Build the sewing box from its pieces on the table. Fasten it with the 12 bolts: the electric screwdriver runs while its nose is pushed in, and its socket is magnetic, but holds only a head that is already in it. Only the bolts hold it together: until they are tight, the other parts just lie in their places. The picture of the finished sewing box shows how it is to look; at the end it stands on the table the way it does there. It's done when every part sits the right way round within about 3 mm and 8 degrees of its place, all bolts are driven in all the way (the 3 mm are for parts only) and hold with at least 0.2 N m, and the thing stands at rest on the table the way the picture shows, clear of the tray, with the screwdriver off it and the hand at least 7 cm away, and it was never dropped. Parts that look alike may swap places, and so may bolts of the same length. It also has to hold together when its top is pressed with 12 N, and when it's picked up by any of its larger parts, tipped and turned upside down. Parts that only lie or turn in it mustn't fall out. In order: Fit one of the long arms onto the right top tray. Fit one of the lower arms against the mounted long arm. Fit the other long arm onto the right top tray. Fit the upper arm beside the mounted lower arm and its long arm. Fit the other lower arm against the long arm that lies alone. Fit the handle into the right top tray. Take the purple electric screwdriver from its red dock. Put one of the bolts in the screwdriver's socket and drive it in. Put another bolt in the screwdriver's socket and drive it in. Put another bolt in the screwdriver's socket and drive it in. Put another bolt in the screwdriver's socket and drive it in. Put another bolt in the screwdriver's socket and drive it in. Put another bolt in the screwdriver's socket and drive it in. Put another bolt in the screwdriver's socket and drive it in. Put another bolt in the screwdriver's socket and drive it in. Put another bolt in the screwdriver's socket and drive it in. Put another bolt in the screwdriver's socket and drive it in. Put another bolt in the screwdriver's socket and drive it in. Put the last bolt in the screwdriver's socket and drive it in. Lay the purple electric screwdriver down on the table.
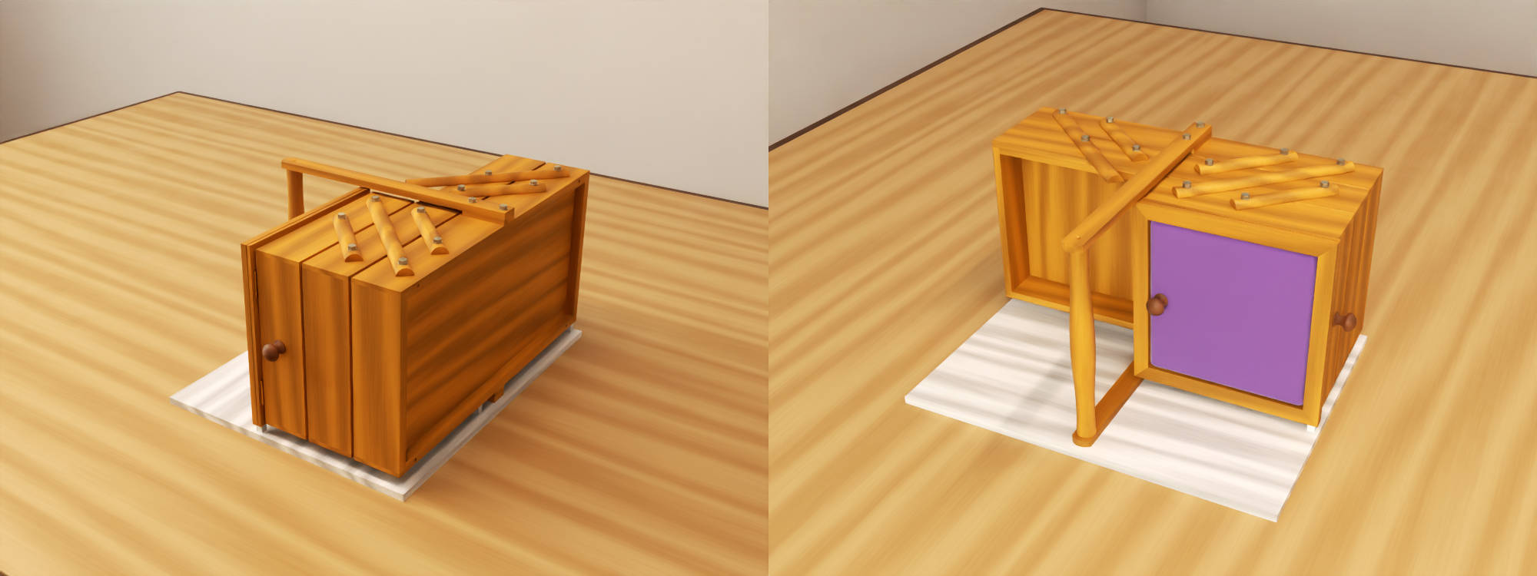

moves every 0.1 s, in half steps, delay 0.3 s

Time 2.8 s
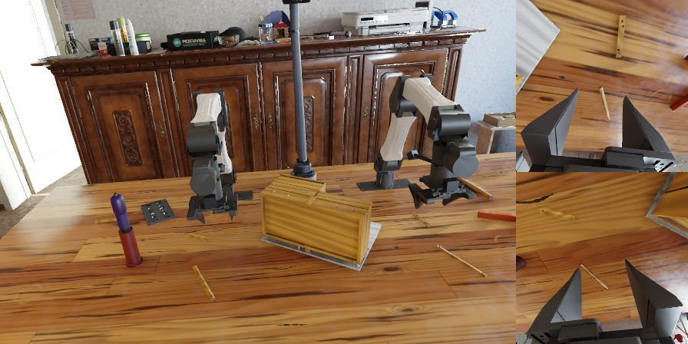C525 R460633454500600504600499505075 L608634461499600504600500505075

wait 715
R498500500500498500460 L500502498500500500460
R492502505498492496460 L505506490494494498460
R485506509497484492460 L507516480488488495460
R477514516495470486470 L510530467480480493476
R471522520491456481500 L515540453475472490500
R468528526489446479500 L522544443467466490500
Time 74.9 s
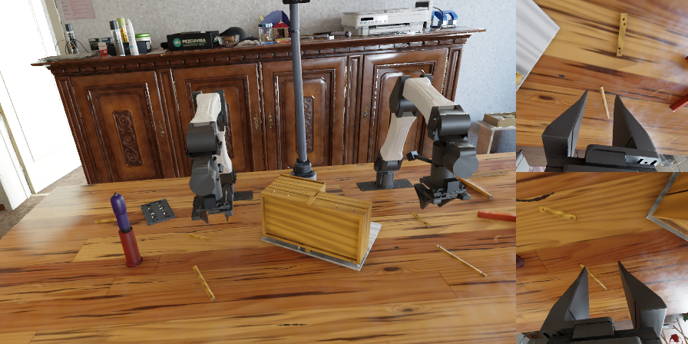C525 R459633454502600503600498508041 L608635460500600501600500507034

R468530530486442477500 L524544440463462489500
R470530534483442479500 L522540447465464492500
R471530540481440479500 L519536455470468494500
R475528542479440481500 L514538471480478497500
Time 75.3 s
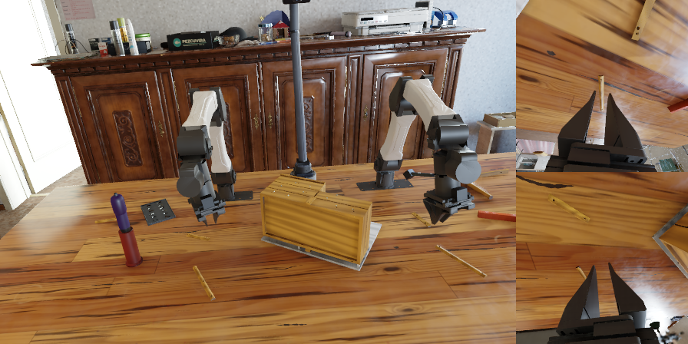C525 R453638459513599501592487538022 L611644451507598484596497526022

R477526543475444482500 L509542485488488499500
R483524537475448486500 L504536496
R488526529475454490500 L504526500
R492532522478464492500 L502516500500498498500
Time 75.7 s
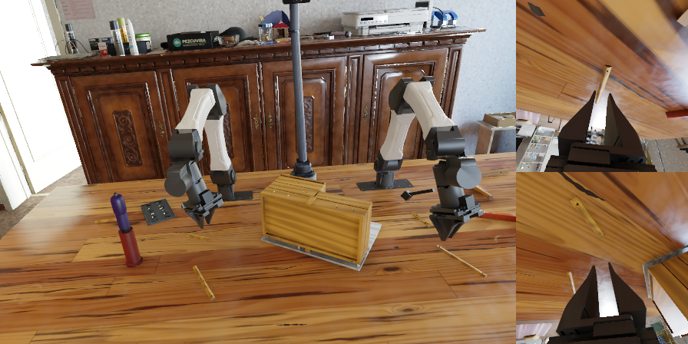C525 R447645466527596497567483572022 L614652443515594469590500544022

R495538518484476493500 L502512502
R499536512490486495500
R501530508496494498500 L504508502502498500500
R502516504
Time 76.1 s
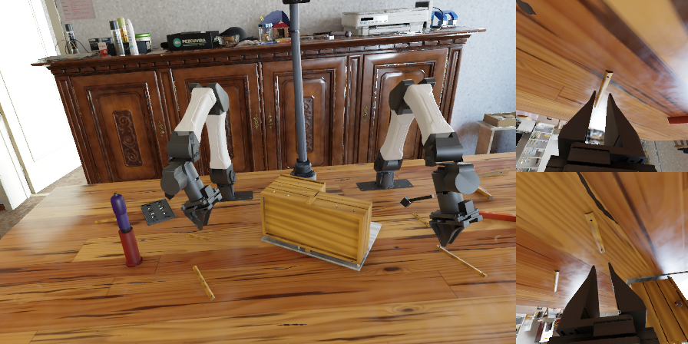C525 R445651472535593491543492590022 L614655442515593467590501545022

hold
hold
hold
hold
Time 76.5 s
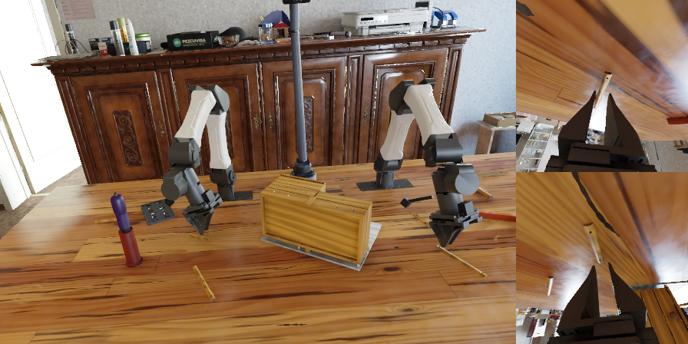C525 R445655473536593490539494592022 L614656443515593468589501545022

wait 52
L504510496502500500500
L507518492502502502500
L507524492502504502500
L504524496
L502522498
L500520500
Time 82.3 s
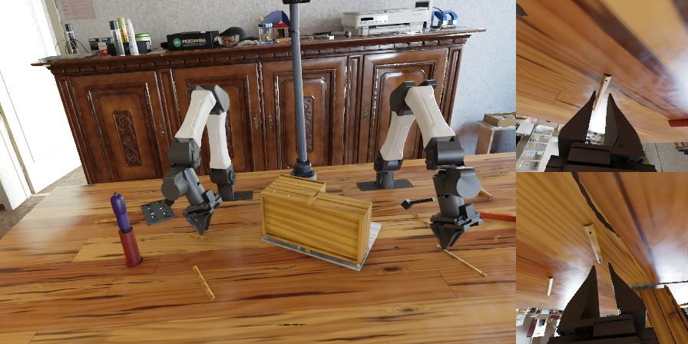C525 R445655473536593491539494592022 L615658442514594469590501544022

L500520502
L500520502
L500522504502500500497
hold
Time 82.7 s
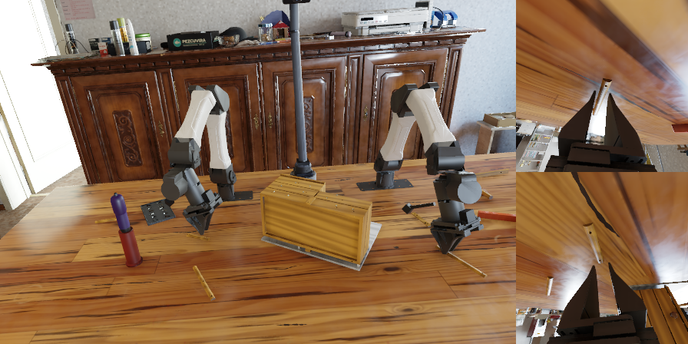C525 R445655473536593491539494592022 L615661442514594468590501543022

L504522504
L502522504502500500497
hold
L504522506504500500497
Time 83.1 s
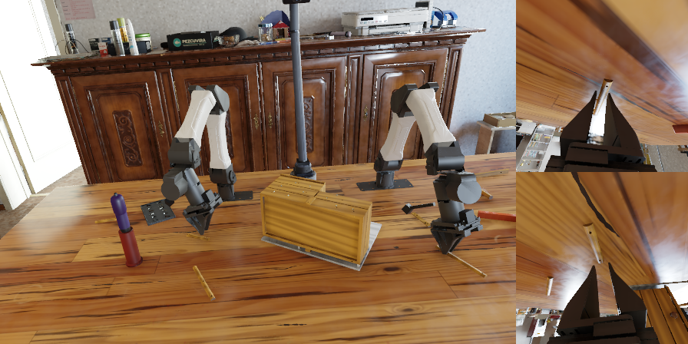C525 R445655473536593491539494592022 L615661442514594468590501543018

hold
L502522506504500500497
hold
hold
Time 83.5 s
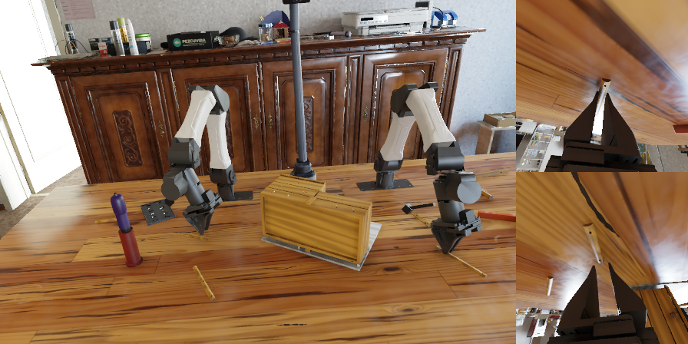C525 R445655473536593491539494592022 L615661441514594468590502543012

L502518506
L502504504
L502490502
L502480502502500500500
L502474498
L502472500
L502470496
L504476496
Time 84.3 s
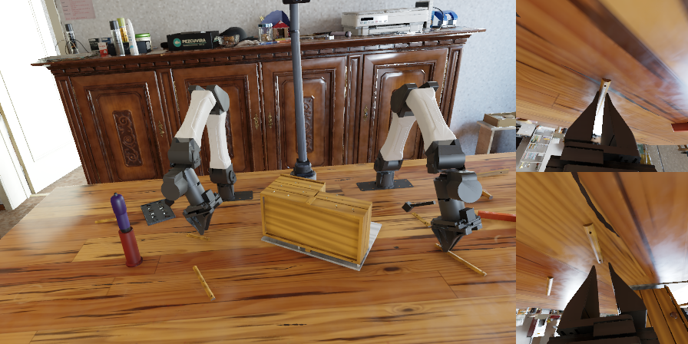C525 R445655473536593491539494592022 L615659442514594469590501543012

hold
hold
hold
hold
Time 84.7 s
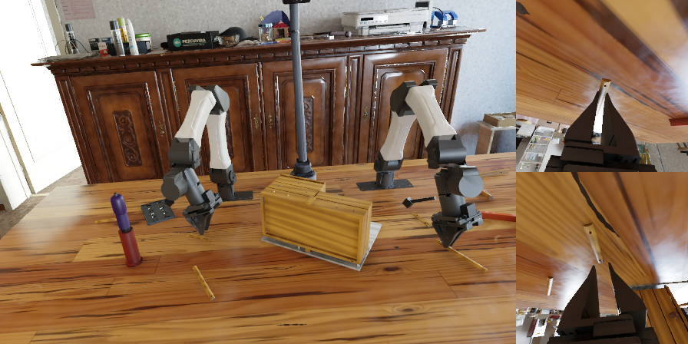C525 R445655473536593491539494592022 L615656442514594469590501543012

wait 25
R500502498
hold
hold
hold
hold
hold
hold
hold
hold
hold
hold
hold
hold
hold
hold
hold
hold
hold
hold
hold
hold
hold
hold
hold
L498484498
L492468497500504500500
L478450498502514500500
L456434501504530496500
L432426503506544494500
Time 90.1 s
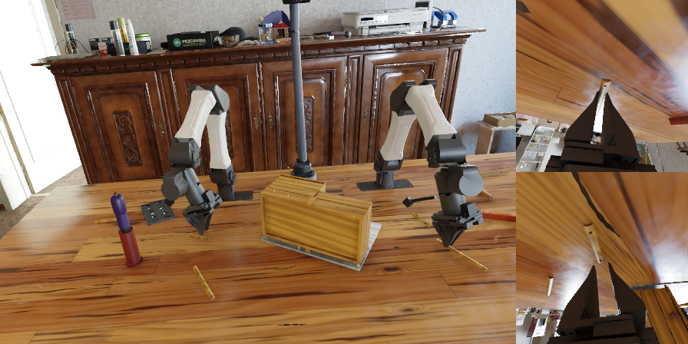C525 R445655473536593490539494592022 L614655442514594469590501543012

L416424504508552495500
L410424504504556494500
L408426502500558494500
L408430498496558496500
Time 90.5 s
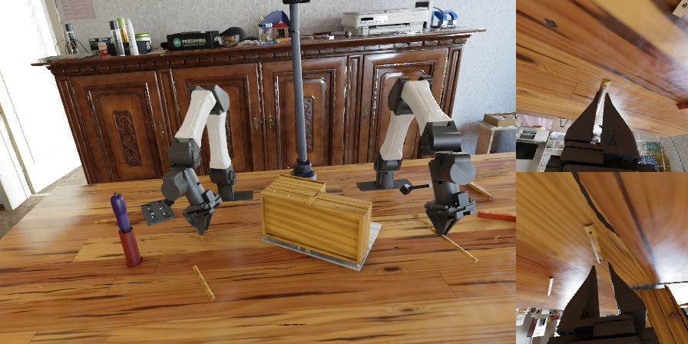C525 R445655473536593490539494592022 L607645443510595471596498527012

L410430492492554497500
L411432488488552499500
L407436487488552501500
L400442493488552503500
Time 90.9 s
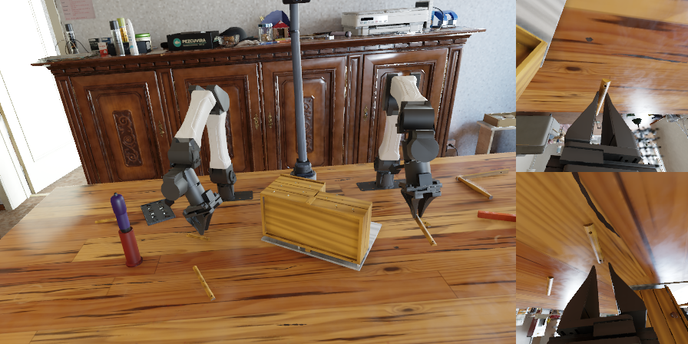C525 R445655473536593490539494592022 L589630442502595469599494488012

L396446499488550503500
L391454508488550505500
L389462514489550507500
L390470524493550508500
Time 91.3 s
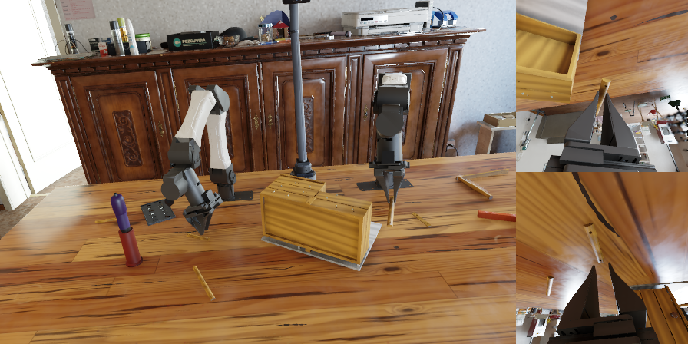C525 R445655473536593490539494592022 L571617440489592461589491455012

L391476533498550506500
L393486545500550506500
L394494555502550506500
L399500565504548506500
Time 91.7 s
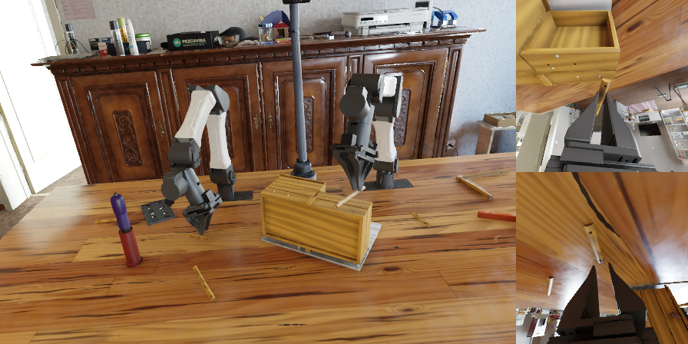C525 R445655473536593490539494592022 L550609442472588461570491429012

L403502569506548506500
L424512577510542503500
L452522579514536497500
L483534571517524491500
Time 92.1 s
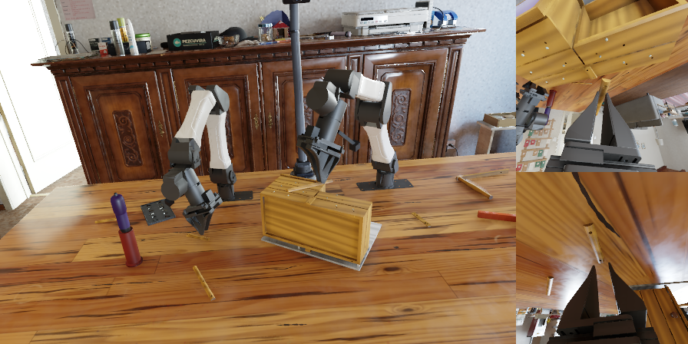C525 R445655473536593490539494592022 L529607452458587474543493410012

L508536555515512489500
L521532540513506489500
L520520527511502493500
L513506519504502496500
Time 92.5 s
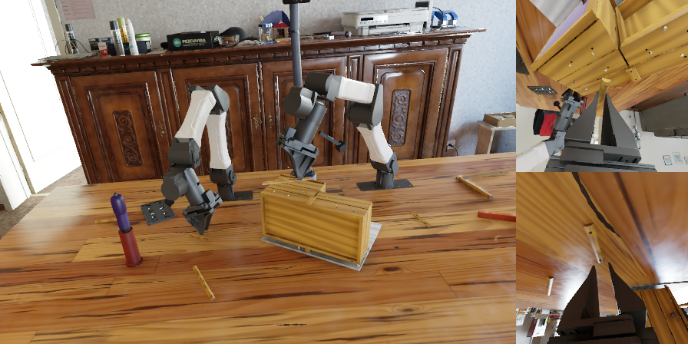C525 R445655473536593490539494592022 L519611467454588491520501402012

hold
R500502500
hold
hold
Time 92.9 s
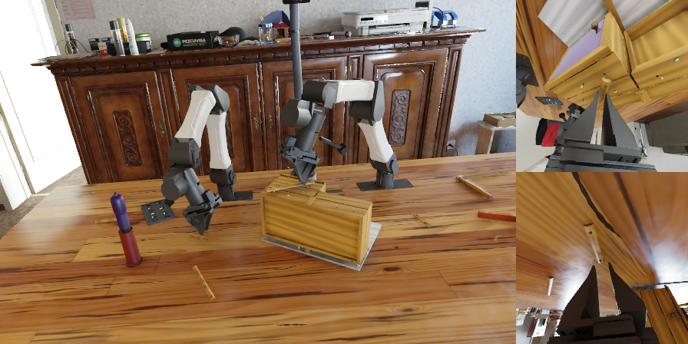C525 R445655473536593490539494592022 L523617472460592499518507402012

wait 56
L500496500500500502500
L502500498502500506500
L504504500501502508500
L504506498
L502504498
L498504498
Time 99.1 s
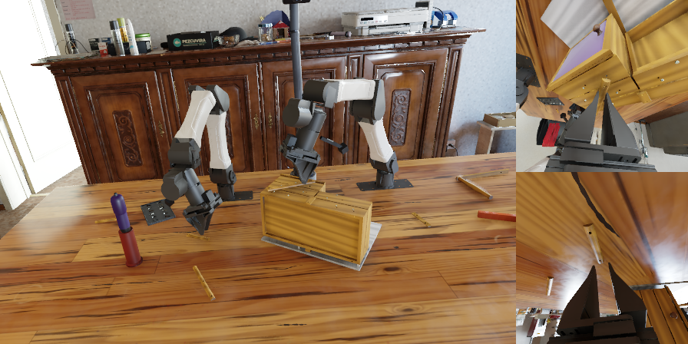C525 R445656473536593490539494592022 L523617472459591499518508402012

L500502500
L504500498
L504502500500500502500
L498504506500500500500
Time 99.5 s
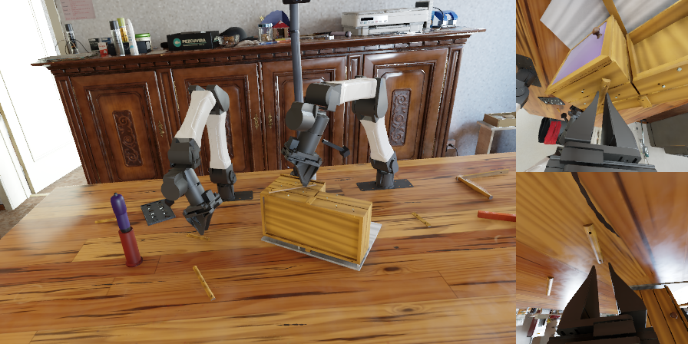C525 R445656473536593490539494592022 L524619473458591500518509402012

L496504506
L500502498502500498500
L502502496502500498500
L502502498
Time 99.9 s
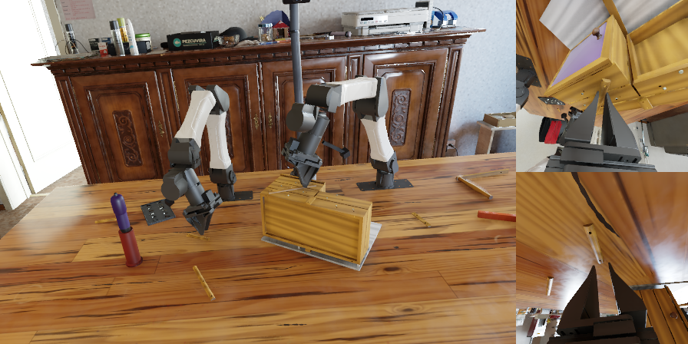C525 R445656473536593490539494592022 L523619473458591500517509402012

L504502498
L502504502
L502506504
L502510504502500498500
L504512502
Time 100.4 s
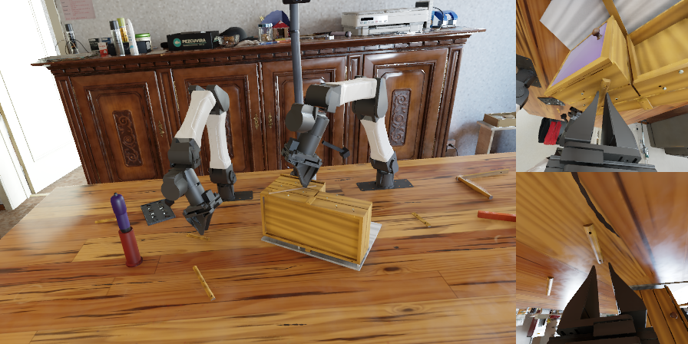C525 R445656473536593490539494592022 L524619473458591501518509402012

L504512502
L502512504504500496500
hold
hold
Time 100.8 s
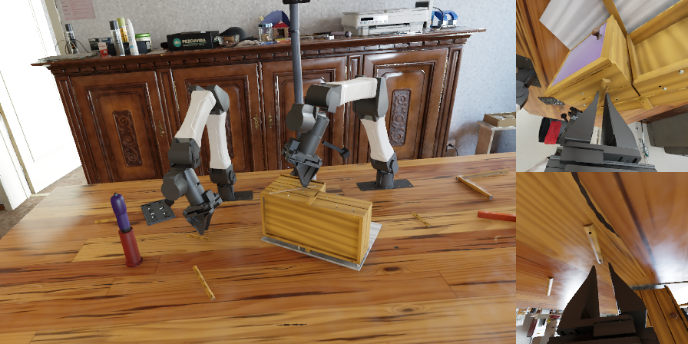C525 R445656473536593490539494592022 L524620473458591500518508402012

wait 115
L502512502504500496506
hold
L502512504
hold
L502512504
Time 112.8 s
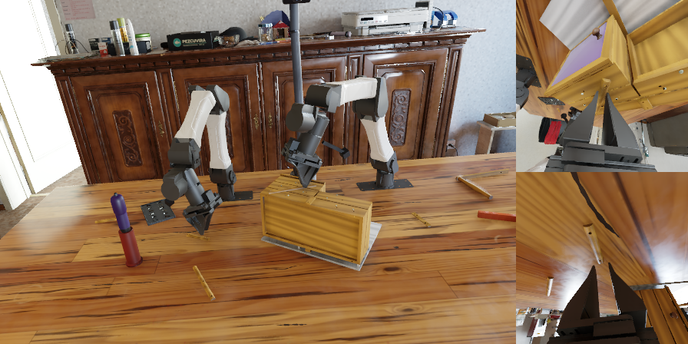C525 R445656473536593490539494592022 L524620473458591500518509402018

L500506502502500498500
L498498498500500502500
L497486490498500504500
L493472483496498504500
L502454470493492508500
L523448461495484510500
L559466462502470504500
L588488470510462499504
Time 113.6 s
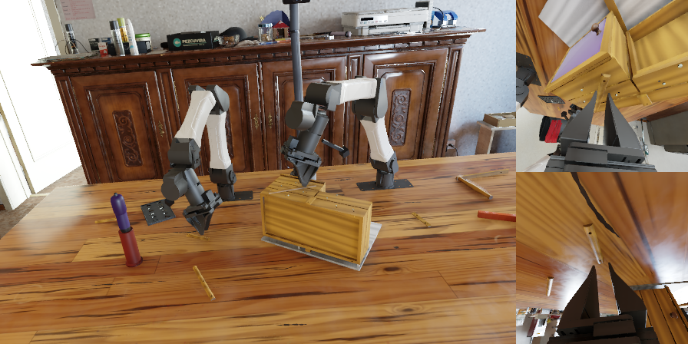C525 R445656473536593490539494592022 L523617471457590499518508402018

L608508481516456495500
L613516490518456495500
L610524500519456493500
L606530503519454493500
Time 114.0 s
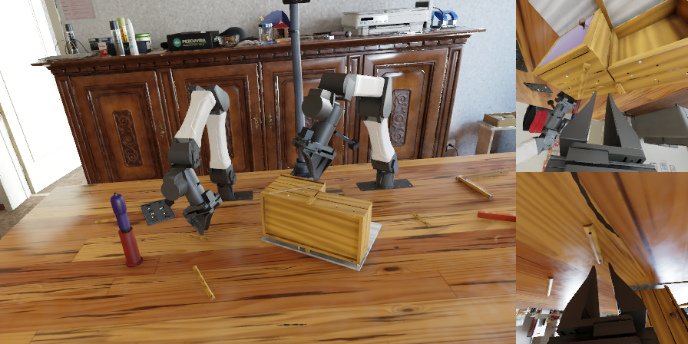C525 R445656473536593490539494592022 L533611464455589492535509407022

L601538511519454491500
L601544515517454489500
L599550519517454487500
L597554519515452485500
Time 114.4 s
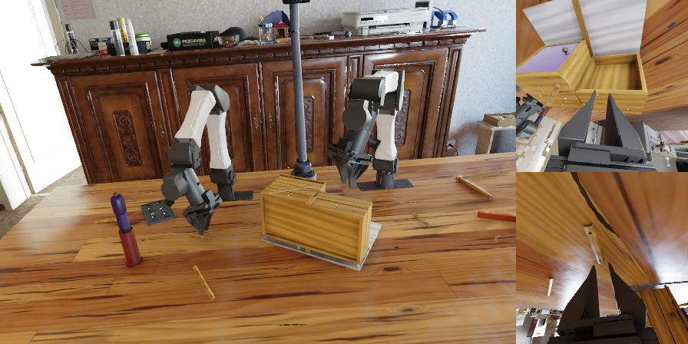C525 R445656473536593490539494592022 L554616463462592490562517423022

L597556519513452485500
L597554519511452485500
L599552519509450487500
L601552519505448488500
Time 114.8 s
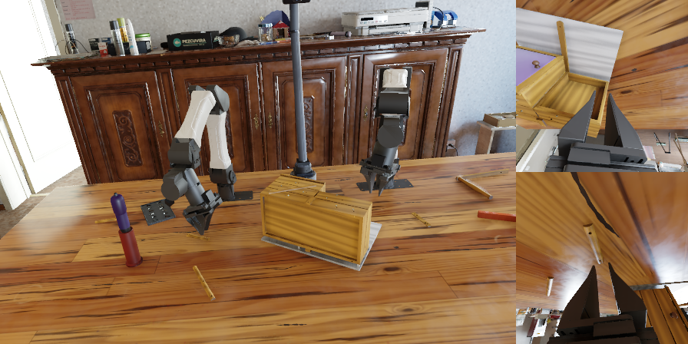C525 R445656473536593490539494592022 L574626465473596491584518449022

L601552521503446488500
L597550523503446488500
L587546522501450490500
L577544521499458490500
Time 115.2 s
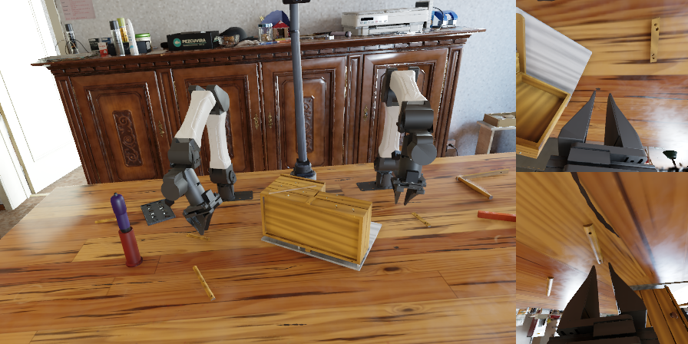C525 R445656473536593490539494592022 L593637469486599490597512481022

L559544518501468492500
L541544513500478496500
L522536508500488498500
L510530505
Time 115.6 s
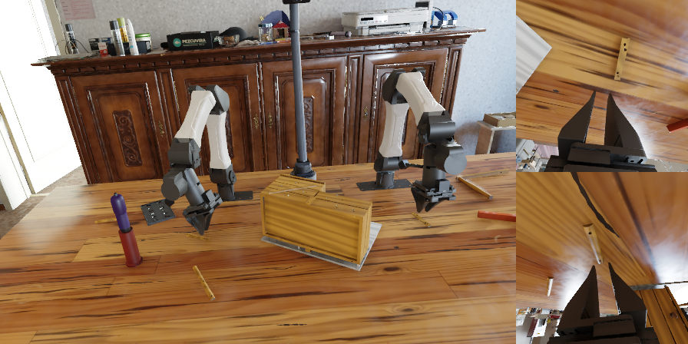C525 R445656473536593490539494592022 L610647473496599488599505515022

L504520502
L504512502502498500500
hold
hold
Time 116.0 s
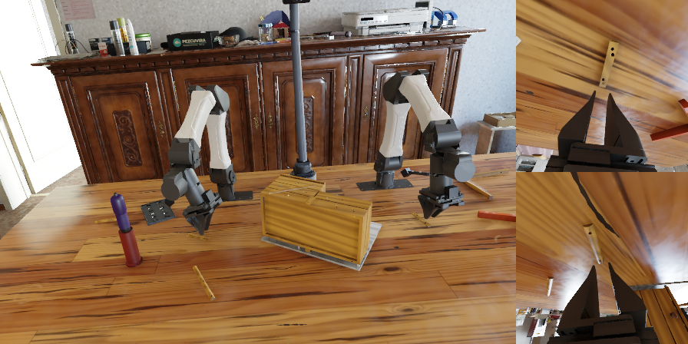C525 R445656473536593490539494592022 L615654474500599488597503524022

L502502500
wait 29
R502502498
R506510494
R507518492502500498500
R506522494
R504522498
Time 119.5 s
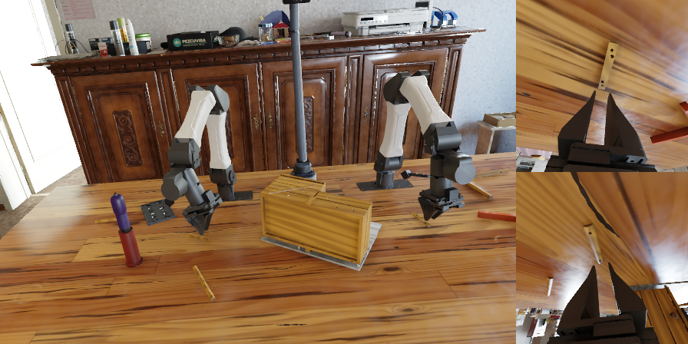C525 R445656473536593491539494592022 L615655474499599488597504524022

R504518498
R504518500
R502518500500500500500
R502518502500500500497
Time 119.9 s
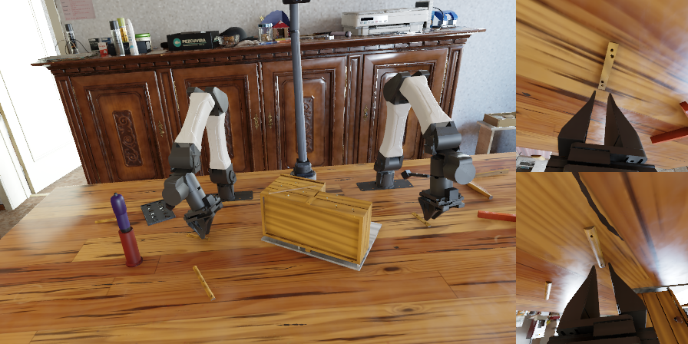C525 R446659472537593491539493592022 L615655474499599488597504524022

R502518502500500500508
R502518500500500500497
hold
hold
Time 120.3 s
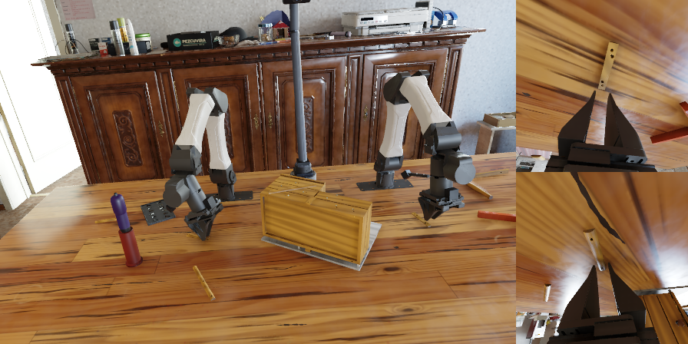C525 R446660472537593491539493592020 L615655474499599488597504524022

R502518498498500500497
hold
R500518498500500500497
hold
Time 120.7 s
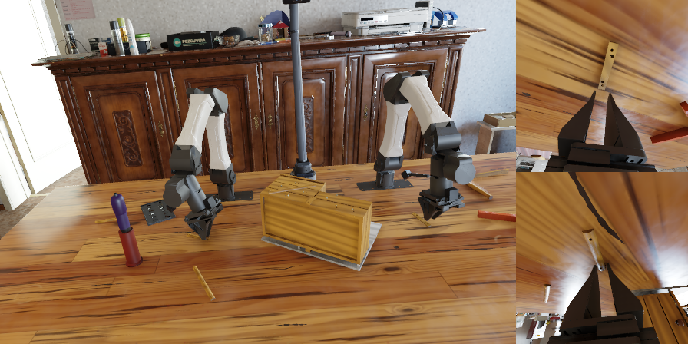C525 R446660473537593492539493592017 L615655474499599488597504524022

R502518496500498500497
hold
hold
hold
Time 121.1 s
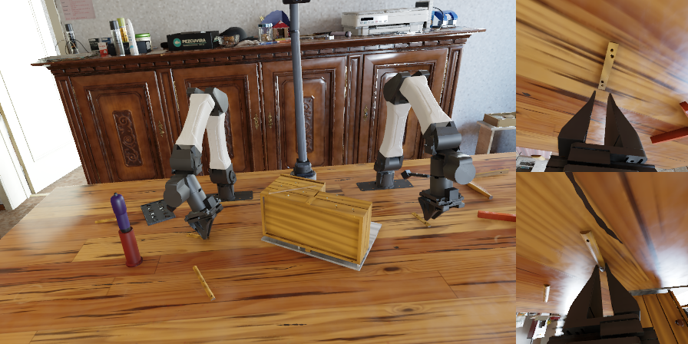C525 R446660473537593491540493591012 L615655474499599488597504524022

R500510496
R500498494498498500500
R500486494
R500476494
R498470494
R500470494496500502497
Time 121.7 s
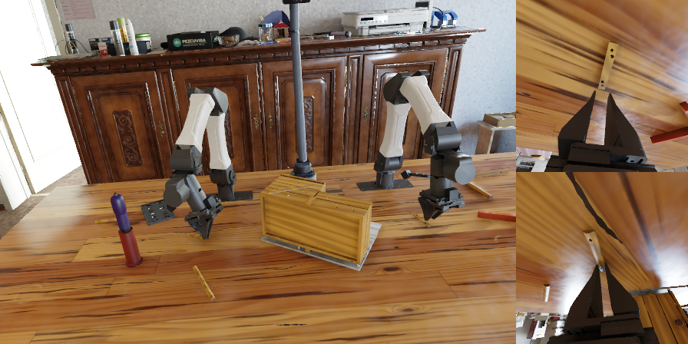C525 R446660473537592491539493592011 L615655474499599488597504524022

R500478496
R498506502502500500500 L500500500500500500500
hold
hold
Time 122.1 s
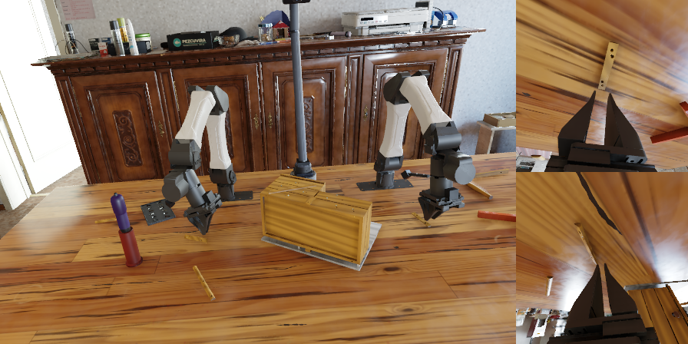C525 R446655472537593491539494592009 L615655474499599488597504524022

R500502502500500500497
hold
hold
hold
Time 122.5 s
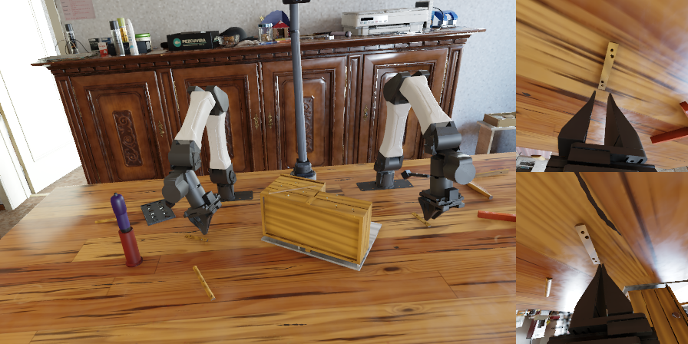C525 R446656472537592492539493592000 L615655474499599488597504524022

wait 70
R498496500
R498482498
R498470494500498504500
R497462488501496512500
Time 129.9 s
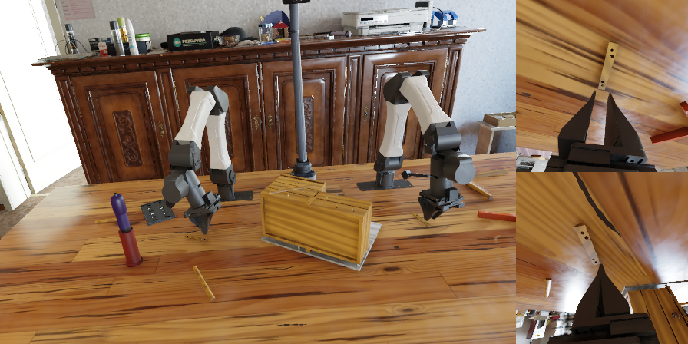C525 R446656473537592492539492592000 L615655474499599488597504524022

R497472486505496518500
R501498488503496516500
R503522492503498510522
R500530498
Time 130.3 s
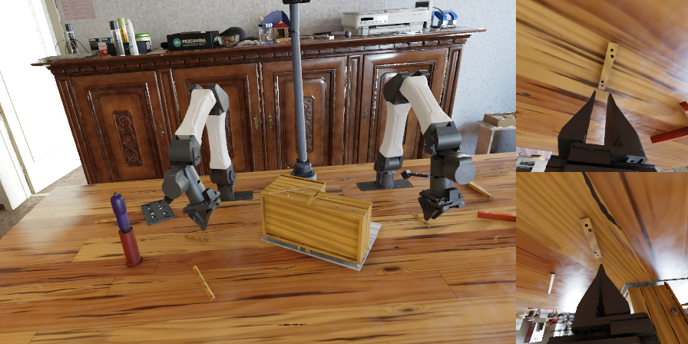C525 R445652472533594494538493592000 L615655474499599488597504524022

R500524500
hold
hold
R498504500500500502500
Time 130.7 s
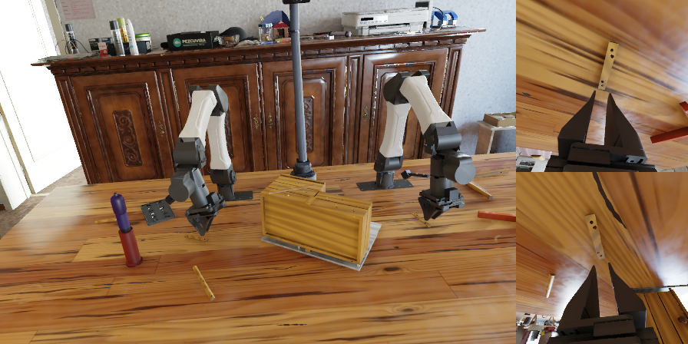C525 R446655470527596496537494593022 L615655474499599488597504524022

hold
hold
hold
hold
hold
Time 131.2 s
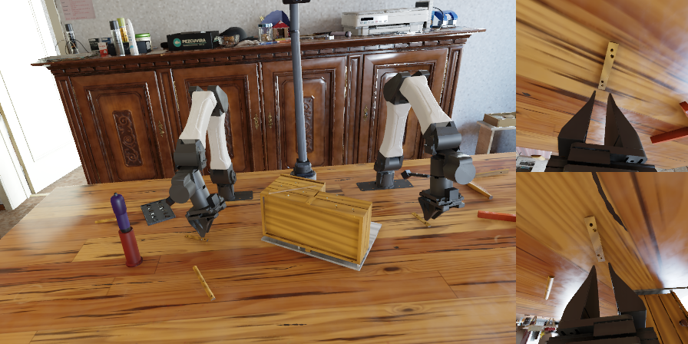C525 R446655470527596495537494593022 L615655474499599488597504524022

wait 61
R500506500
R502518500500502500500
R502526500
R502526502
R502522500
R502518500
R502516500
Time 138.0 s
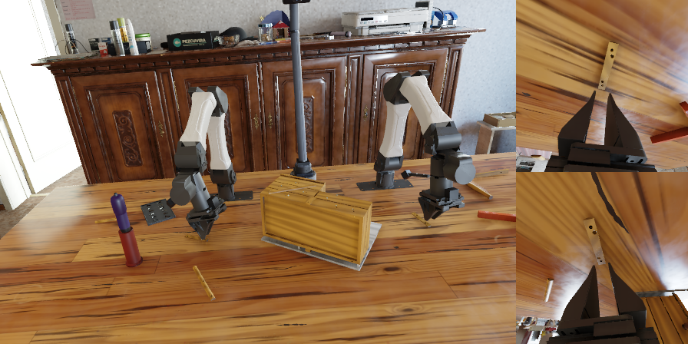C525 R446658470527596495538494592022 L615655474499599488597504524022

R500514502
R500516502502500498497
hold
R502516500500498500497
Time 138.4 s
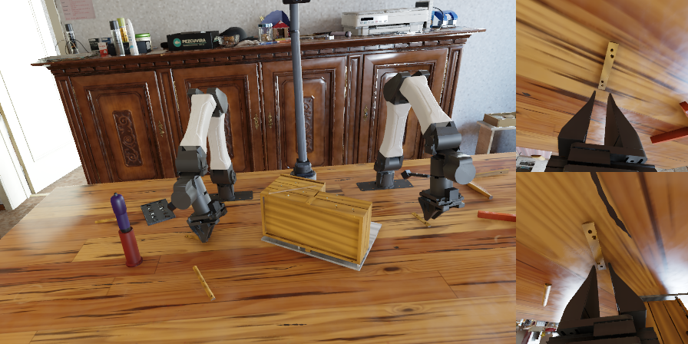C525 R446660470527596495538494592022 L615655474499599488597504524022

R502516498500498500497
R500516498500500500497
R498516496500500500497
R498516496500500500497
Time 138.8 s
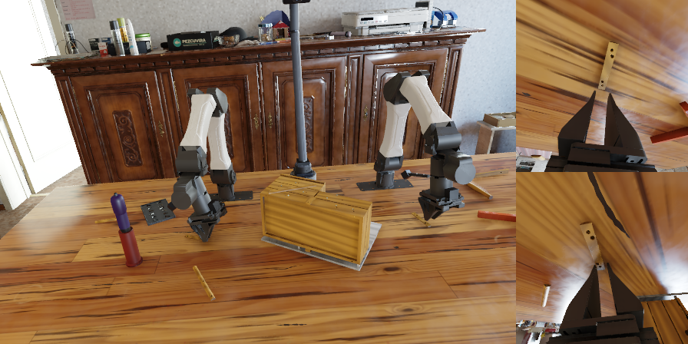C525 R446660470527596495538494592018 L615655474499599488597504524022

R500516496500498500497
R500516496498498500497
hold
R500512496
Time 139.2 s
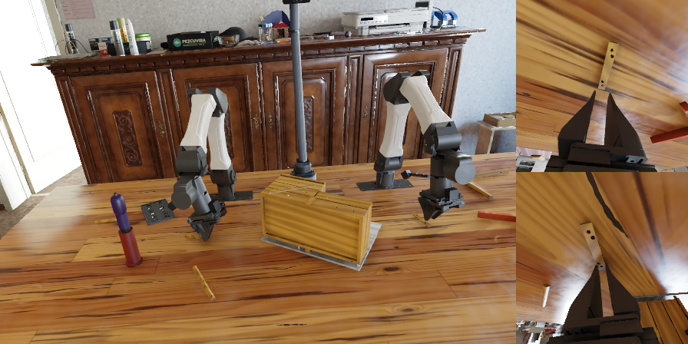C525 R446660471528596496538493592013 L615655474499599488597504524022

R500502496
R500490496498498500497
R498480496
R501472492
R501468490
R498474494
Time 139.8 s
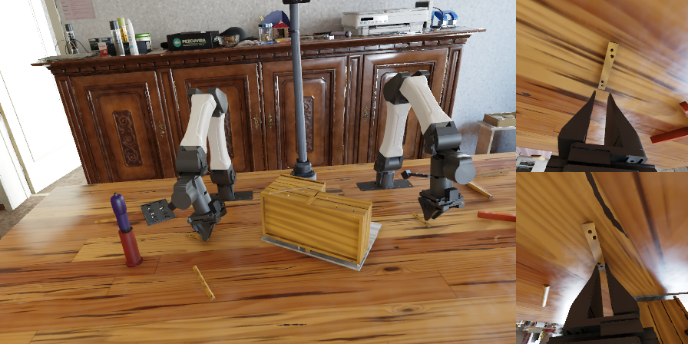C525 R446660471528596496538493592012 L615655474499599488597504524022

R498484498
hold
hold
hold
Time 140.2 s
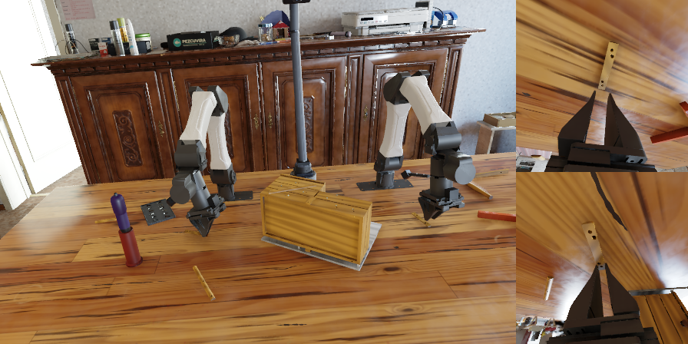C525 R446655470527596495538494592012 L615655474499599488597504524022

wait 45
R502486496 L498488498
R504472494496500500500 L492472495500500502500
R517458483484498497500 L475454486497500508500
R538450467468492494500 L452440473493498516500
R561444454457488489500 L430432465492498522500
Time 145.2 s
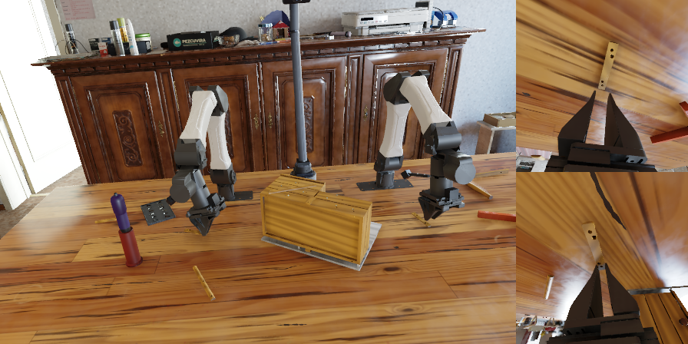C525 R446655470528596495537494593012 L615654474499599489597503524022

R576444449449484486500 L418432468494498526504
R583442456447484484500 L410432472494498530500
R589438462447482480500 L407432476496498530500
R586428470449482478500 L407432478498498530497
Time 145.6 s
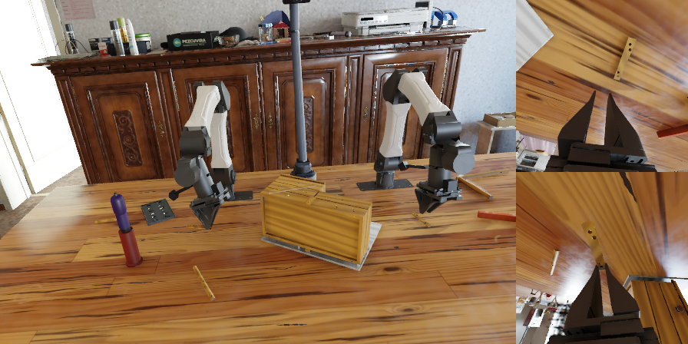C525 R452646464531593479533510594012 L607644470490599486596513525022

R582422478449480478500 L411430480498498530500
R577416485451480479500 L413428482498498530500
R575412493453480479500 L413422484498500530500
R572410497455480477500 L413420486500500530500
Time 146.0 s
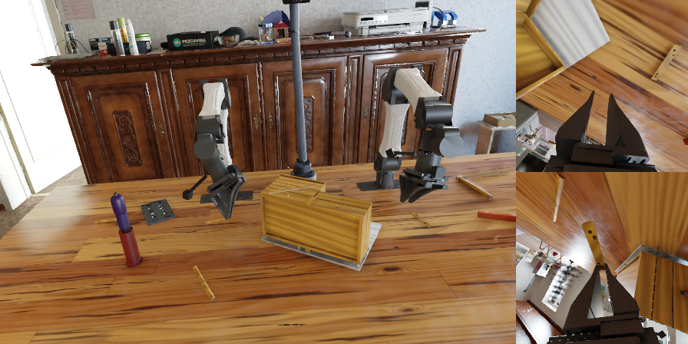C525 R469634456546575453525540588012 L590631465472594482591532525024

R570412501455478477500 L416418490500500530500
R566412505455478479500 L420418492500502530500
R565406511455478479500 L418414492498502530500
R563402516457478479500 L420414492500504530500
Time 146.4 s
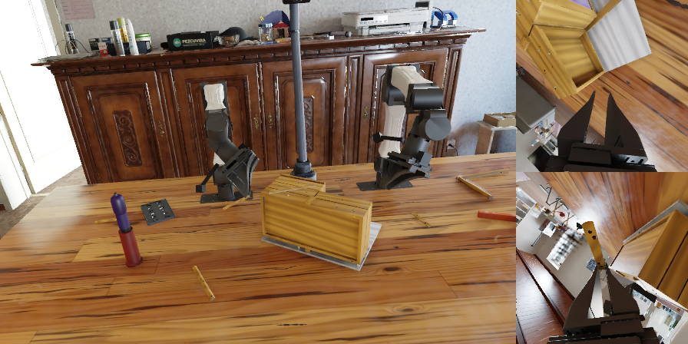C525 R484616453563549440522563574012 L573616461453586480583551524023

R563400520457476477500 L422414497500506532500
R562404526459476477500 L426416499500506532500
R560406532459474479500 L426414503502508532500
R555410542459474479500 L424410503502510532500
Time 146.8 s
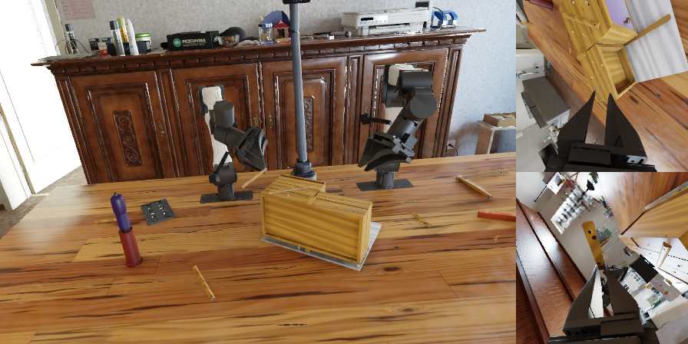C525 R496598455577521440523580556012 L557599460437575480571567523023

R551412550459474479500 L422410501502512534500
R542420557463476479500 L423412507502514534500
R534428560467478482500 L423412511504516534500
R522444558473482486500 L429420519504518532500
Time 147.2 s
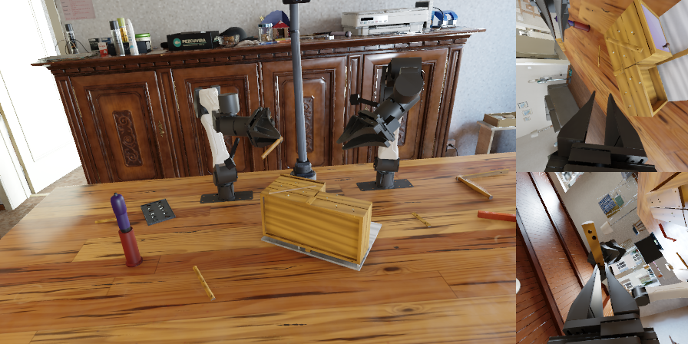C525 R508580460587493452528589537012 L543582460421559484556581519023

R514458551479484490500 L436432528502518528500
R507470541484488493500 L446452532503514520500
R504480532490492495500 L452476529501508510500
R503490520494494498500 L464494524500504504500
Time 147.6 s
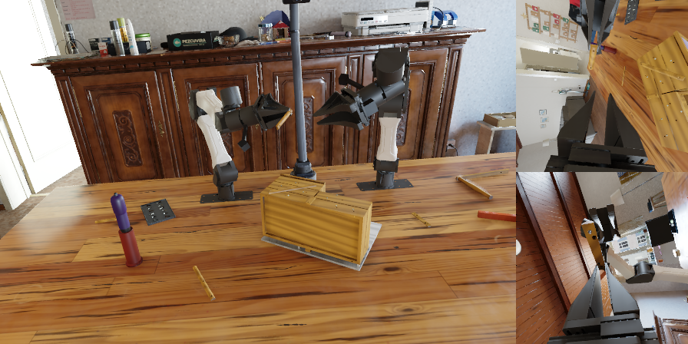C525 R514565471591472468535591521012 L528565462408540494538591517023

L475500518
L487498513
R502500504
hold
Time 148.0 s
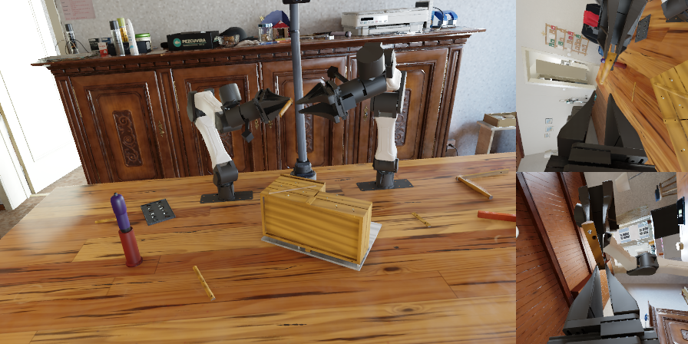C525 R515561477591467476538591516012 L519560467405531501531594516023

hold
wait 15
L498498506
L493500512
L487502515
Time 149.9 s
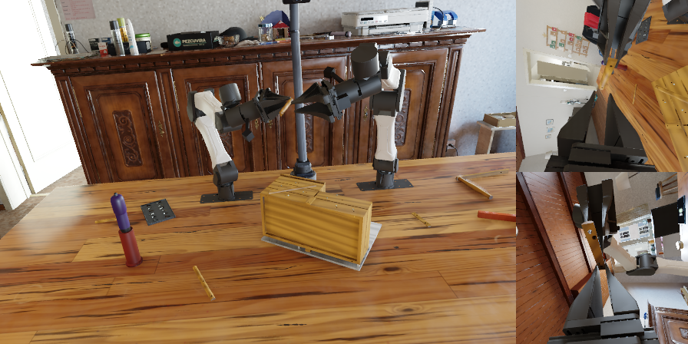C525 R515561477591467477538591516012 L517560468405531501531594515023

L485502515
L487502515
L489502513
L489500511498500502500
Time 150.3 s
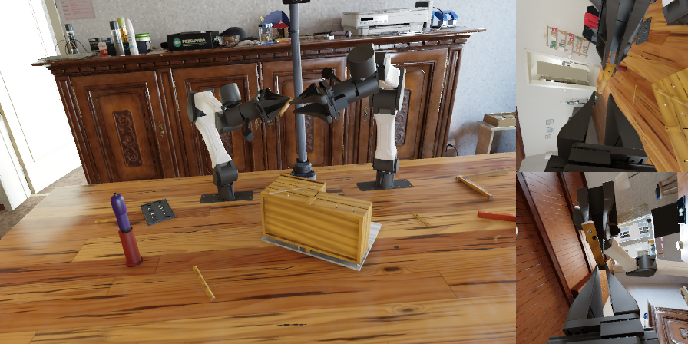C525 R515561477591467477538591516012 L516561470405531501531594515023

L491498509
L493498508
L496498506
hold
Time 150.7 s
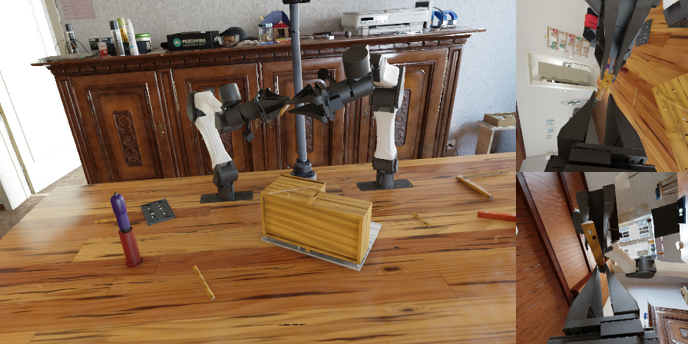C525 R515561477591467477538591516012 L513561472405530501530594515023

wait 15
L500498502
L500498500500500500497
L500498502
L498498504500500500497
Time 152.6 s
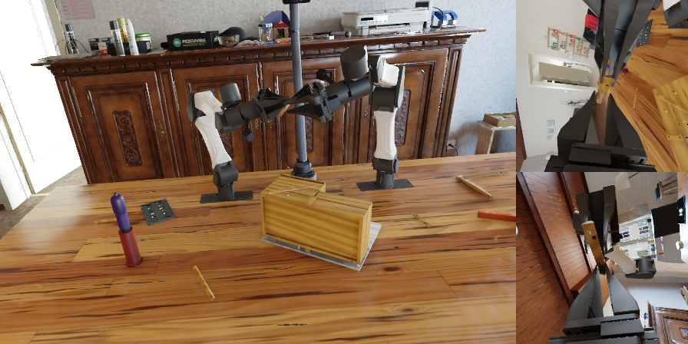C525 R515561477591467477537591516012 L513562473405530501530594515023

hold
L502498500500500500497
L502498500
L498498504500500500497
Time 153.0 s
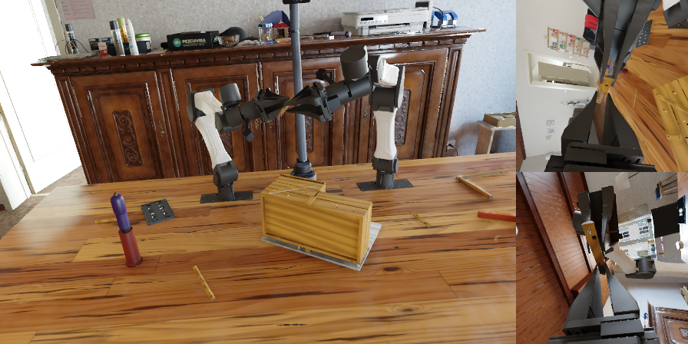C525 R515561477591467477537591516012 L513562473405531502530594515017

hold
L500498500500500500497
hold
hold
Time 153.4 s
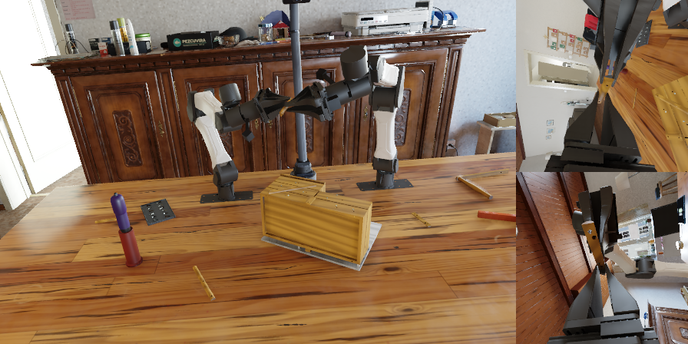C525 R515561477591467477537591516012 L513562473405531502531594515012

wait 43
R502500504500500500514
hold
hold
hold
hold
hold
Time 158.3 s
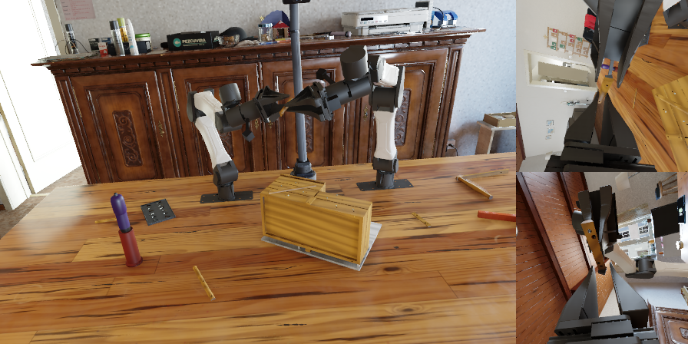C525 R516561478591467477537591516026 L513562473405531502531594515012

R496500500
R482502501500500498500
R462508501502502496500
R440518496508504497500
R431524489520508495500 L500502500496500500500
R434522469536514495500 L496512498490502497500
R445518456549520493500 L492528497482504493500
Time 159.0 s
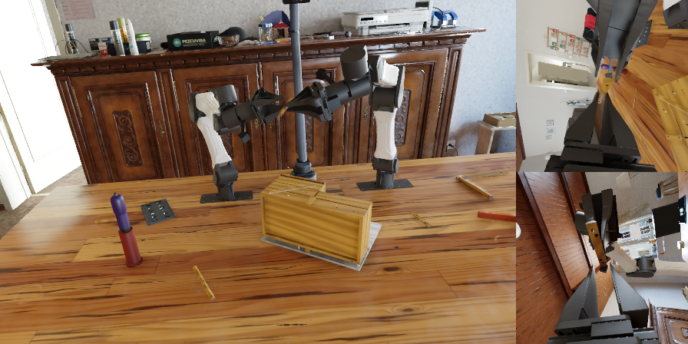C525 R511562477590465475539590517026 L513562473405531502531594515012

R454522447557522494500 L490546495471508486500
R456524447557524492500 L488560493459512481500
R455528451555526490500 L491572491452516477500
R455532455553526492500 L495576492450520474500
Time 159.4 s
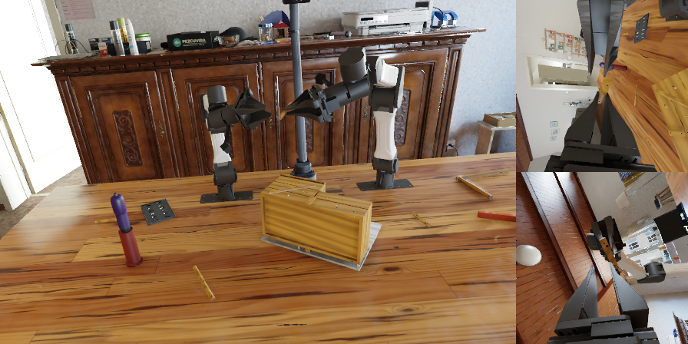C525 R498566470585472456545582535026 L512565473406534500534594506012

R453536461555528492500 L499574492450524472500
R450538464553530492500 L503568490452526475500
R452548469555530494500 L505566490454528475500
R452550475555530494500 L505564488456532475500
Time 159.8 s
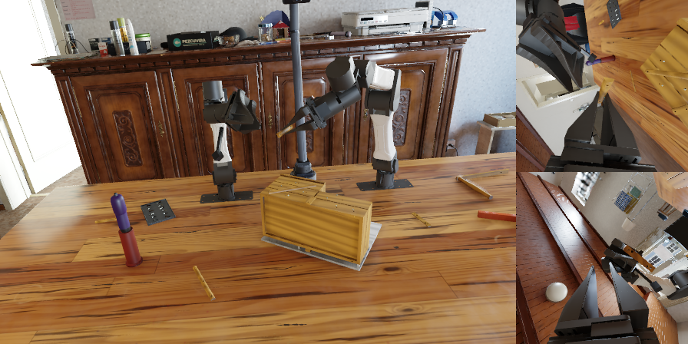C525 R490573461575489435557562554026 L511579471412548498547584472012

R449552480552530496500 L505562488456534475500
R447554484552532496500 L507558488456536475500
R449556488552532498500 L509556489458538473500
R450558493552532500500 L507554486460538473500
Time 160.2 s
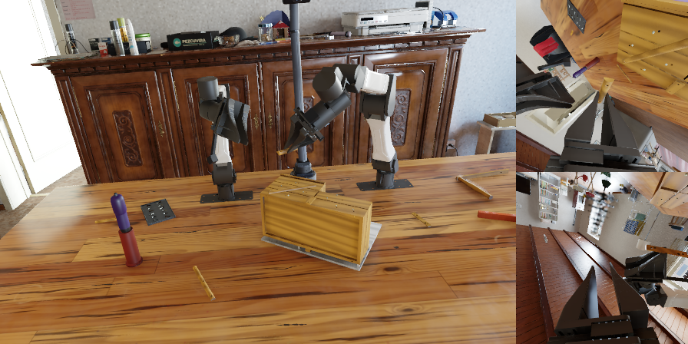C525 R480582455560513421571538560026 L512592469421562497550561439012

R448560498552534500500 L509554485462538473500
R445560506552534502500 L509552487464538473500
R447556512552534504500 L507550484466536476500
R447554516552534504500 L505548486473530480500
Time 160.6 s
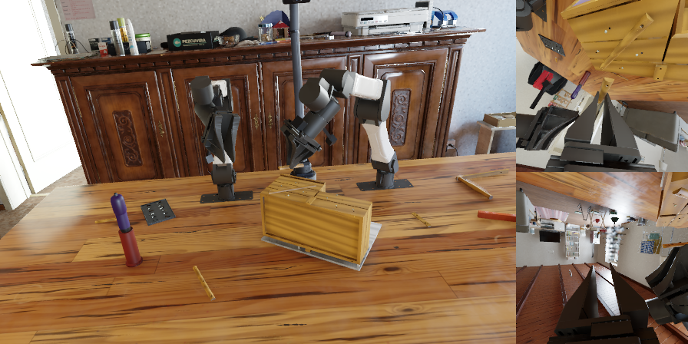C525 R471594453543542420583517553026 L513602466433574496539531413012

R446550522550532505500 L505546490485518489500
R446546530550532505500 L502538494494508494500
R453534539546528507500 L502526500
R461522543540524507500 L502510500
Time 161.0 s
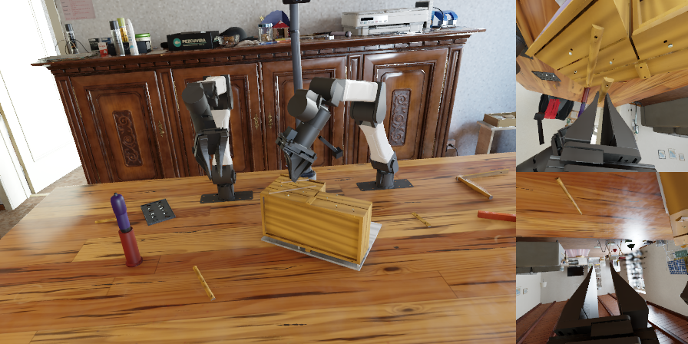C525 R460605456524569432593503536026 L515611463443582493521507403012

R471510538530518506500
R480504527520514503500 L500500502
R491502513
hold
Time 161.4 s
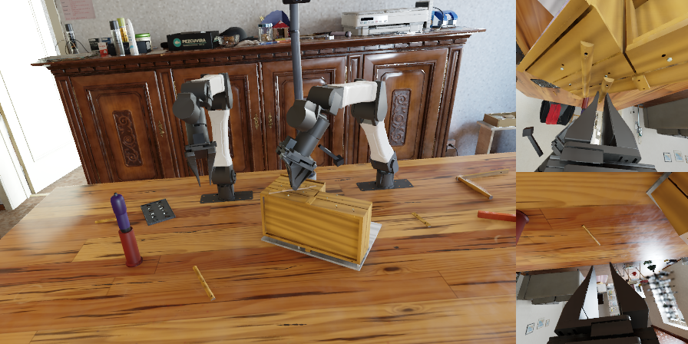C525 R452611464510587452598499520026 L515616463444583494520506402012

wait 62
L500496498
L502498496
L500500496498502504500
L500504496
L502504496
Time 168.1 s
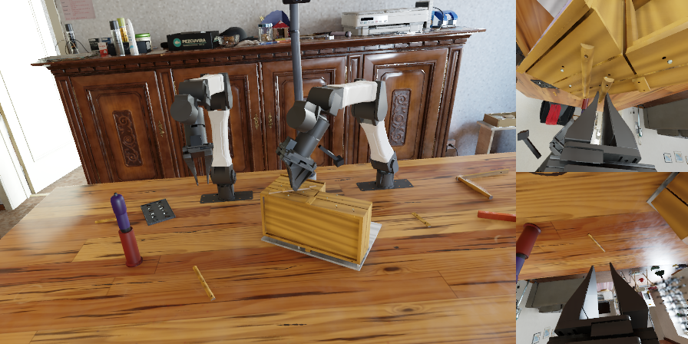C525 R450612466508590457599499516026 L516617463444583494520507402012

L502502496
L502500498
L502498498
L504498500500500500500
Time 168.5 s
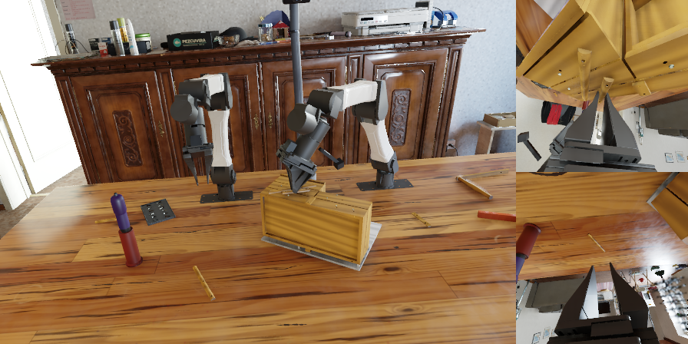C525 R450612466508590457599499516026 L516619463444582495519507402012

L504502500
L504506500500500498500
L504506502
hold
hold
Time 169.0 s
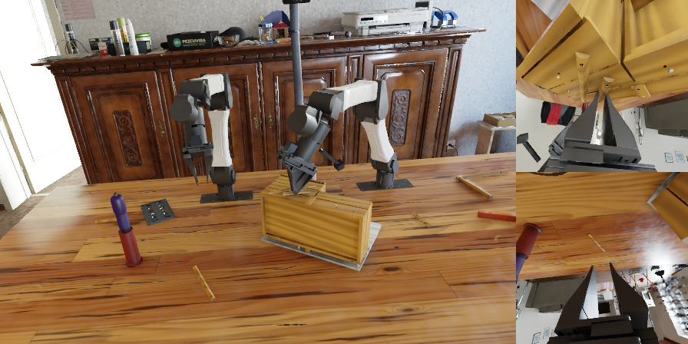C525 R450612466508590457599499516026 L516619463444582494519507402012

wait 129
L506506500502500498506
hold
R498500500502502500497
R499504492500498500500 L502502500500500498500
R502510476498496500500 L500498500498500500500
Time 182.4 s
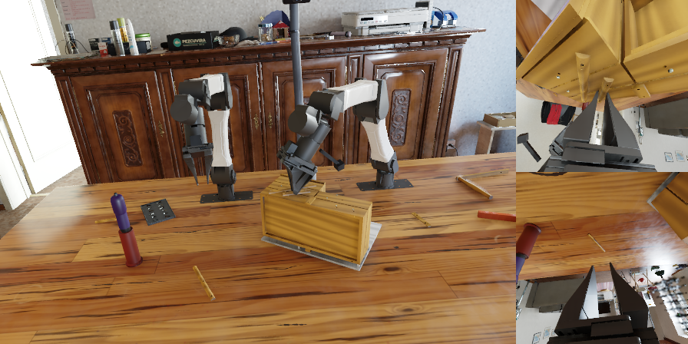C525 R450612466508590457599499516026 L516620463443582494519507402018

R507522454496492498500 L502490496
R508538436496488498500 L504482496500498500500
R513552423496486496500 L518466497504494498500
R514562419496484496500 L540452497508488497500
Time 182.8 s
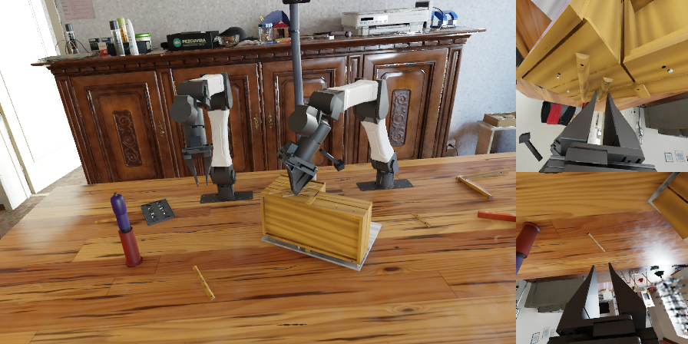C525 R451612464509590457599499517023 L516619463443582494519506402018

R514568417496484494500 L573460495513478493500
R512572419496484494500 L600480499517468489504
R512574419496484496500 L614502504521462487500
R514574417494484496500 L614510508521460489500
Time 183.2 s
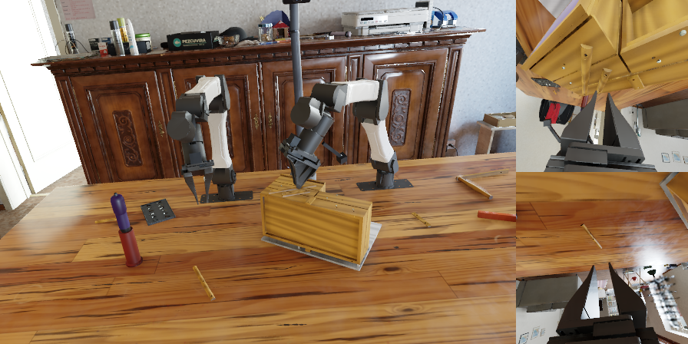C525 R452621450514588455597497525023 L519613463444583494523509403018

R516572415492484495500 L610516510519458489500
R514568411488484495500 L609520514519456489500
R512564415486486497500 L607530511519454487500
R509560424486486497500 L608542507517454485500
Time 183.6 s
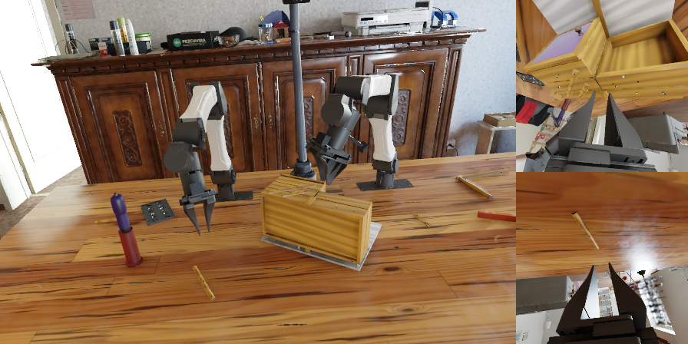C525 R454635434522586454594495535023 L540613462452588493546518413022

R508556444490490497500 L608552501515454483500
R508554465494492500500 L606556501513454483500
R507546480 L604556499511452483500
R507536492 L604556501509452483500
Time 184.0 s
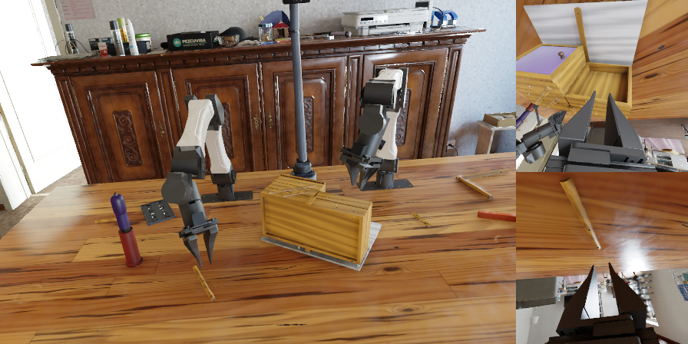C525 R456647418528582450590496544023 L561619464463592491571522434022

R504524500500498498500 L604554505507452482500
R502516502 L601554513507450484500
L599550523505448486500
L598548531503448488500
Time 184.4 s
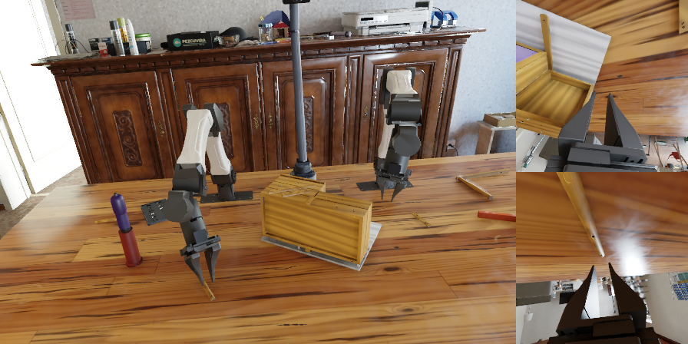C525 R457655414530580448589497546023 L581631463478597489591517462022

L590544534503452490500
L582544536503454492500
L564544533500462494500
L544544527500472494500
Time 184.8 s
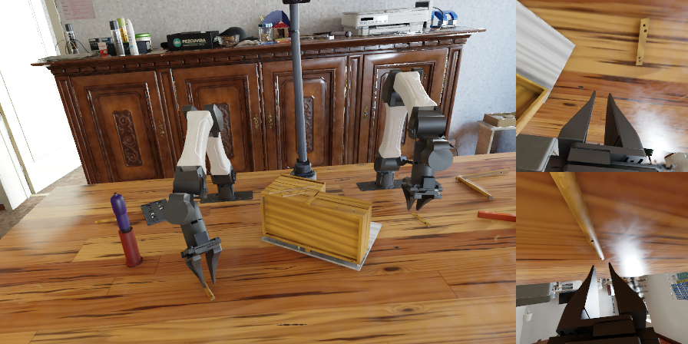C525 R457656414530580448588497547023 L601641467491599488600508496022

L527540518500484496500
L513534509502492498500
L506522504
hold
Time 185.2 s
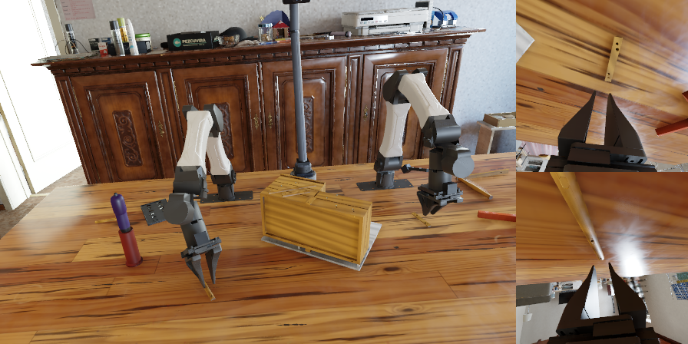C525 R457656414530580448588497547023 L614650473499599488598504522022

hold
hold
hold
L504506502
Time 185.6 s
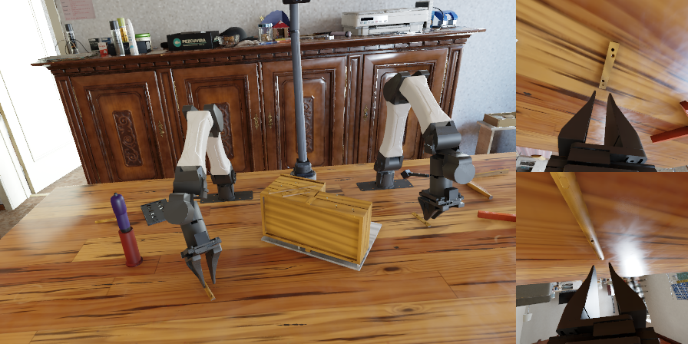C525 R457656414530580448588497547023 L615654474500599488597503524022

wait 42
R498514500
R494522500500500500500
R496528498
R496528498
R496524498
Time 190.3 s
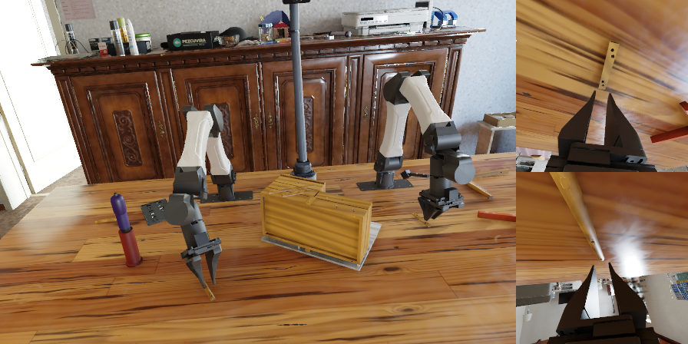C525 R457657413530580448588497547023 L615655474500599488597503525022

R498520502
R500520502
R500520502500500500497
R498522502500500500508
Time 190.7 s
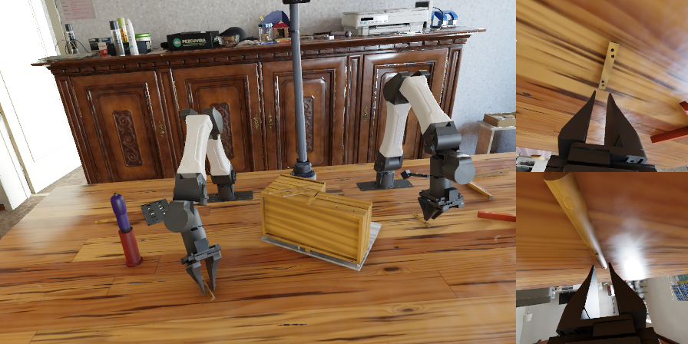C525 R456661413530580448589497546023 L615655474500599488597503525022

R494522502500500500497
hold
R500522502502500502497
hold
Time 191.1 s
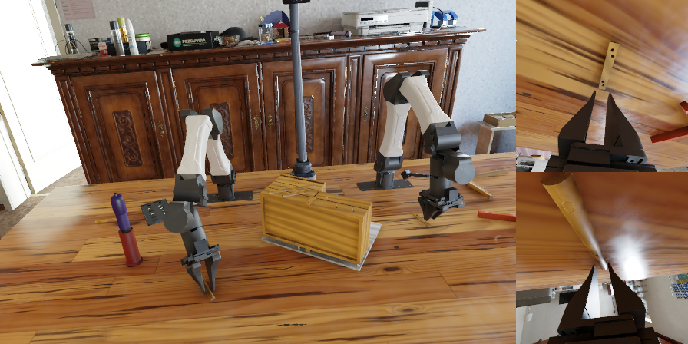C525 R456662413531580448589496546021 L615655474500599488597503525022

R496522504502500502497
hold
R498524504502500500497
hold
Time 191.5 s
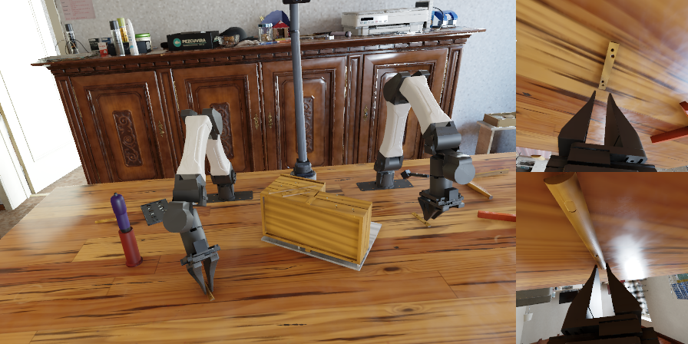C525 R457661413531579448588497546012 L615655474500599488597503525022

hold
R500514504502500504496
R498500502502500504508
R496488502
R498476502
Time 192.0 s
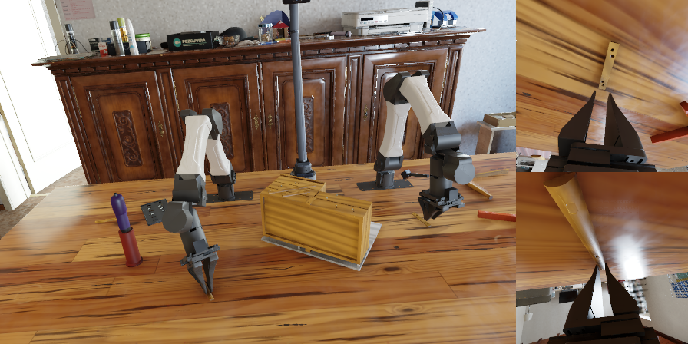C525 R457661413531579447588496547011 L615655474500599488597503525022

R498468498
R496464494
R499468492
hold
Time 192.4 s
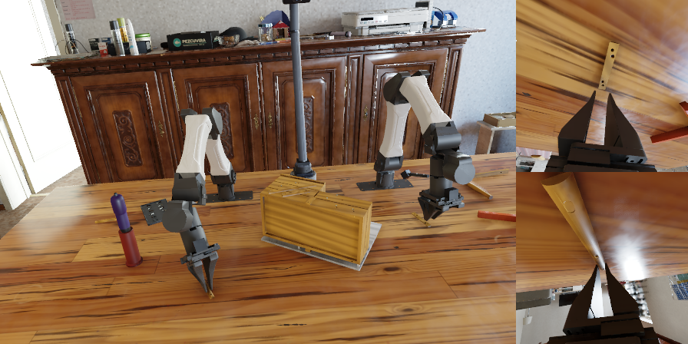C525 R457660414531581449588495546011 L615655474500599488597503525022

hold
hold
hold
hold
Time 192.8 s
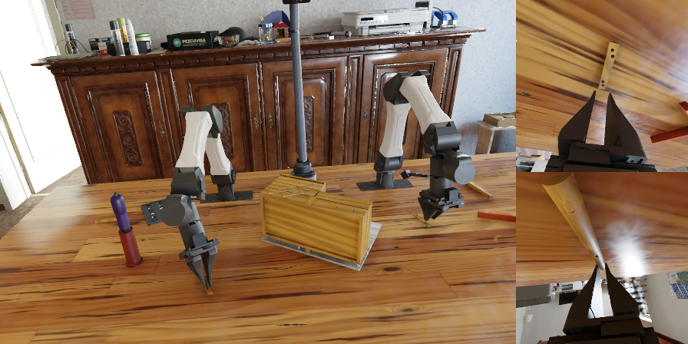C525 R457657413531580449588496547011 L615655474500599488597503525022

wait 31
R502482498
R508470497500500502500
R528452496504502502500
R548438495506504504500
R572434499508506507500
R586438504510508507500
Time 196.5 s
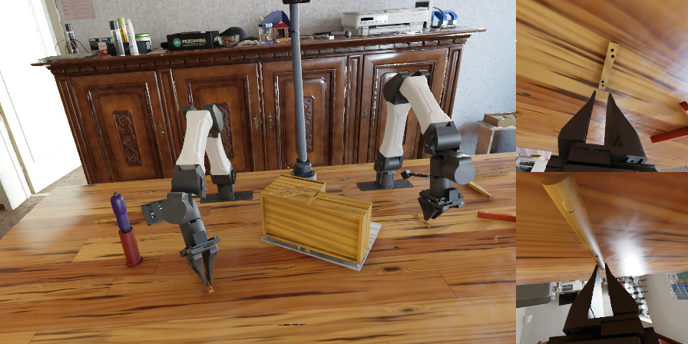C525 R458654413530581449588496547011 L615655474500599488597503525022

R592438508508510507500
R590440510506510506500
R589444518506508506500
R589444524504508506500
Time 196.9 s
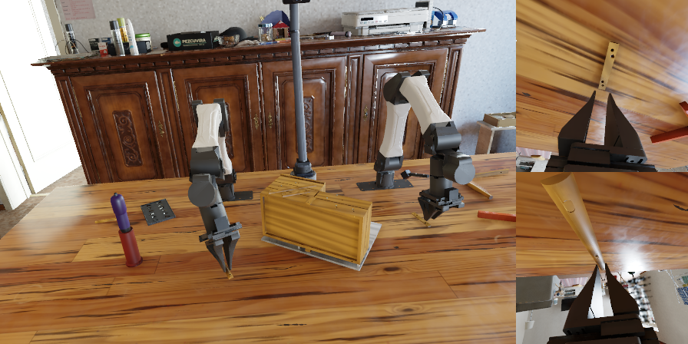C525 R472643413525585453590496543011 L615655474500599488597503525022

R588446528500508506500
R590446528498508506500
R592450532496508504500
R592450534494508502500
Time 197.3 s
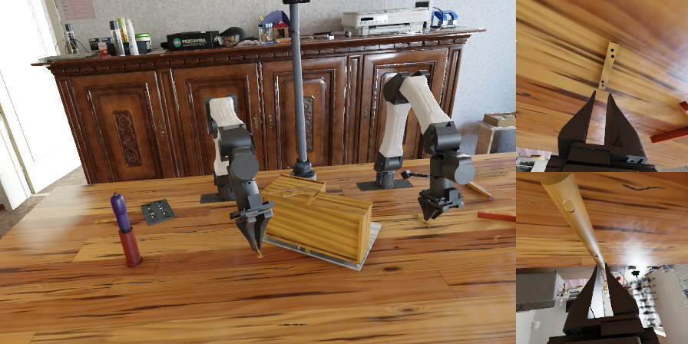C525 R490630417520586453593499538011 L615655474500599488597503525022

R592454536494506500500
R594456537494506500500
R596466537492508497500
R596476539494508496500
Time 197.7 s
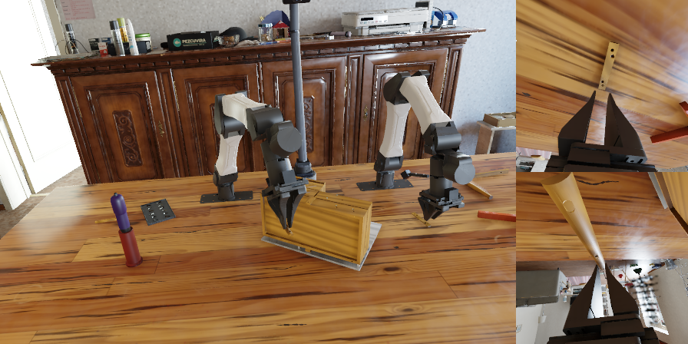C525 R508620423516585450594502533011 L615655474500599488597503525022

R597486543494506496500
R599492541494506496500
R593500543494506496500
R586502538492506493500
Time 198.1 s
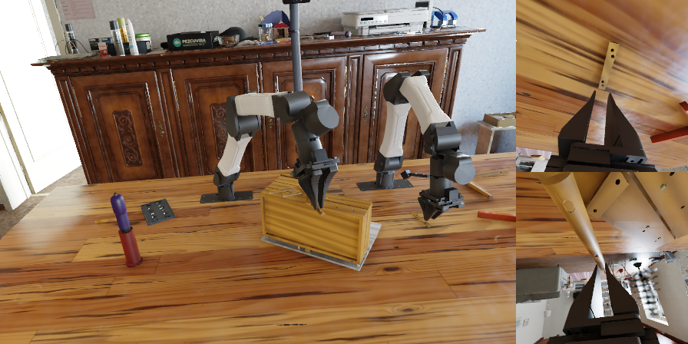C525 R527613430516582445596500529011 L615655474500599488597503525022

R560502530492504493500
R537514515
R515526509500502500500
R502522504
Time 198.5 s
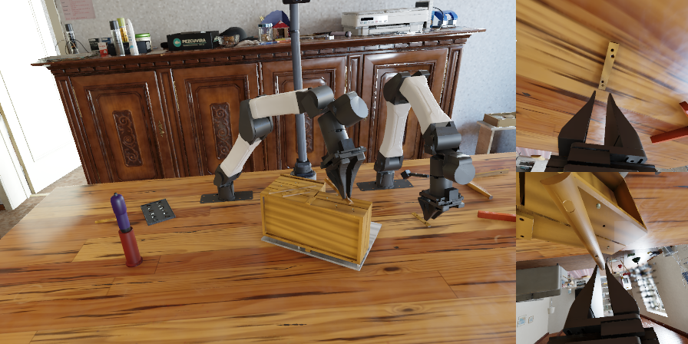C525 R544613439518579441597498526011 L615655474500599488597503525022

hold
hold
R498488500
hold
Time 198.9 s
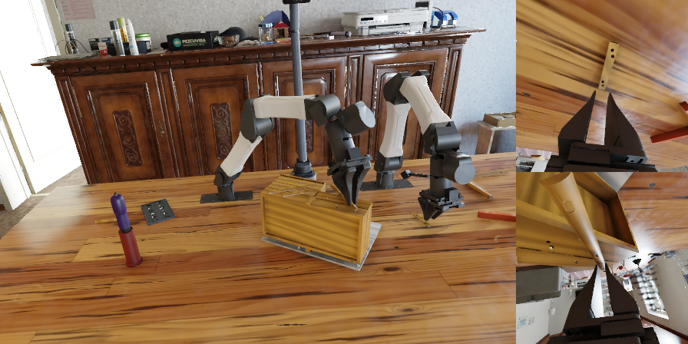C525 R547618440517579441597498525011 L615655474500599488597503525022

hold
hold
hold
hold
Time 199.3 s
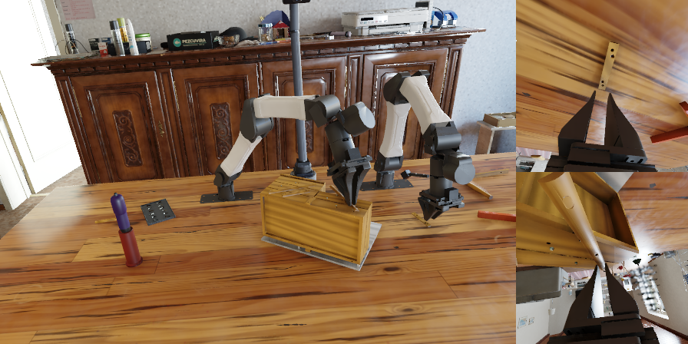C525 R547619440517579442597498526011 L615655474500599488597503525022

hold
hold
hold
hold
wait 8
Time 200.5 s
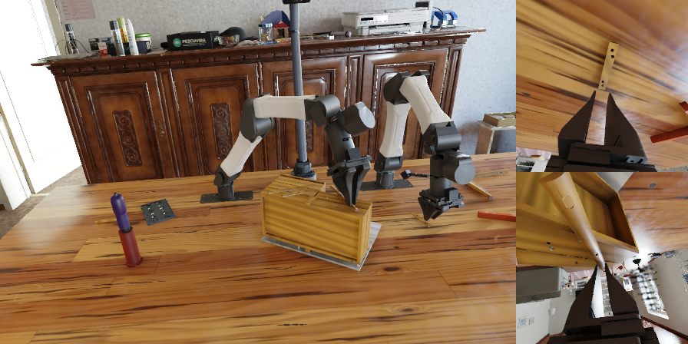C525 R547619440517579442597498526011 L615655474500599489597503525022

hold
hold
hold
hold
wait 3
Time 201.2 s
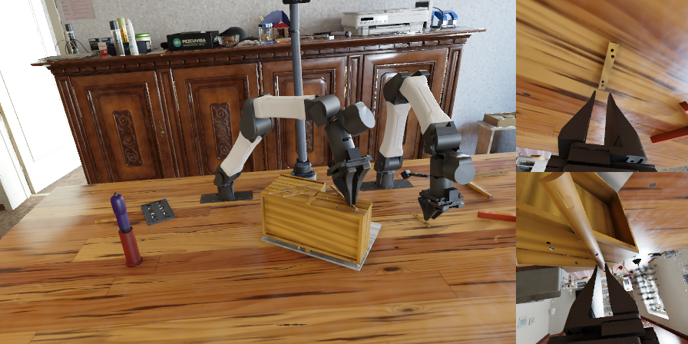C525 R547619440517579442597498526010 L615655474500599489597503525022

hold
hold
hold
hold
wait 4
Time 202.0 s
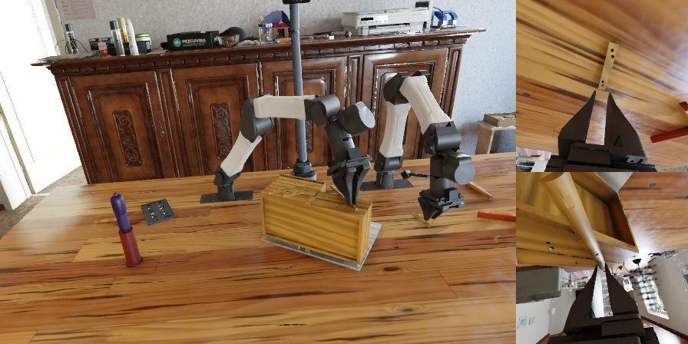C525 R547619440517579442597498526010 L615655474500599489597503525022

hold
hold
hold
hold
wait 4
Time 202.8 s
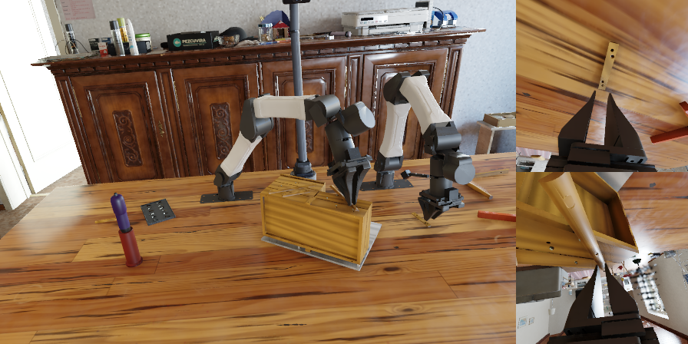C525 R547619440517579442597498526010 L615655474500599489597503525022

hold
hold
hold
hold
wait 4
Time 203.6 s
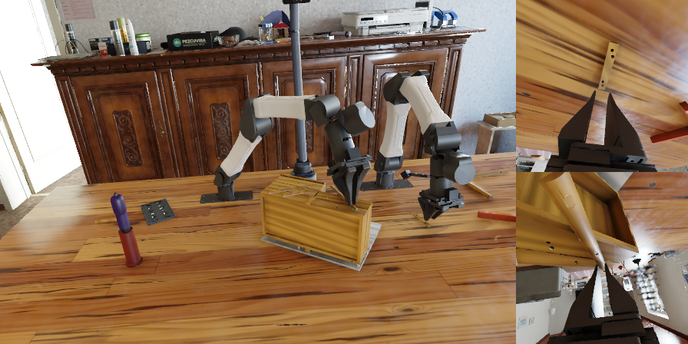C525 R547619440517579442597498526010 L615655474500599489597503525022

hold
hold
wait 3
R500482498496500496508
R500482498496500496508
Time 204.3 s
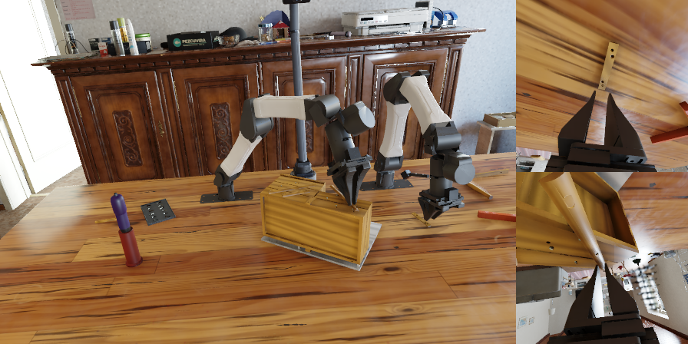C525 R547619440517579441597498526010 L615655474500599489597503525022

R500486498
R498492500498500500497
hold
R496492498
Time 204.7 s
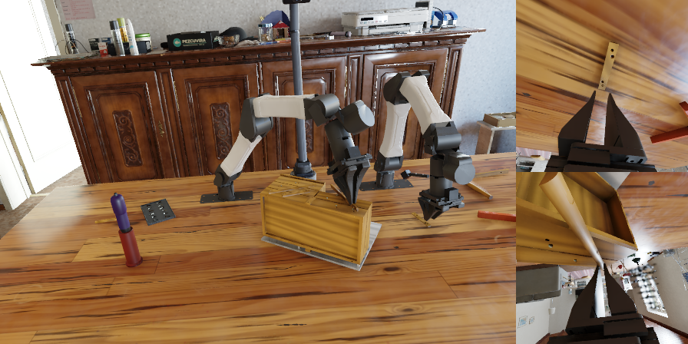C525 R547617440518579441597497526007 L615655474500599489597503525022

hold
hold
hold
hold
hold
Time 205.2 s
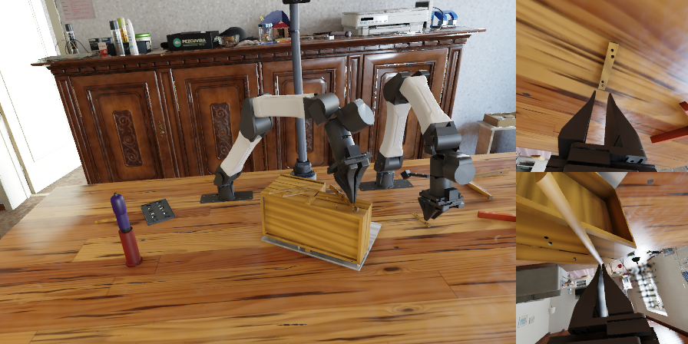C525 R547617440518578441597497526003 L615655474500599489597503525022

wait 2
R494496496500502498500
R491500491502502496500
R489502487502504494500
R479510487504504498500
R485512491504504498500
R504496502498500500500 L500500500500500500500
R512486507
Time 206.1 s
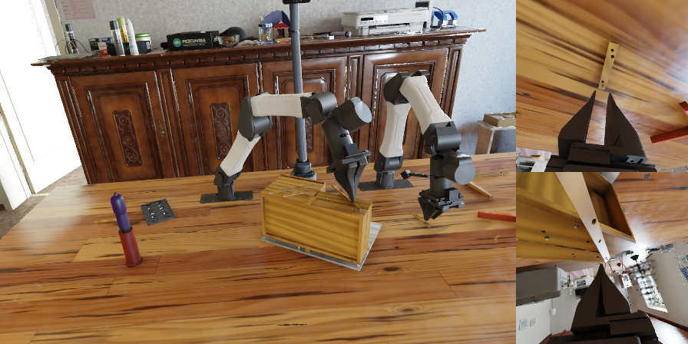C525 R547616439521578441597493525000 L615655474500599489597503525022

hold
hold
hold
hold
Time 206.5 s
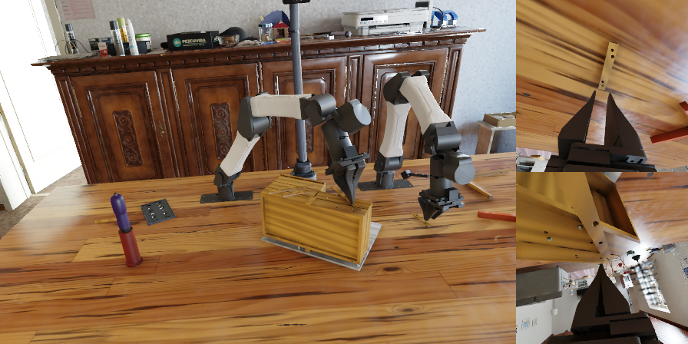C525 R547617438520578440597493524000 L615655474499599488597503524022

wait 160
R500496506500498502522
R501488518498494506500
R500484524495492508500
R500482526495494508500
R498484522495496508500
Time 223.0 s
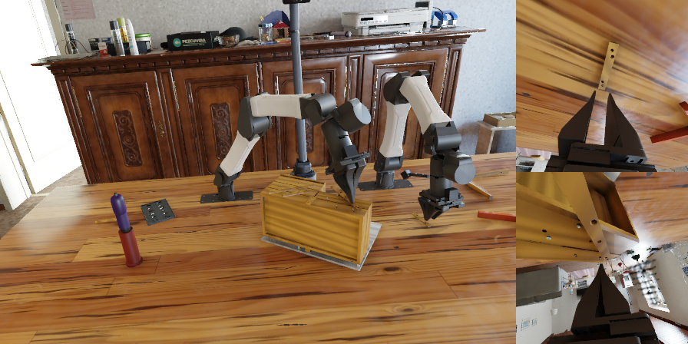C525 R547616439521578440597493525007 L615655474500599489597503525022

R499486518496496506500
R497488512
R495490508498498502500
hold
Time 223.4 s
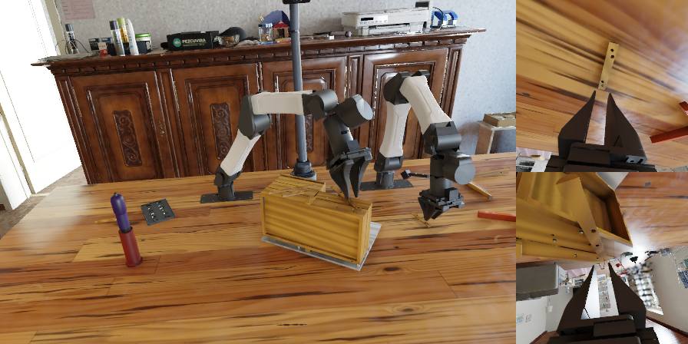C525 R547615443519578440596499529022 L615655474500599489597503525022

hold
R500492502
hold
hold
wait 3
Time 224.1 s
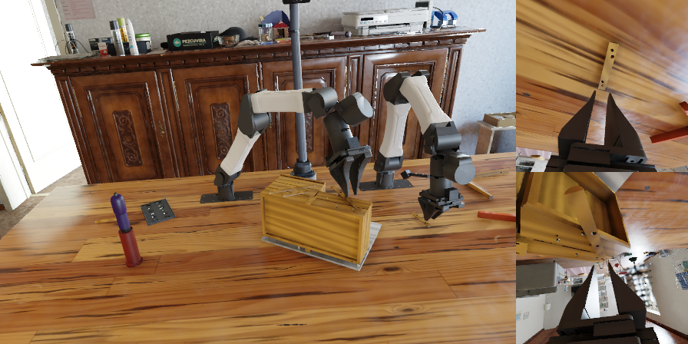C525 R547614444519577439595501530022 L615655474500599489597503525022

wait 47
R502498502
R504508504498500498500
R504516504
R502520502
R502514500
R500508500
R500502500
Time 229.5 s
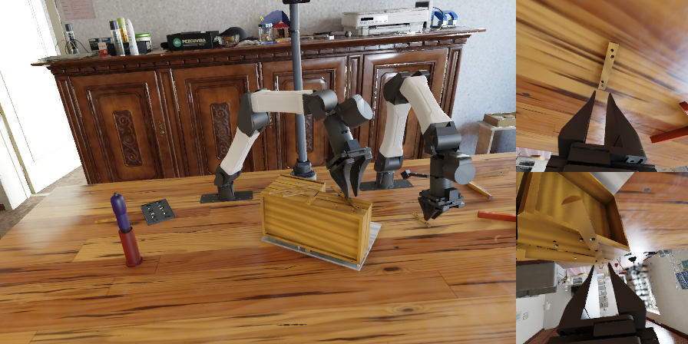C525 R548616445519577439595500530022 L615655474500599489597503525022

R500500500
hold
hold
R502500502498500500497
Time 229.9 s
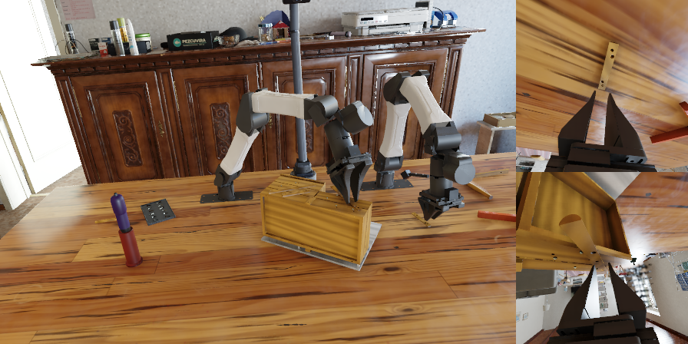C525 R548619445519577439595500530022 L615655474500599489597503525022

hold
R500500500500500500497
hold
R502498502500500500497
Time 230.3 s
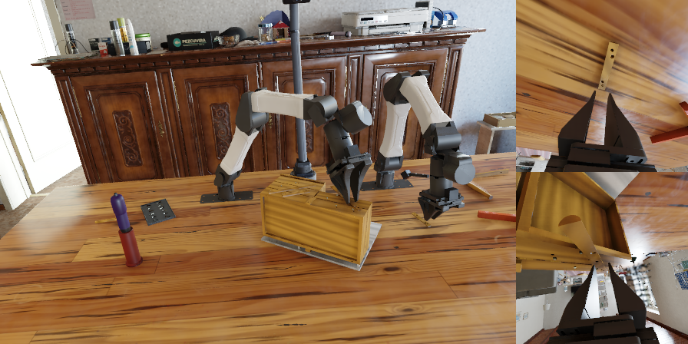C525 R548619445519576439595500530019 L615655474500599489597503525022

hold
R500498502500500500497
hold
R500498500500500500497
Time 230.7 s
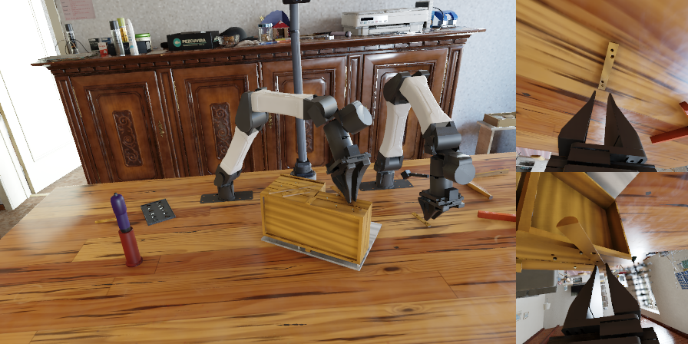C525 R548619445519577439595500530013 L615655474500599489597503525022

hold
R500498502500500500497
hold
hold
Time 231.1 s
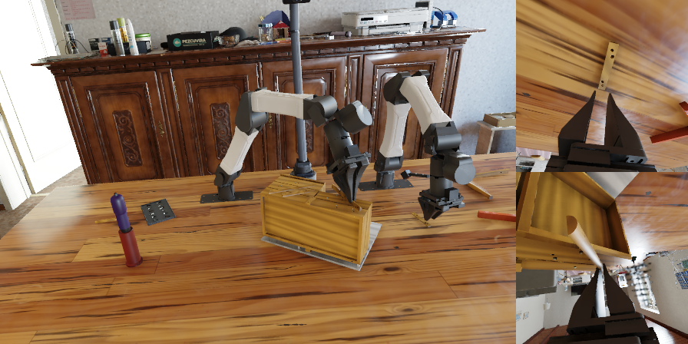C525 R548619445519576439595500530005 L615655474500599489597503525022

R500498502500500500507
R498496500502500502500
R496490500
R498480500
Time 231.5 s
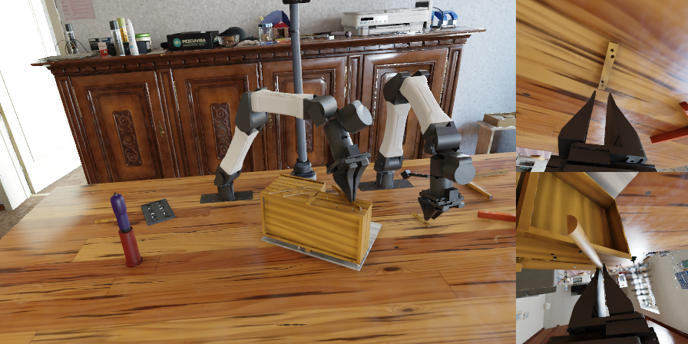C525 R548619445519576438595500530004 L615655474500599489597503525022

R496476500
R498480498500502500500
R498488498
hold
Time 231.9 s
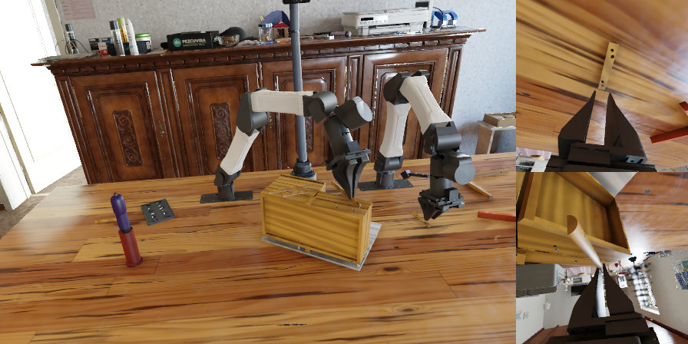C525 R547616445519577439595501530005 L615655474500599489597503525022

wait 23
R498504498
hold
hold
hold
hold
hold
hold
hold
hold
hold
hold
hold
hold
hold
hold
hold
hold
hold
hold
hold
hold
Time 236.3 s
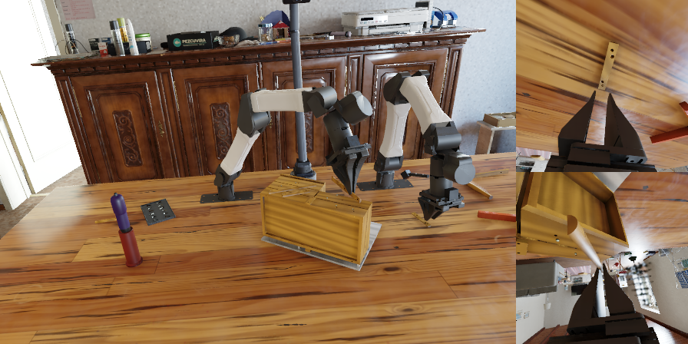C525 R547613445519577439596500529005 L615655474500599489597503525022

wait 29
R498496498 L500490500
R500488496 L498474498
R505478492500502494500 L487452485494498504500
R511474489503502488500 L472432468487494509500
R530484478506504472500 L457422457485492515500
R557496462509508455500 L449420452483490519505
R565496458514508443500 L441420452482488523500
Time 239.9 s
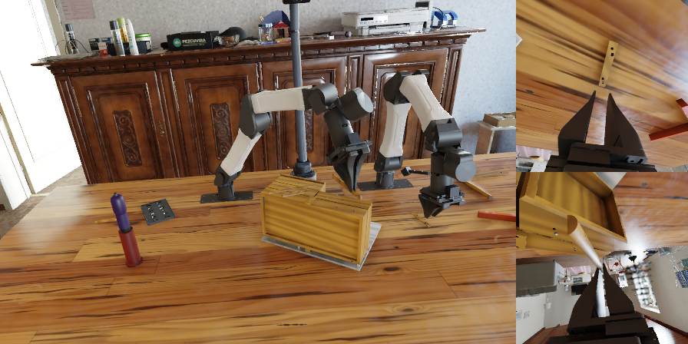C525 R548611444519577439596499529005 L614651474499599488597504525022

R565490462514504439500 L437420452482488523500
R560488468516502439500 L435418451484490523497
R558492472518498443500 L435420451484490523500
R554490474518496447500 L439420454484490523500
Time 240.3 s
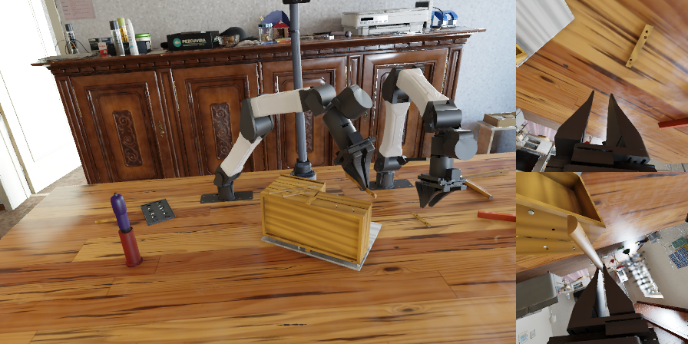C525 R557609438537573442593472524005 L605636465488597477594519530027

R548490473515494453500 L443416458484492523500
R538498477515494461500 L448412462484494523500
R527504480514494469500 L450408464482494523500
R517508487512494479500 L452418469483496521500
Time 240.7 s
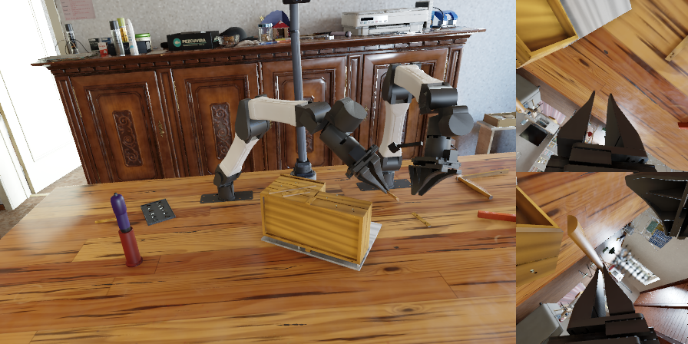C525 R568607433563559451575436519005 L593620455476590464587536533024

R509508493507496484500 L452430469485496521500
R504508496 L456464473489498515500
L461500479493498508500
R500498500502500498500 L469520488
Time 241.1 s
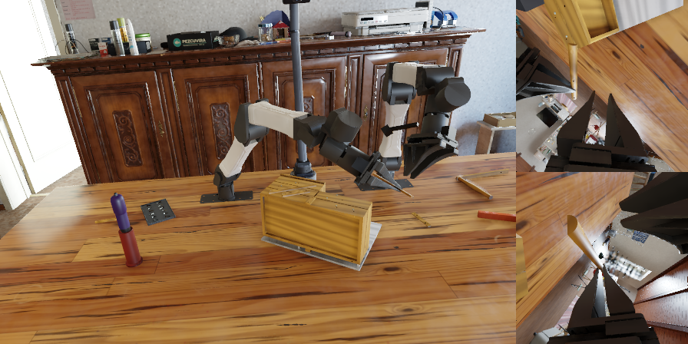C525 R574605429578547458557419516005 L584603448465581452579553531024

L478524492
L488512495
L494504498
hold
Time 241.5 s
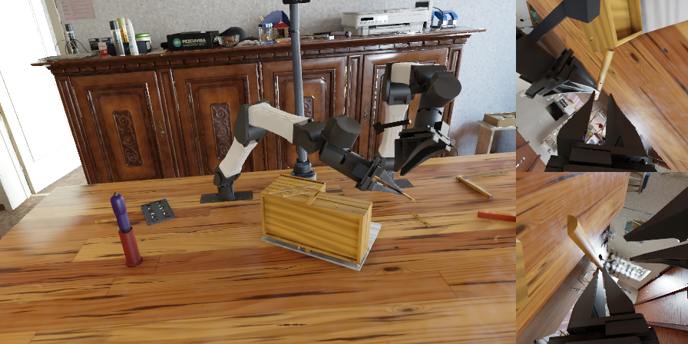C525 R575606429579545459555417514005 L576600444460576448575559529024

hold
hold
hold
hold
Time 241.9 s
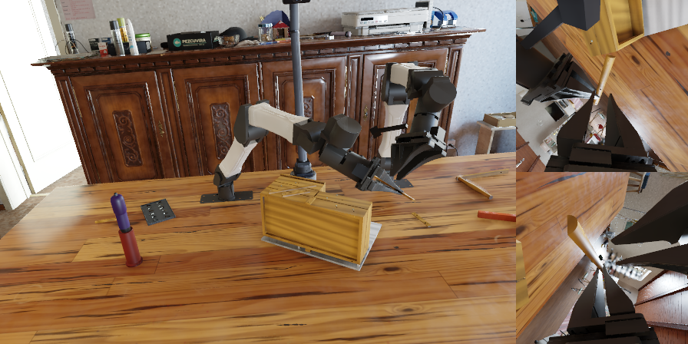C525 R575607429579545459555417514005 L575602443460576448575560529024

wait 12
L498502500
L494508498
L490512497498500500500
L488512497
L488510497
L488510495
L492508495498500498500
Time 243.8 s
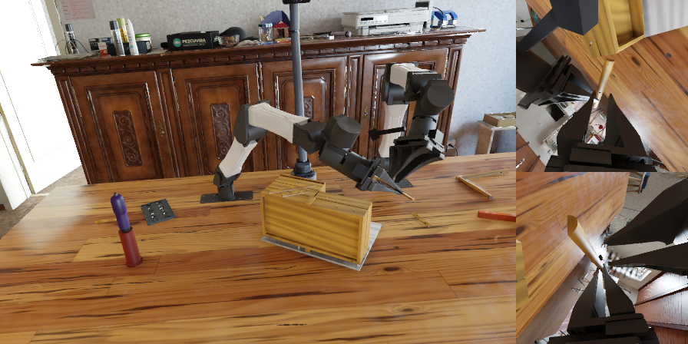C525 R575607429579545459555417514005 L573604443460576448575560529024

L494508498
L496506498
hold
hold
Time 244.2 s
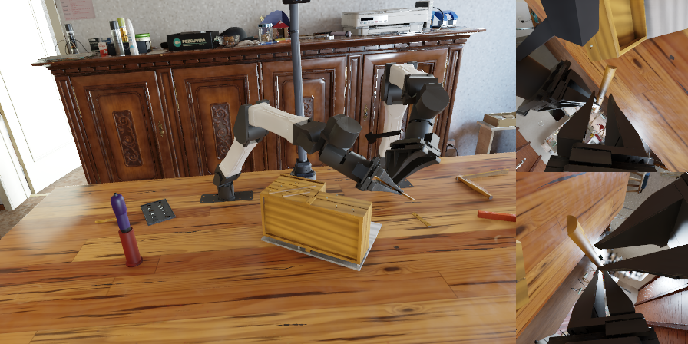C525 R575607429579545459555417514005 L572606442460575448575559528024

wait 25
L498506498502500500500
L498508498
hold
hold
L498504498
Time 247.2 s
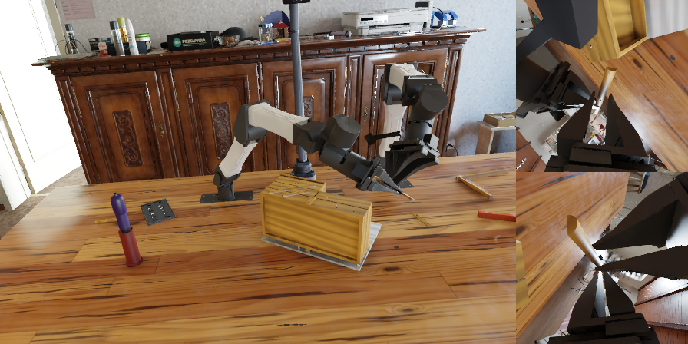C525 R575607429579545459555417514005 L571607442460575448575559528024

L498504498502500500497
hold
L498504498500500500497
hold
L496504500500502500497
hold
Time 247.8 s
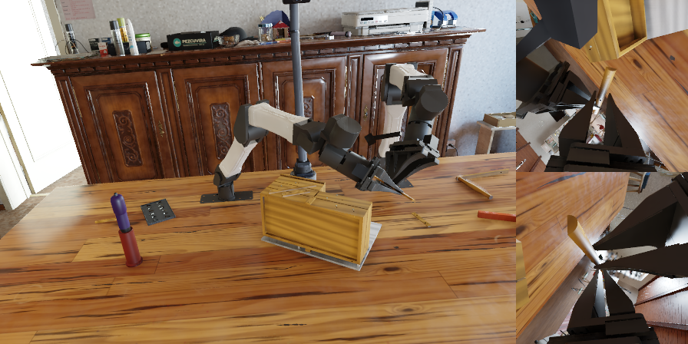C525 R575607429579545459555417514005 L571607442460576448575559528018

L498502500502500500497
L498502500
L496502502502500500497
hold
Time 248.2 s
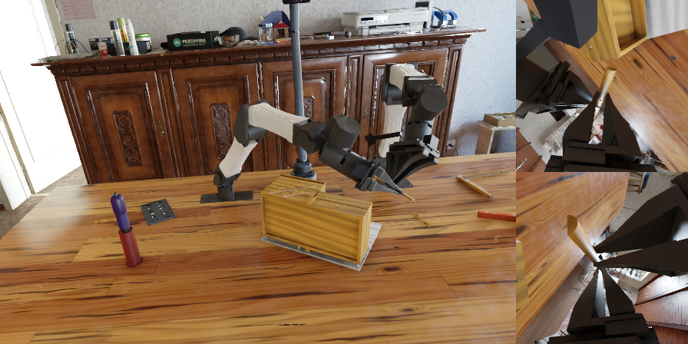C525 R575607429579545459555417514005 L571607441460575448576559528012

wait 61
R500496500500498498514
hold
hold
hold
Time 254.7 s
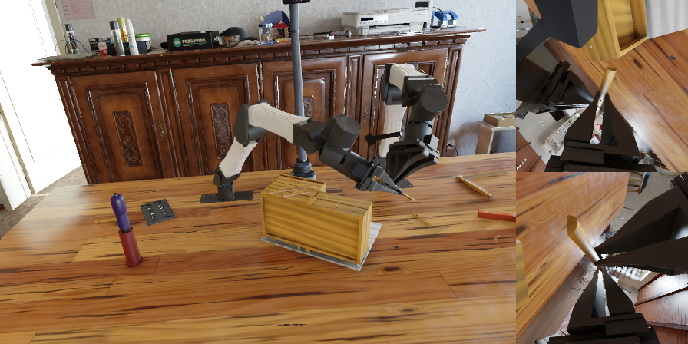C525 R575607429579545459555417514006 L571607441460575448576559528012

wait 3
R492482505
R477472512496500498500
R451476519498500502500
R423488515502502506500
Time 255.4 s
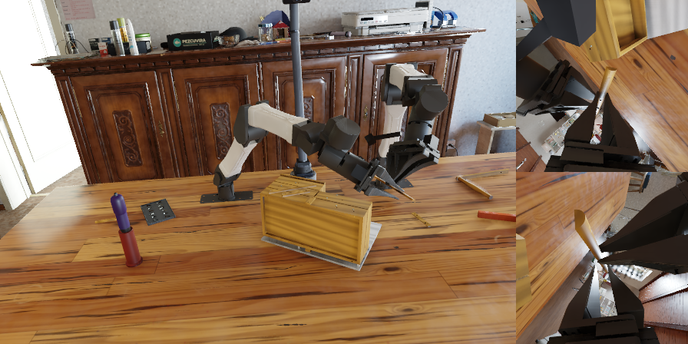C525 R574607428579546459555418514019 L571607441460575448576559528012

R402508499503506514500 L488502499502500496500
R395530487505510520500 L476500498505500490500
R393542481504510524500 L458490505509500481500
R393548481506508524500 L445480514512500471500
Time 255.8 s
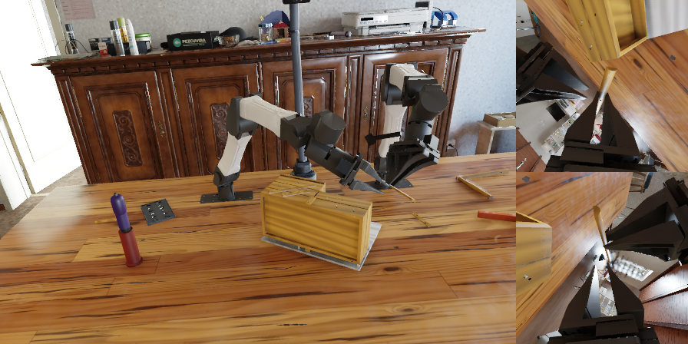C525 R563605431577548458557419513019 L571607441460576448576559528012

R391542486506508524500 L429492517511502463500
R386536492506508523500 L417514514511504455500
R386526500506506523500 L405526509505506454500
R385520506504504522500 L401522507497510460500
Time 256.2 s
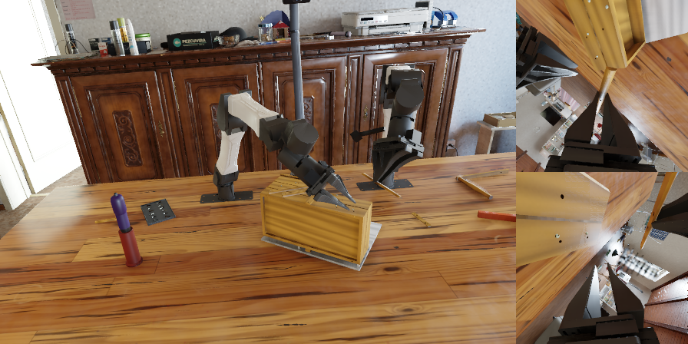C525 R542614426566561456570429507019 L562604443472584453584545531012

R383508514502504522500 L428526525498510468500
R382496522501502520500 L467534546506508472500
R386482528497500520500 L500538554514504477500
R387474534495500520500 L517536545517500483500
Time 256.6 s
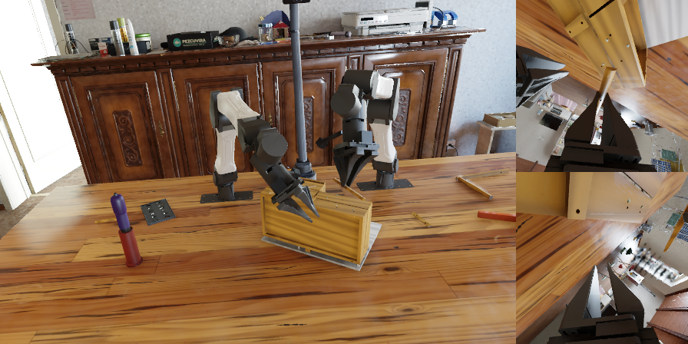C525 R520620426554572456581441501019 L544608444495589454594519526012

R393468543493498520500 L522526534515500489500
R396468549493496520500 L518516525509500493500
R398470557492496522500 L511506517504500496500
R399472563492494526500
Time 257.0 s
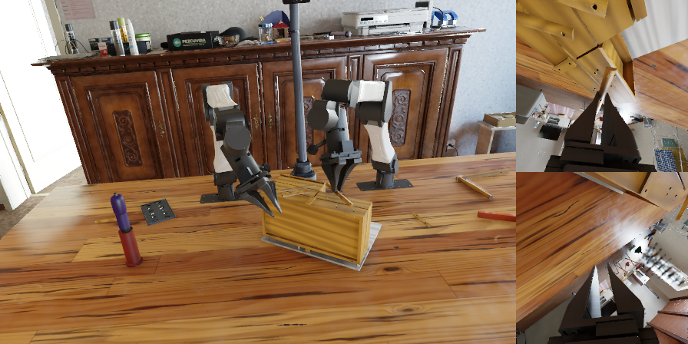C525 R498617431543577453588452502019 L544616453506593463597503525012

R401480567494494528500
R403488569498492530500
R405496574502492532500
R407500576504492534500
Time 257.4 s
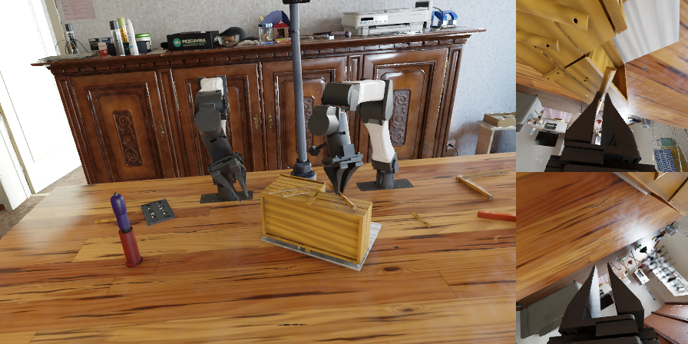C525 R478611441533580450594467508019 L546618455508594466597500524012

R417504576508492531500
R427506575510492527500
R446508562509494519500
R463506548507496513500
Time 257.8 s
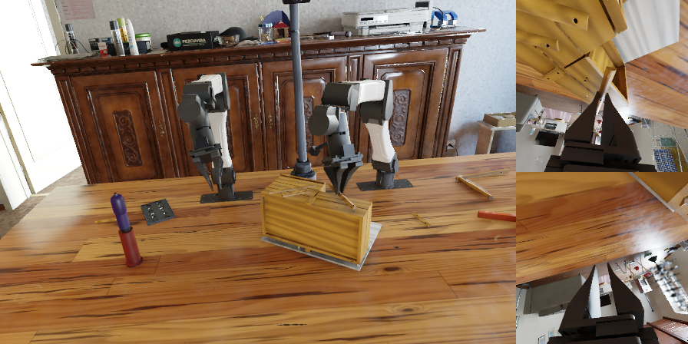C525 R460610455517586451598488513019 L546618455508594466597500524012

R480502529506498506500
hold
R495502508
hold
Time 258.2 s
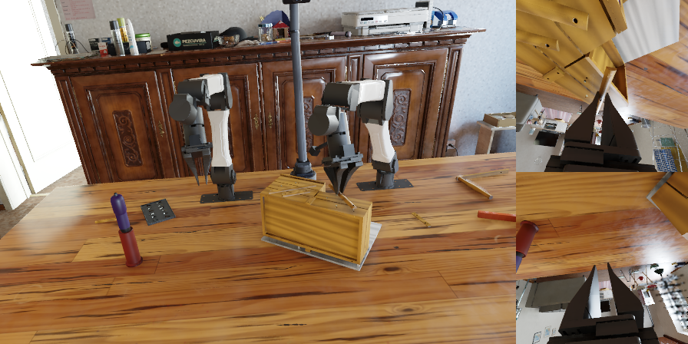C525 R450611465508589456599498516019 L546618455508594466597500524012

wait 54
L502496502
L504500502498498498500
L502506502500498498500
L504510500502498498500
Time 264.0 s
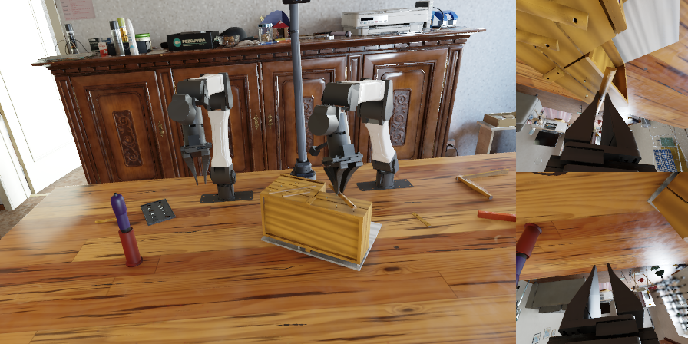C525 R450611466508590457599498516019 L546618455508594466597500525012

L498508500
hold
L500506496
L504508494502498498500
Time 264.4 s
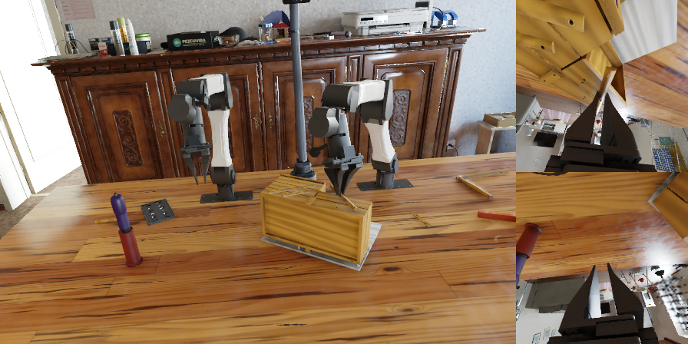C525 R450611466508590457599498516019 L546619456510594467597499525012

L504510496
L504506498
L502504502500500500500
L500504506
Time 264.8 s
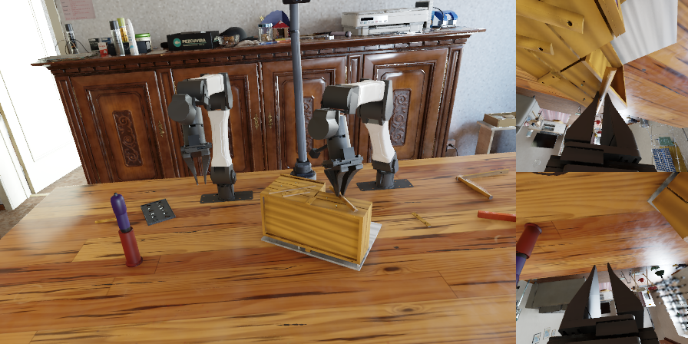C525 R450611466508590457599498516019 L547620455511594467597498526012

L500506506502500498500
L500508502
L502508500504500498500
L504506498
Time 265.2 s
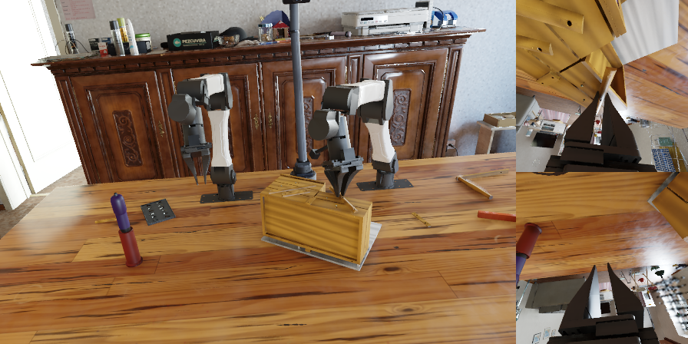C525 R450611466508590457599498516019 L546620456510594467597499525012

L504506500
L504510504
L502512506504500498500
hold
L504512504
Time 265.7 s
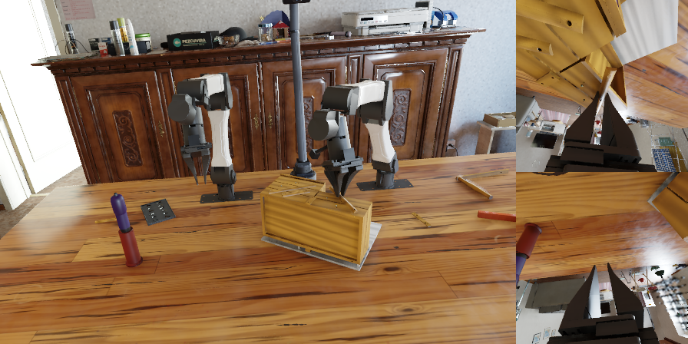C525 R450611466508590457599498516019 L546620455510594467597498525012

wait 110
L502512506506500496506
hold
R498498502
hold
R490500497500504500503 L502510504504500498500
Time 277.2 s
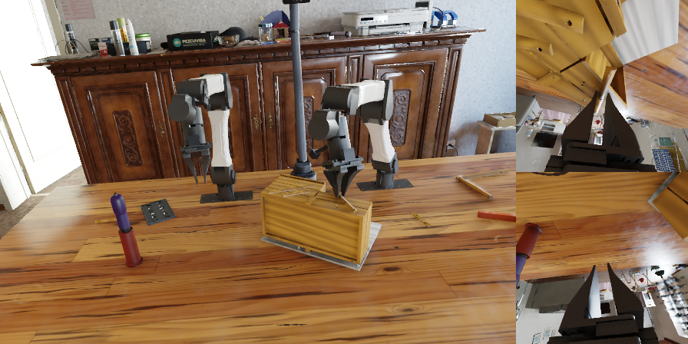C525 R449611466508590457599498516019 L546620456510594467597498525018

R477502488500510500500 L502504502502500500500
R455508481500520500500 L494498498498500500500
R431516481502532500500 L487490489494500504500
R410526494504544498500 L488474471489500509500
R399532511504550496500 L495456456483500515500
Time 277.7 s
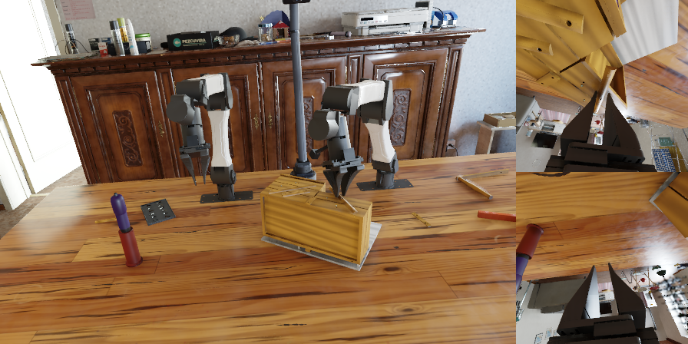C525 R448612465507590457599498513022 L547620455510594467597499525018

R394534525504552496500 L515452459485502517500
R392534531504554496500 L557466484497502512500
R391536533506552496500 L590486510508504507504
R393538535508550497500 L601506525512506503500
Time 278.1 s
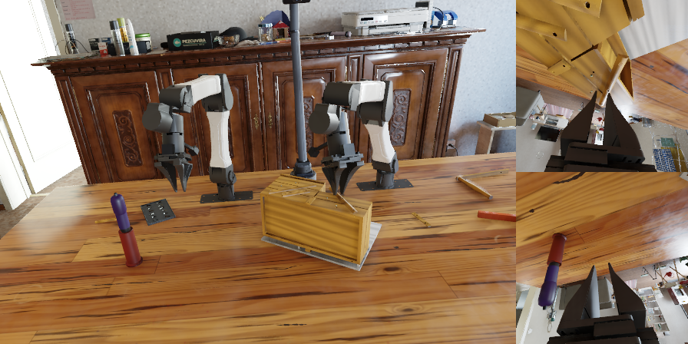C525 R432616464497591459599497486022 L545616451505592461597505525018

R395540537508550499500 L596522531512506501500
R395536535508548503500 L590534536514506499500
R391534535506546506500 L588544538516504497500
R389538538506544506500 L590552536516504497500
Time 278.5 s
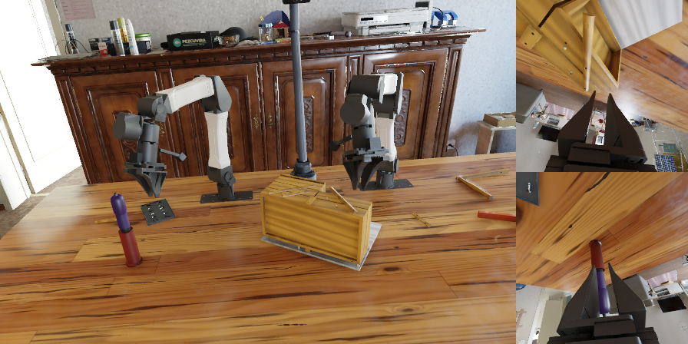C525 R411622471485593465588496452022 L559613451500593463597509524022

R391540541504542506500 L588558532516504497500
R393540543504540506500 L586560530514504497500
R397538545502540506500 L584560530514502499500
R398538547500538506500 L584560532512500501500
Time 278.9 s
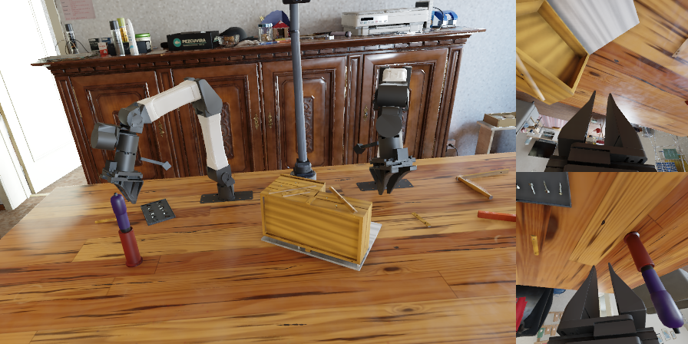C525 R391630478474593476569501428022 L577622457501596473597505522022

R400540549498538506500 L584558534510500503500
R404544555498536506500 L582558538508498503500
R412546558498534506500 L575556539504498504500
R420548557498532506500 L569554541502498504500
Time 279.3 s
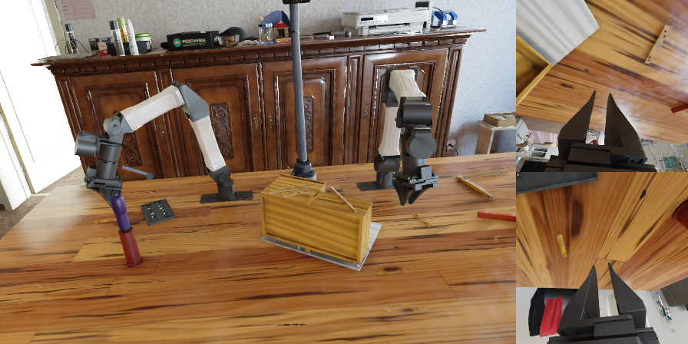C525 R371637487465593486547504412022 L594634463502599483598501521022

R433546547498526504500 L557548538502498504500
R451546539498520504500 L540546529502498504500
R470542528498514502500 L523542520502498504500
R485534517 L511534511
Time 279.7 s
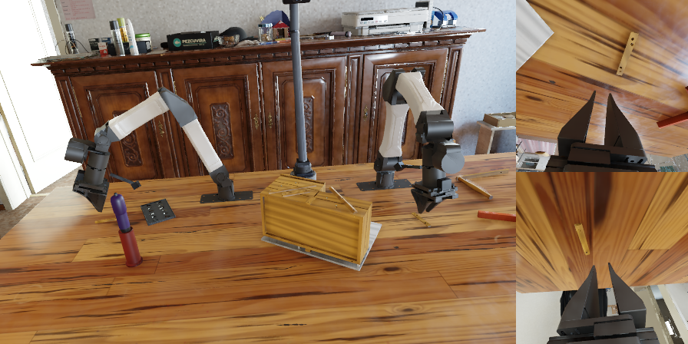C525 R354646498459591493526504404022 L610646470501599487597502523022

R493524510 L504526504
R500516504
hold
R500508504
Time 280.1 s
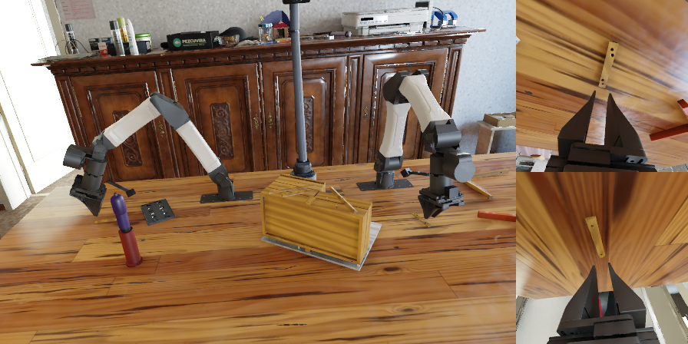C525 R347653503457590495517502401022 L615654474499599488597503525022

hold
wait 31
R502514496502500500500
R503522490
R504528494
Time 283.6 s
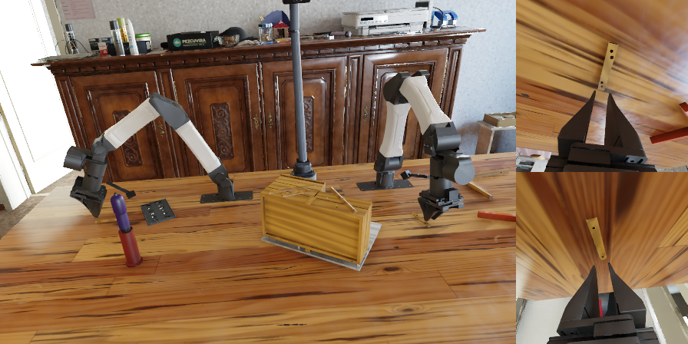C525 R347654503457590495517503401022 L615655474500599488597503525022

R502528496
R502524500
R500520500
R500518500
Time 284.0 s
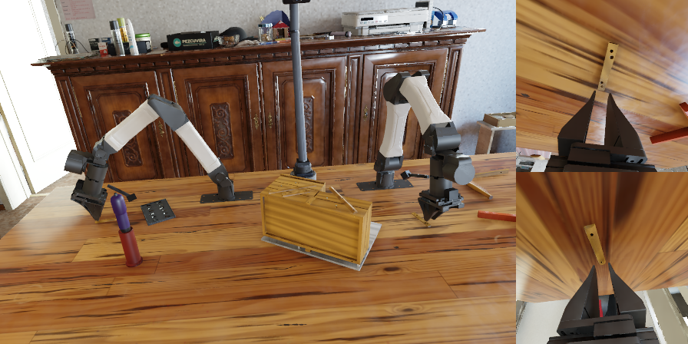C525 R347657502457590496517503402022 L615655474500599488597503525022

R500518500
R500518498502500500497
hold
hold
R500520500500500500497
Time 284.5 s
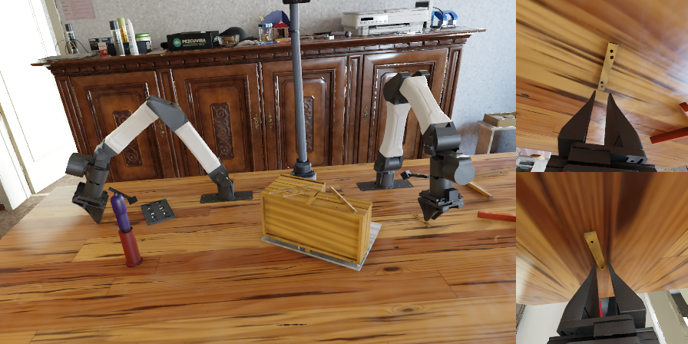C525 R347659503457590495517503402022 L615655474500599488597503525022

hold
R502520500500500498497
hold
R502520498502500498497
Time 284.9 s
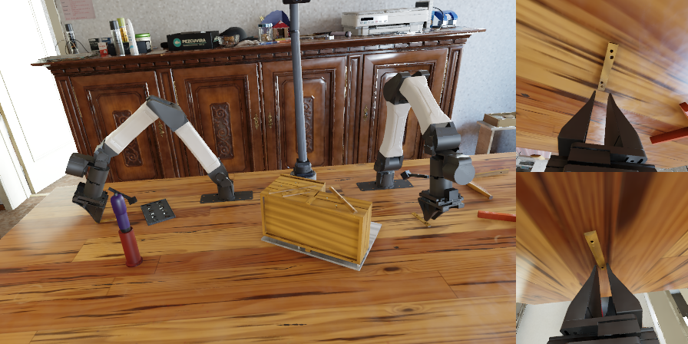C525 R347659503456590496517504402016 L615655475500599488597503525022

hold
hold
R502514500
R502500500500500498500
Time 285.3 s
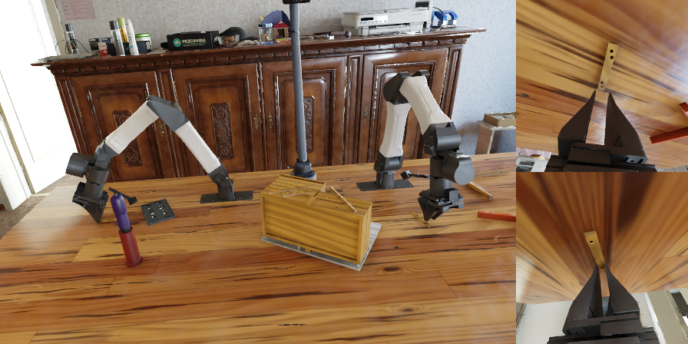C525 R347659502456590496517504402012 L615655475500599488597503525022

R502488500
R502478496
R498470498
R496468496
R496470496
R496478496
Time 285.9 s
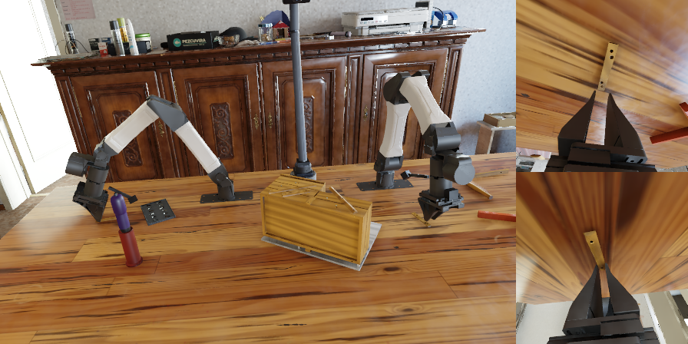C525 R348658503457590496517504402012 L615655475500599488597503525022

hold
hold
hold
R500488498
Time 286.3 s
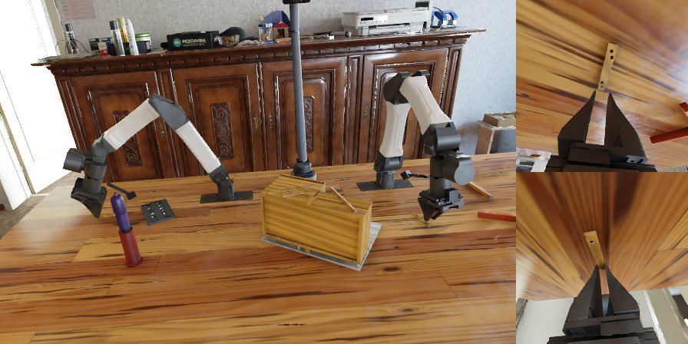C525 R347654502457590496517504402012 L615655475500599488597503525022

hold
hold
hold
hold
hold
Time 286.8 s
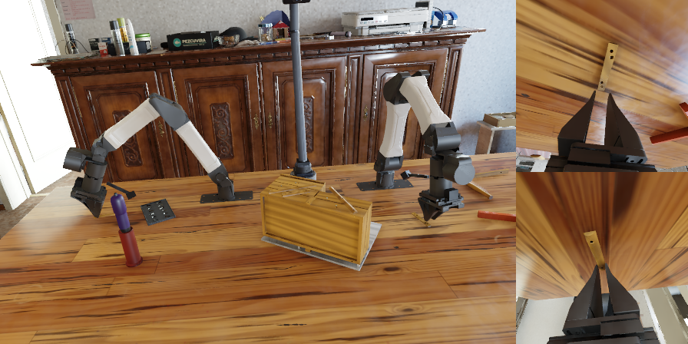C525 R347654502457590496517504402012 L615655475500599488597503525022

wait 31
R500480496500498502500
R507468490500496500500
R524452476500484496500
R547444461501472492500
R570440449501462490500
R584442446501458490500
R592444446501456490500
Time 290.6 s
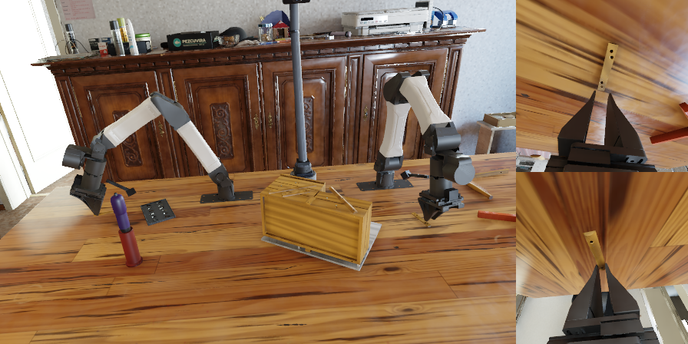C525 R350650500459591495521504402012 L615655475500599488597503525022

R596444451501454490500
R600446453503450490500
R599448455503450490500
R599450457500448494500
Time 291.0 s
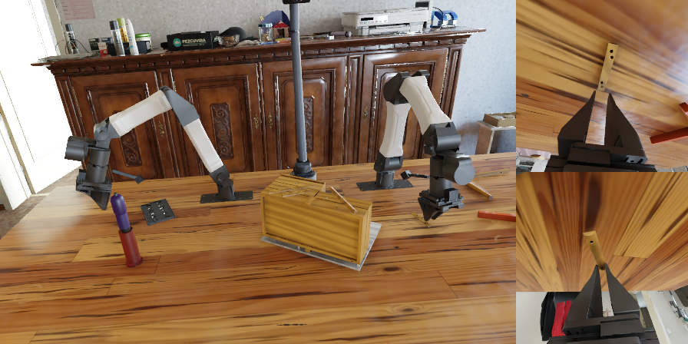C525 R365640490468594485547502412012 L615655475500599488597503525022

R599452459498448496500
R599454461496446498500
R601458461498444498500
R601462463498444500500
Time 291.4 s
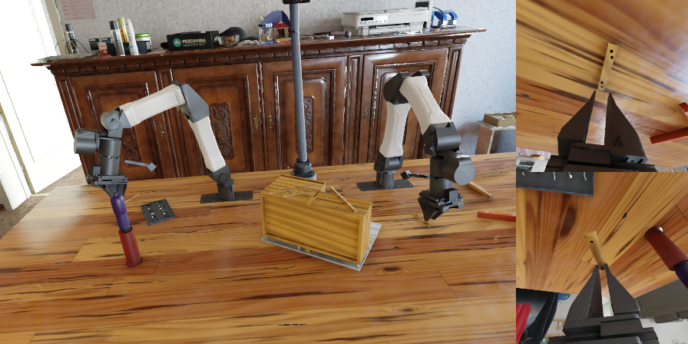C525 R384631480481596478574499432012 L615655475500599488597503525022

R601464463496442500500
R601464463494442502500
R605466463492442503500
R609466463492442503500
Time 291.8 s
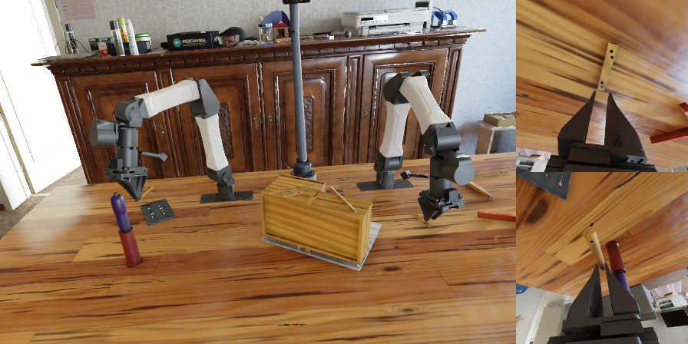C525 R403623472491595471593498464012 L615655475500599488597503525022

R609468465492442503500
R608472469492442501500
R610474474492440501500
R612476480492442501500
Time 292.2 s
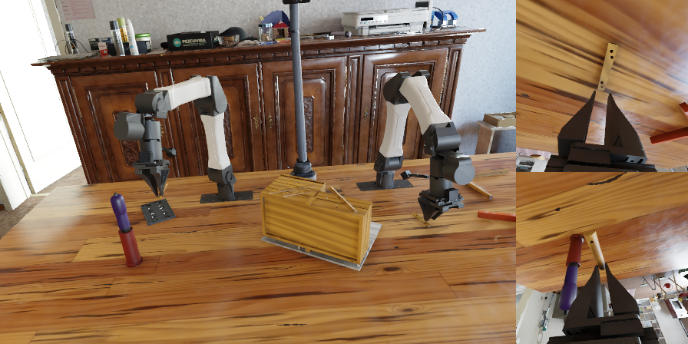C525 R423617464503594465600498504012 L615655475500599488597503525022

R615478484492442501500
R615480492494442500500
R614484500496442500500
R612488506498442498500
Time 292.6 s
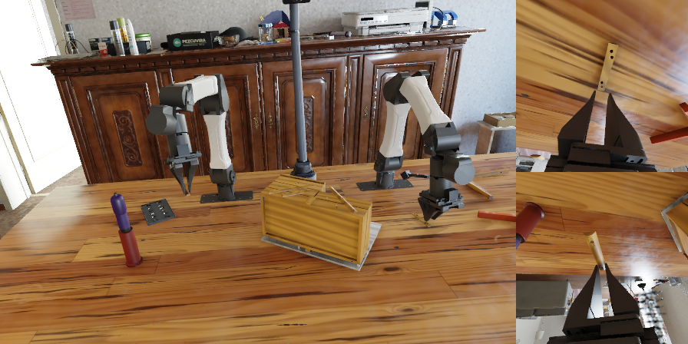C525 R444613458516592465590501543012 L615655475500599488597503525022

R613494512500442498500
R611498518502444498500
R610500526502444498500
R608500536502444496500
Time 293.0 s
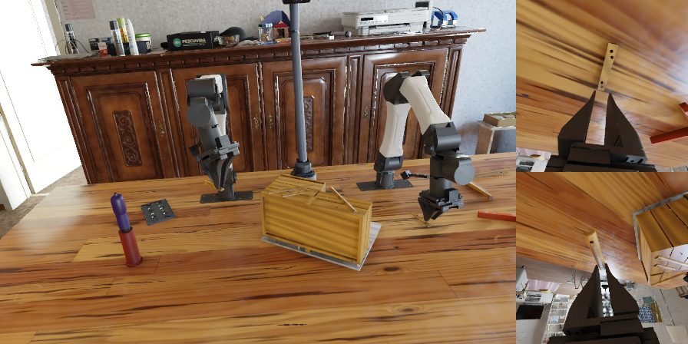C525 R467610457530591471567502575012 L615655475500599488597503525022

R605500543502444496500
R603500549502446496500
R599502551504446496500
R588506554504450496500
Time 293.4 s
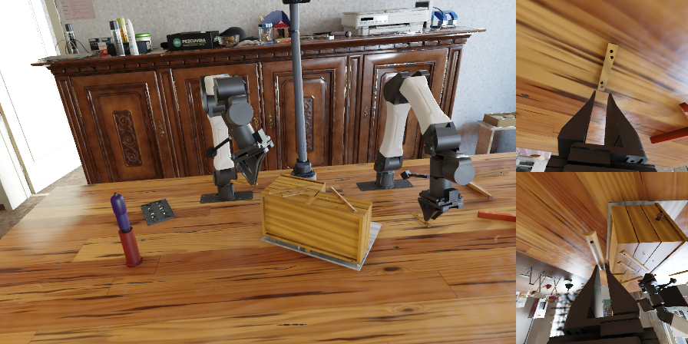C525 R488610462540590485534501594012 L615655475500599488597503525022

R577510551504456498500
R559516546504466498500
R542524537504474498500
R524528526502484498500
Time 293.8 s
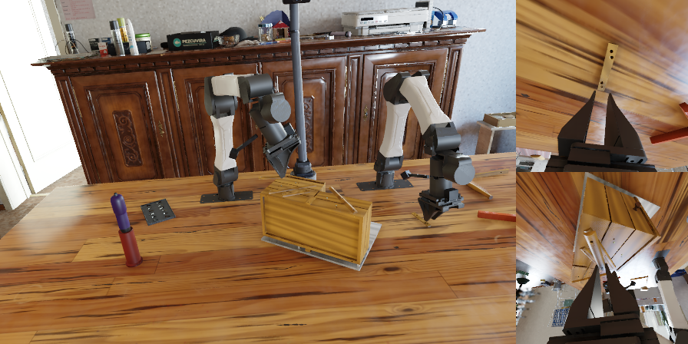C525 R507610471545590502498498600012 L615655475500599488597503525022

R509526513
hold
R502502502
hold
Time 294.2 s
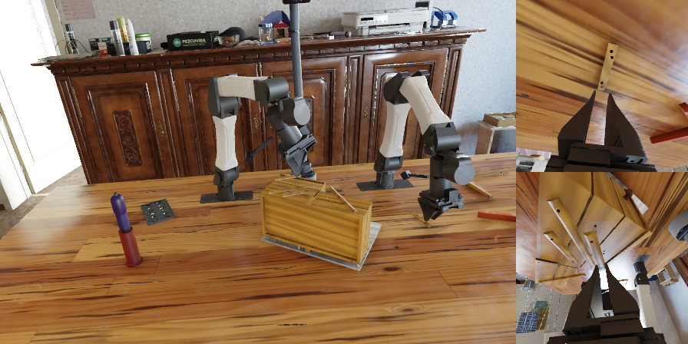C525 R515614479544589512480496598012 L615655475500599488597503525022

L500504500
hold
hold
hold
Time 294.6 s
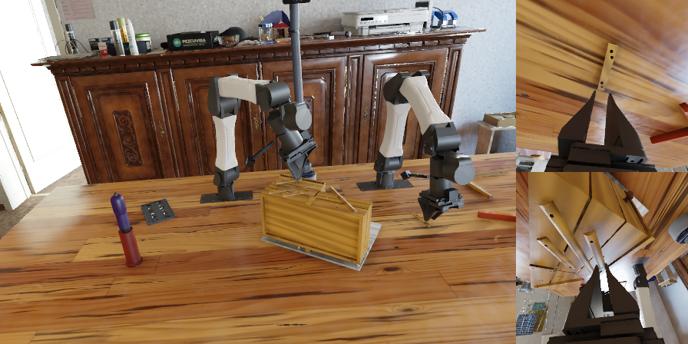C525 R516617479543589513479496598012 L616655475500599488597503525022

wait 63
R500498502498500500500
R500502502
R500506502
R500506502498500500500
R500506500
R500506500
R502506500
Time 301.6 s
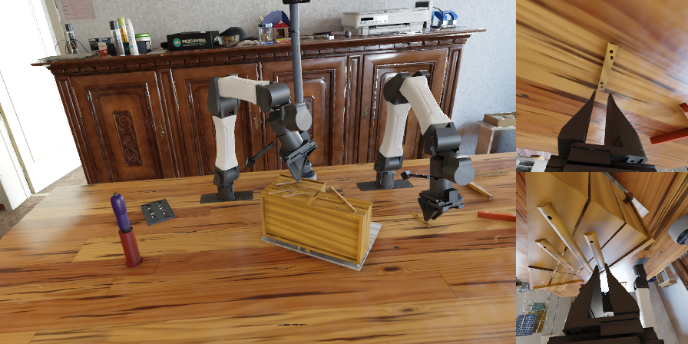C525 R516618479543589513479496598012 L616655475500599488597503525022

R502506500
R500502500
R496502500498502500500
R494502498
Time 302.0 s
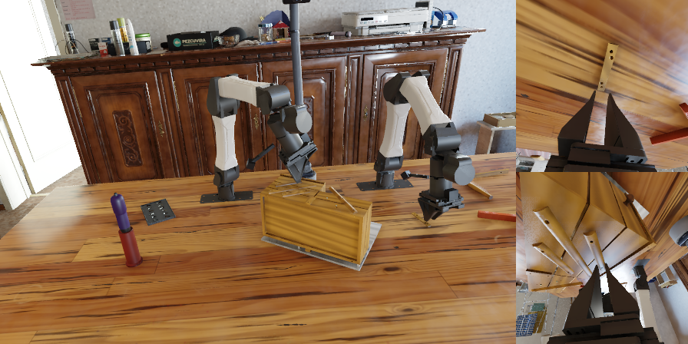C525 R516619480543589513479496598012 L616655475500599488597503525022

R496504498500500502500
R498504498
R502504498502498502500
R502504500
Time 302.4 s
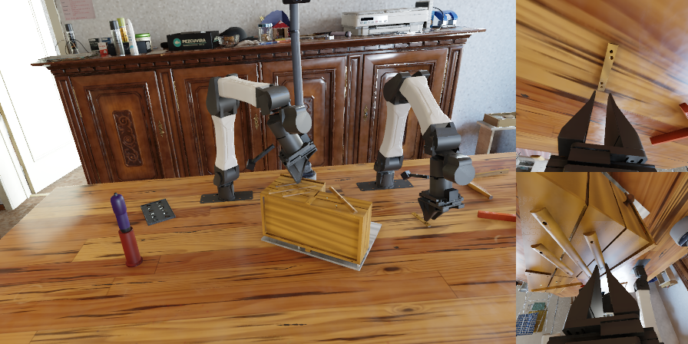C525 R515619479543589512480497598012 L616655475500599488597503525022

R500504500500500502500
R496508500
R494510500500502504500
R494512500
hold
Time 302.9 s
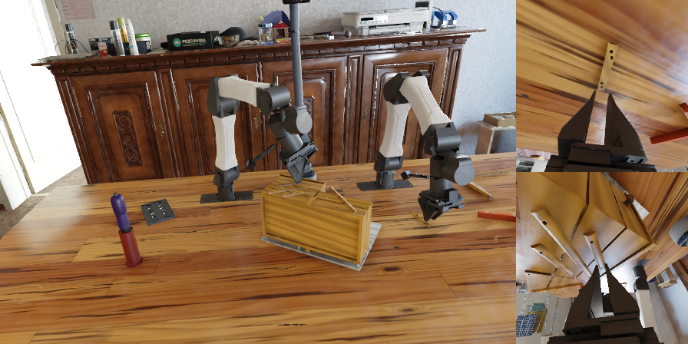C525 R516619480543589513479496598012 L616655475500599488597503525022

hold
R494510502502500504500
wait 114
R494510502502500504506
hold
hold
hold
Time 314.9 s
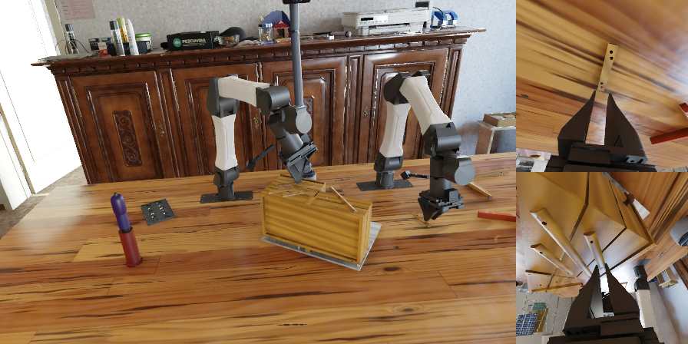C525 R516620479543589512480496598012 L616655475500599489597503525022

hold
R496508500
R498502498500500500500
R498492494498500500500
R501480492
R487462483498508500500
R470446476498518502500
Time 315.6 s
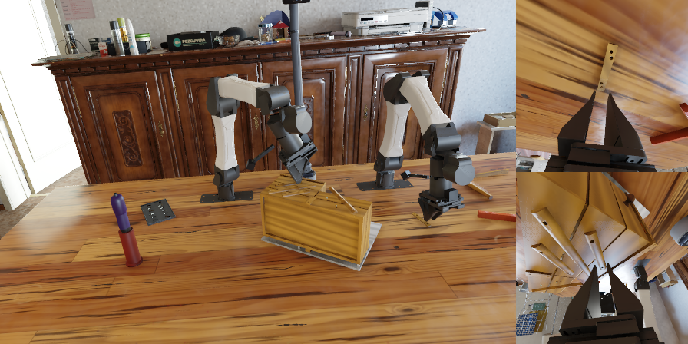C525 R516619479543589512480497598018 L616655475500599489597503525022

R444454470498534504500
R424476467500550506500
R410496470502560506500
R405500475500562504500
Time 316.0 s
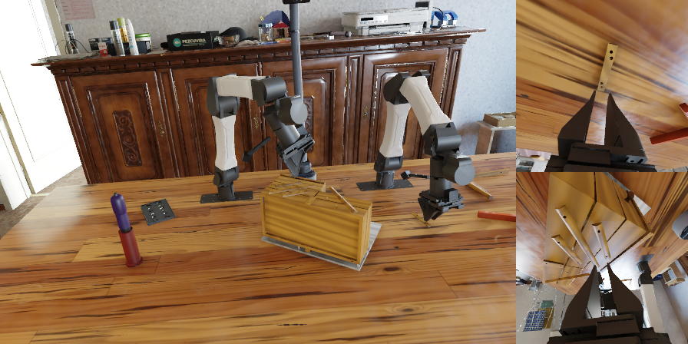C525 R512611476544590507488498599018 L616655475500599489597503525022

R405498481498562504500
R405496483498562502500
R407496485498562502500
R407496489498562502500
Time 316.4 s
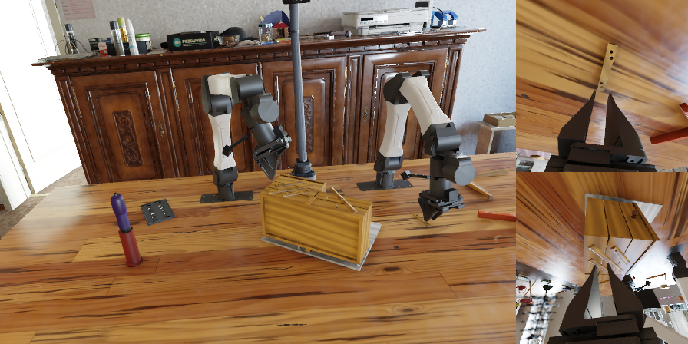C525 R495611470540591490528498596018 L616655475500599489597503525022

R412498490498562500500
R412502490498562500500
R414504490498562500500
R416504492496562498500
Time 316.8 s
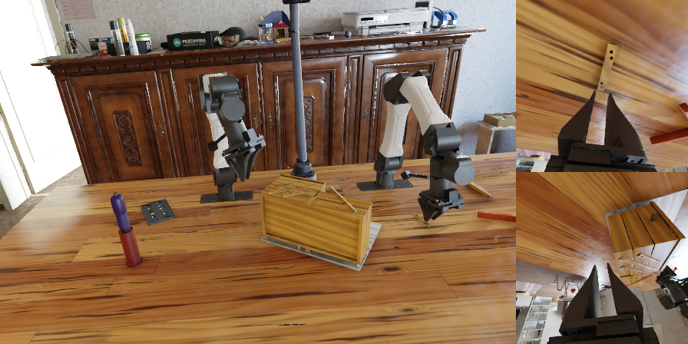C525 R477610467531591474565500576018 L616655475500599489597503525022

R420504496496560498500
R426504501496554498500
R440504504498542498500
R457502507498530498500
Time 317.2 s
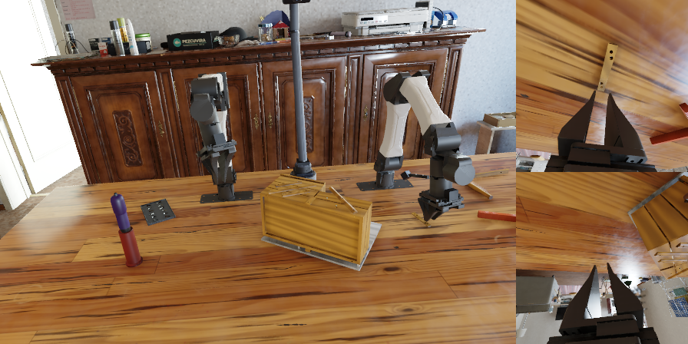C525 R461611465518590461591500542018 L616655475500599489597503525022

R476502506498518500500
hold
R496500502
hold
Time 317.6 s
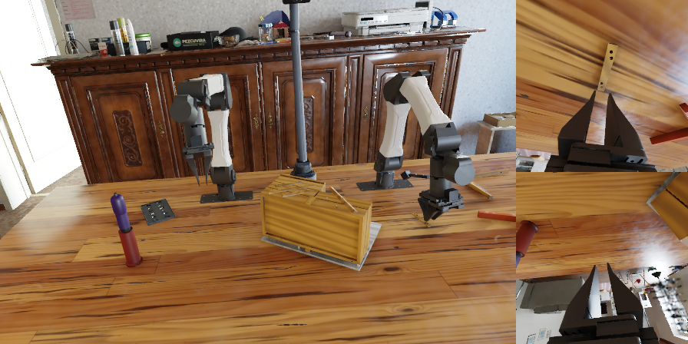C525 R450612465509590457598499517018 L616655475500599489597503525022

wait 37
L498508500
L496518498500502502500
L496524500
L496524500
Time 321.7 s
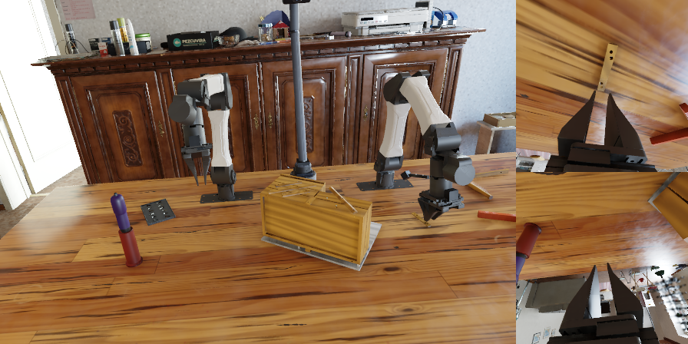C525 R450612466508590457599499516018 L615655475500599489597503524022

L498520502
L498518500
L496516500
L496512500
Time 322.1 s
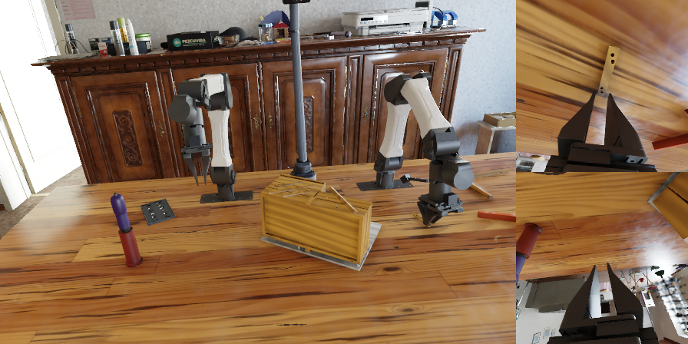C525 R450612466508590457599499516018 L615659474499599488597504524022

L498514500500502500497
hold
L498514500502500500497
hold
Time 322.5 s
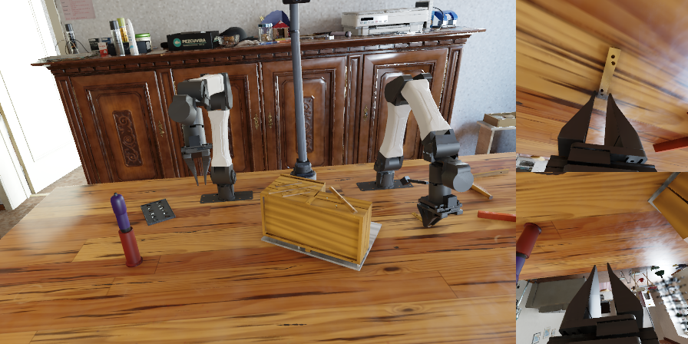C525 R450612466508590457599499516018 L615660474499599488597504524022

L502514502502500500497
hold
L500514502502502500497
hold
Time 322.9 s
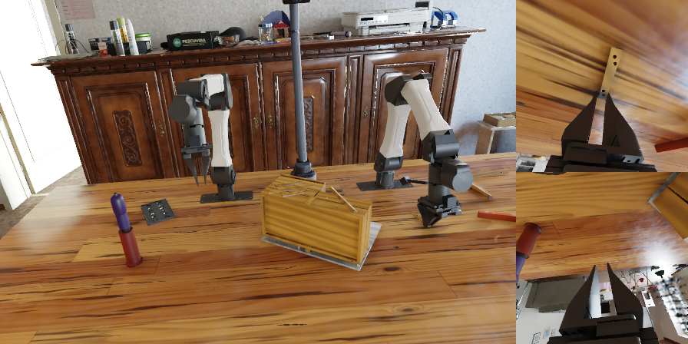C525 R450612466508590457599499516018 L615660474499599488597504524013

L500514502502502500497
hold
L500514502502500498497
hold
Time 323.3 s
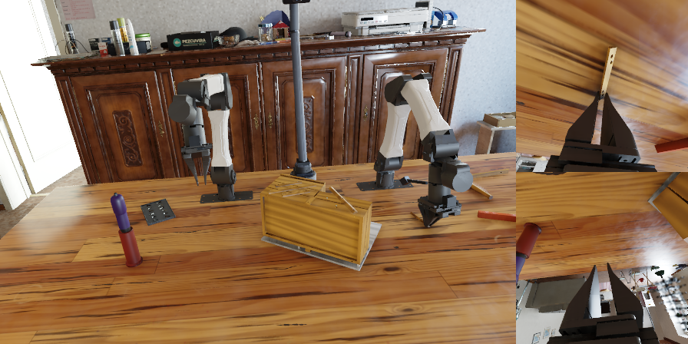C525 R450612466508590457599499516018 L615660474498599488597505523005

L502512502502500500500
L502504502500500500507
L500494500
L500482500
L500472498
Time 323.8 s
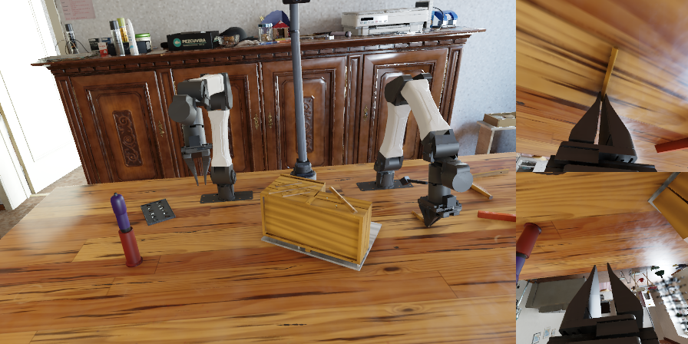C525 R450612466508590457599499516018 L615660474498599488597504524005

L502468494
L502472494
L500482496
hold
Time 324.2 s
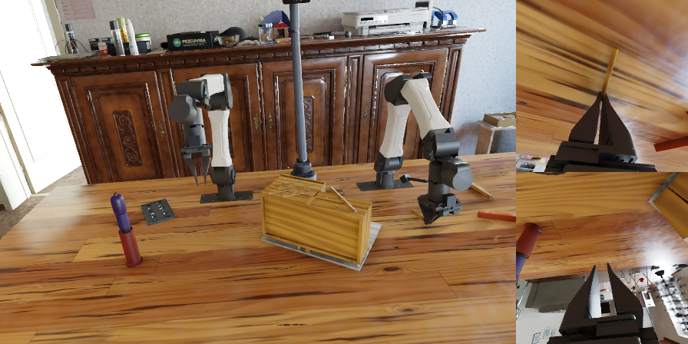C525 R450612466508590457599499516018 L614658475498599489597504523005

L502494500
hold
hold
hold
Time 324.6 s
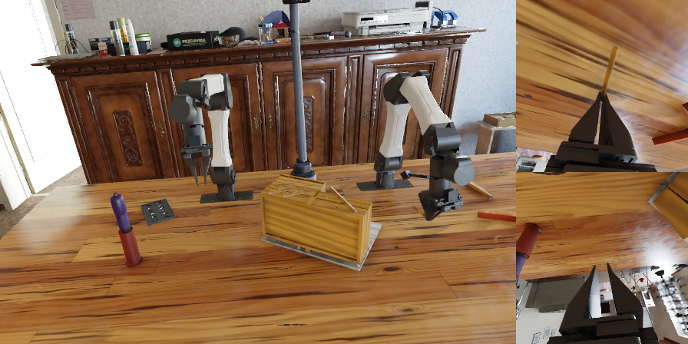C525 R450612466508590457599499516018 L615655474498599488597504523005

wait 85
L498486500
L494474498498502502500
L476468476488512505500
L453470453477522510500
L430476441469532516500
L418484438465536518500
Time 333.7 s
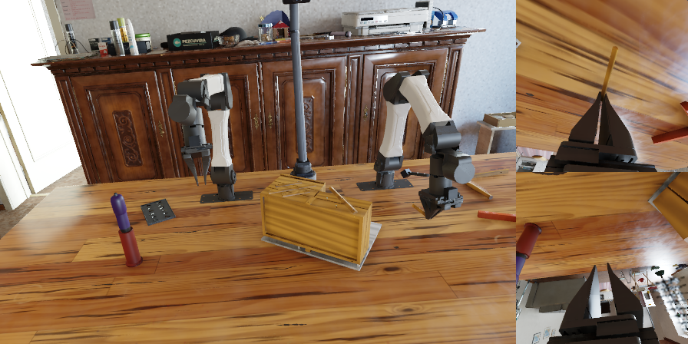C525 R450612466508590457599499516018 L614653474498599488597505523005

L418484444467536518500
L425484455471534516500
L436486465475530514500
L446488476479524511500
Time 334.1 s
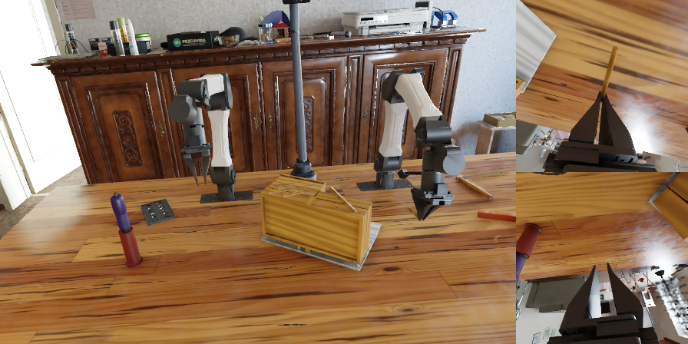C525 R450612466508590457599499516018 L602649464485595472599516503005

L459490483485518507500
L471492490490512505500
L484494495494508504500
L492496497496504502500
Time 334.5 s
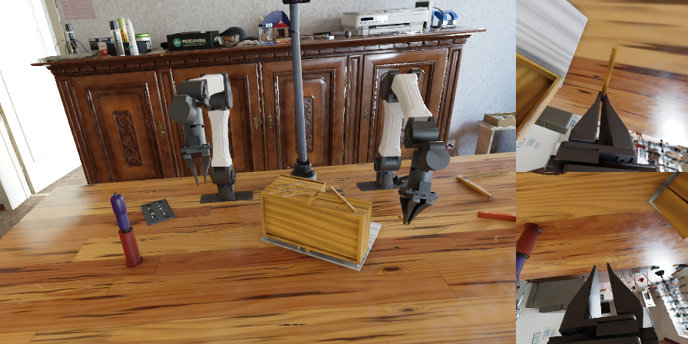C525 R450612466508590457599499516018 L590647457470587461595524480005

L496496498
hold
hold
hold
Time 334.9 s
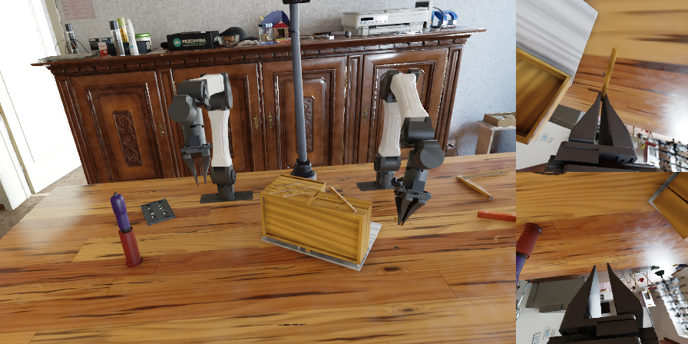C525 R450612466508590457599499516018 L586646456466585459593525474005

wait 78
R502496496498500500505 L496490500
R511492489500498498500 L496478500498500502500
R521484479500498496500 L492460499499494508500
R538476471501496492500 L482440499501484518500
R554472468501494488500 L466424496502476530500
R570472467505494486500 L447414490501472540500
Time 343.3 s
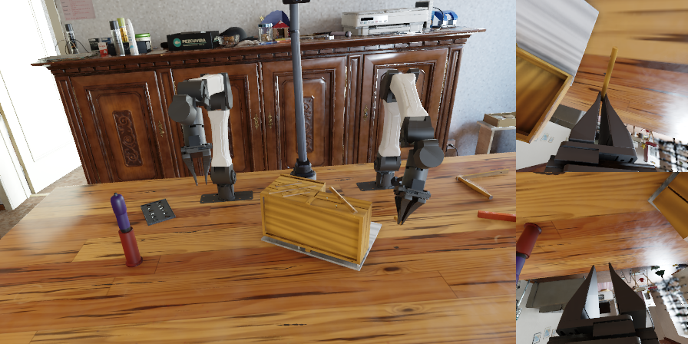C525 R450611465509590457599498516023 L586645456466585459593525474005

R580474469507494486500 L433412483497474544500
R586474470509494487500 L429414479495480542500
R586476470507494486500 L425418477493488538500
R584478470505494486500 L424424473494496534500
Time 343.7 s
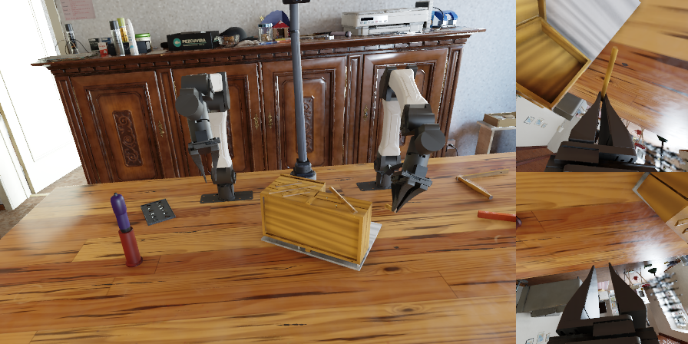C525 R460606459516589458598492520023 L580632455457578455590542487005

R584480470503494486500 L420428474494500532500
R588478470501496486500 L416430474494502532500
R590476472499496486500 L409440476496502532500
R590474472497496486500 L404456473502502532500
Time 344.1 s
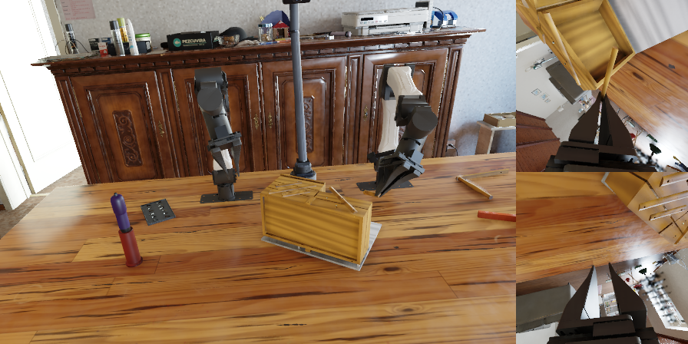C525 R476601453526589463596482524023 L566618451443565449577563495005

R588474474497496486500 L398474473508500533500
R588476476495496486500 L398492471514500533500
R585482482495496488500 L404506471516500529500
R579496491497498490500 L416514474518500525500
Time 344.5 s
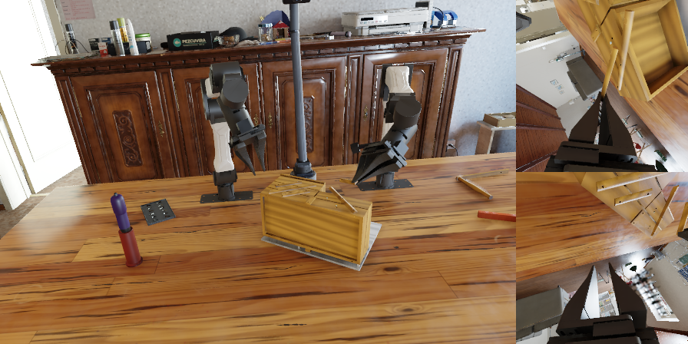C525 R493596447535586462593474527023 L549606446431550448562578493005

R564510498499500492500 L425512483516500523500
R540526507500500496500 L438500492514500523500
R519532511502500500500 L452488497511502519500
R509528515 L466484500507502515500
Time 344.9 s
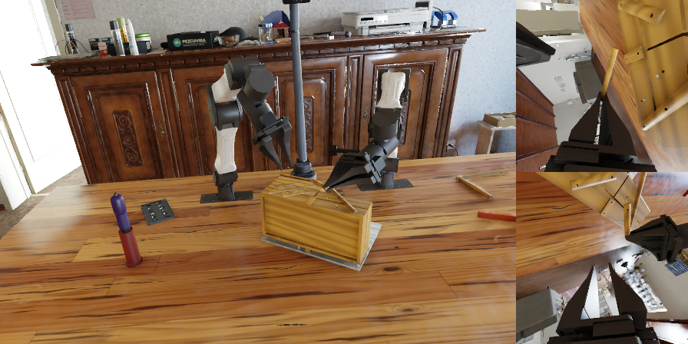C525 R509593444543581461590467530023 L530607441422541452545589503005

R505518512502500500500 L478488500503502508500
R501510510 L488494501502502504500
R500506506
hold
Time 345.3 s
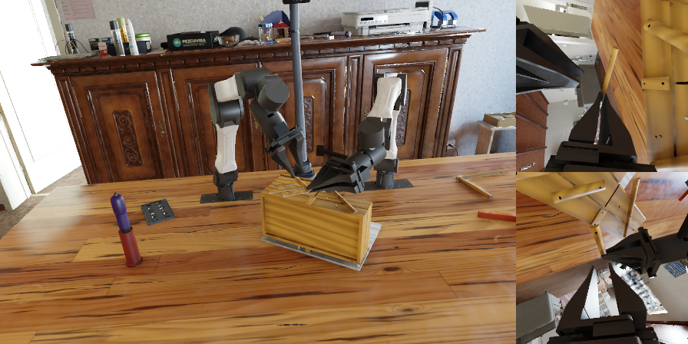C525 R515599445544582462589466530023 L521607440418535456534593511005

hold
hold
hold
hold
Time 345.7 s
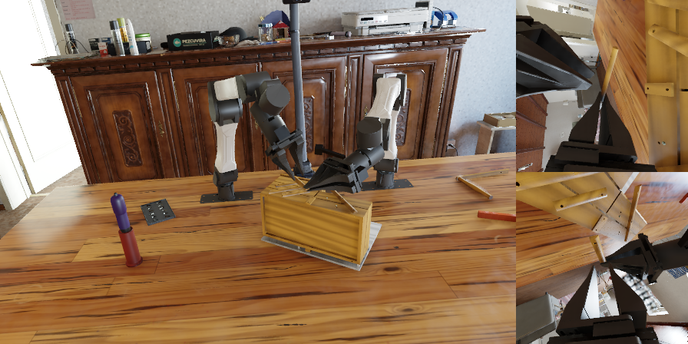C525 R515601447544582463589465529023 L520606440417535456533594511005

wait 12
R502500502
R506508502
R506514504
R506516504
R504512504
R504508502498500500500
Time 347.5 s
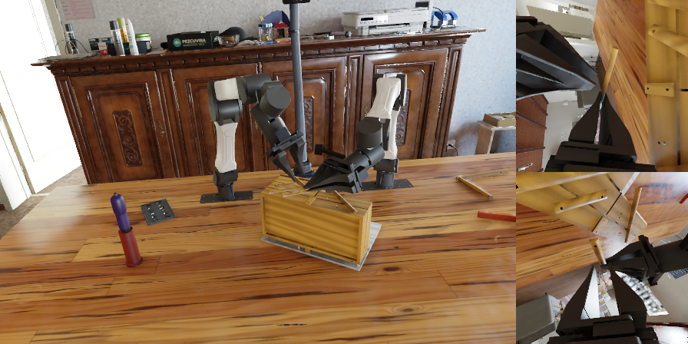C525 R516602447544582463589465529023 L520606440417535456533594511005

R504504502
R502500502500500500500
hold
hold
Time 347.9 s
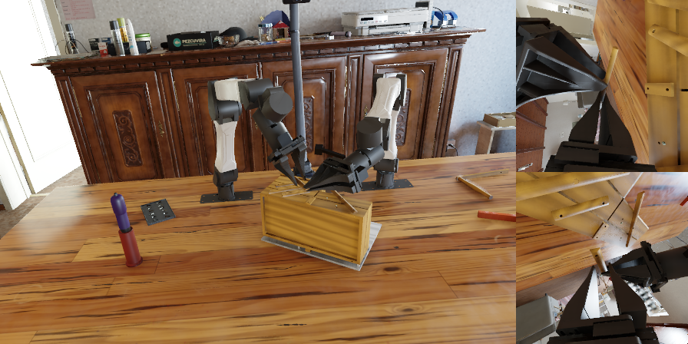C525 R516605448544582463589465530023 L520606440417535456533594511005

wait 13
R500498500
hold
R498500500500500500497
hold
R502498502
hold
hold
R498498500500500500497
hold
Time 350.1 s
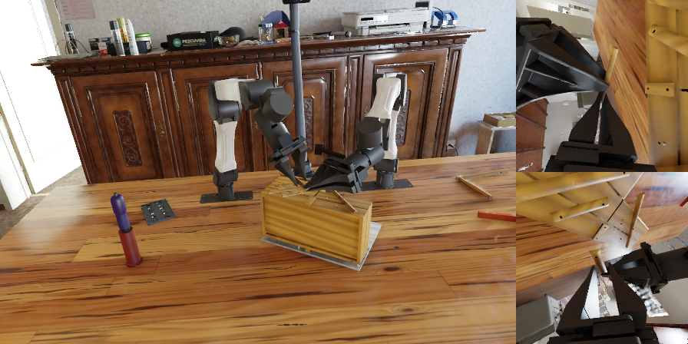C525 R517606448544582464589465530021 L520606440417535456533594511005

R502498502500500500497
hold
R498500500500500500497
hold
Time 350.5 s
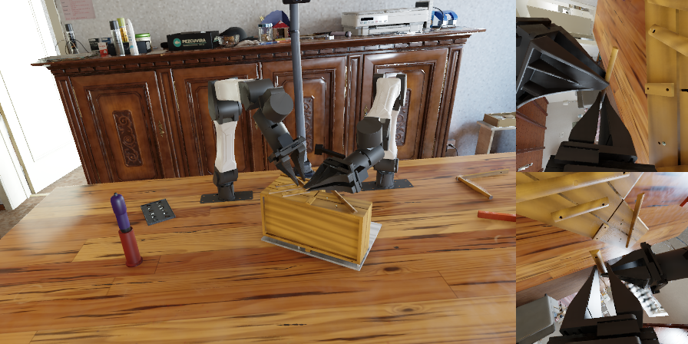C525 R516606448544582464589465530014 L520606440417535456533594511005

R502500502500498500497
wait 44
L496498500500502502515
L496498500500502502514
hold
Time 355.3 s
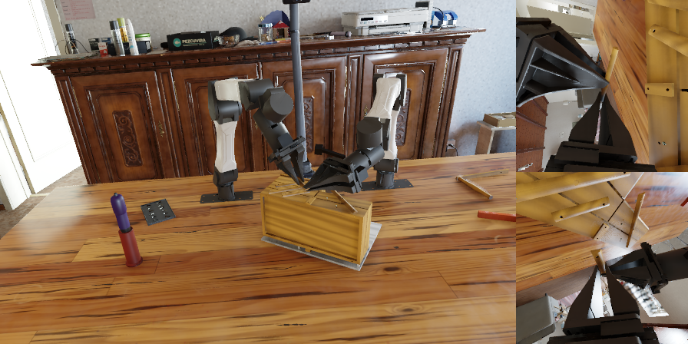C525 R516606448544582464589465530011 L520606440417535456533594511005

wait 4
L508494505
L525490512500498500500
L548486523500498496500
L572482533499498492500
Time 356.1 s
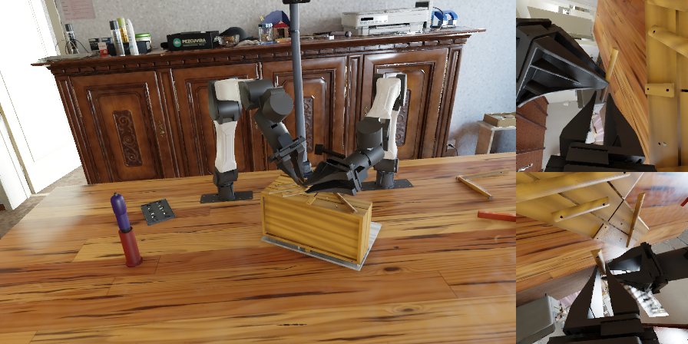C525 R516606448544582464589465530011 L520606440417534456533594511019

R508500499500500502500 L590490528493496483500
R518504497499502508500 L603506523492492473500
R533508492499504516500 L609520520490492465500
R549512489496504524500 L611524520491494461500
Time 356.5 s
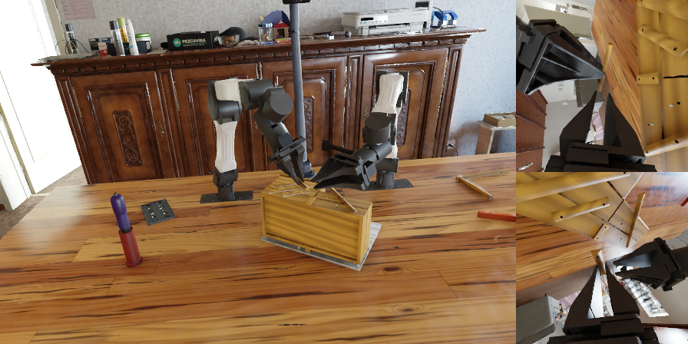C525 R516606448544582464589465530011 L529604443418536455535593511019

R561518490492506530500 L609520524491496459500
R566524499490506533500 L608516526493498455500
R562528506490506531500 L608508530493500455500
R553532510488504527500 L608502534491502455500
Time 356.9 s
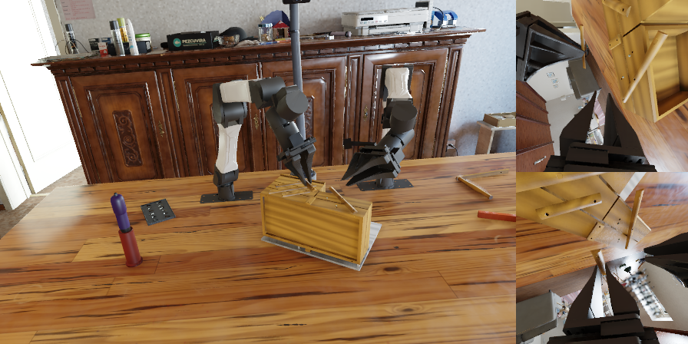C525 R522606446535585462592474529011 L549607447430549448554584507019

R535528510491504517500 L610502538491504455500
R518522507 L610500538493506455500
R506524504 L610502538497506456500
R500516502 L610502540499508454500
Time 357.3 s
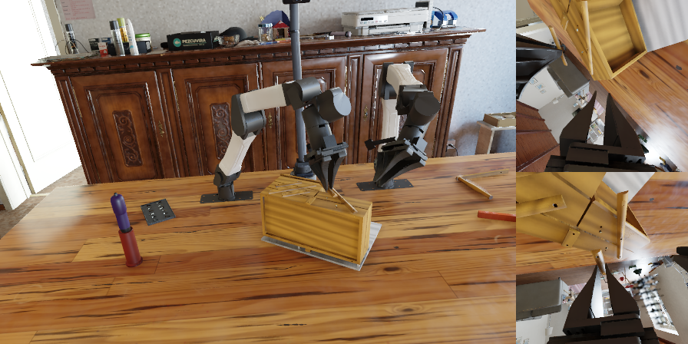C525 R534612447516588454596496526011 L570610452448565445576564504019

R500504502498500500500 L607502544501510454500
L605498545503510456500
L595496551507512460500
L580494554508512466500
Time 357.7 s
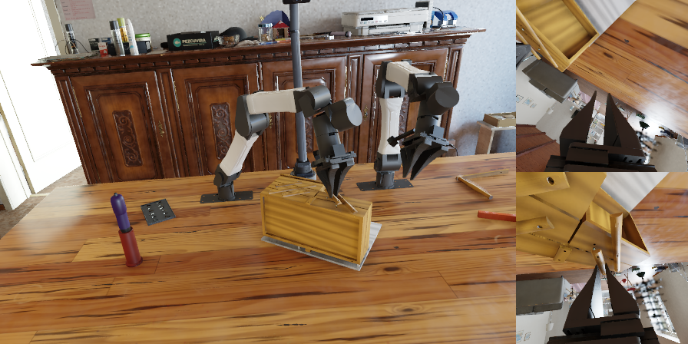C525 R536617448512588454597501526011 L592611459468577446593538499019

L559494548510510475500
L538494537507508482500
L521494521
L509494513500502496500
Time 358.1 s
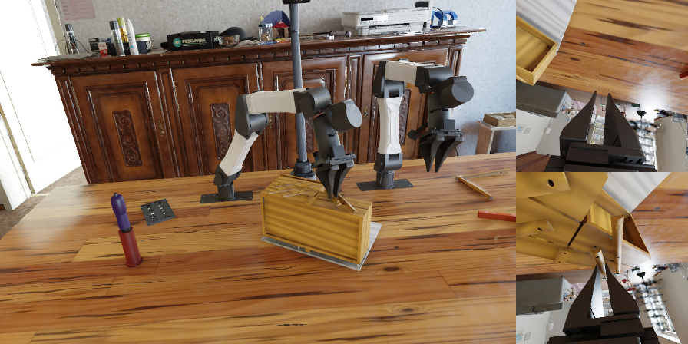C525 R536617448512588453597501526011 L610612469486586451599512492019

L506496504
L502496502500500498500
hold
hold
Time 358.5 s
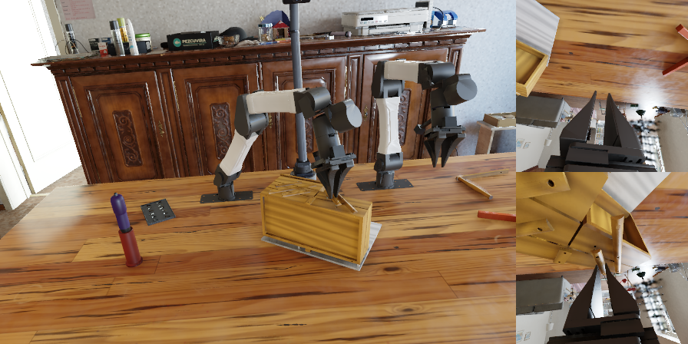C525 R536617448512588453597501526011 L615611474490588454599505489019

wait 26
L502498502
hold
hold
hold
hold
hold
hold
hold
hold
hold
hold
hold
hold
hold
hold
hold
hold
hold
hold
hold
hold
hold
hold
hold
hold
R496494498498502498500
R494498496500502498500
R496500498500502498500
R496500498
R498504498
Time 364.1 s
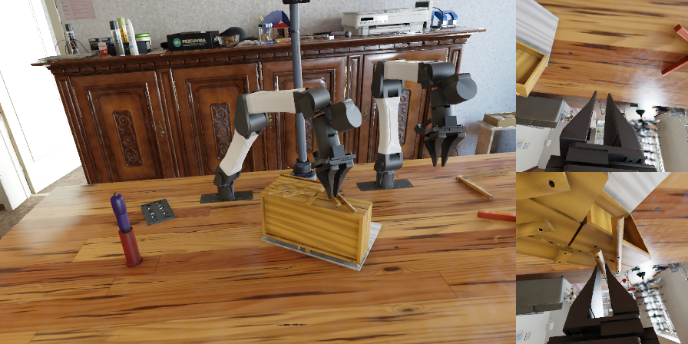C525 R536617448512588454597501525011 L615611474491589455599505489019

R498504498
R498502498
R498500500
R500502500500500500500
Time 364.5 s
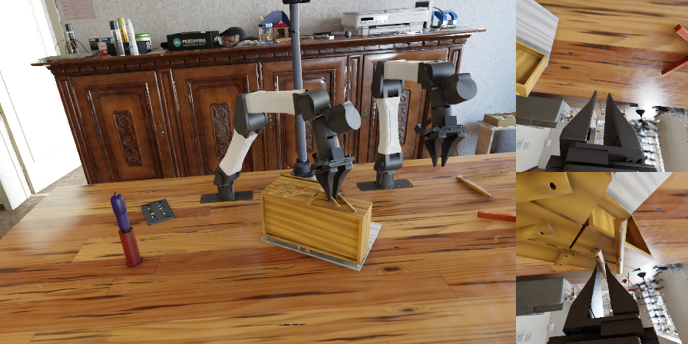C525 R535618447512588454597500525011 L615611474491589455599505489019

R498504502502500500500
R496504500
R498504502
hold
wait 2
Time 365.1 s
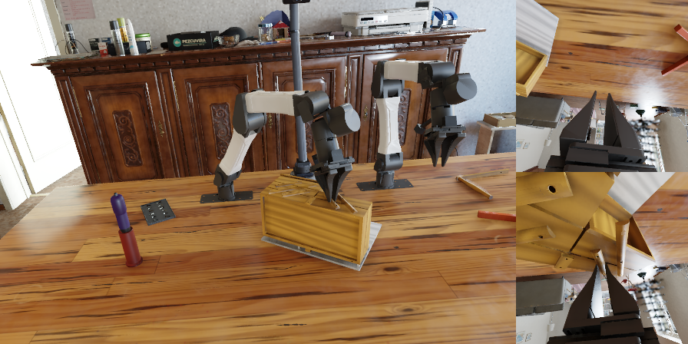C525 R535619447512588454597500525011 L615611474491589454599505489019

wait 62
R498500502
R498494500
R498490498
R506492500
R508498505
R504504502502500500500
hold
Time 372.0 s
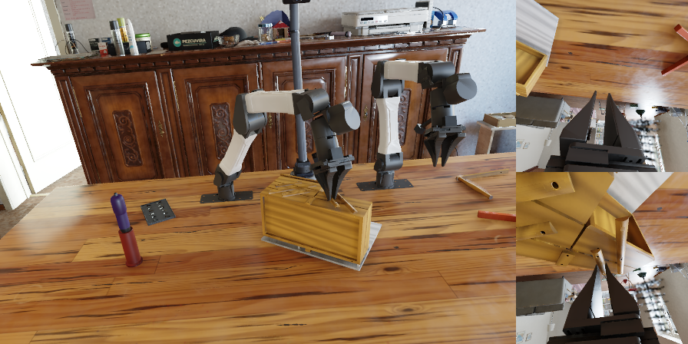C525 R535618448512588454597500525011 L615611474491589454599505489019

R504504500500500498500
hold
R504506502
R502504504502498500500
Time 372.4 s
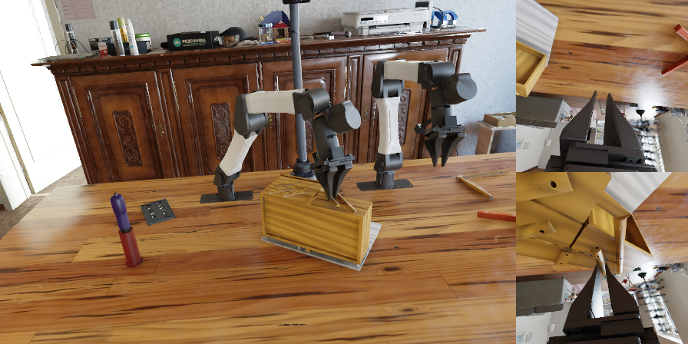C525 R536618448512588454597500525011 L615611474491589454599505489019

R502508504
R502506506502500500500
R500504502502500500500
hold
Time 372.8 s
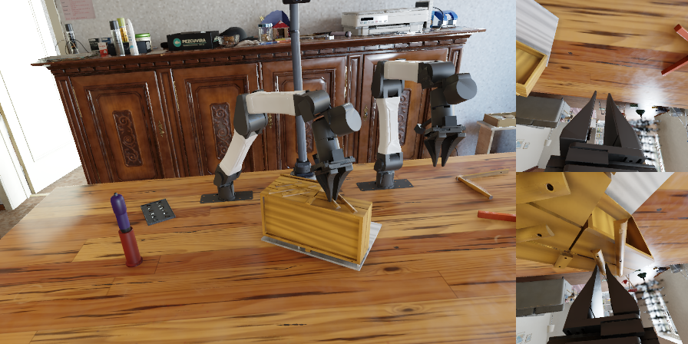C525 R536619448512588455597500525011 L615611474491589454599505489019

hold
R502502504
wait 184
R502502504502500500506
hold
R500502502
hold
R502502504 L508502501502500498508
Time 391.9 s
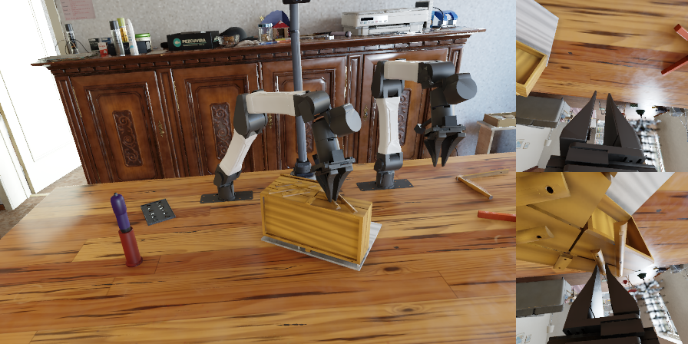C525 R536620448512588455597500525013 L615611474491589454599505489019

R502498502500500500500 L520510501504498496500
R504494500 L538522507510494497500
R500490498 L563536516518490497500
R492478497 L578548529524490498500
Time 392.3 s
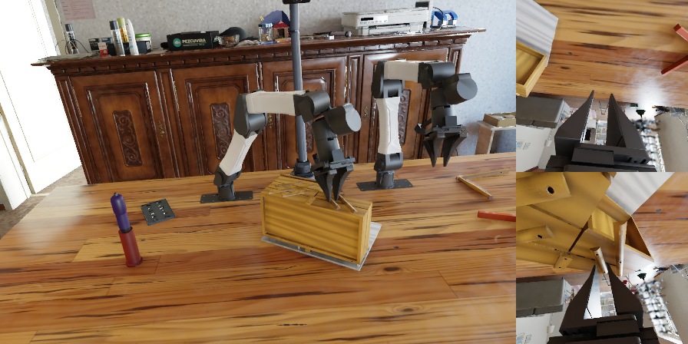C525 R536619448512588455597500525017 L616612474491589455599504489027

R474466496502500502500 L587556544528490500500
R447460490504500502500 L588556554530488502500
R417466486506502504500 L588556556528488504500
R398476491508502505500 L588554554526488504500
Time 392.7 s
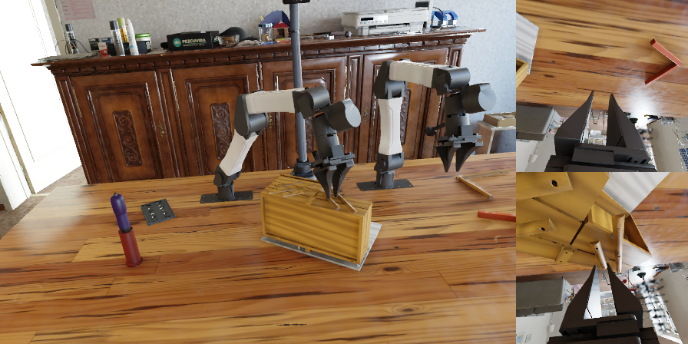C525 R535616448512588455597500525017 L629618477495594465600503495027

R394482497510500505500 L588554554524490504500
R395482505508500503500 L586554554522490504500
R395482511506502502500 L588552554518490503500
R392484519506502500500 L591550552516490501500
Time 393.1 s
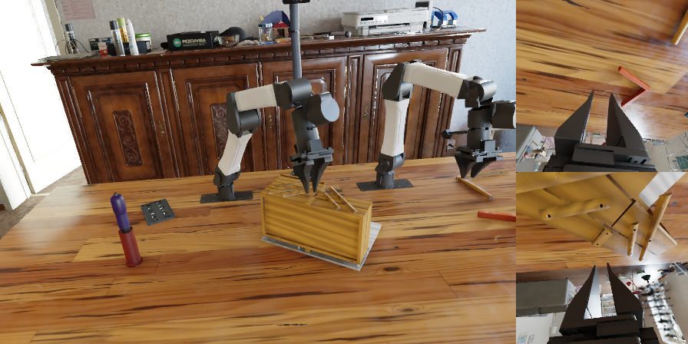C525 R518610445509590458597502524017 L646628487496598481600505505027

R390488518504502500500 L592548555514490501500
R392492521504502500500 L586544556512492501500
R394494527502502498500 L580542558510494499500
R396496531500502496500 L567540551508496499500
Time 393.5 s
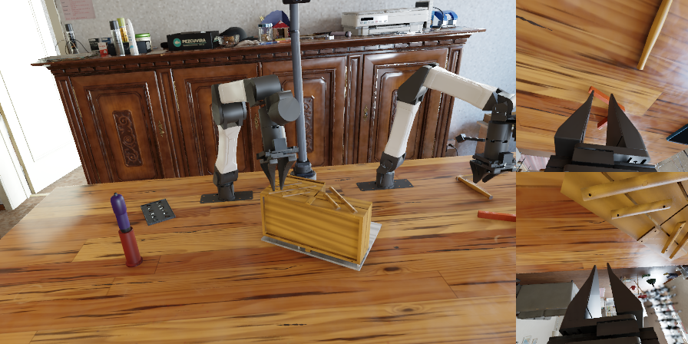C525 R497608446507592462597502522017 L663639497495600493599506513027

R397498537498504496500 L548544537506498500500
R401500539496504496500 L528542524504498500500
R403504543494502496500 L515536515
R409508546492502493500 L505526508
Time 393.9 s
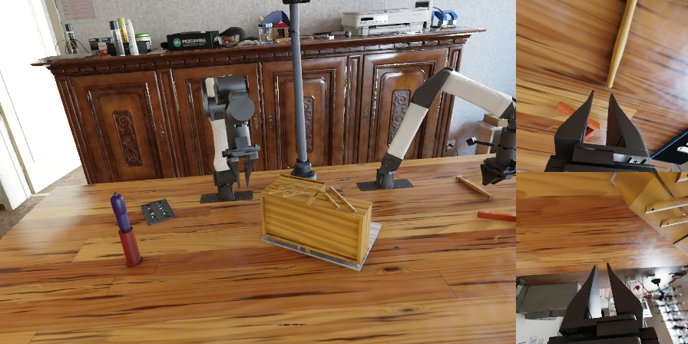C525 R476607451506593462598502520017 L677647508494600499598506517027

R421514547492502495500
R439516544494502498500
R459512535496500498500
R478508525
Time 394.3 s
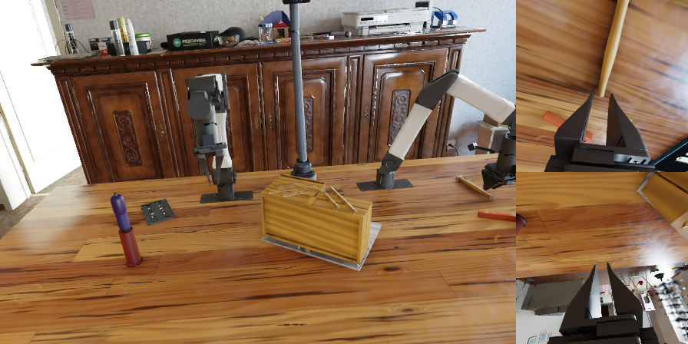C525 R457609459507591458599500517017 L679652510494600500598505518027

R491504511
hold
hold
hold
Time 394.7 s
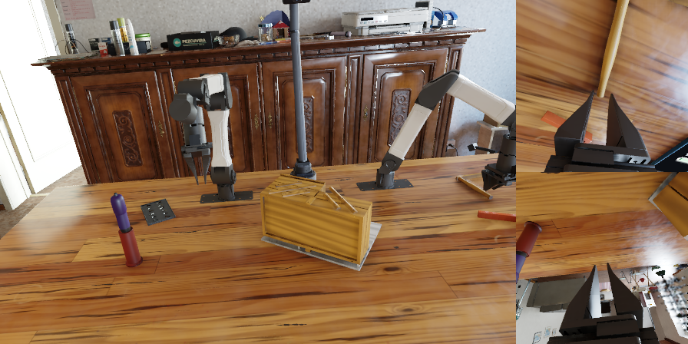C525 R450611465508590457599499516017 L679652510495600500598505518027

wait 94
L500514502
L500524502500502500500
L500530504
L498530500
L502528502
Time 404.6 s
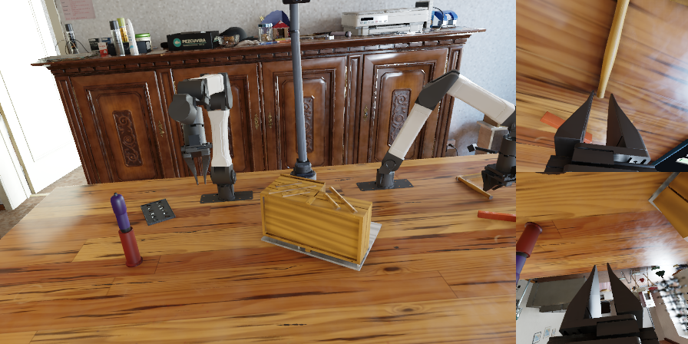C525 R450611466508590457599499516017 L679654510494600499598506518027

L502524502
L500518498
L500514502
hold
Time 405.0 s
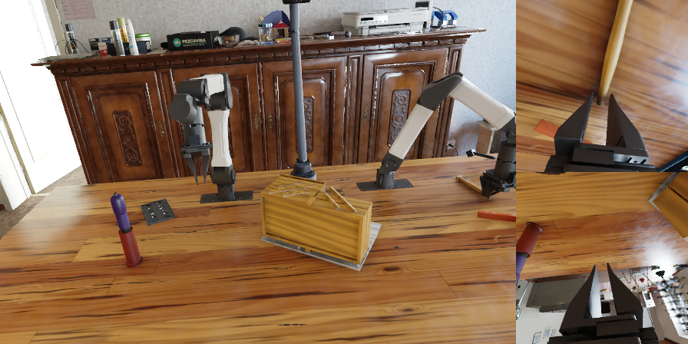C525 R450611466508590457599499516017 L679658510495600499598505518027

L498508500
L498506500500500502473
hold
hold
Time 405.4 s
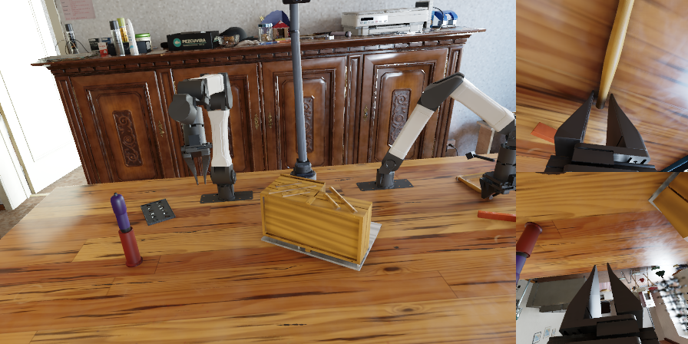C525 R450611466508590457599499516017 L679660510495600499598505517027

hold
hold
L502494500
L502480500500500498500
L502472498
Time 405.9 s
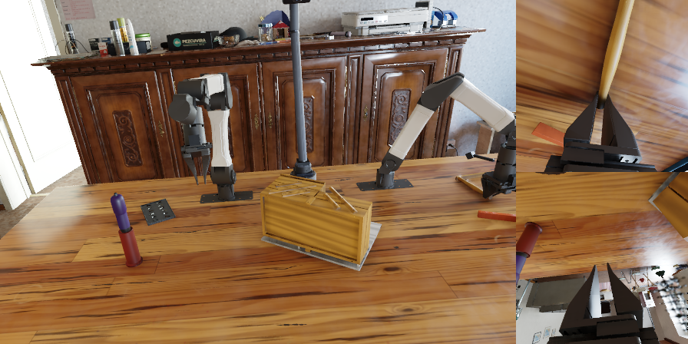C525 R450611466508590457599499516017 L679660510494600499598506518013

L504470500498500498500
L506472500
L504476498
hold
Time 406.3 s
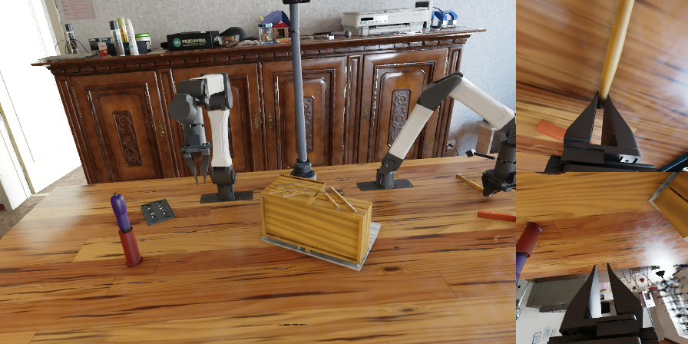C525 R450611466508590457599499516017 L679657510494600500598506518013

hold
L502492500
hold
hold
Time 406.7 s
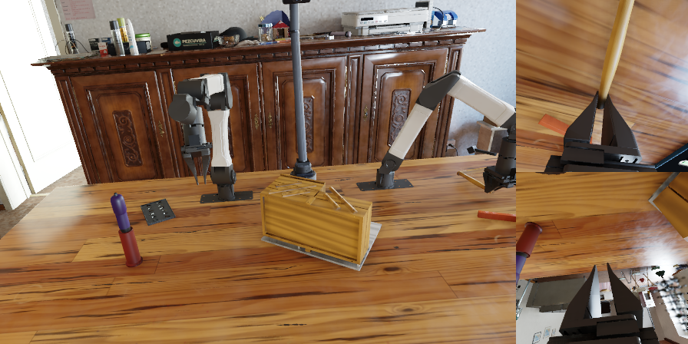C525 R450611466508590457599499516017 L679654510494600499598506517013

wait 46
R504498496498498500514 L500488500
R515494487 L498476496500500500500
R530490476496496500500 L491464491498498502500
R555488466494492500500 L470454476494494506500
R574488467494488498500 L444448462489492509500
R592488474494486498500 L425446453485488513500
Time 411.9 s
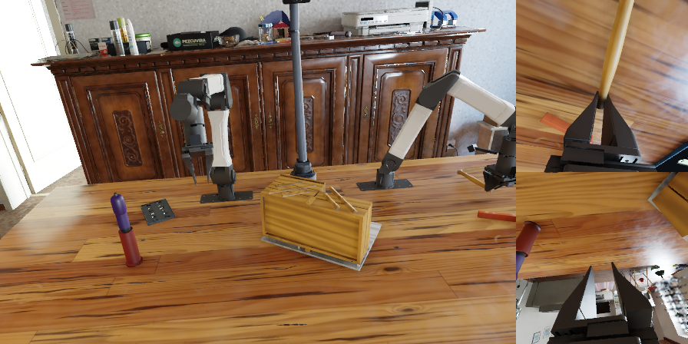C525 R451611464508590456599499516031 L679652509493600499598507517013

R599488485496486496500 L417444450485486517500
R605488493496484496500 L415440452485486519500
R604488499496486496500 L413436454483486519500
R608486505496486496500 L415432454481486517500
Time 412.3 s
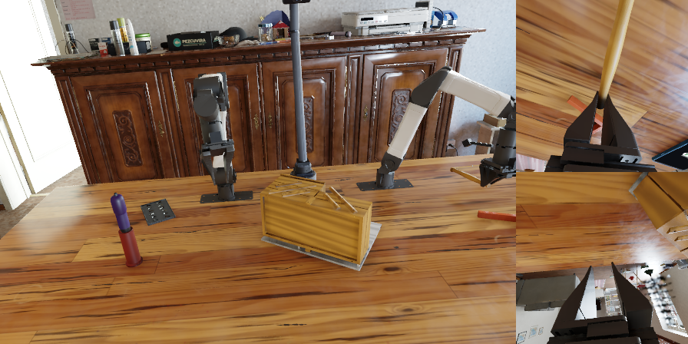C525 R467609459514588454597498525031 L667643502487599490596515523013

R610484510496486494500 L419428456481486515500
R609484512494486494500 L421424458481488515500
R607486513495488492500 L418420464481490517500
R607486515495488492500 L416420468479490519500
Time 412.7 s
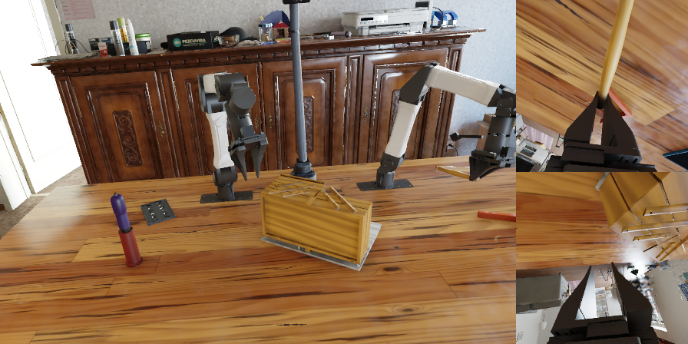C525 R487606460522587455593495536031 L651632492476594477591530529013

R605488515495488492500 L414422470477490518500
R605488517495490490500 L414428468477490520500
R605486519495490490500 L412436466476490526500
R607486523493492487500 L409452460476490534500
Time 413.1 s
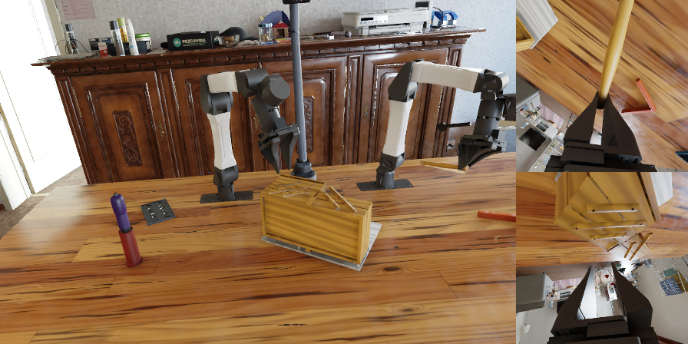C525 R508603463531584455589491545031 L636618485468587462585544530013

R610488526493492487500 L407468455477492539500
R610488528493492487500 L411480460483496543500
R608486528493492485500 L422484469487498539500
R606484533493494483500 L435480483492500534500
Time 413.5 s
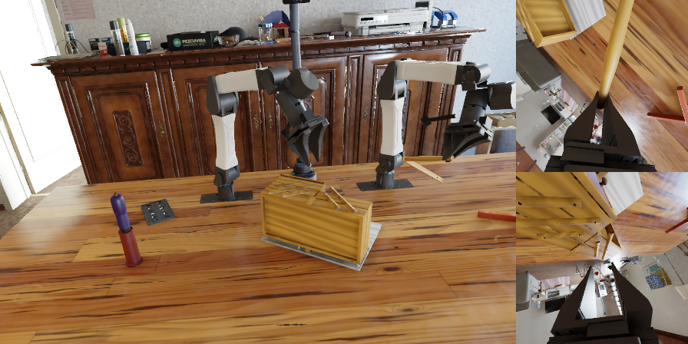C525 R529601468541579455585486551031 L619607477457572446573563526013

R606484537493494483500 L446472496494502526500
R604484539493494483500 L462474503497502516500
R605486541495494484500 L474480504499502510500
R605490543495496482500
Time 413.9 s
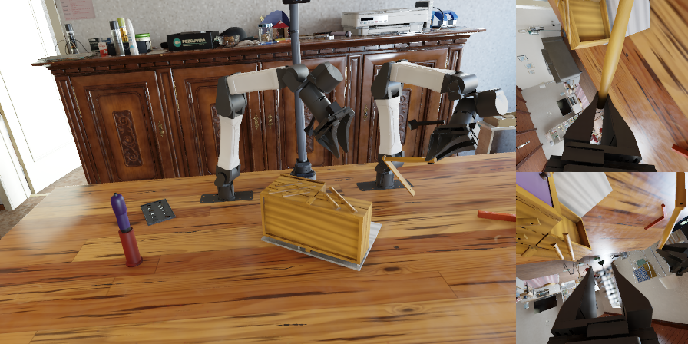C525 R550598475551573454580480556031 L605604471442555440555581521013

R601494543495496482500 L494496502500500504500
R594500539497496484500 L496496502
R584506528499496488500
R567514511499498492500
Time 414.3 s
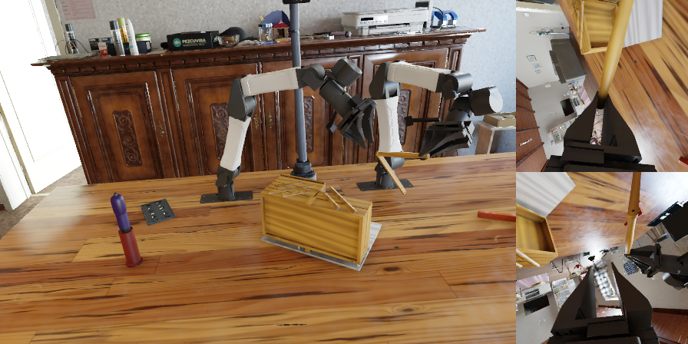C525 R570596483560565454575473560031 L602601471439552440551584520013

R548520495
R533518488
R519512485500500498500
R511506489
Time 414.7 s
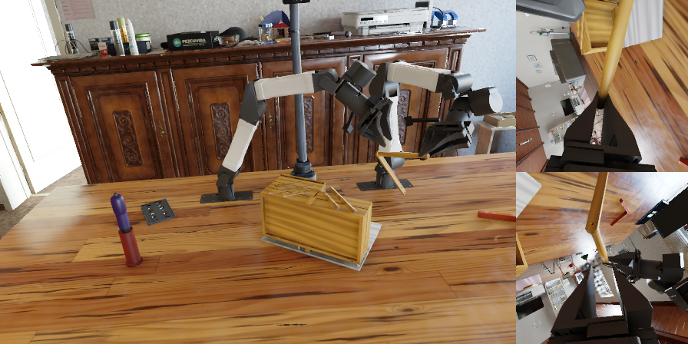C525 R584598487566560454572468562031 L601601471439552440551584520013

hold
hold
hold
hold
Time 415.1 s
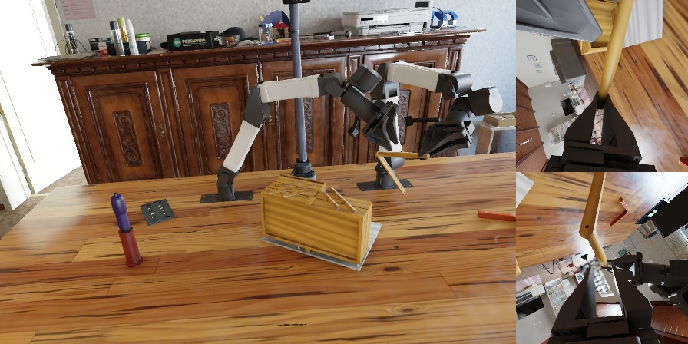C525 R587600486566560455572468562031 L601601471439552440551584520013

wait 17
R506504496
R511506493
R515508489
R517510487498498498500
R517512487
R517512487
R515514489
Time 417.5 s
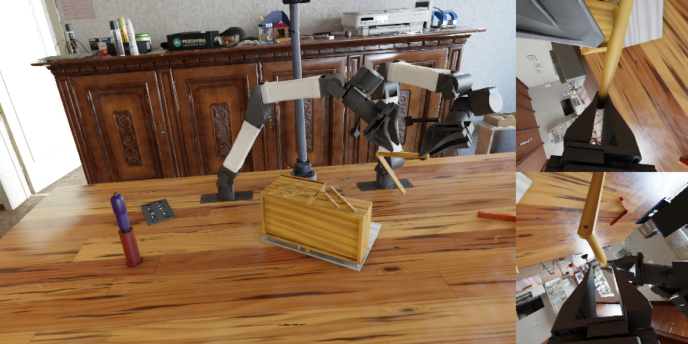C525 R588600485566560454572468562031 L601601471439552440551584520013

R515514491
R515514493
R515512491
R513510491498498500500
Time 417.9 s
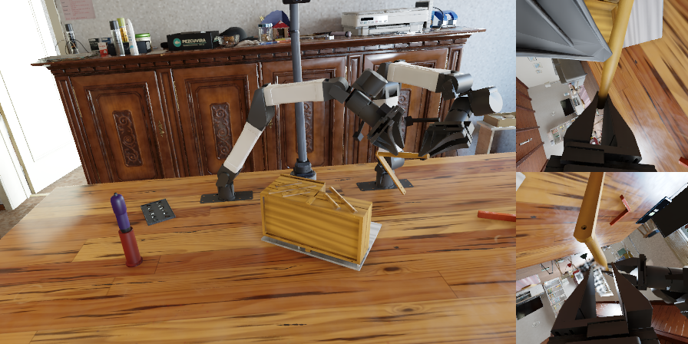C525 R591602483567559454571468562031 L601601471439552440551584520013

R511508493
R511506493
R511506493
R508506495
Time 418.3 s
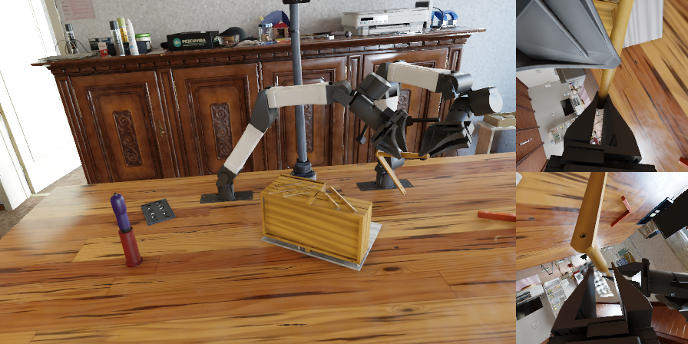C525 R593605482566559454571468562031 L601601471439552440551584520013

hold
hold
hold
hold
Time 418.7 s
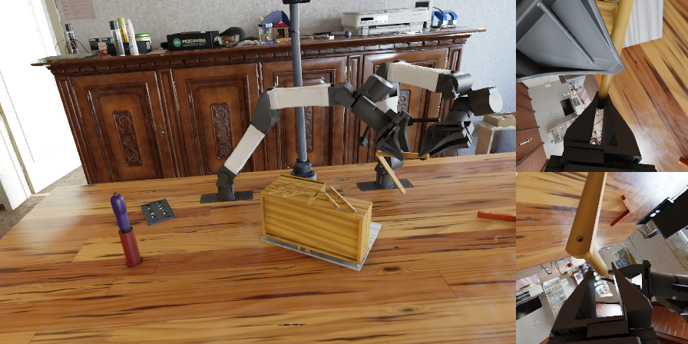C525 R594606481567559454571468563031 L601601471439552440551584520013

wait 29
R504506500
R504506502502498500500
R502508500
hold
R500506498
R500504498500500502468
hold
hold
R500504498
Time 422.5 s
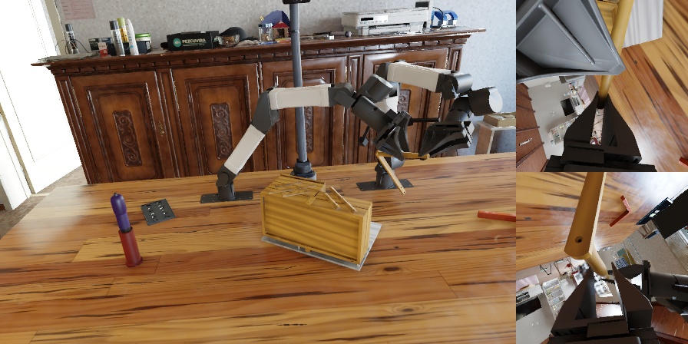C525 R594605481567559455571468563031 L601601471439552440551584520013

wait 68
L496496502500500502516
hold
hold
hold
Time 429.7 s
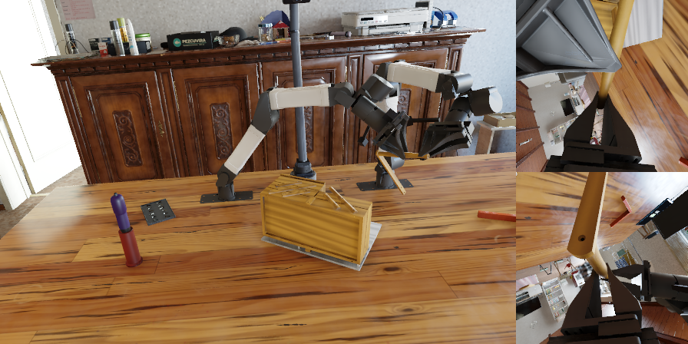C525 R594605481567559455571468563015 L601601472439552440551584520013

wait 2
L500494502
L509490509
L521480513
L537462517498498502500
R500502500 L542448507498500504500
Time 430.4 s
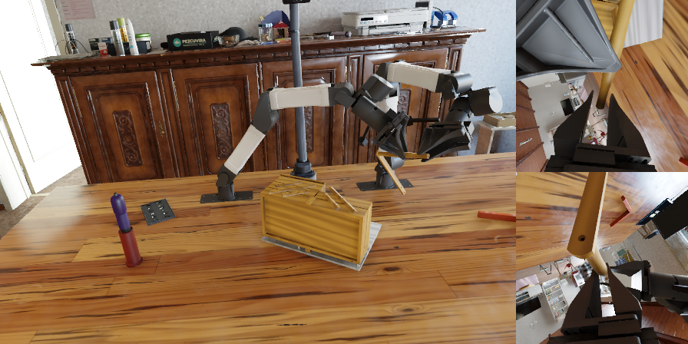C525 R594605481567559455571468563015 L602601472439552440550584521029

R502496498 L534446470500504506500
R500482498498500500500 L521454429499508508500
R490458501490500503500 L509476402498510506500
R470438502481498511500 L491496393494512502500
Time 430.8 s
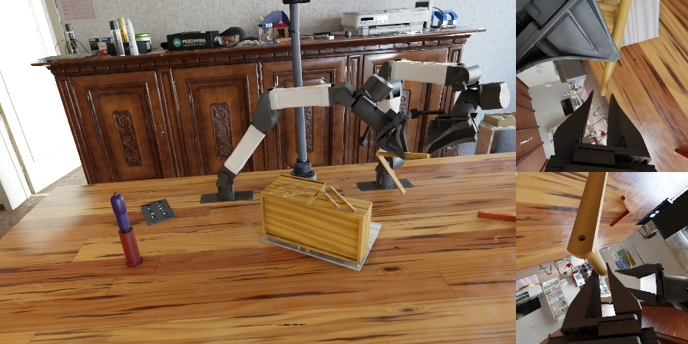C525 R594606481567559455571468563015 L607594474438550439549585520029

R449422507469494520500 L477512392492512497500
R431418509458490525500 L463522397490514493500
R423426513456488529500 L449528404490514493500
R419432514458486531500 L430530417494514494500
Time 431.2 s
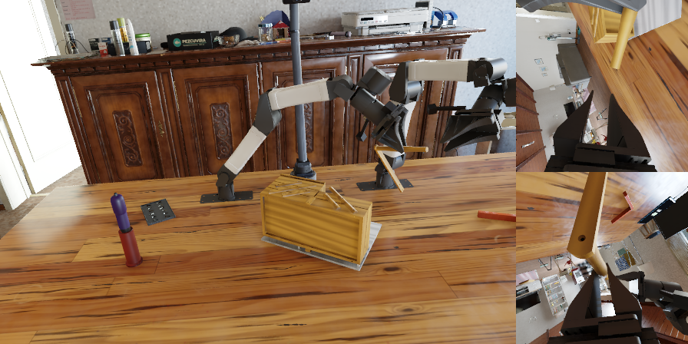C525 R592599481565559452571475565015 L610589458433548443548586516029

R419430518460482529500 L413526448500512496500
R416418526462478525500 L401522481508510499500
R419412534465472520500 L402522523518508501500
R431412541467466514500 L412520558528506504500
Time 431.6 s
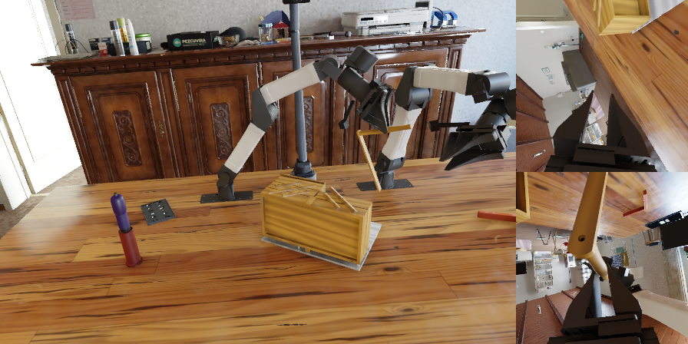C525 R578585483559555441567508574015 L600594440429547447552585507029

R439418548467460514500 L422516583532504502500
R448426553467454514500 L430514589532502500500
R460450549469452520500 L436514586532502500500
R471478540468454526500 L441514574528502500500
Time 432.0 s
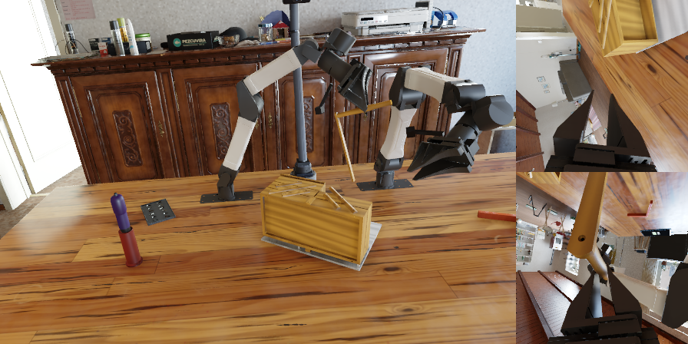C525 R564570489563549440549535580015 L582599442426552458552585513029

R486516523469464536500 L453512543520504499500
R495546510469472546500 L463510517
R504566496470480552500 L480506503
R505578486472484554500 L492504501502500500500
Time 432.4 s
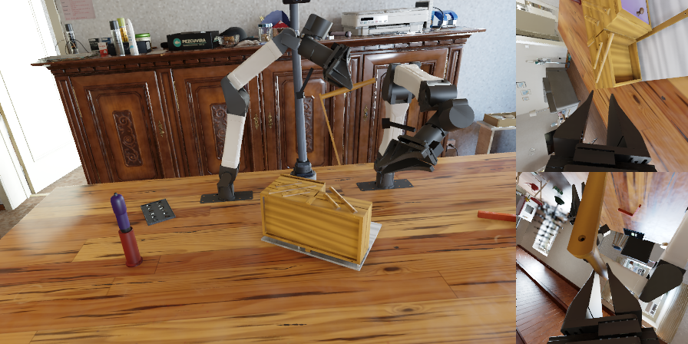C525 R556559499574546451517557581015 L569601458424558471552581528029

R503586480474488556500
R500590478476492560500
R498590478476492560500
R498588478478492561500
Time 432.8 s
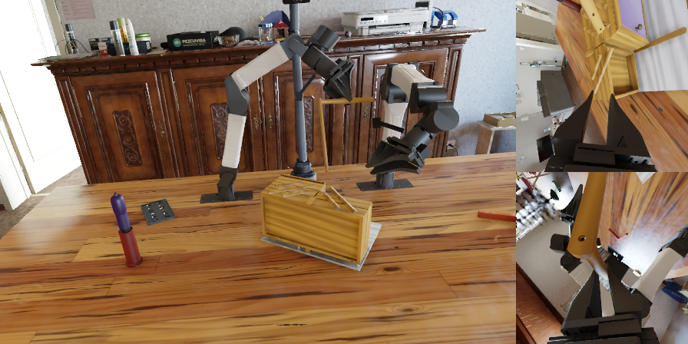C525 R556571499564560452483572567015 L564603460424560474552580531029

R495584480478492561500
R493582479478492561500
R489580479478490563500
R489576479480490563500
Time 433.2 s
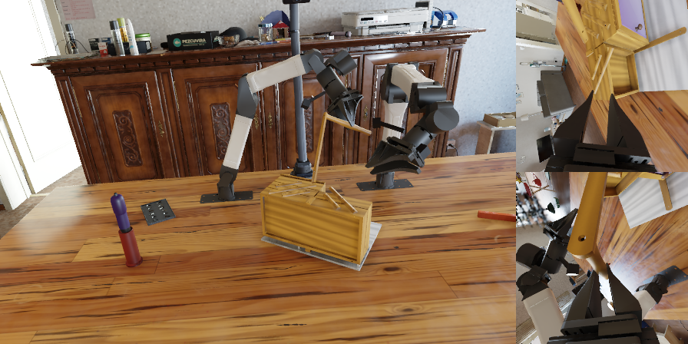C525 R556588494540572444451569553015 L564603460424560474552580531029

R489576483482490563500
R485578487482490563500
R481580489484488563500
R479584490488488559500
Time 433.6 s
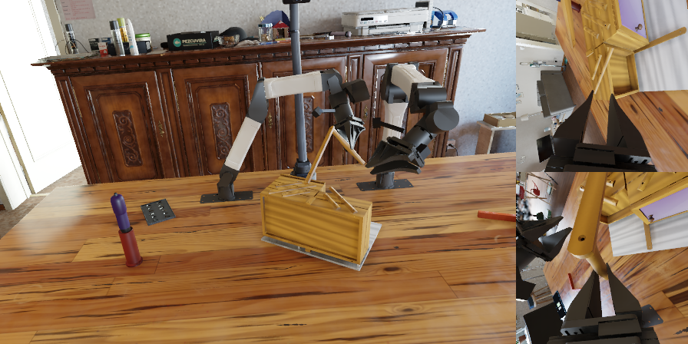C525 R555603490514574434424550540015 L564603460424560474552580531029

R478584494493490550500
R476580500495494538500
R474568502496496528500
R476556502499498520500
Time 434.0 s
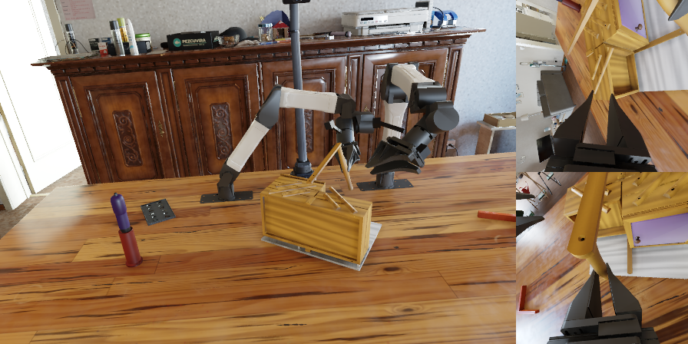C525 R552618488491568427407520530015 L564603460424560474552580531029

R482540503499500514500
R490526501
R496516500500498504500
hold
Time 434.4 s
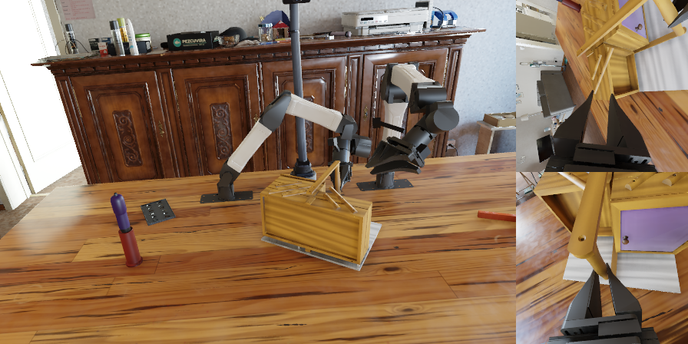C525 R547632488479564426404501527015 L564603460424560474552580531029

hold
hold
hold
hold
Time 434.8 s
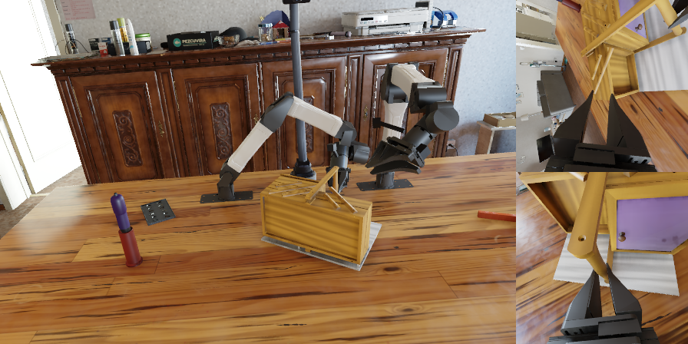C525 R546635488477563426404497527015 L564603460424560474552580531029

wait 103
R500500502500500500500
R500502502502498500500
R498502504
R500504506502498498500
R500504502502500498500
R500502502
R500502504
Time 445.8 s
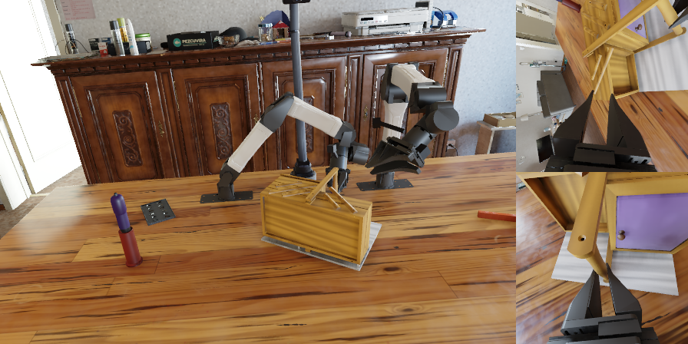C525 R546637489477564426404496526015 L564603460424560474552580531029

R500506500500500500500
R500514502504502498500
R502518506506502498500
R501518508
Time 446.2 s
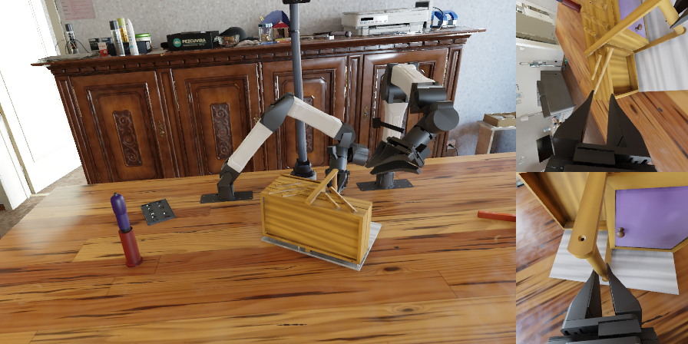C525 R545638489477564427404496527015 L564603460424560474552580531029

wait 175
R502520506506502498514
hold
hold
hold
R502512502 L502498502
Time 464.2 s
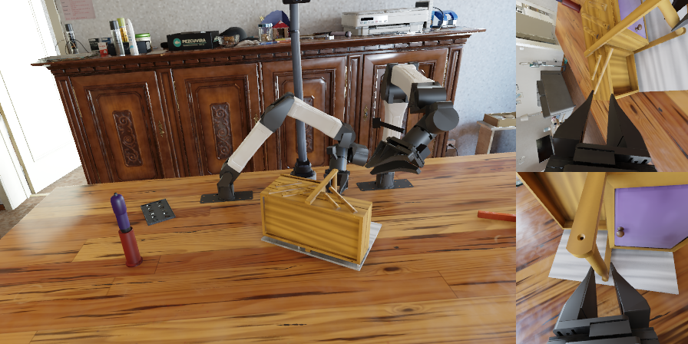C525 R545639490477565427404496527029 L564603460424560475552579531029

R502506500500500498500 L516488505500500500500
R506498502498498498500 L531480510496500496500
R510486507498500496500 L559488514487500483500
R513468513499502492500 L579506518478502466500
R510436507497506482500 L589522524473508454500
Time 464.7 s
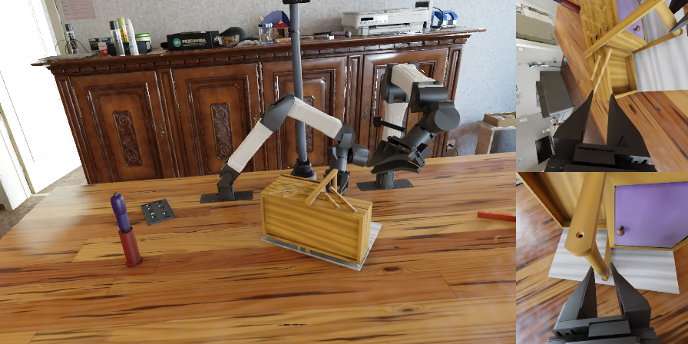C525 R545639489477564427404496526029 L566602461424560475552579531029

R498412494494512474500 L590530528472512448500
R483396483492516467500 L592528530472514444500
R468392472491516463526 L594526531474516442500
R454394463489518463500 L598524527476518442500
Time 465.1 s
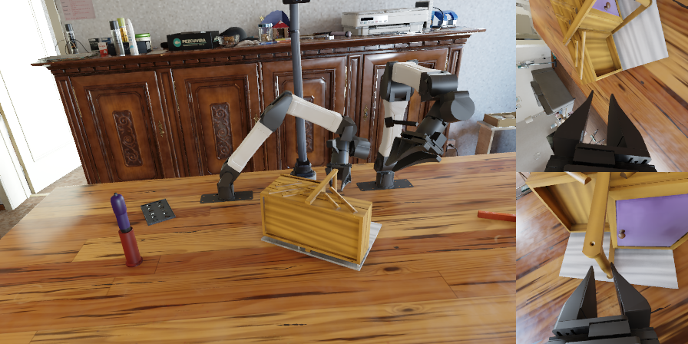C525 R547631490480565427405504529029 L581604464439572467571568519029

R447396460486520465500 L601522525480518442500
R441404462488520467500 L597516523486516445500
R436410465488520467500 L585510522489514451500
R430412469486520467500 L563504518495510464500
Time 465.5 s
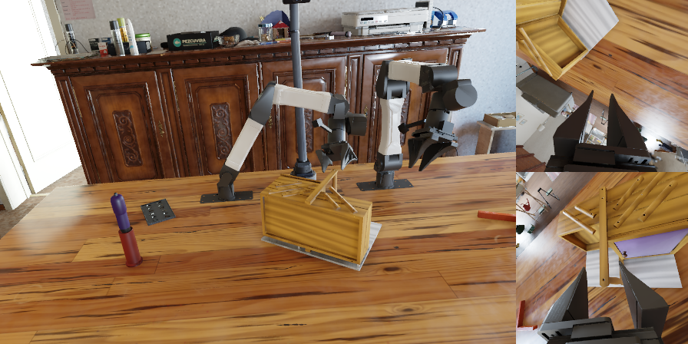C525 R541611484487564424412528539055 L600609469466584458593537499029

R422414473486520467500 L543500517498506476500
R416418474486522467500 L521500510499504486500
R413422478484522467500
R411428482484522469500 L504500502
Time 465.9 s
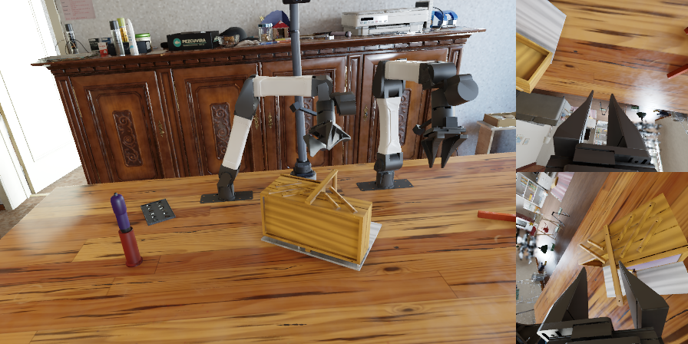C525 R529594477491561421427550547055 L614611473488588454599508490029

R409430486484522469500
R405434489484524467500
R402436493482526465500
R398440499482526465500
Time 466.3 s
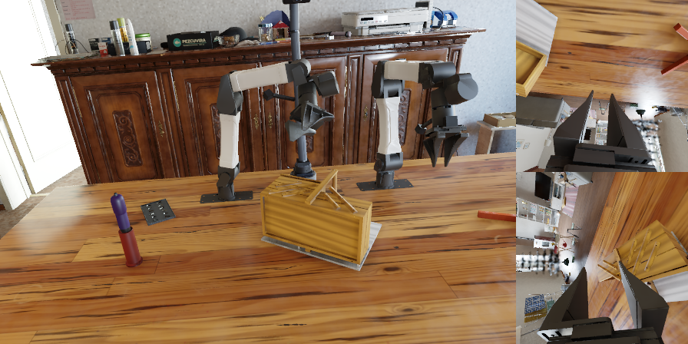C525 R513580473493555417448569550055 L616611473491589454599504489029

R396444503482526467500
R391450508480528467500
R391456512478528464500
R388462520479530462500
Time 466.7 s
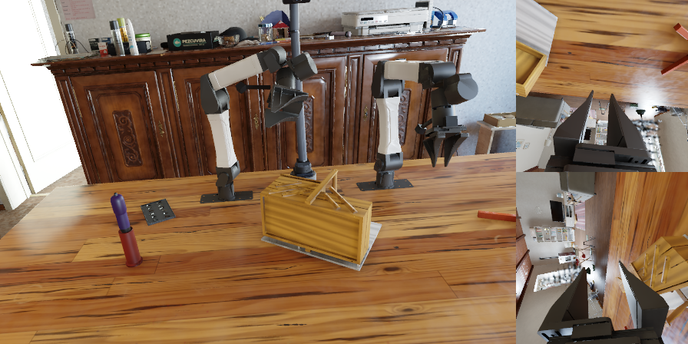C525 R494568472491548413474584548055 L616611473491589454599504489029

R388466526477532462500
R390476530475534460500
R392486531475534458500
R400494529473536456500
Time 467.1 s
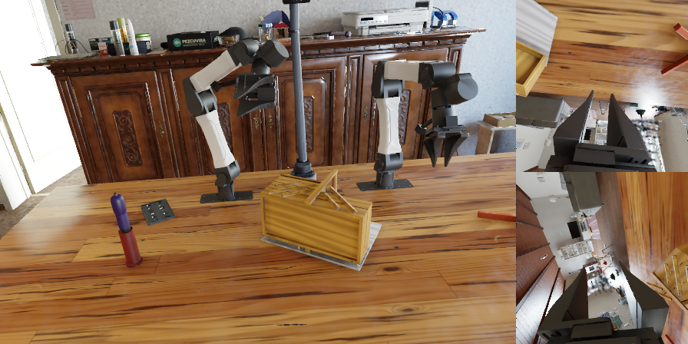C525 R473560474484539409505592539055 L616611473491589454599504489029

R412504524471538456500
R425522509469540456500
R434538491471540456500
R450558468473536458500
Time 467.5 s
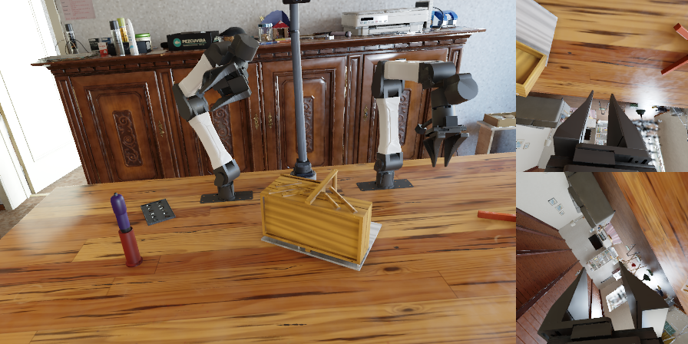C525 R453558479474530408539590518055 L616611473491589454599504489029

R461574449475532460500
R464586435478524464500
R463586433480520467500
R456586439482516471500
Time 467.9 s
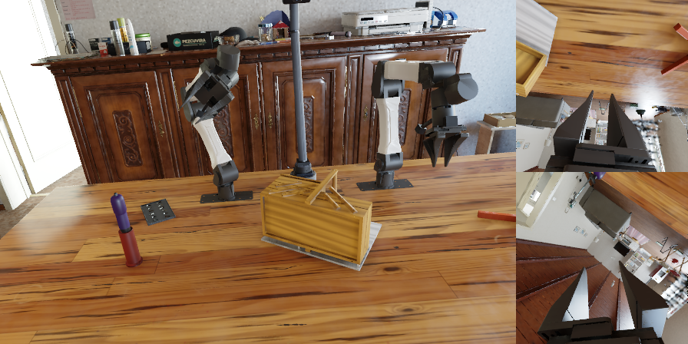C525 R441567476457524413565575488055 L616611473491589454599504489029

R452584447480514471500
R443586456478514470500
R438586464476514470500
R431588477472512468500
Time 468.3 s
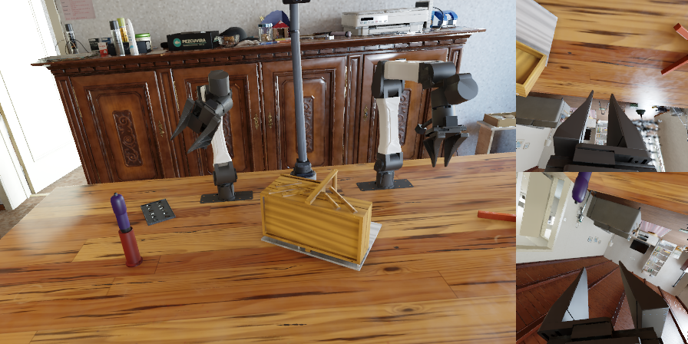C525 R434585464449524417577557470055 L616611473491589454599504489029

R428584493468512466500
R429564507462510467500
R435544512460508469500
R443528510464506475500
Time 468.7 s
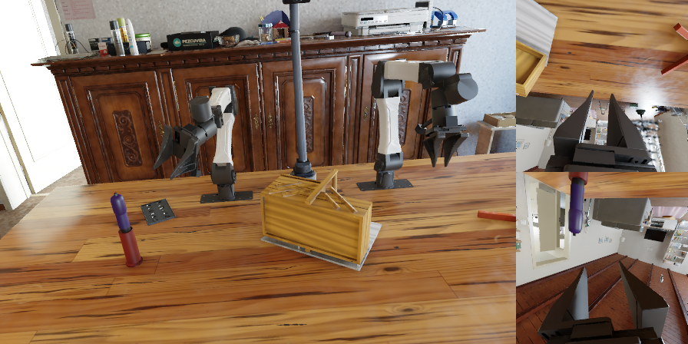C525 R421602458446521419582532453055 L616611473491589454599504489029

R454522503473504482500
R468514494485500489500
R481508489492498495500
R491502489
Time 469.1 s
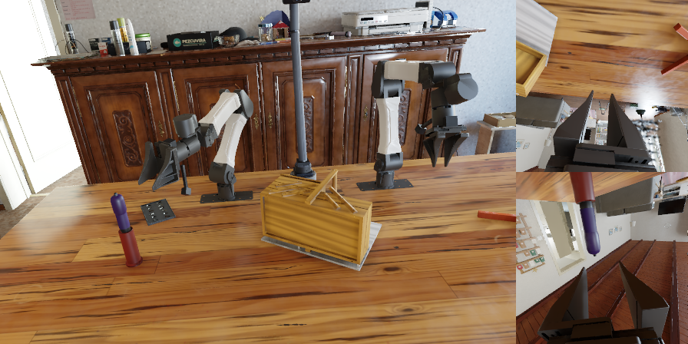C525 R408610460443511419582504443055 L616611473491589454599504489029

hold
R498502500
hold
hold
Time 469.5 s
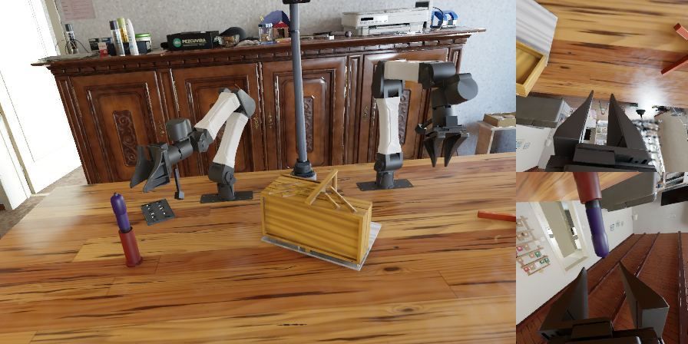C525 R405611459443509418582499443055 L616611473491589454599504489029

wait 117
R497500492
R484500471
R473502452
R470500446
R469498452
R473496454
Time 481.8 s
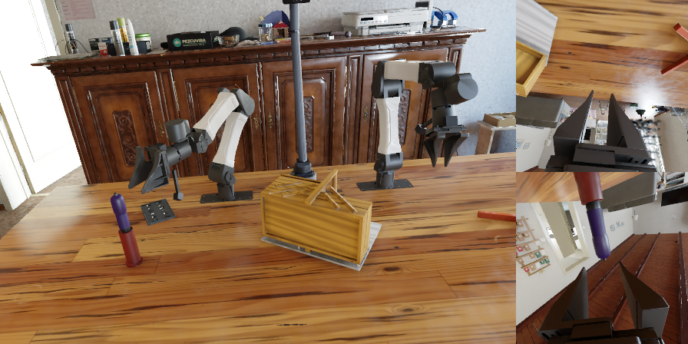C525 R403612457443509418582499443055 L616611473491589454599504489029

R477496458
R482498467
R488498477
R493496485
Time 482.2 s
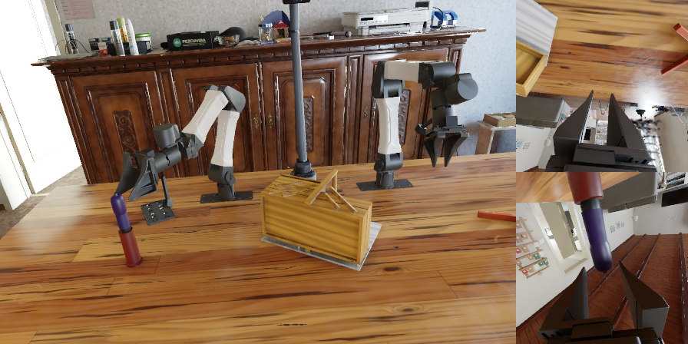C525 R397612447444509418582499443055 L616611473491589454599504489029

hold
hold
R500496496498500500460
R500496496498500500460
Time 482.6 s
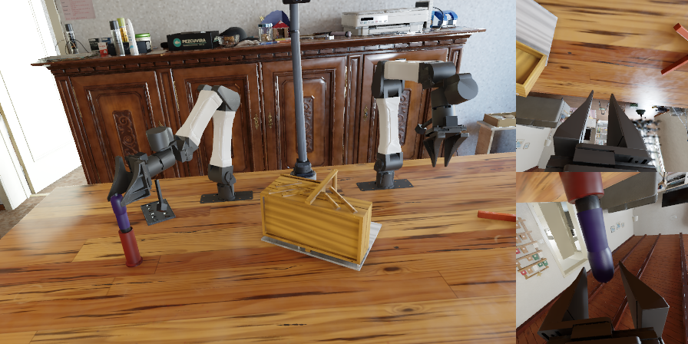C525 R395613443444510418582499443055 L616611473491589454599504489029

R498494496498500500460
R498496496498500500490
R500496496498500500490
R498496498498500500490
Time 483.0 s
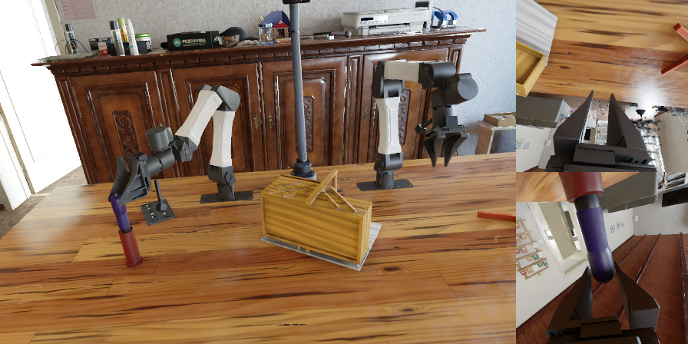C525 R395613443444509418582499443034 L616611473491589454599504489029

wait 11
R498488496496500502500
R496448494488500505500
R494406494481500511500
R498388494479500513500
R498378494477498514500
R498364494
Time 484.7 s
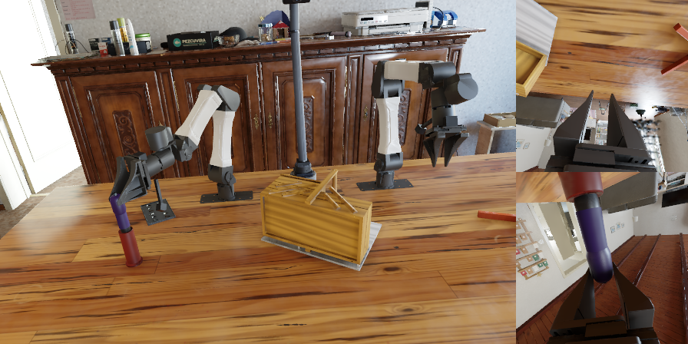C525 R395612443444510418582499443034 L616611473491589454599504489029

R503346492
R500338496
R500344496
R502360496481500511500
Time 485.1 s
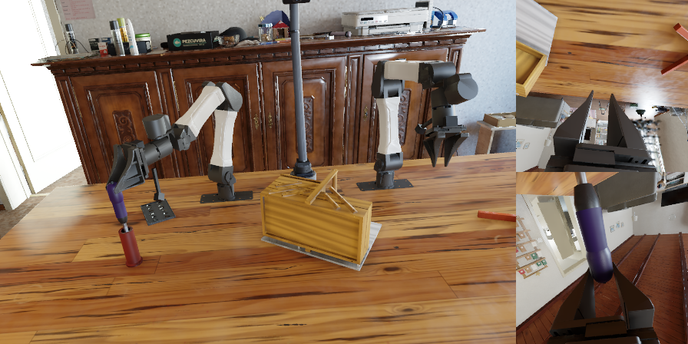C525 R395601443444509418583499444034 L616611473491589454599504489029

R502376496
R500390498
R498402498
R500418498483500511500
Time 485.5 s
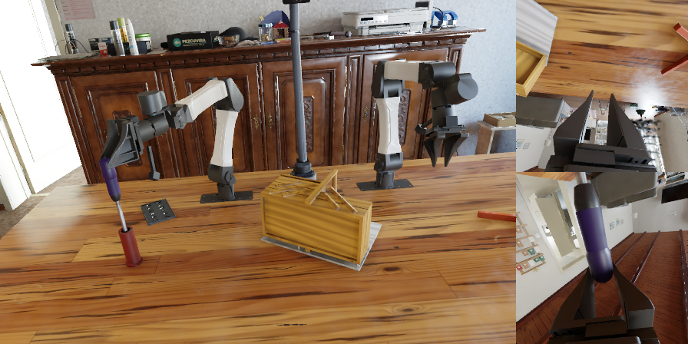C525 R395584442444508418583499444034 L616611473491589454599504489029

R498432498
hold
hold
hold
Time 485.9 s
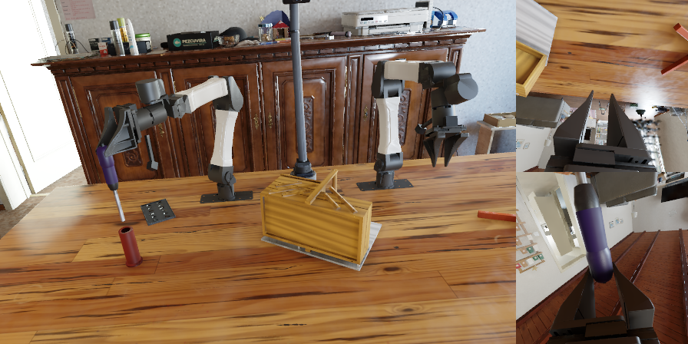C525 R396578442444508417583499444034 L616611473491589454599504489029

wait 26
L502500502500500500526
R500430498 L496500496498502500500
R504416496483498511500 L487500489494506502500
R524404494483490513500 L473498478488508505500
R555398492485480515500 L458498469483512509500
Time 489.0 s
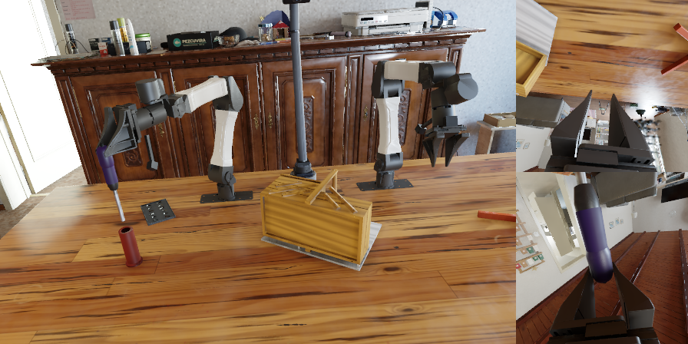C525 R396578442444509417583499444034 L616611473491588454599505488044

R585404494489470517500 L443494462479518513500
R602412499491464517500 L429490461475522516500
R612418504491460517500 L418484466473526520500
R614424508491458519500 L413482476475528520500
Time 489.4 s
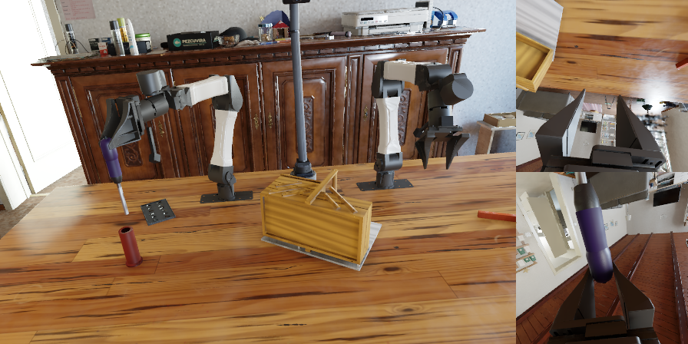C525 R402572441452510413587502452034 L610611468484584448598507481055

R615428512491458519500 L413478486475530520500
R613430516491458517500 L412476494477530520500
R613430520489456515500 L414474498477532520500
R613432524489456515500 L414472502477532520500
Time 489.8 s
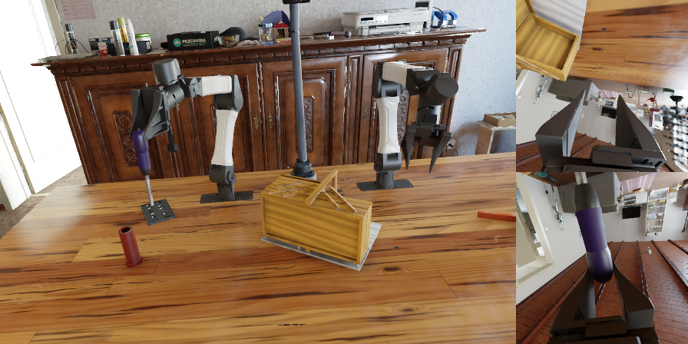C525 R424569441476515404597509478034 L594608462464571439592514462055

R610436530487454515500 L415472508479532521500
R610438534487454515500 L413470512479534521500
R606442539487452515500 L415470516477534520500
R607444542487450515500 L416470520475536520500
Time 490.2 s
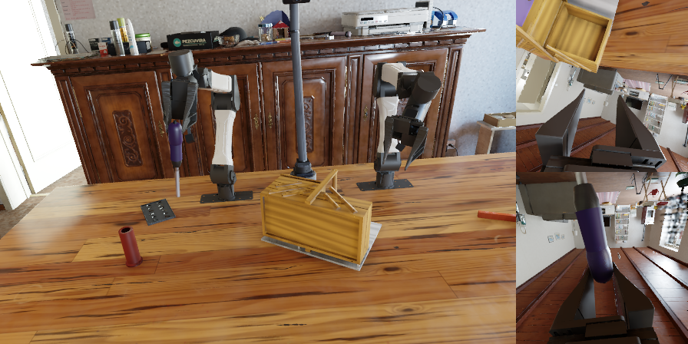C525 R446567445504521402599515508034 L578603462442554439579518441055

R605448545487450513500 L418468524475536520500
R605452547487448511500 L420466525475536518500
R603456553485446509500 L422466529475536518500
R598458557485446507500 L426468533475538518500
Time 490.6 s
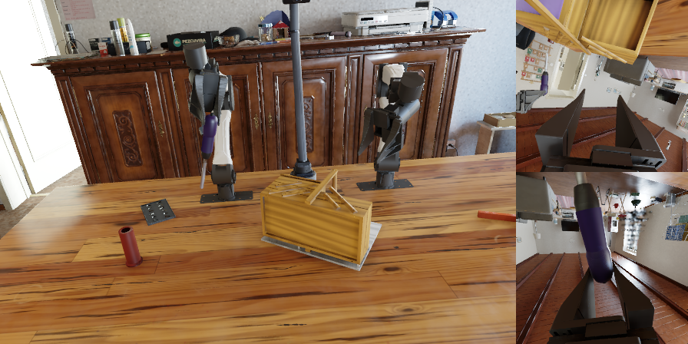C525 R467566453535527410589520540034 L561597465422536448560517422055

R598462561485444507500 L427470539475538518500
R598462563486442505500 L429472543475538518500
R594462565486442503500 L433476545475538516500
R588462566486442499500 L434478550475538516500
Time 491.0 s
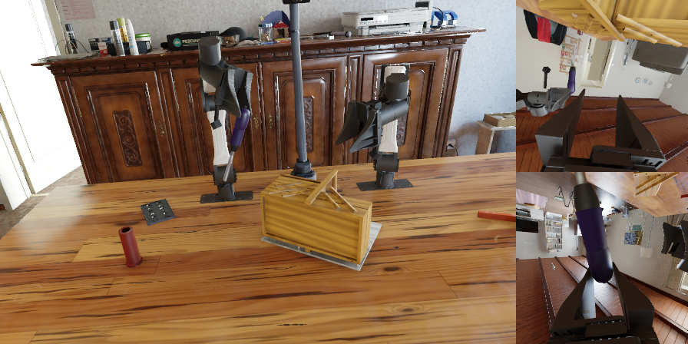C525 R487566465563533429568522570034 L546591471408518465537508407055

R576460567486446497500 L442480550475536514500
R563460569486452497500 L448484551477532512500
R548460563484458495500 L457488547479528513500
R534460557484466493500 L461492545481526511500
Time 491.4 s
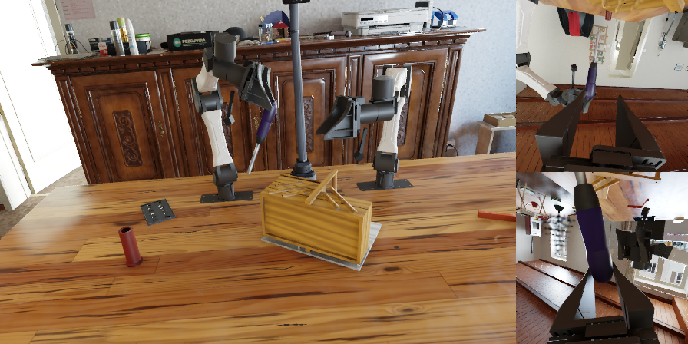C525 R504566479584536459535521591034 L533585480401502488512493401055

R523462544485476491500 L466494534485520507500
R516462531485482491500 L468492522488512505500
R511464517 L473494512
R508466507485494491500 L479494507
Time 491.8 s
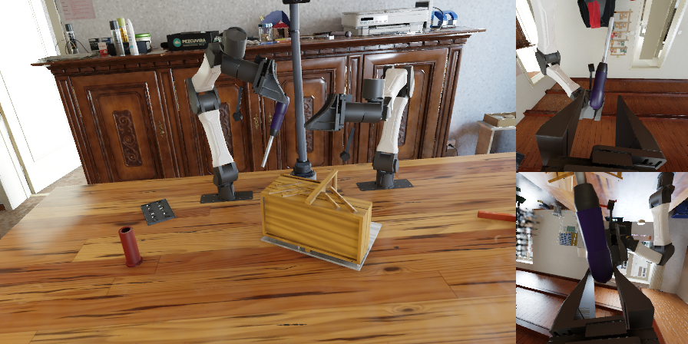C525 R512564492591537482510521597034 L525582488400493507495479402055

L488496501498502500500
L494496500
L496498500
hold
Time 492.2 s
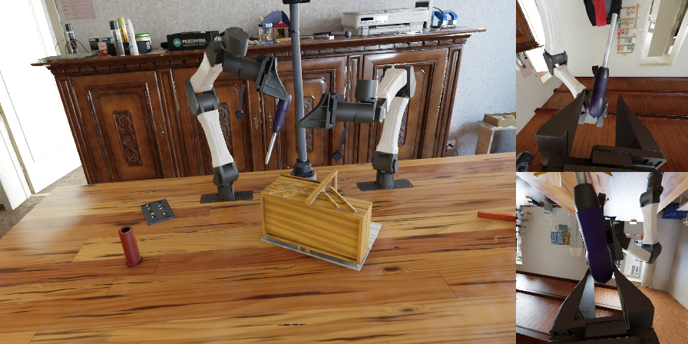C525 R513564496592537487505521598034 L520581491401492511492476403055

hold
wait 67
L480498503
L455496507
L441494506
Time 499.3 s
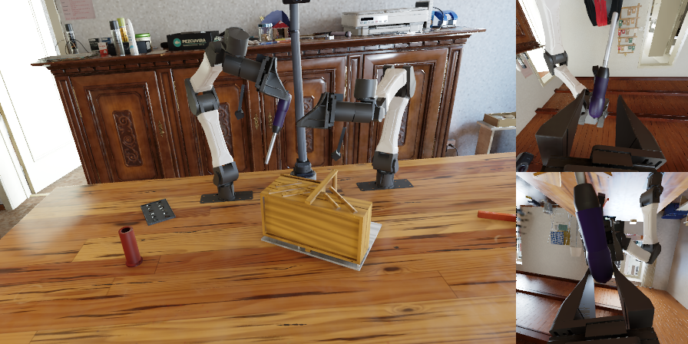C525 R513564496592537487505521598034 L520581491401492511491475403055

L442494502
L448494500
L454494501
L460494501
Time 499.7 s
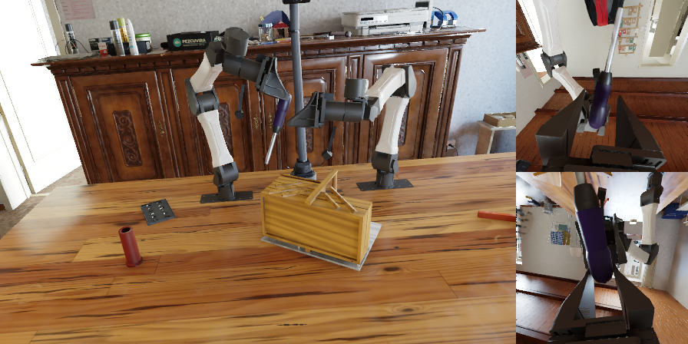C525 R513564496592537487505521598034 L512580492401492511491475404055

L470494500
L480496499
L490498497498500502500
hold
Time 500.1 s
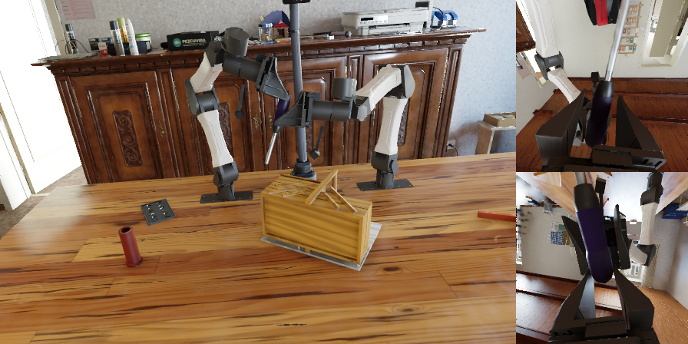C525 R513564496592537487505521598034 L504579492401492511491475404055

hold
hold
L498502500500500500460
L498502500500500500460
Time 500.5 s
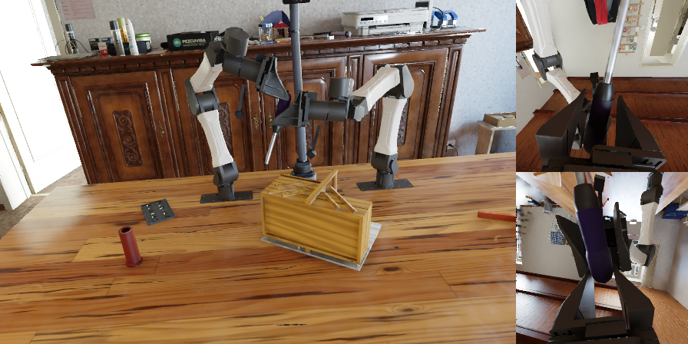C525 R513564496592537487505521598034 L502579492401491511491475404055

L498500500500500500460
L498502500500500500470
hold
hold
hold
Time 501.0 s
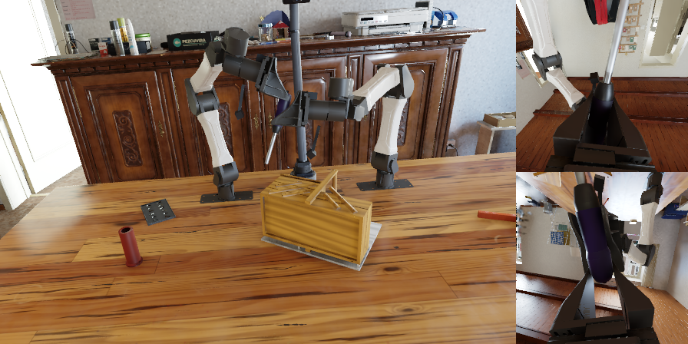C525 R513564496592537487505521598034 L502579492401491511491475404029

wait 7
R504472498486498493500 L498496500498500502500
R504480498490498495500 L500484500496500504500
R502486498494500496500 L500474500491498507500
R500494500498500498500 L500462502489498511500
R502498502500500500532 L502458498487498513500
L502458500
hold
hold
hold
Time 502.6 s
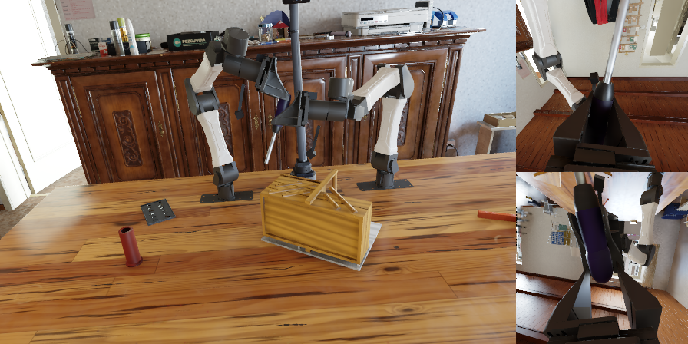C525 R513564496592538487505521598057 L502578492401491511492474404029

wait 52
R494496498
R482490493498500500500
R463484491498502500500
R436480494498508498500
R420488502502520496500
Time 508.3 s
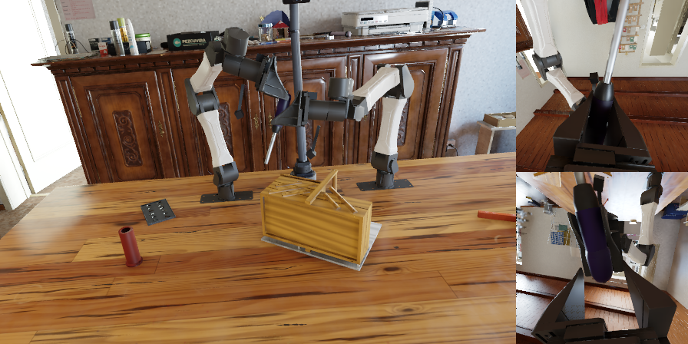C525 R512564496592538487505521598066 L502578492401491511491474404029

R413510512510538499500
R415530514520552499500
R423546509526556500500
R428554495530554500500
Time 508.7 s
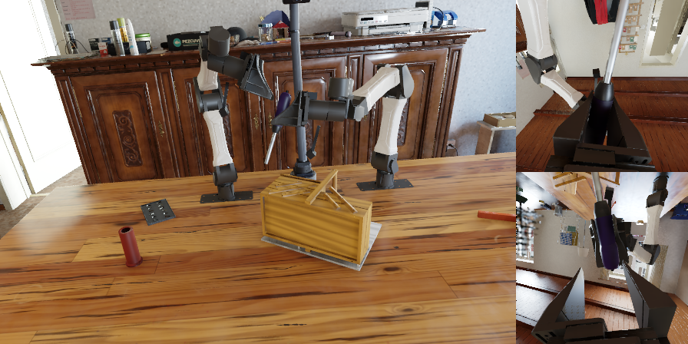C525 R499562494590538477516520597066 L502578492401491511491474404029

R431562483534554502500 L502456500
R429564477534554502460
R430570473540552501460
R430570475542552501460
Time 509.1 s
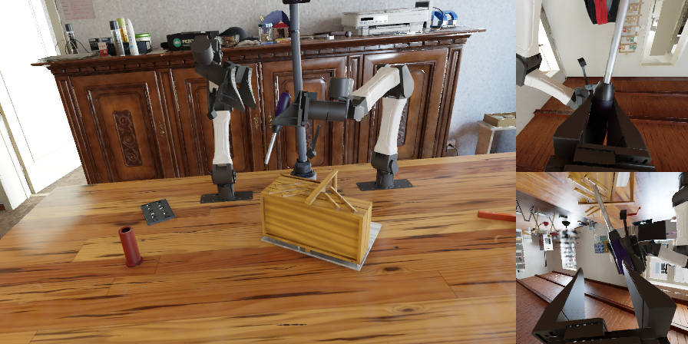C525 R484571493575545452552505586066 L502578492401491511491475404029

R427568479544550501481
R423570481544550501500
R417570480544548503500
R415570484544548503500
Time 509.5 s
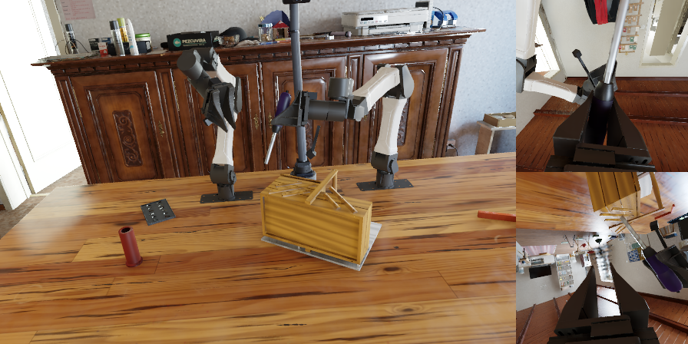C525 R470583487554560441579488560026 L502578492401491511491474404029

R413570488544548503500
R410570492544550501500
R406566495542550501500
R404566499540548503500
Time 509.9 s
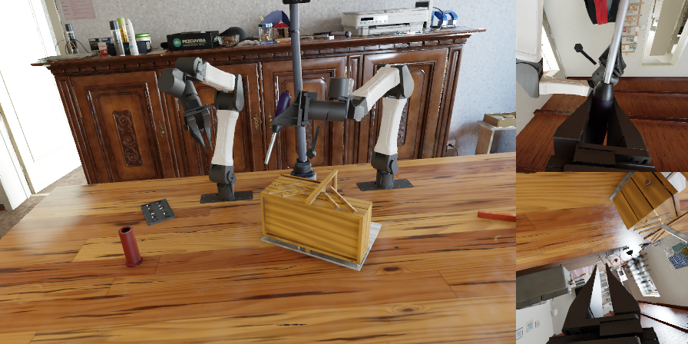C525 R454596483534577446594477526013 L502578492401491511491474404029

R403568507540548503500
R407568516538548501500
R406570526536550500500
R410570532534550500500
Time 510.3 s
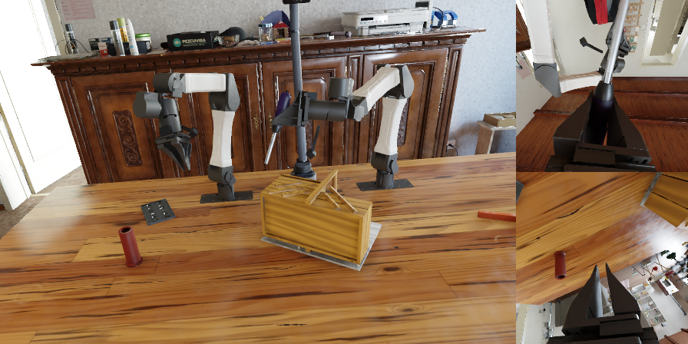C525 R435609483518591462596476487013 L502578492401491511491474404029

R413570538532552500500
R417570542530550500500
R418570548526550500500
R424572553524552500500
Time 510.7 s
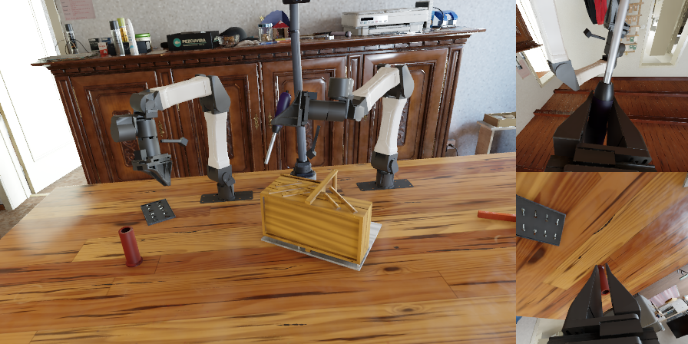C525 R418622488508598481585483451013 L502578492401491511491474404029

R430572557522552502500
R440570558520548501500
R448568555516544501500
R459564547512536501500
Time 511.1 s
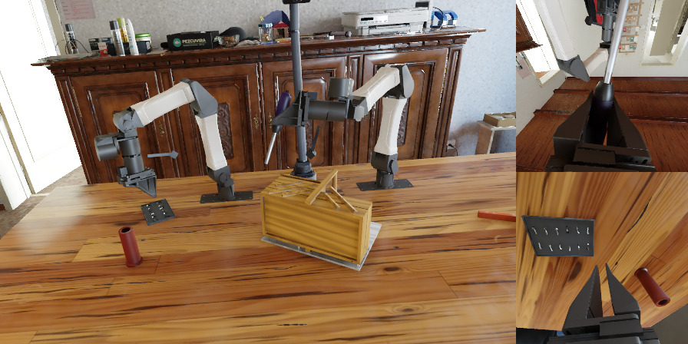C525 R403635497504600496563494423013 L502578492401491511491474404029

R473558536510526501500
R486550525506516500500
R495538514504510500500
R498528506
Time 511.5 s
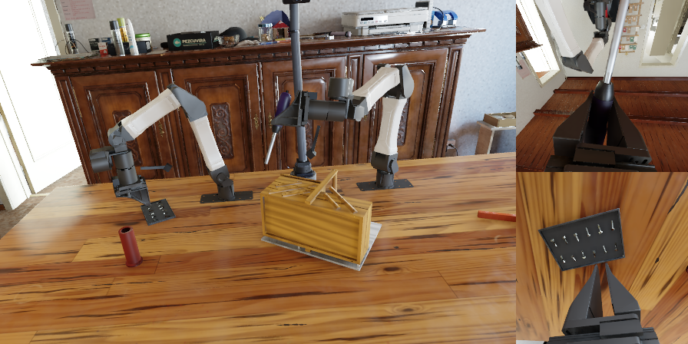C525 R393648507503600504540503408013 L502578492401491511491474404029

hold
hold
hold
hold
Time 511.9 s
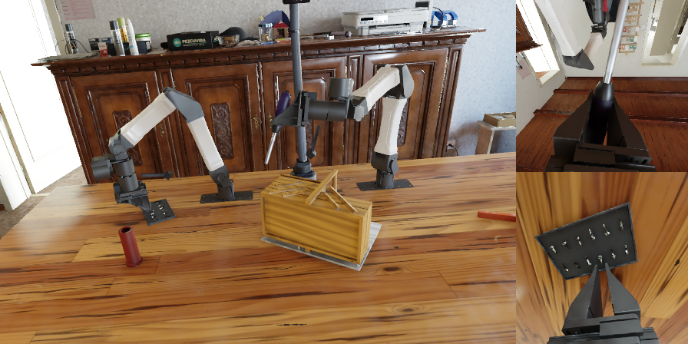C525 R392654509503600506535505406013 L502578492401491511491474404029

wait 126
R500508502502498498497
R500514500502494498507
R498520502502494500500
R498520502
R498520502
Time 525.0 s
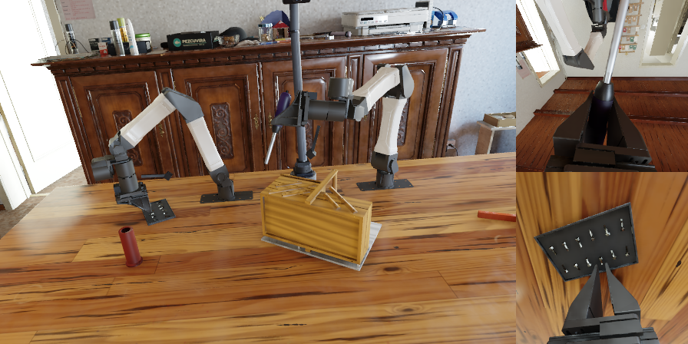C525 R392655509504600506536505407010 L502578492401491511491474404029

R498518502
R500516500
R500514500
hold
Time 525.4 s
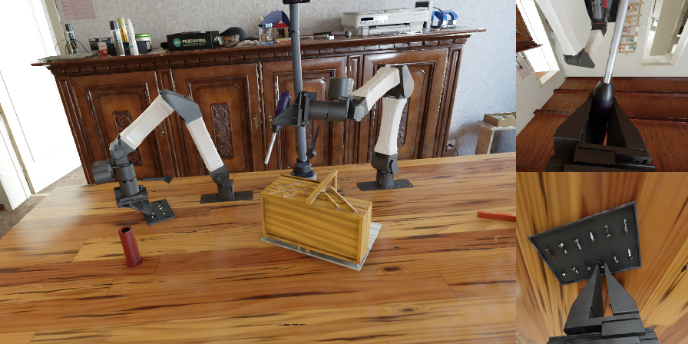C525 R392658509503600506537505407010 L502578492401491511491474404029

R500512502
R500512502502498500490
hold
hold
hold
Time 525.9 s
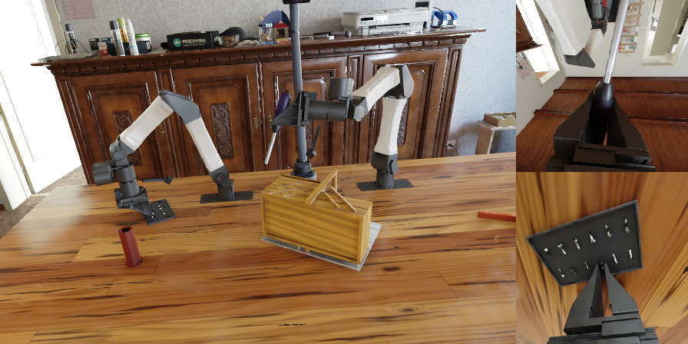C525 R392658509503600506538505408008 L502578492401491511491474404029

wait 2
R500508502
R500498502
R500488502
R498476500
R496468500
R496464500500500504500
R498470502
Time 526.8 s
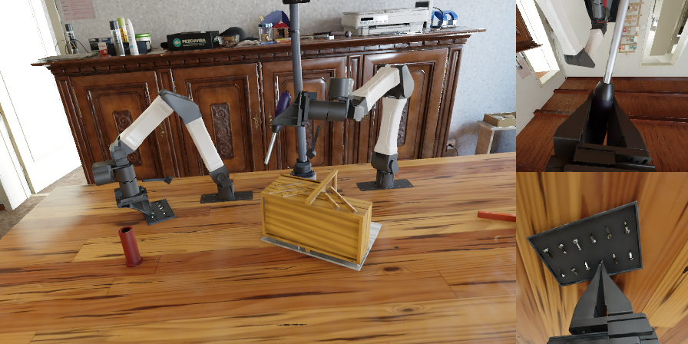C525 R392658509504600507538505408001 L502578492401491511491474404029

hold
R500492500
hold
hold
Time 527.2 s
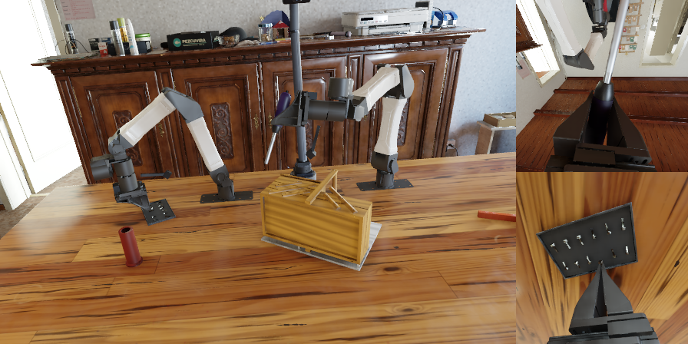C525 R392652509503600506537505407001 L502578492401491511491474404029

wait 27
R502482498500500500500 L500446500489498513500
R509466491496502498500 L496434494491496513500
R528458470491510491500 L482426471499490518500
R554458450483518485500 L464426445508482523500
R575460435480524475500 L449436424518478527500
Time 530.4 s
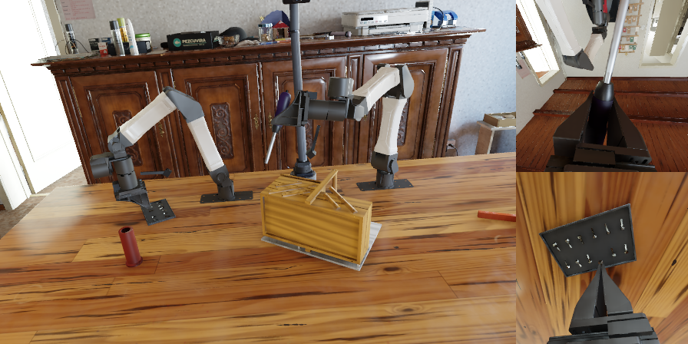C525 R393650509504600506538504408001 L502578492401491511492475403029

R585462430480528469500 L446444416524476530500
R587460428480530465500 L444444414528476534500
R585454428480530465500 L444438414527478540500
R583446430483530463500 L448432416527478546500
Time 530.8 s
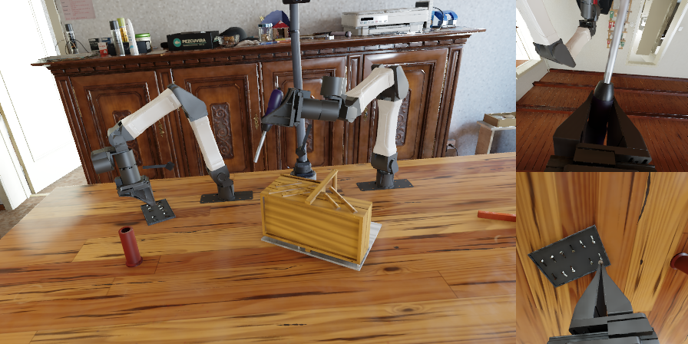C525 R403643499517598494525490404001 L494574481401484498504491401029

R583440430487528461500 L456430419525478550500
R581434431489528457500 L469432430520480552500
R577430431489528455500 L480432442516484551500
R573428431489528453500 L484440465509490545500
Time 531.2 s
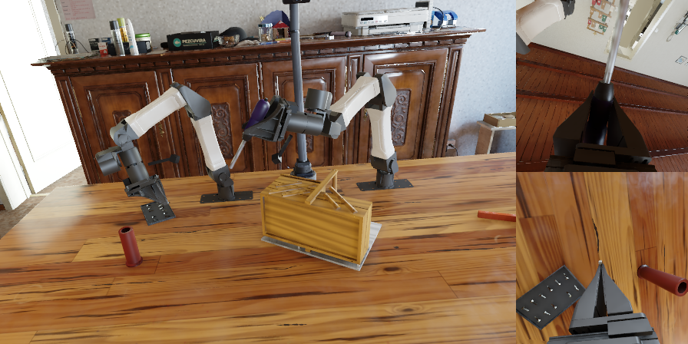C525 R419634484537590476501474403001 L481574462407472475519520404029

R571426429489526451500 L483448483501492538500
R565430436491520451500 L488452501
R560438448495516454500 L493448510
R553446462499512460500 L503440512
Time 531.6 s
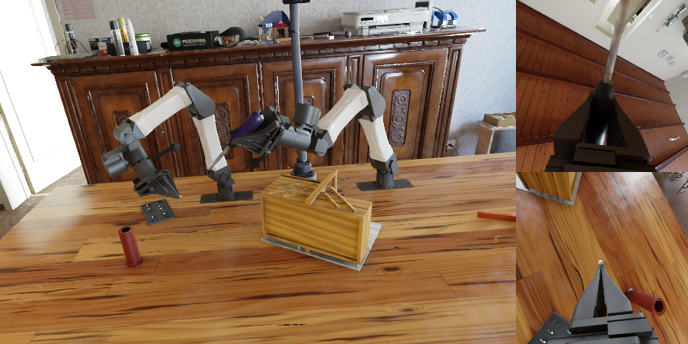C525 R434622470556573460474470408001 L475575450418461459523542412029

R544454475500508470500
R533464486499504482500
R526476494
R516486497
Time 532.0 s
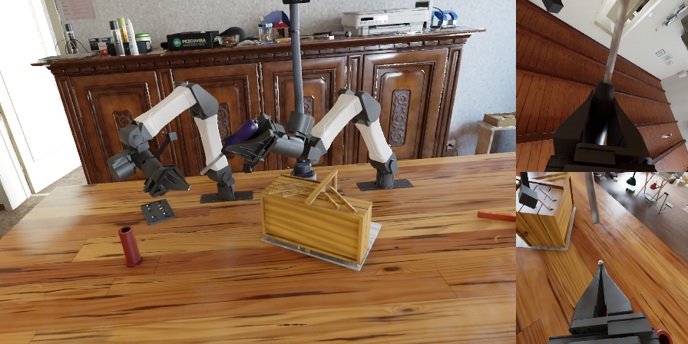C525 R444610459569553451456478413001 L471578449419460458523544413029

hold
hold
hold
hold
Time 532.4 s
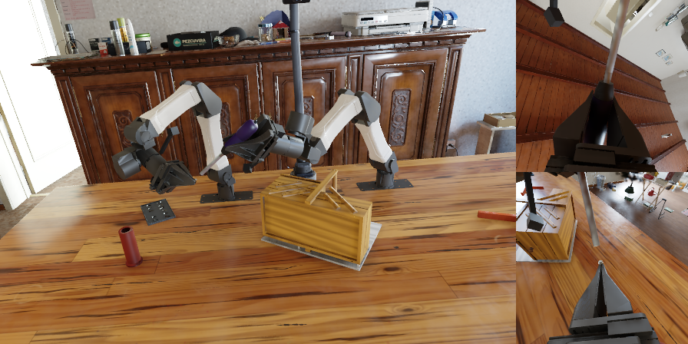C525 R448607458571550451454480413001 L471578449419460458523544413029

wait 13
R506490498
R510484497498500502500
R512480499
R510482499
R508484499
R506488498
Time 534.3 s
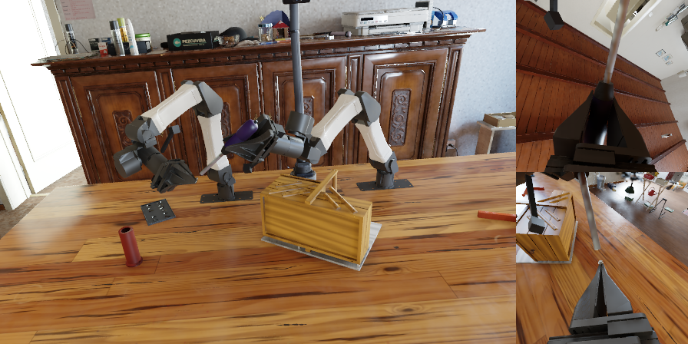C525 R449605458571550451454480413001 L471578449419459458523544413029

R506488498498500502500
R506490498
R506488498
R506488498496500502500 L513432511
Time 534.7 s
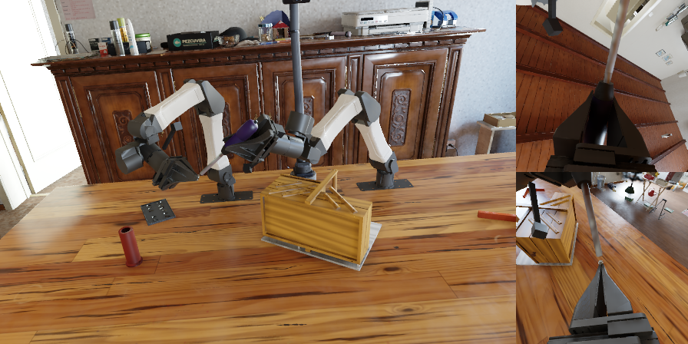C525 R451604458571550451454480413001 L471578449419459458523544413029

R508488499496498500500 L507446515489502515500
R512486499496498496500 L497464518493504510500
R516482499494498494500 L493480518496506506500
R520480497493498491500 L489492519498506502500
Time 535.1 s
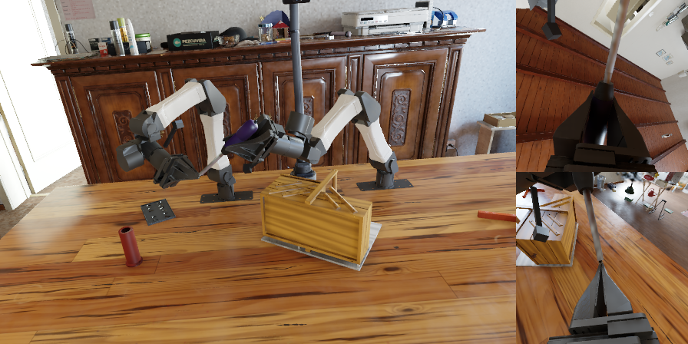C525 R452602458571550451455479413001 L471578449419459458523544413029

R520480497494498494500 L489496517498506502500
R520482499496498496500
R522480504502500506500
R520478507507502519500
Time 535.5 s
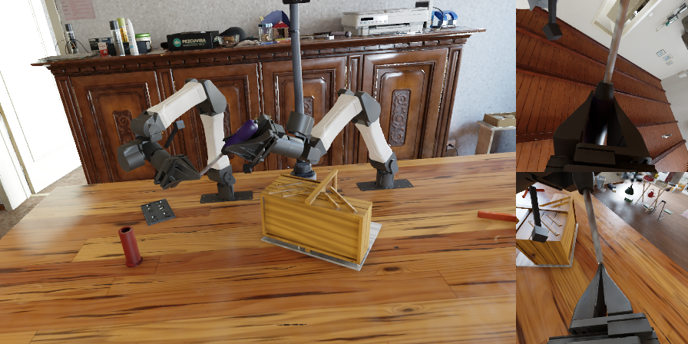C525 R452603457571550450454478414001 L471579450418460459523544413029

R520476507512504527500 L484496523
R520476505514504527500
R520474507512506525500
R519474509510506523500 L484496525500508502500
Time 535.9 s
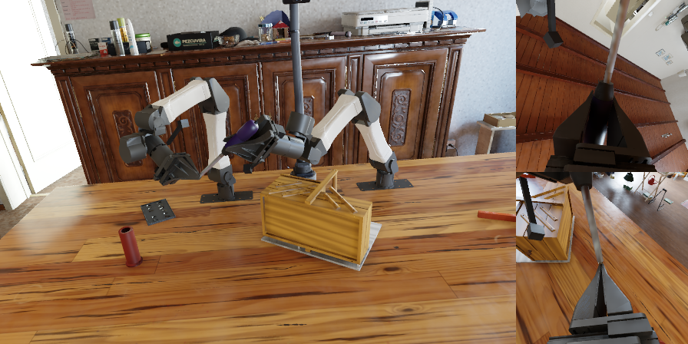C525 R452603457562561451454478414001 L471578449419460458523544413029

R520474507499508516500 L484496525510500499500
R520474503486508505500 L486496525520490495500
R522472502476508496500 L486492525526484494500
R522472500474508494500 L488490523526482494500
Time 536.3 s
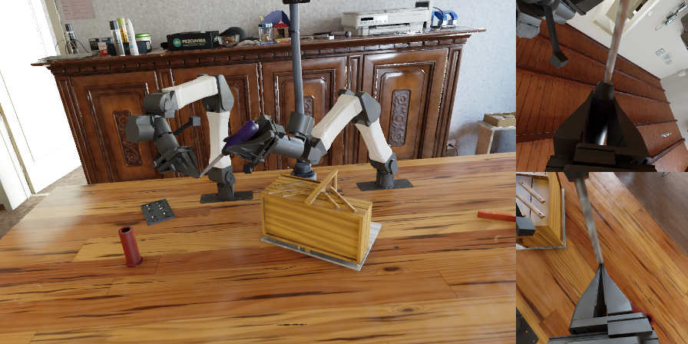C525 R451603458542579456454477414001 L471578449419460457524545414029

R520474495472508494500 L489488521526482494500
R520474495472508496500 L488490521526482494500
R518472495470508496500 L488490521528482496500
R518472495470508498500 L488490521528482496500
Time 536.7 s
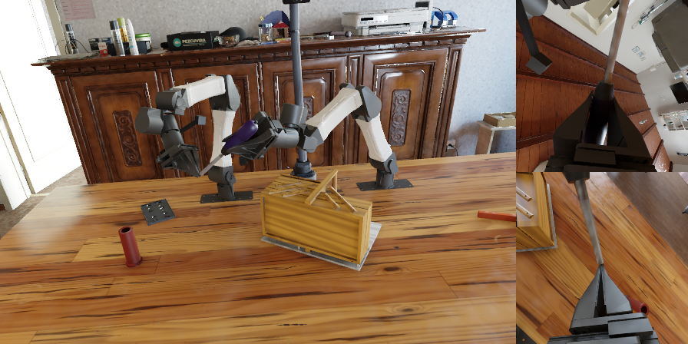C525 R451603458533577445447467422000 L471579449426473438539558428030

R518470495470508498500 L487494521528482496500
R518470495470506498500 L485496521526484496500
R518470495476502498500 L483496521518492497500
R516474495 L481494521508500501500
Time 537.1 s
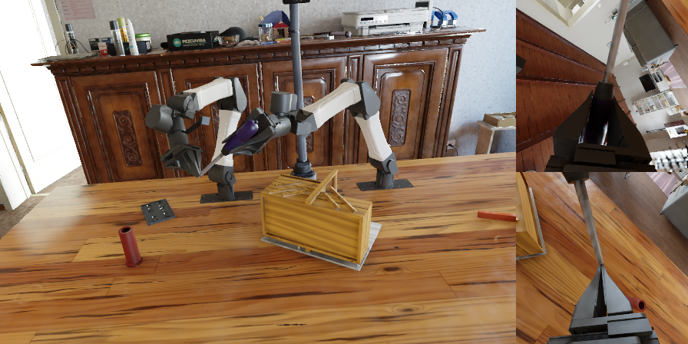C525 R451603458524570433440457433001 L472580448439491422554567450030

R510482497492496497500 L489472513499502510500
R502494500498500500500 L500446504493500516500
R500496502500502500500 L502442504493500518500
hold
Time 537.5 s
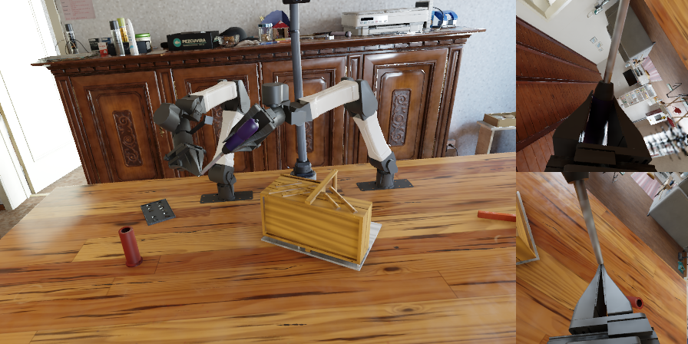C525 R451603458519566427437452439001 L473580448448501415561570463030

R502496500
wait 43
R500498500500500500514
R500498500500500500513
hold
hold
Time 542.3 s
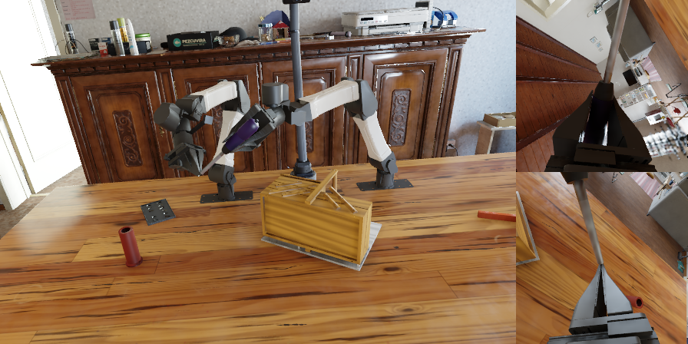C525 R451603458519566427436452440001 L473579448448501415561571464030

hold
L502440504491500517500
R500500500 L502436502
R494500506502500500500 L502436504491500519500
R489496515
R488484523498498498500 L510428505489500517500
R492468528492494497500 L526420498
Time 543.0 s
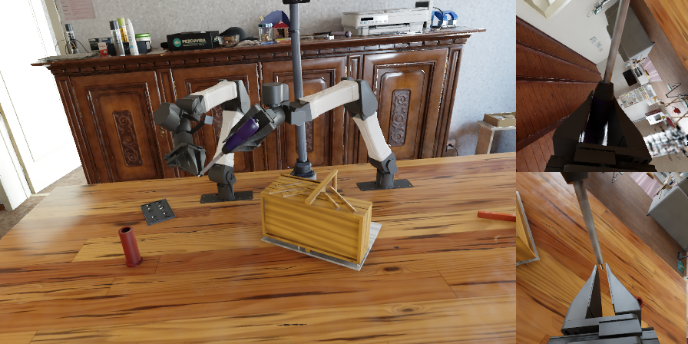C525 R450603458519566427436452440014 L474579447448501414561571464030

R513448519484486495500 L548416499483502509500
R540432503476478494500 L574412497476506496500
R553434488477474490500 L596414497469508484500
R552452476481474489500 L606418497463510477500
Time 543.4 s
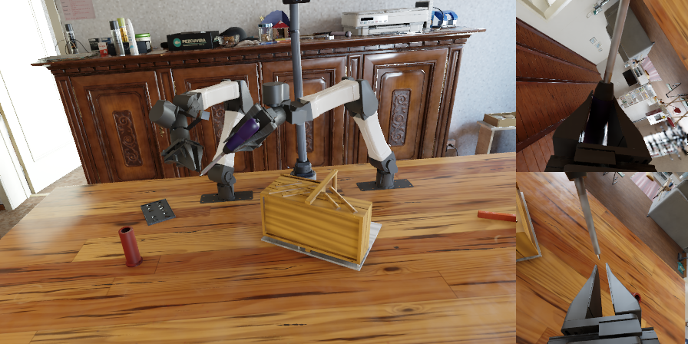C525 R449599462521564426437451440014 L475579447448502415562570464030

R542468473487478489500 L610428504460510475500
R531478480491484491500 L608436509459510477500
R517482487494490494500 L603438511459508479500
L601432511457508481500
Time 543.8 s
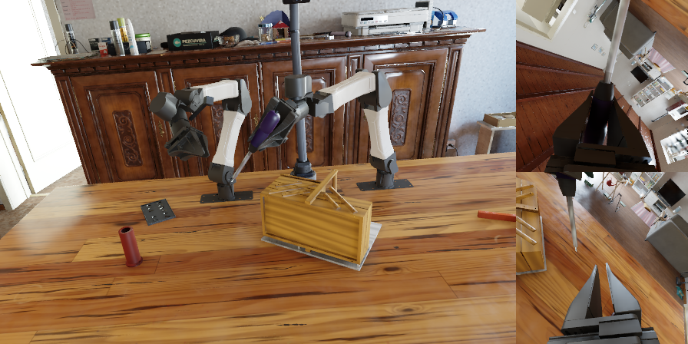C525 R458589459537552423444446437014 L493578445443504418573548451029

L593424512457510485500
R502496498498500500500 L583420514457510487500
L565428515460508493500
L545448513468506500500
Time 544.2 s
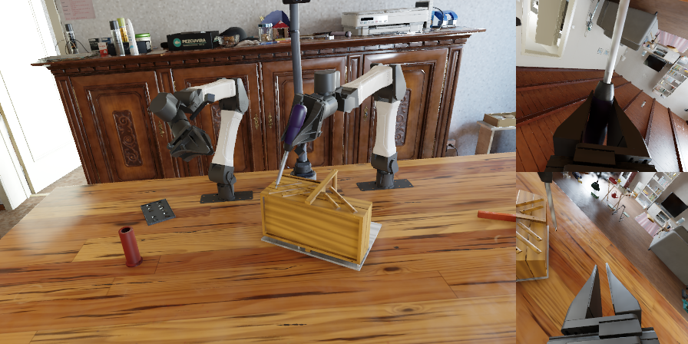C525 R461587457544548424446447435014 L513578446438504421578519440029

L525462510476504506500
L512464505
L506454504481500513500
hold
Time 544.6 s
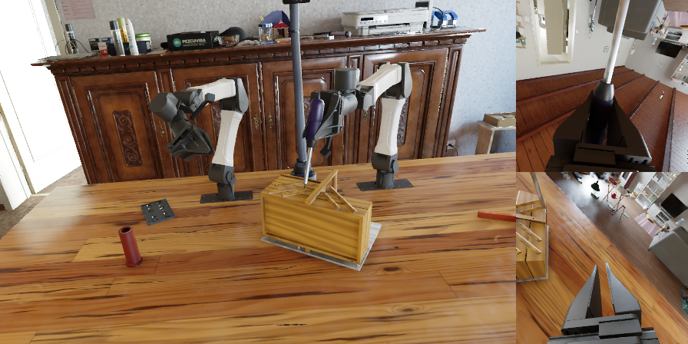C525 R461587457544548424446446435014 L524577448434501425575501434029

hold
L504428500
hold
hold
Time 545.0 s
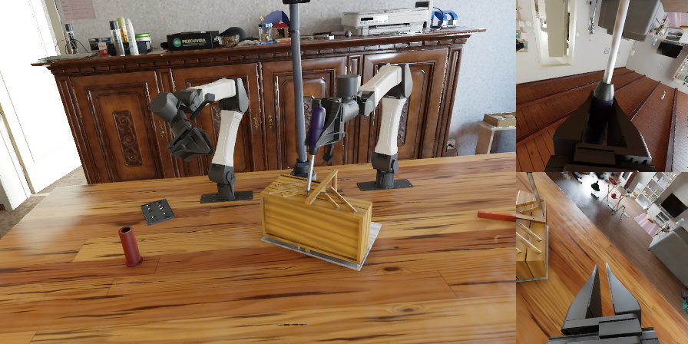C525 R461587457544548424446446435014 L524582448434502425575500434029

hold
hold
hold
hold
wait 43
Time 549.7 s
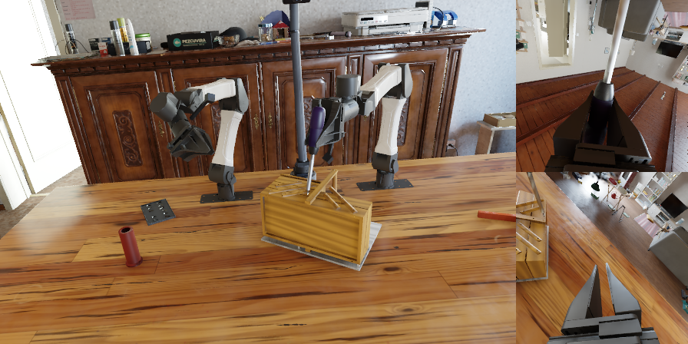C525 R461587457544548424446446435014 L524582448434502425575500434029

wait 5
L502438500481500513500
L500454496483500511500
L496462496485500511500
L496460494
L500456494
L500454498485500511500
L502454500
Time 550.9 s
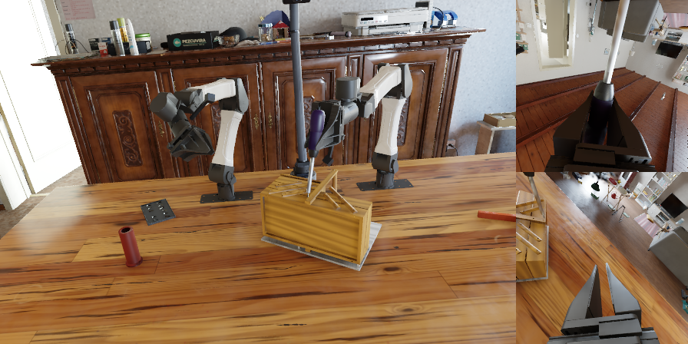C525 R461587457544548424446446435014 L524584448434503425575500434029

L502454500485500511500
L502454502487500511500
L502456502
L504458502489500509500
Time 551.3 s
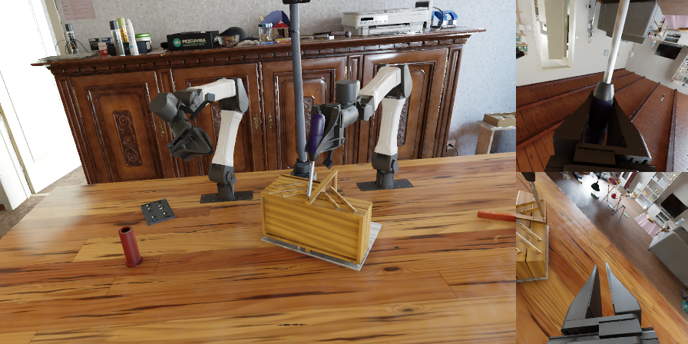C525 R461587457544548424446446435014 L524586448434504425575500434029

L506462500489500507500
L504464500
L502466500491500509500
L500464500491500509500
L498462498
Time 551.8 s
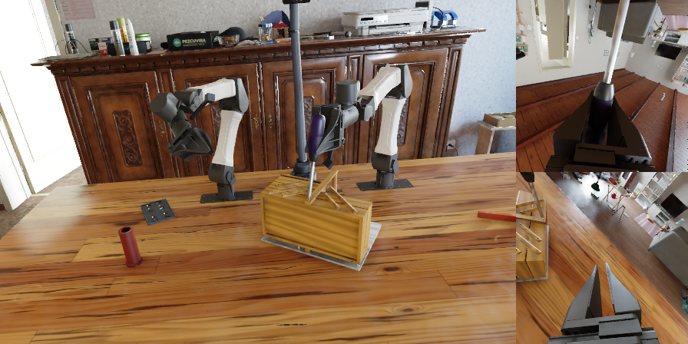C525 R461587457544548424446446435014 L525587448434505425575500434029

L498462496489500507500
hold
hold
hold
L498462496
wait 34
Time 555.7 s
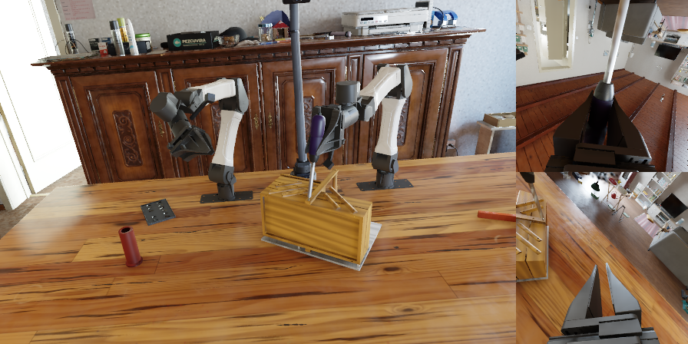C525 R461587457544548424446446435014 L525587448434505425575500434029

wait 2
L496468496491500507500
L496480494496500506500
L495492490502500500500
L489502487508500495500
L491508483515500491500
L489514483517500487500
L487522483519500485500
L489526485521500485500
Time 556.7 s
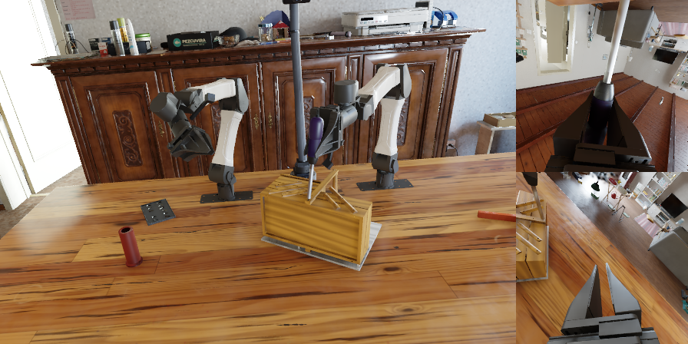C525 R461587457544548424446446435014 L524588447435510425575501434029

L493528487519500487500
L497528492515500489500
L498520496
L496510496504500498500
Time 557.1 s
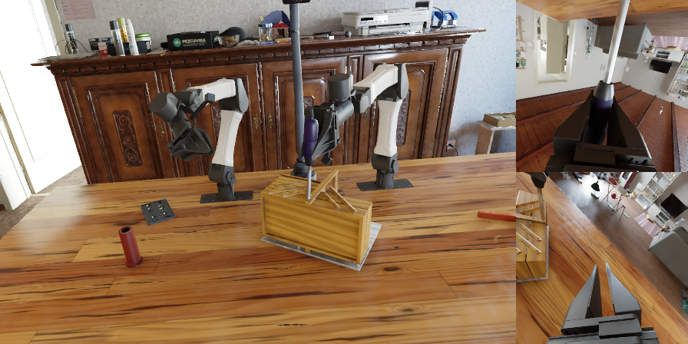C525 R461587457544548424446446435014 L521589444436522427575501434029

L500504496502500500500
L504504496500500498500
L502504500500500498500
L502502502500500500500
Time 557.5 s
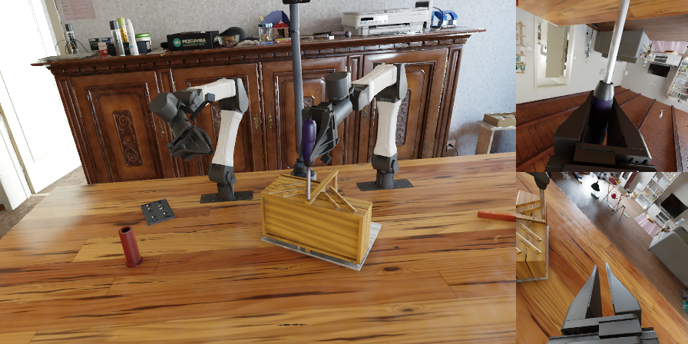C525 R461587457544548424446446435014 L520589443436525428575501434029

L504502500502498500500
L502502498502498500500
L500502496
hold
L500502498500500498500
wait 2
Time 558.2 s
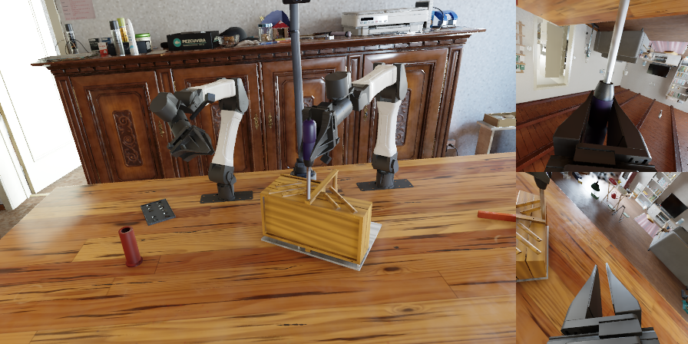C525 R461587457544548424446446435014 L520589443436525427575502434029

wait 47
L500504498
L502520500504500494500
L506552506513500489500
L511584511521500481500
L515616521530502474500
L524644526538500469500
L528670536545500463500
L533688542551500459500
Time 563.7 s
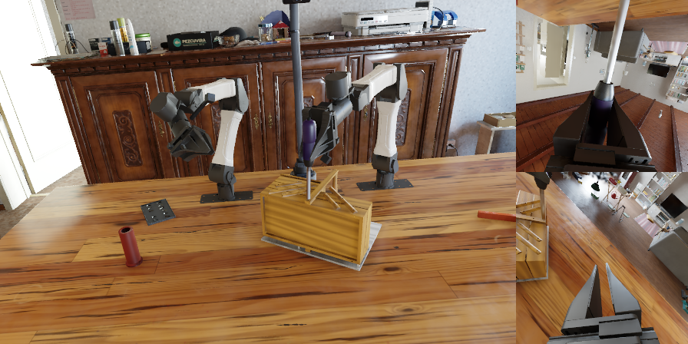C525 R461587457544548424446446435014 L520589443436526428575501434029

L541700547555500456500
L539706551557502454500
L541706549
hold
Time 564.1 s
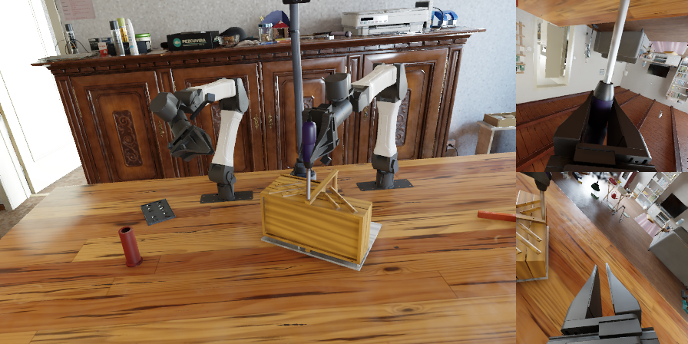C525 R461587457544548424446446435014 L521591443437527427575501434029

L541704549557500454500
hold
hold
hold
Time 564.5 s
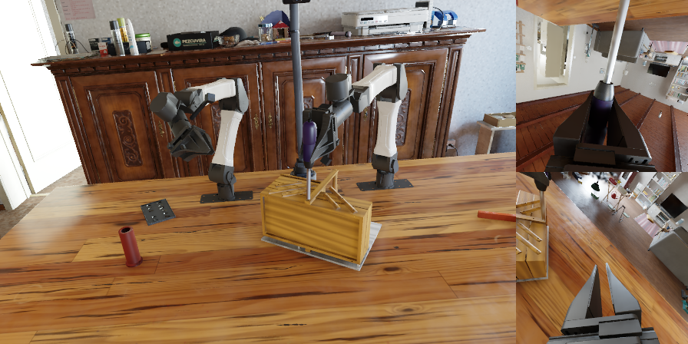C525 R461587457544548424446446435014 L521591444436526428575501434029

L539704549
hold
hold
hold
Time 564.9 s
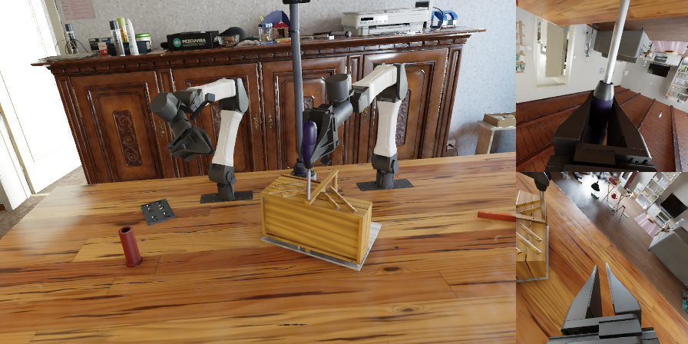C525 R461587457544548424446446435014 L521591443436526427575501434029

hold
hold
hold
hold
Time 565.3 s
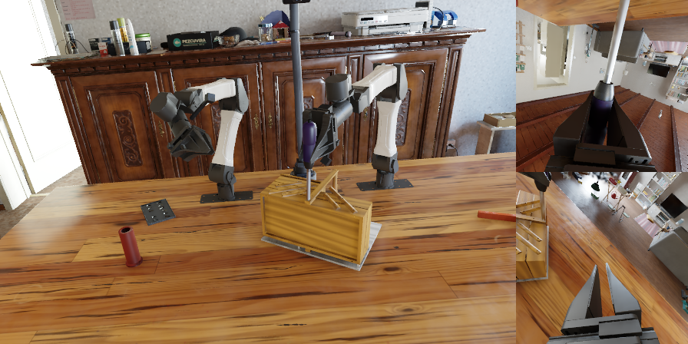C525 R461587457544548424446446435014 L521591443436526428575501434029

hold
hold
hold
hold
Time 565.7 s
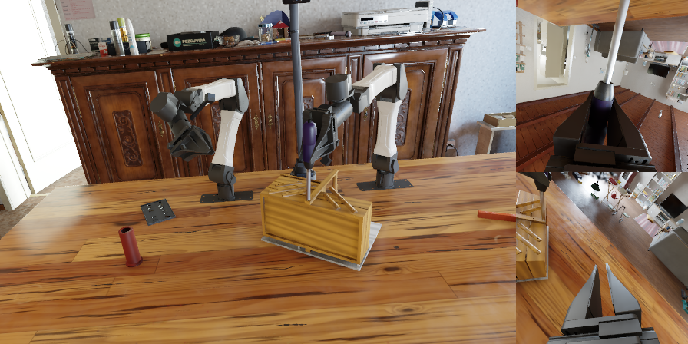C525 R461587457544548424446446435014 L521591443436526428575501434029

hold
hold
hold
hold
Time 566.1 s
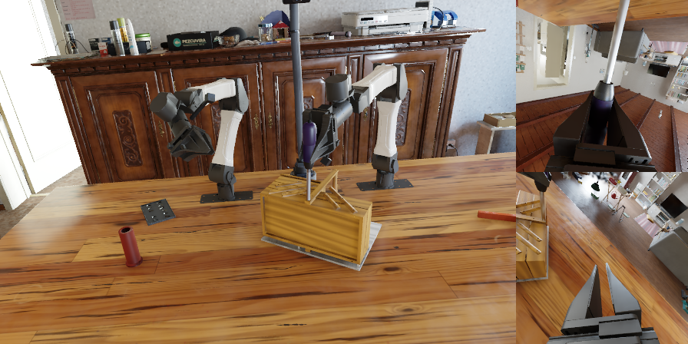C525 R461587457544548424446446435014 L521591443436527428575501434029

hold
hold
hold
hold
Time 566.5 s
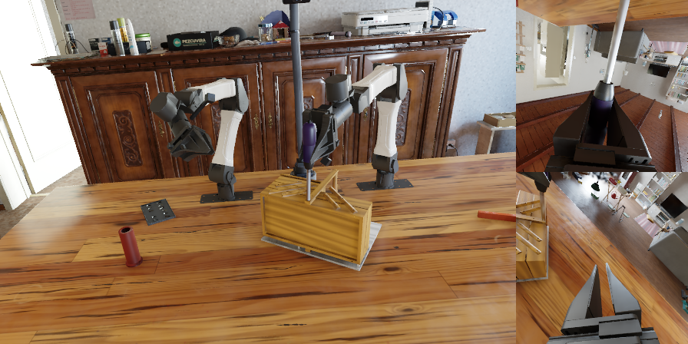C525 R461587457544548424446446435014 L521591443436527428575501434029

hold
hold
hold
hold
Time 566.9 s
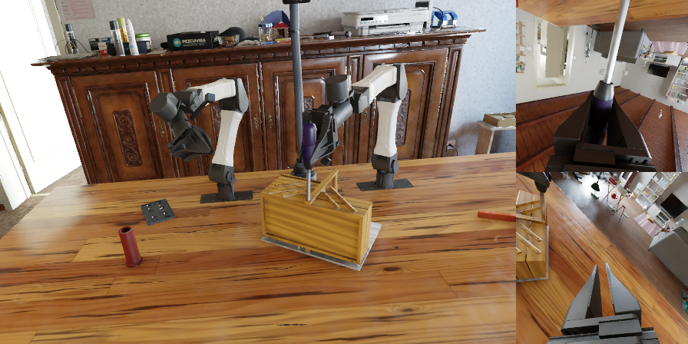C525 R461587457544548424446446435014 L521592443436527428575501434029

hold
hold
hold
hold
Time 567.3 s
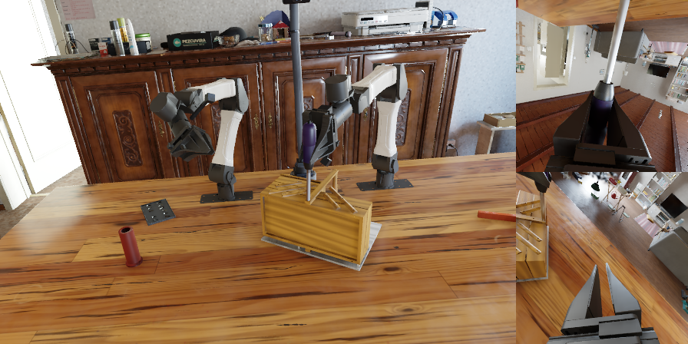C525 R461587457544548424446446435014 L521592443436527428575501434029

hold
hold
hold
L533666540549500461500
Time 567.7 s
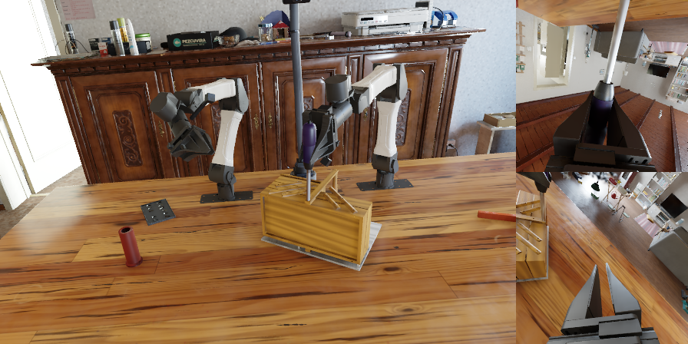C525 R461587457544548424446446435014 L521592443436527428575501434029

L518602523530500476500
L507544511513502489500
L502498498500500500500
L496472498494500506500
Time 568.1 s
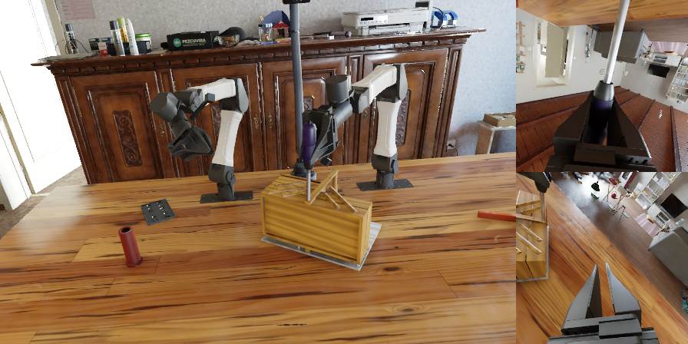C525 R461587457544548424446446435014 L521591443437526427576501434029

L498468494492500505500
hold
hold
hold
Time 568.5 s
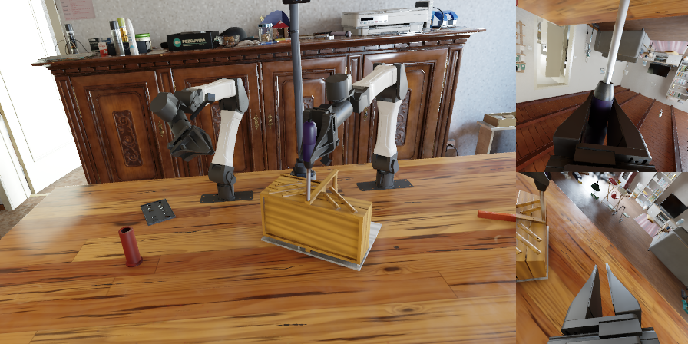C525 R461587457544548424446446435014 L521590443436524427575502434029

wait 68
R498500500500500500503 L498466496
R486510499502502506500 L496452494487500507500
R472526500503504514496 L494434494481500513500
R452544501506506524500 L497402490475500518500
R439562506510504531500 L497366488464500526500
R437576518516500533500 L495330492456500533500
R436582532520496533500 L497300492449500537500
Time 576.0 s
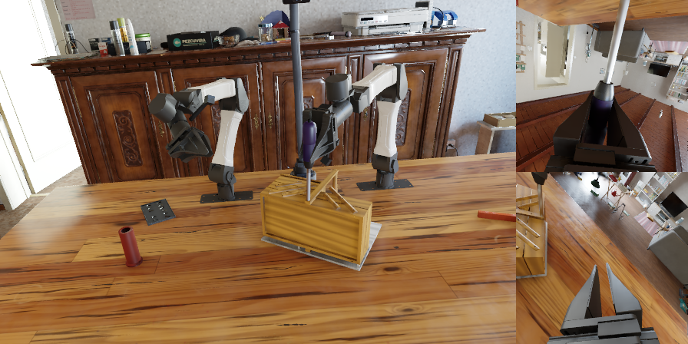C525 R458589457541550424447445435013 L520589444436524427575502434029

R441584546524492532500 L496296494451500535500
R444584556528490530500 L502332502464500528500
R448584563528486528500 L509386509477500518500
R445584566528482526500 L513422515485500511500
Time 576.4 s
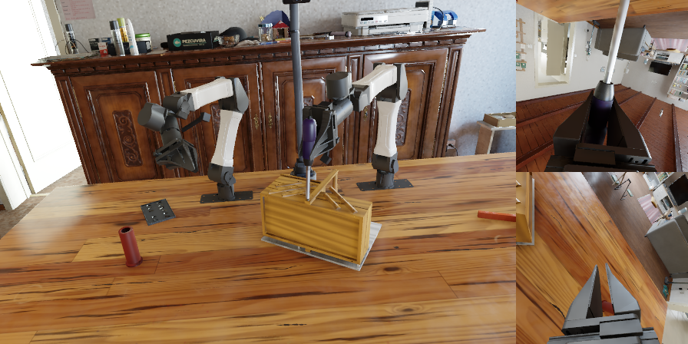C525 R446602460528564428460440431013 L520584442435519426575502434029

R443584568531480522500 L515444515489500509500
R443578570531478522500 L511456513489500509500
R443570570531476520500 L507456509
R443564572531474520500
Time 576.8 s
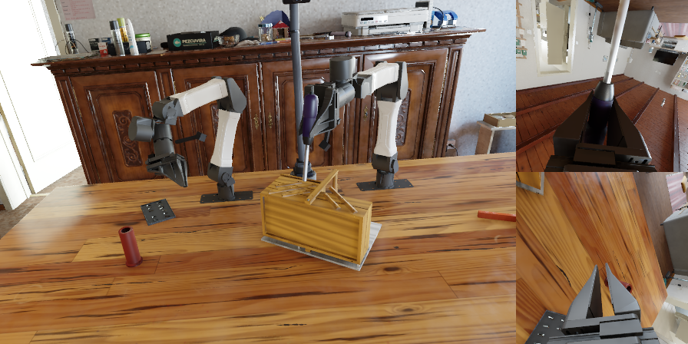C525 R436617471519580443478447418013 L521573443434512426575501434029

R441558576531472518500
R438552578529472518500
R434546580527470516500
R434544580527470516500
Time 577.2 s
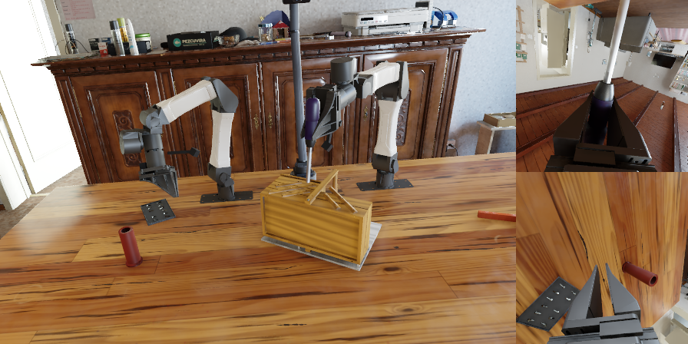C525 R424631485514592463498463407013 L522576445435515426575501434029

R432538578527468514500
R432534578525468512500
R437532574523472510500
R445534568520476507500
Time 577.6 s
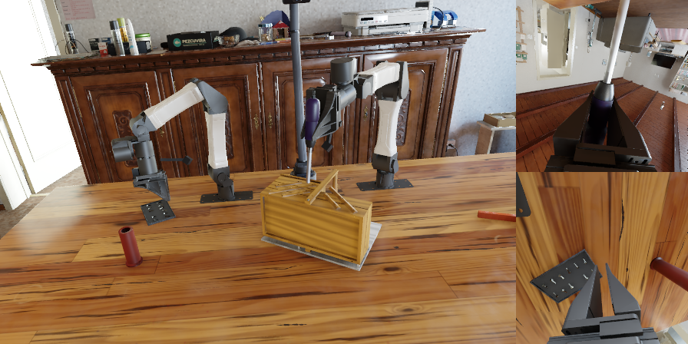C525 R413641501509598484521483404013 L522576445435515426575501434029

R462538552516482505500
R476540532510488503500
R491536517506494500500
R497530508
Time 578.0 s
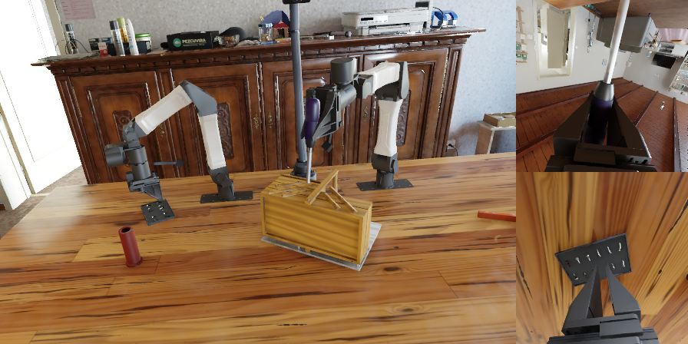C525 R401647515505600502540500408013 L522576445435515426575501434029

R500518504
hold
hold
hold
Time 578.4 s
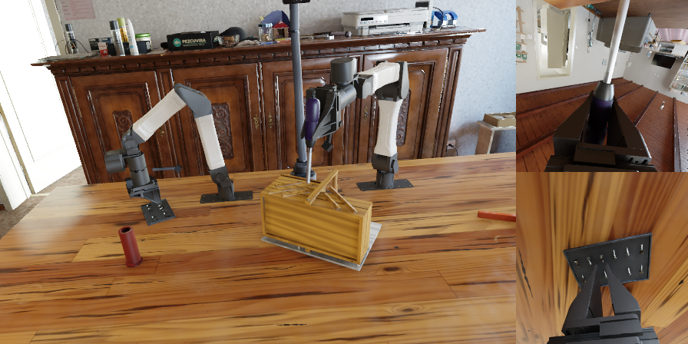C525 R399654519503600506545504411013 L522576445435515426575501434029

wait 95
R498504502502498500497
R500510500502496500500
R500516500500496500500
R502518500500496500500
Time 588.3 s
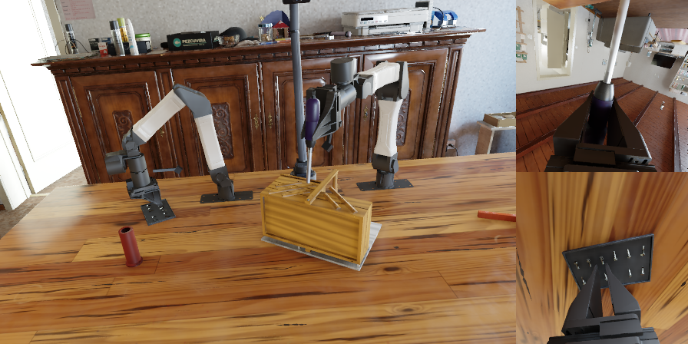C525 R399654519503600506545504411012 L522576445435515426575501434029

R500518502
R500518502
R500518500
R500516500
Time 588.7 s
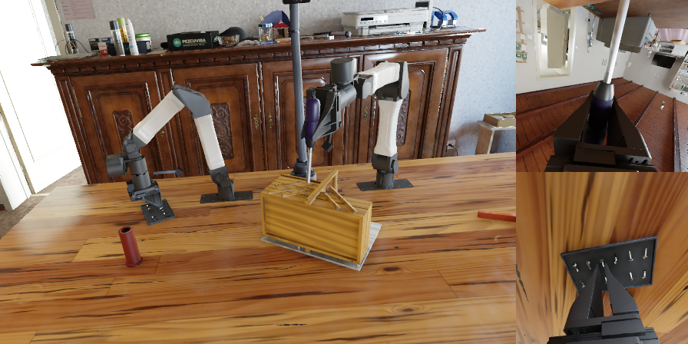C525 R399657519503600506547504412010 L522576445435515426575501434029

R500514500
hold
R500514500502500498490
hold
R500514502
hold
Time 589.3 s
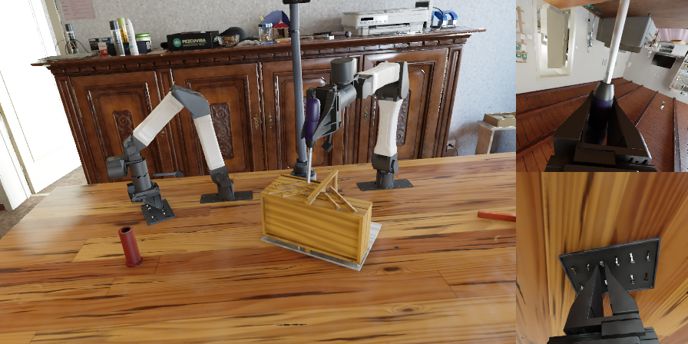C525 R399658519503600506547504412010 L522576445435515426575501434029

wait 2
R500512502
R500504502
R500492500500498500500
R498482500
R496472498
R494466498500500504500
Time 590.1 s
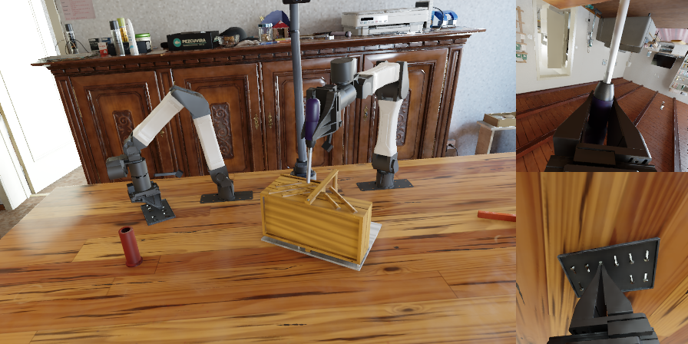C525 R399658519504600506547504412001 L522576445435515426575501434029

R496468500
R498478500
hold
hold
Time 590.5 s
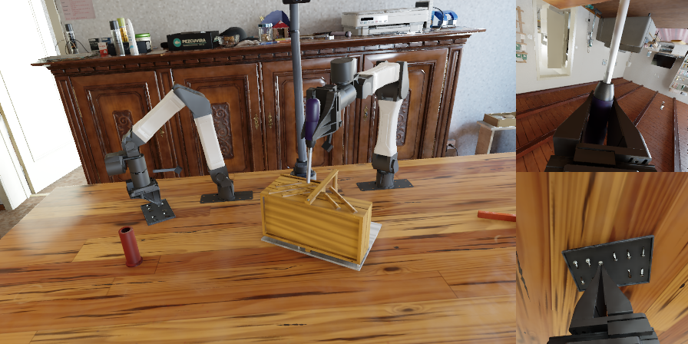C525 R399654519504600507547504412001 L522576445435515426575501434029

hold
hold
R500496500
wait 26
R502486498 L498426500
R504472494498502500500 L490414499485502517500
R518462477492508493500 L468410494484506527500
R535460452487516485500 L439416490483512539500
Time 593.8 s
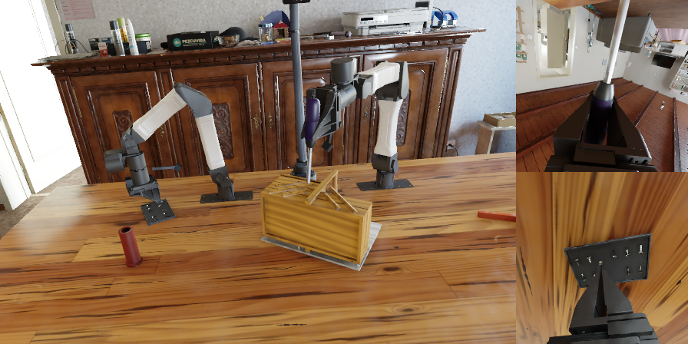C525 R399652519503600506547504412001 L522576445435515426575501434029

R555466432484522477500 L414434492487518547500
R566470422482528473500 L398448497488522553500
R570468419484530469500 L395450505488526557500
R570460419484532467500 L399446515488530559500
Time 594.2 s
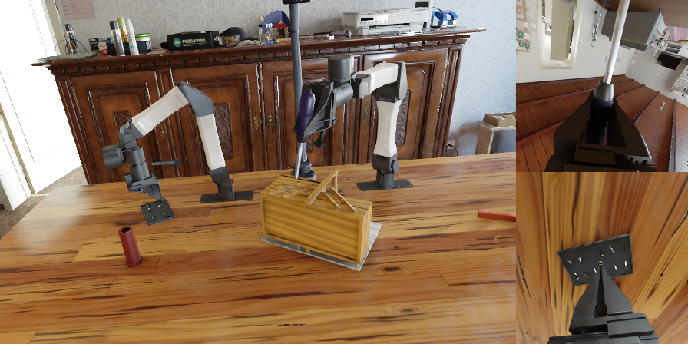C525 R404646513511599500540496409001 L514572443430508429571510431029

R568452419486532467500 L406438522486530561500
R568446422486530465500 L416432528484530561500
R567438424488530465500 L428436533484528559500
R563434428488530465500 L439442536486526553500
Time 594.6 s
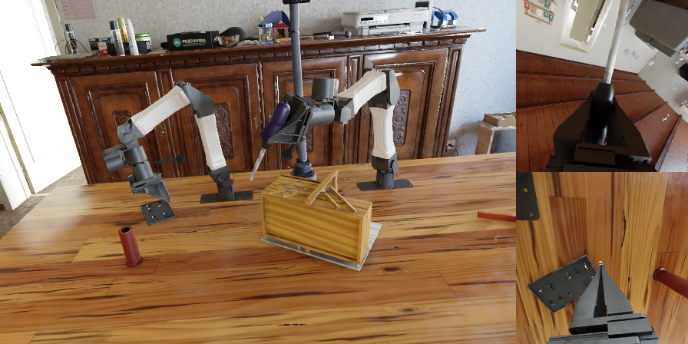C525 R417639497529594484518478404001 L494573443420487441553531421029

R561432428491528463500 L454448533487518545500
R559432426491528461500 L466452528486512535500
R557430426491526457500 L480450525484506527500
R557428428493524455500 L491446519
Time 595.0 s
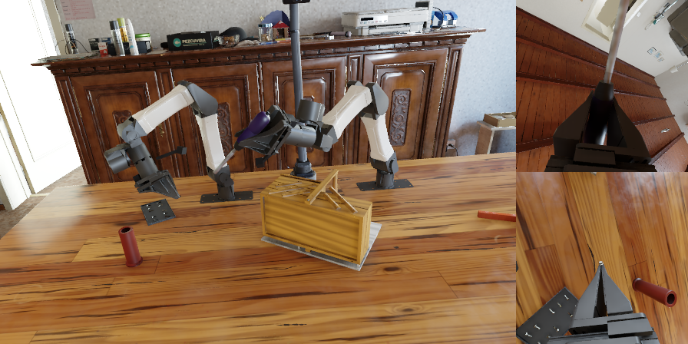C525 R429628482546583469492469405001 L478575447419465454529544415029

R553430435495518456500 L501438516
R552434445497514458500
R547442459499510464500
R542452471502506474500
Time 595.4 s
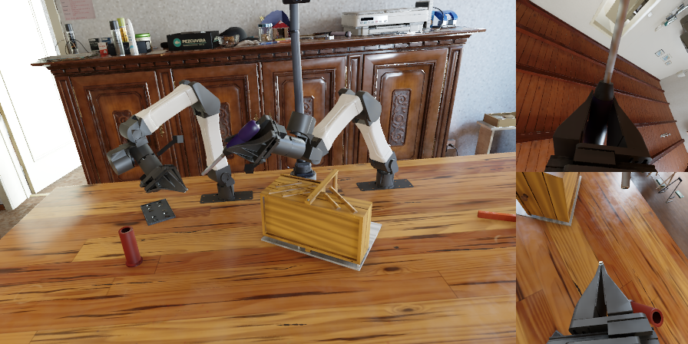C525 R440616467560566456467470410001 L472578449419460457523545414029

R531462482501504486500
R523472490498502494500
R514480495
hold
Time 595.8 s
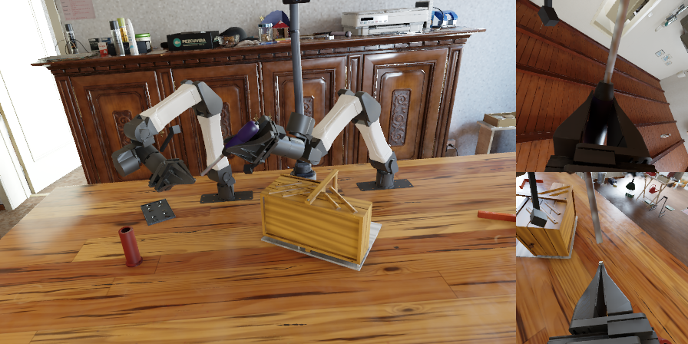C525 R448606459570552451456479413001 L472579449419460457523545414029

hold
hold
hold
hold
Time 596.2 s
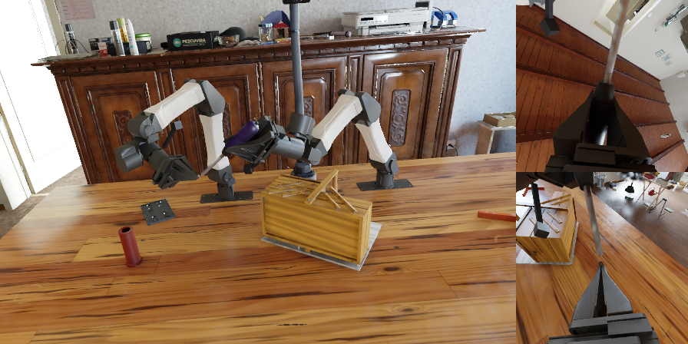C525 R450603458571551451455479413001 L472579449419460458523545414029

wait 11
R506496496
R510496495500500502500
R512496495
R512494497 L511434513
R512490499498500498500 L503448514489502513500
R512486499496500496500 L495466518493504510500
R516484499494498494500 L489482517496506504500
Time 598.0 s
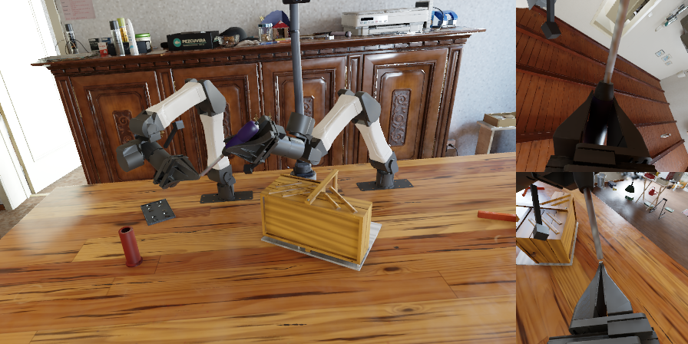C525 R452603458570551451455479413001 L472579449419460458523545414029

R520480499493498491500 L485494519498506502500
R520480499494498494500 L485498519498506502500
R522480500496498496500
R524480504502498506500
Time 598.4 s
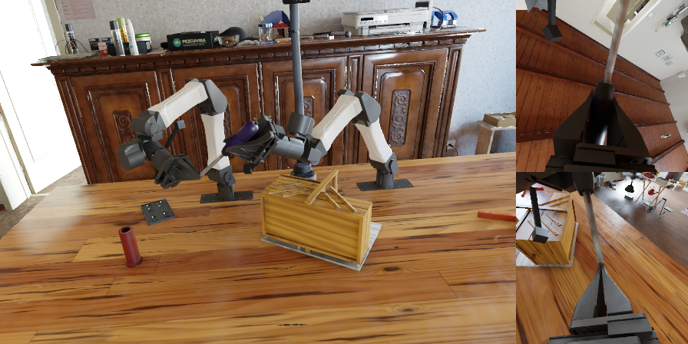C525 R453603457570551450454479414001 L471579449418460458523545413029

R524478508507502517500 L485496521500508502500
R522476508510502525500
R522472506512504525500
R522468508512504525500
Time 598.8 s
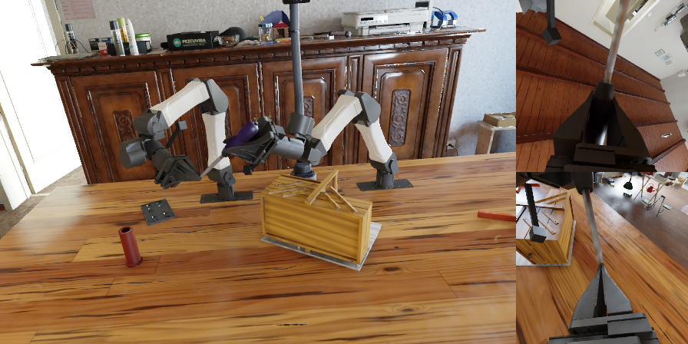C525 R453604456567555450454478414001 L471579449418460458523544413029

R521468510508506523500
R522468508497506514500 L486494523510500501500
R522470504484508503500 L488494523520488497500
R524472500476508496500 L488494523526482494500
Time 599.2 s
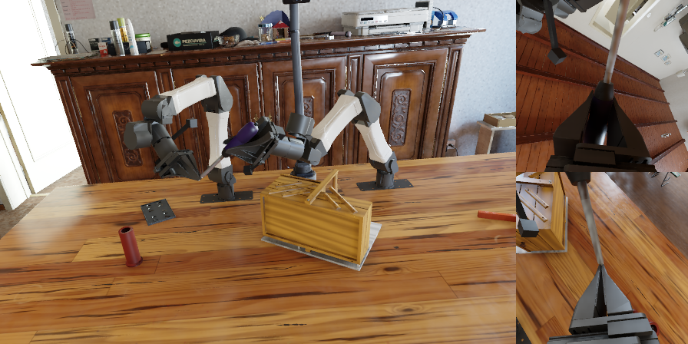C525 R452604457548575455454478414001 L471580449418461458524544413029

R526474498472508494500 L489492521526482494500
R524474496472508494500 L488492521528482494500
R524472498472508494500 L486492523528482494500
R522470498472506494500 L486490523528482494500
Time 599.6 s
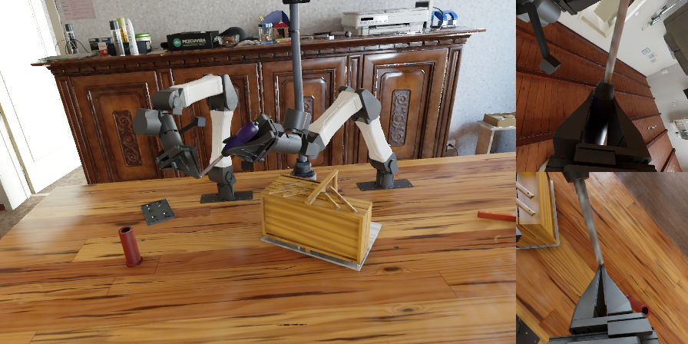C525 R451604458534580450449471419001 L471579449423467445533553422030

R520470495470506496500 L486490523528482496500
R520470495470506498500 L487496521528482496500
R521470493470506498500 L485500521526484496500
R519468493474500496500 L483498521518492497500
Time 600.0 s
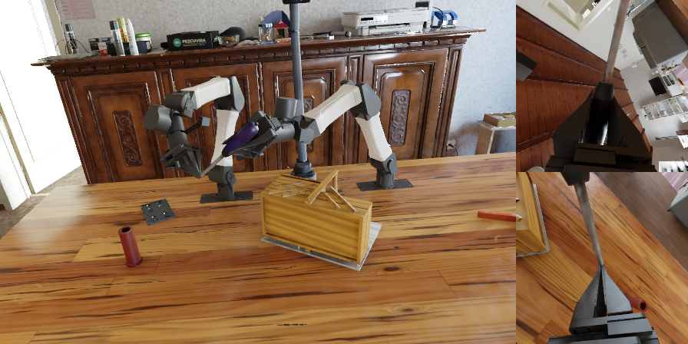C525 R451604458526574438442460429001 L472580448434484427549565442030

R518472495482496497500 L481494521
R512484499492496497500 L489470513499504508500
R504496500498500500500 L498444506493502516500
R502498500500500500500 L500440506491500517500
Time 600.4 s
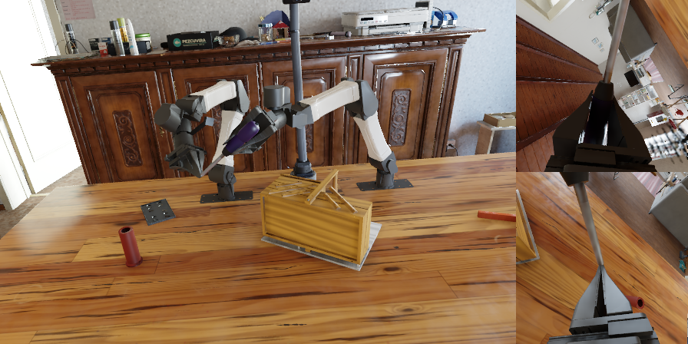C525 R451604457519567428437452439001 L473581448447501415560571463030

L498440506
R502496500
hold
hold
L500438506
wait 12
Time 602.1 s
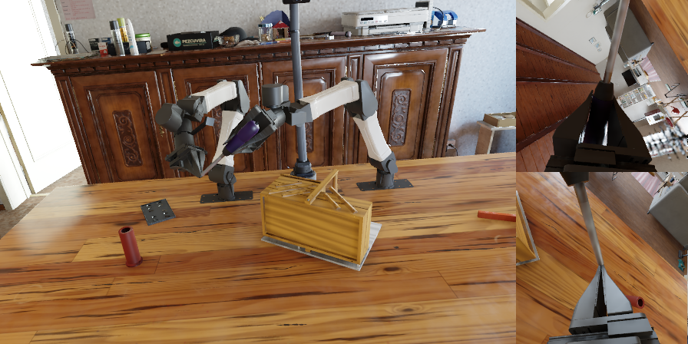C525 R451604458518567428436452440001 L473581447448502415561571464030

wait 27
R502496500500500500514
R502496500500500500513
hold
R500498500
hold
L502436504
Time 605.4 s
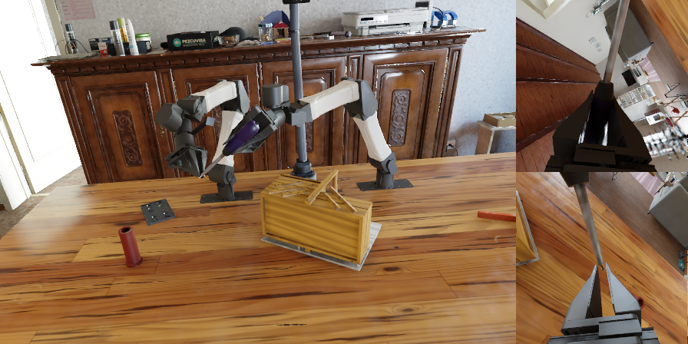C525 R452604458518567428436452440014 L473581447448502415561571464030

R500500500500500502500 L502432504491500519500
R494498506 L500432506
R487494515
R490480523496498498500 L512424503489500519500
R498464530490492495500 L528414496487500517500
R519444521482484495500 L552412498483504507500
R544430505476478494500 L578410499476506494500
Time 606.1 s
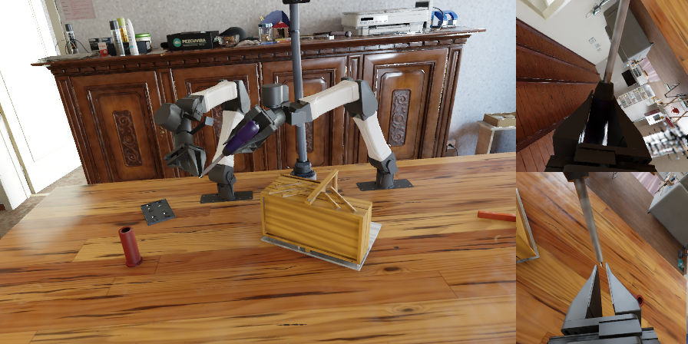C525 R450604459517567428436452440014 L474581447448502414561571465030

R555436488476474492500 L600412505469508484500
R554450476481474489500 L614418510463510477500
R540466477487480489500 L615428516461510477500
R527476484490486493500 L611436522459512477500
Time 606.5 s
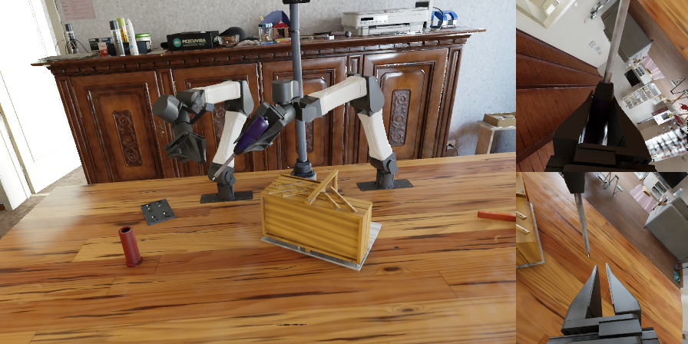C525 R455593462528558423441447439014 L483579446446504416568561459030

R517484493494492496500 L605442525459512479500
R508490495496496498500 L604442527457510479500
R502494496 L598438527457508483500
L589432524457508487500
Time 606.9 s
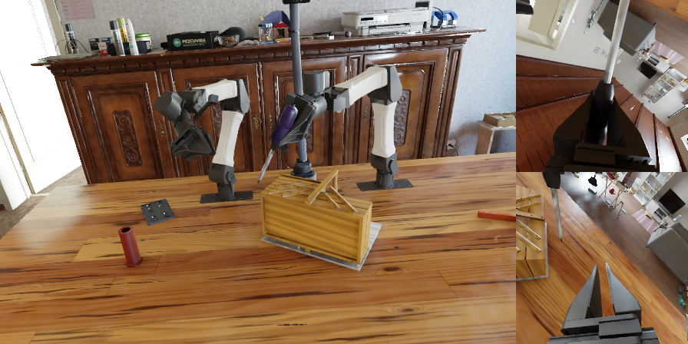C525 R462588458541549423446445436014 L505578448440505420576534445029

L567442519462508493500
L545456515468506500500
L523466510476502504500
L510466507
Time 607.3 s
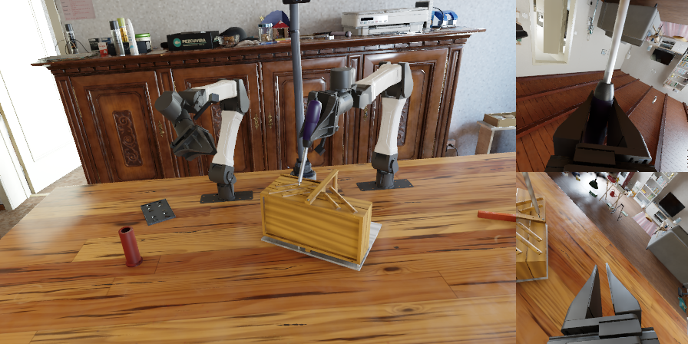C525 R462587458541549423446445436014 L523578452436504424576507436029

L502454502
L504442500
hold
hold
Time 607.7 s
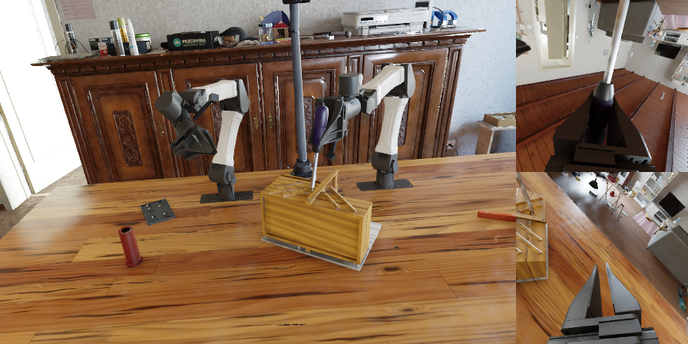C525 R462587458541549423446445436014 L527583454435505425576500434029

hold
hold
hold
hold
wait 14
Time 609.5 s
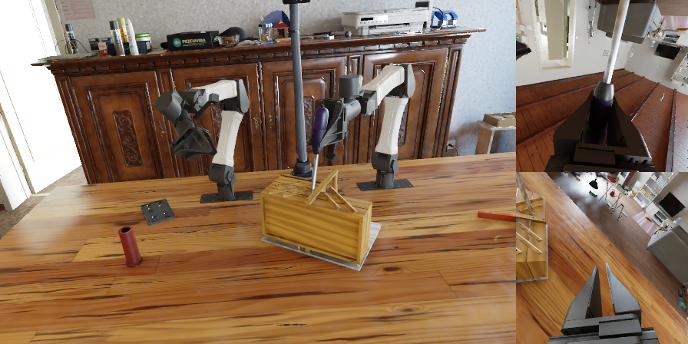C525 R462587458541549423446445436014 L527584454435505425576500434029

hold
hold
hold
hold
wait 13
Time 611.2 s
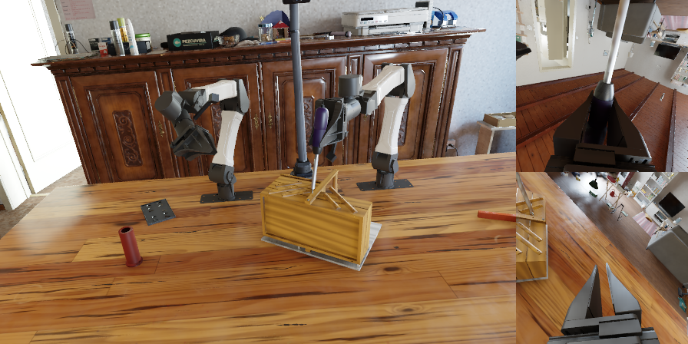C525 R462587458541549423446445436014 L527584454435505425576500434029

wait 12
L502434502
L500440502481502517500
L502448500
L502452502483500515500
L502452502485500513500
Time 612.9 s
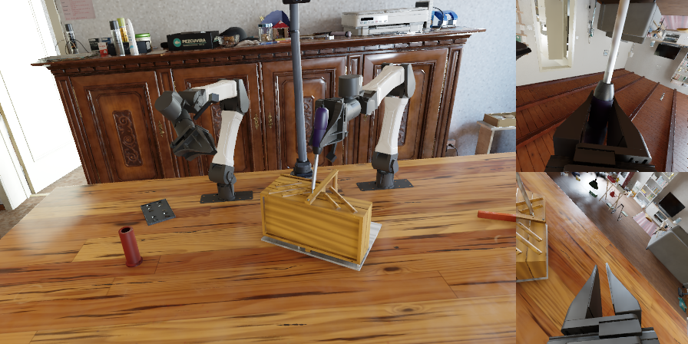C525 R462587458541549423446445436014 L527584454434504425575500434029

L504450500487500513500
L504454502487500511500
L504456502487500509500
L502458502
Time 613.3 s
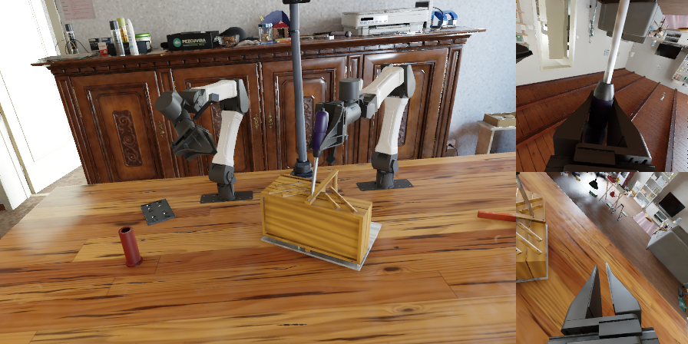C525 R462587458541549423446445436014 L527586454434504425575500434029

L500460502489500511500
L502460500491500511500
L502464498491500507500
L498466500
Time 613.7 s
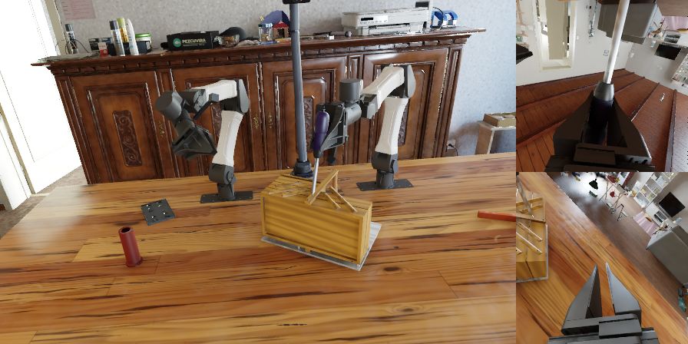C525 R462587458541549423446445436014 L528587454434505425575500434029

L496466498
L498464496
hold
hold
hold
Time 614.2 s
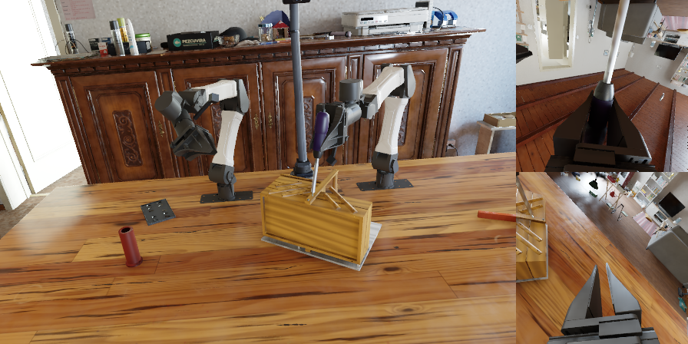C525 R462587458541549423446445436014 L528587454434504425575500434029

hold
hold
hold
hold
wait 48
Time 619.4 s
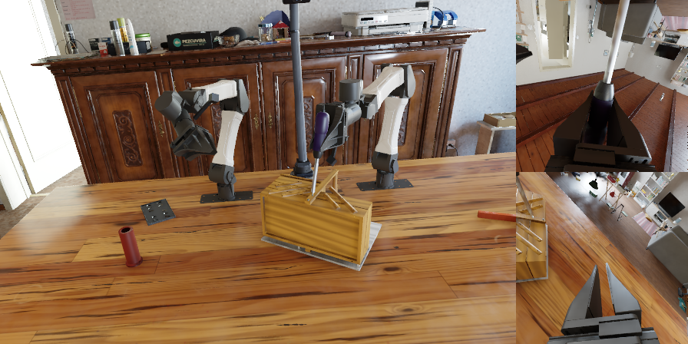C525 R462587458541549423446445436014 L528587454434505425575500434029

R494502498500500502503 L496476496494500506500
R480514497501504508500 L494498496500500500500
R462532499505506518496 L494518494506500494500
R440550504508506529500 L493536489515500487500
R429566513516502535500 L495544490523500482500
R428578527520500535500 L493556491528500478500
R431580541524496536500 L493564491532500476500
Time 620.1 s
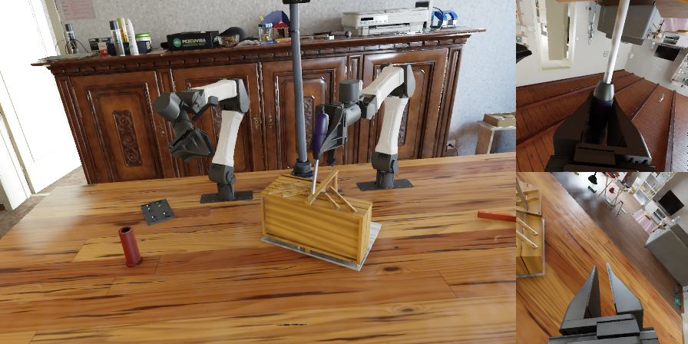C525 R459590458537552423448442437013 L527588454434507425575500434029

R434580552526492532500 L495568492532500474500
R438580558530488530500 L496570496532500476500
R437576564530486528500 L502568500527500480500
R435570566530482526500 L506582506527500480500
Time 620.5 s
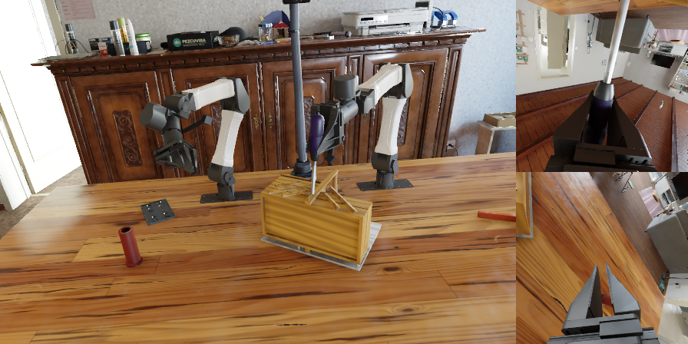C525 R445604462522567430462440430013 L525589451435517426575500434029

R433568568530480524500 L515612515532500474500
R433566568529478522500 L522638524538500469500
R433562570529476520500 L528662534547502465500
R433556572529474518500 L533682540551502459500
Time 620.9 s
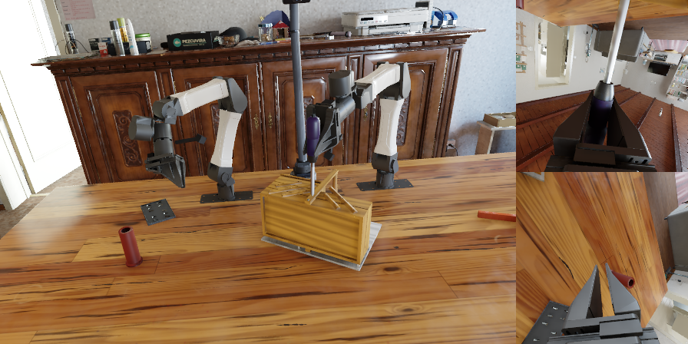C525 R433619474514583446480449416013 L524589449436525427575500434029

R433552576529472516500 L537696547555500456500
R434550580529472514500 L539700549557500456500
R436546582529470512500 L543700547
R436542586527470512500
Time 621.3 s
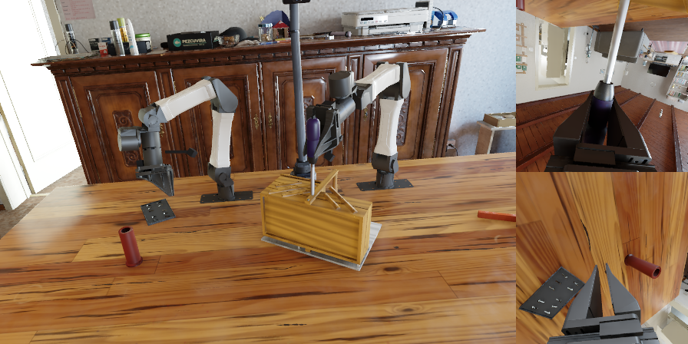C525 R420631488509593465500465406013 L524591449436526428575500434029

R434538590527468510500 L537700549557500454500
R438534588526468508500
R444532580524470506500
R457534569520476503500
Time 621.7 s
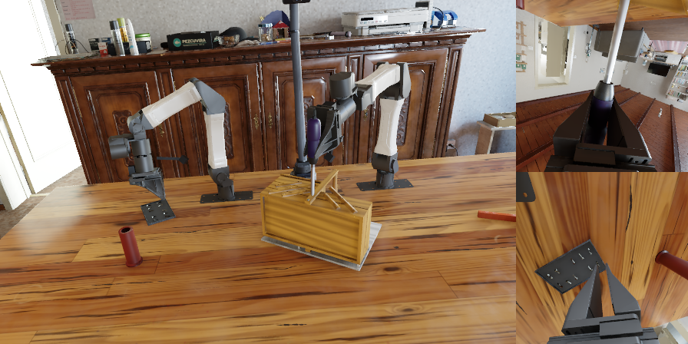C525 R408640504506599486522485404013 L524591449436526427575500434029

R472540552514484501500
R484542535508490499500
R495538520
R497526510
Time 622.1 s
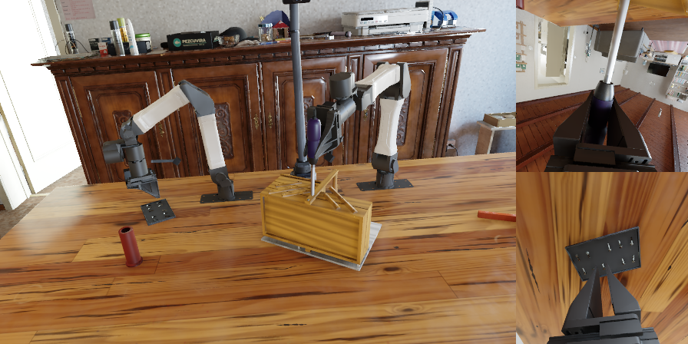C525 R398647520504600502541501409013 L524591449436526427575501434029

R500514504
R500506502502500500500
hold
hold
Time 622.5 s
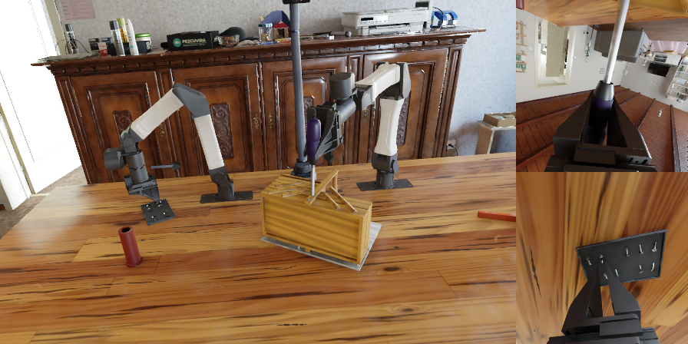C525 R396653524504600506545503411013 L524591449436526427575501434029

hold
hold
hold
hold
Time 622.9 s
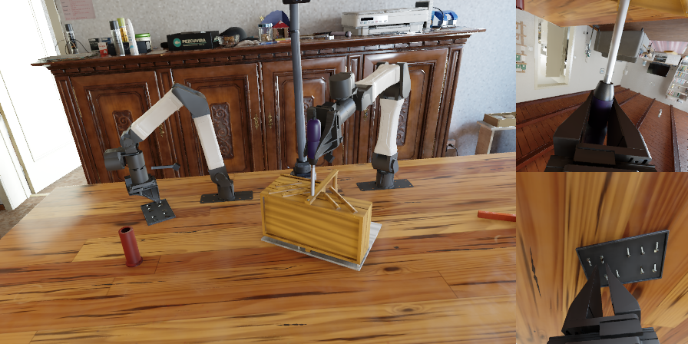C525 R396653524504600506545504411013 L524591449436526427575501434029

hold
hold
hold
hold
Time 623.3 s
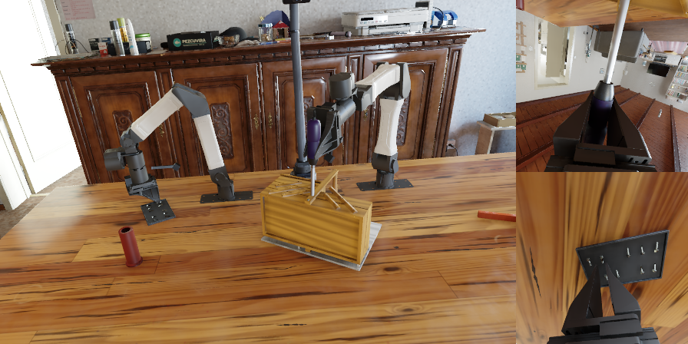C525 R396653524504600506545504411013 L524591449436526427575501434029

hold
hold
hold
hold
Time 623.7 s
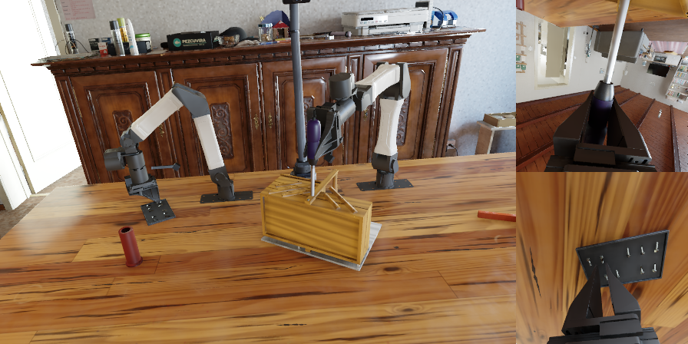C525 R396653524504600506545504411013 L524592449436526428575501434029

hold
hold
hold
hold
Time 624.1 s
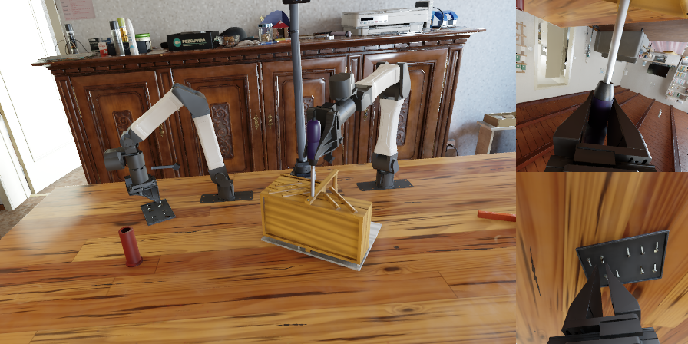C525 R396653524504600506545504411013 L524592449436527428575501434029

hold
hold
hold
hold
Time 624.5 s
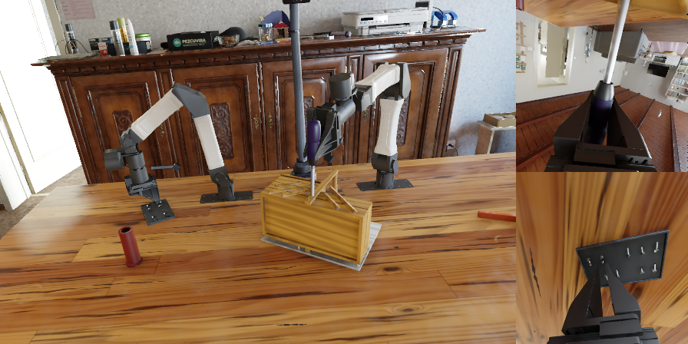C525 R396653524504600506545504411013 L524592449436527427575501434029

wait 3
L533660540547500461500
L521596521528500476500
L510540507513500489500
L498498500500502500500
L494472494494500504500
L494470494492500503500
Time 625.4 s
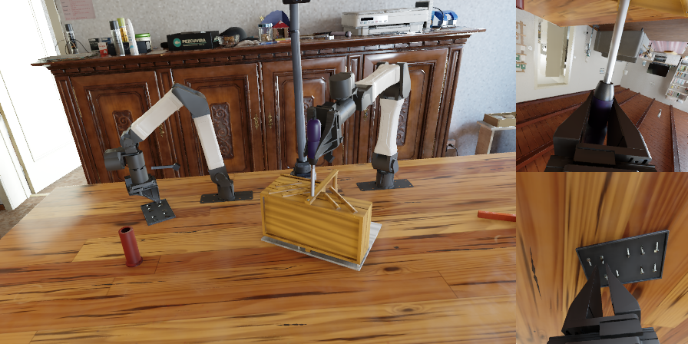C525 R396653524504600506545504411013 L524590449436525427576501435029

hold
hold
hold
L497470492
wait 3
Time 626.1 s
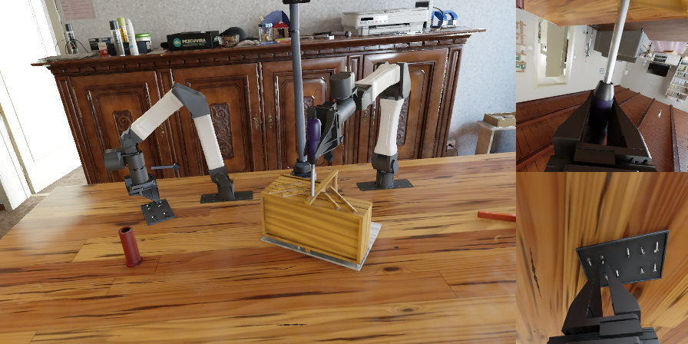C525 R396653524504600506545504411013 L524590449436524427575502434029

L496470494490500505500
hold
L499470492
hold
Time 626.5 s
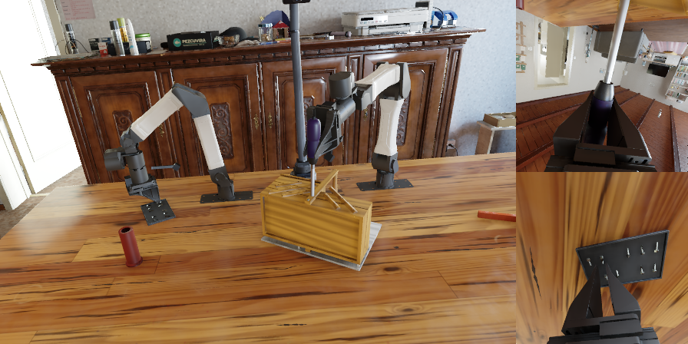C525 R396653524504600506545504411013 L524590449436525427575502434029

hold
hold
hold
hold
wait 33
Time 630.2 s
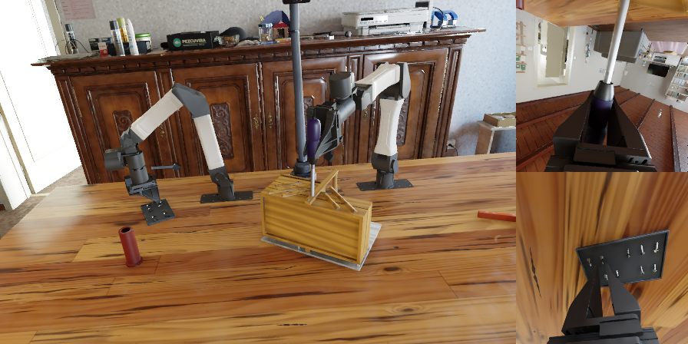C525 R396653524504600506545504411013 L524590449436525427575502434029

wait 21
R500504502502500500497 L496468494
R500510502502502500500 L497456492485500509500
R500516502502504500500 L497438490481500513500
R500520500 L493408491473500518500
R500522502 L493376489464500526500
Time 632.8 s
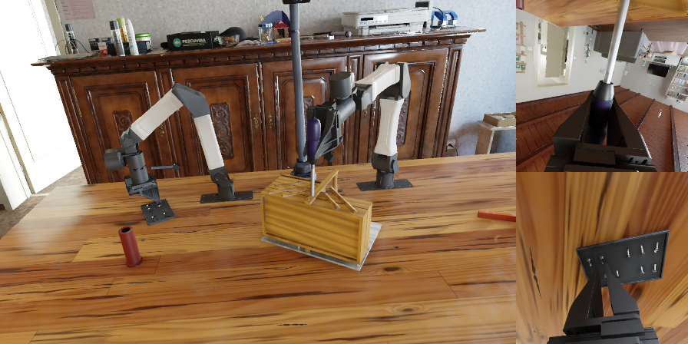C525 R396654524504600506545504411010 L524590449436525427575502434029

R500522502500502500500 L495342488458500533500
R500520502 L493310491449500539500
R500514502 L492302493
R500512502 L497302492453500535500
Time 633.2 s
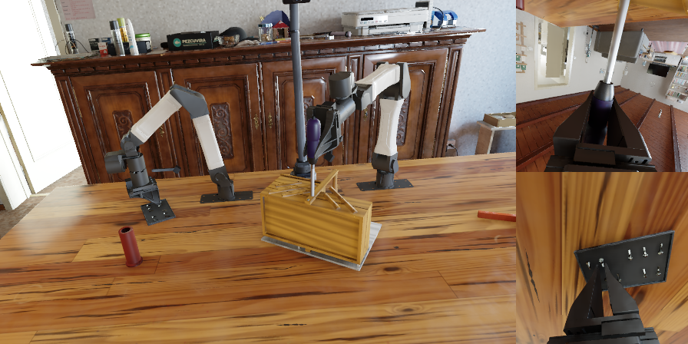C525 R396657524504600506543504410010 L524589449436524427576502435029

L504332500464500528500
R500514502502500498490 L507380513475500518500
L509430515483500513500
R500514504502502500500 L509462509487500509500
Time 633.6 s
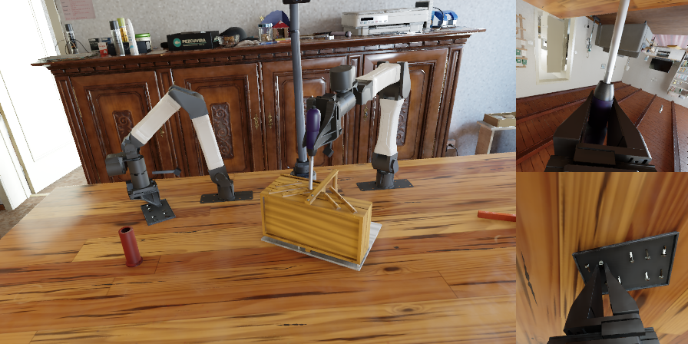C525 R396658524504600506543504410010 L523580448435517426575502434029

L504468506
R500512502
R500506502
R500496502
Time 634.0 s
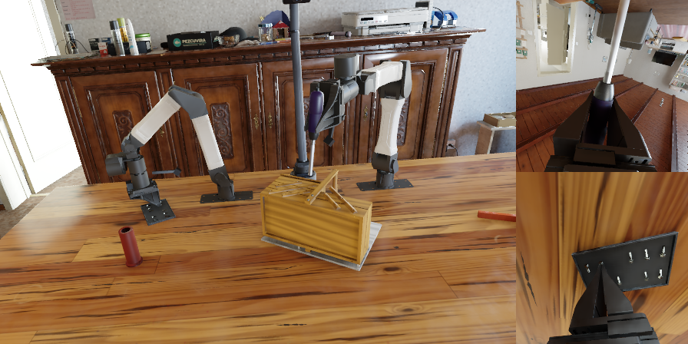C525 R396658524504600506543504410001 L525574450435513426575501434029

R498484500500500500500
R496470500500500502500
R494464498
R496468498
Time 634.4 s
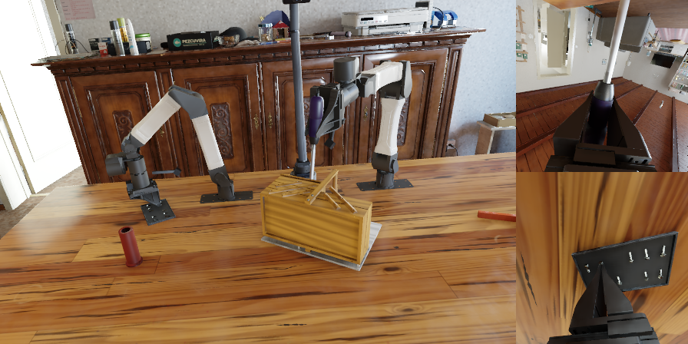C525 R396658524504600506543504410001 L525576451435515426575501434029

R498478498
hold
hold
hold
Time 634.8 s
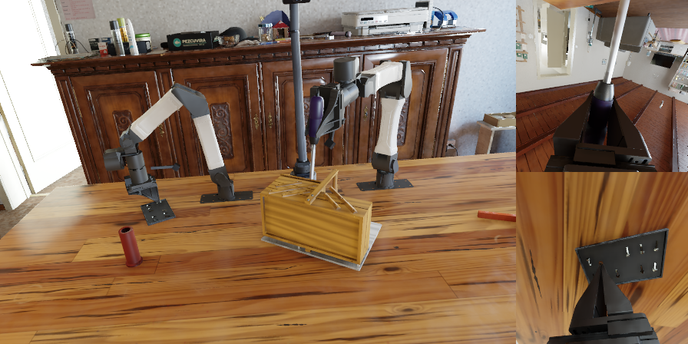C525 R396653524504600506543504410001 L525576451435515426575501434029

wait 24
R500494498 L500436500
R502482496 L494426500485500515500
R507468488496502498500 L482416499485504519500
R525462464491510491500 L454412493484508529500
R544464439485520485500 L429424487485514539500
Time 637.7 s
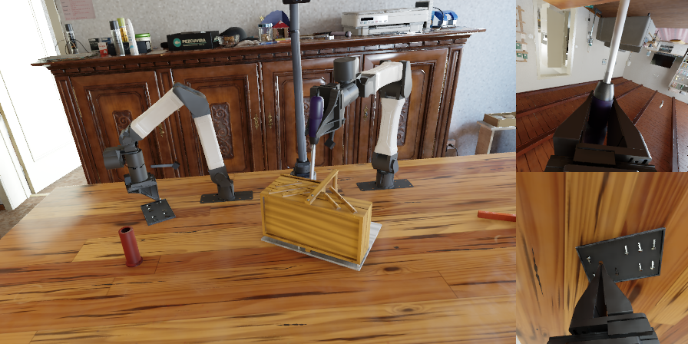C525 R396652524504600506543504410001 L525576451435515426575501434029

R562466422481524479500 L407440485487518547500
R568466419482528475500 L397448487488522553500
R570462417482530471500 L394444495488526557500
R570460417484530471500 L400436503486530559500
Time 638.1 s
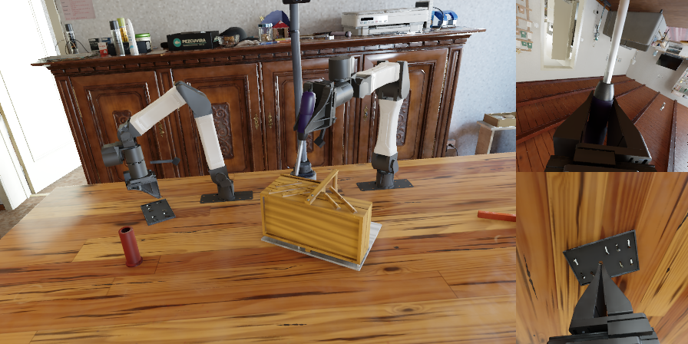C525 R402645515512599498535494407001 L515572449429507430570511430029

R570454415484528469500 L401432511486532561500
R570448417486528467500 L407430516486530561500
R568442419486528467500 L419432518486528559500
R566436418486526465500 L434434521484524555500
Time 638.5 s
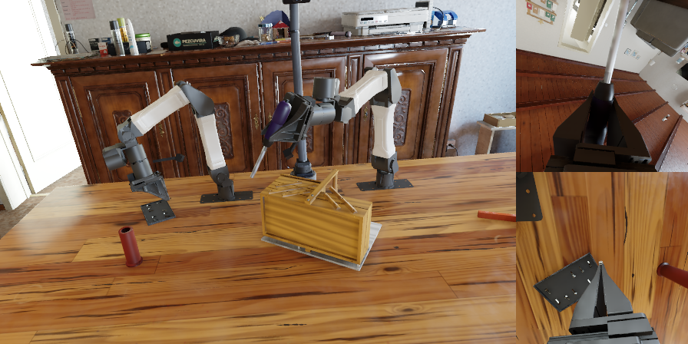C525 R416639498529594482513478403001 L494574447420486442552531420029

R564430420489524463500 L452444523485518545500
R564428422491524461500 L466450522486510535500
R564428420493524457500 L481452521
R562430422493522455500 L493448520
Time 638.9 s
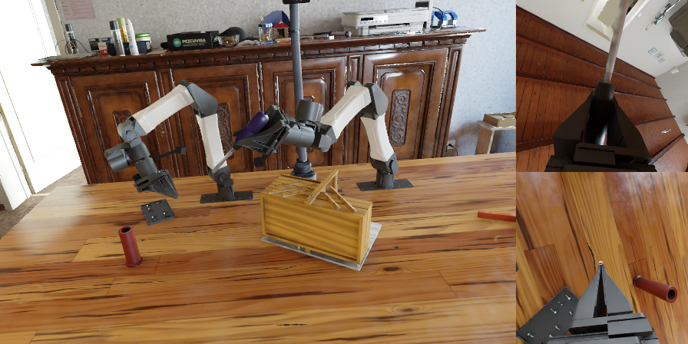C525 R428628482545583467489468406001 L477574447419464455528543415029

R559432430497518456500 L503440516
R554438442499512458500
R549444455498508466500
R542452469500506476500
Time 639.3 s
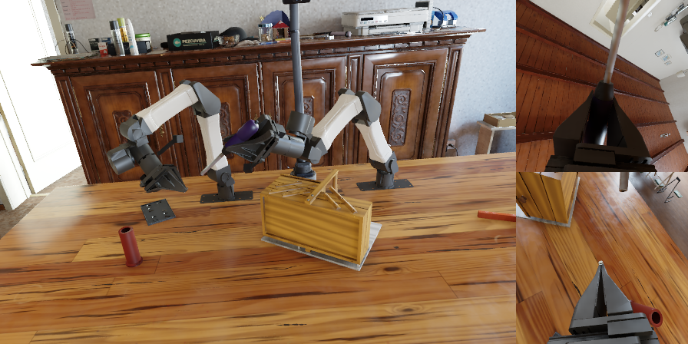C525 R440615466560566455466470411001 L471578449419460457523545414029

R531466484
R523476494498502496500
R512486497498500498500
hold
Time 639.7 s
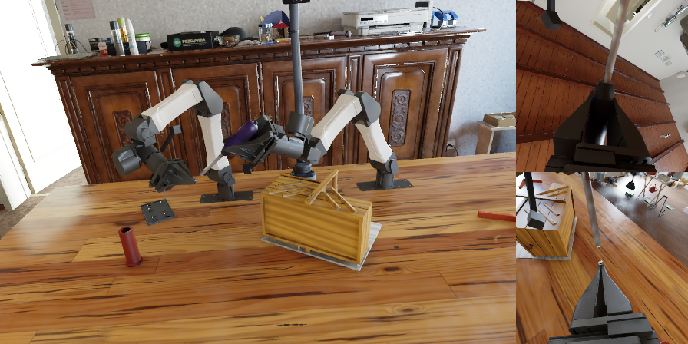C525 R449606458570552451455479413001 L471578449419460457523545414029

R504496500
hold
L513430511
hold
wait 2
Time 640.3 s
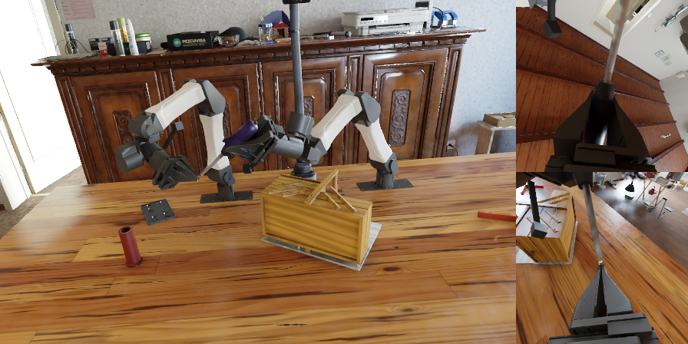C525 R451604458570552451455479413001 L471578449419460457523545414029

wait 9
R504492500
R506490498498502502500
R506488496498502502500
R508488499 L511434513
R512488501498498496500 L503452514489502513500
R514486501496498494500 L495472518493504508500
R516482499495498492500 L489486519496506504500
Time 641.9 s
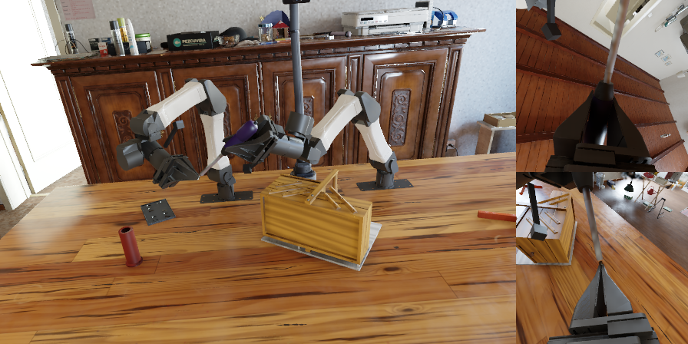C525 R451603457569552450454478414001 L471578449419460457523545414029

R520480499 L485496521498508502500
R522482500 L485498521498508500500
R522482500496498498500
R522480504503500510500
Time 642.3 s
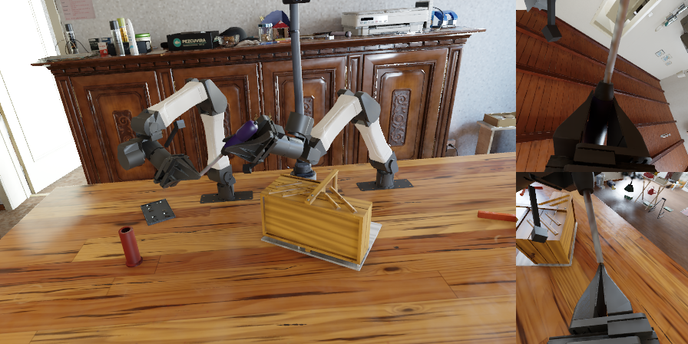C525 R452603457570552450454479414001 L471579449419460458523545413029

R522476508509502521500
R520474507510504525500
R520472505510504525500
R520470507510504525500
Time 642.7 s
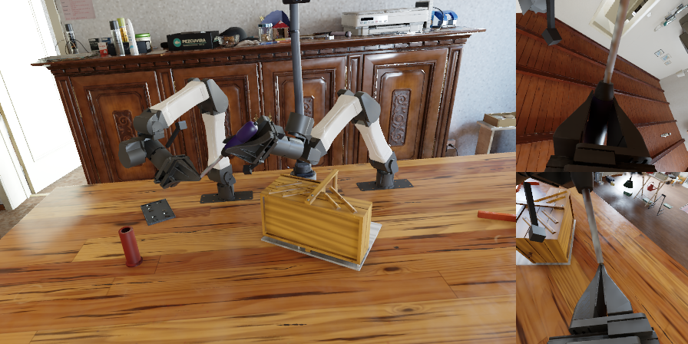C525 R452604457566556450454479414001 L471579449418461458524544413029

R520470507506506523500 L482496525502506502500
R520470505495508512500 L484496523512498499500
R522472502482510501500 L484494523522488496500
R524472500474508494500 L487494521529484492500
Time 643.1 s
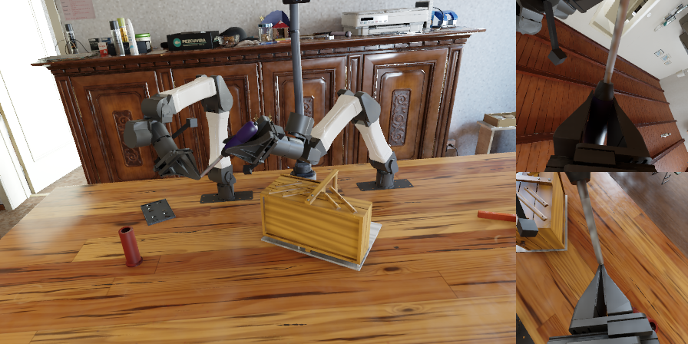C525 R452604458547576456454478414001 L471579449418461458524544413029

R524474498472508494500 L488494523528482494500
R524472496472506494500 L488492523528482494500
R522472496472508496500 L486492523528482494500
R521470493470508496500 L486490523526482494500
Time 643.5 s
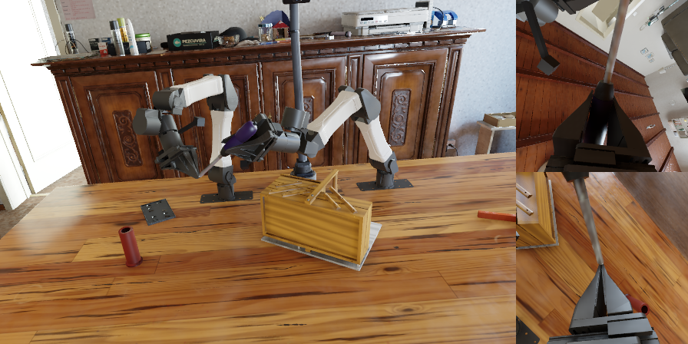C525 R451604458533579449448470420001 L471579449423469444534554423030

R521470493468506498500 L486492523528482496500
R520468495470506498500 L486496523528484494500
R520466495470504498500 L484498523526486496500
L480498525516494499500
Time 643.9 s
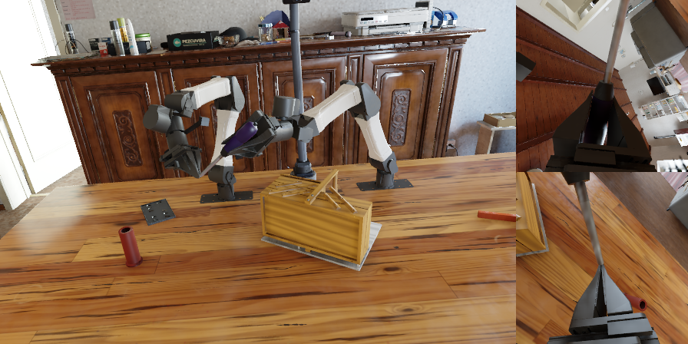C525 R451604458525574437441460430001 L471580448434486426550565443030

R516474495484496497500 L481494521
R510486497494498498500 L489468511497504510500
R502496498498502500500 L498448506493500516500
R500496498500500502500 L498444506
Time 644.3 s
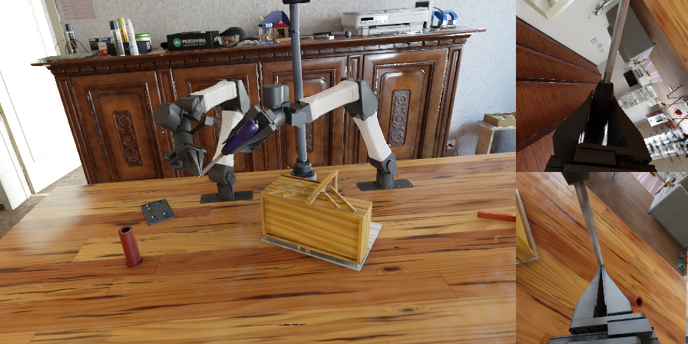C525 R451603458518567428437451439001 L473580448447501415560571463030

R500496498498500502500
L495444508491502517500
R500496498 L498444506
hold
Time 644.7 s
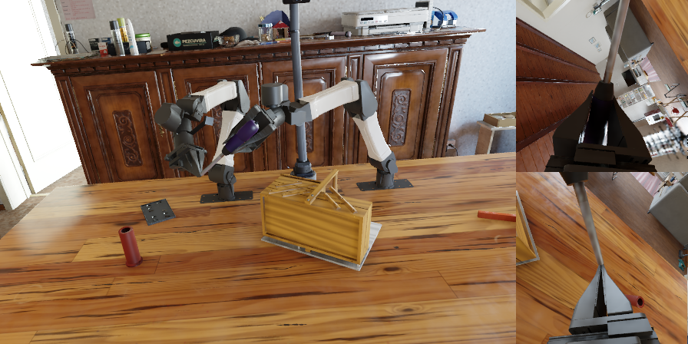C525 R451604458518567428436452440001 L473580447448502414561571465030

hold
hold
L498444506
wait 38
R500496498498500502514
R500496498498500502513
hold
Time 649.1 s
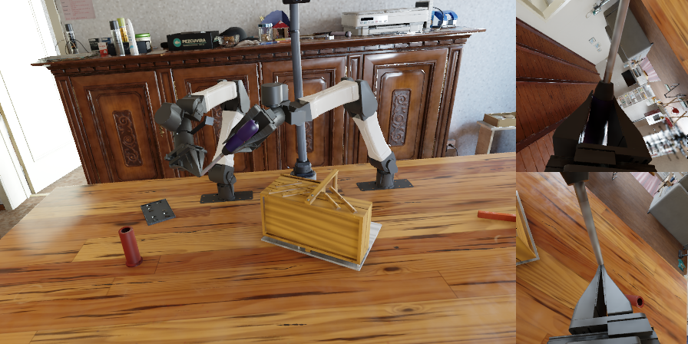C525 R451603458518567428436452440001 L473580448448502415561571465030

R498498500500502502500 L500440506
R498500500 L500436504491500519500
R494498506 L500436504
R487494515500500500500
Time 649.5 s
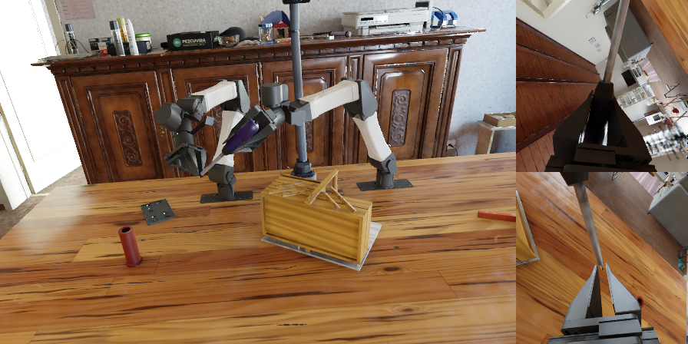C525 R451603458518567428436452440014 L473580448448502415561571465030

R490484527500498498500 L508426505
R499468540498494494500 L524416498489500517500
R524450536490486493500 L548414497483502509500
R551436522484478493500 L580416498480504499500
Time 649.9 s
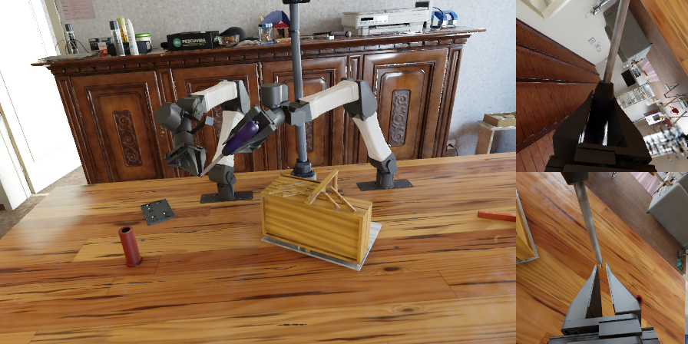C525 R450603459517567428436452440014 L473581447448503415561571465030

R570434501479468490500 L602420501475506488500
R577442483477462488500 L610424510471508484500
R576468475483460485500 L607428517467508482500
R568496471491462481500 L607432521465510482500
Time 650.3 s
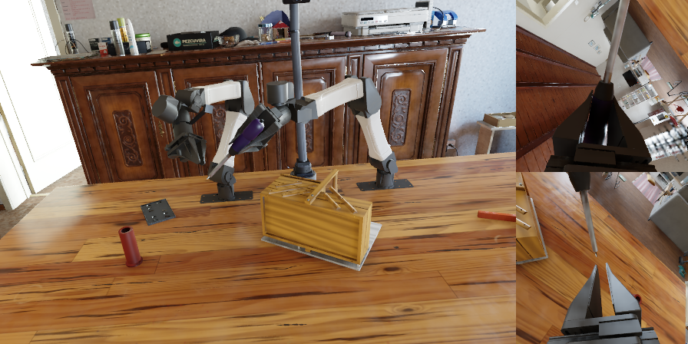C525 R454595465525563427439451437014 L480580446447505416566565462030

R554508476497470484500 L605434521465510484500
R541506485499480488500 L609434524463508483500
R524500494498490494500 L608432526461506485500
L608434528461504485500
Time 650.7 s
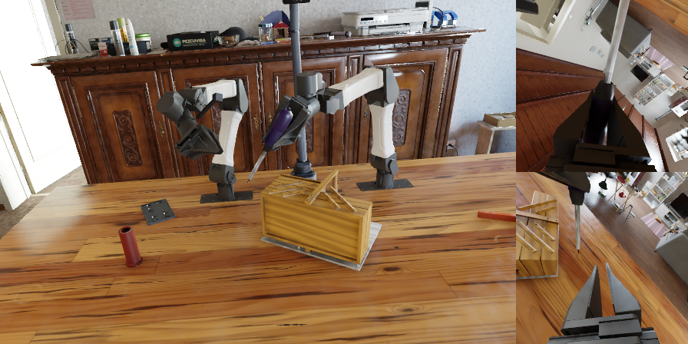C525 R468588460550551429452449429014 L501578448443507418575543451029

R502502498500498498500 L602440527461504487500
L590446526463504489500
L569460523466502494500
L547474517472502498500
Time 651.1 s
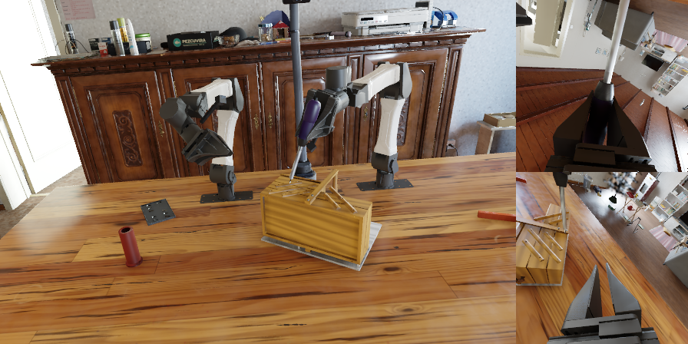C525 R473589459558547434456450425014 L522577452440505420579519442029

L525478510478502504500
L512472505
L504458502
hold
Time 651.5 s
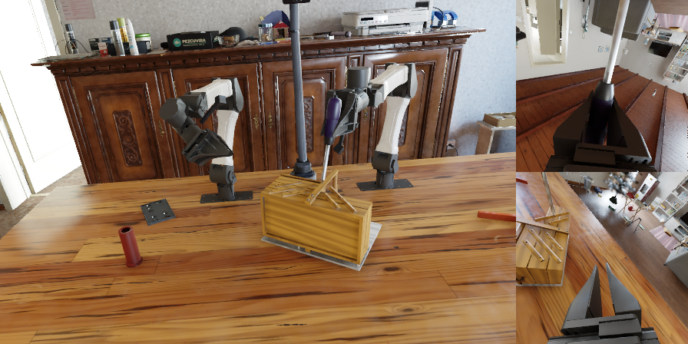C525 R473589459559547434456450425014 L536580456439503421579501439029

hold
hold
hold
hold
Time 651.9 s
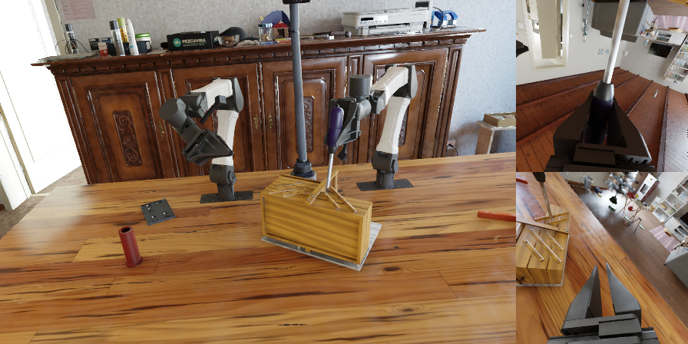C525 R473589459559547434456450425014 L538585456439505421579500438029

hold
hold
hold
hold
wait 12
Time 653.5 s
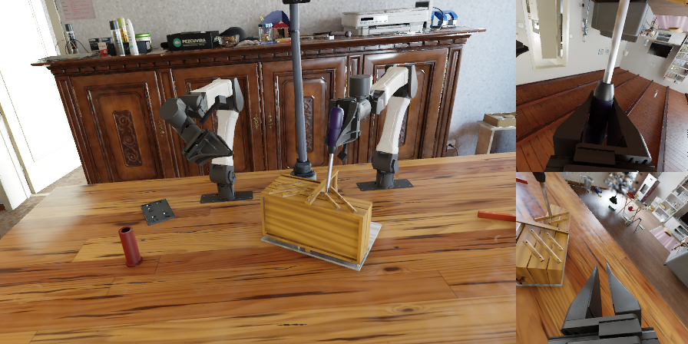C525 R473589459559547434456450425014 L538585456439505421579500439029

hold
hold
hold
hold
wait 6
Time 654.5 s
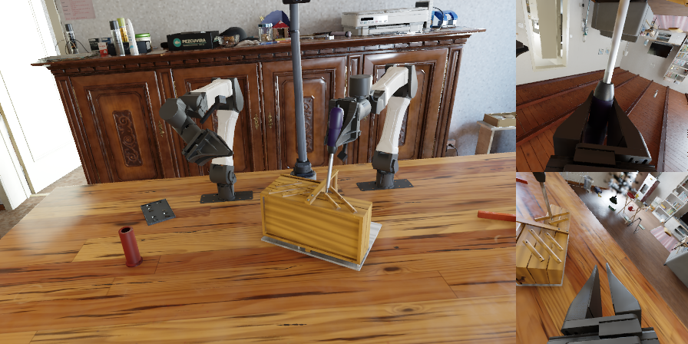C525 R473589459559547434456450425014 L538585456439505421579500439029

hold
hold
hold
hold
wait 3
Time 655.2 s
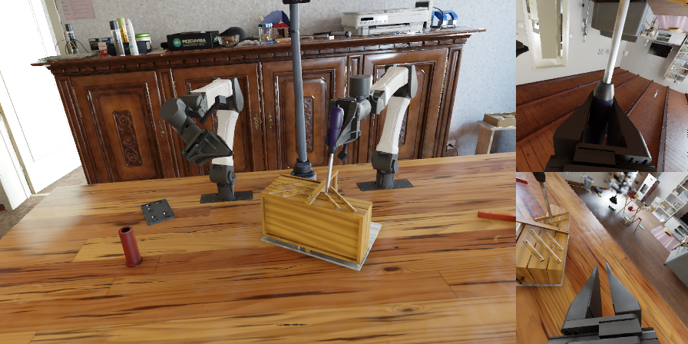C525 R473589459559547434456450425014 L538585456439505421579500439029

hold
hold
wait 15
L500434502
L498442500
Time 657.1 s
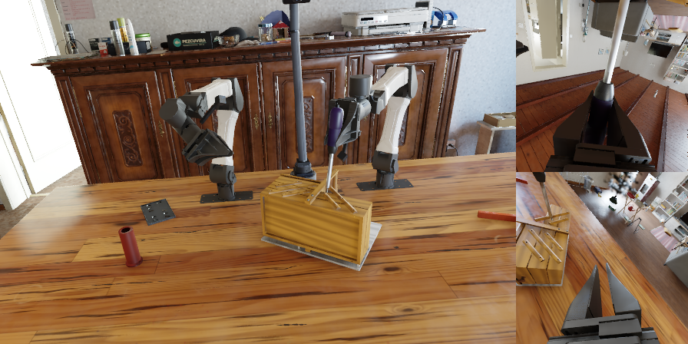C525 R473589459559547434456450425014 L538585456439505421579500439029

L500450498481500515500
L500456500483500515500
L500458500485500513500
L502456500485500511500
L502456502487500511500
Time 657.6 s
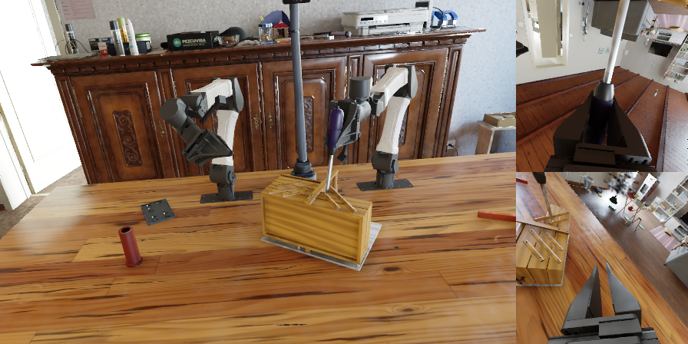C525 R473589459559547434456450425014 L537586456438504421579500438029

L500460504487502509500
L502462502487500507500
L500464504489500507500
L502464502491500509500
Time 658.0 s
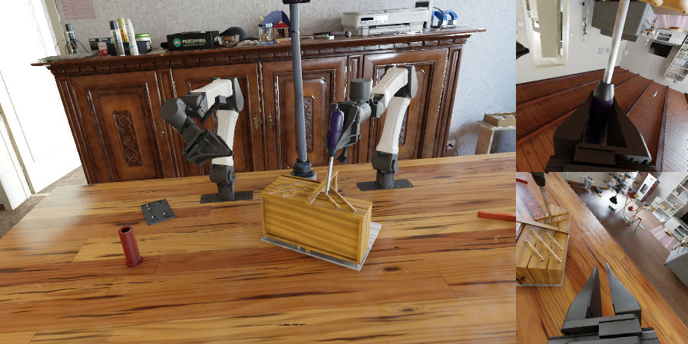C525 R473589459559547434456450425014 L538587456438504421579501438029

L500468502
L498472502492500505500
L500470498492500505500
L498470496
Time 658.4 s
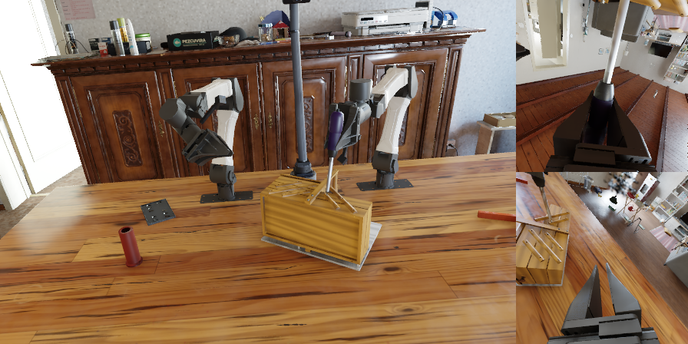C525 R473589459559547434456450425014 L538588457438504421579500438029

hold
hold
hold
hold
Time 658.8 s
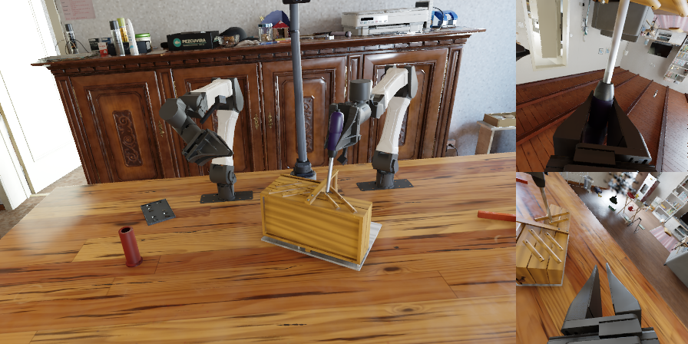C525 R473589459559547434456450425014 L538588456438504421579500438029

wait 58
R500502500500500500503
R488508495500502506500 L496488498498500502500
R473516490499504512500 L496510496504500496500
R451532487500506522500 L497528492513500491500
R435546489502508532503 L493546491521502485500
R424558501507506537503 L492550493527500482500
R421568519511502539496 L492560493532500478500
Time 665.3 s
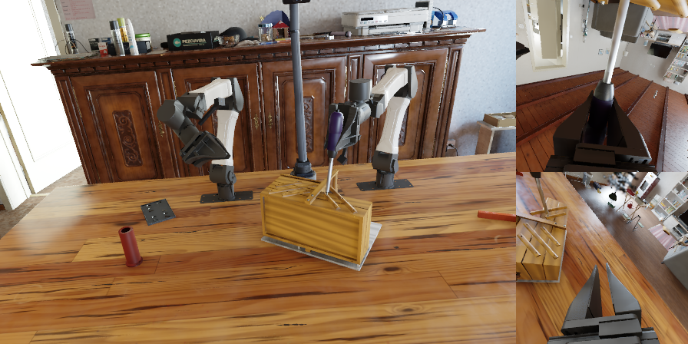C525 R470591458555550433457448426014 L537589456439506421579500438029

R420572532515498537500 L494566494534500476500
R423574543520494535500 L496570494536500476500
R422572549522490534500 L500572498532500478500
R422570555522486532500 L502570504527500480500
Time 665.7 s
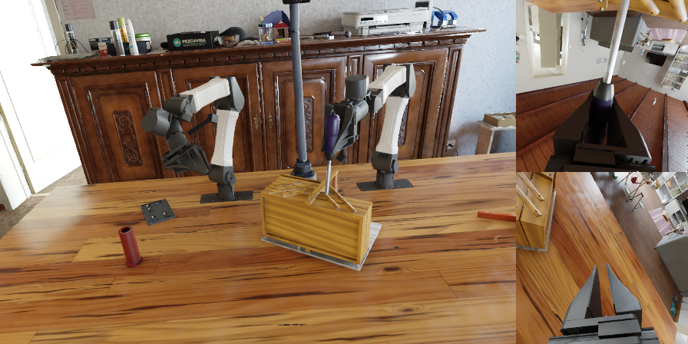C525 R455603459539565435469443424013 L535590454439517423579500438029

R422566559524484530500 L509592513532500478500
R421564563524482526500 L518624523538500475500
R422562561524480524500 L524646536544502469500
R422558559524478524500 L531668544551500465500
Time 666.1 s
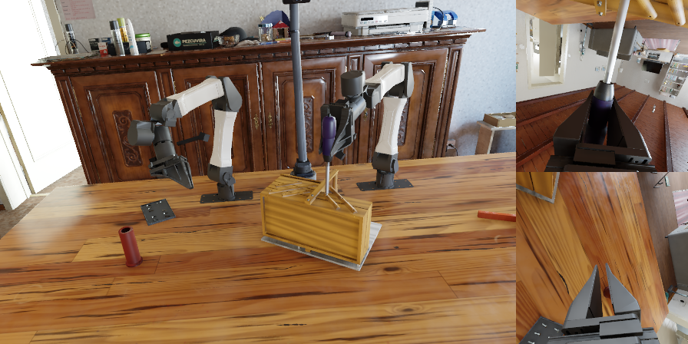C525 R440617469527581447486449415013 L534590451440525424579500438029

R422554561525476522500 L537684551555500462500
R419548565523476520500 L538694555559500460500
R419546569521474517500 L538696557
R417542570521474517500 L538694557561502458500
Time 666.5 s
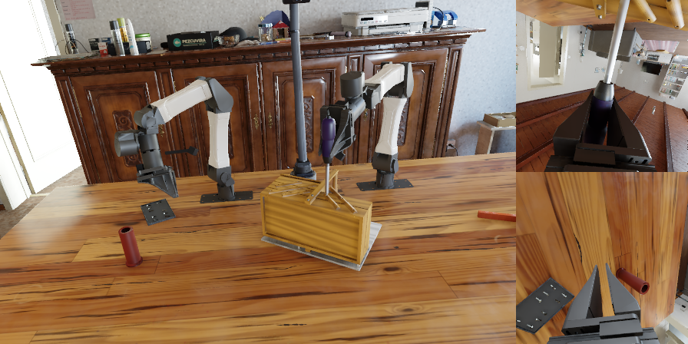C525 R425629480519592465506463407013 L534592451441526424579500439029

R417540572521474515500
R417538574521474515500 L536694555
R418536577521472515500 L536694555561500458500
R422534577521472513500
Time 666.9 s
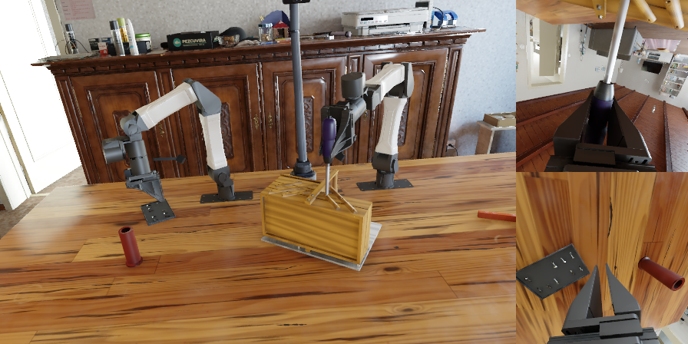C525 R410637494512598482526479406013 L534592452440526424579500438029

R429532573519474509500
R439532568518478505500
R454536553514484503500
R469540538510490503500
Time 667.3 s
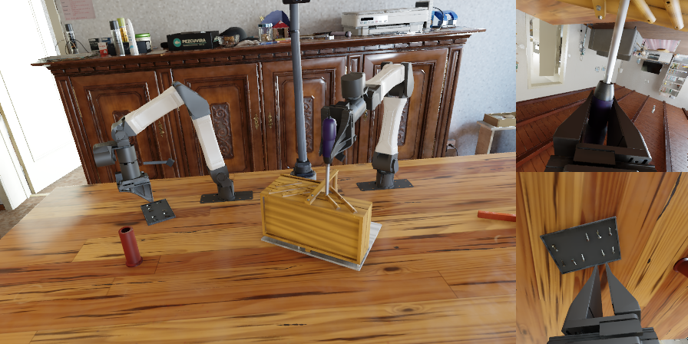C525 R395644509506600498545495411013 L534592452440526424579500438029

R483536521504494502500
R493532512502496500500
R498522504
hold
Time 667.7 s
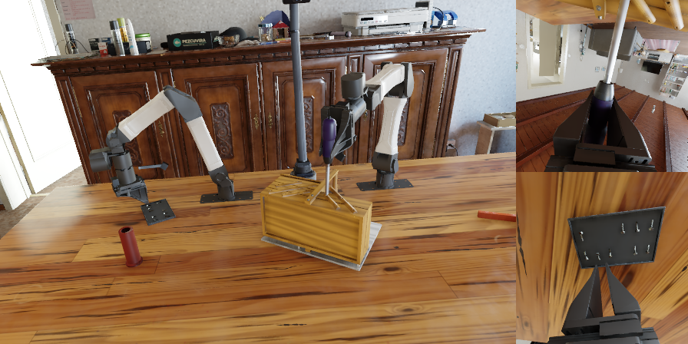C525 R387651518503600506553503416013 L534592452440526424579500438029

hold
hold
hold
hold
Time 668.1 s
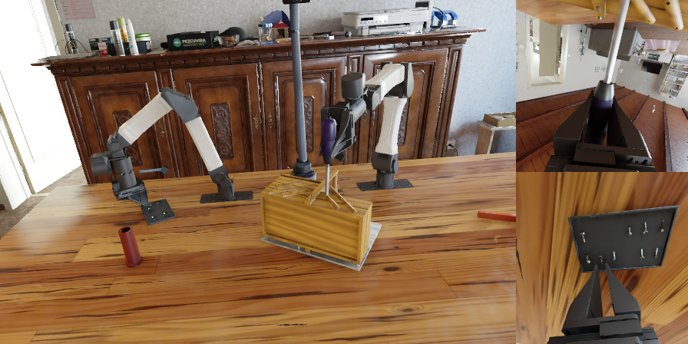C525 R387654519503600506554503416013 L534592452440526424579500438029

hold
hold
hold
hold
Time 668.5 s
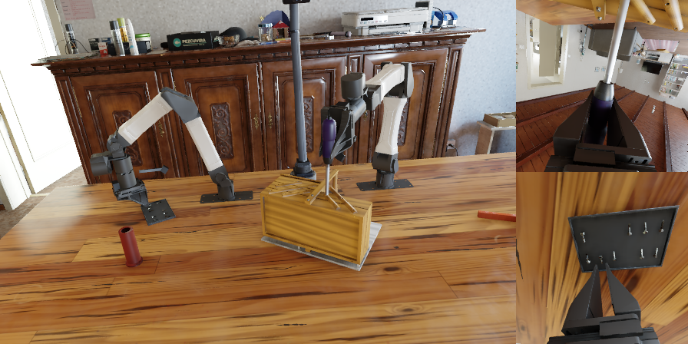C525 R387654519503600506554503416013 L534593451441526424579500438029

hold
hold
hold
hold
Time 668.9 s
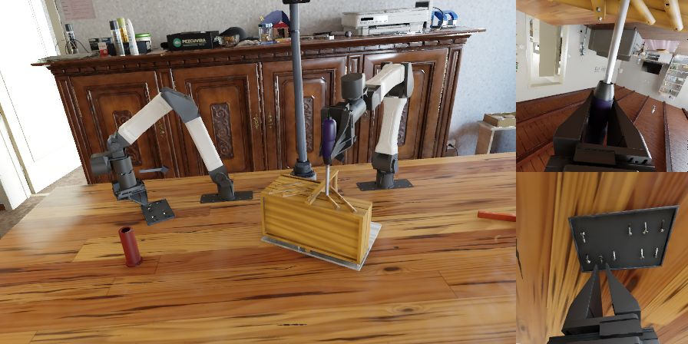C525 R387654519503600506554503416013 L534593451441526424579500438029

hold
hold
hold
hold
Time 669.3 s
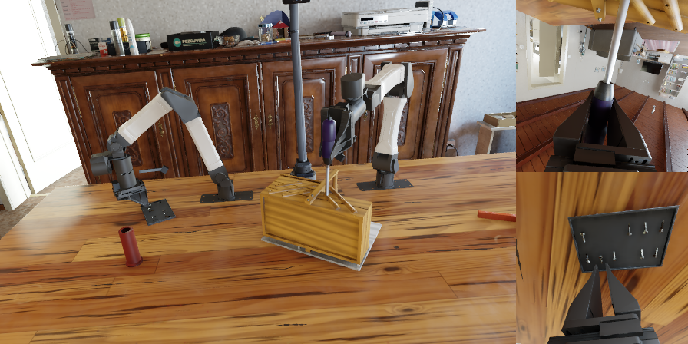C525 R387654519503600506554503416013 L534593451441526424579500438029

hold
hold
hold
hold
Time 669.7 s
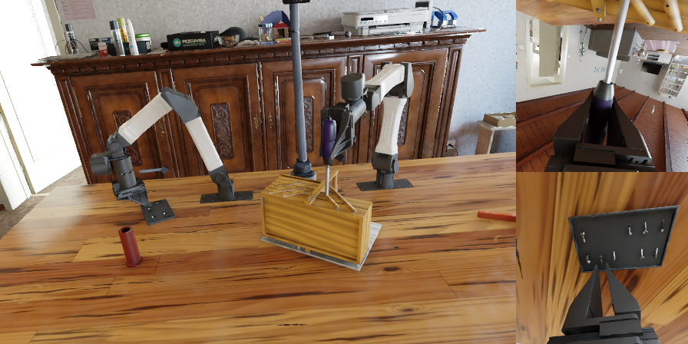C525 R387654519503600506554503416013 L534593451441526424579500438029

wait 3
L536684555
L525634540544502469500
L515570519523500486500
L505526508510500495500
L498486500498502502500
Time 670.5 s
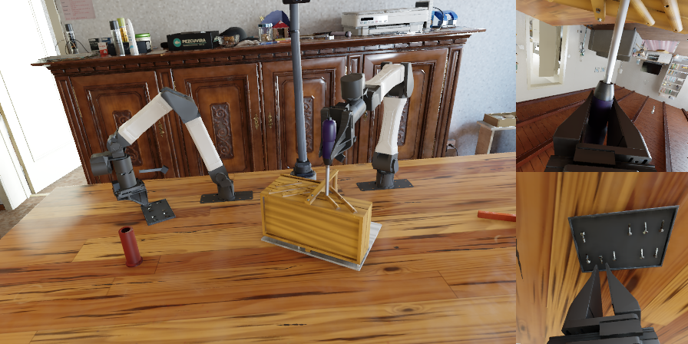C525 R387654519503600506554503416013 L534593452441527424579500438029

L496474500494502504500
L498474498
L500474496494500504500
hold
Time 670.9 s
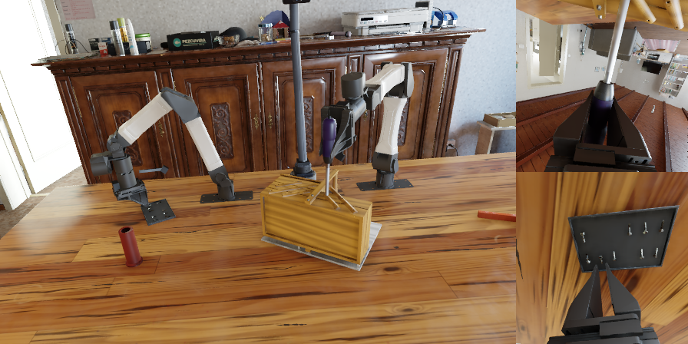C525 R387654519503600506554503416013 L534591451440524424579501438029

hold
hold
hold
hold
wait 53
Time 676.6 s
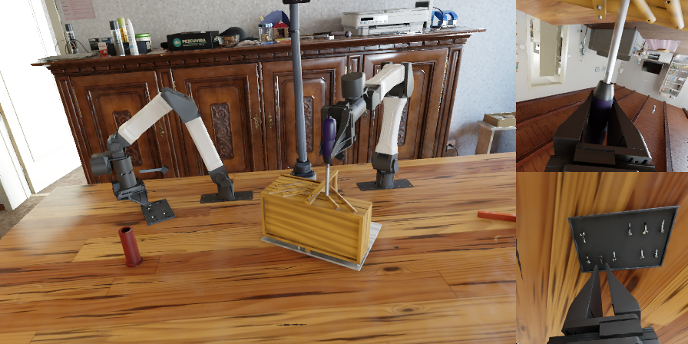C525 R387654519503600506554503416013 L534591451440524424579501438029

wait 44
R500506502502500500496 L498466496492500505500
R502512502502498500500 L496452496487500509500
R502518504 L494428494481500515500
R502520504 L497398490473500520500
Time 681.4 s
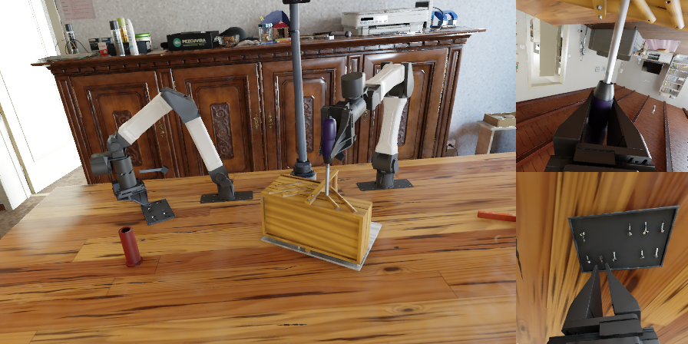C525 R387654519503600506554503416013 L534591451440524424579501438029

R500520500 L493366489462500525500
R500518500 L495332490454500533500
R500516504 L499314488451498535500
R500514502 L497310492454500533500
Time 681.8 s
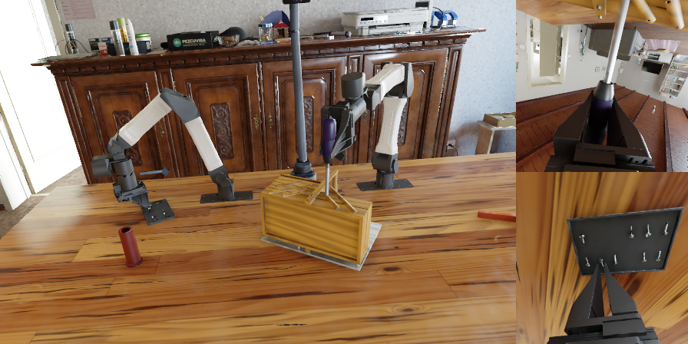C525 R387656519503600506555504416009 L534590451440524424579501438029

L500326496460500527500
L506374506473500518500
R500512502502498498491 L513418513481500513500
L513448513485500509500
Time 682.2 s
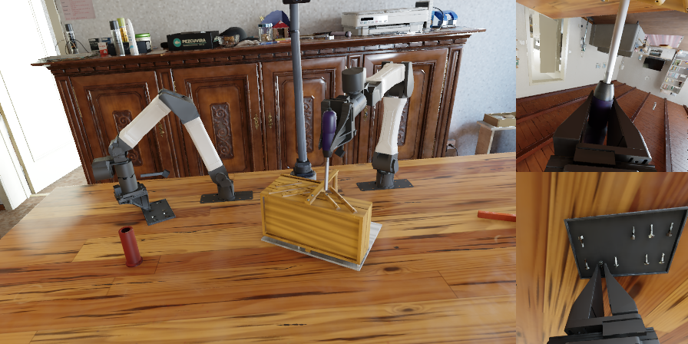C525 R387658519503600506555504416009 L534583450439518423579501439029

L507460511487500509500
L506462504
R498508502
R498498504502498500500
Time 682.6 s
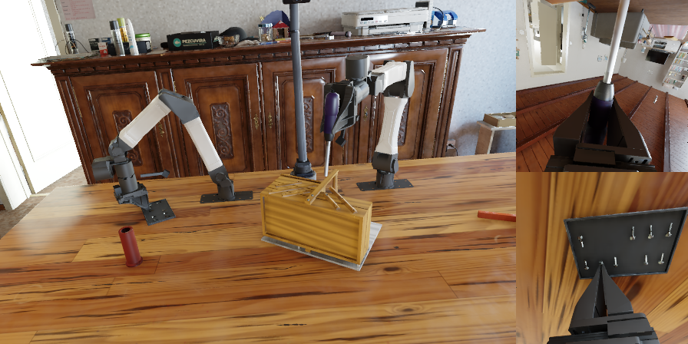C525 R387658519503600506555503417001 L535575452439513422579500438029

R496488504 L500444500
R496476500
R496468500500500502500
R498466500
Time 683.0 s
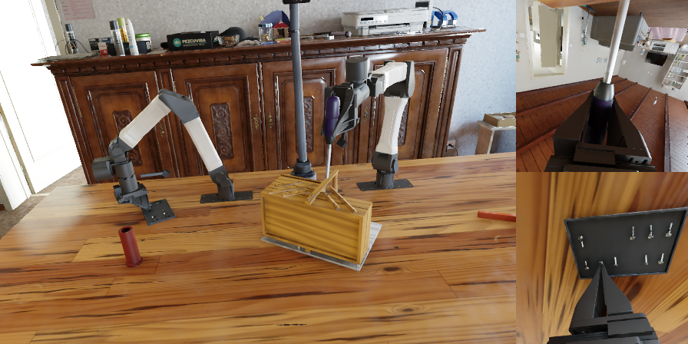C525 R387658519504600507555503417001 L535577453439515422579501438029

R498470500
R498480502
hold
hold
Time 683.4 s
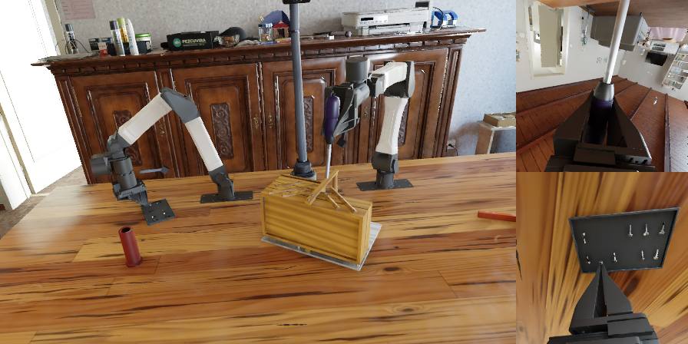C525 R387653519504600506555503417001 L535577453439515422579501438029

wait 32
R500490500 L498440500
R504478496500500500500 L492430497485502513500
R513468489496504498500 L478418494485504519500
R530464470493510491500 L449412488482510529500
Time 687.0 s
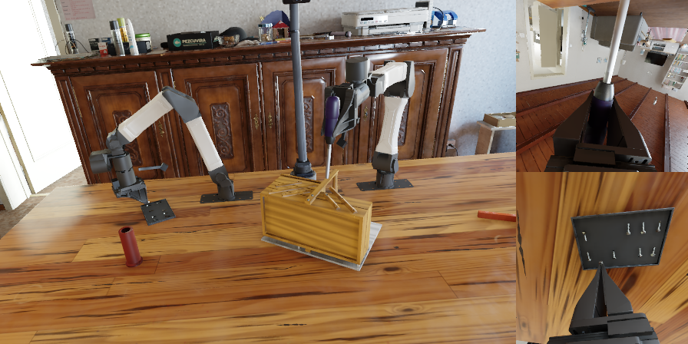C525 R387652519504600506555503417001 L535577453439515422579501438029

R551466451487518483500 L425418481481514537500
R571472437486524477500 L405428479483518541500
R581474431486528473500 L397434483485520545500
R583472430488530471500 L395434487487522547500
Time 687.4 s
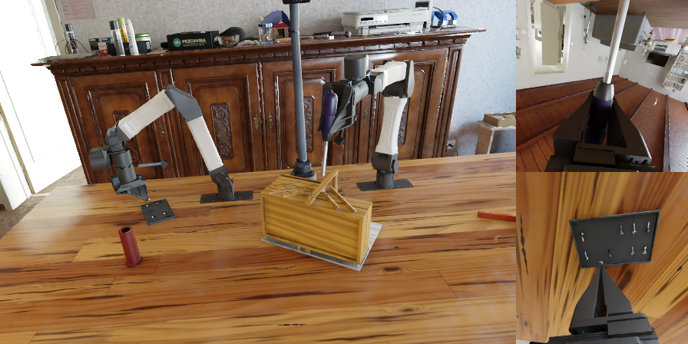C525 R390647516507600504553500415001 L531574452436513424577504436029

R581468429488530471500 L394432491487524549500
R579464431490532469500 L394428497484524551500
R577460431490532469500 L396426503484526555500
R575452433492530469500 L399428509484528557500
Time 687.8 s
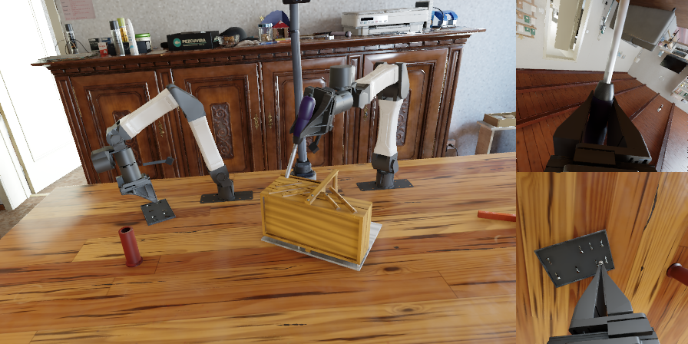C525 R404642503523597492536484408001 L512574448427500432567520428029

R573446433492530469500 L407430516484528557500
R573442433492530467500 L418438524484528555500
R571440431494530466500 L434444529485526549500
R567438430495528464500 L452450529485518539500
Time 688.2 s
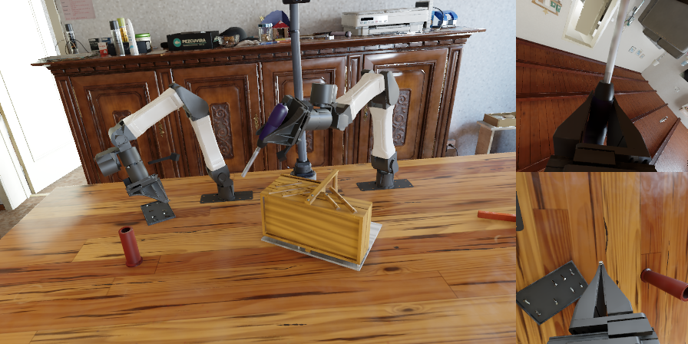C525 R418635489539590478511472405001 L491573446420480444547536420029

R563438430495526462500 L468450524484510531500
R561434432495526460500 L484448523
R561434436497522458500 L497444518
R558436446497518458500
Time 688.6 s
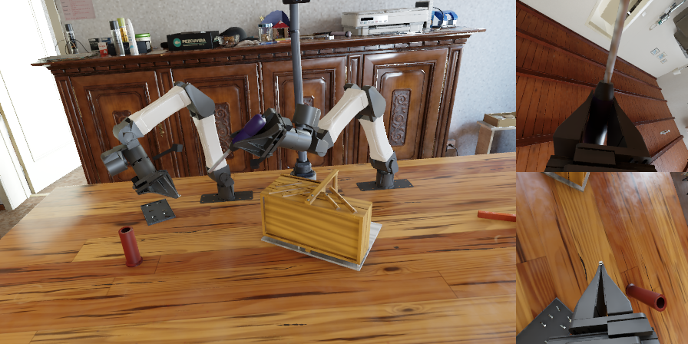C525 R431624475552578465485468406001 L475576448419462455526545414029

R553442458499514462500 L511432513
R544452471500508472500
R537460483501504482500
R529470492501502490500
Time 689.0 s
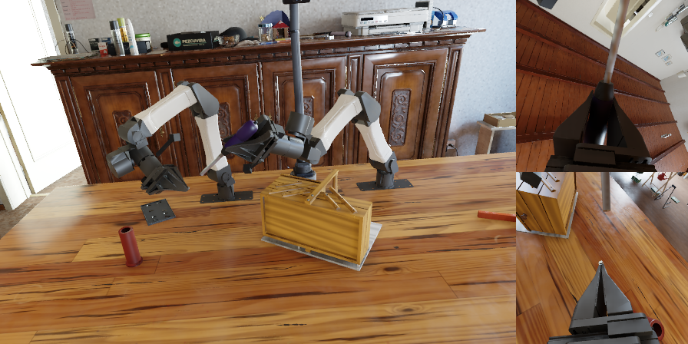C525 R442613462565560454462473411001 L471578449419460458523544413029

R520478497
R510488499
hold
hold
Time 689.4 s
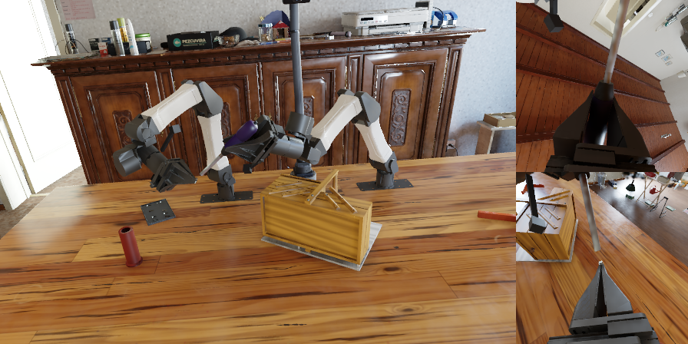C525 R449605458571551452455480413001 L471578449419460458523544413029

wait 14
R504494498
R508492499
R510490499
R510488501 L513432513
R510486501498500498500 L507444515489500515500
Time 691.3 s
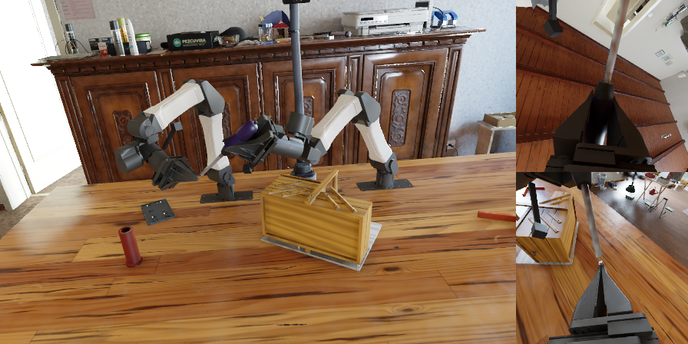C525 R451604458571551452455480413001 L471578449419460458523544413029

R510484499496500494500 L497464518491502509500
R514482497494498494500 L491478519494506506500
R518478497493498491500 L486492523498508502500
R518480497 L484500523
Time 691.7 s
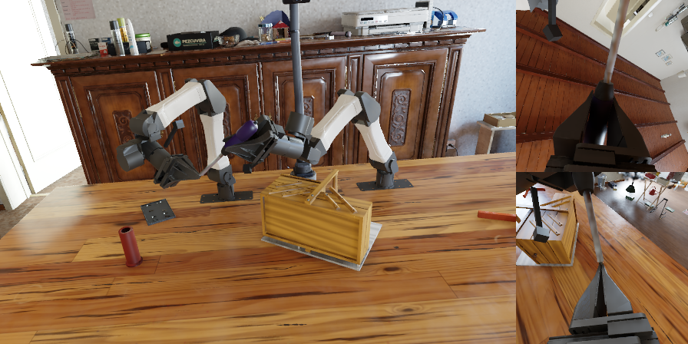C525 R452602458571551452455480413001 L471578449419460458523545413029

R518484497494498496500
R520482499500500504500
R522480506505502516500
R520478507510504525500 L484498527500510500500
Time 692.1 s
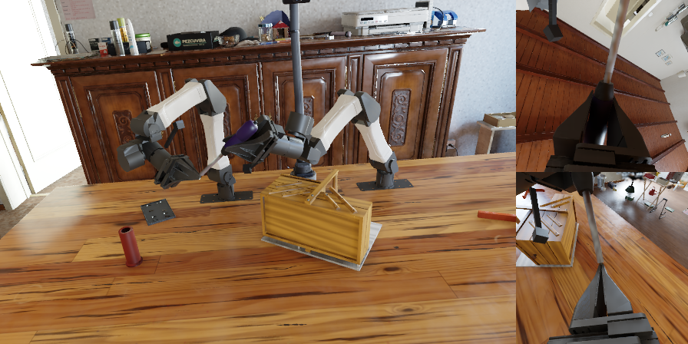C525 R452603457571551451454480413001 L471579450418460458523544413029

R520476507512504525500
R520472507512504525500
R519468511510504525500
R519468509501506518500 L484496527506504500500
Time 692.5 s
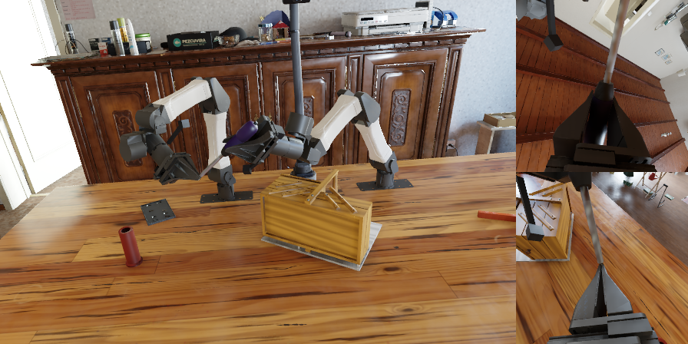C525 R452603457561563452454478414001 L471579449419460458524544413029

R520470505488510505500 L484496527516494497500
R522472502478510496500 L486496525524484494500
R524474500474508494500 L488494523529482492500
R524474498472508494500 L488494521529482492500
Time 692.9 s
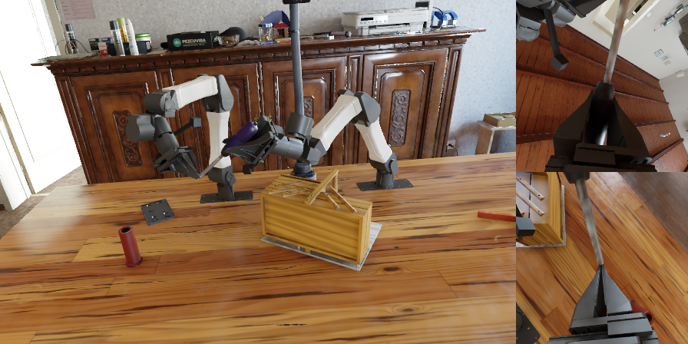C525 R451603458541580457454477414001 L471579449419461456524545414029

R524472496472508494500 L487494519528484494500
R522472496472506496500 L487494521528482494500
R522470496470506496500 L487494521528482494500
R522470496470506496500 L486498523528482494500
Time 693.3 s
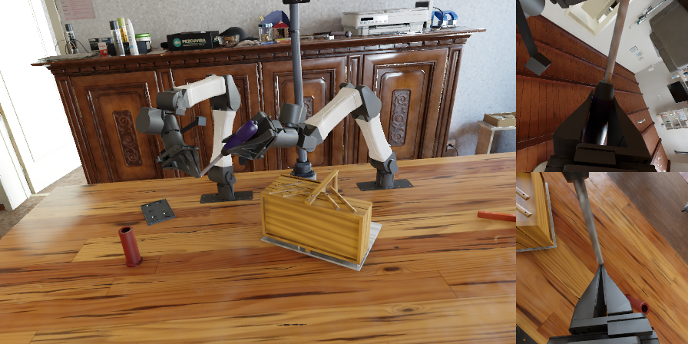C525 R451604458532577445446467423001 L471579449427474437540558430030

R522468496470506496500 L485502521528484494500
R520468495474502498500 L483502521522490496500
hold
R514478497488496497500 L487482515502502506500
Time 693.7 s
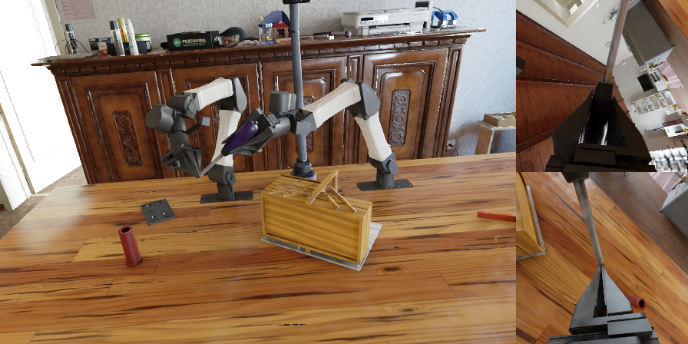C525 R451604458523571433439457433001 L472580448439492421555568451030

R506490498496500498500 L498454506495500514500
R502496500498500500500 L502446502493498516500
L502446504
hold
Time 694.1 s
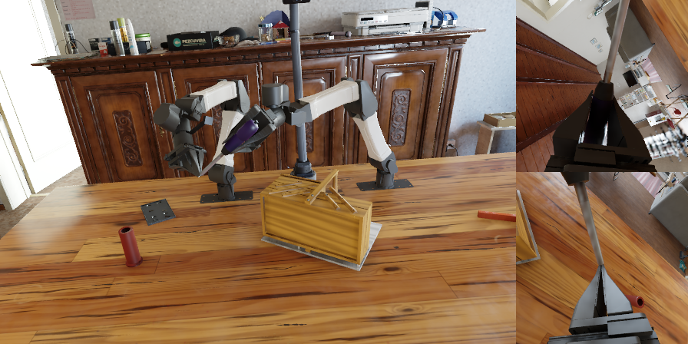C525 R451603458519567428436453439001 L473580448447501415560571463030

hold
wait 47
R502496500498500502514
R502496500498500502513
hold
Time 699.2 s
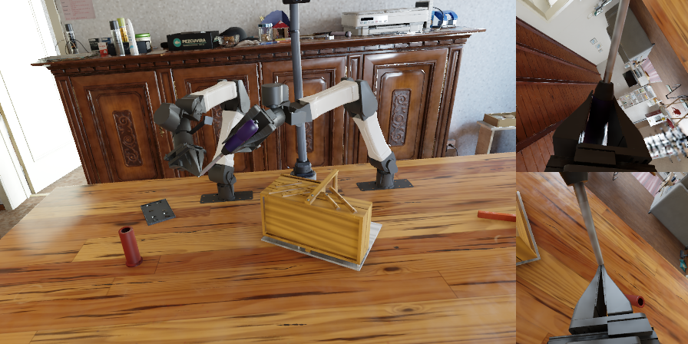C525 R451603458519567428436453439001 L473580448447501415560571464030

hold
L502442504
R500500500500500500500 L504440502491498517500
R498500502 L504434500
R493498510 L502434504
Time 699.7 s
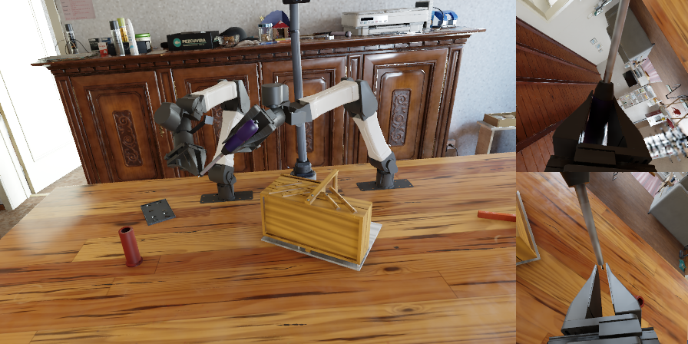C525 R451603458519567428436453439014 L473580448447501415560571464030

R491498519502498498500 L504432506
R501504536505494486500 L518424497
R521510544508486474500 L534416496487500515500
R552518536511478463500 L563412494483500507500
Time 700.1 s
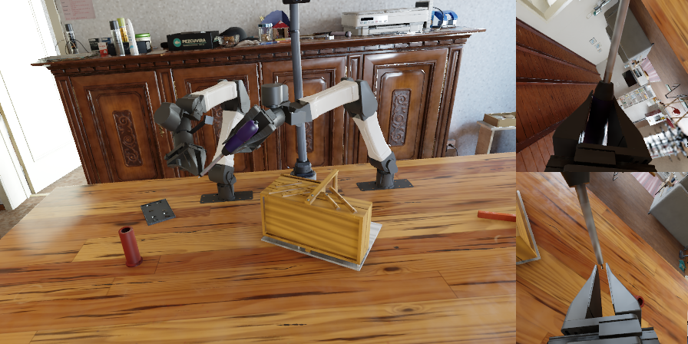C525 R450603459518567428436453439014 L473580448447502415561571464030

R575520517513472457500 L587412492480500499500
R583504492504466464500 L603416493476500492500
R582480474490462475500 L608424498473500488500
R574454467477464490500 L610434502473502484500
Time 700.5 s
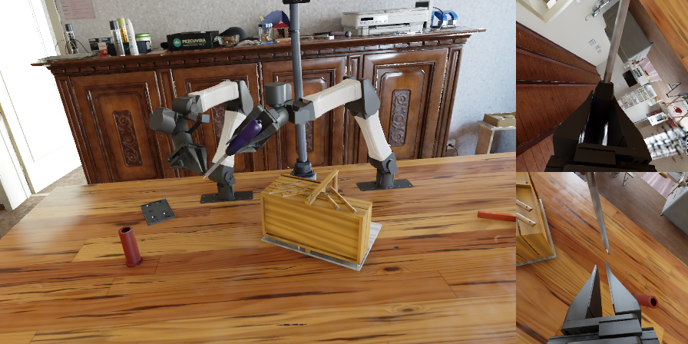C525 R454605465534566433435465432014 L478580446447503415564568463030

R564436468470470502500 L608442503473502484500
R556430476468474506500 L608446505471504484500
R547440485472480504500 L608446507471504484500
R536458495482484499500 L607442511469502486500
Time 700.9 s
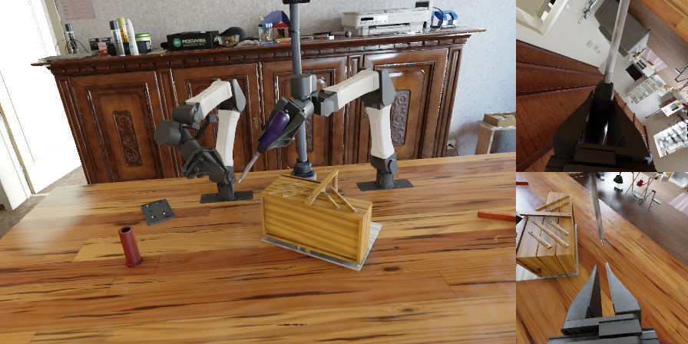C525 R470602462560556443448473419014 L498578444447506415575551457030

R528474498492488495500 L605436515465502488500
R516486499496494496500 L605434519463502487500
R508492499 L601432521461502489500
L593434522463500489500
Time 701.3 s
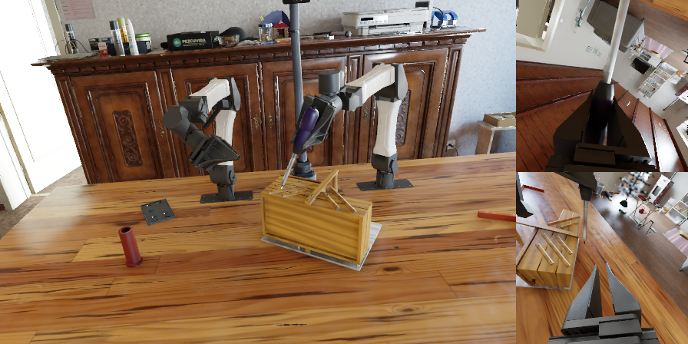C525 R479591459567547443461456419014 L519580445447509416582530451029

L579444522465500492500
L555458518468500498500
L533472512474500502500
L514472507
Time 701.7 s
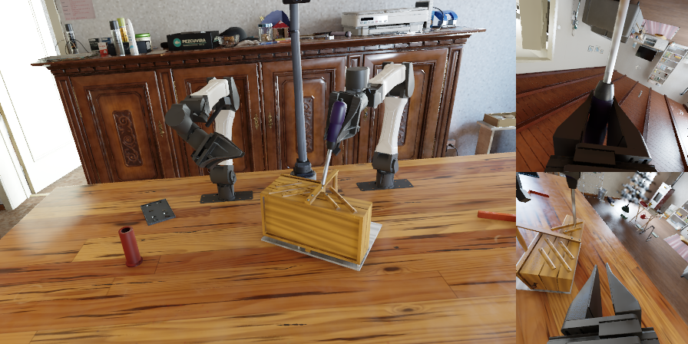C525 R481590459569545444462456418014 L539579448447505415585509447029

L506464502
hold
L502440500
hold
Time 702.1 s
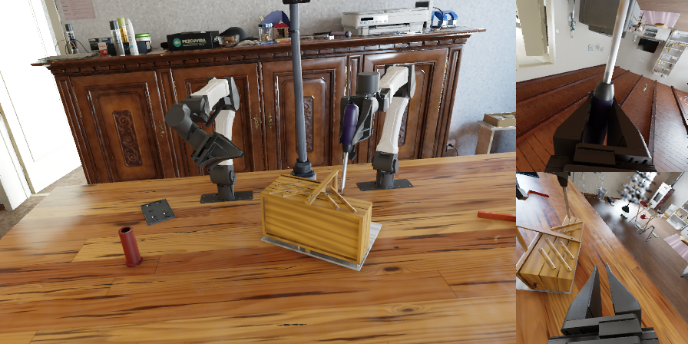C525 R481590459569545444462456418014 L546583450447504415585499447029

hold
hold
hold
hold
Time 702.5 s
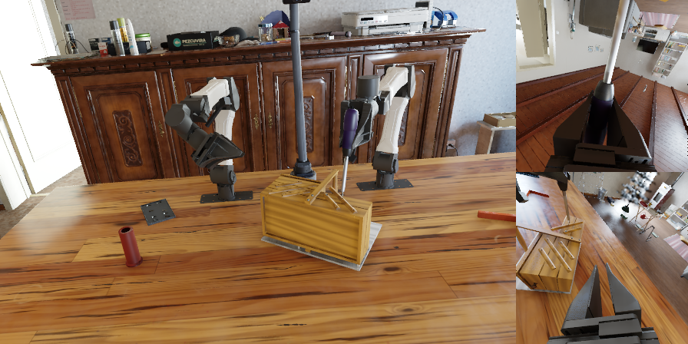C525 R481590459569545444462456418014 L546585450447505415585499447029

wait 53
L500438502
L500444500
L504450498
L500450502
L500452502481502509500
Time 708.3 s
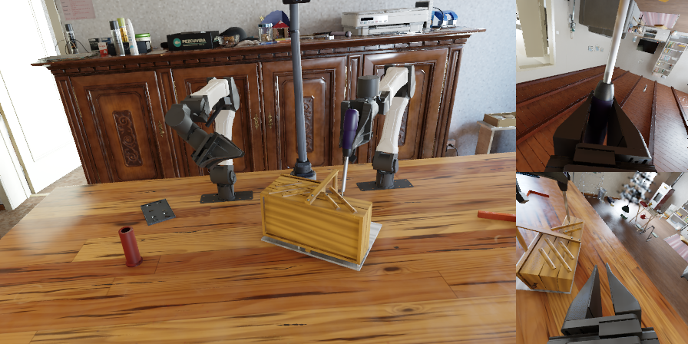C525 R481590459569545444462456418014 L546586450447504415585499447029

L502452500483500509500
L502456502485500509500
L504460504487500509500
L502464504
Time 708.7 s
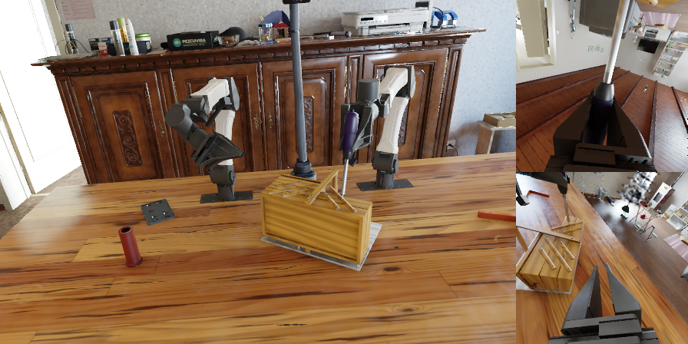C525 R481590459569545444462456418014 L546587451447504415585499447029

L504464500487500507500
L502466500490500505500
L500470500
L498472498491500507500
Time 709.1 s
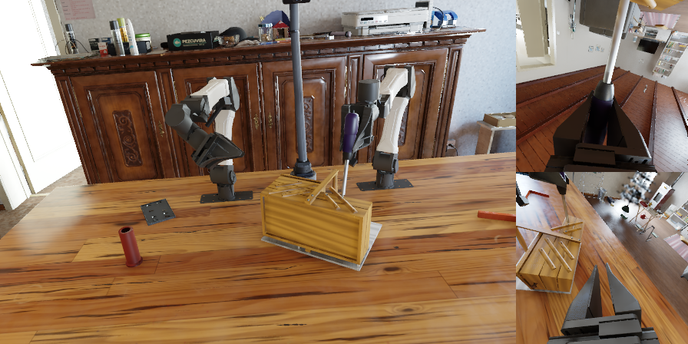C525 R481590459569545444462456418014 L547588451447504415585499447029

L500470496
L496470496492500505500
hold
hold
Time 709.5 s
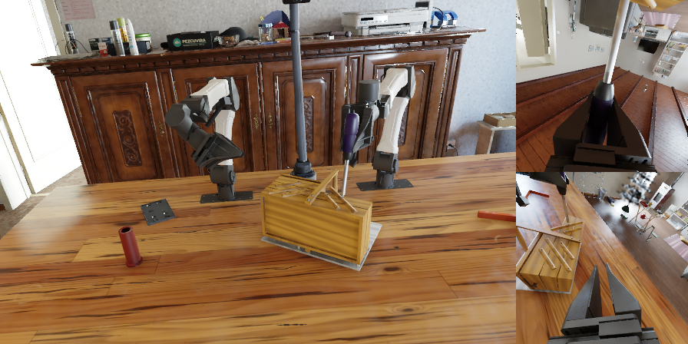C525 R481590459569545444462456418014 L547588451447504415585500447029

hold
hold
hold
hold
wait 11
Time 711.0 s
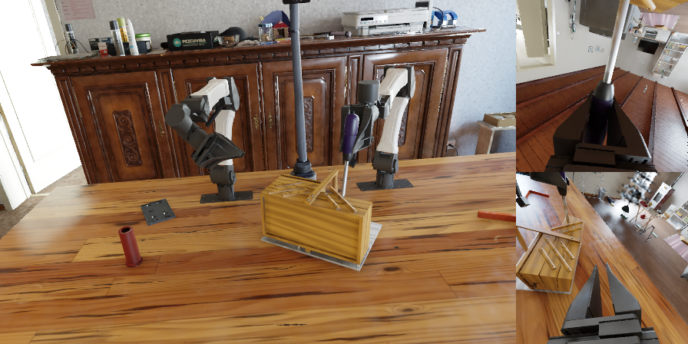C525 R481590459569545444462456418014 L547589451447505415585500447029

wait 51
R498500500500500502503 L498470498492500505500
R486508493498504506500 L498488496498500500500
R473520488497506512496 L498510494506500496500
R449538486496510522500 L494526494515500491500
R430556491498512530500 L495540492523500486500
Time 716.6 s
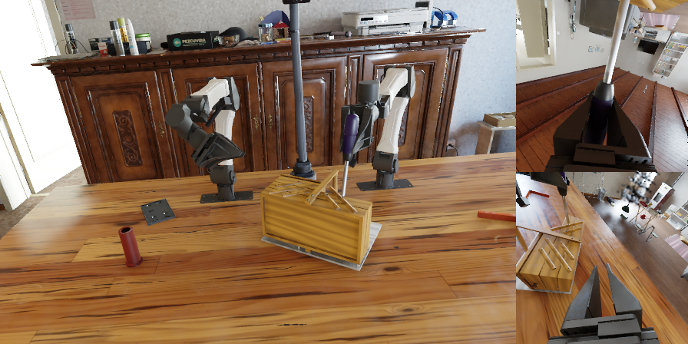C525 R481590459569545444462456418017 L546589451447505416584500446029

R423566505502510534500 L497552490529500482500
R422574521508506533500 L495562492533500480500
R423578535514504533500 L494566494535500480500
R425578545516502531500 L496570496537500481500
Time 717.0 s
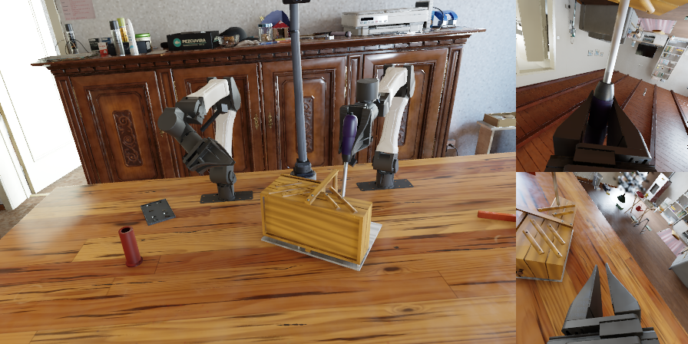C525 R472596457559552439464449422013 L546589449447511416585499447029

R428572553516498529500 L502570498533500482500
R428568557518494529500 L504574504531500484500
R428564561520492529500 L509596517533500482500
R425560563520490527500 L514626525540500477500
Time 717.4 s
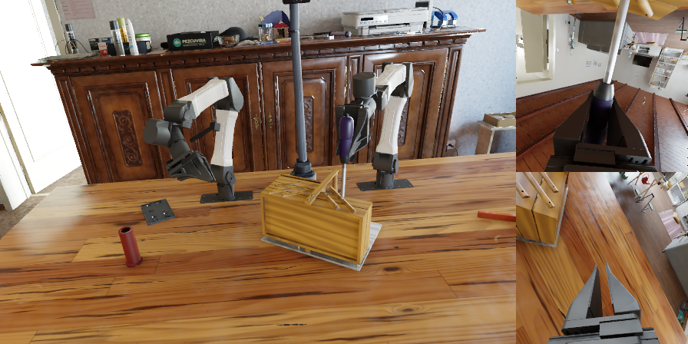C525 R457610462543568440473447420013 L544590446448522418584499446029

R425554565520488525500 L522648534548498473500
R425552565520486523500 L529670542554498470500
R425548565520484523500 L533684546559500466500
R423544567521482521500 L530692554563502464500
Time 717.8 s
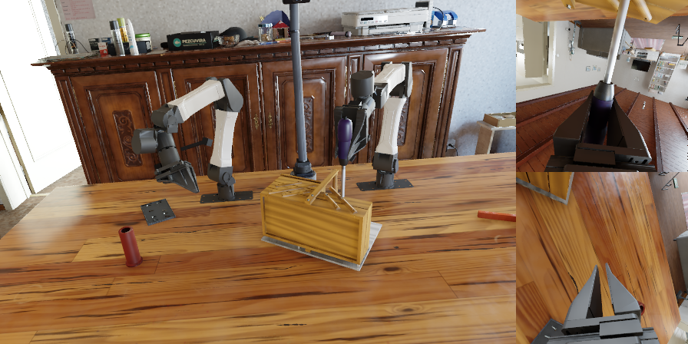C525 R443623474531582452487453413013 L543591446448527419584498446029

R423540569521480519500 L532692554
R421536573521480519500 L532692554
R425534573521478519500 L532692554563500464500
R427534573519478517500
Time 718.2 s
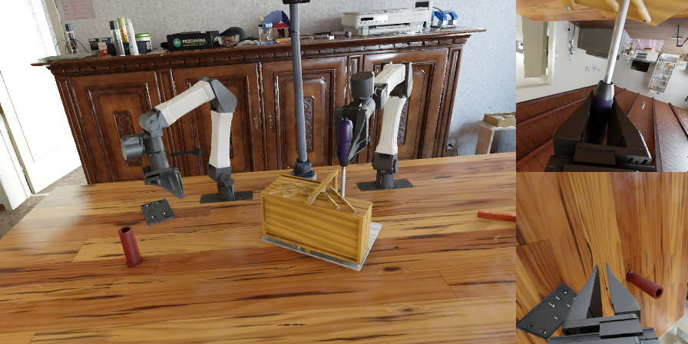C525 R428632486522591466503465407013 L543592445449528419584499446029

R428534577519478515500
R426532579519478515500
R426528583519478513500
R430526583519478511500
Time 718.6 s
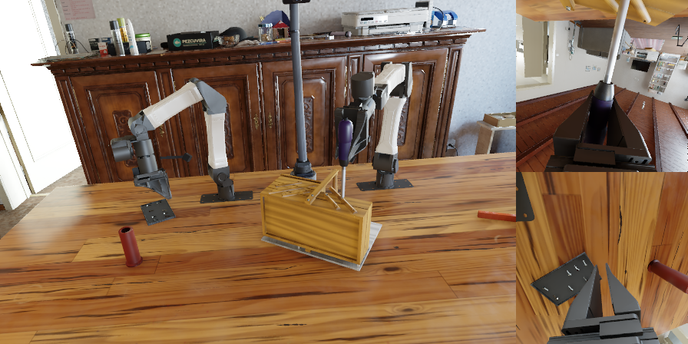C525 R414639501514597482520479404013 L544592445449527418585499447029

R440524578517480509500
R451524569516482507500
R466530554514488505500
R479534537510492503500
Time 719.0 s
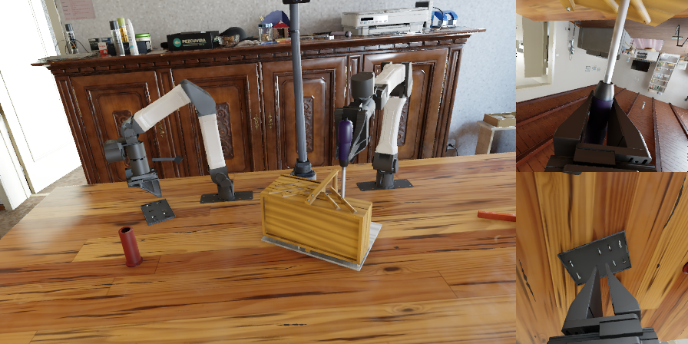C525 R401645517507600496536494407013 L543592445449527419584499446029

R491534519
R497528510
R500518504
hold
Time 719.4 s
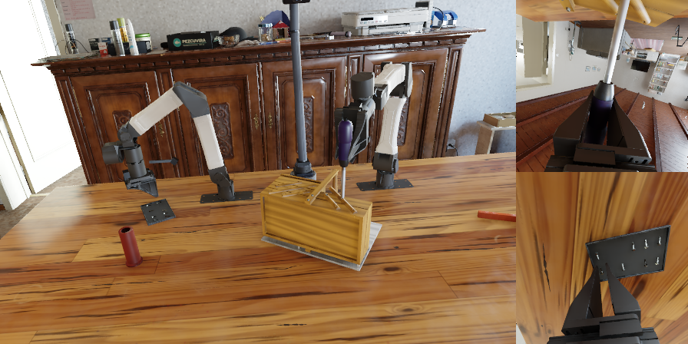C525 R394650528504600506544503410013 L543592445449527419584499446029

hold
hold
hold
hold
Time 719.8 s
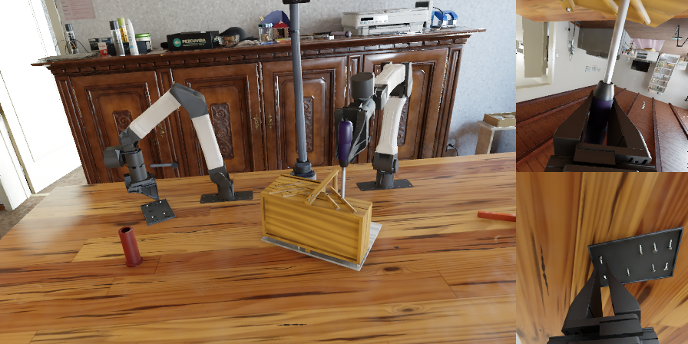C525 R394653529504600506545504411013 L543593445449527419584499446029

hold
hold
hold
hold
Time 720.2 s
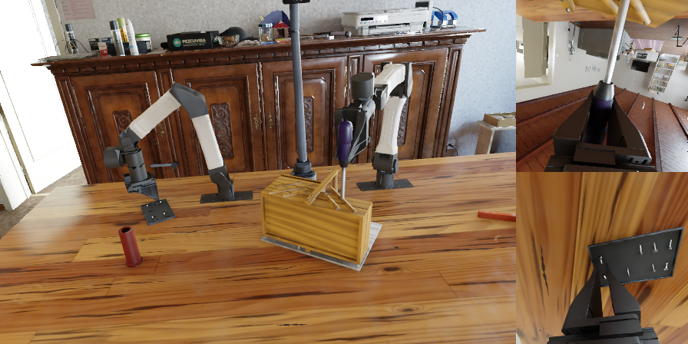C525 R394653529504600506545504411013 L543593445449527419584499446029

hold
hold
hold
hold
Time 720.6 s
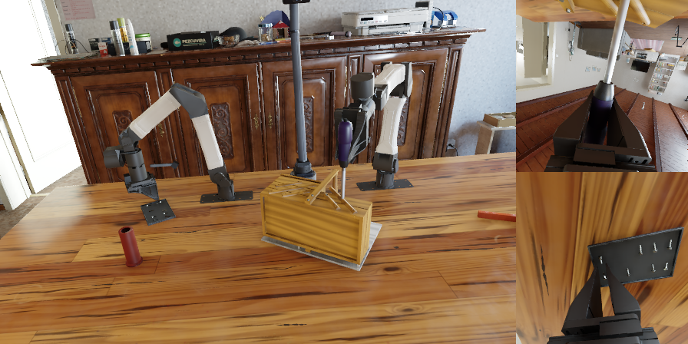C525 R394653529504600506545504411013 L543593445449528419584499446029

hold
hold
hold
hold
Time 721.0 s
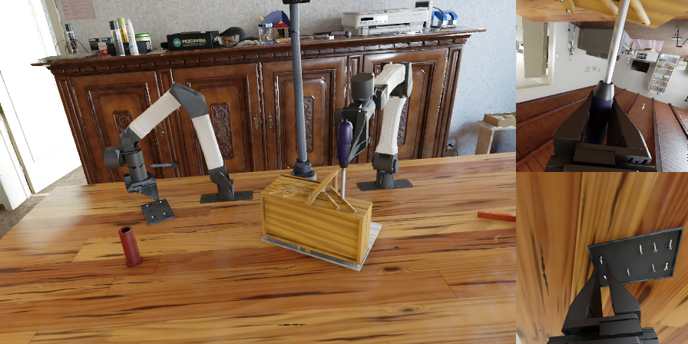C525 R394653529504600506545504411013 L543593445449528419584499446029

hold
hold
hold
hold
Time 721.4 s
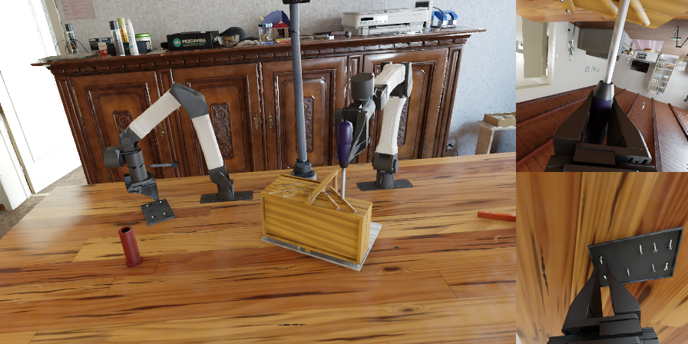C525 R394653529504600506545504411013 L543593445449528419585499447029

hold
L528674552558500468500
L518620533540500479500
L509560513521500489500
L502516502506500498500
L492480497494500504500
L494472494492500505500
L496472494
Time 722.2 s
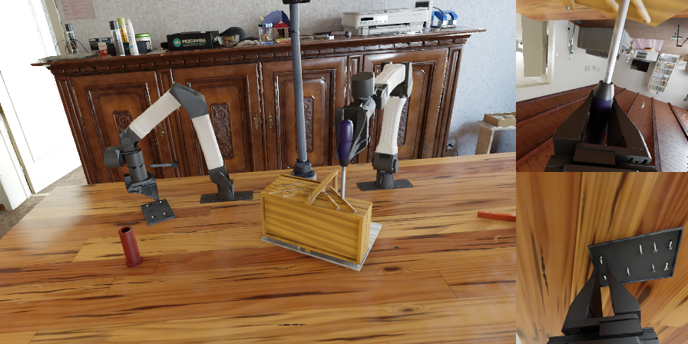C525 R394653529504600506545504411013 L543591445449526418585500447029

L494472494
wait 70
R500504502502498500496
R500510504 L494460494487500507500
R500516506 L495444492483500509500
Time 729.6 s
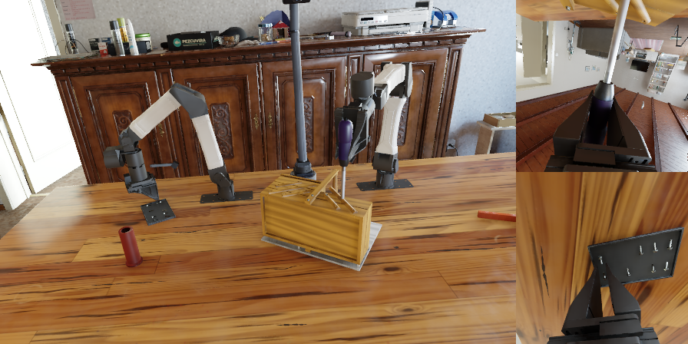C525 R394653529504600506545504411013 L543591445449526418585500447029

R500520502 L495416490475500514500
R500522502 L493386489465500520500
R500522502 L493352489456500525500
R500520502 L497320488448500530500
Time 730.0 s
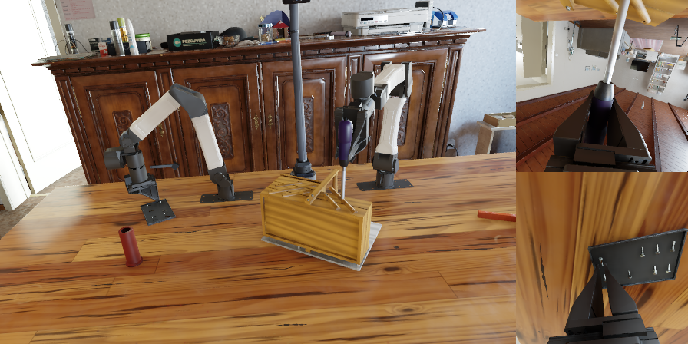C525 R394655529504600506545504411009 L543591445449525418585500447029

R498516504 L495308490
R500512502 L498320496454500527500
R500514502 L506366506467500518500
R500514502500500498503 L507408513479500511500
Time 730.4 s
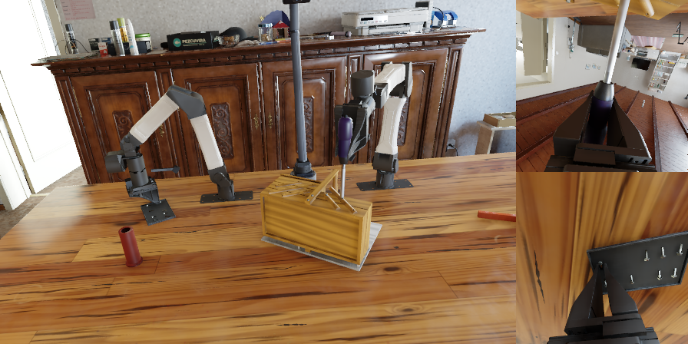C525 R393658529504600506545504411009 L543586444448520417585500447029

R500514502500500498503 L507444513487500507500
R498514504502500500496 L509466511489500507500
R498514504 L505466508
L502454504485500509500
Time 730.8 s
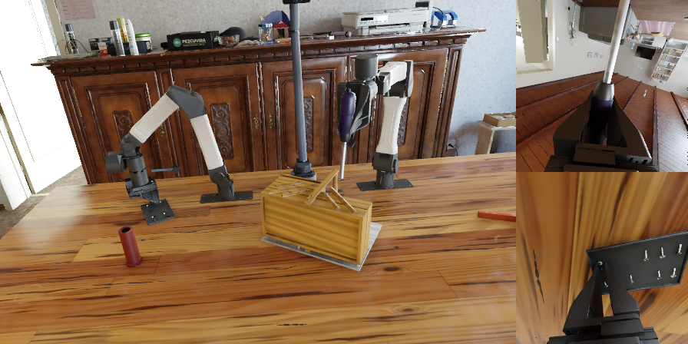C525 R394658529504600506545503411012 L544574446447512416585500447029

L500444502
hold
R500514504502498498495
hold
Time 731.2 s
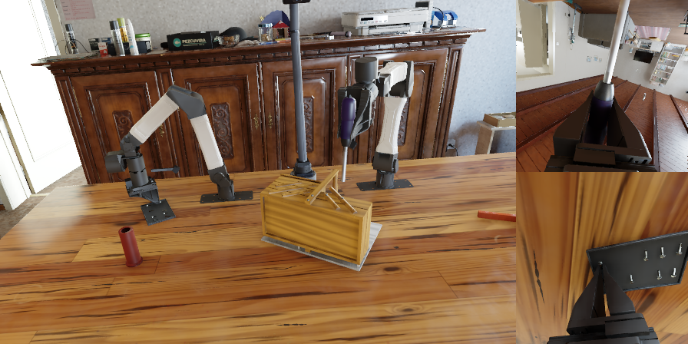C525 R393658529504600506545504411005 L544578447448516416585500447029

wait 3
R498506502
R498496502502500500500
R498486504
R498476502
R496468500500498502500
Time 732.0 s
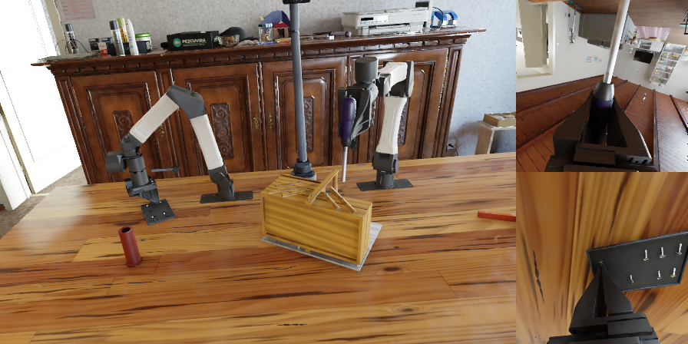C525 R393658529504600506546504411001 L545578447448516416585500447029

R496464500
R496472502
hold
R500494500
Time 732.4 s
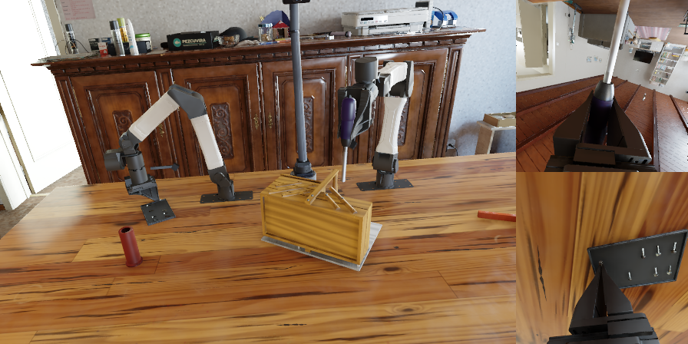C525 R394655529505600506546503411001 L545578447448516416585500447029

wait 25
L500438500
R502486498500500500500 L494430498
R504472494 L486420497483504513500
R516464475494506496500 L465412490481508519500
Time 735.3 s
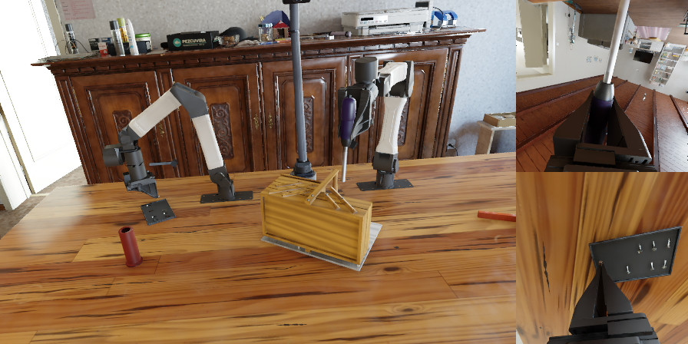C525 R393652529504600506546504411001 L545578447448516416585500447029

R534464450487514489500 L439410484480514529500
R551468427481522481500 L413422480482518535500
R562472416482526477500 L399432481481522537500
R566472412482526475500 L395440487481524539500
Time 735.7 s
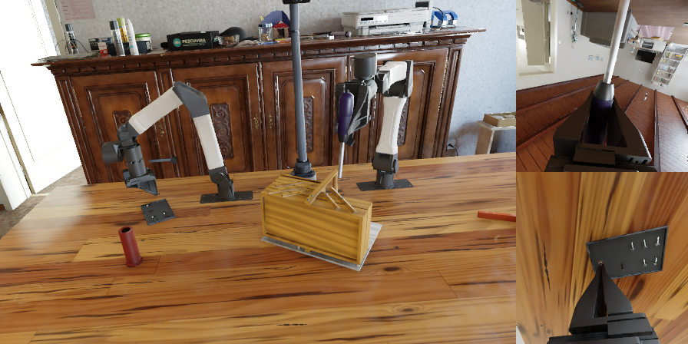C525 R396647525507600503544500410001 L540574446445514418583502444029

R570468415484528473500 L396440491483526541500
R572462417484528471500 L398438497485526543500
R572456419486528471500 L396436503485526545500
R570454421488526469500 L395436511485526547500
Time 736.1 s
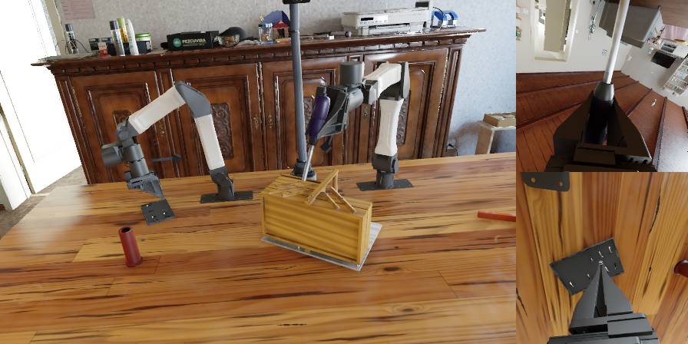C525 R407642509522597488526482405001 L521574442432503426573516434029

R565452426490526467500 L397434517485526549500
R561446426490526465500 L402432523484526551500
R560438422492524465500 L406428530482528553500
R560434422492522465500 L417428534482526553500
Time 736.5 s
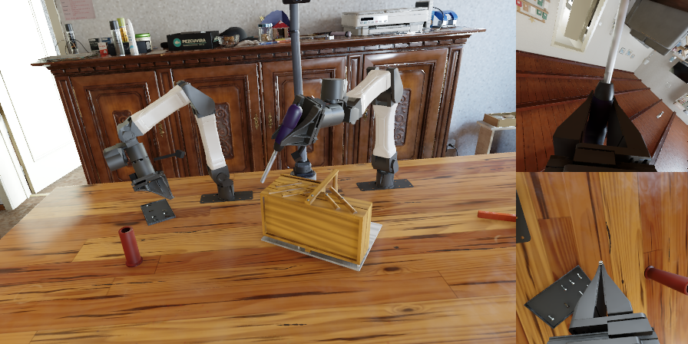C525 R421635493537589474503471404001 L501575442422489438557532424029

R559434426493522463500 L429432537480524551500
R555434428495522460500 L445438536481520543500
R551436427497518456500 L462446531484512533500
R551438433497514458500 L478448527486506527500
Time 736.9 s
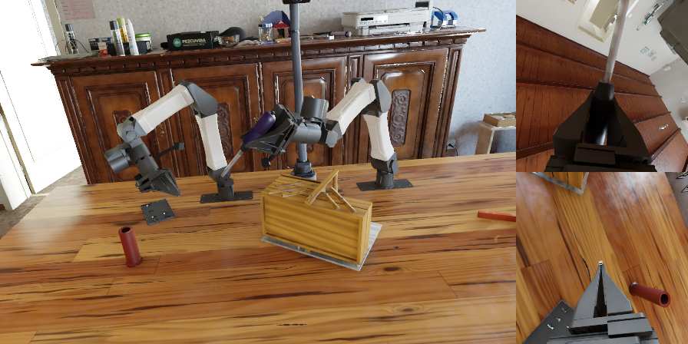C525 R432624477552577462480467408001 L482575445419469451534543416029

R548444441499510460500 L490446523
R545450455500508468500 L501440516485500519500
R540454469502504476500 L509434513
R533464484501502486500
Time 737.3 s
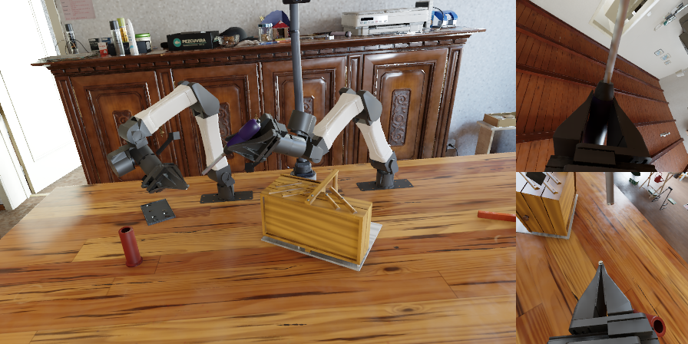C525 R442612464565559453461473412001 L472578448419460457523545414029

R524472494
R516482497
R508490499
hold
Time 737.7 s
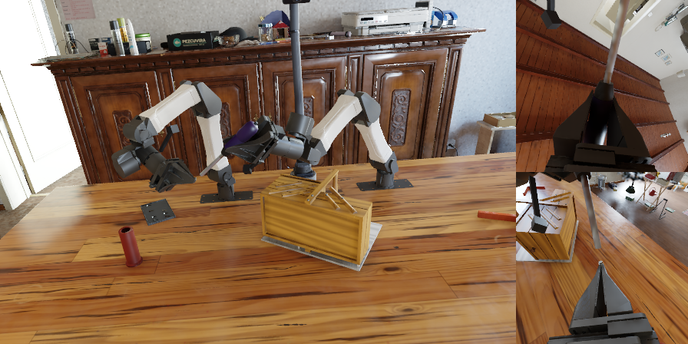C525 R449605458572550452455480413001 L471579449419460457523545414029

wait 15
R506494498
R512492497
R514492497
R512490499500500498500 L511436513487500517500
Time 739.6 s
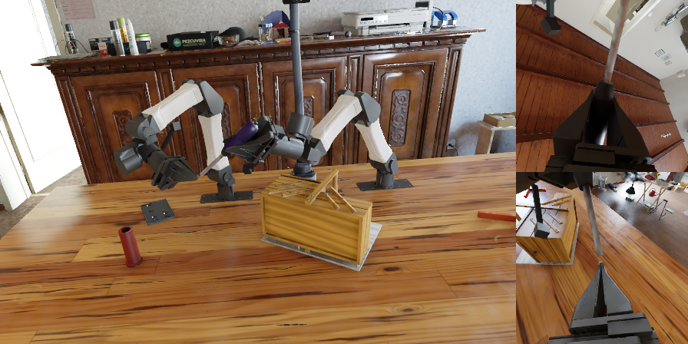C525 R450604458572550452455480413001 L471579449419460457523545414029

R512488499498500496500 L503452516489502513500
R514484497494500494500 L495470518493504508500
R518480497493498491500 L489484519496506504500
R520476499 L485496519498508502500
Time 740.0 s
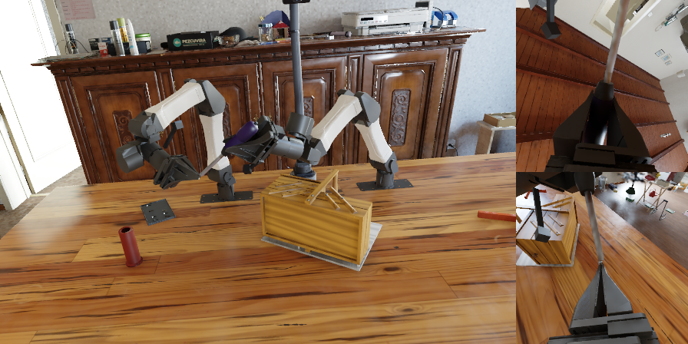C525 R452603458572550452455480413001 L471579449419460457523545414029

R520478499 L485498519
R520480499498498498500
R522480502503500510500 L485498519498508500500
R522478506507504521500
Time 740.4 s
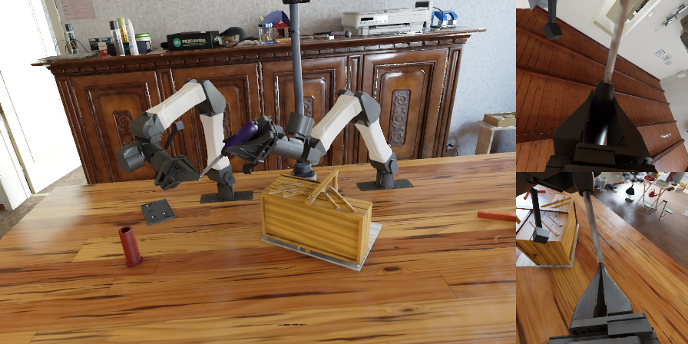C525 R452603457572550451454480413001 L471579450418460458523544413029

R520474507510504525500
R520468507512504525500
R520468507512504525500
R519466509507506521500 L482494525500506502500
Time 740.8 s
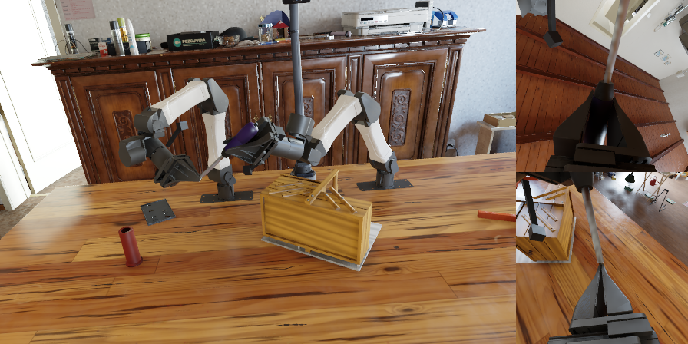C525 R452604457564560452454479414001 L471580449418461458523544413029

R520468505493508510500 L484496523510496499500
R522468502480510501500 L487496521522488496500
R526470500474510494500 L489494521529482492500
R526472500472508494500 L489492521528482494500
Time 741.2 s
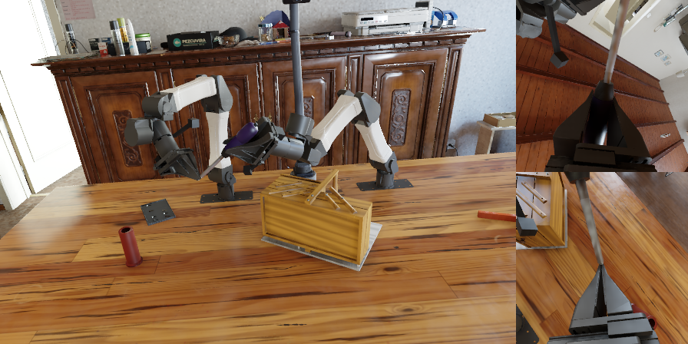C525 R452604458545579457454479414001 L471580449419461457523545414029

R524474498472508494500 L487496521528482494500
R524472498472506494500 L487496521528482494500
R524472498472506494500 L486494523528482494500
R524470498470506496500 L486494523528482494500
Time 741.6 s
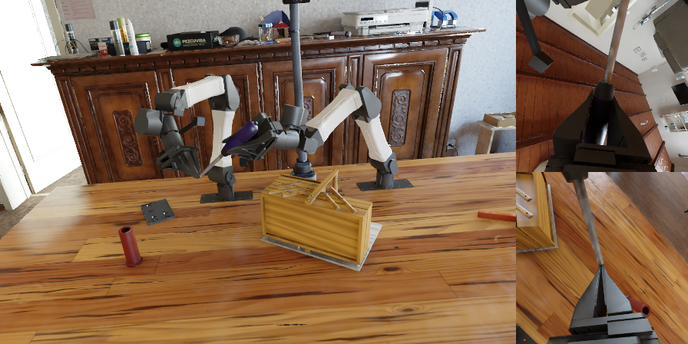C525 R451604458534577446447468422001 L471579448426472439538557427030

R524470496470506496500 L484500523528482494500
R522468496470504496500 L485500521526484494500
R520468495 L481498521516494497500
R518472497484494497500 L481492519506504502500
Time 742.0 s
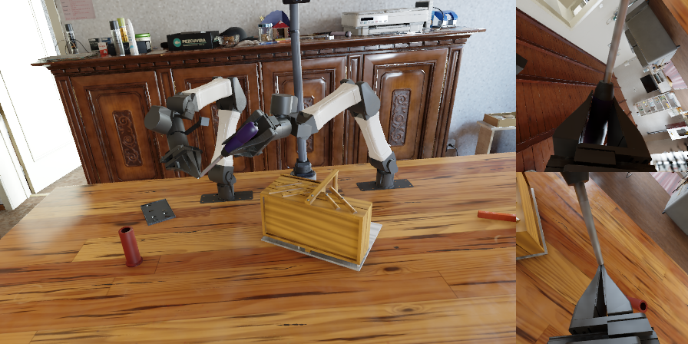C525 R451604458525571434440458432001 L472581448438490422553567449030

R510482499494496498500 L491470509497504512500
R502492502498500500500 L502450504493500518500
R500494502500500500500 L502448504
L500446506
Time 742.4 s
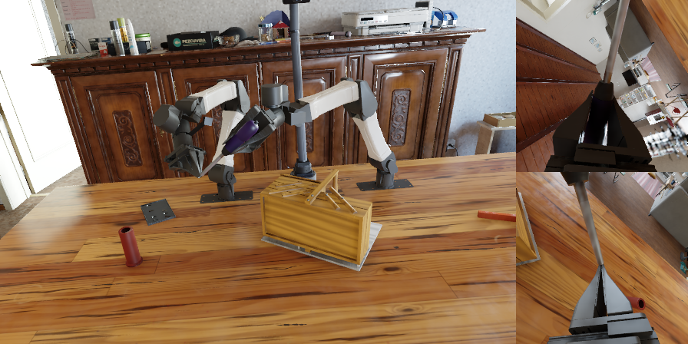C525 R451604458520566428437453439001 L473581448447502415561570464030

hold
hold
hold
hold
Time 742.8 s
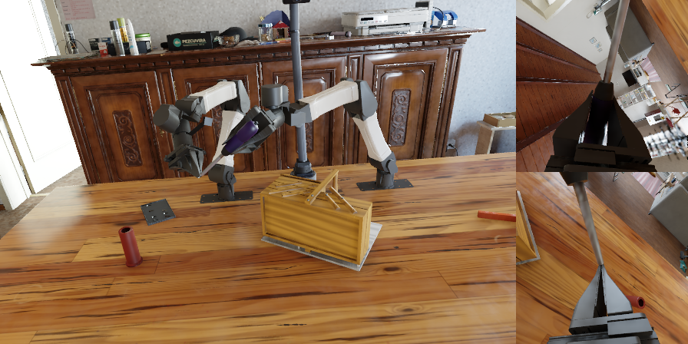C525 R450604458519567428436453439001 L473581447448502415561571464030

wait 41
R504492500496498500514
R504492500496498500513
hold
hold
L504442504
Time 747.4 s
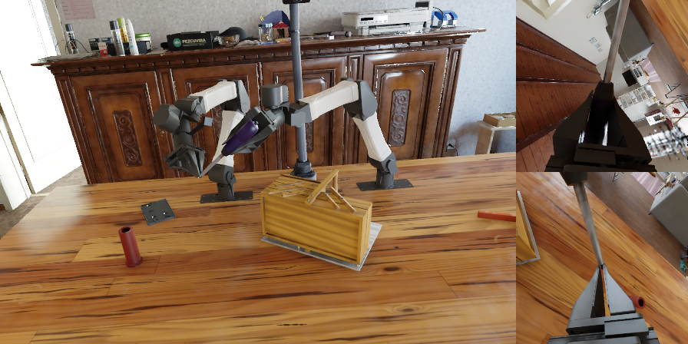C525 R451604458519566428436453439015 L473581447448502415561571464030

R502498500500500498500 L504438502491500517500
R500498502 L504434506491500519500
R491494513 L502432506491500519500
R492496526500498494500 L508430503
R509506539505492482500 L524420496489498517500
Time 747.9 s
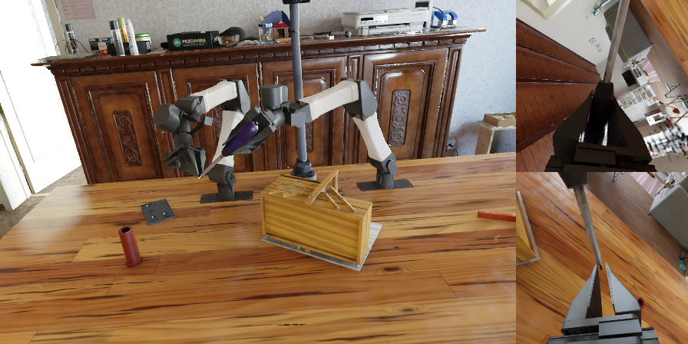C525 R451604458519566428436453439014 L473581447448502415561571464030

R535518545508482468500 L542410495485500515500
R561528538511474457500 L571406485480500505500
R577528519511470453500 L596408477476500496500
R579514487505464458500 L610412476471500490500
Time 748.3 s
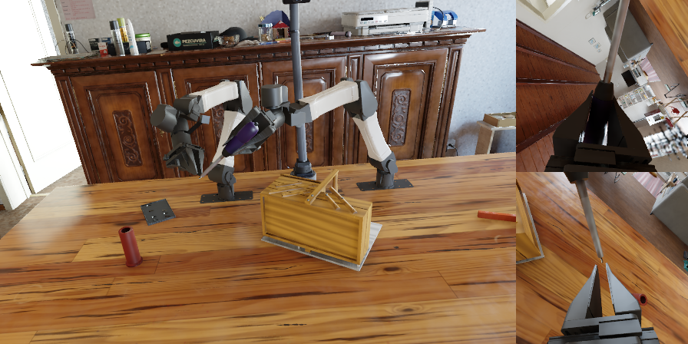C525 R450604462524566429434457438014 L474581447448503415562570465030

R577492465494460472500 L614420480467500486500
R572468451478462492500 L615430488467502482500
R565448452469470510500 L613436496467504482500
R559438460465476514500 L612438502467504480500
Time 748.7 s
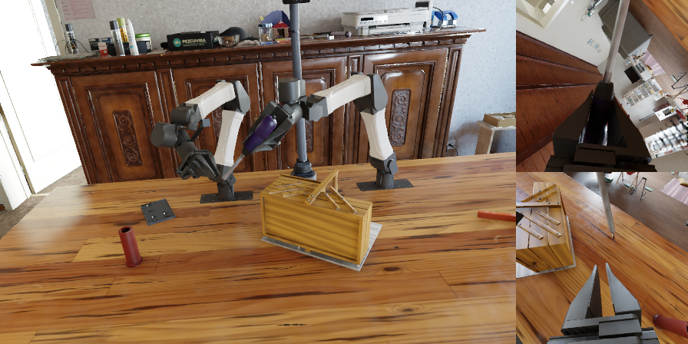C525 R463607465555558440439479424014 L489578442448504415570559460030

R548444471471482510500 L612438506465504480500
R539462485482486503500 L610432506463502481500
R532478494490488499500 L608432507461502483500
R518490497 L598436507461500485500
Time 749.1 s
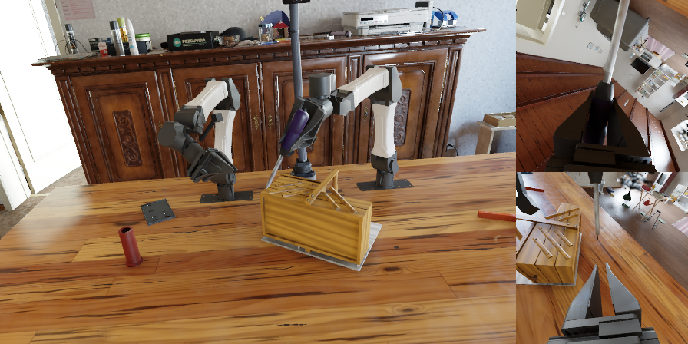C525 R476599457568549445458464416014 L511579439447506415580535452029

L584444508465500488500
L560458508468500494500
L540466507472500500500
L520468505
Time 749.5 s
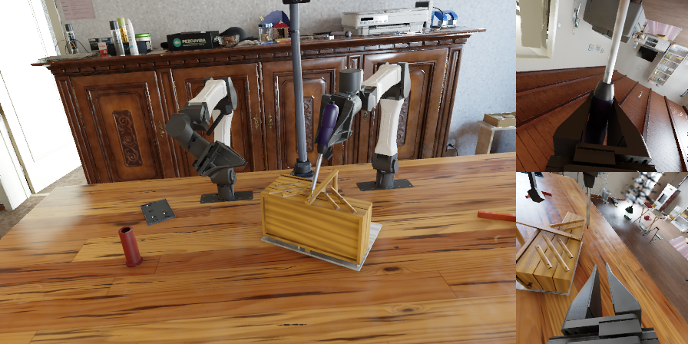C525 R483595456572545447465457417014 L532578440447504416584510447029

L508460505
hold
hold
hold
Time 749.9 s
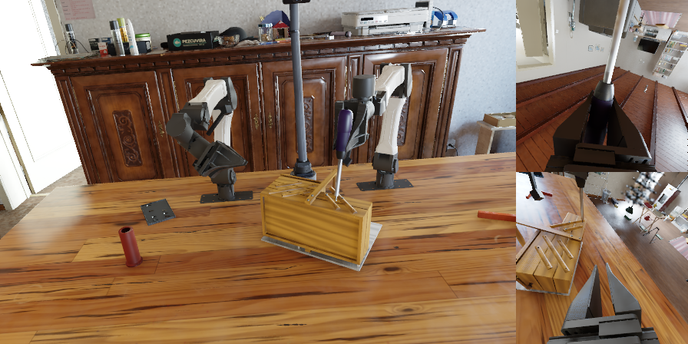C525 R483594456572545447465457417014 L541583440447504415585499447029

L500430502
hold
hold
hold
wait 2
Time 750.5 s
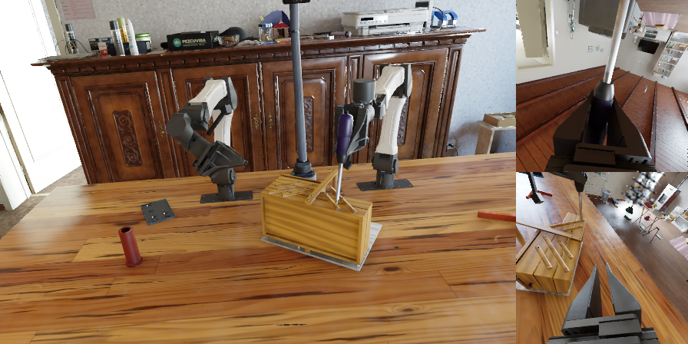C525 R483594456572545447465457417014 L541586441447504415585500447029

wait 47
L500436502
L500442504
L502448504481502513500
L502450502
L500452504483502511500
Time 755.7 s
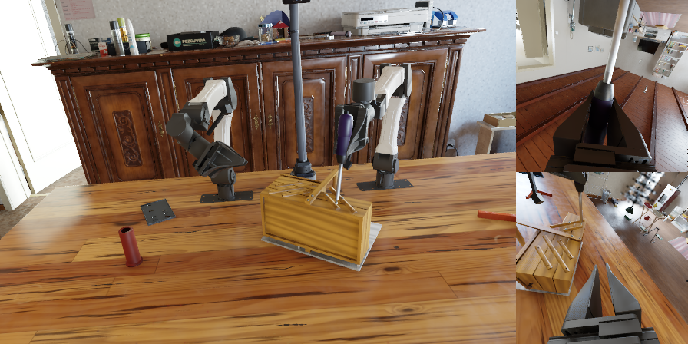C525 R483594456572545447465457417014 L541586441447504415585499447029

L502454504485500509500
L502458504
L504462502487500507500
L504464502
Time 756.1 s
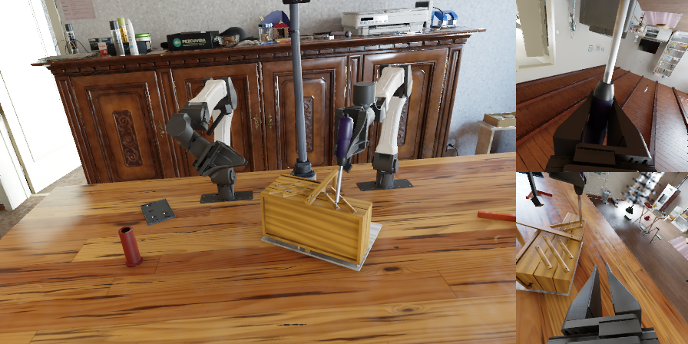C525 R483594456572545447465457417014 L541587441447503416585500447029

L500466504491500507500
L502470500
L502472498492500505500
L498470498
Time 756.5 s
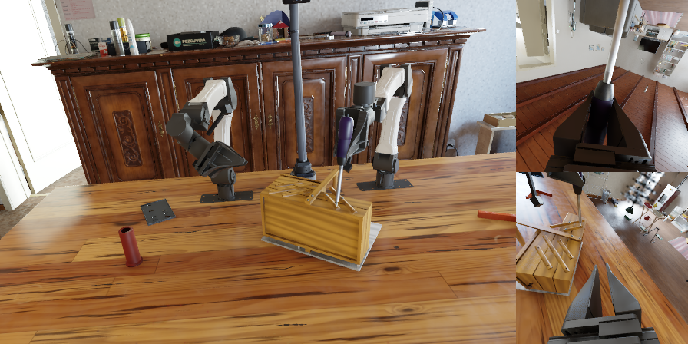C525 R483594456572545447465457417014 L541588442446503416584499446029

L496468498
hold
hold
hold
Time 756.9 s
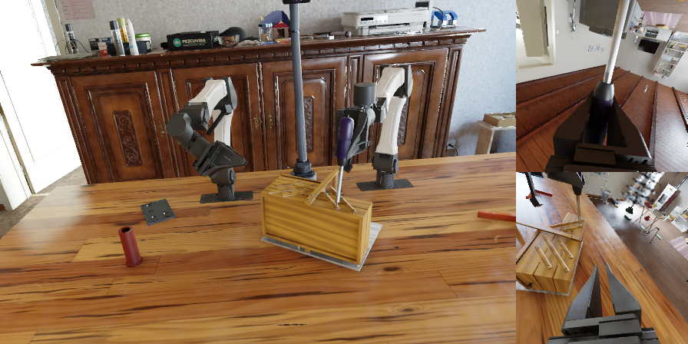C525 R483594456572545447465457417014 L542588442447504415585500447029

hold
hold
hold
hold
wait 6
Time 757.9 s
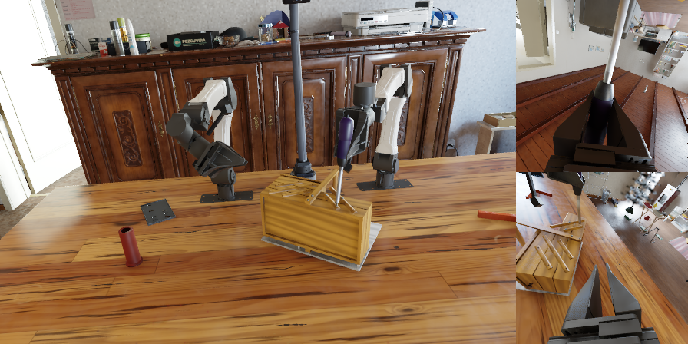C525 R483594456572545447465457417014 L541588442447504415585500447029

hold
hold
hold
hold
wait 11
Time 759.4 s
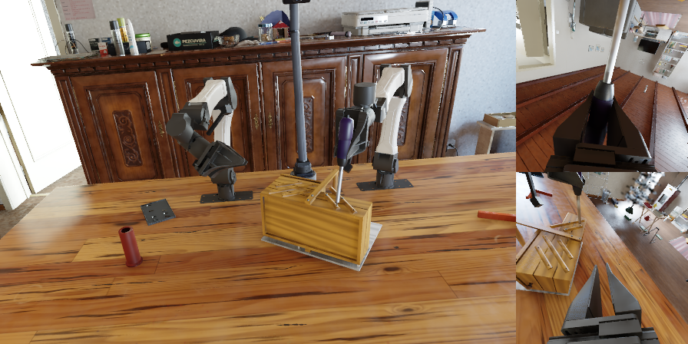C525 R483594456572545447465457417014 L541588442447504415585500447029

hold
hold
hold
hold
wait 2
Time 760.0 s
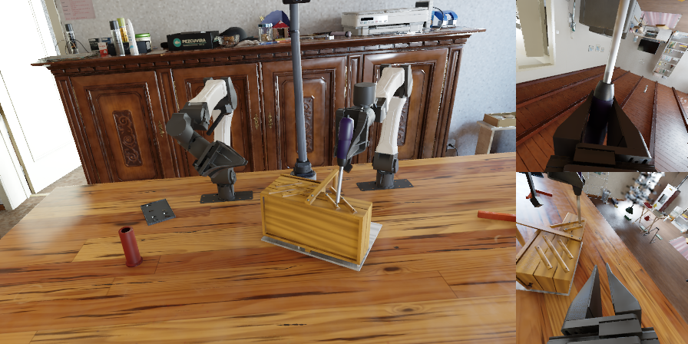C525 R483594456572545447465457417014 L541588442447504415585500447029

hold
hold
hold
hold
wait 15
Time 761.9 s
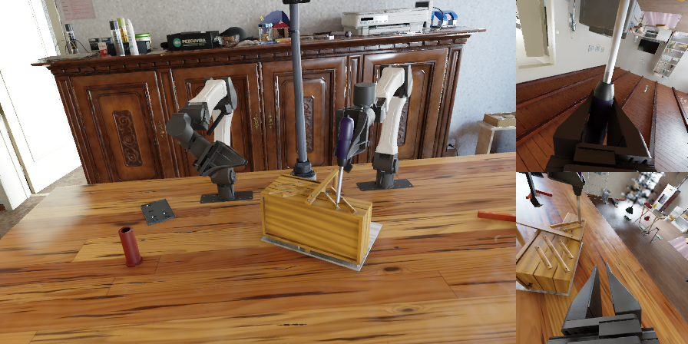C525 R483594456572545447465457417014 L541588442447504415585500447029

hold
hold
hold
hold
hold
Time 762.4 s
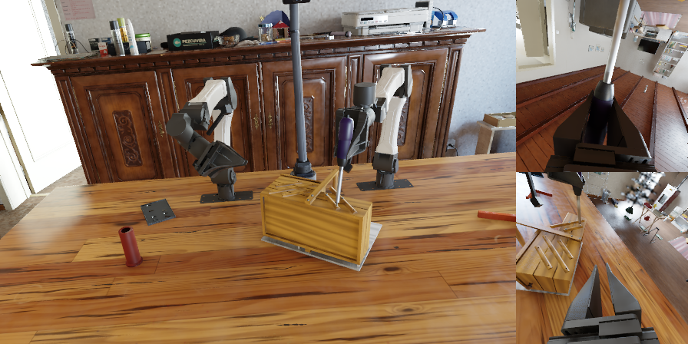C525 R483594456572545447465457417014 L541588442447504415585500447029

hold
hold
hold
hold
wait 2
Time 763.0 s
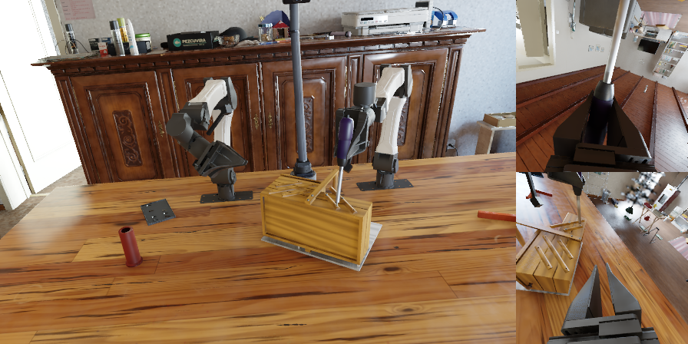C525 R483594456572545447465457417014 L541588442447504415585500447029

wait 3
R492502495500502500500 L496478496494500504500
R477510488504508504500 L496500496502500498500
R455524483509516509500 L499522492510500495500
R431542479515524513500 L497536492519500489500
R415556484521530515500 L494546494525500484500
R410566498527534516500 L497558490531500482500
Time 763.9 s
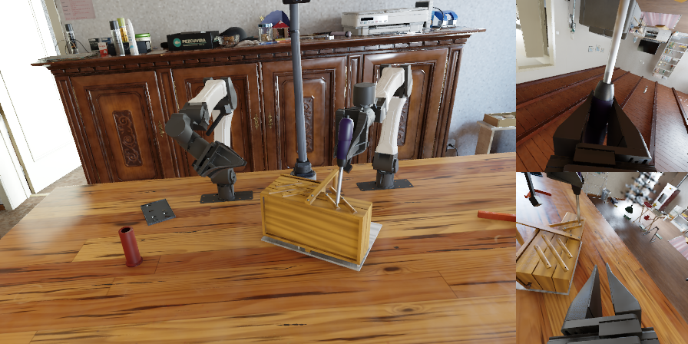C525 R481595455570546446464457417014 L541589442447505416585499447029

R407570514531534516500 L497566490535500480500
R408574526535532514500 L494572494538500479500
R409574536537530515500 L498574498535500480500
R411570542539530513500 L504572502531500482500
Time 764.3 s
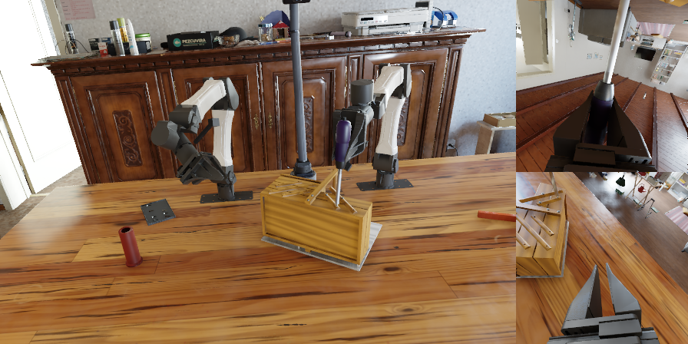C525 R466605452554560441452464420014 L540590439447514416585499447029

R412566548539528511500 L505586510531500482500
R412564552539526511500 L513614517538500479500
R414560554537522511500 L520642527546500475500
R414554554537520511500 L523664540552500472500
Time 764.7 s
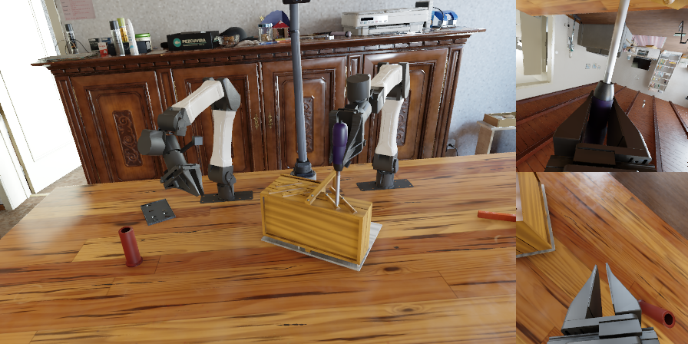C525 R448618458535578447438477425014 L538590437448524418584499446029

R412552556537520509500 L527682548558500468500
R410550558535520508500 L528698554563500464500
R409548562533518510500 L534704555565500464500
R411544564531516510500
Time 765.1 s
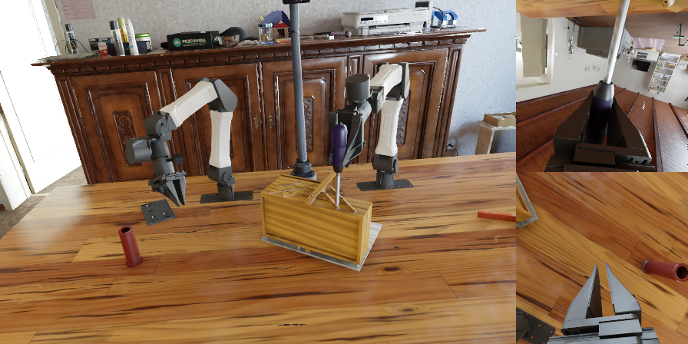C525 R431630468522591465427492432014 L538591436449526418585499447029

R411540564527516510500
R409538564525516510500
R413538564523514512500 L530702558
R421536563521512512500
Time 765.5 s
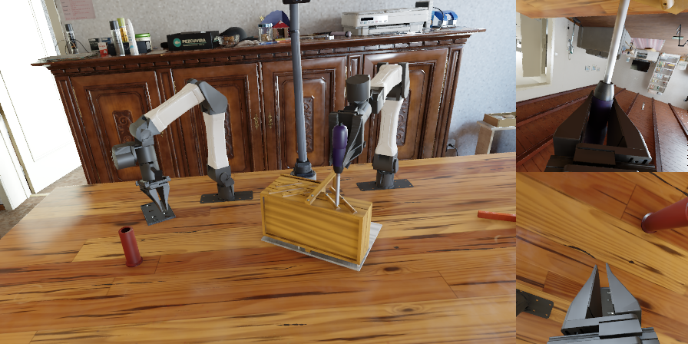C525 R414640480513598485419502442014 L538592436449527418585500447029

R436536554518512507500
R453538543512508505500
R472538530508504503500
R487530517 L530700556
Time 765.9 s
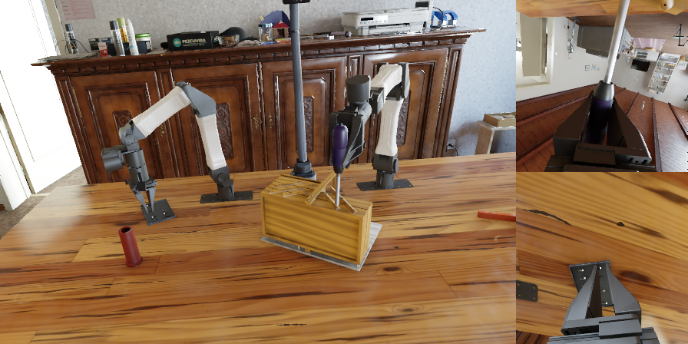C525 R398647493505600500413505451014 L538592436449526418585500447029

R495522508
R500514504
hold
hold
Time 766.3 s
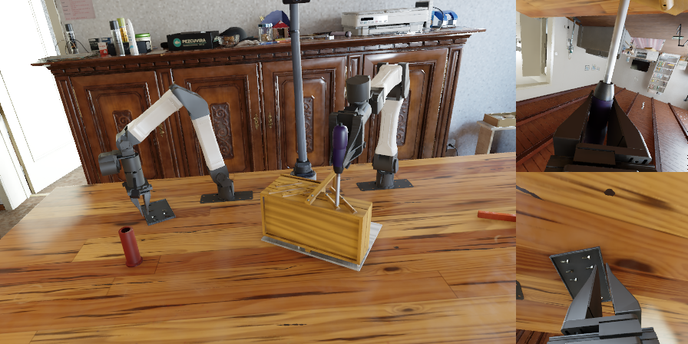C525 R391653499503600506411506455014 L538592436449527418585500447029

hold
hold
hold
hold
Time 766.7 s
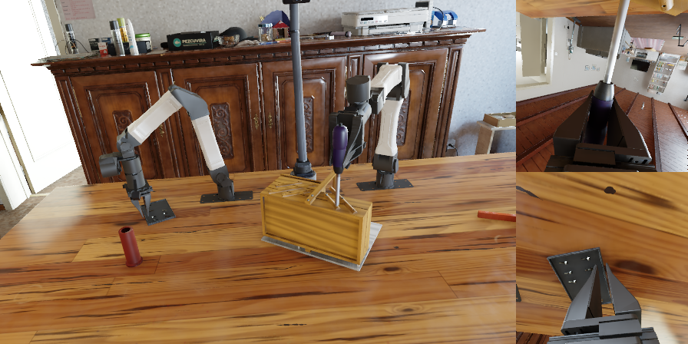C525 R392654499503600506411506455014 L538592436449527418585500447029

hold
hold
hold
hold
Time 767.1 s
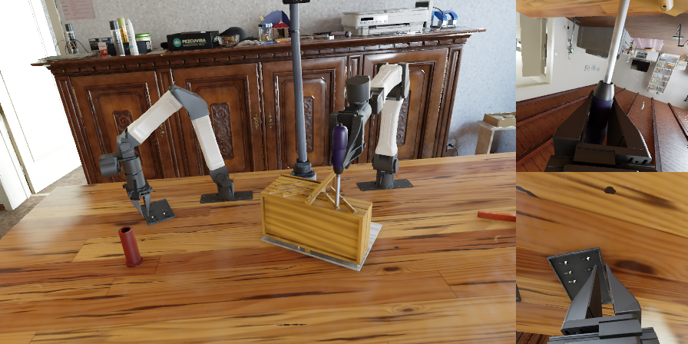C525 R392654499504600506411506455014 L538593436449527418585500447029

hold
hold
R500506502502500500500
hold
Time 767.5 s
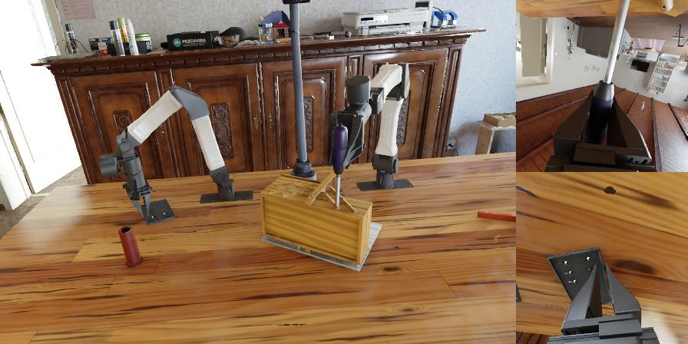C525 R392654499504600506411506455014 L538593436449527418585500447029

hold
hold
hold
hold
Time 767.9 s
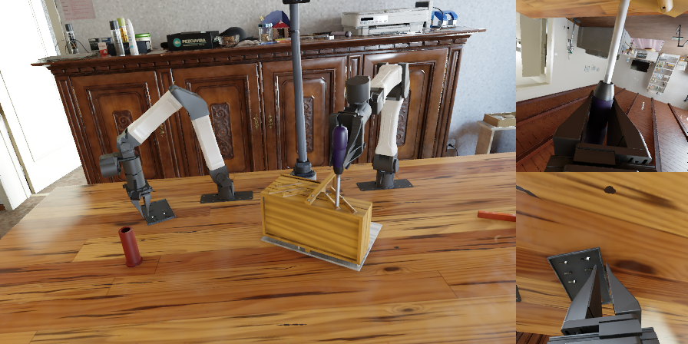C525 R392654499503600506411506455014 L538593436449527418585500447029

hold
hold
hold
hold
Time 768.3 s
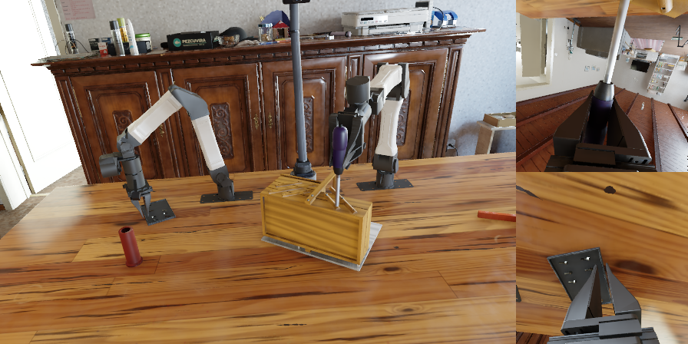C525 R392654499503600506411506455014 L538593436449527418585500447029

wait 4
L525664548552502470500
L512600527533502482500
L505544510515500491500
L496498504500502500500
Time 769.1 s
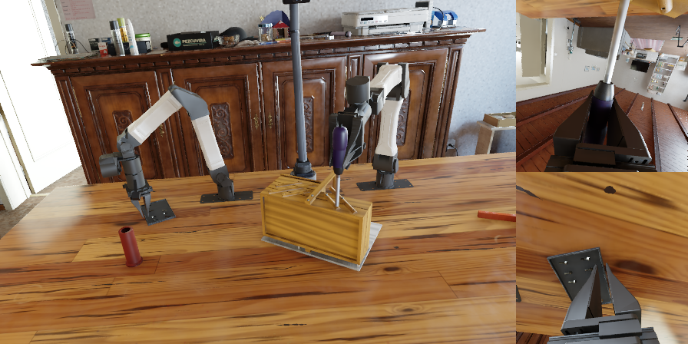C525 R392654499503600506411506455014 L538593436449527418585500447029

L496472496494500504500
L494470498492502503500
L496470496
hold
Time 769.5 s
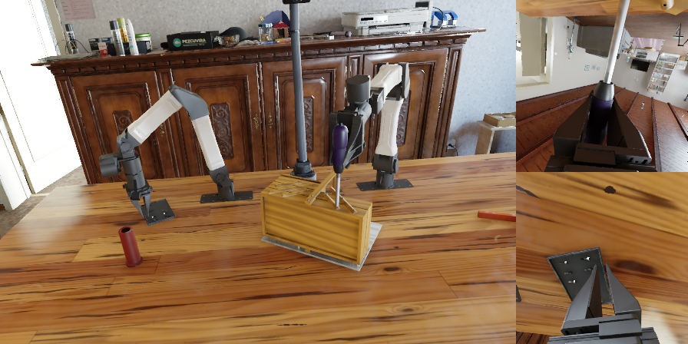C525 R392654499503600506411506455014 L538591436449525418585500447029

hold
hold
hold
hold
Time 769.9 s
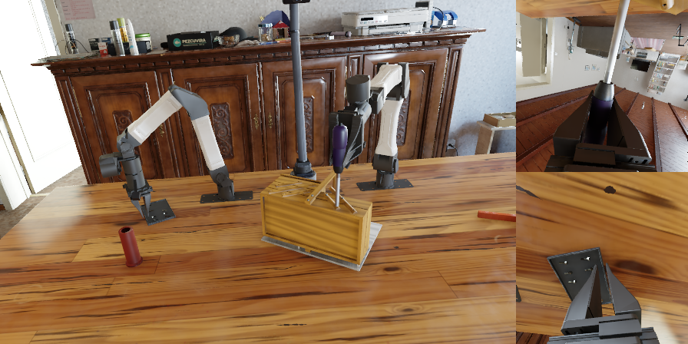C525 R392654499503600506411506455014 L538591436448525418585500447029

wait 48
R498506504502500500497 L496466496492500505500
R498512500500500500500 L494454494487500507500
R500520496498500498507 L495436492481500511500
R500522500 L495406490473500516500
R500522500 L493372489462500521500
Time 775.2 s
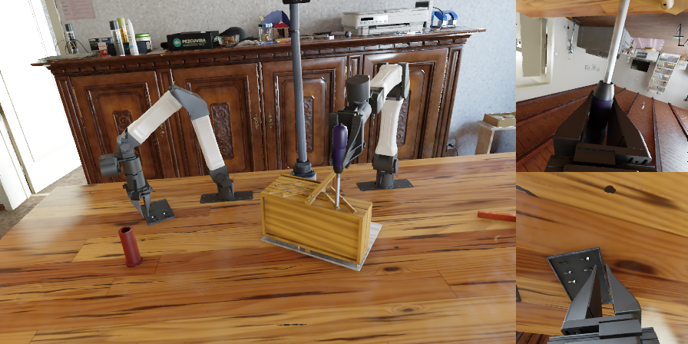C525 R391655499503600506411506455011 L538591436448525418585500447029

R500518500 L490338493452502527500
R500516500 L494306494446500532500
R502512500 L494300496448500530500
R502510500500500500489 L498300496452500529500
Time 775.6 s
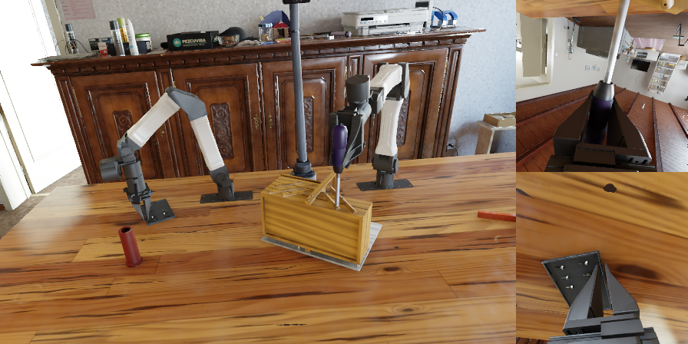C525 R391658499504600505411506455011 L538590436448524418585500447029

L504332504460500523500
L507388517473500514500
L507436517483502509500
L507464509489500507500
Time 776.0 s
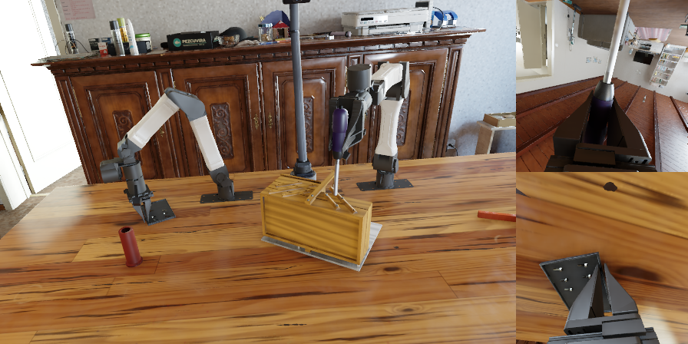C525 R392659499504600506411506455003 L538578435448515416585500447029

R500506498500498500500 L502468506
R502504496500496500500 L502460504
R504502496498494500500 L502448502
R506502496498490500500
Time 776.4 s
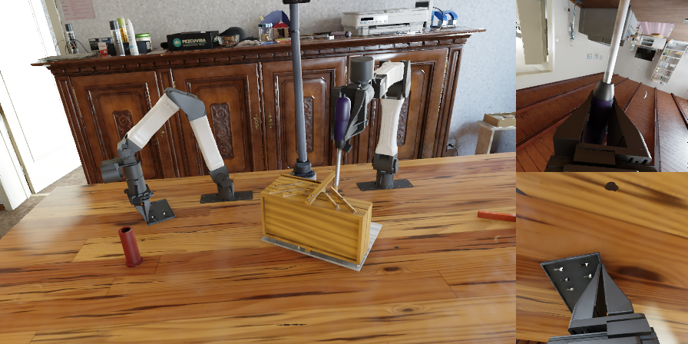C525 R392659499504600506411506455003 L539576438447514416585500447029

R508502497500484500500
R512502497500478498500
R516500495498472498500
R521500493498468500500
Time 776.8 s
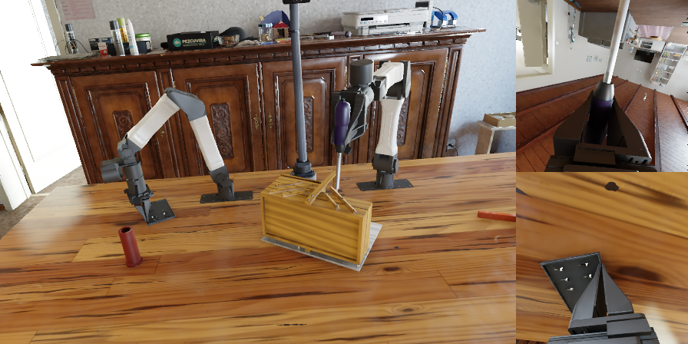C525 R392659499504600506411506454003 L539578438447515416585500447029

R522500496498464498500
R526500496498458498500
R526500496498456498500
R530500498498454496500
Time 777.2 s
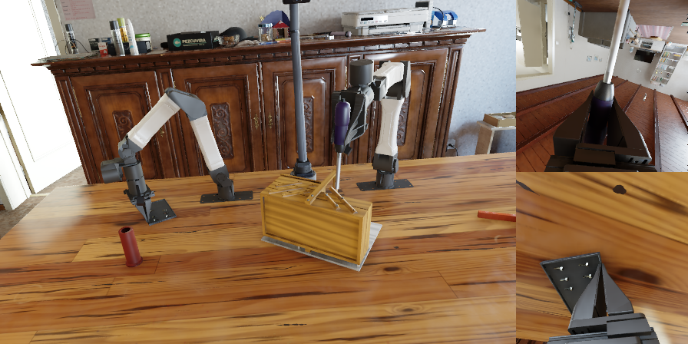C525 R393659498503600506415506447003 L539578438447515416585500447029

R532500498498452496500
R532502500498448496500
R532502502498446494500
R536502504500444494500
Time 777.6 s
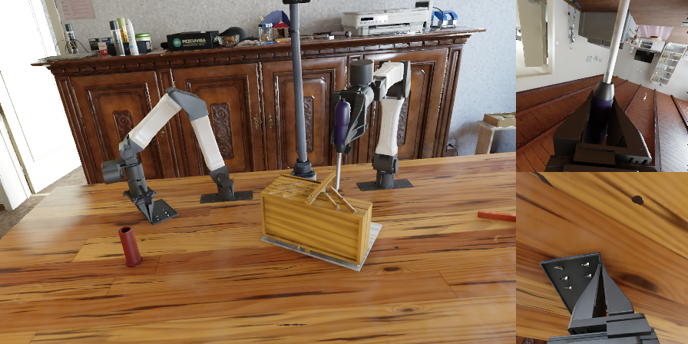C525 R395659498503600506424506435003 L539578438447515416585500447029

R538502507500444494500
R539502509500444494500
R539502515501444492500
R541500517503442492500
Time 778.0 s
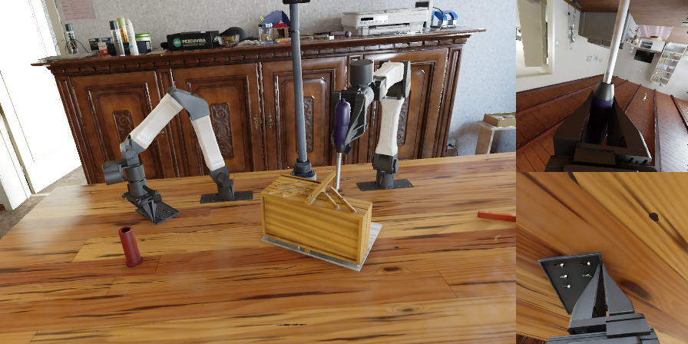C525 R398659498501600506440505420004 L539578438447515416585500447029

R541502521503440492500
R539502523503442492500
R538500527503442490500
R536500529505442490500
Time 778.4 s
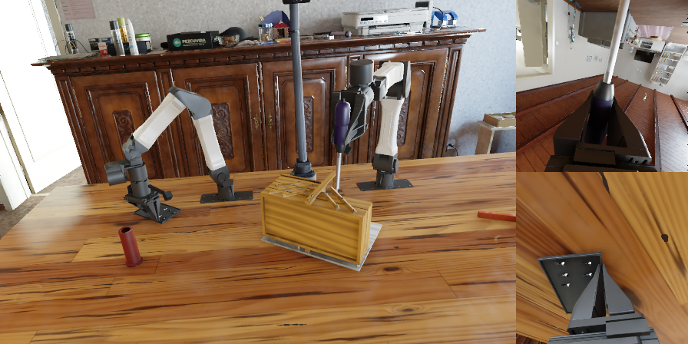C525 R402659499500600505459505409004 L539578438447515416585500447029

R532500528505442492500
R532500528505442492500
R532500532505444492500
R530500534505444492500
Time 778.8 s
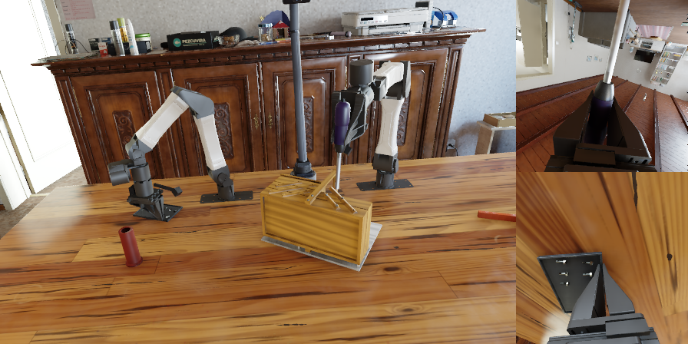C525 R405659500500600505481505402005 L539578438447515416585500447029

R528500534507448492500
R526500532507448492500
R524502532507450492500
R522502532507450492500
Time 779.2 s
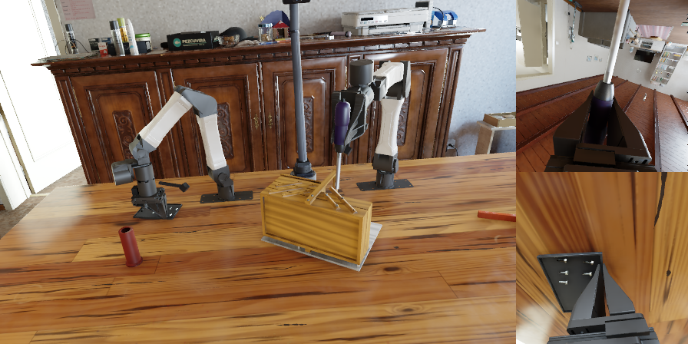C525 R408659503500600504503504400005 L539578438447515416585500447029

R522502534507452490500
R520502533507456492500
R518502531506458494500
R518502529509460493500
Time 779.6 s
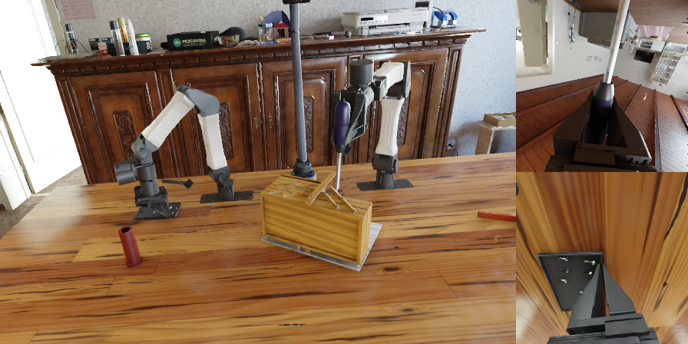C525 R409659505500600504520504402005 L539578438447515416585500447029

R516502527509462493500
R512504525506466494500
R510504523504468494500
R511504521506474494500
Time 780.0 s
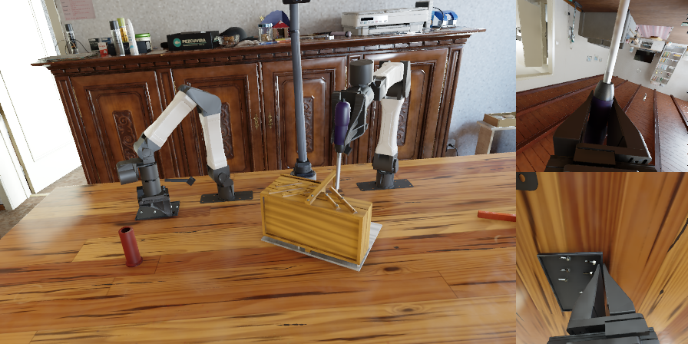C525 R411659508500600505532504405005 L539578438447515416585500447029

R507504515506486494500
R503504508506496494500
R502506506506494494500
R502506506506488496515
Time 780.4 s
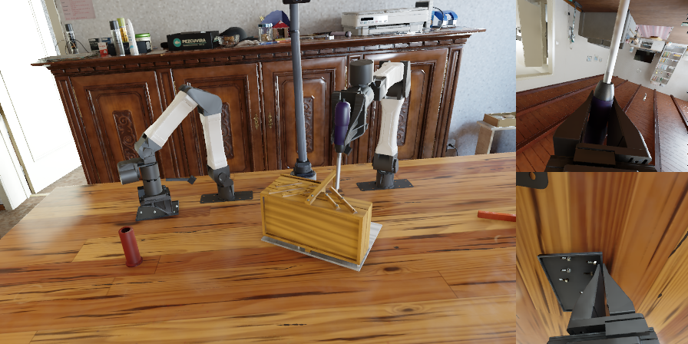C525 R411659508501600505536504407005 L539578438447515416585500447029

R503506508504482496508
R504504506502482496500
hold
R502504506
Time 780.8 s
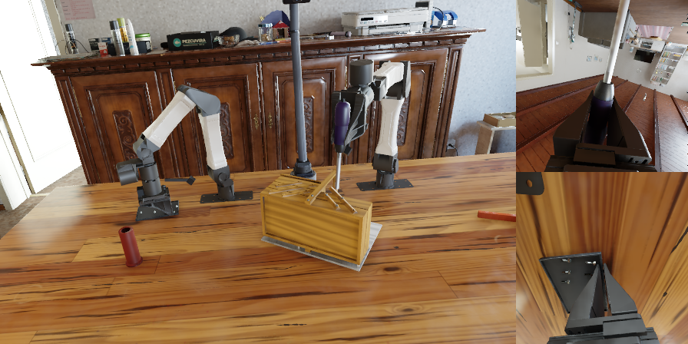C525 R411659508502600506531505405018 L539578438447515416585500447029

R504498506
R506488504
R504472502502496500500
R500460500
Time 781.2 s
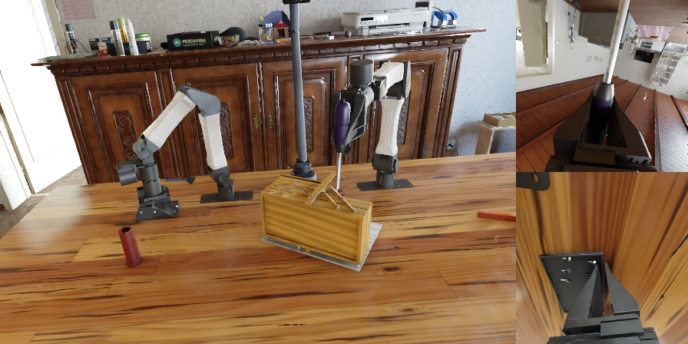C525 R411659509502600506535505407012 L539578438447515416585500447029

R496460498
R496470500
R498482502
hold
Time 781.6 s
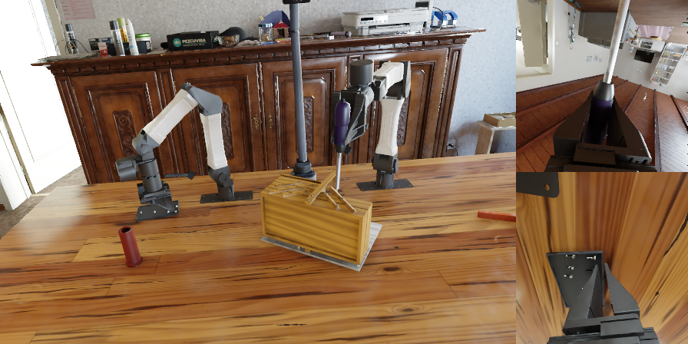C525 R412654509503600507536505407012 L539578438447515416585500447029

hold
hold
hold
hold
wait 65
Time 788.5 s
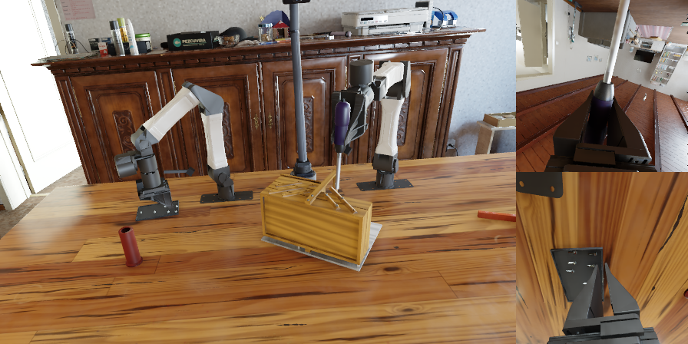C525 R412651509503600507536505407012 L539578438447515416585500447029

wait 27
R498494502
R498484502500500502500
R498474500500506502500
R492472501502520504500
R484478503504538506500
R478490504504552506500
R474500502502558506504
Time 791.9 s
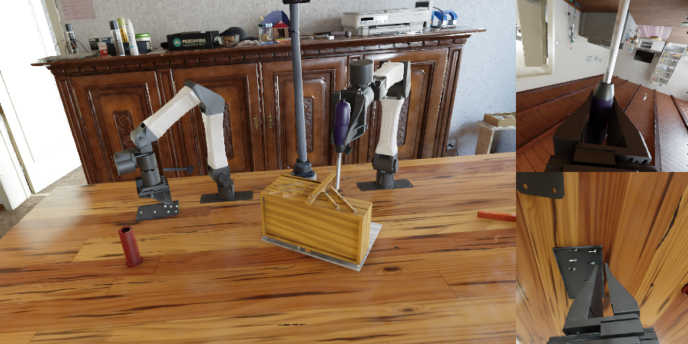C525 R412648509503600507533505406012 L539578438447515416585500447029

R474508504502558506500
R476510504504558506500
R474510504502560506497
R476510504502560504500
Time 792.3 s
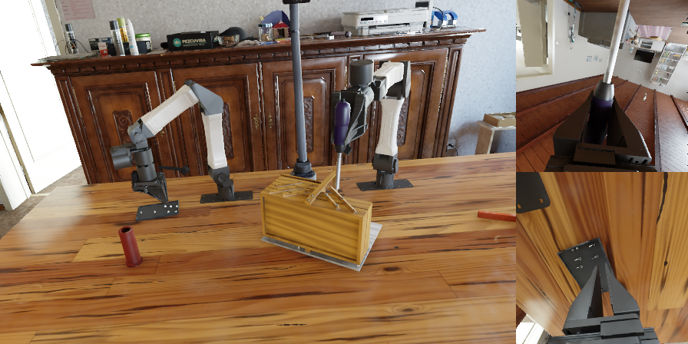C525 R408647509501600507499508400016 L539578438447515416585500447029

R474510506500562504500
R476508504500560502500
R474506504500560504500
R472504502498560504500
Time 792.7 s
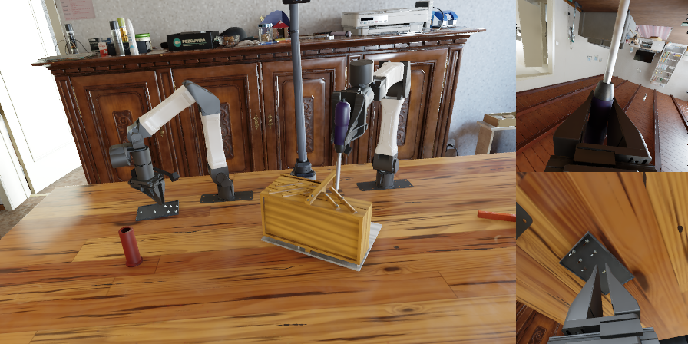C525 R404649510502600508459508409013 L539578438447515416585500447029

R470502504498560502500
R472504506498558500500
R474504506498552502500
R476506504498546502500
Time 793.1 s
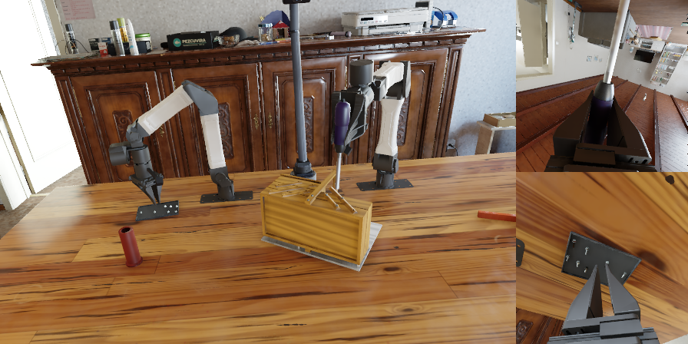C525 R399649511502600507426506433013 L539578438447515416585500447029

R480516505500538500500
R488524505500528498500
R496526502500516498500
R500524502
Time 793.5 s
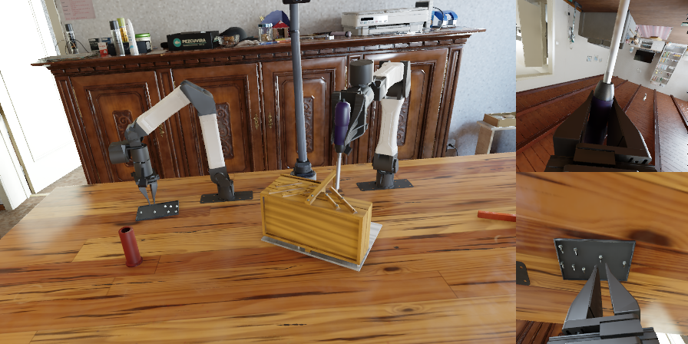C525 R394650512503600505408505462013 L539578438447515416585500447029

hold
hold
hold
hold
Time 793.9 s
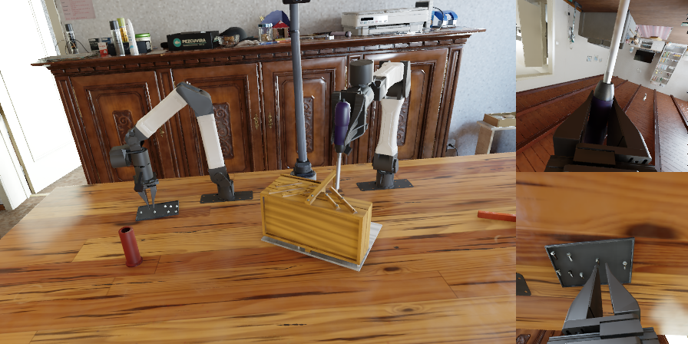C525 R393655513504600505405506471013 L539578438447515416585500447029

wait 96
R500504500498502500497
R502504502498504500500
R504504504500504502500
R504504504500506502500
R502504506
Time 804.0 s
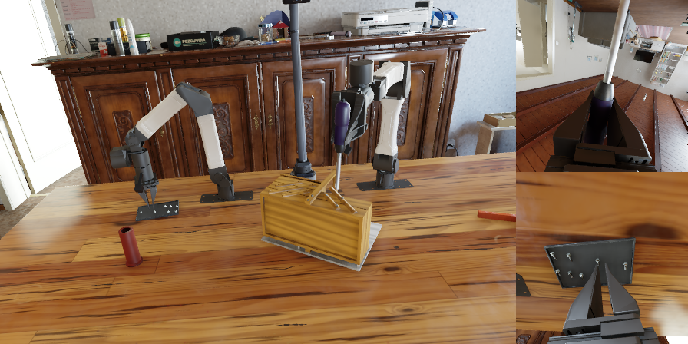C525 R393655513504600505405506471010 L539578438447515416585500447029

R502506506500506502500
R502506506500506502500
R502512502
R502518502500502500500
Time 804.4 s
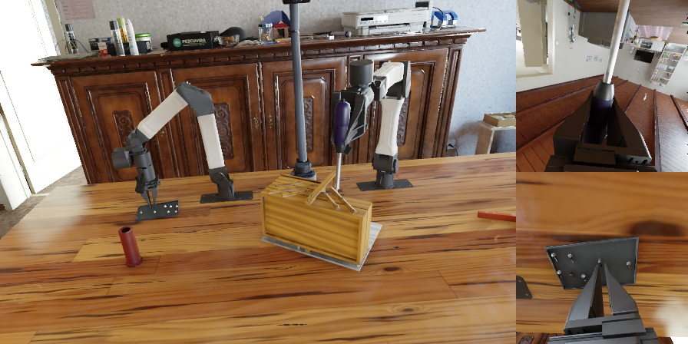C525 R394656514505600505404506474010 L539578438447515416585500447029

R500518500
R500518500
R500516502
R502514500500500498500
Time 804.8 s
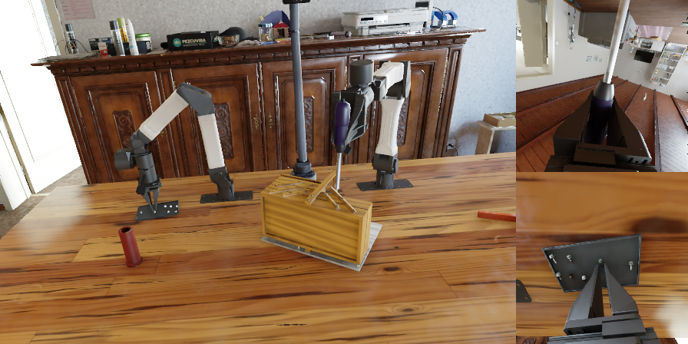C525 R394658515504600505403505476010 L539578438447515416585500447029

hold
R502514500500500498490
hold
hold
hold
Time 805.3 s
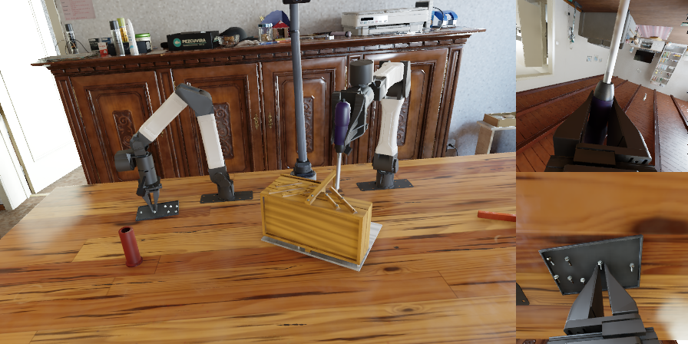C525 R394659514504600504403505476010 L539578438447515416585500447029

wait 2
R502512500
R502504500
R502494500
R502482498500500500500
R498470498
R496466496
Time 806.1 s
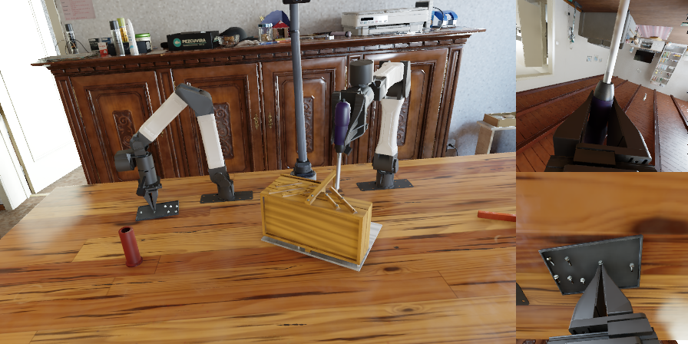C525 R394659514504600504403505475001 L539578438447515416585500447029

R496468496
R500478498
hold
hold
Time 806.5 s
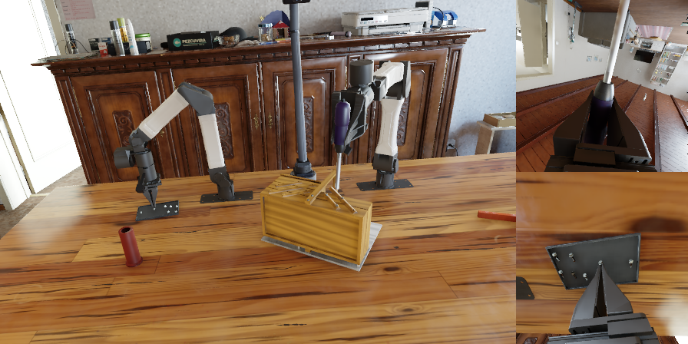C525 R395655514505600505403506475001 L539578438447515416585500447029

R498496498
hold
hold
hold
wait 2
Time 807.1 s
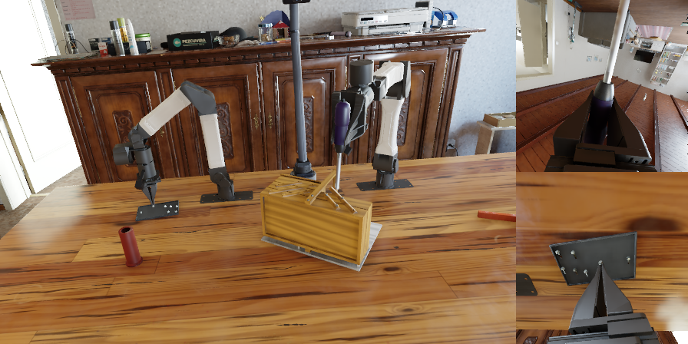C525 R394653514504600504403505475001 L539578438447515416585500447029

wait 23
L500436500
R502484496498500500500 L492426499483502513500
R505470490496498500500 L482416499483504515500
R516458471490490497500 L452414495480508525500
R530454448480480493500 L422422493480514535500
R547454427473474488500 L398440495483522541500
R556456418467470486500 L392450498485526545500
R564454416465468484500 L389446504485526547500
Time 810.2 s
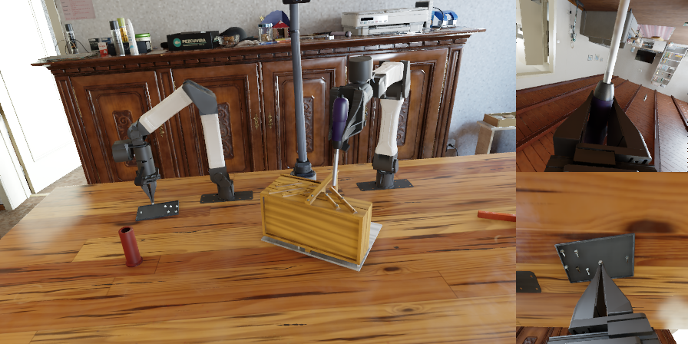C525 R396649512505600502404505473001 L535574438445513418583503445029

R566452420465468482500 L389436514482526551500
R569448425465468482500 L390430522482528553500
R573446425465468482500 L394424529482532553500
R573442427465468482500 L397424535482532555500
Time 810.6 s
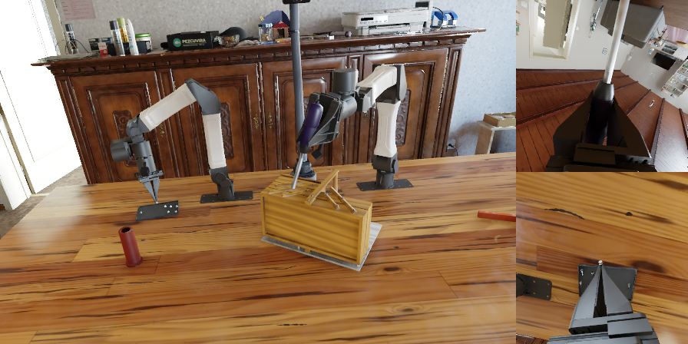C525 R406641496516597483412507454002 L515576437432501426572520434029

R571438431465468482500 L403422541480532555500
R573436435463468479500 L412426550480532553500
R575440437463468479500 L426432553481530549500
R574440439463468477500 L445438546481522541500
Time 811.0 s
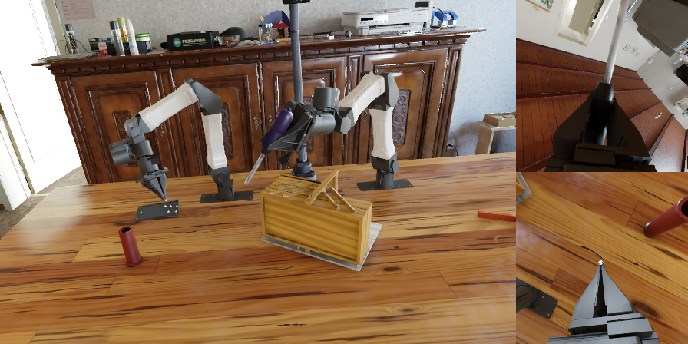C525 R419631481533588466424504435001 L493576440422481440551537423029

R572440439461468477500 L459444537484514533500
R568442447465470480500 L478446529484508525500
R565446458469474484500 L490444523
R556452470475482486500 L501440518
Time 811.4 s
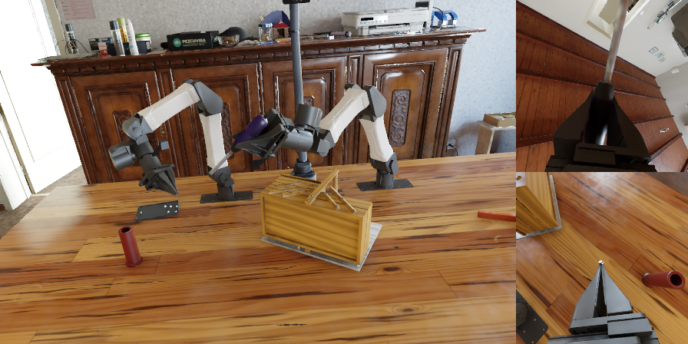C525 R433619468552572455440494420001 L476576447419462454527544415029

R548460479483488491500
R535468488490492495500
R524472494
R514482497
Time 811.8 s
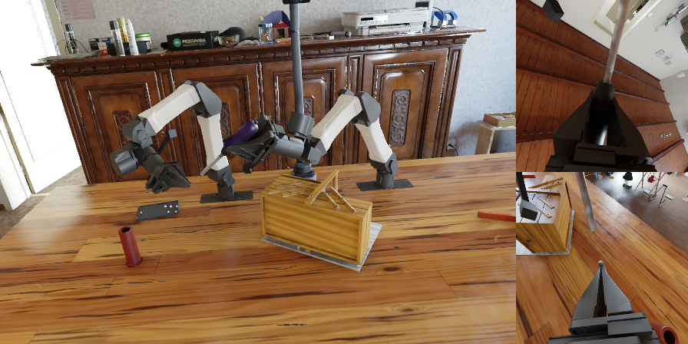C525 R445609459568555451452482414001 L471578449419460457523545414029

hold
hold
hold
hold
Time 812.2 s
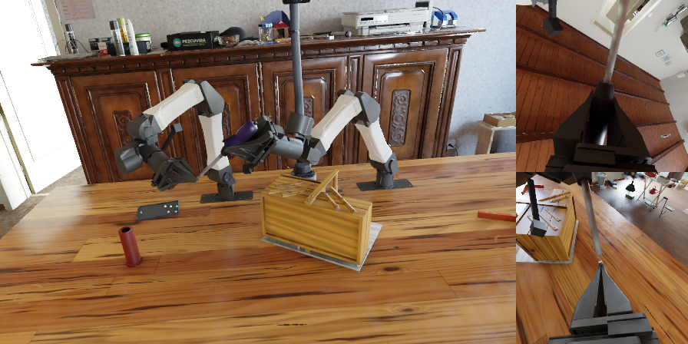C525 R450605458571552452455480413001 L471579449419460458523545414029

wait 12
R504492500
R506490500
R508488499
R508488497
R510486497 L507442515487500515500
R512482497496500496500 L499460518491504509500
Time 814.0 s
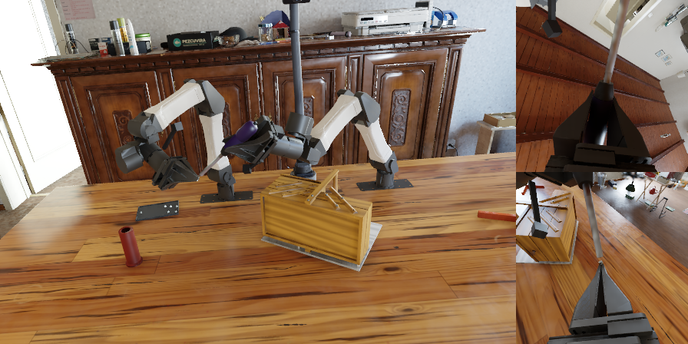C525 R451604458571552452455480413001 L471579449419460458523545414029

R514480497494500494500 L493474520494506506500
R516478499493498491500 L488488521496506502500
R518478497 L487494521498508502500
R520480497494498496500 L487494521
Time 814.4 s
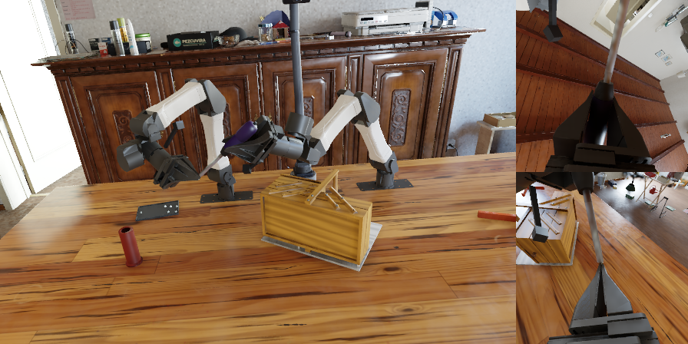C525 R452603457570552452455480413001 L471579449419460458523545413029

R520480499500500504500
R520478505505502516500
R520476507508504523500
R518474507510504527500
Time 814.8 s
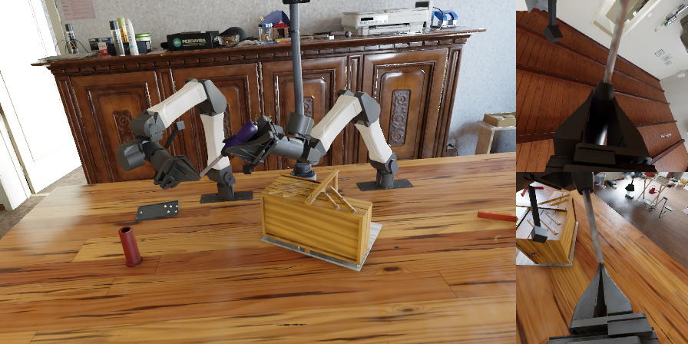C525 R452603457570552451454479413001 L471579449418460458523544413029

R518474507510504527500
R517474509510504527500
R516474507503506518500 L484496525506502498500
R516476503489510507500 L484496523516492495500
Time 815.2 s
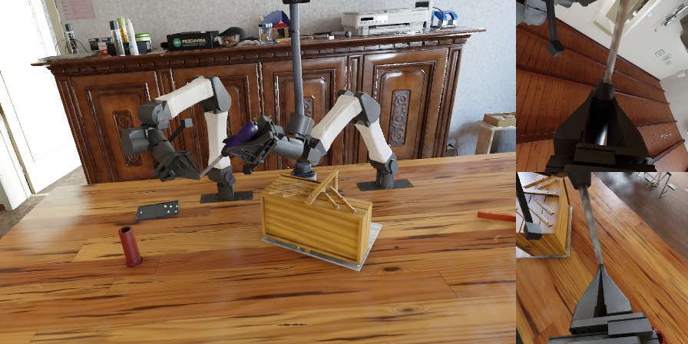C525 R452603457556569453454479414001 L471579449418460458523544413029

R518476499478510498500 L487496521526484494500
R520474497474510496500 L489492521528482494500
R522474498474508496500 L488492521528482494500
R520474495472508496500 L488492521528482494500
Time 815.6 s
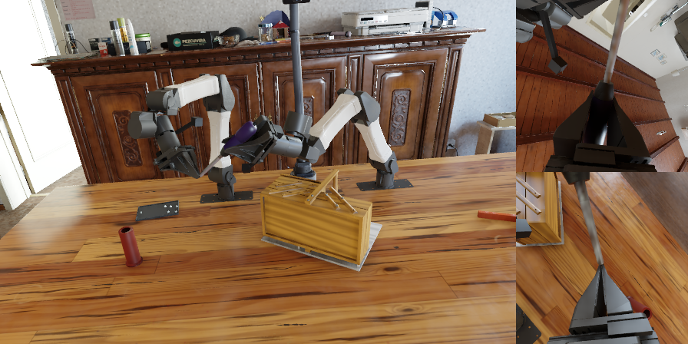C525 R451603458538581455452475416001 L470579449420463453527548417029

R520474495470508498500 L487492521528482494500
R520472495470508498500 L487492521528482496500
R521470493470508498500 L487494521528482496500
R521468493470506498500 L487498521528484494500
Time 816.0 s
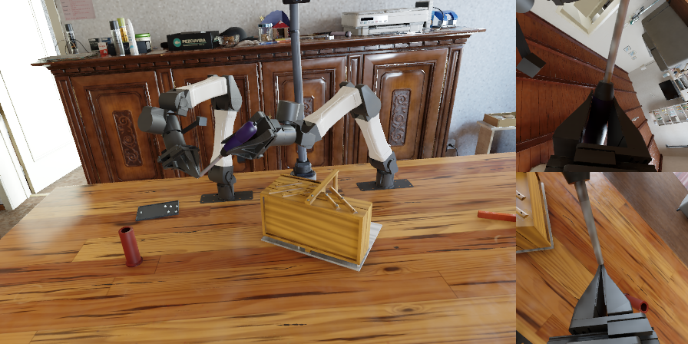C525 R451604458530576442445465425001 L471580448429479433544561435030

R521468493474502498500 L482498523522490496500
hold
R512480497488496497500 L485482519502504506500
R504492500496498500500 L495454512495502514500
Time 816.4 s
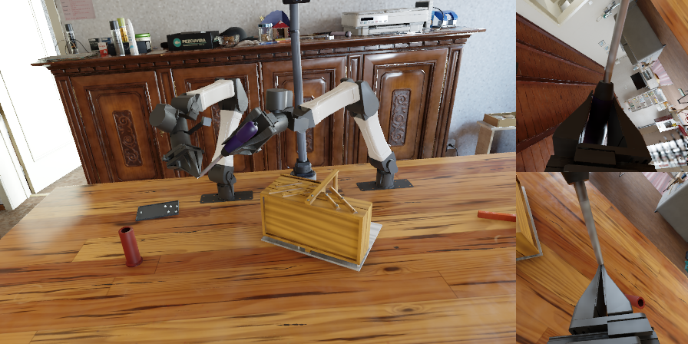C525 R451604458520569431438454436001 L472581448443497418558570458030

R500496502500500500500 L497446508493500516500
L497446510
R502496500
hold
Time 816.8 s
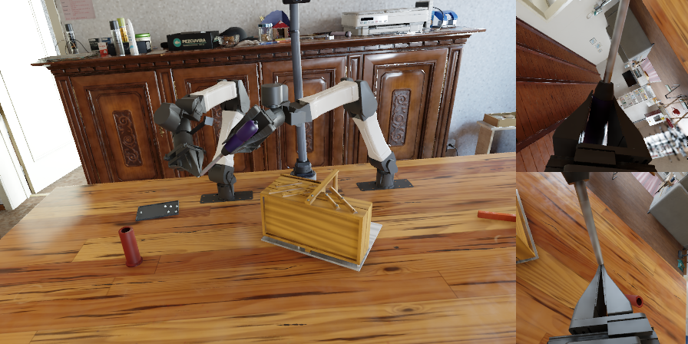C525 R450604458517567428437452439001 L473580447447502415560571464030

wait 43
R502498500500500500514
R502498500500500500513
hold
hold
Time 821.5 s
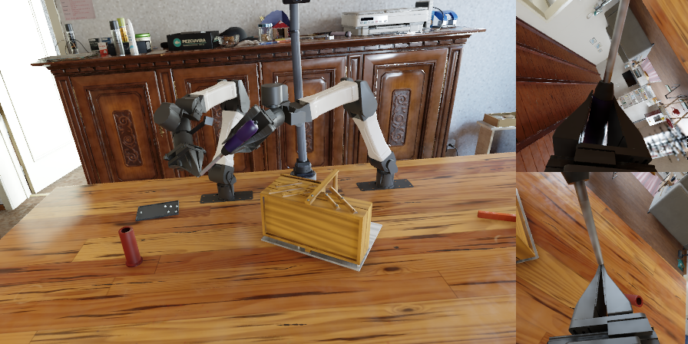C525 R450603458517568428437452439001 L473580447447502415560571464030

hold
L500440506491500517500
R500500502 L502436506
R493498512 L502434506
R492496524502498496500 L502434506
R506508532507492482500 L514424501489500517500
R530520536512484467500 L530414494487498517500
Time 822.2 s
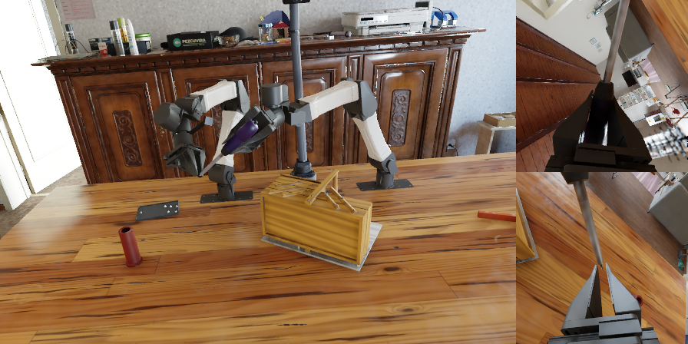C525 R450603458517567428437452440014 L473580447447502415561571464030

R554530534517476455500 L557416488483500509500
R566536531520474449500 L586422478480500499500
R566540529524480448500 L606428471479498490500
R562546530530484448500 L612434472475498486500
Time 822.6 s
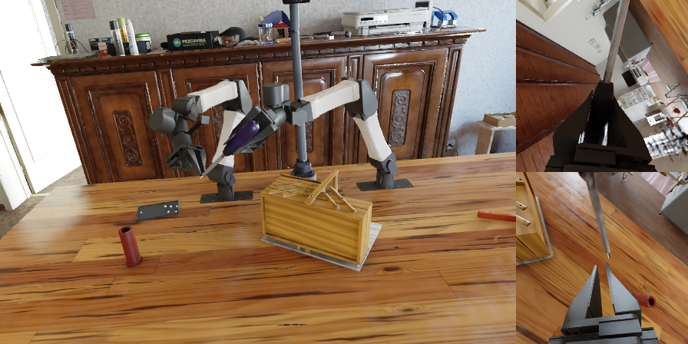C525 R453605464532567433435465433014 L475580446448503415562570464030

R556556536536490450500 L612440478473500484500
R551568544541494455500 L609446486473502482500
R545578551547496463500 L609442490473504484500
R538584553546496471500 L609438492471504486500
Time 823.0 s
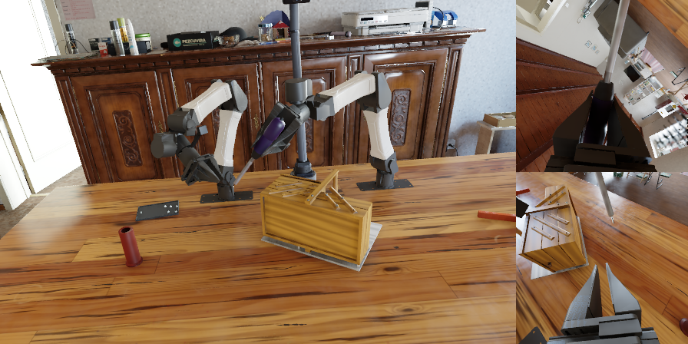C525 R465613469563560450438500422014 L495581440449507415574554460030

R532578536533490488500 L609432494467502486500
R527566514514484503500 L608430498465500486500
R520524473485480517500 L610428500463500487500
R514484439462478521500 L610426500461500487500
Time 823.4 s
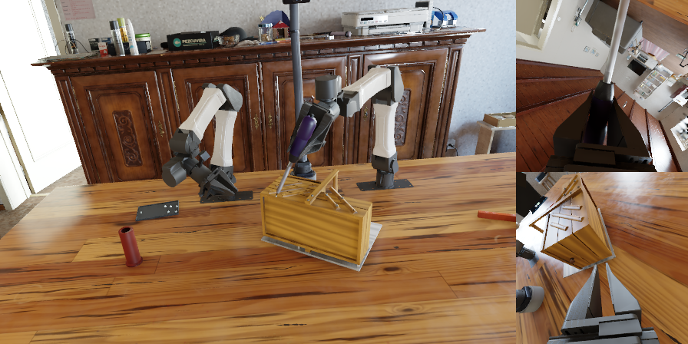C525 R473628478577555469444537426014 L516582437448510415582533454029

R512450419450478523500 L602426499459498489500
R514434417449482518500 L588426500461496491500
R521424423449484514500 L568440503464498496500
R529416432449482511500 L546454503468500498500
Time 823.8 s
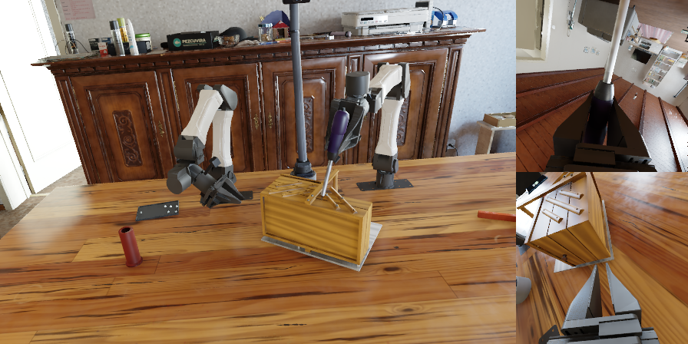C525 R477631472575560472452520415014 L538581436450508414586512451029

R536408440449482509500 L526462504474500502500
R542404451451482507500 L510460503
R545410461456482503500 L502448502
R542420471464484499500
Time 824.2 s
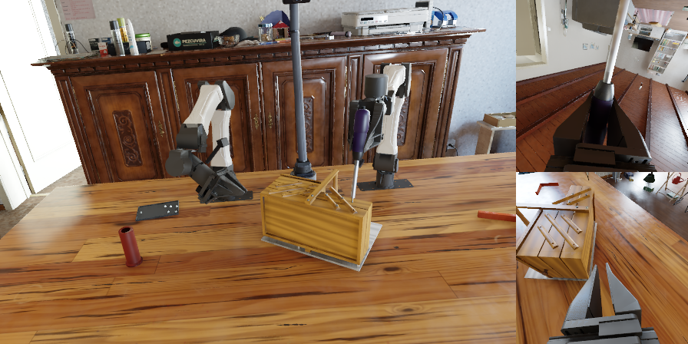C525 R481616458574556461463484408014 L550583436451503413587499451029

R539446481476486496500
R535468490486486495500
R522488496 L500432502
R510494497
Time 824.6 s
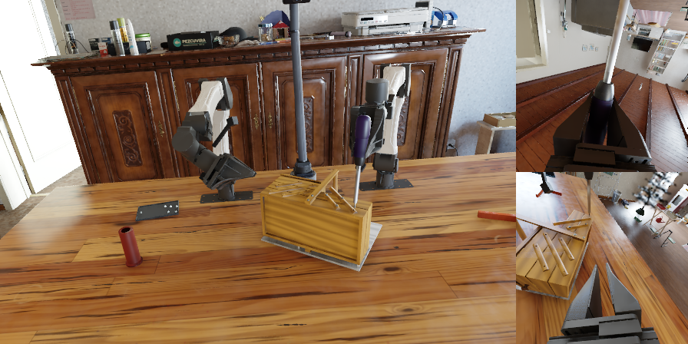C525 R489600451577546456474459413014 L551586436452504413588498452029

hold
R502496498
hold
hold
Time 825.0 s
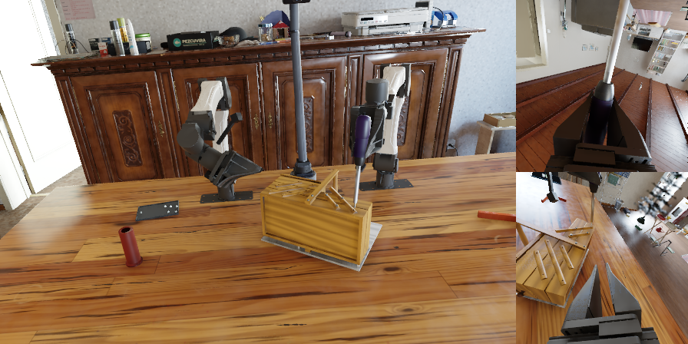C525 R493598451580543458478456413014 L551585436452504413588498452029

hold
hold
hold
hold
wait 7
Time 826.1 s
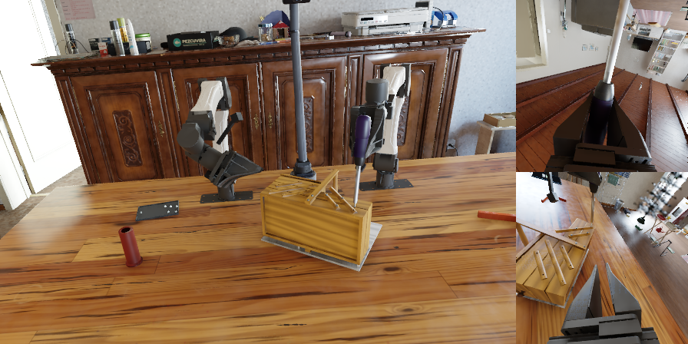C525 R493598451580543458478456413014 L551586436452504413588498452029

hold
hold
hold
hold
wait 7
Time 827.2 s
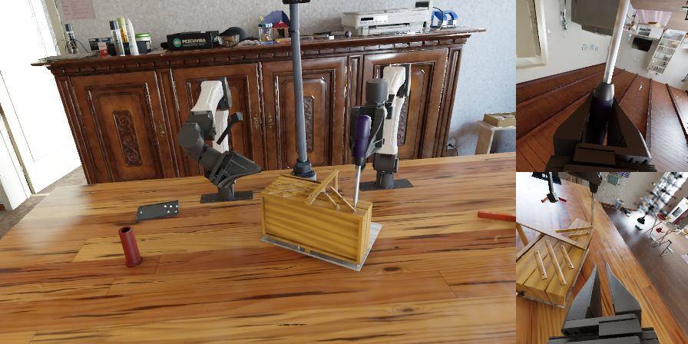C525 R493598451580543458478456413014 L551586436452504413588498452029

hold
hold
hold
hold
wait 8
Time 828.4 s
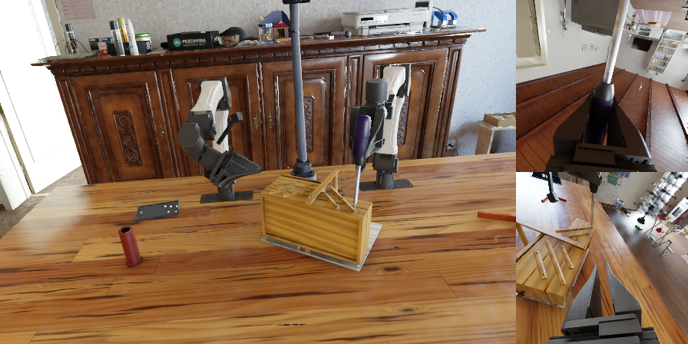C525 R493598451580543458478456413014 L551586436452504413588498452029

hold
hold
hold
hold
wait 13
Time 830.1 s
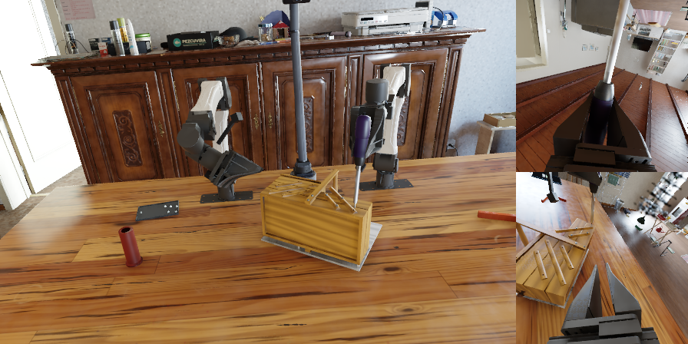C525 R493598451580543458478456413014 L551586436452504413588498452029

hold
L500438502479502511500
L498446500481502513500
L498452500
L498452500481500511500
L498452502483500509500
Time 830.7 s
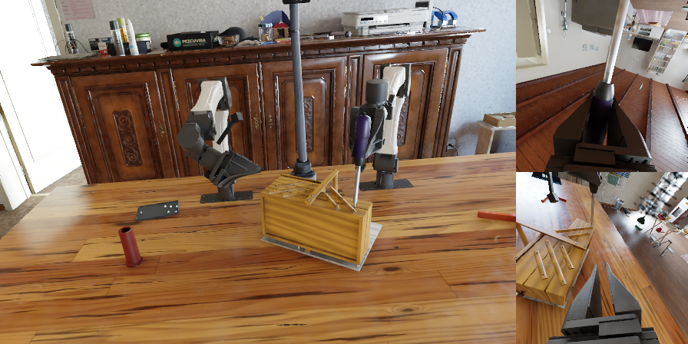C525 R493598451580543458478456413014 L551586436451504413587499451029

L502452502
L502456502485500507500
L502460504486500505500
L504462504488500505500
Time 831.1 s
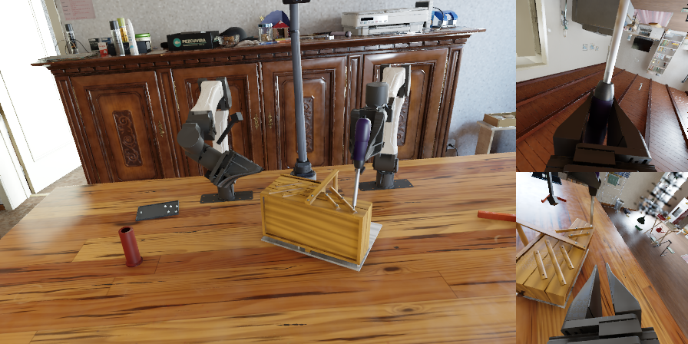C525 R493598451580543458478456413014 L550587436451504413587500451029

L502464504489500507500
L498464504490500505500
L502468500490500503500
L500470498
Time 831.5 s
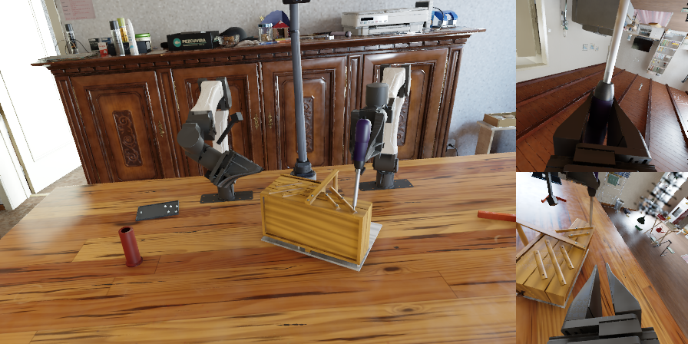C525 R493598451580543458478456413014 L551588436451504413587499451029

L496468498
L496468498
hold
L498468496490500505500
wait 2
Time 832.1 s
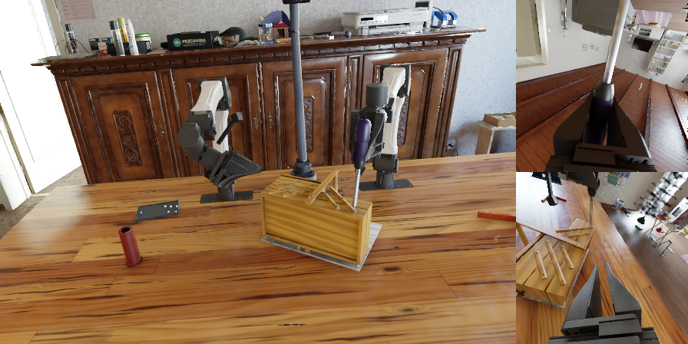C525 R493598451580543458478456413014 L550588436451504413587499451029

hold
hold
hold
hold
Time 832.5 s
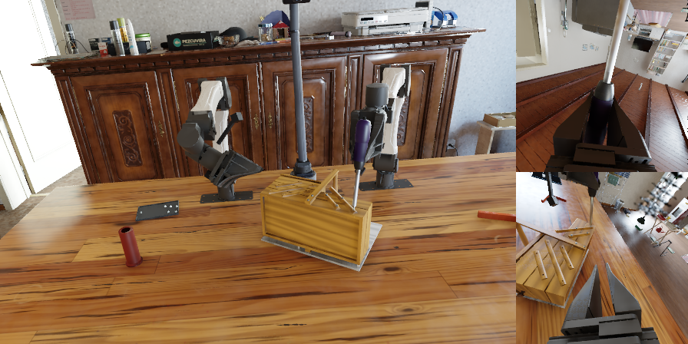C525 R493598451580543458478456413014 L550588436451504413587499451029

hold
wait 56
R500496498498500500503
R490504495500504502500 L498482498496500502500
R477514490504510504496 L498506498504500498500
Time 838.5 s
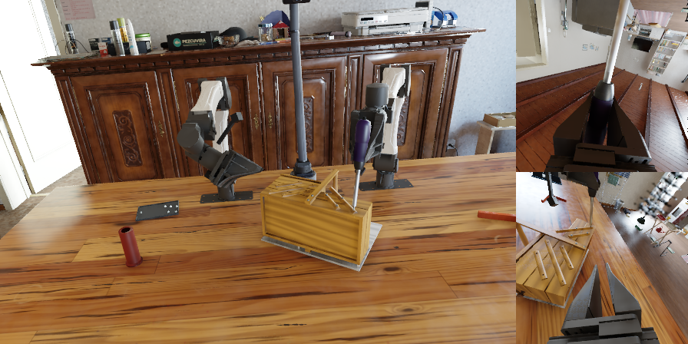C525 R493598451580543458478456413014 L550588436451504413587499451029

R451524487507518509500 L496526496512500495500
R427536485509526513500 L494542494523500490500
R412548494513530515500 L497554492531500486500
R407558508519532517500 L496560494535500484500
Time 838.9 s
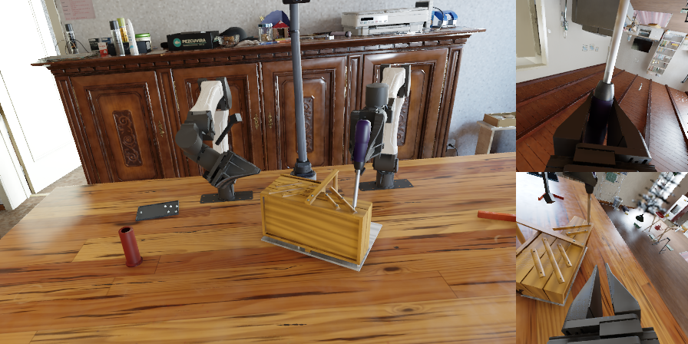C525 R490599449577545455475457413013 L550589436451505413587499451029

R408564524523532516500 L494568496537500483500
R411564536525532516500 L498574494539500483500
R416564548527530514500 L500574498537500485500
R420564555529528512500 L500574506533500486500
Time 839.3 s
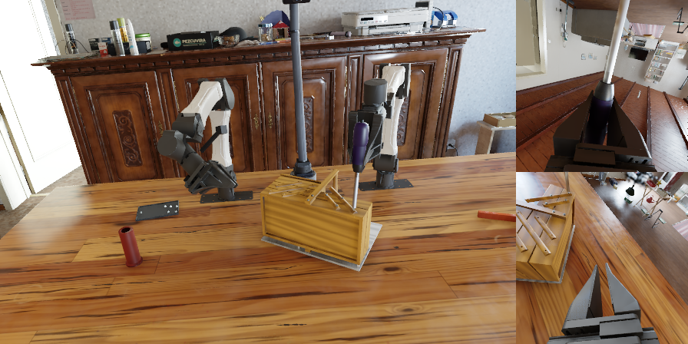C525 R473609448562557446461462416013 L549590433452516414587499451029

R422564559531528510500 L505592514535500484500
R423564563531528510500 L512622523543500481500
R425560567531528510500 L514650535550500479500
R425558571533528510500 L519674545558500476500
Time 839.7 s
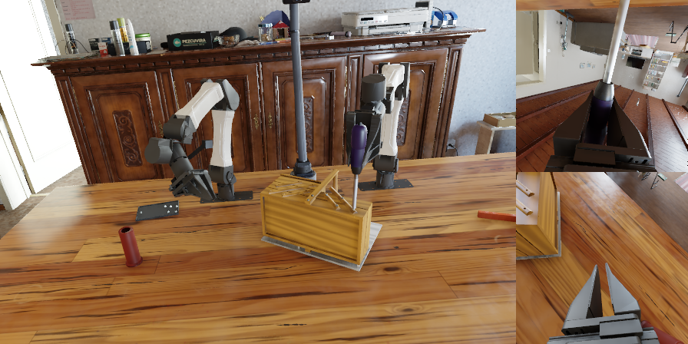C525 R456621457544572447447473420013 L548590431453524415587500451029

R427554573534526508500 L524690552562500472500
R427548575534526508500 L524702558568500471500
R424542577534526508500 L528704560568500471500
R424536579532524508500 L526704560
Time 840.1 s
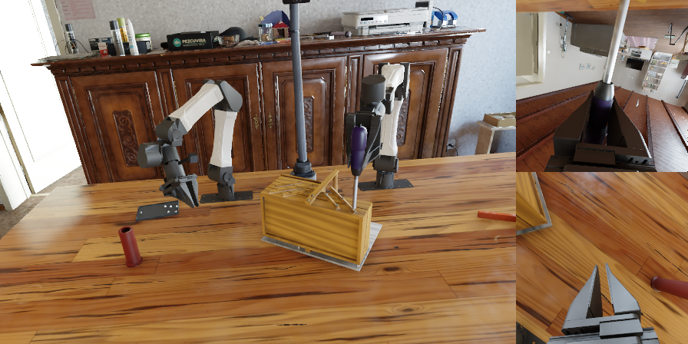C525 R441632469529585457433486427013 L548592431453526416587500451029

R422530581530524508500
R424526581528524508500 L526704560570500469500
R428524583528524508500
R432524587526524508500
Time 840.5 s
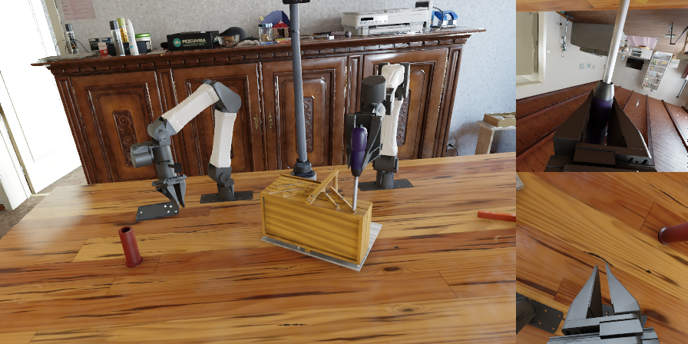C525 R426640485518594472421497439013 L548592431453526416587500451029

R433520592526522508500
R437518594524522506500
R446516590522522506500
R456520585520520505500
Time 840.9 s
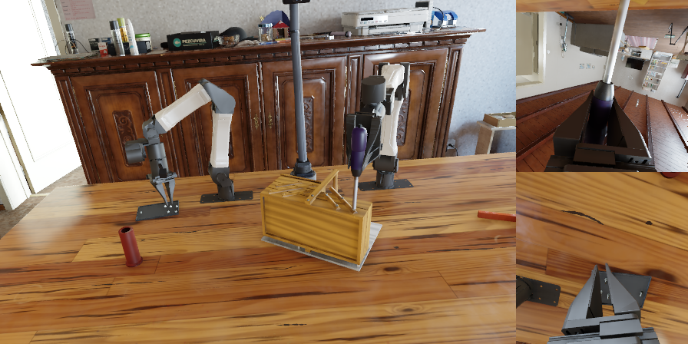C525 R413645501509599487412502453013 L548592431453526416587500451029

R467526570518516503500
R478534551512510501500
R492534530506506500500
R499532514
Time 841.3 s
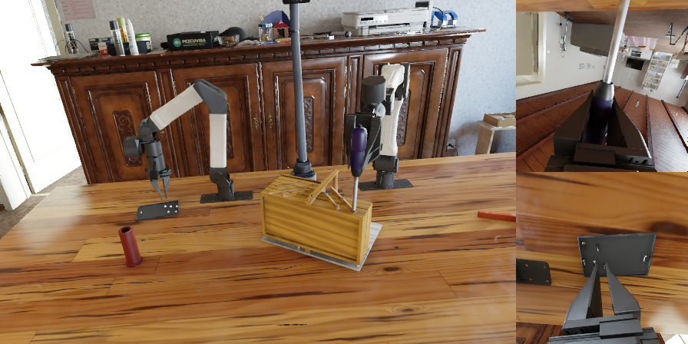C525 R403649518505600500406505467013 L548592431453526416587500451029

R500522506 L526700560
R500512504502500500500
hold
hold
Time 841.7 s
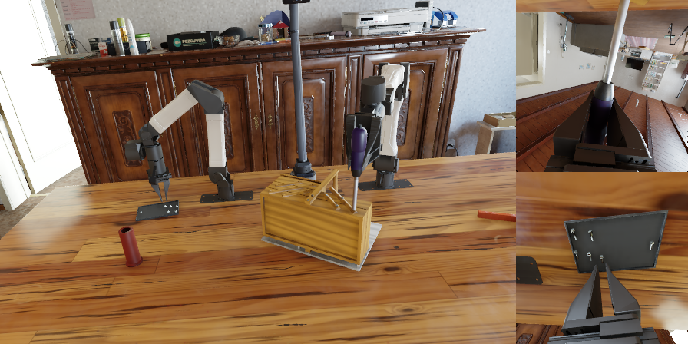C525 R402654523505600504405506471013 L548593431453526416587500451029

hold
hold
hold
hold
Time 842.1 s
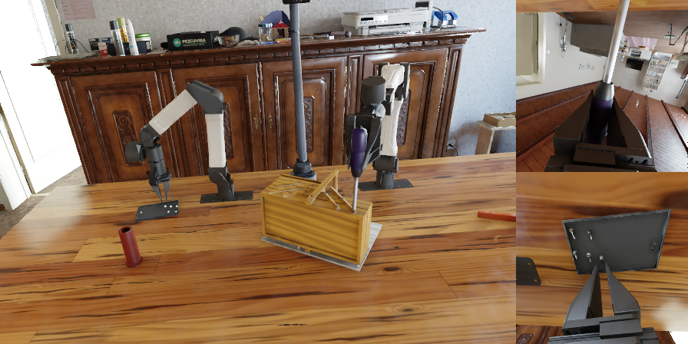C525 R402655523505600504405506471013 L548593431453526416587500452029

hold
hold
hold
hold
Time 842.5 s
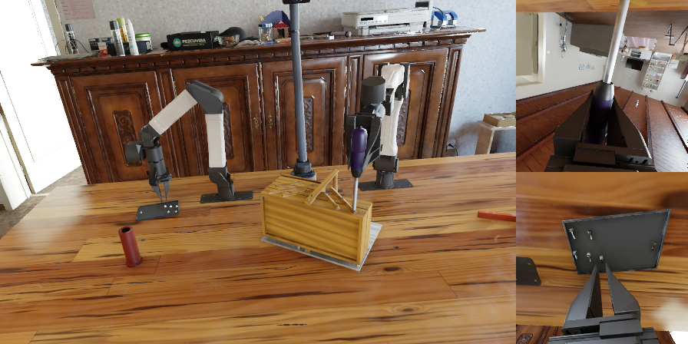C525 R402655523505600504405506471013 L548593431453527416587500452029

hold
hold
hold
hold
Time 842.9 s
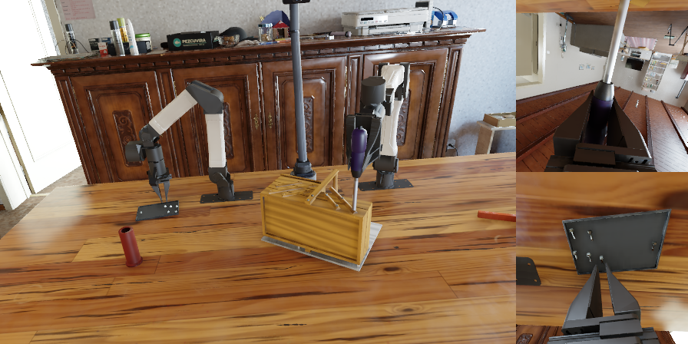C525 R402655523505600504405506471013 L548593430453527416587500452029

hold
hold
hold
hold
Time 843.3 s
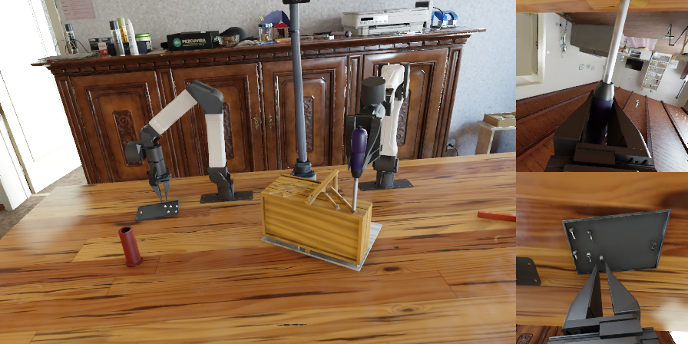C525 R402655523505600504405506471013 L548593430453527416588500452029

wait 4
L521654546554502478500
L510588523531502488500
L503536510514500495500
L498492502498500500500
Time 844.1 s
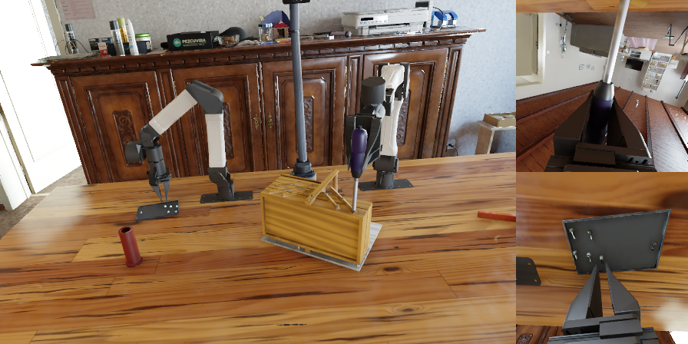C525 R402655523505600504405506471013 L548593430453526416588500452029

L498474498494500504500
L498472496492500503500
hold
hold
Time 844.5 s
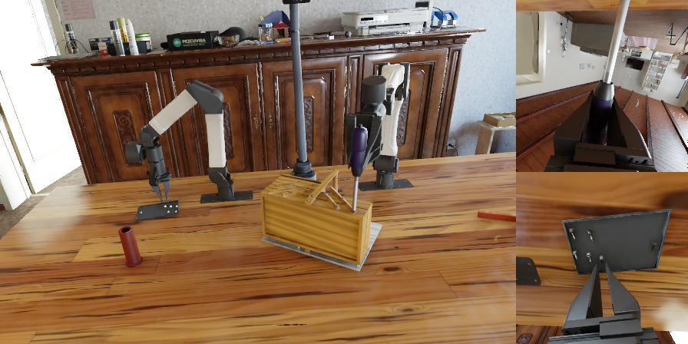C525 R402655523505600504405506471013 L548591431452524415587501451029

hold
hold
hold
hold
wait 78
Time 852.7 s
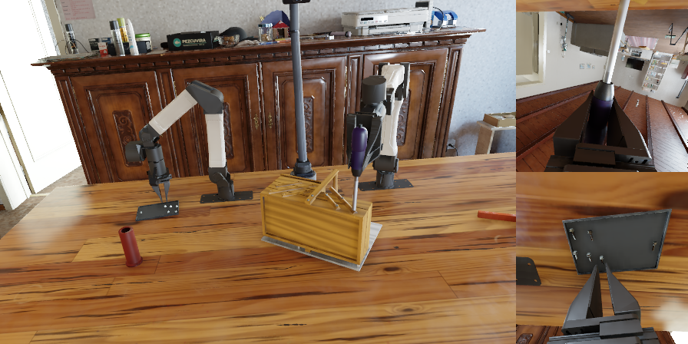C525 R402655523505600504405506471013 L548591431452524415587501451029

hold
hold
hold
hold
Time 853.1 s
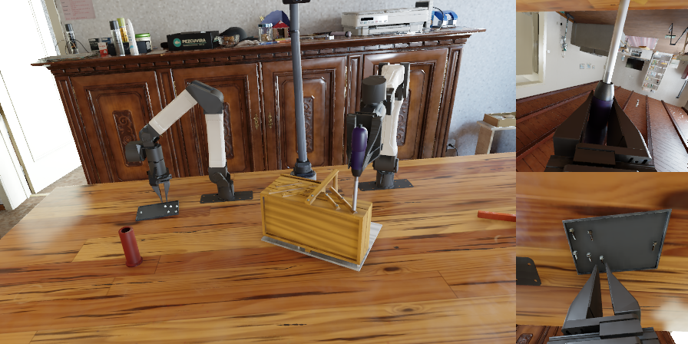C525 R402655523505600504405506471013 L548591431452524415587501451029

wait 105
R500502502502500500497
R498504502502502500506 L498462496490500505500
R496506502500508502500 L496446494483500507500
R496508502500510502500 L492420493475500510500
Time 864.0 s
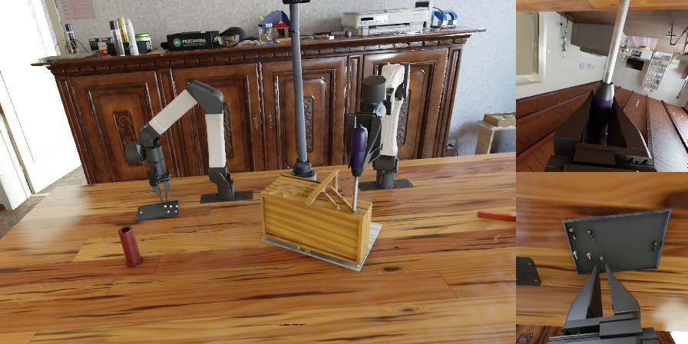C525 R402655523505600504405506471012 L548591431452524415587501451029

R498508500502510502500 L495388490467500516500
R498512500502508500500 L493352489457500519500
R500518502 L495316492446500524500
R502520502 L497306492444500524500
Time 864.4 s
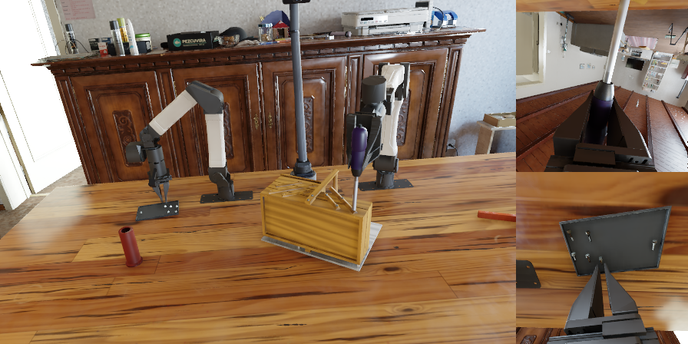C525 R401656523505600504403506475009 L548590431452524415587501451029

R502520502 L500338502459500517500
R500516502 L505390508475500510500
R500514502 L507426517485500507500
L505450518490500505500
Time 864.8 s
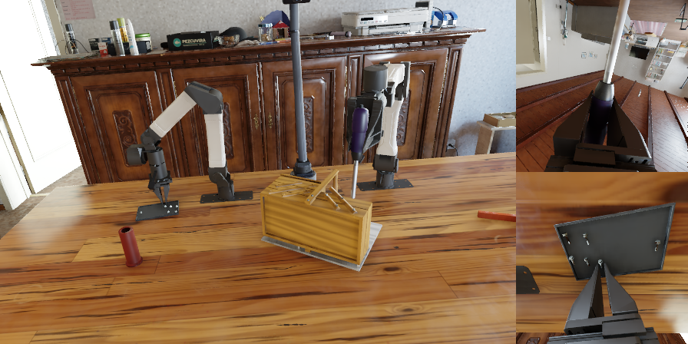C525 R401659524505600504403505477009 L547577429451511413587500451029

L503462516490500505500
L505460508
L504452506483500509500
hold
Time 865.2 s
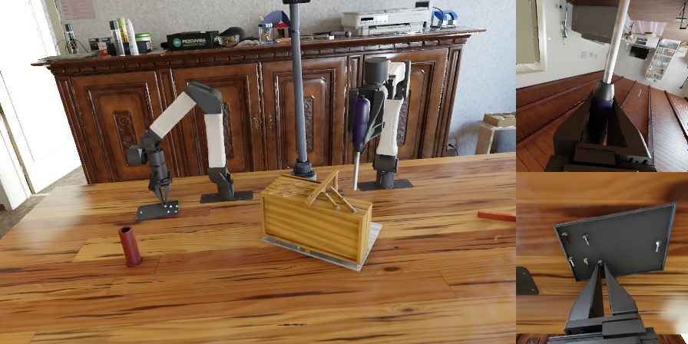C525 R401659524505600504403505477009 L548575431452514414587500451029

R500514502500502500491
hold
R502514502502500498500
hold
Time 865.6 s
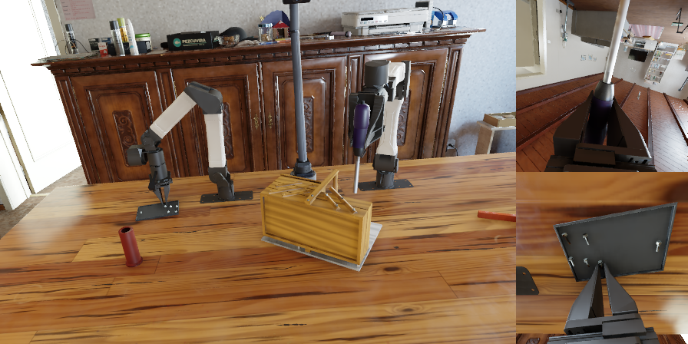C525 R401659524505600504403505477009 L549578432452516414587500451029

hold
R500508502
R500500502
R500488502502500500500
R500476500
R496468500
R496468500
R496476502
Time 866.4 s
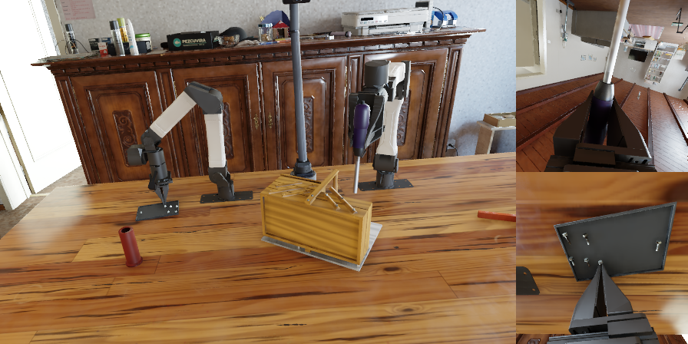C525 R402658523505600504403506477001 L549578432452516414587500451029

R498486502
hold
hold
hold
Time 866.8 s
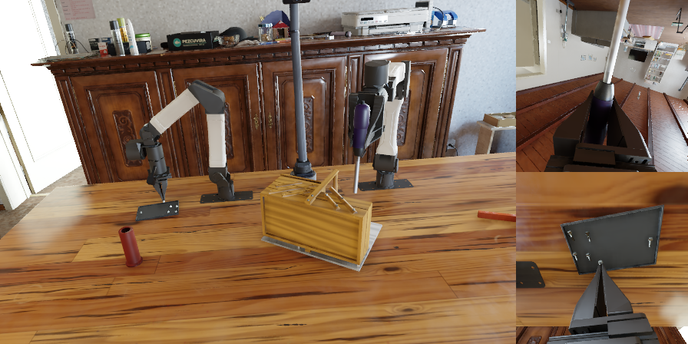C525 R401653523505600504403505477001 L549578432452516414587500451029

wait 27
R500496502
R500484498500500500500 L492426501481502511500
R503470492498498500500 L480418501481504513500
R512458469488490497500 L452412497481510521500
R524456442479480490500 L422418495478516531500
R536458420471472486500 L402432495479520537500
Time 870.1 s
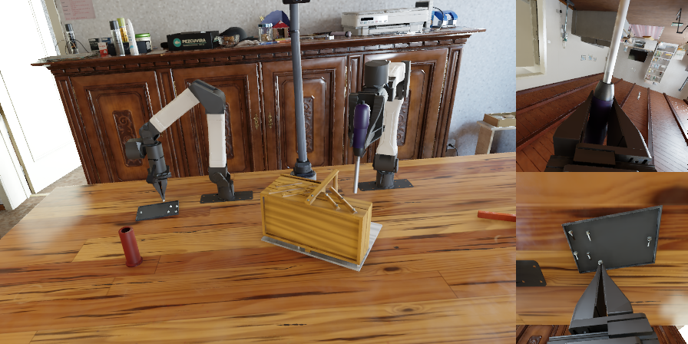C525 R402652523505600504403506477001 L548578433451516414587501451029

R546462409467468482500 L392440498481522541500
R555460408465466482500 L389440504483524543500
R559456408465466480500 L389434514481526543500
R562452412465468480500 L390426522481526545500
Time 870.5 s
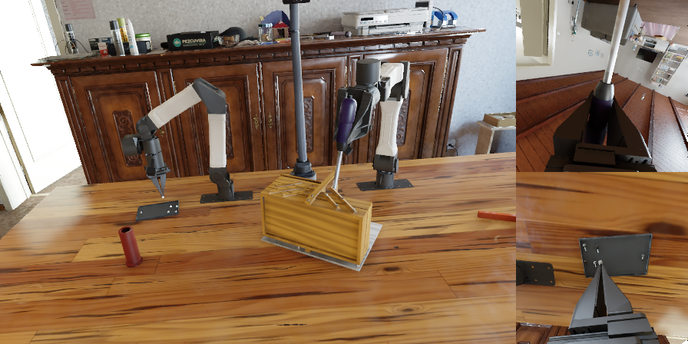C525 R405644513510599492407507465001 L536574432443509418582510444029

R566452414463468479500 L392420531481528547500
R566448418463468479500 L393418539479530547500
R564440422463468479500 L397420545479530549500
R563436424463468479500 L400424547479530549500
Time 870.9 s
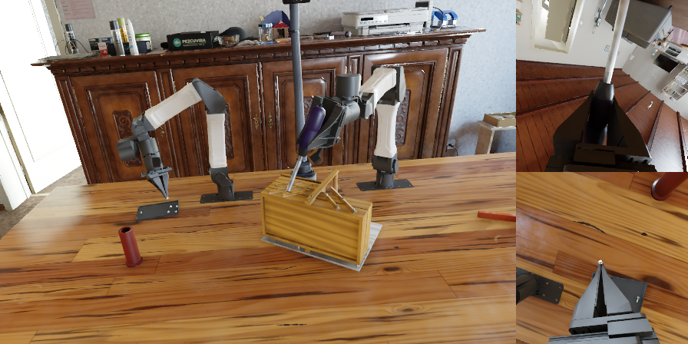C525 R416636494526593473418507444001 L514576433431496428569527433029

R565436426463468477500 L406428552481530549500
R567436426463468477500 L416434554481528547500
R567436430463470479500 L428440557481526543500
R564438438465472482500 L447444548481520537500
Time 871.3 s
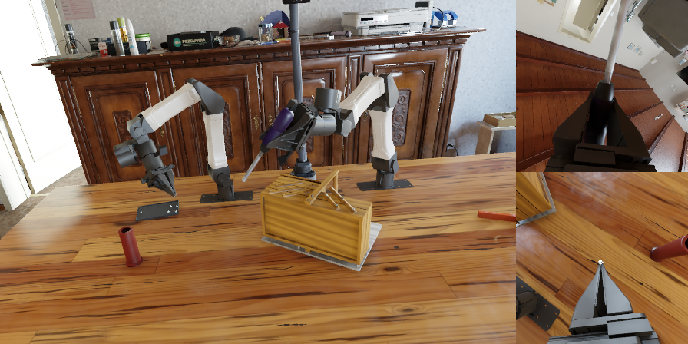C525 R428625479545579458432499427001 L493574439422478442548539421029

R558444448469476482500 L461446539484512531500
R549452459477482486500 L478446529484506525500
R544458471483486489500 L489446521
R533466482 L501440514
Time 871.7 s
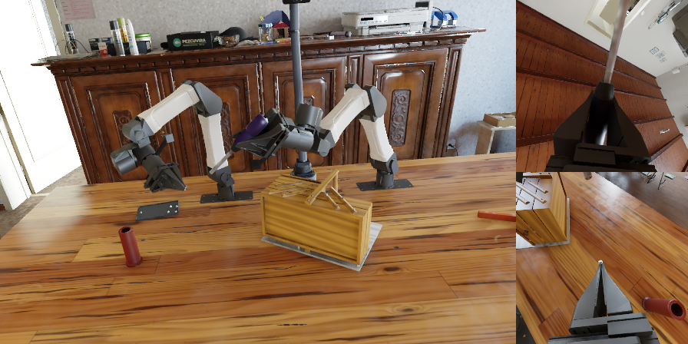C525 R440613465563561451447487416001 L477575447419462455527544414029

R525476492
R514484497
R506490498
hold
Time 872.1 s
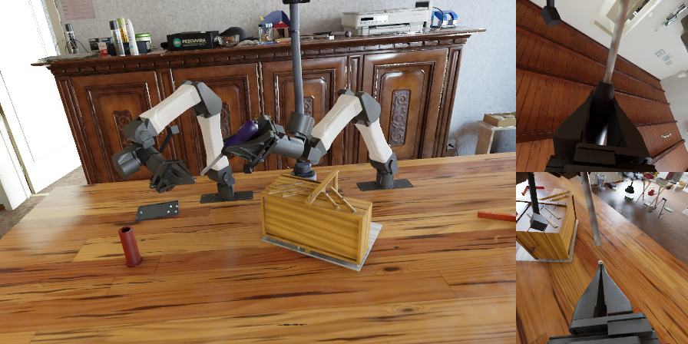C525 R448606458572550451455480413001 L471578449419460458523544413029

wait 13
R502492498
R506490494
R508486495
R510484495
R508484497496500500500 L509436515487500517500
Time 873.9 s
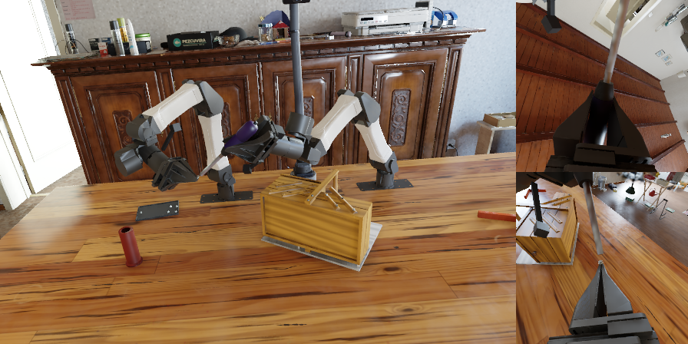C525 R450604458572550452455481413001 L471578449419460458523544413029

R510482497494500496500 L501454518491502511500
R514480497494500494500 L493470520493504508500
R518476497493498491500 L488486521496506504500
R520476497 L484494523498508502500
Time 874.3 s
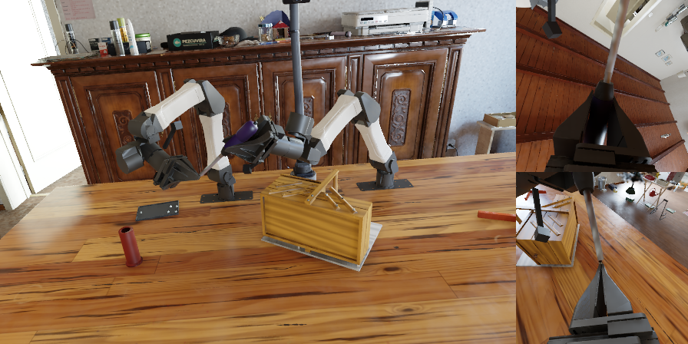C525 R452603457572550451455481413001 L471579449419460458523544413029

R518478497494498494500 L484496523
R520480499498500500500
R520480501503502510500
R520478505509504521500
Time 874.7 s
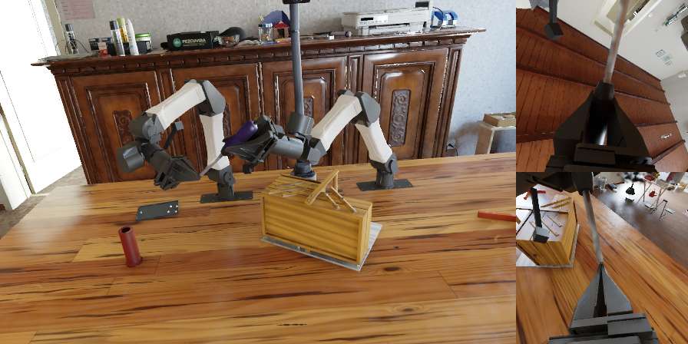C525 R452603457572550451454480413001 L471579449418460458522544413029

R518476507512504525500
R518474507512504527500
R518474507512504527500
R517474509506506523500 L482498525504506500500
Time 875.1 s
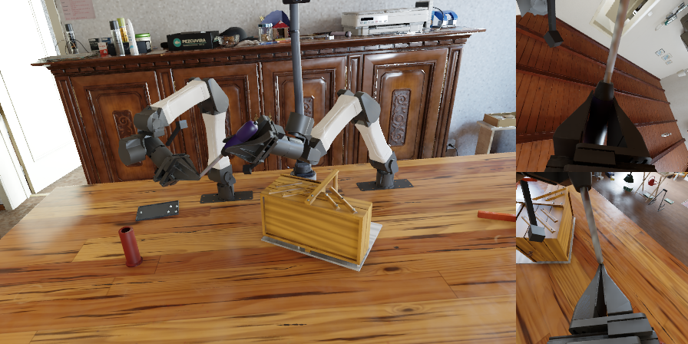C525 R452603457564560451453480414001 L471579449419460458523544413029

R518474505493510512500 L482498523514496497500
R518474503482510501500 L484496523524488494500
R522472500474508494500 L489494521529482492500
R524474498472508494500 L489492519528482494500
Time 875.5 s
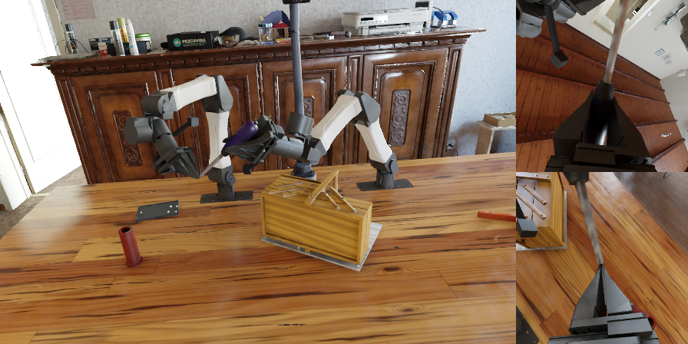C525 R451603458544578456454478414001 L471579449419460457524545414029

R522474496470508494500 L489492519528482494500
R522472496470508496500 L488492521526482494500
R522470496470506496500 L488492521526482494500
R520470495470506498500 L488494521528482494500
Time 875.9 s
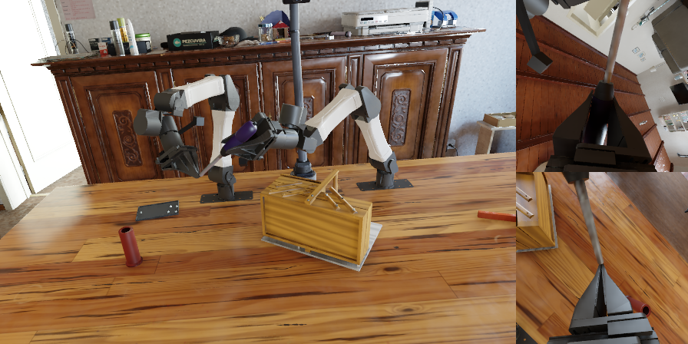C525 R451604458534577446446469422001 L471579448426473439539558428030

R520468495470506498500 L487500521530482494500
R520468495472504498500 L485502521526486496500
L481500521514496499500
R516474495486496497500 L483490517504502504500
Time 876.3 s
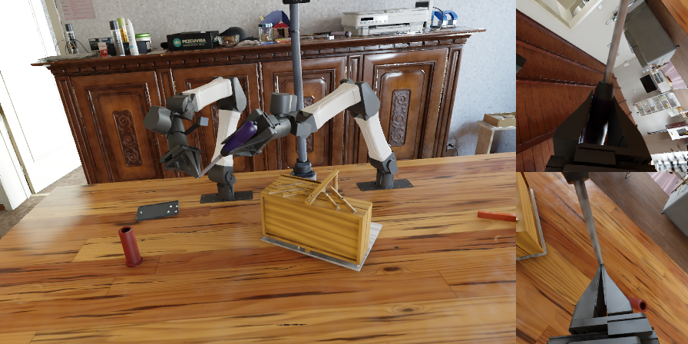C525 R451604458526570433439458432001 L472580448438491422554567449030

R508486499494498498500 L493464508495502512500
R502494502498500500500 L500450500493500516500
R502496502498500500500 L500448502
hold
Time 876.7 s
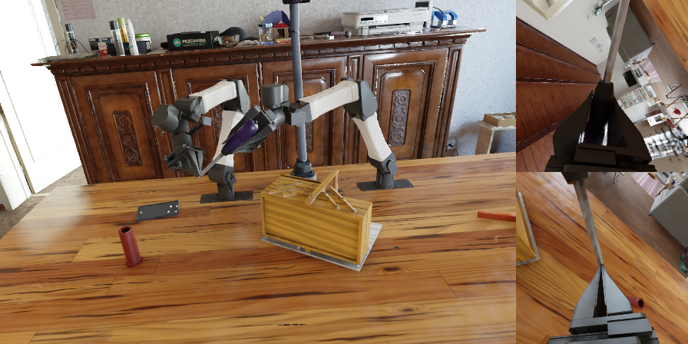C525 R451603457520566428436453439001 L473580447447501415560571463030

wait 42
R502494500498500500514
R502494500498500500513
hold
hold
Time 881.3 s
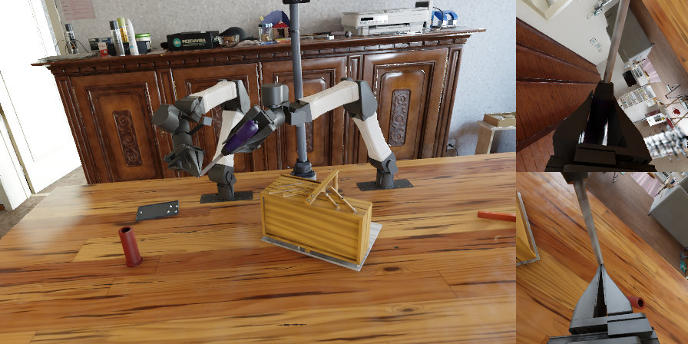C525 R451604458520566428436453439001 L473580447447502415561571464030

hold
R502496500500500500500 L502442502491500517500
R500498502 L502438500
R491496511 L500438504491500517500
R488490523 L502434504
R502476534497492492500 L518424497489500517500
R525464538493484483500 L532416500487502513500
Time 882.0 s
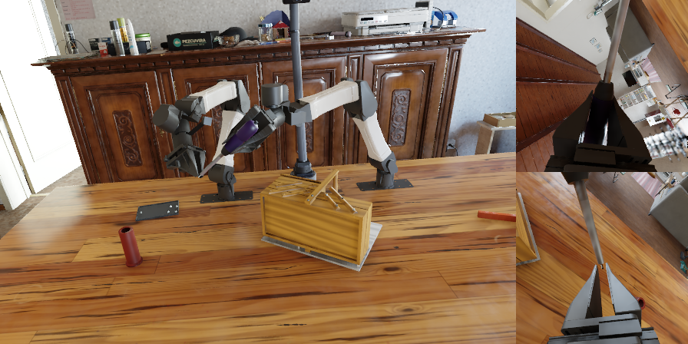C525 R450604458520566428436453439014 L473580446448502415561571464030

R550460526489478481500 L562412504480506503500
R563464512489474481500 L587410512472512492500
R552474500493478483500 L603412523465516482500
R538484495497484486500 L606418531459518477500
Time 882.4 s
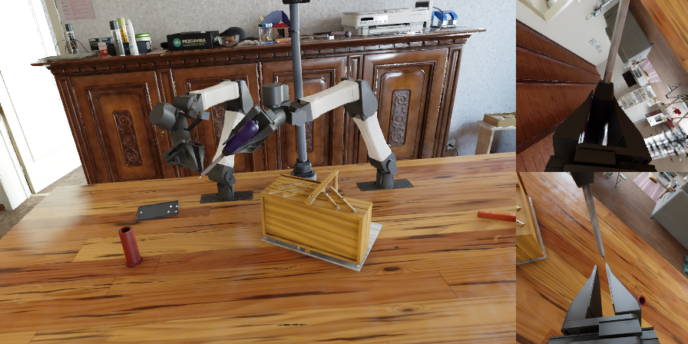C525 R451600463527564428436455437014 L475580446447503415562570464030

L606430539457518477500
R508496497500496498500 L603440541457516477500
L601444545457516479500
L599442547455514481500
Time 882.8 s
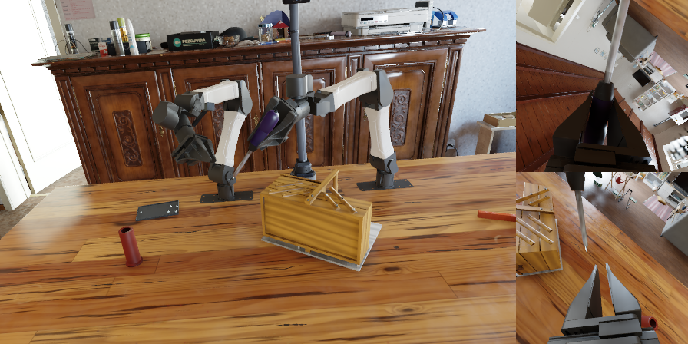C525 R461595464544556430440459431014 L492578449439505421571549449030

L591442546457514487500
L579446542459512491500
L556460532466508498500
L537474523472504502500
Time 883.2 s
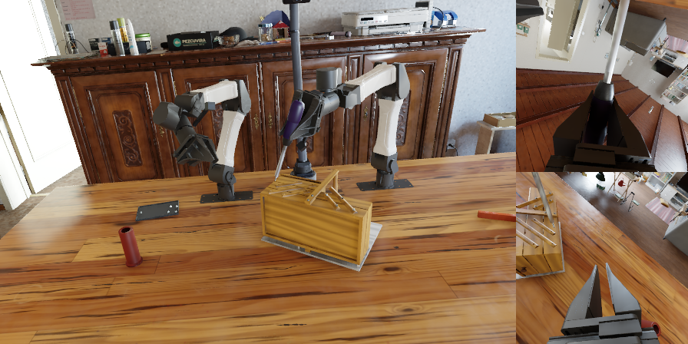C525 R462595464545556430441460430014 L512578457431505428572519433029

L517476511
L508468505
L502452502483502515500
hold
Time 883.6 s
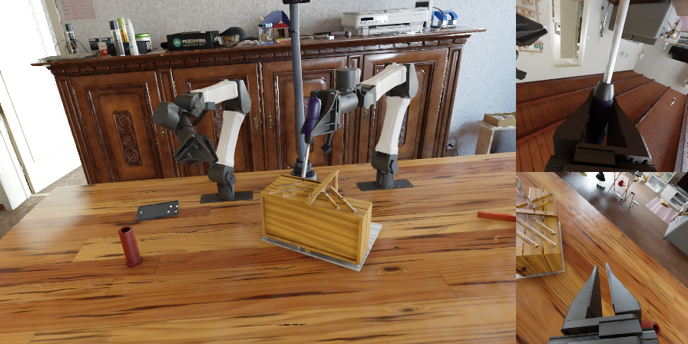C525 R462595464545556430441460430014 L524580463427503432569500427029

hold
hold
hold
hold
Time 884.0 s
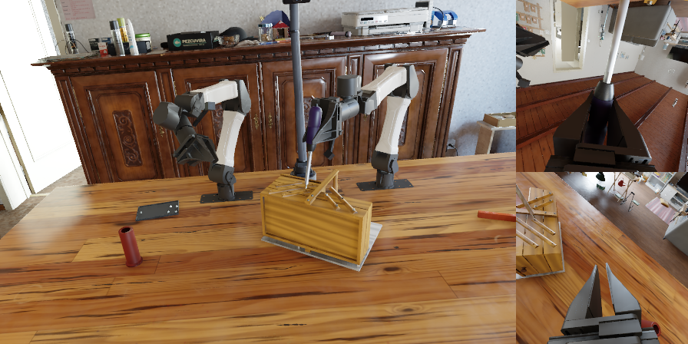C525 R462595464545556430441460430014 L524585463427505432568500427029

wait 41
L502438502
L502444502
L504450500
L502452502
L502452502485500513500
L502454502487500511500
L504458502
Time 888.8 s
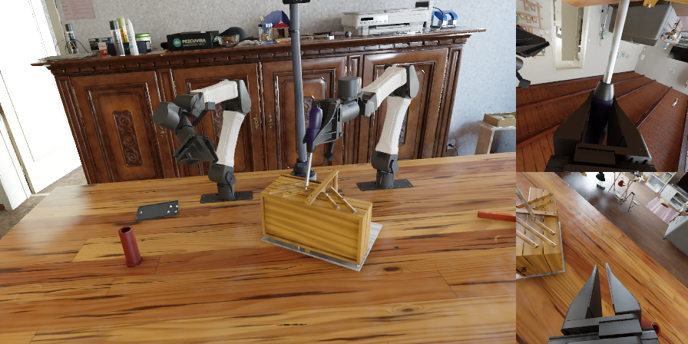C525 R462595464545556430441460430014 L525587464427504432568500427029

L504460500487500509500
L502458502489500509500
L502460504491500509500
L500466504
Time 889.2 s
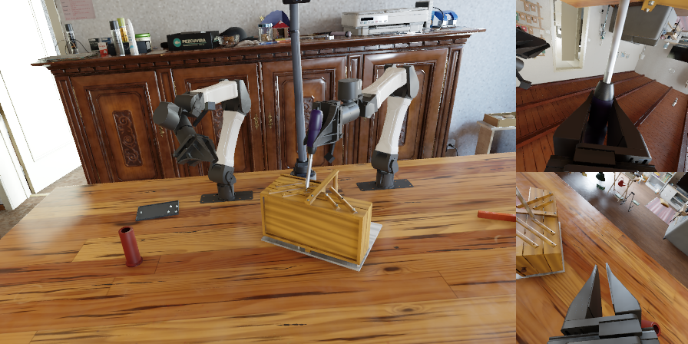C525 R462595464545556430441460430014 L525588464427504432568499427029

L502470498491500507500
hold
L498468498
hold
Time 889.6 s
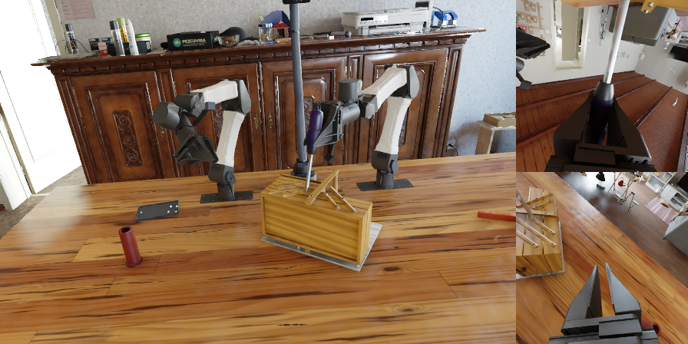C525 R462595464545556430441460430014 L525588464427504432568500426029

L498468498
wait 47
R496502500500502500503 L498474498494500506500
R482514499506506502500 L496496498500500500500
R466532500512512505496 L496516496508500495500
R444552504520522507500 L495534492515500487500
R431566513528526508500 L493550489523500482500
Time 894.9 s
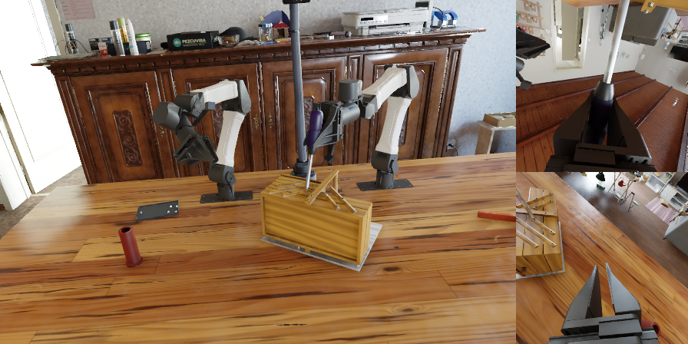C525 R461595463545556430441460430017 L525588464427504432568499426029

R426578527535528508500 L491554491528500478500
R427584541540530507500 L492562493530500474500
R430584553540530505500 L494566494532500472500
R436580560540528503500 L498570496532500474500
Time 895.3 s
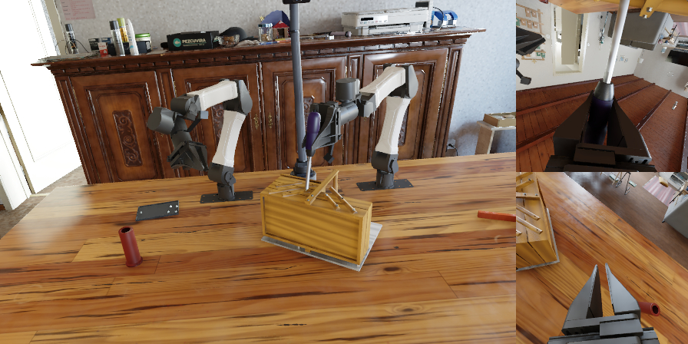C525 R452603464533565432434465434013 L523589463427510433568500426029

R437578566540526503500 L500570502528500478500
R439578572540524505500 L505578508528500478500
R437574574540522505500 L517606515532500474500
R437568574540522505500 L524636526538500469500
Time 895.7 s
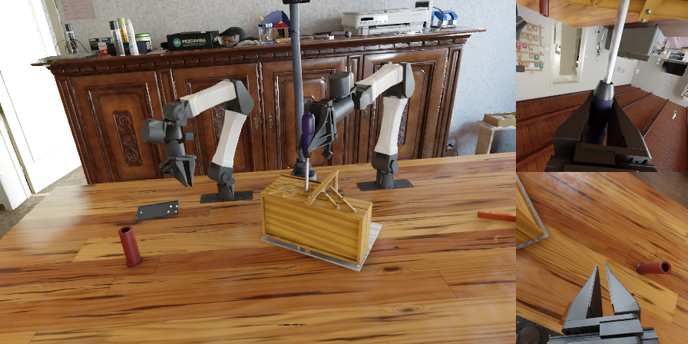C525 R438619473518582446422479441013 L521590460429522434568500427029

R434564578540522505500 L530658534543500463500
R434558580538522505500 L535678541549500457500
R432554581536520504500 L541692545553500454500
R432548581534518502500 L543698549555500452500
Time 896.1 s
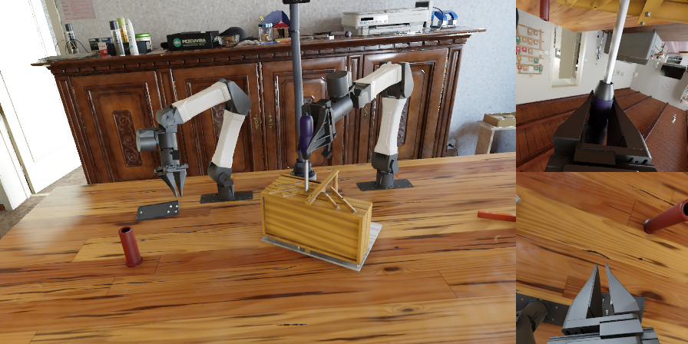C525 R426633487509594468413491451013 L521591459429526434568500427029

R440544578532516500500 L545698547
R453542569526514500500
R468546552518510501500
R484548533512506501500
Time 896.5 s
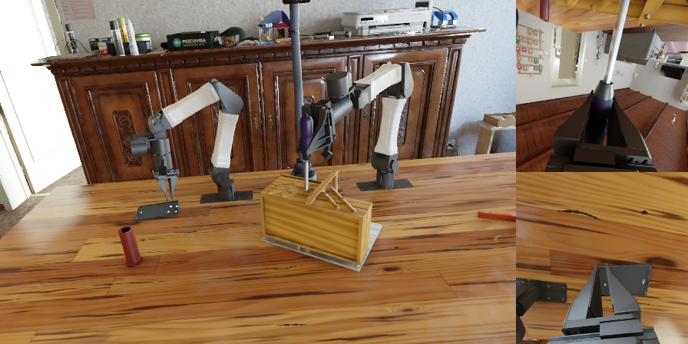C525 R413643503504600491407500463013 L521592459429526434568500427029

R495542516506502498500
R500530506
hold
R500506504
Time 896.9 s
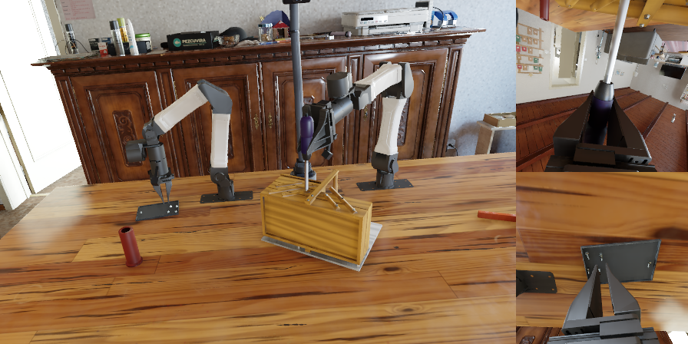C525 R407651513504600504405505470013 L521592459429526434568500427029

hold
hold
hold
hold
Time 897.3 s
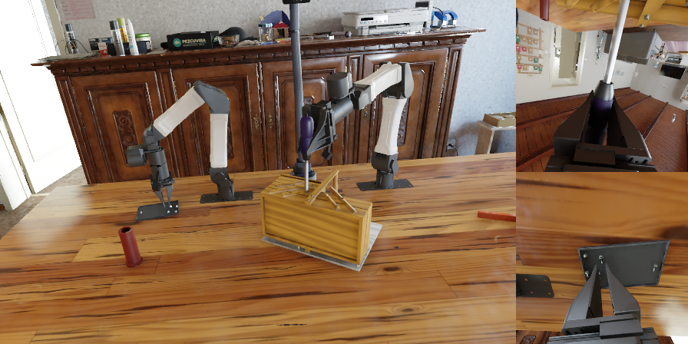C525 R407655514504600505405506471013 L521592459429526434568500427029

hold
hold
hold
hold
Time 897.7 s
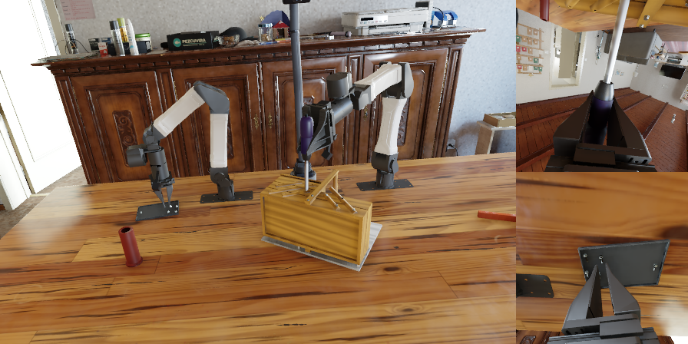C525 R407655514504600505405506471013 L521592459429526434568500427029

hold
hold
hold
hold
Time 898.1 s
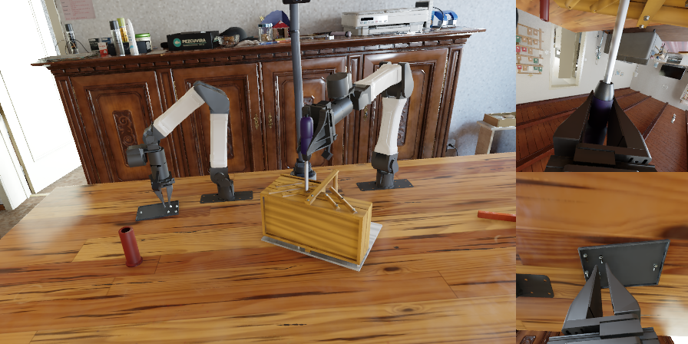C525 R407655514504600505405506471013 L521592459429526434568500427029

hold
hold
hold
hold
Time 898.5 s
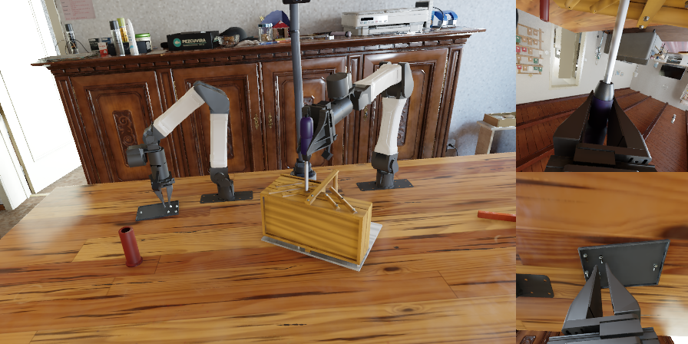C525 R407655514504600505405506471013 L521592459429526434568500427029

hold
hold
hold
L543692549
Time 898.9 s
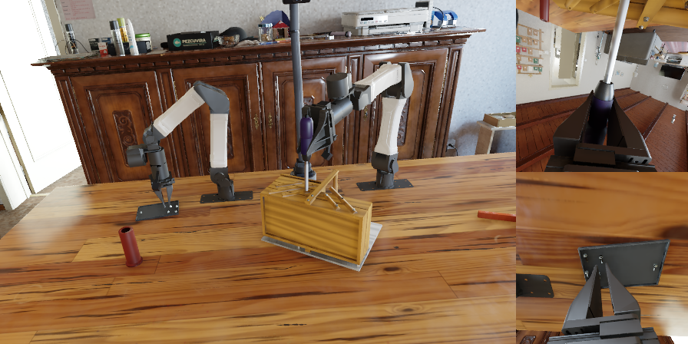C525 R407655514504600505405506471013 L521593459429526434568500427029

hold
hold
hold
hold
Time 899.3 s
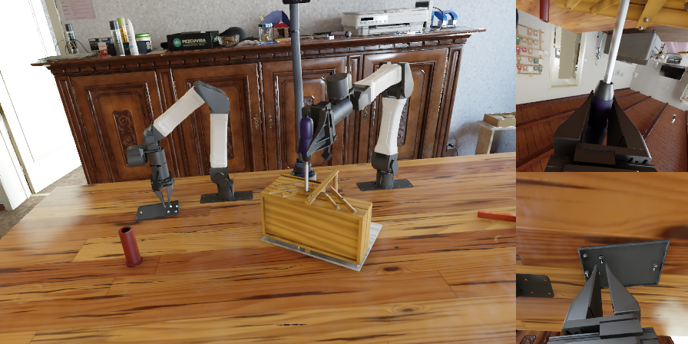C525 R407655514504600505405506471013 L521593459429526434568500427029

hold
hold
hold
hold
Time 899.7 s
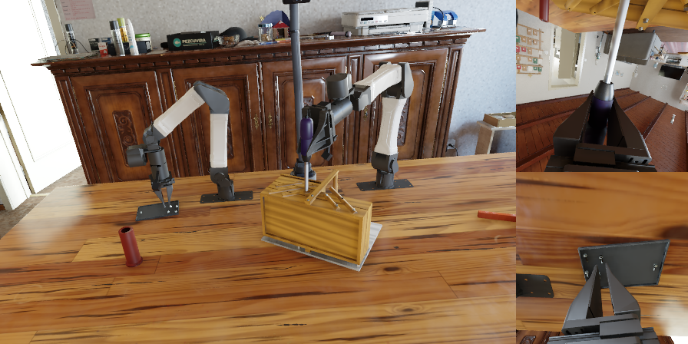C525 R407655514504600505405506471013 L521593459429526434568500427029

hold
L537670543549500457500
L522612524534500472500
L512556507517500487500
L502512498504502498500
L499478492496500506500
L497474490494500506500
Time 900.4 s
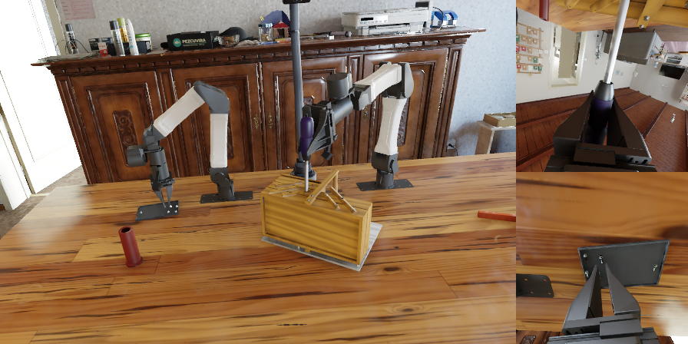C525 R407655514504600505405506471013 L521591459429525434568501427029

hold
hold
hold
hold
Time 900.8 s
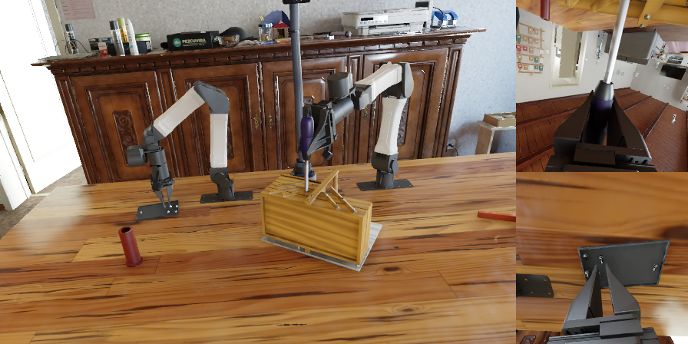C525 R407655514504600505405506471013 L521591459428524435568502426029

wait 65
R500506502502500500497 L497468492491500507500
R500514500502502500500 L495454492487500511500
R500520500502504500500 L493432489483498515500
R500522500 L493402487474498522500
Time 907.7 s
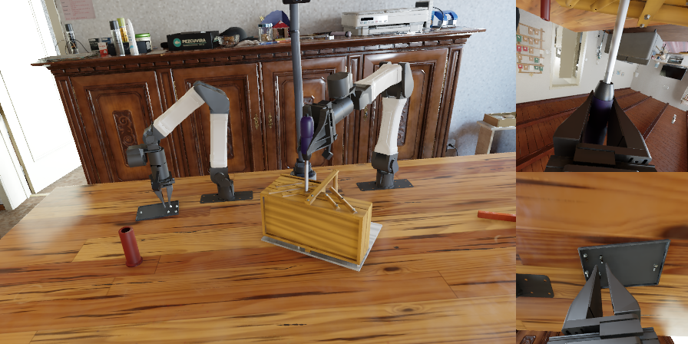C525 R407655514504600505405506471012 L521591459428524435568502426029

R500520502 L493370485466498530500
R500520502 L493336485457500537500
R500518500 L493314487453500541500
R500514502 L490308493455500537500
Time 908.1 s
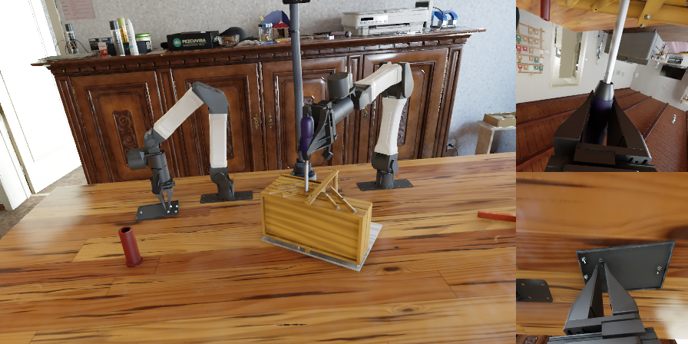C525 R406658514504600506404506472010 L520590459428523434568502427029

R500516502 L494312494459498535500
L504350504470498528500
R500516502500502500490 L511408513481500517500
L511448513487500511500
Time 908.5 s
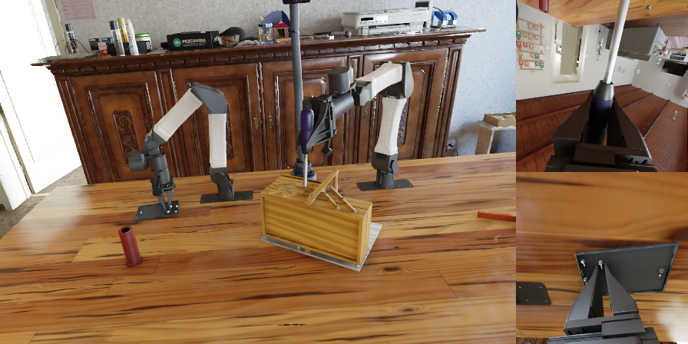C525 R406659514504600505404506472010 L520582458427517433568501426029

L507466511489500509500
L506462506489500511500
R502512502
R502502502502500500500
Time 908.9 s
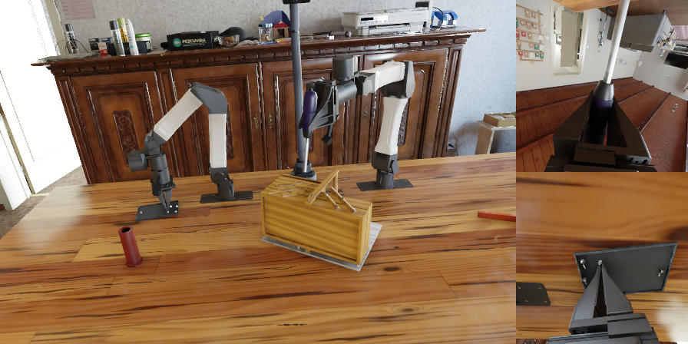C525 R406659514504600505404505473001 L522575460427513433568500427029

R500492502
R500478500 L500440502
R496468498
R494464498
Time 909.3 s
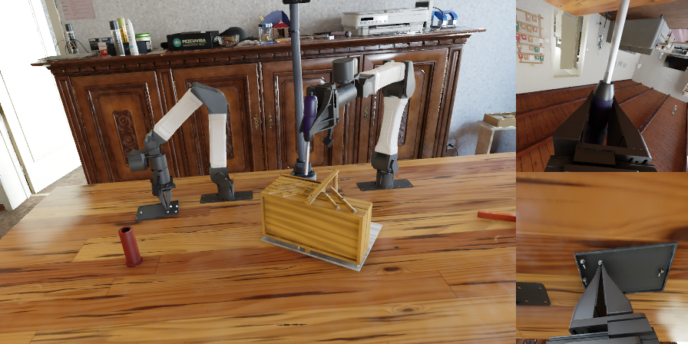C525 R407659514504600505404505472001 L522577461427515433568501427029

R496472500
R498482502
hold
hold
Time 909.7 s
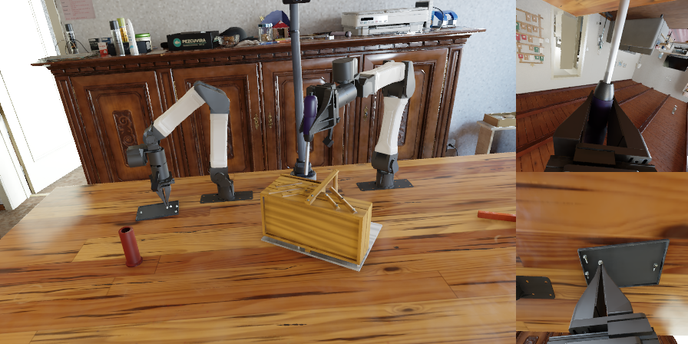C525 R407654513504600505404506472001 L522577461427515433568501427029

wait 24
R500496502
R500484498500498500500 L496430500
R503470492498498500500 L488420497487502517500
R514458471488490495500 L461414487486506527500
R530452446477478486500 L431418477487508539500
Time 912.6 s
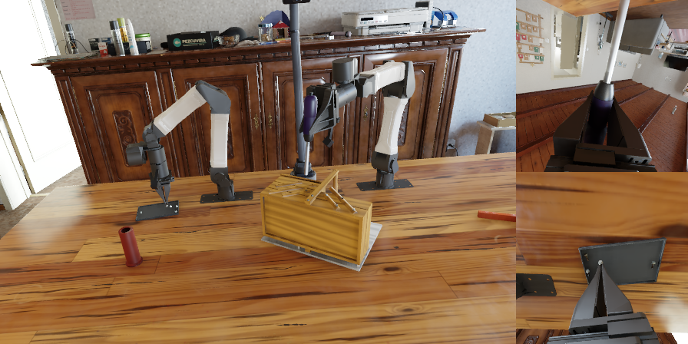C525 R407653513504600505404506472001 L522577461427515433568501427029

R543450425467470482500 L410430470489512547500
R550448413463466479500 L402438467490514551500
R558446412461466477500 L402440469492518554500
R560444412462464475500 L401436475492520558500
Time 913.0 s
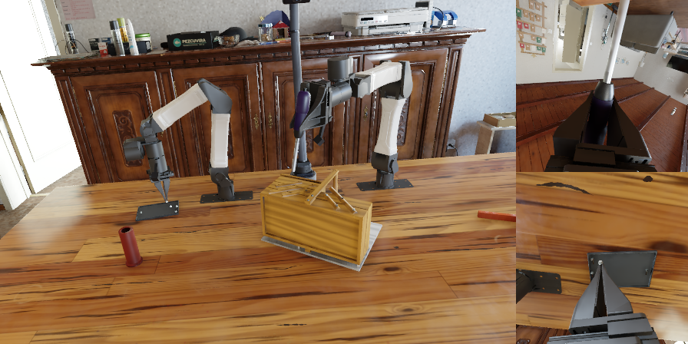C525 R410645506510599495408507462001 L513573458424508435565509425029

R564440416462464475500 L405428483490524563500
R564438420460464475500 L410426492487526565500
R563434424460466475500 L426428499486524563500
R563434424460466475500 L441434506486522557500
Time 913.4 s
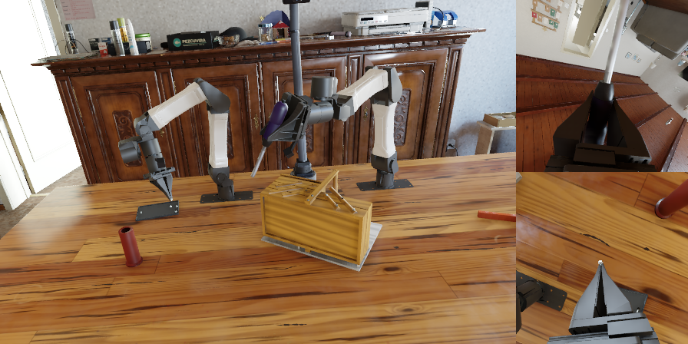C525 R421634489528592474420507440001 L493575451418489443552530420029

R563432424458466475500 L457442513485516547500
R565432426456466475500 L469450518485512537500
R563436434459470477500 L479452521
R558442444465474480500 L489448519485504521500
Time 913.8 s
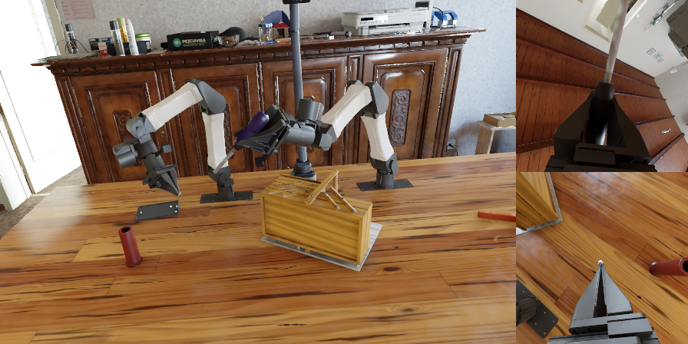C525 R433622473549577458437498422001 L478575448418465454529543415029

R551448457473480482500 L501440516
R544454471481486487500
R533464484490492493500
R524474494
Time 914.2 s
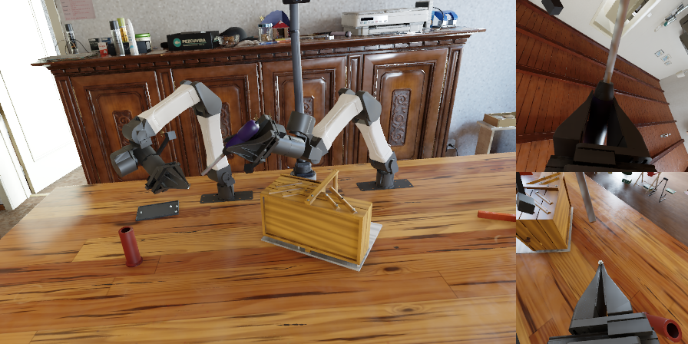C525 R444610460567556451452483414001 L472578449419460457523545414029

R514482499498500498500
R508488501
R504494500
hold
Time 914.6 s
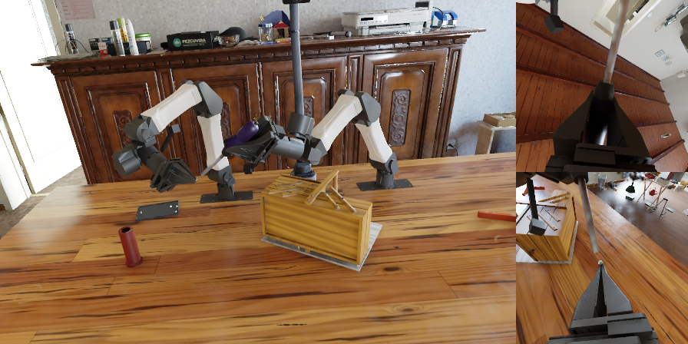C525 R449605457571550452455480413001 L472579449419460458523545414029

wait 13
R508496501
R514496501
R516494501
R512492501 L511432513
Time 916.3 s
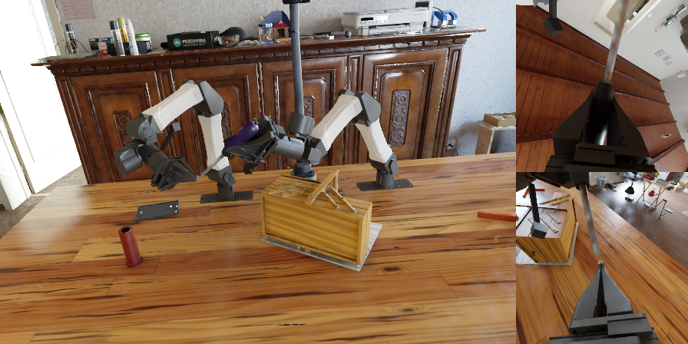C525 R450604457571550451455480413001 L472579449419460458523545414029

R512486499496500496500 L503448516489502513500
R514482499494500494500 L495464520493504510500
R516478499495498492500 L488478521496506506500
R520474499493498489500 L484490523498506502500
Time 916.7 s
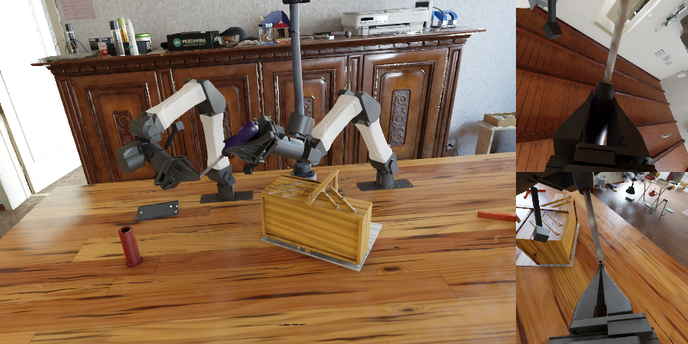C525 R452603457571550451455480413001 L471579449419460458523544413029

R520478497492498493500 L482492523498508502500
R522480500494498496500
R522480504502500506500
R522478508509502519500 L482494527
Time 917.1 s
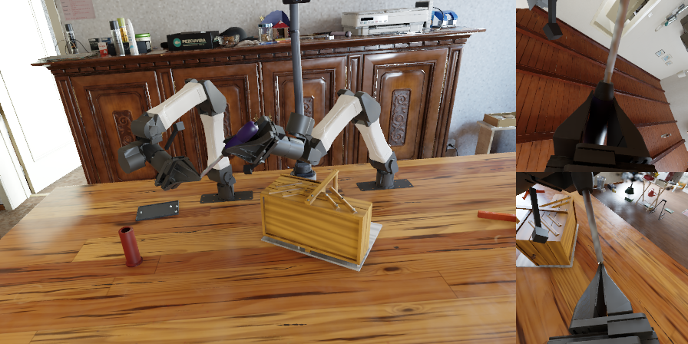C525 R453604457571550450454480414001 L471579449418460458523544413029

R521476510512504525500
R520474507512504525500
R519472509512504525500
R519470511510504525500 L482494527500508502500
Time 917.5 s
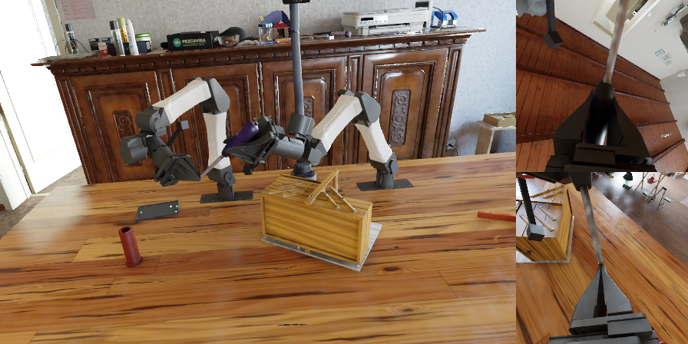C525 R452604457562561451453479414001 L471579449418460458523544413029

R522470508499506514500 L484496527510500499500
R522472504484508503500 L486498525520490495500
R524472500476508494500 L488496523527484492500
R524472498472508494500 L488494523528482494500
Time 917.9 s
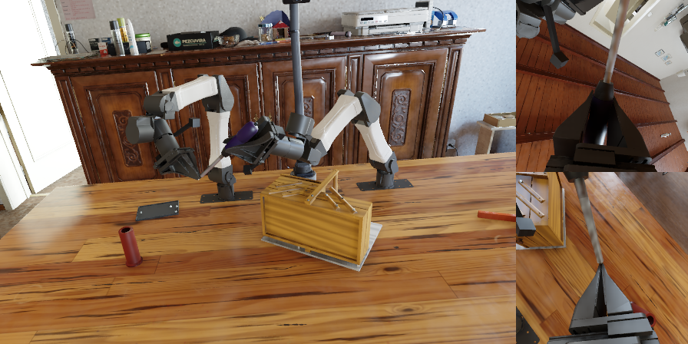C525 R451604458542579456453477415001 L471579449419460457524545414029

R524472496472508494500 L488494521528482494500
R522474496472508496500 L486494523528482494500
R522472496470508496500 L486494523528484494500
R520470497470506496500 L484494523528484494500
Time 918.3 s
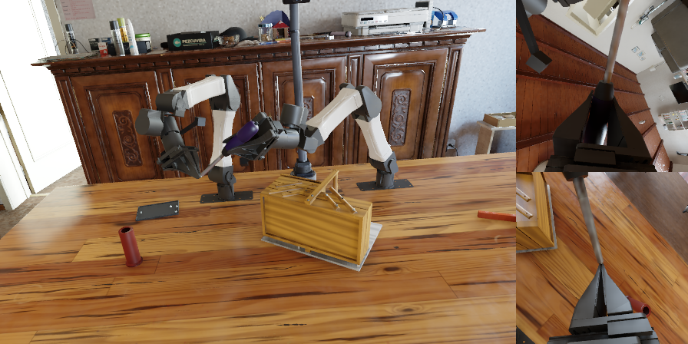C525 R451604458533576445446467422001 L472579449426473438539558428030

R520468495470506498500 L484496523528484494500
R519468493470504498500 L485498521526484494500
R519468493474502498500 L483498521520492497500
R516472495 L481496521
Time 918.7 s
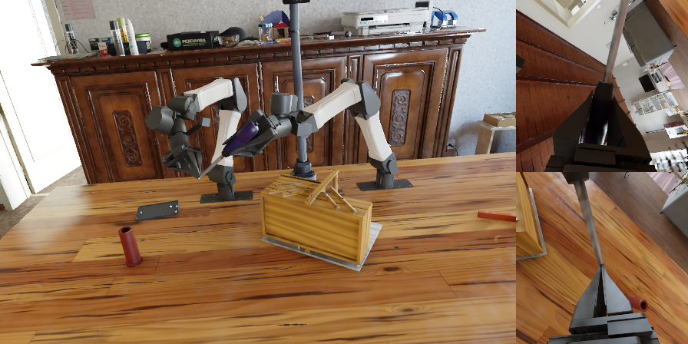C525 R451604458525570433439458433001 L472581448438492422554568450030

R510482497492498497500 L489474513499504510500
R502492500498500500500 L498448506493500516500
R500494500500500500500 L500444504491500517500
R500494500
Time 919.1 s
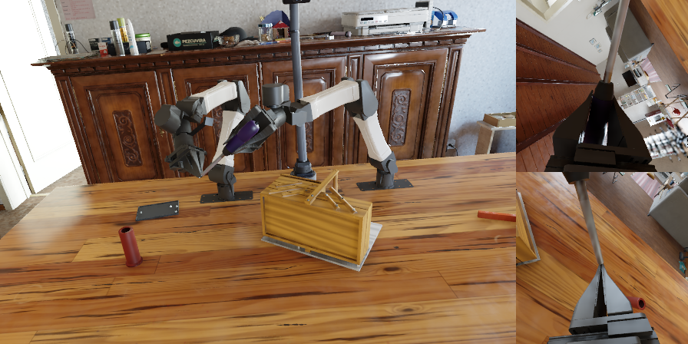C525 R451604458520566427436452440001 L473581448447502415561570464030

R502494500498500500500
hold
hold
hold
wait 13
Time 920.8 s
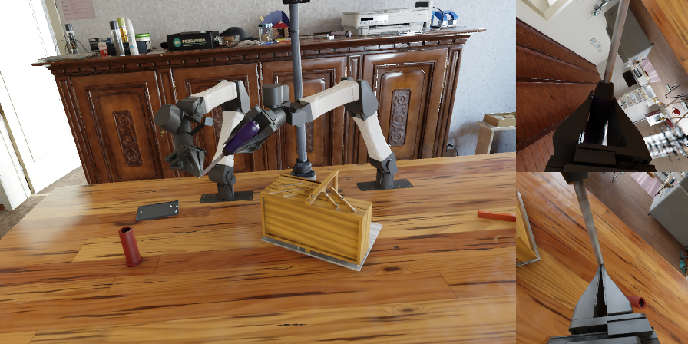C525 R451604458519566428436453440001 L473581447447502415561571464030

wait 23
R502494500498500500514
R502494500498500500513
hold
R500496500 L502440504
R498498500500500502500 L502436502491498517500
R495496508 L500436506
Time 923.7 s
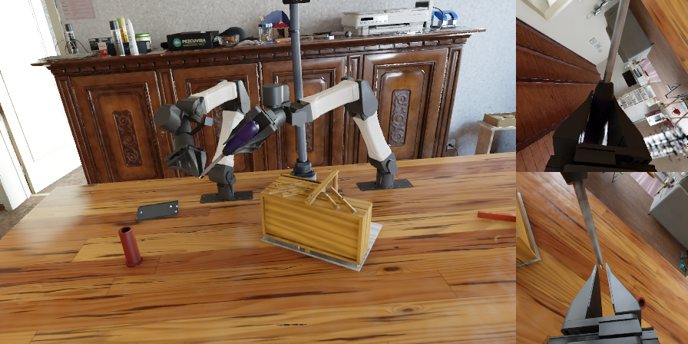C525 R451604458519566428436453440014 L473581447447502415561571464030

R489492517500500500500
R502488532501492492500 L512422501489500519500
R531486544499480480500 L528414496487500519500
R561484540500470470500 L548406505483504511500
R578484527502464468500 L573404515478508500500
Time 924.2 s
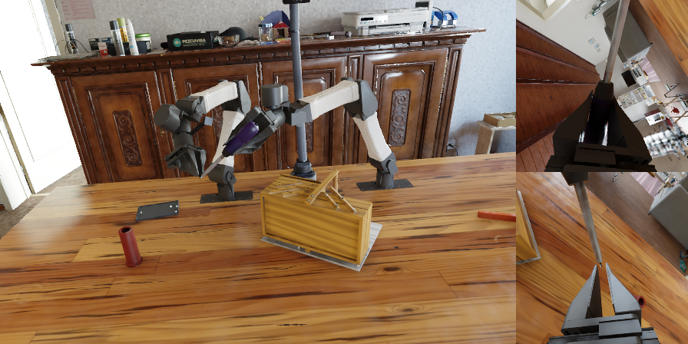C525 R450604459519566428436453440014 L473581448448503415562570465030

R569486515502468474500 L590406528472510492500
R552488504499474482500 L597416541469514486500
R528492498499484490500 L599430551467516480500
R512496497 L594442555467516480500
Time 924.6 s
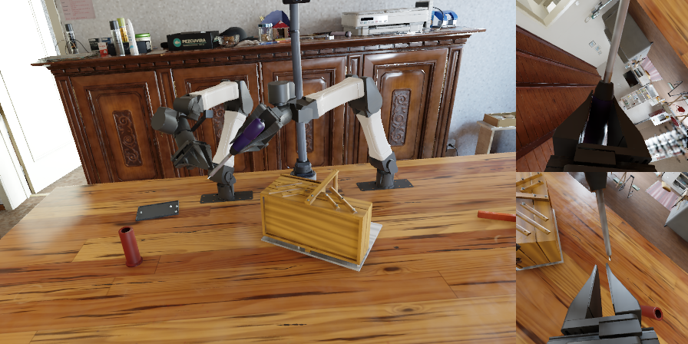C525 R459601466542562433440464429014 L480579447446504416565565461030

L595452553467516480500
L593454551465516482500
R502498500 L595450549463514485500
L591444550461514489500
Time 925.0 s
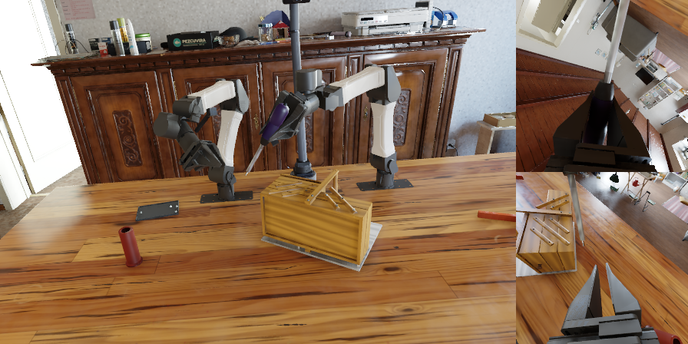C525 R466600466555557439446469422014 L499577456438506422572543446029

L585440548460512493500
L577442545460510495500
L560454536464508501500
L538472525472506504500
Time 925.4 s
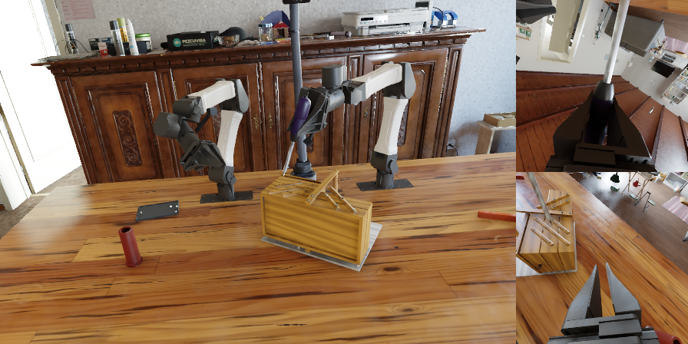C525 R466600466555557439446469422014 L517578465431507428572518433029

L519480513479502509500
L508476505483500511500
L504460500
L502446502
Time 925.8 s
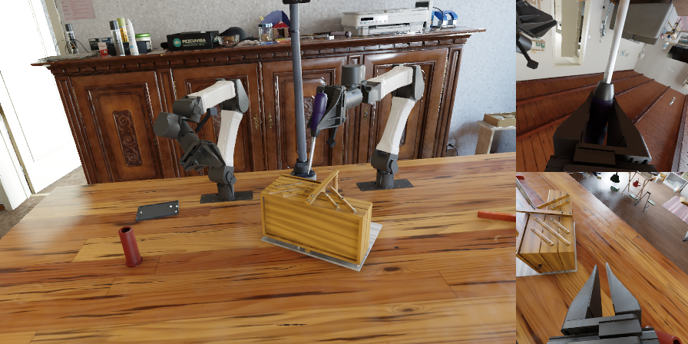C525 R466600466555557439446469422014 L529579472427503432568501427029

hold
hold
hold
hold
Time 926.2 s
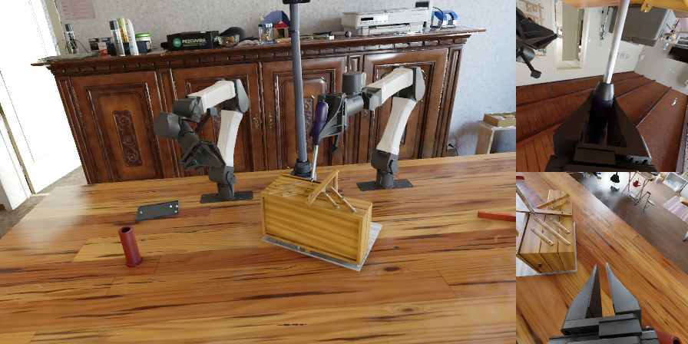C525 R466600466555557439446469422014 L529585473427505432568500427029

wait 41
L500440500
L502448500
L502454498
L500458500
L500456500485500513500
L500454502485502511500
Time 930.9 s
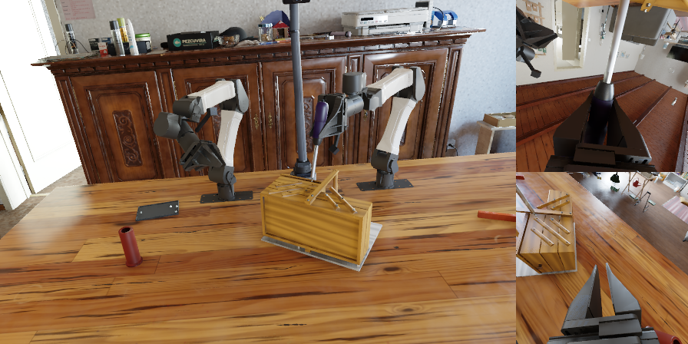C525 R466600466555557439446469422014 L530585473427504432568500427029

L504456500487500511500
L502460504491500511500
L502464502
L504464500489500509500
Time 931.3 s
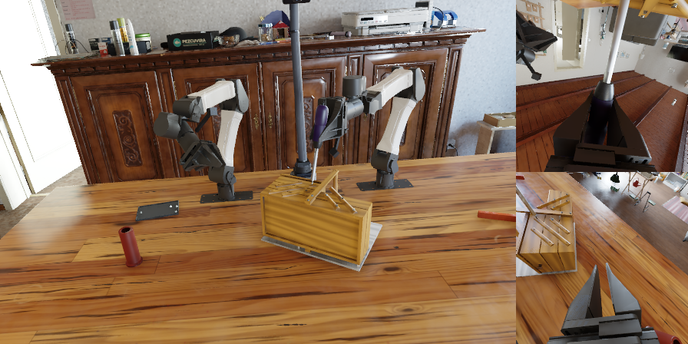C525 R466600466555557439446469422014 L530587473427504432568499427029

L504466500
L500470500493500510500
L498470498
hold
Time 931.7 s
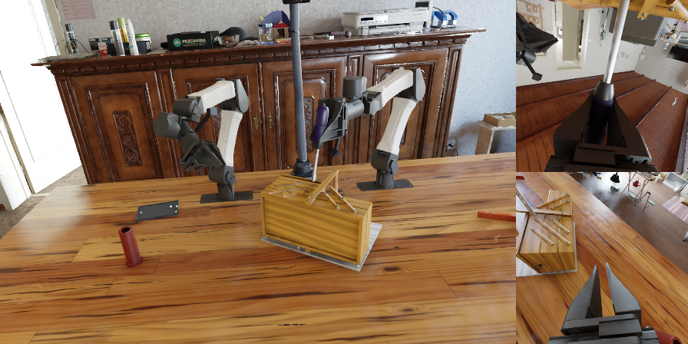C525 R466600466555557439446469422014 L530588473427504432568499427029

L496470498491500507500
hold
hold
hold
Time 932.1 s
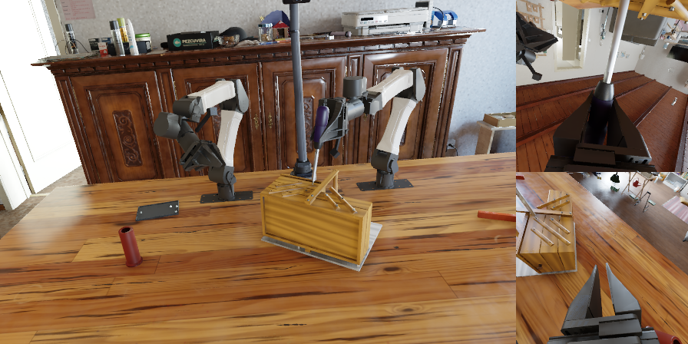C525 R466600466555557439446469422014 L530588473427504432568499427029

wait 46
R498500500500500500503 L498472498493500508500
R486510499502506502500 L498488498498500502500
R470522498508510507500 L496510498504500496500
R448542502513518511496 L494528494513500489500
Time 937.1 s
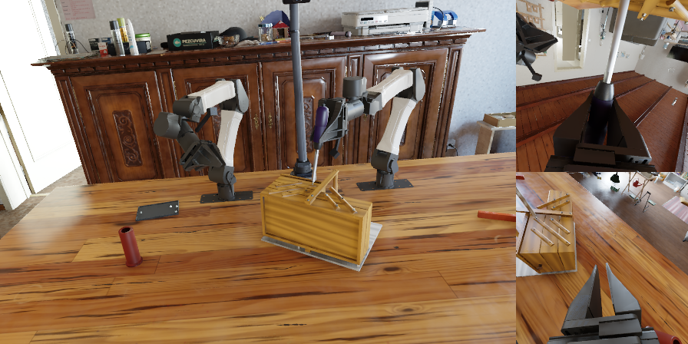C525 R466600466555557439446469422014 L530588473427504432568499427029

R431554509519524511500 L490542493521500481500
R424562523525530512500 L490548493526500476500
R423568537531530512500 L495558492528500474500
R428570549535530510500 L494562496530500474500
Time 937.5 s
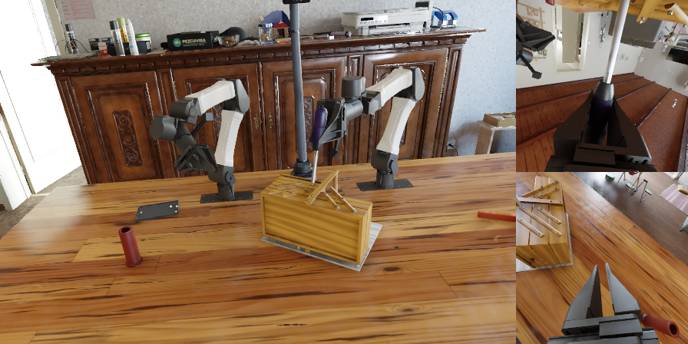C525 R459605466546563438441470425013 L529589472427508432568499426029

R432568559535528508500 L496566498532500474500
R433566566536526506500 L500568500528500476500
R435564568536526506500 L504570506526500478500
R437562572538524507500 L513596515530500474500
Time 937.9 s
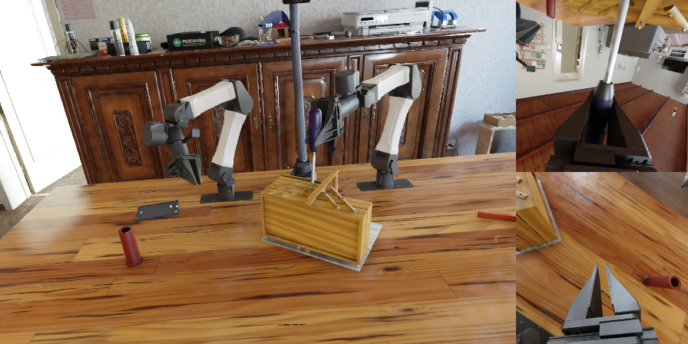C525 R445617474528578445428480434013 L526590470428521433568499427029

R439558574536522504500 L523626522534500468500
R437556576536522504500 L530646532541500463500
R434554578534522504500 L535668541547500459500
R434550578532520506500 L539682547549502455500
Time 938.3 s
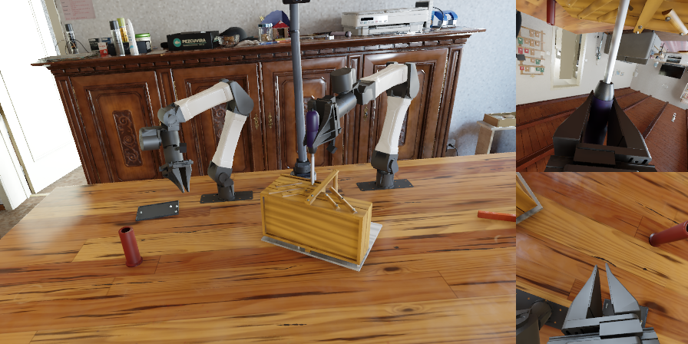C525 R432629487516591461417491444013 L526591468429526434568499427029

R434548578532518506500 L545690547553500452500
R438546582532518506500 L545690547
R444544584530518504500
R453542577526514504500
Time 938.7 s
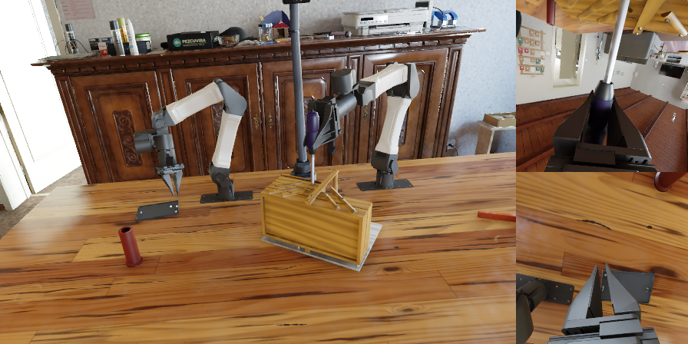C525 R419638502509598480410499456013 L526592469429526434568499426029

R463542568522512504500
R476542550516508501500
R486542535510506501500 L543688549
R493536520506502500500
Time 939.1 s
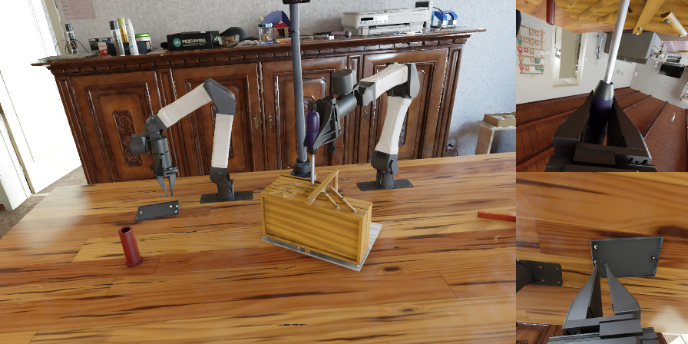C525 R409647517505600499406505467013 L526592469429526434568499427029

R497528510
R500516504
hold
hold
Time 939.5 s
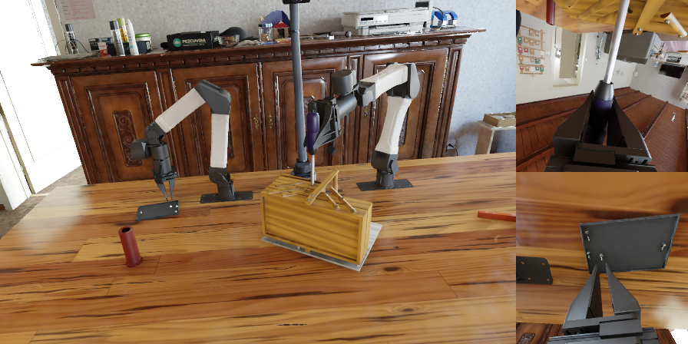C525 R407654523505600505405506470013 L526592469430526434568499427029

hold
hold
hold
hold
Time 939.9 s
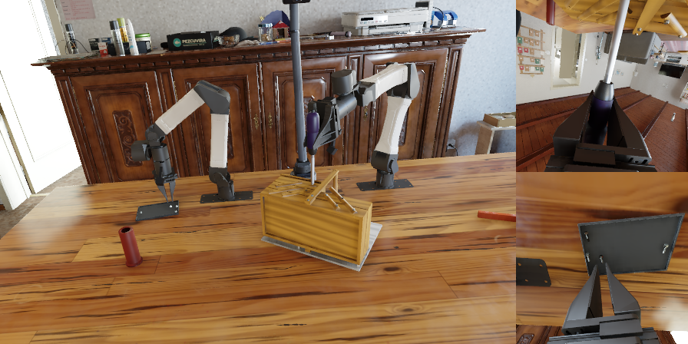C525 R407655523505600504405506470013 L526592469430526434568499427029

hold
hold
hold
hold
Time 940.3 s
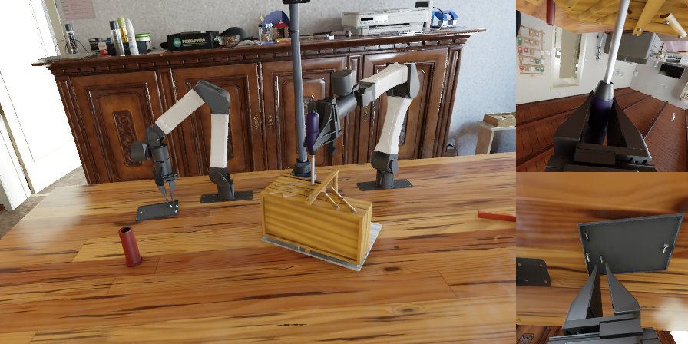C525 R407655523505600504405506470013 L526592469430526434568499427029

hold
hold
hold
hold
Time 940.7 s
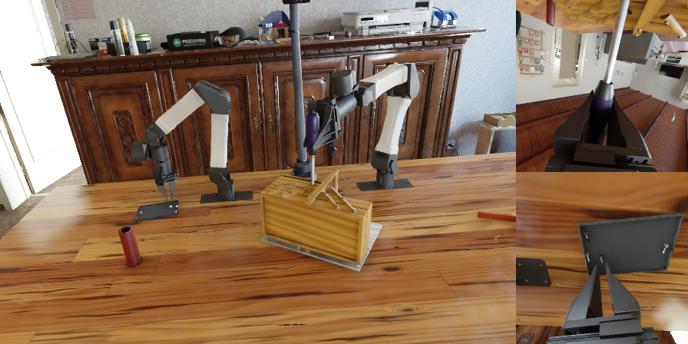C525 R407655523505600504405506470013 L526592469430526434568499427029

hold
hold
hold
hold
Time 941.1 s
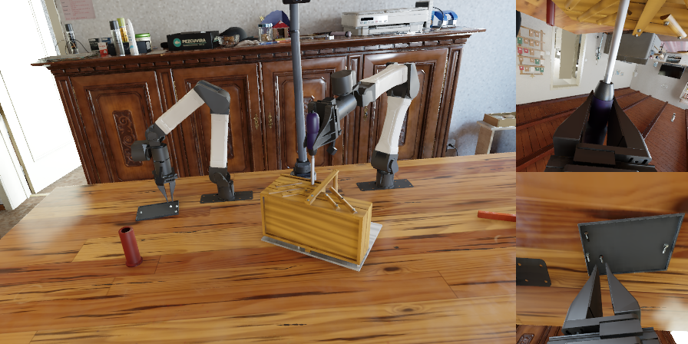C525 R407655523505600504405506470013 L526592468430526434568499427029

hold
hold
hold
hold
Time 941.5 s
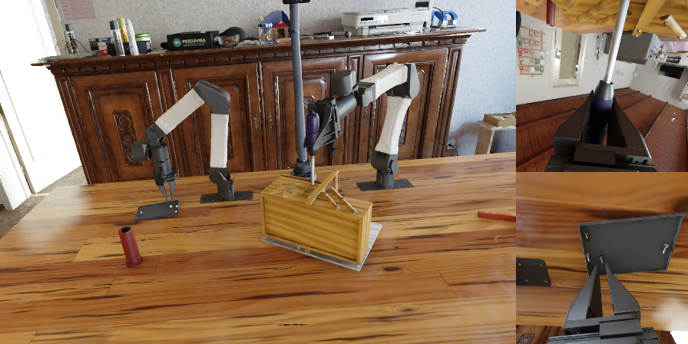C525 R407655523505600504405506470013 L526593468430527434568499427029

hold
hold
hold
hold
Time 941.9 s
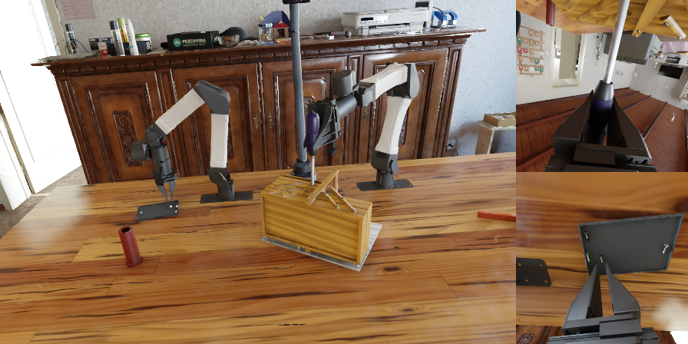C525 R407655523505600504405506470013 L526593468430527434568499427029

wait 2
L541672547551502455500
L526618532536502470500
L511558515519502485500
L500514506506502496500
L494478500498502504500
L494470496494500506500
L492470497
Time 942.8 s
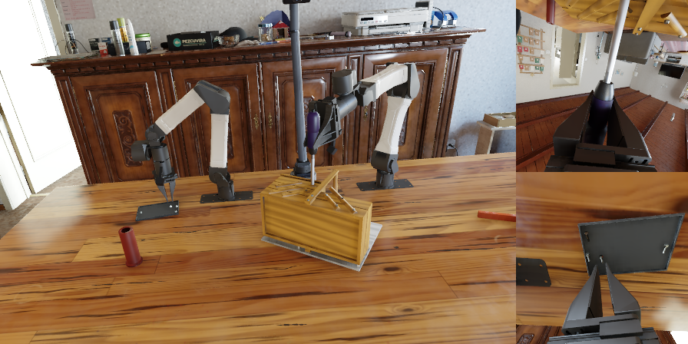C525 R407655523505600504405506470013 L526591468429525434568500427029

hold
L494470496494502506500
hold
hold
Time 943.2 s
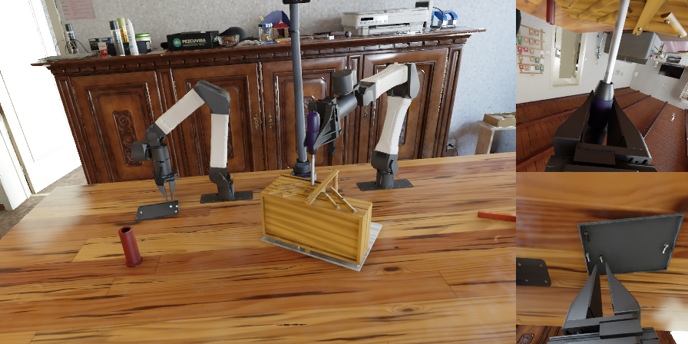C525 R407655523505600504405506470013 L525591469429524434568500427029

hold
hold
hold
hold
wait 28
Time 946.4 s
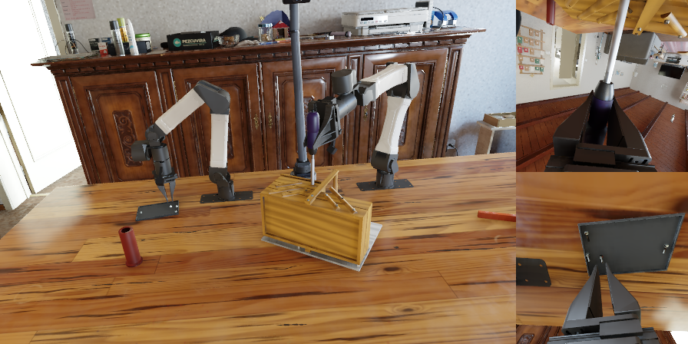C525 R407655523505600504405506470013 L526591468429525434568501427029

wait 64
R500504502502500500496 L494466496
R500510500502502500500 L492454495489500509500
R500516498502506500500 L492438495483502515500
R502520500502504500506 L493410491476500522500
R502522500 L490380493468500530500
R500520502 L493346489461500537500
R498518502500502500514 L495318490455500543500
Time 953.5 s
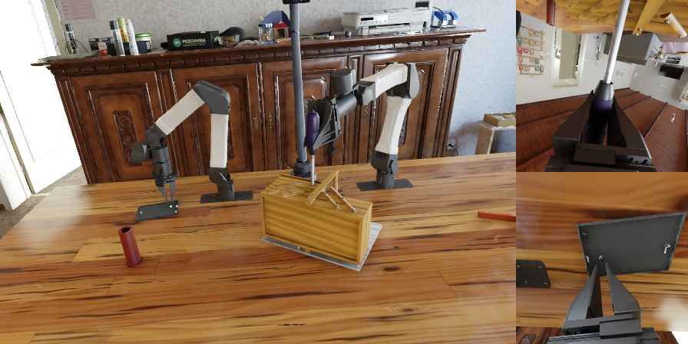C525 R407656523505600505404506472013 L526590468429525434568501427029

R500514502 L492312493455502541500
R498514502502500500486 L494314496459502537500
L502342504468500530500
R498514502500500500478 L511392513479500521500
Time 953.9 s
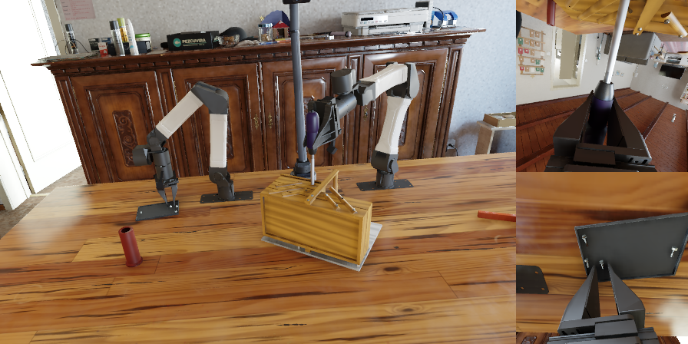C525 R407659523505600505404506473024 L526590468429524434568501427029

L513436511485500513500
R502514502502500498500 L507466509489500509500
L504470502
R502512502
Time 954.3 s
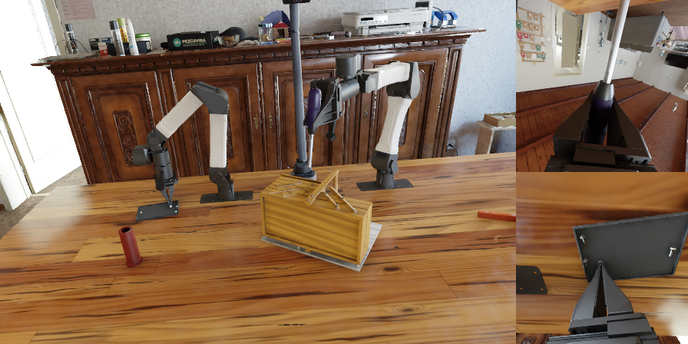C525 R407659523504600504404505473002 L526574469427512433568500427029

R500504502
R500496502502500500500
R500484500
R496472500
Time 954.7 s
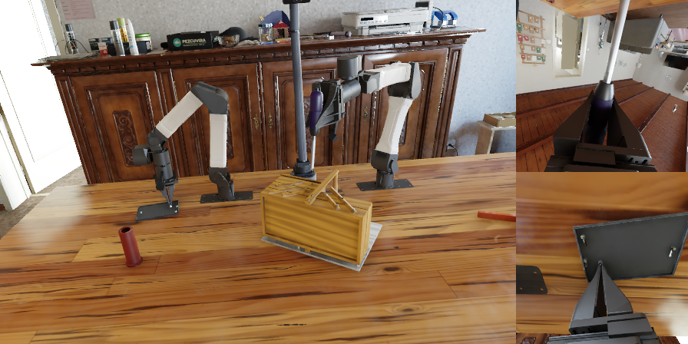C525 R407659523504600504404505472001 L527577470427515433568500427029

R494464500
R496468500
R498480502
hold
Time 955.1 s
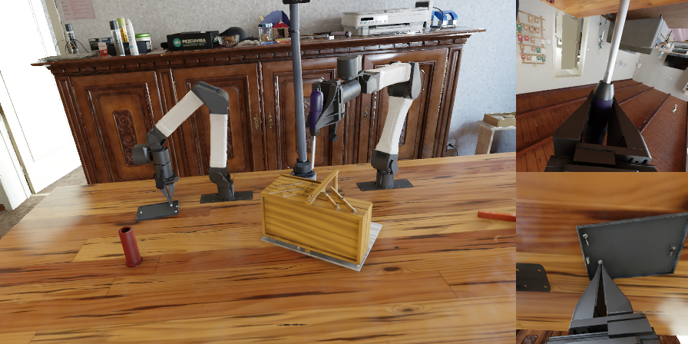C525 R407657523506600505404507472001 L527577470427515433568500427029

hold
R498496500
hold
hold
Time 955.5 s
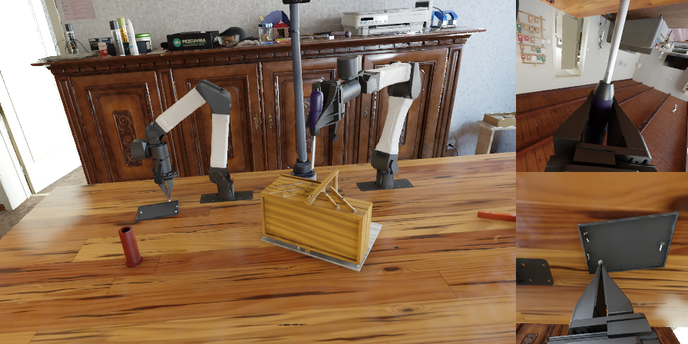C525 R407653523505600505404506472002 L527577470427515433568500427029

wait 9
R500504502
R502518502
R502530502
R502534502
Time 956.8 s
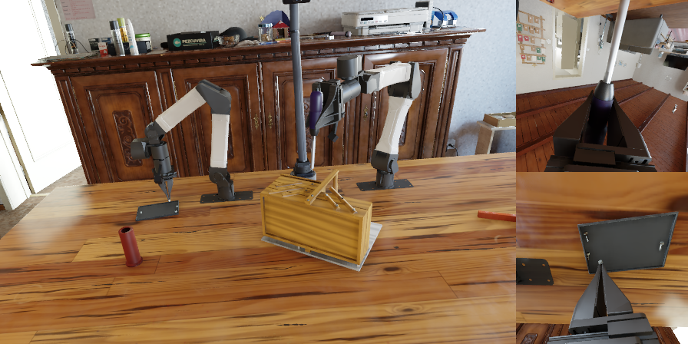C525 R407653523504600505404506472001 L527577470427515433568500427029

R502528500
R500522502502500498500
R500516502
hold
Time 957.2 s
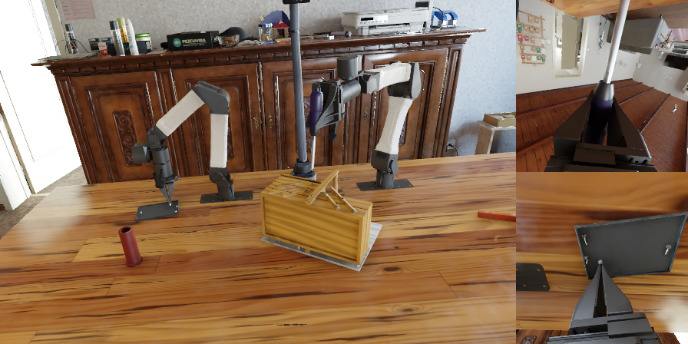C525 R407658523504600505404505472001 L527577470427515433568500427029

R500508502500500500515
R500508502500500500509
hold
R502508500502500498500
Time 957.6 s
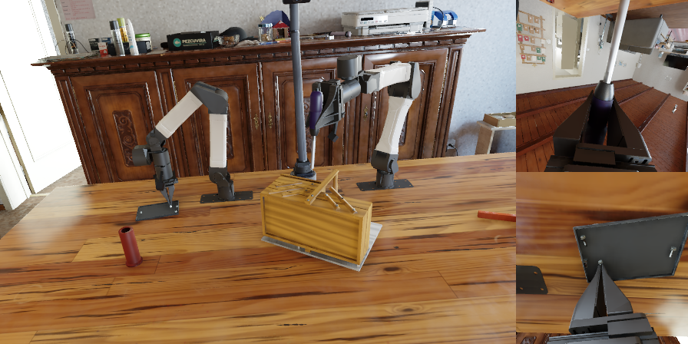C525 R407659523505600505404506472006 L527577470427515433568500427029

R502502500
R502488500
R500476500
R496474500502500502506
R494480500
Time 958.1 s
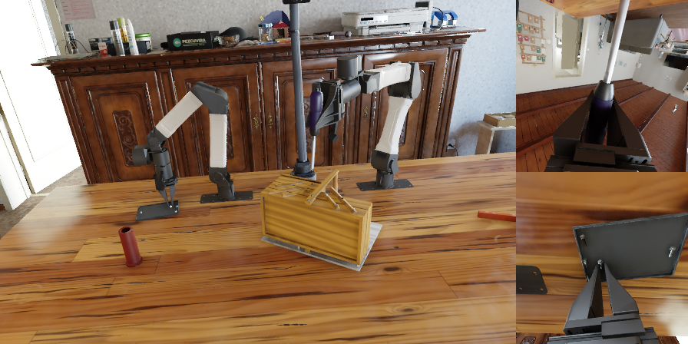C525 R407659523505600505404506472010 L527577470427515433568500427029

hold
R498494500500500502497
hold
hold
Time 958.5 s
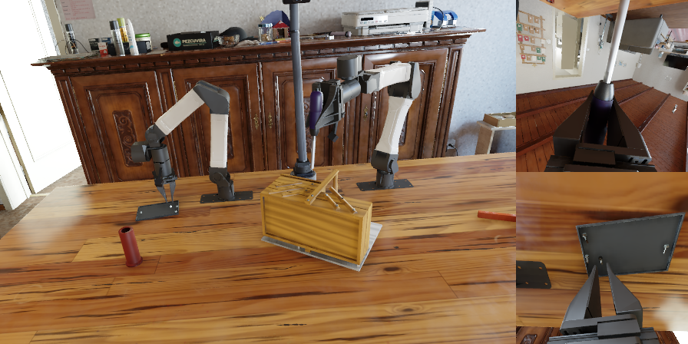C525 R407655523505600505404506472016 L527577470427515433568500427029

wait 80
R502500500500500500496
R502506500
R504516498500500498500
R504522498
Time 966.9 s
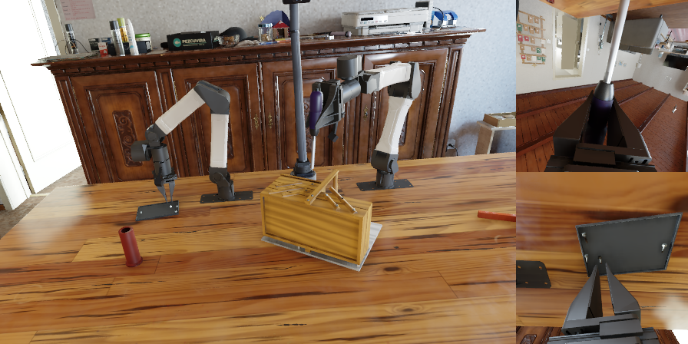C525 R406655522504600505404505472013 L527577470427515433568500427029

R502522502
R502520502
R502518500
R502514500
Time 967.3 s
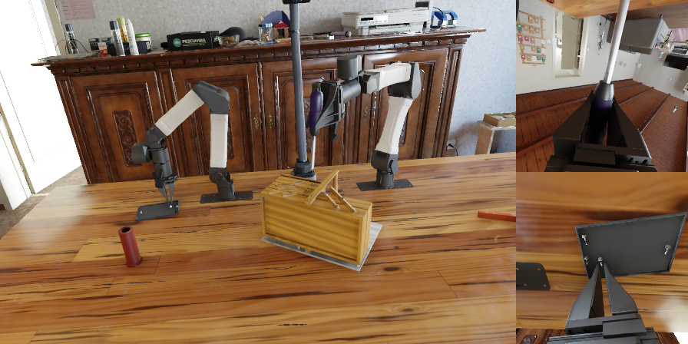C525 R407657522505600505404506472009 L527577470427515433568500427029

R502514500
hold
R502514500500500500491
hold
R504514500500500498500
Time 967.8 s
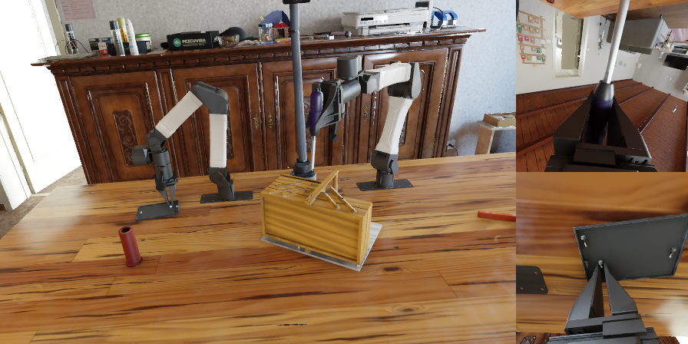C525 R407659523505600505404506472009 L527577470427515433568500427029

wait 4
R504506500
R502496500
R502484502
R500474500500500500500
R496468498
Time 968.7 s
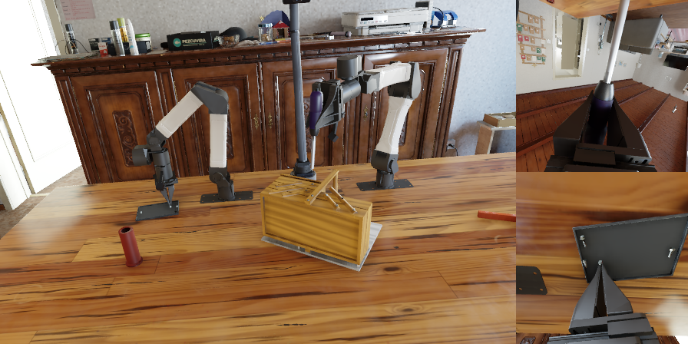C525 R407659522504600505404505472001 L527577470427515433568500427029

R496468500
R498478500
hold
hold
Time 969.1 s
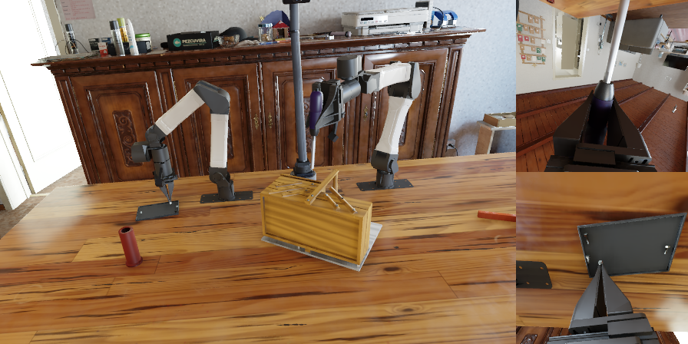C525 R407655522505600505404506472001 L527577470427515433568500427029

R498496500
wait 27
R500492500 L498440500487500515500
R500480496 L492426495487500517500
R505468482494494498500 L477414484488502523500
R515460461484486493500 L448410470488506535500
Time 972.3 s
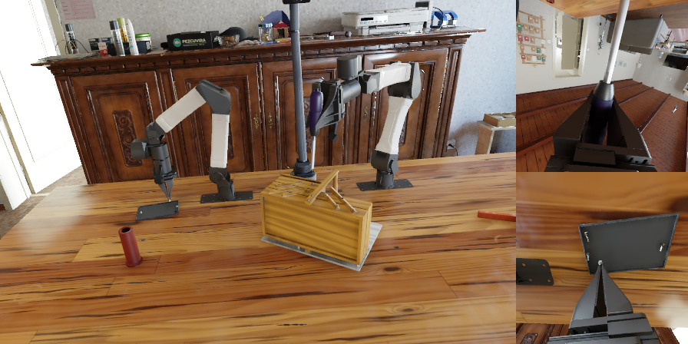C525 R407653522505600505404506472001 L527577470427515433568500427029

R528460438475478488500 L420420462489512543500
R540462419469472484500 L405434455493516550500
R548462411467468480500 L399442457492518552500
R555460408465468480500 L399442459492518554500
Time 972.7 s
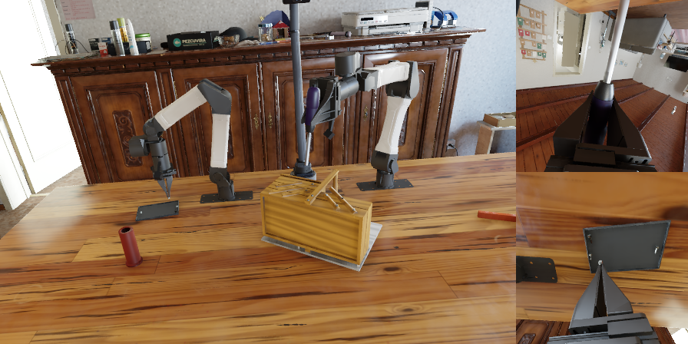C525 R408648519507600500406507468001 L522573467425511434566505425029

R556454410463468477500 L401440459492516556500
R556450412463468477500 L403436459490518557500
R552446413465468478500 L408434466488520559500
R554442416465468480500 L417434476486522561500
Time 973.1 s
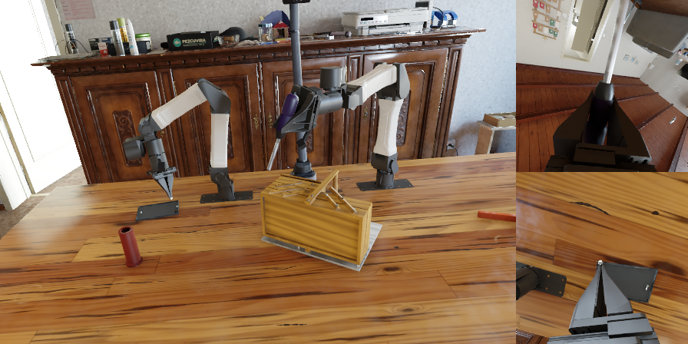C525 R416641502520596481415507448001 L502574459418496442555524420029

R556440418465470480500 L435438489486520557500
R560438420463470477500 L448446502485516547500
R561436424463472477500 L463452511483512537500
R559434426463472477500 L477452516
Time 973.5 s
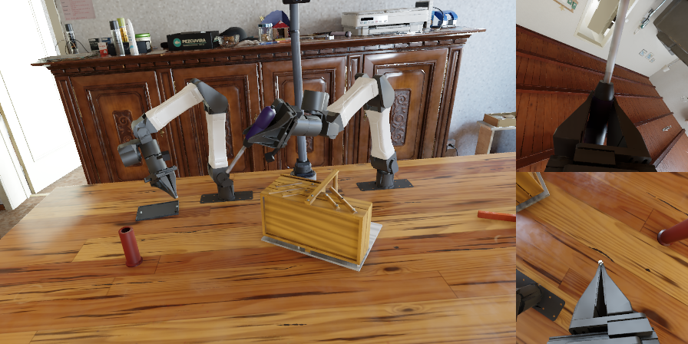C525 R426631485538585465429503430001 L483574450417473451537540416029

R557434432465474480500 L493446520
R552438441467476482500 L503438518
R549444455473480484500
R542452467481486489500
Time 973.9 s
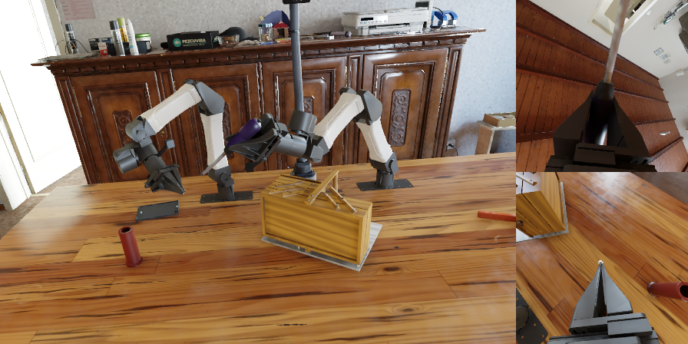C525 R437618469557568454443492418001 L473578448420460456524545414029

R535460480488492493500
R527472490494496496500
R518480495
hold
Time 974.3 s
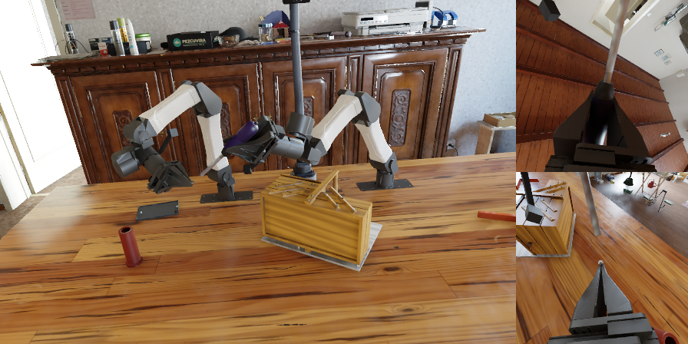C525 R446608459569553451453481414001 L471579448419460457524545414029

R504490498
hold
hold
hold
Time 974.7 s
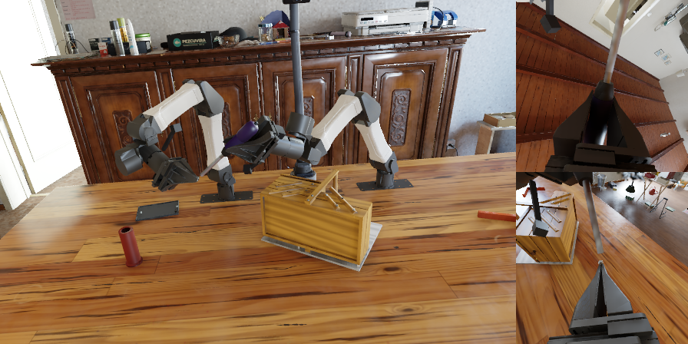C525 R450605458571551451455481413001 L471579448419460457524545414029

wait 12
R502490496
R506486494
R511484493
R511484493
R510484495496498498500 L507440517487502517500
R512484497494498496500 L499458520489504511500
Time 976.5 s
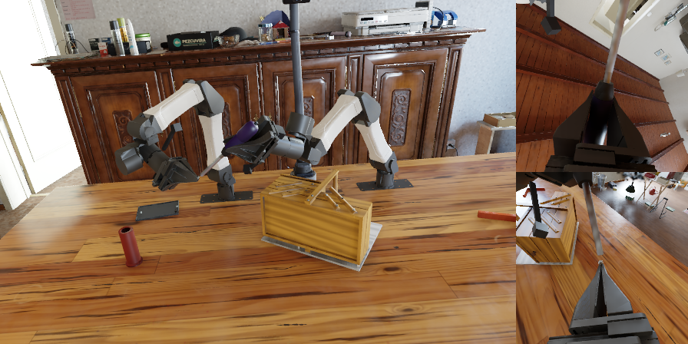C525 R451604458571551452455481413001 L471579448419460457524545414029

R514482497494498494500 L492474522494506506500
R518478497493498491500 L484488523496508502500
R518476497 L482496523498508500500
R520480497494498494500 L482498525
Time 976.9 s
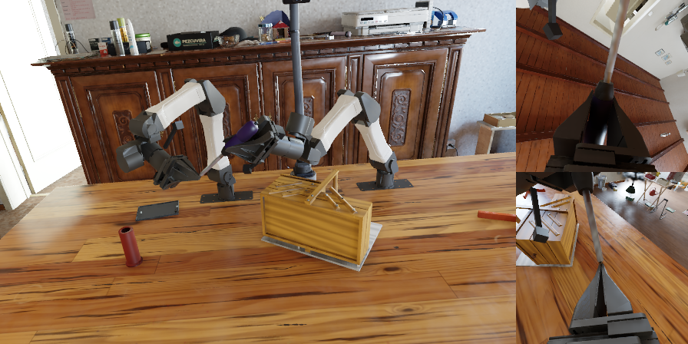C525 R452603457571551452455480413001 L471579449419460457523545414029

R522482502500498502500 L482498525
R522482506505500514500
R522478508508502523500
R520474507510504525500
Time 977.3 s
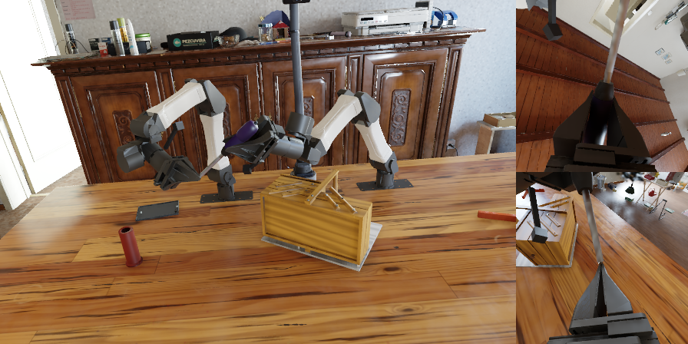C525 R452603456571550451454479413001 L471579449419460457524544413029

R520472507512504525500
R520472507512504525500
R522470508505506520500 L482498527506506500500
R522472506489508509500 L484498523516496497500
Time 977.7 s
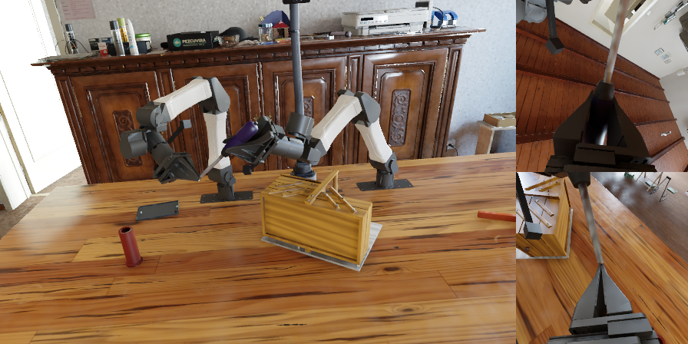C525 R452604456558567453454479414001 L471579449419460457524544413029

R524472502478510498500 L486496523524488494500
R524474500474508494500 L488494523529482492500
R524472498474508494500 L488494521528482494500
R522472496472508494500 L487494521528482494500
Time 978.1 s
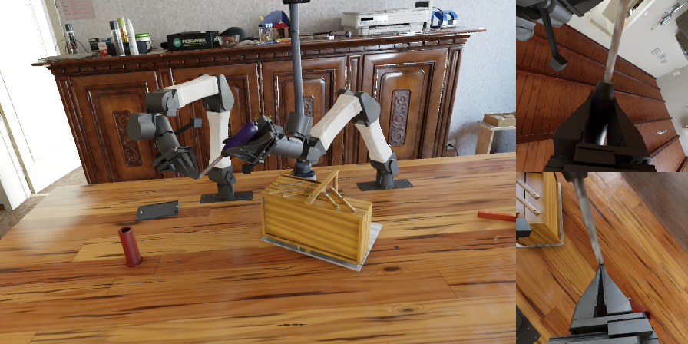C525 R451604457539580455452476416001 L471579448420462453527548416029

R522470496470508496500 L487494521528484494500
R522470496470506496500 L486494523528484494500
R522470496470506496500 L486498523528482494500
R522468496470506498500 L484502523528482494500
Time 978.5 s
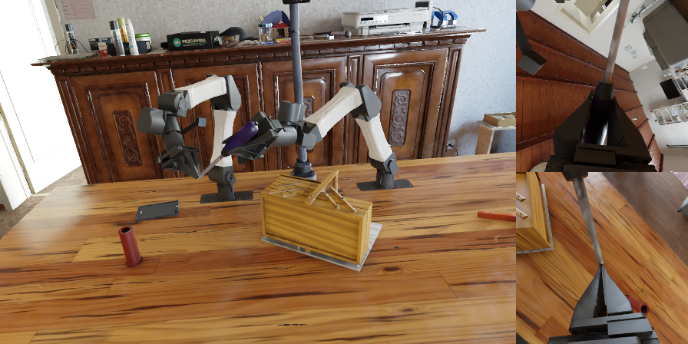C525 R451604457531576442445465424001 L472579448429478433544561434030

R518468495472504498500 L483502521524488496500
L481500521514498499500
R514476495486496497500 L483488517504504504500
R506488498494498498500 L495458508495502512500
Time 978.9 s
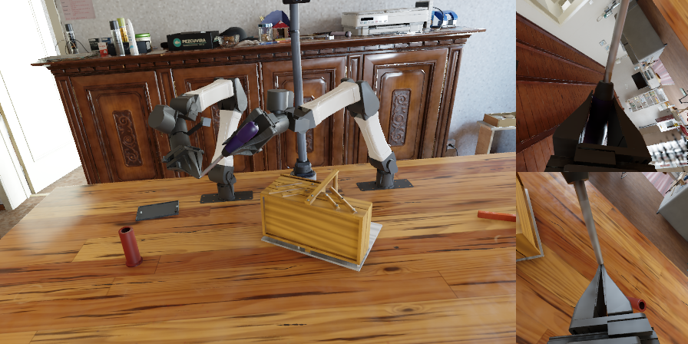C525 R451604457522569431438455435001 L473581447443496418558569457030

R502494500498500500500 L500444504493500516500
R502496500498500500500 L500444504493500516500
hold
hold
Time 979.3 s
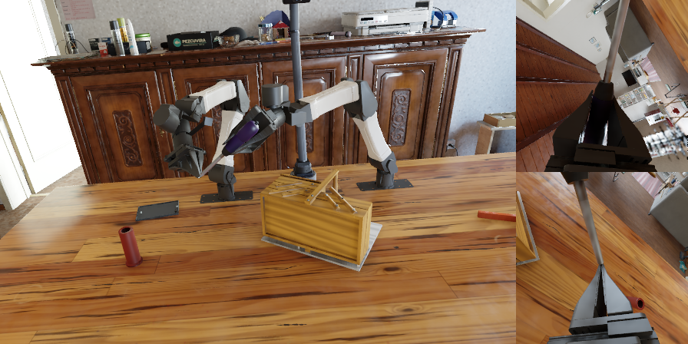C525 R451604457519567428437453439001 L474580447448502414561571464030

R502496500
hold
hold
hold
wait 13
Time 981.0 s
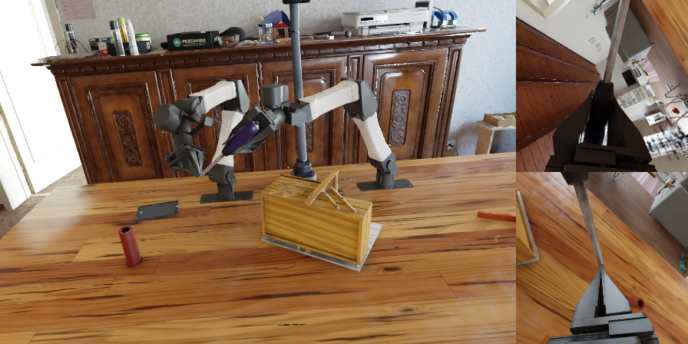C525 R451604457519567428436453439000 L473580447448502415561571464030

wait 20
R500496498498500502514
hold
hold
hold
L500438504491500517500
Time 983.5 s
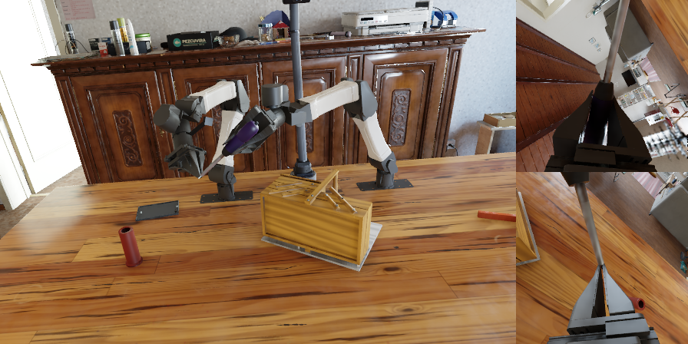C525 R451604457520567428437453439013 L473581447448502415561571465030

R498498500500502502500 L502434504
R494496506 L502432502
R487492517
R496488530498494496500 L508430505489500519500
R521482542499480488500 L524418500487500517500
R555482544499468482500 L544414507483504509500
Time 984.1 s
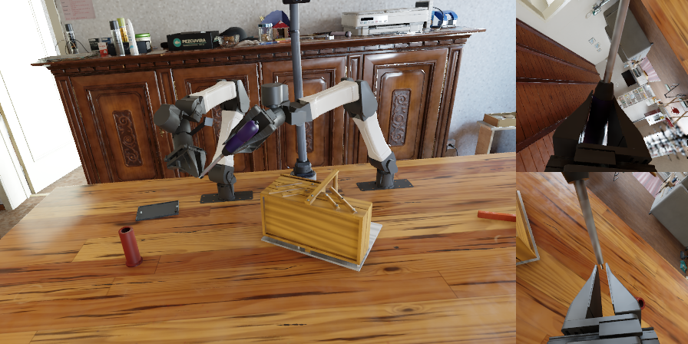C525 R451604458519567428436453439014 L474580446448502415561571465030

R581486540502460478500 L573412523478510494500
R580492530501464480500 L593414541471516484500
R565492523501472484500 L598418557467522478500
R539494515501482490500 L595428569463524477500
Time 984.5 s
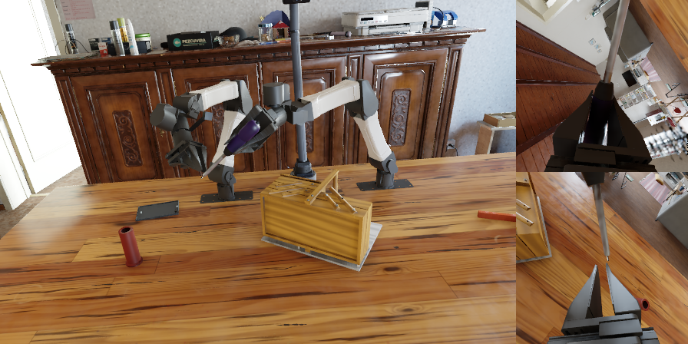C525 R455602464532565431441457432014 L476580446447503415563568463030

R519500509 L589440576463526479500
L585448578461526481500
L585448576459524485500
L585446570457522489500
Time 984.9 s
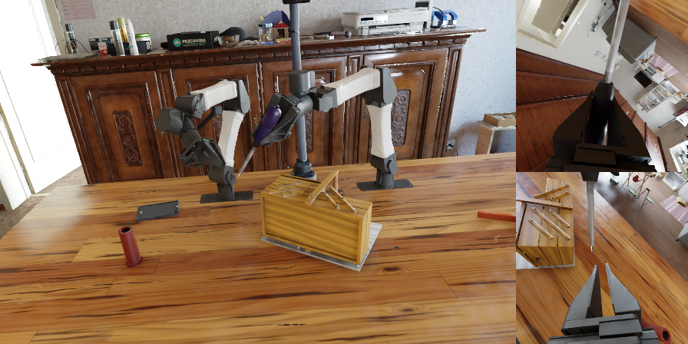C525 R467600469551561439450463422014 L494577455437507423571546446029

L580446562454518493500
L569454549456516499500
L550470538464512503500
L529478522473506508500
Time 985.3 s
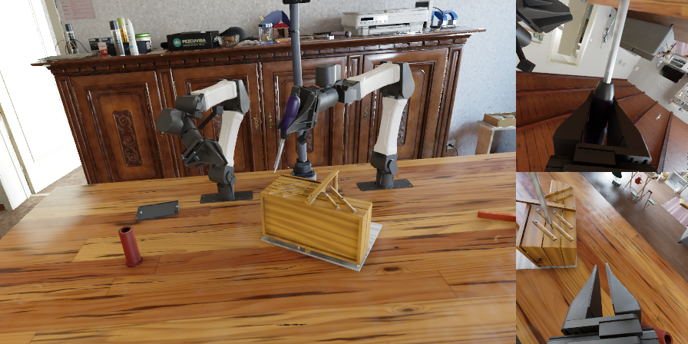C525 R468600469552561440451464421014 L510577470425507434566519427029

L511476513
L504464504
hold
hold
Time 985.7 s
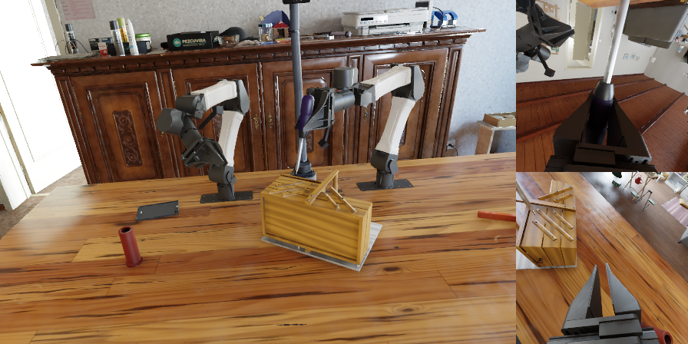C525 R468600469552561440451464421014 L520581478420503440560501420029

hold
L502434502
hold
hold
hold
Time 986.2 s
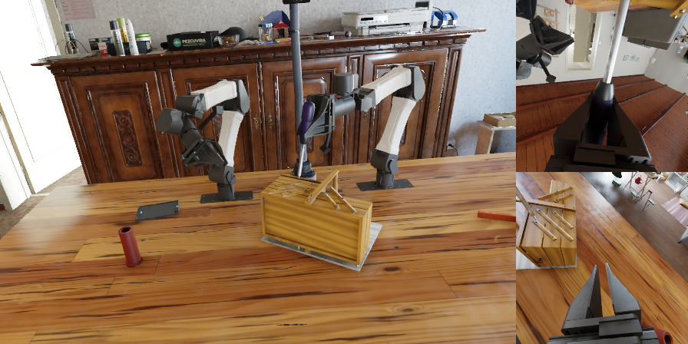C525 R468600469552561440451464421014 L521585478420504440560500420029

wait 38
L500438502
L500444502
L500450502487500519500
L500454502489500519500
L500454504489502517500
L502452504489502515500
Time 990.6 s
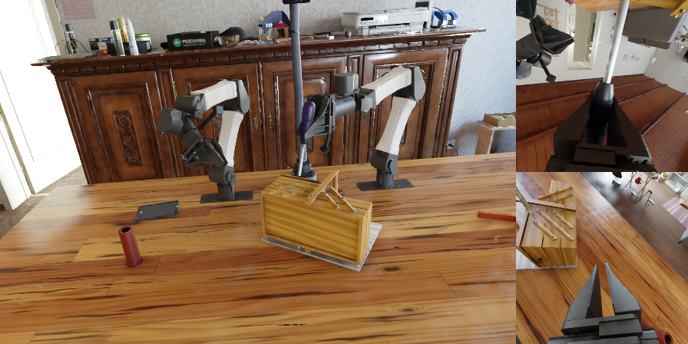C525 R468600469552561440451464421014 L521585478420504440560500420029

L500458506489500511500
L500462506
L502464502491500509500
L500468504
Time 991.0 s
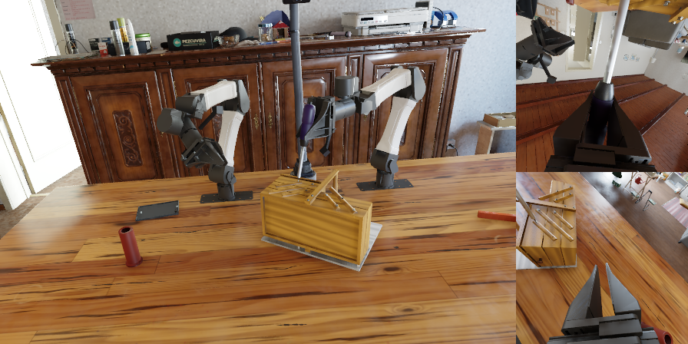C525 R468600469552561440451464421014 L521587478420504440560501420029

L498470506495502510500
L500474502
L498476502493502508500
L494474502493502508500
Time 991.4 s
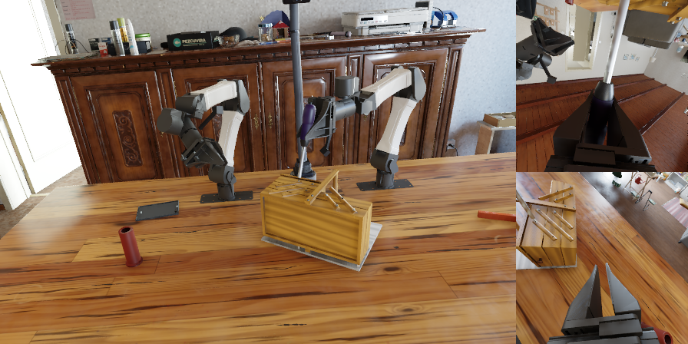C525 R468600469552561440451464421014 L521587479420503440560500420029

L494472500
hold
hold
hold
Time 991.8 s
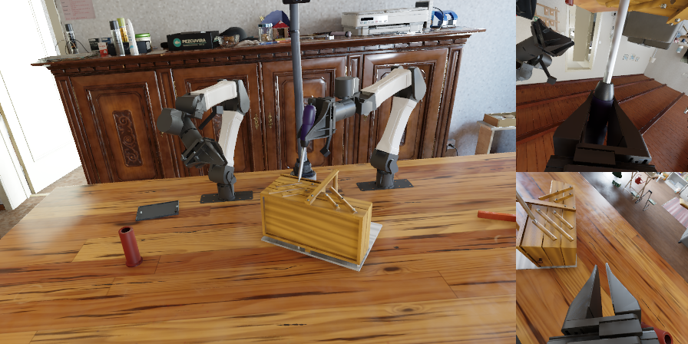C525 R468600469552561440451464421014 L521588479420504440560500420029

hold
hold
hold
hold
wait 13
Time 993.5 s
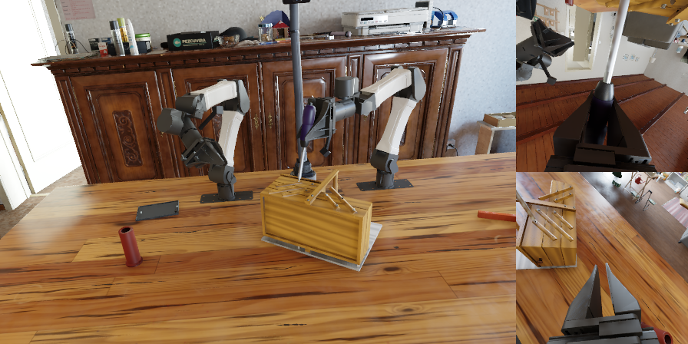C525 R468600469552561440451464421014 L521588479420504440560501420029

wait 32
R500502502502500500503 L496474500
R488512499504504502500 L494490500500502502500
R474522496508510505496 L492512501504502494500
R452540499516520507500 L490532497511502487500
R438556504523526510500 L488548495517500479500
R429570515529530510506 L484556495524502474500
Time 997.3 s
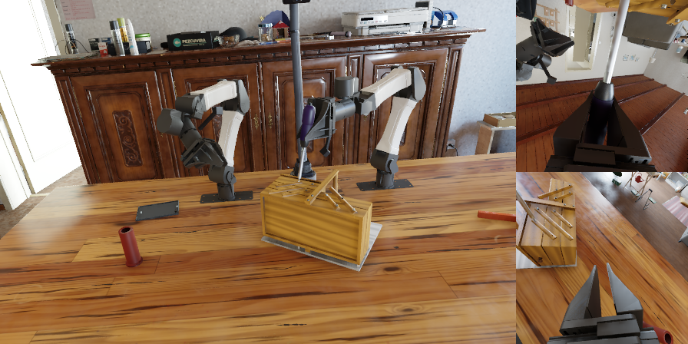C525 R466601469550562440450464421017 L521588479420505440560500420029

R428578527533530510500 L488558495526502472500
R427578539535532508500 L488566497528502470500
R429576547537532509500 L492570499528502470500
R430574557538530507500 L496570502526502474500
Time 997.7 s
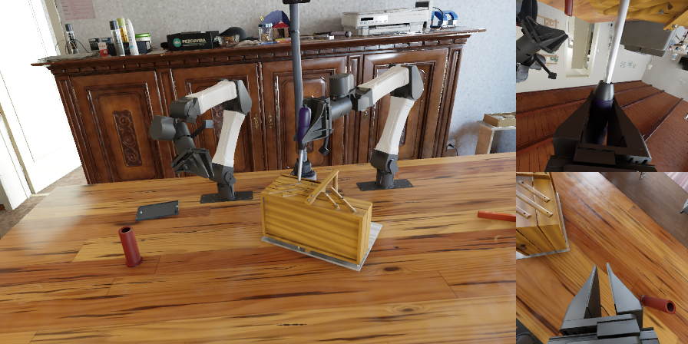C525 R454612470535574442438472427013 L518589477421514440560500420029

R431572565540528505500 L501572508526502476500
R435570572540528503500 L511594515528500472500
R439566574540528503500 L520622523532502466500
R440560578540526503500 L530644528537500460500
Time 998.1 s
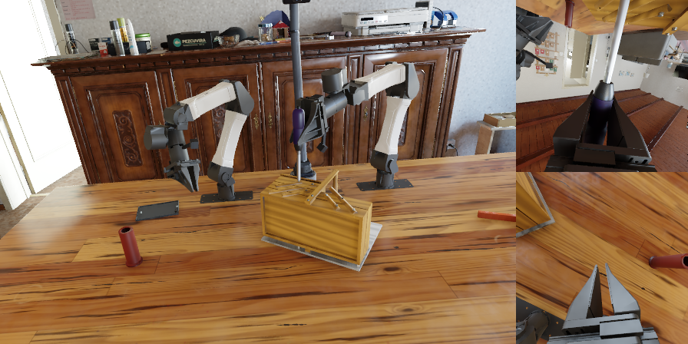C525 R440626480520588457424486437013 L516590475423524441560500420029

R438554580540526505500 L535668539543502455500
R436552580538524507500 L543682539546500451500
R436550578534524506500 L545692545548502447500
R443546572530520506500 L549692544
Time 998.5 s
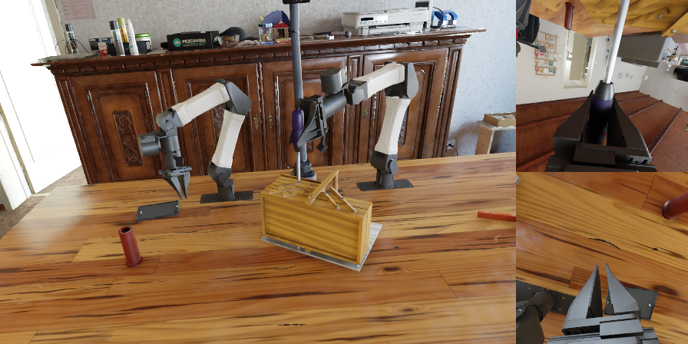C525 R428638494512597478413500450013 L516591474423526442560500420029

R453542565524518506500 L545692547550502447500
R469544548518512505500
R482546533512508503500 L545690545
R493540518
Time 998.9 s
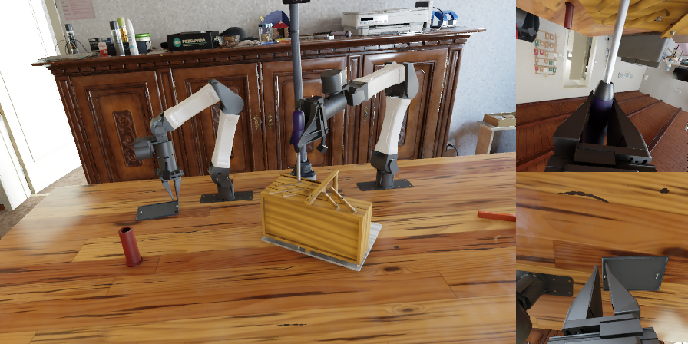C525 R416647509506600499406506465013 L516592474423526442560500420029

R495530508
R498518504
R500510502502500500500
hold
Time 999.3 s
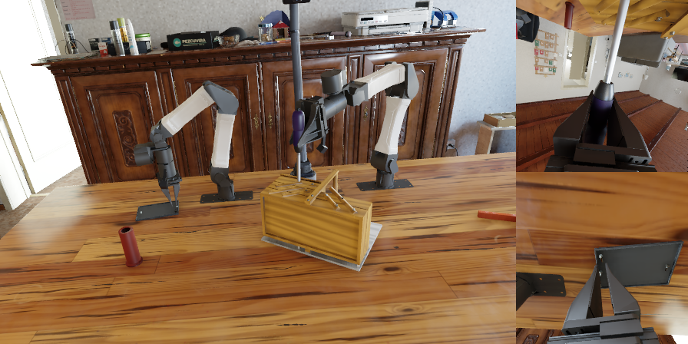C525 R413654514505600505405506470013 L516592474423526442560500420029

hold
hold
hold
hold
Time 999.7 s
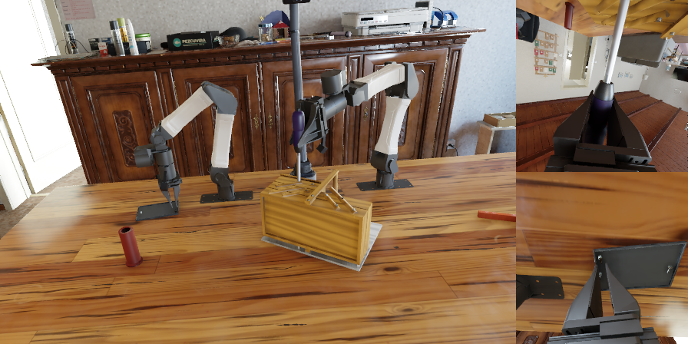C525 R413656514504600505405506470013 L516592474423526442560500420029

hold
hold
hold
hold
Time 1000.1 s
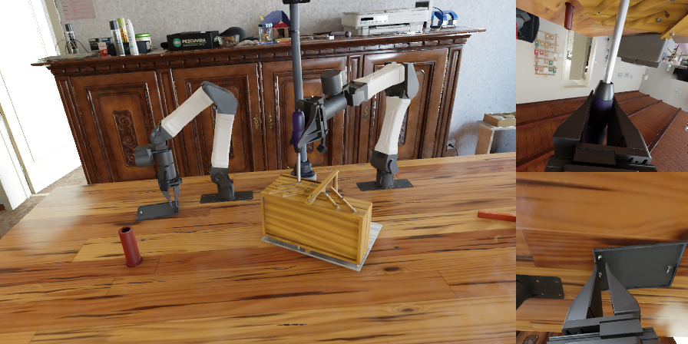C525 R413656514505600505405506470013 L516592474423526442560500420029

hold
hold
hold
hold
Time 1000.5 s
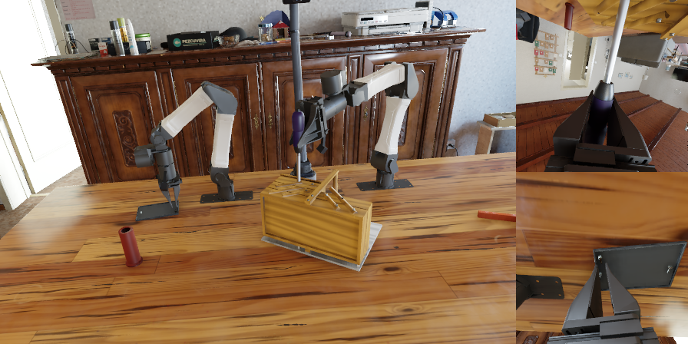C525 R413656514505600505405506470013 L516592474423526442560500420029

hold
hold
hold
hold
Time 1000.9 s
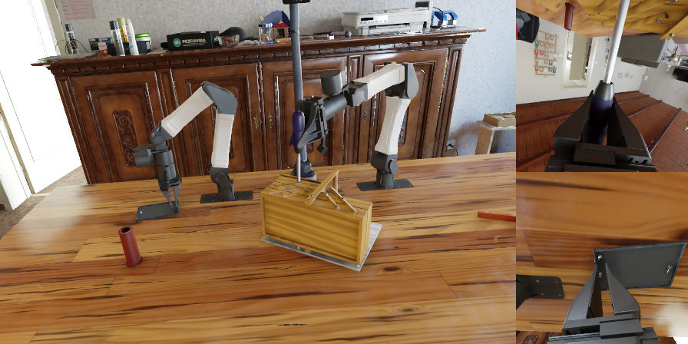C525 R413656514505600505405506470013 L516592474423527442560500420029

hold
hold
hold
hold
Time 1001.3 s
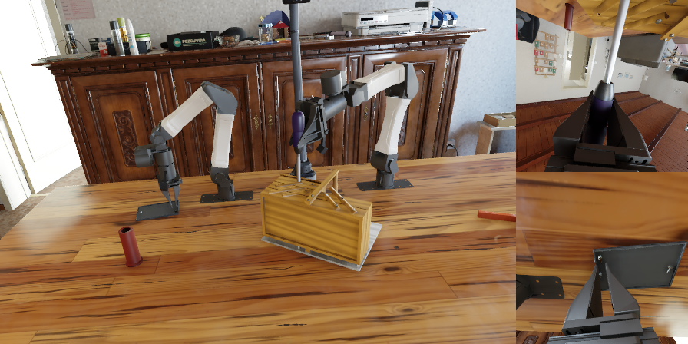C525 R413656514505600505405506470013 L516592474423527442560500420029

hold
hold
L547684547548502447500
hold
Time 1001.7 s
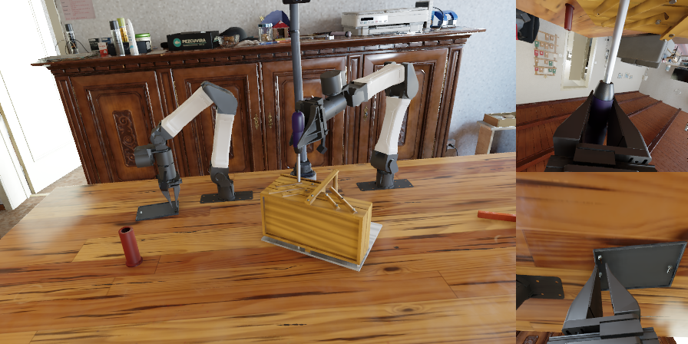C525 R413656514505600505405506470013 L516593474423527442561500420029

hold
hold
hold
L547682545
L545676543546502449500
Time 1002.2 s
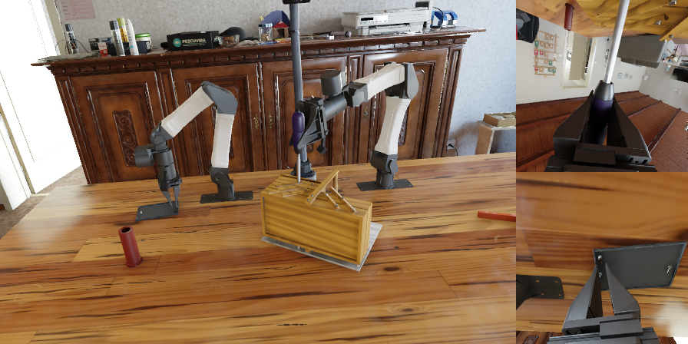C525 R413656514505600505405506470013 L516593474423526442561500420029

L528624534535502464500
L513564521519502481500
L505522508508502495500
L498484502500502504500
L496474504496502506500
hold
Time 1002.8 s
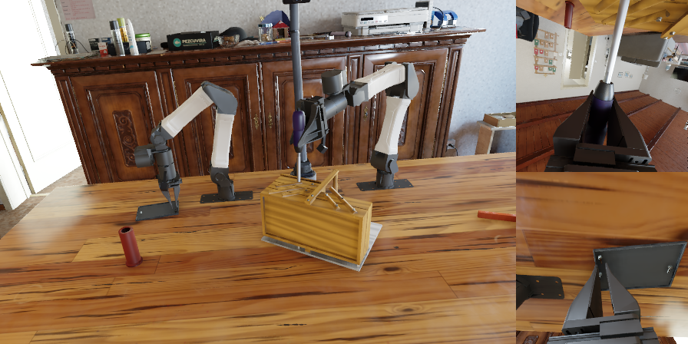C525 R413656514505600505405506470013 L516591474423524441561501421029

L496476502496502506500
hold
hold
L498474500
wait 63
R500504502502500500497 L496474502496502506506
R502504500 L496464502493502508500
R504508496 L494450500489502513500
R505510492 L492424497485502519500
R505510492502502502500 L490394495476502528500
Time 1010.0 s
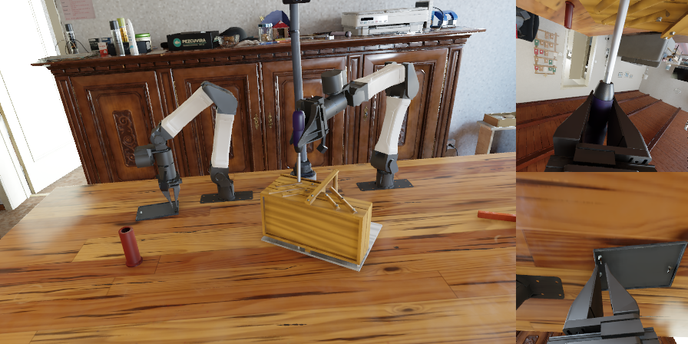C525 R413656514505600506405506470010 L516590474423524441561502420029

R502510496 L488360495469502536500
R502512500 L490326495463500544500
R500514500 L492312495461500543500
R500514500500500500500 L494320496463502540500
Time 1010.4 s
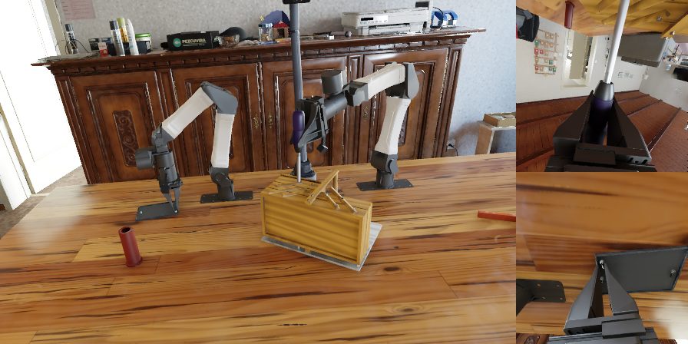C525 R414657513504600506404506471010 L516590474422523441561502421029

R500514502 L502364504474502528500
L509404511485502519500
R500516500 L513432511489500513500
L511452511489500511500
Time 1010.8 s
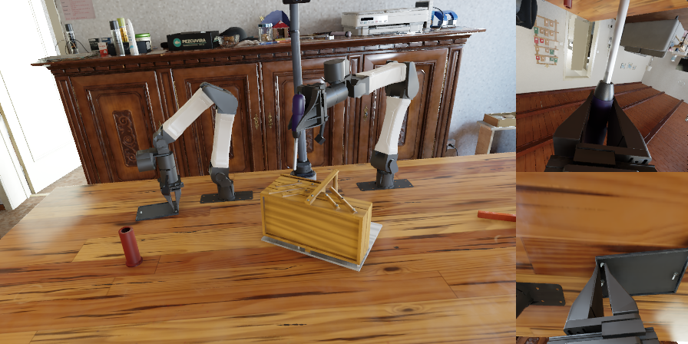C525 R414659513504600505404505471010 L515577473421513440561501420029

L510458505489500513500
L506456500
hold
R500516502502500500497 L500444500
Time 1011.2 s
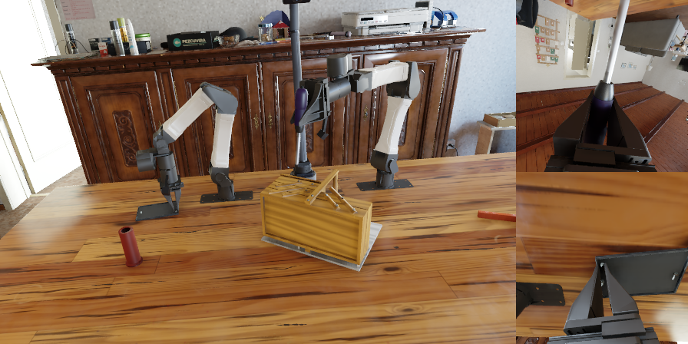C525 R414659513504600506404505471010 L518576475421514440560501420029

hold
R496516500500502502497
hold
hold
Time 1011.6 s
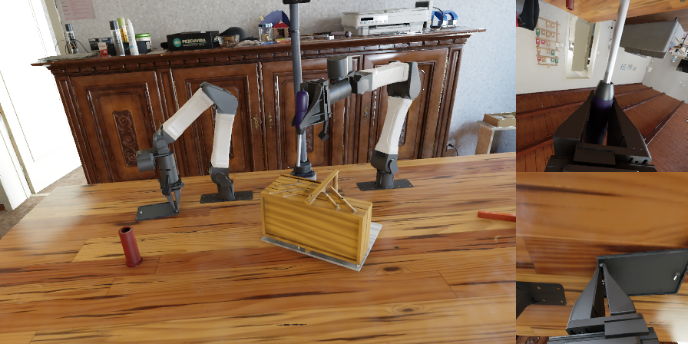C525 R415659513505600506405506471006 L518577476421515441560501420029

R496516500500500500506
hold
R496512500502500502500
R496504500
R492502501
R486504501
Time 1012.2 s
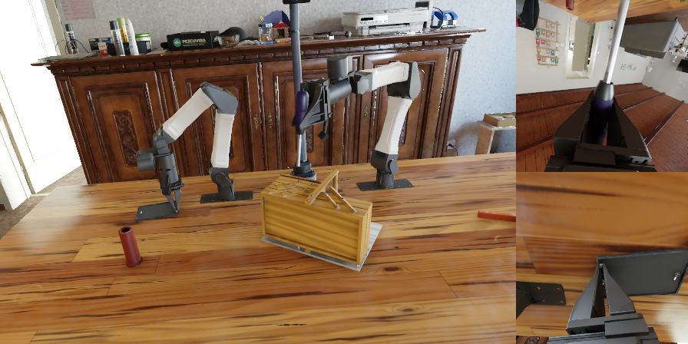C525 R415659513505600505404506471006 L518577475421515441560501420029

R480506501
R478504500
R478504500
R480504501
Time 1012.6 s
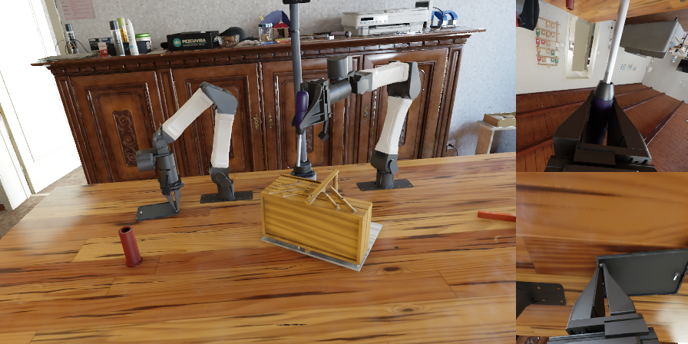C525 R414658513505600506405507471006 L518577475421515441560501420029

R482504501
R488506501
R492508501
R492508501500500502514
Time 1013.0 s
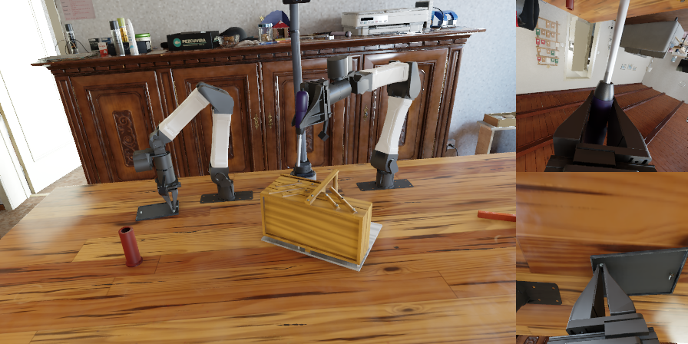C525 R412658513505600506404507471006 L518577475421515441560501420029

R492508501500500502507
R496506502502500502497
hold
R492508501500500504497
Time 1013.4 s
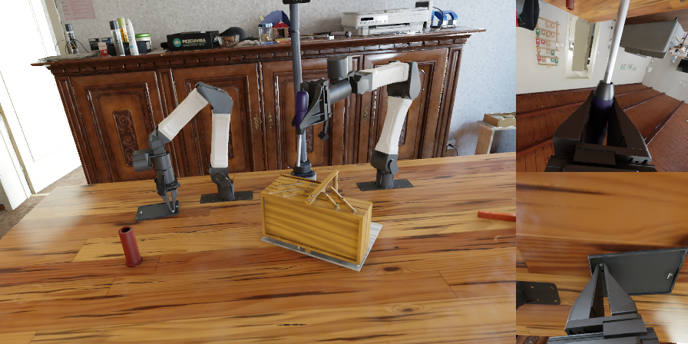C525 R411659513505600505404506471019 L518577475421515441560501420029

hold
R490506501
R490498503
R489488507
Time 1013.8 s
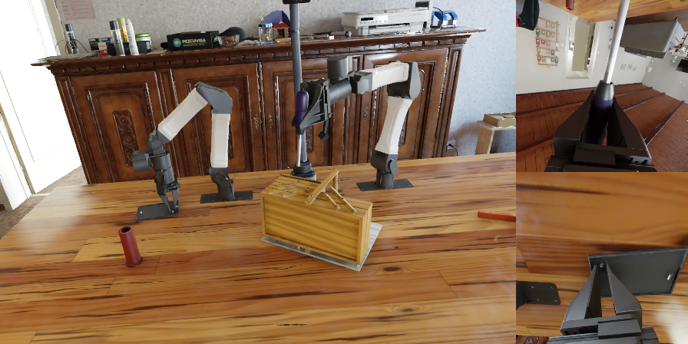C525 R411659513506600505405507471013 L518577476421515441560501420029

R489480509
R487478509
R490484505
R494492504
R498496504502500502500
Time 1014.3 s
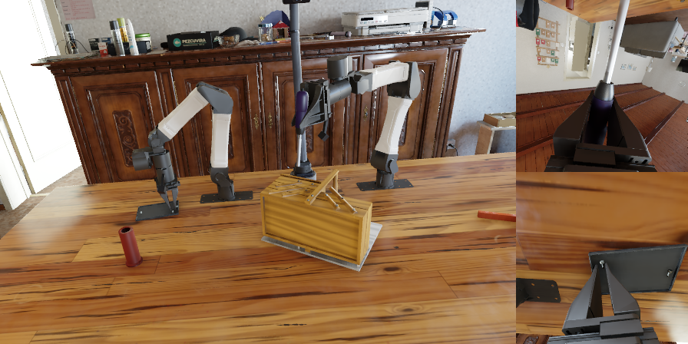C525 R411657514506600505404507471013 L518577475421515441560501420029

hold
hold
hold
hold
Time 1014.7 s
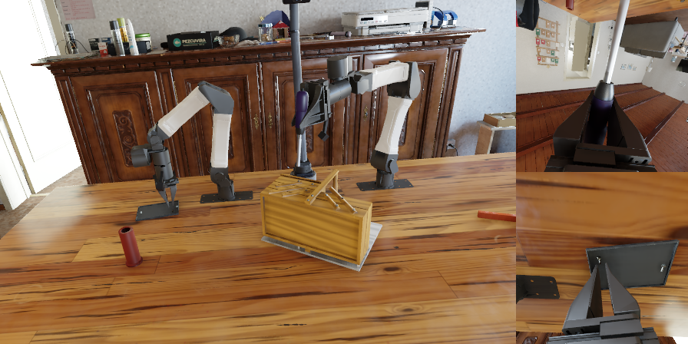C525 R410655514504600505404506471013 L518577475421515441560501420029

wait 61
R502500502502502500497
R504506502502506500500
R508510503502508500500
R508512505502508502500
R506512504502508502500
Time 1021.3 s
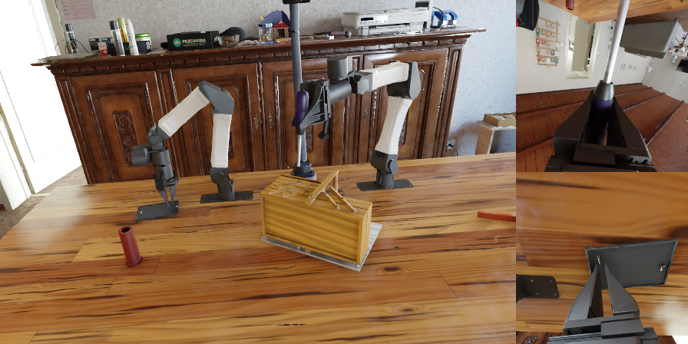C525 R410655514504600505404505471009 L518578475421515441560501420029

R502516504502504500500
R500518502
R500518502
R500516504502502500500
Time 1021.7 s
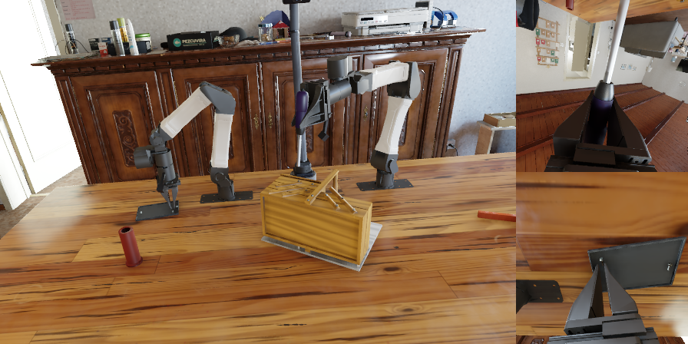C525 R411657515504600505403505477009 L518578475421515441560501420029

R500514504
R500514504
hold
R500514502502500500491
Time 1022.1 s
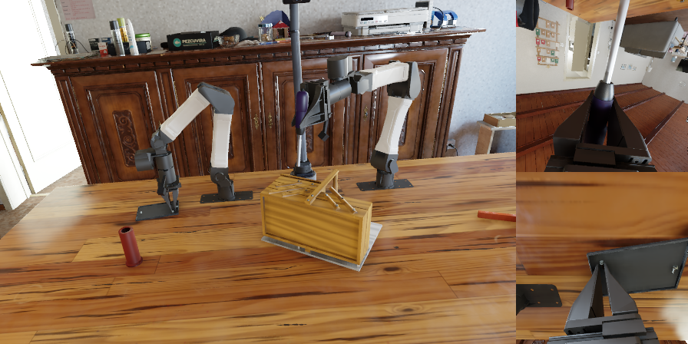C525 R411660515504600505403505477009 L518578475421515441560501420029

hold
R500514504502502498500
hold
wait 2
R502510504
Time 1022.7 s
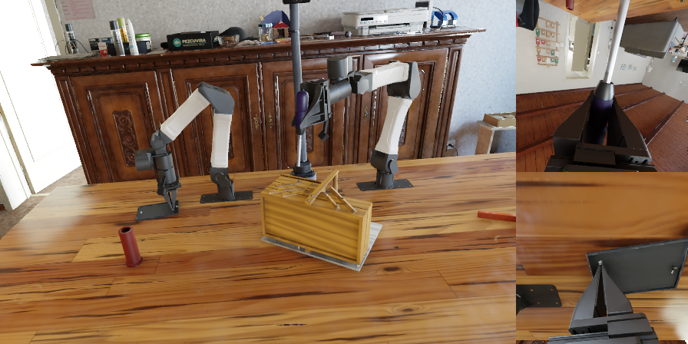C525 R411659515504600505403505477001 L518578475421515441560501420029

R502502504502500500500
R502490502
R500478500
R496468500
R494466502
R496474502
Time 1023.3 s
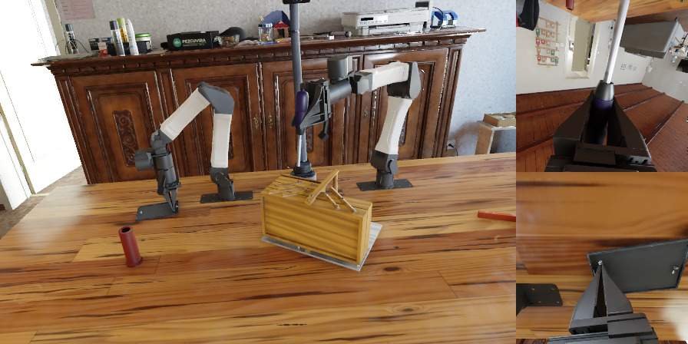C525 R412659515505600505403506477001 L518578475421515441560501420029

hold
hold
hold
R500496502
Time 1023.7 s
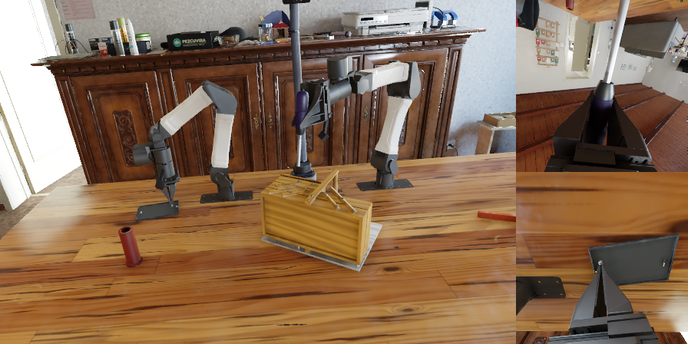C525 R411653514505600505403506477001 L518578475421515441560501420029

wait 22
R500492502 L498436498
R500478500500500500500 L494426496489500517500
R505466486494494498500 L481418487490502523500
R515456459482484493500 L454416469490502535500
R529450436473474486500 L433426453491504545500
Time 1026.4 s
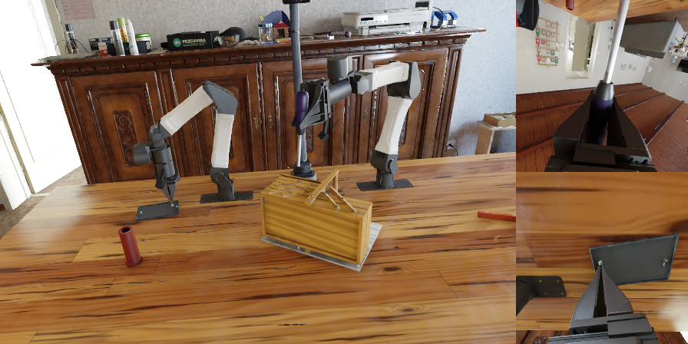C525 R412653514505600505403506477001 L518578475421516441560501420029

R540448421465466482500 L422438442494506552500
R550446413461462477500 L418442438496508554500
R554444412462462475500 L416438438494510556500
R556442414459462477500 L416432444492512558500
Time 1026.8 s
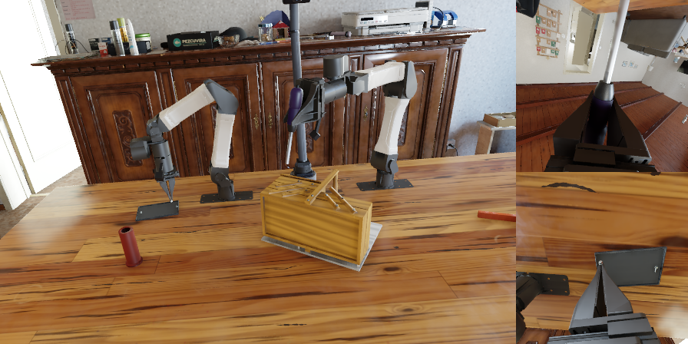C525 R414645507509599495406507467001 L510574471419508442559510420029

R558440418459462477500 L419428448490514561500
R560438420459462477500 L427426455490516563500
R558434420457464477500 L438428466486518561500
R558432422457464477500 L453436481484518553500
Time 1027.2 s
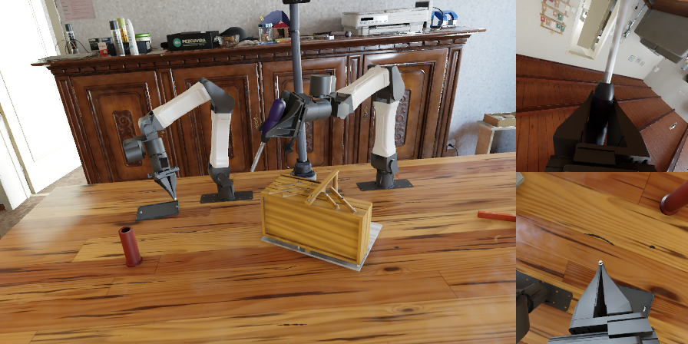C525 R423635490527593474418507443001 L493575458417490446550530419029

R558430422458464475500 L460446499483516545500
R559432428457466477500 L469454512484510535500
R555436436461470477500 L485452513
R552442447467476482500 L495446516
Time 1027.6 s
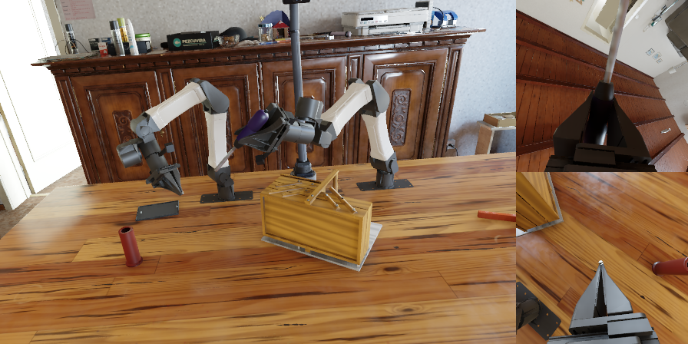C525 R434622474548577458436498423001 L478575449418466454530543415029

R543452461475482486500
R538460477485488491500
R527470486492494495500
R521478493496498498500
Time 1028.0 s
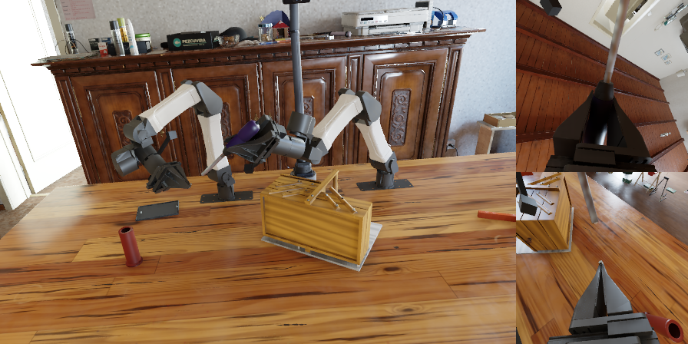C525 R444610461567557452451484414001 L472579449419460457524545414029

R512486497
hold
hold
hold
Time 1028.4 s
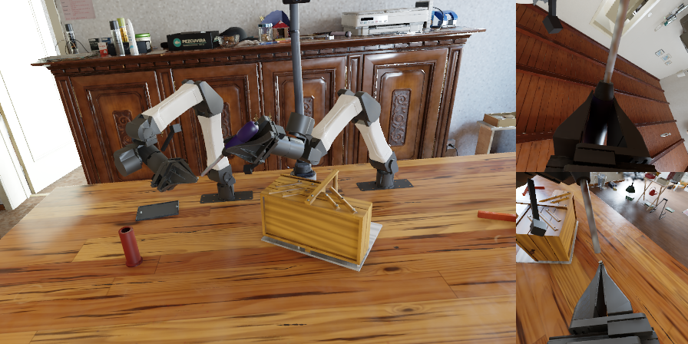C525 R450605457571551451455480413001 L472579449419460457524545414029

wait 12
R504494500
R510492501
R512492501
R512492501
R510490499 L507440517487502515500
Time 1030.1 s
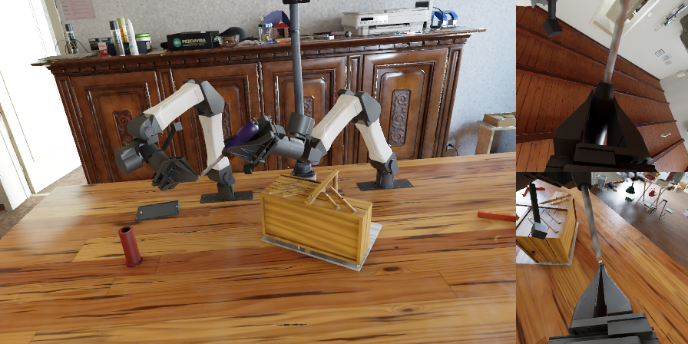C525 R451604457571550451455479413001 L472579449419460457524545414029

R512486499496500494500 L499458520491504511500
R516482499495500492500 L492474522493506508500
R518476497493498491500 L486488523496508504500
R520476497 L484494523498508502500
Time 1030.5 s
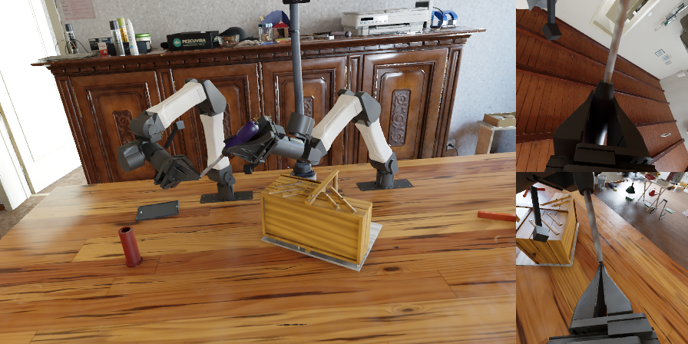C525 R452603457571551451455479413001 L471579449419460458523544413029

R522480498494496494500 L484496523
R522482500500498504500
R522480506505502514500
R522476508510504523500
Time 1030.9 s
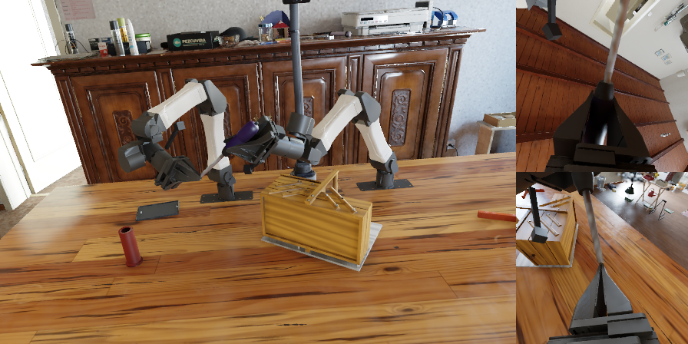C525 R453603457571550450454479414001 L471579449419460457523545414029

R519474509514504525500
R520472507514504525500
R519470509512504525500
R520470507503506518500 L482496529504506498500
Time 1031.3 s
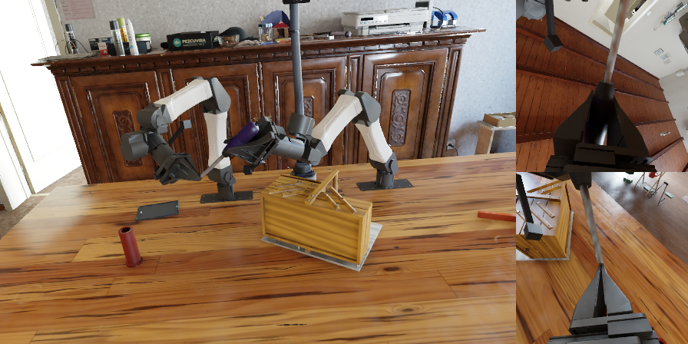C525 R453604457559565452454478414001 L471579449419460457524544414029

R520472503489508507500 L484496529514496495500
R522472502478510498500 L486496527524486494500
R522472498472510496500 L488496525528482494500
R522474498472508494500 L486494523528484494506
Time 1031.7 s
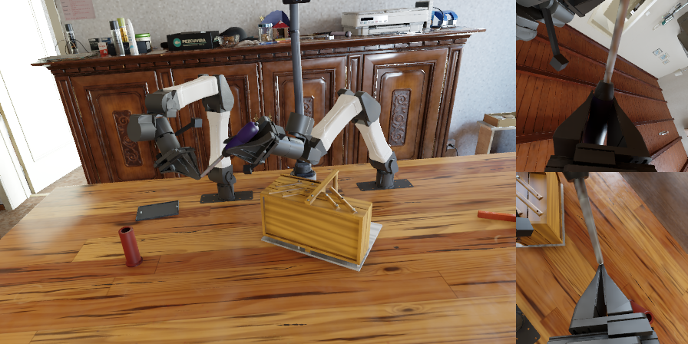C525 R452604458540580456453477415001 L471579449420462455526546415029

R521474493472508494500 L487494521528484494500
R521472493470508496500 L486492523528484494500
R519470493468508498500 L486490523528482494500
R519468493468508498500 L484492525528482494500
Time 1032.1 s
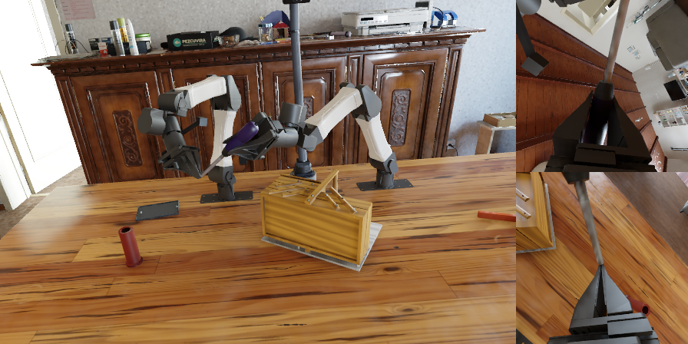C525 R452604458532576444446466423001 L472580449428476435542559431030

R519468493470506498500 L482498523528484494500
R517468493474504498500 L480500523522490498500
L476500522512500501500
R512478497488496497500 L483484519504504506500
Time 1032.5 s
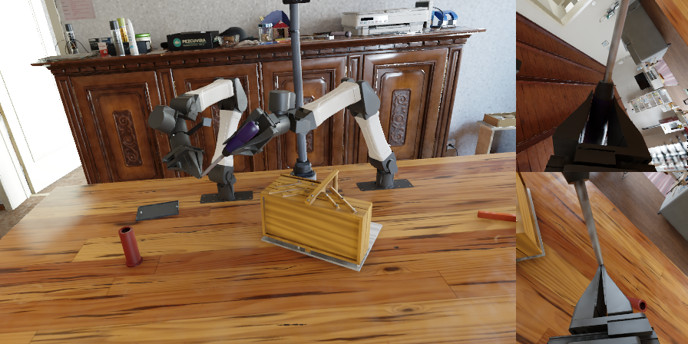C525 R452604458523569432439456434001 L473581448442495419557568454030

R504490500496498500500 L493456508495502512500
R500496502498502500500 L498444504493500516500
hold
L496446506
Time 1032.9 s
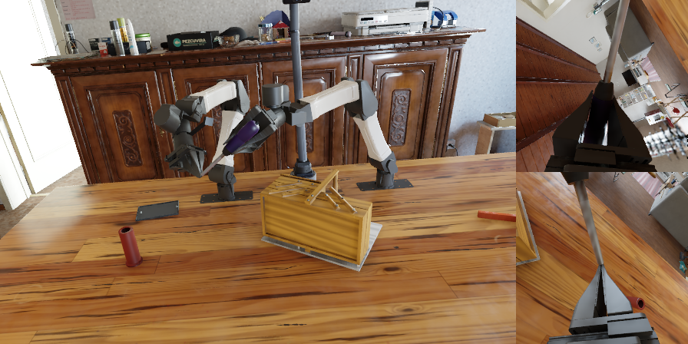C525 R451604458520567428437452439001 L474580447448502415561571464030

hold
hold
hold
hold
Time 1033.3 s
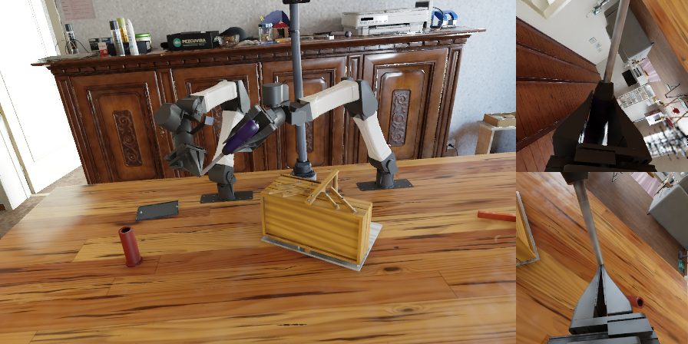C525 R451603458519566428436452440001 L473580447448502415561571464030

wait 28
R502500500500498500514
R502500500500498500513
hold
hold
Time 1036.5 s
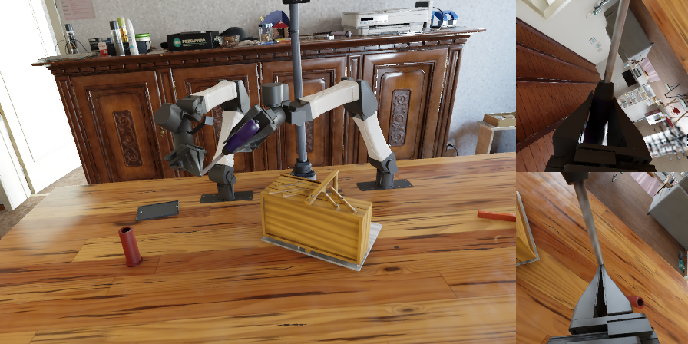C525 R451603458518566428436452440002 L473580447448502415561571464030

L498446504491500517500
R500502500500500500500 L500442502
R498502502 L500440502
R491498511 L500442504491500517500
R490496523502496498500 L504436502
R507496537502488494500 L516428499489500517500
R533498540503476490500 L530418502485502513500
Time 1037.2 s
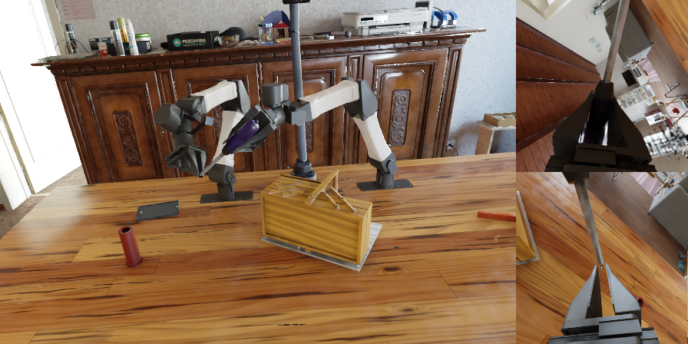C525 R451604458518566428436452440014 L474580447448502415561571464030

R558508534505468486500 L549408517478510502500
R567516523507466486500 L562398534470516492500
R555516518507474490500 L570396553463522487500
R537514515507482492500 L572400563457526483500
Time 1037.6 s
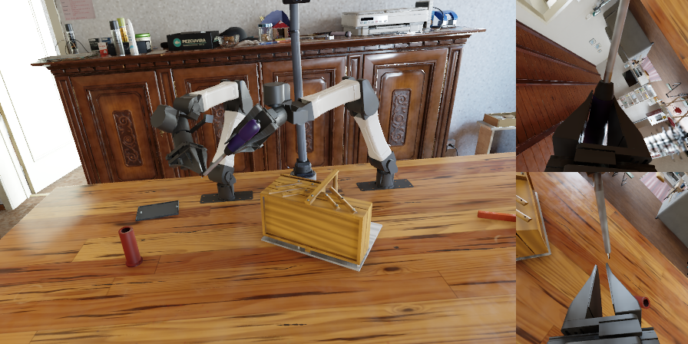C525 R454604465529567432441457432014 L476580447447503415563568463030

R519508509 L570416567455526481500
R508506505502496498500 L566430565453526481500
R504504502 L564444565453526483500
L562452562453524485500
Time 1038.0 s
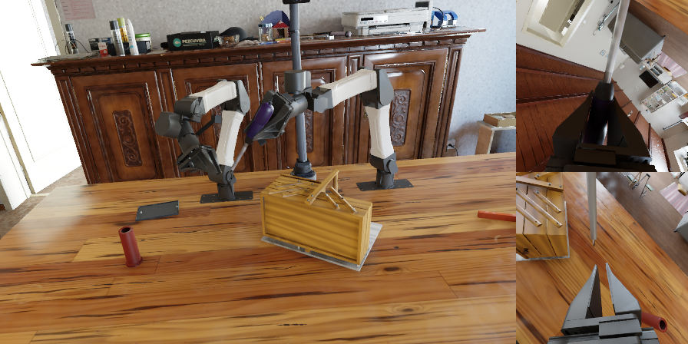C525 R463606467543567440449462422014 L488574456434502425568545442029

L556458558455522489500
L547462549460518495500
L532470532470512504500
L519472519477508510500
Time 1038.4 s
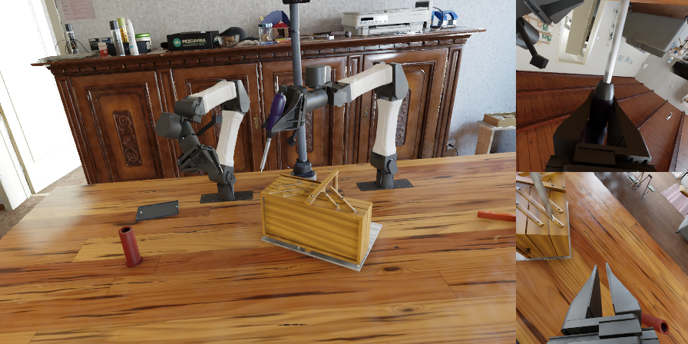C525 R463606468544567440450463422014 L500576468422502438562514423029

L509466509
L506456504
hold
hold
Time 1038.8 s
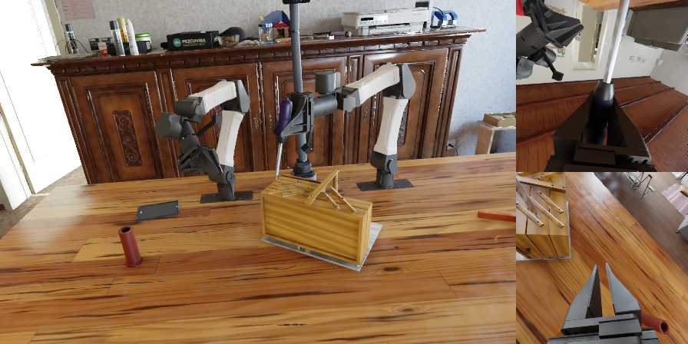C525 R463606468544567440450463422014 L505583474417504444556501417029

hold
hold
hold
hold
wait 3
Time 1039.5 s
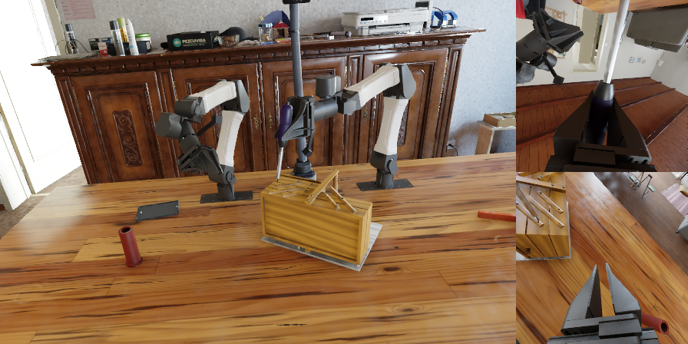C525 R463606468544567440450463422014 L505585474417504445556501417029

hold
hold
hold
hold
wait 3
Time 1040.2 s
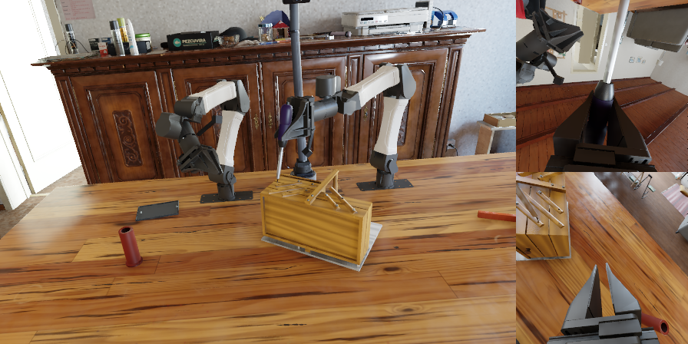C525 R463606468544567440450463422014 L505585474417504445556501417029

hold
hold
hold
hold
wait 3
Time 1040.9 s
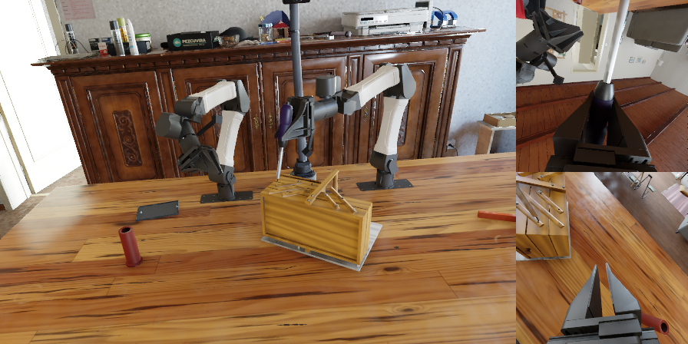C525 R463606468544567440450463422014 L505585474417504445556501417029

hold
hold
hold
hold
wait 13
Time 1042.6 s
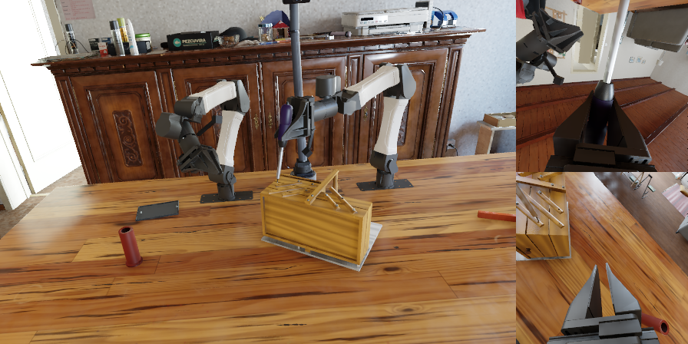C525 R463606468544567440450463422014 L505585474417504445556501417029

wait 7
L504432500
L504436500483500519500
L504444500
L504448500487500517500
L502450504
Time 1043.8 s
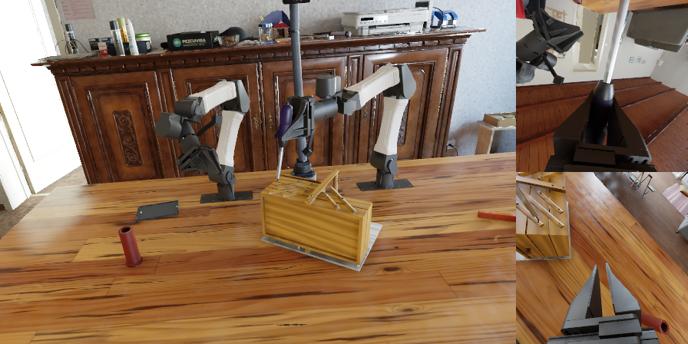C525 R463606468544567440450463422014 L506585474417504445555501417029

L504448502487500515500
L506454500489500513500
L504458500493500514500
L502460504
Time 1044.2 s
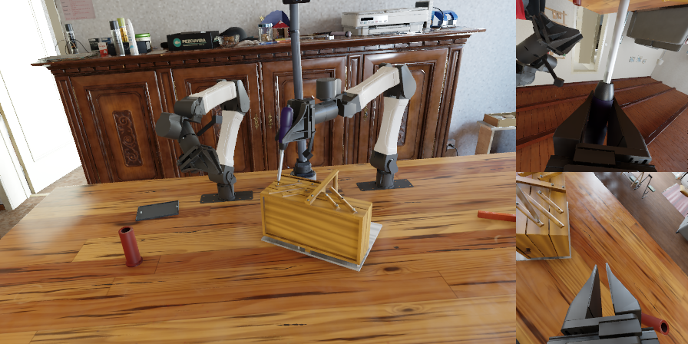C525 R463606468544567440450463422014 L505587475417504445555500417029

L502462504491500511500
L504466502491500507500
L502470500493500508500
L498472500495500510500
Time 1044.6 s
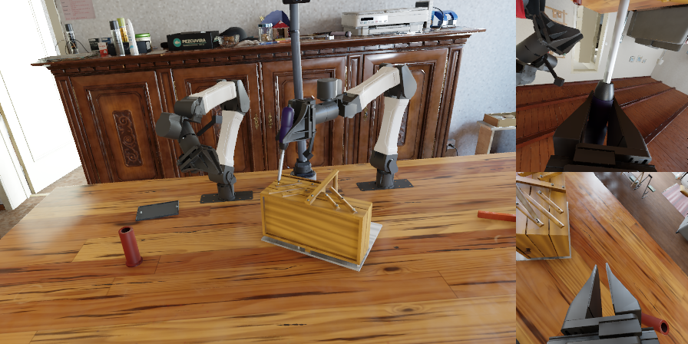C525 R463606468544567440450463422014 L506587475417503445555500417029

L496470498
L496468496493500510500
hold
hold
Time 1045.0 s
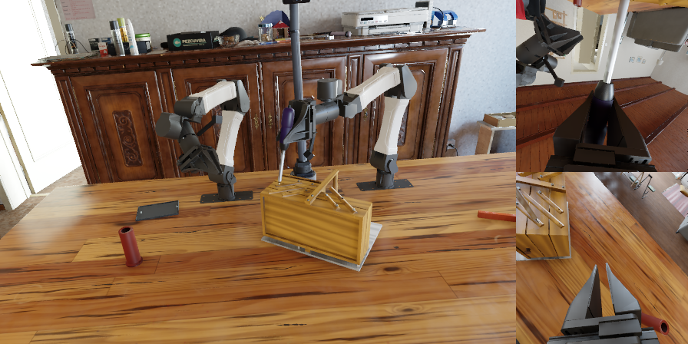C525 R463606468544567440450463422014 L506588475417504445555500417029

hold
hold
hold
hold
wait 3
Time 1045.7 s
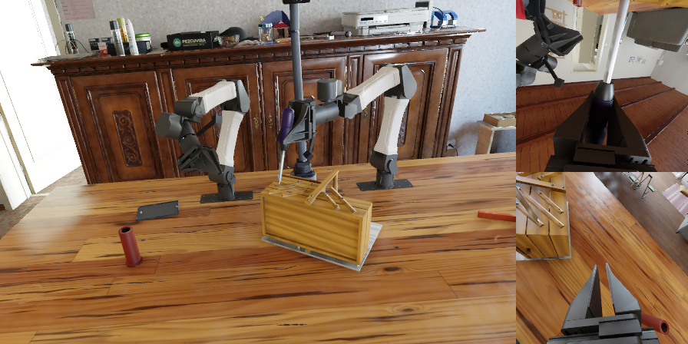C525 R463606468544567440450463422014 L506588475417504445555500417029

hold
hold
hold
hold
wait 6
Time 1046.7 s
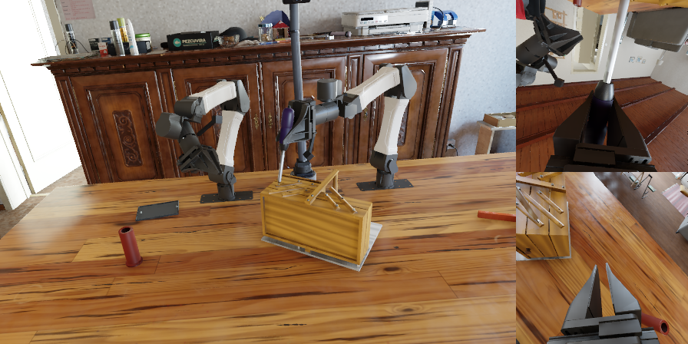C525 R463606468544567440450463422014 L506588475417504445555500417029

hold
hold
hold
hold
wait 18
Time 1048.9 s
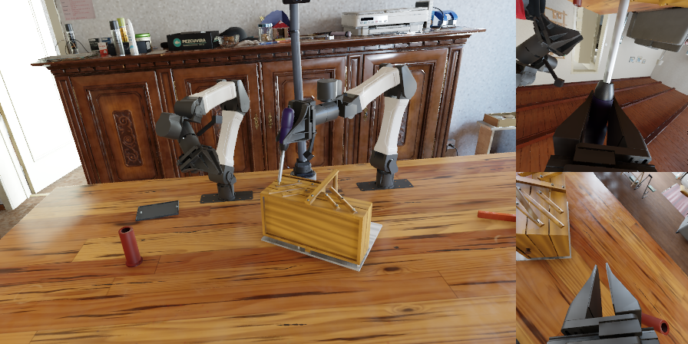C525 R463606468544567440450463422014 L506588475417504445555500417029

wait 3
R500502502502500498503 L496468498
R488506497504504500500 L496488498498500504500
R470512492506510504496 L496508498502500496500
R442524492512520507500 L496522496509500489500
R420534494517526509500 L494540496515500481500
R405548505526530508500 L490552497520500473500
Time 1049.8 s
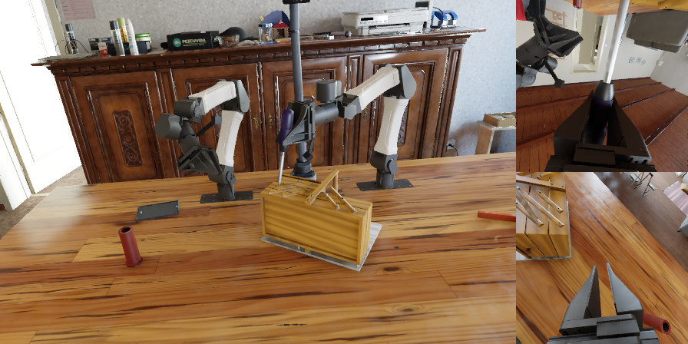C525 R462607467543568440449464422017 L506589475417505445555500417029

R401556517530534506500 L492562493524500470500
R400560529532536504500 L492568493526500468500
R405560538532534504500 L494574498526500468500
R409558546534532502500 L498574500524500470500
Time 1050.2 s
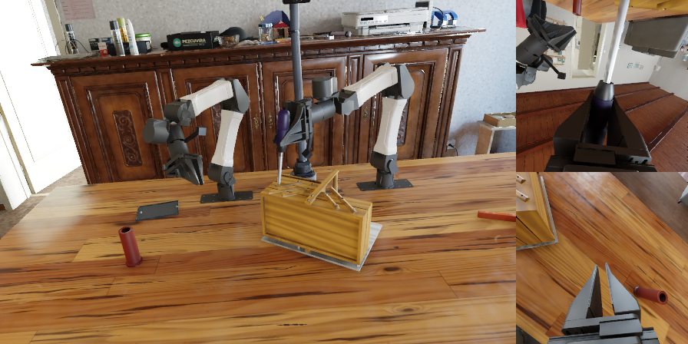C525 R446615467528578444436471428013 L504589473417513445555500417029

R412556552534530500500 L502574506522500473500
R412552558536528501500 L511598509526500470500
R411550562536526501500 L521630515531500464500
R409546564534526500500 L528654526533500456500
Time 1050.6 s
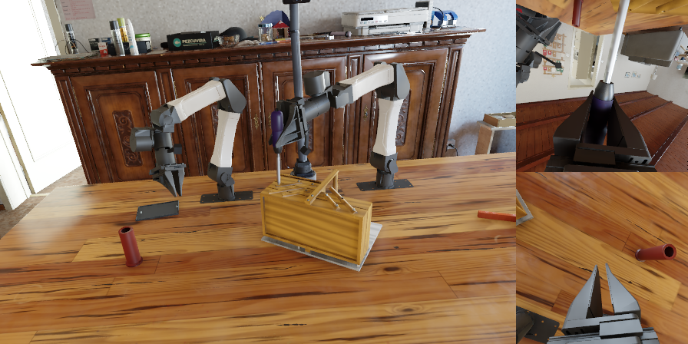C525 R428626475515589457421485441013 L501590472419524446555500417029

R411542568532524502500 L540676529540500451500
R413538572530522502500 L546692533542500447500
R415534572526522502500 L547704541544500443500
R413534574524522502500 L552708538546498441500
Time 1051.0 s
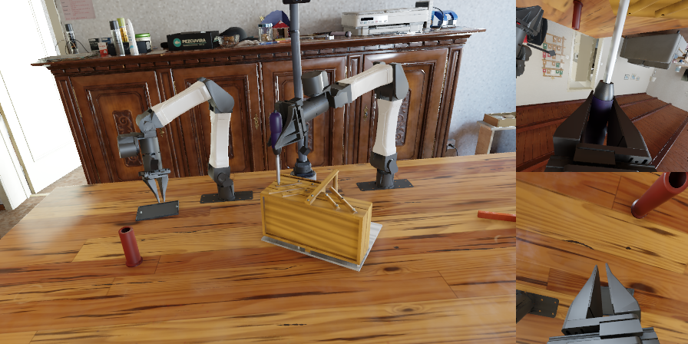C525 R411636487509597477411498454013 L501591472420526447555500417029

R415536576524522504500 L552706538546500441500
R423538573520520503500
R437538566518518503500
R454540553514512503500
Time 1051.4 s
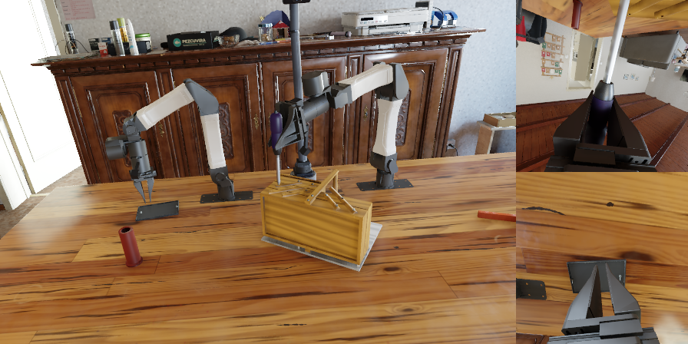C525 R394642501506600493405504468013 L501592471420526446556500417029

R469544540510508501500
R482540523
R493534512 L549704542
R500522506
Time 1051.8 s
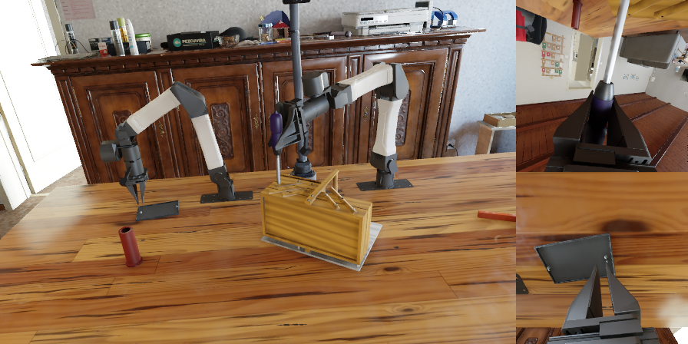C525 R384650513504600504402505479013 L501592471420526446556500417029

hold
hold
hold
hold
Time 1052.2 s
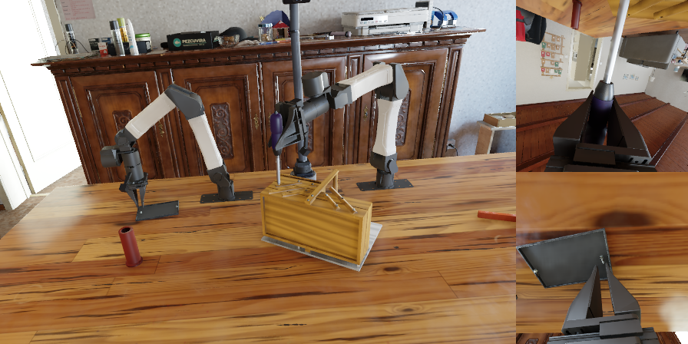C525 R382655515504600504402505480013 L501592471420526446556500417029

hold
hold
hold
hold
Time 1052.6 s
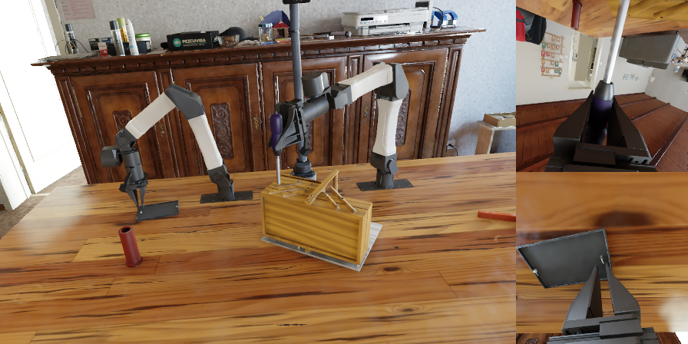C525 R382655515504600504402505480013 L501592471420526446556500417029

hold
hold
hold
hold
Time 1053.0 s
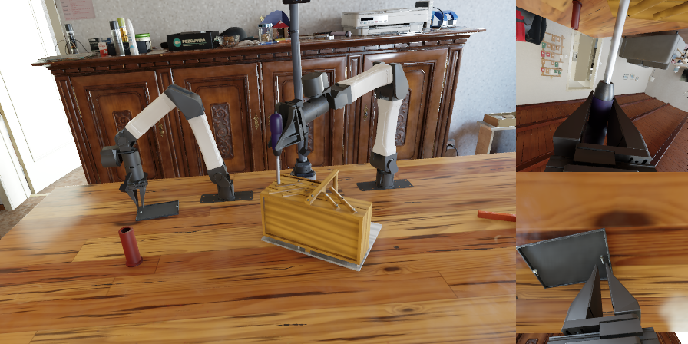C525 R382655515504600504402505480013 L501592471420526446556500417029

hold
hold
hold
hold
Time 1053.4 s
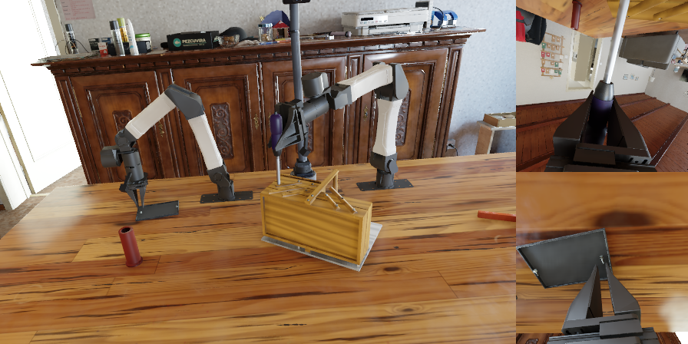C525 R382655515504600504402505480013 L501592471420526446556500417029

hold
hold
hold
hold
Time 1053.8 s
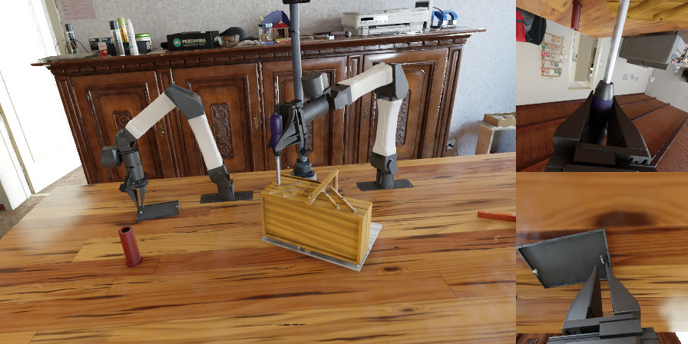C525 R382655515504600504402505480013 L501592471420527446556500417029

hold
hold
hold
hold
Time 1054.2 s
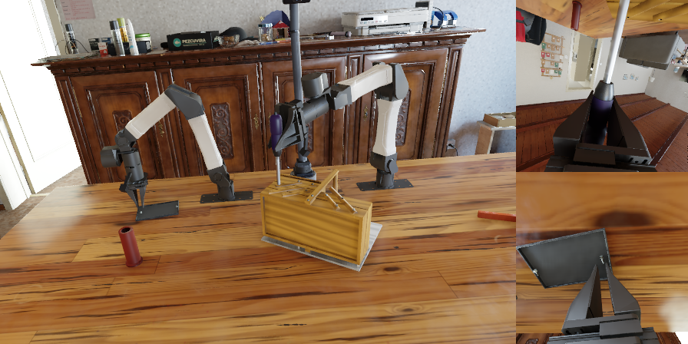C525 R382655515504600504402505480013 L501592471420527446556500417029

hold
hold
hold
hold
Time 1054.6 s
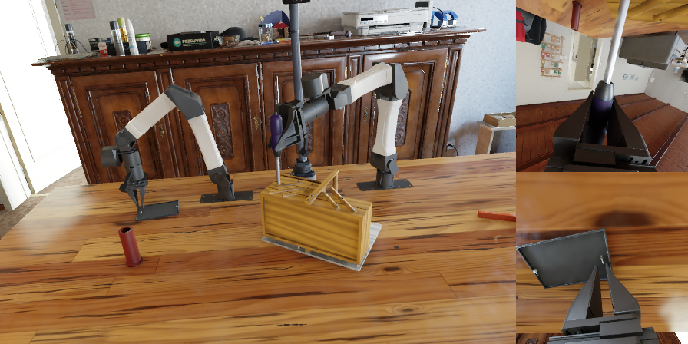C525 R382655515504600504402505480013 L501593471420527446556500417029

L549692542544502443500
L534642532533502458500
L513578521519502479500
L505530510509502493500
L498490502498502504500
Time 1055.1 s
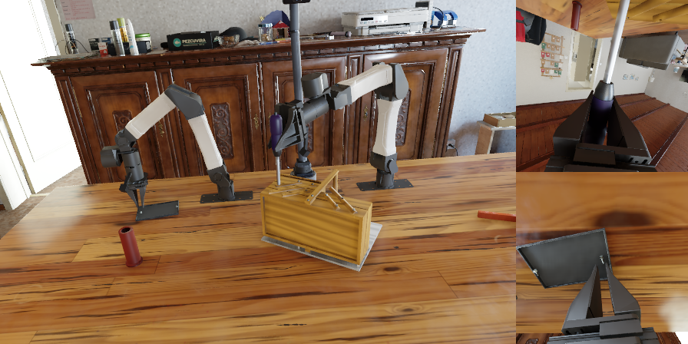C525 R382655515504600504402505480013 L501592471420526446556500417029

L496478502495502508500
L494476504
L494478504494502506500
hold
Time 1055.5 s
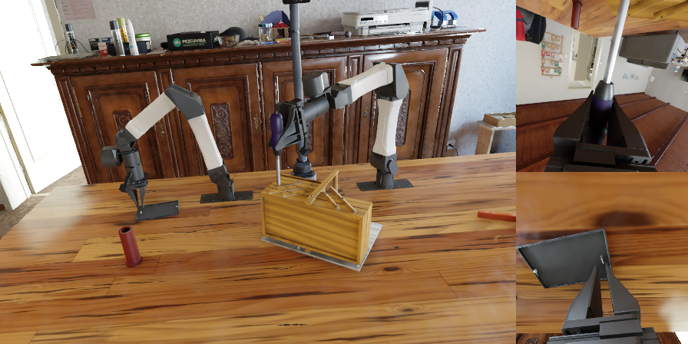C525 R382655515504600504402505480013 L501590471420524446556502417029

hold
hold
hold
hold
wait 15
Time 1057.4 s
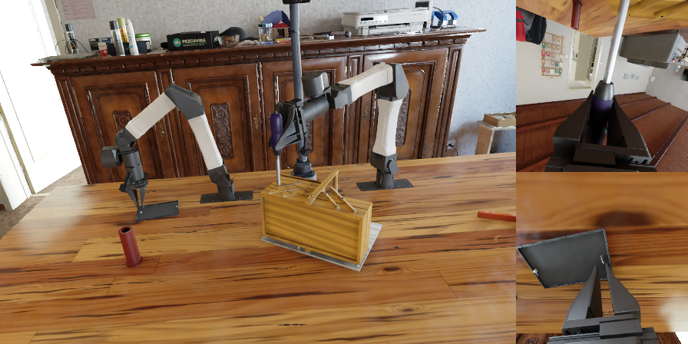C525 R382655515504600504402505480013 L501590471420524446556501417029

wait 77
R500504500502500500497 L496472500493502508500
R498506494502496500500 L496458498491502513500
R499508490500490500500 L492438499487502519500
R499508488500488500500 L488406497480502527500
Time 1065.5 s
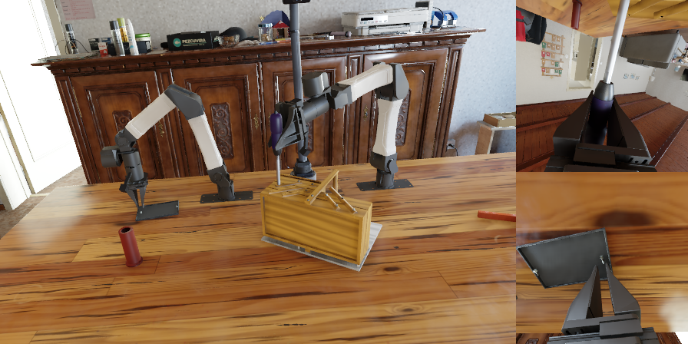C525 R382655515504600504402505480013 L501590471420524446556501417029

R497508492 L488372493474500534500
R498512496500496500500 L490334493467500544500
R498516500 L492308495462502550500
R500518500 L494304496465502548500
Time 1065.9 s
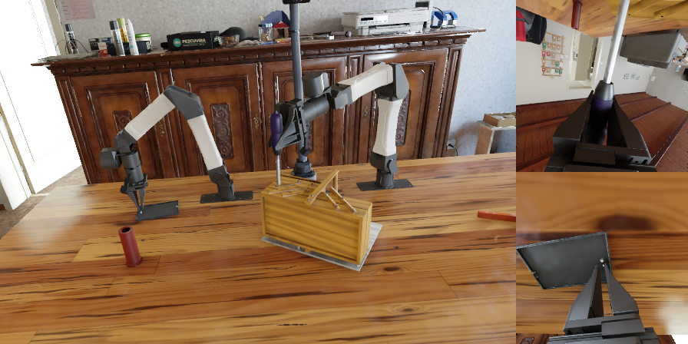C525 R382656513504600505403505476010 L501590471419523446556501417029

R502516500 L500322502471502540500
R502514502 L511368509480500527500
L517414511487500517500
R502514498 L514450507491500511500
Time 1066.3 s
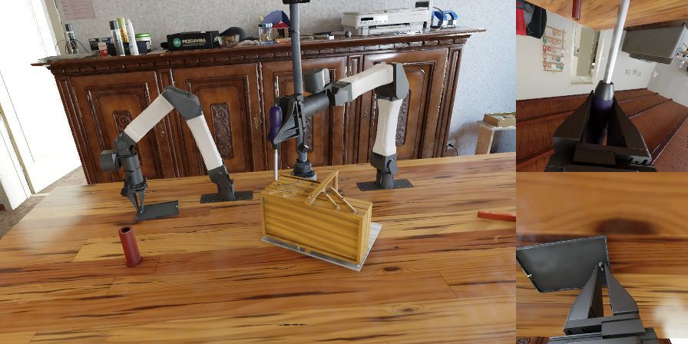C525 R382658513504600505404505474010 L500582470418516445556501417029

L510468507
L508466505
L504454502
hold
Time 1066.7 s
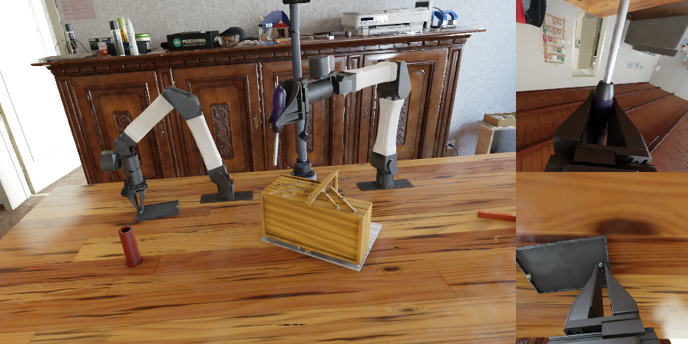C525 R382658513504600505404505474010 L502574472417512445555501417029

R502516500502498498497 L500436500489500517500
hold
R506516500502500498497
hold
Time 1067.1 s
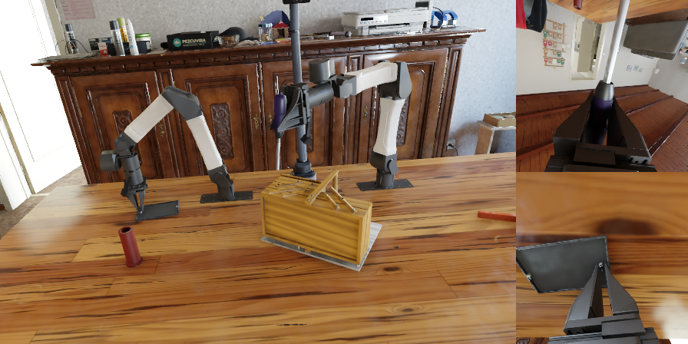C525 R382658513504600505404505474010 L503578472418515445556501417029

hold
R508516501500500496506
R506512502
R506506500
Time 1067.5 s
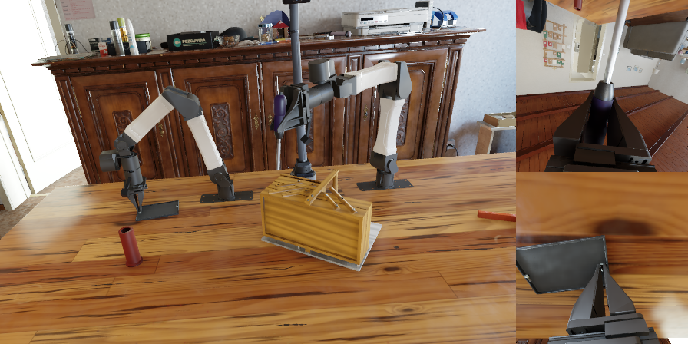C525 R381658513502600505403504474006 L503578473418516445556501417029

R508502501
R512504503502500498500
R516506501
R522504504
R526504504
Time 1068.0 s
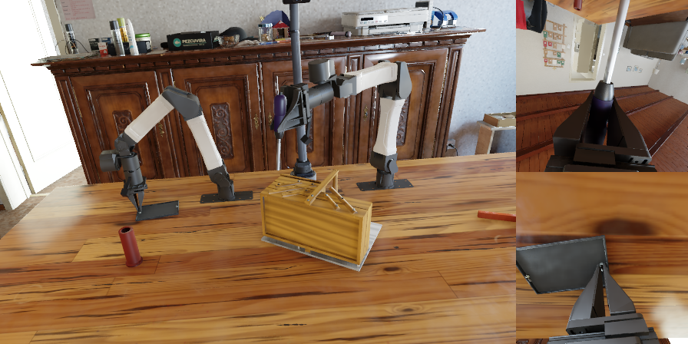C525 R381658513503600504403504474006 L503578473418516445556501417029

R524506504
hold
R516508505
R516506503502498494514
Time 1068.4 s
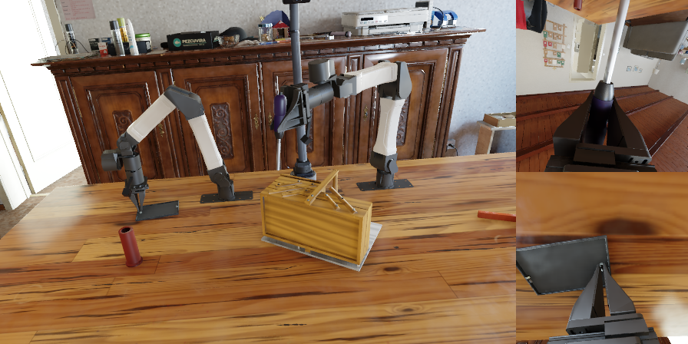C525 R382658513501600504403502474006 L503578473418516445556501417029

R516506501502498494507
hold
hold
hold
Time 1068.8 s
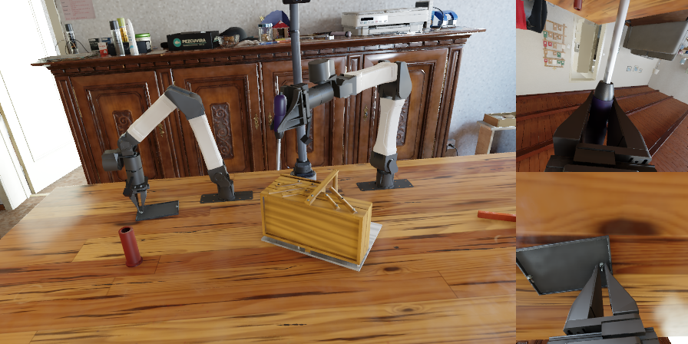C525 R384658513503600505404504474019 L503578473418516445556501417029

hold
R512504505
R511492511
R509482513500500496500
R501478512
R493480510
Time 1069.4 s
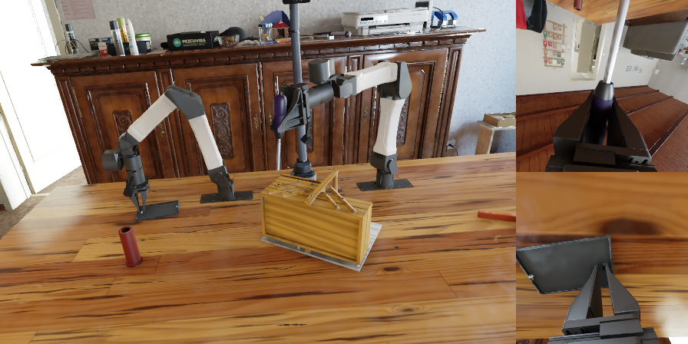C525 R383658513502600505403504474013 L503578473418516445556501417029

R494486506
hold
hold
hold
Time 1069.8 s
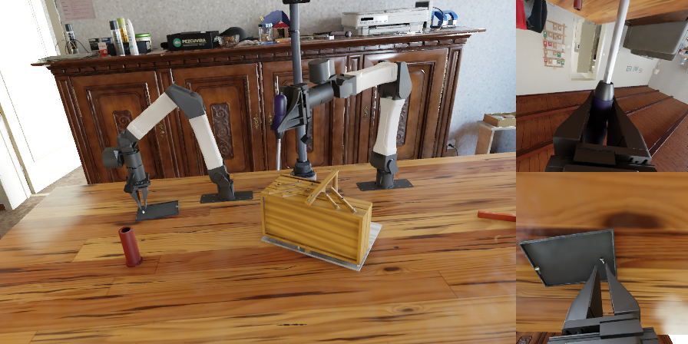C525 R384655515504600505403506474013 L503578473418516445556501417029

R500494500
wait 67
R500496500500498500497
R500500500500488500500
R496506498500478500500
R496510498500472498500
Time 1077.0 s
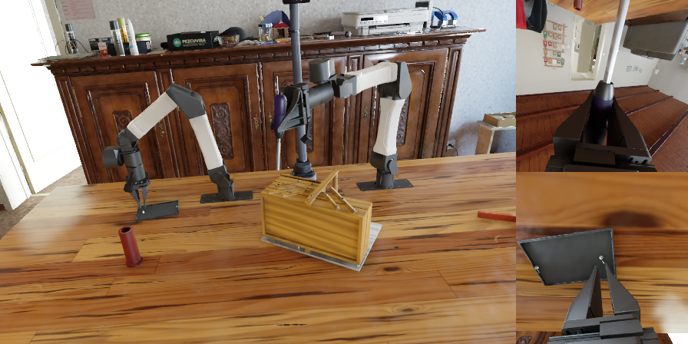C525 R384655515504600505404505474013 L503578473418515445556501417029

R494512496500472498500
R498514498500482498500
R500516500
R500518502
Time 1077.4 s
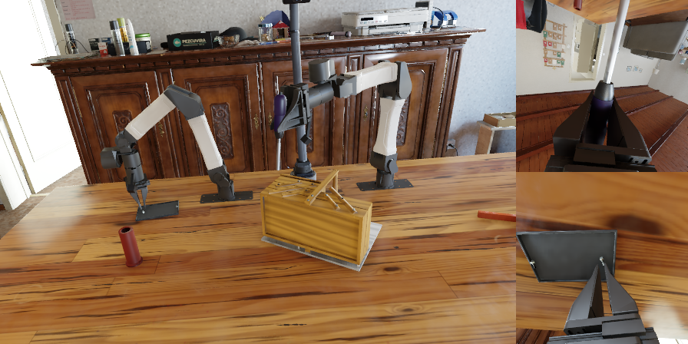C525 R384656515504600505408506461010 L503578473418515445556501417029

R500520500
R502518500
R502516502
hold
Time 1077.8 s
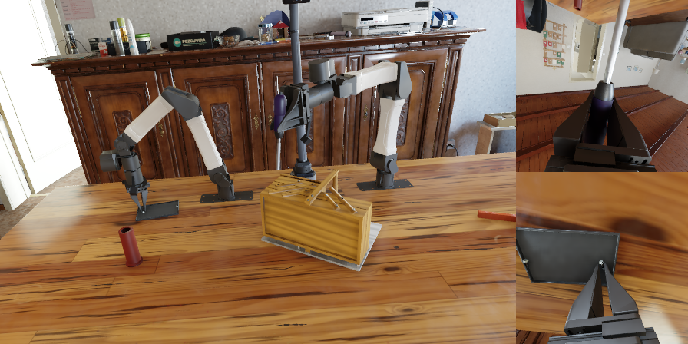C525 R384659515504600505410506456010 L503578473418515445556501417029

R502516500500498498490
hold
hold
hold
hold
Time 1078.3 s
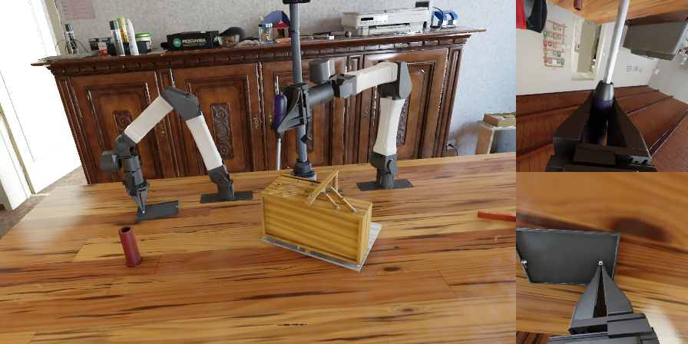C525 R383659515504600505410506456001 L503578473418515445556501417029

hold
R502514502
R502506500502500500500
R502494498
R500482500
R498472498
R494464498
R494464500
R496476500
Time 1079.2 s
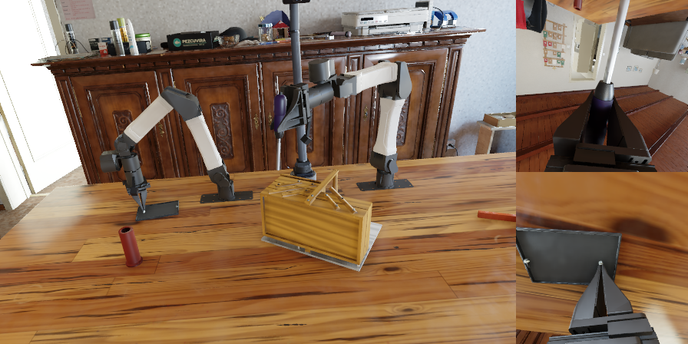C525 R384658515505600505410507456001 L503578473418515445556501417029

R498488500
hold
hold
hold
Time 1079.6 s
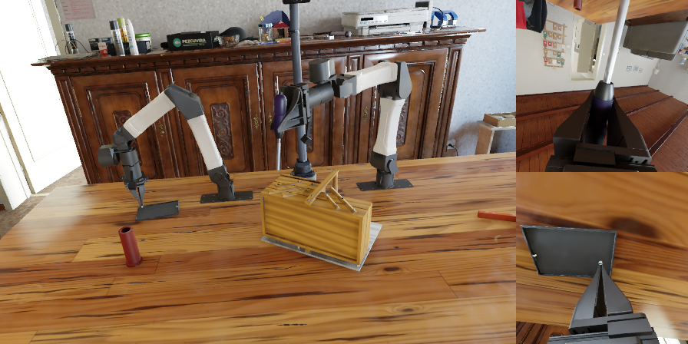C525 R384653514504600505410506456001 L503578473418515445556501417029

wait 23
R500488500 L498430498
R502474496498500500500 L496424498
R513462483494496498500 L481414489490500525500
R529456460486490493500 L462406471491500537500
R548456441479484488500 L441406460493504550500
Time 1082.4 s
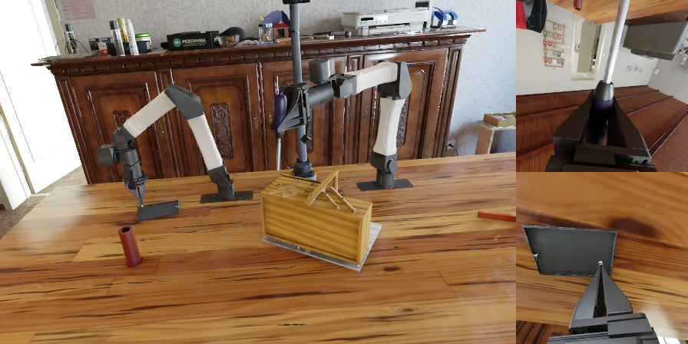C525 R384652514505600505410506456001 L503578473418516445556501417029

R563460430473482484500 L430412447494506560500
R573462427471480482500 L430420441496508564500
R577464427471480480500 L438424444495510566500
R581462431471478480500 L451428449493512566500
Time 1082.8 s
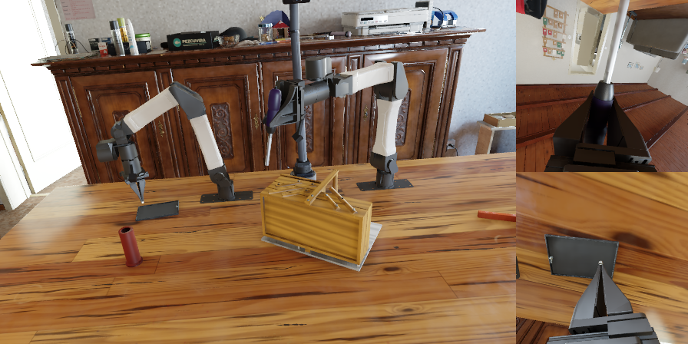C525 R389645508509600497413507451001 L496573468416507446555510417029

R581458431471478480500 L463432457491514566500
R579454433471478480500 L474440466490514559500
R577448433471478480500 L484446477488516553500
R577446435471478482500 L487452489487514543500
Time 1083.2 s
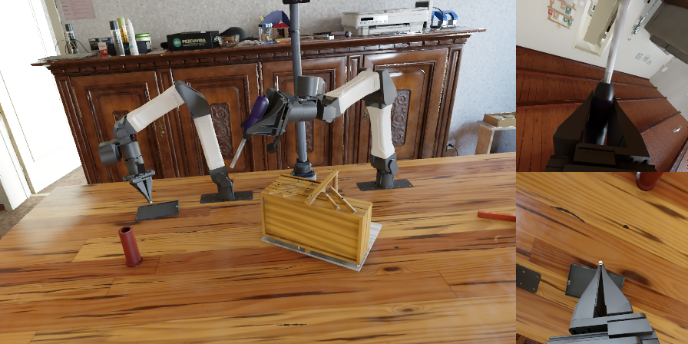C525 R403638493523595480422506438001 L482571456416483449544532416029

R577442437469478482500 L484458505488510535500
R580442441467478482500 L483458513486506527500
R580440445467478482500 L493452514
R580440445467476482500 L499442516
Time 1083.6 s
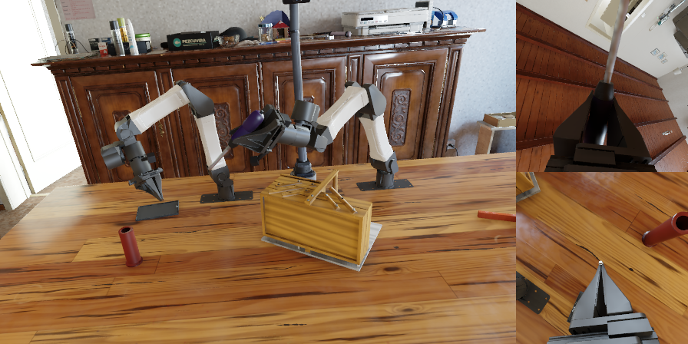C525 R417629480539586467432502427001 L476574449418463455527543414029

R578442445467476480500 L507434517
R574444449465478480500
R567446457469480480500 L511430515
R556452468475484484500
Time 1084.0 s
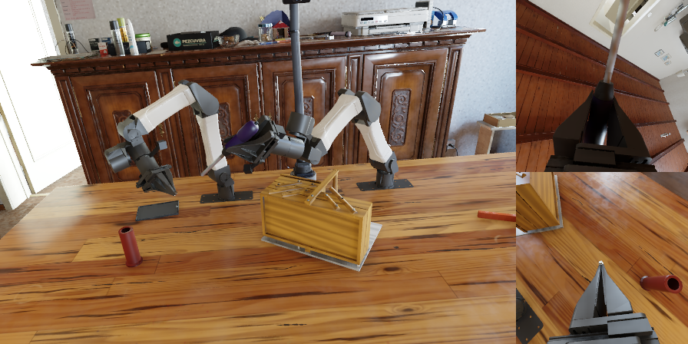C525 R432619468554571456443493418001 L471579449419460457524545414029

R548460479483488489500
R537468489490492493500
R526476494
R516482497
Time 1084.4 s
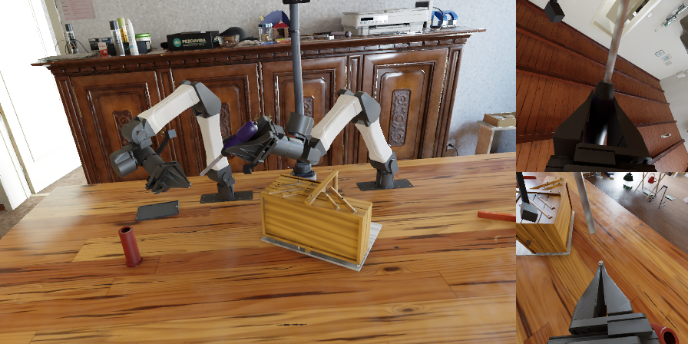C525 R445609459568554451453482414001 L471579449419460457523545414029

hold
hold
hold
hold
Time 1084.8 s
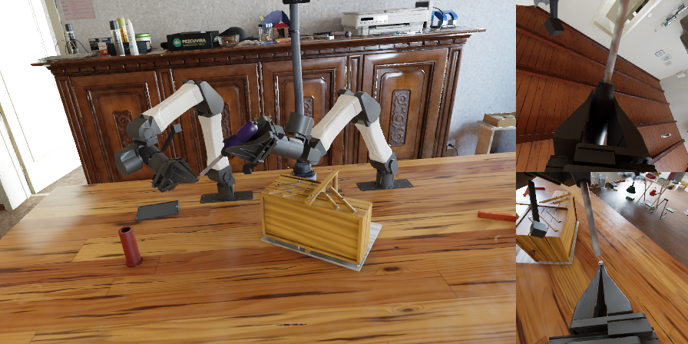C525 R451605457572551452455480413001 L471579449419460457523545414029

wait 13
R506490500500502498500
R510486503
R510486503
R508490501498500498500 L509436515487500517500
R510488499496498496500 L501454516489502513500
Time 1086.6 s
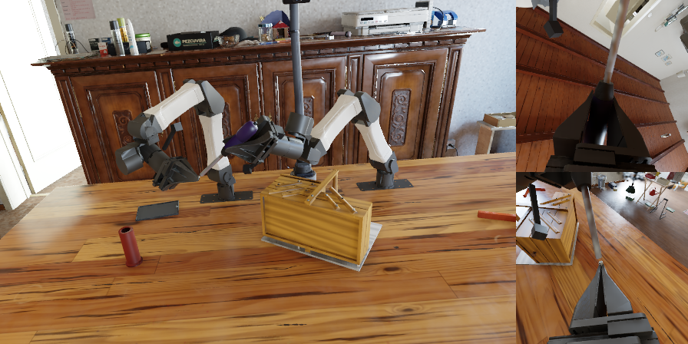C525 R451604458571551452455481413001 L471579449419460458523545414029

R514482499494498494500 L493470520493506508500
R518480499493498491500 L486486523496508504500
R520478499 L482498523498508502500
R520482497 L482500523
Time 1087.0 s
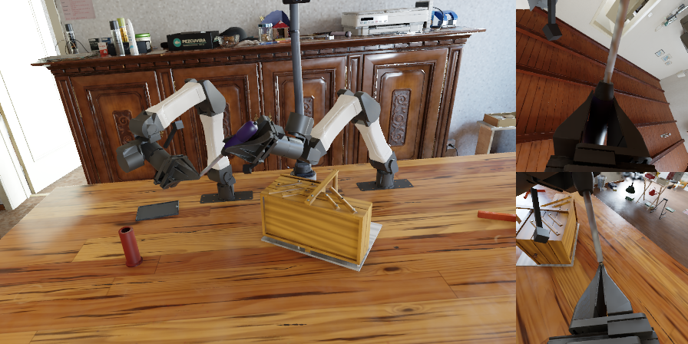C525 R452603458571550451454481413001 L471579450419460458523545413029

R522484500498498500500 L484498523498508502500
R524482504503500512500
R522478508509502521500
R521474510512504525500 L480496529
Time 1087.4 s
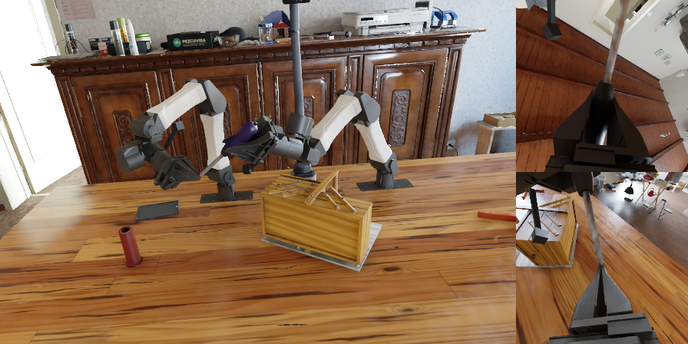C525 R452603457571550450454480414001 L471579449419460457523545414029

R521472510512504525500
R521470510512504525500
R521468510507506521500 L482494529500506500500
R522470508493508510500 L484494529512498499500
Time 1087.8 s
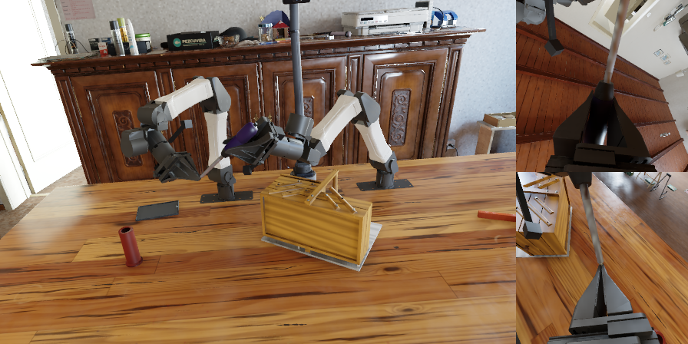C525 R452604457556568453454479414001 L471580449419461457524545414029

R524470504482508499500 L484496527522488496500
R526472500474508492500 L486494525527484492500
R526474498472508492500 L486492523527482492500
R526472498472508494500 L486494523528482494500
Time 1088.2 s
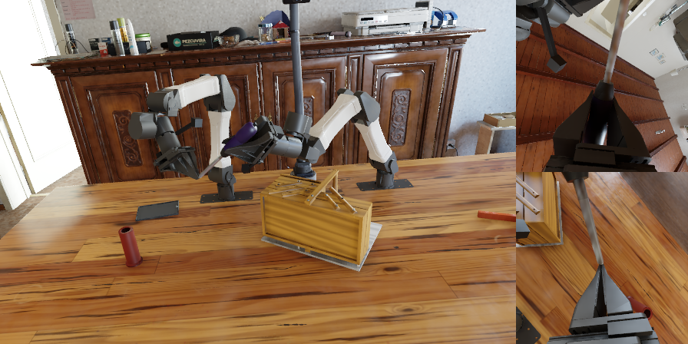C525 R451604458538580454451475416001 L470579449421463451528549417029

R524470496472506494500 L487492521528482496500
R522470496470506496500 L486492523528484494500
R522470496470506496500 L484494523528484494500
R520470495470506498500 L484498523528484494500
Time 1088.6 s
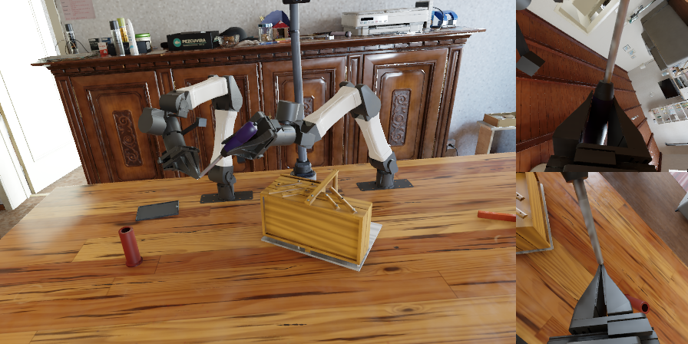C525 R451604458530575441444464426001 L471580449430479432545561435030

R520468495472504498500 L485498521526486496500
R518468495478500496500 L480498523516496499500
R514474495 L481490521504502504500
R508486499494496498500 L491464511495502510500
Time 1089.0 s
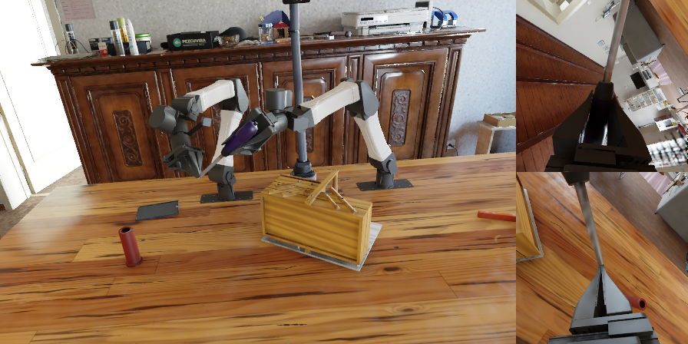C525 R451604458522568430438454436000 L472581448443498418559569458030

R502496500500500500500 L500446506493500516500
R502498500 L498444506
R500498500 L497446508493502516500
L497444508
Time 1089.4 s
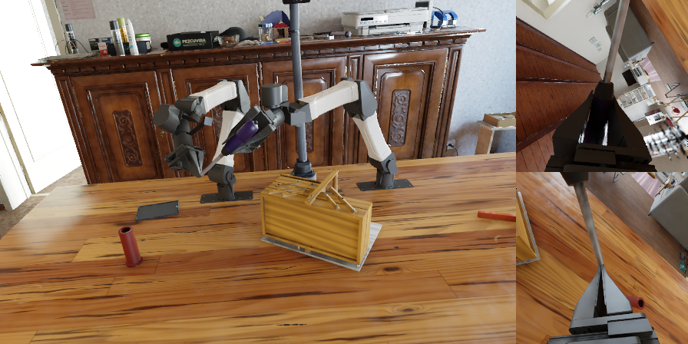C525 R451604458520566428436453439001 L473580448448501415561571464030

hold
R504498500500500500500
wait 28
R500498500498500500514
R500498500498500500513
hold
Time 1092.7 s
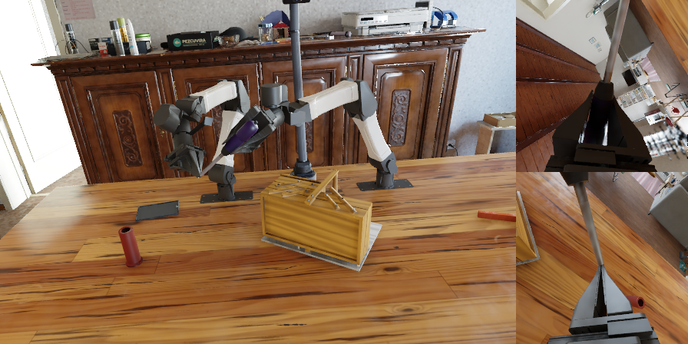C525 R451604458519567428436453439001 L473580448448502415561571464030

R502500500500500500500 L500440506
R500500502502500500500 L502438504491500517500
R493498508 L502434504
R491496515
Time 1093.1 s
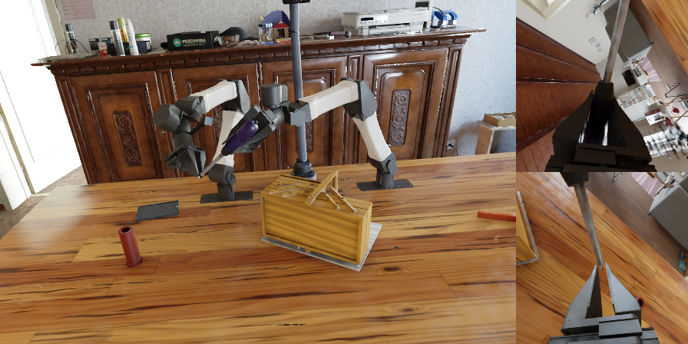C525 R451604458519566428436452439014 L473581448448502415561571464030

R490490525498496498500 L512426505489502517500
R498486534498492498500 L530414502487502515500
R520492523500484496500 L547408513478508504500
R545504509500476496500 L560404524469516490500
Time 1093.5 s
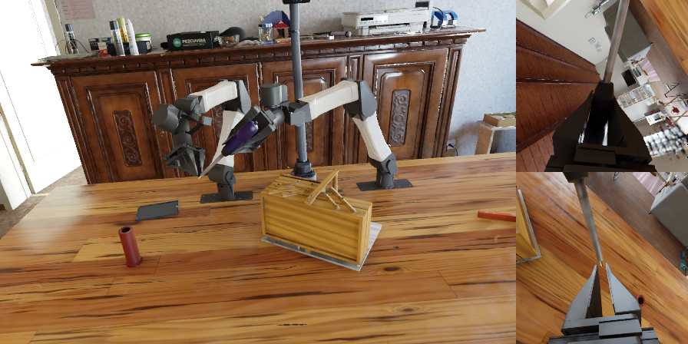C525 R449604460519567428436453439014 L473581447448502414562570465030

R546508499500478496500 L565404539459522481500
R536506499502484498500 L565406547454526477500
R520506499502492498500 L565418553450526476500
L564428555448526476500
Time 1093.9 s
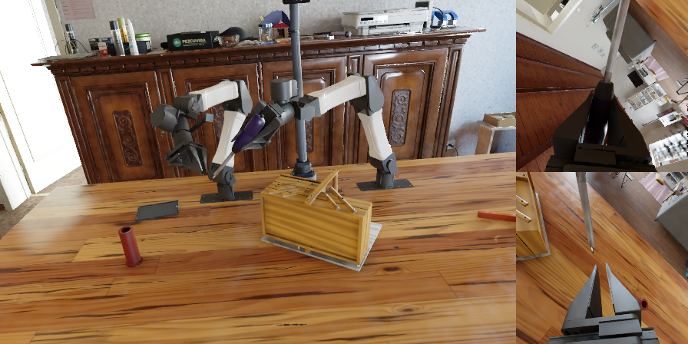C525 R454603463529566431442455432014 L481578449442503419567558454030

R502502500 L561440552449524478500
L555446548453522483500
L544458537459518491500
L530470524468512502500
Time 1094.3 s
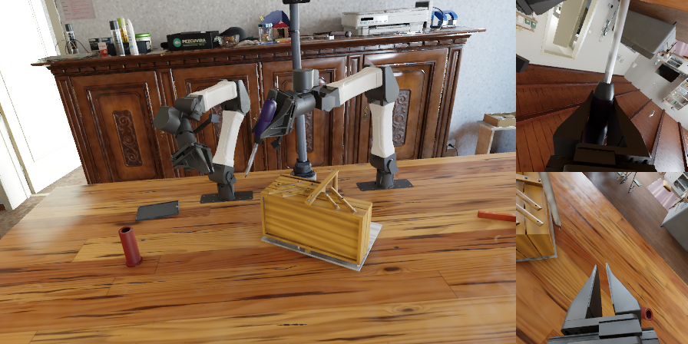C525 R458604463533566433445456429014 L493576459428502431568524430029

L517472513475508508500
L510464507
L504446504
hold
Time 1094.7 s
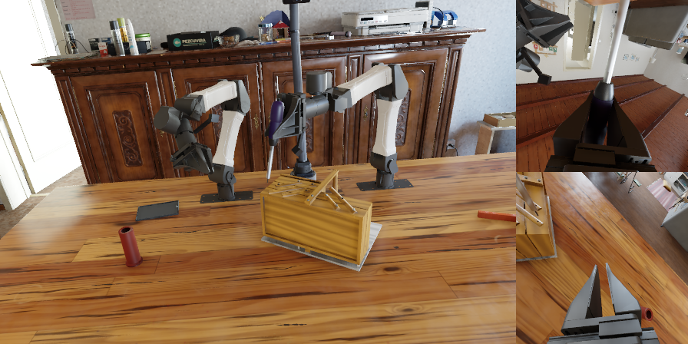C525 R458604463533567433445456429014 L500581465420503439561501420029

L504426500
hold
hold
hold
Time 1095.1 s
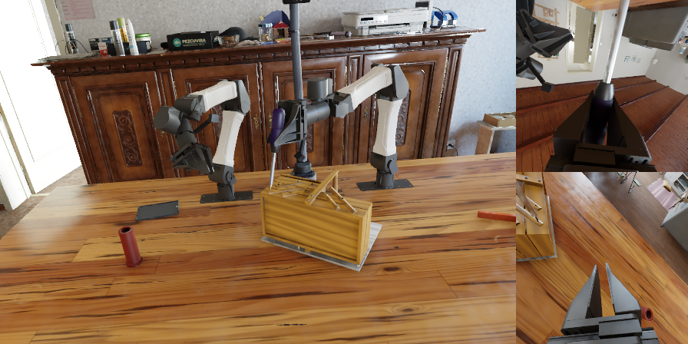C525 R458604463533567433445456429014 L500585465420505440560500420029

hold
hold
hold
hold
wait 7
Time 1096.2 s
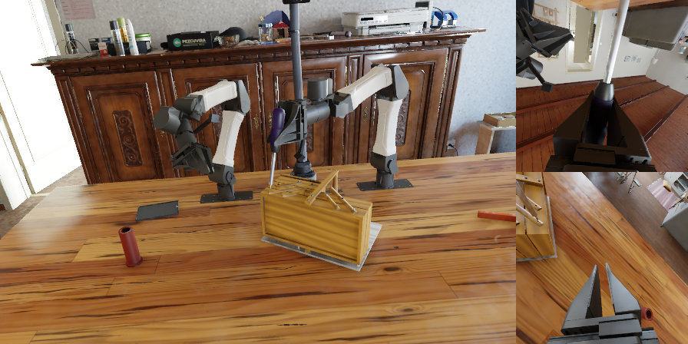C525 R458604463533567433445456429014 L500585465420504440560500420029

hold
hold
hold
hold
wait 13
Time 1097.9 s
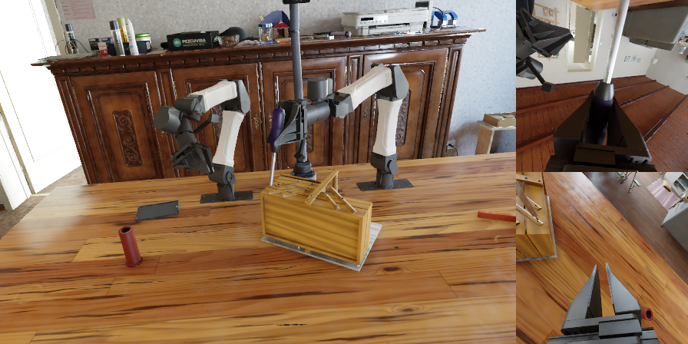C525 R458604463533567433445456429014 L500585465420504440560500420029

hold
hold
hold
hold
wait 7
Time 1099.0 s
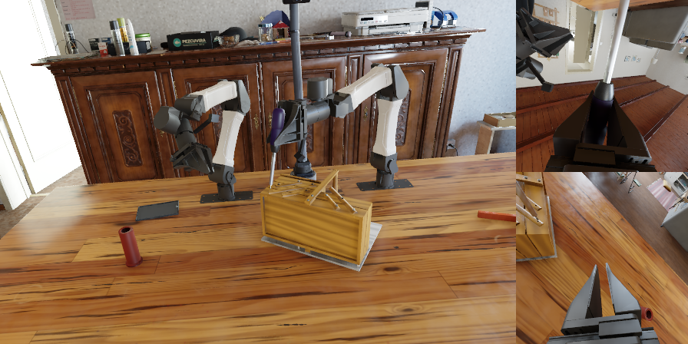C525 R458604463533567433445456429014 L500585465420504440560500420029

hold
L504428502
L504434502483500519500
L504442502
L506448498483500517500
L504448500485500515500
L506448502487500513500
L508452505491500513500
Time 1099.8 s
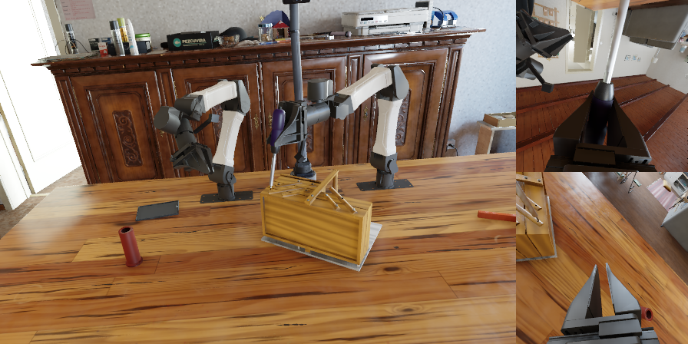C525 R458604463533567433445456429014 L500586465420504440560499420029

L506456502
L504458502493500514500
L504456500491500511500
L504460500491500509500
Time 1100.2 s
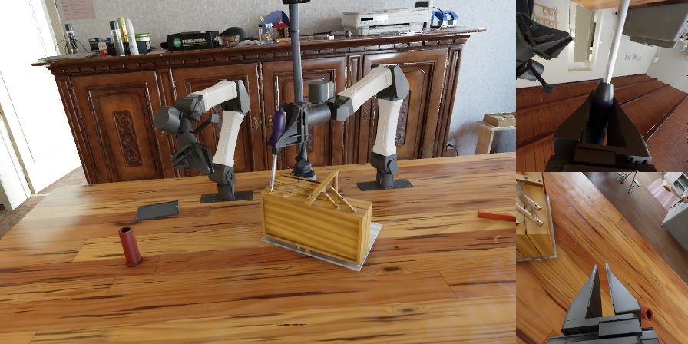C525 R458604463533567433445456429014 L501587466420503440560499420029

L502466500
L502468500493500510500
L502466496
L500466498
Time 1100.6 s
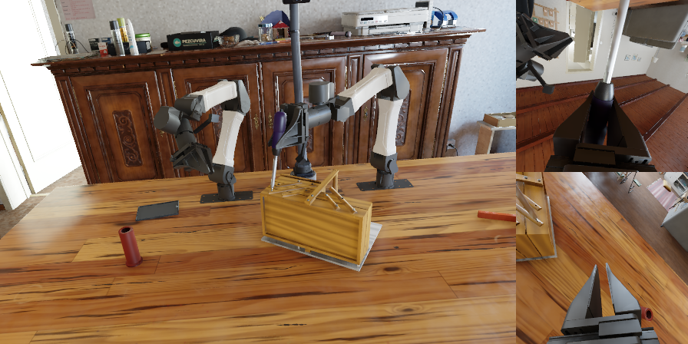C525 R458604463533567433445456429014 L501588466420504440560499420029

hold
hold
hold
hold
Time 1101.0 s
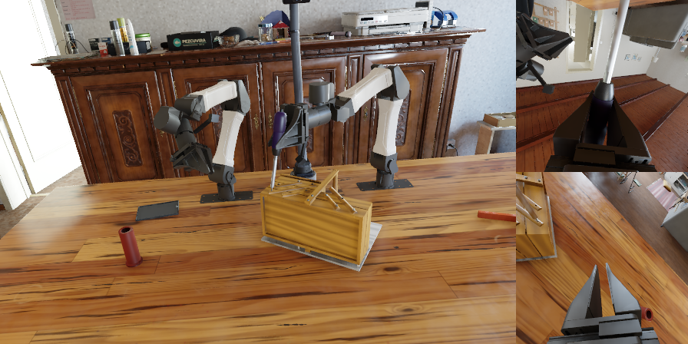C525 R458604463533567433445456429014 L501588466420503440560499420029

hold
hold
hold
hold
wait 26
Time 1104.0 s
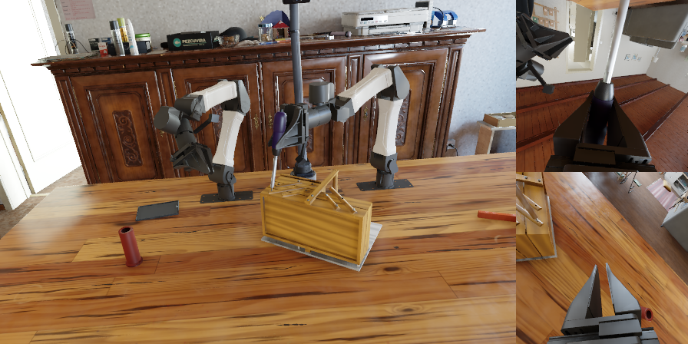C525 R458604463533567433445456429014 L501588466420503440560499420029

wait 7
R500502500500500500503 L498470498493500508500
R488510501504504502500 L498490498498500502500
R476522504508510503496 L498514494504500494500
R453538513516520505500 L494532494511500487500
R436550524522526506500 L492552493518500477500
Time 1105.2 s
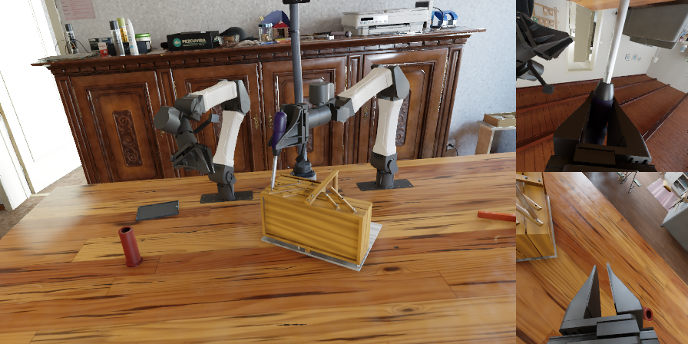C525 R457604463533567433445456429017 L501588466420503440560499420029

R429558539528530504500 L493562489522500471500
R432564553530530502500 L494566494526500470500
R437570568534530500500 L494574494528500468500
R443572576534530498500 L496578496528500466500
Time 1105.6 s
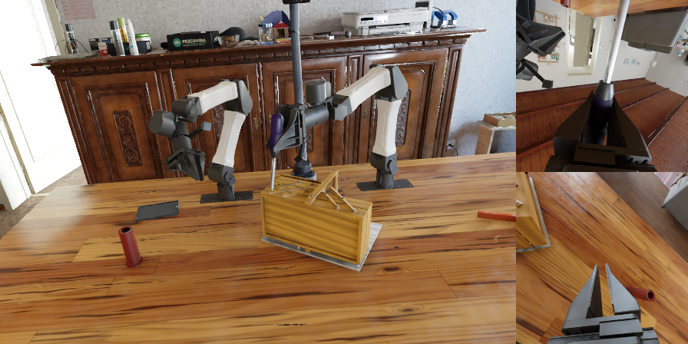C525 R448611466521574436436461433013 L499589465420510441559498420029

R446572580536530495500 L500578500524500470500
R452570583538530495500 L504582502522500473500
R454562585540528495500 L516606507526500470500
R454556589540528495500 L523638514531500462500
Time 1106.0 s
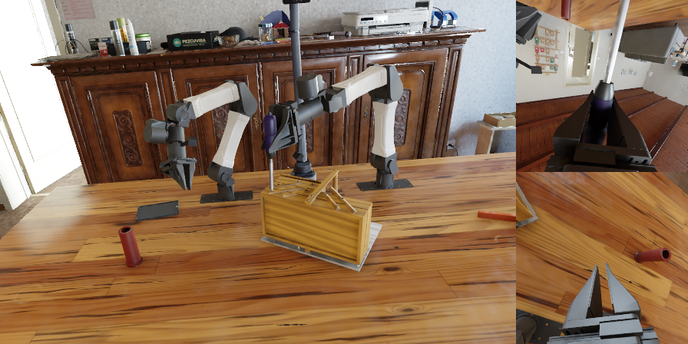C525 R435624479509587451423475442013 L496590463422522442559499419029

R454554591538528495500 L531664522535500456500
R454552591536526497500 L536686531542500449500
R452548591534526498500 L544704535546500445500
R452544591532526498500 L550714536548498441500
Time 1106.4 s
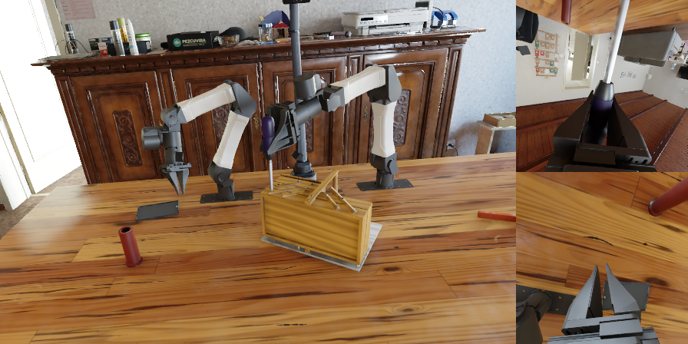C525 R426635495505596474411492455013 L496591462422525442559499419029

R458544585528524498500 L547714539
R467544574522520498500
R478546555516514497500 L550714538
R486546535510510499500
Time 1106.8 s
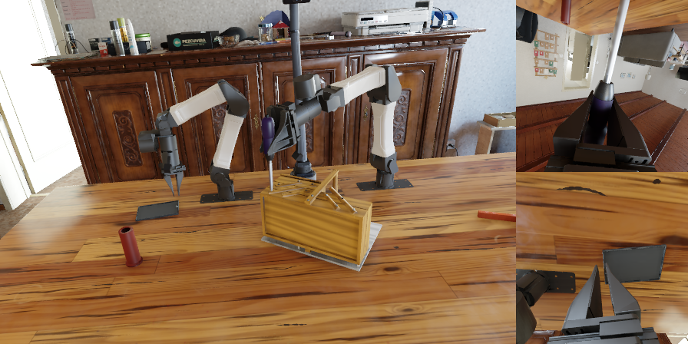C525 R417644513504600495404502471013 L496592462422526442559499420029

R493540520
R497530508
R500518502502500500500
R500510502
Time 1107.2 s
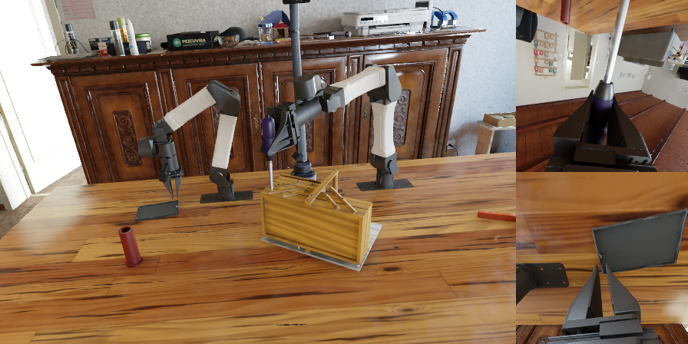C525 R413652522505600504402506481013 L496592462422525442560499420029

hold
hold
hold
hold
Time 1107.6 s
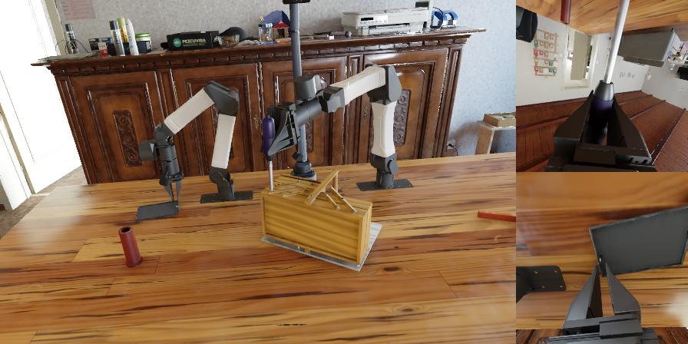C525 R412655523505600505402505481013 L496592462422525442560499420029

hold
hold
hold
hold
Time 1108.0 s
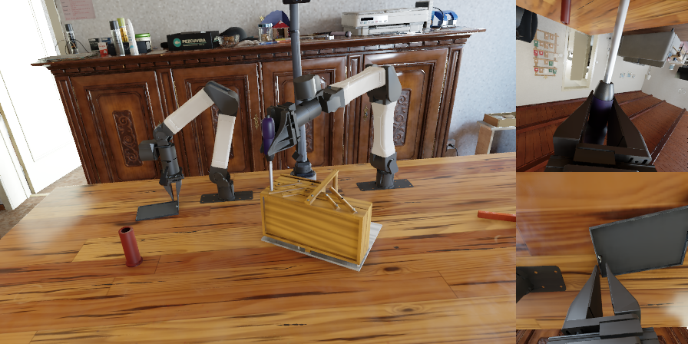C525 R412655523505600504402505481013 L496592462422526442560499420029

hold
hold
hold
hold
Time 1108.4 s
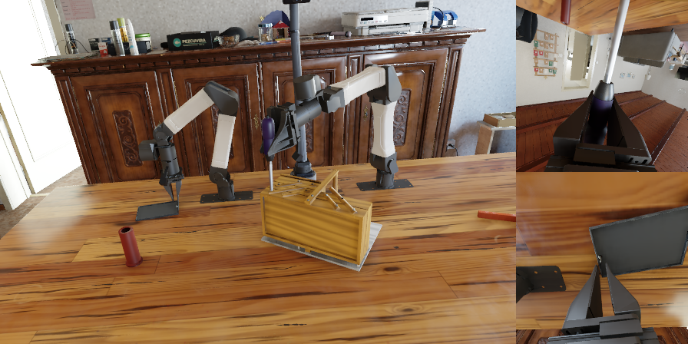C525 R412655523505600504402505481013 L496592462422526442560499420029

hold
hold
hold
hold
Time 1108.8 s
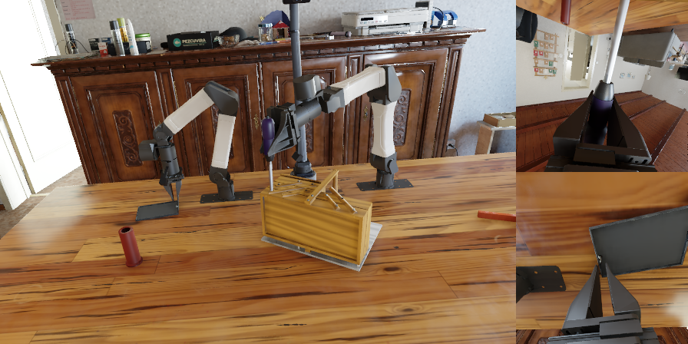C525 R412655523505600504402505481013 L496592462423526442560499420029

hold
hold
hold
hold
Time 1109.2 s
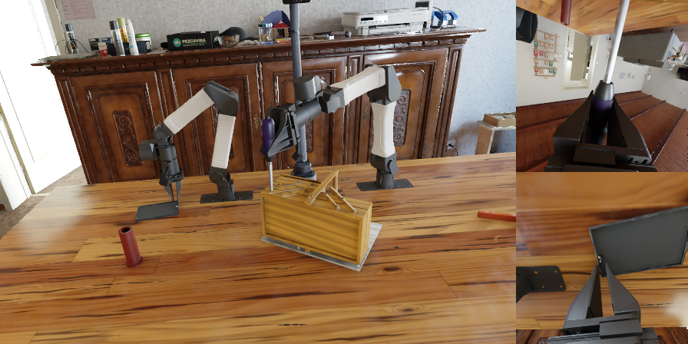C525 R412655523505600504402505481013 L496592462423526442560499420029

hold
hold
hold
hold
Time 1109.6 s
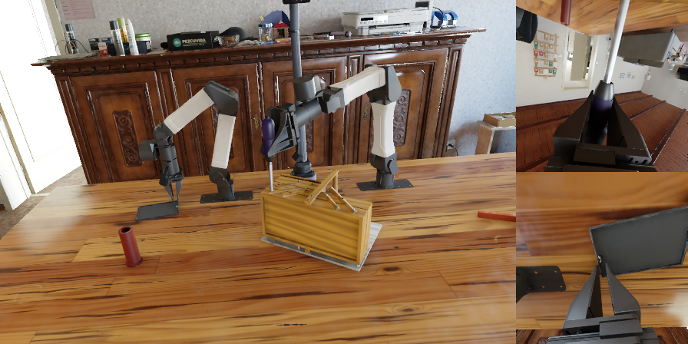C525 R412655523505600504402505481013 L496592462423526442560499420029

hold
L549706540546502441500
hold
hold
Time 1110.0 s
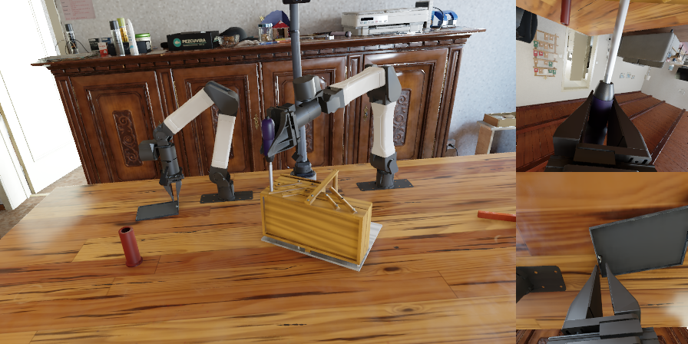C525 R412655523505600504402505481013 L496593462423526442560499420029

hold
L548696537544500445500
L532640524533500460500
L517574509517502479500
L506528502507500492500
L498486498496500504500
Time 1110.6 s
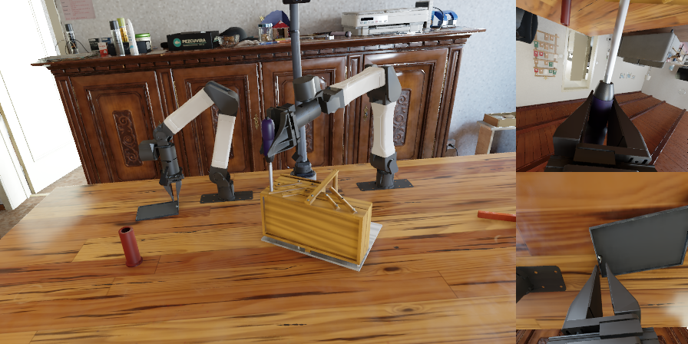C525 R412655523505600504402505481013 L496592462423525442560499420029

L498474496494500506500
L499474492
hold
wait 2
L498474496
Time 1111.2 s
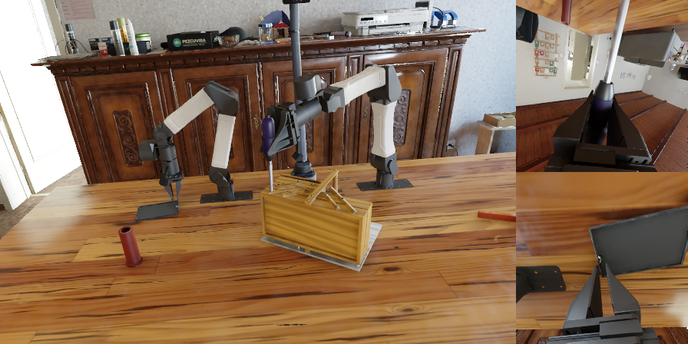C525 R412655523505600504402505481013 L496590462422524442559500420029

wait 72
R500504500502504500497 L498468496491500507500
R500506496502512502500 L496450494489500513500
R503508492502520502500 L495428492485500519500
R503508490502524504500 L494396494476500526500
R503510492502522502500 L494360494469500536500
R502514498502514500500 L498322494463498544500
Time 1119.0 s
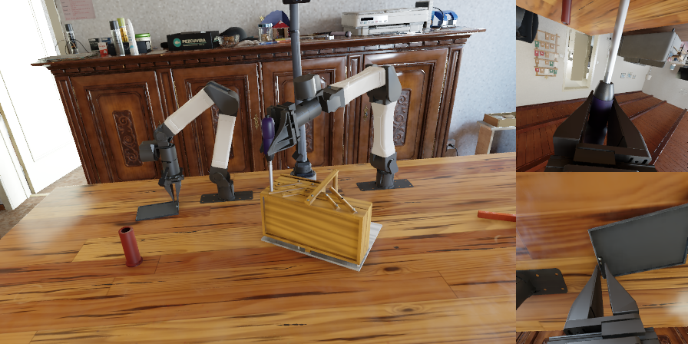C525 R413656522505600504401505486010 L496590462422524442559500420029

R500516502 L496298498461500547500
R500516502 L500296496463500546500
R500514500 L502312502465500540500
R502514500 L509360509474500528500
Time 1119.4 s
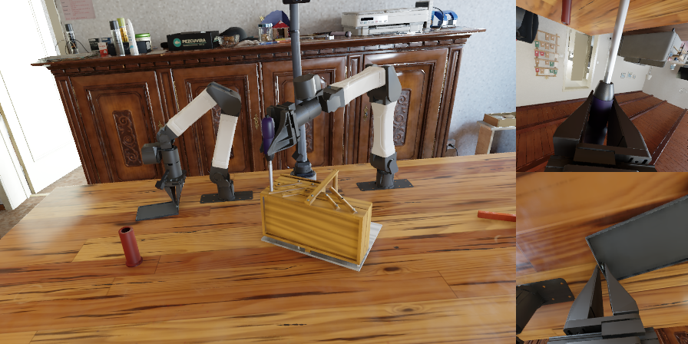C525 R413658521505600505400505499010 L496589462422523442560500420029

L514406507483500519500
L509446509489500513500
L505466508491500511500
L506464502
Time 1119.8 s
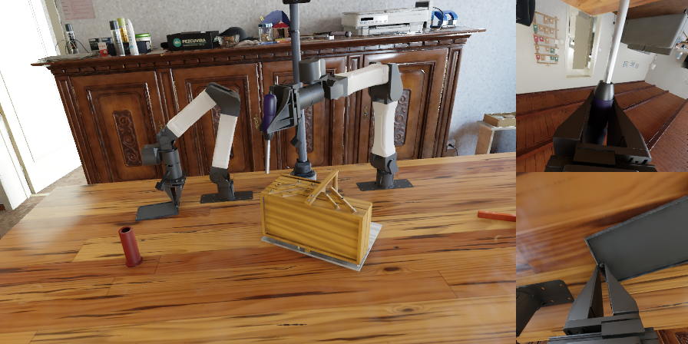C525 R413658521505600505400505498010 L497574462420511441560499420029

hold
L500434504487500517500
R500516500502500500497
hold
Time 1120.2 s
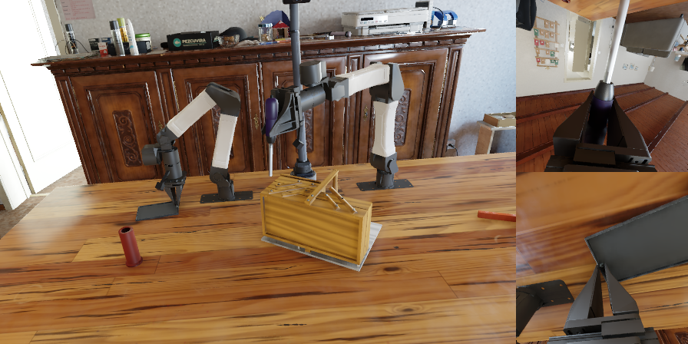C525 R413658521505600505400505498010 L498578463421515441559499420029

R502514500500500500497
hold
hold
R504516502502500498506
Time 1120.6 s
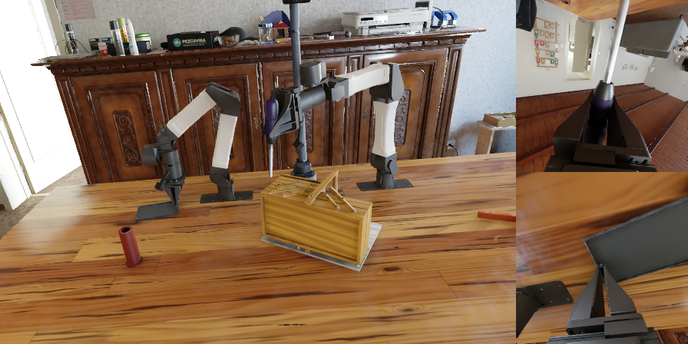C525 R413658521504600505400504498006 L498578463421515441559499420029

R504512504
R504506504
R502502502
R494504500
R488506497
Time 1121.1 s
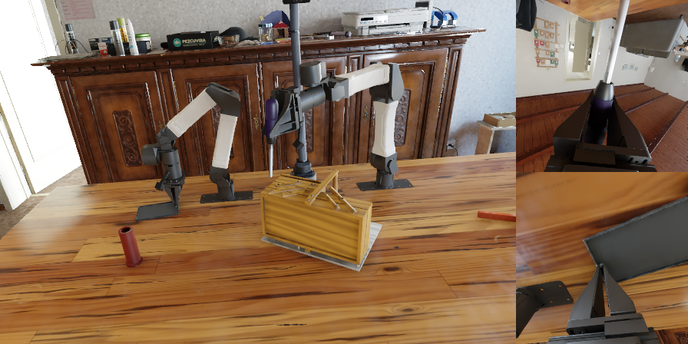C525 R413658521504600504400504499006 L498578463421515441559499420029

R484506497502500500500
R482506497
R478506494
R476506494
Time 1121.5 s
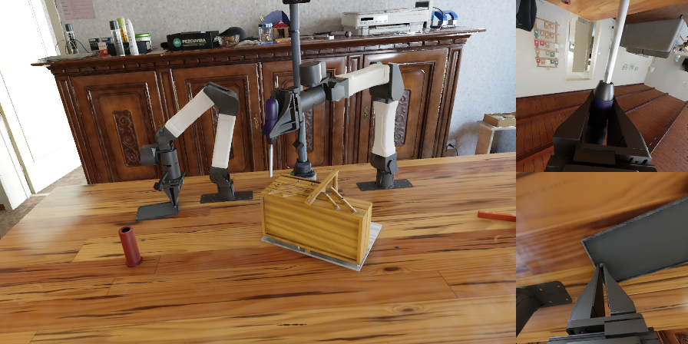C525 R412658520505600504400505498006 L498578463421515441559499420029

R484508497
R490510497
hold
R492510499500502502514
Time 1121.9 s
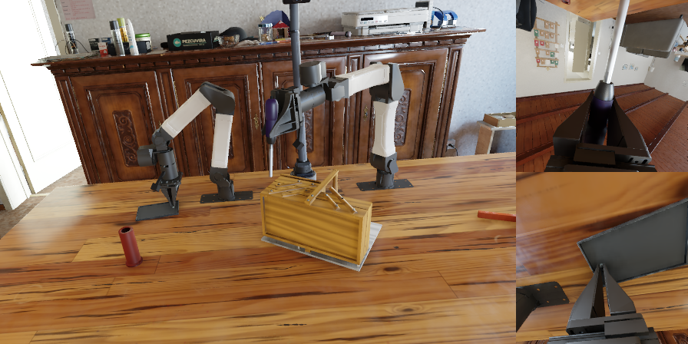C525 R410658520506600505400506498006 L498578463421515441559499420029

R492510499500502502507
hold
R502506500502500500497
hold
R500506500500500500497
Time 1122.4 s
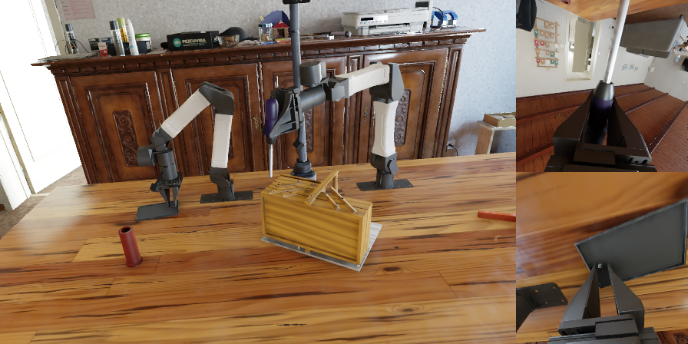C525 R409659520505600504400505498020 L498578463421515441559499420029

R500500502
R501488508
R501478512
R497476510500502502500
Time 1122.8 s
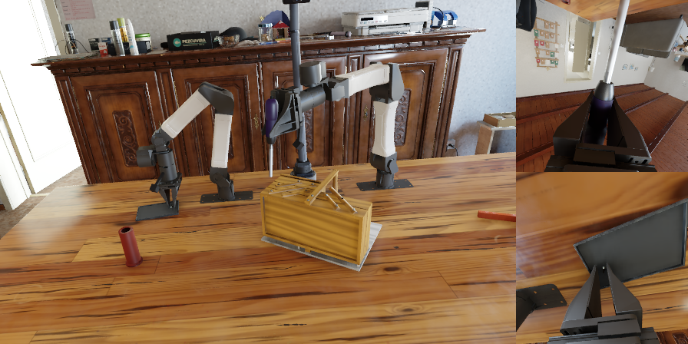C525 R409659520504600505400504498014 L498578463421515441559499420029

R496482506
R498490504500500502503
R498494502
R498496500500500500497
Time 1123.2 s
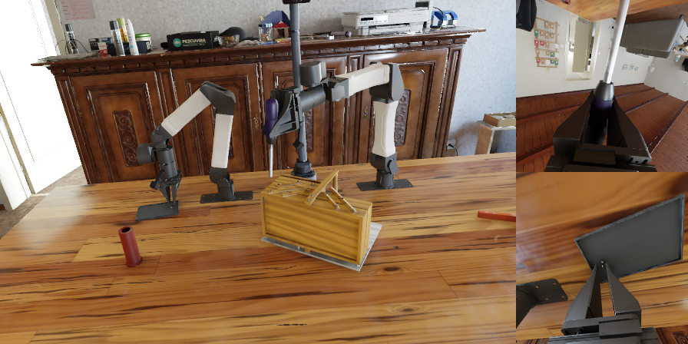C525 R409656521505600505400505499014 L498578463421515441559499420029

R498496502
hold
hold
hold
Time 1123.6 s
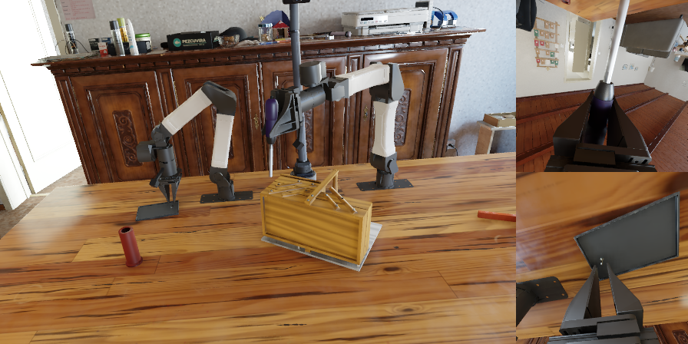C525 R409655521504600505400505499014 L498578463421515441559499420029

hold
R500498500500498500503
hold
R500498502500500500497
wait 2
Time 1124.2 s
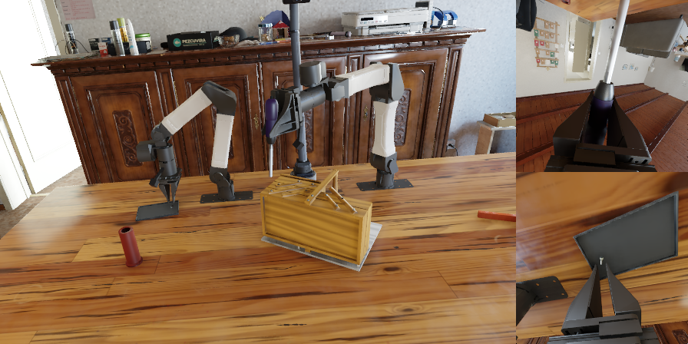C525 R409655521504600504400504499016 L498578463421515441559499420029

hold
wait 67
R500500500500504500497
R500504500502512500500
R502506500502520502500
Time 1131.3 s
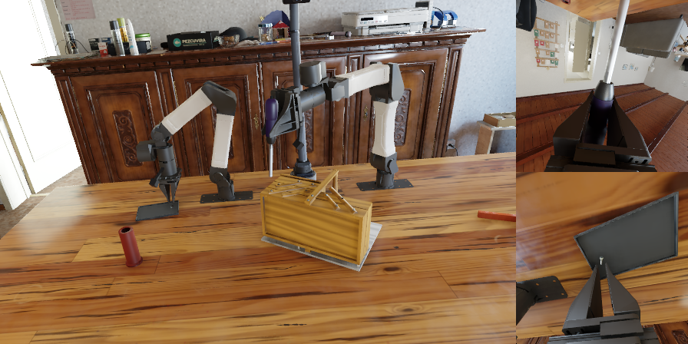C525 R409655522504600505400504499013 L498578463421515441559499420029

R502508500500522502500
R502506500500522502500
R500506498500522500500
R500508500500520500500
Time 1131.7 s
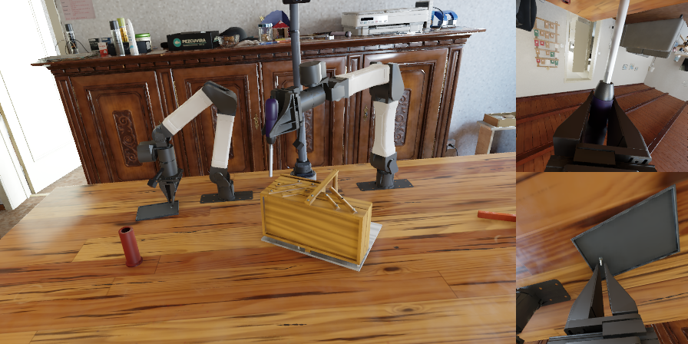C525 R409656521504600505400503508009 L498578463421515441559499420029

R500514502500512500500
R502518502
R500518498
R500516498
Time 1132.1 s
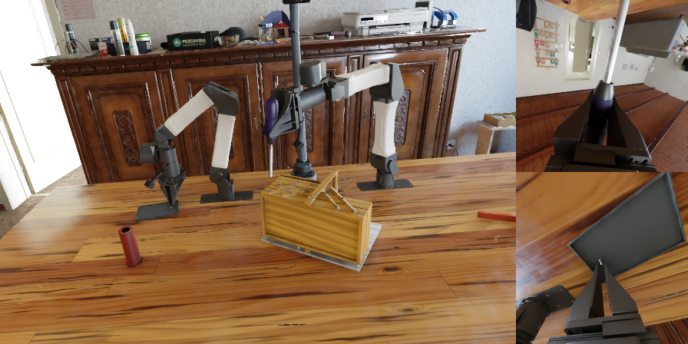C525 R409657522505600505402504522009 L498578463421515441559499420029

R500512500
R500514498
hold
R500514498500502500491
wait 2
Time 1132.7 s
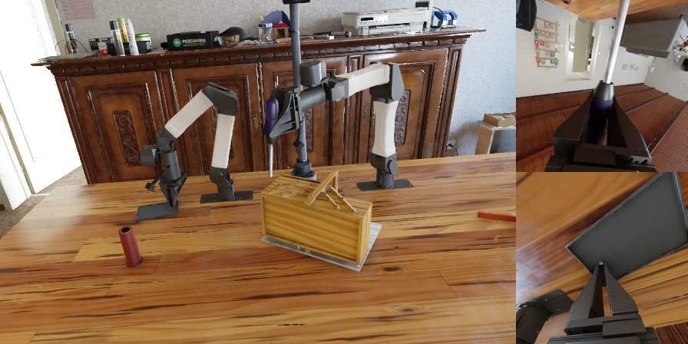C525 R409660522504600505402503522009 L498578463421515441559499420029

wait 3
R504510500
R502502500
R502490498
R502478496
R498468498500500502500
R496466498
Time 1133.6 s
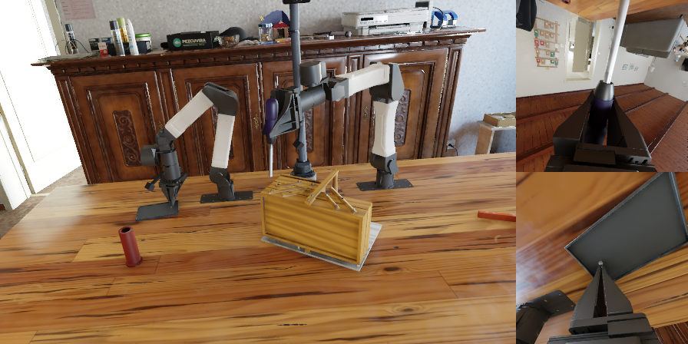C525 R408659522504600504403503522001 L498578463421515441559499420029

R498472498 L502430500
R498482498
hold
hold
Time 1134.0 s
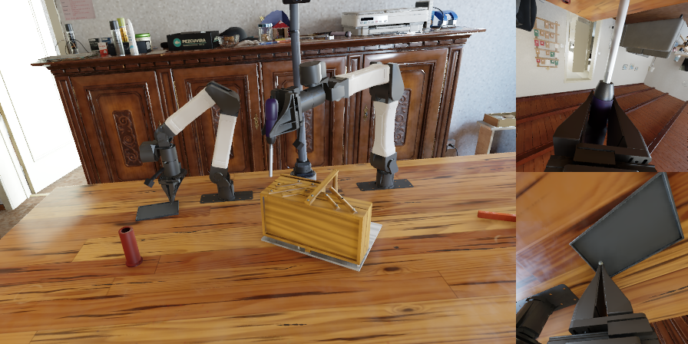C525 R409655521505600505403503522001 L498578463421515441559499420029

hold
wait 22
R500492498 L500426500
R502478496498498500500 L496418498489500519500
R505466480492490497500 L483406485490502529500
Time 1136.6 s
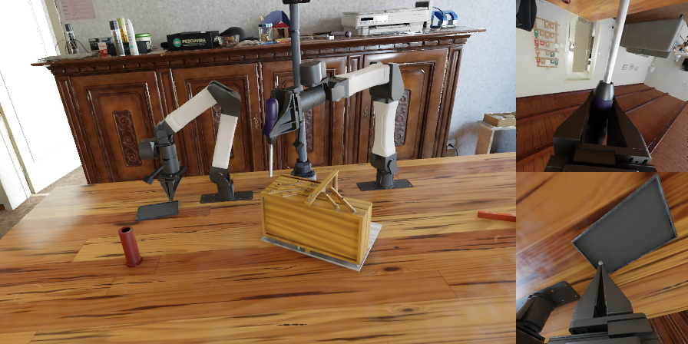C525 R409653521504600505403503522001 L498578463421515441559499420029

R515458453482478493500 L454400471491504547500
R525454428473466488500 L437410456494506564500
R536454414465456486500 L433426449497510570500
R544454409461452485500 L443434454497514572500
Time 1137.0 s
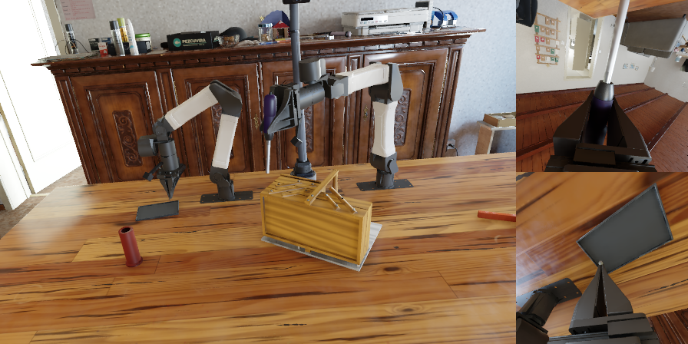C525 R410649519505600501402505518001 L495574462419512442559504419029

R550454413461452485500 L456438465495518570500
R552450415461452485500 L470440476491520568500
R552444419461454485500 L483444487490520559500
R554440420461454485500 L488452501488518551500
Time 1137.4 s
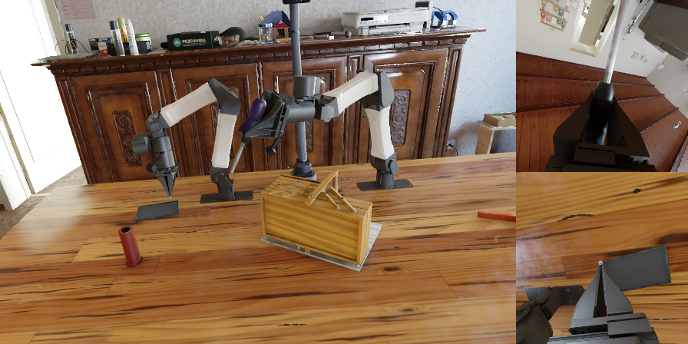C525 R416640502516597481402514487001 L482572452417485446548529417029

R554438422461454485500 L485458515489516541500
R553436424459454487500 L487462519488510531500
R555436428457454487500 L491460515486504523500
R557438430457454487500 L497452518
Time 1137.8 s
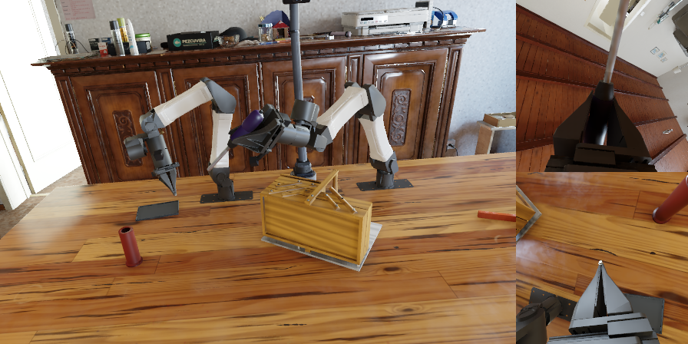C525 R426629486533587463413513453001 L475574448419462456527543414029

R557442432457456487500
R554446438459460487500 L511430517
R550450443461464487500
R546456451465470490500
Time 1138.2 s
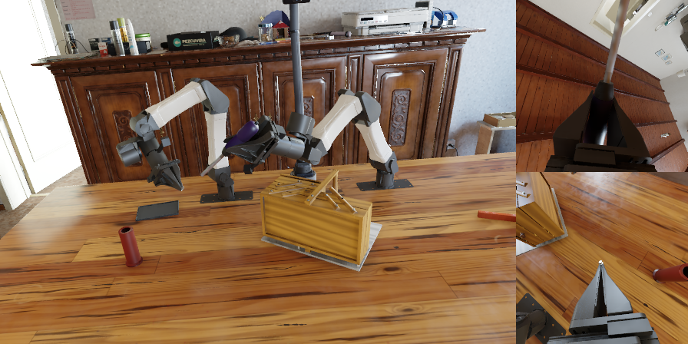C525 R436617471553571453433501426001 L471579449419460457523544414029

R543462463472476492500
R540468477482484495500
R529474488
R519480493496498498500
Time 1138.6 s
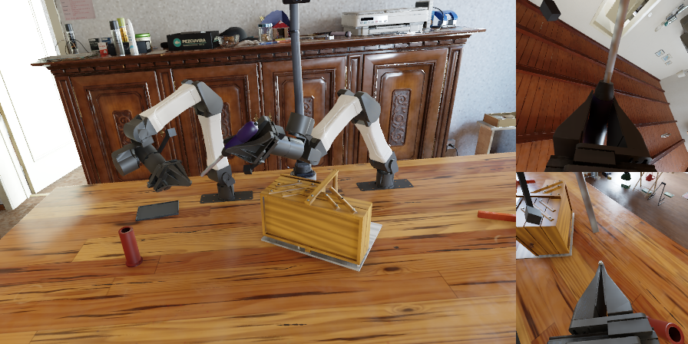C525 R445608460568554451451484415001 L471579449419460457523544413029

hold
hold
hold
hold
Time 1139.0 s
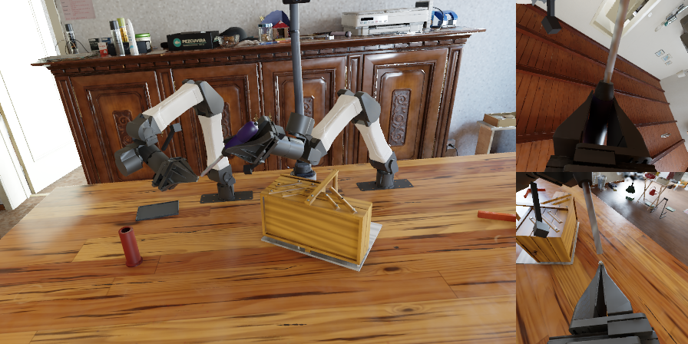C525 R450604458572550452455481413001 L471579449419460457523544413029

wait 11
R502492498
R504490496
R508488495
R510486495
R510486497 L511430515
R510486497496500498500 L505444516489502515500
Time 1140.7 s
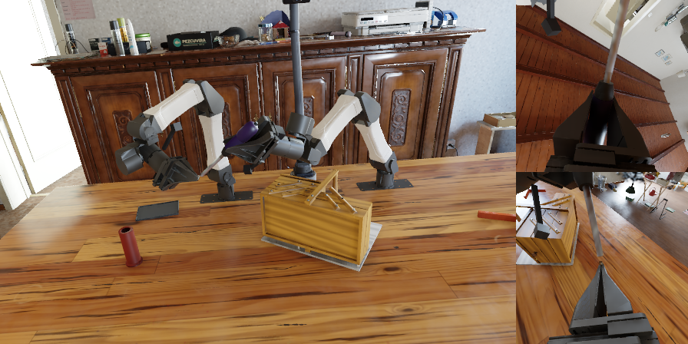C525 R451604458572550452455481413001 L471579449419460458523544413029

R512484497494498494500 L497464518493504510500
R516480497495498492500 L491478519496506506500
R518478497493498491500 L485492521498508502500
R518480495 L485496521
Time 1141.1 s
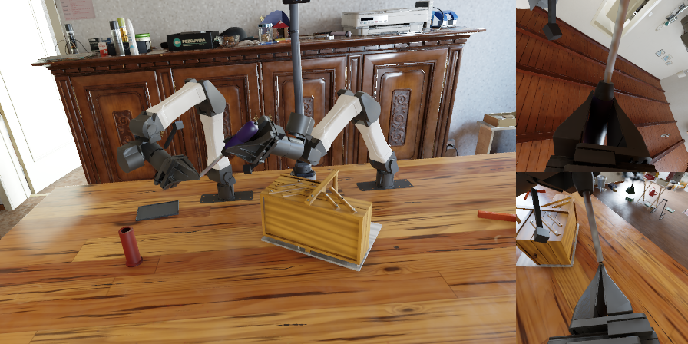C525 R452603457572550451455481413001 L471579449419460458523545413029

R520482497494498496500
R520480499500500506500 L484492523498508502500
R520478503507502517500
R520474505510504525500
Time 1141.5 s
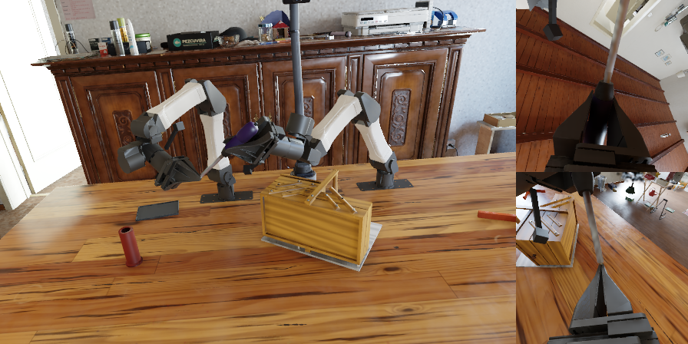C525 R453604457571550451454480413001 L471580449419460458523545413029

R518470505510504525500
R518470505510506525500
R518468507508506525500
R518470505499508516500 L484492525508502499500
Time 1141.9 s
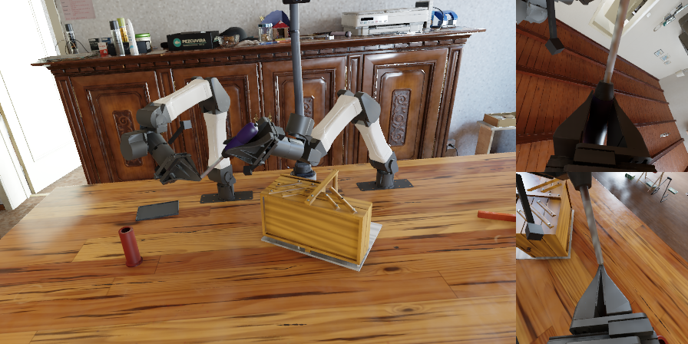C525 R453604457559566453454480413000 L471580449419461457524544414029

R518472501486510505500 L486492525518490495500
R520472499476510496500 L488492523526484494500
R520472497472510496500 L488492523526482496500
R520474495472510496500 L489492521526482496500
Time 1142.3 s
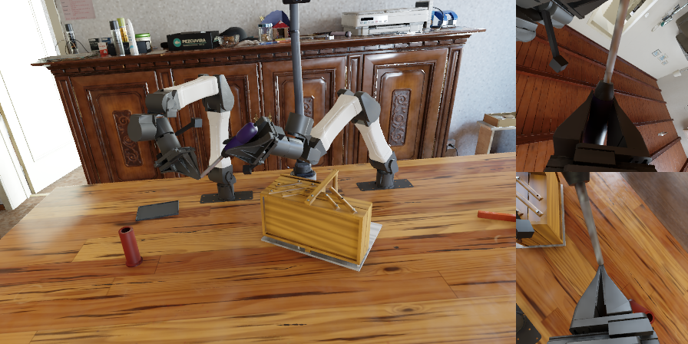C525 R452604458541580456452477415000 L471580449419463454527547416029

R518472495472508496500 L487492521528482494500
R520472495472506496500 L486492523528482494500
R520470495470506498500 L486492523528482494500
R520470495468508498500 L485496521528484494500
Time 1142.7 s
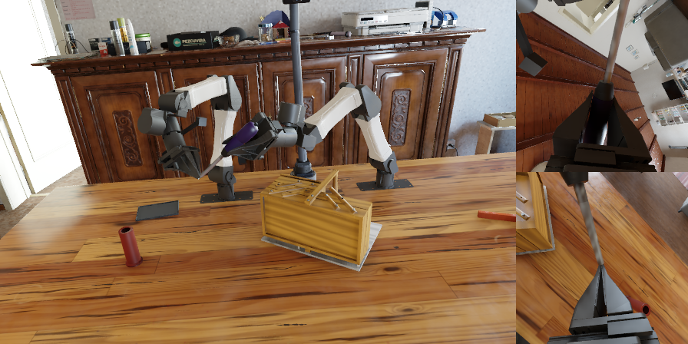C525 R451604458531576443444466424001 L471580448429477434543560433030

R521468493468506498500 L485500521528484494500
R519468493474502498500 L483500521520492497500
R518470495482496497500 L481498521510500501500
R510480497492496497500 L487476515499504508500
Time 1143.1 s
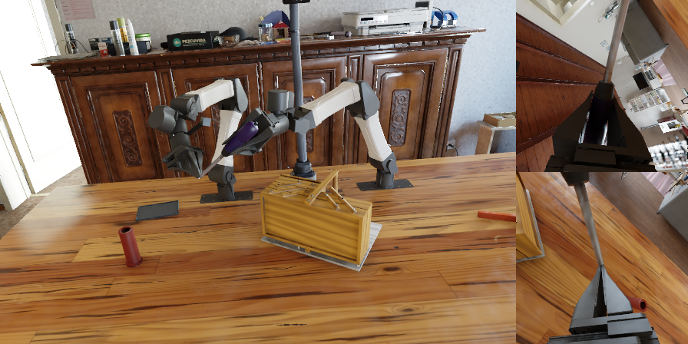C525 R451604458523569431438456435001 L472581448442496419558568455030

R502492498498500500500 L497448508493500516500
R500496498500502500500 L498444506493500518500
L497444508
hold
hold
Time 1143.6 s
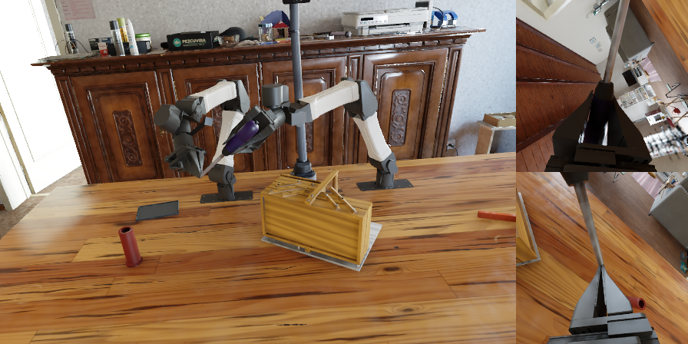C525 R451604458520566428436453439001 L473580447448501415561571464030

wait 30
R500496498498500500514
R500496498498500500513
hold
hold
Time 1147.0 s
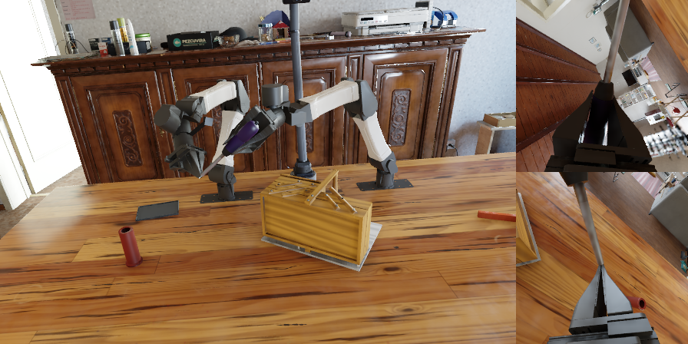C525 R451604457520567428436453439001 L473581447448502415561570464030

hold
R498498500 L497438508491500517500
R498500500500502502500 L500436506
R493498508 L502434504491500519500
R485492517500500500500 L502434504
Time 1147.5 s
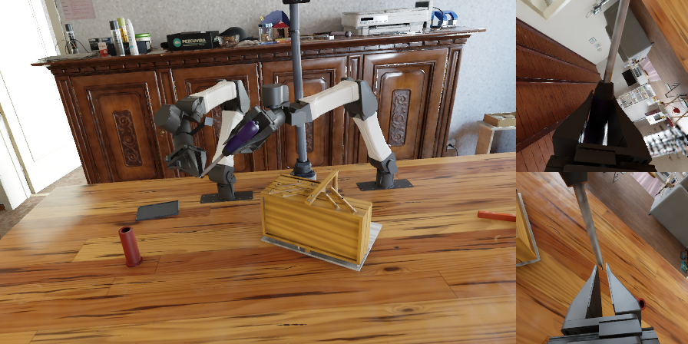C525 R451604457520566428436453439014 L473581447448502415561570464030

R494484524498494498500 L510426503489502517500
R506476526494490496500 L528418498487502515500
R527474516490484495500 L550410505480506505500
R548474499488478495500 L575404513470512492500
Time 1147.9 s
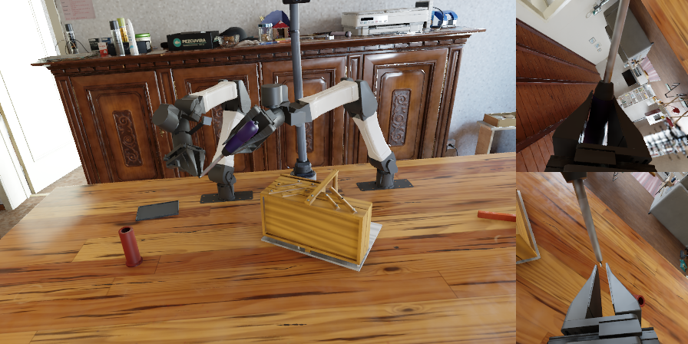C525 R449603459519567428436453439014 L474580447448502414561570464030

R549478491490480495500 L589402522461516481500
R539482493492484497500 L590404528454520477500
R522488496 L588416538450522472500
L587430542448524472500
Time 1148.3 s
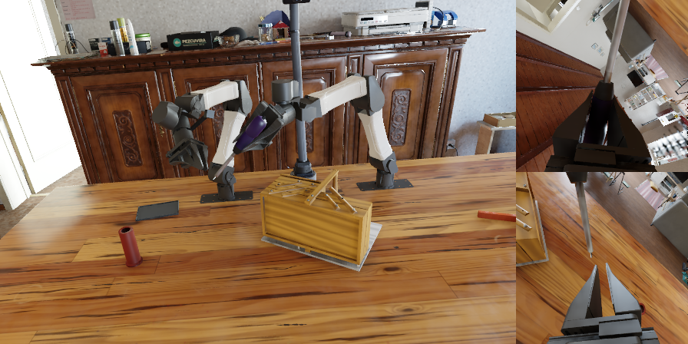C525 R456599461530562427441452435014 L483579448443503418567559455030

L581444544450522474500
R500494498498500500500 L575452541451520479500
L558462532459516487500
L543472523466512498500
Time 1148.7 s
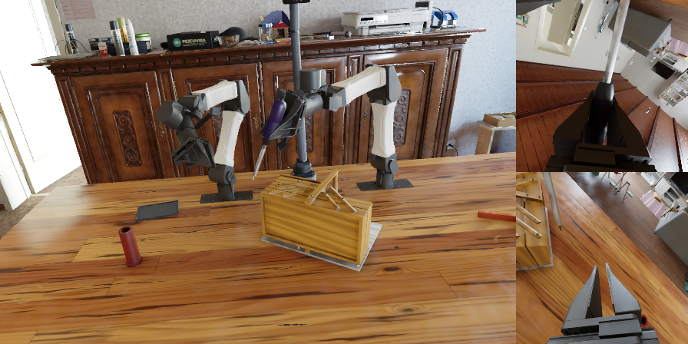C525 R460598461534560428444451433014 L499575454431502428570524433029

L523472514474506506500
L511464509
L504450502
hold
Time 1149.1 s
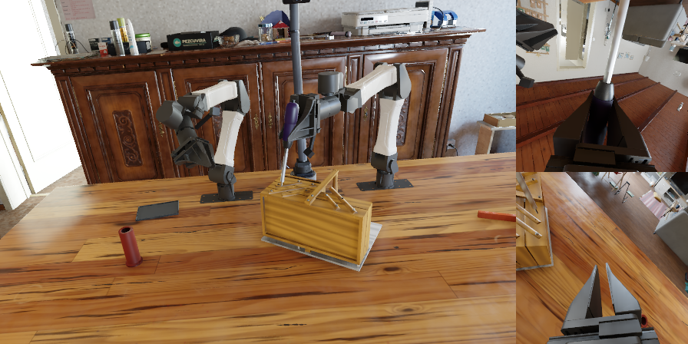C525 R460598461534560428444451433014 L509581459424503435565501424029

hold
hold
hold
hold
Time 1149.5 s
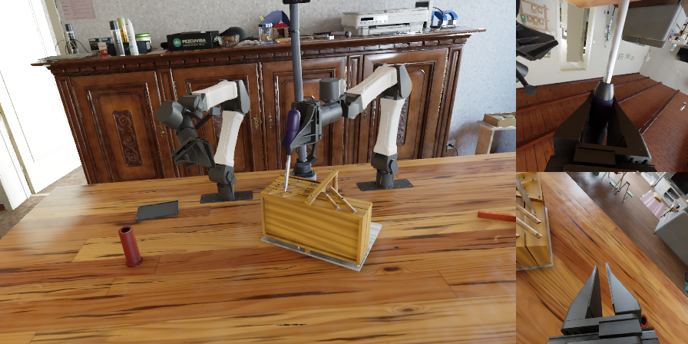C525 R460598461534560428444451433014 L510585460424504435565499424029

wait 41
L502430502
L502434504485502519500
L502442504
L500446504487502519500
L502448504487500517500
L502448504487500515500
L506454500489500513500
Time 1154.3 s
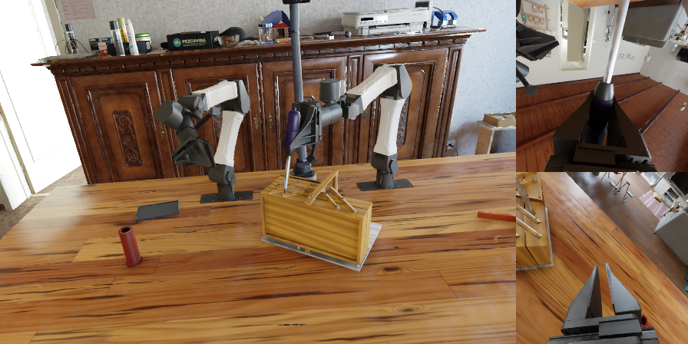C525 R460598461534560428444451433014 L510586460423504436564500423029

L506456500489500511500
L502460504
L502462502491500511500
L504462500
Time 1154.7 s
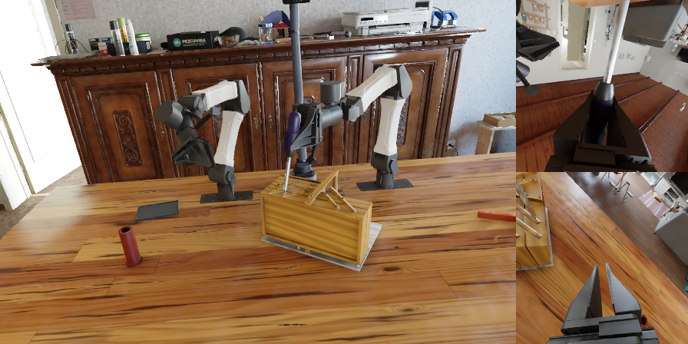C525 R460598461534560428444451433014 L510587460423503436564500423029

L500466502491502509500
L498470502491502507500
L498468500
L498466498493500510500
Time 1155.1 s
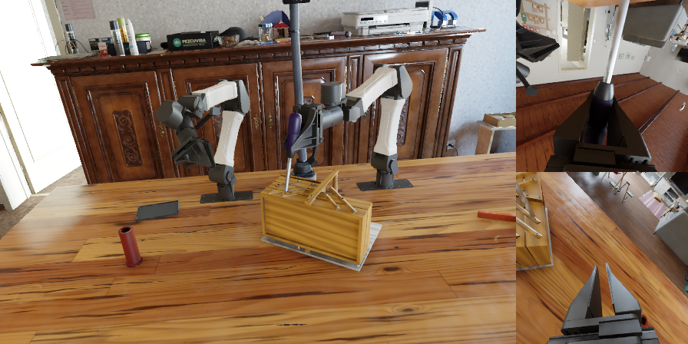C525 R460598461534560428444451433014 L510588460424503436564500423029

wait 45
R498494502 L496474498496500506500
R493490512498498502500 L496496498500500500500
R491490519499492510500 L496518494509500493500
R493500518500482524500 L495536492515500485500
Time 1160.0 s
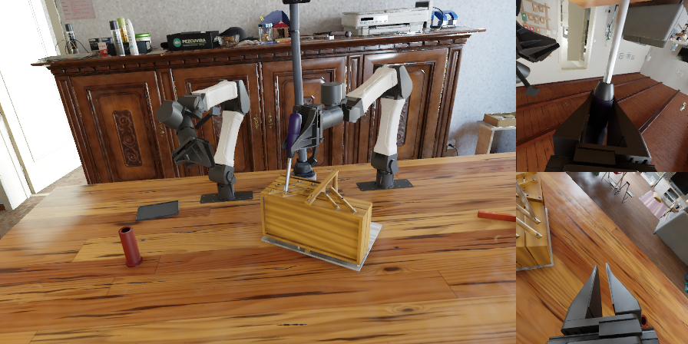C525 R460598461534560428444451433014 L510588460423503436564500423029

R499514510499470536500 L492552493522500477500
R502526504499464542500 L492558493526500474500
R502528500497460546500 L492566495530500472500
R502524500497458548500 L496572496530500470500
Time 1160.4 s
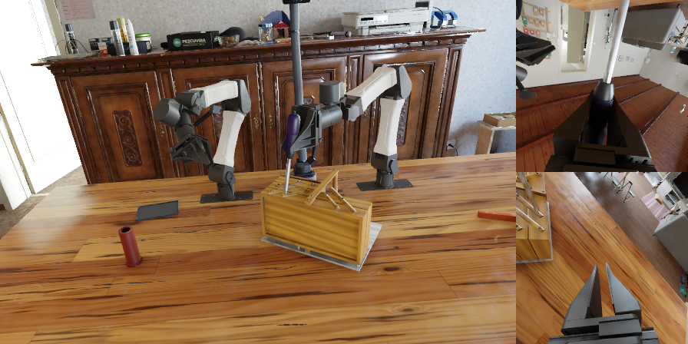C525 R458597463534563430452447430014 L509589460423508436564500423029

R498520500495456548526 L500576496530500472500
R496516502495456548500 L502576500528500474500
R494514502493456546500 L506584506526500476500
R492510499493456546500 L513616515530500470500
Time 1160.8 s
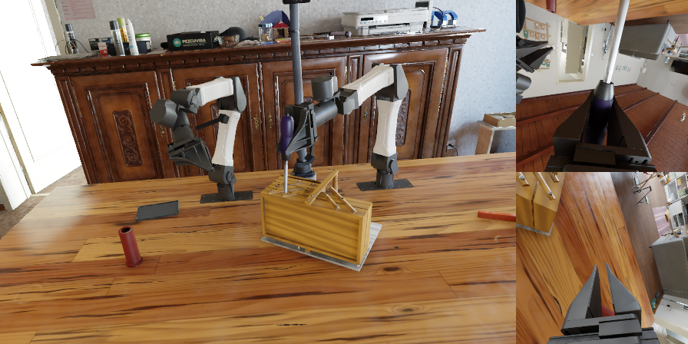C525 R459602464531571437489437423014 L507589457425519437564500423029

R492508499493454546500 L523646520537500464500
R492508501493454544500 L532668526543500459500
R490510503493454544500 L536690537547500453500
R488512505495452542500 L541704543550500449500
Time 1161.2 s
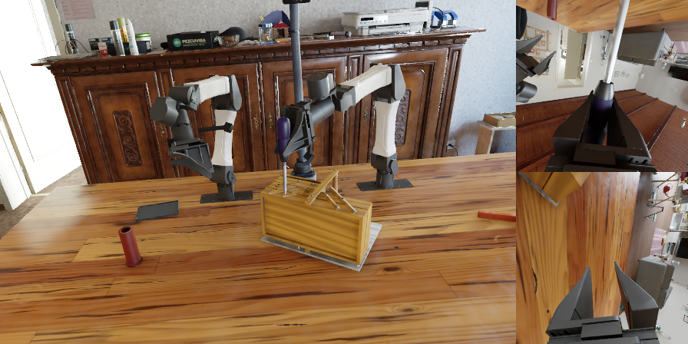C525 R458605464526577442533437430040 L505590456425525438564500423029

R488514505497450542500 L547712541552500445500
R488516505497452542500 L547714541
R487516507499450542500
R487514507501450540500
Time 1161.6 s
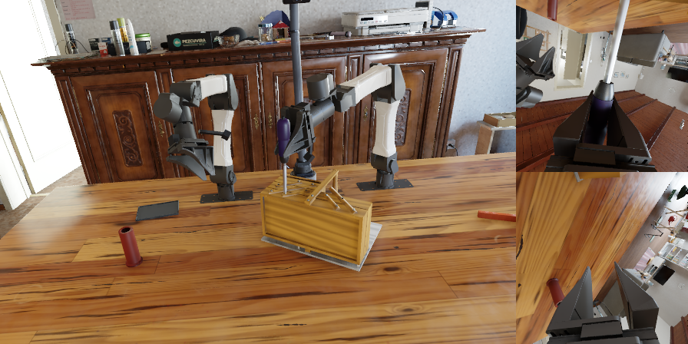C525 R456607465521582446570449450040 L506591457426526438564501423029

R486514505501450538500 L545712545
R488512503502454534500
R488508501502460530500
R488504497502466524500
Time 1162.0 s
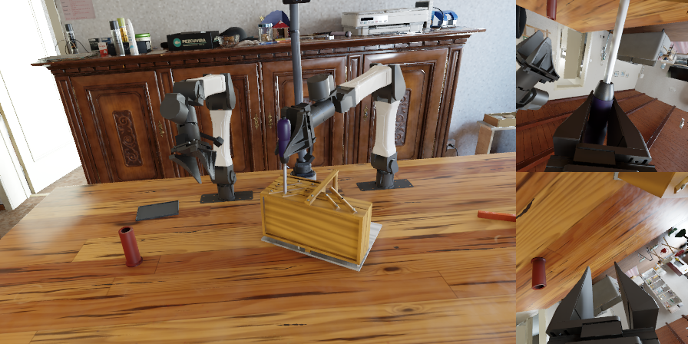C525 R454610466515586452594472479040 L506592456426525438564500423029

R490502497503472520500
R492500497501480514500
R494498498501488510500
R496498498502494506500
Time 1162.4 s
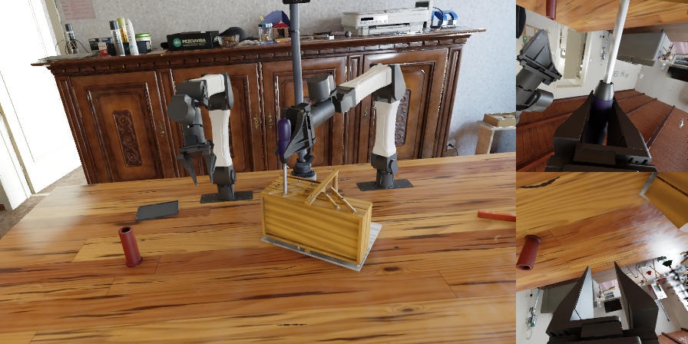C525 R451612467510589456599492506040 L506592456426526438564501423029

hold
hold
hold
hold
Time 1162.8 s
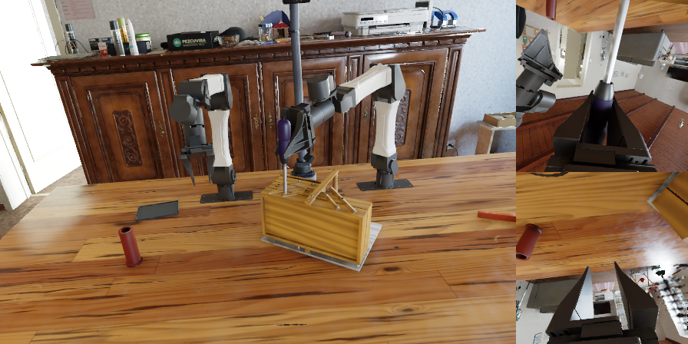C525 R450612466508590457599499516040 L506592456426526438564501424029

hold
hold
hold
hold
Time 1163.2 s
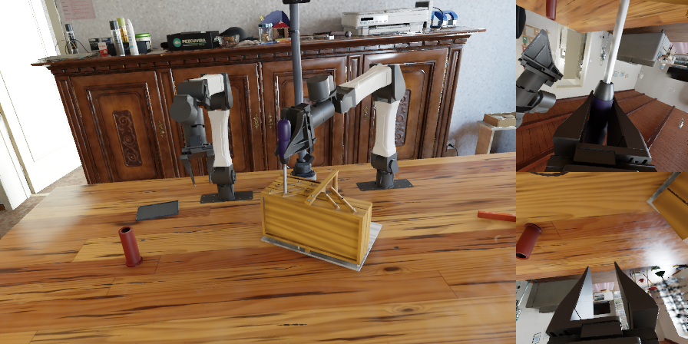C525 R450612466508590457599499516040 L506592456426526438564501424029

hold
hold
hold
hold
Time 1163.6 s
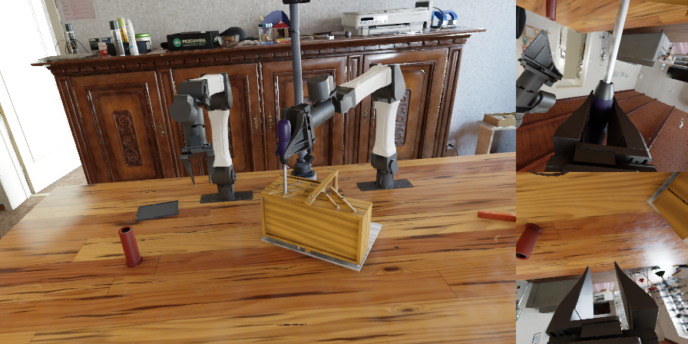C525 R450612466508590457599499516040 L506592456426526438564501424029

hold
hold
hold
hold
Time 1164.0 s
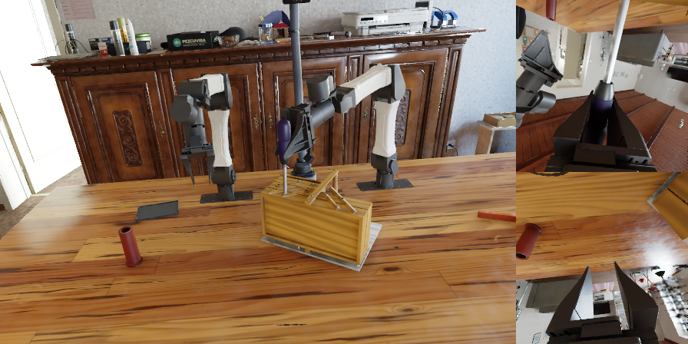C525 R450612466508590457599499516040 L506592456426526438564501424029

hold
hold
hold
hold
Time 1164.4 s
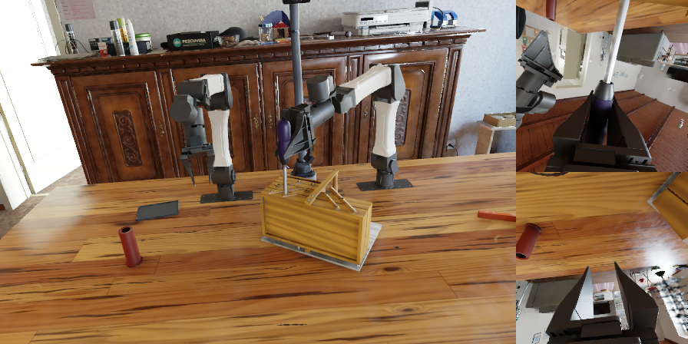C525 R450612466508590457599499516040 L506592456426526438564501424029

hold
hold
hold
hold
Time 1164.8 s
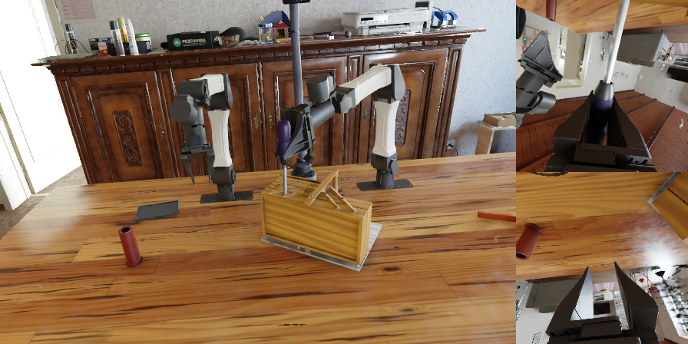C525 R450612466508590457599499516040 L506593456426526438564501424029

hold
hold
L539684541548502451500
L524622524530502468500
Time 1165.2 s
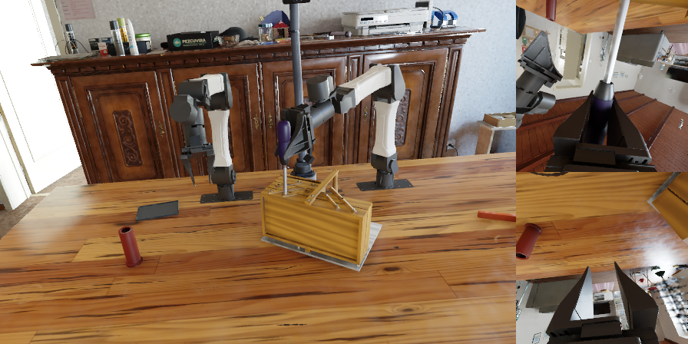C525 R450612466508590457599499516040 L506593456426526438565501424029

L509562511515502485500
L502512502504502496500
L496480498496502504500
L496474498494502506500
hold
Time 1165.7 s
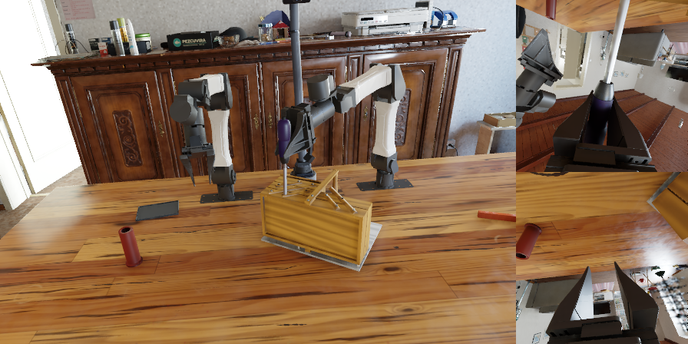C525 R450612466508590457599499516040 L506591456426524438565501424029

L496474498
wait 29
L496468496492502505500
L494454496489502509500
L492432495483502515500
L491402491476502522500
L491366487468500532500
L491330491461500539500
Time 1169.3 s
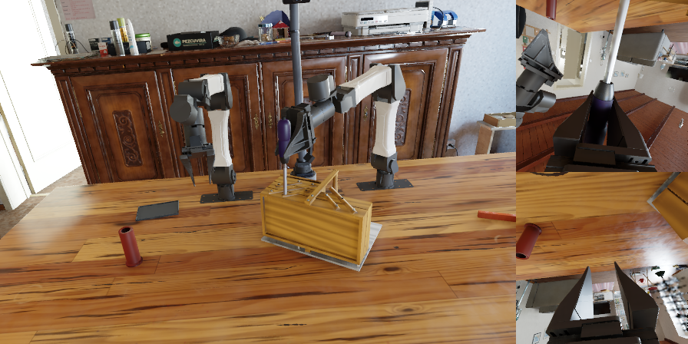C525 R450612466508590457599499516040 L506590456425524438564502424029

L495302490455500543500
L495298492457502541500
L498326502466502534500
L507380511479502521500
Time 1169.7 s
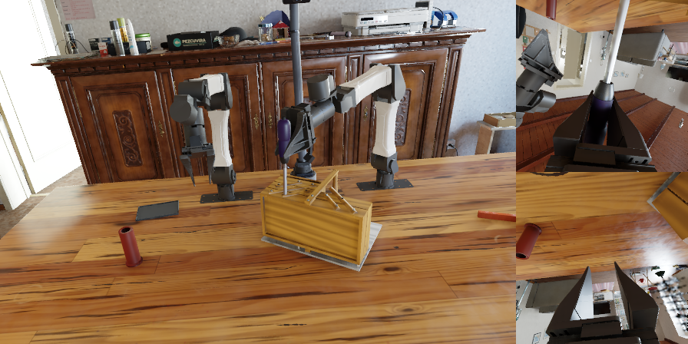C525 R450612466508590457599499516040 L506589456425523437565503424029

L515424513487500513500
L511456513489500509500
L512468507489500509500
L508462505489500511500
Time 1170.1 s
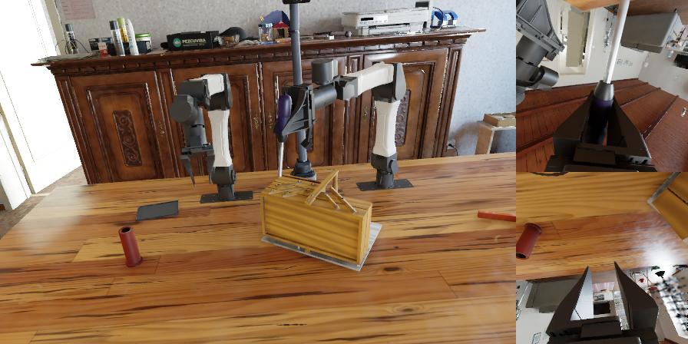C525 R450612466508590457599499516040 L506574455424511436564501423029

hold
hold
hold
hold
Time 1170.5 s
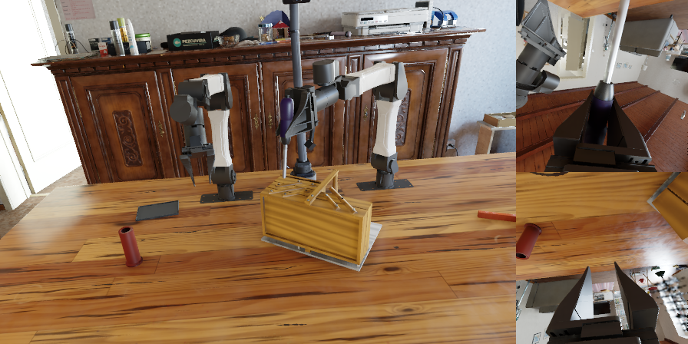C525 R450612466508590457599499516040 L507578457424515437564501423029

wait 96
L502426500
L506418498485500513500
L524412496485498509500
L555416488486492503500
L585436482488488495500
L601460483491488489500
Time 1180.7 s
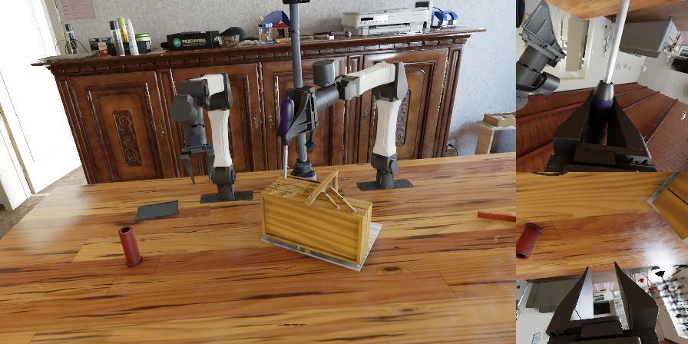C525 R450612466508590457599499516040 L508577457424517437564501423029

L605474485493488487500
L601484489495486486500
L595494491497486484500
L591510488501486482500
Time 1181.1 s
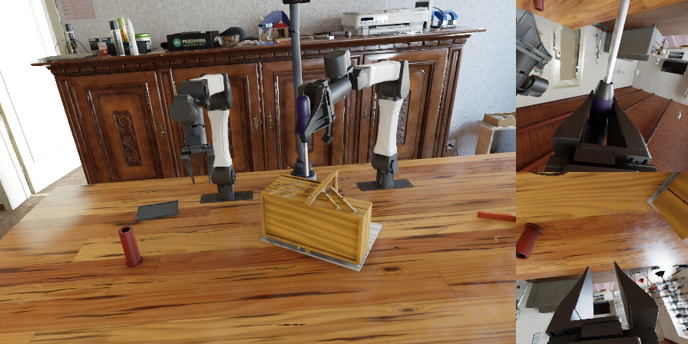C525 R450612466508590457599499516040 L522577454431527433568494427029

L589524486505484480500
L585534484508484478500
L583540482510486477500
L582544480512486477500
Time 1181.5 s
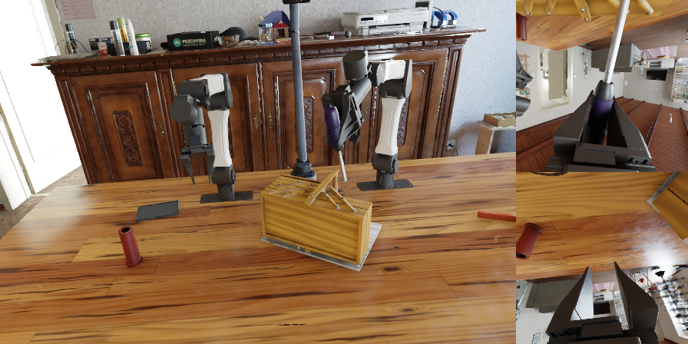C525 R450612466508590457599499516040 L542585453444544430573487433029

L582550480514486477500
L579556483516486475500
L579558487518486473500
L581560492520488473500
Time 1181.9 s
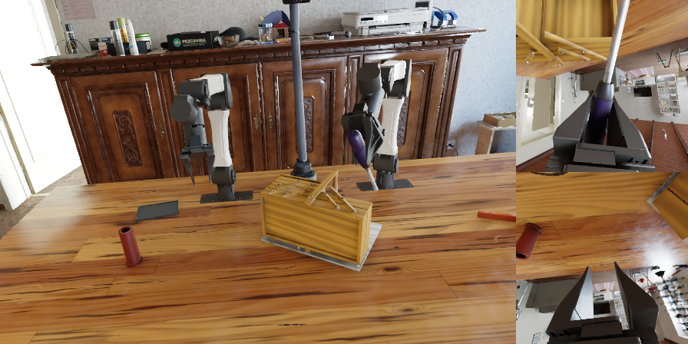C525 R450612466508590457599499516040 L560600452462565434576482438029

L584560496524488476500
L588560500526490476500
L588560504528492476500
L590560510532494476500
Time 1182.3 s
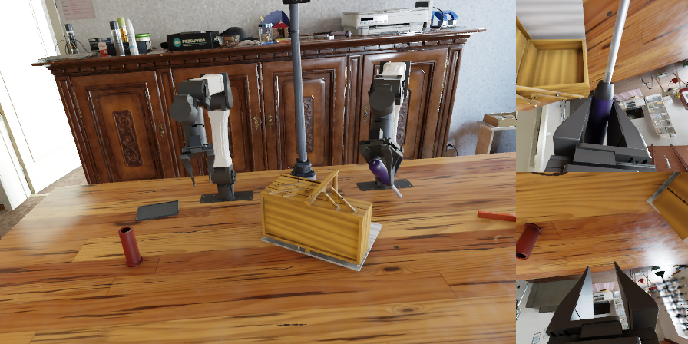C525 R450612466508590457599499516040 L576616453482583446577478441029

L589558514533494480500
L591554520535494482500
L588550526537496489500
L586548534538498495500
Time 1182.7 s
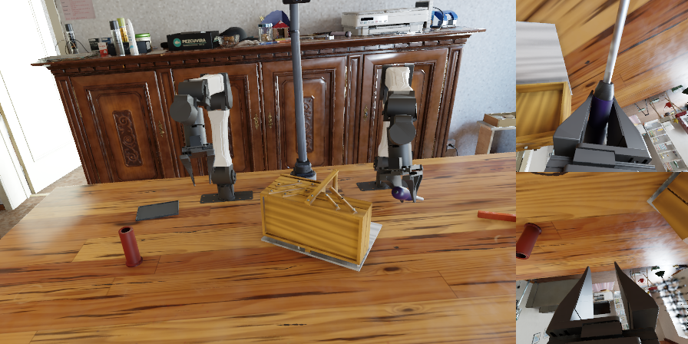C525 R450612466508590457599499516040 L593630456500595468577480440029

L580546536536496501500
L570542535532496504500
L552542530524498506500
L535542520516500505500
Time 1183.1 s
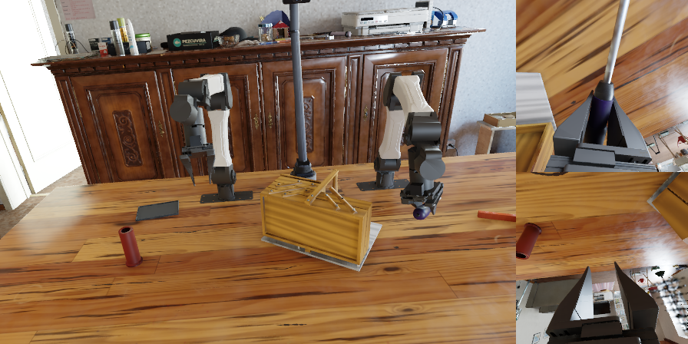C525 R450612466508590457599499516040 L610643463508600497578492438029

L519538513
R498502502 L510528507504500500500
L504516504
hold
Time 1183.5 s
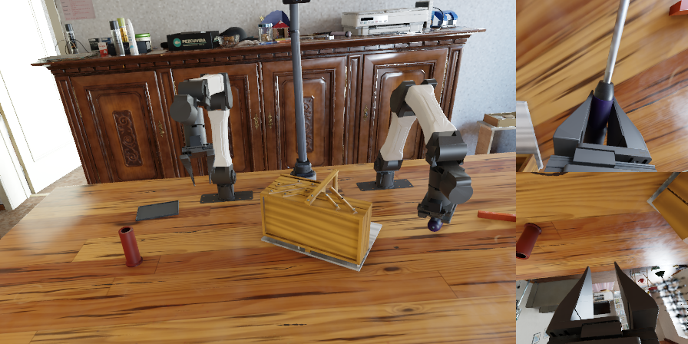C525 R450612466508590457599499516040 L620652468504599515579506439029

hold
hold
hold
hold
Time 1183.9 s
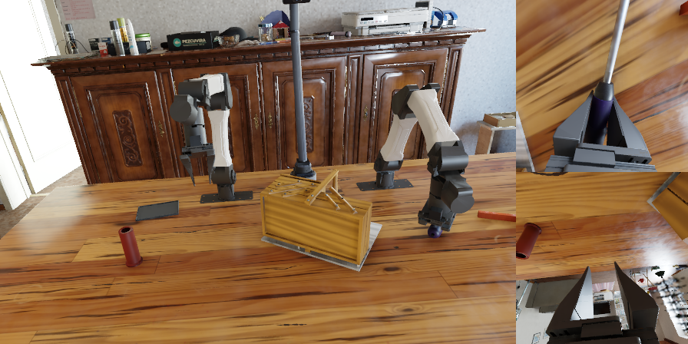C525 R450612466508590457599499516040 L621657469504599517579507440029

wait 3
L502496500
L502502500
L504508502
L502510502
L502508502
L504506500
L502502500
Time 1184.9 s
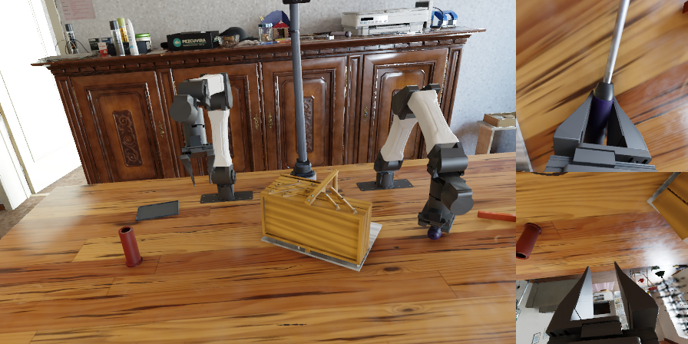C525 R450612466508590457599499516040 L621659469504599517579507440029

L502502502
L502504502
L500506504502500502500
L500508504502500502516
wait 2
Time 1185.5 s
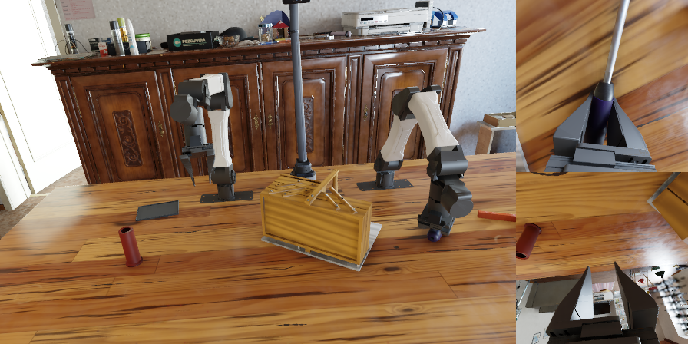C525 R450612466508590457599499516040 L621660469504599517579507440029

L491510511
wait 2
L489506511
L489494511
L491478509
L494460504
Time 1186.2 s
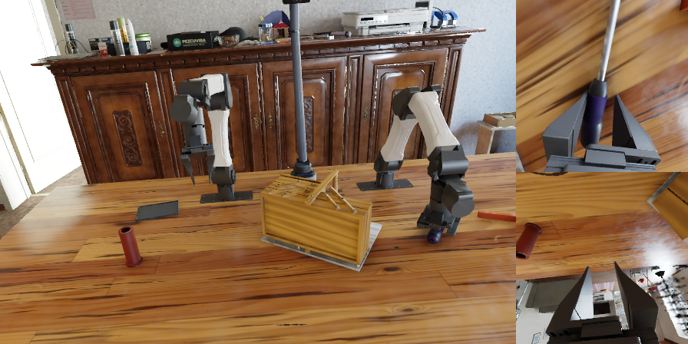C525 R450612466508590457599499516040 L623660468506599515579505439045

L494448498
L496442498
L496446500
L494456500
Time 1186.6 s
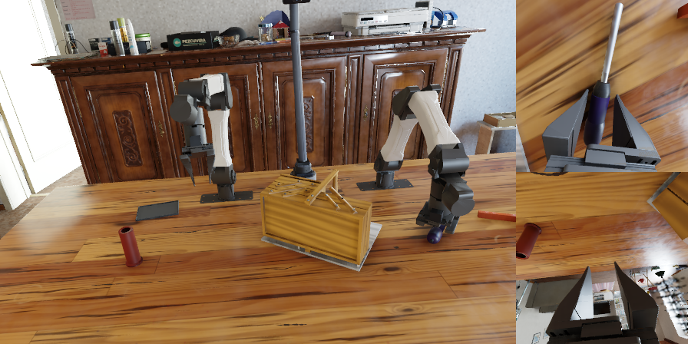C525 R450612466508590457599499516040 L622657470505598519579508440045

L496468500
L494480500
hold
hold
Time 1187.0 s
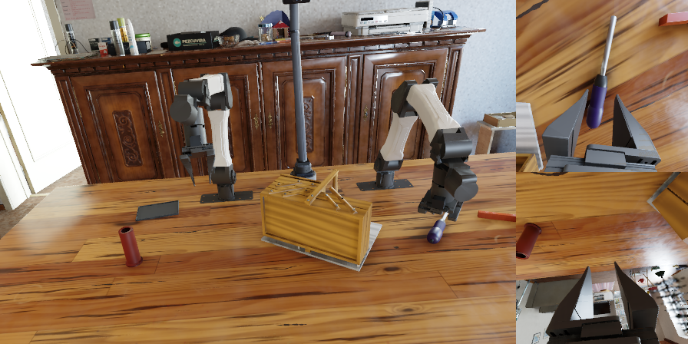C525 R450612466508590457599499516040 L622647470504598518579507440045

hold
hold
hold
hold
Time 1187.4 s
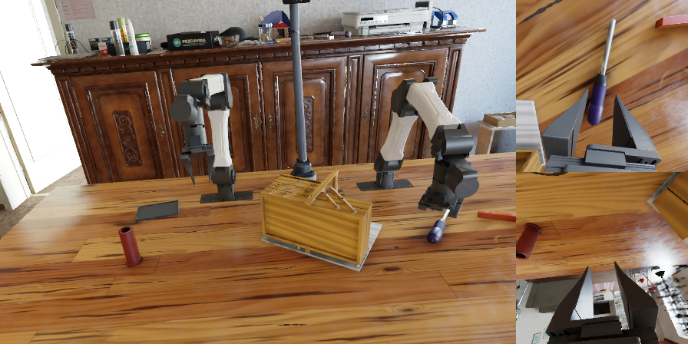C525 R450612466508590457599499516040 L622645470504598518579508440045

hold
hold
hold
hold
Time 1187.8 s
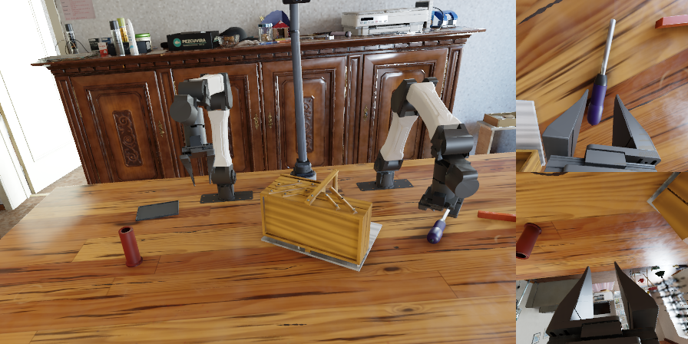C525 R450612466508590457599499516040 L622645470504598518579508440045

hold
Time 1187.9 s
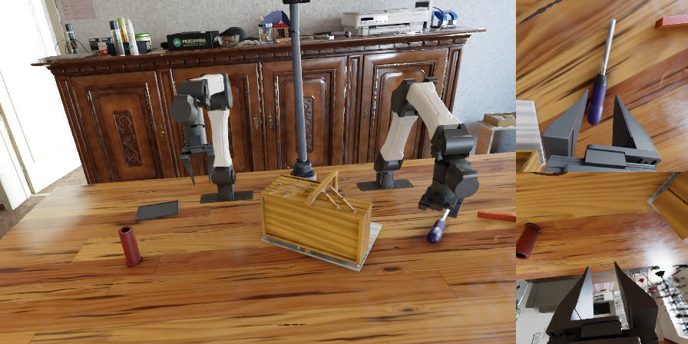C525 R450612466508590457599499516040 L622645470504598518579508440045

hold
hold
hold
hold
hold
hold
hold
hold
hold
hold
hold
hold
hold
hold
hold
hold
hold
hold
hold
hold
hold
hold
hold
hold
hold
hold
hold
hold
hold
hold
hold
hold
hold
hold
hold
hold
hold
hold
hold
hold
hold
hold
hold
hold
hold
hold
hold
hold
hold
hold
hold
hold
hold
hold
hold
hold
hold
hold
hold
hold
hold
hold
hold
hold
hold
hold
hold
hold
hold
hold
hold
hold
hold
hold
hold
hold
hold
hold
hold
hold
hold
hold
hold
hold
hold
hold
hold
hold
hold
hold
hold
hold
hold
hold
hold
hold
hold
L496494500
done
